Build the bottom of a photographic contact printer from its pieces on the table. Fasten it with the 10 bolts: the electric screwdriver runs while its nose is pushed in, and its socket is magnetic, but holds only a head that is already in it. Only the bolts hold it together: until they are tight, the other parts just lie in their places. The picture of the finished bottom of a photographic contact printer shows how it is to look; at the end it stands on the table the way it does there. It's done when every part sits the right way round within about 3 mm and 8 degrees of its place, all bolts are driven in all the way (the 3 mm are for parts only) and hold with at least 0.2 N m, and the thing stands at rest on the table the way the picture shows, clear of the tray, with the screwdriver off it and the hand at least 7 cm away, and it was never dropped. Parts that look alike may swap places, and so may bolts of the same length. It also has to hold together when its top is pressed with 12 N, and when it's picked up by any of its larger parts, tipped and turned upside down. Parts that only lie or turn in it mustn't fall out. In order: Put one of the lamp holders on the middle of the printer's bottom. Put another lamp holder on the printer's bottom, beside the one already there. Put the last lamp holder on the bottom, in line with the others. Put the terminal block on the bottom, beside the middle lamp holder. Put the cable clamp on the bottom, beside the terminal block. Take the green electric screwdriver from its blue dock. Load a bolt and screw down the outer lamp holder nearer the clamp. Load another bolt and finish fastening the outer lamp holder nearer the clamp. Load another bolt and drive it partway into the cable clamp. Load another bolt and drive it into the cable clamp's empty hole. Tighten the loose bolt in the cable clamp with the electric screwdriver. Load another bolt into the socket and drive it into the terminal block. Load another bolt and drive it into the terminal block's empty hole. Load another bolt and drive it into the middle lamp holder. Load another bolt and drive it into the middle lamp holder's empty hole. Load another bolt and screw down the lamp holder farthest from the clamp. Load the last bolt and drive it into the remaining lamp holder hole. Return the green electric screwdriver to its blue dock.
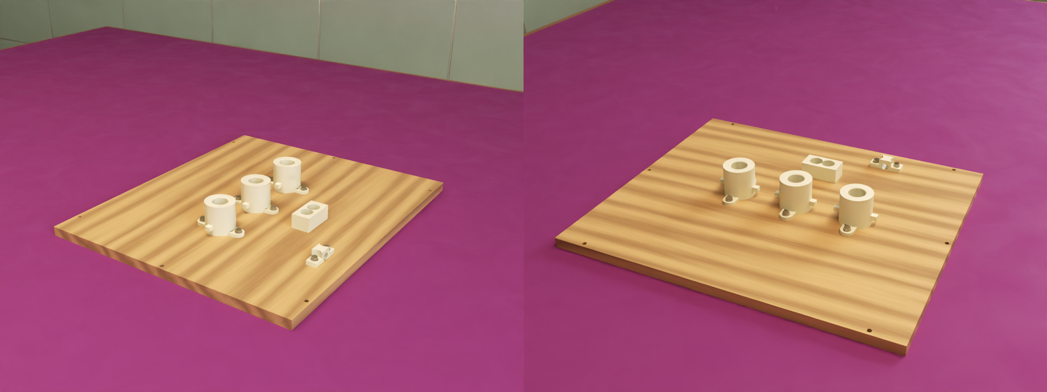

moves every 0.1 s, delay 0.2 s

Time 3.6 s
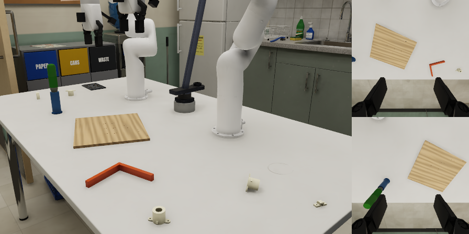C518 R417533588500600500562500422089e439475692 L465515524500600500563500422089e569473523

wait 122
L502502498500498500500
L506505494500492500500
L513511487500484501500
L522517479501474501500
L527522473501467501495
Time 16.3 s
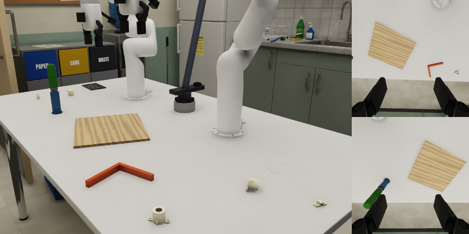C518 R417533588500600500562500422089e439475692 L466517523500600500569500427089e570473523

L530524469501463501500
L531524470501462501491
L534526468501460501500
L533528470501460501494
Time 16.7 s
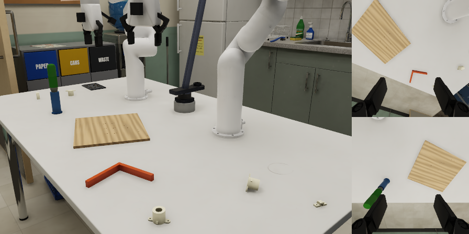C518 R417533588500600500562500422089e439475692 L478526511498600501594502467087e582477524

L531527469501461501500
L531527467502460501496
L531526468502461501500
L532526468502461501497
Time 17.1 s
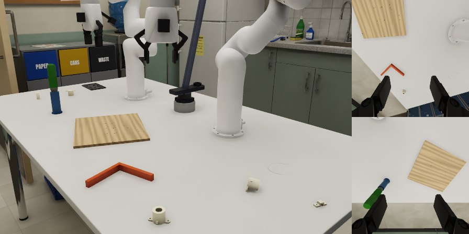C518 R417533588500600500562500422089e439475692 L491537498496600501597503525075e593482532

L532526469502461501500
L531525469502461501497
L530525467502461500500
L531525466503461500497
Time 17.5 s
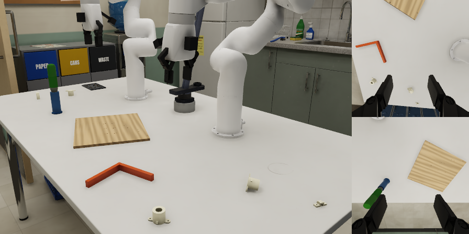C518 R417533588500600500562500422089e439475692 L503547486494600502572503569069e596485543

L533526466503460500500e485492510
L533525467503461500497
L533526468503462500500
L533526468503461500497
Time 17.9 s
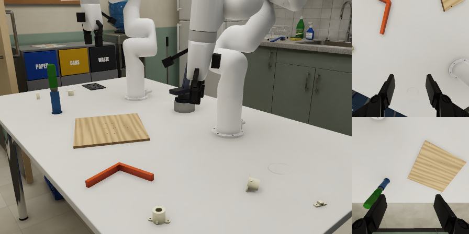C518 R417533588500600500562500422089e439475692 L518559470492600503514498599060e591482549

L534528468503460500500
L531528468503461500496
L530527468504461500500
L529526468504462500497
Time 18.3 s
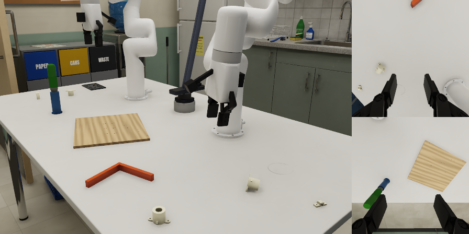C518 R417533588500600500562500422089e439475692 L532571457490599504458492591053e580476548

L531527468504461500500
L528527473503466499497
L522526478503473499500
L513522484501482499500
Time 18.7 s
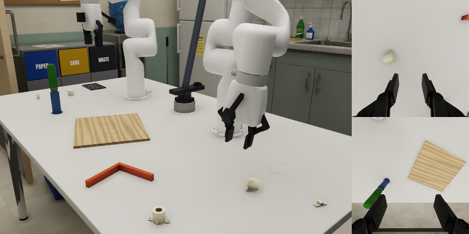C518 R417533588500600500562500422089e439475692 L545582444488599505417487554045e566471535

L506517491500490500500
L502510497
hold
hold
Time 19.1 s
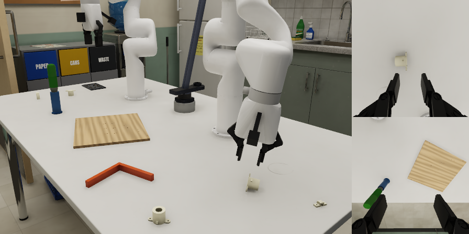C518 R417533588500600500562500422089e439475692 L550590439487599505406486532043e552471524

L499500500
hold
hold
hold
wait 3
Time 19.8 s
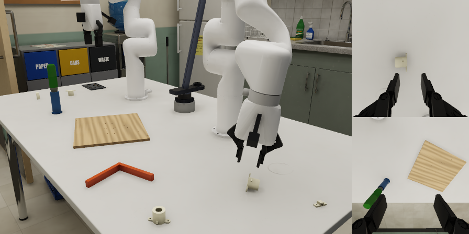C518 R417533588500600500562500422089e439475692 L550591439487599504406486533043e551471523

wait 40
L501502499500499500500
L503504498
L507507497500498500500
L511510496500498500500
L510514497500498500500
L507515498
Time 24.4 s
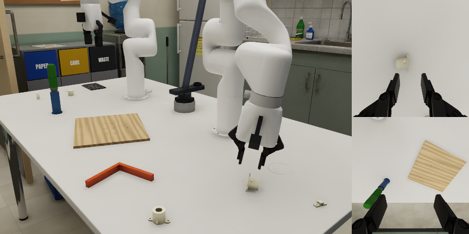C518 R417533588500600500562500422089e439475692 L551592438487599504406486531043e549471521

L504516499500499499500
L501513499
L498510499500500500500
L499507500
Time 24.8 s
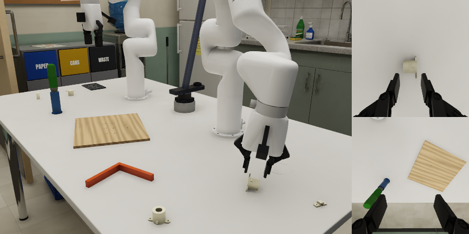C518 R417533588500600500562500422089e439475692 L554599437487599504405487529043e543473515

L499505500
L500503500
hold
hold
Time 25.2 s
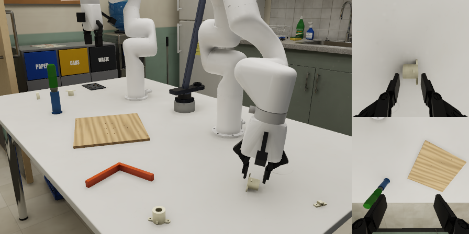C518 R417533588500600500562500422089e439475692 L554602437487599504405487529043e540475512

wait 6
L500500500500500500460
L500500500500500500460
L500500500500500500460
L500500500500500500465
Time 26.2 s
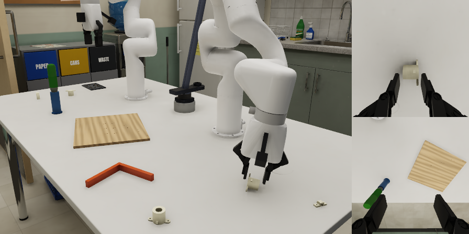C518 R417533588500600500562500422089e439475692 L554602437487599504405487529043e540475512

hold
hold
hold
hold
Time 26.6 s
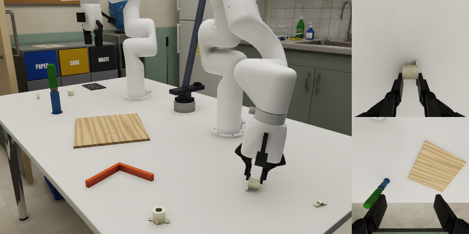C518 R417533588500600500562500422089e439475692 L554602437487599504405487529029e540475512

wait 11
L500499500
L500494501
L499488501
L498480501500499500500
L495476504502498500500
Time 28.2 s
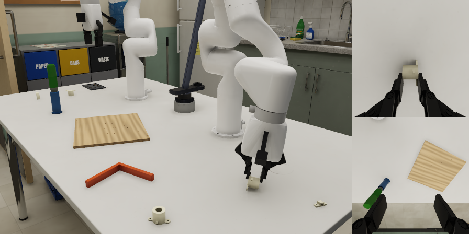C518 R417533588500600500562500422089e439475692 L554601437487599504405487529029e541474513

L489477509505495500500
L478483517509491500500
L469488525513486500500
L462492530516484500500
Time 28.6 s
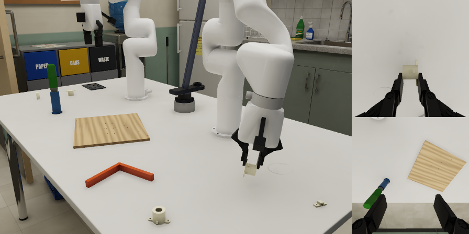C518 R417533588500600500562500422089e439475692 L550592440487599507404486523029e549471521

L458493532517482499500
L458494531518483498500
L459493531518483497500
L456493533518483497500
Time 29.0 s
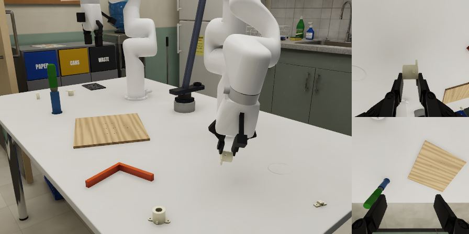C518 R417533588500600500562500422089e439475692 L535588452485596525401485496029e553471525

L456494533518483496500
L456494532518483495500
L455493533519484494500
L457493532518485493500
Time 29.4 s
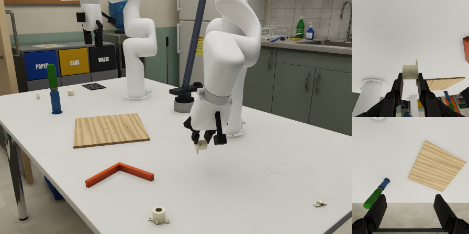C518 R417533588500600500562500422089e439475692 L517585466482588544405496469029e550471524

L456493533519485492500
L457493532519485491500
L458493532518486491500
R500501498500499500500 L457494532518487491500e474506496
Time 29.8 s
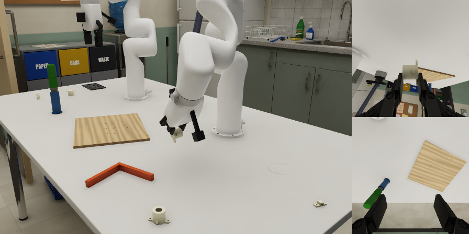C518 R417533588500600500562500422089e439475692 L499582480480577561415517450029e543472522

R501502493500497500500 L456494533519488489500
R504506484500495500497 L457494531519488489500
R507509473500492500500 L458494530518489488500
R509514464500488500487 L457493531519490487500
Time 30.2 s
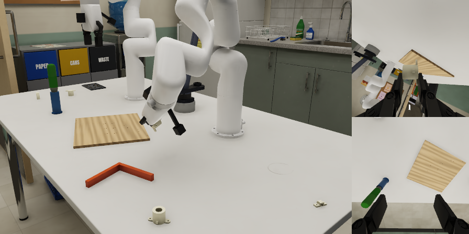C518 R417533586500600500565500424089e439475691 L481580493479562575430544444029e533474521

R509515459500486500500 L458492530519491487500
R510516457500486500486 L459493529519491487500
R511517457499486500500 L459493531519492487500
R510517456499485500486 L457492532519493486500
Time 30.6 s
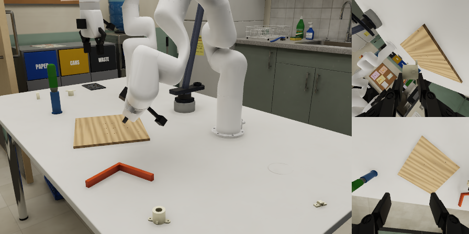C518 R421539571500600501577501436074e440471677 L464577506478545586449570450029e522478519

R510517458499485500500 L458491531518494486500
R509518460499486500486 L457492532519494485500
R507520468499489500500 L458493532519496485500e475518501
R505520476499492500491 L459495531519497485500
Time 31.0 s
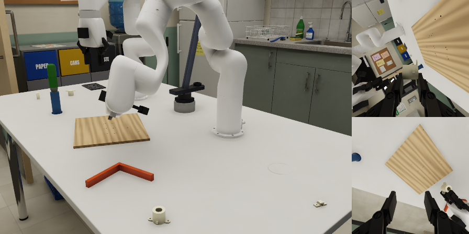C518 R425546552500600501589501454055e444470658 L446573520477526594470590468029e512484519

R502521487499495500500 L462495529517498486500
R501519494 L467496525515498487500
R500514499 L476496516511498491500
R500508500 L485498509507499494500
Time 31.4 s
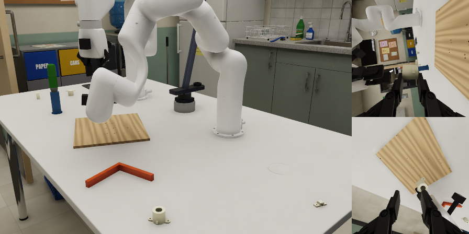C518 R426555544500600500593501464042e448472647 L429571533478507597493599491029e502492519

L493499503
hold
L500500499500499500500
hold
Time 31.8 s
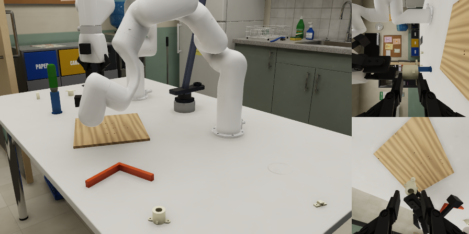C518 R426558544500600500593500463042e448472646 L424570537477500597500600500029e499495518

hold
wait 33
R500501500
R500503500
R501507500499500500500
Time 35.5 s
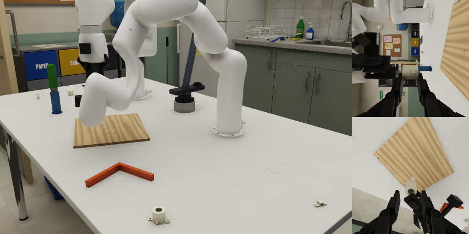C518 R426558544500600500593500463042e448472646 L424570536476500597500600500029e499495518

R501511501
R501512501499500500500
R500512500
R500512500499500500500
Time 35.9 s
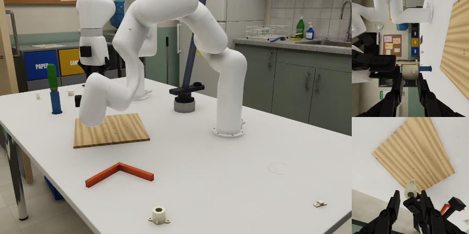C518 R427561544500600499593500463042e448472646 L424570536476500597500600500029e499495518

R500511500
R500508499
R500507500
R500504499
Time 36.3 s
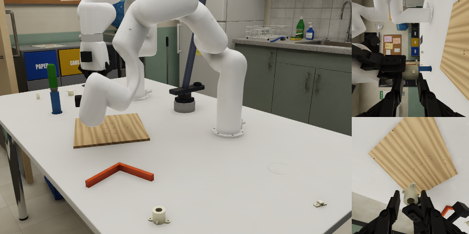C518 R426565544500600498593500463042e449473645 L424570536476500597500600500029e499495518

R500502499
hold
hold
hold
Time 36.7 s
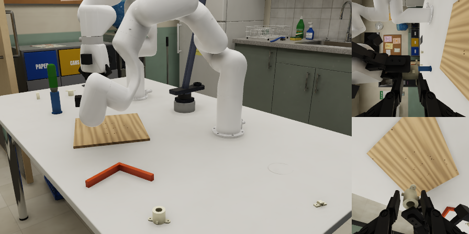C518 R427567543500600498593500463042e449473644 L424570536476500597500600500029e499495518

R500500500
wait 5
R500500500500500500460
R500500500500500500460
R500500500500500500460
R500500500500500500466
hold
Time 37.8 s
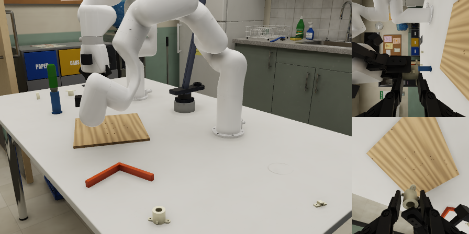C518 R427567543500600498593500463034e449473644 L424570536476500597500600500029e499495518

hold
hold
hold
hold
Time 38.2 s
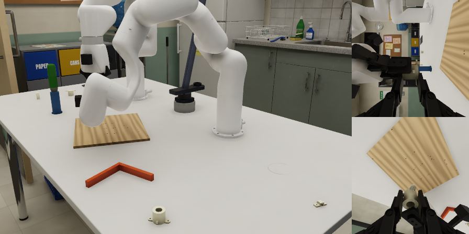C518 R427567543500600498593500463030e449473644 L424570536476500597500600500029e499495518

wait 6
L500500500500500500515
L500500500500500500512
hold
hold
hold
hold
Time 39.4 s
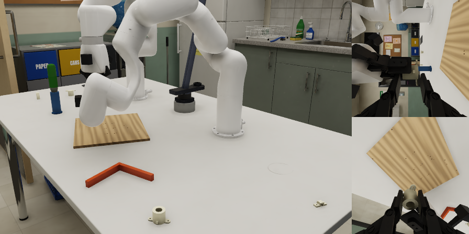C518 R427567543500600498593500463030e449473644 L424570536477500597500600500040e499495518

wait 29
L501500498
L502500494
L503500486
L505500478
R501501500500501500500 L508500471499500501500
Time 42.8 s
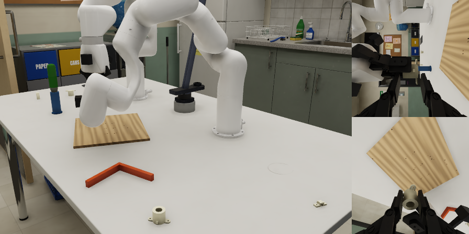C518 R427567543500600498593500463030e449473644 L425570535476500597500600500041e499495518

R502504500500503500500 L510501468499500502500
R506511501500508500500 L512502465495501506500e499506489
R510521502501515500500 L516504461489501513500
R516531503501522500500 L519503457483502520500
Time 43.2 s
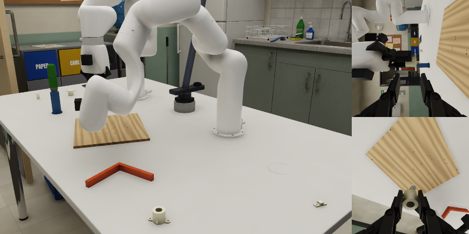C518 R427568543499600498592500461030e449473644 L427570525476501597499600499041e499497513

R520539504501528499500 L522507456478504525500
R520541504500529499500e513506486 L523507456475507528500
R515541504500526499500 L525507455474509529500
R509534502500518500500 L526509457475511528500
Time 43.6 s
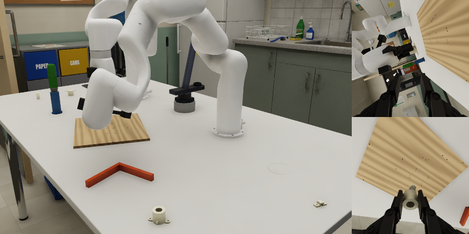C518 R434582544500600500573500432030e451474640 L436572505477519595467591474041e501497509

R505530503500511500500 L526508455475513528500
R503523501500505500500 L526507454475515527500
R499515500500503500500 L526507456475517525500e507495498
R500509500 L525506456475519524500
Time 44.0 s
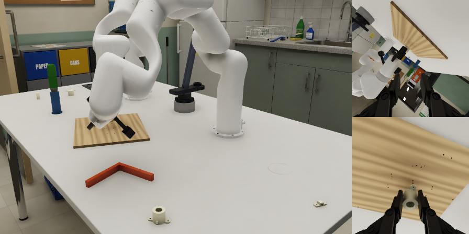C518 R438596546500600500555500417030e456478633 L447576486479543588430556456041e506494507

L527506455475521523500
L527507454476523522500
L524506454477524521500
L523508454477526519500
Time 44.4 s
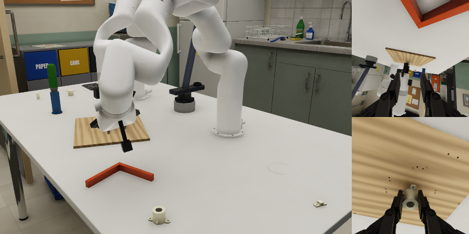C518 R438599546500600500554500416030e457479631 L458578467483565574406511468041e510491505

L523509452477528517500
L522508454478528515500
L523509455478530514500e502499499
L525509454478531512504
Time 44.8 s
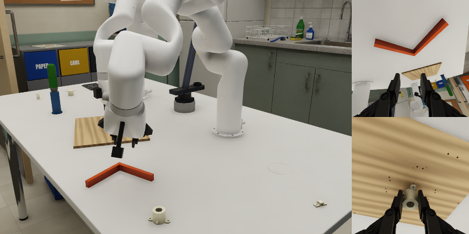C518 R438599546500600500554500416030e457479631 L468581447487582556402480507041e513490503

L522508455479532510500
L523509455479533508500
L525508454479534506500
L524509456481534503496
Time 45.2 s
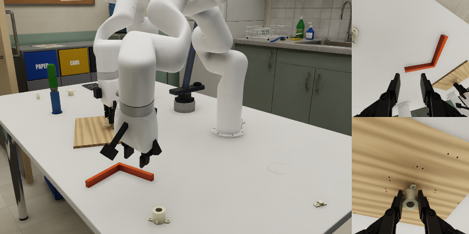C518 R438599546500600500554500416030e457479631 L478585427492594534421474556044e514490502

L523508456482533501500
L520510460484530500500
L515513470488523499500
L508515483492515499500
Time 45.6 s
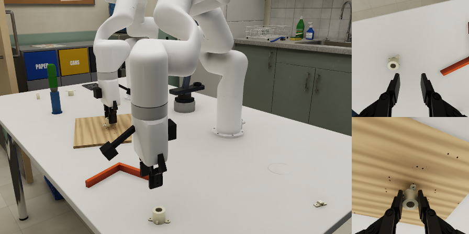C518 R438599546500600500554500416030e457479631 L488588408499600510460491591042e516491499

L503512494495508500500
L501508499
hold
hold
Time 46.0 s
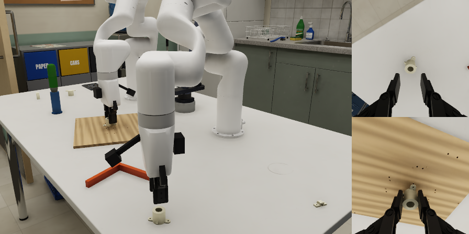C518 R438599546500600500554500416030e457479631 L492593401500600500479500598042e516492497

hold
hold
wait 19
R500501499499500500500
R500503499498500501500
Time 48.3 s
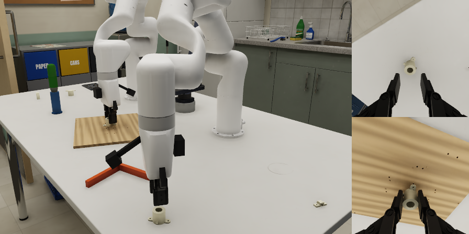C518 R438599546500600500554500416030e457479631 L492593402500600499478501598042e516492497

R499504499
R500504500
R500503500
R500503500
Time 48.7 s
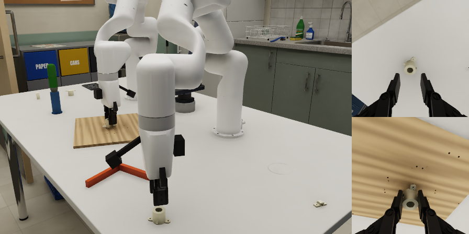C518 R437600545499600499554499416030e457479630 L492593402500600499478501598042e516492497

R500503500
R500502500
hold
hold
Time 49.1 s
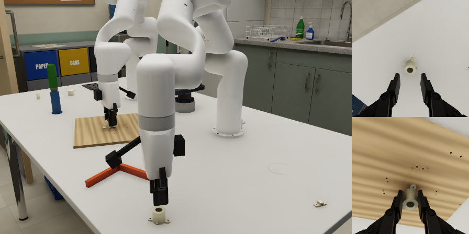C518 R438602545499600499554499416030e457480630 L492593402500600499478501598042e516492497

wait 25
R500500501
hold
hold
hold
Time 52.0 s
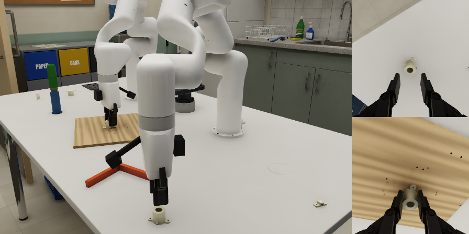C518 R438602546499600499554499416030e457480630 L492593402500600499478501598042e516492497

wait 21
R500501500
hold
R500502500
hold
hold
R500501500
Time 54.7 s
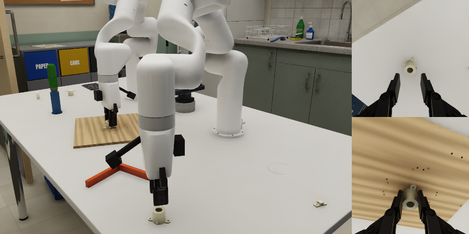C518 R438602545499600499554499416030e457480629 L492593402500600499478501598042e516492497

R500502500
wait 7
Re480498501
hold
hold
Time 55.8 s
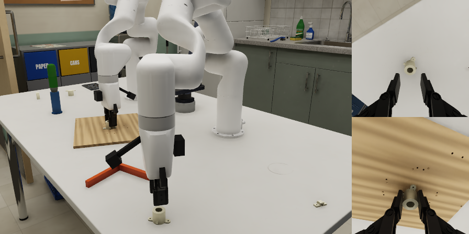C518 R438602545499600499554499416030e457480629 L492593402500600499478501598042e516492497

hold
hold
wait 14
R500502500500500500514
hold
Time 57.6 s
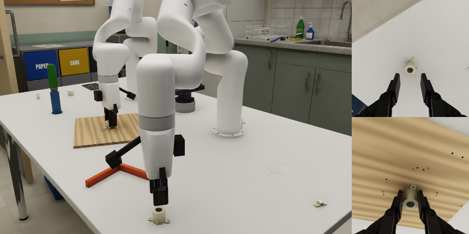C518 R438602545499600499554499416030e452479630 L492593402500600499478501598042e516492497

hold
hold
R500499500
hold
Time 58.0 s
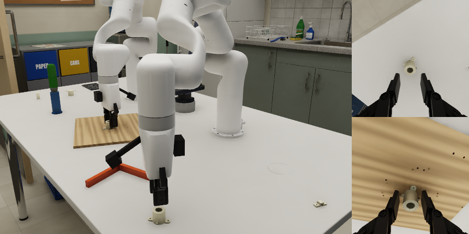C518 R438603545499600499554500416044e452479629 L492593402500600499478501598042e516492497

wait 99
R500496500 L500503500
R500490500 L500507499
R500482499 L500513500
R500477499 L500517500
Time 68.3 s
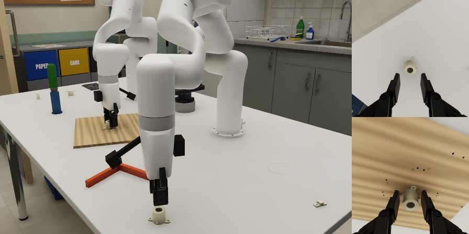C518 R438602546499600499554499416044e452479630 L492594401500600499478501598042e516492497

R500477499 L500519500e493509496
R499483501 L501517500
R499491502 L500512500500501500500
L499508500
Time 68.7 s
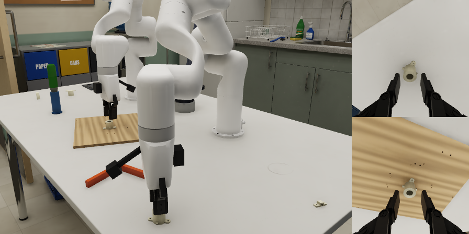C518 R438594545499600498554499416044e451476635 L492600402500600500478500598042e514495495

L499506500
L500503500
hold
hold
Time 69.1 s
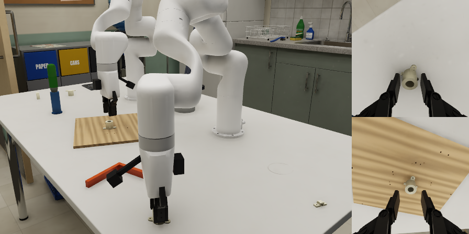C518 R437591546499600499554499416044e451476636 L491604402500600500479500598042e513497494

L500500500
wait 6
L500500500500500500460
L500500500500500500460
L500500500500500500460
hold
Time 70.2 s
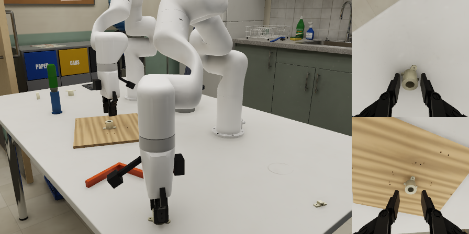C518 R437592546499600499554499416044e451476636 L492605402500600500479500598042e513497494

L500500500500500500466
hold
hold
hold
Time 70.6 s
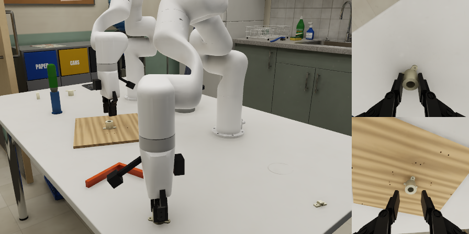C518 R437592546499600499554499416044e451476636 L492605401500600500479500598030e513497494

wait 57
R499499505500503500500 L500497500
R496497512500508500500 L499493500
R491495524500516500500 L499484500
R488493535500523499504 L499477501500501500500
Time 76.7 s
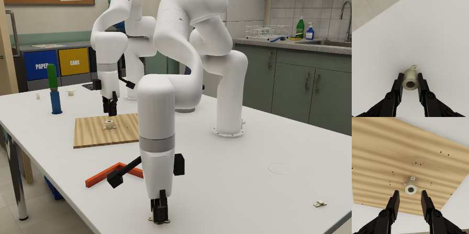C518 R437592546499600499553499415044e451476637 L492605402500600500479500598029e513497494

R484492544500529499500 L496475508500505500500
R483491546500532499500 L493479518500510499500
R481490550501534500500 L487484531500517499500
R481489549501533500500 L484487539500522500500
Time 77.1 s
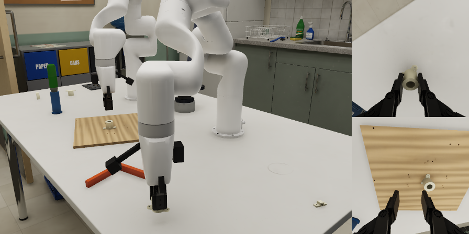C518 R433589560499600498524499403048e448472649 L491596403500600499482501598029e515493497

R481489550501533499500 L481490546500526500500
R482490549500533499500 L479492548500527500500
R483489548501533500500 L480492548501527500500
R482488548501533500505 L480491549501527500500
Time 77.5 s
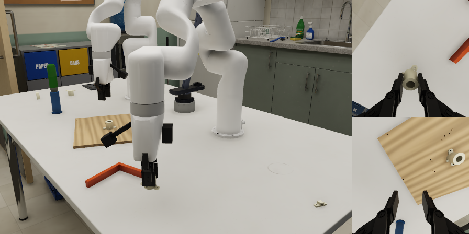C518 R425584581500600499475499403048e443470671 L485590418500600499512501599029e520484507

R482489547501532499500e514517552 L481490547500527500500
R482490548501533499503 L481490547500527500500
R482489549501534500500 L482491548501527500500
R483490548501533500504 L482491547501526500500
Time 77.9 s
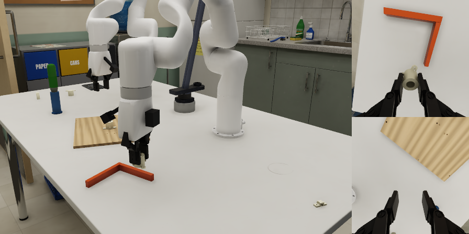C518 R419580598500600498438499422048e448476695 L477587436500600499545501589029e527477517

R480492548501533500500 L481493548501527500500
R477493546502532499500 L480492546500527500500
R472496545501534499500 L480492548500527500500
R468501541501533500500 L481491547500526500500
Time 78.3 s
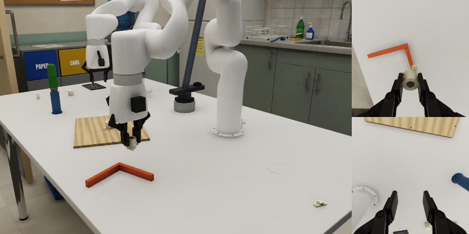C518 R411576621500600498406499465051e463487712 L469583458500600499579501561029e535473525

R464507540501534500500 L480491548501527500500
R462511538502533500504 L480491548501527499500
R461512537501534500500 L480491548500528500500
R462512536501533501497 L481492548500527500500
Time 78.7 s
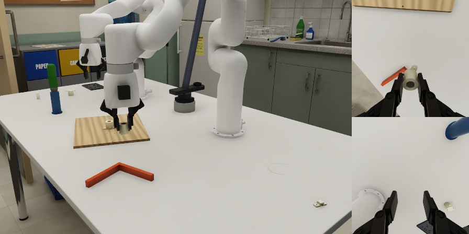C518 R398576639501600498401501513052e477489708 L461580478499600500597501526029e541471530

R461510536501534501500 L482495547500527500500
R462509536501533500500e475479472 L482499545501527500500
R460508538501534501500 L482507545501528500500
R462509537501533501500 L482515542500527500500
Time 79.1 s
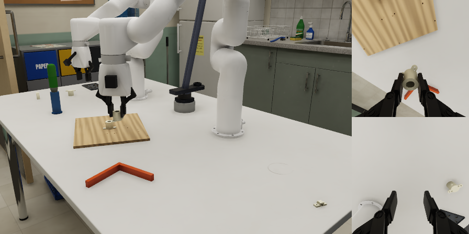C518 R383582654501600499419502558053e473479694 L453576498500600500599500487029e543470533

R461510538501533501500 L481522543500527500500
R463510535500531501500 L480522541500526501500
R468512531500528501500 L483525537501524500500
R476514522501521501500 L488525530500519500500
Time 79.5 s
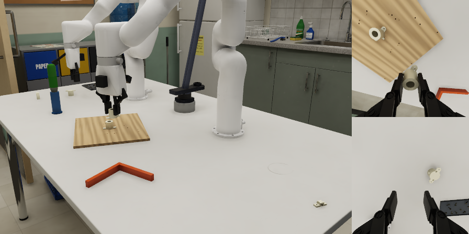C518 R369585668501600499450501587053e458472683 L446581515500600500588500452029e537471534

R485514514501513501500 L493526519500513501500
R493511506500506501500 L497525510500508501500
R497507502 L500522502500504500500e486505503
L500516500
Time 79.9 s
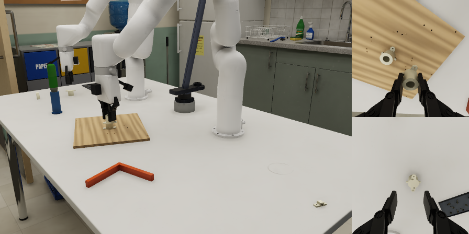C518 R358591679500600499486501599053e444470673 L439592530500600500567500426029e528474535

R500501500501500500500 L499507500500501501500
hold
L500500500
hold
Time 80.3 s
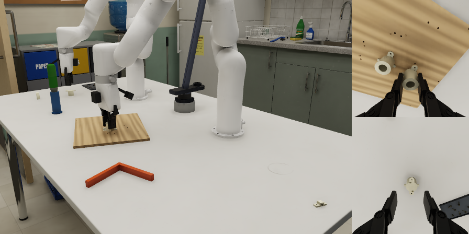C518 R357593680500600499488501599053e442470672 L439599530500600500564500423029e523475536

hold
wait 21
L500501500
L501502500499499500500
L501504500
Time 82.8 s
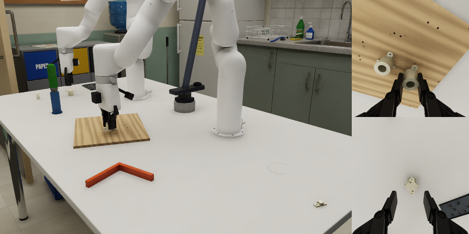C518 R357593680500600500488500599053e442470672 L439599530500600500564500423029e523475536

L501504500
L501503500
L500502500
L500502500
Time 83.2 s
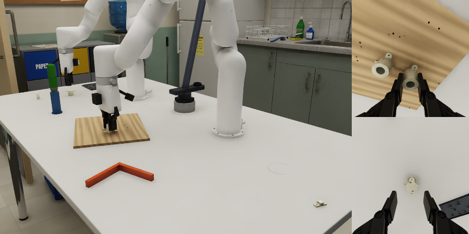C518 R357593680500600500488500599053e442470672 L440601530500600500565500424029e522476536

L501502500
hold
hold
hold
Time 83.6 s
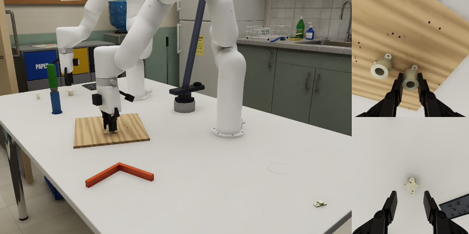C518 R357593680500600500488500599053e442470672 L440601530500600500565500424029e522476536

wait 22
L499500500
hold
L499501500
hold
hold
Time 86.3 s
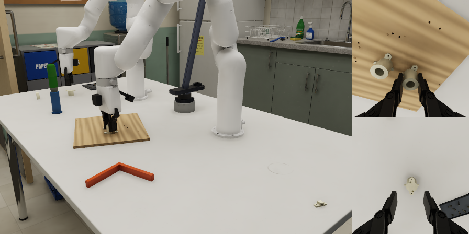C518 R357593680500600500488500599053e442470672 L440601530500600500565500424029e522476536

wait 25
L500501500
hold
L500502500
hold
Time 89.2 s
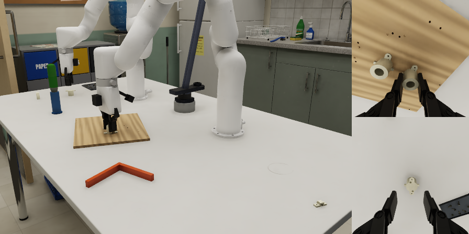C518 R357593680500600500488500599053e442470672 L440602530500600500565500424029e522476536

L500502500
hold
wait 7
Le500500491
hold
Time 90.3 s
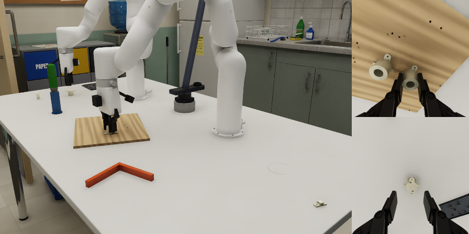C518 R357593680500600500488500599053e442470672 L440602530500600500565500424029e521476536

hold
hold
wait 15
L500501500500500500514
L500501500500500500513
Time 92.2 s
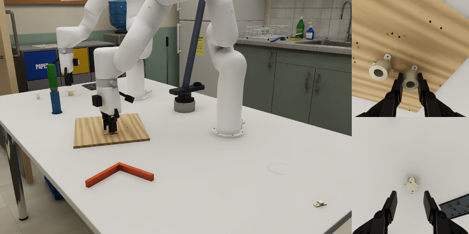C518 R357593680500600500488500599053e442470672 L440602530500600500565500424029e521476533

hold
hold
hold
hold
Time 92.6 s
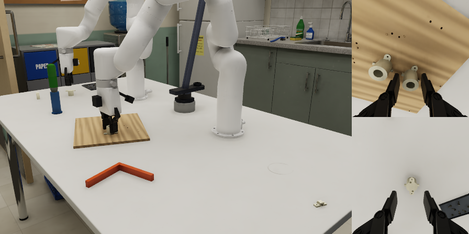C518 R357593680500600500488500599053e442470672 L440603530500600500565500424044e521476533

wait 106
R500502500 L500497500
R500506501 L500493500
R501512502 L499485500501499501500
R501516502 L499478500
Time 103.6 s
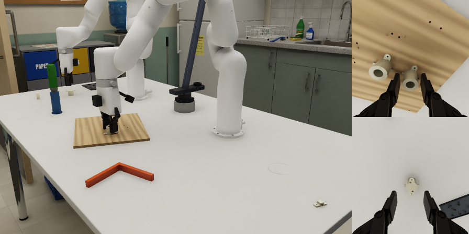C518 R357593680500600500488500599053e441470672 L440602530500600500565500424042e521476533

R500518502 L498474499504494501500
R500517501 L498477499508487502500
R500514501 L498483497514479503500
R500510500 L498487498518474504500
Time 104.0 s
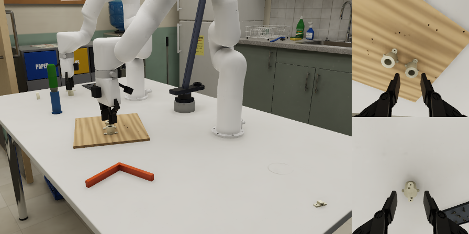C518 R357600681500600500488500599053e435471667 L439593530498600504569504428042e527474534

R500506501 L498490496522469503500
R500503500 L497491496524468501500
L498491496525470498500
L498490497526471496500
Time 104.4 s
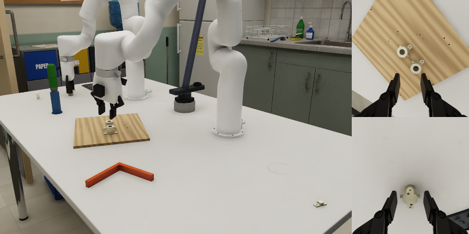C518 R357603681500600500488500599053e431472664 L438588529489597524588520458042e532473533

L498490497527472494500
L498491496528473492500
L496490496529475491500
L497490496530476489500
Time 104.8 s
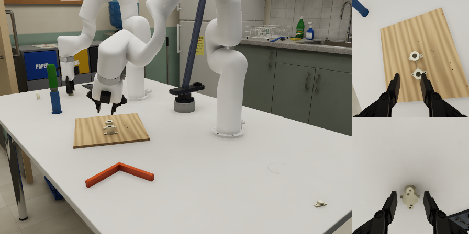C518 R357604681500600500488500599053e431472664 L438583528477582553597519513042e532473530

L497490495531478487500
L497490496531481485500
L498491496532483484500
L498490495532485483500
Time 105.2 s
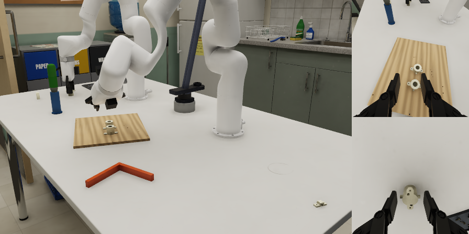C518 R357604681500600500488500599053e431472664 L436579527467559574588490547042e528475524

L499490495533487482500
L499489495533490481500
L499490495532493481500
L498491496531495482500e482519480
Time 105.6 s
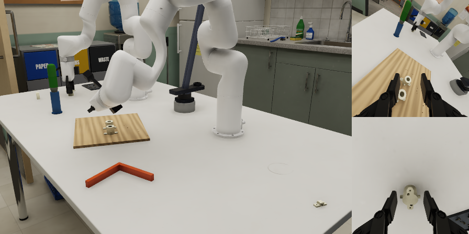C518 R357604681500600500488500599053e431472664 L435574525462531587568446549042e521479516

L499492497526497485500
L500495498519499489500
L500497499510500494500
hold
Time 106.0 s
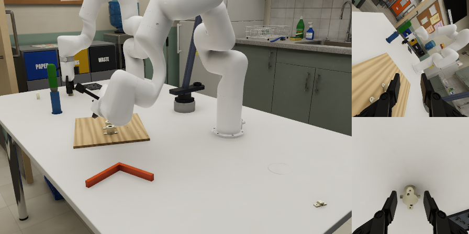C518 R357604681500600500488500599053e431472664 L435571523460505591548416526042e515486508

hold
L500501499501500500500
hold
hold
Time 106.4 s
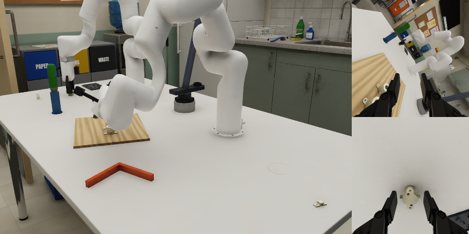C518 R357604681500600500488500599053e431472664 L435570523460501592545413521042e514488506

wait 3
R500500500500500500460
R500500500500500500460
R500500500500500500460
R500500500500500500460
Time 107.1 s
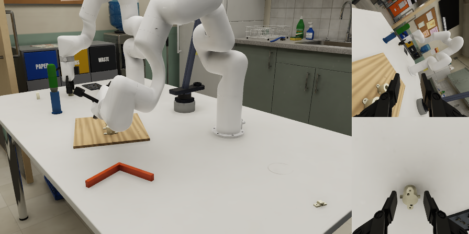C518 R357604681500600500488500599053e431472664 L434570523460501592545413520042e513488506

R500500500500500500490
R500500500500500500490
R500501500500500500490
hold
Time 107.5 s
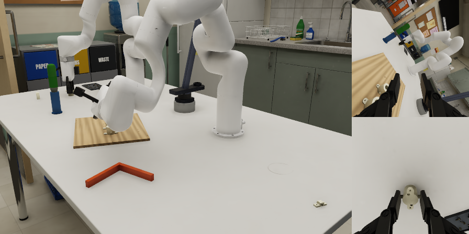C518 R357604681500600500488500599039e431472664 L435570523460501592545413520042e513488506

hold
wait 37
R500498500
R500494500
R500486499
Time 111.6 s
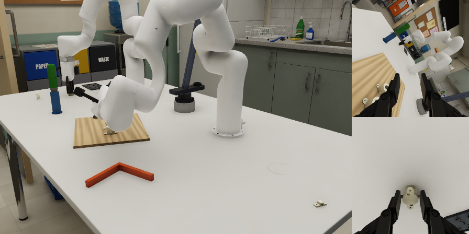C518 R357604681500600500488500599039e431472664 L435570523460501592545413520042e513488506

R501479499499500500500
R501472495498499499500
R504469488496498498500
R505465478494496497500
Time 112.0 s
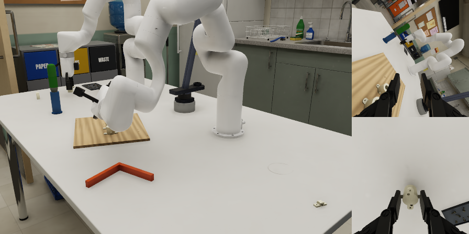C518 R357597681500600499488501599039e437471668 L435570523460501592545413520042e513488506

R507465471491495496500
R507464464489494495500
R508464462488494495500e516504517
R509464460488493495500
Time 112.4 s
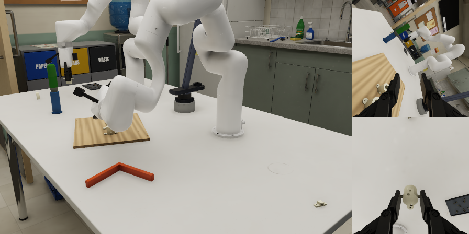C518 R360583671503599489482511598039e449471677 L435570523460501592545413520042e513488506

R510465461488494495500
R510464460487494495500
R510464461487494496500
R510464461487493496500
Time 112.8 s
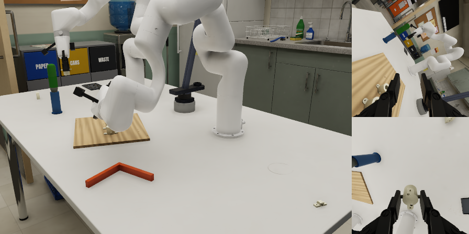C518 R363570657510597476476526594039e456472684 L435570523460501592545413520042e513488506

R510463460487493497500
R511463459487494497500
R510463460487494497500
R510462459486494497500
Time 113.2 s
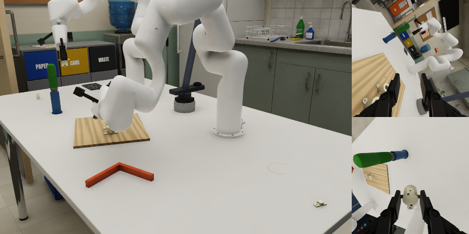C518 R367555641517590461469543585039e458473687 L435570523460501592545413520042e513488506

R510461458486494498500
R510463460486495498500e494502507
R510462460486495498500
R510468462486495498500
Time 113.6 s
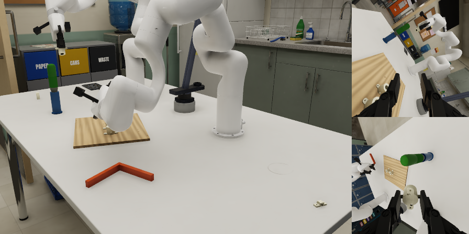C518 R371538622524580445464560572039e457474690 L435570523460501592545413520042e513488506

R513475461486495499500
R518490463487496499500
R521506465486496499500
R525519464486496499500
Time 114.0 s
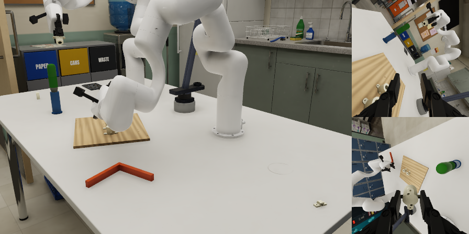C518 R376525606530568433460573556039e454474691 L435570523460501592545413520042e513488506

R527525465486497499500
R528527465486498500500
R529529466486498500500
R529528466486498500500e484500501
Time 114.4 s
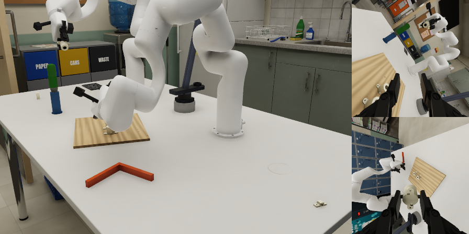C518 R386533591535554423458582539039e453475694 L435570523460501592545413520042e513488506

R529529467487498500500
R530531467487498501500
R530530467486499501500
R531530467486499500500
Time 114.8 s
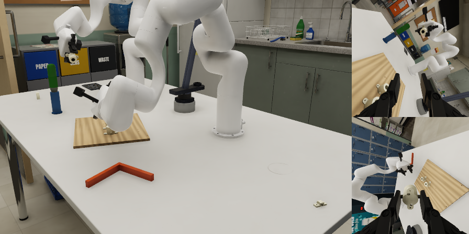C518 R398544577538538416457588520039e447475693 L435570523460501592545413520042e513488506

R531529467487499500500
R531529467487499500500 L500500502
R529529467486500501500 L498500505
R527529468486500501500 L496501510
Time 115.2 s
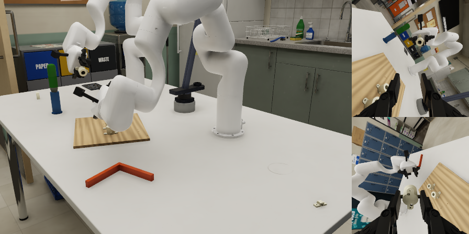C518 R411555562540521411456590501039e439471678 L435570523460501592545413520042e513488506

R525528470486501501500 L494501515
R520524475489501500500 L494500517
R515518483492501500500 L494499513
R507511490495501500500 L496499507
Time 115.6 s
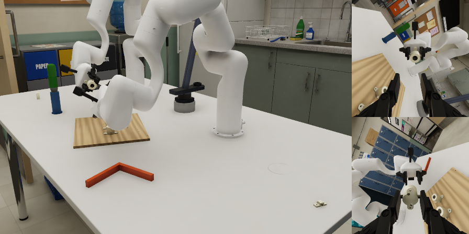C518 R422566549541505409454588485039e442473646 L433571528460501592545413520042e513488507

R503506496
hold
hold
hold
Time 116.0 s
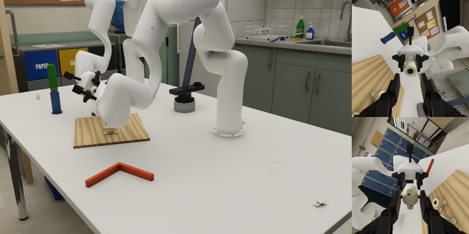C518 R425570545540499408454587480039e444478632 L431570531460501592545413520042e513487508

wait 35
L500500501
L499500503
L497500505
L495500508501500501500
L494501510
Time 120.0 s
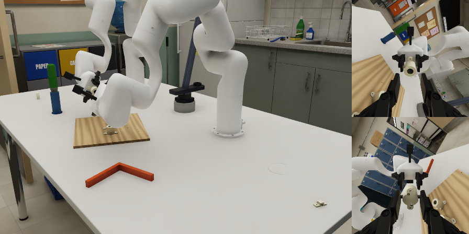C518 R425570545540500408454587480039e444478632 L431570531460501592545413520042e513487509

L494501511
L495499510
L496499509
L497500508
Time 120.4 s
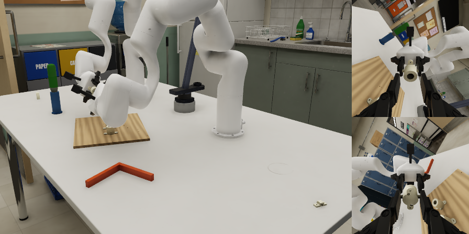C518 R425570545540500408454587480039e444478633 L429570535460499592546413519042e512488509

L498500506
L498500504
L498499503
L499500502
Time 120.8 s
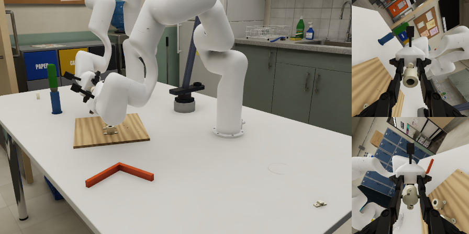C518 R425570545540500408454587480039e444478633 L428570538460499592546413520042e511487510

hold
hold
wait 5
L500500500500501500460
L500500500500501500460
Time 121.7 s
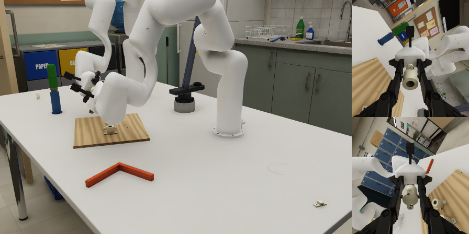C518 R425570545540500408454587480039e444478633 L427570539460500592546413520042e511487511

L500500500500500500460
hold
L500500500500500500467
hold
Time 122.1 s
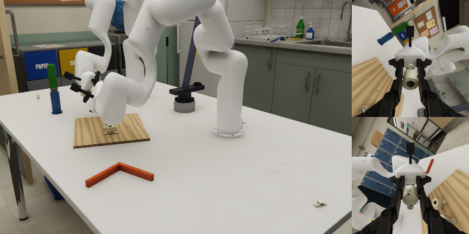C518 R425570545540500408454587480039e444478633 L427570539460500592546413519031e511487511

hold
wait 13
R500500500500500500515
R500500500500500500513
hold
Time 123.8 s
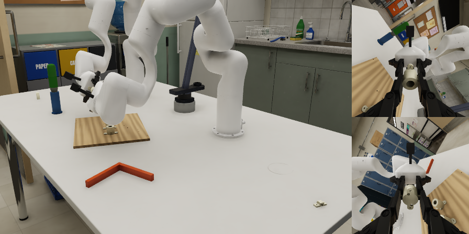C518 R425570545540500408454587480039e444478633 L427570539461500592546413519030e511487511

hold
hold
hold
hold
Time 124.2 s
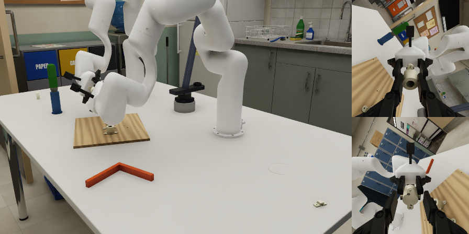C518 R425570545540500408454587480052e444478632 L427570539460500592546413519030e511487511

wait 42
R499500503
R497500508
R492500516
R489500523
R487500528501499501500 L500500501499500499500
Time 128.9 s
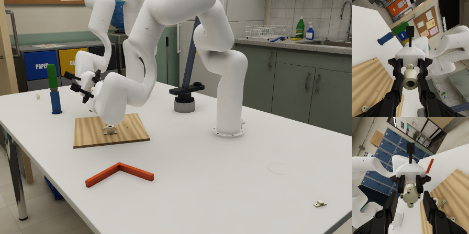C518 R424570547540500408454587480052e443477633 L427570539460500592546413519030e511487511

R486500531503499501500 L500501501497500498500
R483498533509500503500 L501504505493500495500
R483498535517500505497 L502508508487499490500
R481498536524499507500 L502510513481499486500
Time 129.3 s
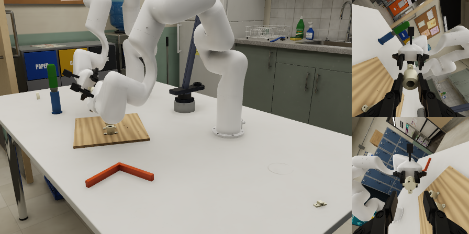C518 R419570558540502408454587481052e440476638 L427570539461502592545413521030e512487511

R481500537529499509494e500500605 L503513514477499483500
R476498539531501512500 L504514516474498481500
R475495539533502513500 L504514516473497480500
R473494539533502513497 L503514515472496481500
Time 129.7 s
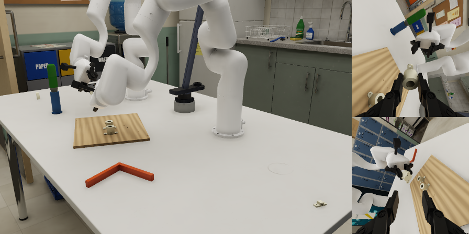C518 R412570573539532414447585507045e438471674 L428575544463530588529414542030e518480520

R474494538533502513494 L504515515471495481500
R475495540534503513500 L504514516471494482500
R478496540533503513497 L504513515471494483500
R477496540533503513500 L504513515471494484500
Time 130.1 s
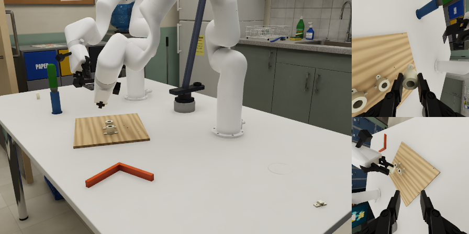C518 R402568590528572437435563543039e452475693 L430581550473570566504432573030e527474531

R475495540533503513497 L504513517471494485500
R474494540530504512500 L504516514473493486500
R473494540523504510500 L503519509477494489500
R470497539516504506500 L503522505482496491500
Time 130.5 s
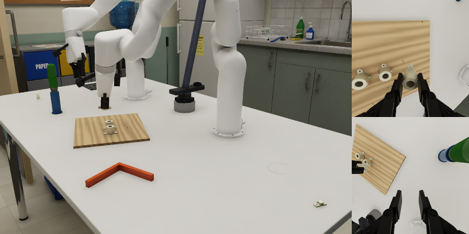C518 R394567605513595470431530565034e463474688 L432585555485592535487463592030e528474537

R467502535509504503500 L502523502488497494500
R463507532504504501500 L501520500492498496500
R460510528501504501500 L501515499495499498500
R458513527501505500500 L499508501
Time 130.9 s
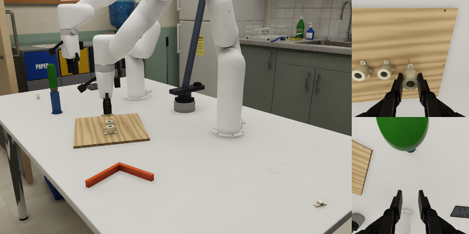C518 R383565621501600498433503574032e464473683 L433593559497600506476494597030e521477541

R456514527501505500500 L500504500
R457514527500504500500
R457514527500504501500
R456514527500505501500
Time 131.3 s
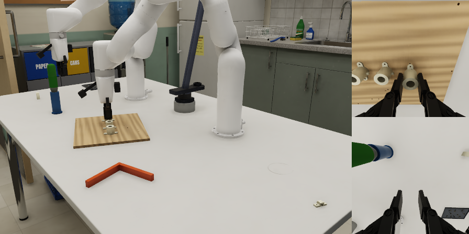C518 R363570635501600500438501579032e454470675 L433599559500600500475500597030e517478542

R454514526500505501500
R453514526500505501500
R455514526500504501500
R456515527500504501500
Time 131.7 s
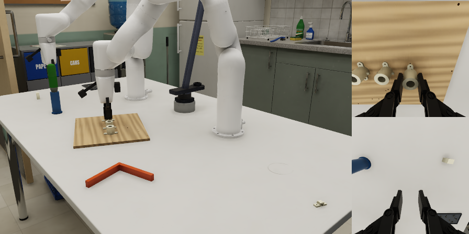C518 R348576645501600499443501582032e439470665 L433599559500600500475500597030e518478542

R457516526500504501500
R465517521500504500500
R473518517500503500500
R484517509500502501500
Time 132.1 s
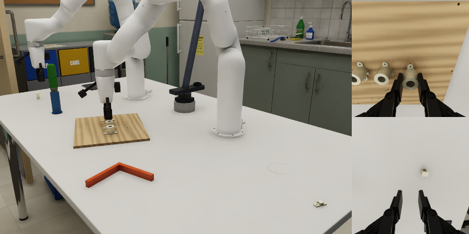C518 R328582657501600499448501586032e422475657 L433599559500600500475500597030e518478542

R494514503
R498507500
hold
hold
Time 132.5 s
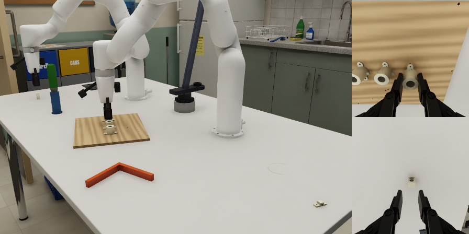C518 R319589663500600500452501588032e413480654 L433599559500600500475500597030e518478542

hold
hold
hold
hold
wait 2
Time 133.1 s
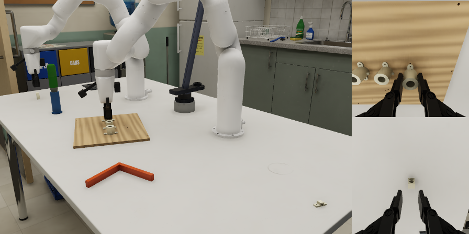C518 R319590663500600500452500588032e412480654 L433599559500600500475500597030e518478542

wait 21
L500501500
L501503500
L501504500
L501504500
L500503500501500500500
L500503500
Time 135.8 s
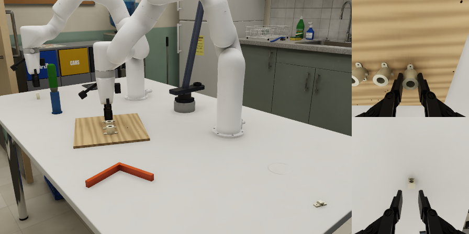C518 R319590663500600500452500588032e413480654 L433600559500600500475500597030e517478542

hold
L500501500
L500501500
hold
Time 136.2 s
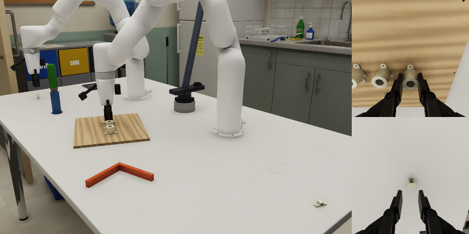C518 R319590663500600500452500588032e413480654 L433601559500600501475499597030e517479542

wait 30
L499500500
hold
hold
hold
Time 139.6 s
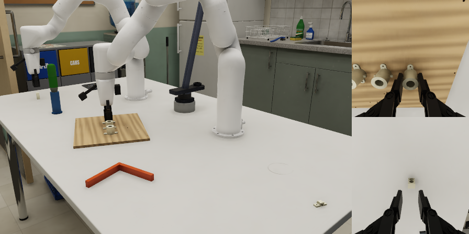C518 R319590663500600500452500588032e413480654 L433601559500600501475499597030e516479542

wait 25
L500501500
hold
hold
L500501500
hold
L501502500
hold
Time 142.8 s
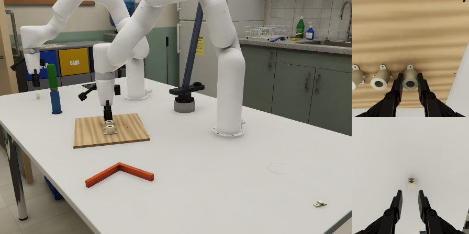C518 R319590663500600500452500588032e413480654 L433602559500600501475499597030e516479542

hold
hold
L500501500
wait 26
L500501500500500500514
hold
hold
hold
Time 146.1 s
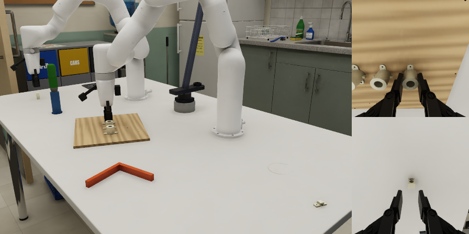C518 R319590663500600500452500588032e413480654 L433602559500600501475499597030e516479542

hold
hold
hold
hold
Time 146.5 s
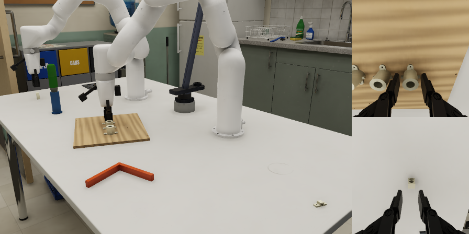C518 R319590663500600500452500588032e413480654 L433602559500600501475500597044e516479542

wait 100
R500503500 L500497500
R500507501 L500492500
R500512501 L500485499
R499516502500501500500 L500478499500499500500
R500519501 L499473496502493501500
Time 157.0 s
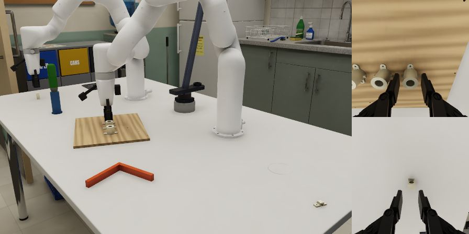C518 R319591663500600500452500588032e412481654 L433601559500600501475500597044e517479542

R500518501 L499472492506487502503
R500513500500500500500 L500474485510479502503
R500509500 L500475481513472502497
R500506500 L500476479515467501500
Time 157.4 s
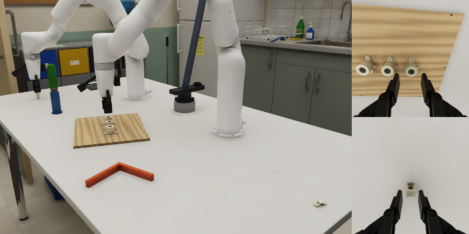C518 R318599664500600500453501588032e408483653 L433591557498600504466495594044e523475541

R500504500 L500476477517465499492
L501476478519466497500
L501476477520467496500
L500476477520467495500
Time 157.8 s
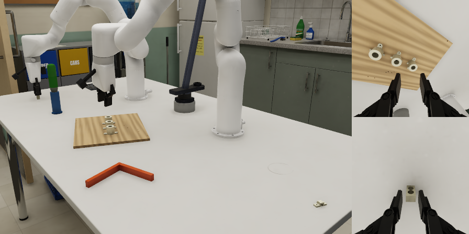C518 R319602664501600500453501588032e407484653 L433580549491597522429478567039e532472537

L499476478521468493497
L499476479521470491500
L500476478522470489500
L500477479522472488500
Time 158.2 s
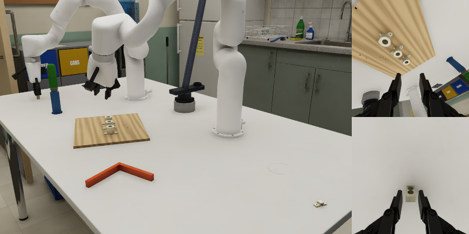C518 R318602664500600500453501588032e407484653 L433570540482589543406472518035e537471534

L500480480521475488496
L500483484517482490500
L500490490512489493500
L499494494507494496500
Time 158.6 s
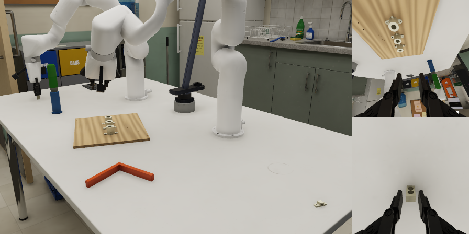C518 R318601664500600500453501588032e407484653 L432561532475578557404487476034e538471532

hold
hold
L500500501500500500500
hold
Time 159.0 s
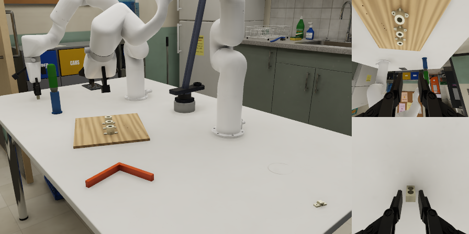C518 R318601664500600500453501588032e407484653 L432557527472571565408500460032e537471531

hold
hold
hold
R500500500500500500467
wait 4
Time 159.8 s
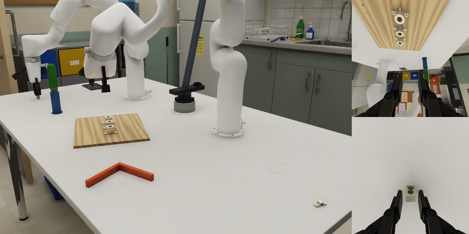C518 R318601664500600500453501588029e407484653 L432557528472571565408500460032e537471531

hold
hold
hold
hold
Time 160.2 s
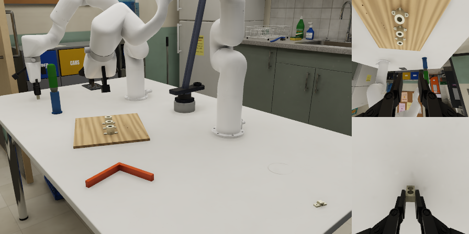C518 R318601664500600500453501588018e407484653 L432557528472571565408500460032e537471531

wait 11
R500499500
R500495500
R500488500
R502480499
R507477497499499500500
R516477493498496499500
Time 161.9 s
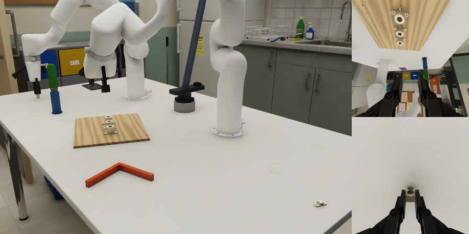C518 R319599664500600499453501588018e408483653 L432557528472571565408500460032e537471531

R527481488497492498500
R538486481495489498500
R546491478494488497500
R550492477493487497500
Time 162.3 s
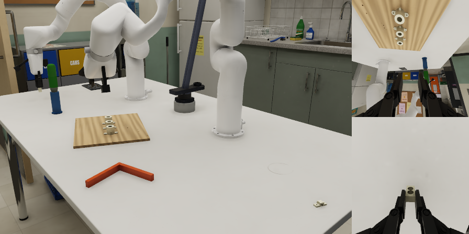C518 R325590661501600497448503585018e417478656 L432557528472571565408500460032e537471531

R551492477493486498500
R550494479492487498500
R550494478492486498500
R549492478492486499500
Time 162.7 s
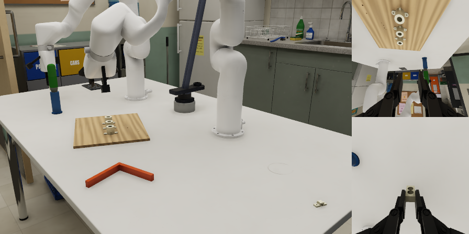C518 R342587652505599489435511575018e433471663 L432557528472571565408500460032e537471531

R551491476492486499500
R549493477492488499500
R550493475492487500500
R549492476491487500500
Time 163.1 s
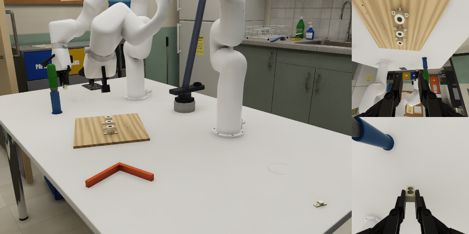C518 R366583642509597479420520557018e450470672 L432557528472571565408500460032e537471531

R548491476491487500500
R543491472491487500500
R538491467491487501500
R529492460491487501500
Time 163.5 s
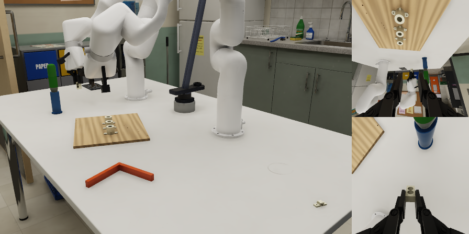C518 R386580631513594469411525538018e467474683 L432557528472571565408500460032e537471531

R522493453491488502500
R520492448490488502500
R520492448490488503500
R518491450490488503500
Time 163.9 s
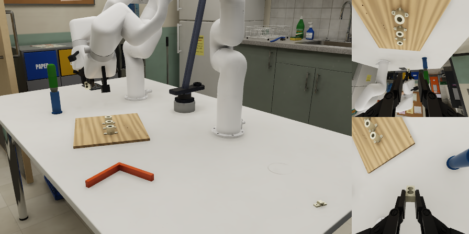C518 R399577615518590461405526518018e470477690 L432557528472571565408500460032e537471531

R518490449489488503500
R518491448489489503500
R518493448489489504500
R518493448489489505500
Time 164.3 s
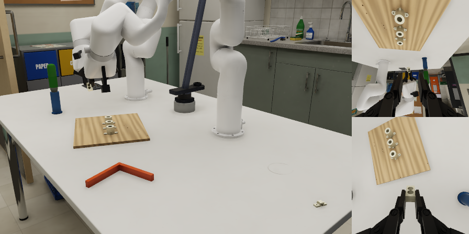C518 R407573593522585453403523497018e460475690 L432557528472571565408500460032e537471531

R519492448489490505500 L500501500
R518492449489490505500 L499503502
R518492448489490505500 L498506505
R517492449490491505500 L497510509
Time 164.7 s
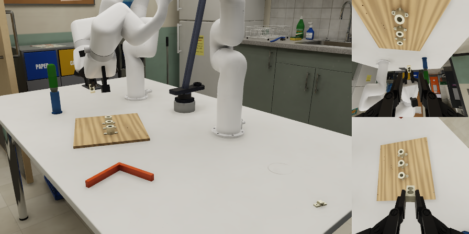C518 R415570572525579445404515478018e450471681 L432557528472571565408500460032e537471531

R517493453491492505500 L496512511
R512494464492494504500 L496511510
R507496476495496502500 L497507507
R502497488497499501500 L499503503
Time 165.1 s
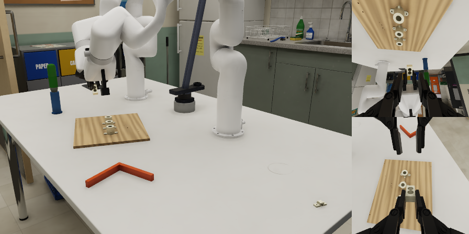C518 R423567551528573438407504463018e446470667 L431561531472571565408500460032e535472531

hold
hold
R499500499 L500500500
hold
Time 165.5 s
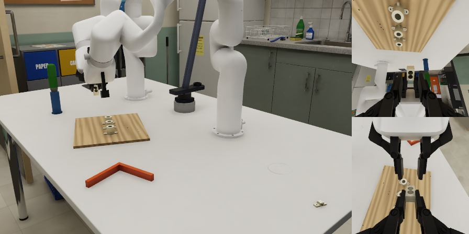C518 R425566545529571435408501460018e445470663 L430563533472571565408500460032e535472531

hold
hold
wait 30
L499502502500501500500
L498504504501502500500
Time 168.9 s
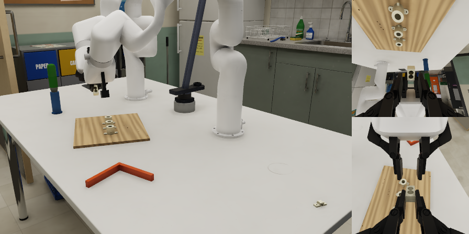C518 R425566545529571435408501460018e445470662 L430563533472571565408500460032e535472531

L496506507501502500500
L495508508501502500500
L495509510
L496509508
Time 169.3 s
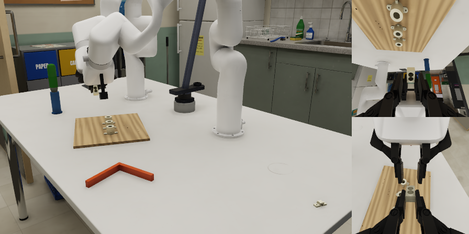C518 R425566545529571435408501460018e445470662 L429565535474570566407501462032e533472531

L497507506
L498505505
L499503503
L499502502
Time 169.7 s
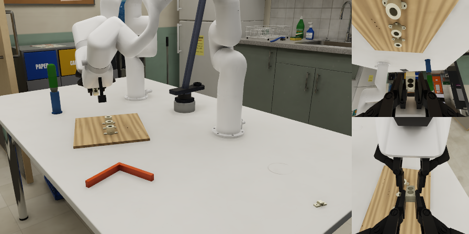C518 R425566545529571435408501460018e445470662 L428568538474570566407501463032e530473531

hold
hold
hold
hold
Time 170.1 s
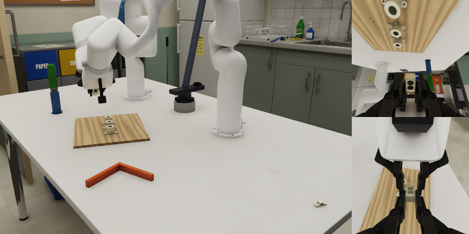C518 R425566545529571435408501460018e445470662 L427569539474570566407501463032e529473531

hold
hold
hold
hold
L500500500500500500468
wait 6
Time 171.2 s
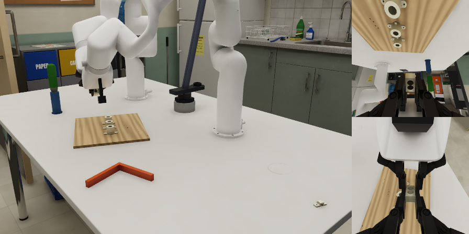C518 R425566545529571435408501460018e445470662 L427569539474570566407501463022e529473531

hold
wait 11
R500500500500500500515
R500500500500500500512
hold
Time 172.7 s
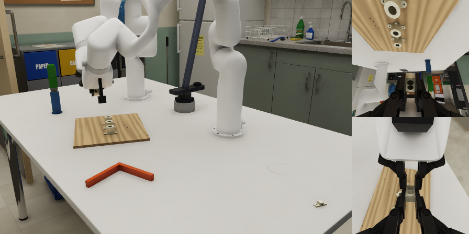C518 R425566545529571435408501460018e445470662 L427569539474570566407501463018e529473531

hold
hold
hold
hold
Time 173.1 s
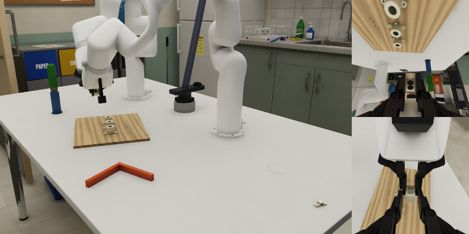C518 R425566545529571435408501460030e445470662 L427569539474570566407501463018e529473531

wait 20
R499498502
R498495505
R495490509
R493486514
R491481518 L501501500499500500500
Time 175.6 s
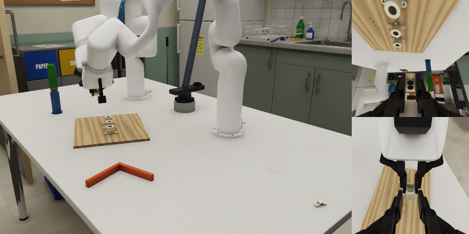C518 R424564546529571435408500460030e446470664 L427569539474570566407501463018e529473531

R491479520 L503502501498501499500
R493482517 L507506503494501498500
R494486513 L514513506488502496500
R497493508 L523522509481502494500
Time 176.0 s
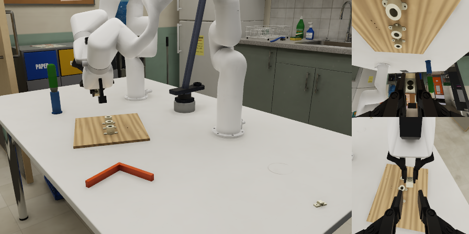C518 R421557554528570435408500460030e447470675 L428570538475572565407501464018e530473531

L531528511474503492500
L536532513470504491500
R500500500 L536533513469505490500
L531532511472504491500
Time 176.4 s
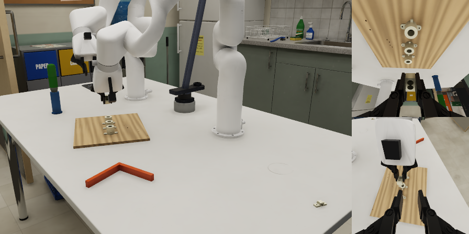C518 R420554557529571435408501460030e448471680 L438579542485589542405499467018e536471534

L524530508477504493500
L517528505484503494500
L510526502490502496500
L504521501495501498500
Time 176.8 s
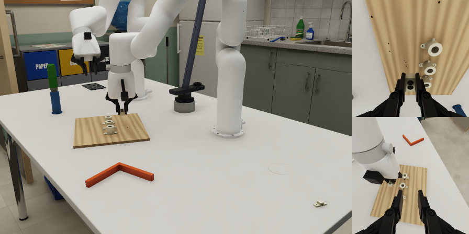C518 R420554557529571435408501460030e448471680 L449591546496599511404499473018e538471537

L502516500497500499500
L500509500
L500505500
hold
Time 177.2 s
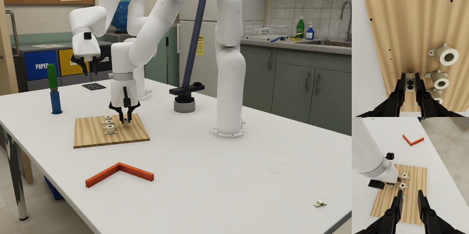C518 R420554557529571435408501460030e448471680 L452600547500600501403500475018e532472538

hold
hold
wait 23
L500502500501501499500
L500503501
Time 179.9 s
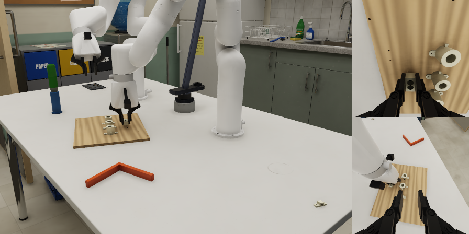C518 R420554557529571435408501460030e448471680 L452601547500600501403500474018e531473538

L500504501
L500503500
L500503499
L500502499
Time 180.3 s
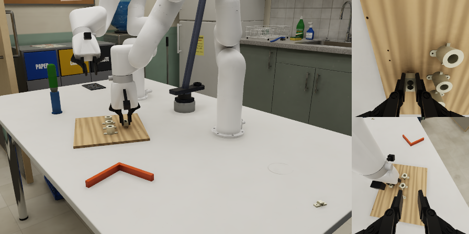C518 R420554557529571435408501460030e448471680 L452602547501600501403501475018e530473538

L501502500
hold
hold
hold
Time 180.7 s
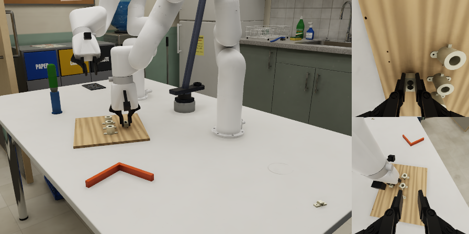C518 R420554557529571435408501460030e448471680 L452603547501600501403501475018e529473538

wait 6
L500501500
hold
hold
hold
hold
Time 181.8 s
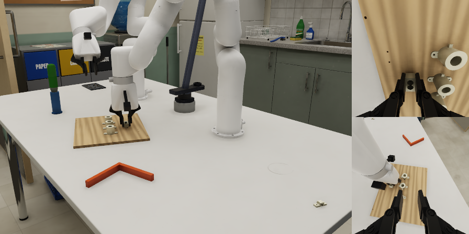C518 R420554557529571435408501460030e448471680 L452603547501600501403501475018e529473538

hold
hold
hold
hold
hold
hold
hold
hold
hold
hold
hold
hold
hold
hold
hold
L499500500
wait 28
L500501500
hold
L500501500
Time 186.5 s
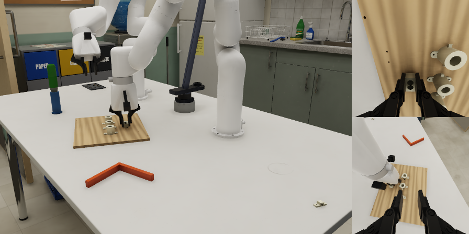C518 R420554557529571435408501460030e448471680 L452603547501600501403501475018e529473538

L500501500
L500502500
hold
L500501500
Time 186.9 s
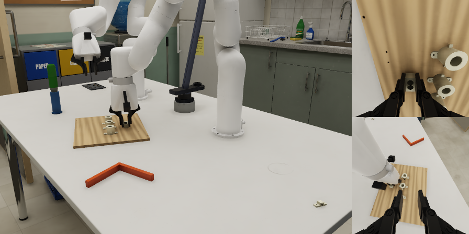C518 R420554557529571435408501460030e448471680 L452604547501600501403501475018e529473538

L500501500
hold
L500502500
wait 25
L500502500500500500514
L500502500500500500509
hold
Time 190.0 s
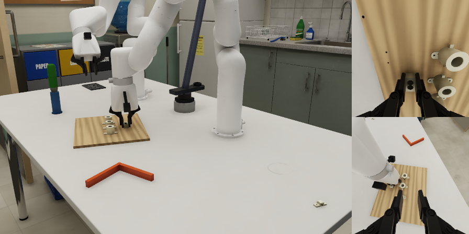C518 R420554557529571435408501460030e448471680 L452604547501600501403501475018e528474538

hold
hold
hold
hold
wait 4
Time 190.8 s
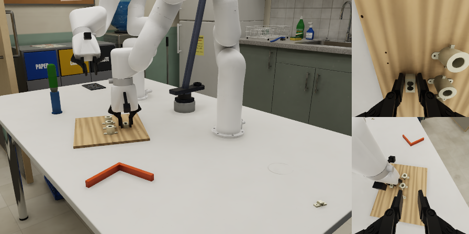C518 R420554557529571435408501460030e448471680 L452605547501600501403501475028e528474538

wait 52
L500499500
L500495500
L500490500
L500483499
L501477496500501500500
L505477487500503500500
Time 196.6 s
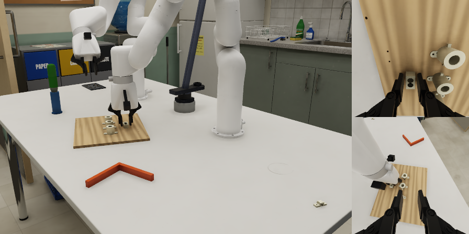C518 R420554557529571435408501460030e448471680 L452602547501600501403501475028e529473538

L511482477500506500500
L518492466500508500500
L521497459500510500500
L524501452500511499500
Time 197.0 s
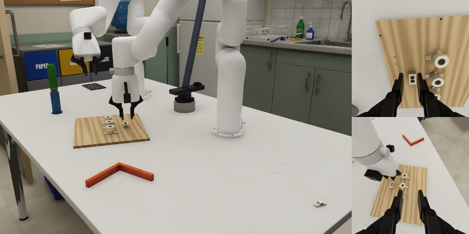C518 R420554557529571435408501460030e448471680 L455593540500600501402500481028e539471537

L522501453500512500503
L522500453500511500500
L523499453500511500500
L523499452500512500495
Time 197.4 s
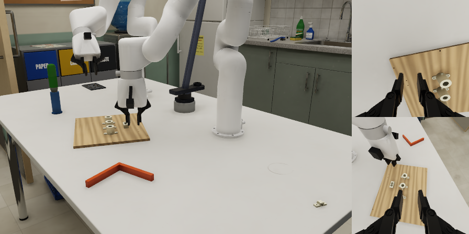C518 R420554557529571435408501460030e448471680 L463593523500600501400500495028e546470535

L524500453500512500500
L524500452499511500500
L524499454499511500504
L524499454499512500500
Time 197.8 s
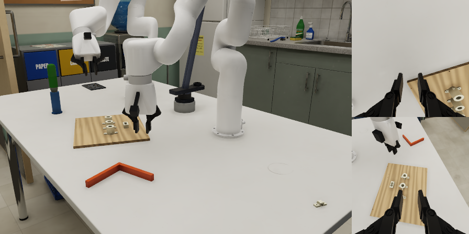C518 R420554557529571435408501460030e448471680 L474593500500600502401500514027e550470534

L522498453500512500500
L523497453500512500500
L526497457500511500500
L533497460499511500500
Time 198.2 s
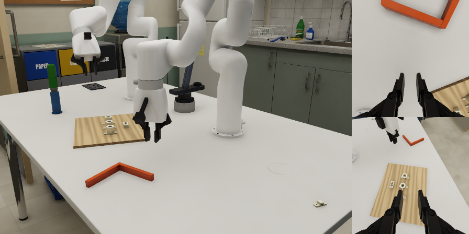C518 R420554557529571435408501460030e448471680 L484593481500600501405500531024e551470532

L538497468499512500500
L542499474500512500500
L547500475500511500500
L546502477500511500500
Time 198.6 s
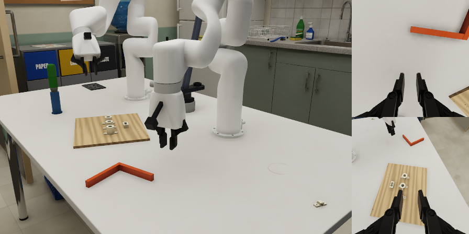C518 R420554557529571435408501460030e448471680 L498591465500600501412500547024e552470530

L547501475499512500500
L544500476499512500500
L547499475500511499500
L548500475500511499500
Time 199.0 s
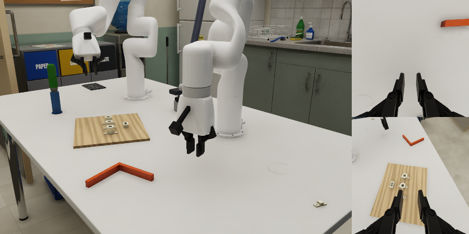C518 R420554557529571435408501460030e448471680 L515592456500600501420500560024e556470530

L546501475500512500500
L547501475500512500500
L545500476499512500500
L547499476499511500500
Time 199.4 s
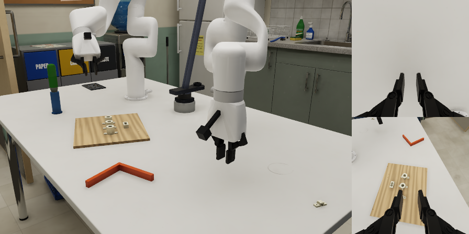C518 R420554557529571435408501460030e448471680 L537592444500600501433500574024e555470528

L545499476500511500500
L547498475500512499500e476506476
L547499476500512499500
L547499474499512500500
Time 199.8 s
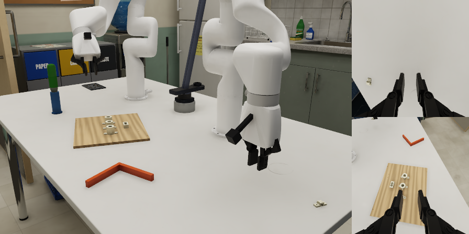C518 R420554557529571435408501460030e448471680 L556591434500600501446500584024e549471521

L547500475500512500500
L545500476500512500500
L544501477499511500500
L537505481499509500500
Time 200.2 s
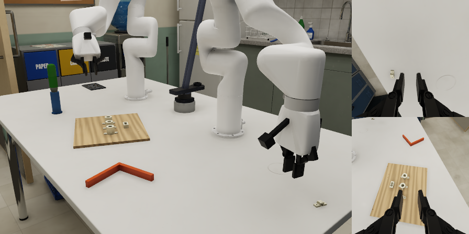C518 R420554557529571435408501460030e448471680 L576591423501600501461500592024e542476509

L526509487500507500500
L513510493500504500500
L506510498
L501506499
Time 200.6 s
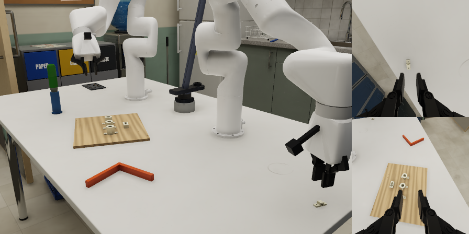C518 R420554557529571435408501460030e448471680 L590594416501600501473499596024e543482497

hold
L500500500499500500500
hold
hold
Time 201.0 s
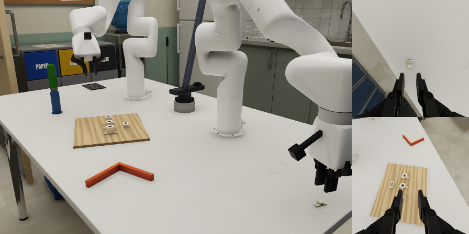C518 R420554557529571435408501460030e448471680 L591596416501600500473500596024e543483495

hold
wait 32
L500503499500499500500
L500507499500497500500
L500513499500496500500
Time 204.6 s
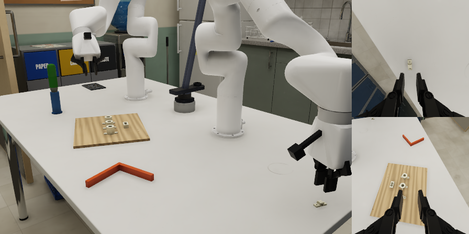C518 R420554557529571435408501460030e448471680 L590596416500600500473500596024e543483495

L500517499500495500500
L499519500
L499517500500498500500
L500513500e496507493
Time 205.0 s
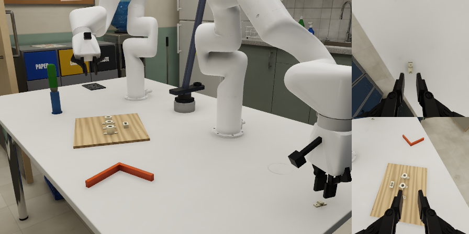C518 R420554557529571435408501460030e448471680 L590601416500600500468500595024e542485492

L500509500
L498505500
L500503501
L500502501
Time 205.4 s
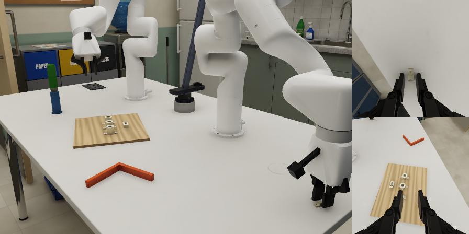C518 R420554557529571435408501460030e448471680 L590606416500600500467500594024e541488489

hold
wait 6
L500500500500500500476
hold
hold
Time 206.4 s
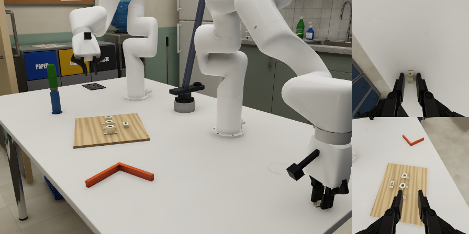C518 R420554557529571435408501460030e448471680 L590607416500600500467500594024e541488488

hold
hold
hold
hold
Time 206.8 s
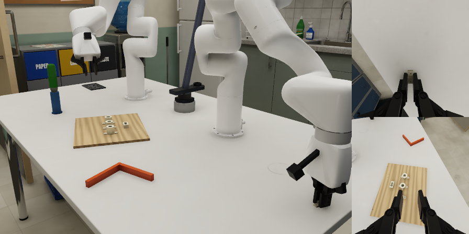C518 R420554557529571435408501460030e448471680 L590607416500600500467500594010e541488488

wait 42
R499501502
R497502509498500499500
R493505519496500498506
R488507531494500497500e499507527
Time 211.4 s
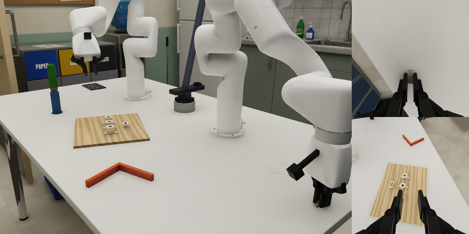C518 R420554557529571435408501460030e448471680 L590607416500600500467500594010e541488488

R485509540493499497507
R483511545492499496500
R483513547491499495504
R482513547491500495500
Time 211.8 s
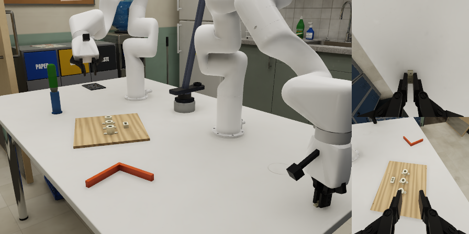C518 R415557569531564430408500460038e448474690 L590607416500600500467500594010e541488488

R482514548491500495520
R482513547491499496500
R481513548491499496500
R479512549491499495500
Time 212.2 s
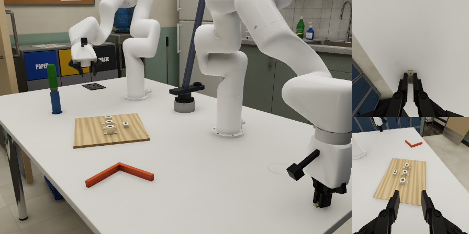C518 R409561586534554423409500459043e453478701 L590607416500600500467500594010e541488488

R483510543493499496500
R489505525496500498500
R497502507
hold
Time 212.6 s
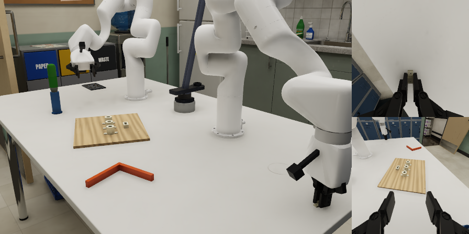C518 R401567608537539416409500459062e453478700 L590607416500600500467500594010e541488488

hold
hold
R500500500
hold
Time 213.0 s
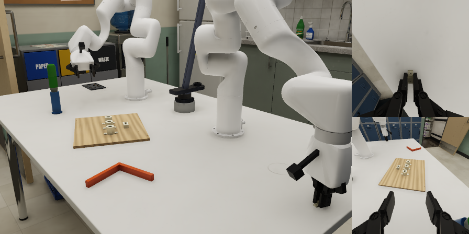C518 R400567610538538416409500459062e452478699 L590607416500600500467500594010e541488488

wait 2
R496500502501500501500
R487499507503501502500e500494487
R475498512505502504500e500488472
R466498516506502505500e496484458
R462500518508501504500e487484447
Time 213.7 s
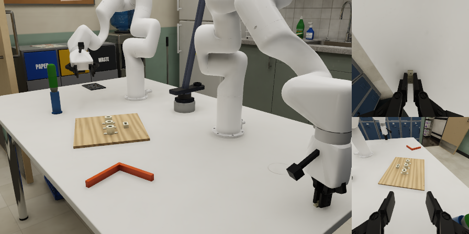C518 R398567611537541416409500459062e452477697 L590607416500600500467500594010e541488488

R461503516507500501500e474487441
R460508513505498498500
R464514508501497494500e443504450
R466518503495496491500e432514461
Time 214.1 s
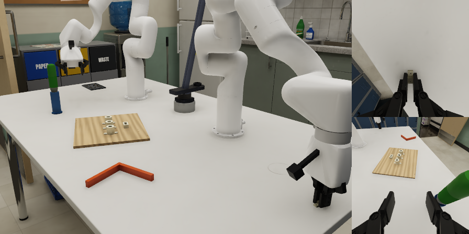C518 R382567618533551420408499461062e447471677 L590607416500600500467500594010e541488489

R472522498488497488500e425524481
R473520496482498488500e427532499
R475514497478500490500e436536514
R477507498476502492500e448536523
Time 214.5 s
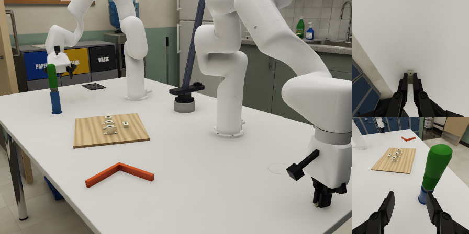C518 R369574620542543420410507457062e421475662 L590607416500600500467500594010e541488488

R479502500478504494500e460533527
R483499501482504496500
R489498502488503498500e485517516
R496499500494501499500
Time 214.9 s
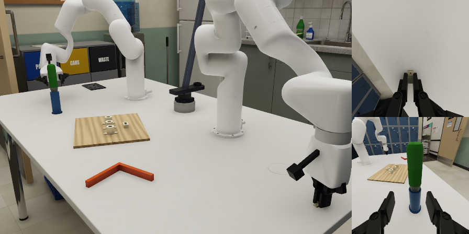C518 R360578619545514412411504456062e398490670 L590607416500600500467500594010e541489488

R498499501
hold
hold
hold
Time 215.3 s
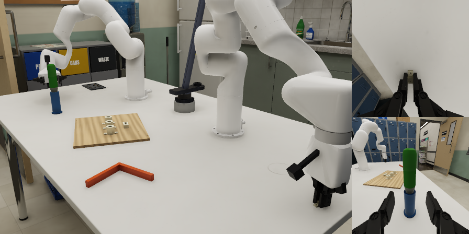C518 R356577619542500409409500458062e394494674 L590607416500600500467500594010e541488488

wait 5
L500499500
L500495500
L499489500
L499481501
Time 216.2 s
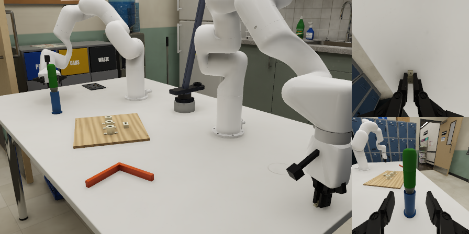C518 R356577620542500409409500458062e394494674 L590607416500600500467500594010e541488488

L497476504500501500500
L490477510500504500500
L481484519500508500500
L472490529500511500500
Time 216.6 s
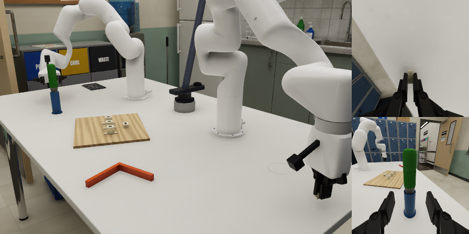C518 R356577620542500409409500458062e394494674 L589600416500600500467501594010e542485493

L468495534500513500500
L461499538501515500500
L460501538501515499500
L460500536500514500500
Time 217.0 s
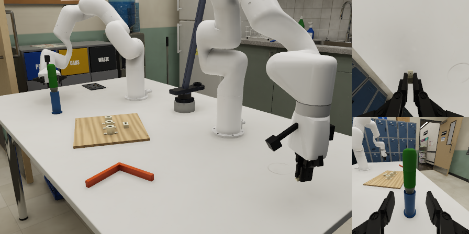C518 R356577620542500409409500458062e394494674 L579595427500600499481501598010e544476508

L461500535500514500500
L461499536501515500500
L461499537501515500500
L463498537501515501500
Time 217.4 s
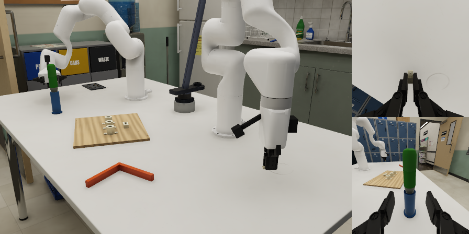C518 R356577620542500409409500458062e394494674 L562595443501600499503501600010e555471525

L463498537501514501500
L463497538500514500500
L461498539500515500500
L461499539501515500500
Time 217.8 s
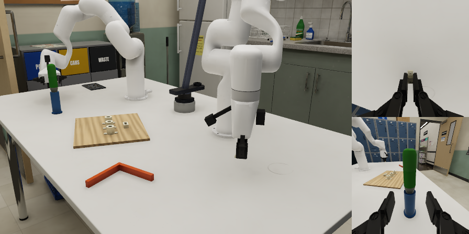C518 R356577620542500409409500458062e394494674 L546595458500600499524501597010e567471540

L460499538501515500500
L460499538501514500500
L460499538501514501500
L460498538501515501500
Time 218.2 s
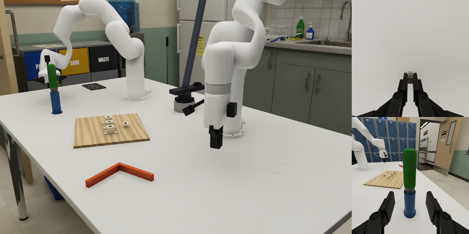C518 R356577620542500409409500458062e394494674 L530594475501600499544500590010e575475549

L460498538501515501500
L459498539501515500500
L459498539501515501500
L460498537501514501500
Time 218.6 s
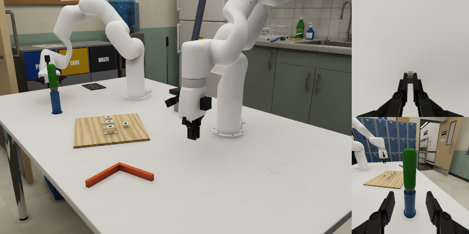C518 R356577620542500409409500458062e394494674 L514593491501600499562500578010e581477549

L459499538501515501500
L459499537501515501500
L459499536502514501500
L458498537502515501500
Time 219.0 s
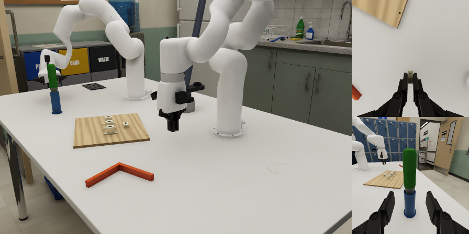C518 R356577620542500409409500458062e394494674 L497593507501600499578500563010e578475541

L459498539501515500500
L461498538501515500500
L463499536501514501500
L468503531501512501500
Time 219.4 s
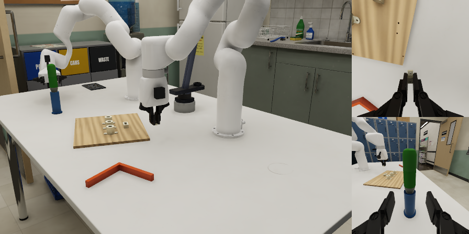C518 R356577620542500409409500458062e394494674 L483592520500600500588500548010e565471536

L475509524500510501500
L485517514500507500500
L493522506
L497519501501501501500
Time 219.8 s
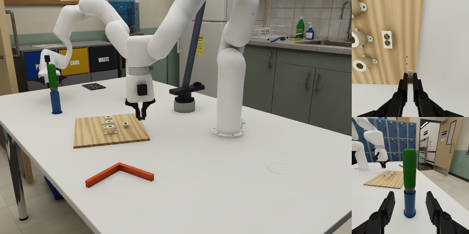C518 R356577620542500409409500458062e394494674 L468593536500600499596500528010e551470536

L499513500
L500506499
L500502499
hold
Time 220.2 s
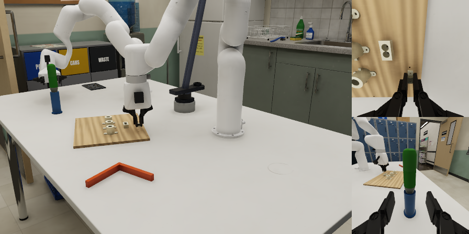C518 R356577620542500409409500458062e394494674 L466601537500600500597500525010e542470536

hold
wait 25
L500501500
L499503500
L499505500
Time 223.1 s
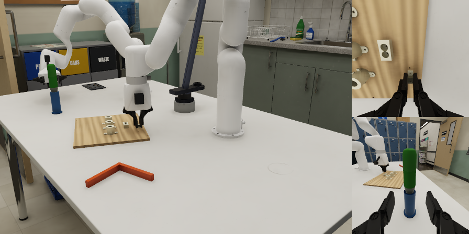C518 R356577620542500409409500458062e394494674 L466601537500600500597500525010e542470536

L499504500
L499503500
L500503501
L500503501
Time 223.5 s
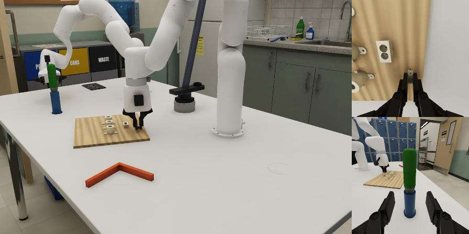C518 R356577620542500409409500458062e394494674 L465603537500600500597500525010e540471537

hold
hold
hold
hold
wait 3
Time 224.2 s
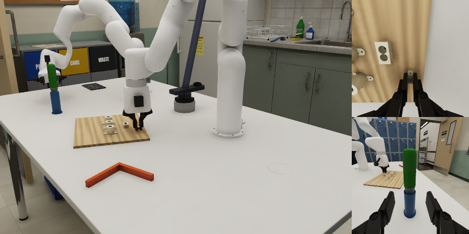C518 R356577620542500409409500458062e394494674 L465604537500600500597500525010e539471537

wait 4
L500501500
hold
L500502500
hold
L500502500
hold
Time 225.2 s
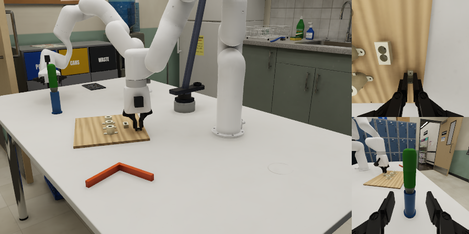C518 R356577620542500409409500458062e394494674 L465605537500600500597500525010e539471537

L501502500
hold
hold
hold
L500502500
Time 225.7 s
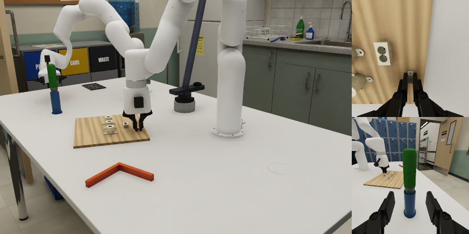C518 R356577620542500409409500458062e394494674 L465605537500600500597500525010e538471537

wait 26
L501501499
L501500499
L501500498
hold
hold
hold
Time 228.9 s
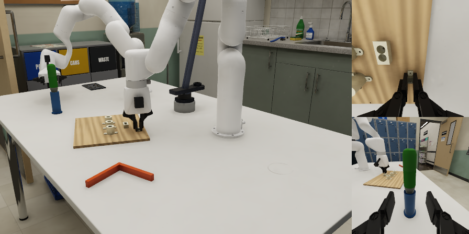C518 R356577620542500409409500458062e394494674 L465605537500600500597500525010e538471537

hold
hold
hold
hold
hold
L500501500
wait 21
L500500501
hold
hold
hold
hold
hold
hold
hold
hold
hold
hold
hold
L500501500
hold
hold
hold
hold
hold
hold
hold
hold
hold
hold
hold
hold
hold
hold
hold
hold
hold
hold
hold
hold
L499500500
L499499501
L499500501
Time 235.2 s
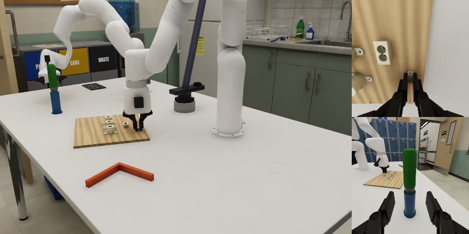C518 R356577620542500409409500458062e394494674 L465605537500600500597500525010e538471537

L500501501
hold
hold
hold
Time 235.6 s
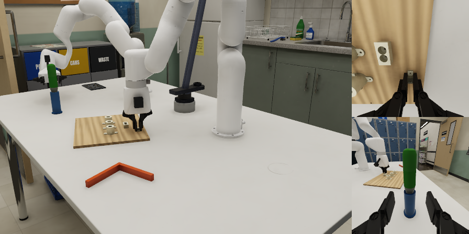C518 R356577620542500409409500458062e394494674 L465605537500600500597500525010e538471537

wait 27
L501500499
hold
hold
hold
hold
hold
hold
hold
hold
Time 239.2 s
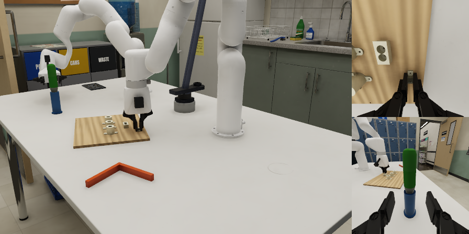C518 R356577620542500409409500458062e394494674 L466605537500600500597500525010e538471537

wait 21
L500500500500500500514
L500500500500500500509
hold
hold
hold
hold
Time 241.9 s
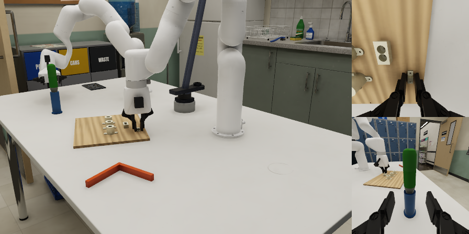C518 R356577620542500409409500458062e394494674 L465605537500600500597500525020e538471537

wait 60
L500498501
L500494501
L499487501500499500500
L499478500500497500500
L496470500500493500500
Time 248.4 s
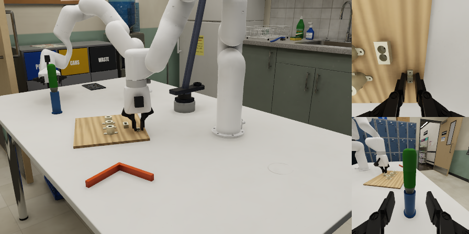C518 R356577620542500409409500458062e394494674 L466604537500600500597500525019e539471537

L492466500500484499500
L488466500500473499504
L484465500500464499500
L482466500500458499508
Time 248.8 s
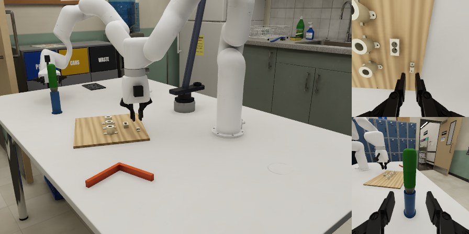C518 R356577620542500409409500458062e394494674 L464593537500600500593500537019e548470536

L480465500500456499500
L480465501500455499504
L480465501500456500500
L480465501500456500503
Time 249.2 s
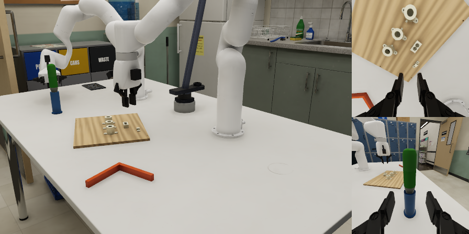C518 R356577620542500409409500458062e394494674 L457578537500600500557500582028e551470537

L479464501500455499500
L480466502500455499504
L480467501500455499500
L479465501499455500504
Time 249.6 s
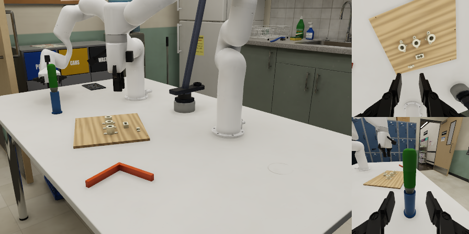C518 R356577620542500409409500458062e394494674 L448563538500600500497500600036e550470537

L481466501500456499500
L481464502500456500504
L480465501500456500500
L479464503500456500504
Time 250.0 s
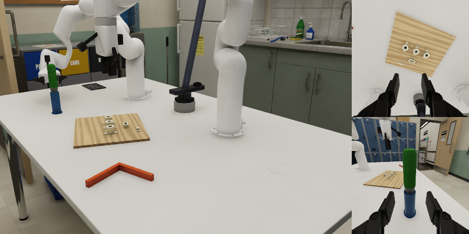C518 R356577620542500409409500458062e394494674 L440549539500600500437500577045e546470538

L480466501500456499500
L481466502500457499503
L482469502500459500500
L483473501500464500504
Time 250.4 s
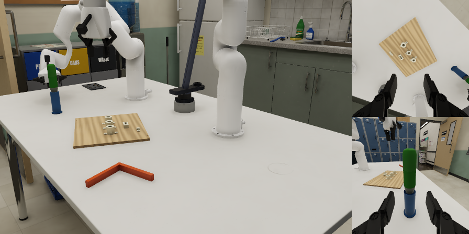C518 R356577620542500409409500458062e394494674 L431534540500600500403500522054e538471537

L487480501500474500500
L492488501500483499500
hold
hold
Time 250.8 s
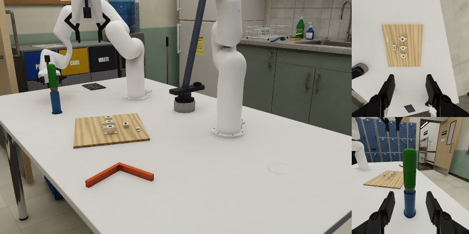C518 R356577620542500409409500458062e394494674 L425522541499600500404499471062e530473536

L500500500
hold
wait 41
R502500497
R503500494
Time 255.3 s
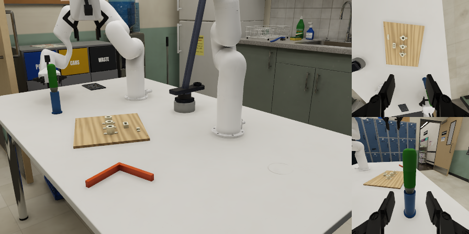C518 R356577620542500409409500458062e394494674 L424521541500600500406500465062e529473536

R506500488
R508500483500501500500
R510499479
R510499479
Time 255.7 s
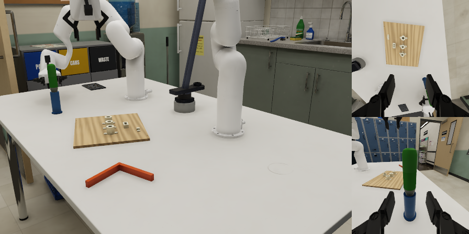C518 R357577617542500409409500458062e395493673 L424521541500600500406500465062e529473536

R510499480
R510500480
R508501484
R507501486
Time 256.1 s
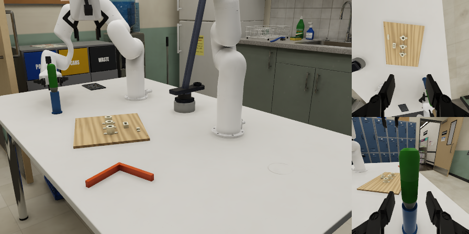C518 R362577607542500409409500458062e397491670 L424521541500600500406500465062e529473536

R505501491
R503500494
R501500498
hold
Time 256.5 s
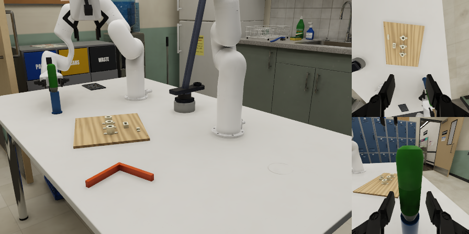C518 R364577602541500409409500459062e398490668 L424521541500600500406500465062e529473536

hold
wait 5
R500500500500500500460
R500500500500500500460
R500500500500500500460
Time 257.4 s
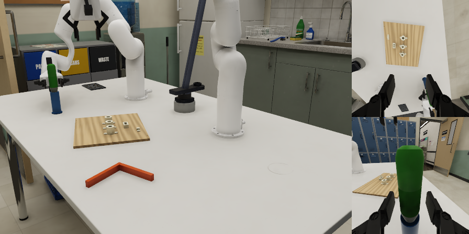C518 R364577602541500409409500459062e398490668 L424521541500600500406500465062e529473536

hold
R500500500500500500460
R500500500500500500460
R500500500500500500464
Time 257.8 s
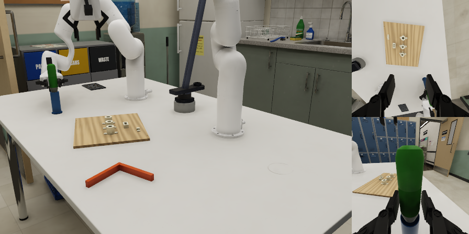C518 R364577602541500409409500459039e398490668 L424521541500600500406500465062e529473536

hold
hold
hold
hold
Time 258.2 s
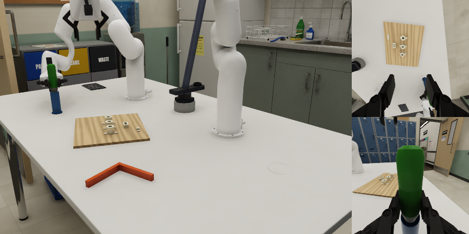C518 R365577602542500409409500458036e398490668 L424521541500600500406500465062e529473536

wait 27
R500498500
R500494499
R500487499
R500477499
R501471500
R500467500
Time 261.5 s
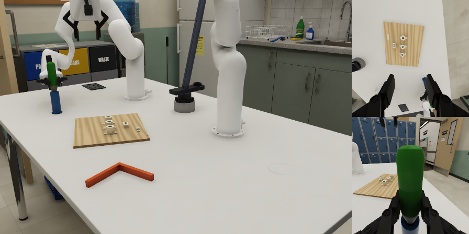C518 R365574602541500409409500459036e400488668 L424521541500600500406500465062e529473536

R500466501
R499465501
R500465500
R501464499
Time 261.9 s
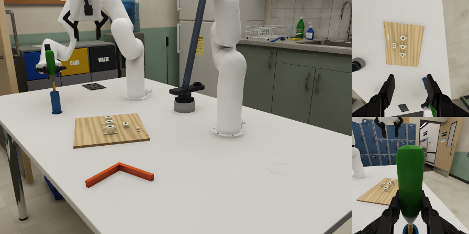C518 R365562602541500409409500459036e408482667 L424521541500600500406500465062e529473536

R504465495500499500500
R510467489500498500500
R518470482500496501500
R525473476501495501500
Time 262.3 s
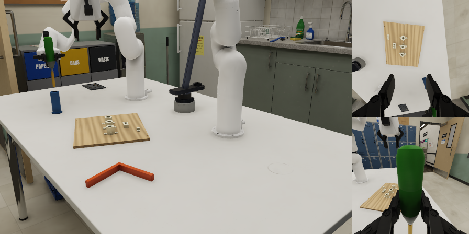C518 R366546601542501409409500458036e417477667 L424521541500600500406500465062e529473536

R530478471501494501500
R532489469501493500500
R533499468500493500500
R534509467500494500500
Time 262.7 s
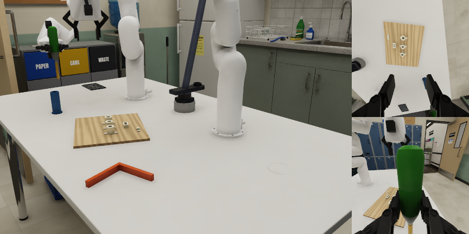C518 R376536590549502413413500451036e428473664 L424521541500600500406500465062e529473536

R534517467501494500500
R533519468500494500500
R533520466500493500500
R533520466500493500500
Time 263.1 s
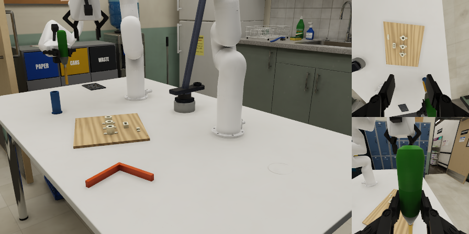C518 R390541576557503418418500443036e431472661 L424521541500600500406500465062e529473536

R531519466500494500500 L500501500
R531519466500494500500 L500504500
R532519465500494499500 L500509500
R533519466499494499500 L500514500
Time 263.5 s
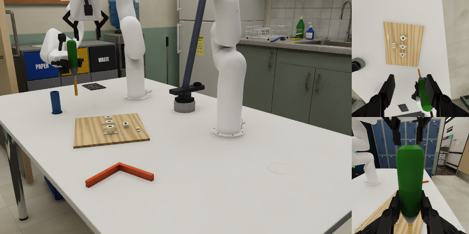C518 R403549562565503424424500435036e426474656 L424521541500600500406500465062e529473536

R533519467499494499500 L500518500
R532517470499495499500 L501519500
R528513473499496499500 L501517501
R521509481499497500500 L501513500
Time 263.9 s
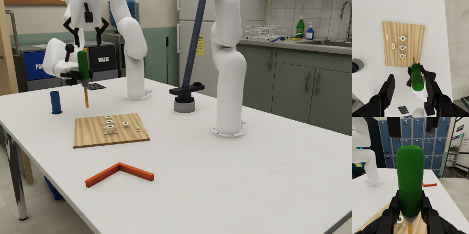C518 R417557547572500431431501428036e418478649 L424528541500600500406500465062e530473536

R511505487500498500500 L501509500
R505502495
hold
hold
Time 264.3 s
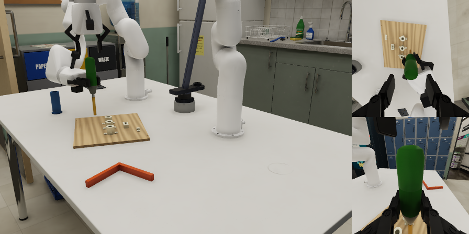C518 R425561540575499434434501425036e414482643 L424533541500600500406500465062e531473536

hold
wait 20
L500501500
L500503500
L500507500
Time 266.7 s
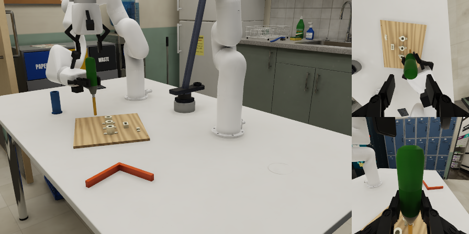C518 R425561540575500434434501425036e414482643 L424532541500600500406500465062e531473536

L499512500
L500516500
L501518500
L501518500
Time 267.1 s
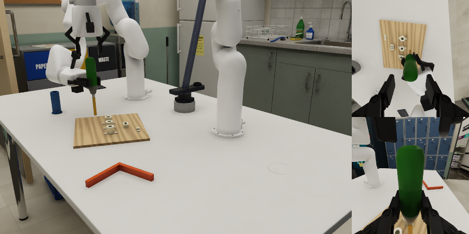C518 R425561540575500434434501425036e414482643 L424535541500600500406500465062e531473536

L500519500
L500520500
L500519500
L500515500
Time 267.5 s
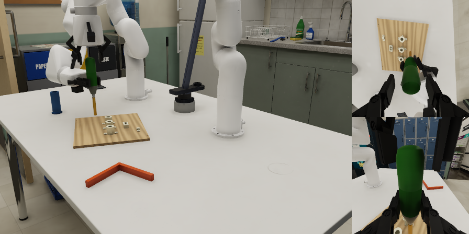C518 R425561540575500434434501425036e414482643 L424543541500600500406500465062e531473536

L500512500
L501509500
L500506500
hold
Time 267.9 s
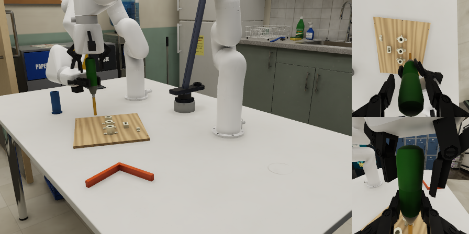C518 R425561540575500434434501425036e414482643 L424550541500600500406500465062e530473536

hold
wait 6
L500500500500500500460
L500500500500500500460
L500500500500500500460
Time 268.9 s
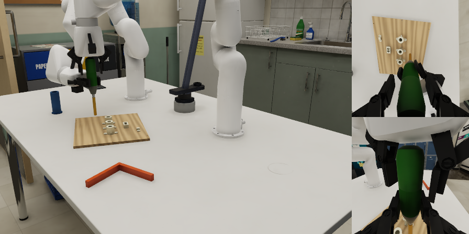C518 R425561540575500434434501425036e414482643 L424551541500600500406500465062e530473536

hold
L500500500500500500460
L500500500500500500460
L500500501500500500490
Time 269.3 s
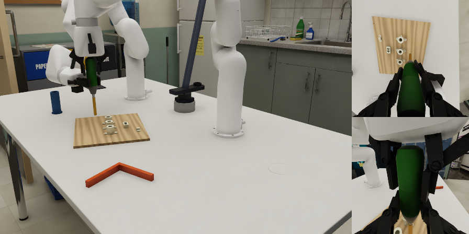C518 R425561540575500434434501425036e414482643 L424551541500600500406500465040e530473536

L500500501500500500490
L500500501500500500490
hold
hold
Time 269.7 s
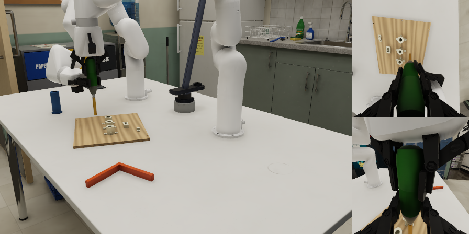C518 R425561540575500434434501425036e414482643 L424551541500600500406500465036e530473536

L501500500
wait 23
R499500500500500500518
hold
hold
L500500500500500500500
R501501500
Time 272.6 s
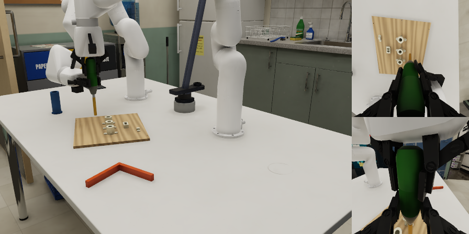C518 R425561540575500434434500425039e414482643 L424552541500600500406500465036e530473536

hold
hold
hold
hold
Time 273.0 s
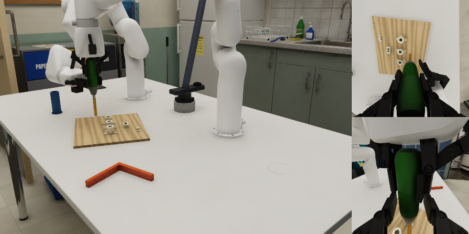C518 R425561540575500434434501425054e414482643 L424552541500600500406500465036e530473536

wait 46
R497500502
R493500506
R485500511
R480500516
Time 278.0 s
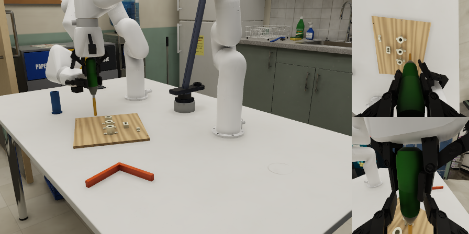C518 R425561540575500434434501425054e414482643 L424552541500600500406500465036e530473536

R476501521501500500500 L500498500500501500500
R476502525502500500500 L499497500500503500500
R480503532507500500500 L498494499500511500500
R486505539512501500497 L497490498500522500500
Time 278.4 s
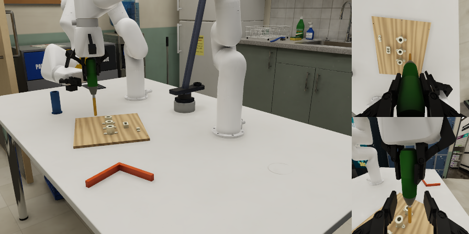C518 R416561548575500434434501425054e413482646 L424552541500600500406500466036e530473536

R490507547517503501500 L496486497500533500500
R494511551520504501504 L494481497500539501500
R495511554521505501500 L494480497501543500500
R496511554521505501500 L493480496501544500500
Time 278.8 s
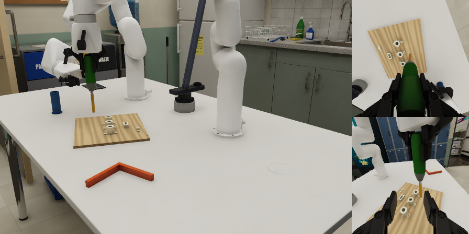C518 R410564565572514432431515429050e419477652 L423547540500600500400500503036e529473536

R495512554520506502497 L493481495500545500500
R494512554521507502494 L493481496500546501500
R494512553520508501500 L493480495500543501500
R493510552520509501500 L494483495501541501500
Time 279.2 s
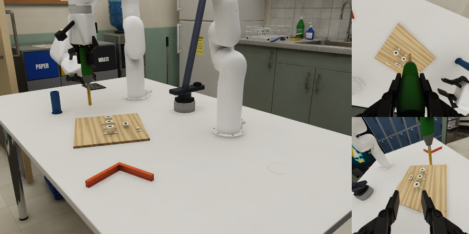C518 R409568585567532433425531441044e434471660 L421541538500600501417500556036e527474535

R492511554520510502497 L495486498501534500500
R491511554519511502494 L497489499500523500500
R492513555518512502500 L499494499500513500500
R494513553518512503500e531503497
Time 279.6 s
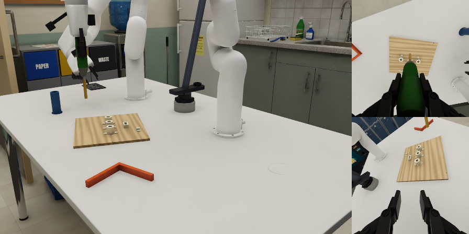C518 R406573611555554436417545466037e449470664 L418533537500600501465499594036e525475534

R494512553518513503500
R494510552516514503495
R493510554516515504500
R493510554515515504497
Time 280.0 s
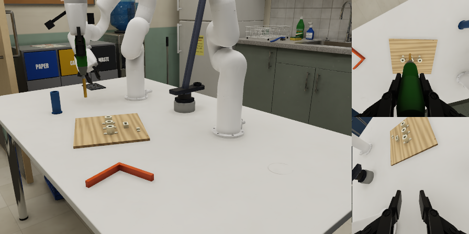C518 R403578633542570442412548494034e462471664 L418532536500600502472498596036e524475534

R493511554514516504500
R492512555514517504500
R493513554513518505497e506503486
R493512554513518505494
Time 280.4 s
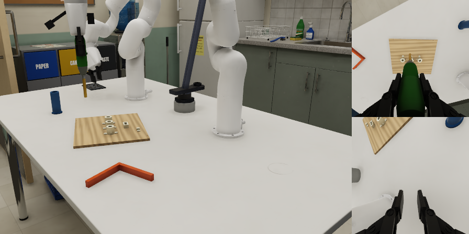C518 R401583656525582449412541524028e471473661 L418532536500600502472498596036e524475534

R494511554512518506500
R493510555511518506500
R493510553509518507497
R492511553508519507494
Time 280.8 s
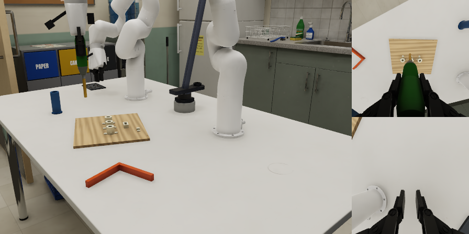C518 R398587678506591459420529552022e472474656 L418532536500600502472498596036e524475534

R491512556508520508500
R491511555507519508500
R491510556506520509500
R492510555505520509495
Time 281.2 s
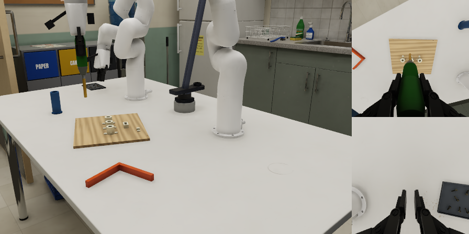C518 R396592701487594469435516575016e466472658 L418532536500600502472498596036e524475534

R493510553504519509500
R494509550503518509500
R496507542503515508500
R497505531502510506500
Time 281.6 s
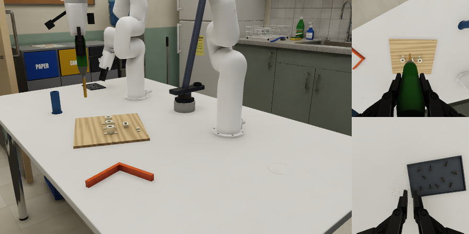C518 R393596720471593479454506589011e455470668 L418532536500600502472498596036e524475534

R498503518501505504500
R498501507501502502503
R499501502501501500503
R499500500501500500503
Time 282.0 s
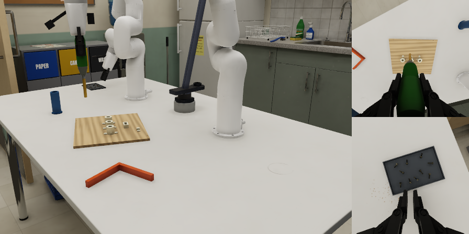C518 R392598734460590486468501595011e447470674 L418532536500600501472499596036e524475534

R500500500500500500497
hold
hold
hold
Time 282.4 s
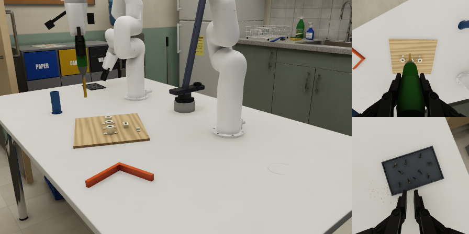C518 R392598734460591487469500595011e447470674 L418532536500600501472499596036e524475534

hold
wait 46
R500501498501499497500
R500503495504498491500
R500505492507497485500
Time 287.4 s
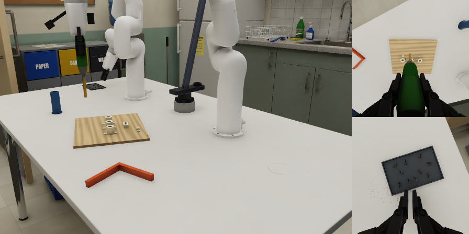C518 R392598734460591487469500595008e447470674 L418532536500600501472499596036e524475534

R499507491509496479500
R498507490510495475500
R499508488510494473500
R500508489509494475500
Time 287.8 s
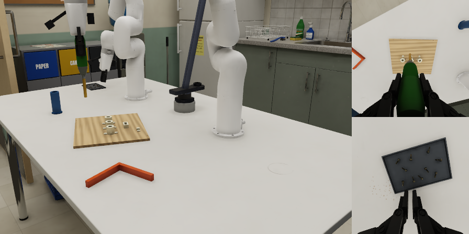C518 R392600731483598494464499593008e447470673 L418532537500600501472499596036e524475534

R500508492508495479500
R500506496505497485500
R500506497503499492500
R500504500501500498500
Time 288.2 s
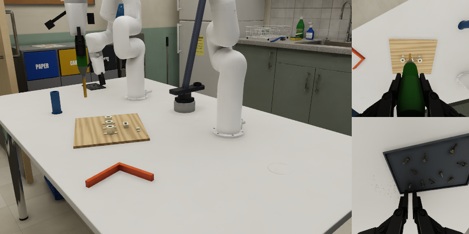C518 R391604727516598506457501590008e440471674 L418532536500600501472499596036e524475534

R501504499
hold
R500501500
hold
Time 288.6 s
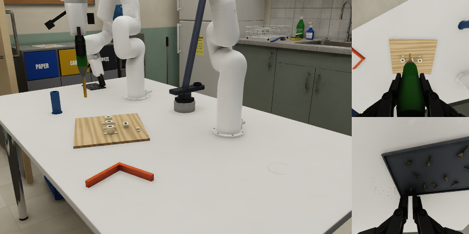C518 R391605726520598508456502590008e437471676 L418532536500600501472498596036e524475534

R500500500
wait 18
R500501500
R500502500
R500502500
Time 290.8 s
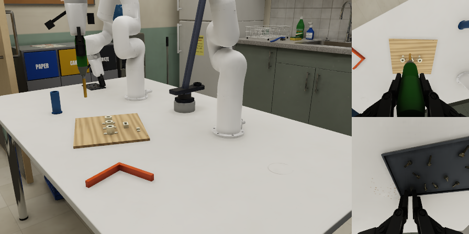C518 R391605726520598508457502590008e437471676 L418532536500600501472499596036e524475534

R500502500
R500502500
R500502500
R500502500
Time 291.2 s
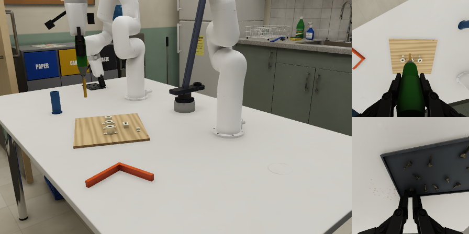C518 R391606726520598508457502590008e436472676 L418532536500600501472499596036e524475534

hold
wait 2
R500501499500500500492
hold
hold
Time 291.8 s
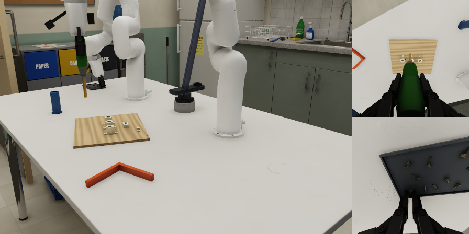C518 R391606726520598508457502590007e436472676 L418532536500600501472498596036e524475534

hold
hold
hold
R500502500
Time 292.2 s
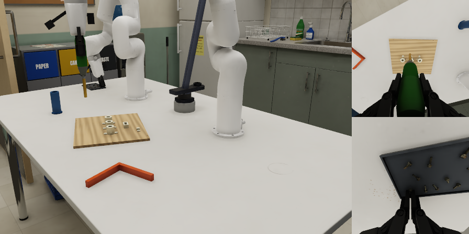C518 R391606726520598508457502590002e436472676 L418532536500600501472499596036e524475534

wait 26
R501501500
R500500500
R500498500
R500491500
R500483500
R501477497499499499500
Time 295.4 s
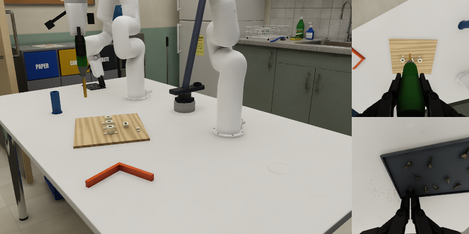C518 R391606726520598508457502590002e436472676 L418532536500600501472499596036e524475534

R502475490498497498500
R503478479495494497500
R505486466493491496500e523499491
R506492455490488495500
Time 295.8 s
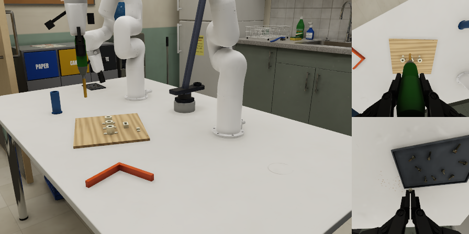C518 R392598724521598507455503589002e444470671 L418532536500600501472499596036e524475534

R506495451489487494500
R506497447488486494500
R505498445487485495500
R506498445487485495500
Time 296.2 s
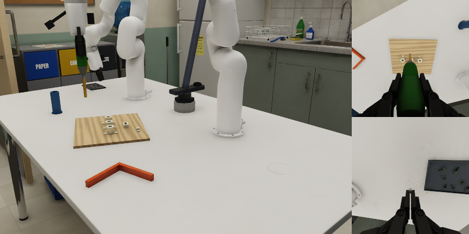C518 R394593707526596499442517580002e453470668 L418532536500600501472499596036e524475534

R506497446487486496500
R507497446486486496500
R508498446486487496500
R507498446485487497500
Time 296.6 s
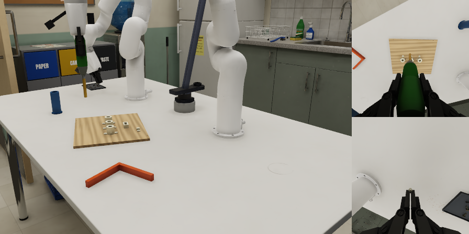C518 R396592685534594489428533561002e457470667 L418532536500600501472499596036e524475534

R506497445485487498500
R506496446485487498500
R505496446485487498500
R505497445484487499500
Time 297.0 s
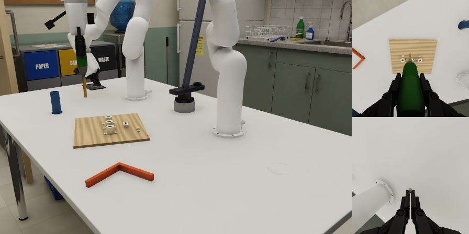C518 R399591662541589478420546538002e458470667 L418532536500600501472499596036e524475534

R505497447484488499500
R506498446484488499500
R506498445484489500500
R506498446484490501500
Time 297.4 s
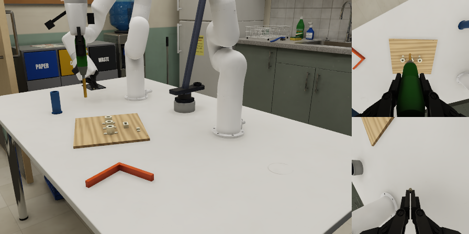C518 R401590642547583470416553515002e453470668 L418532536500600501472499596036e524475534

R505498447484490501500
R505498448483490501500
R505497447483489501500
R505497446483490502500 L500500500
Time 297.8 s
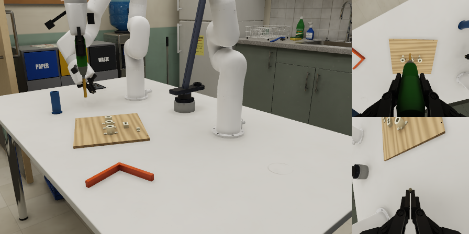C518 R403589617553575460416552486002e446470665 L418532536500600501472499596036e524475534

R506498445483491502500
R506499445482492502500 L500501500
R505498446482492503500 L500501500
R506497447483492503500 L500502500
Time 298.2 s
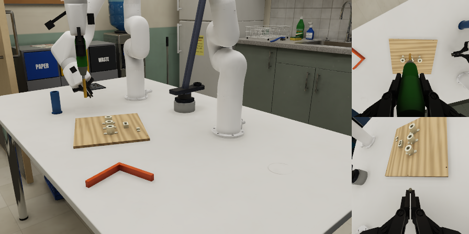C518 R406588595559565452419544462002e436471658 L418533536500600501472499596036e524475534

R507497446483492504500 L500502500
R507498447482493504500 L500502500
R507497446482493504500 L500502500
R506497448483494504500 L500501500
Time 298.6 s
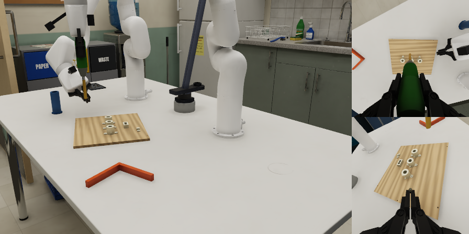C518 R408587575562556446423532444002e428474650 L418534536500600501472499596036e524475534

R506496450484495504500 L500501500
R506498457486497503500e482514486 L500502500
R506500467490498502500 L500502500
R505503479494499501500 L500501500
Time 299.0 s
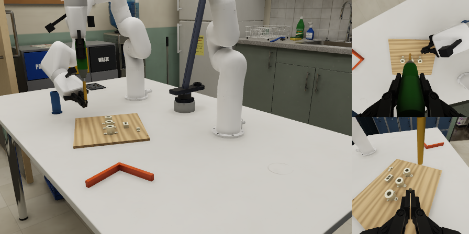C518 R411585551566545439429509430002e420480642 L418535536500600501472499596036e524475534

R504503489 L500500500
R502503496
hold
hold
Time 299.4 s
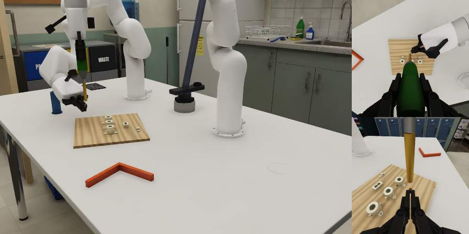C518 R413586541567540437431501428002e415484638 L418536536500600501472498596036e524475534

R500500500
hold
hold
hold
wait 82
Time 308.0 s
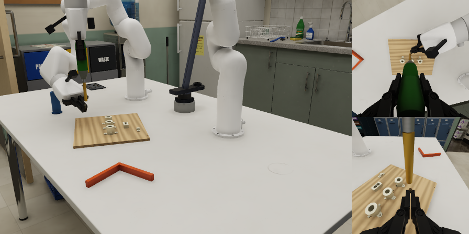C518 R414586540566540436431501428002e415484638 L418536537500600501472498596036e524475534

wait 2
L499500500
L498502501
L498504502
L498504502
L499503501
L499503500
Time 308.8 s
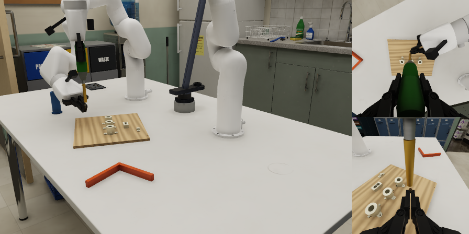C518 R414586540566540436431501428002e415484638 L417538537500600502472499596036e524475534

L499502500
L499502500
L499501501
L500501501
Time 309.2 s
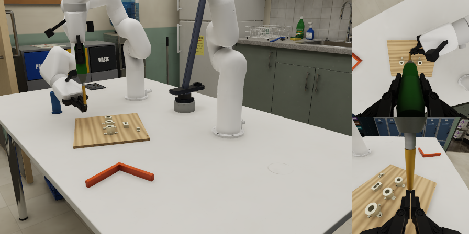C518 R414586540566540436431501428002e415484638 L417539537500600502472498596036e523475534

R500499500
hold
hold
hold
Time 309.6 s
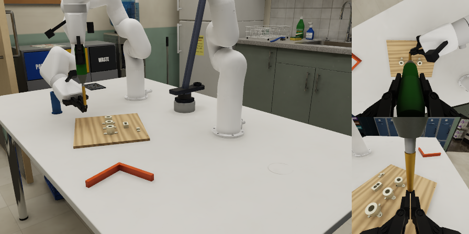C518 R414586540566540436431501428002e415484638 L416540537499600501472498596036e523475534

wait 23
L500500500500496500500
L500500500500489500500
L500500500500483500500
L500500500500481500500
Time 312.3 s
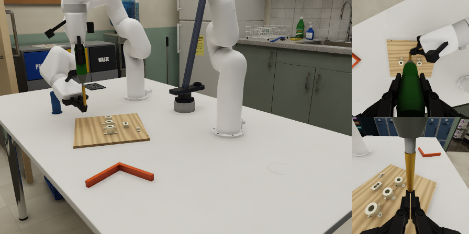C518 R414586540566540437431501428002e415484638 L416540537499600502468498595036e523475534

L500500500500480500500
L500500499500480500500
L500500499500480500500
L500500500500480500500
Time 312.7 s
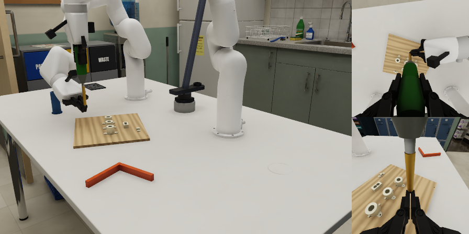C518 R414586540566540436431501428002e415484638 L416540537499600501443498582036e524475534

L500498500499485500500
L500499500499493500500
L500499499500498500500
hold
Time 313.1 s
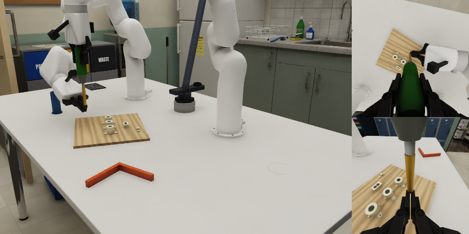C518 R414586540566540436431501428002e415484638 L417540538499600501425499566036e524475535

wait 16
L500499500499500500500
hold
hold
hold
hold
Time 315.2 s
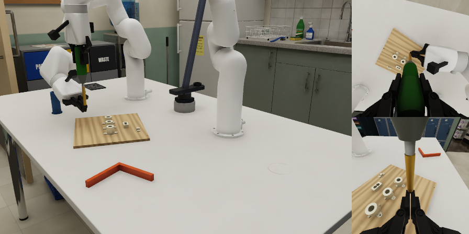C518 R414586540566540436430501428002e415484638 L417540537499600501425498566036e524475534

hold
R500501500500500500514
R500501500500500500505
hold
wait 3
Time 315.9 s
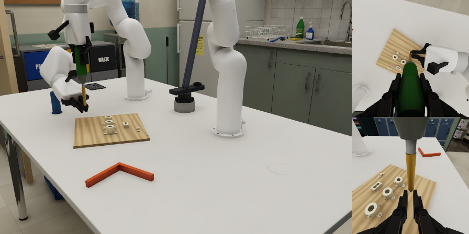C518 R414586540566540436430501428011e415484638 L417540537499600500425499566036e524475535

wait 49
R499499501
R497497504
R492495508
R487493512
R487494513502500502500 L504500499500498500500
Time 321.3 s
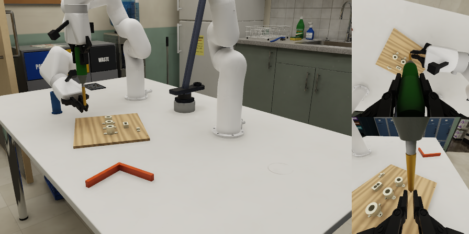C518 R413585541566540436431501428011e415483639 L417540537499600500425499566036e524475535

R493499511504500505500 L509501498500494500500
R504508504507500509500 L520505497500486500500
R515519497510500514500 L534509495500477500500
R524525492511500516503 L544512493500471500500
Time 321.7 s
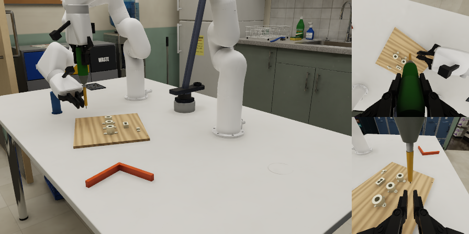C518 R409584546565543437430500428011e418481641 L418541537499600500422499563036e526474535

R522528492511500515503 L547514492500468500500
R515527493509500512503 L545517493500469499500
R511524495505500508496 L538519493500473499500
R504520498503501504500 L526521493500480499500
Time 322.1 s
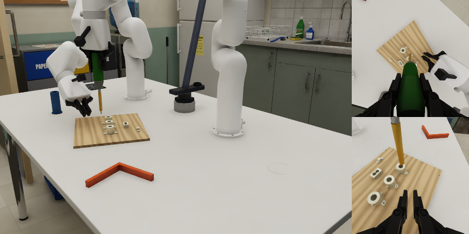C518 R415593544554564445430497428013e424479639 L434546534498600500404498528036e542470537

R501514500501501502500 L514522496500488500500
R501509500500500501504 L506522499500494500500
R500506500 L501517501500497500500
L500511501
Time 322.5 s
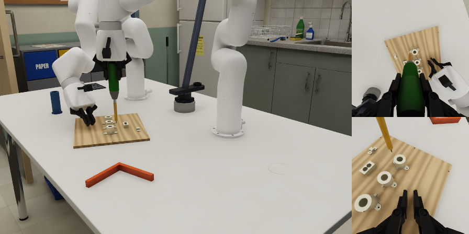C518 R418601542549571449431496428008e423482635 L446555532499600500400499498036e551470539

L500506501
L500502501
hold
L500499500
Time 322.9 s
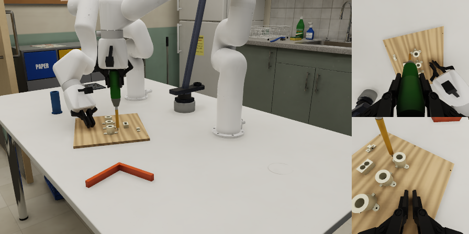C518 R418603542549571449431496428008e422482634 L447561532499600500400499495036e550470538

hold
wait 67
L499499500
L497501500
L496501500
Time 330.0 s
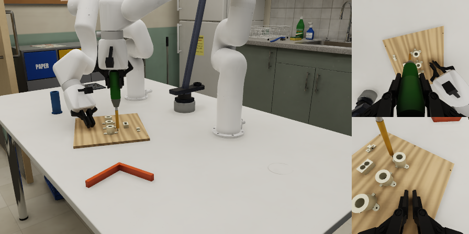C518 R418603542549571449431496428008e422482634 L447561532499600500400499495036e550470538

L497501500
hold
hold
hold
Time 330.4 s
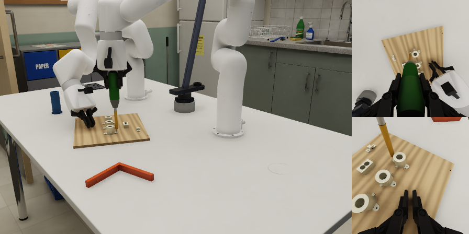C518 R418603542549571449431496428008e422482634 L445562532499600500400499495036e548470538

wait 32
L500500500
L500501500
L500501500
L500501500
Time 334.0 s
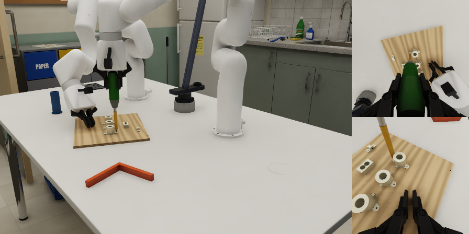C518 R418603542549571449431496428008e422482634 L445563532499600500400499495036e548470538

hold
L500501500
L500500500
L500501500
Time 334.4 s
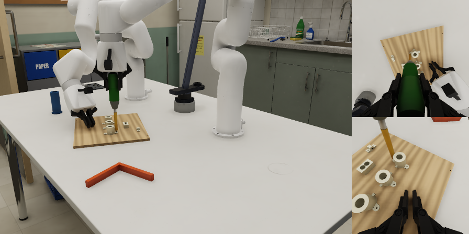C518 R418603542549571449431496428008e422482634 L445563532499600500400499495036e548470538

L500501500
L500501500
L500501500
L500501500
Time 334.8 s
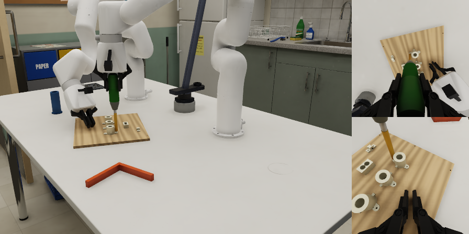C518 R418603542549571449431496428008e422482634 L445564532499600500400499495036e547470538

L500502500
hold
hold
L501501500
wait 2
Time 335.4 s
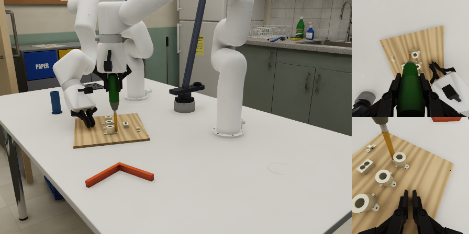C518 R418603542549571449431496428008e422482634 L445565532499600500400499495036e547470538

hold
L500500500
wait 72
R500502500 L500502500
R500505501 L500503500
R501507501 L500504500
R501507501 L501505500
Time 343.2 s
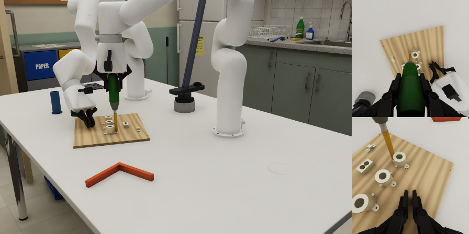C518 R418603542549571449431496428008e422482634 L445565532499600500400499495036e547470538

R501508501
R501508502 L502505500
R501507502
L502505500
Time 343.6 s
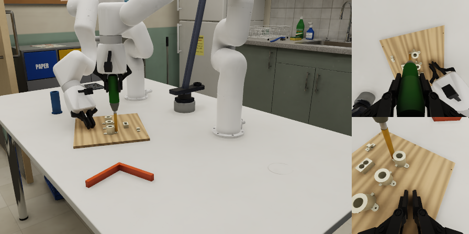C518 R418604543549570449431496428008e421483633 L445565532499600500400499495036e547470538

R501506502 L502505500
L502506500
hold
R501507502 L502506500
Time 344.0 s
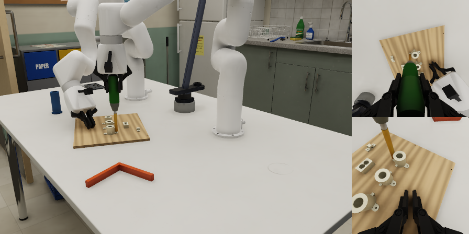C518 R418604543549570449431496428008e421483633 L445565532498600500400498495036e547470538

hold
L502506500
hold
L501506500
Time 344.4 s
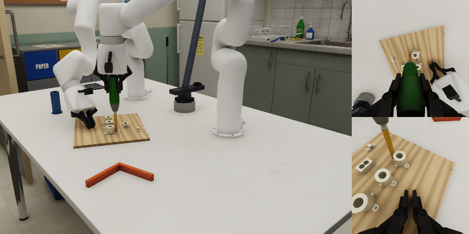C518 R418604543549570448431496428008e421483633 L445566532498600500400498495036e547470538

R501506502
L502507500
R501507502
L502506500
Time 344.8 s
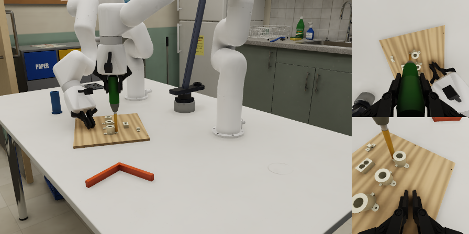C518 R418604543549570448431496428008e421483633 L445566532499600500400499495036e547470538

hold
hold
L502506500
R501506502 L502507500
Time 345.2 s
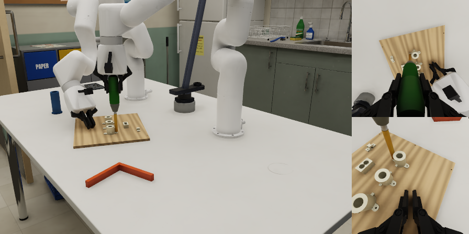C518 R418604543549570448431496428008e421483633 L445566532498600500400498495036e547470538

hold
R501507502
hold
hold
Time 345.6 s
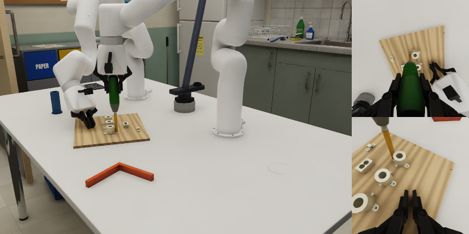C518 R418604543549570448431496428008e421483633 L445566532498600500400498495036e547470538

hold
hold
R501506502
hold
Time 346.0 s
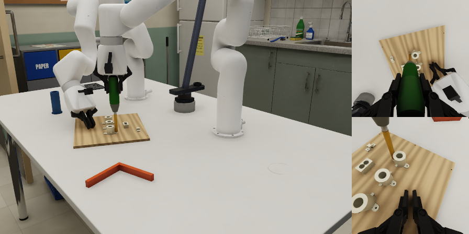C518 R418604543549570448431496428008e421483633 L445566532498600500400498495036e547470538

hold
R501507502
L502507500
hold
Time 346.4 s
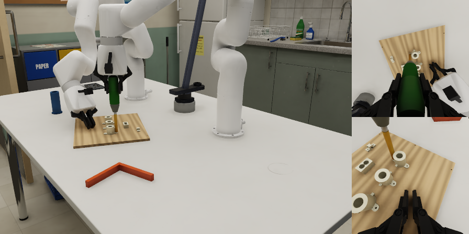C518 R418604543549570448431496428008e421483633 L445566532498600500400498495036e547470538

hold
hold
R501506502
hold
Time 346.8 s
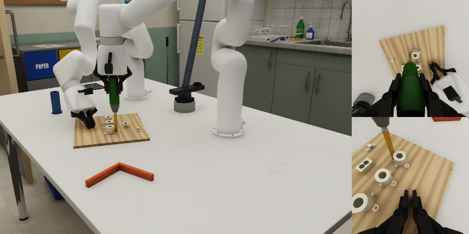C518 R418604543549570448431496428008e421483633 L445566532498600500400498495036e547470538

hold
R501507502
hold
hold
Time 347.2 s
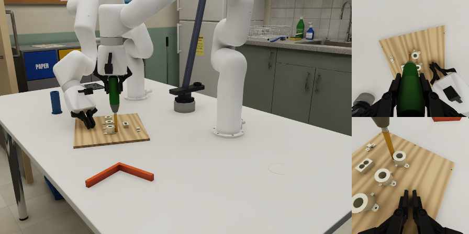C518 R418604543549570448431496428008e421483633 L445567532498600500400498495036e547470538

hold
hold
hold
Re486504504 Le498500505
hold
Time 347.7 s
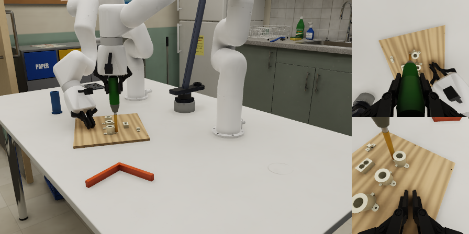C518 R418604543549570448431496428008e421483633 L445567532498600500400498495036e547470538

hold
L502506500
hold
hold
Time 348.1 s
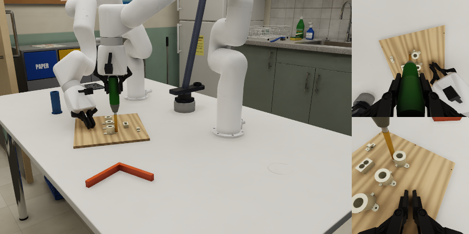C518 R418604543549570448431495428008e419483635 L445567532498600500400498495036e547470539

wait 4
L502505500
L501504500
L501502500
L500500499
L500499499
L500499499
L500497500499500500500
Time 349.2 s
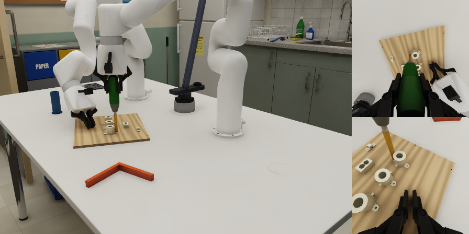C518 R418604543549570448431496428008e418483635 L445566532499600500400499496036e547470539

L500495499
L499492499
L499490499
L499490500
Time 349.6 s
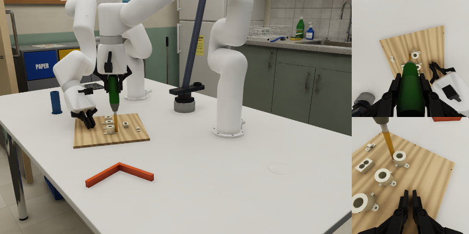C518 R418604543549570448431496428008e418483635 L445566532498600500400498496036e547470539

hold
hold
hold
hold
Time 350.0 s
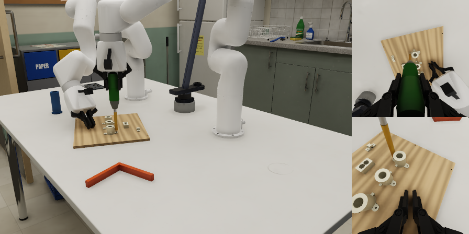C518 R418604543549570448431496428008e418483635 L445563532499600499400499496036e547470540

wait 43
R501506502 L500498500
R501505502 L501496500
R501502502 L501490501
R501499501 L501484501
R500492500 L500479501500502500500
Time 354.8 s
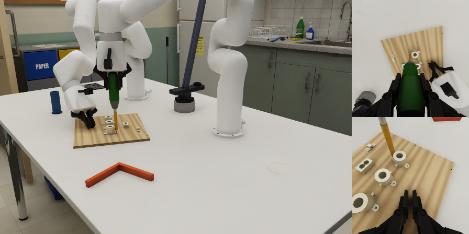C518 R418604543549570449431496428007e419483635 L445563532499600499400499496036e548470540

R499484499 L498477501500506500500
R496477502501501501500 L490474502500515500500
R494477510503502500500 L483475503500525500500
R488478521504505499500 L475476504500534500500
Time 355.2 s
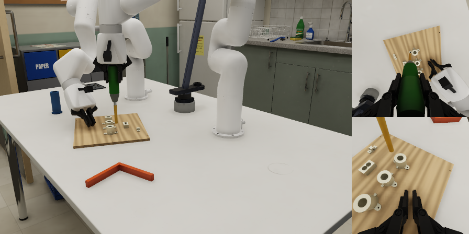C518 R418602543549571449431496428008e421482637 L446557532499600499400499498036e550470541

R484484534506507499500 L470477505500540500500
R481488542508509499500 L467477505500543499500
R478489546509510499500 L465475504500545500500
R478491548509511499500 L467476503500542500500
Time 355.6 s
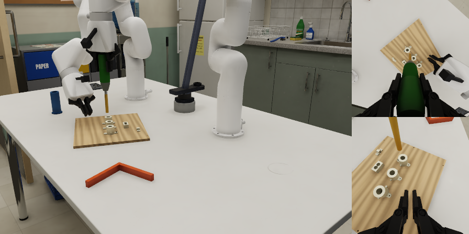C518 R414592551546573450426500433008e429476645 L436545534499600500410499543036e543470538

R478490549508511500500 L469476503500540501500
R478489550508511500500 L474480503501533501500
R477489549508511499500 L482486502501523501500
R477488547508512499500 L491493502500512500500
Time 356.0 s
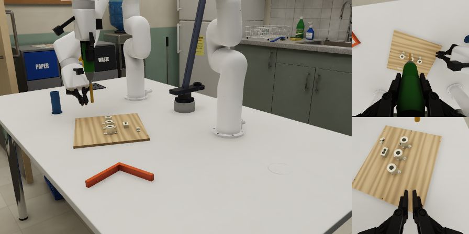C518 R405588571538579452416508446008e440471655 L423536536500600500453500588036e529473534

R478488547508512499500 L497496502
R478489549508512500500 L499497501
R480491548507512500500
R483494551507512500500
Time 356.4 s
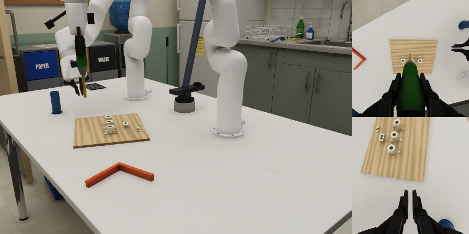C518 R396582592530584455408513463008e452470664 L418532536499600501473499596036e524475533

R489499552507512500500
R493504555507513500500
R496505554506513500500
R497506553506512501500e524506497
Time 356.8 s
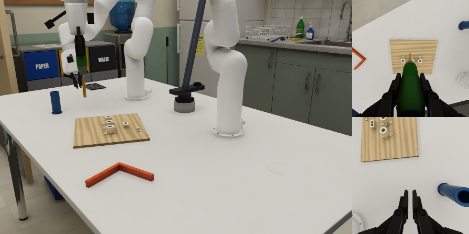C518 R389580613523588458403516481008e462471668 L418532536499600501473499596036e524475532

R497505554506512501500
R497506556506513501500
R497507555505513501500
R496508554505513501500
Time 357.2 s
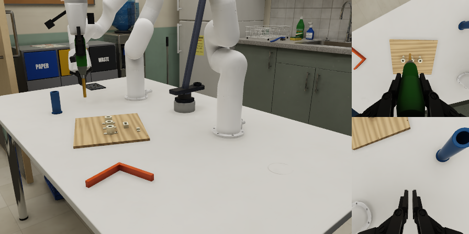C518 R388582633515591461401516499008e472473668 L418532536499600501472499596036e524475532

R496507555505514501500
R495506554505514502500
R496506554504514502500
R497506554504513502500e487496492
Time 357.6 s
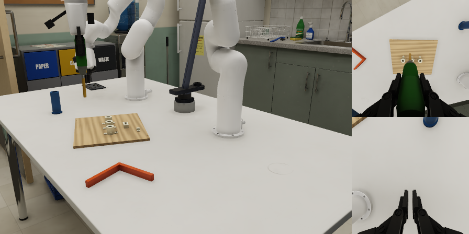C518 R387585659506594465403514522008e475475665 L418532536499600501472499596036e524475533

R498505555503513502500
R498505556503514502500
R497505555503514502500
R496505555503514502500
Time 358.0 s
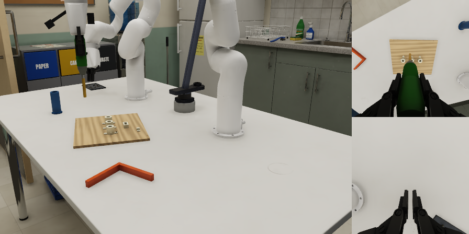C518 R387588681497595469409510541008e471473662 L418532536499600501472499596036e524475533

R495504556503514502500
R496504555502514502500
R496504555502514503500
R496505555501514503500
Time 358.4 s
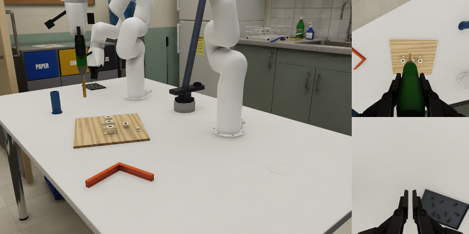C518 R386589704488596473419506558008e461471665 L418532536499600501472499596036e524475533

R495506554501514503500
R496507554501514503500
R496508551500513504500
R497511542500511503500
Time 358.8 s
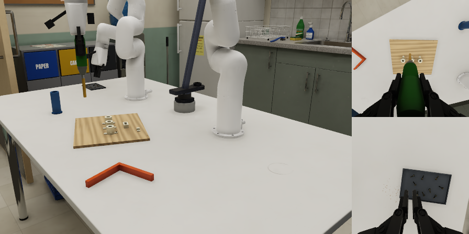C518 R385592727479595477433503574008e448470673 L418532536499600501472499596036e524475533

R498515528500508502500
R499515515
R500513507501502501500
R499507501
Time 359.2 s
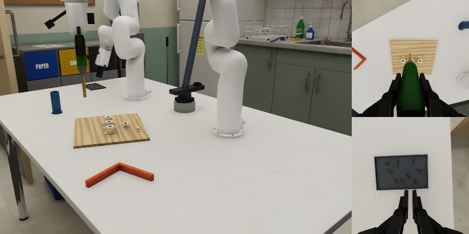C518 R383596744473594481445501583008e434473681 L418532536499600501472499596036e524475533

hold
R500500499500500500500
hold
hold
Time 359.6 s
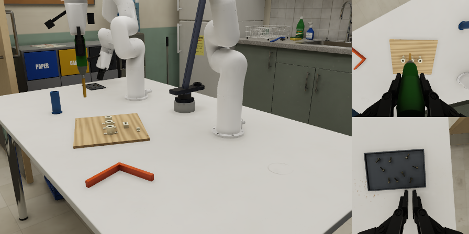C518 R384600746471594482446500584008e431474683 L418532536499600501472499596036e524475532

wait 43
R499501500500501499500
R498502499502504492500
R497503497504507484500
R495504495506510477500
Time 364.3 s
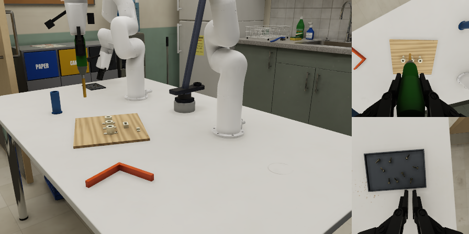C518 R384600746473595482448501585008e431474682 L418532536499600501472499596036e524475532

R494505496509513472500
R492505494512514470500
R493504495513514471500e468511491
R495505497512511477500
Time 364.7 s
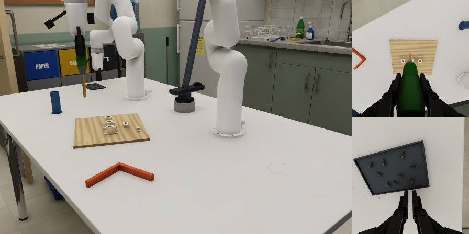C518 R381602744505600493463508593008e426475680 L418532536499600501472499596036e524475532

R495506498509508483500
R498507498505504491500
R500506500
R500504500500500499500
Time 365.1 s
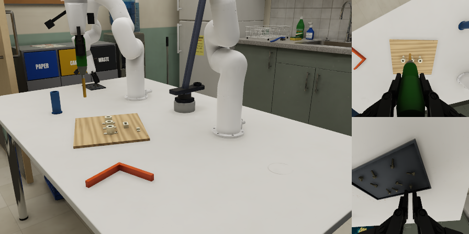C518 R379604742534594504479503598008e413479676 L418532536499600501472499596036e524475533

R500504499
hold
R500501500
hold
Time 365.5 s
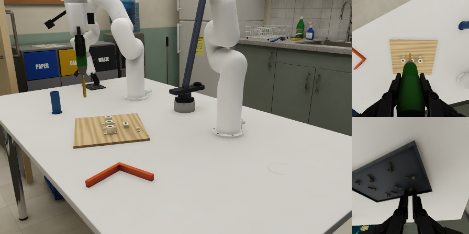C518 R379606742535594505479503598008e411481676 L418532536499600501472499596036e524475532

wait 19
R500501500
R500502500
R500502500500500500492
hold
hold
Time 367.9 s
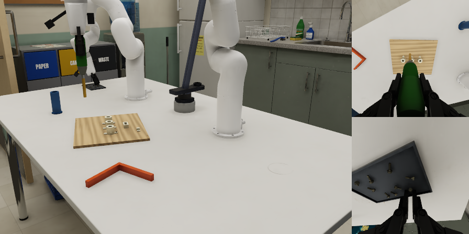C518 R379606742535594505479503598007e410481676 L418532536499600501472499596036e524475533

hold
hold
hold
R501502499
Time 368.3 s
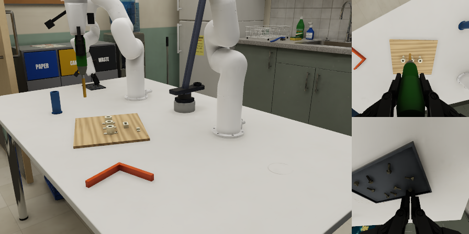C518 R379606743535594505480502598002e410481676 L418532536499600501472499596036e524475532

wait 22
R500499499
R499497499
R495495500
R491494500
R490498500
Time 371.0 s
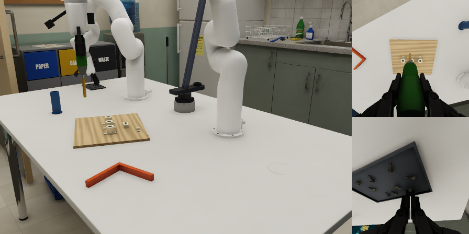C518 R379605742535594505479503598002e411481676 L418532536499600501472499596036e524475532

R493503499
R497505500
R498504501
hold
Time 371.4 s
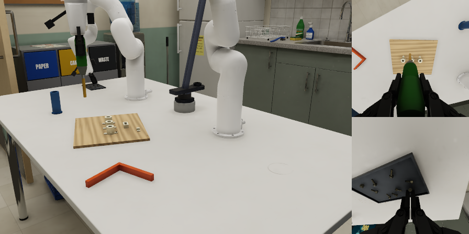C518 R376605742535594505480503598002e409482676 L418532536499600501472499596036e524475532

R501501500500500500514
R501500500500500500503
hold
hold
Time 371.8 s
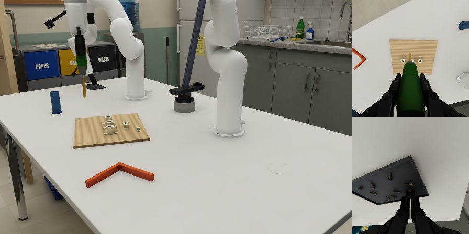C518 R375606742535594505479503598005e408482676 L418532536499600501472499596036e524475532

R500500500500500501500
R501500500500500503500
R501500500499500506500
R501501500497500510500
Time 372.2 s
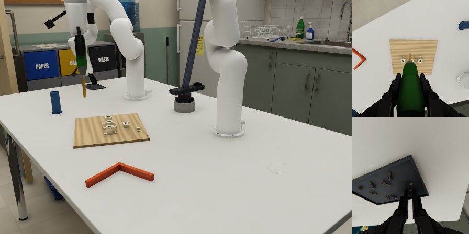C518 R375606742534594505479502598008e409482676 L418532536499600501472499596036e524475532

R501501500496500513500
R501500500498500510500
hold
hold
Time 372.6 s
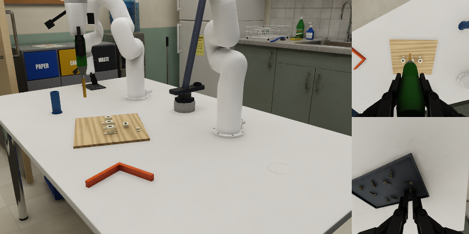C518 R376606742520598501479503598008e414480678 L418532536499600501472499596036e524475532

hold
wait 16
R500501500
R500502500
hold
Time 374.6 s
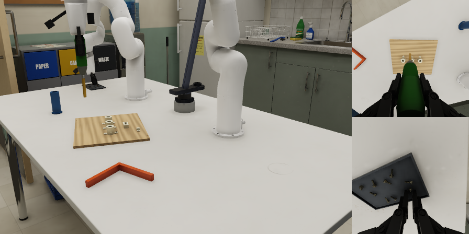C518 R376606742519598501479502598008e415479678 L418532536499600501472499596036e524475532

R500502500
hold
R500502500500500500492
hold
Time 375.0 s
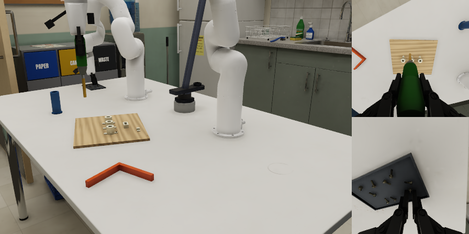C518 R376606743518598502479502598007e415479678 L418532536499600501472499596036e524475532

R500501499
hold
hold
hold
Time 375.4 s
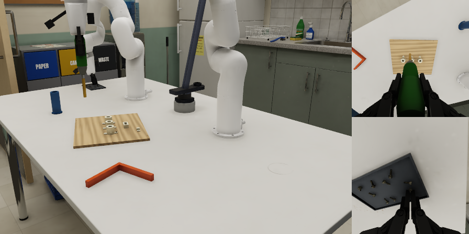C518 R376606743518598502479502598002e415479678 L418532536499600501472499596036e524475532

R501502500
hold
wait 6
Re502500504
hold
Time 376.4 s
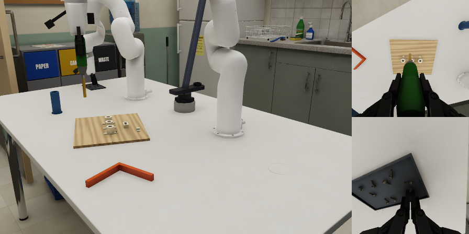C518 R376607742518598502479502598002e415479678 L418532536499600501472499596036e524475532

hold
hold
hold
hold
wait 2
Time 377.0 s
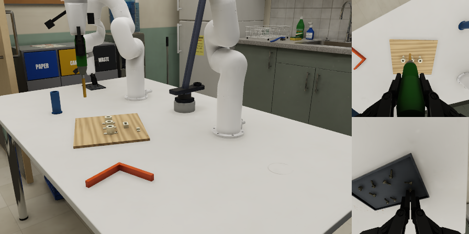C518 R376607743518598502479502598002e416479679 L418532536499600501472499596036e524475532

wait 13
R501500499
R501498499
R500492500
R499484501
R500478497499499500500
R501474492498498499500
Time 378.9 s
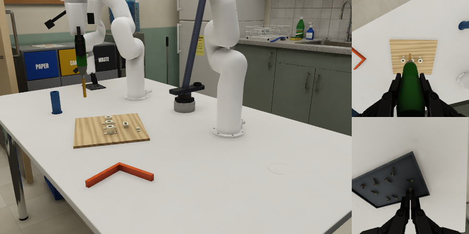C518 R376604742518598502479502598002e417478679 L418532536499600501472499596036e524475532

R504476482496495498500
R505479469494491497500
R508486456492487496500
R509490450491485495500
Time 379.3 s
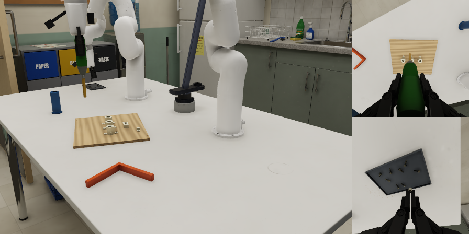C518 R377594737519598499474506596002e426474676 L418532536499600501472499596036e524475532

R511492447490485495500
R511493446489485495500
R511493448488486496500
R510493447488486496500
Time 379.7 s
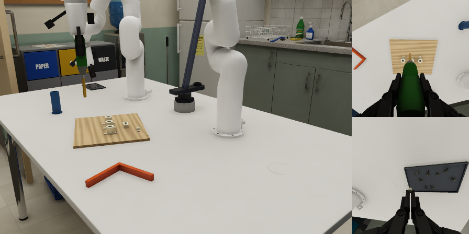C518 R381590716526596492455520587002e437471673 L418532536499600501472499596036e524475532

R510492447488486497500
R510493446488485497500
R510492447487486498500
R510492446487486497500
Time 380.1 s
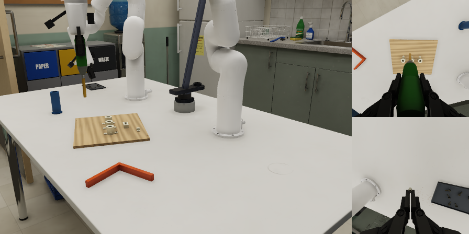C518 R385587694533593482440535572002e446470671 L418532536499600501472499596036e524475532

R508490447487487498500
R510491447486486498500
R509491449486487499500
R509492448486487499500
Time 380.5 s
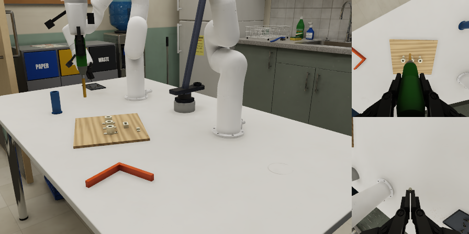C518 R389583672541588474428548551002e451470671 L418532536499600501472499596036e524475532

R509491448486488500500
R509491448485488500500
R509492449485488501500
R509493449485488501500
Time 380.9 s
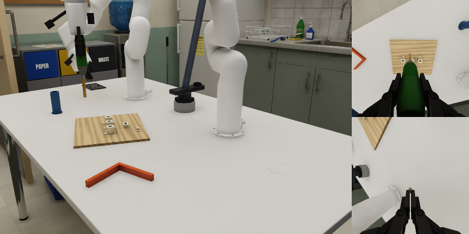C518 R393580650547582466421556526002e453470671 L418532536499600501472499596036e524475532

R510492448485489501500
R509491447485490501500
R509491447484490502500
R510493448484490502500
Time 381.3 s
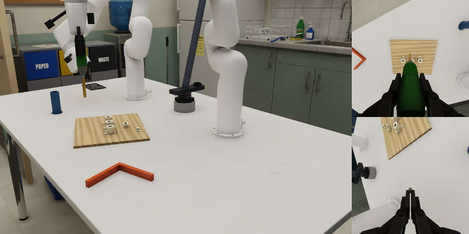C518 R397576628552574458418557499002e451470670 L418532536499600501472499596036e524475532

R511496448484490502500
R511500447484490502500
R509505448484491503500 L500500500
R509509448483492503500 L501501500
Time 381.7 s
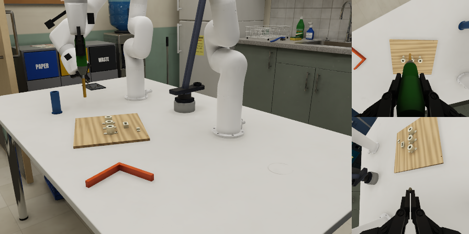C518 R400574609557567452418553478002e447470668 L418532536499600501472499596036e524475532

R507511449483492504500 L501501500
R508511450484492504500 L500501500
R508510448483493504500
R509510448483494504500 L500502500
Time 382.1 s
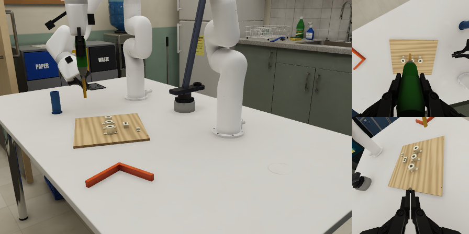C518 R404577588561558446421542455002e438471659 L418533536499600501473499596036e525475533

R509510448483494504500 L500502500
R508509449483494505500 L500502500
R508509450483494505500 L500501500
R508509451484495504500 L500501501
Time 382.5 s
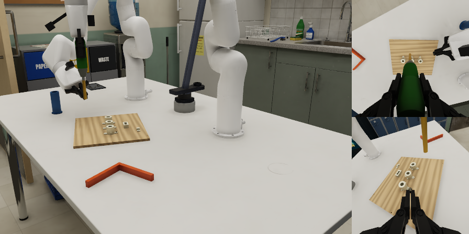C518 R408581564565547440426523437002e428475648 L418534536499600501472499596036e525475533

R506510458487497503500 L500502501
R507509468491498503500 L501502500500501500500
R507507478494499502500 L501501499
R504505488
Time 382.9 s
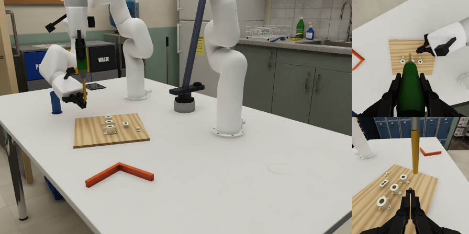C518 R412585545568538437430505428002e420482637 L418535537499600501473499596036e525475533

R501503494
L500499500
hold
hold
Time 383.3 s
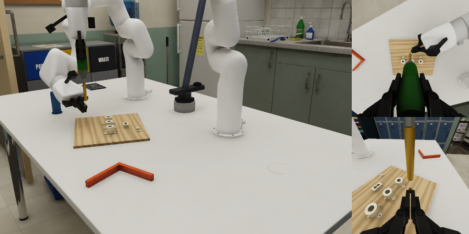C518 R413586540567536436431501428002e418484634 L418536536499600501473499596036e525475533

hold
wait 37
L499501501
L498503502
L497505503
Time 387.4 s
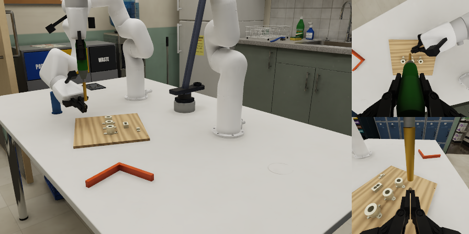C518 R414586540567536436431501428002e418484634 L418536536499600501473499596036e525475533

L497504503
L498503502
L499503502
L499503501
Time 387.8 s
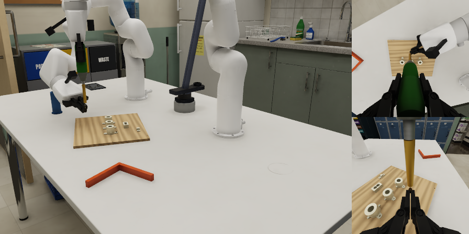C518 R414586540567536436431501428002e418484634 L417538537499600501473499596036e524475532

L499503501
hold
L500501501
hold
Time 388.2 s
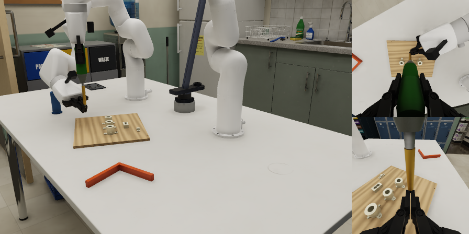C518 R414586540567536436431501428002e418484634 L416540538499600501473499596036e523475532

L500500500
R500499500
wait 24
L500500500500497500500
L500500500500489500500
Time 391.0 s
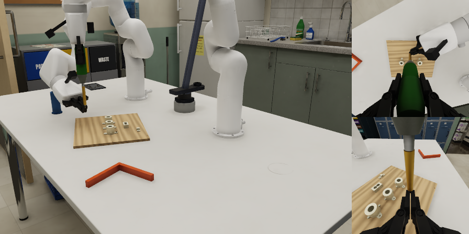C518 R414586540567537436431501428002e419484634 L416540538499600501473499596036e523475532

L500500500500483500500
L500500500500481500500
L500499500500480500500
L500499500500480501500
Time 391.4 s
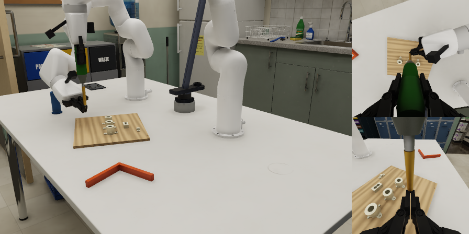C518 R414586540567537436431501428002e419484634 L416540538499600501457499590036e523475533

L500499500500480501500
L500498500500481500500
L499498500500484500500
L499498500500491500500
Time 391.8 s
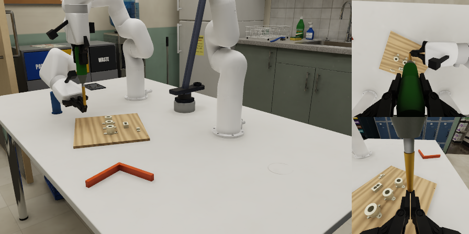C518 R413586540567536436431501428002e419484634 L416540538499600500433499574036e524475533

hold
L500498500
hold
hold
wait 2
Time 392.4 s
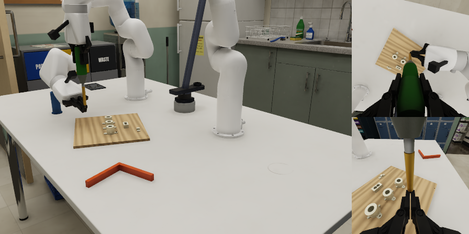C518 R414586540567536436431501428002e419484634 L416540538499600500425499566036e524475533

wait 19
R500501500500500501514
R500501500500500501505
hold
hold
hold
hold
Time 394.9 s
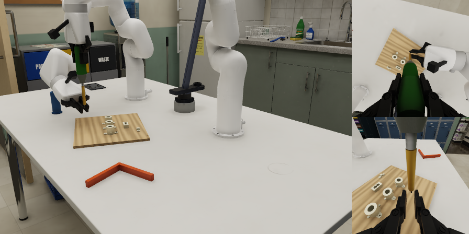C518 R414587540567537436431501428013e419484634 L416540538498600500425499566036e524475533

hold
R500500500
hold
hold
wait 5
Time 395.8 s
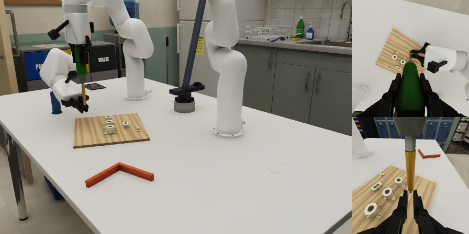C518 R414586540567537436431501428011e419484634 L416540538499600500425499566036e524475533

hold
hold
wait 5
L500499500
hold
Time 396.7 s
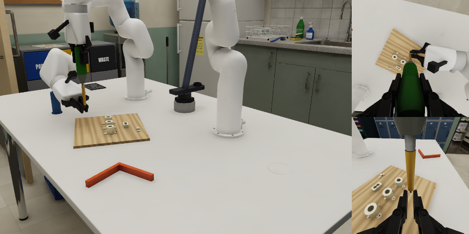C518 R414586540567537436431501428011e419484634 L416540538499600500425499566036e524475533

hold
hold
hold
hold
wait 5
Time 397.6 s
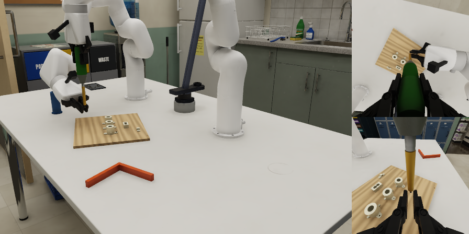C518 R414586540567537436431501428011e419484634 L416540538499600500425499566036e524475533

hold
hold
hold
hold
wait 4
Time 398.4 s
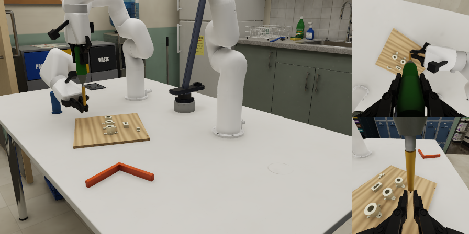C518 R414586540567537436431501428011e419484634 L416540538499600500425499566036e524475533

hold
hold
hold
hold
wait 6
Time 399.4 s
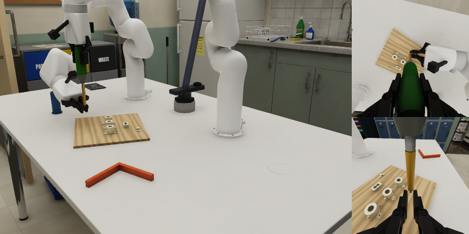C518 R414586540567537436431501428011e419484634 L416540538499600500425499566036e524475533

hold
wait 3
R499499501
R496497504
R490495509
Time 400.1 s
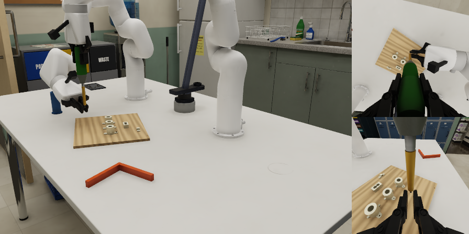C518 R414586540567537436431501428011e419484634 L416540538499600500425499566036e524475533

R484493514501500500500
R486496513503501503500 L501499499500498500500
R494504507507501509500 L505501498500495500500
R507516498511501514503 L511504495500488500500
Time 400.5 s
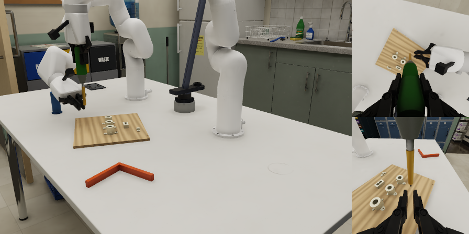C518 R410585544567537436430501428011e419483636 L416540538499600500425499566036e524475533

R515526490514501519503 L518509490500479500500
R518532487514502519503 L525514486500470500500
R514530489511501514495 L530517484500465500500
R505526495507502509500 L529519486500465500500
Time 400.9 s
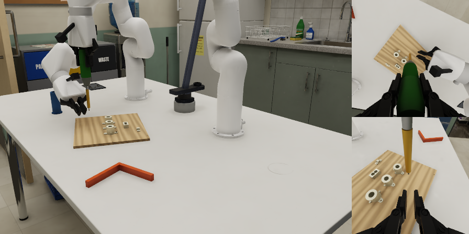C518 R412592543555560443429498429014e424480636 L422543535498600500412499547036e528474534

R502519498503501505500 L523520488500471500500
R503514499 L516522492500479499500
R499509501 L508522496500488499500
R500503500 L503519500500494500500
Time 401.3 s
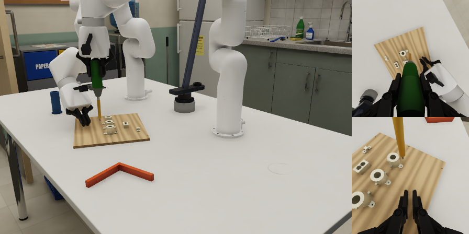C518 R414602541548571448429496430008e427482631 L432552529498600499400498503036e538471536

L500515500500497500500
R500501500 L499510500
L500507500
L500503501
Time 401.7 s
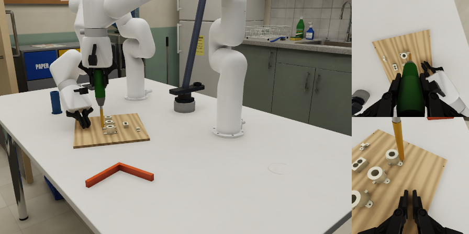C518 R414603541547571447429496430008e426483630 L433560529499600499400499494036e538471536

hold
hold
hold
hold
hold
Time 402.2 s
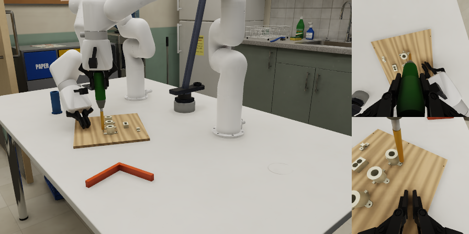C518 R414603541547571447428496430008e426483630 L433562529499600499400499494036e537471535

hold
hold
hold
hold
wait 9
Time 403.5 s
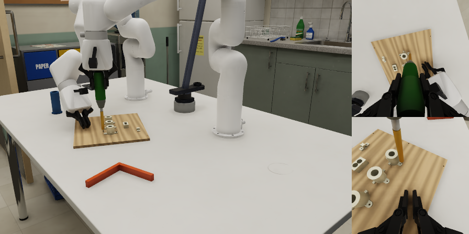C518 R414603541547571447428496430008e426483630 L433561529499600499400499494036e537471535

hold
hold
hold
hold
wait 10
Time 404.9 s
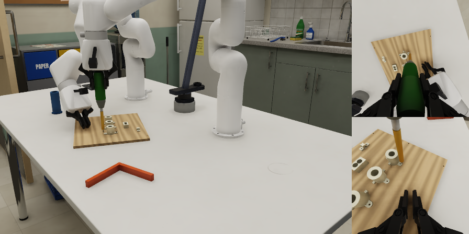C518 R414603541547571447428496430008e426483630 L433561529499600499400499494036e537471535

hold
hold
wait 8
L503500501
L505501501
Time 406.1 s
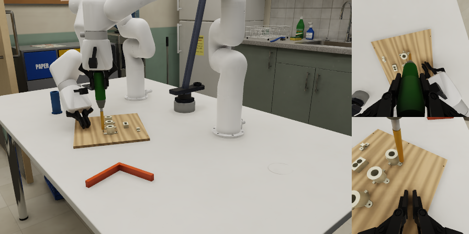C518 R414603541547571447428496430008e426483630 L433561529499600499400499494036e537471535

L505502501
hold
hold
hold
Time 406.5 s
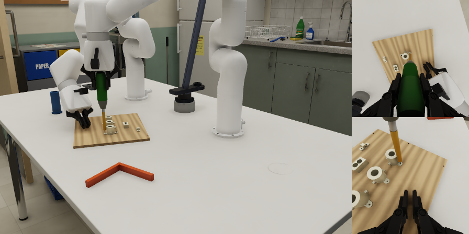C518 R414603541547571447428496430008e426483630 L435562529499600499400499494036e538471536

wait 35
L500499500
L500500500
L500501500
L500502500
L500501500
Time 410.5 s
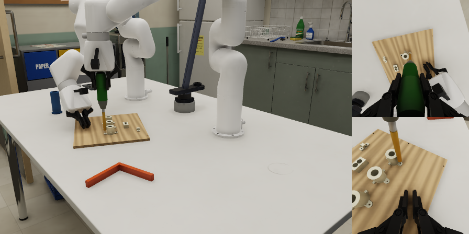C518 R414603541547571447428496430008e426483630 L435562529499600499400499494036e538471536

L501502500
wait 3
L500501500
hold
hold
L501501501
L501500501
hold
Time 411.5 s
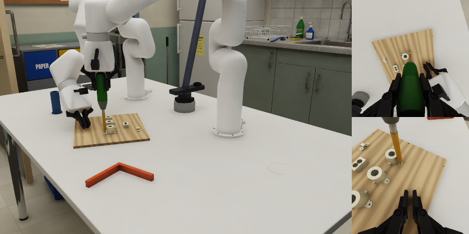C518 R414603541547571447428496430008e426483630 L435563529499600499400499494036e538471536

L500500500
hold
hold
hold
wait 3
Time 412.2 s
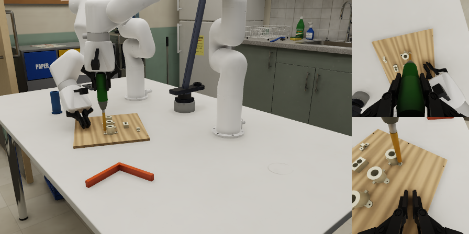C518 R414603541547571447428496430008e426483630 L435563529499600499400499494036e538471536

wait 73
L500499500
L500498500
L500497500
L500496500
hold
hold
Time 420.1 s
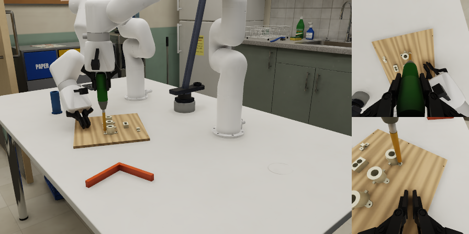C518 R414603541547571447428496430008e426483630 L435563529499600499400499494036e538471536

hold
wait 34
L500500500
L500501500
L500502500
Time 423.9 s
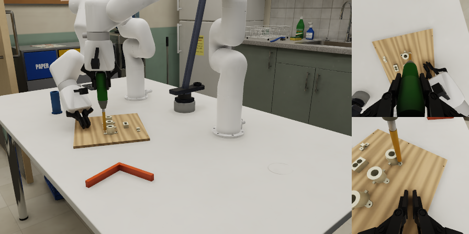C518 R414603541547571447428496430008e426483630 L435562529499600499400499494036e538471536

L500501500
L500501500
L500502501
hold
hold
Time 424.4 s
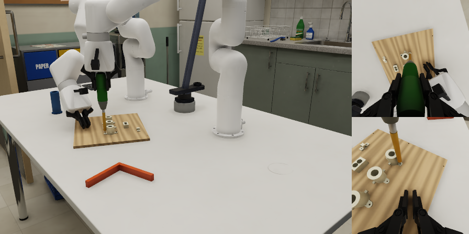C518 R414603541547571447428496430008e426483630 L435563529499600499400499494036e538471536

L501501500
hold
hold
L500501500
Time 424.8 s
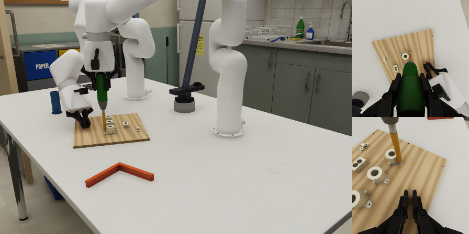C518 R414603541547571447428496430008e426483630 L435563530499600499400499494036e538471536

hold
hold
L500500500
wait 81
L500499500
L500498501
L500497501
L500496501
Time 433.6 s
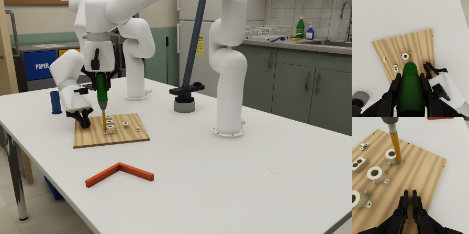C518 R414603541547571447428496430008e426483630 L435563529499600499400499494036e538471536

L500496500
hold
hold
hold
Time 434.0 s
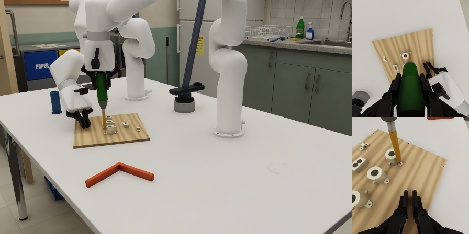C518 R414603541547571447428496430008e426483630 L435562530499600499400498494036e539471536

hold
hold
hold
hold
hold
L500498500
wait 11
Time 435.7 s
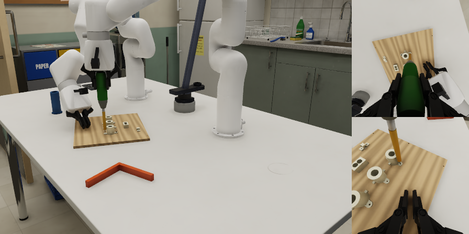C518 R414603541547571447428496430008e426483630 L435562530499600499400499494036e538471536

hold
hold
hold
hold
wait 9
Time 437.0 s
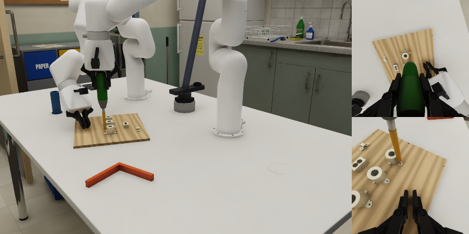C518 R414603541547571447428496430008e426483630 L435562530499600499400499494036e539471536

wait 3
L500500500
L500500499
hold
hold
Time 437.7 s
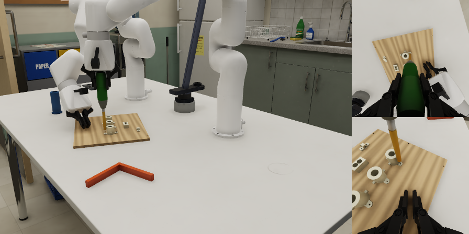C518 R414603541547571447428496430008e426483630 L435562530499600499400499494036e538471536

hold
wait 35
L500500500
L500501500
L500501500
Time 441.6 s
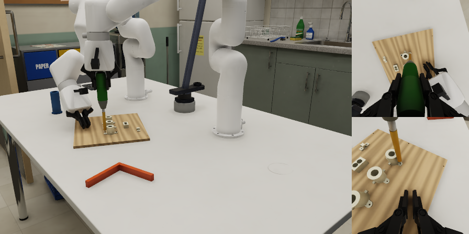C518 R414603541547571447428496430008e426483630 L435562529499600499400499494036e538471536

L500501500
L500501500
L500502500
hold
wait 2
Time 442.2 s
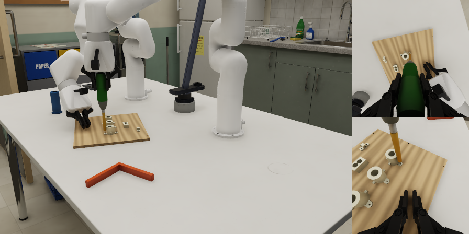C518 R414603541547571447428496430008e426483630 L435563529499600499400499494036e538471536

L501501500
hold
hold
L500501500
L500500500
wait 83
L500499501
L500498501
L500497501
L499496500
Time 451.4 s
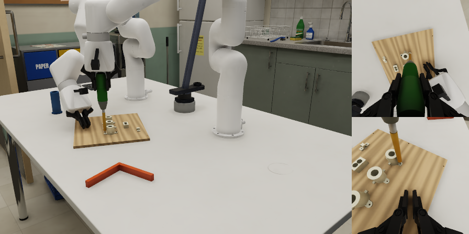C518 R414603541547571447428496430008e426483630 L435563529499600499400499494036e538471536

hold
hold
hold
hold
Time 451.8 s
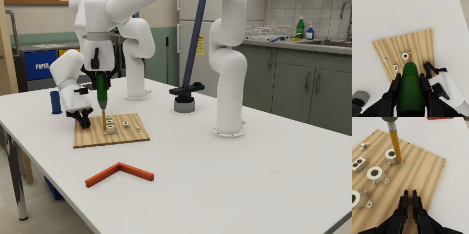C518 R414603541547571447428496430008e426483630 L435562530499600499400499494036e538471536

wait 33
L500499500
L500500500
L500501500
L500502500
L500501500
L500501500
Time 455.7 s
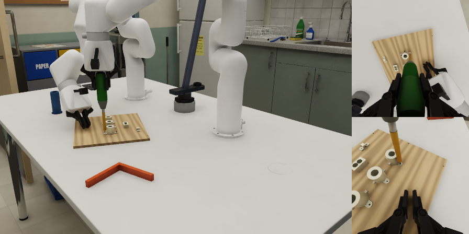C518 R414603541547571447428496430008e426483630 L435563529499600499400499494036e538471536

L500501500
L500501500
L500501500
L500501500
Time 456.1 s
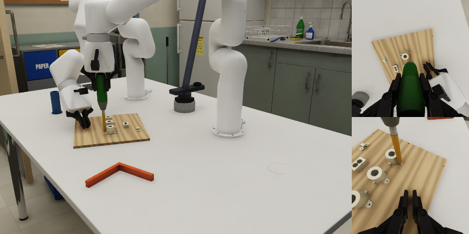C518 R414603541547571447428496430008e426483630 L435564529499600499400499494036e538471536

L500502500
hold
L500501500
L501502500
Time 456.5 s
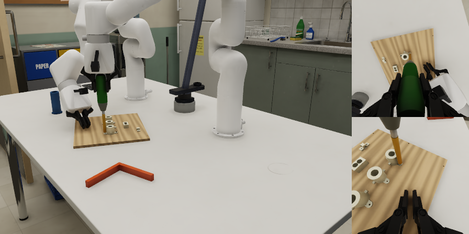C518 R414603541547571447428496430008e426483630 L435565529499600499400499494036e537471535

hold
hold
L500501500
hold
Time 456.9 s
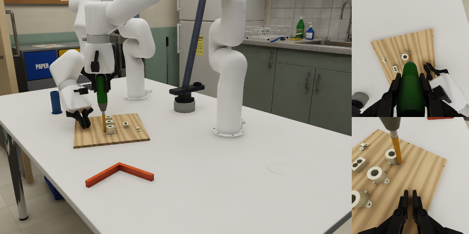C518 R414603541547571447428496430008e426483630 L435565529499600499400499494036e537471535

hold
hold
L501500500
hold
L500500500
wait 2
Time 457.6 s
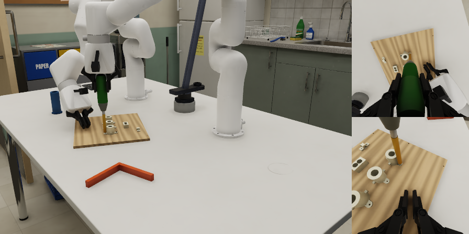C518 R414603541547571447428496430008e426483630 L435564530499600499400499494036e538471536

hold
hold
hold
hold
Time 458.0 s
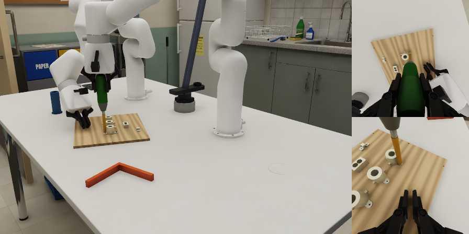C518 R414603541547571447428496430008e426483630 L435564529499600499400499494036e537471536

hold
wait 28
R500501500 L500501500
R500504501 L501503500
R501506501 L501504500
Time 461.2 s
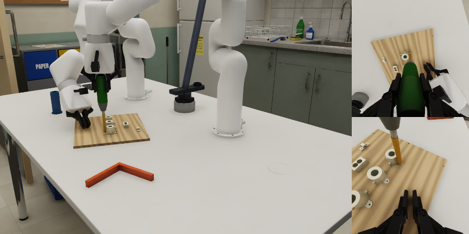C518 R414603541547571447429496430008e426483630 L435564529499600499400499494036e537471535

R501507501 L501505500
R501508501 L501504500
R501508502 L502505500
L502505501
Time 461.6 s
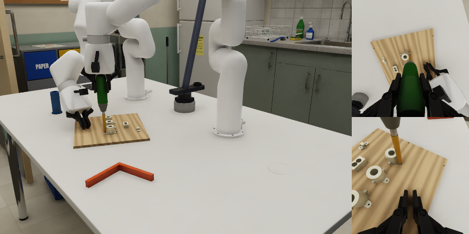C518 R414604541547571447429496430009e426483630 L435565530499600499400499494036e537471536

L502506501
R501507503
L502506500
hold
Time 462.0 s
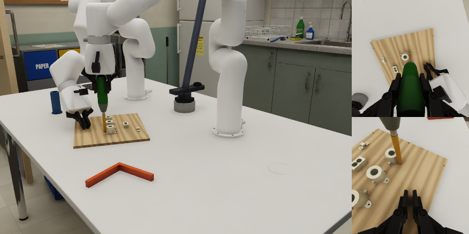C518 R414604541548570447429496430008e425483630 L435565530498600499400498494036e538471536

hold
L502506500
hold
L502506500
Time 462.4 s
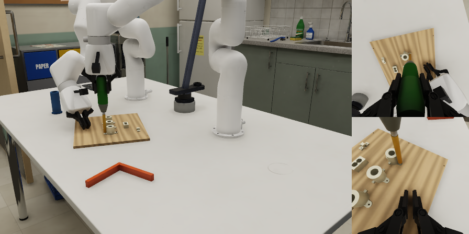C518 R414604541548570447429496430008e425483630 L435566530498600499400498494036e538471536

R501508502
L502507500
hold
R501507503
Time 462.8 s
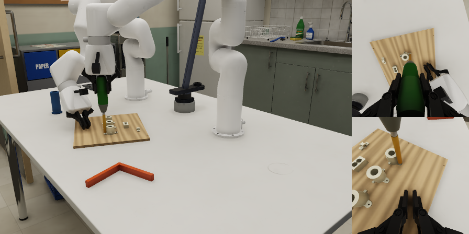C518 R414604541548570447429496430009e425483630 L435566530498600499400498494036e538471536

hold
hold
hold
hold
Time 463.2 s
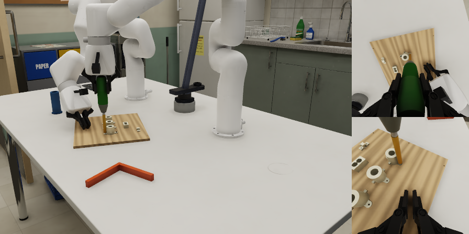C518 R414604541548570447429496430008e425483630 L435566530498600499400498494036e538471536

R501508502
L502507500
hold
R501507503
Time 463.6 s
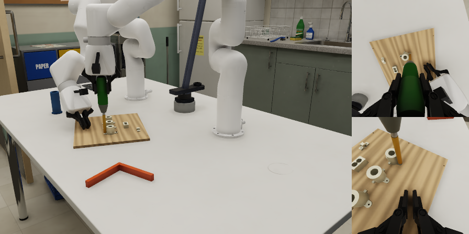C518 R414604541548570447429496430008e425483630 L435566530498600499400498494036e538471536

hold
hold
hold
hold
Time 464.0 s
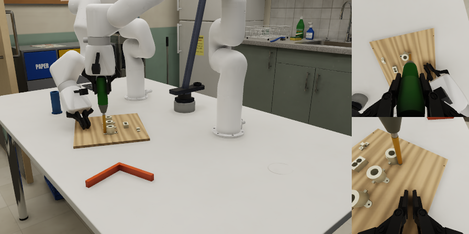C518 R414604541548570447429496430008e425483630 L435566530498600499400498494036e537471536

hold
R501508502 L502507500
hold
hold
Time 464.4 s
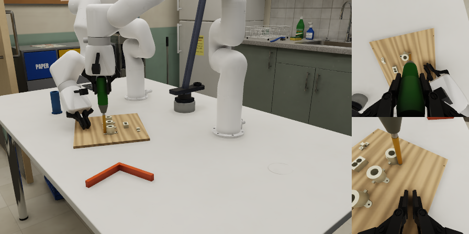C518 R414604541548570447429496430008e425483630 L435566530498600499400498494036e537471536

R501507503
hold
hold
hold
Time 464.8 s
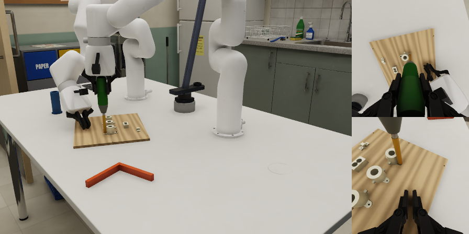C518 R414604541548570447429496430008e425483630 L435566530498600499400498494036e537471535

hold
R501508502 L502507501
hold
hold
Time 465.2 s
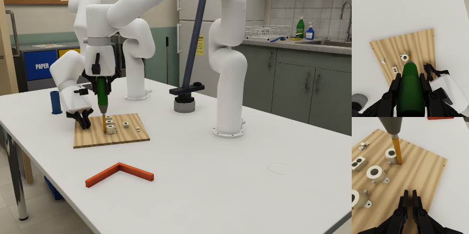C518 R414604541548570447429496430008e425483630 L435567529498600499400498494036e537471535

hold
hold
hold
hold
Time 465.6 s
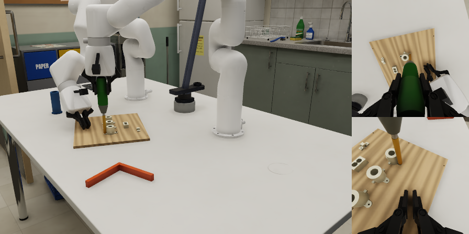C518 R414604541548570447429496430008e425483630 L435567530498600499400498493036e537471535

Re478504509
hold
R501508503
hold
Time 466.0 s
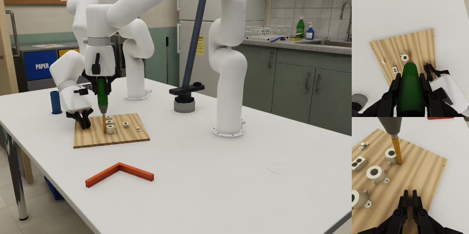C518 R414604541547570447429496430009e423483632 L435567530498600499400498494036e537471535

hold
L502505500
L501504500
L501503500
L500501501
L500500501
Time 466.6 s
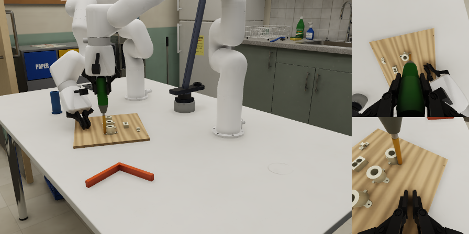C518 R414604541548570447429496430008e420484633 L435566529498600499400498494036e537471535

L500498501
L500497500
L500495500
L499493500
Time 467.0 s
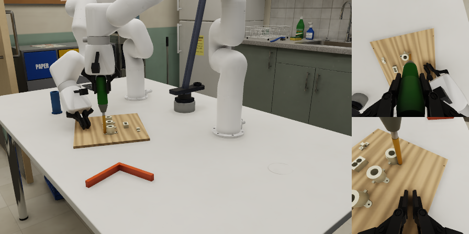C518 R414604541548570447429496430008e420484633 L435566530499600499400499494036e537471535

L499491500
L499492500
hold
hold
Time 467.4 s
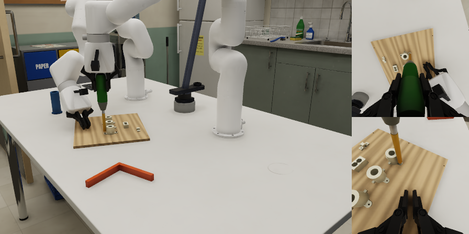C518 R414604541548570447429496430008e420484633 L435564530499600499400499494036e538471536

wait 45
R501507502 L499498500
R501506502 L499495500
R501504501 L499490500
R500501501 L498484500
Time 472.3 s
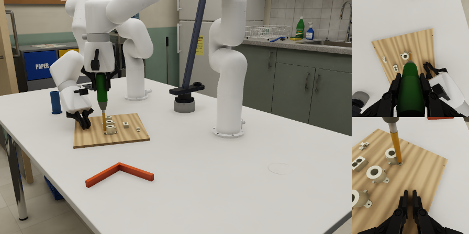C518 R414604541548570447429496430008e420484633 L435563530499600499400499494036e538471536

R500494500 L496479500500502500500
R500487500 L495476501500506500500
R499479502500500501500 L491474503500516500500
R499479509501501500500 L487474505500526500500
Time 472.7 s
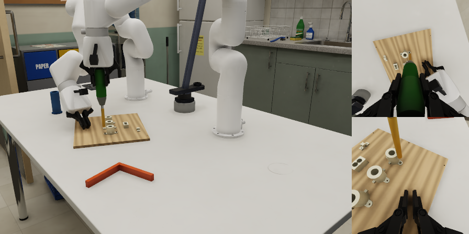C518 R414603542548571448428497430008e421483633 L434558530499600499400499495036e539471536

R496484521502503500500 L484475507500535499500
R494491535504504500500 L482474507500542500500
R491498545505506500500 L482475508500544500500
R489500549505506500500 L481474507500545500500
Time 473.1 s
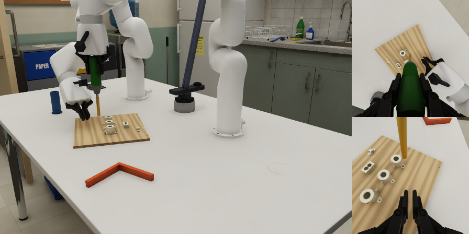C518 R413595545546572447427497432008e426478639 L429547531499600500404499529036e536471535

R490501552506506500500 L481476508500544500500
R490499551506506500500 L483478507500540500500
R491499552505507500500 L487482506500532500500
R492500554505507501500 L491487504500522500500
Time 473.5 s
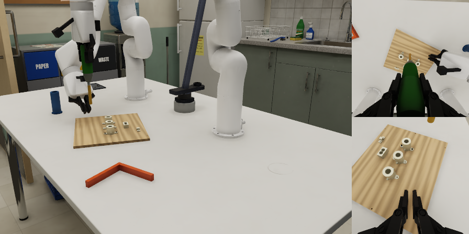C518 R409595566541576449421501438008e434473649 L422537535499600500441500581036e529473534

R492500553505506501500 L495493502501511500500
R490499552505506500500
R489499553505507500500
R489499551505507501500
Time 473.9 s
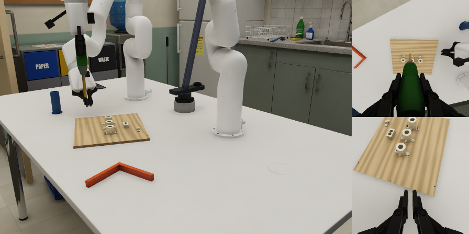C518 R407594585536579450416504446008e444470660 L418532536500600500471500596036e524475533

R489500551505507500500
R490500551505507500500
R490500551505507501500
R489500551505507501500
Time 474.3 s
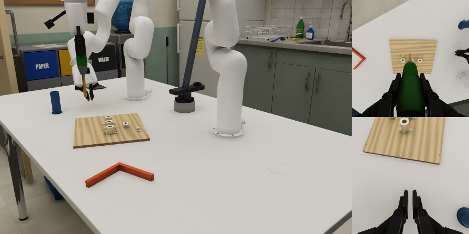C518 R402594610529583452410507457008e454470668 L418532537500600501473499596036e524475533

R488499552504507501500
R489498552504507501500
R489499553505507500500
R488499553505507500500
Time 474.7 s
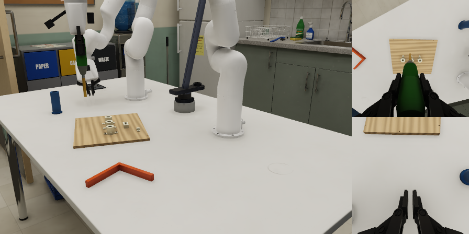C518 R399594629524585454406508466008e463471671 L418532536500600501472499596036e524475533

R487499554504507501500
R488500552504507501500
R489502552504508501500
R490503554504508501500e483497496
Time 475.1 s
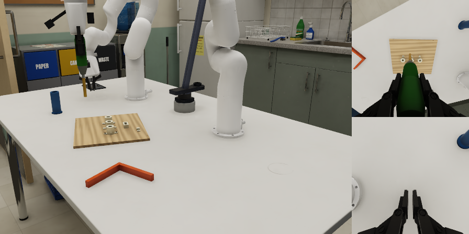C518 R394594654518588456403508478008e465472670 L418532536500600501472499596036e524475533

R490502552504508501500
R488500553504508501500
R488499554504507501500
R488499554504507501500
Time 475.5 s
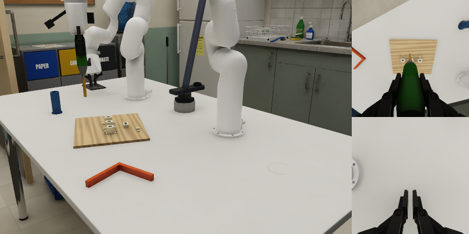C518 R390594675511590458401507490008e459470669 L418532536500600501472499596036e524475533

R489500554503508502500
R489501554503508502500
R489500552503508501500
R487500553503508501500
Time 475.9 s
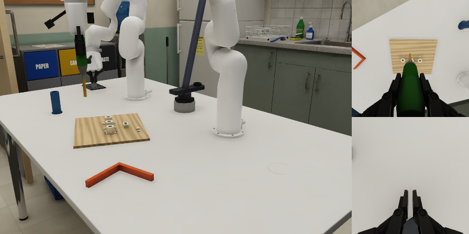C518 R386594695506592461400506499008e449470672 L418532536500600501472499596036e524475533

R488499554502509502500
R490500552502508502500
R491500552502508502500
R491502548502507502500
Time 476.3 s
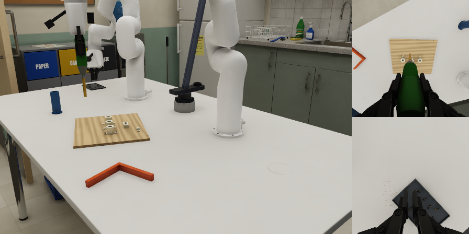C518 R381594720499593464401504513008e436472676 L418532537500600501472499596036e524475533

R494508539501507502500
R496513526501505501500
R498514511
R497511504
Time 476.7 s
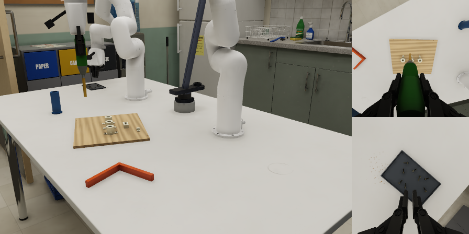C518 R378595740493594467403501524008e424476683 L418532536500600501472499596036e524475533

R500507500
R501503500500501501500
hold
hold
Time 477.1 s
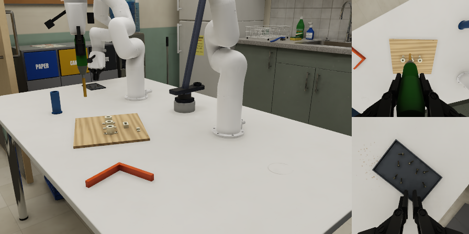C518 R378600743492594467403501525008e420479686 L418532537500600501472499596036e524475533

hold
hold
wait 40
R499500498500503499500
R498500496501508499500
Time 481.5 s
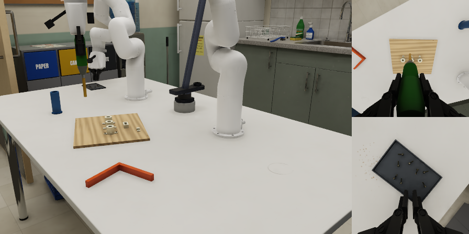C518 R378600743491594467403500526008e420478686 L418532536500600501472499596036e524475533

R498500493501515500500
R498500491501523500500
R497500489501528500500
R496500487500529500500
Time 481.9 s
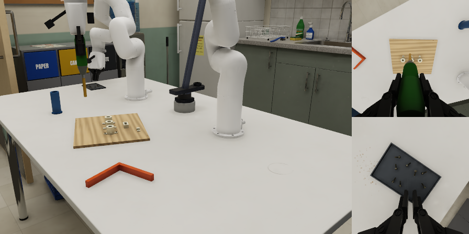C518 R377600741488594469407501537008e422477684 L418532537500600501472499596036e524475533

R498500490499524501500
R498500492499516501500
R499500496500509500500
hold
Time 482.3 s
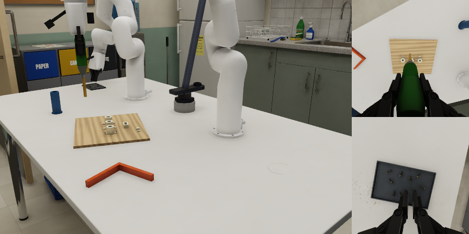C518 R376600737477594475428501569008e428474680 L418532537500600501472499596036e524475533

hold
hold
hold
hold
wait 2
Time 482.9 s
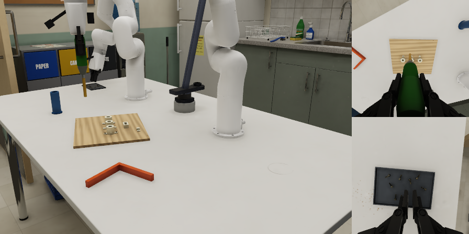C518 R376600736475594477433501575008e429474679 L418532536500600501472499596036e524475533

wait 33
R498503498504499496500
R496505497509497490500
R493507494514494485500
R493508495516494482500
R494510494514495485500
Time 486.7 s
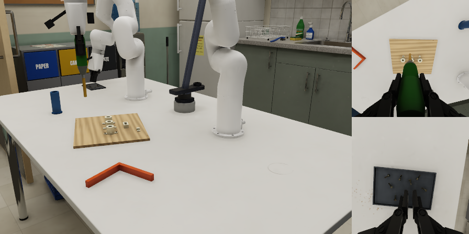C518 R375601735482597482432501573008e428474678 L418532536500600501472499596036e524475533

R495509497510497490500
R498508499505498495500
R498506499
R501504500
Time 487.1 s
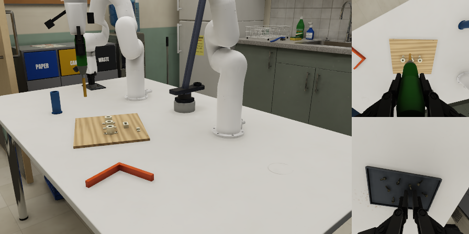C518 R373605734503600500428502569008e423475675 L418532537500600501472499596036e524475533

R500503499
hold
hold
hold
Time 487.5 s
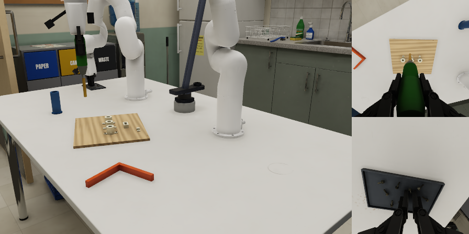C518 R373607733504600502427502568008e421476675 L418532536500600501472499596036e524475533

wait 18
R500501500
R500502500
hold
R501502500
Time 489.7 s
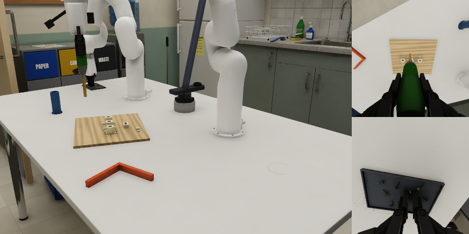C518 R372607733504600502427502568008e421476675 L418532536500600501472499596036e524475533

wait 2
R501502500
hold
R501502500500500499500
hold
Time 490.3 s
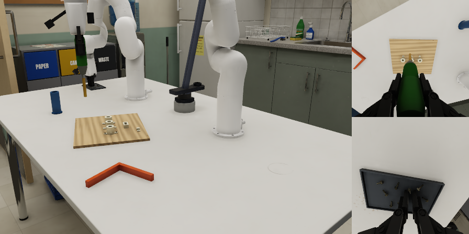C518 R372607733504600501427502568008e421476675 L418532536500600501472499596036e524475533

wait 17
R501502500500500500492
hold
hold
R501502499500500499500
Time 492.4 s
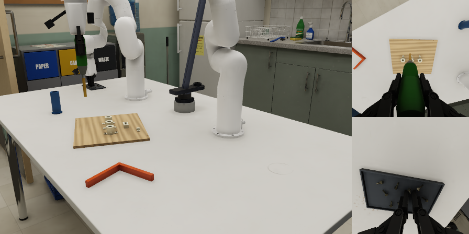C518 R372607733504600501427502568008e421476675 L418532536500600501472499596036e524475533

hold
hold
hold
hold
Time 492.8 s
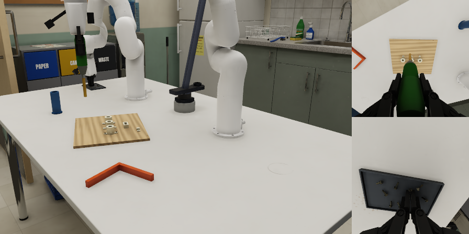C518 R372607734504600502427502568002e421476675 L418532536500600501472499596036e524475533

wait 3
Re503500505
hold
hold
R501502499
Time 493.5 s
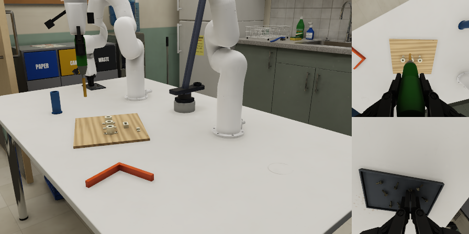C518 R372607734504600502427502568002e421476675 L418532537500600501472499596036e524475533

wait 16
R501500499
R501497499
R501490500
R500482500
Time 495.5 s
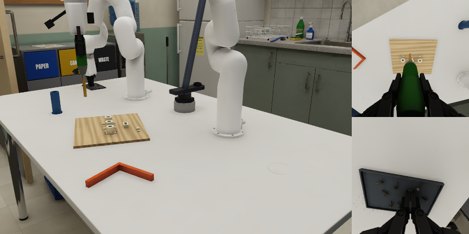C518 R372607733504600501427502568002e422476676 L418532537500600501472499596036e524475533

R502476495499499499500
R504474486498497498500
R506476475496494496500
R508482463494492494500
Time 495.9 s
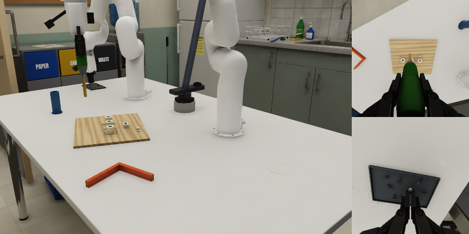C518 R373601732505600501426503568002e428473675 L418532536500600501472499596036e524475533

R510488453492489493500
R511490448491488493500
R512491447490488493500
R511490447489488493500
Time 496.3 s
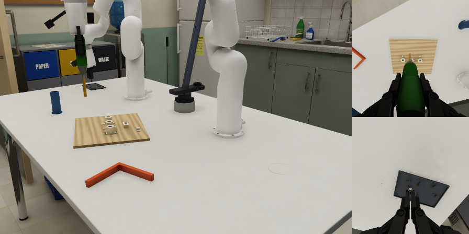C518 R376593719511599495420512559002e441470673 L418532536500600501472499596036e524475533

R512491448489489494500
R512491446489488494500
R512491446489488494500
R510490446488489495500
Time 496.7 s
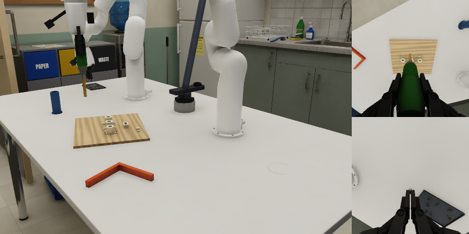C518 R380589697522596484413526542002e449470672 L418532536500600501472499596036e524475533

R510491448488489495500
R510492447487489495500
R510493448487489496500
R511493447487490496500
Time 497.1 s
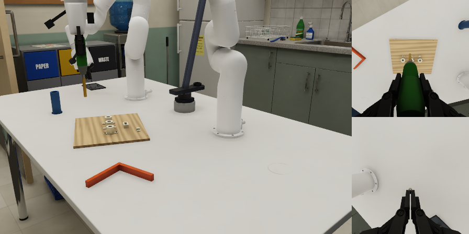C518 R384585677530592475410536525002e454470672 L418532536500600501472499596036e524475533

R511492446487490496500
R512493447487490497500
R511492447486491498500
R512491445486491497500
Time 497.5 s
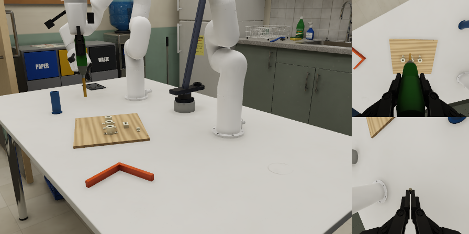C518 R389582653542584464411545501002e453470672 L418532536500600501472499596036e524475533

R512490445486491497500
R512490447485491498500
R513491445485491498500
R512493445485492498500
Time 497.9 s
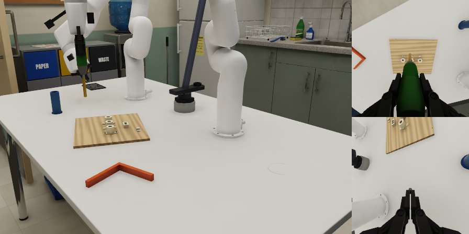C518 R394578631549575456413546480002e450470671 L418532536500600501472499596036e524475533

R511497444485493499500
R511502447484494499500 L500500500
R512505447484494499500 L500501500
R512507446484494499500 L500501500
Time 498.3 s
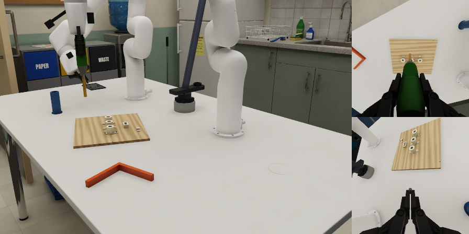C518 R398575611556565449418542463002e443470666 L418532536500600501472499596036e524475533

R511508447485494500500 L500501500
R511510447484494500500 L500502500
R511510447484495500500 L501502500
R512510447484496500500 L500502500
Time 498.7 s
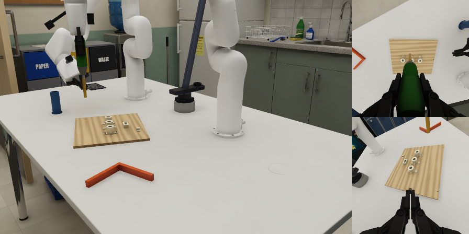C518 R403578586563551442423532444002e433472656 L418533536500600501472499596036e524475533

R511509447484497501500 L500501500
R511510447484497500500 L500502500
R512510449484497500500 L501502500
R510509454485498501500 L500501500
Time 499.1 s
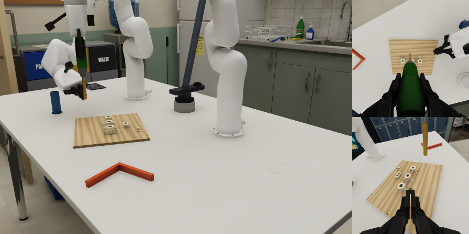C518 R407582564568538437428518433002e423478644 L418534536500600501472499596036e524475533

R511508461488499501500 L500501500
R511506471492500500500 L500501500
R507505483 L500501500
R505503491 L500500500
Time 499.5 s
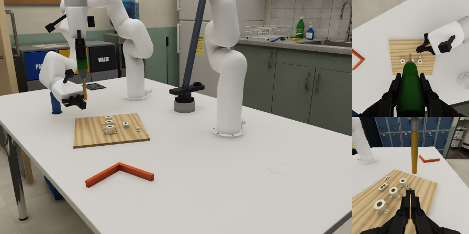C518 R411585546570526434431504428002e416486633 L418535536500600501472499596036e524475533

R503502496
hold
hold
hold
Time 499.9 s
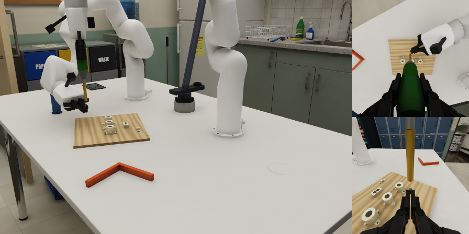C518 R414587540570523432430501428002e415488631 L418536537500600501472499596036e524475533

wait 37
L499501500
L497504501
L498505501
L499504502
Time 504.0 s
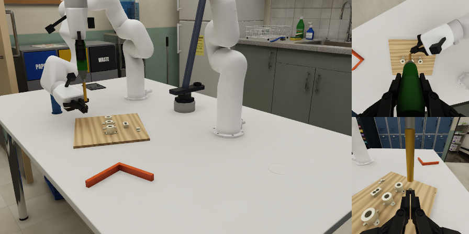C518 R414587540570523432430501428002e415488631 L417536537500600501472499596036e524475533

R500499500 L499502502
L499504502
L499504501
L499502500
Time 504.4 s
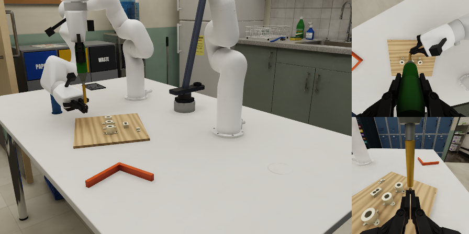C518 R414587540570523432430501428002e415488631 L417539537500600501472499596036e523475533

L500501500
L500501500
hold
L500500499
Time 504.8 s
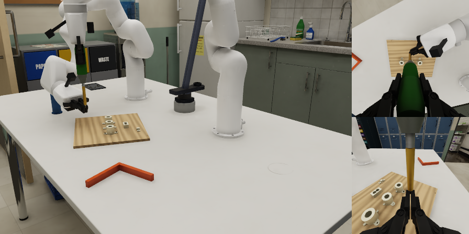C518 R414587540570523432430501428002e415488631 L417540538500600501473499596036e523476533

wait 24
L500500500499499500500
R500499501499499500500 L500500500499492500500
L500500500499485500500
L500500499499481501500
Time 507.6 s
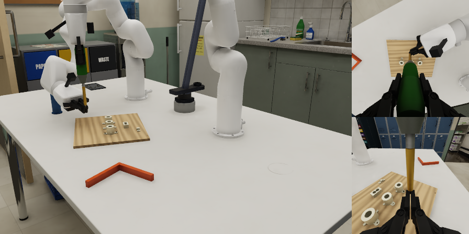C518 R414587540570523432430501428002e415488631 L417540537500600501472499596036e523476533

L500500499499481501500
L500500500499480500500
L500500500499480500500
L500500500499481500500
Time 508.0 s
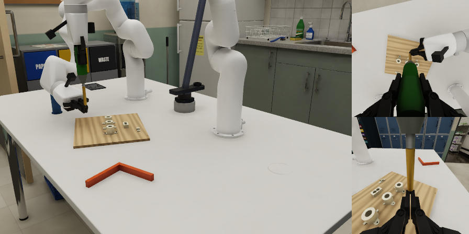C518 R414587540570523433431500428001e415488631 L417540538499600501449499586036e524475533

L500500500499482500500
L500500499499489500500
hold
hold
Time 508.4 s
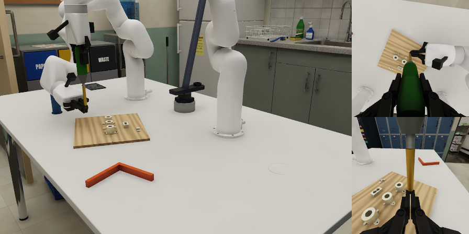C518 R414587540570523433431500428002e415488631 L417540538499600501428499569036e524475533

hold
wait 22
L499500500499502500500
L499499500499509501500
L499499501499516501500
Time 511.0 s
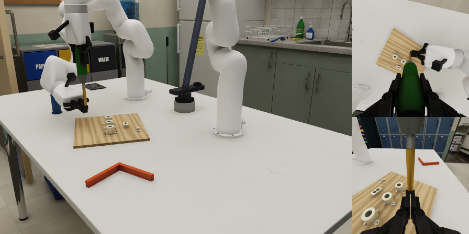C518 R414587540570523433431500428002e415488631 L417540538499600501425499566036e524475533

L499498501499519501500
L499499500500519500500
R500501500 L499498500500519501500
L499498500500519501500
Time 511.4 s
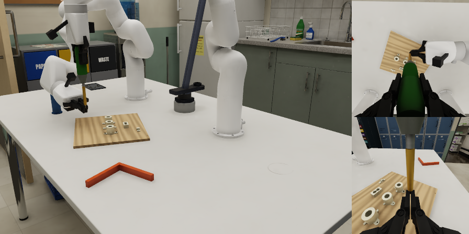C518 R414586540570523433431500428002e415488631 L417540538500600500439500580036e523475533

L499498501499520501500
L499497500500517501500
L499497500500510501500
hold
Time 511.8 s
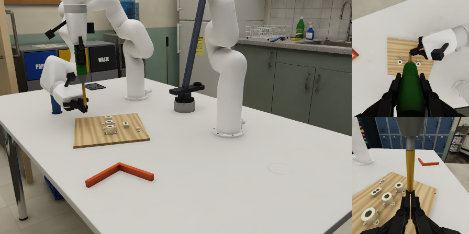C518 R414586540570523433431500428002e415488631 L416540538500600500465500593036e523476533

hold
hold
L500498500
hold
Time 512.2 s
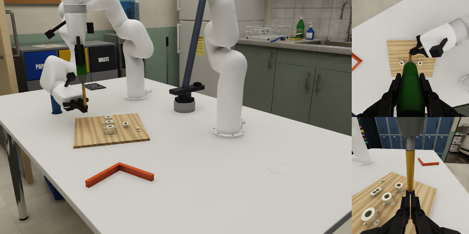C518 R414586540570523433431500428002e415488631 L416540538500600500473500596036e523476533

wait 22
L499498500
L499499500
hold
L499500499
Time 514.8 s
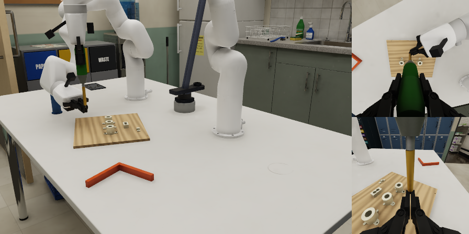C518 R414586540570523433431500428002e415488631 L416540538500600501473499596036e523476533

hold
hold
R501499500500500500500
hold
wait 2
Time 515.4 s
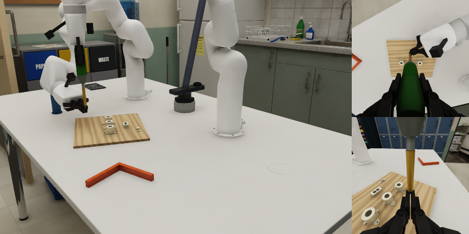C518 R414587540570523433431501428001e415488631 L416541538500600501473499596036e522476533

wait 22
R501500500500500500514
R501500500500500500505
L500499500
hold
hold
hold
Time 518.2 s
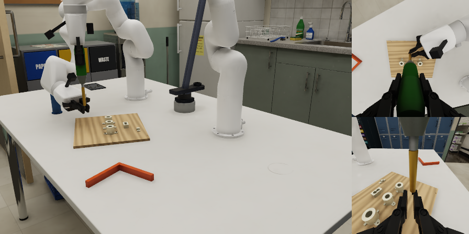C518 R415587540570523433431501428011e415488631 L416541538499600501473499596036e523476533

hold
hold
hold
hold
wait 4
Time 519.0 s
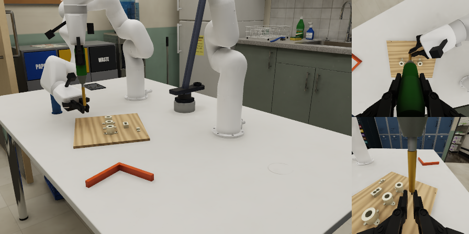C518 R414587540570523433431501428011e415488631 L416541538499600500473499596036e523475533

hold
hold
hold
hold
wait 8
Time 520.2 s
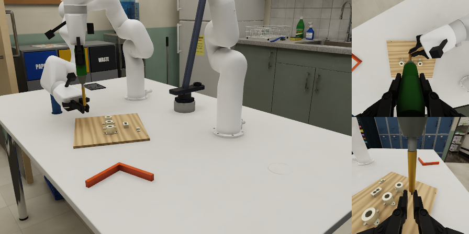C518 R414587540570523433431501428011e415488631 L416541538499600500473499596036e523476533

hold
hold
hold
hold
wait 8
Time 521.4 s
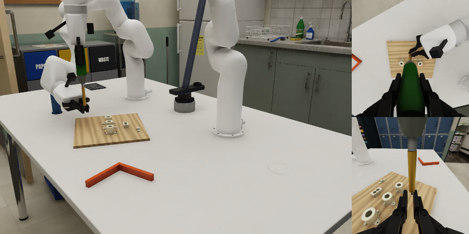C518 R414587540570523433431501428011e415488631 L416541538499600500473499596036e523476533

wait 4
R499500500
R497499503
R493498507
R487496513
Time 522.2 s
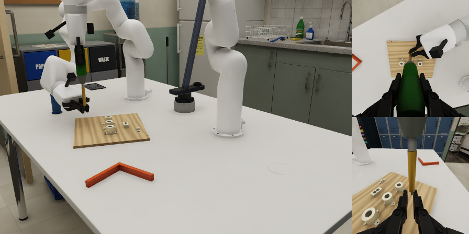C518 R414587540570523433431501428011e415488631 L416541538499600500473499596036e523476533

R485495517500499501500 L501499500
R492497518501499503500 L505500500500496500500
R507500517503497505500 L512500500500491500500
R525504516505495509500 L525502499500482500500
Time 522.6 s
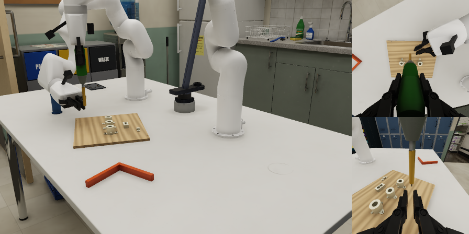C518 R409585546570524433431500428011e414487633 L417541538499600500472499596036e523475533

R537506515506494512500 L537505498500474500500
R549509514507493513500 L545506497500467500500
R549510515507493513503 L548505498500465499500
R551510515507491513500 L551506499500463499500
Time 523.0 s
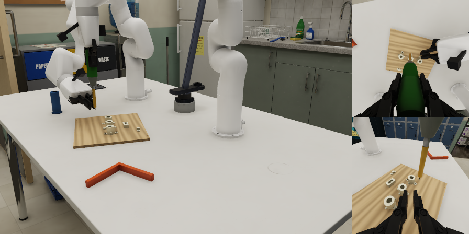C518 R421587552570538440436497423011e422481637 L428543537499600500446499584036e533472535

R550510515507491513500 L551507500500463499500
R548509514507491513497 L551508500500463500500e548503521
R547508513508491512500 L548508500500465500500
R542511512507491511500 L541511500500470500500
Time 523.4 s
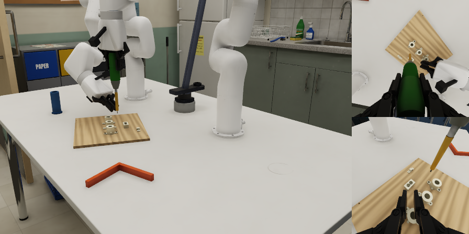C518 R439591558569554451445494417014e434475642 L446546537499600500413499550036e553470541

R534514510506493509500 L531515499500476499500
R523517507504495506500 L519519499500485499500
R512518503502497503500 L509520500500492499500
R504517501 L503518500500496500500
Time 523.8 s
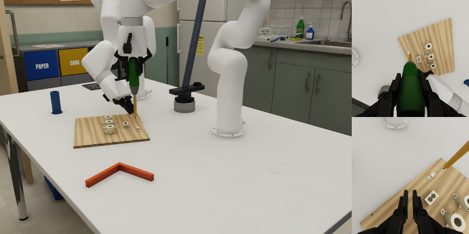C518 R457596563564569467458495409009e442473645 L465552537499600500400499504036e570473549

R503513500 L501514501
R500508499 L500508500
R500504499 L499504500500500500500
hold
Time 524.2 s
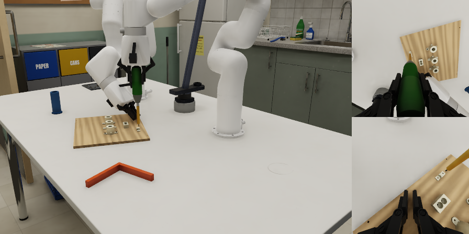C518 R460603563564570469460496409009e440475640 L466559537499600500400499499036e570473550

hold
R500500500
hold
hold
hold
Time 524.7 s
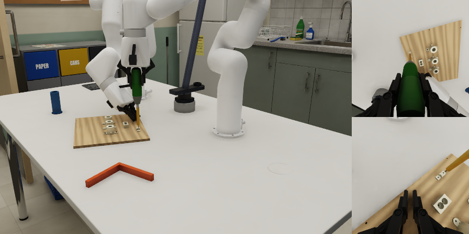C518 R459603563564570468459496409009e440475639 L466560536499600500400499499036e569473549

hold
hold
hold
hold
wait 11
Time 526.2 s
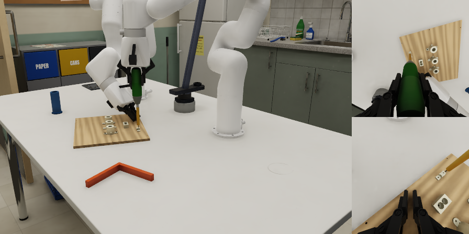C518 R460603563564570468459496409009e440475639 L466560536499600500400499499036e569473549

hold
hold
hold
hold
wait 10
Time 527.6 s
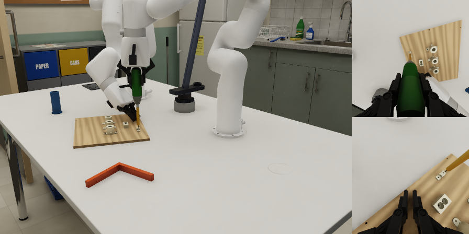C518 R460603563564570468459496409009e440475639 L466560536499600500400499499036e569473549

hold
hold
hold
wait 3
L500500500
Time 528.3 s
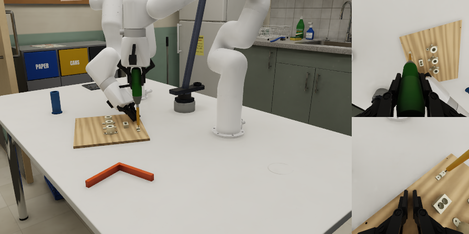C518 R459603563564570468459496409009e440475639 L466560536499600500400499499036e569473549

L501501499
L501503498
L501503498
L500502499
L500501500
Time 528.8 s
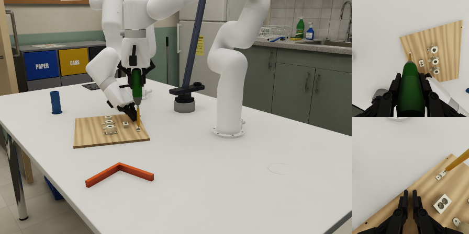C518 R460603563564570468459496409009e440475639 L466561536499600500400499499036e569473549

hold
L500500500
hold
hold
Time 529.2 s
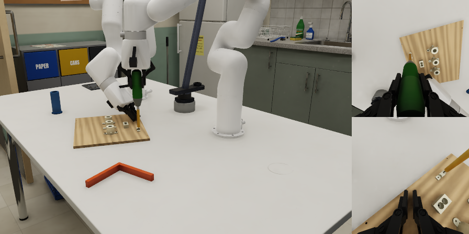C518 R460603563564570468459496409009e440475639 L466562536499600500400499499036e569473549

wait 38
L500499501
hold
hold
L500498500
hold
hold
hold
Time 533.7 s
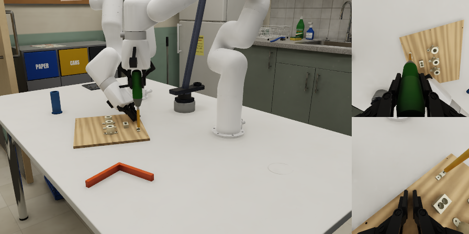C518 R460603563564570468459496409009e440475639 L466562536499600500400499499036e569473549

L500499500
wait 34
L500500500
hold
L500501500
L500501500
L500502500
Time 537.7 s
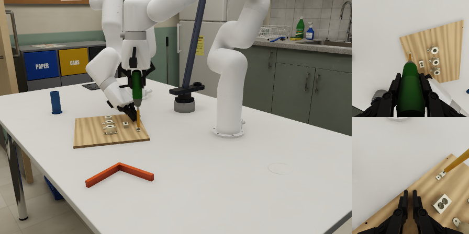C518 R460603563564570468459496409009e440475639 L466563536499600500400499499036e569473549

L500501500
L500501500
L500501500
L500501500
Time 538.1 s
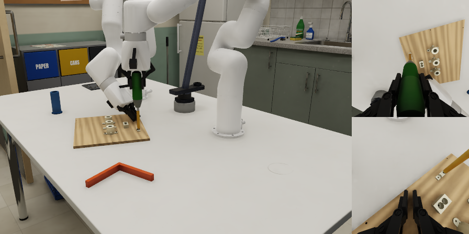C518 R460603563564570468459496409009e440475639 L466564536499600500400499499036e569473549

L500501500
L500501500
hold
hold
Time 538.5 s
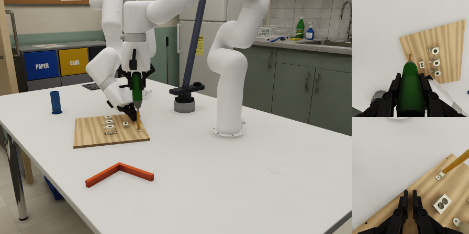C518 R460603563564570468459496409009e440475639 L466564536499600500400499499036e568473549

L501501500
hold
hold
hold
L500500500
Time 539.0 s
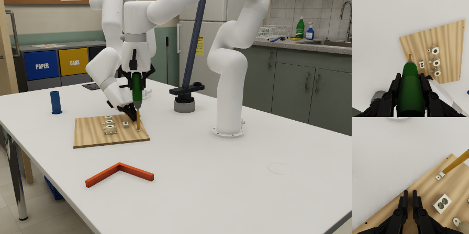C518 R460603563564570468459496409009e440475639 L466564536499600500400499499036e569473549

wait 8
Le498501506
hold
hold
hold
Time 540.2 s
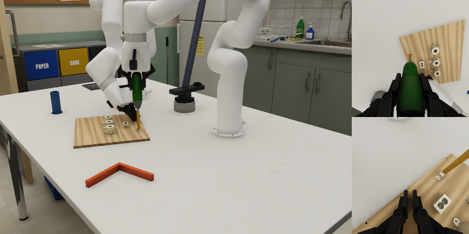C518 R460603563564570468459496409009e440475639 L466564536499600500400499499036e568473550

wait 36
R500501500 L500501500
L501502500
R500502500 L501503500
R500502500 L501503500
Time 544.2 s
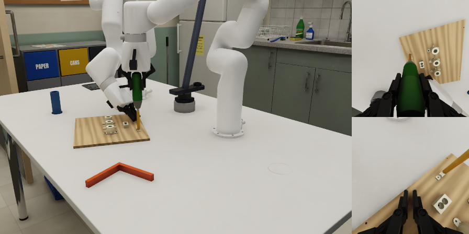C518 R460603563564570468459496409009e440475639 L466564536499600500400499499036e568473551

R500503501 L501503500
R500503501 L501504500
R500504501
L501504500
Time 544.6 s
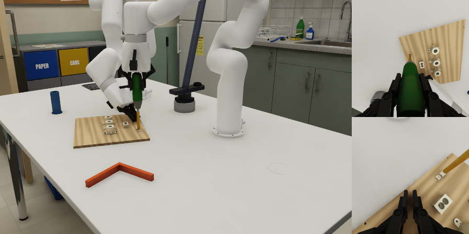C518 R459604563564570468459496409009e439475639 L466565536498600500400498499036e568473551

hold
R501504501501500501500
hold
hold
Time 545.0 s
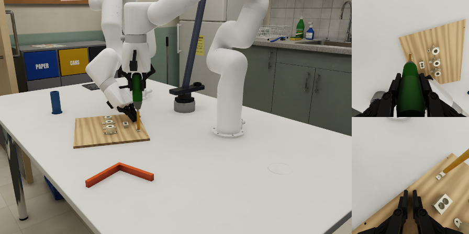C518 R459604563564570468459496409009e439475638 L466565536498600500400498499036e568473551

hold
hold
hold
hold
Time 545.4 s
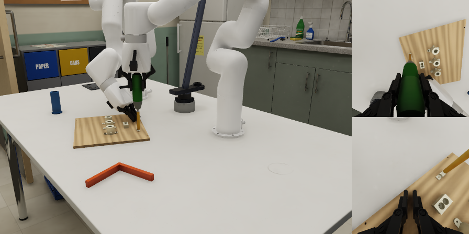C518 R460604563563571469459496409009e440475639 L466565536498600500400498499036e568473551

hold
hold
hold
hold
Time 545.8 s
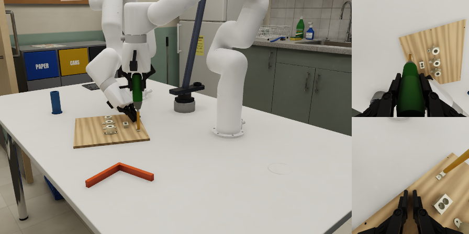C518 R460604563563571469459496409009e440475639 L466565536498600500400498499036e568473551

hold
hold
hold
hold
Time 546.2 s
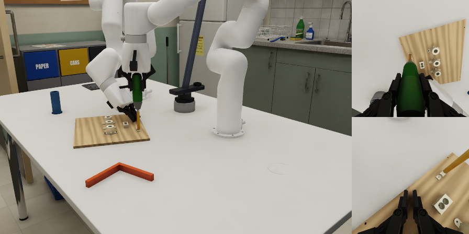C518 R460604563563571469459496409009e440475639 L466565536498600500400498499036e568473551

hold
hold
hold
hold
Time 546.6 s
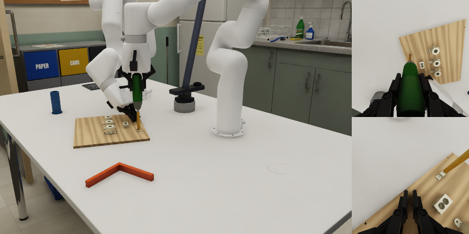C518 R460604563563571469459496409009e440475639 L466565536498600500400498499036e568473551

hold
hold
hold
L500501500
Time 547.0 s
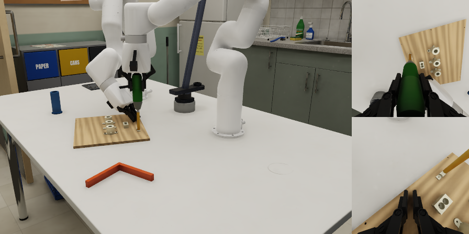C518 R460604563563571469459496409009e440475639 L466565536498600500400498499036e568473551

R500504502500500500500 L500500500
L500498500
L500497500
L499495500
L499492500
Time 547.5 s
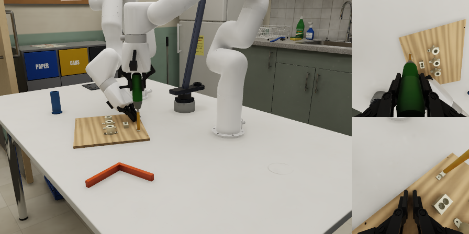C518 R460604563564570469460496409009e439475638 L466565536499600500400499499036e568473551

L499490500
L499492500
L500496500
hold
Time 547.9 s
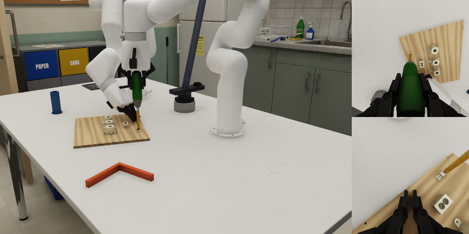C518 R460604563564570469460496409009e439475638 L466563536499600499400499499036e569473551

hold
hold
hold
hold
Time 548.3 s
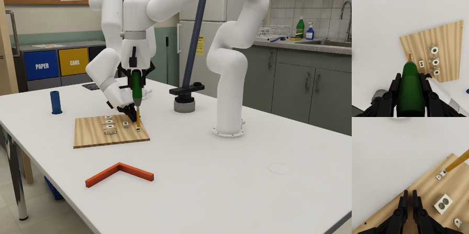C518 R460604563564570469460496409009e439475638 L466562536499600500400499499036e569473551

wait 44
R501504501 L500498500
R501503501 L499496500
R501499500 L497490500500502500500
R501494500 L494484499500505500500
R500486500 L486480500500512500500
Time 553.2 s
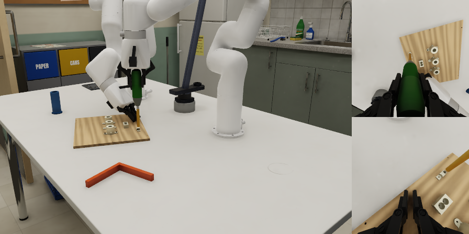C518 R460604563564571469460496409008e439475638 L466561536499600500400499500036e569473551

R498479500501501500500 L475479501500519500500
R492479508504504500500 L464477502500527500500
R486481516508508501500 L458476501500532499500
R478485526513513501500 L454475501500534500500
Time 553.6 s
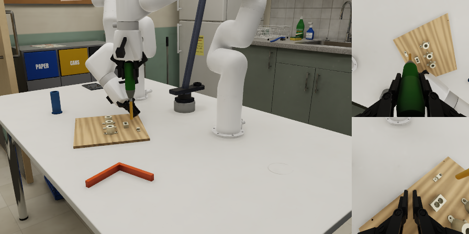C518 R459597563563571469458497409009e442473643 L458553536499600500402499521036e565472548

R472487533517517501500 L454475501500535500500
R468491540519519501500 L455475500500535501500
R467490540519520501500 L454475500500536501500
R467490541518521501500 L456476501500534501500
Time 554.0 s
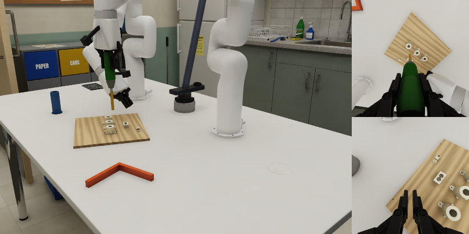C518 R450591575556578471441513420009e448470657 L440544537500600500424500565036e548470540

R467490541518522502500 L459479501500531500500
R467490541517523503500 L467482501500524501500
R465490540517523503500 L477487500500517501500
R466491540516523503500 L488492501500509501500
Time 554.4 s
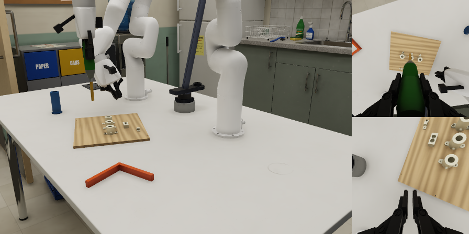C518 R438588590548584475422527444009e457470673 L424536537500600500458500591036e531473534

R465490541515524504500
R466491542514525504500 L499499500
R468491541513524504500
R469494544513525504500
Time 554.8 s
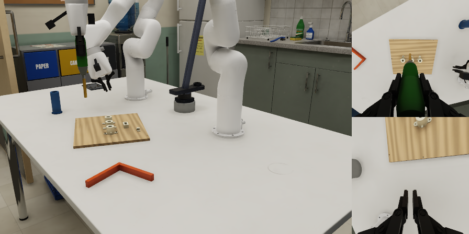C518 R422583609534592480406532485009e470475683 L418533537499600500473500596036e524475532

R473497544512525505500e531512490
R477500547511526505500
R481503548510525506500
R484507550510526506500
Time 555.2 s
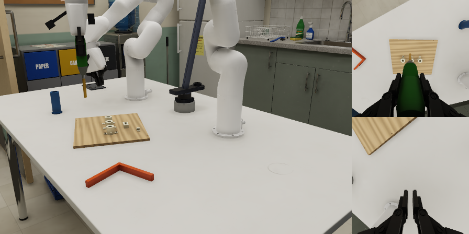C518 R410581628522596485407526525009e483480682 L418533537499600500473500596036e524475532

R486507549509526507500
R486508550508526507500
R485508551507526507500
R484508552506527508500e510508461
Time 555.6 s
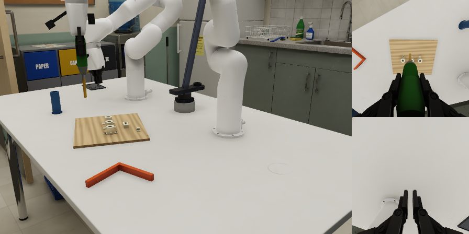C518 R404583648509599491422513561009e497488675 L418533537499600500473500596036e524475532

R484508552505526509500
R484508552504526509500
R484508552503527509500
R483508552503527509500
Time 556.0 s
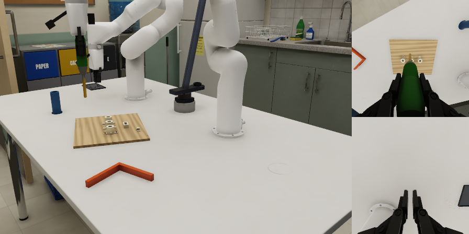C518 R398587670496600496449501586009e501491661 L418533537499600500473500596036e524475532

R483508550502526510500
R482508551501527511500
R484507551500526511500
R485507549500525511500
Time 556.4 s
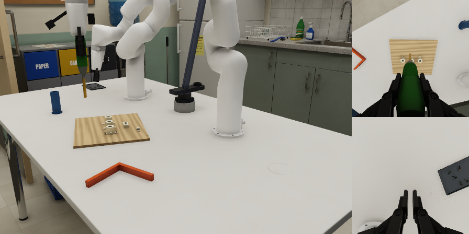C518 R391590691483599502486496599009e487482651 L418533537499600500473500596036e525475532

R486508545499523510500
R489513537499520509500
R492516527499514507500
R497517513500508504500
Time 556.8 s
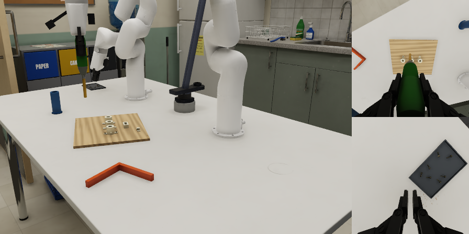C518 R385594711471595507521499598009e469473659 L418533537499600500473500596036e525475532

R499513507501504502500
R501508501
hold
R500501500
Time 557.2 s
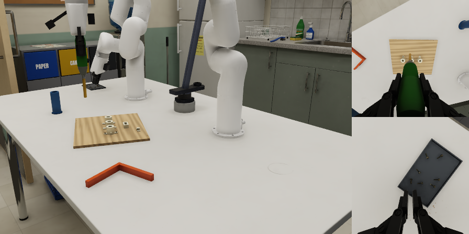C518 R384599715467594509531501595009e458470670 L418533537499600500473500596036e524475532

hold
R500500500
hold
hold
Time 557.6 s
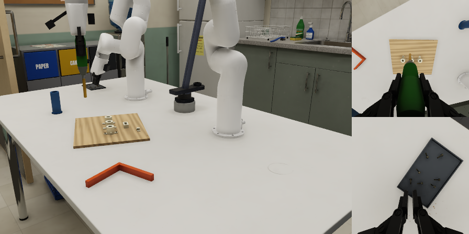C518 R384600716467594510531501595009e457470671 L418533537499600500473500596036e524475532

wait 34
R500500500500500499500
R498501501498500494500
R495504502496499486500
R492506502493498478500
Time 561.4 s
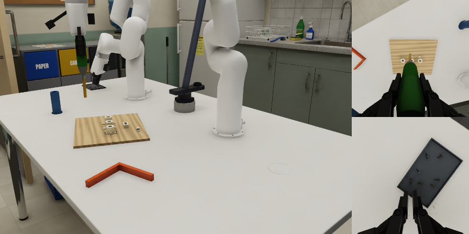C518 R384600716467594510531501595009e457470671 L418533537499600500473500596036e524475532

R493508502490497472500
R494507504491497474500
R496508503493498480500
R497508501496499489500
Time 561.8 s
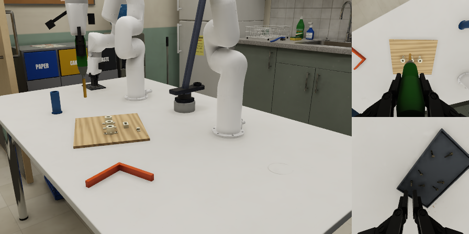C518 R382602716495600500529501596009e444470671 L418533537499600500473500596036e524475532

R498506500
R500504500
R500503500
hold
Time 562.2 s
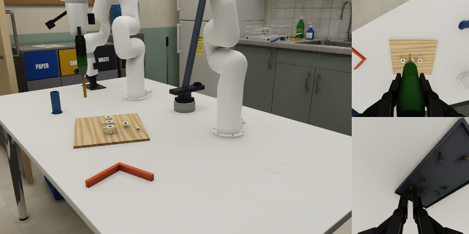C518 R380605717514599493528503596009e433472676 L418533537499600500473500596036e524475532

hold
hold
hold
hold
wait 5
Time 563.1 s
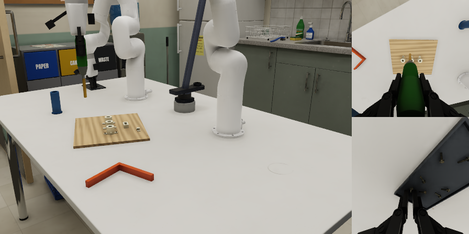C518 R380606717513599493528503596009e432472676 L418533537499600500473500596036e524475532

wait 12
R500501500
R500502500
R500503499
hold
hold
hold
hold
hold
hold
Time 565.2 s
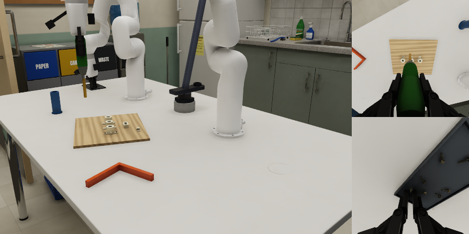C518 R380607717513599494528502596009e432472676 L418533537499600500473500596036e524475532

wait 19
R500502500500500500491
hold
hold
R500501499
hold
R500501499
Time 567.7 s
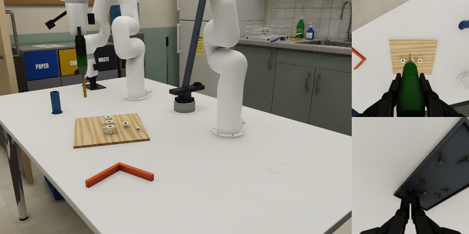C518 R380607717513599494528502596002e432472676 L418533537499600500473500596036e524475532

hold
R500502500
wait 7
Re496501497
hold
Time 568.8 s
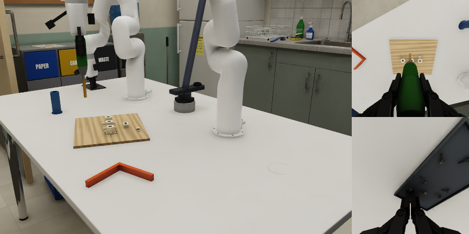C518 R380607717513599494528502596002e432472676 L418533537499600500473500596036e524475532

hold
R500501500
hold
hold
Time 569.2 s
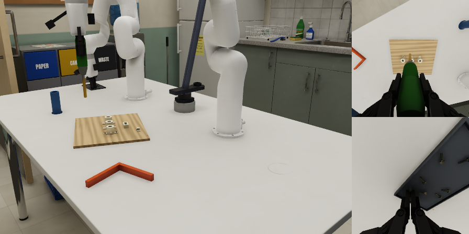C518 R380607717513599494528502596002e431472676 L418533537499600500473500596036e524475532

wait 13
R501499500
R501495500
R500487500
R499480500
R500476494498497499500
R502476486496494498500
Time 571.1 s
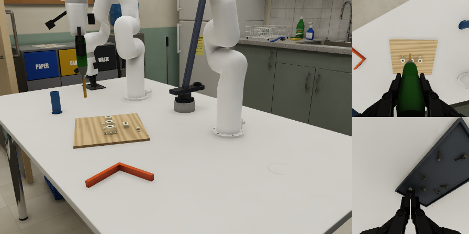C518 R380603717513599494528502596002e434472675 L418533537499600500473500596036e524475532

R504481472494488497500
R508489460492483496500
R510495450490479496500
R510497447488478496500
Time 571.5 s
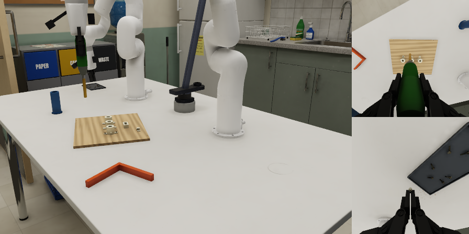C518 R382594708517598490516508598002e443470671 L418533537499600500473500596036e524475532

R509497446487478496500
R510497445486478497500
R510497446485479498500
R511497447485479499500
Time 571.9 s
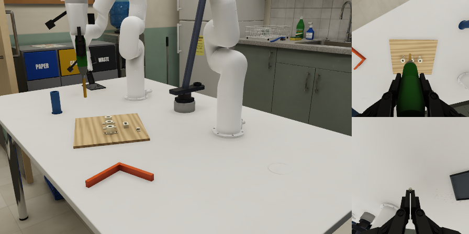C518 R385593686526595481485524596002e448470669 L418533537499600500473500596036e524475532

R511497446484479499500
R511498446484479500500
R512498446484480500500
R512498445483480501500
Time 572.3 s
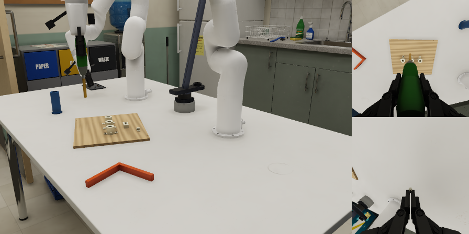C518 R390592664535589471458543580002e450470668 L418533537499600500473500596036e524475532

R510498446482481501500
R509499445482481501500
R508498446482482502500
R510498444481482503500
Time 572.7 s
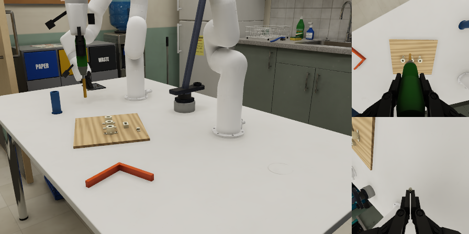C518 R394591641544582463437558553002e448470667 L418533537499600500473500596036e524475532

R509498446480483504500
R509497446480483504500
R510496447480485504500
R510494444479485505500
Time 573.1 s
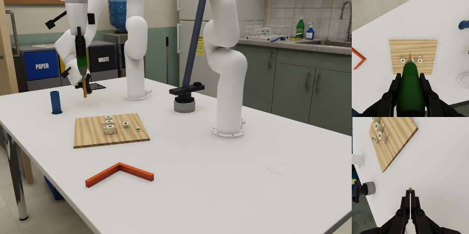C518 R398590619551573455425564518002e442470664 L418533537499600500473500596036e524475532

R511496444479485505500
R510497445479486505500 L500499499
R510497446479487505500 L500500499
R509496444478487507500 L500501499
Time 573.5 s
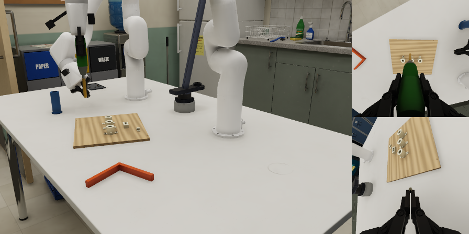C518 R402588596558563448421558482002e435471659 L418533537499600500473500596036e524475532

R509497445477488507500 L500502500
R511499445477489507500 L500502500
R510499447478490507500e476513483 L500502499
R510498446477491508500 L500502499
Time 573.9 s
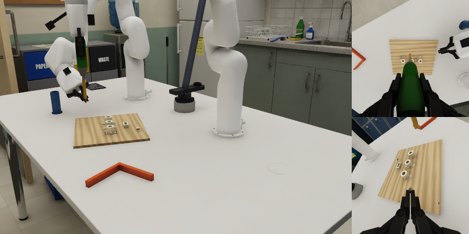C518 R406587576563552443422543454002e426475652 L418533537499600500473500596036e524475532

R508498448478492507500 L500502499
R509499451479493507500 L500502500
R509501460484495506500 L500502500
R508502471489497504500 L500502500
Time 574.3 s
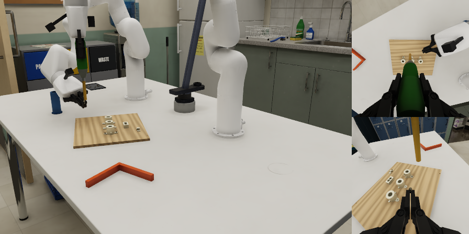C518 R410586551568538437428514432002e416481644 L418535536499600500473500596036e525475532

R507502482
R504502491
R501502497 L500499500
hold
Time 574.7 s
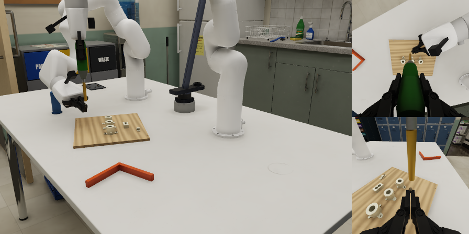C518 R413586541569533435431501427002e412486639 L418536537499600500473500596036e525475532

L500499500
R500500500
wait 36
L500499500
L499501501
L499503502
L499505502
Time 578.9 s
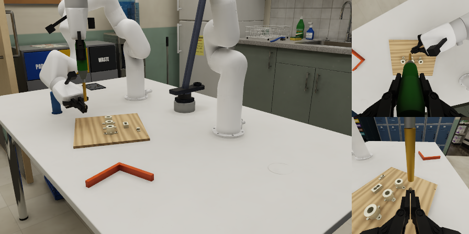C518 R414587540568533435431501428002e411486638 L418536536499600500473500596036e525475532

L498504502
L498503502
L499503502
L500502501
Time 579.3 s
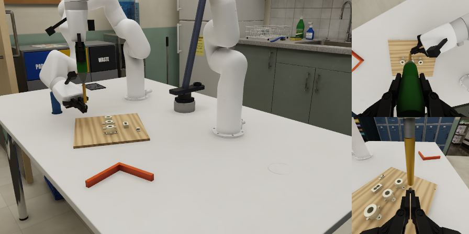C518 R414587540568533435431501428002e411486638 L417538537499600500473500596036e524475532

L500502500
L499501500
L499500500
hold
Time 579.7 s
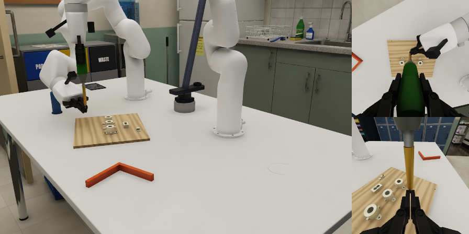C518 R414587540568533435431501428002e411486638 L417540538499600500473500596036e524475532

hold
hold
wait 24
L500500500501494500500
L500501501501486500500
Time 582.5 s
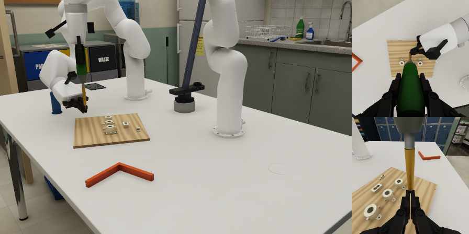C518 R414587540568533435431501428002e411486638 L417540538499600500473500596036e523475532

L500501501500481500500
R500499500 L501500501500480500500
L500499500500480500500
L500499499500480500500
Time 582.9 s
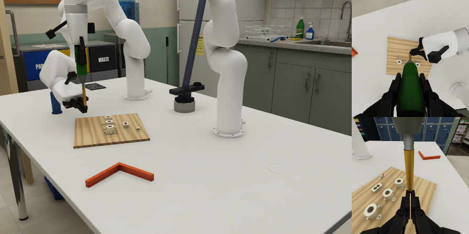C518 R414587540568534435431502428002e411486638 L417540538499600500454500589036e524475532

L500500501500481500500
L500498500500481500500
L500498500501487500500
hold
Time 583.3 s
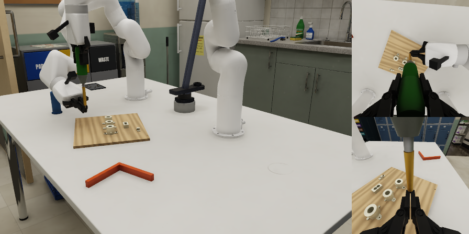C518 R414586540568533435431501428002e412486638 L417541538499600500431499572036e524475533

hold
hold
hold
hold
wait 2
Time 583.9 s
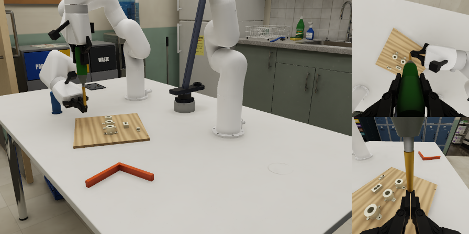C518 R414586540568533435431501428001e411486638 L417541538499600500425499566036e524475533

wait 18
R500501500500500500514
R500501500500500500505
hold
hold
hold
hold
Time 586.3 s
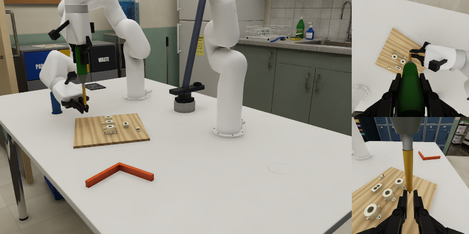C518 R414587540568533435431501428011e411486638 L417540538499600500425499566036e524475533

hold
hold
hold
hold
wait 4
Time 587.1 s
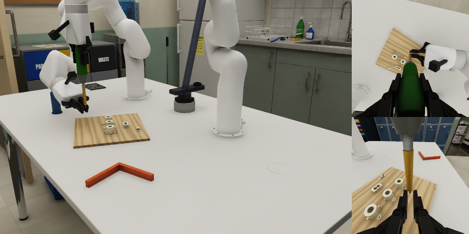C518 R414587540568533435431501428011e411486638 L417540538499600501425499566036e524475533

hold
hold
hold
hold
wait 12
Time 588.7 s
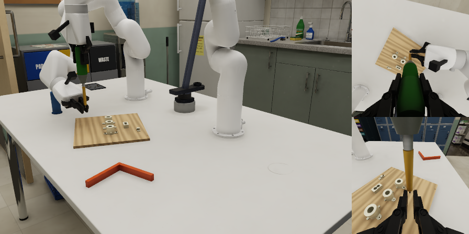C518 R414587540568533435431501428011e411486638 L417540538499600501425499566036e524475533

hold
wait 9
R497498503
R493496506
R486494512
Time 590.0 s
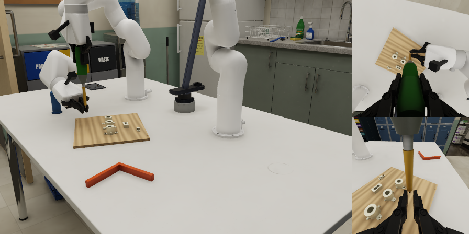C518 R414587540568533435431501428011e411486638 L417540538499600501425499566036e524475533

R486493517500500501500 L501499500
R493494519501499503500 L505500500499498500500
R507497517502497505500 L511501500499495500500
R524503515503495507500 L524503502500491500500
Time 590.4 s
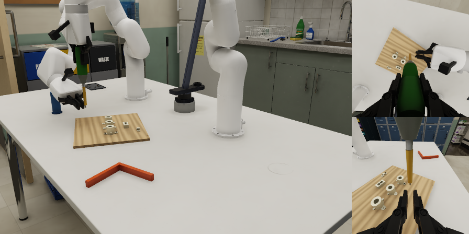C518 R409585545568534435430501428011e412484641 L417540538499600501425499566036e524475533

R538507514504493509500 L536504502500487500500
R548509513505492510500 L544506502500483500500
R549510513506492511503 L549508502500481500500
R551511514506492511503 L551509503500481499500
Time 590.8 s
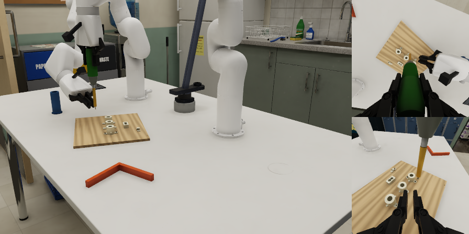C518 R420586552568545442437497423011e420479644 L428542539498600500416499554036e533472535

R551511514505492511503 L549507505500481500500
R550510514505491510503 L548507505500481500500
R549509513506491510495 L547507504501482500500
R541511511505492509500 L539510503501485499500
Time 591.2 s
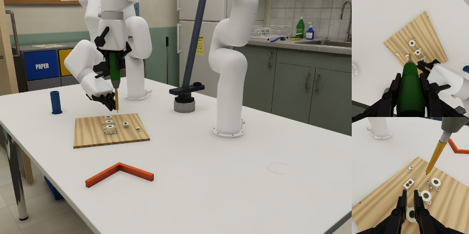C518 R441590558566559454447494416014e432474646 L449546540498600499404498528036e553470542

R536515510505492507500 L531515502500488499500
R521518507503495504500 L516519501500492499500
R513519504502497503500 L507520500
R504518502 L502518500500498499500
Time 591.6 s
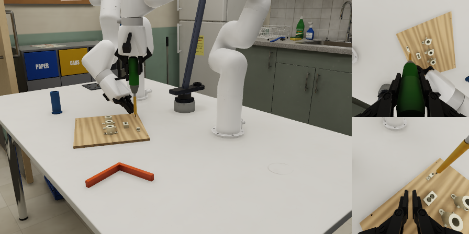C518 R457595562564569467458496410008e439473647 L464552541498600500400499508036e569473548

R502513500 L500513501
R500508499500500500500 L499507500
R501504499 L500504500
R500501499
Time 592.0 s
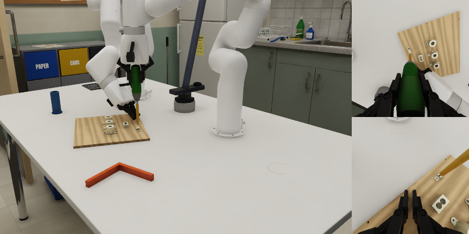C518 R460602563563571468459496409007e436475642 L465559541499600500400499505036e569473548

L499499501
hold
hold
hold
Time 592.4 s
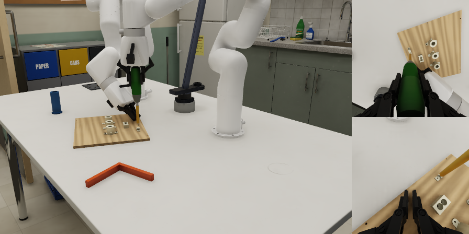C518 R460603563563571469459496409007e435475640 L465560541499600500400499505036e569472548

hold
hold
hold
hold
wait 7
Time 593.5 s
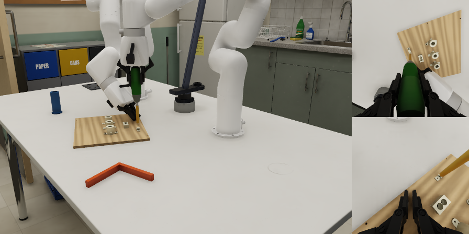C518 R460603563563571469459496409007e435475640 L465560541499600500400499505036e569472548

hold
hold
hold
hold
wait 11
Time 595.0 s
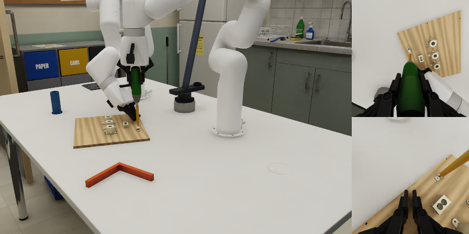C518 R460603563563571469459496409007e435475640 L465560541499600500400499505036e569472548

hold
hold
hold
hold
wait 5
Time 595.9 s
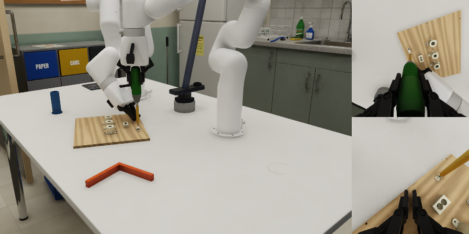C518 R460603563563571469459496409007e435475640 L465560541499600500400499505036e569472548

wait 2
L500501499
L500502499
L500503499
L500502500500500501500
L500502500
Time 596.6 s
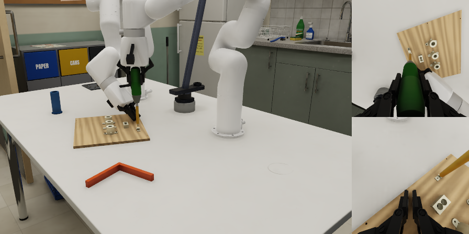C518 R460603563563571469459496409007e435475640 L465561541499600500400499505036e568472548

L500501500
hold
hold
hold
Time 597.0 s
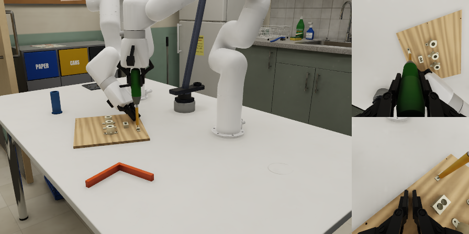C518 R460603563563571469459496409007e435475640 L465562541498600500400498505036e569472548

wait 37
L501499500
hold
L501500500
hold
hold
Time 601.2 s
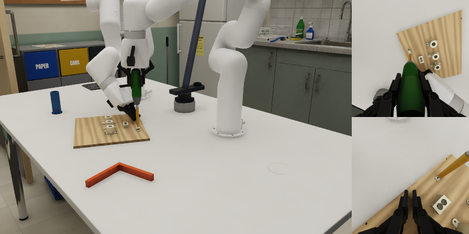C518 R460603563563571469459496409007e435475640 L465562541498600500400498505036e569472548

hold
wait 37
L500500500
hold
L500501500
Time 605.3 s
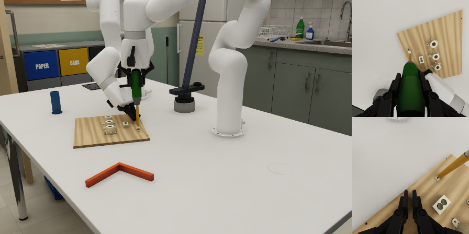C518 R460603563563571469459496409007e435475640 L465562541498600500400498505036e569472548

L500501500
L500502500
hold
L500500500
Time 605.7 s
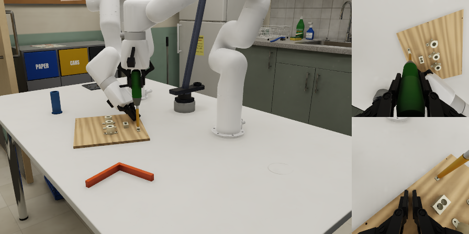C518 R460603563563571469459496409007e435475640 L465563541498600500400498505036e569472548

L500500500
L500501500
L500501500
hold
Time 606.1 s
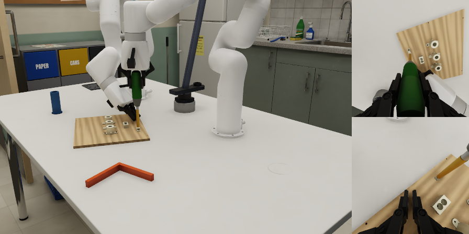C518 R460603563563571469459496409007e435475640 L465564541498600500400498505036e568472548

L500501500
L500501500
hold
hold
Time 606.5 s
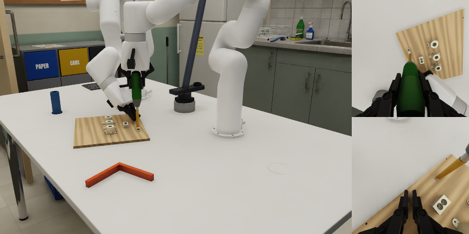C518 R460603563563571469459496409007e435475640 L465564541498600500400498505036e568472548

hold
hold
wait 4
L501500500
hold
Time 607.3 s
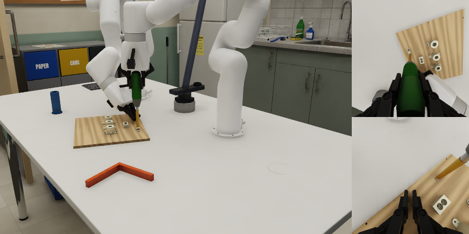C518 R460603563563571469459496409007e435475640 L465564541498600500400498505036e568472548

hold
hold
hold
Le497501507
hold
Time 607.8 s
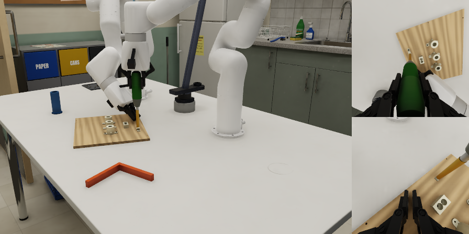C518 R460603563563571469459496409007e435475640 L465564541498600500400498505036e569472548

hold
hold
hold
hold
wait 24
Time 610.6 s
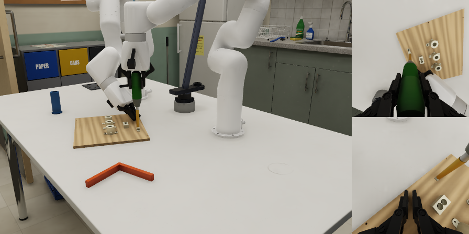C518 R460603563563571469459496409007e435475640 L465564541498600500400498505036e568473550

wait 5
R500502501 L500502500
R500505501 L500503500
R500506501 L501504500
R499506500 L501504500
R499506501 L502505500
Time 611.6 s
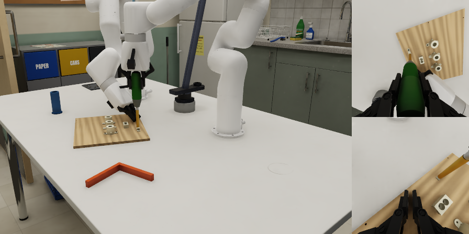C518 R460604563563571469459496409008e434476640 L465565541498600500400498505036e568473549

hold
L502505500
R499505502
R499504502 L502505500
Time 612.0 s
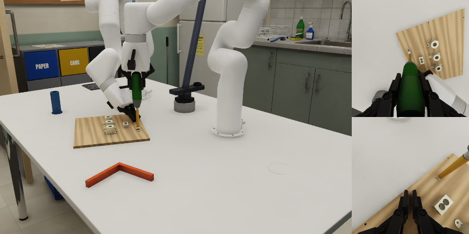C518 R460604563564570469460496409008e434476639 L465565541498600500400498505036e568473550

L502505500
L502505500
R499505502 L502505500
hold
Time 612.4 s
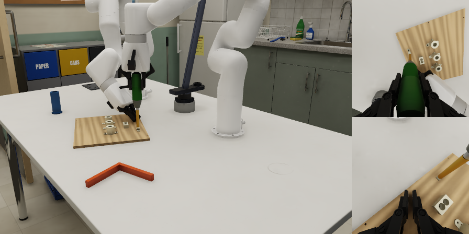C518 R460604563564570469460496409007e434476640 L465565541498600500400498505036e568473550

L502505500
hold
L502506500
hold
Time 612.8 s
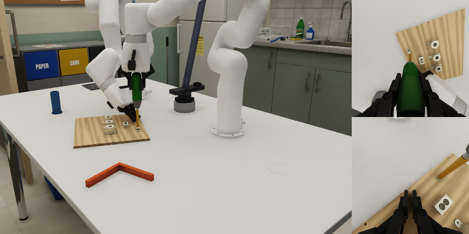C518 R460604563564570469460496409007e434476640 L465566541497600500400497505036e568473550

hold
hold
hold
hold
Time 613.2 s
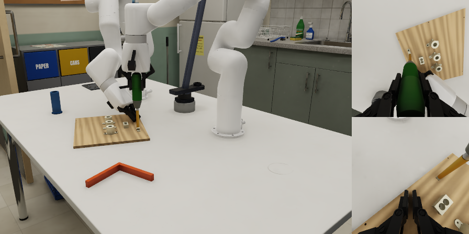C518 R460604563564570469460496409007e434476640 L465566541497600500400497505036e568473550

hold
hold
L501506500
hold
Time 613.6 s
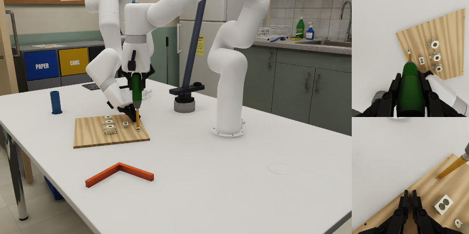C518 R460604563564570469460496409007e434476640 L465566541497600500400497505036e568473550

hold
L502505500
hold
L502505500
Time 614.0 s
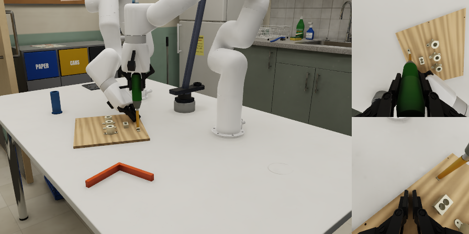C518 R460604563564570469460496409007e434476640 L465566541498600500400498505036e568472549

hold
L502505500
L502506500
hold
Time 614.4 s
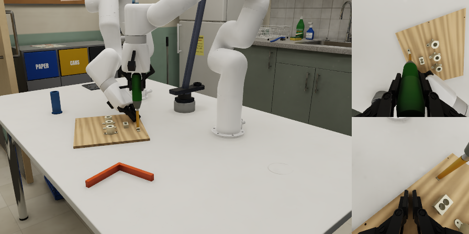C518 R460604563564570469460496409007e434476640 L465566541498600500400498505036e568473549

hold
hold
hold
hold
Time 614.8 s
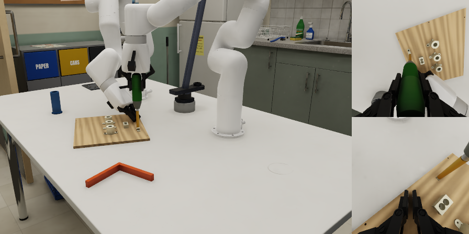C518 R460604563564570469460496409007e434476640 L465566541498600500400498505036e568473549

hold
hold
hold
L502506500
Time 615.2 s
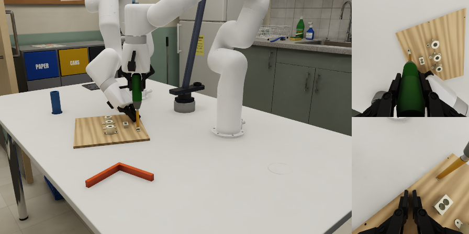C518 R460604563564570469460496409007e434476640 L465566541498600500400498505036e568473549

hold
hold
hold
hold
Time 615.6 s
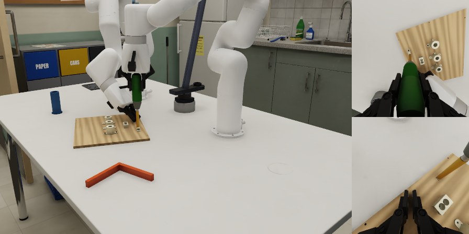C518 R460604563564570469460496409007e434476640 L465566541498600500400498504036e568473549

hold
Le497501507
hold
hold
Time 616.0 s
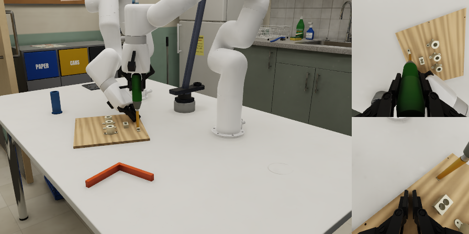C518 R460604563564570469460496409007e434476640 L465566541498600500400498505036e568473549

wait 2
L502505500
L501504500
L501502500
L500501500
L500500500
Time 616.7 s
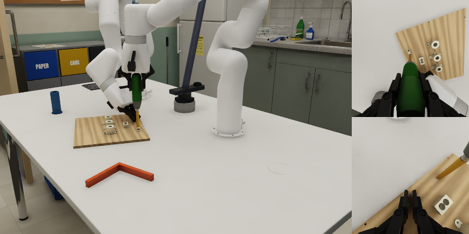C518 R460604563564570469460496409007e434476640 L465566541498600500400498505036e568473551

L500498500
L500497500
L500495500
L499492500
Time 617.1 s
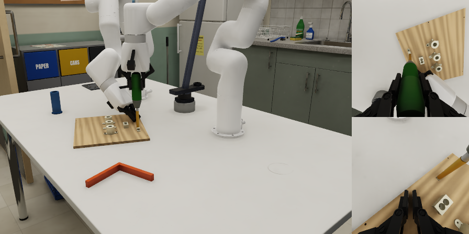C518 R460604563564570469460496409007e434476640 L465565541498600500400498505036e568473551

L499490500
L499493500
L500497500
hold
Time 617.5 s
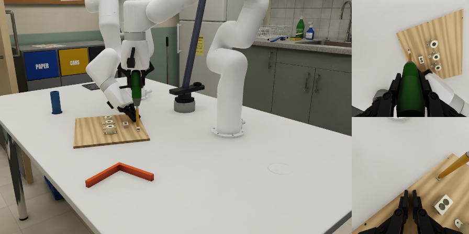C518 R460604563564570469460496409007e434476640 L465563541499600500400499505036e568473552

hold
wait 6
L500498498
L501497496
L502495493
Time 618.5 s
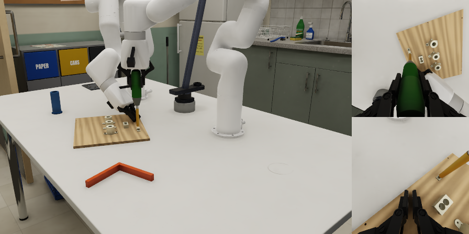C518 R460604563564570469460496409007e434476640 L465563541498600500400498505036e568473552

L502495491
L502495490
L502496492
L501496496
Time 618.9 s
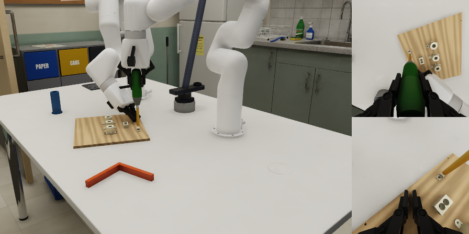C518 R460604563564570469460496409007e434476640 L465562539498600500400498505036e569473552

hold
hold
L500499500
hold
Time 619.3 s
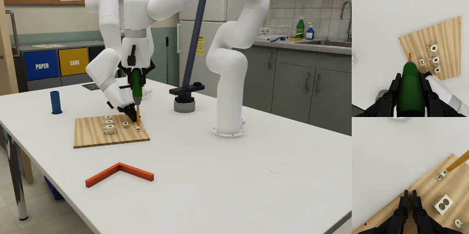C518 R460604563564570469460496409007e434476640 L466561537498600500400498505036e570473552

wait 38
L500500500
L501502499
L501503498
L501503498
L501503499
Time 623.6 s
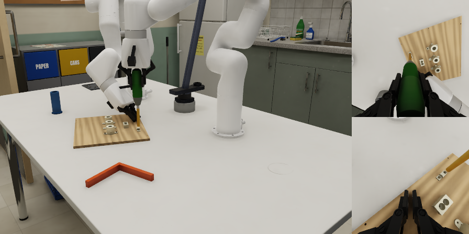C518 R460604563564570469460496409007e434476640 L466562536499600500400499505036e570473552

L501503500
hold
hold
L500499500
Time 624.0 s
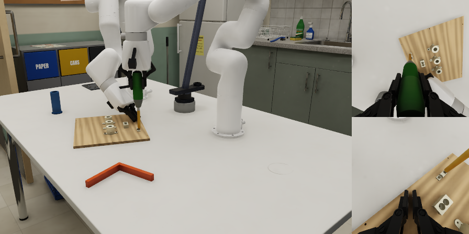C518 R460604563564570469460496409007e434476640 L467563536498600500400498505036e569473552

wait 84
L499499500
hold
hold
hold
hold
hold
hold
hold
hold
hold
hold
hold
hold
hold
hold
hold
hold
hold
hold
hold
hold
hold
hold
hold
hold
hold
hold
hold
hold
hold
hold
hold
hold
hold
hold
hold
hold
hold
hold
hold
hold
hold
L500500500
hold
L500501500
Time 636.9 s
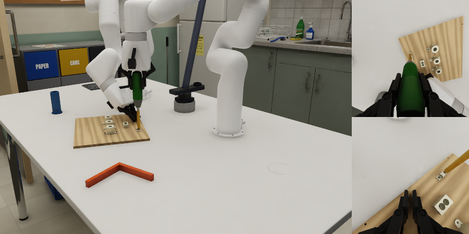C518 R460604563564570469460496409007e434476640 L466563536498600500400498505036e569473552

hold
L500501500
hold
L500500500
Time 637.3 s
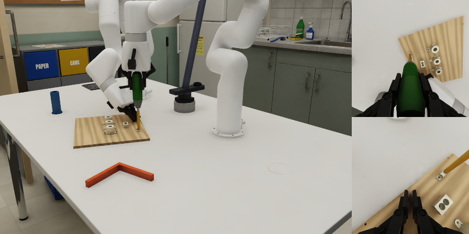C518 R460604563564570469460496409007e434476640 L466564536498600500400498505036e569473552

L500500500
hold
hold
hold
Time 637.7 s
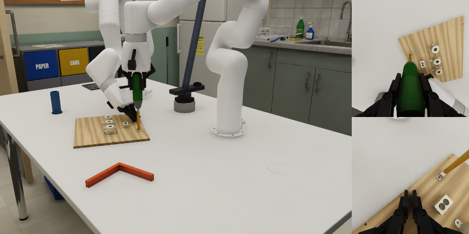C518 R460604563564570469460496409007e434476640 L466564536498600500400498505036e569473552

hold
hold
hold
hold
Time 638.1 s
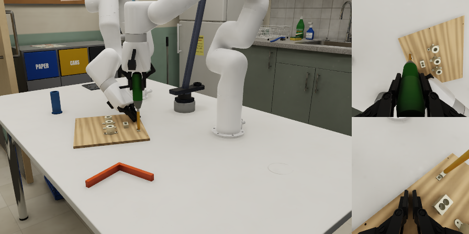C518 R460604563564570469460496409007e434476640 L466564536498600500400498505036e569473552

hold
hold
hold
hold
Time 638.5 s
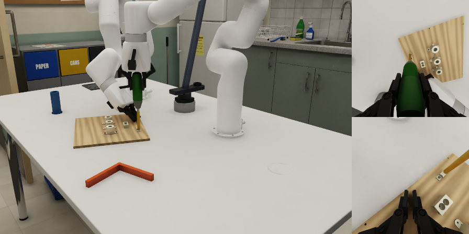C518 R460604563564570469460496409007e434476640 L466564536498600500400498505036e569473552

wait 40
L500502500
L500504500
L501504500
L501504500
L502505500
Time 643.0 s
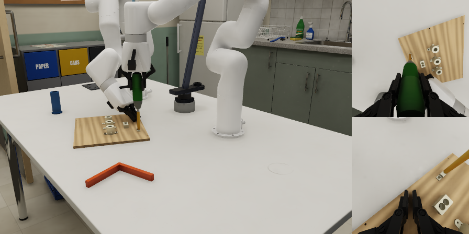C518 R460604563564570469460496409007e434476640 L466565536499600500400499505036e568473552

hold
L502504500
L502505500
hold
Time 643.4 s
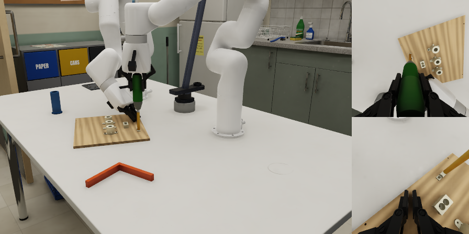C518 R460604563564570469460496409007e434476640 L466565536498600500400498505036e569473552

L502505500
hold
L502505500
L502505500
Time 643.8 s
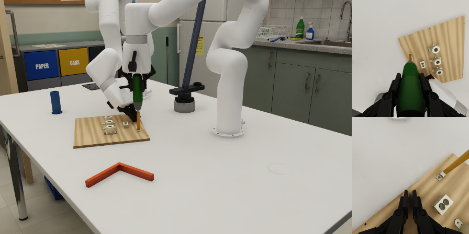C518 R460604563564570469460496409007e434476640 L466566536498600500400498505036e569473552

L502506500
hold
hold
hold
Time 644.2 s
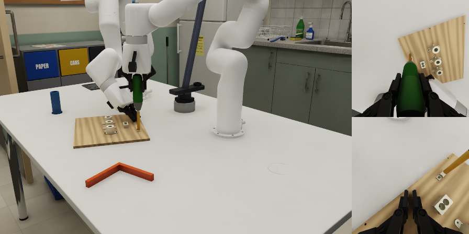C518 R460604563564570469460496409007e434476640 L466566536498600500400498505036e569473552

L502506500
hold
hold
hold
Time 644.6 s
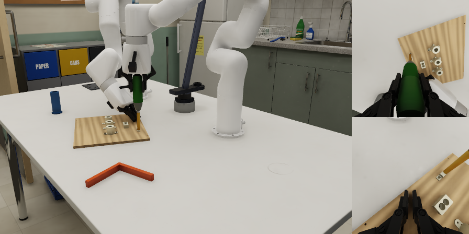C518 R460604563564570469460496409007e434476640 L466566536498600500400498505036e568473552

hold
L502506500
hold
hold
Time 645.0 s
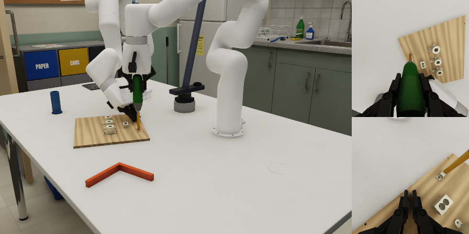C518 R460604563564570469460496409007e434476640 L466566536498600500400498505036e568473552

hold
hold
L502506500
hold
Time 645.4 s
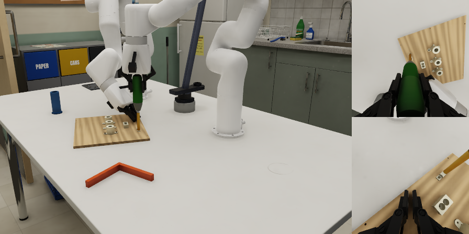C518 R460604563564570469460496409007e434476640 L466566536498600500400498505036e568473552

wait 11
Le498500503
hold
hold
hold
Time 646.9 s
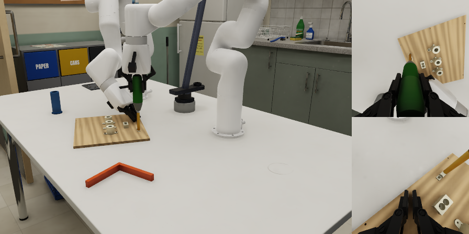C518 R460604563564570469460496409007e434476640 L466566536498600500400498505036e568473552

hold
L502505500
L501503500
L501501500
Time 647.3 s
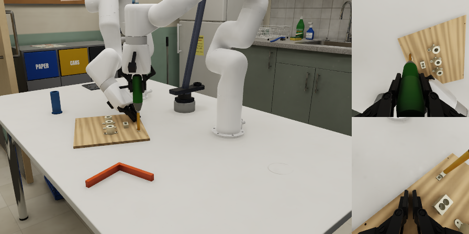C518 R460604563564570469460496409007e434476640 L466566536498600500400498505036e568473552

L500500500
L500499500
L500498500
L500496501
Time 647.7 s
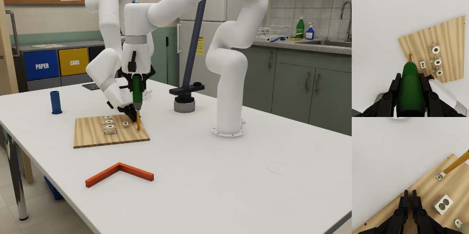C518 R460604563564570469460496409007e434476640 L466566536498600500400498505036e568473552

L500493501
L499491501
L499491500
hold
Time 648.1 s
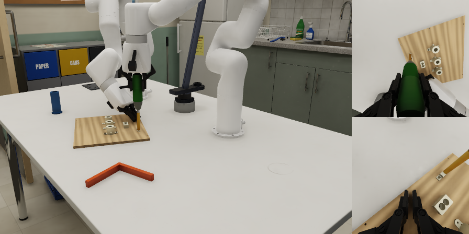C518 R460604563564570469460496409007e434476640 L466565536498600499400498505036e569473553

hold
hold
hold
hold
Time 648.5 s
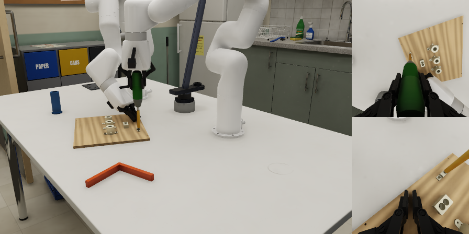C518 R460604563564570469460496409007e434476640 L466563536498600500400498505036e569473553

hold
hold
hold
hold
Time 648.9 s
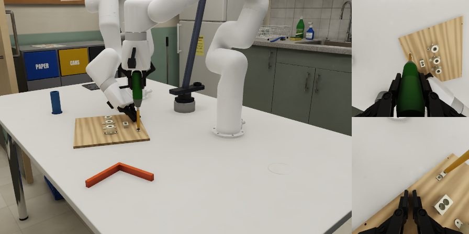C518 R460604563564570469460496409007e434476640 L466563536498600500400498505036e569473553

hold
hold
hold
hold
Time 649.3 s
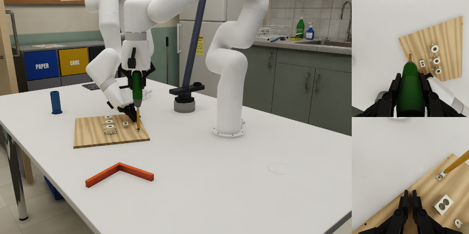C518 R460604563564570469460496409007e434476640 L466563536498600500400498505036e569473553

hold
hold
hold
hold
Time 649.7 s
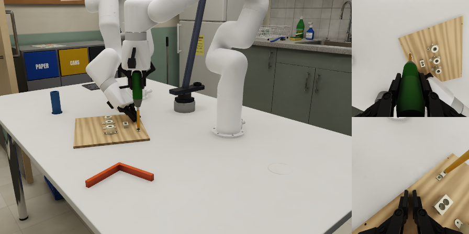C518 R460604563564570469460496409007e434476640 L466563536498600500400498505036e569473553

hold
hold
hold
hold
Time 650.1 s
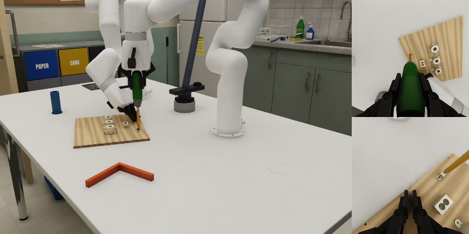C518 R460604563564570469460496409007e434476640 L466563536498600500400498505036e569473553

hold
hold
hold
hold
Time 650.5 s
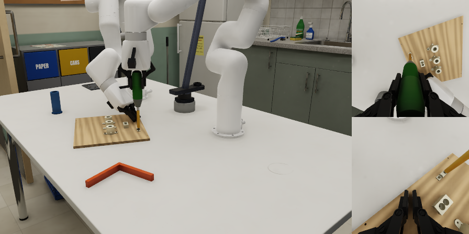C518 R460604563564570469460496409007e434476640 L466563536498600500400498505036e569473553

hold
hold
hold
hold
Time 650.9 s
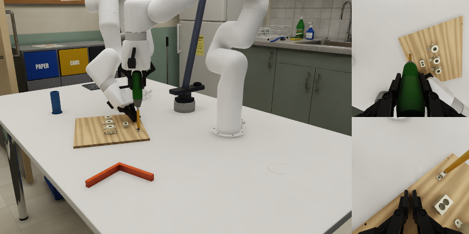C518 R460604563564570469460496409007e434476640 L466563536498600500400498505036e569473553

hold
hold
hold
hold
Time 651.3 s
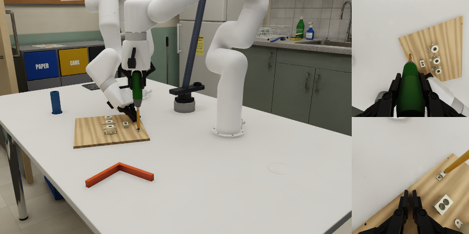C518 R460604563564570469460496409007e434476640 L466563536498600500400498505036e569473553

hold
hold
hold
hold
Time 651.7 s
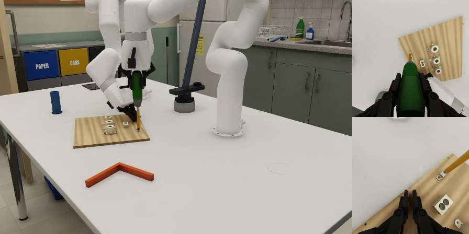C518 R460604563564570469460496409007e434476640 L466563536498600500400498505036e569473553

hold
hold
hold
hold
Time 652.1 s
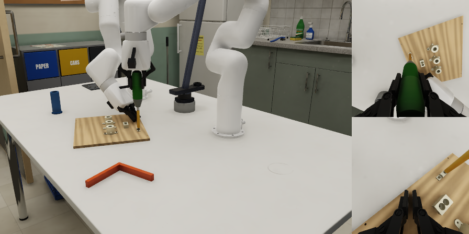C518 R460604563564570469460496409007e434476640 L466563536498600500400498505036e569473553

hold
hold
hold
hold
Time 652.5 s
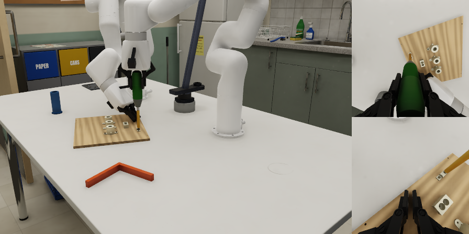C518 R460604563564570469460496409007e434476640 L466563536498600500400498505036e569473553

hold
hold
hold
L500498500
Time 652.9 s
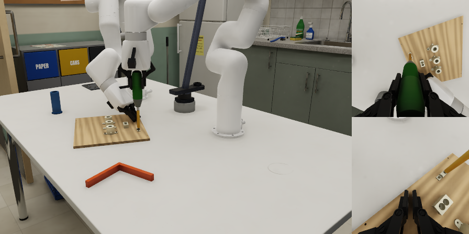C518 R460604563564570469460496409007e434476640 L466563536498600500400498505036e569473553

R500504501 L500496500
R500502501 L499491500500501500500
R500499500 L496486500500503500500
R499493500 L489481500500508500500
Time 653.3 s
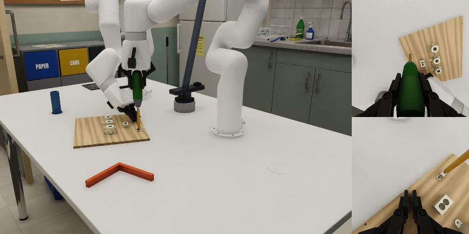C518 R460604563564570469459496409007e434476640 L466563536498600500400499505036e569473553

R499485500 L479477500500515500500
R497480502502502500500 L468475500500523499500
R494480508505504499500 L458474500500530499500
R486483515511510497500 L454476500500533500500
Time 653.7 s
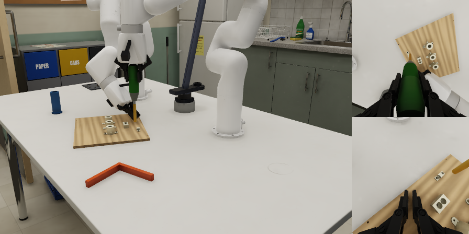C518 R459601563563571468459496409007e436475642 L462556536498600500401498517036e567473551

R476488525519518496500 L452475500500534501500
R470495533525523495500 L453476500500533500500
R465498539529527495500 L452475500500534500500
R464500541530529495500 L455476501500533500500
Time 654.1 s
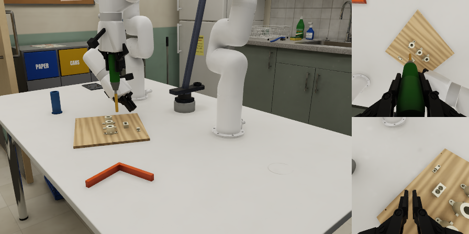C518 R454594569561573471446511416007e444471652 L444546536499600500419499559036e550470542

R464500542529531496500 L457475500500531501500
R465501543529532497500 L464479500500526501500
R465500541528531498500 L475486500500518501500
R464501540527532498500 L485491501500511501500
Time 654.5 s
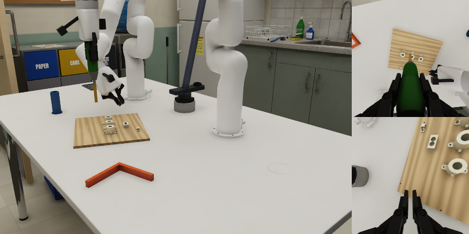C518 R440593586556580477421543457007e451470660 L425536536500600500456500590036e531473534

R462501542527533499500
R463501544527534500500
R463499542526533501500
R465499542525533502500 L500498500
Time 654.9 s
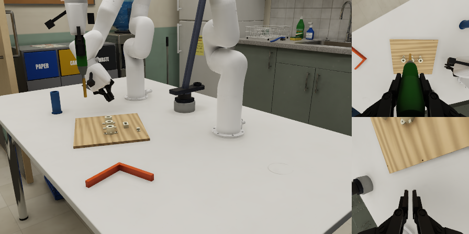C518 R425593604550586485416552516007e455470664 L418532536500600500473500596036e524475531

R465499543525535503500
R471500543523535504500
R474500546523536505500
R478500548522535505500
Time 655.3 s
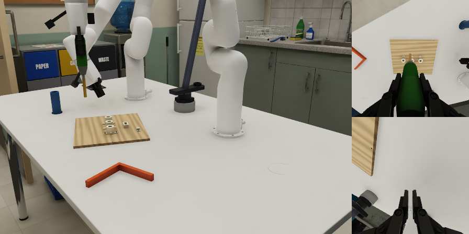C518 R411593622543590493437535569007e458470664 L418532536499600500473500596036e524475531

R479501550522536506500
R481501550521536508500e511502491
R484501552520536508500
R485501552519536509500
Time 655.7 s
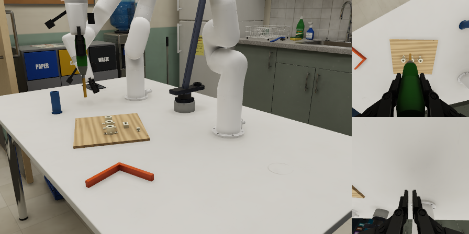C518 R401593641535594502482505598007e461471663 L418532536499600500473500596036e524475531

R483501553519537510500
R484500551518536511500
R484499551517536512500
R484499552516537513500
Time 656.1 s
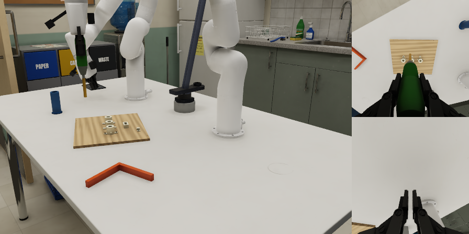C518 R395594664527596511536480591007e463471659 L418532536499600500473500596036e524475531

R483499552515537513500
R482499552514537514500
R481499552514537515500
R481500551513536516500
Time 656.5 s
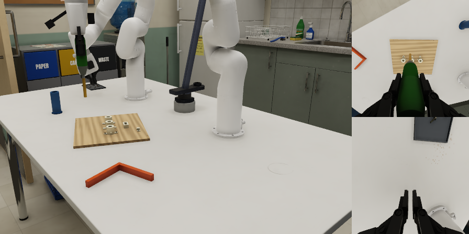C518 R388593685520596519580473553007e460471656 L418532536499600500473500596036e524475531

R481500550512535517500
R485505541510529515500
R489511530507522512500
R495515517504514507500
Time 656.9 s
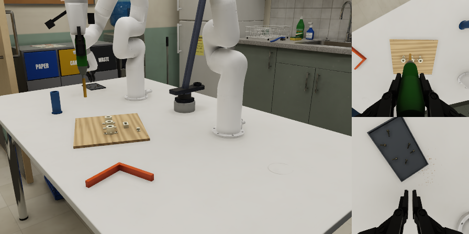C518 R381593707512595528599488501007e450470659 L418532536499600500473500596036e524475531

R497514508503507504500
R498510502
R500505500500500501500
hold
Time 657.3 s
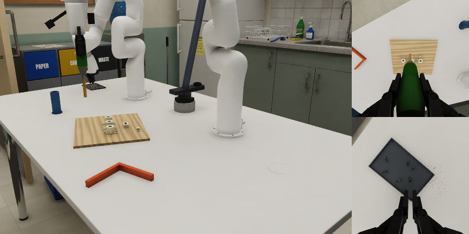C518 R378598716508594533597500477007e443470666 L418532536499600500473500596036e524475531

hold
hold
hold
hold
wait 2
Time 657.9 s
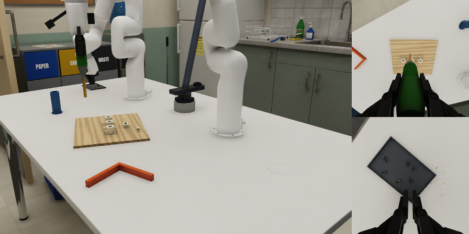C518 R378600716507594533597501476007e442470667 L418532536499600500473500596036e524475531

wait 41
R500502501497500501500
R500504503491499502500
R502506506484499503500
R502508509479498505500
R503509509479498507500
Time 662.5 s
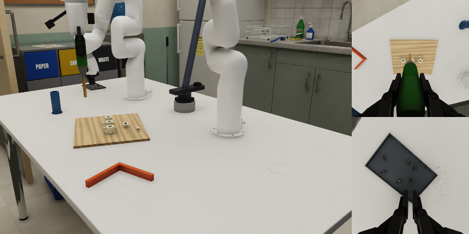C518 R378601716506597525597500477007e441470668 L418532536499600500473500596036e524475531

R502509507484499506500
R501508504490499503500
R500508502
R499505501499500501500
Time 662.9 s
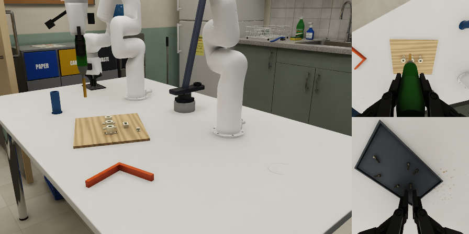C518 R379604719498600499598502479007e439471673 L418532536499600500473500596036e524475531

R500504499
R500502500
hold
R500500500
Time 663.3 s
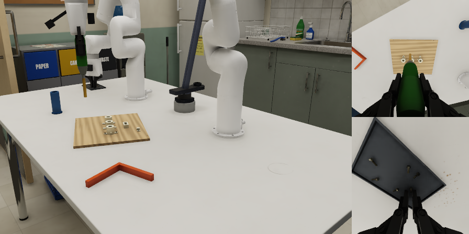C518 R379606720497600497598503479007e437471676 L418532536499600500473500596036e524475531

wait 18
R500501500
R500502500
R500502500
R500502500
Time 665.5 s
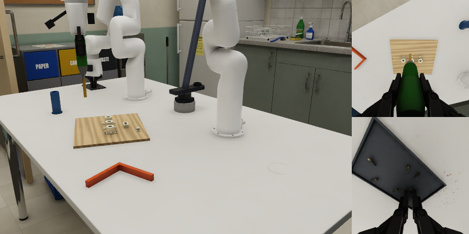C518 R379606720497600497598503479007e436471676 L418532536499600500473500596036e524475531

R500502500
R500503500
hold
R500502500500500500492
R500501500
hold
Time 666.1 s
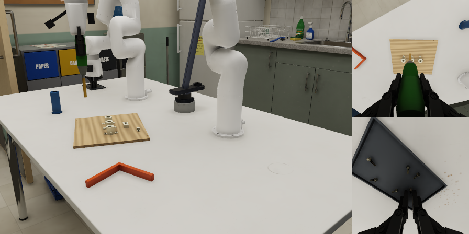C518 R379607720497600497598503479008e436472677 L418532536499600500473500596036e524475531

hold
hold
hold
hold
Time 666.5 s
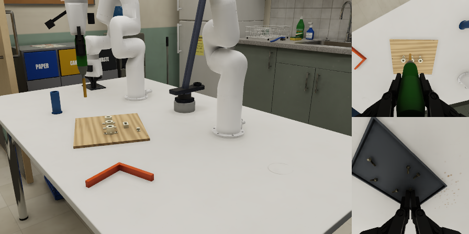C518 R379607720497600497598503479002e436472677 L418532536499600500473500596036e524475531

hold
R500502499
hold
hold
R501502499
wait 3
Re496500498
hold
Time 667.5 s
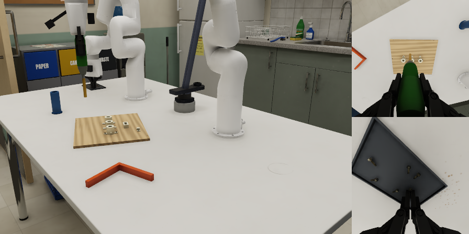C518 R379607720496600497598503479002e436472677 L418532536499600500473500596036e524475531

hold
hold
hold
hold
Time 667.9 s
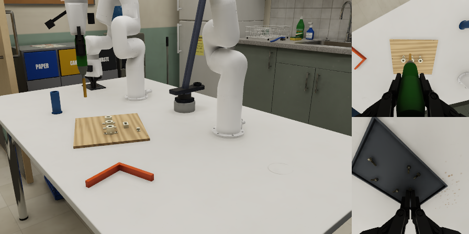C518 R379607720496600497598503479002e435472676 L418532536499600500473500596036e524475531

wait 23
R501501500
R501499500
R501494500
R500486500
R499480498499498500500
R501475493499495499500
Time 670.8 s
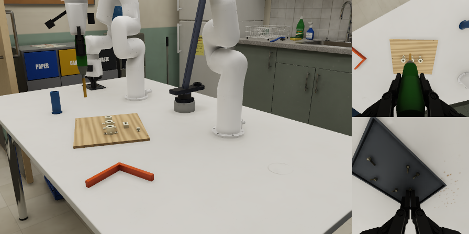C518 R379606720497600497598503479002e436471675 L418532536499600500473500596036e524475531

R504475484498489497500
R506478471496480496500
R509485459493473495500
R511489451491468495500
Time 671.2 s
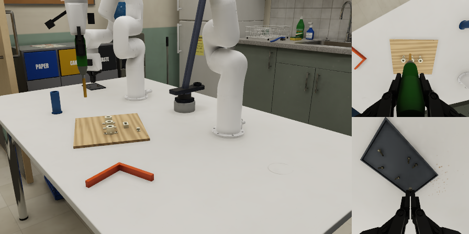C518 R380597717498600496599501487002e445470669 L418532536500600500473500596036e524475531

R511490448489466495500
R511491447488465496500
R509490448487466497500
R509491447486466498500
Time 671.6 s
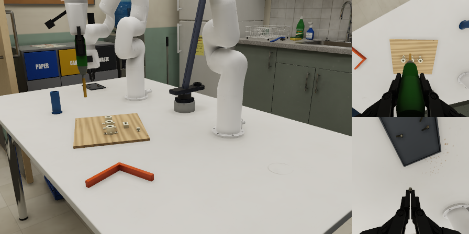C518 R384591697509599486595496530002e454470664 L418532536500600500473500596036e524475531

R509491446485466499500
R509490446483466500500
R508490447482467501500
R509491447481468502500e499500502
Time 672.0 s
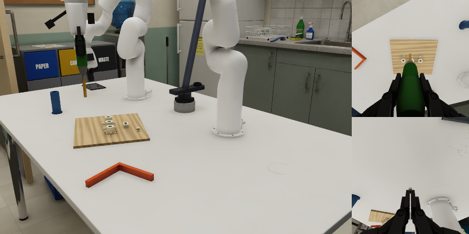C518 R388587676521595476569503572002e460470663 L418532536499600500473500596036e524475531

R510492447481469503500
R511492448480470504500
R511491448479470505500
R511490449477470505500
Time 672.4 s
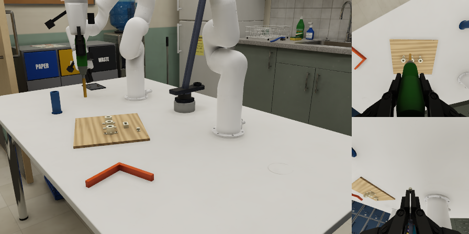C518 R392583654532588465529526592002e460471664 L418532536499600500473500596036e524475531

R510488448476471506500
R509488448476473507500
R510490448476474508500
R510492448474474508500
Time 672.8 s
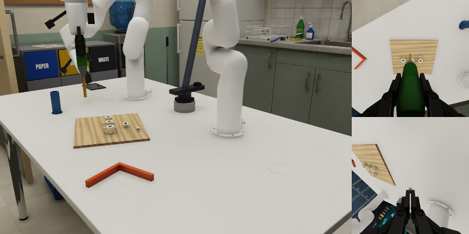C518 R395580635542580457492550586002e458470666 L418532536499600500473500596036e524475531

R511494448474475509500
R511498447473477510500
R510502446472478510500 L500500500
R510507447471479511500 L501501500
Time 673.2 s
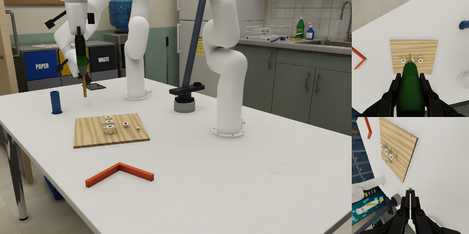C518 R400576611552568448453574549002e451470665 L418532536499600500473500596036e524475531

R509509448471480512500 L501501500
R508510449471482512500 L500501500
R508510448470483512500 L500502500
R509511449470485513500 L500503500
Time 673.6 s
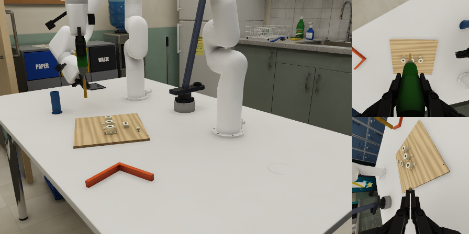C518 R404578589560555441433574500002e437471660 L418533537499600500473500596036e525475531

R511511448469485514500 L500502500
R510510448469487514500e465519479 L500501500
R508509449469489514500 L500502500
R508509450470490513500 L500502500
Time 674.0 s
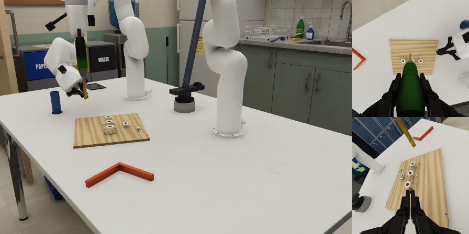C518 R408582568566540437426550455002e422476650 L418534536499600500473500596036e525475531

R509509455474492512500 L500502500
R510508465482496509500 L500501500
R509505473488498506500 L499500500
R506503486 L499500500
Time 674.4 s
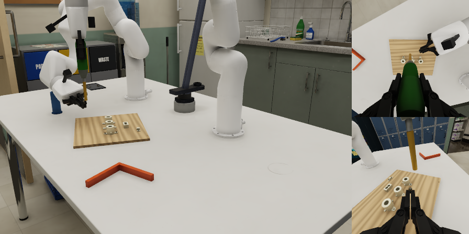C518 R411585550570527434429516431002e409486641 L418535537499600500473500596036e525475531

R504502494 L500500500
R502501498
hold
L500499499
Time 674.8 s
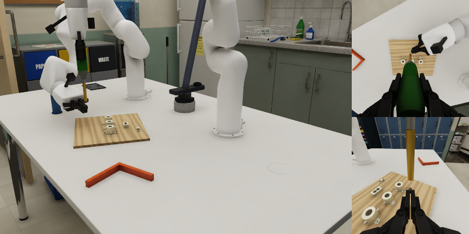C518 R414587540570523433431501428002e407489638 L418536537499600500473500596036e524475531

hold
R500500500
hold
hold
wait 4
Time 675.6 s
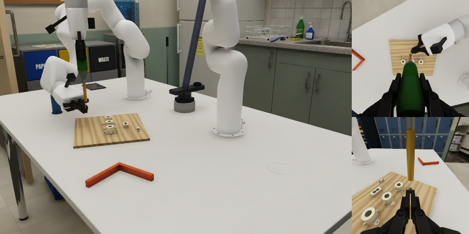C518 R414587540570523432430501428002e407489638 L418536536499600500473500596036e525475531

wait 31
L499500501
L498503502
L498505502
L498504502
L498503502
L499503502
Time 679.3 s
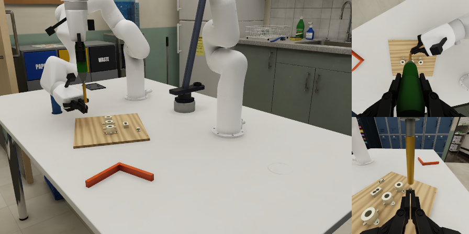C518 R414587540570523432430501428002e407489638 L417538537500600500473500596036e524475531

L499503501
L499503501
L500502501
L500501500
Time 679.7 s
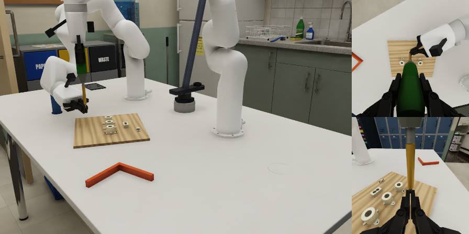C518 R414587540570523432430501428002e407489638 L417540538499600500473500596036e523476531

L500500500
hold
hold
R500499500
hold
R500499500499500500500
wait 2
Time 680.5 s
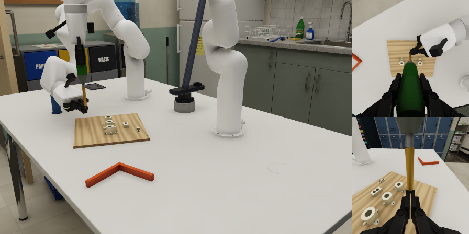C518 R414587540570523432430501428002e407489638 L417540538499600500473500596036e523476531

hold
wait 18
L500500500500495500500
L500500500500487500500
L500500500500481500500
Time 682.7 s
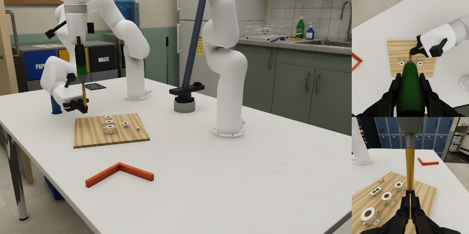C518 R414587540570523432430500428002e407489638 L417540538500600500473500596036e523476531

L500499500500480500500
L500498500500480500500
L500498500500481500500
L500499500500481500500
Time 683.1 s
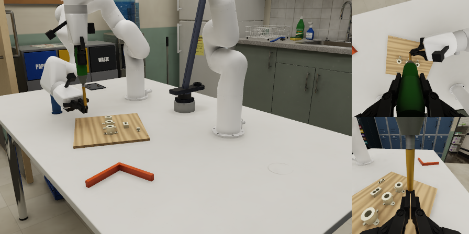C518 R414587540570522432430500428002e407489638 L417541538500600500451500587036e523476531

L500499500500481500500
L500498501500486500500
hold
hold
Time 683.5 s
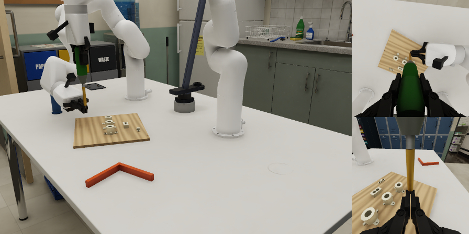C518 R414587540570522432430500428002e407489638 L417541538499600500429499570036e524475532

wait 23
L500499500
L500500500
hold
hold
L500500500
hold
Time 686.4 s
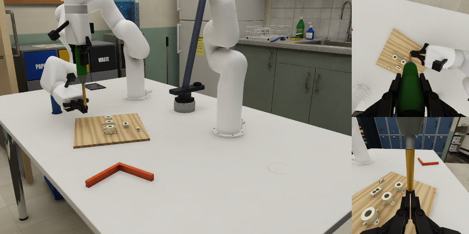C518 R414587540570523432430500428002e407490638 L417541538499600500425499566036e523475532

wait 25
R500500500500500500514
R500500500500500500505
hold
hold
hold
hold
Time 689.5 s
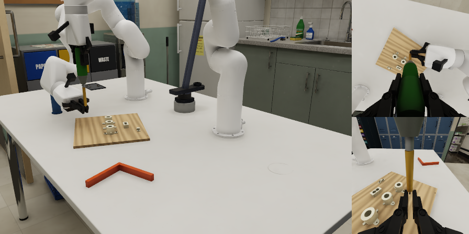C518 R414587540570523432430500428011e407489638 L417541538500600500425500566036e523475532

hold
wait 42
R498499502
R495498505
R489497510
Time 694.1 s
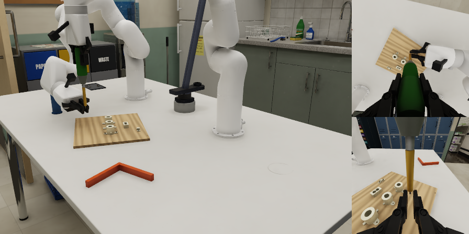C518 R414587540570523432430500428011e407490638 L417541538499600500425499566036e523475532

R485495515
R489496519501499502500 L503499501500498500500
R500499522503498505500 L508501502500496500500
R520503522505496509500 L518503505500492500500
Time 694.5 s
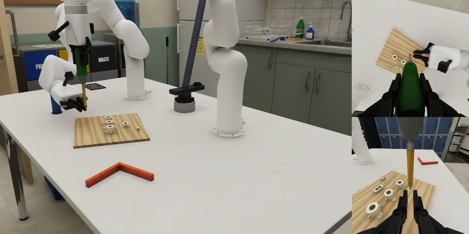C518 R410586544570523432430500428011e407488640 L416541538499600500425499566036e523475532

R533506523507495513500 L530505507500487500500
R544509523509494514500 L540506510500482500500
R547511523510494515503 L546506512499479500500
R547511524509494515503 L548507512500477500500
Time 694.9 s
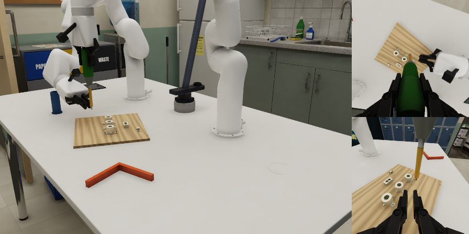C518 R416587553569535437434497425011e415481644 L424543540499600500418499557036e531473534

R547511523509493515503 L546507512500478500500
R544513522509493513503 L540510510500480499500
R540514519509493512495 L533514509500484499500
R529517515507494509500 L521517506500489500500
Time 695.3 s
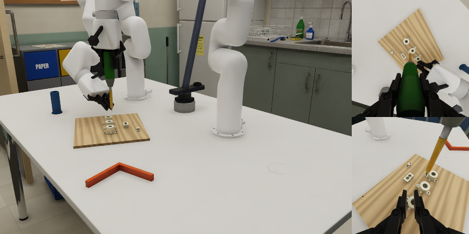C518 R435591563565557449442495419014e433474648 L443546544498600500404498529036e550470541

R518518508504496506500 L510520504500494500500
R507518504502498503504 L503519502500497499500
R505515501501499502500 L501515501
R501511499 L500509499
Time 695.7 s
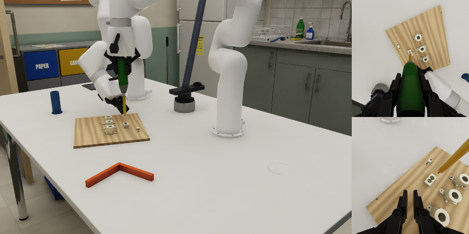C518 R447597568561569460449496414011e439472649 L452552547498600499401498512036e558470545

R500506499 L499505500
R499503499 L499502500
hold
hold
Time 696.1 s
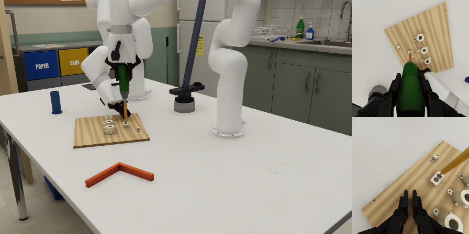C518 R449603569560571462450496414008e436474646 L452558547499600500401499511036e556470544

hold
hold
hold
hold
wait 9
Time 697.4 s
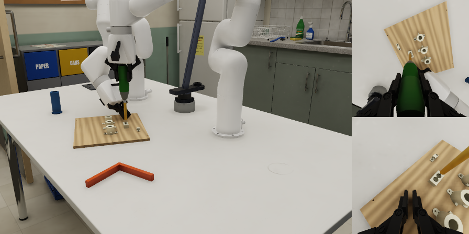C518 R449603569559571462450496414008e436474645 L452559547499600499401499511036e556470544

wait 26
L500500500
L500502499
L500504499
L500505499
L500504500
L500503500
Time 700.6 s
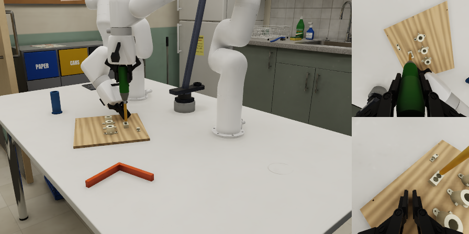C518 R449603569559571462450496414008e436474645 L452560547499600499401499511036e556470544

L500501500
L500501500
L500501500
hold
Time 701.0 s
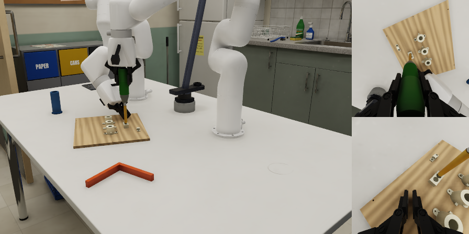C518 R449603569559571462450496414008e436474645 L452562547499600499401499511036e555470544

hold
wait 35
L499498500
hold
hold
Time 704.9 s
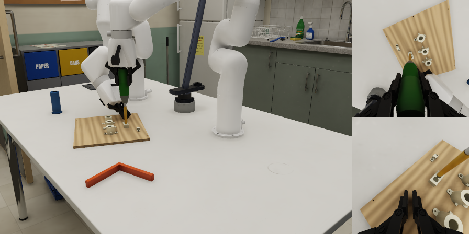C518 R449603569559571462450496414008e436474645 L452562547499600499401499511036e555470544

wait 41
L500499501
hold
hold
hold
L500498500
hold
hold
hold
L500499500
hold
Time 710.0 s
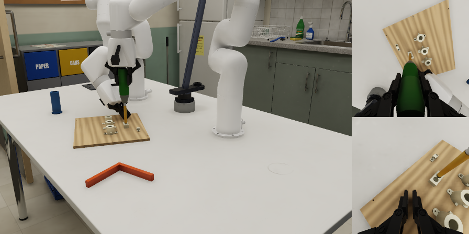C518 R449603569559571462450496414008e436474645 L452562547499600500401499511036e555470544

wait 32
L500500500
L500501500
L500502500
L500501500
L500501500
L500501500
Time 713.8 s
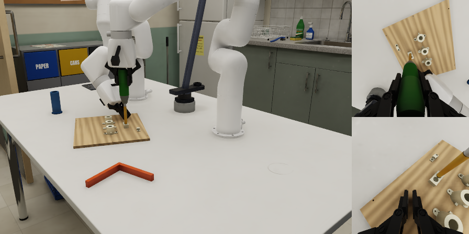C518 R449603569559571462450496414008e436474645 L452563547499600500401499511036e555470544

L500501500
L500501500
L500501500
L500501500
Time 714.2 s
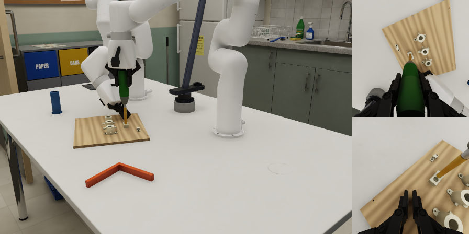C518 R449603569559571462450496414008e436474645 L452564547499600500401499511036e554470544

L500501500
hold
L501501500
hold
hold
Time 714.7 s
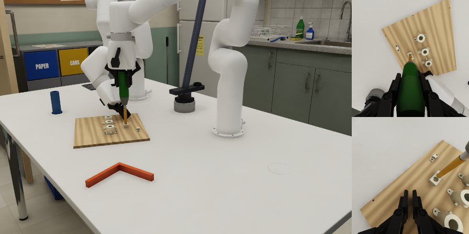C518 R449603569559571462450496414008e436474645 L452564547499600499401499511036e554470544

hold
hold
hold
hold
hold
L500500500
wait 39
R500501501 L500501500
R500503501 L500503500
R500505501 L501504500
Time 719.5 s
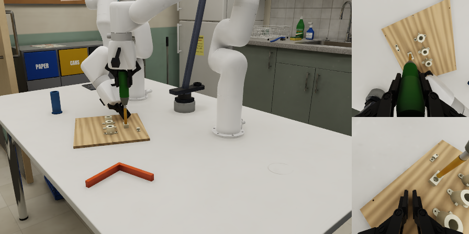C518 R449603569559571462450496414008e436474645 L452564547499600499401499511036e554470544

R500506500 L501504500
R500506501 L501504500
L502505500
R500505502 L502505500
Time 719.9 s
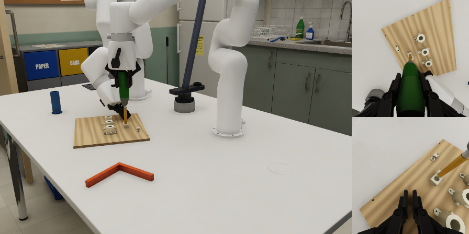C518 R449604569560571462450496413009e435474645 L452565547499600499401499511036e554470544

R500504502
L502505500
hold
L502506500
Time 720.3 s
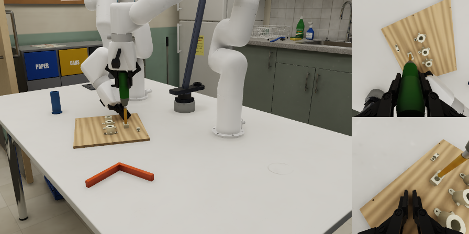C518 R449604569560570462450496413008e435474645 L452565547499600499401499511036e554470544

R500505502
hold
hold
L502506500
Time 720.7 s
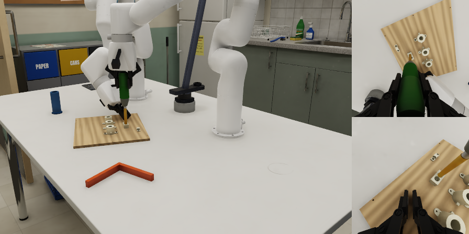C518 R449604569560570462450496413008e435474645 L452565547499600499401499511036e554470544

hold
hold
L502506500
R500504502
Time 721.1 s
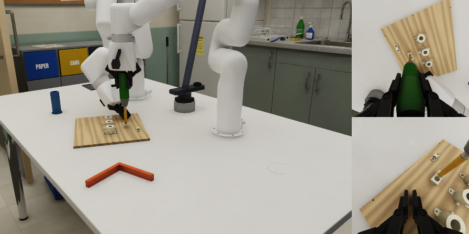C518 R449604569560570462450496413008e435474645 L452566547499600499401499511036e554470544

hold
L502506500
R500505502
hold
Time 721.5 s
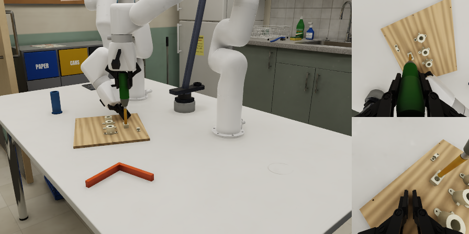C518 R449604569560570462450496413008e435474645 L452566547499600499401499511036e554470544

L502506500
hold
hold
L502506500
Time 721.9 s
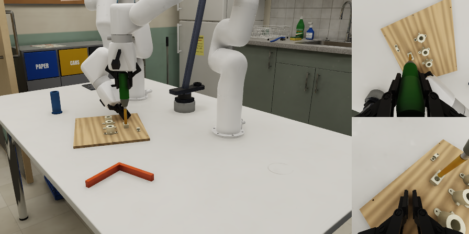C518 R449604569560570462450496413008e435474645 L452566547499600499401499511036e554470544

hold
R500504502
L502506500
R500505502
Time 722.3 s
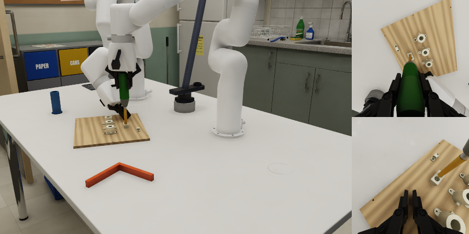C518 R449604569560570462450496413008e435474645 L452566547499600499401499511036e554470544

hold
L502506500
hold
hold
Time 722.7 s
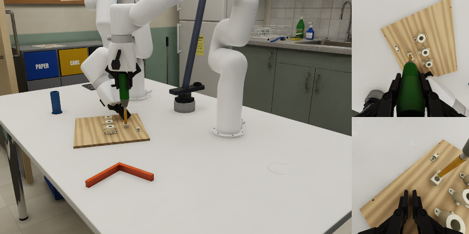C518 R449604569560570462450496414008e435474645 L452566547499600499401499511036e554470544

L502506500
hold
hold
R500504502 L502506500
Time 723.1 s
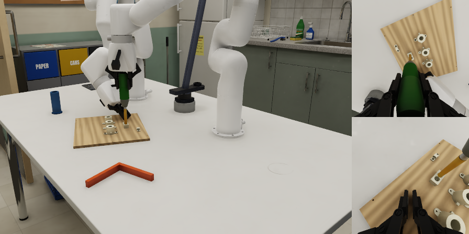C518 R449604569560570462450496414008e435474645 L452566547499600499401499511036e554470543

hold
R500505502
L502506500
hold
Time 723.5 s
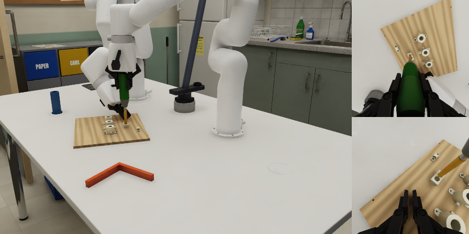C518 R449604569560570462450496414008e435474645 L452566547499600499401499511036e554470543

hold
L503506500500501500500
hold
hold
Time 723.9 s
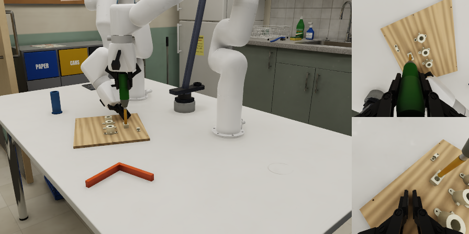C518 R449604569560570462450496414008e435474645 L452566547499600499401499510036e554470543

Re501501496
hold
hold
hold
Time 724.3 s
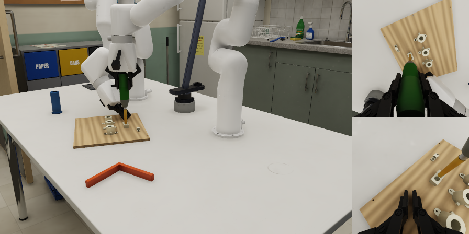C518 R449604569560570462450496414008e435474644 L452566547498600499401498511036e554470544

L502506500
L501505500
L501503500
L501501500
L501500500
L500499500
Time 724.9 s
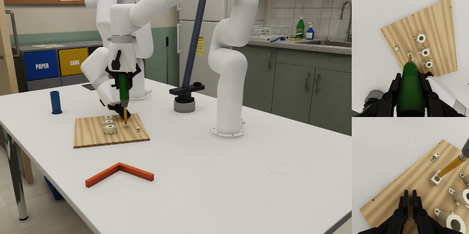C518 R449604569560570462450496414008e436474644 L452566547499600499401499511036e554470544

L500498500
L500496500
L499493500
L499491500
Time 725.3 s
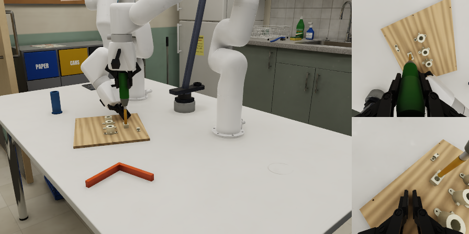C518 R449604569560570462450496414008e436474644 L452565547499600499401499511036e554470544

L499490500e501500504
hold
hold
hold
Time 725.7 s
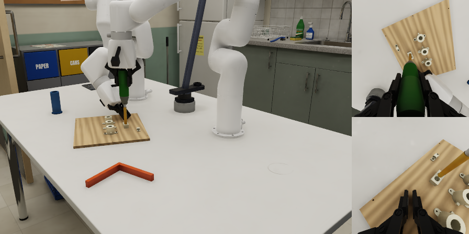C518 R449604569560570462450496414008e436474644 L452563547499600499401499511036e555470544

hold
hold
hold
hold
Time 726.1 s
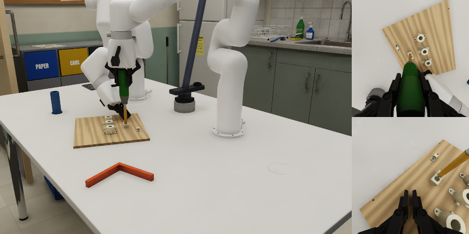C518 R449604569560570462450496414008e436474644 L452563547499600499401499511036e555470545

hold
hold
hold
hold
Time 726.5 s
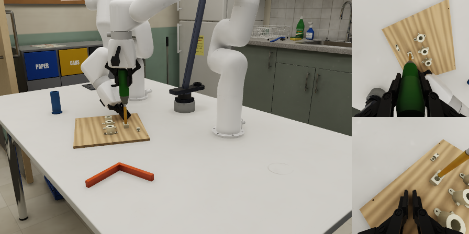C518 R449604569560570462450496414008e436474644 L452563547499600500401499511036e555470545

hold
hold
hold
hold
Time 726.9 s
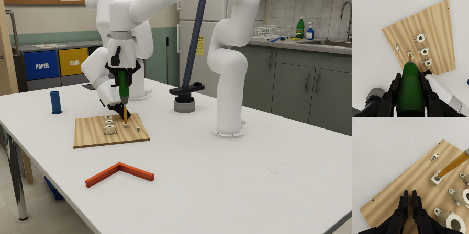C518 R449604569560570462450496414008e436474644 L452563547499600500401499511036e555470545

hold
hold
hold
hold
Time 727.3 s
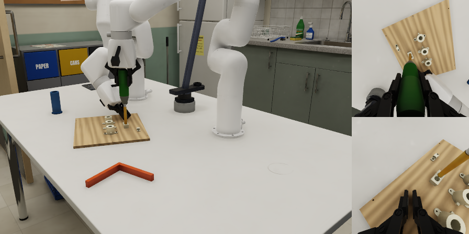C518 R449604569560570462450496414008e436474644 L452563547499600500401499511036e555470545

hold
hold
hold
hold
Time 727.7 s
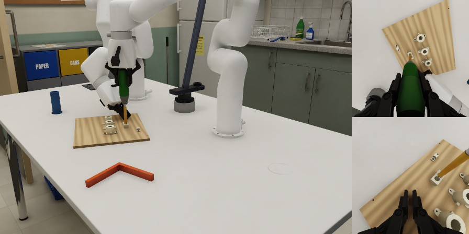C518 R449604569560570462450496414008e436474644 L452563547499600500401499511036e555470545

hold
hold
hold
hold
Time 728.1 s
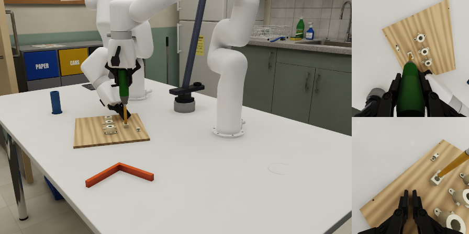C518 R449604569560570462450496414008e436474644 L452563547499600500401499511036e555470545

hold
hold
hold
hold
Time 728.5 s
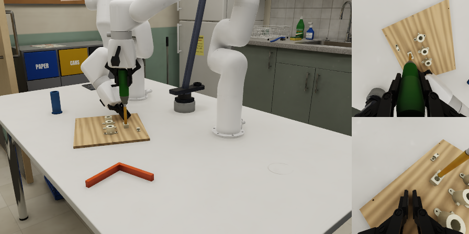C518 R449604569560570462450496414008e436474644 L452563547499600500401499511036e555470545

hold
hold
hold
hold
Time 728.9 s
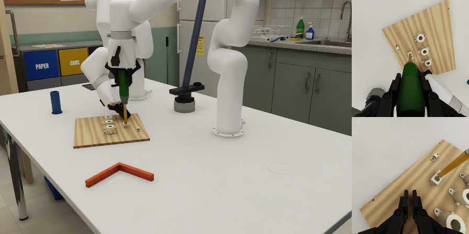C518 R449604569560570462450496414008e436474644 L452563547499600500401499511036e555470545

hold
hold
hold
hold
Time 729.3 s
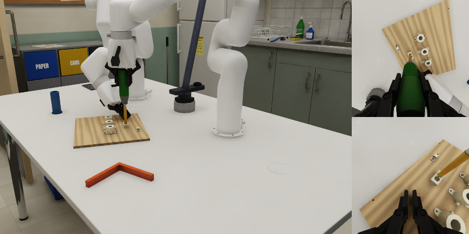C518 R449604569560570462450496414008e436474644 L452563547499600500401499511036e555470545

hold
hold
hold
hold
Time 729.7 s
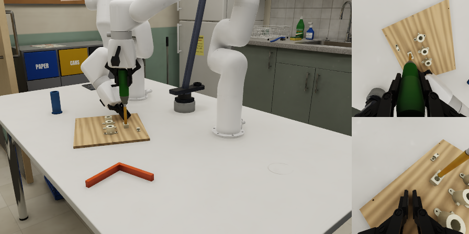C518 R449604569560570462450496414008e436474644 L452563547499600500401499511036e555470545

hold
hold
hold
hold
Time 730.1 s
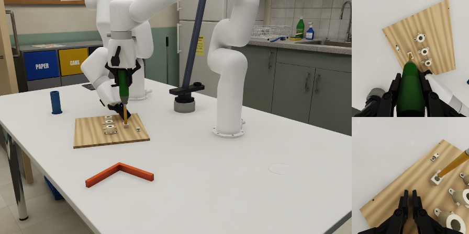C518 R449604569560570462450496414008e436474644 L452563547499600500401499511036e555470545

L500498500
R500504502 L500497500
R500503501 L499493500
R499500501 L498487500500501500500
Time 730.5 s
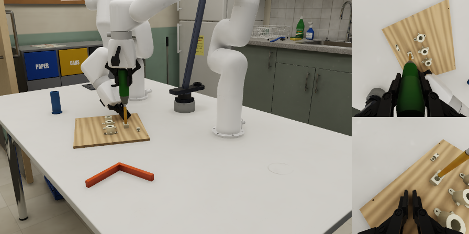C518 R449604569560570462450496414008e436474644 L452563547499600500401499511036e555470545

R499495500 L494481498500505500500
R500488499 L486476495500514500500
R499481500501501500500 L476472492500523500500
R497479506505504498500 L465469488500532500500
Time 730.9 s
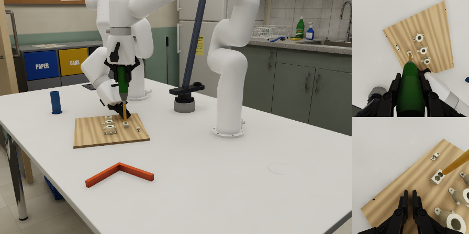C518 R449603569560571462450496414008e436474645 L451559547499600499401499514036e555470545

R492481512509509496500 L459469486500538500500
R486487524517517493500 L456469484500542500500
R481494534523523490500 L458470486500541500500
R477498539527528489500 L460471488500539500500
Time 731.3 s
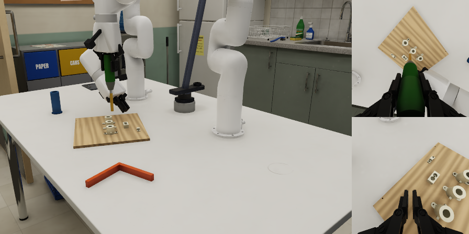C518 R447595572559572463444503417008e444471653 L438546543499600500416499554036e545470540

R476500542529530488500 L465474490500535501500
R475500544530532489500 L474481494500526501500
R475500545529532490500 L484487496500516501500
R474500545529533490500 L492493499500508501500
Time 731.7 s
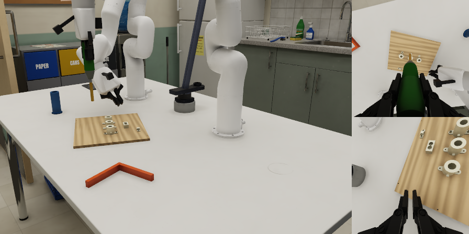C518 R440594585557575466423534446008e452470662 L424536538500600500453500588036e529473533

R475500545529533491500
R475500545529534492500 L500499500500500500500
R476500544529534492500
R476501544528534493500
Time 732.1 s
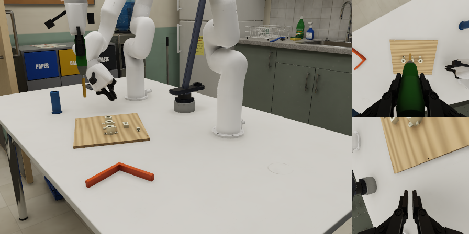C518 R428593606553580473420558512008e459470667 L418532536499600500473499596036e524475532

R475501543528535494500
R475501543528535495500
R475500543527536496500
R475500544526536496500
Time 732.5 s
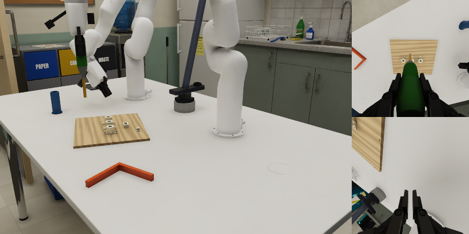C518 R419593625550584479448549570008e462471666 L418532536499600500473499596036e524475532

R474501545526536497500
R474501543526536498500
R474500542526537499500
R474499543526538499500
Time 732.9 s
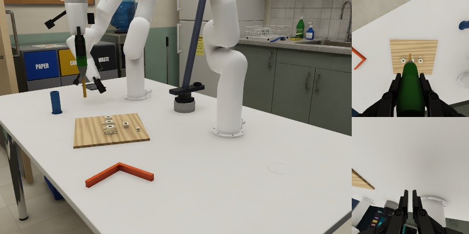C518 R409594643547587485496519598008e461471664 L418532536499600500473499596036e524475532

R474499544525538500500
R475500545524538501500
R474500545524538501500
R473499545524538502500
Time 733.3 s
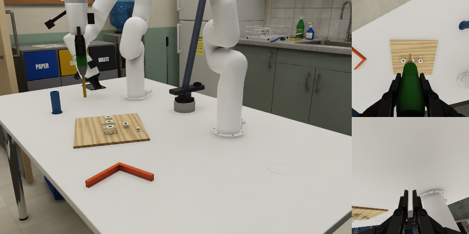C518 R400593659543590492543488589008e455470662 L418532536499600500473499596036e524475532

R473499544523538503500
R474500544522539504500
R474501544522538505500
R475501545522539506500
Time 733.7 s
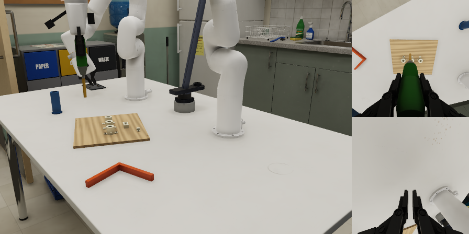C518 R388593680539592500586464537008e446470664 L418532536499600500473499596036e524475532

R475500544521539507500
R475500544520539507500
R475500544520539507500
R476502543519538508500
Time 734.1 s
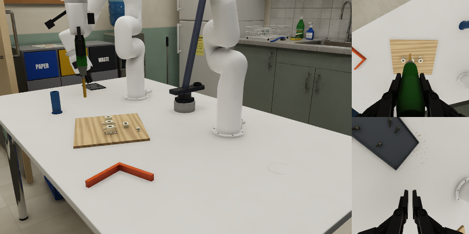C518 R378593699534594508591469473008e438471669 L418532536499600500473499596036e524475532

R479504539517534508500
R485510527512526507500
R489513517509518505500e487506512
R495513507505509503500
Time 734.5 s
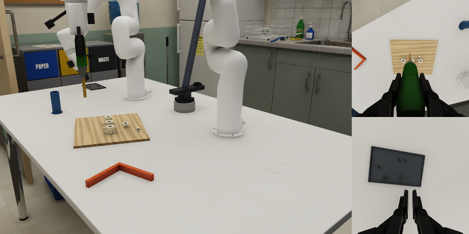C518 R369594716531594515565491424008e429473675 L418532536499600500473499596036e525475532

R498510501502503502500
hold
R501502499500500500500
hold
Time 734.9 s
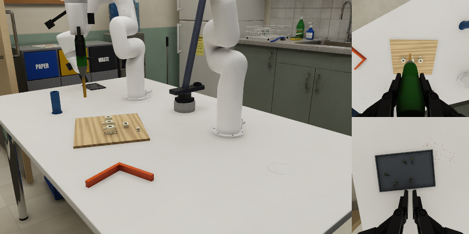C518 R366599721529594518551500414008e425475679 L418532536499600500473500596036e524475532

hold
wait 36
R500501500499500502500
R502503502495501509500
R505505503491501516500
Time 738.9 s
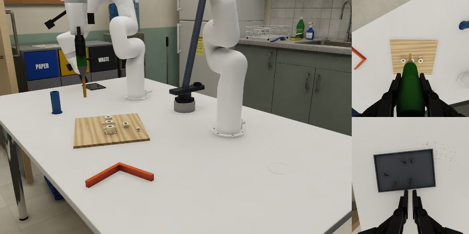C518 R366599721529594518551500414008e425475679 L418532536499600500473499596036e524475532

R507506505487501523500
R506507503485501527500
R508507506487502526500
R506507504490501521500
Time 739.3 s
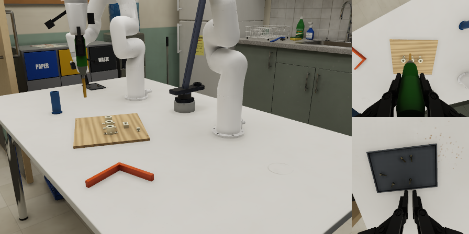C518 R367601721510599506550500413008e431473678 L418532536499600500473499596036e524475532

R504508504495500512500
R501507502498500505500
R500505499
R501503500
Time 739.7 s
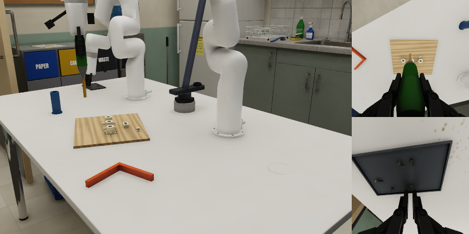C518 R370604723481598492548502412008e434472678 L418532536499600500473499596036e524475532

hold
hold
hold
hold
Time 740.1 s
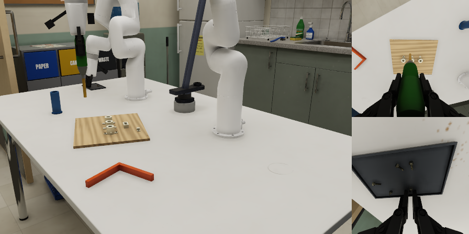C518 R370606723480598492548502412008e433473679 L418532536499600500473500596036e524475532

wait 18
R500501500
R500502500
R500502500
R499502500
R499502500
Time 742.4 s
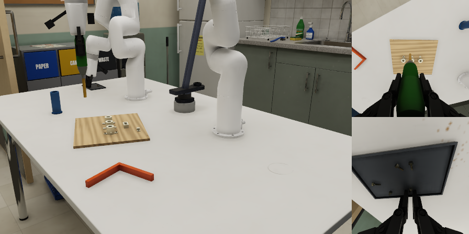C518 R370606723480598492548502412008e433473680 L418532536499600500473499596036e524475532

hold
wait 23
R500501500501500500491
hold
hold
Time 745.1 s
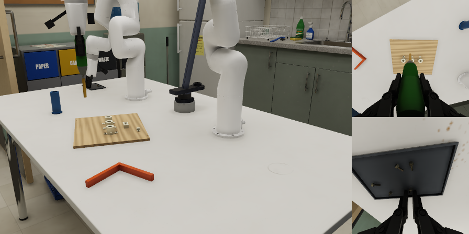C518 R370606723480598491548502412008e433473680 L418532536499600500473499596036e524475532

hold
hold
R500501500
hold
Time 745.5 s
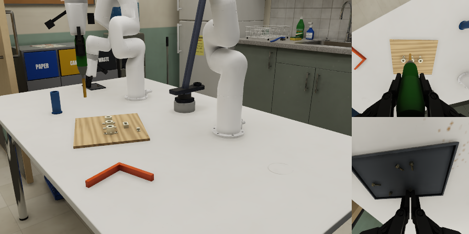C518 R370606723480598492548503412002e433473680 L418532536499600500473499596036e524475532

R500502500
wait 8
Re493501493
hold
hold
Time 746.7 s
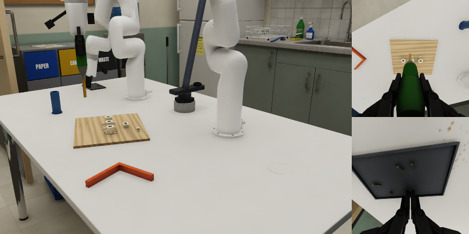C518 R370606723480598492548503412002e433473680 L418532536499600500473499596036e524475532

hold
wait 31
R501500499
R501497499
R500490500
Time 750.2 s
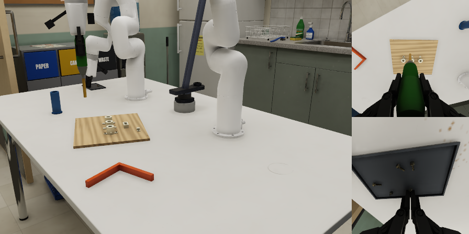C518 R370606723480598493548503412002e431473678 L418532536499600500473499596036e524475532

R499482500
R500477495500496500500
R503476488500491499500
R505480476500481498500
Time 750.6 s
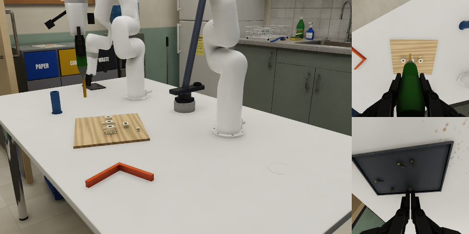C518 R370603723480598493548503412002e434472676 L418532536499600500473500596036e524475532

R507487464500471497500
R510494453499463497500
R512496452498460497500
R513498450497459498500
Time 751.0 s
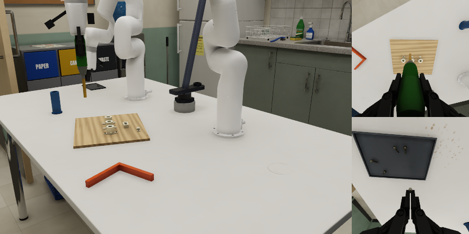C518 R371595713485598488569502428002e445470670 L418532536499600500473500596036e524475532

R513498450496458499500
R514499447494458500500
R513497448492459501500
R513497448491459502500
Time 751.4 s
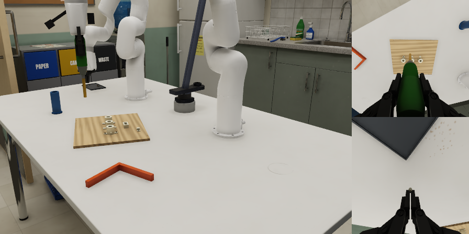C518 R377593692497598480598499480002e453470666 L418532536499600500473500596036e524475532

R513497448490460503500
R513498447488460504500
R512497447487460504500
R512497448486461505500
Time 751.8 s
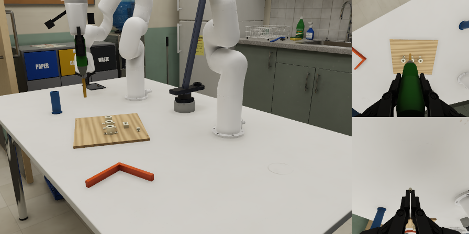C518 R382592670510595471592503539002e458470665 L418532536499600500473500596036e524475532

R512496447484461506500
R512496448483462507500
R511496448482463508500
R511497447480463509500
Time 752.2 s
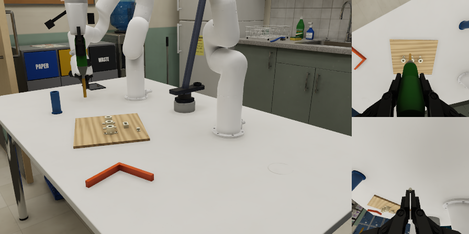C518 R388591648522590463555520581002e458470667 L418532536499600500473500596036e524475532

R512497447479464509500
R512497446478465510500
R512497447477467511500
R512497446476467512500
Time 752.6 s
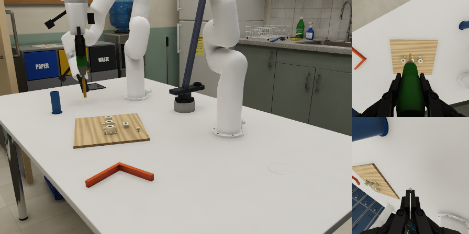C518 R393590626534583455502547588002e452470667 L418532536499600500473500596036e524475532

R511496445475468512500 L500499500
R510497446474470513500 L500500501
R511498445472470514500 L500501501
R510498447471472514500 L500502501
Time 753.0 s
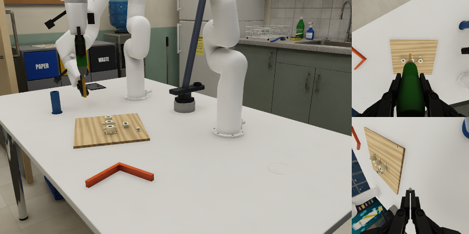C518 R398588604545573449456568559002e443470663 L418532536499600500473500596036e524475532

R510497447471472514500 L500502500
R511497448471474515500 L500502500
R513497448470476516500 L500501500
R514497448468477516500 L500501500
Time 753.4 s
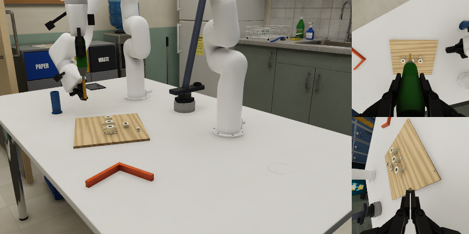C518 R403587582555562443427568504002e432472655 L418534536499600500473500596036e524475532

R512496447468478516500e475513482 L500502500
R511496448469480516500 L500502500
R511497450470483515500 L500501500
R512500459475487512500 L500501500
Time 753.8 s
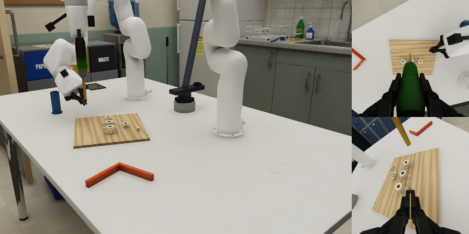C518 R407586563562551440421544457002e423477646 L418534536499600500473500596036e525475532

R510502470483493508500 L500502500
R506502482491497505500
R505502490
R502502496
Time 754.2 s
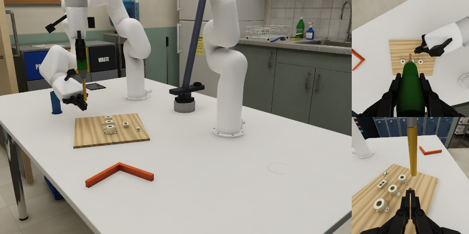C518 R413586543567539437430505429002e415483639 L418536537499600500473500596036e525475532

hold
L500499500
hold
hold
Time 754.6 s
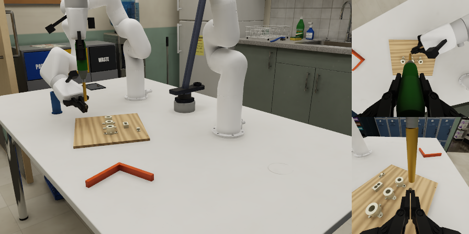C518 R414586541567539437431501428002e415484638 L418536536499600500473499596036e525475532

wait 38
L500500501
L500503502
L499505503
L499504503
L499503502
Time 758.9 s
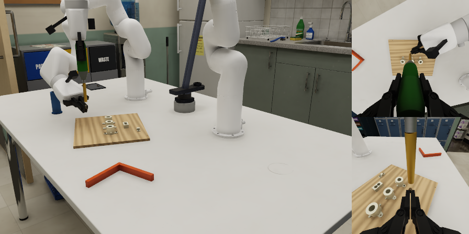C518 R414586541567539437431501428002e415484638 L418537537499600500473500596036e525475532

L499503501
R500499500 L500503501
L500503501
L500502501
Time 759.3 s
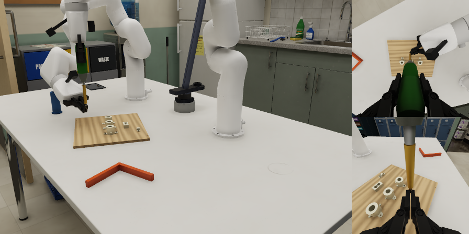C518 R414586541567539437431501428002e415484638 L417539538499600500473499596036e524475532

L500501501
L500502500
hold
hold
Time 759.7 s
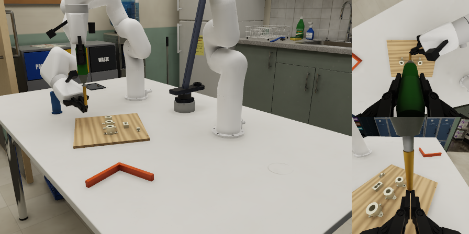C518 R414586541567539437431501428002e415484638 L417540538499600500473500596036e524475532

L500501500
hold
hold
hold
R500498500
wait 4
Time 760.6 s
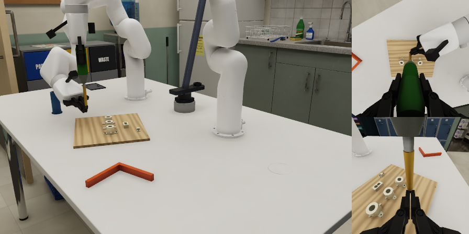C518 R414586541567539437431501428002e415484638 L417540538499600500473500596036e524475532

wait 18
L500498500
L500495500
L499495501
L499496502
hold
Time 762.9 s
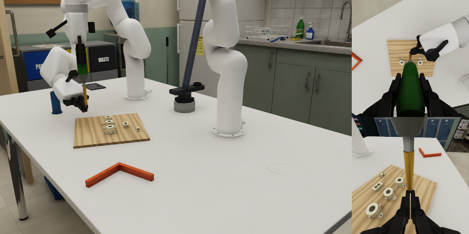C518 R414586541567539437431501428002e415484638 L417540538500600500473500596036e524475532

hold
L499499500
L499500500
L500501500
L500501500
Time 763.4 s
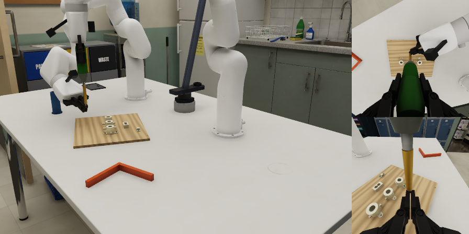C518 R414586541567539437431501428002e415484638 L417539538499600500473499596036e524475532

hold
hold
hold
hold
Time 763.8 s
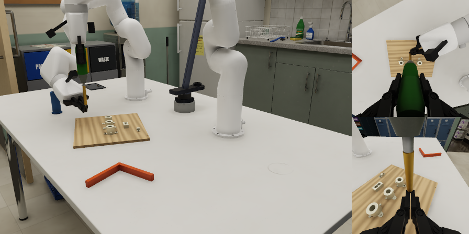C518 R414586541567539437431501428002e415484638 L417540538499600500473499596036e524475532

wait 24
L500500499500495500500
L500501499500488500500
L501501499500482500500
L501501500500480500500
L501500501500480500500
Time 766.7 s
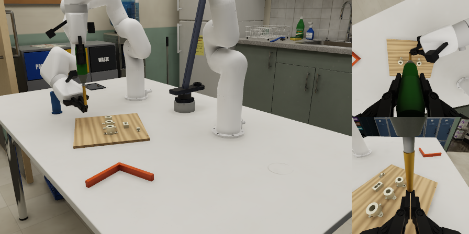C518 R414586541567539437431501428002e415484638 L417540538499600501465499594036e524475532

L500499501500481500500
L500499501500481500500
L500500500500481500500
L500500500500486500500
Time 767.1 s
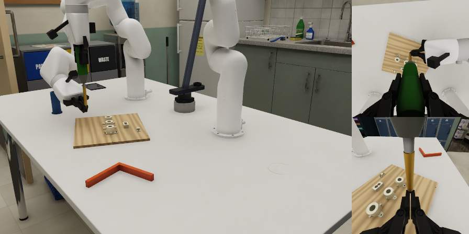C518 R414586541567539437431501428002e415484638 L417540538499600500440500580036e524475532

L500500500500493500500
hold
hold
hold
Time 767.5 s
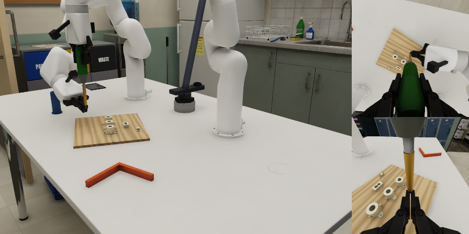C518 R414586541567539437431501428002e415484638 L417540538499600500425499566036e524475533

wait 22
L500499500500495500500
L500499500500487500500
L500499500500482500500
L500499500501481500500
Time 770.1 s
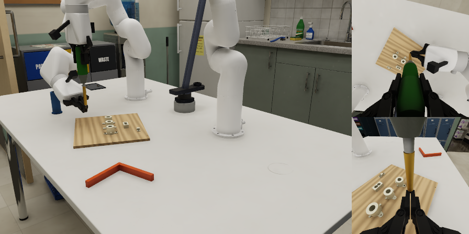C518 R414586541567539437431501428002e415484638 L417540538499600500423499564036e524475533

L500499499501480500500
L500499500500480500500
L500499501500481500500
L500499501500481500500
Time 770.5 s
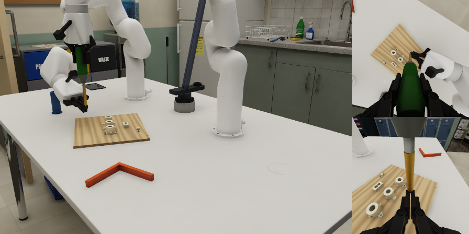C518 R414586541567539437431501428002e415484638 L417540538499600500410499544036e524475533

L500499500500485500500
L500499500500493500500
hold
hold
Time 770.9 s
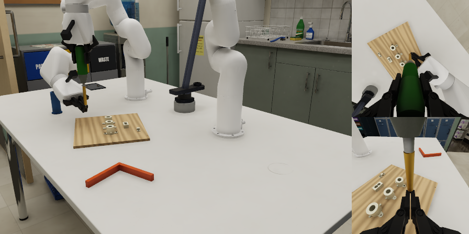C518 R414586541567539437431501428002e415484638 L417540538499600499401499516036e524475533

hold
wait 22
L500499500500499500500
L501500500500493500500
L501500500500486500500
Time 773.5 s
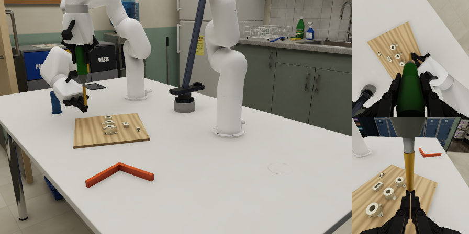C518 R414586541567539437431501428002e415484638 L417540538499600499401499514036e524475533

L501500501500481500500
L500500501500480500500
L500500501500481500500
L500500500501481500500
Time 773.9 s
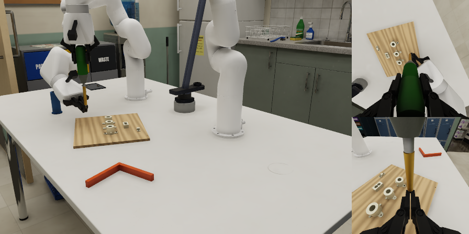C518 R414586541567539437431501428002e415484638 L417540538499600499400499493036e525475533

L500499500501480500500
L500499501500482500500
L500498501500488500500
hold
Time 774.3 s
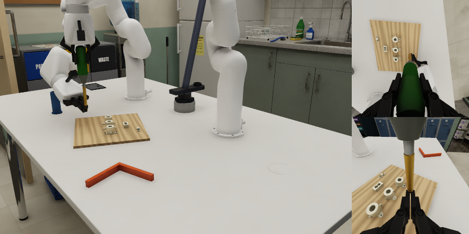C518 R414586541567539437431501428002e415484638 L417541538499600499405499468036e524475534

hold
hold
hold
hold
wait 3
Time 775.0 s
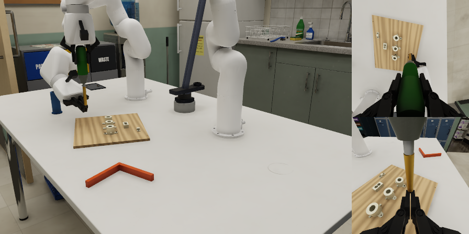C518 R414586541567539437431501428001e415484638 L417541538499600499409498458036e525475534

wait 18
R500501500500500500514
R500501500500500500505
hold
hold
hold
hold
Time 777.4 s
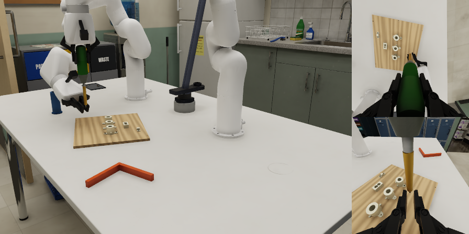C518 R414586541567539437431501428010e415484638 L417540539499600499409499458036e525475534

hold
hold
hold
hold
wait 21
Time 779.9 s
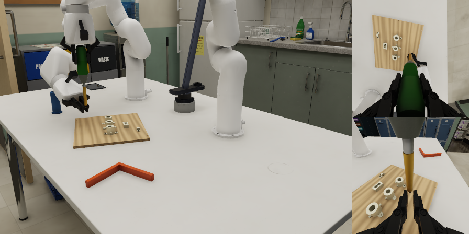C518 R414586541567539437431501428011e415484638 L417540538499600499409499458036e524475534

hold
hold
hold
hold
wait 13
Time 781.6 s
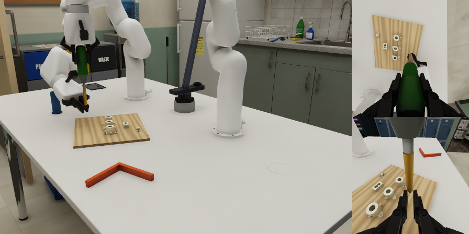C518 R414586541567539437431501428011e415484638 L417540538499600499409499458036e524475534

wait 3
R499499501
R496498503
R491496508
R486493513
R487493518501500501500 L502499501500501500500
R493496523503500503500 L506501502500503500500
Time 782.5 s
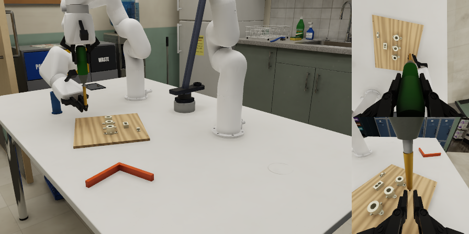C518 R413586542567539437431501428011e415483639 L417540539499600499409499458036e524475534

R504503528505500506500 L513502505500506500500
R514509531506500509500 L524504509500511500500
R523516534508500512503 L534505513500516500500
R527519536510501513503 L542507515500519500500
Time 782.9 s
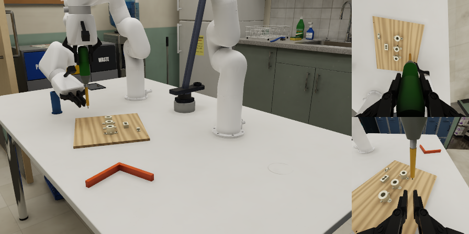C518 R409584552565544438430501428011e419479644 L420541539499600499407499462036e527474534

R525520533509501513503 L545507514500520500500
R521522529508501511495 L547508515500520500500
R516521520506500508500 L542510514500518500500
R510521513505500506500 L534515512500515500500
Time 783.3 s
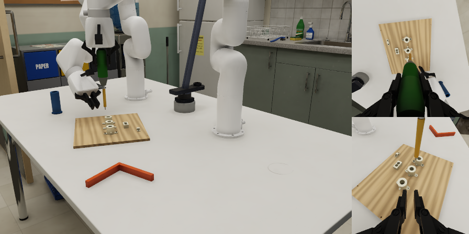C518 R420592566555562444430498429014e433473650 L436544545499600500401499488036e543470539

R504519506 L522518507500511500500
R502515502 L511520503500506499500
R501510499 L503518501500503499500
R500506498500500501500 L500516501
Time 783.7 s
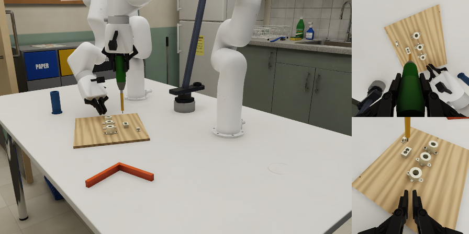C518 R424600572549570448430496429008e435473650 L451551550498600500401498510036e557470542

L500511501500501500500
L500506500
R500500500 L500502500
hold
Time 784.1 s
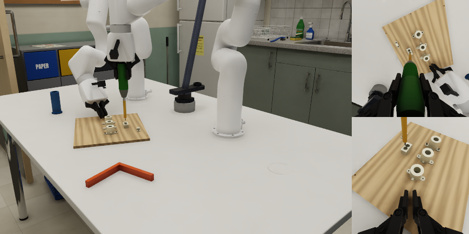C518 R424603572548570448430496429008e432474648 L451557550499600500401499513036e555470542

hold
L500499500
hold
hold
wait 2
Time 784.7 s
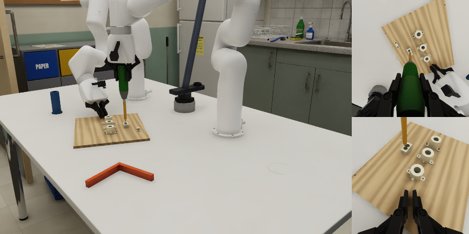C518 R424603572548571448430496429008e433474648 L451559550499600500401499514036e555470542

hold
hold
hold
hold
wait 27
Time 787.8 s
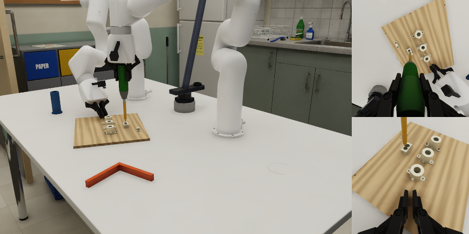C518 R424603572548571448430496429008e433474648 L451559550499600500401499513036e555470542

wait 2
L500500500
L500502500
L500504500
L500504500
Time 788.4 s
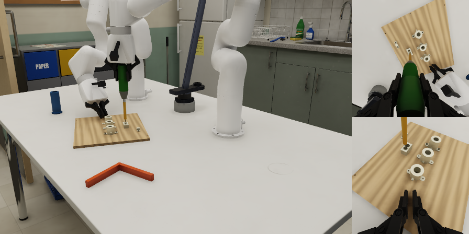C518 R424603572548571448430496429008e433474648 L451559550499600500401499513036e555470542

L500504500
L500504500
L500503500
L500501501
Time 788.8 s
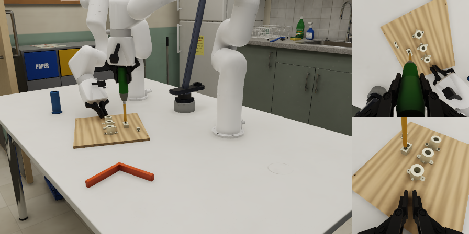C518 R424603572548571448430496429008e433474648 L451561550499600500401499513036e554470541

hold
hold
L500499500
hold
hold
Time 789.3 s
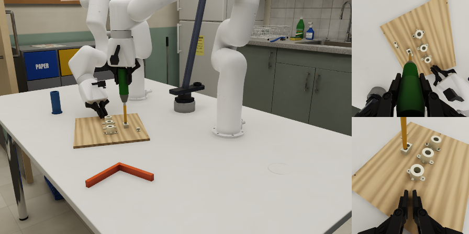C518 R424603572548571448430496429008e433474648 L451562550499600500401499514036e554470541

hold
hold
hold
hold
hold
hold
hold
hold
hold
hold
hold
hold
hold
hold
hold
hold
hold
hold
hold
hold
hold
hold
hold
hold
hold
hold
hold
hold
hold
hold
hold
hold
hold
hold
hold
hold
hold
hold
L500498499
hold
L500498499
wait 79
L499499501
hold
hold
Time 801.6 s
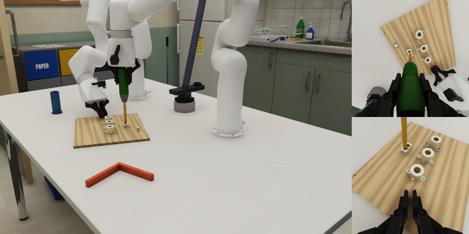C518 R424603572548571448430496429008e433474648 L452562550499600500401499513036e554470541

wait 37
L500499499
L500500499
hold
L500501500
L500501500
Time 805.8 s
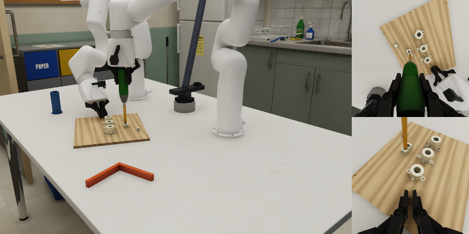C518 R424603572548571448430496429008e433474648 L451562550499600500401499514036e554470541

L500502501
L500501500
L500501500
L500501500
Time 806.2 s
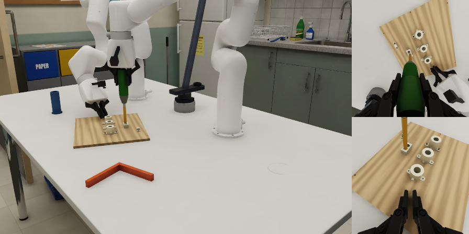C518 R424603572548571448430496429008e433474648 L451563550499600500401499513036e553470541

L500501500
L500502500
L500502500
hold
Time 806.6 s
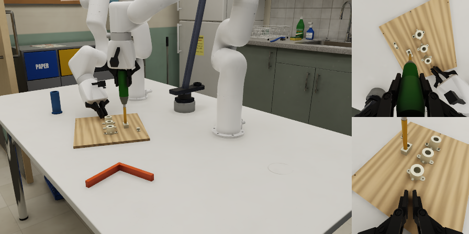C518 R424603572548571448430496429008e433474648 L451564550499600500401499514036e553470541

hold
L501501500
hold
hold
L500501500
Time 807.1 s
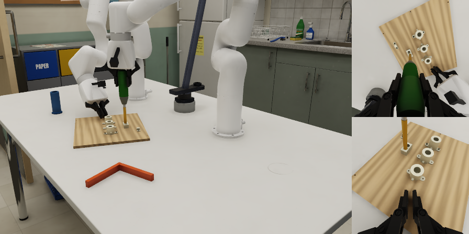C518 R424603572548571448430496429008e433474648 L451564550499600500401499514036e553470541

L500500500
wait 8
Le501500505
hold
hold
hold
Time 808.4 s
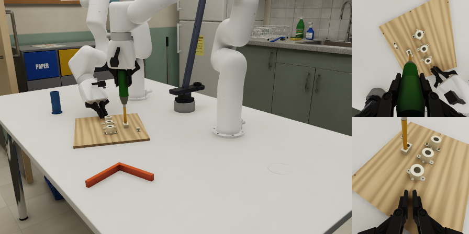C518 R424603572548571448430496429008e433474648 L451564550499600500401499513036e553470542

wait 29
R500501500 L500501500
R500503501 L500502500
R500505501 L501504500
R500505501 L501505500
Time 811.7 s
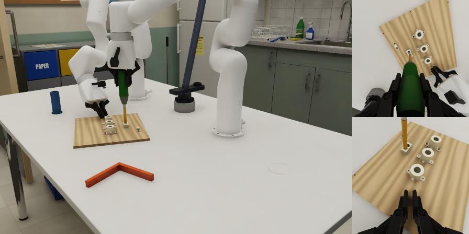C518 R424603572548571448430496429008e432474648 L451564550499600500401499514036e553470543

R501506501
L502504499
R501506502 L502505499
hold
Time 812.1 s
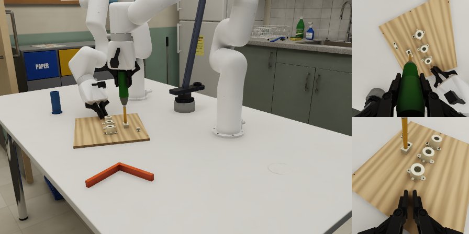C518 R424604572548570448430496429009e432474647 L451565550499600500401499514036e553470543

R501505502 L502505500
hold
L502505500
L502505500
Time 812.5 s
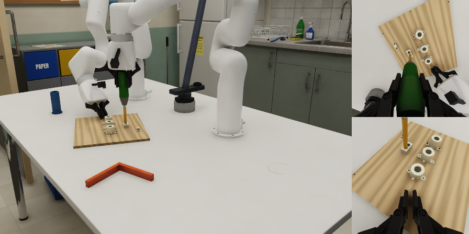C518 R424604572549570448430496429008e432474647 L452565550498600500401498513036e553470543

L502506500
hold
hold
hold
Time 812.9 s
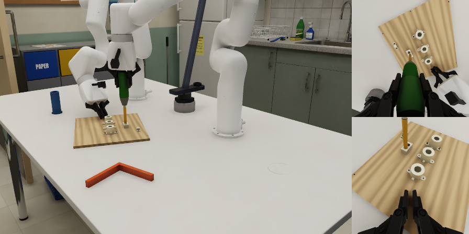C518 R424604572549570448430496429008e432474647 L452565550498600500401498513036e553470543

R501506502 L502506500
hold
R501505502
hold
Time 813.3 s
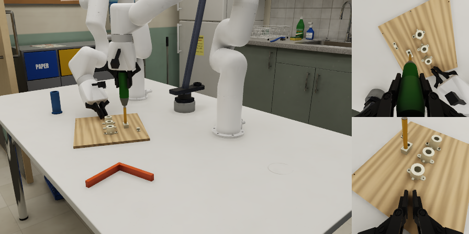C518 R424604572548570448430496429008e432474647 L452566550498600500401498514036e553470543

hold
L502506499
R501506502
hold
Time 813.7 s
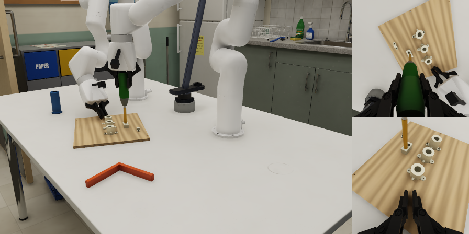C518 R424604572549570448430496429008e432474647 L452566550498600500401498513036e553470543

R501505502 L502506500
hold
hold
hold
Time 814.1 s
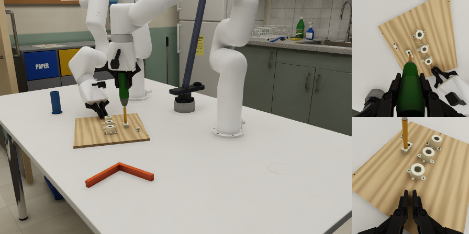C518 R424604572549570448430496429008e432474647 L452566550498600500401498513036e553470543

R501506502
L502506500
R501505502
hold
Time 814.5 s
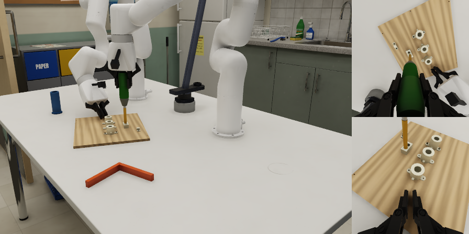C518 R424604572548570448430496429008e432474647 L452566550498600500401498514036e553470543

hold
L502506499
hold
R501506502 L502506500
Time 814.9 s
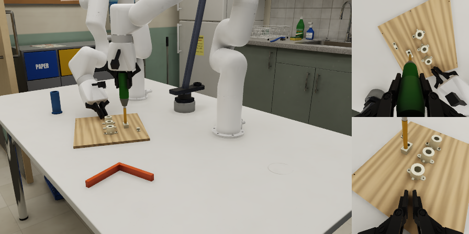C518 R424604572549570448430496429008e432474647 L452566550498600500401498514036e553470543

L502506500
R501505502
hold
L502506500
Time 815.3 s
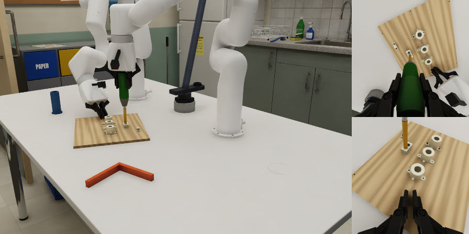C518 R424604572549570448430496429008e432474647 L451566550498600500401498513036e553470543

hold
L502506500
hold
hold
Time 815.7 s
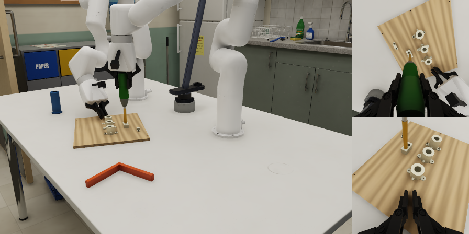C518 R424604572548570448430496429008e432474647 L451566550498600500401498513036e553470542

hold
hold
hold
hold
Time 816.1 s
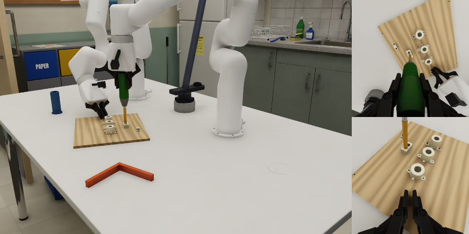C518 R424604572548570448430496429008e432474647 L451566550498600500401498513036e553470542

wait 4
L502504499
L501503499
L501501500
L500500500
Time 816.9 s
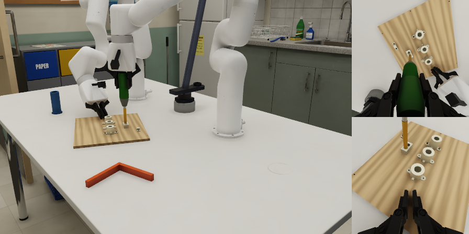C518 R424604572548570448430496429008e432474647 L451566550498600500401498514036e553470543

L500499500
L500498500
L501496500e503500505
L500493500
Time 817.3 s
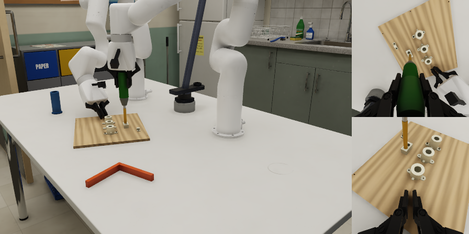C518 R424604572548570448430496429008e432474647 L451565550499600500401499514036e553470542

L500491500
L499490500
hold
hold
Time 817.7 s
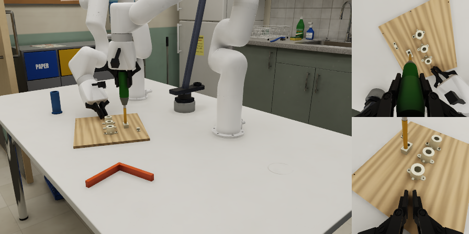C518 R424604572548570448430496429008e432474647 L452564550498600500401498514036e554470544

hold
hold
hold
hold
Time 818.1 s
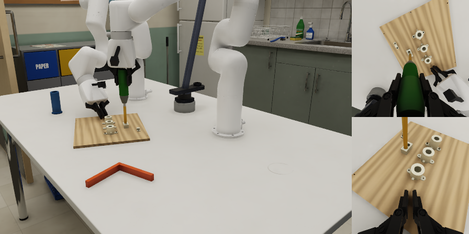C518 R424604572548570448430496429008e432474647 L451563550499600500401499513036e554470544

hold
hold
hold
hold
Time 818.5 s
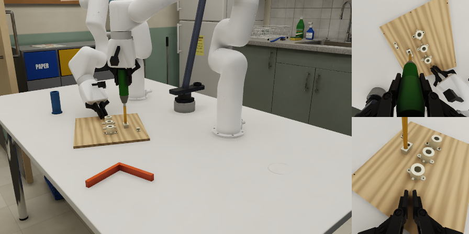C518 R424604572548570448430496429008e432474647 L451563550499600500401499514036e554470544

hold
hold
hold
hold
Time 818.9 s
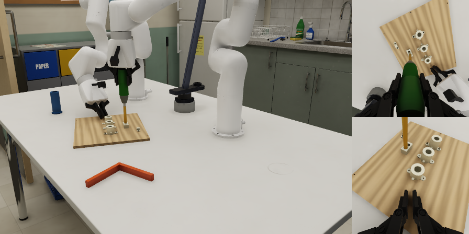C518 R424604572548570448430496429008e432474647 L451563550499600500401499514036e554470544

hold
hold
hold
hold
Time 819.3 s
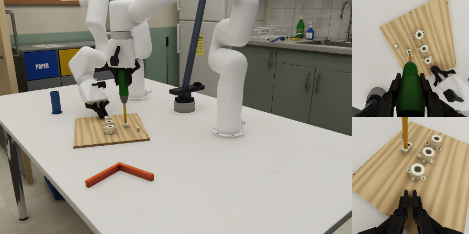C518 R424604572548570448430496429008e432474647 L451563550499600500401499514036e554470544

hold
hold
hold
hold
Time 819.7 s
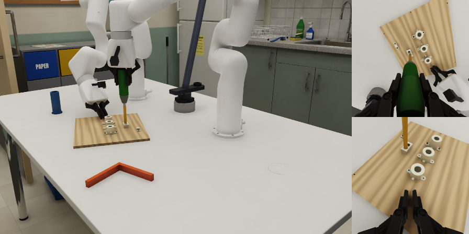C518 R424604572548570448430496429008e432474647 L451563550499600500401499514036e554470544

hold
hold
hold
hold
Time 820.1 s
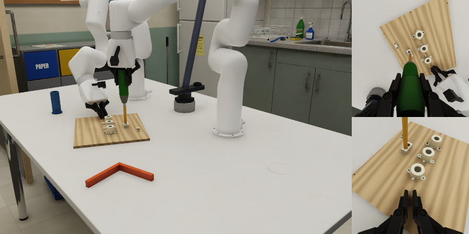C518 R424604572548570448430496429008e432474647 L451563550499600500401499514036e554470544

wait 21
L500497501
R501504502 L500495501
R501502501 L499490500500501500500
R500499501 L498485499500502500500
R500493501 L491477496500508500500
R500486500 L484474494500516500500
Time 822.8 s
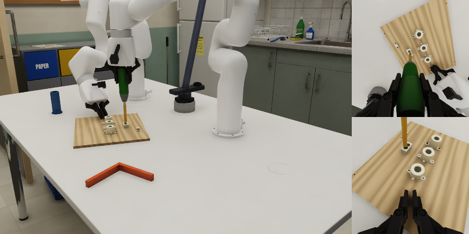C518 R424604572548570448430496429008e432474647 L451561550499600500401499514036e554470544

R498480501502502499500 L473471489500526500500
R497480507505505496500 L465471486500535500500
R492483517510512492500 L459470482500540500500
R489490529516519487500 L459469482500540500500
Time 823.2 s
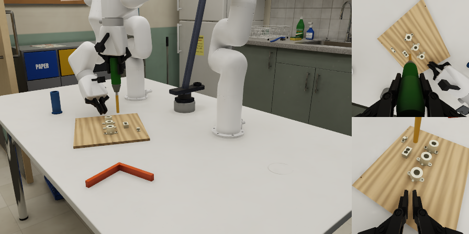C518 R424598573548571449428498431008e437472651 L443550547499600500409499542036e551470542

R484494537520525483500 L460469483500539500500
R482497541523529482500 L461470485500538501500
R481500543525531481500 L468476488500531501500
R482501541525531481500 L478484492500521500500
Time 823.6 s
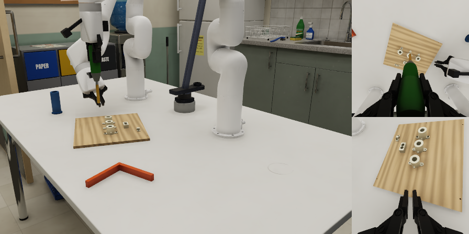C518 R419593586547573451414528458008e445470659 L426538540500600500448499585036e535472536

R480501544526533481500 L487490496500512501500
R480499544525533482500 L495495499500505501500
R481500545525533483500
R481500545525533484500
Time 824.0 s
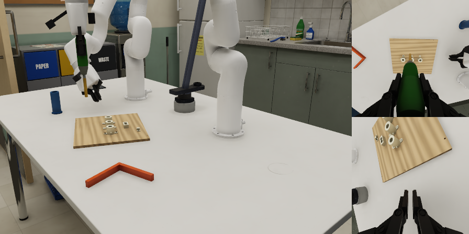C518 R412593604546577456419557514008e449470663 L418532537499600501473499596036e525475532

R481500544525534485500
R480498544525535485500
R481499543524534486500 L500499500
R480499545524535487500
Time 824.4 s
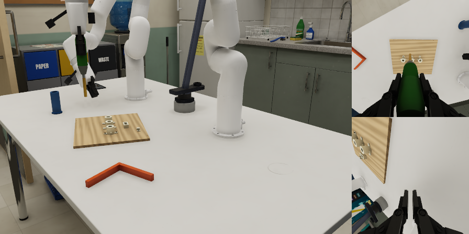C518 R404593622544581461454557567008e451470665 L418532536499600501473499596036e525475532

R481500545524535487500
R481500544523535487500
R480500545524536488500
R480499545524536489500
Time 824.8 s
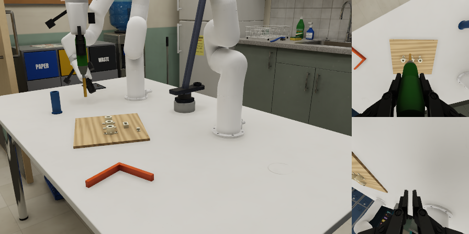C518 R397593641542584467506534594008e451470665 L418532536499600501473499596036e525475532

R480499544523536490500
R479501544523536490500
R479501544523537491500
R481501544523537492500
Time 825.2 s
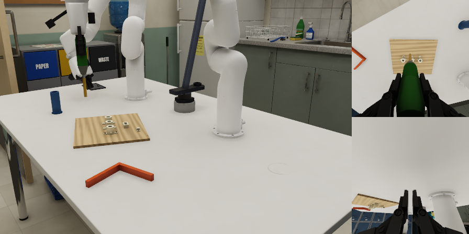C518 R389593659541587473558498582008e446470666 L418532536499600501473499596036e525475532

R481502545523538493500
R481503544522538493505
R480501545522539493500
R480499543522538494500
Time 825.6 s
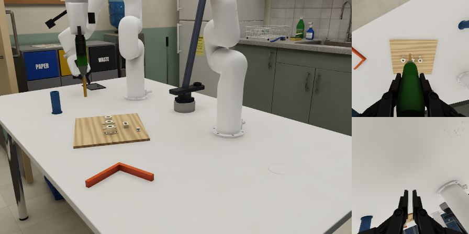C518 R381593678539590480589470534008e438470668 L418532536499600501473499596036e525475532

R481499543522538495500
R481500545522539496497
R481499545521539497500
R481499542521538497500
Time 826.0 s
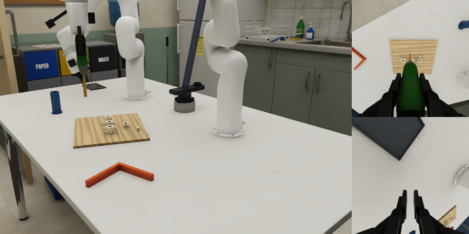C518 R373593697537592487587460471013e430472672 L418532536499600501473499596036e525475532

R481499542521539498500
R481500541520539499500
R481500543520539500500
R483503539518536500500
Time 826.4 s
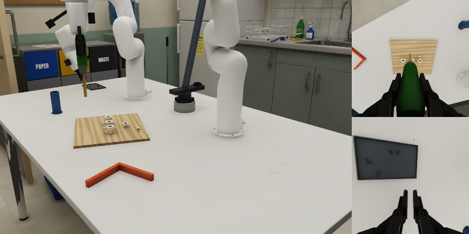C518 R365593715536593494553474419010e422475675 L418532536499600501473499596036e525475532

R486508532515530500500
R491513522511522500500
R494515511507513500500
R497513505504506501500
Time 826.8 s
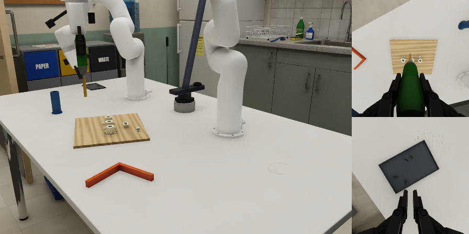C518 R359595730535594499508496400010e413480678 L418532536499600501473499596036e525475532

R498508501
hold
R500500499500500500500
hold
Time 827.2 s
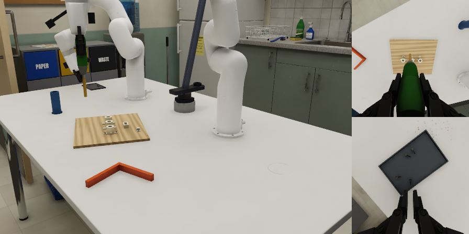C518 R358600733534594500499501400010e408483678 L418532536499600501473499596036e525475532

hold
hold
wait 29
R503501500500500503500
R506502500500500506500
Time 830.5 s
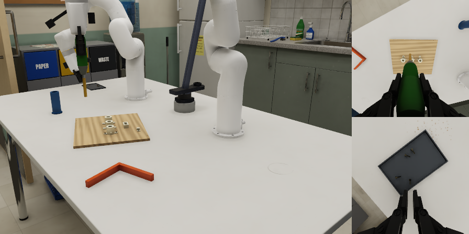C518 R358600732534594500499501400010e408483678 L418532536499600501473499596036e525475532

R511504501501501508500
R513505499501501509500
R515505500501501511500
R514504501501501511500
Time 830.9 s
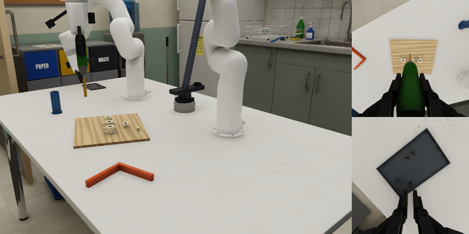C518 R360600732528596501499501400010e412480678 L418532536499600501473499596036e525475532

R514505501501501511500
R512505499500501511500
R510505500500501508500
R508506500501501506500
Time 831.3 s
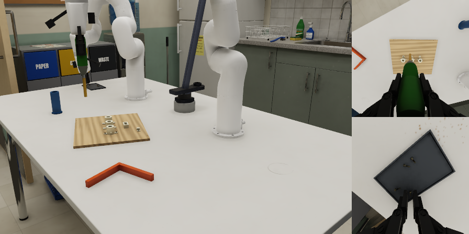C518 R366602732513599502497502400010e421476677 L418532536499600501473499596036e525475532

R503506499
R501506501500500501500
R499505501
R500504501
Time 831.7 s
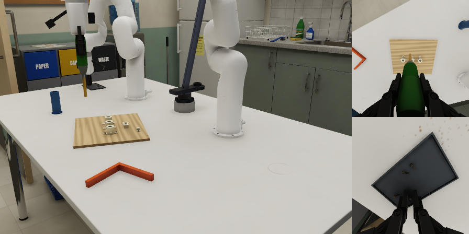C518 R369605732504600503496503400010e424475678 L418532536499600501473499596036e525475532

hold
hold
hold
hold
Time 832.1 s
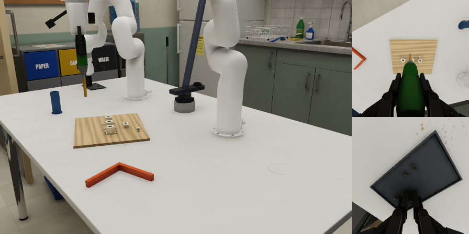C518 R369606733504600502496503400010e423476678 L418532536499600501473499596036e525475532

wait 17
R500501500
R500502500
R500502499
R500502500
R500502500
R500503500
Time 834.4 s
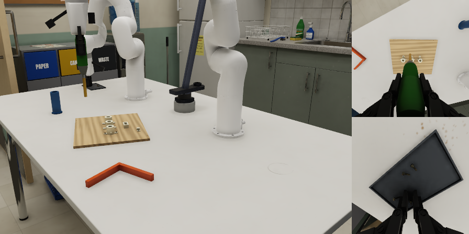C518 R369607733504600502496502400010e422476678 L418532536499600501473499596036e525475532

hold
R500502500500500500495
hold
R500501500
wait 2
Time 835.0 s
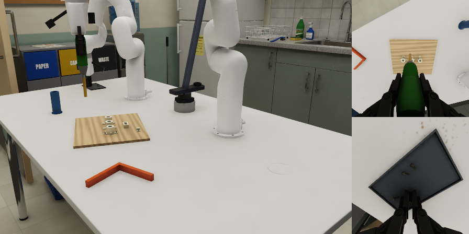C518 R369607732503600502496502400006e422476678 L418532536499600501473499596036e525475532

hold
R500502500
hold
hold
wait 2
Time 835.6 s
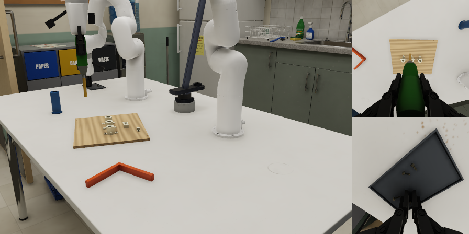C518 R369607733503600502496502400006e422476678 L418532536499600501473499596036e525475532

R501501499
hold
hold
R500501500
Re490502489
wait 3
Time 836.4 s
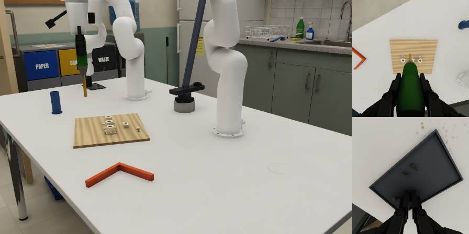C518 R369607733504600502496502400006e421476677 L418532536499600501473499596036e525475532

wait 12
R500500500
R500497499
R503494500
R506492501
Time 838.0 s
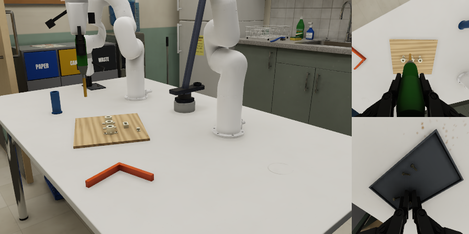C518 R369607733504600502496502400006e420476675 L418532536499600501473499596036e525475532

R510495502
R511500501
R510503502
R505505502
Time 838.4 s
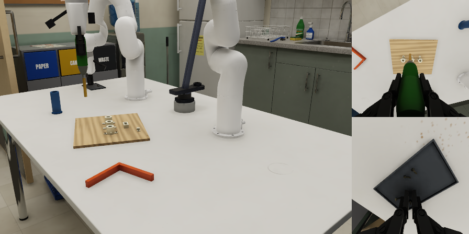C518 R372605733504600502496502400006e424475675 L418532536499600501473499596036e525475532

R501504501
R500503500
R499501500
hold
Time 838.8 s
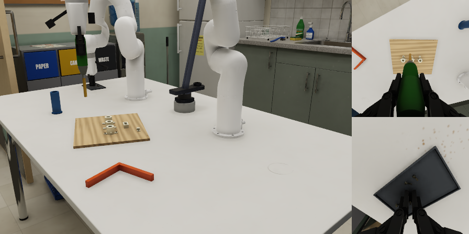C518 R374606733504600502496502400006e423475676 L418532536499600501473499596036e525475532

R500500500500500500504
hold
hold
hold
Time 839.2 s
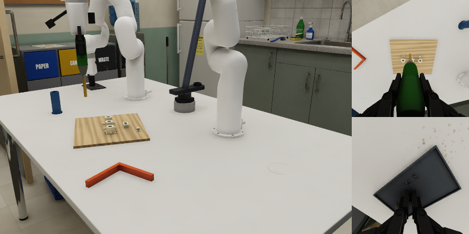C518 R374607733504600502496502400006e423475676 L418532536499600501473499596036e525475532

hold
hold
R500498500
R500494499
R497491500500500498500
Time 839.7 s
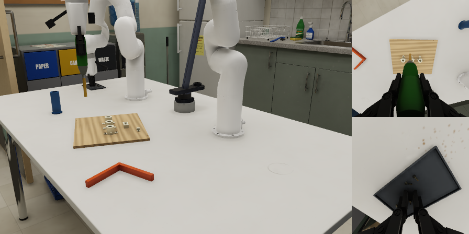C518 R374607733504600502496502400010e423475676 L418532536499600501473499596036e525475532

R491490500500500494500
R484490501499500488500
R480492501498500484500
R477493500498500483503
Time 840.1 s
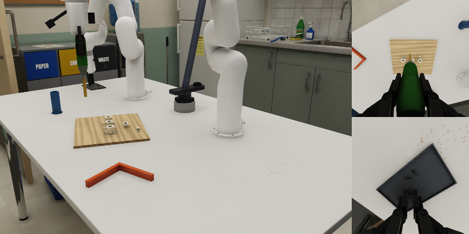C518 R372603733509600502496502400010e424475675 L418532536499600501473499596036e525475532

R480495499499500484500
R484496500499500488500
hold
R499500501500500498495
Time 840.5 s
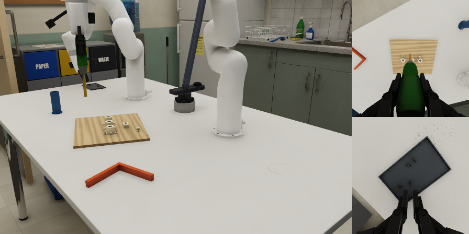C518 R363600733531595500496501400013e411481674 L418532537499600500473499596036e525475532

R500500500500500500500
hold
R500500500500500500504
hold
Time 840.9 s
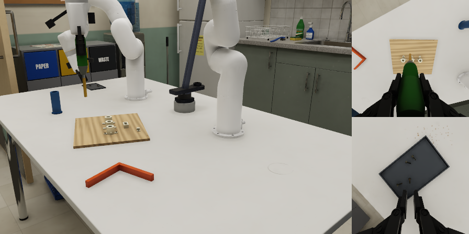C518 R362600733534594500496501400013e407483674 L418532536499600501473499596036e525475532

R500500500
hold
hold
hold
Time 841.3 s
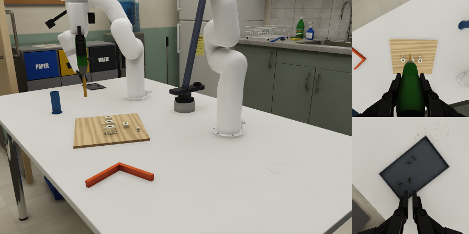C518 R362600733534594500496501400007e407483674 L418532536499600501473499596036e525475532

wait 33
R501501500500499503500
R504503499499498511500
R507505499499496519500
R509506500499494527500
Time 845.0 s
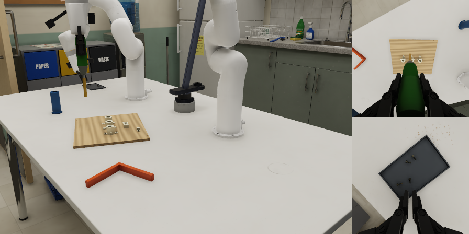C518 R362600733533594500497501400007e408483674 L418532537499600501473499596036e525475532

R509507498500492529500
R510507500501494525500
R506507499502496516500
R504507500501499508500
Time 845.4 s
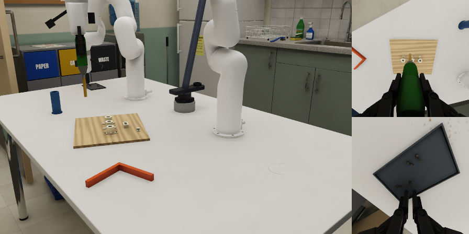C518 R366603733496600500506500400007e422475676 L418532536499600501473499596036e525475532

R502505500501500503500
R499503500
R500503500
hold
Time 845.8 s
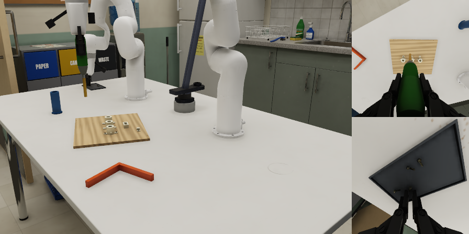C518 R367605733485599502508503400007e425474677 L418532537499600501473499596036e525475532

R500500501
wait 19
R500501500
hold
R500502500
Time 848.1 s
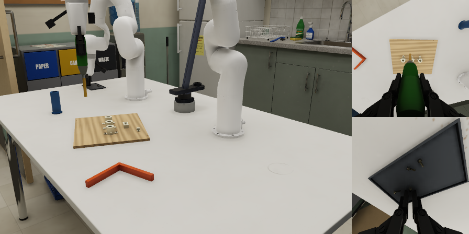C518 R367606733485599502508503400007e424475677 L418532536499600501473499596036e525475532

R500502500
hold
R500502500500500500493
hold
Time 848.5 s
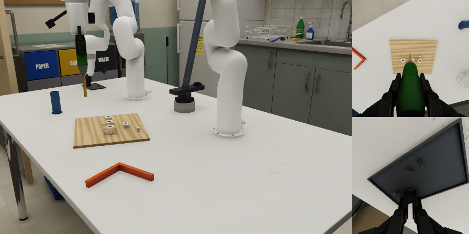C518 R367607733485599502508503400007e424475677 L418532536499600501473499596036e525475532

hold
hold
R500501501
hold
hold
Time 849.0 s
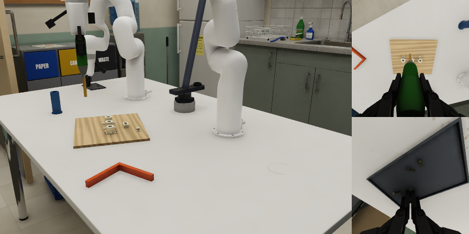C518 R367607733486599502508503400002e424475677 L418532536499600501473499596036e525475532

hold
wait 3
R501501500e496501495
hold
hold
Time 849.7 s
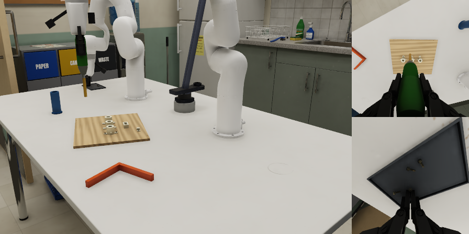C518 R367607733485599502508503400002e424475677 L418532536499600501473499596036e525475532

hold
hold
hold
hold
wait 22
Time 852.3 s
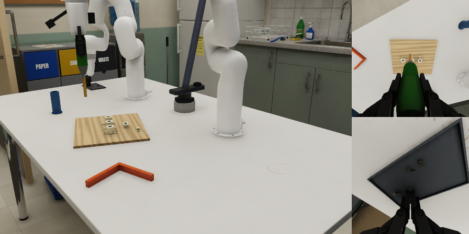C518 R367607733485599502508503400002e423475676 L418532536499600501473499596036e525475532

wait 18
R500499500
R501496500
R501489500
R501481500
R501476495499496499500
R503474488499490498500
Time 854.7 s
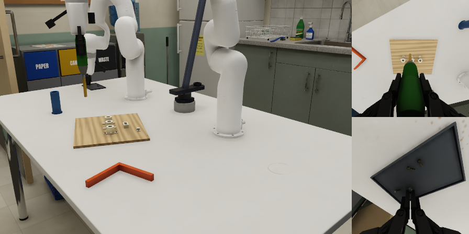C518 R367604733485599502508503400002e425474675 L418532536499600501473499596036e525475532

R506478475499480496500
R509483463498470495500
R511488453497462494500
R512490451496459495500
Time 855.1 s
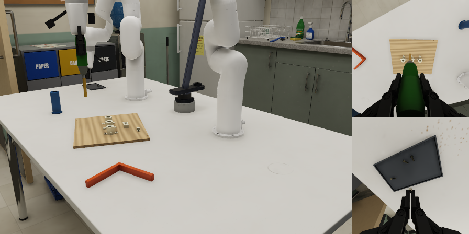C518 R369594726489599498529501404002e438471674 L418532536499600501473499596036e525475532

R513491448494457495500
R513491447493456496500
R513491448492457497500
R514491447490457498500
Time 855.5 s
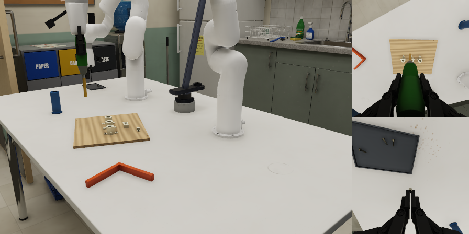C518 R374590705500599489577493437002e452470673 L418532536499600501473499596036e525475532

R513491447488457499500
R512492447487458500500
R512493447486458501500
R511493446485458503500
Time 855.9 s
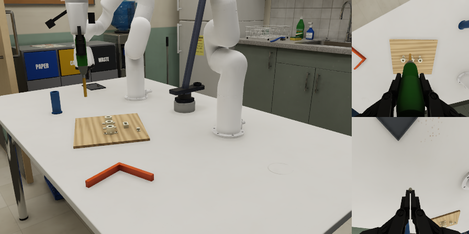C518 R379586683511597479599487495002e461471675 L418532536499600501473499596036e525475532

R511492447484460504500
R513491446482460504500
R512490447481461505500
R512490445479460506500
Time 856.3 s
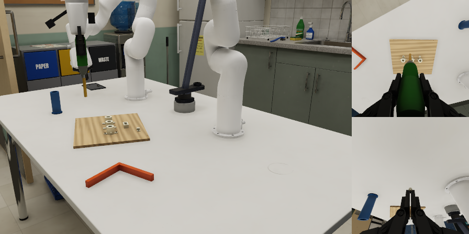C518 R384583661523593470584496553002e462472678 L418532536499600501473499596036e525475532

R511490446478462507500
R512490445477463508500
R513490446476464509500
R513491446475464511500e481499502
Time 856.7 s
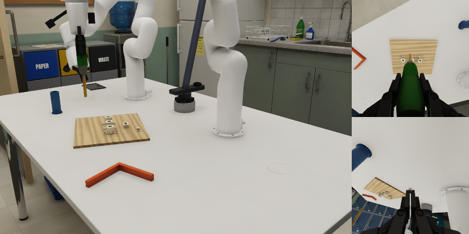C518 R389579642533586462548519586002e459472681 L418532536499600500473499596036e525475532

R512492447474467511500
R512492447473467511500
R512495446471468513500
R511500446470470513500 L499499500
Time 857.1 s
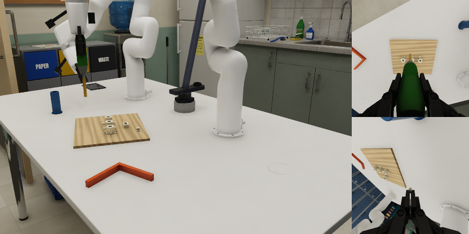C518 R395575617545576453491556582002e452471681 L418532536499600500473499596036e525475532

R512506447470471514500 L499500500
R510508448469472515500 L500502500
R511510447468473516500 L500502500
R511510446468475516500 L500502500
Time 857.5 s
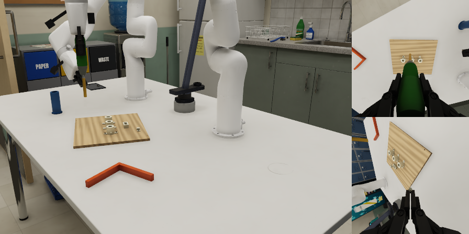C518 R400576595553565446448576540002e442470671 L418532536499600500473499596036e525475532

R512510445467476517500 L500501500
R513511444466477517500 L500502499
R512511446465479517500 L500501499
R513510448465481518500 L500501500
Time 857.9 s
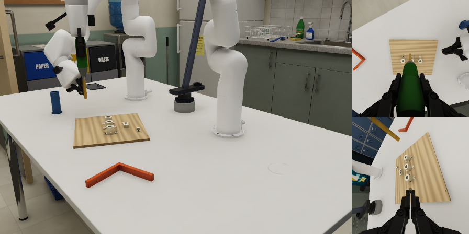C518 R405580573561553441426565482002e435473650 L418534536499600501473499596036e525475532

R512509449465483518500 L500502501
R511508452468485517500 L500502501
R510508459474489514500 L501502500
R511508468481493510500 L500501500
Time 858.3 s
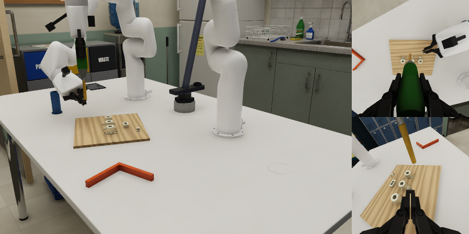C518 R410584552567540437426526438002e430480633 L418535536499600501473499596036e525475532

R507506480489497505500e500510486 L500500500
R504503489 L500500500
hold
R501502499
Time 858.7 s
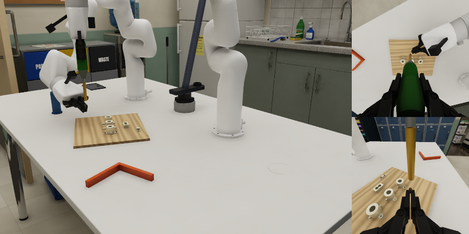C518 R414586541569533435431502428002e428486624 L418536536499600500473499596036e525475532

L500499500
hold
hold
hold
hold
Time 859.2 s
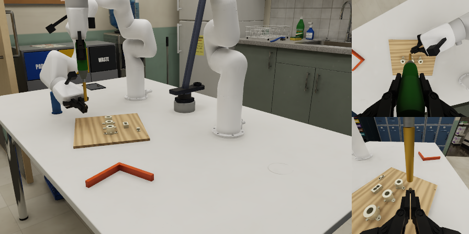C518 R414587540568533435431501428002e429486623 L418536536499600501473499596036e525475532

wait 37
L499501501
L498503501
L498505502
L498504501
L498504502
R500499500 L499504501
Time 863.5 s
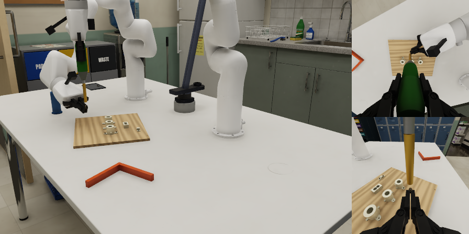C518 R414587540568533435431501428002e429486623 L417537537499600501473499596036e524475532

L500503501
L500502500
L499501500
L499501500
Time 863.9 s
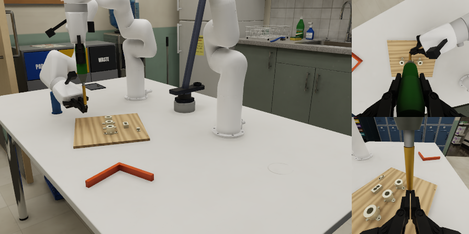C518 R414586540568533435431501428002e429486623 L417540537499600501473499596036e524475532

hold
hold
hold
hold
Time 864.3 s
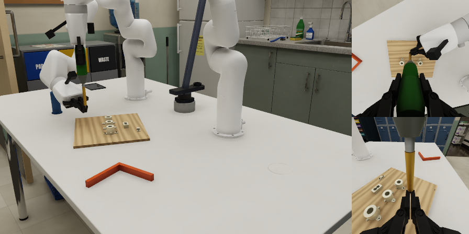C518 R414586540568533435431501428002e429486623 L417541537499600500473499596036e524475532

hold
hold
hold
hold
hold
L500499500
hold
hold
L500500500
hold
hold
L500499500
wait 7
L500500500
hold
L500501500
hold
hold
hold
hold
hold
hold
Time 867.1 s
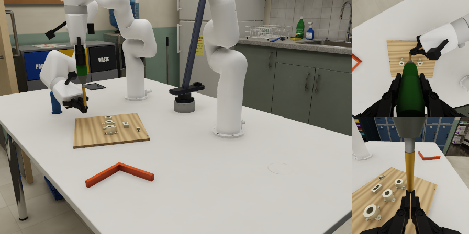C518 R414587540568533435431501428002e429486623 L417541537499600501473499596036e524475532

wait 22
L500499500500494500500
L500499500500486500500
L500499500500481500500
L500499500500480500500
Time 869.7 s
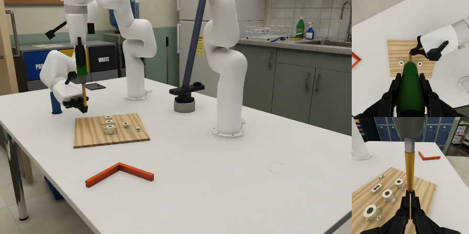C518 R414587540568533435431501428002e429486623 L417541537499600500470499595036e524475532

L500499501500481500500
L500500501500480500500
L501500500500480500500
L501500500501481500500
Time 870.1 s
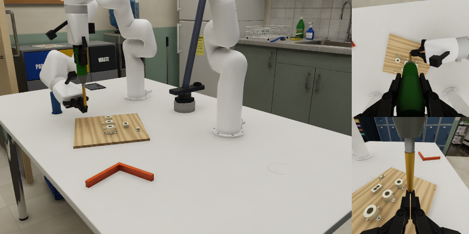C518 R414586540568533435431501428001e429486623 L417541538499600500442499581036e524475532

L501500500501488500500
L500500501500495500500
hold
hold
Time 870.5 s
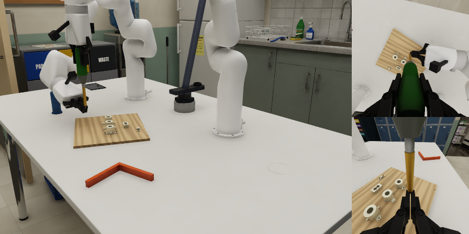C518 R414587540568533435431501428002e429486623 L417541538499600500425499566036e524475533

hold
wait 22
R500500500500500500514
R500500500500500500505
hold
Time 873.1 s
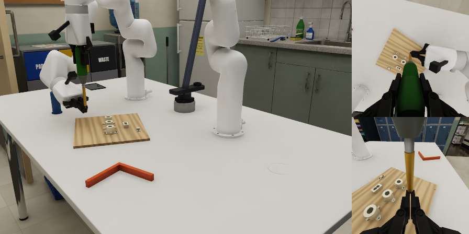C518 R414587540568533435431501428001e429486623 L417541538499600500425499566036e524475533

hold
hold
hold
L500498500
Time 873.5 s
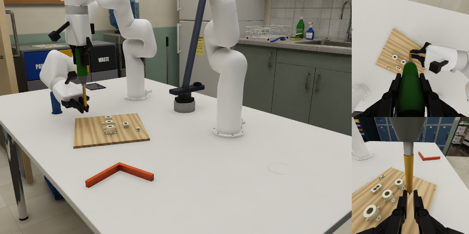C518 R414586540568533435431501428010e429486623 L417541538499600500425499566036e524475533

hold
hold
hold
hold
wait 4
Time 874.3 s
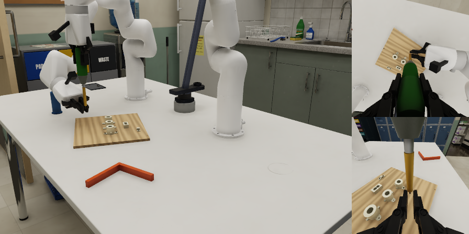C518 R414587540568533435431501428011e429486623 L417541538499600500425499566036e524475533

hold
hold
hold
hold
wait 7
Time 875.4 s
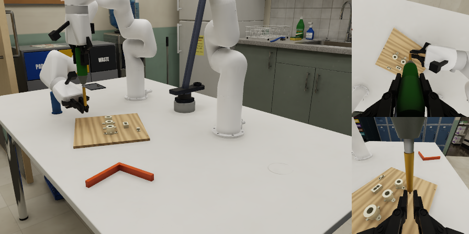C518 R414587540568533435431501428011e429486623 L417541538499600500425499566036e524475533

hold
hold
hold
hold
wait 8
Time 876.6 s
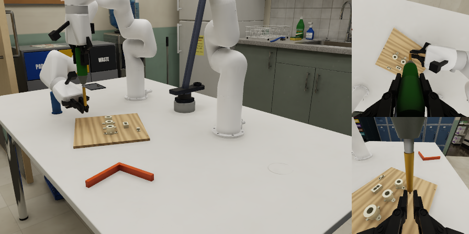C518 R414587540568533435431501428011e429486623 L417541538499600500425499566036e524475533

hold
hold
hold
hold
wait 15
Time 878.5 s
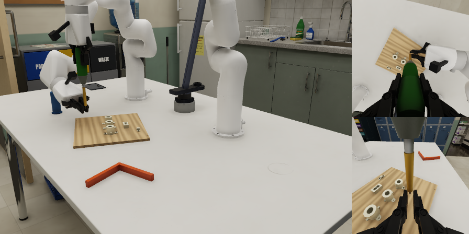C518 R414587540568533435431501428011e429486623 L417541538499600500425499566036e524475533

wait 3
R497499502
R494497505
R488495510
R486494514
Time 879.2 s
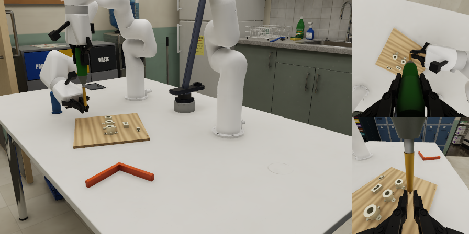C518 R414586540568533435431501428011e428486623 L417541538499600500425499566036e524475533

R488497515502501504500 L504500501500497500500
R496501512505501508500 L510503503500493500500
R509510506510500513500 L521507507500486500500
R516519502514501517503 L532510511500479500500
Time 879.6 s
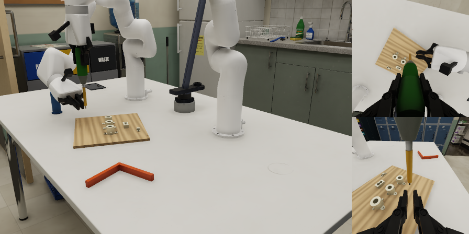C518 R408585546567535435430500429011e428484626 L417541538499600500424499565036e525475533

R521523498515501519500 L540512515500474500500
R518525498513501517500 L543514516500472500500
R512524499509501512500 L539517514500474499500
R508523499506500508494 L531520511500479499500
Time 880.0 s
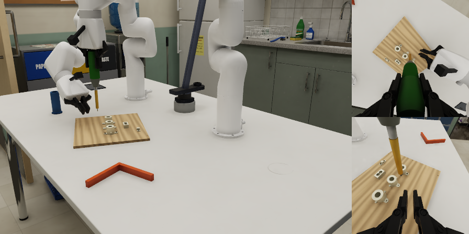C518 R414591547557559442430498429011e436479631 L429545542498600500409498541036e536471537

R501517500 L518521505500487499500
R502512499501500502500 L508522502500492500500
R500508500 L501517500
R502506500 L501514500500499500500
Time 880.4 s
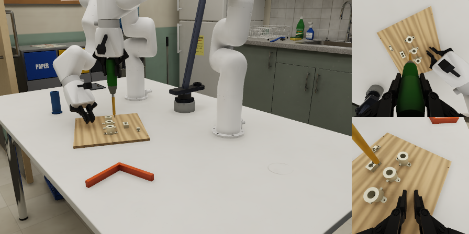C518 R417600547549570448430496429011e439480629 L442554546499600500401499512036e547470540

L501508500
L501505500
L500501500
hold
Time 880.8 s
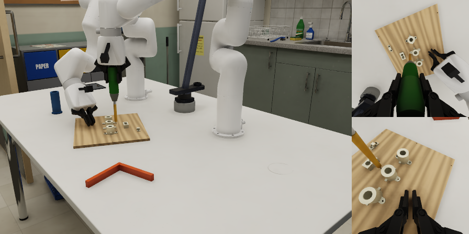C518 R417603547548571448429496429007e439481627 L443561546499600500400499509036e546470540

hold
hold
hold
hold
hold
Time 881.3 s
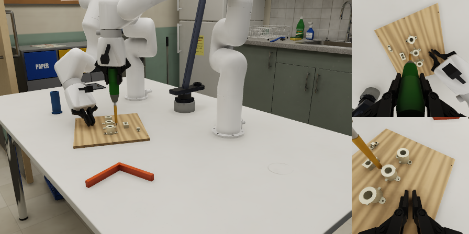C518 R417603547548571448429496429007e439481627 L443561546499600500400499509036e546470540

hold
hold
hold
hold
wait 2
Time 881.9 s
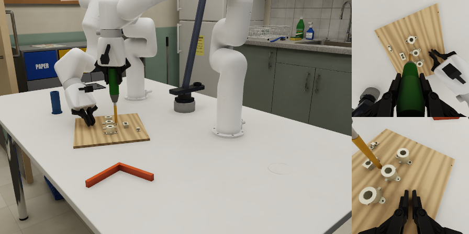C518 R417603547548571448429496429007e439481627 L443561546499600500400499509036e546470540

hold
hold
hold
hold
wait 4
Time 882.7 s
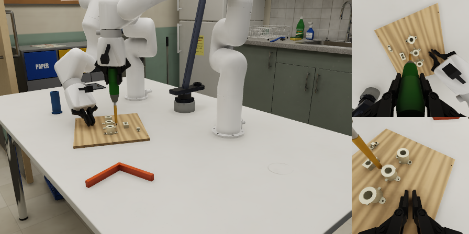C518 R417603547548571448429496429007e439481627 L443561546499600500400499509036e546470540

hold
hold
hold
hold
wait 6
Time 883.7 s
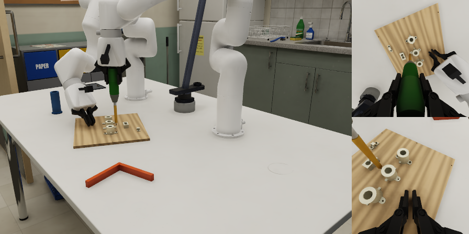C518 R417603547548571448429496429007e439481627 L443561546499600500400499509036e546470540

hold
hold
hold
hold
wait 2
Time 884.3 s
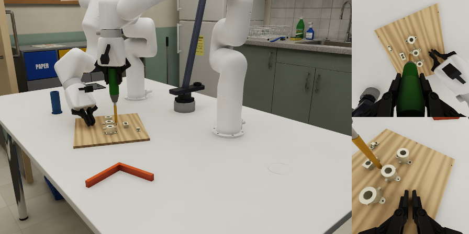C518 R417603547548571448429496429007e439481627 L443561546499600500400499509036e546470540

hold
hold
hold
hold
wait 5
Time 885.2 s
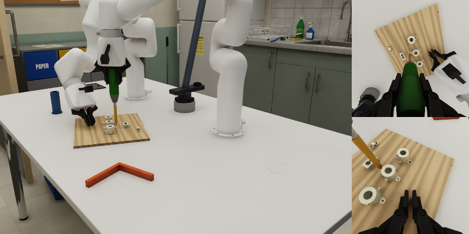C518 R417603547548571448429496429007e439481627 L443561546499600500400499509036e546470540

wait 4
L498500499
L497502498
L497503498
L497501499
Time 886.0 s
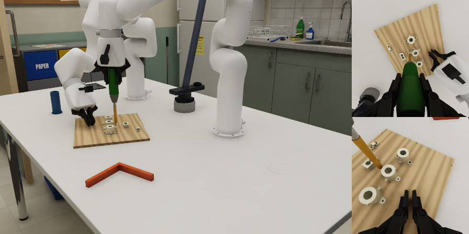C518 R417603547548571448429496429007e439481627 L442562546499600499400499509036e546470540

L498500500
hold
hold
hold
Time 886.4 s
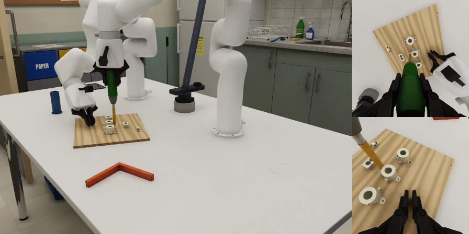C518 R417603547548571448429496429007e439481627 L441563546499600500400499509036e544470539

hold
L500499500
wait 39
L501498500
hold
hold
hold
hold
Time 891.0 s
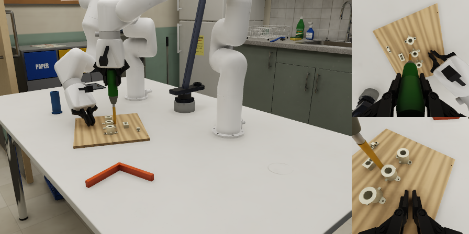C518 R417603547548571448429496429007e439481627 L442562546499600500400499509036e545470539

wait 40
L500499500
L500500500
L500501500
L500502500
L500501500
L500501500
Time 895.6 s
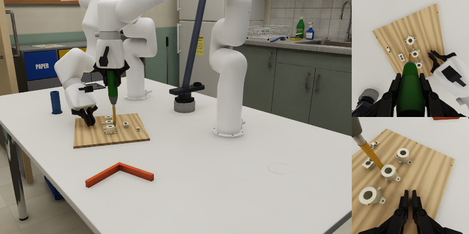C518 R417603547548571448429496429007e439481627 L442563546499600500400499509036e544470539

L500501500
L500501500
L500501500
L500501500
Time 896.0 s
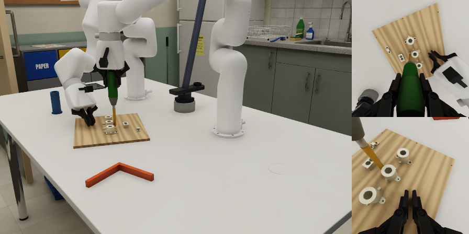C518 R417603547548571448429496429007e439481627 L442564546499600500400499509036e544470539

L500501500
L501501500
L501502500
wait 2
L500501500
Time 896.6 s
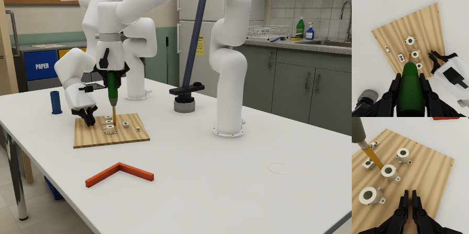C518 R417603547548571448429496429007e439481627 L442565546499600500400499509036e544470539

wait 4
L501500500
hold
L500500500
hold
hold
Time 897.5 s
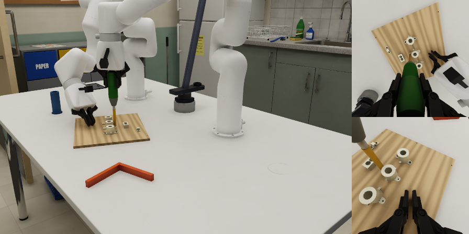C518 R417603547548571448429496429007e439481627 L442565546498600500400498509036e544470539

hold
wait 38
R500502500 L500501500
R500504500 L500503500
R500506501 L501504500
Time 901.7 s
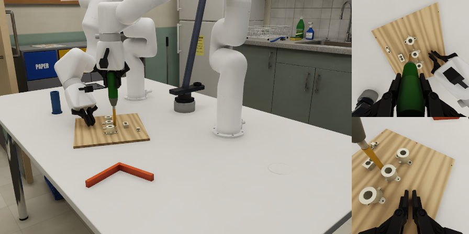C518 R417603547548571448429496429007e439481627 L442565546499600500400499509036e544470539

R500507501 L501505500
R500508501
R500509501 L502505500
R501508502
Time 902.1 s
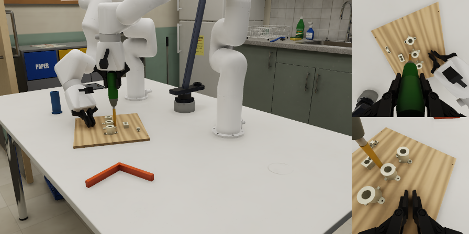C518 R417604547548570448430495429007e439482626 L442565546499600500400499509036e544470539

L502505500
R501507502 L502505500
R501506502 L502506500
hold
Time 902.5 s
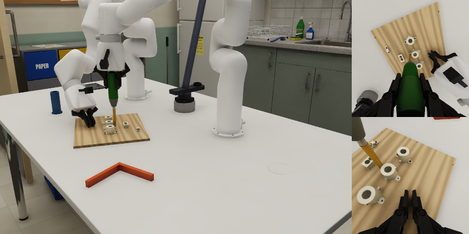C518 R417604547548570448430496429007e438482626 L442565546498600500400498509036e544470539

hold
R500507502 L502506500
hold
hold
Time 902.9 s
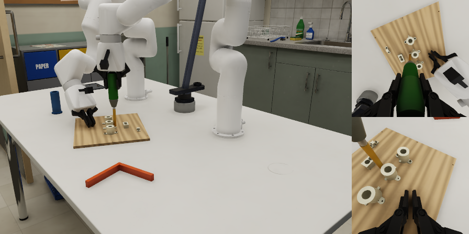C518 R417604547548570448430496429007e438482626 L442566546498600499400498509036e544470539

L502506500
hold
L502506500
L502507500
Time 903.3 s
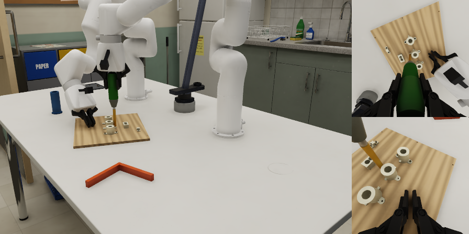C518 R417604547548570448430496429007e438482626 L442566546498600499400498509036e544470539

hold
hold
hold
hold
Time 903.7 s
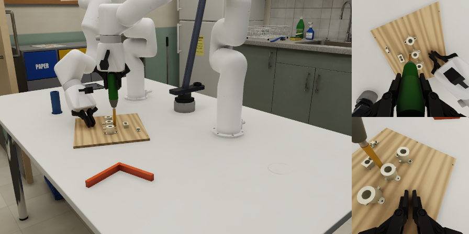C518 R417604547548570448430496429007e438482626 L442566546498600499400498509036e544470539

R501506502
hold
R500507502
hold
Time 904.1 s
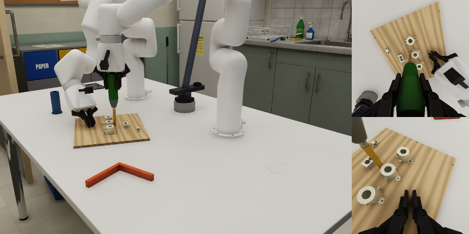C518 R417604547548570448430496429007e438482626 L442566546498600499400498509036e544470539

hold
L502506500
hold
L502507500
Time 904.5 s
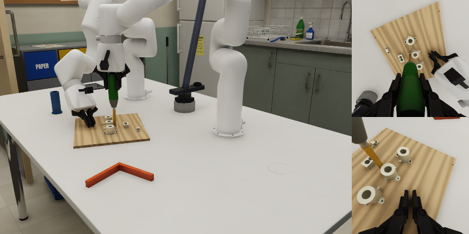C518 R417604547548570448430496429007e438482626 L442566546498600499400498509036e544470539

hold
hold
hold
R501506502
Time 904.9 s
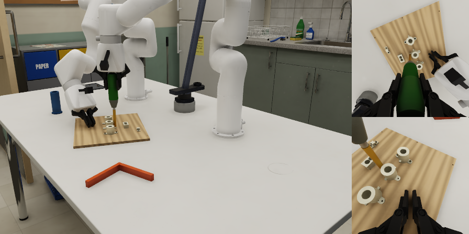C518 R417604547548570448430496429007e438482626 L442566546498600499400498509036e544470539

hold
hold
R500507502
hold
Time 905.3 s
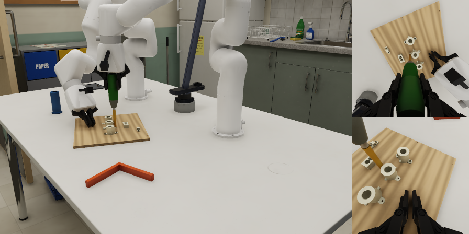C518 R417604547548570448430496429007e438482626 L442566546498600499400498509036e544470539

hold
L502506500
hold
L502507500
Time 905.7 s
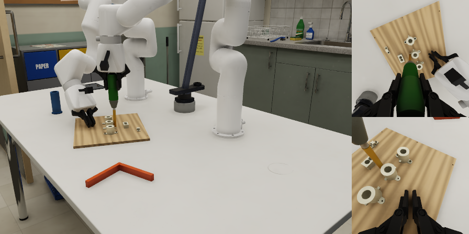C518 R417604547548570448430496429007e438482626 L442567546498600499400498509036e544470539

hold
hold
hold
hold
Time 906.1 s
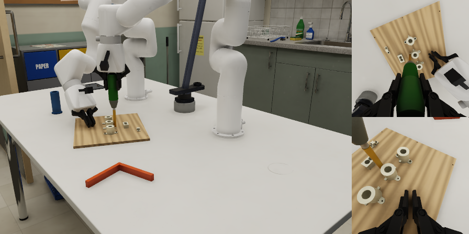C518 R417604547548570448430496429007e438482626 L442567546498600499400498509036e543470539

Re463499517
hold
hold
hold
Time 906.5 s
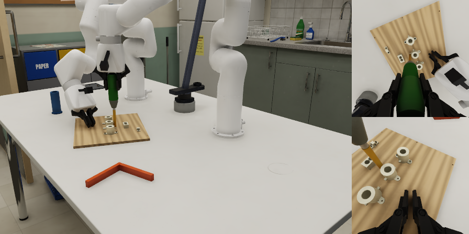C518 R417604547549570448430496429008e434481629 L442567546498600499400498509036e543470539

L502506500
R501507502 L502505500
L501504500
L501502500
L500500500
L500499500
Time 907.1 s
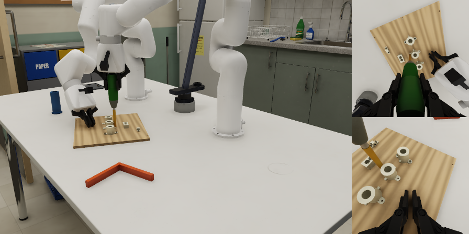C518 R417604547548570448430496429007e429481631 L442567546498600499400498509036e543470539

L500498500
L500496500
L500494500
L499492500
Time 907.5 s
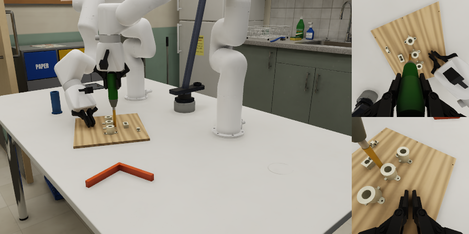C518 R417604547548570448430496429007e429481631 L442566546499600499400499509036e543470539

L499490499
hold
hold
hold
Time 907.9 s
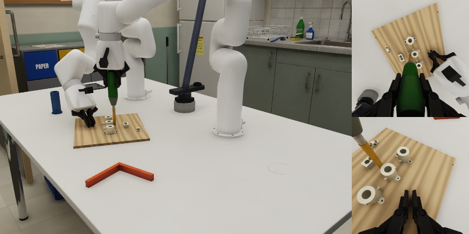C518 R417604547548570448430496429007e429481631 L442564546498600500400498509036e544470539

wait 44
R501506502 L500498501
L501496501
R500503501 L501492501
R500501500 L501488501
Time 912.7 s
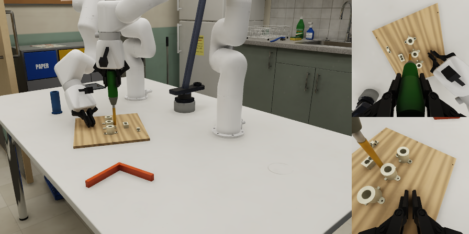C518 R417604547548570448430496429007e429481631 L442563546499600500400499509036e544470539

R500495500 L501483501500501500500
R500487500 L500478500500503500500
R498480502501502500500 L495475498500509500500
R497479509504504498500 L488473495500517500500
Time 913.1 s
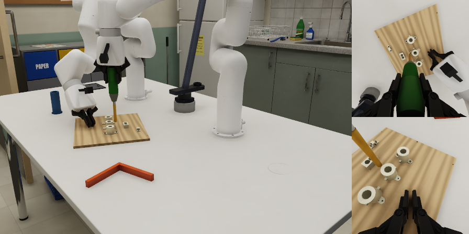C518 R417604547548571448430496429007e430481632 L442560546499600500400499509036e546470540

R495483521509508496500 L480472492500527500500
R491489535514514494500 L473472489500535499500
R487496546518519492500 L470474487500540499500
R486499552520522491500 L467473487500542500500
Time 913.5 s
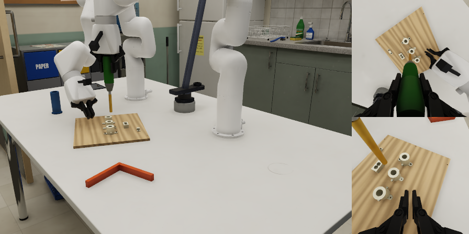C518 R416595551547573449425502434007e434476639 L438548545498600500406498533036e544470539

R487500554521523491500 L468475488500541501500
R488500554521524492500 L471476490500539501500
R486500552520524493500 L477480491500532501500
R484501553520525494500 L483485494500523500500
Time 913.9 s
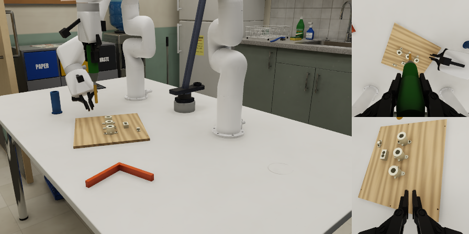C518 R411594572542580457411527463007e439472651 L425538539499600500440500580036e532472535

R484501553519525494500 L491492496500513500500
R485500553519526495500 L496496499500506500500
R486500553519526496500
R484500556519527497500
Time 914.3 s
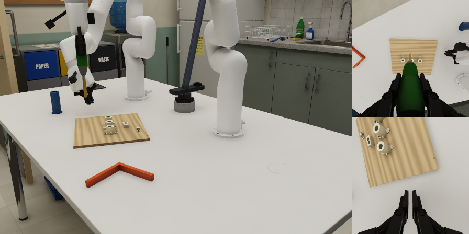C518 R405594594536587466409540507007e444470663 L418532536500600501472499596036e524475533

R484500555517527497500
R485500554517527498500
R487500554517528499500
R486500555517529500500
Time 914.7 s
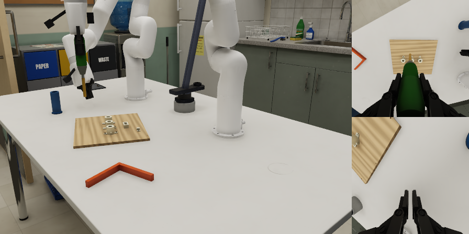C518 R399594617529593476422538550007e452470672 L417532536499600500473499596036e524475533

R486500555516529501500
R486499554515528502500
R486500554515529502500
R486501555514529503500
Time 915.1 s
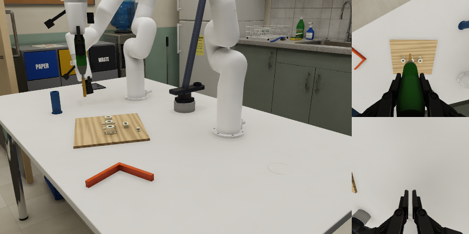C518 R394594639522597486451523584007e461471675 L417532536499600500473499596036e524475533

R486500555514529504500
R486499556514530505500
R485498554513530506500
R485498553512530507500
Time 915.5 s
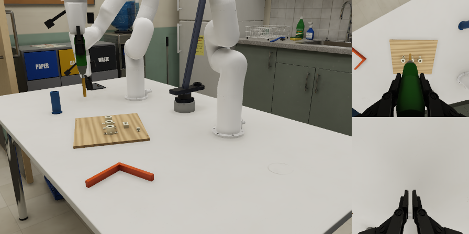C518 R389594662515599497491505599007e465472672 L417532536499600500473499596036e524475533

R484498553511530508500
R484499552511529508500
R483500554511530509500
R483500553510529510500
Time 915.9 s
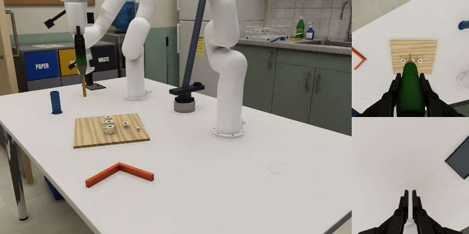C518 R383594684508599508534490594007e463471667 L417532536499600500473499596036e524475533

R484501554509529511500
R484500556509529512500
R486501553508528512500
R485501551507528513500
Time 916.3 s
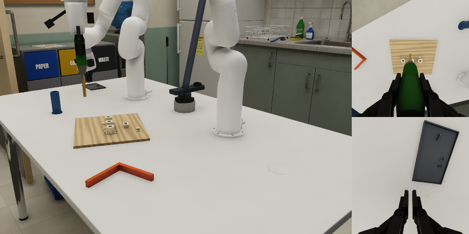C518 R377594707500598520572486568007e454470667 L417532536499600500473499596036e524475533

R487506544505524512500
R489511534504518510500
R494514519503511506500
R497513509502505503500
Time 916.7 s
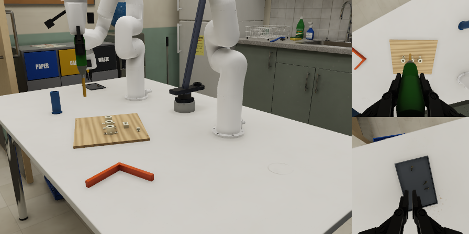C518 R371595727494595530594496534007e442470672 L417532536499600500473499596036e524475533

R500509503
R501504501500500501500
hold
R500500500
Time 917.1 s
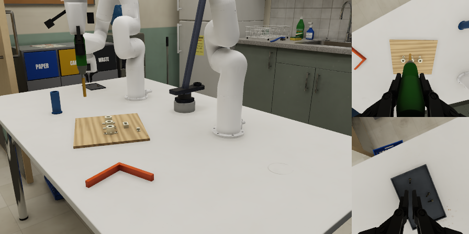C518 R370600732492594533597500524007e435472676 L417532536499600500473499596036e524475533

hold
hold
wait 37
R500501501499500499500
R499503503493501498500
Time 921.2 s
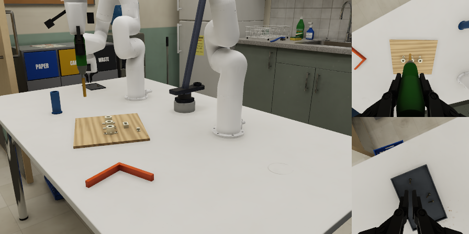C518 R370600732491594533597501525007e435472676 L417532536499600500473499596036e524475533

R499505505487501497500
R499506508481501496500
R498508507477501495500
R496507506480501497500
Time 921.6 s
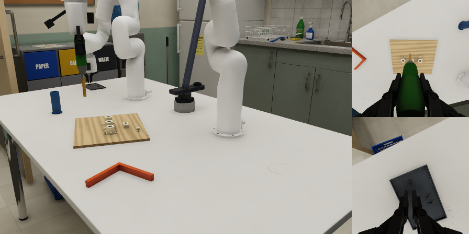C518 R370601734494597524597500524007e433472677 L417532536499600500473499596036e524475533

R496508501486501498500
R498507501
R499505502498500500500
R500504501
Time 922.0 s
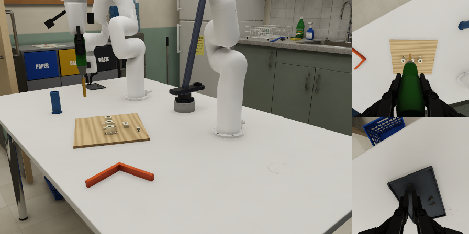C518 R369605736499600497597502522007e427475684 L417532536499600500473499596036e524475533

hold
hold
hold
hold
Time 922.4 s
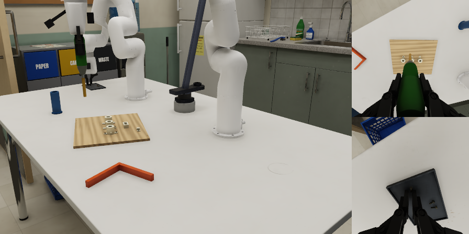C518 R369606736499600495597502522007e426476685 L417532536499600500473499596036e524475533

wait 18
R500501500
R500502500
hold
R500502500
hold
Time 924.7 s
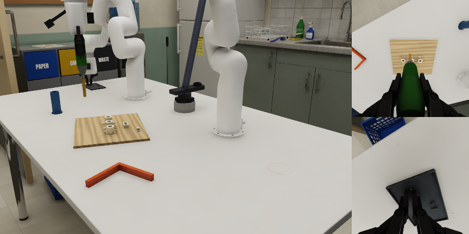C518 R369607736499600496597502522007e425476685 L417532536499600500473499596036e524475533

R501502500
hold
R501502500500500500493
hold
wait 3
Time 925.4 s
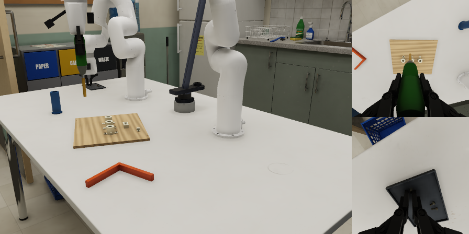C518 R369607736499600496597502522007e425476685 L417532536499600500473499596036e524475533

hold
hold
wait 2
Re494501496
hold
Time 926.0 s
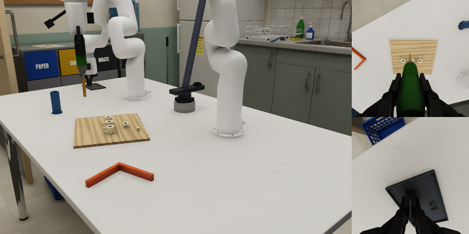C518 R369607737499600496597502522002e425476686 L417532536499600500473499596036e524475533

hold
hold
hold
hold
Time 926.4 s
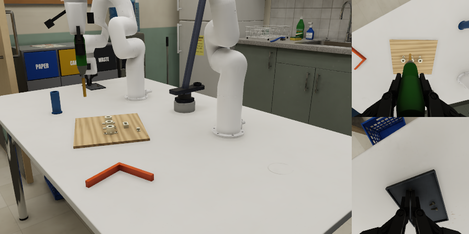C518 R369607737498600496597502522002e424476684 L417532536499600500473499596036e524475533

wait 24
R500501499
R500499499
R500496499
R500488500
R500481500
R501475495499497499500
R504476486498493498500
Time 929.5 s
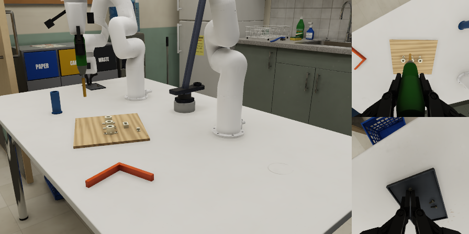C518 R369605736499600496597502522002e425476683 L417532536499600500473499596036e524475533

R510480474496485497500
R516489461494478495500
R519496453492474495500
R519498449491472495500
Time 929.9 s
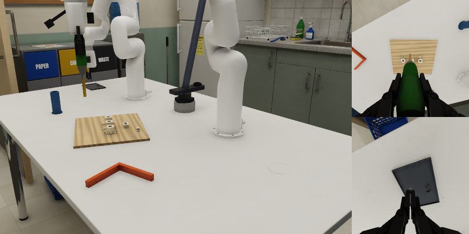C518 R371595731501600493594501533002e433472678 L417532536499600500473499596036e524475533

R520498447489471496500
R520497446488470497500
R520497449488472498500
R520498447487472498500
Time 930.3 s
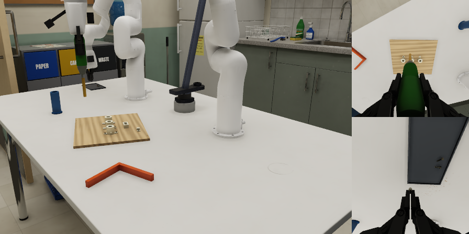C518 R379594710512598484574502567002e441470671 L417532536499600500473499596036e524475533

R520497448486473499500
R520497447485473500500
R519497448485474501500
R518498448484473501500
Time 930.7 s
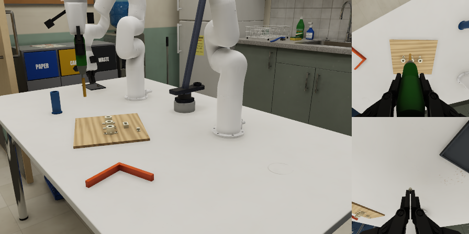C518 R387593688523594474541515590002e448470667 L417532536499600500473499596036e524475533

R519498448483473502500
R521499449482475502500
R521499448481475503500
R520499448481476504500e501500497
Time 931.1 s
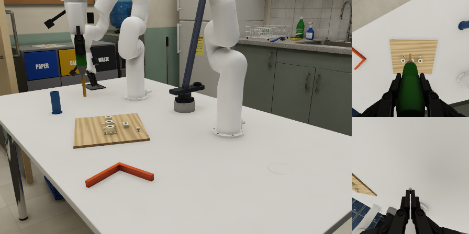C518 R395592666533588465504536593002e454470665 L417532536499600500473499596036e524475533

R519498447480477505500
R518498448480478505500
R519497448479479505500
R520497448478479506500
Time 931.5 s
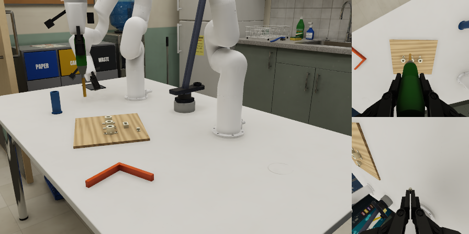C518 R403591644543579457470558576002e455470664 L417532536499600500473499596036e524475533

R517497449478481507500
R516497446477480507500
R511496446476481507500 L500499500
R507497447476482508500 L500500500
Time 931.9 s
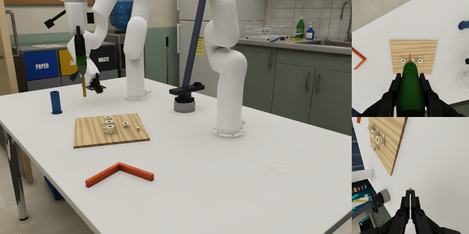C518 R411590622551569449445572543002e452470664 L417532536499600500473499596036e524475533

R502498446475484509500
R499499444475484509500 L501501500
R497498443474485509500 L500501500
R497496444474486510500 L500502500
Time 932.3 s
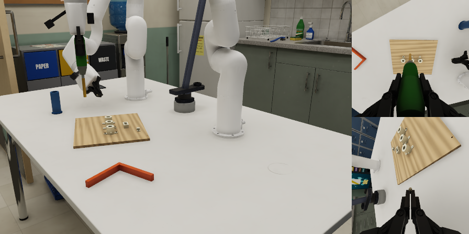C518 R414589600559557443431572501002e440470661 L417532536499600500473499596036e524475533

R498496446474488510500 L500503500
R499497445473488511500 L501503500
R500498446474489511500 L501502500
R498497444473490511500 L501501500
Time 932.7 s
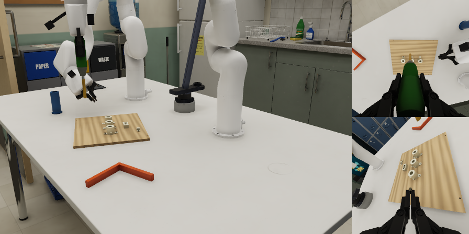C518 R413588580564546438426557465002e425475653 L417533536499600500473499596036e524475533

R498498446474492511500e468523482 L500501500
R498499449475493510500 L500502500
R500499460481496508500 L500502500
R502500470487497506500 L501502500
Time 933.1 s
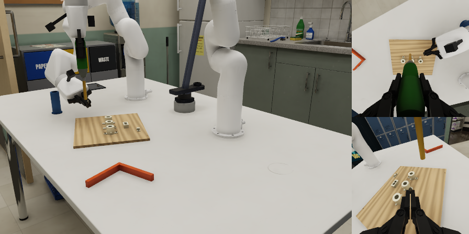C518 R413586554569530434428521434002e412483645 L418535536499600500473499596036e525475533

R503501482493499503500 L500501500
R503502491 L500500500
R501502498
hold
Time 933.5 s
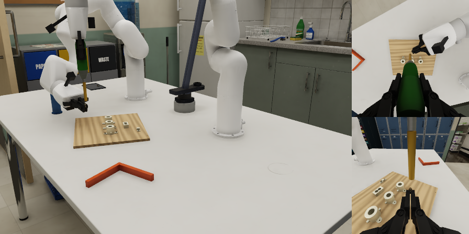C518 R414586541571523433431501428002e405490640 L418536536499600500473499596036e525475533

R500500500
hold
hold
hold
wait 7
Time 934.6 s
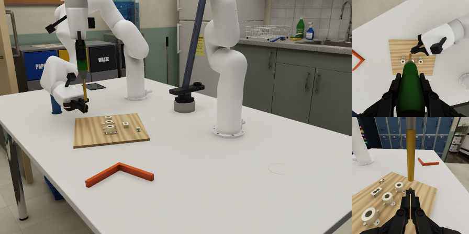C518 R414587540570522432431500428002e405490640 L418536537499600500473499596036e525475533

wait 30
L500500501
L499503502
L499505502
L498505502
L498503502
L498503502
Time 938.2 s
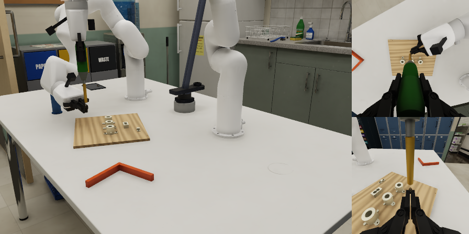C518 R414587540570522432431500428002e405490640 L418538537500600500473499596036e524475533

L499502501
L500502500
L500501500
L500501500
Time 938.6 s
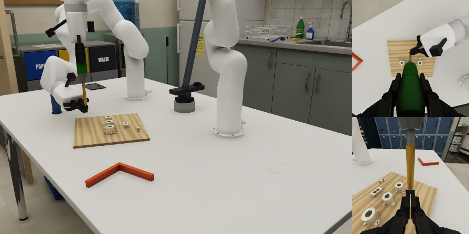C518 R414587540570522432431500428002e405490640 L417539538499600500473499596036e524475533

L500500500
hold
R500499500
hold
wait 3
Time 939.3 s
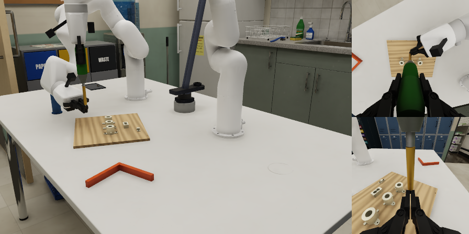C518 R414587540570523432431501428002e405490640 L417540538499600500473499596036e524475533

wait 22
L500500500500496500500
L500500501500489500500
L499500501500483500500
L499500501500481500500
L499499500500480500500
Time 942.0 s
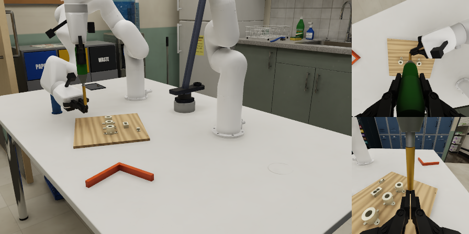C518 R414587540570523433431500428002e405490640 L417540538499600500463499593036e524475533

L500499500500480500500
L500498500500480501500
L500498500500481501500
L499498500500485500500
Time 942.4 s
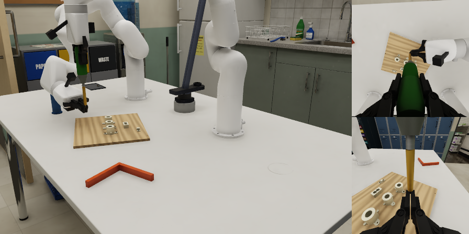C518 R414586540570523432431500428002e405490640 L417540538499600500438499578036e524475533

L499498500500491500500
hold
hold
hold
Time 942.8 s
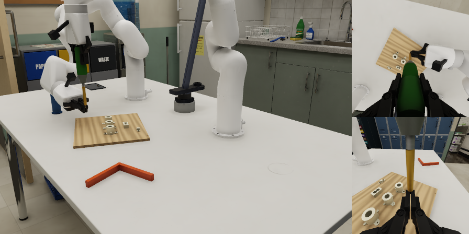C518 R414586540570522432431500428002e405490640 L417540538499600500425500566036e523475533

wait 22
R500500500500500500514
R500501500500500500505
hold
hold
hold
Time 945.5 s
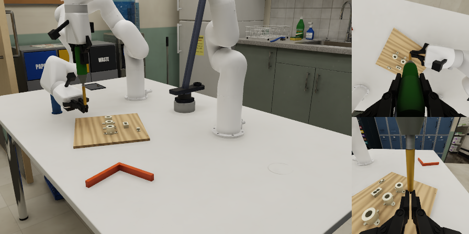C518 R414587540570522432431501428009e405490640 L416540538499600500425499566036e524475533

hold
hold
hold
hold
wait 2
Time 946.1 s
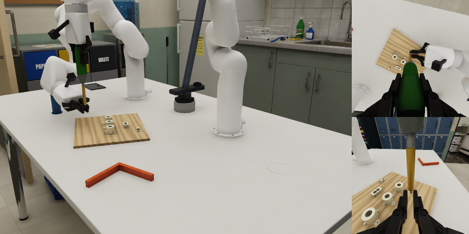C518 R414587540570522432431500428011e405490639 L416540538499600500425499566036e524475533

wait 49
R499500501
R496499504
R491498508
R486496513
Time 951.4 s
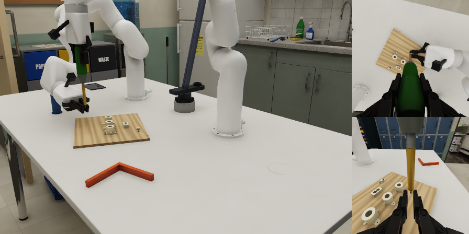C518 R414587540570522432431501428011e405490640 L416540538499600500425499566036e524475533

R484497516502500502500 L502500500500498500500
R485499516505501505500 L506502501500493500500
R489504515509502510500 L511507504500486500500
R494511514515504516500 L520513508500475500500
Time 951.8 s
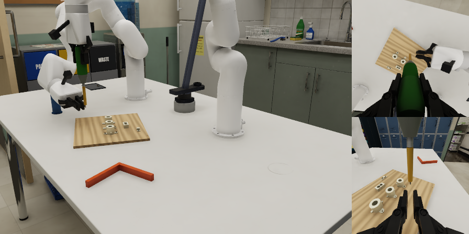C518 R408585546569525432430500428011e406488642 L417540538499600500423499564036e524475533

R499517511518505519503 L525519510500468500500
R502521508517506519503 L525522509500468500500
R502525507515506517503 L521525508500472499500
R501524504511504513496 L513526505500480500500
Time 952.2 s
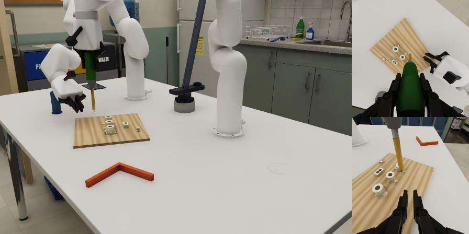C518 R406591551557553437426499433011e416481644 L425547541498600499405499532036e531473535

R500522502507503509500 L506523502500489500500
R500518501504502505500 L502519500500495500500
R501513500 L501514500
R499507499 L500508500500499500500
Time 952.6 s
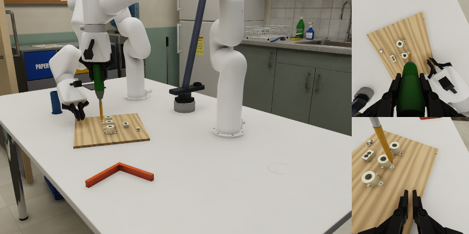C518 R406600553544569443423496437008e421479642 L430558543499600499400499507036e535472537

R500504499501500501500 L500503500
hold
hold
hold
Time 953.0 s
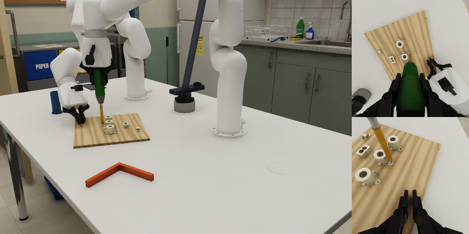C518 R406603553543571444423496437008e420480641 L430561543499600499400499505036e534472536

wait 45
L501500501
L504502501
L504502501
L502501500
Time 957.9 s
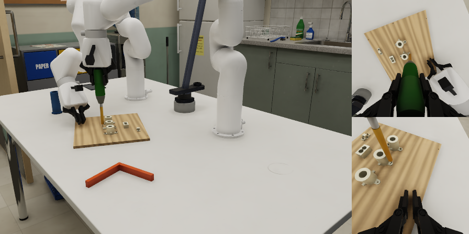C518 R406603553542571444423496437008e420480641 L430562543499600499400499505036e534472536

L500500500
hold
hold
hold
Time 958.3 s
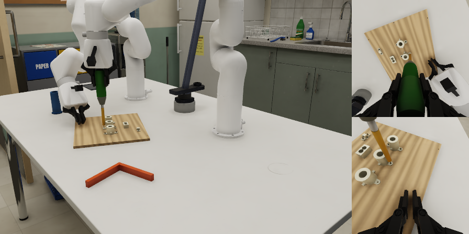C518 R406603553542571444423496437008e420480641 L431562543499600499400499505036e534472537

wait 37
L500500500
hold
L501501500
L500501500
L500501500
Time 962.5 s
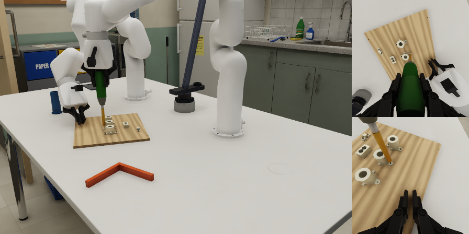C518 R406603553542571444423496437008e420480641 L431563543499600499400499505036e534472537

L500502500
hold
L500501500
L500501500
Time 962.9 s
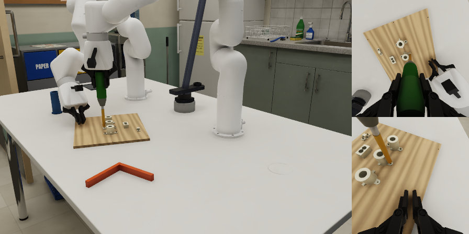C518 R406603553542571444423496437008e420480641 L431564543499600499400499505036e534472536

L500501500
L500502500
hold
hold
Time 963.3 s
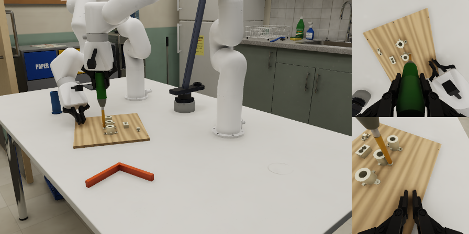C518 R406603553542571444423496437008e420480641 L431565543499600499400499505036e534472536

hold
L501501500
hold
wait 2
L500500500
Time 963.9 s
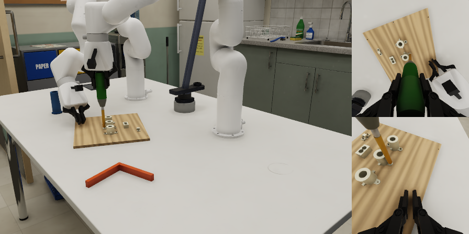C518 R406603553542571444423496437008e420480641 L431565543499600499400499505036e534472536

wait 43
R500502500 L501501500
R500505501 L501503500
R500507501 L501504500
R500507501 L501505500
R501508501 L502505500
R501508502 L502505500
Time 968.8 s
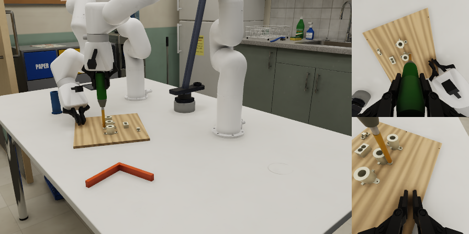C518 R406604553543571443423496437009e419481640 L431565543499600499400499505036e534472536

R501507502 L502505500
R501506502 L502506500
hold
hold
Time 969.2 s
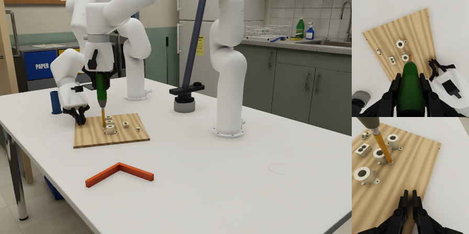C518 R406604553543570443423496437008e419481640 L432565544498600499400498505036e534472537

L502506500
hold
hold
L502506500
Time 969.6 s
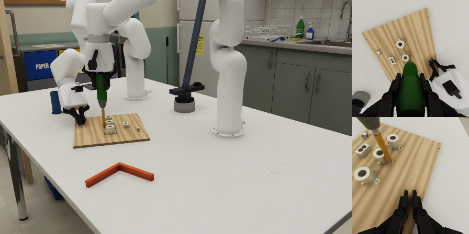C518 R406604553543570443423496437008e419481640 L432566544498600499400498505036e534472537

hold
L502507500
hold
hold
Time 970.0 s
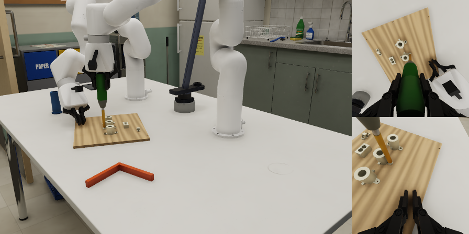C518 R406604553543570443423496437008e419481640 L432566544498600499400498505036e534472537

hold
L502507500
hold
hold
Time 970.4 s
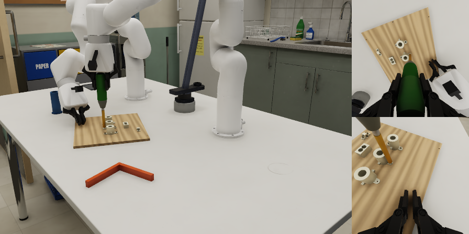C518 R406604553543570443423496437008e419481640 L432566544498600499400498505036e534472537

hold
hold
hold
L502507500
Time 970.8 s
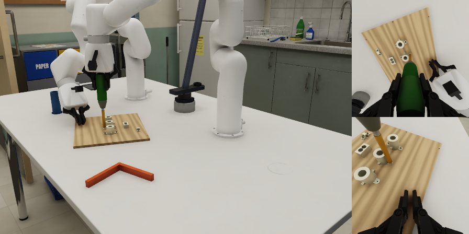C518 R406604553543570443423496437008e419481640 L432566544498600499400498505036e534472537

hold
hold
R501507502
hold
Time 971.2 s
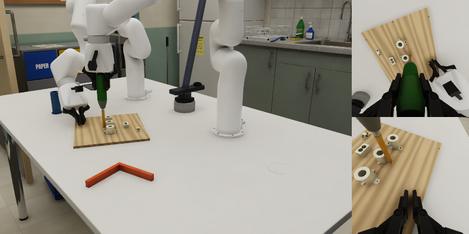C518 R406604553543570443423496437008e419481640 L432566544498600499400498505036e534472536

R501506502 L502507500
hold
hold
hold
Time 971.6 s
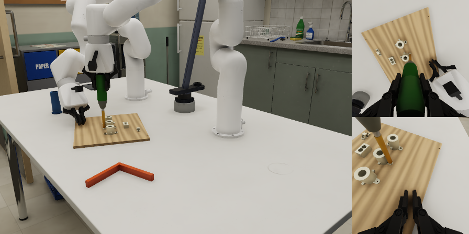C518 R406604553543570443423496437008e419481640 L432566544498600499400498505036e534472536

hold
L502507500
R501507502
hold
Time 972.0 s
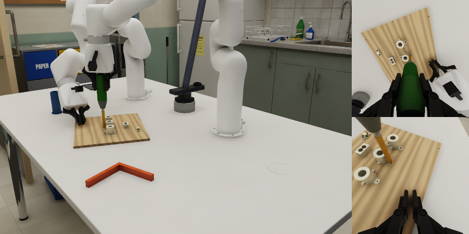C518 R406604553543570443423496437008e419481640 L432566544498600499400498505036e534472536

R501506502
hold
hold
L502507500
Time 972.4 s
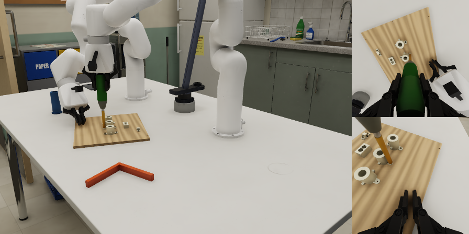C518 R406604553543570443423496437008e419481640 L432567544498600499400498505036e534472536

hold
hold
hold
hold
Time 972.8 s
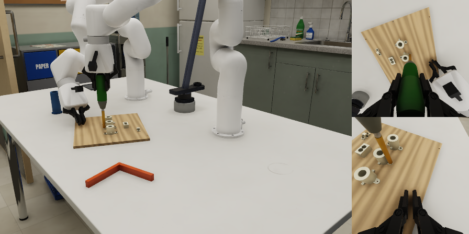C518 R406604553543570443423496437008e419481640 L432567543498600499400498504036e534472536

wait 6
L502505500
L501504499
L501502499
L500501499
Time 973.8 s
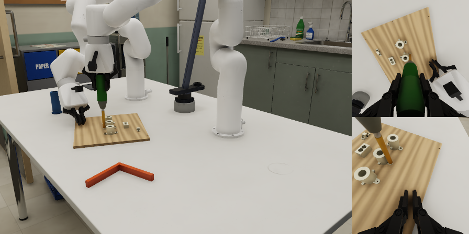C518 R406604553543570443423496437008e419481640 L432567544498600499400498505036e534472536

L500500500
L500498500
L500496500
L500494500
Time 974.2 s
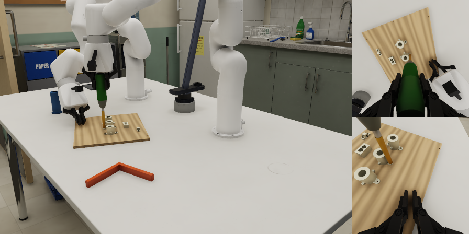C518 R406604553543570443423496437008e419481640 L431566543499600499400499505036e534472536

L500492500
L500491500
L499492500
hold
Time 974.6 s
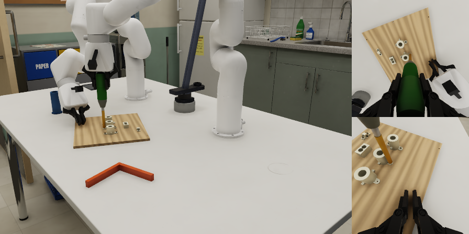C518 R406604553543570443423496437008e419481640 L432565543498600499400498505036e534472537

hold
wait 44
L500498500
R501505502 L499497500
R501504502 L499494500
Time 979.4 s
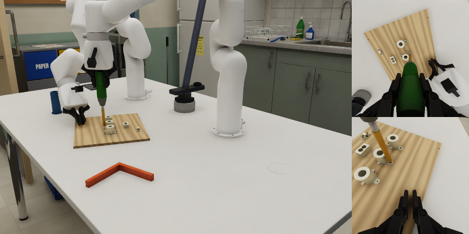C518 R406604553543570443423496437008e419481640 L431564543499600499400499505036e534472537

R500501501 L498489500
R500496501 L498483499500501500500
R500488501 L497478499500502500500
R500481501500501500500 L496476498500506500500
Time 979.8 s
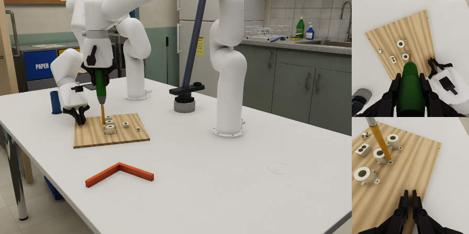C518 R406604553543571444423496437008e419481640 L431561543499600499400499505036e535472537

R498480507503504498500 L493475497500515500500
R497483517508508495500 L490473495500524500500
R493488530513514491500 L488474494500534500500
R493495542518520488500 L485474493500540500500
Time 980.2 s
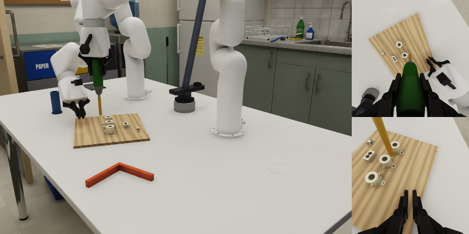C518 R406597555542572444420499440008e424477644 L429551542499600499402499521036e535472537

R491498548521524487500 L484473493500542500500
R492498551522526486500 L484474493500543500500
R492500553522527487500 L485475493500541500500
R491500556522528488500 L487478493500537500500
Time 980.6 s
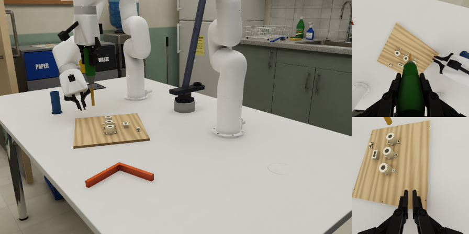C518 R403594573538578451408526470008e434473651 L423540539499600500429499571036e531473535

R492501553522528489500 L490483495500526500500
R491501553522529489500 L494489497500517500500
R492501552521529490500 L497495499500508500500
R490501552521530492500
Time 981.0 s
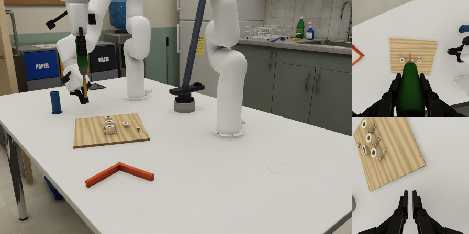C518 R400594596535586462413545520008e443470659 L418532537499600500469500595036e525475533

R491501554521531493500
R490499555521532494500
R492499554520532495500
R492499554519532496500e520502498
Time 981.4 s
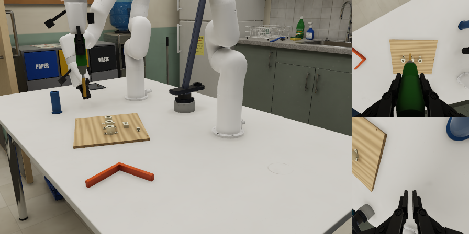C518 R396594618531591473438541567008e451470664 L418532537499600500473499596036e524475533

R492499555519533497500
R491499553519532498500
R490501555519533499500
R490502555519533500500
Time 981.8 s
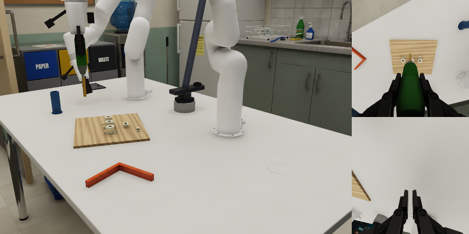C518 R394594641526595484480522595008e460470665 L418532537499600500473499596036e524475533

R491501556518534502500
R490500556518534503500
R489501555517534504500
R488500554517534505500
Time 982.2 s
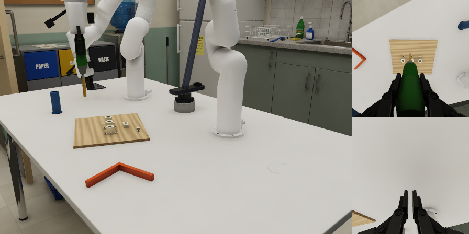C518 R390594661522597495522500598008e462471662 L418532537499600500473499596036e524475533

R489499553516534506500
R488498554516535507500
R490499553515534508500
R490499553515533509505
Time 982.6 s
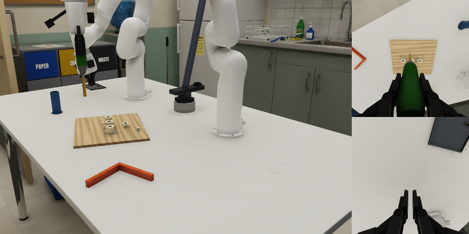C518 R386594686516598509571482568008e459471659 L418532537499600500473499596036e524475533

R492500554515534510500
R491500553514533512500
R491500550513531512500
R492503546511529512497
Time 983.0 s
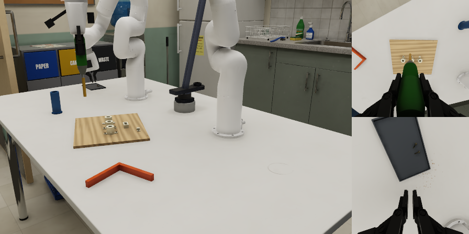C518 R383594708512597522596483521012e451470661 L418532537499600500473499596036e524475533

R493509535509522510500
R496513522506514507500
R497513510503507504500
R498510504501503502500
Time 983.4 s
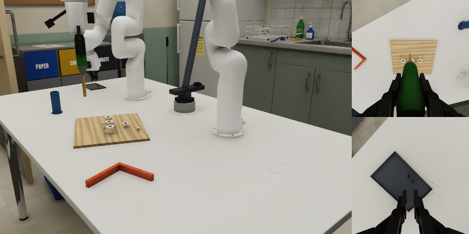C518 R380597725508594532599497483011e443470667 L418532537499600500473499596036e524475533

R498506500
hold
hold
hold
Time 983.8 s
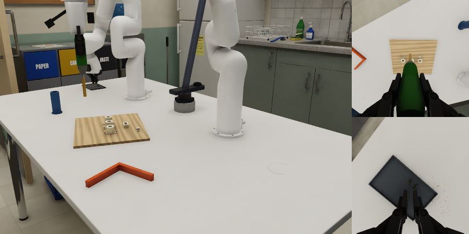C518 R380600727507594533598500478011e440471672 L418532537499600500473499596036e524475533

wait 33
R501501503501500500500
R502501506502499500500
R503502510502499500500
R502503513502499501500
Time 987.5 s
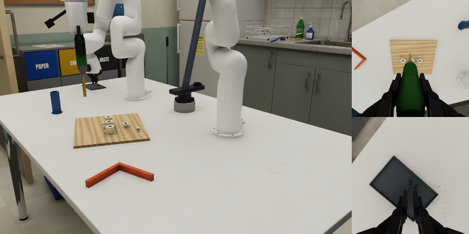C518 R380600728507594534598500479011e439471672 L418532537499600500473499596036e524475533

R503505515502499501500
R503505515503499500500
R502505512503499500500
R501505509
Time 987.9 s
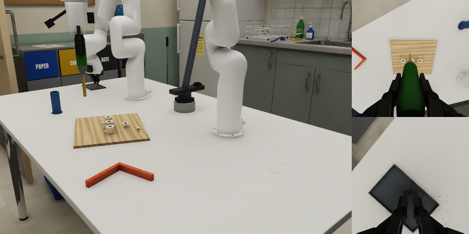C518 R381602733506593537598502480011e438471675 L418532537499600500473499596036e524475533

R501506504
R501506502
R499504500
hold
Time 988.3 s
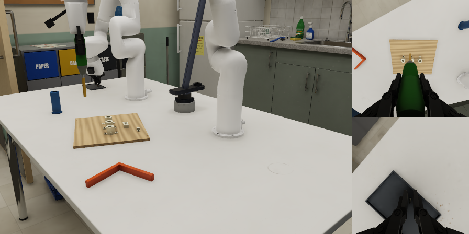C518 R382604736506592539598502481011e436472679 L418532537499600500473499596036e524475533

R499501500
hold
hold
hold
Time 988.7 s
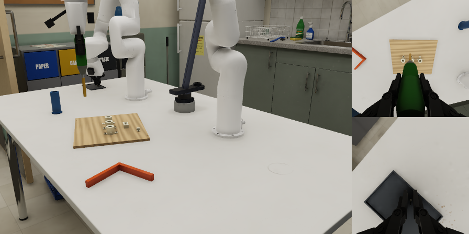C518 R382605736505592539598502481011e435472680 L418532537499600500473499596036e524475533

hold
hold
hold
hold
hold
hold
hold
hold
hold
hold
hold
hold
hold
hold
hold
hold
hold
R501500500
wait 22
R500501499
R500502499
hold
R500502501
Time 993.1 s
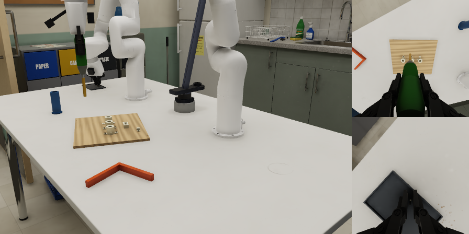C518 R382605736505592539598502481011e435472680 L418532537499600500473499596036e524475533

R500502501
hold
R501502500500500500495
hold
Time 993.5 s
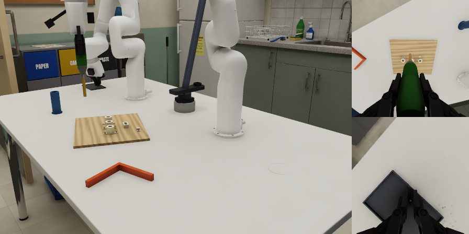C518 R382606736505592539598502481011e435473681 L418532537499600500473499596036e524475533

hold
hold
R500501500
hold
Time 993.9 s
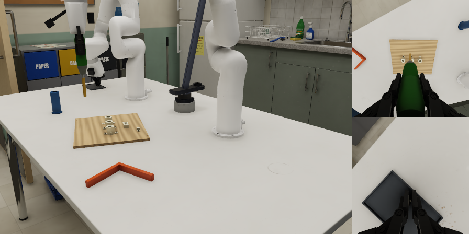C518 R382606736505592539598502481006e435473681 L418532537499600500473499596036e524475533

R500501499500500500497
hold
hold
hold
Re497500497
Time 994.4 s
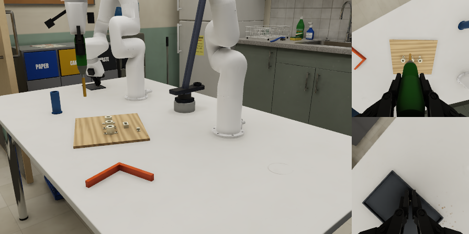C518 R382606736505592539598502481006e435473681 L418532537499600500473499596036e524475533

hold
hold
hold
hold
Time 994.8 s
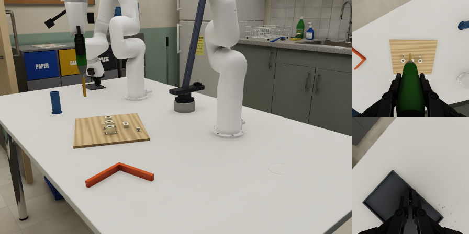C518 R382606736505592539598502481006e434473680 L418532537499600500473500596036e524475533

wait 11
R500499500
R500497500
R498494501
R496493503
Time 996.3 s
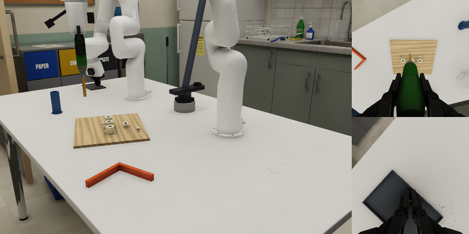C518 R382606736505592539598502481006e434472680 L418532537499600500473499596036e524475533

R494496503
R496502503
R497505501
R500504501
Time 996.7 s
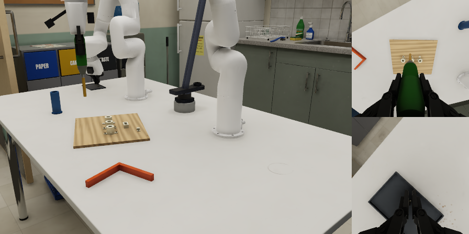C518 R381604737505592539598502481006e435472679 L418532537499600500473499596036e524475533

hold
hold
R500501500500500500505
hold
hold
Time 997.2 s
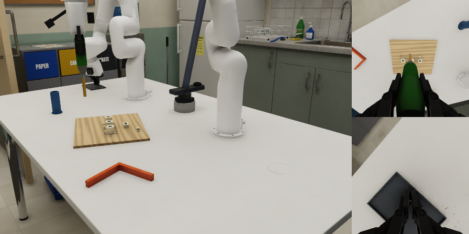C518 R380605737505592539598502481006e433473680 L418532537499600500473499596036e524475533

hold
hold
hold
hold
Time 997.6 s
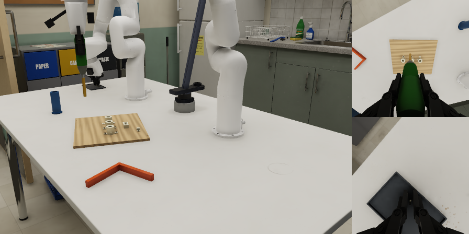C518 R380606737505592539598502481011e433473680 L418532537499600500473499596036e524475533

R500499500
R500495500
R499490499500501500500
R497489494499503500503
R495491485497507500503
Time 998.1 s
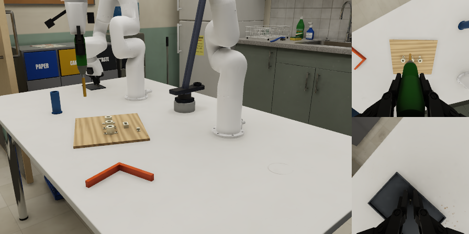C518 R380604738505592539598502481011e434473680 L418532537499600500473500596036e524475533

R494494479496510500503
R494494479496511500497
R495496483497509499500
hold
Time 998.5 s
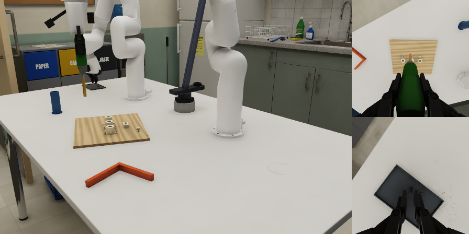C518 R378601731509593535596502470014e436471676 L418532537499600500473500596036e524475533

hold
hold
hold
R500500500
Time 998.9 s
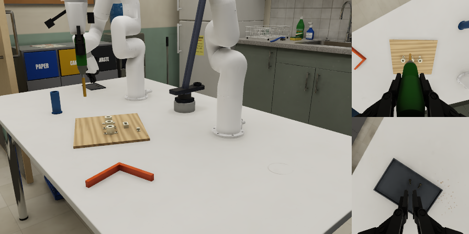C518 R377600728512594532594500465008e437471674 L418532537499600500473499596036e524475533

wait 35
R501501500497505504500
R504504500492513508500
R509507500486521512500
R511509499482525514500
R511508501482525513500
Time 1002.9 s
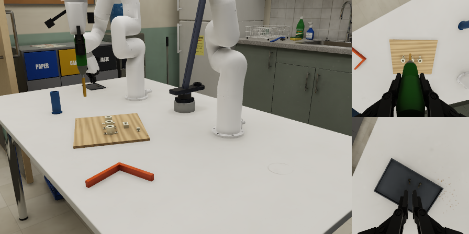C518 R377600728510595529592503460008e437471674 L418532537499600500473499596036e524475533

R507508500486519509500
R505508500491512505500
R501507500
R500506500
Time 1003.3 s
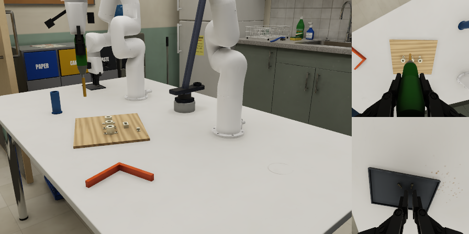C518 R381604728497600502571504429008e437471676 L418532537499600500473499596036e524475533

hold
hold
hold
hold
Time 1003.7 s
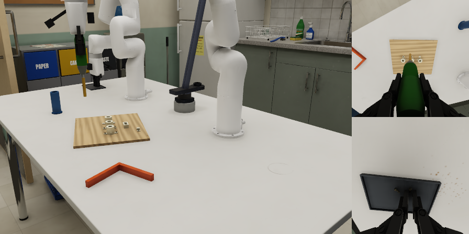C518 R382606728495600499568503426008e436472678 L418532537499600500473499596036e524475533

hold
hold
R500501500
hold
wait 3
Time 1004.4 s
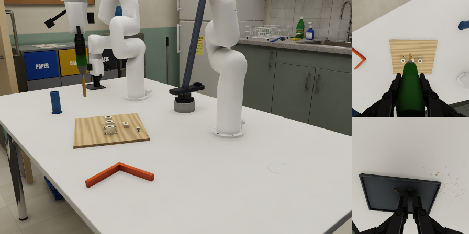C518 R382606728495600499568503426008e436472678 L418532537499600500473499596036e524475533

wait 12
R500501500
R500502500
hold
R500501500
R500502500500500500492
hold
hold
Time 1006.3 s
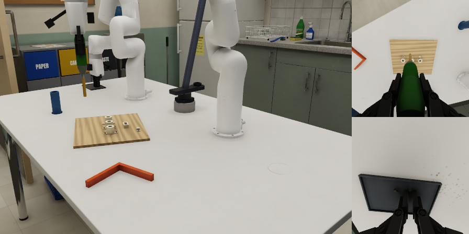C518 R382607728495600499568503426008e435472679 L418532537499600500473499596036e524475533

R500501500
hold
hold
hold
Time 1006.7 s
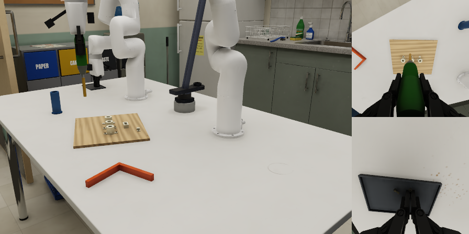C518 R382607728496600499568503426002e435472679 L418532537499600500473499596036e524475533

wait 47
R500500500
R500498500
R500493500
R499485501
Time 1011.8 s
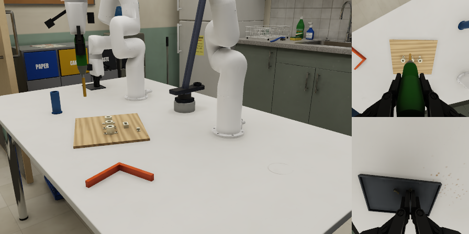C518 R382607728496600499568503426002e435472679 L418532537499600500473499596036e524475533

R499478499500499499500
R500474492499494498500
R502475481497486497500
R506480466495476496500
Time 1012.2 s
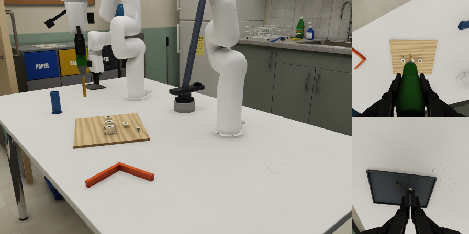C518 R382600727496600499569502427002e439471675 L418532537499600500473500596036e524475533

R510486454493467495500
R511490448491462495500
R510492447489461495500
R509491446488461496500
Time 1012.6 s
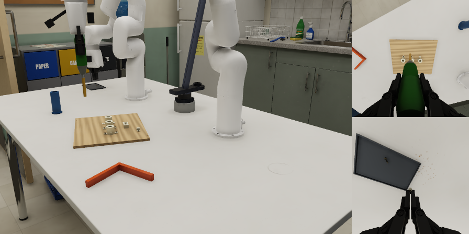C518 R385592712503600492591494458002e449470665 L418532537499600500473500596036e524475533

R509491446487461497500
R510490445485460499500
R510490446484461500500
R510491446483462501500
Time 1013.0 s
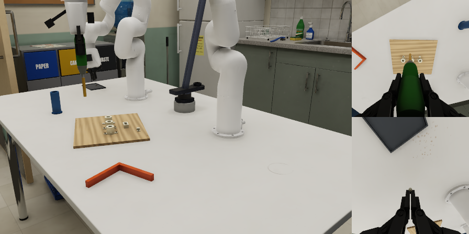C518 R388589692514598483599487508002e457470660 L418532537499600500473500596036e524475533

R510491445481463501500
R509491444480463502500
R509490445479464504500e501500503
R510490444478464505500
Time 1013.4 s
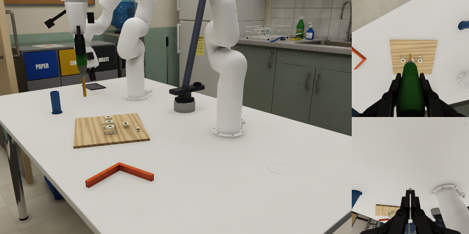C518 R392585667527592470575499566002e462471661 L418532537499600500473500596036e524475533

R509490445477466506500
R508490445476467507500
R508491446475468508500
R508491447474469509500
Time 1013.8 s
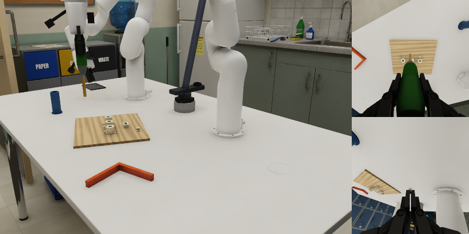C518 R396581647537585462538524589002e463471663 L418532537499600500473500596036e524475533

R508491446473470509500
R509491445472471510500
R510493445472472511500
R509496444470473512500
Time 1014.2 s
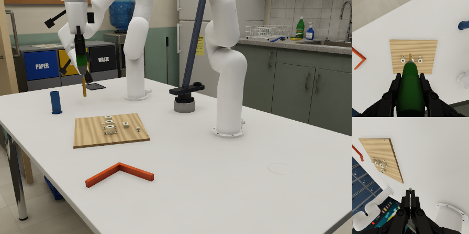C518 R400577622548573451486561578002e457470665 L418532537499600500473500596036e524475533

R508500445469474513500 L501500500
R508505445468476513500 L501501500
R508508447469478514500 L500502500
R510511447468479515500 L500502500
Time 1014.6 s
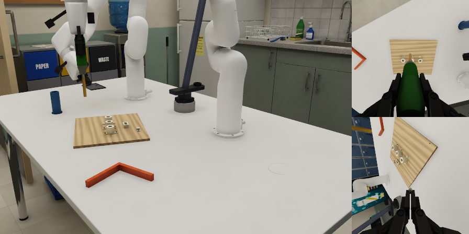C518 R403575599557560444450579535002e446470663 L418532537499600500473500596036e524475533

R510510448467481516500 L500502500
R510511448466482516500 L501502500
R509511447466483516500 L501501499
R509512446465484517500 L500502499
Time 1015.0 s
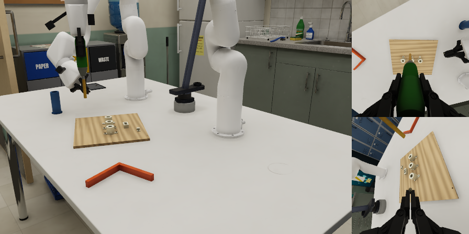C518 R407579577564546438431569481002e431472656 L418533537499600500473500596036e525475533

R509511447466487517500e463523479 L500502499
R509510446466488517500 L500503500
R507508453471491515500 L500502500
R506507462478495511500 L500501500
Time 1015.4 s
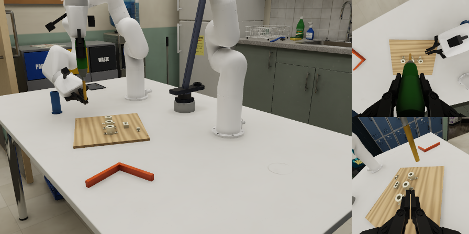C518 R411584555569531435428531438002e415481647 L418535536499600500473500596036e525475533

R507507474486497507500 L500501500
R506505485 L500501500
R504503493
hold
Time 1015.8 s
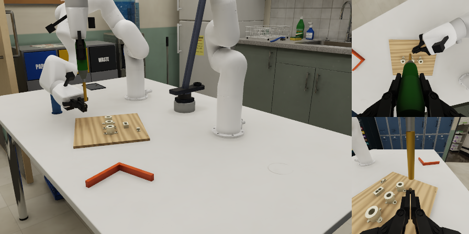C518 R414586541571522433431501428002e406489639 L418536536499600500473500596036e525475533

hold
hold
hold
hold
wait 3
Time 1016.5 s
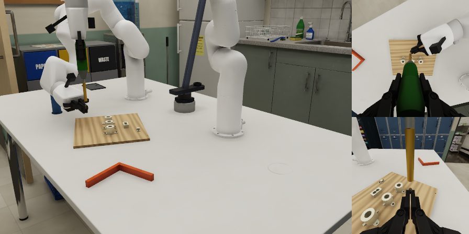C518 R414587540570523433431501428002e406490639 L418536536499600500473499596036e525475533

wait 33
L500499500
L499502501
L499504501
L499505502
L498504502
L498504502
R500499500 L500505501
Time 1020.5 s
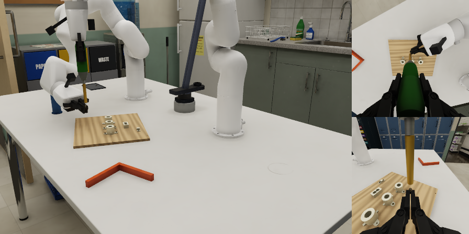C518 R414587540570523433431501428002e406490639 L417538537499600500473500596036e524475533

L500503501
L500502501
hold
L500501500
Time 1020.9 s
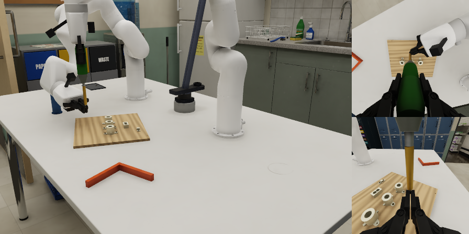C518 R414587540570523433431501428002e406490639 L417540537499600500473500596036e524475533

hold
L500499500
hold
hold
hold
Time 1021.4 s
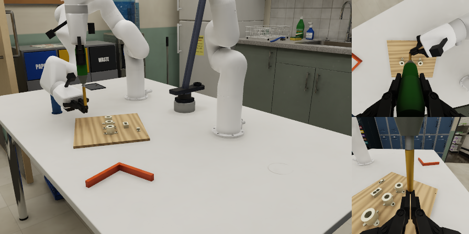C518 R414587540571523433431501428002e406490639 L417541537499600500473499596036e524475533

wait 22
L500499500500499500500
L500500500500492500500
L500500500500485500500
R500500500 L500500500500481500500
L500500500500480500500
L500500500500480500500
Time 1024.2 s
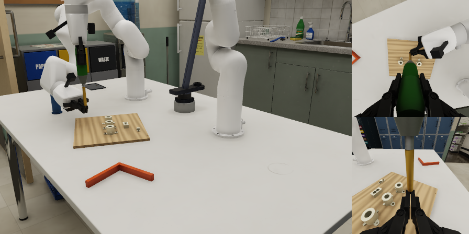C518 R414587540570523433431501428002e406490639 L417541538499600500463499593036e524475533

L500500500500481500500
L501500500500481500500
L501500500500482500500
L501500500500488500500
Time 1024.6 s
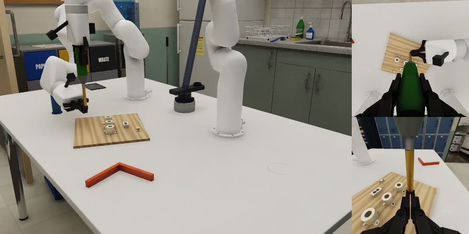C518 R414587540570523433431501428002e406490639 L417541538499600500437499578036e524475534

L500500500
hold
hold
hold
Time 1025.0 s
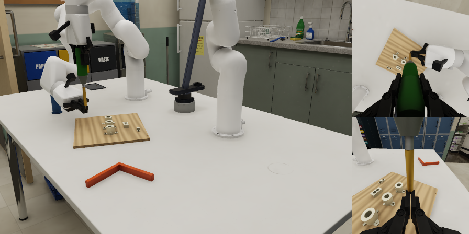C518 R414587540570523433431501428002e406490639 L417541538499600500425499566036e525475534

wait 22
R500500500499500500514
R500500500499500500505
hold
hold
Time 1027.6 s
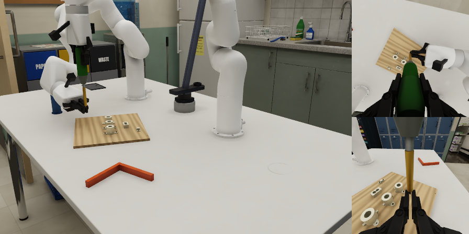C518 R414587540570523433431501428005e406490639 L417541538499600500425499566036e524475534

hold
hold
hold
hold
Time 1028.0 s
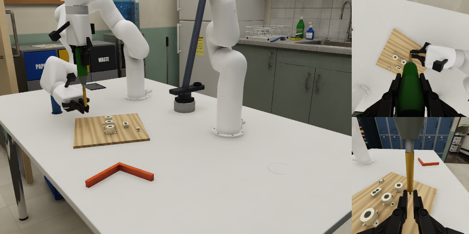C518 R414587540570522433431500428011e406490639 L417541538499600500425499566036e524475534

hold
hold
hold
hold
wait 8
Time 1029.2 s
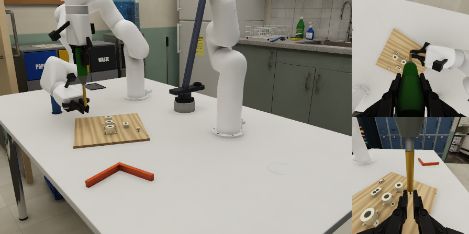C518 R414587540570522433431500428011e405490639 L417541538499600500425499566036e524475534

hold
hold
hold
hold
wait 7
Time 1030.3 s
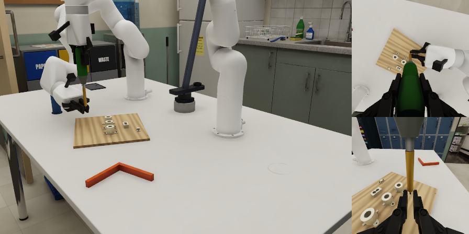C518 R414587540570522433431500428011e405490639 L417541538499600500425499566036e524475534

hold
hold
hold
hold
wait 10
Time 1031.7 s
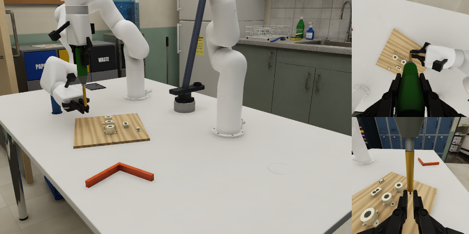C518 R414587540570522433431500428011e405490639 L417541538499600500425499566036e524475534

hold
hold
hold
hold
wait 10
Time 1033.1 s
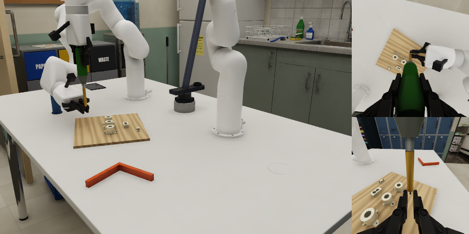C518 R414587540570522433431500428011e405490639 L417541538499600500425499566036e524475534

hold
R498499501
R496498504
R491496509
R486495515501500500500
R485496518502500502500 L502499502500499500500
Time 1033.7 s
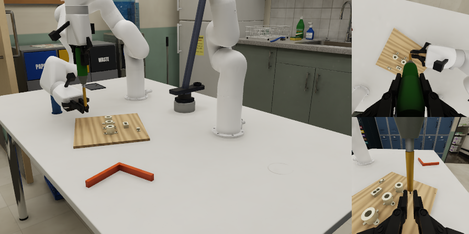C518 R414586540570522433431500428011e406490639 L417541538499600500425499566036e524475534

R490500517505501507500 L506501507500496500500
R502507514510501512500 L514504515500491500500
R512513510515501518500 L523508525499485500500
R517519508518502520503 L530511531499481500500
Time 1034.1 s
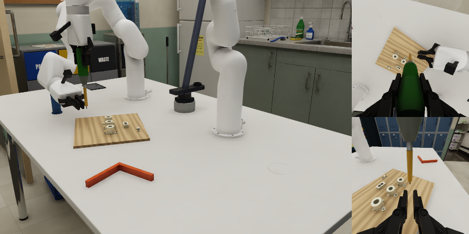C518 R409585547569528433430500429011e408486643 L418542539499600500423499564036e525475534

R518521505517502521503 L535513536500479500500
R513524504514502517503 L534514533500479500500
R509523501509501512496 L530516529500481500500
R503521501506501507500 L522519521500486499500
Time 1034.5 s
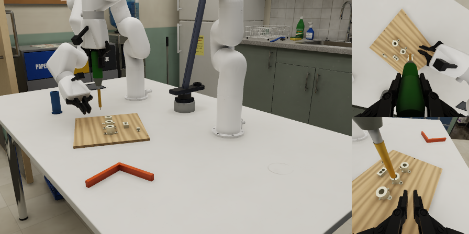C518 R414592551556558441429498430013e422478643 L430546551499600499410499543036e536471538

R502517500503501504500 L511521511501491499500
R502512499 L505521506501495500500
R501507500 L502518502500498500500
R499503500 L500512500
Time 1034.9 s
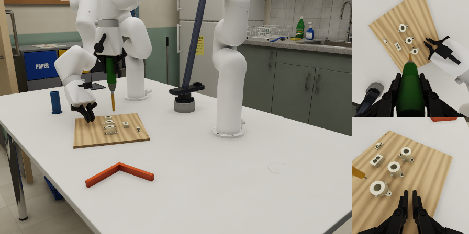C518 R416601551548570447428496431008e423479640 L439554560499600499402499522036e542470540

L499507500
L500503500
hold
hold
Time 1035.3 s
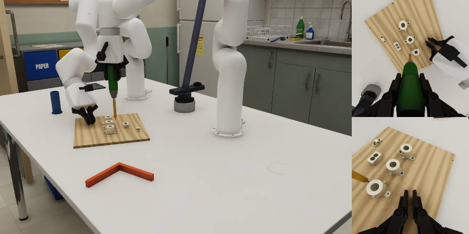C518 R416603551547570447428496431008e422480639 L440561560499600499402500520036e541471540

hold
hold
hold
hold
hold
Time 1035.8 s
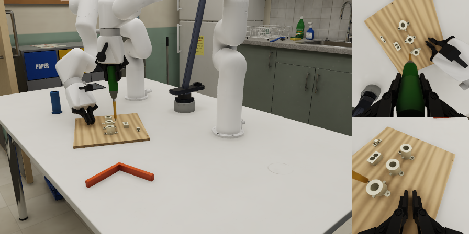C518 R416603551547570447428496431008e422480639 L440561561499600499402499520036e541471540

hold
hold
hold
hold
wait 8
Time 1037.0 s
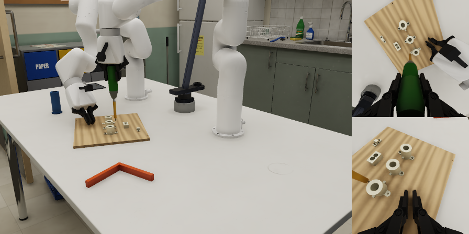C518 R416603551547570447428496431008e422480639 L440561560499600499402499520036e541471540

hold
hold
hold
hold
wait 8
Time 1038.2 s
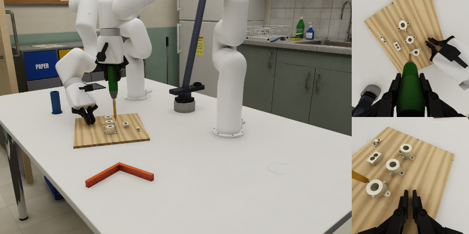C518 R416603551547570447428496431008e422480639 L440561560499600499402499520036e541471540

hold
hold
hold
hold
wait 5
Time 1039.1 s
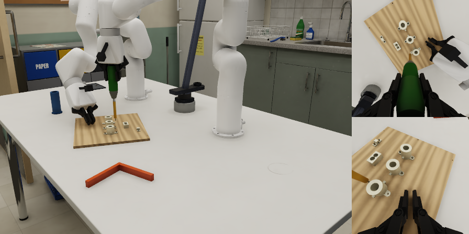C518 R416603551547570447428496431008e422480639 L440561560499600499402499520036e541471540

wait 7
L498500500
L496501499
L496502499
L497501499
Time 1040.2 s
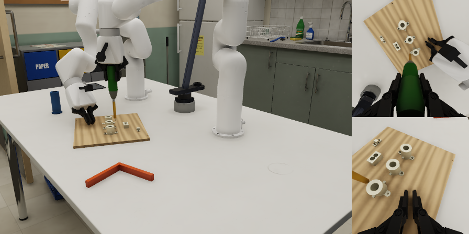C518 R416603551547570447428496431008e422480639 L439561561499600499402499520036e540471540

hold
L499499500
hold
hold
hold
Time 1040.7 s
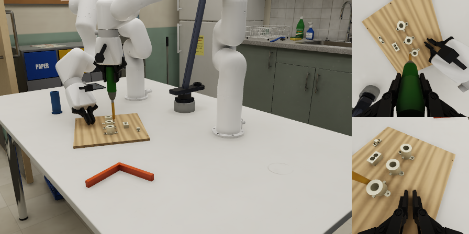C518 R416603551547570447428496431008e422480639 L438562560499600499402499520036e539471539

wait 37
L500499500
L500500500
L500501500
L500502500
L500501500
L500501500
L500501500
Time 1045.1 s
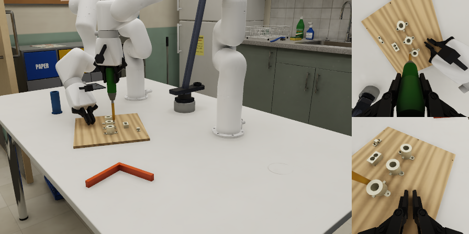C518 R416603551547570447428496431008e422480639 L438563560499600499402499520036e539471539

L500501500
L500501500
L500502500
hold
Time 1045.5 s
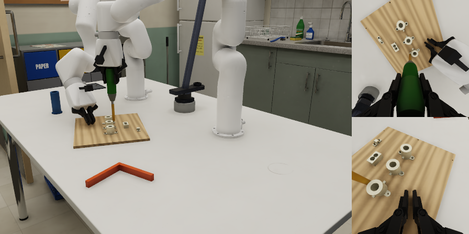C518 R416603551547570447428496431008e422480639 L438564560499600499402499520036e538471539

L500501500
hold
L501502500
hold
hold
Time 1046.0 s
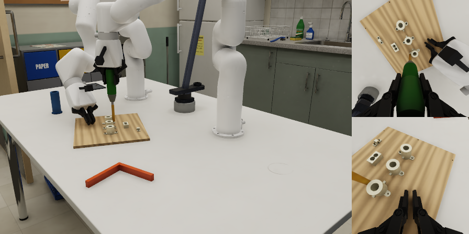C518 R416603551547570447428496431008e422480639 L438565560499600499402499520036e538471539

L500501500
hold
hold
L501500500
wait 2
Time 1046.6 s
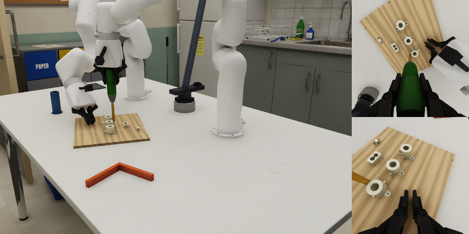C518 R416603551547570447428496431008e422480639 L438565560499600499402499520036e538471539

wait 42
R500501500 L500501500
R500504500 L500503500
R500506501 L500504500
R501507501 L501505499
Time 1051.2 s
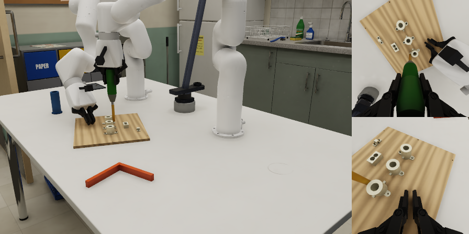C518 R416603551547570447428496431008e422480639 L438565560499600499402499520036e538471539

R501508501
R501507502 L502505499
hold
R501506502 L502505500
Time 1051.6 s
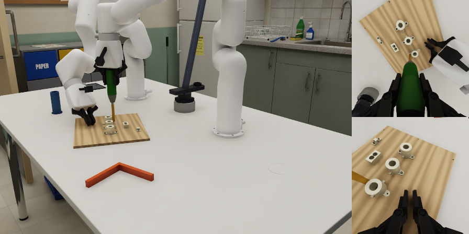C518 R416604551547570447428496431009e421480639 L438565560499600499402499521036e538471539

L502506500
hold
hold
hold
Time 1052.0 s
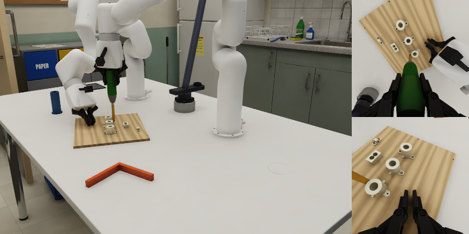C518 R416604551547570447428496431008e421480639 L438565560498600499402499520036e538471539

L502506499
hold
L501506499
L501506500
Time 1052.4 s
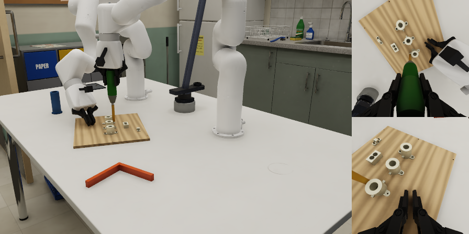C518 R416604551547570447428496431008e421480639 L438566560498600499402499521036e538471539

hold
L502507500
hold
hold
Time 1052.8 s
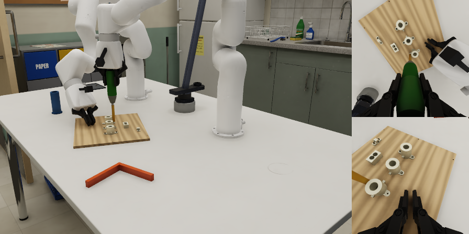C518 R416604551547570447428496431008e421480639 L438566560499600499402499520036e538471539

hold
hold
hold
hold
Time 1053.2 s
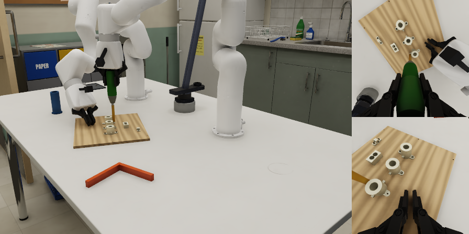C518 R416604551547570447428496431008e421480639 L438566560499600499402499520036e538471539

hold
hold
hold
L502507499
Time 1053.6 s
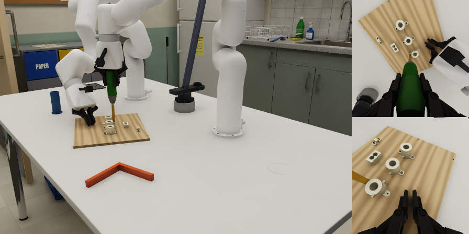C518 R416604551547570447428496431008e421480639 L438566560499600499402499520036e538471539

hold
hold
hold
hold
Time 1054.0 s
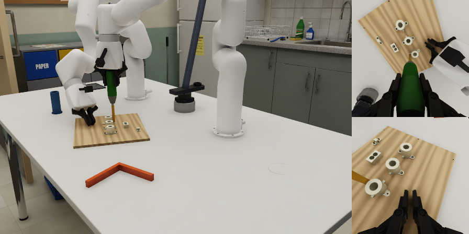C518 R416604551547570447428496431008e421480639 L438566560499600499402499521036e538471539

hold
hold
hold
hold
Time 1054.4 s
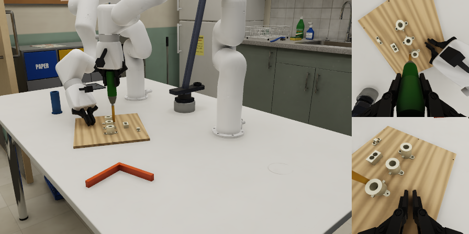C518 R416604551547570447428496431008e421480639 L438566560499600499402499521036e538471539

L502507500
hold
hold
hold
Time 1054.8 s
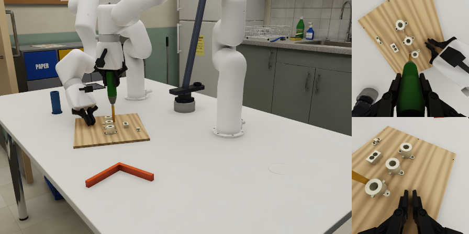C518 R416604551547570447428496431008e421480639 L438566560499600499402499520036e538471539

hold
hold
hold
hold
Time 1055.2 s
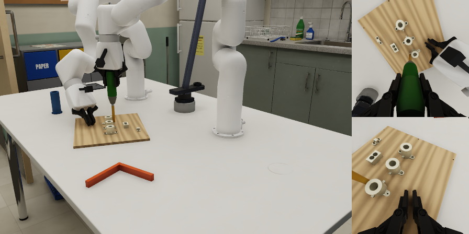C518 R416604551547570447428496431008e421480639 L438567560499600499402499520036e538471539

hold
hold
hold
hold
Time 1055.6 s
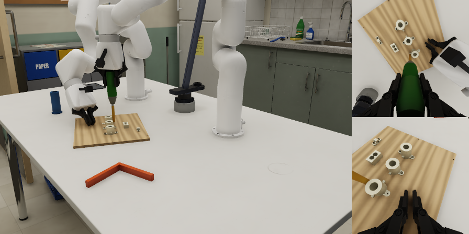C518 R416604551547570447428496431008e421480639 L438567560499600499402499520036e538471539

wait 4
L501505499
L501503499
L501502500
L501500500
L500499501
L500498500
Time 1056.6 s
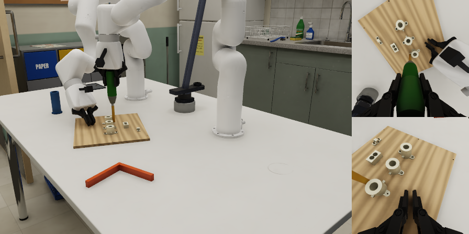C518 R416604551547570447428496431008e421480639 L438566560499600499402499520036e538471539

L500497500
L500494500
L499492500
L499491501
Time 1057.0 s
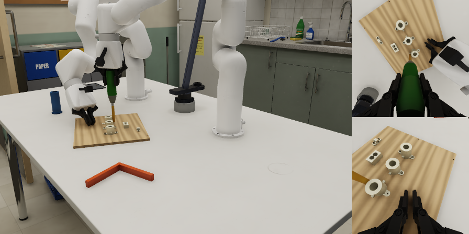C518 R416604551547570447428496431008e421480639 L438566560499600499402499520036e538471539

hold
L500498500
hold
hold
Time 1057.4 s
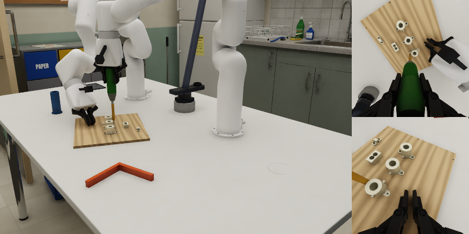C518 R416604551547570447428496431008e421480639 L438564560499600499402499520036e538471539

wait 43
R501505502
L500497500
R500504502 L501495500
R500501501 L501491500
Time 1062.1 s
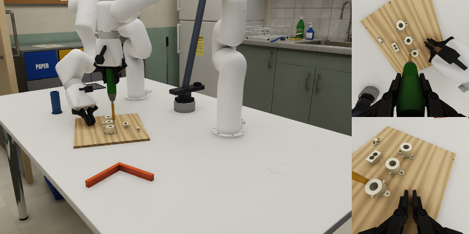C518 R416604551547570447428496431008e421480639 L438564560499600499402499520036e538471539

R500498500 L501487500
R501492500 L501481499500501500500
R501485500 L500477498500502500500
R500480503502502499500 L496475493500508500500
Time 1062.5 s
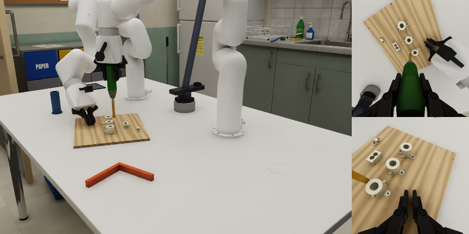C518 R416604551547570447428496431008e422480639 L438561560499600499402499521036e540471540

R498479510505505497500 L490474488500516500500
R495484521510510494500 L482473480500526500500
R492492533516516491500 L476473476500533500500
R488497544521522488500 L472471470500538500500
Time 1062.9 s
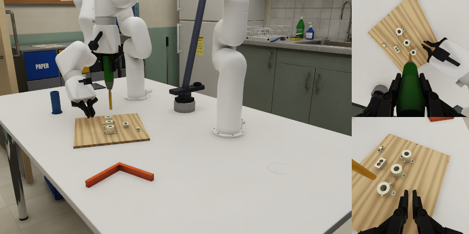C518 R416595554546571448424501434008e427476643 L436550557499600499407499537036e541470539

R486498550522525487500 L472471468500540500500
R487501552523526487500 L474473471500539500500
R488501551523527488500 L477476475500535500500
R488500552523527489500 L483482480500527500500
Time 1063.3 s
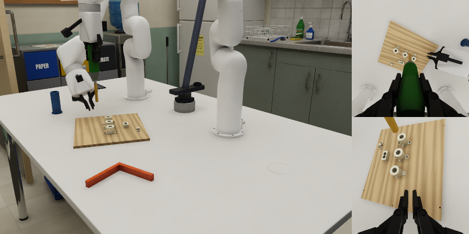C518 R412594570544577454412527461008e436472652 L426539546499600500435499576036e533472537

R488500554523528489500 L488487486500518500500
R488500554523529490500 L494493493500510500500
R488500552522530491500
R486500551522530493500
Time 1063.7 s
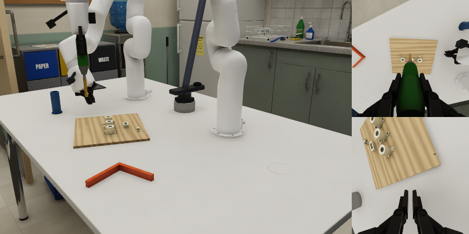C518 R407594595540584464414548517008e445470660 L418532537500600500472500596036e525475534

R485501551522530493500
R486501551522531494500
R487500552521532495500e516501500
R487500553521532496500
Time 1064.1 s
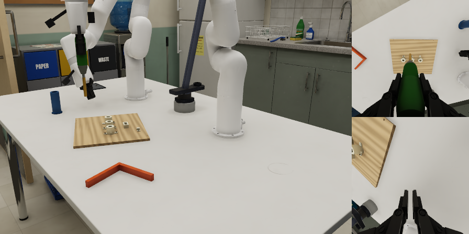C518 R402594613537589473433546559008e452470665 L418531537499600500473500596036e525475534

R486500552521531497500
R487500553520532498500
R488499553519532499500
R489499554520533500500
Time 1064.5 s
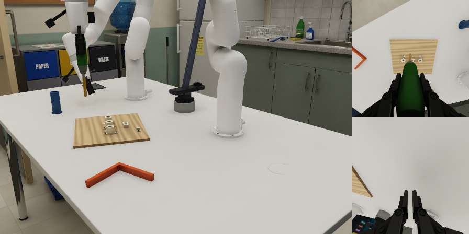C518 R396594638532593484478523595008e458470665 L418531537499600500473500596036e525475534

R489498552519532501500
R489499552518533502500
R486500552518534503500
R485500551518533504500
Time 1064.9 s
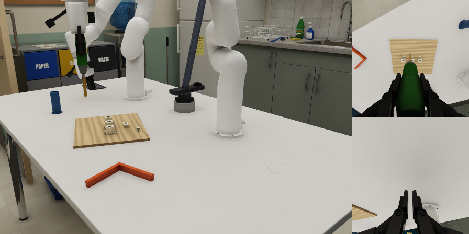C518 R393593661527596495527497596008e461471663 L418531537499600500473500596036e525475534

R486499553518534505500
R487499551517533506500
R487499551517533507500
R487500552516534508500
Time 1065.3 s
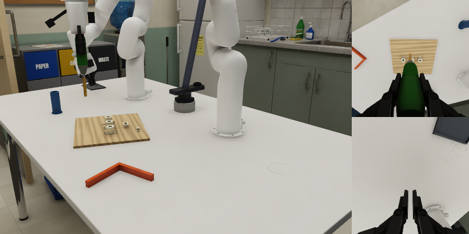C518 R387593682523597506569480569008e457470661 L418531537499600500473500596036e525475534

R486499551516533509500
R485499551515533511500
R485499551515533512500
R487501550514532512500
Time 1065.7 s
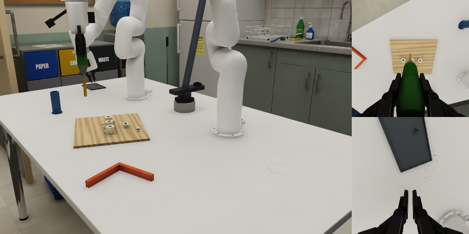C518 R383593700519597516593477530008e451470662 L418531537499600500473500596036e525475534

R487504547513530512500
R490509538510524510500
R494513525507516507500
R497514512504509504500
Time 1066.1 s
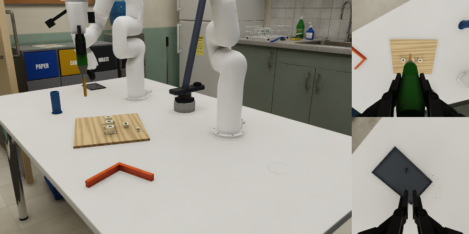C518 R378594723513595529597494476008e443470668 L418531537499600500473500596036e525475534

R499512505502504502500
R499507501
R500502500500500501500
hold
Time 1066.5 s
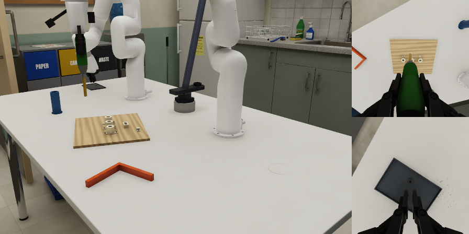C518 R377599728512594532593500464008e437471674 L418531537499600500473500596036e525475534

hold
hold
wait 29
R500502502496500501500
R501504504490500504500
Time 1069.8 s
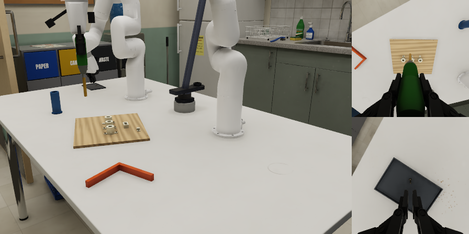C518 R377600728511594532594501465008e437471674 L418531537499600500473500596036e525475534

R503507507483500507500
R504509509478499509500
R503511509480499509500
R502510507485499507500
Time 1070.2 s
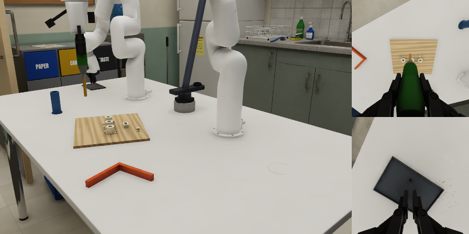C518 R377601729507598519594501465008e437471676 L418531537499600500473500596036e525475534

R501509502492499504500
R501506502
R501505500
hold
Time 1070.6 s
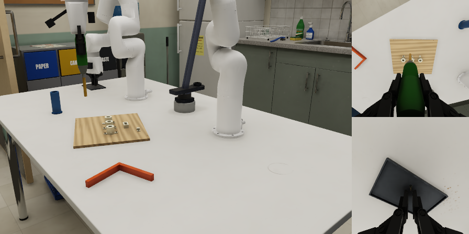C518 R378605732497600497594502466008e434473681 L418531537499600500473500596036e525475534

hold
R500500500
hold
hold
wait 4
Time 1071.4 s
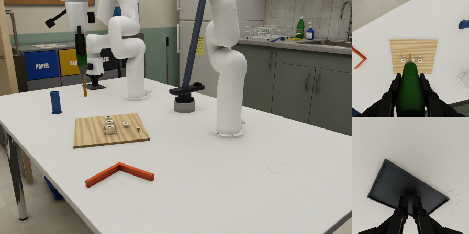C518 R378606732496600497594502466008e433473682 L418531537499600500473500596036e525475534

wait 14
R500501500
R500502500
R500503500
R500502500
R500502500
hold
hold
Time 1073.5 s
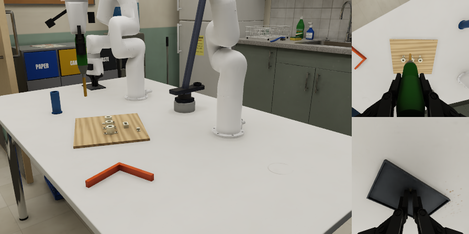C518 R378607732497600497594502466008e433473682 L418531537499600500473500596036e525475534

R500502500500500500491
hold
hold
R500501500
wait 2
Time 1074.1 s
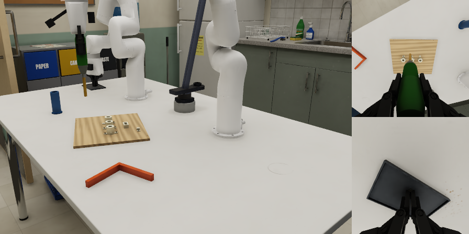C518 R378607732497600498594502466002e433473683 L418531537499600500473500596036e525475534

R500501499
hold
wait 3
Re494500496
hold
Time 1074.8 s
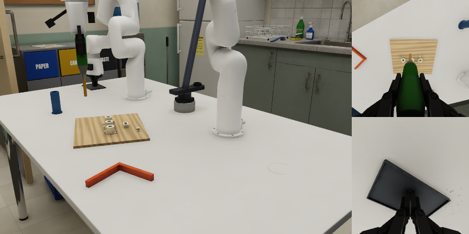C518 R378607732497600498594502466002e433473682 L418531537499600500473500596036e525475534

hold
hold
L499499500
hold
L500499500
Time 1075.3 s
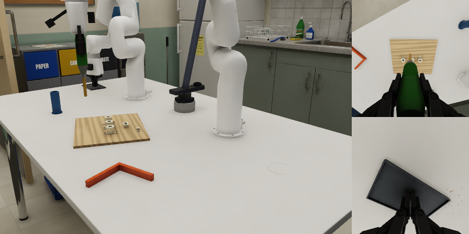C518 R378607732497600498594502466002e432473681 L418531537499600500473500596036e525475534

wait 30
R500500500
R501498500
R501491500
R500483500
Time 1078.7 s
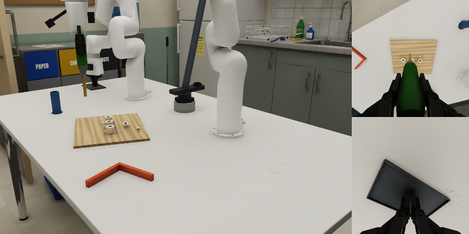C518 R378607732497600498594502466002e432473681 L418532537499600500473500596036e525475534

R500476497499498500500
R503475490498494499500
R506478480497486497500
R510485466495478496500
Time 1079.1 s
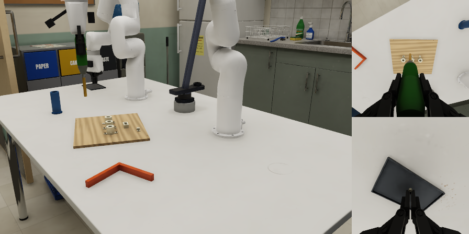C518 R379601731497600497594502467002e436472677 L418532537499600500473500596036e524475534

R514492456493471495500
R517497452492468495500
R518499449490467496500
R518498449489467497500
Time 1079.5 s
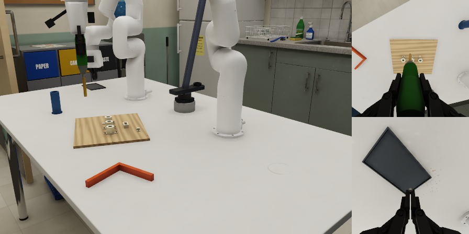C518 R382594719503600491600497495002e445470670 L418532537499600500473500596036e524475534

R518498451488467498500
R517498449487466498500
R517498450486467499500
R517498450485468500500
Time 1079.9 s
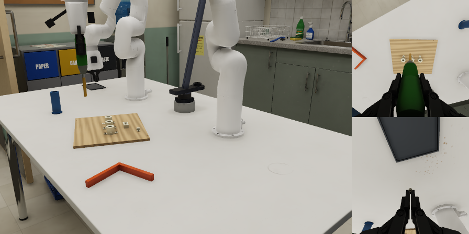C518 R390593697514597481590496543002e453470664 L418532537499600500473500596036e524475534

R516498450483469501500
R517498448482468501500
R517497448482470503500e508501499
R518497447481470504500
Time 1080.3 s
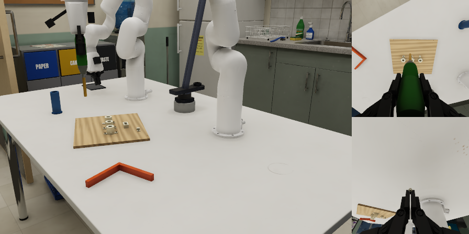C518 R396593679524593472565506576002e459470662 L418532537499600500473500596036e524475534

R517496448480471505500
R519497448479471504500
R518498449479473505500
R518498448477473506500
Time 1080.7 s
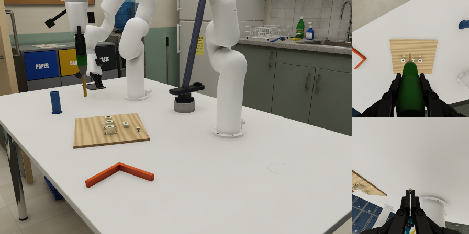C518 R404591654536585462520533592002e463471663 L418532537499600500473500596036e524475534

R517498448476474508500
R516499447476475508500
R516499446475476508500
R514498446475477509500
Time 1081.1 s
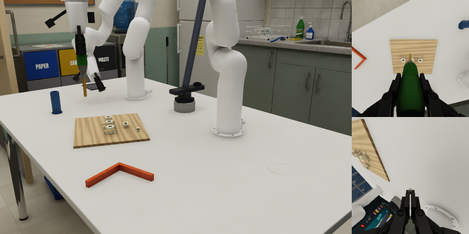C518 R411590633546576453480560578002e461471666 L418532537499600500473500596036e525475534

R511498447474478510500
R506498448473479510500 L500499500
R501497448473480511500 L500500500
R497497447472481511500 L500501500
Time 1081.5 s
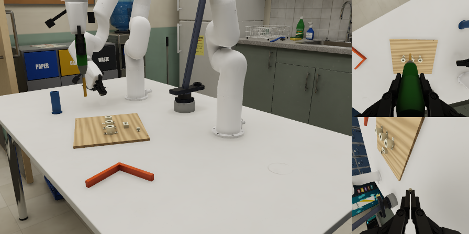C518 R417589610554565447449576541002e451470665 L418532537499600500473500596036e525475534

R495497447472483512500 L500502500
R496498446472484512500 L500502500
R495497445471484513500 L500502500
R494498448471485513500 L500502500
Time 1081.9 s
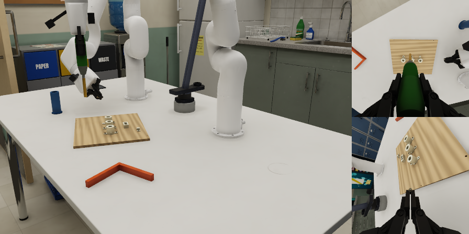C518 R417588589561552441432573494002e435471657 L418532537499600500473500596036e525475534

R493497447470487513500 L500502500
R494497446469488513500e465521481 L500502500
R494498446470490514500 L500501500
R494499449472492513500 L500502500
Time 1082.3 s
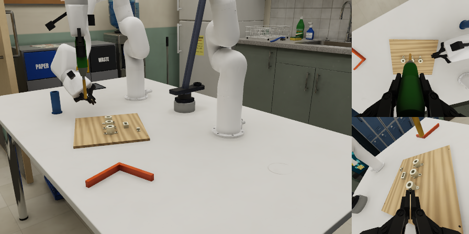C518 R414587567567538436427547451002e421477648 L418534537499600500473500596036e525475534

R497499455476494511500 L500502500
R502501467484496508500 L500502499
R504502479491499504500
R504502488496500502500 L500500499
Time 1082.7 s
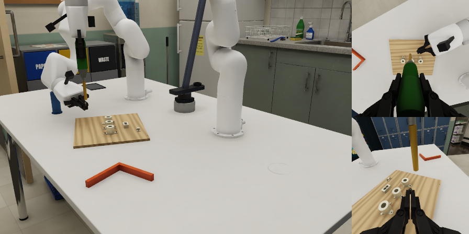C518 R413586548570526434429513430002e409487640 L418535537499600500473500596036e525475534

R501502496
hold
hold
hold
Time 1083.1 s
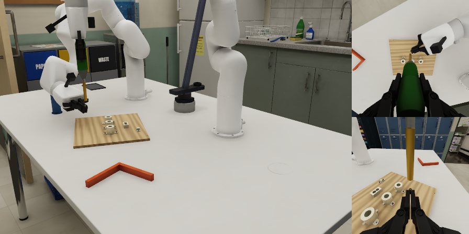C518 R414587540570523432431500428002e407489638 L418536536499600500473500596036e525475533

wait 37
L500500500
L499502501
L499504502
L499505502
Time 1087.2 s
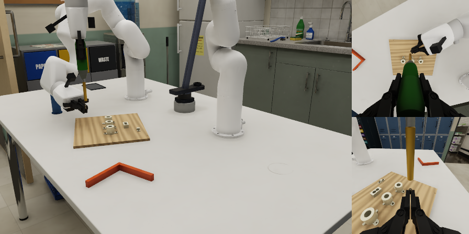C518 R414587540570523432431500428002e407489638 L418536536499600500473500596036e525475533

L498504502
L498503501
L498503502
R500499500 L499503502
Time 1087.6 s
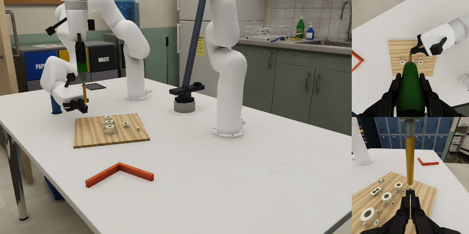C518 R414587540570523432431500428002e407489638 L417538537499600500473500596036e524475533

L499503502
L500502501
L500501500
L500501500
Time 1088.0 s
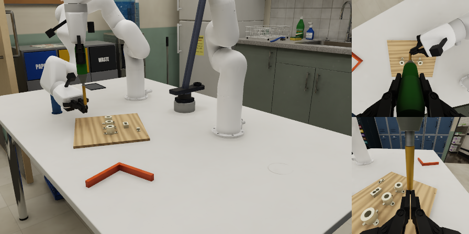C518 R414587540570523432431500428002e407489638 L417540538499600500473500596036e524475533

hold
hold
L500500500
hold
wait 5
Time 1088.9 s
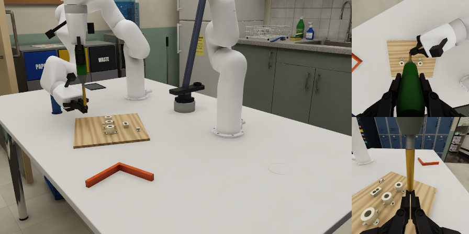C518 R414587540570523432431500428002e407489638 L417540538499600500473500596036e523475533

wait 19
L500500500500494500500
L500500500500486500500
L500500500500482500500
R500499500500500499500 L500500500500481500500
L500500500500480500500
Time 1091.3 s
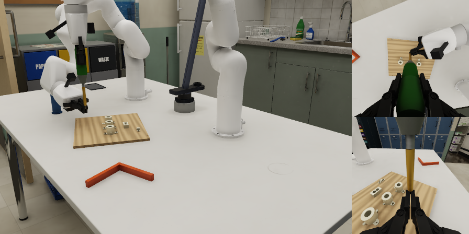C518 R414587540570523432431500428002e407489638 L417540538499600500461500592036e523475534

L500500500500480500500
L500500500500480500500
L500500500500481500500
L500500499500487500500
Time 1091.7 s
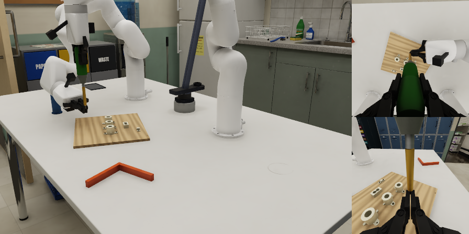C518 R414587540570523433431501428001e407489638 L417540538499600500436500577036e524475534

L500500499500494500500
hold
hold
hold
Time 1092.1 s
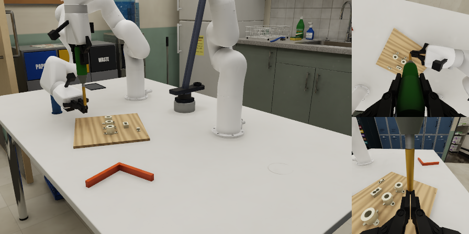C518 R414587540570523432431501428001e407489638 L417540538499600500425499566036e524475534

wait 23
L500500500499496500500
L500499500499489500500
L500499500500483500500
L500499500500481501500
L500499500500481501500
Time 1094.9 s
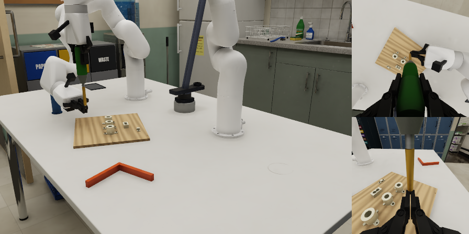C518 R414587540570523433431501428001e407489638 L417540538499600500421500561036e524475534

L500499501499481500500
L500500500500480500500
L500500500500481500500
L500499500500484500500
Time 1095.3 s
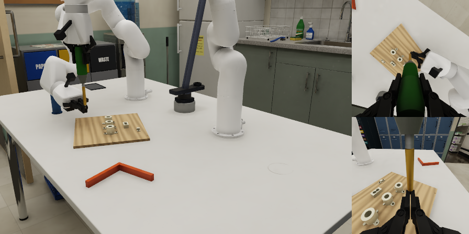C518 R414587540570522432431501428001e407489638 L417540538499600499407499536036e524475535

L500499500500491500500
L500499500
hold
hold
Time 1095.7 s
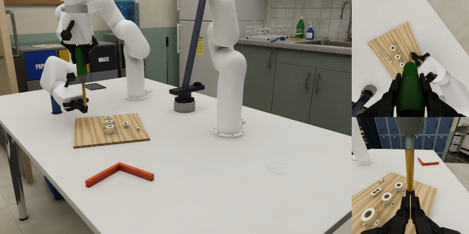C518 R414587540570522432431501428001e407489638 L417540538499600499401499515036e524475535

hold
hold
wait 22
L500499500500494500500
L500500500500486500500
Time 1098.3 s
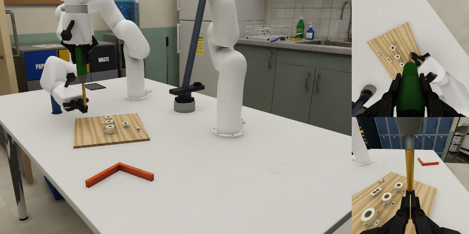C518 R414587540570522432431501428001e407489638 L417540538499600499401499515036e524475535

L500500500500481500500
L500499500500481500500
L500498501499481500500
L500498501499481500500
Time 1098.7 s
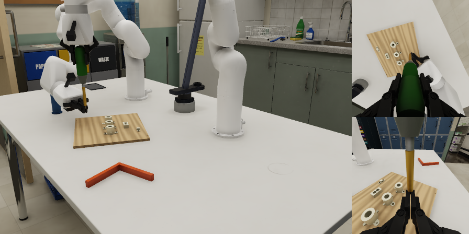C518 R414587540570522432431501428001e407489638 L417541538499600500400499494036e524475535

L500499500500481500500
L500499499500480500500
L500499500500486500500
hold
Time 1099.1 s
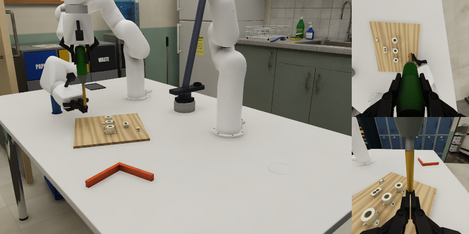C518 R414587540570522432431501428002e407489638 L416541538499600499406499467036e524475535

L500498500500499500500
hold
hold
hold
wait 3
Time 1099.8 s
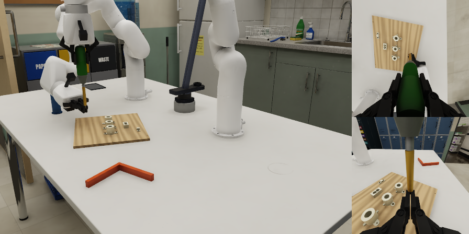C518 R414586540570522432431501428001e407489638 L416541538500600499409499458036e524475535

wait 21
L500499500
hold
L500500499
hold
L500501499
hold
hold
hold
hold
hold
hold
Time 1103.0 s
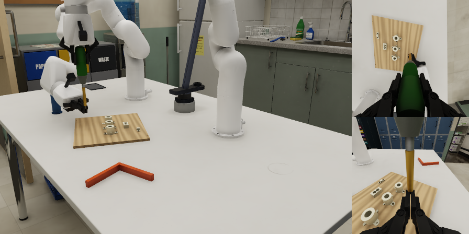C518 R414587540570523432431501428001e407489638 L416541538500600499409499458036e524475535

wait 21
R500500500500500500514
R500500500500500500505
hold
L500499500
hold
hold
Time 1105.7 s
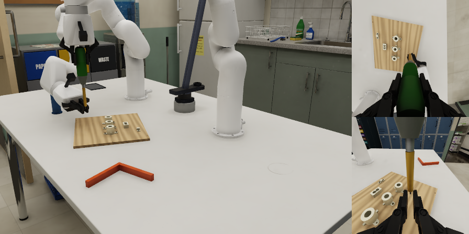C518 R414587540570523432431501428010e407489638 L416541538500600499409499458036e524475535

hold
hold
hold
hold
hold
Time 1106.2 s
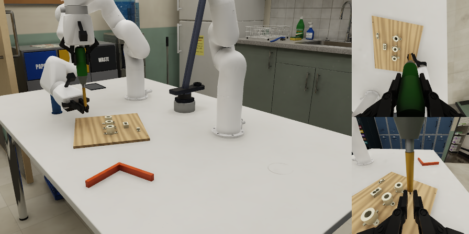C518 R414587540570523432431501428011e407489638 L416541538500600499409499458036e524475535

hold
hold
hold
hold
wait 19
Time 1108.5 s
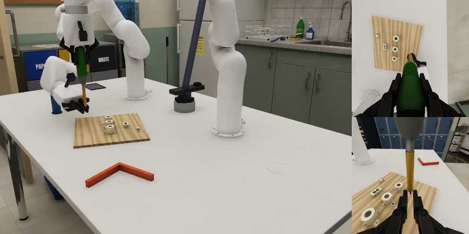C518 R414587540570523432431501428011e407489638 L416541538500600499409499458036e524475535

hold
hold
hold
hold
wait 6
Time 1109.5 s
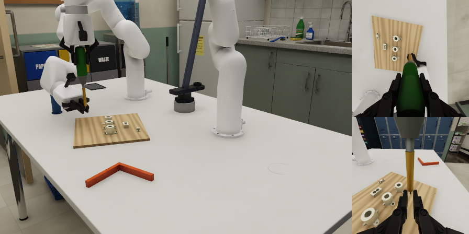C518 R414587540570523432431501428011e407489638 L416541538500600499409499458036e524475535

hold
hold
hold
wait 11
R498499502
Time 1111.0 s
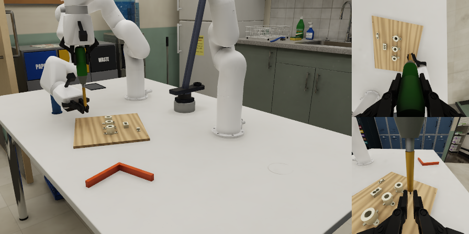C518 R414587540570523432431501428011e407489638 L416541538500600499409499458036e524475535

R494498506
R488497512
R483496517500500501500
R481498522504501504500 L502501505500504500500
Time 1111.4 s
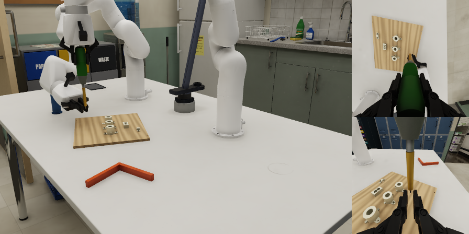C518 R413586541570523432430501428011e407489638 L416541538500600499409499458036e524475535

R483502526508503508500 L506504512500509500500
R489509529513505513500 L511509524500518500500
R493515533518507517503 L517514533500527500500
R496519530519509519500 L518518536500530500500
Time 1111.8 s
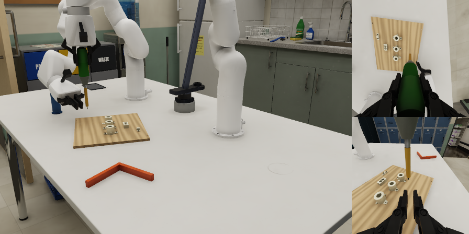C518 R406587551566533432428501431011e410485643 L418543541500600499406499467036e525475536

R495522529518510519500 L517521534500529500500
R497522521513507514494 L511523522500520500500
R497522513509505510500 L507524512500513500500
R500520506505503506500 L503522504500506500500
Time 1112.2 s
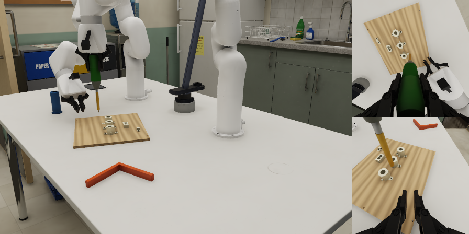C518 R403594564545564438420498440014e425476648 L425551555499600499400499507036e530473538

R501517502 L502518502500503500500
R500512501 L500511500
R500506500 L499505500
R500502499 L500502500
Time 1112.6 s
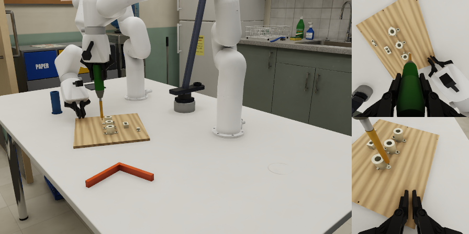C518 R403602567539570440418496443007e425476646 L427560557499600499401499516036e529473538

L500500500
hold
hold
hold
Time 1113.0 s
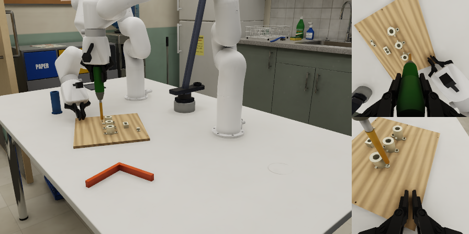C518 R403603566539570440418496443007e424477646 L426561557499600499401499516036e529473538

hold
hold
hold
hold
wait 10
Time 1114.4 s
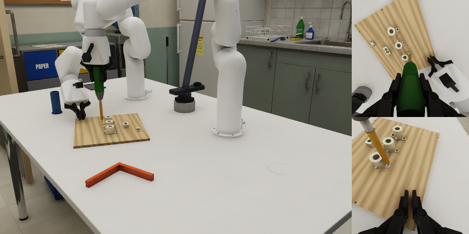C518 R403603566539570440418496443007e424477646 L426561557499600499401499516036e529473538

hold
hold
hold
hold
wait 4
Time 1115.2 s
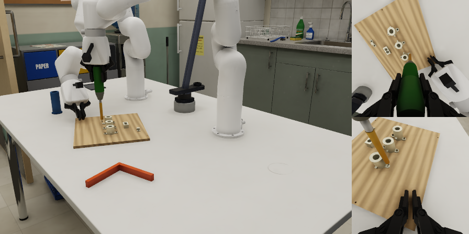C518 R403603566539570440418496443007e424477646 L426561557499600499401499516036e529473538

hold
hold
hold
hold
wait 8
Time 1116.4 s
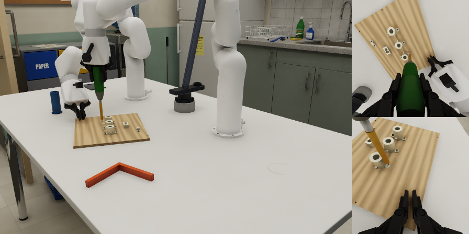C518 R403603566539570440418496443007e424477646 L426561557499600499401499516036e529473538

hold
hold
hold
hold
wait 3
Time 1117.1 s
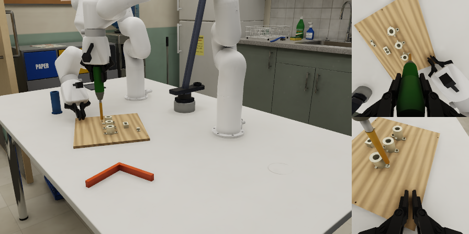C518 R403603566539570440418496443007e424477646 L426561557499600499401499516036e529473538

L502499500
L504501501
L505502501
hold
L501499500
hold
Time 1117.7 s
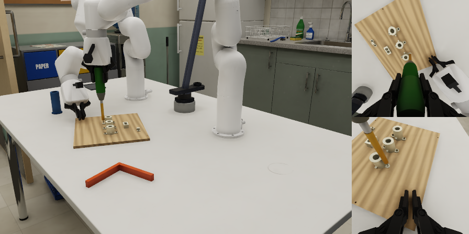C518 R403603566539570440418496443007e424477646 L428562557499600499401499516036e530473538

hold
hold
hold
hold
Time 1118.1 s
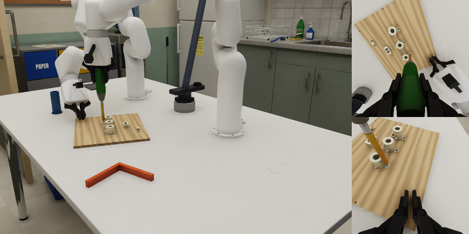C518 R403603566539570440418496443007e424477646 L428562557499600499401499516036e530473538

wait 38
L501499501
hold
hold
hold
hold
hold
hold
hold
hold
hold
hold
hold
hold
hold
hold
hold
hold
hold
hold
hold
hold
hold
hold
hold
hold
hold
hold
hold
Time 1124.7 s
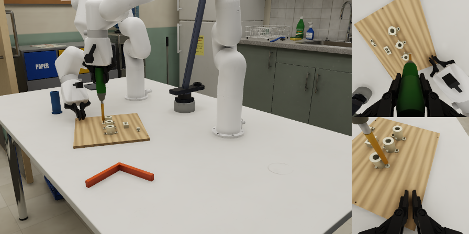C518 R403603566539570440418496443007e424477646 L428562558498600499401499516036e530473539

hold
hold
hold
hold
hold
hold
hold
hold
hold
hold
hold
hold
hold
hold
hold
hold
hold
hold
L500499501
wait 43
L500500500
L500501500
L501502500
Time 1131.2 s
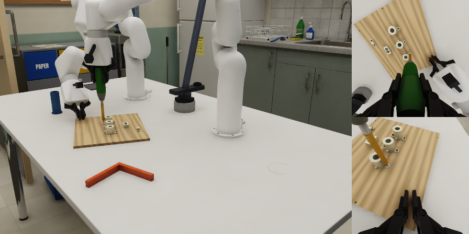C518 R403603566539570440418496443007e424477646 L428562558498600499401499516036e530473539

L501502500
hold
L500500500
L500500500
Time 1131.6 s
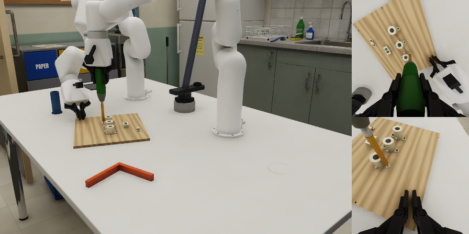C518 R403603566539570440418496443007e424477646 L428563558498600499401499516036e530473539

L500501500
L501501500
L501502500
hold
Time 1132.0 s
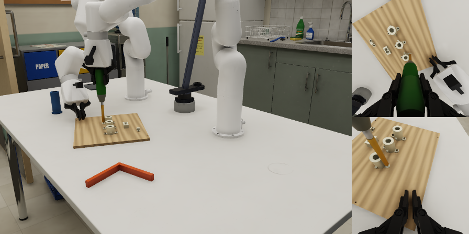C518 R403603566539570440418496443007e424477646 L428564558498600499401499516036e530473538

L500502500
hold
hold
hold
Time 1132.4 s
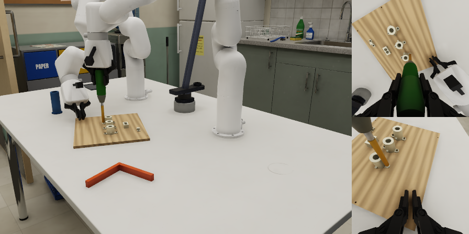C518 R403603566539570440418496443007e424477646 L428565558498600499401499516036e530473538

L501501500
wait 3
L501500500
hold
hold
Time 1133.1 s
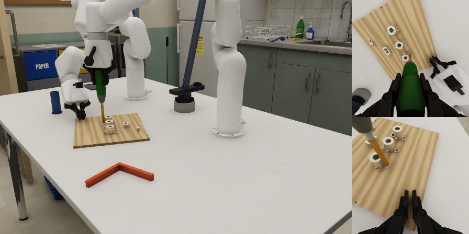C518 R403603566539570440418496443007e424477646 L428565558498600499401499516036e530473538

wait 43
R500501500 L500501500
R500504501 L501503500
R500506501 L501504500
R500506501 L502505500
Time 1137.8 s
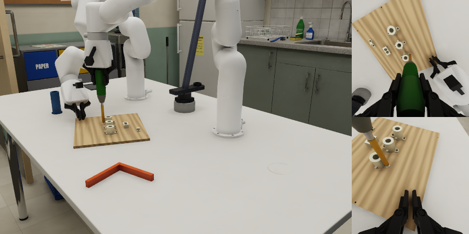C518 R403603566539570440418496443007e424477646 L428565558498600499401499516036e530473538

R500507501
R501507502 L502505500
R501506502 L502505500
L502506500
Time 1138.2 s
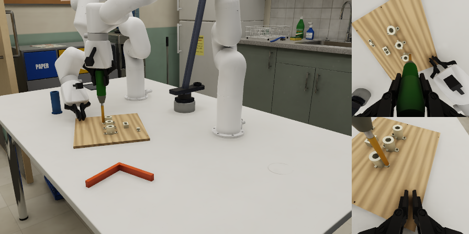C518 R403604566539570440418496442007e423477645 L428565558498600499401498516036e530473538

R501505502 L503506500
hold
L502506500
L502506500
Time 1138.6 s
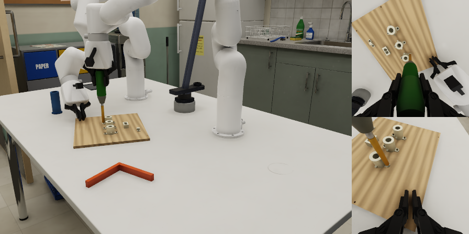C518 R403604566539570440418496442007e423477645 L428565558498600499401498516036e530473538

R501506502 L502506500
L502506500
L502507500
hold
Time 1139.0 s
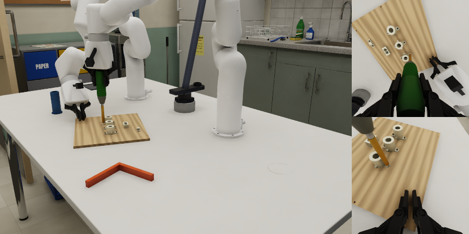C518 R403604566539570440418496442007e423477645 L428566558498600499401498516036e530473539

hold
hold
hold
hold
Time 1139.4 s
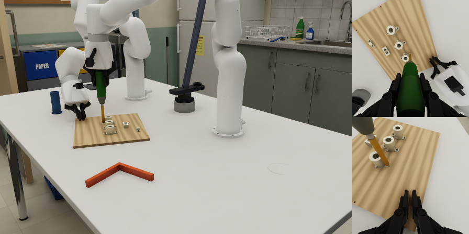C518 R403604566539570440418496442007e423477645 L428566558498600499401498516036e530473538

R501505502
L502507500
R501506502
hold
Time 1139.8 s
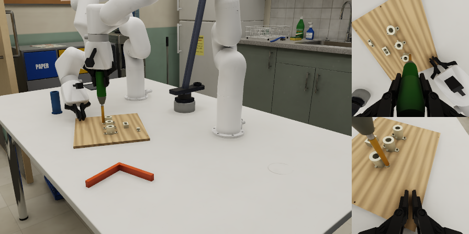C518 R403604566539570440418496442007e423477645 L428566558498600499401498516036e530473538

hold
hold
hold
hold
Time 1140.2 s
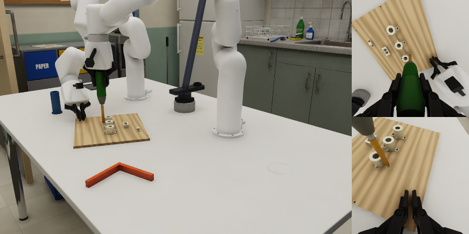C518 R403604566539570440418496442007e423477645 L428566558498600499401498516036e529473538

R501505502 L503507500
hold
R501506502
hold
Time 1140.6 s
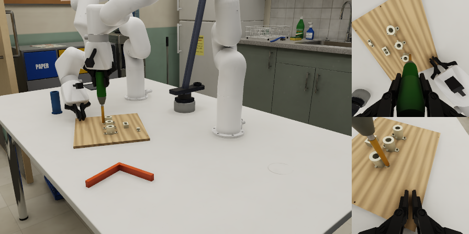C518 R403604566539570440418496442007e423477645 L428566558498600499401498516036e529473538

hold
hold
L502507500
hold
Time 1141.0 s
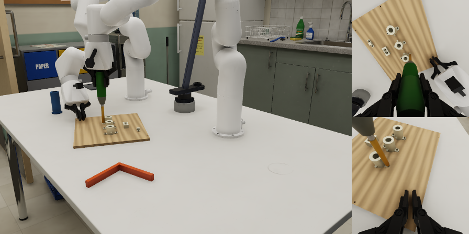C518 R403604566539570440418496442007e423477645 L428566558498600499401498516036e530473538

hold
R501505502
hold
R501506502
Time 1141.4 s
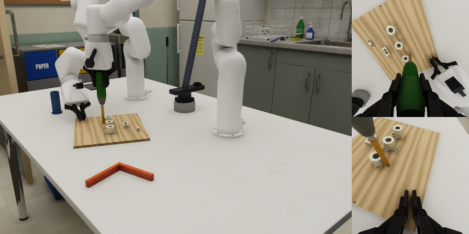C518 R403604566539570440418496442007e423477645 L428566558498600499401498516036e529473538

hold
L502507500
hold
hold
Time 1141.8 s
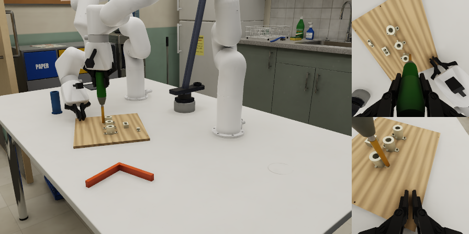C518 R403604566539570440418496442007e423477645 L428567558498600499401498516036e529473538

hold
hold
hold
hold
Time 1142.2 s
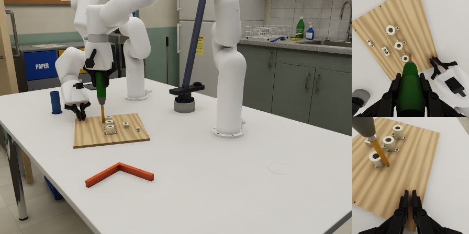C518 R403604566539570440418496442007e423477645 L428567558498600499401498516036e529473538

hold
hold
hold
hold
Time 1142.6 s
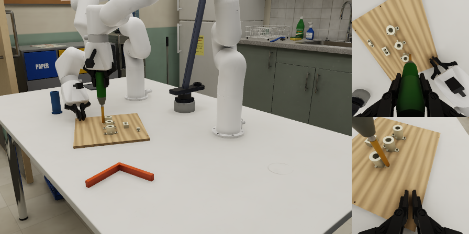C518 R403604566539570440418496442007e423477645 L428567558498600499401498516036e529473538

L502505500
L502503500
L501502500
L500501500
L500500500
L500498501
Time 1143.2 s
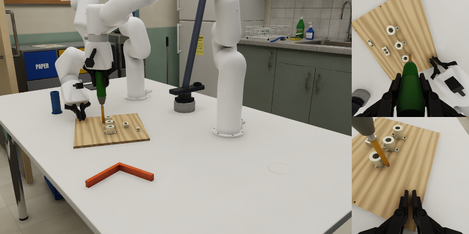C518 R403604566539570440418496442007e423477645 L428566558498600499401498516036e529473538

L500496501
L500494501
L500491500
L500490500
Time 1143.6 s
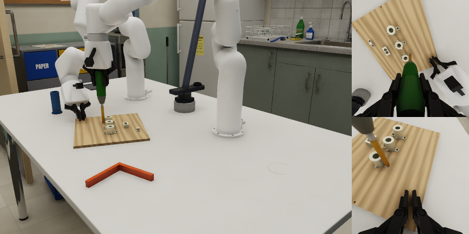C518 R403604566539570440418496442007e423477645 L428566558498600498401499516036e529473538

L499492500501500499500
hold
L500499500
hold
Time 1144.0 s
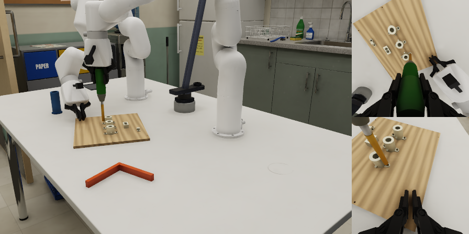C518 R403604566539570440418496442007e423477645 L428564558499600499401499516036e530473538

hold
hold
hold
hold
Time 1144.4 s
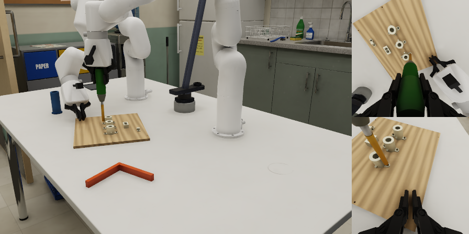C518 R403604566539570440418496442007e423477645 L428563558499600499401499516036e530473538

hold
hold
hold
hold
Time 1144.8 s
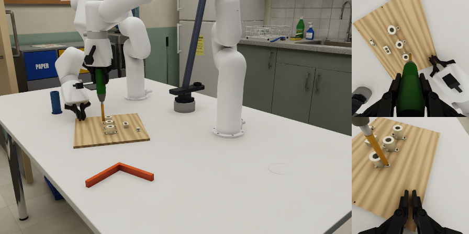C518 R403604566539570440418496442007e423477645 L428563558499600499401499516036e530473538

hold
hold
hold
hold
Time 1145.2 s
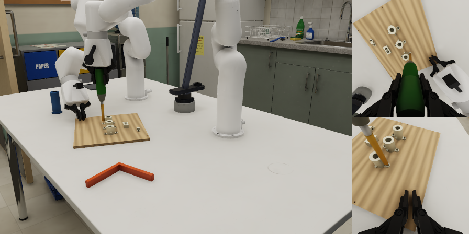C518 R403604566539570440418496442007e423477645 L428563558499600499401499516036e530473538

hold
hold
hold
hold
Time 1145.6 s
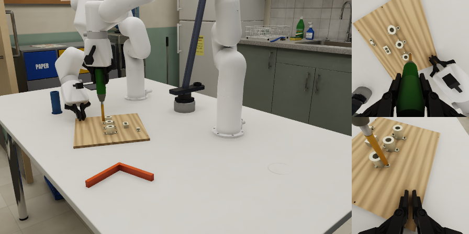C518 R403604566539570440418496442007e423477645 L428563558499600499401499516036e530473538

hold
hold
hold
hold
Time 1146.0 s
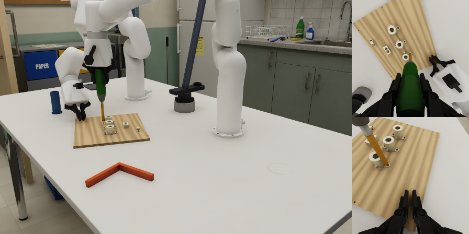C518 R403604566539570440418496442007e423477645 L428563558499600499401499516036e530473538

hold
hold
hold
hold
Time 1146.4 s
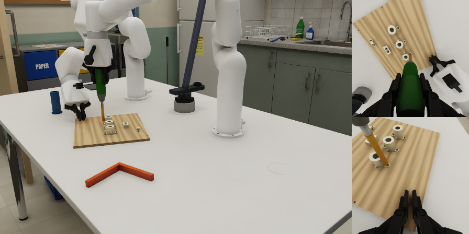C518 R403604566539570440418496442007e423477645 L428563558499600499401499516036e530473538

hold
hold
hold
hold
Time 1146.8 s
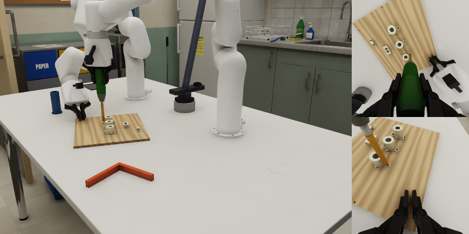C518 R403604566539570440418496442007e423477645 L428563558499600499401499516036e530473538

hold
hold
hold
hold
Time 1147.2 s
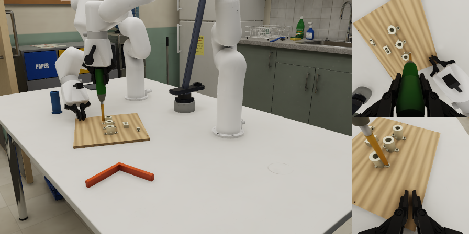C518 R403604566539570440418496442007e423477645 L428563558499600499401499516036e530473538

hold
hold
hold
hold
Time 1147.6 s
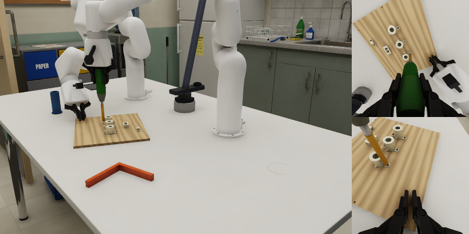C518 R403604566539570440418496442007e423477645 L428563558499600499401499516036e530473538

hold
hold
hold
hold
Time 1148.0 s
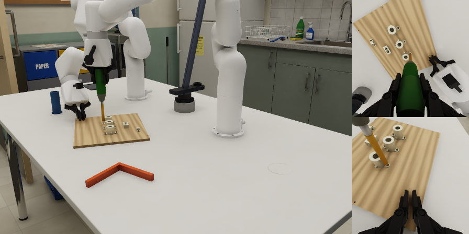C518 R403604566539570440418496442007e423477645 L428563558499600499401499516036e530473538

hold
hold
hold
L500498500
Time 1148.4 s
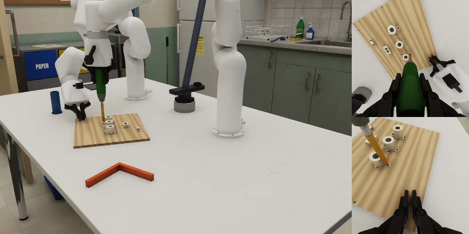C518 R403604566539570440418496442007e423477645 L428563558499600499401499516036e530473538

R501505502 L500497500
R500503501 L499494500
R500500501 L498489500
R500495500 L497484499
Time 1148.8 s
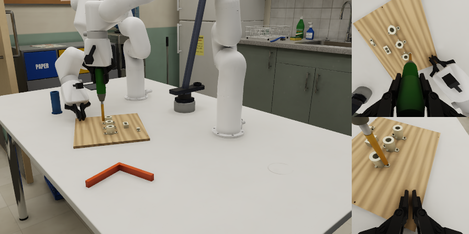C518 R403604566539570440418496442006e423477645 L428563558499600499401499516036e530473538

R500487500 L498481498500499500500
R499478498499499500500 L497480493500495500500
R499473498498498497500 L496482484500487500500
R498468497494496492506 L495486474500478500500
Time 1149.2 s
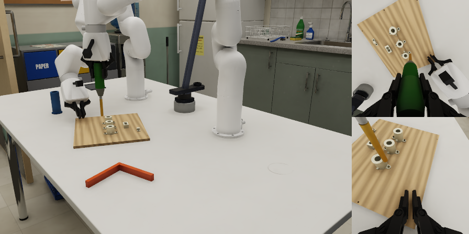C518 R403600566539570440418496443007e425476646 L427557557499600499401499515036e530473538

R499462494488493486500 L495491468500471500500
R499458493483491481522 L496493469500472500500
R498456493480490478500 L497496475500479500500
R496455493478490477524 L498497485500487500500
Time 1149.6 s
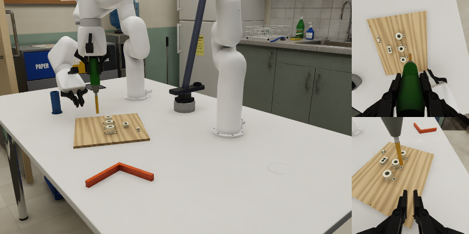C518 R403586564552557436422500437016e428474651 L425552546499600499402499481036e531473537

R497455492477490477500 L499498494500494500500
R501461490480492480525
R505470487484495484500
R511482486490497490509
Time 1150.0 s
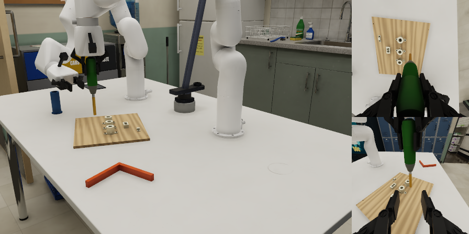C518 R402568561572518433432501427048e417479650 L424551541499600499406499465036e530473536

R516491485494499494500
R517496485
R514500489
R508500493500500500500 L500499500
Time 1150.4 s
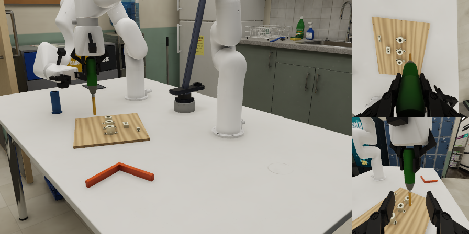C518 R407561555575500434434500425062e411482648 L424551541499600499406499465036e530473536

hold
hold
hold
hold
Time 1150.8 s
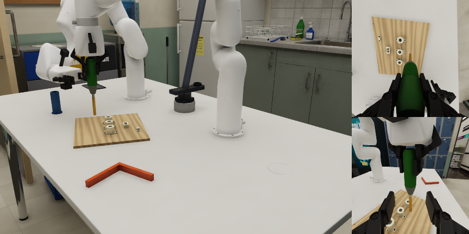C518 R410561553576500434434500424062e412482647 L424551541499600499406499465036e530473536

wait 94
R501500499
R504500497
R508500493
R514499489
R517499486
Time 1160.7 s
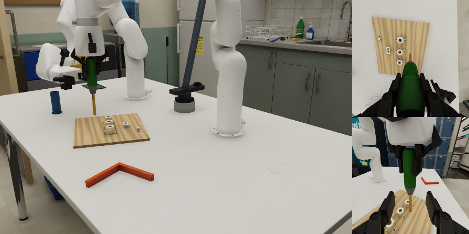C518 R411561552576500434434500424062e412482647 L424551541499600499406499465036e530473536

R518499484
R517499483
R518499483
R518500485
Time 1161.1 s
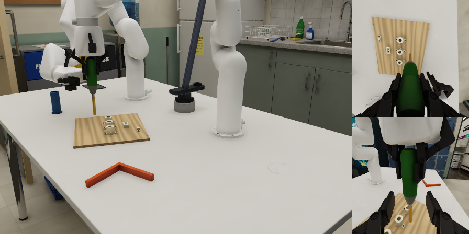C518 R417561546576500435435500424062e414482645 L424551541499600499406499465036e530473536

R513500489
R510500493
R506500496
R503500498
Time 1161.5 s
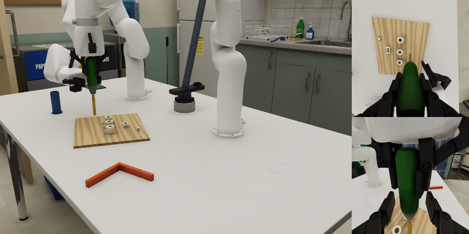C518 R423561540576500435435500424062e415482643 L424551541499600499406499465036e530473536

R500500499
hold
hold
hold
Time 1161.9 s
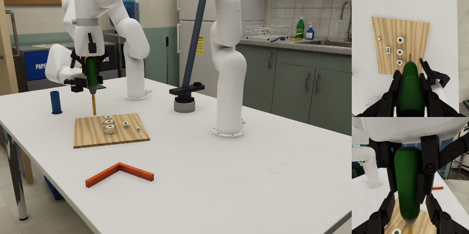C518 R425561539576500434434500424062e416482642 L424551541499600499406499465036e530473536

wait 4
R500500500500500500460
R500500500500500500460
R500500500500500500460
hold
R500500500500500500460
R500500500500500500460
R500500500500500500463
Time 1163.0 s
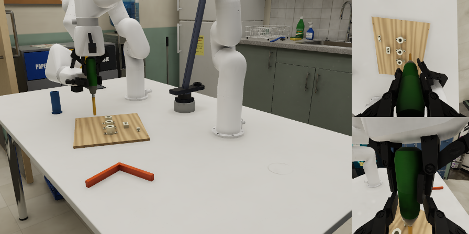C518 R425561539576500434434500424045e416482642 L424551541499600499406499465036e530473536

L500499501
hold
hold
hold
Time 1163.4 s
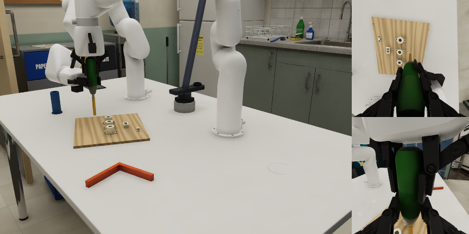C518 R425561539576500435435500424036e416482642 L424551541499600499406499465036e530473536

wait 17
L500500500500500500518
hold
hold
hold
hold
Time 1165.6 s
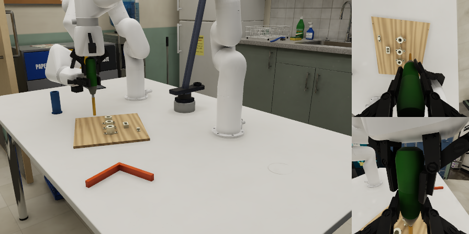C518 R425561539576500434434500424036e415482642 L424551541499600499406499465039e530473536

hold
hold
hold
hold
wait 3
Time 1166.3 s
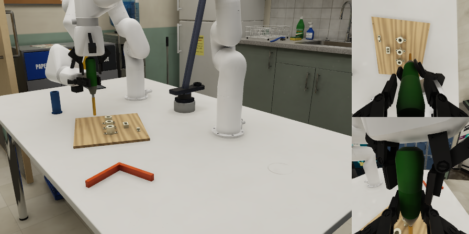C518 R425561539576500435435500424036e415482642 L424551541499600499406499465054e530473536

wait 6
L500497500
L500493500
L500485501
L501478501
L500471500
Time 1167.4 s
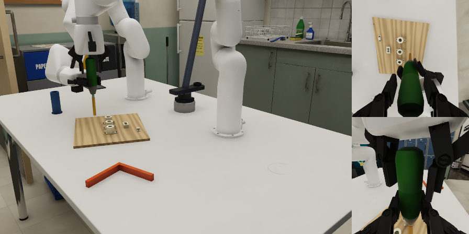C518 R425561539576500435435500424036e415482642 L424549541499600499406499465054e530473536

L500469499
R499499501 L499470499
R498499502 L499472500
R493497507500502500500 L499478500
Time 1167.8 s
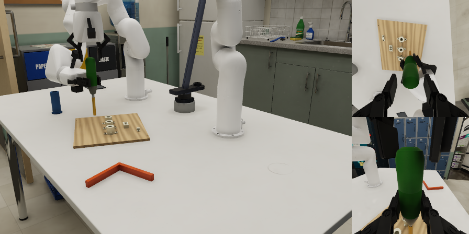C518 R425561539576500435435500424036e415482642 L424539541499600499406499465054e532472536

R486495514500503501500 L500484500
R476492523501505501500 L500492500
R470490531501505501500
R464488536501507501500
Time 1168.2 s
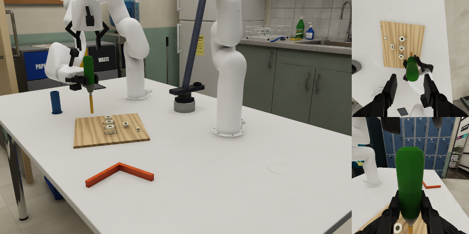C518 R421559543573501432432500427036e417480644 L424529541499600499406499465054e531473536

R462486536501507501500
R464486536501506500500
R464486536500506500500
R464487536500507500500
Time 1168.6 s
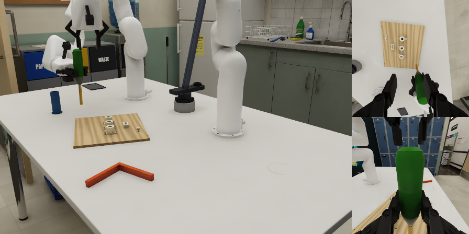C518 R407554558566503425425500434036e422476652 L424529541499600499406499465054e531473536

R465487535499507501500
R465487535499507500500
R464487536499507500500
R463486537499507500500
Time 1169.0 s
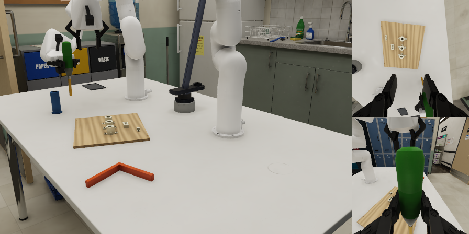C518 R394550571559504420420499441036e425474658 L424529541499600499406499465054e531473536

R465486536499506499500
R465487536499506499500
R464487536499507499500
R470494531498506499500
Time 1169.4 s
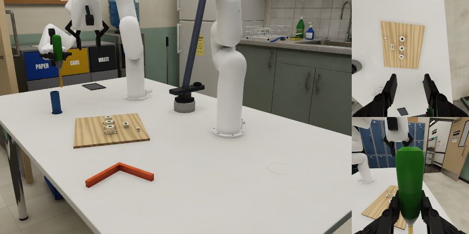C518 R380544587551503414414499449036e425474662 L424529541499600499406499465054e531473536

R477502525498505499500
R485511515
R491516507
R498519500500500500500
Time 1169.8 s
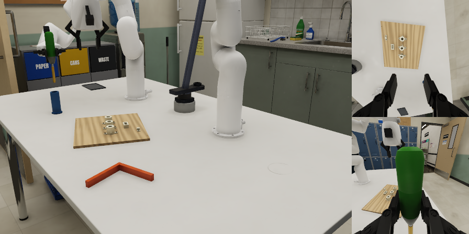C518 R366543601542500409409500458036e421475665 L424529541499600499406499465054e531473536

R499518499
R500518499
R501520499
R501523499
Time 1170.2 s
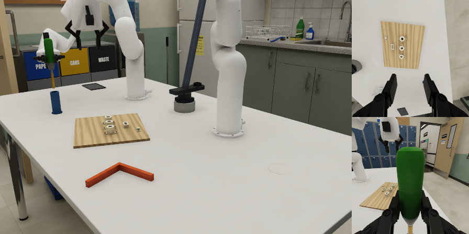C518 R365550602542500409409499458036e416477665 L424529541499600499406499465054e531473536

R501526500
R500527500
R500528501
R500524500
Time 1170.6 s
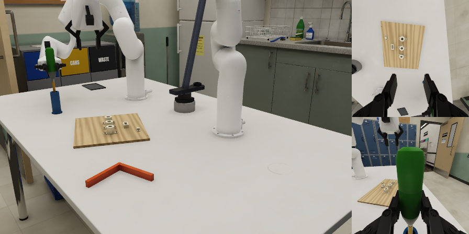C518 R365561602542500409409499458036e410481665 L424529541499600499406499465054e531473536

R501521500
R500516499
R500513500
R500508500
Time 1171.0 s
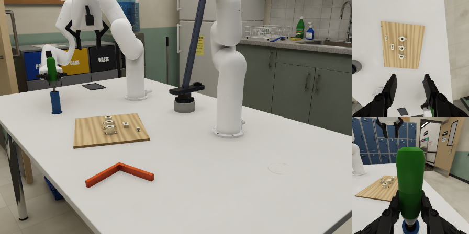C518 R365570602542500409409499458036e403485665 L424529541499600499406499465054e531473536

R500505500
hold
hold
hold
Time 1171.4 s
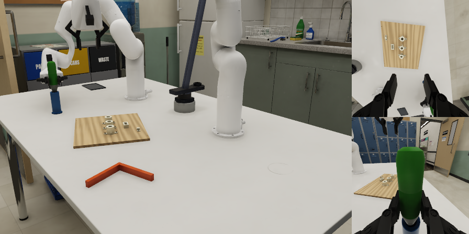C518 R365574602542500409409500458036e400488665 L424529541499600499406499465054e531473536

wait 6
R500500499
R499501499
R499502499
R499502500
R499502500
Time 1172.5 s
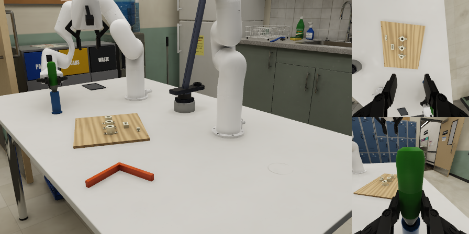C518 R365574602542501409409500458036e400488665 L424529541499600499406499465054e531473536

R499502500
R500502500
R500502500
R500502500
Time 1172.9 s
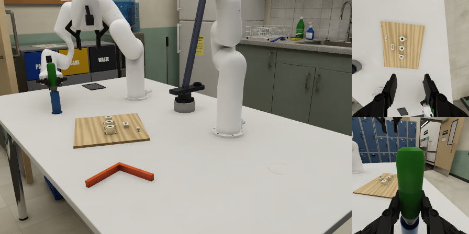C518 R364575602542501409409499458036e399489665 L424529541499600499406499465054e531473536

R500502500
R499502500
R499503501
R499498500
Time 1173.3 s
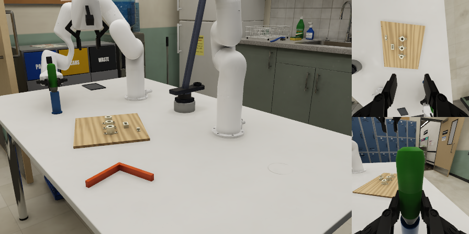C518 R365576602542500409409500458036e399489665 L424529541499600499406499465054e531473536

hold
hold
hold
hold
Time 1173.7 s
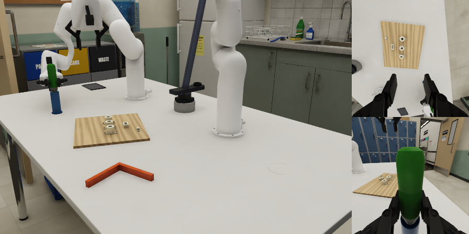C518 R365576601542500409409500458036e399489665 L424529541499600499406499465054e531473536

hold
hold
hold
hold
hold
R499500500500500500522
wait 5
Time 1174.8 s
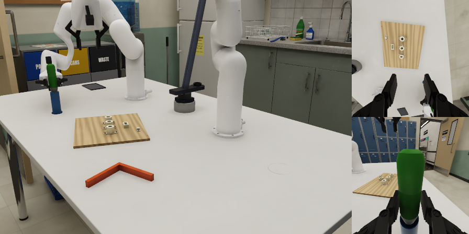C518 R364576601542500409409500458047e399489665 L424529541499600499406499465054e531473536

hold
hold
hold
hold
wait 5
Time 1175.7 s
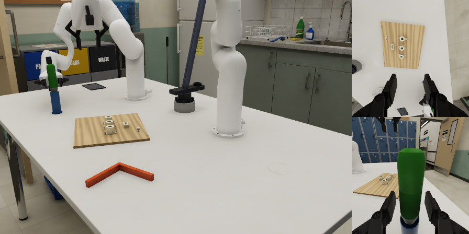C518 R364576601542500409409500458058e399489665 L424529541499600499406499465054e531473536

hold
R500500502
R498500505
R495500510
R492500517
R489500523
R487501527499500500500
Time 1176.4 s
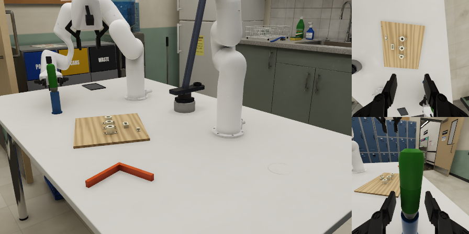C518 R363576604542500409409500458058e398490665 L424529541499600499406499465054e531473536

R487501528
R488500528
R489499524500500500500
R492499517
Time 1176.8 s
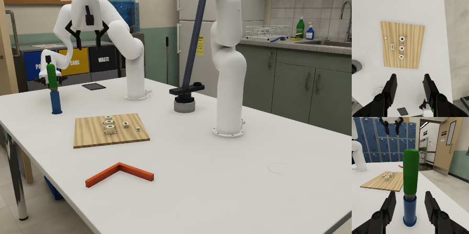C518 R358577616542500409409499458058e396492669 L424529541499600499406499465054e531473536

R495500510
R498500504
hold
hold
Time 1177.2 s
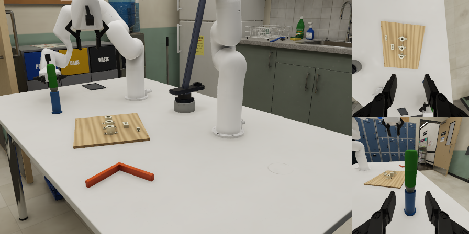C518 R355577622542500409409500458058e394494672 L424529541499600499406499465054e531473536

hold
R500500500
hold
hold
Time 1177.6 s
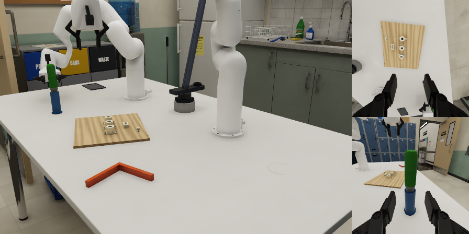C518 R355576622541500409409499459058e394494672 L424529541499600499406499465054e531473536

hold
hold
hold
hold
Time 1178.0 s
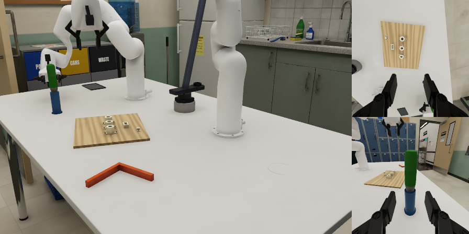C518 R355576622542500409409499458058e394494672 L424529541499600499406499465054e531473536

done
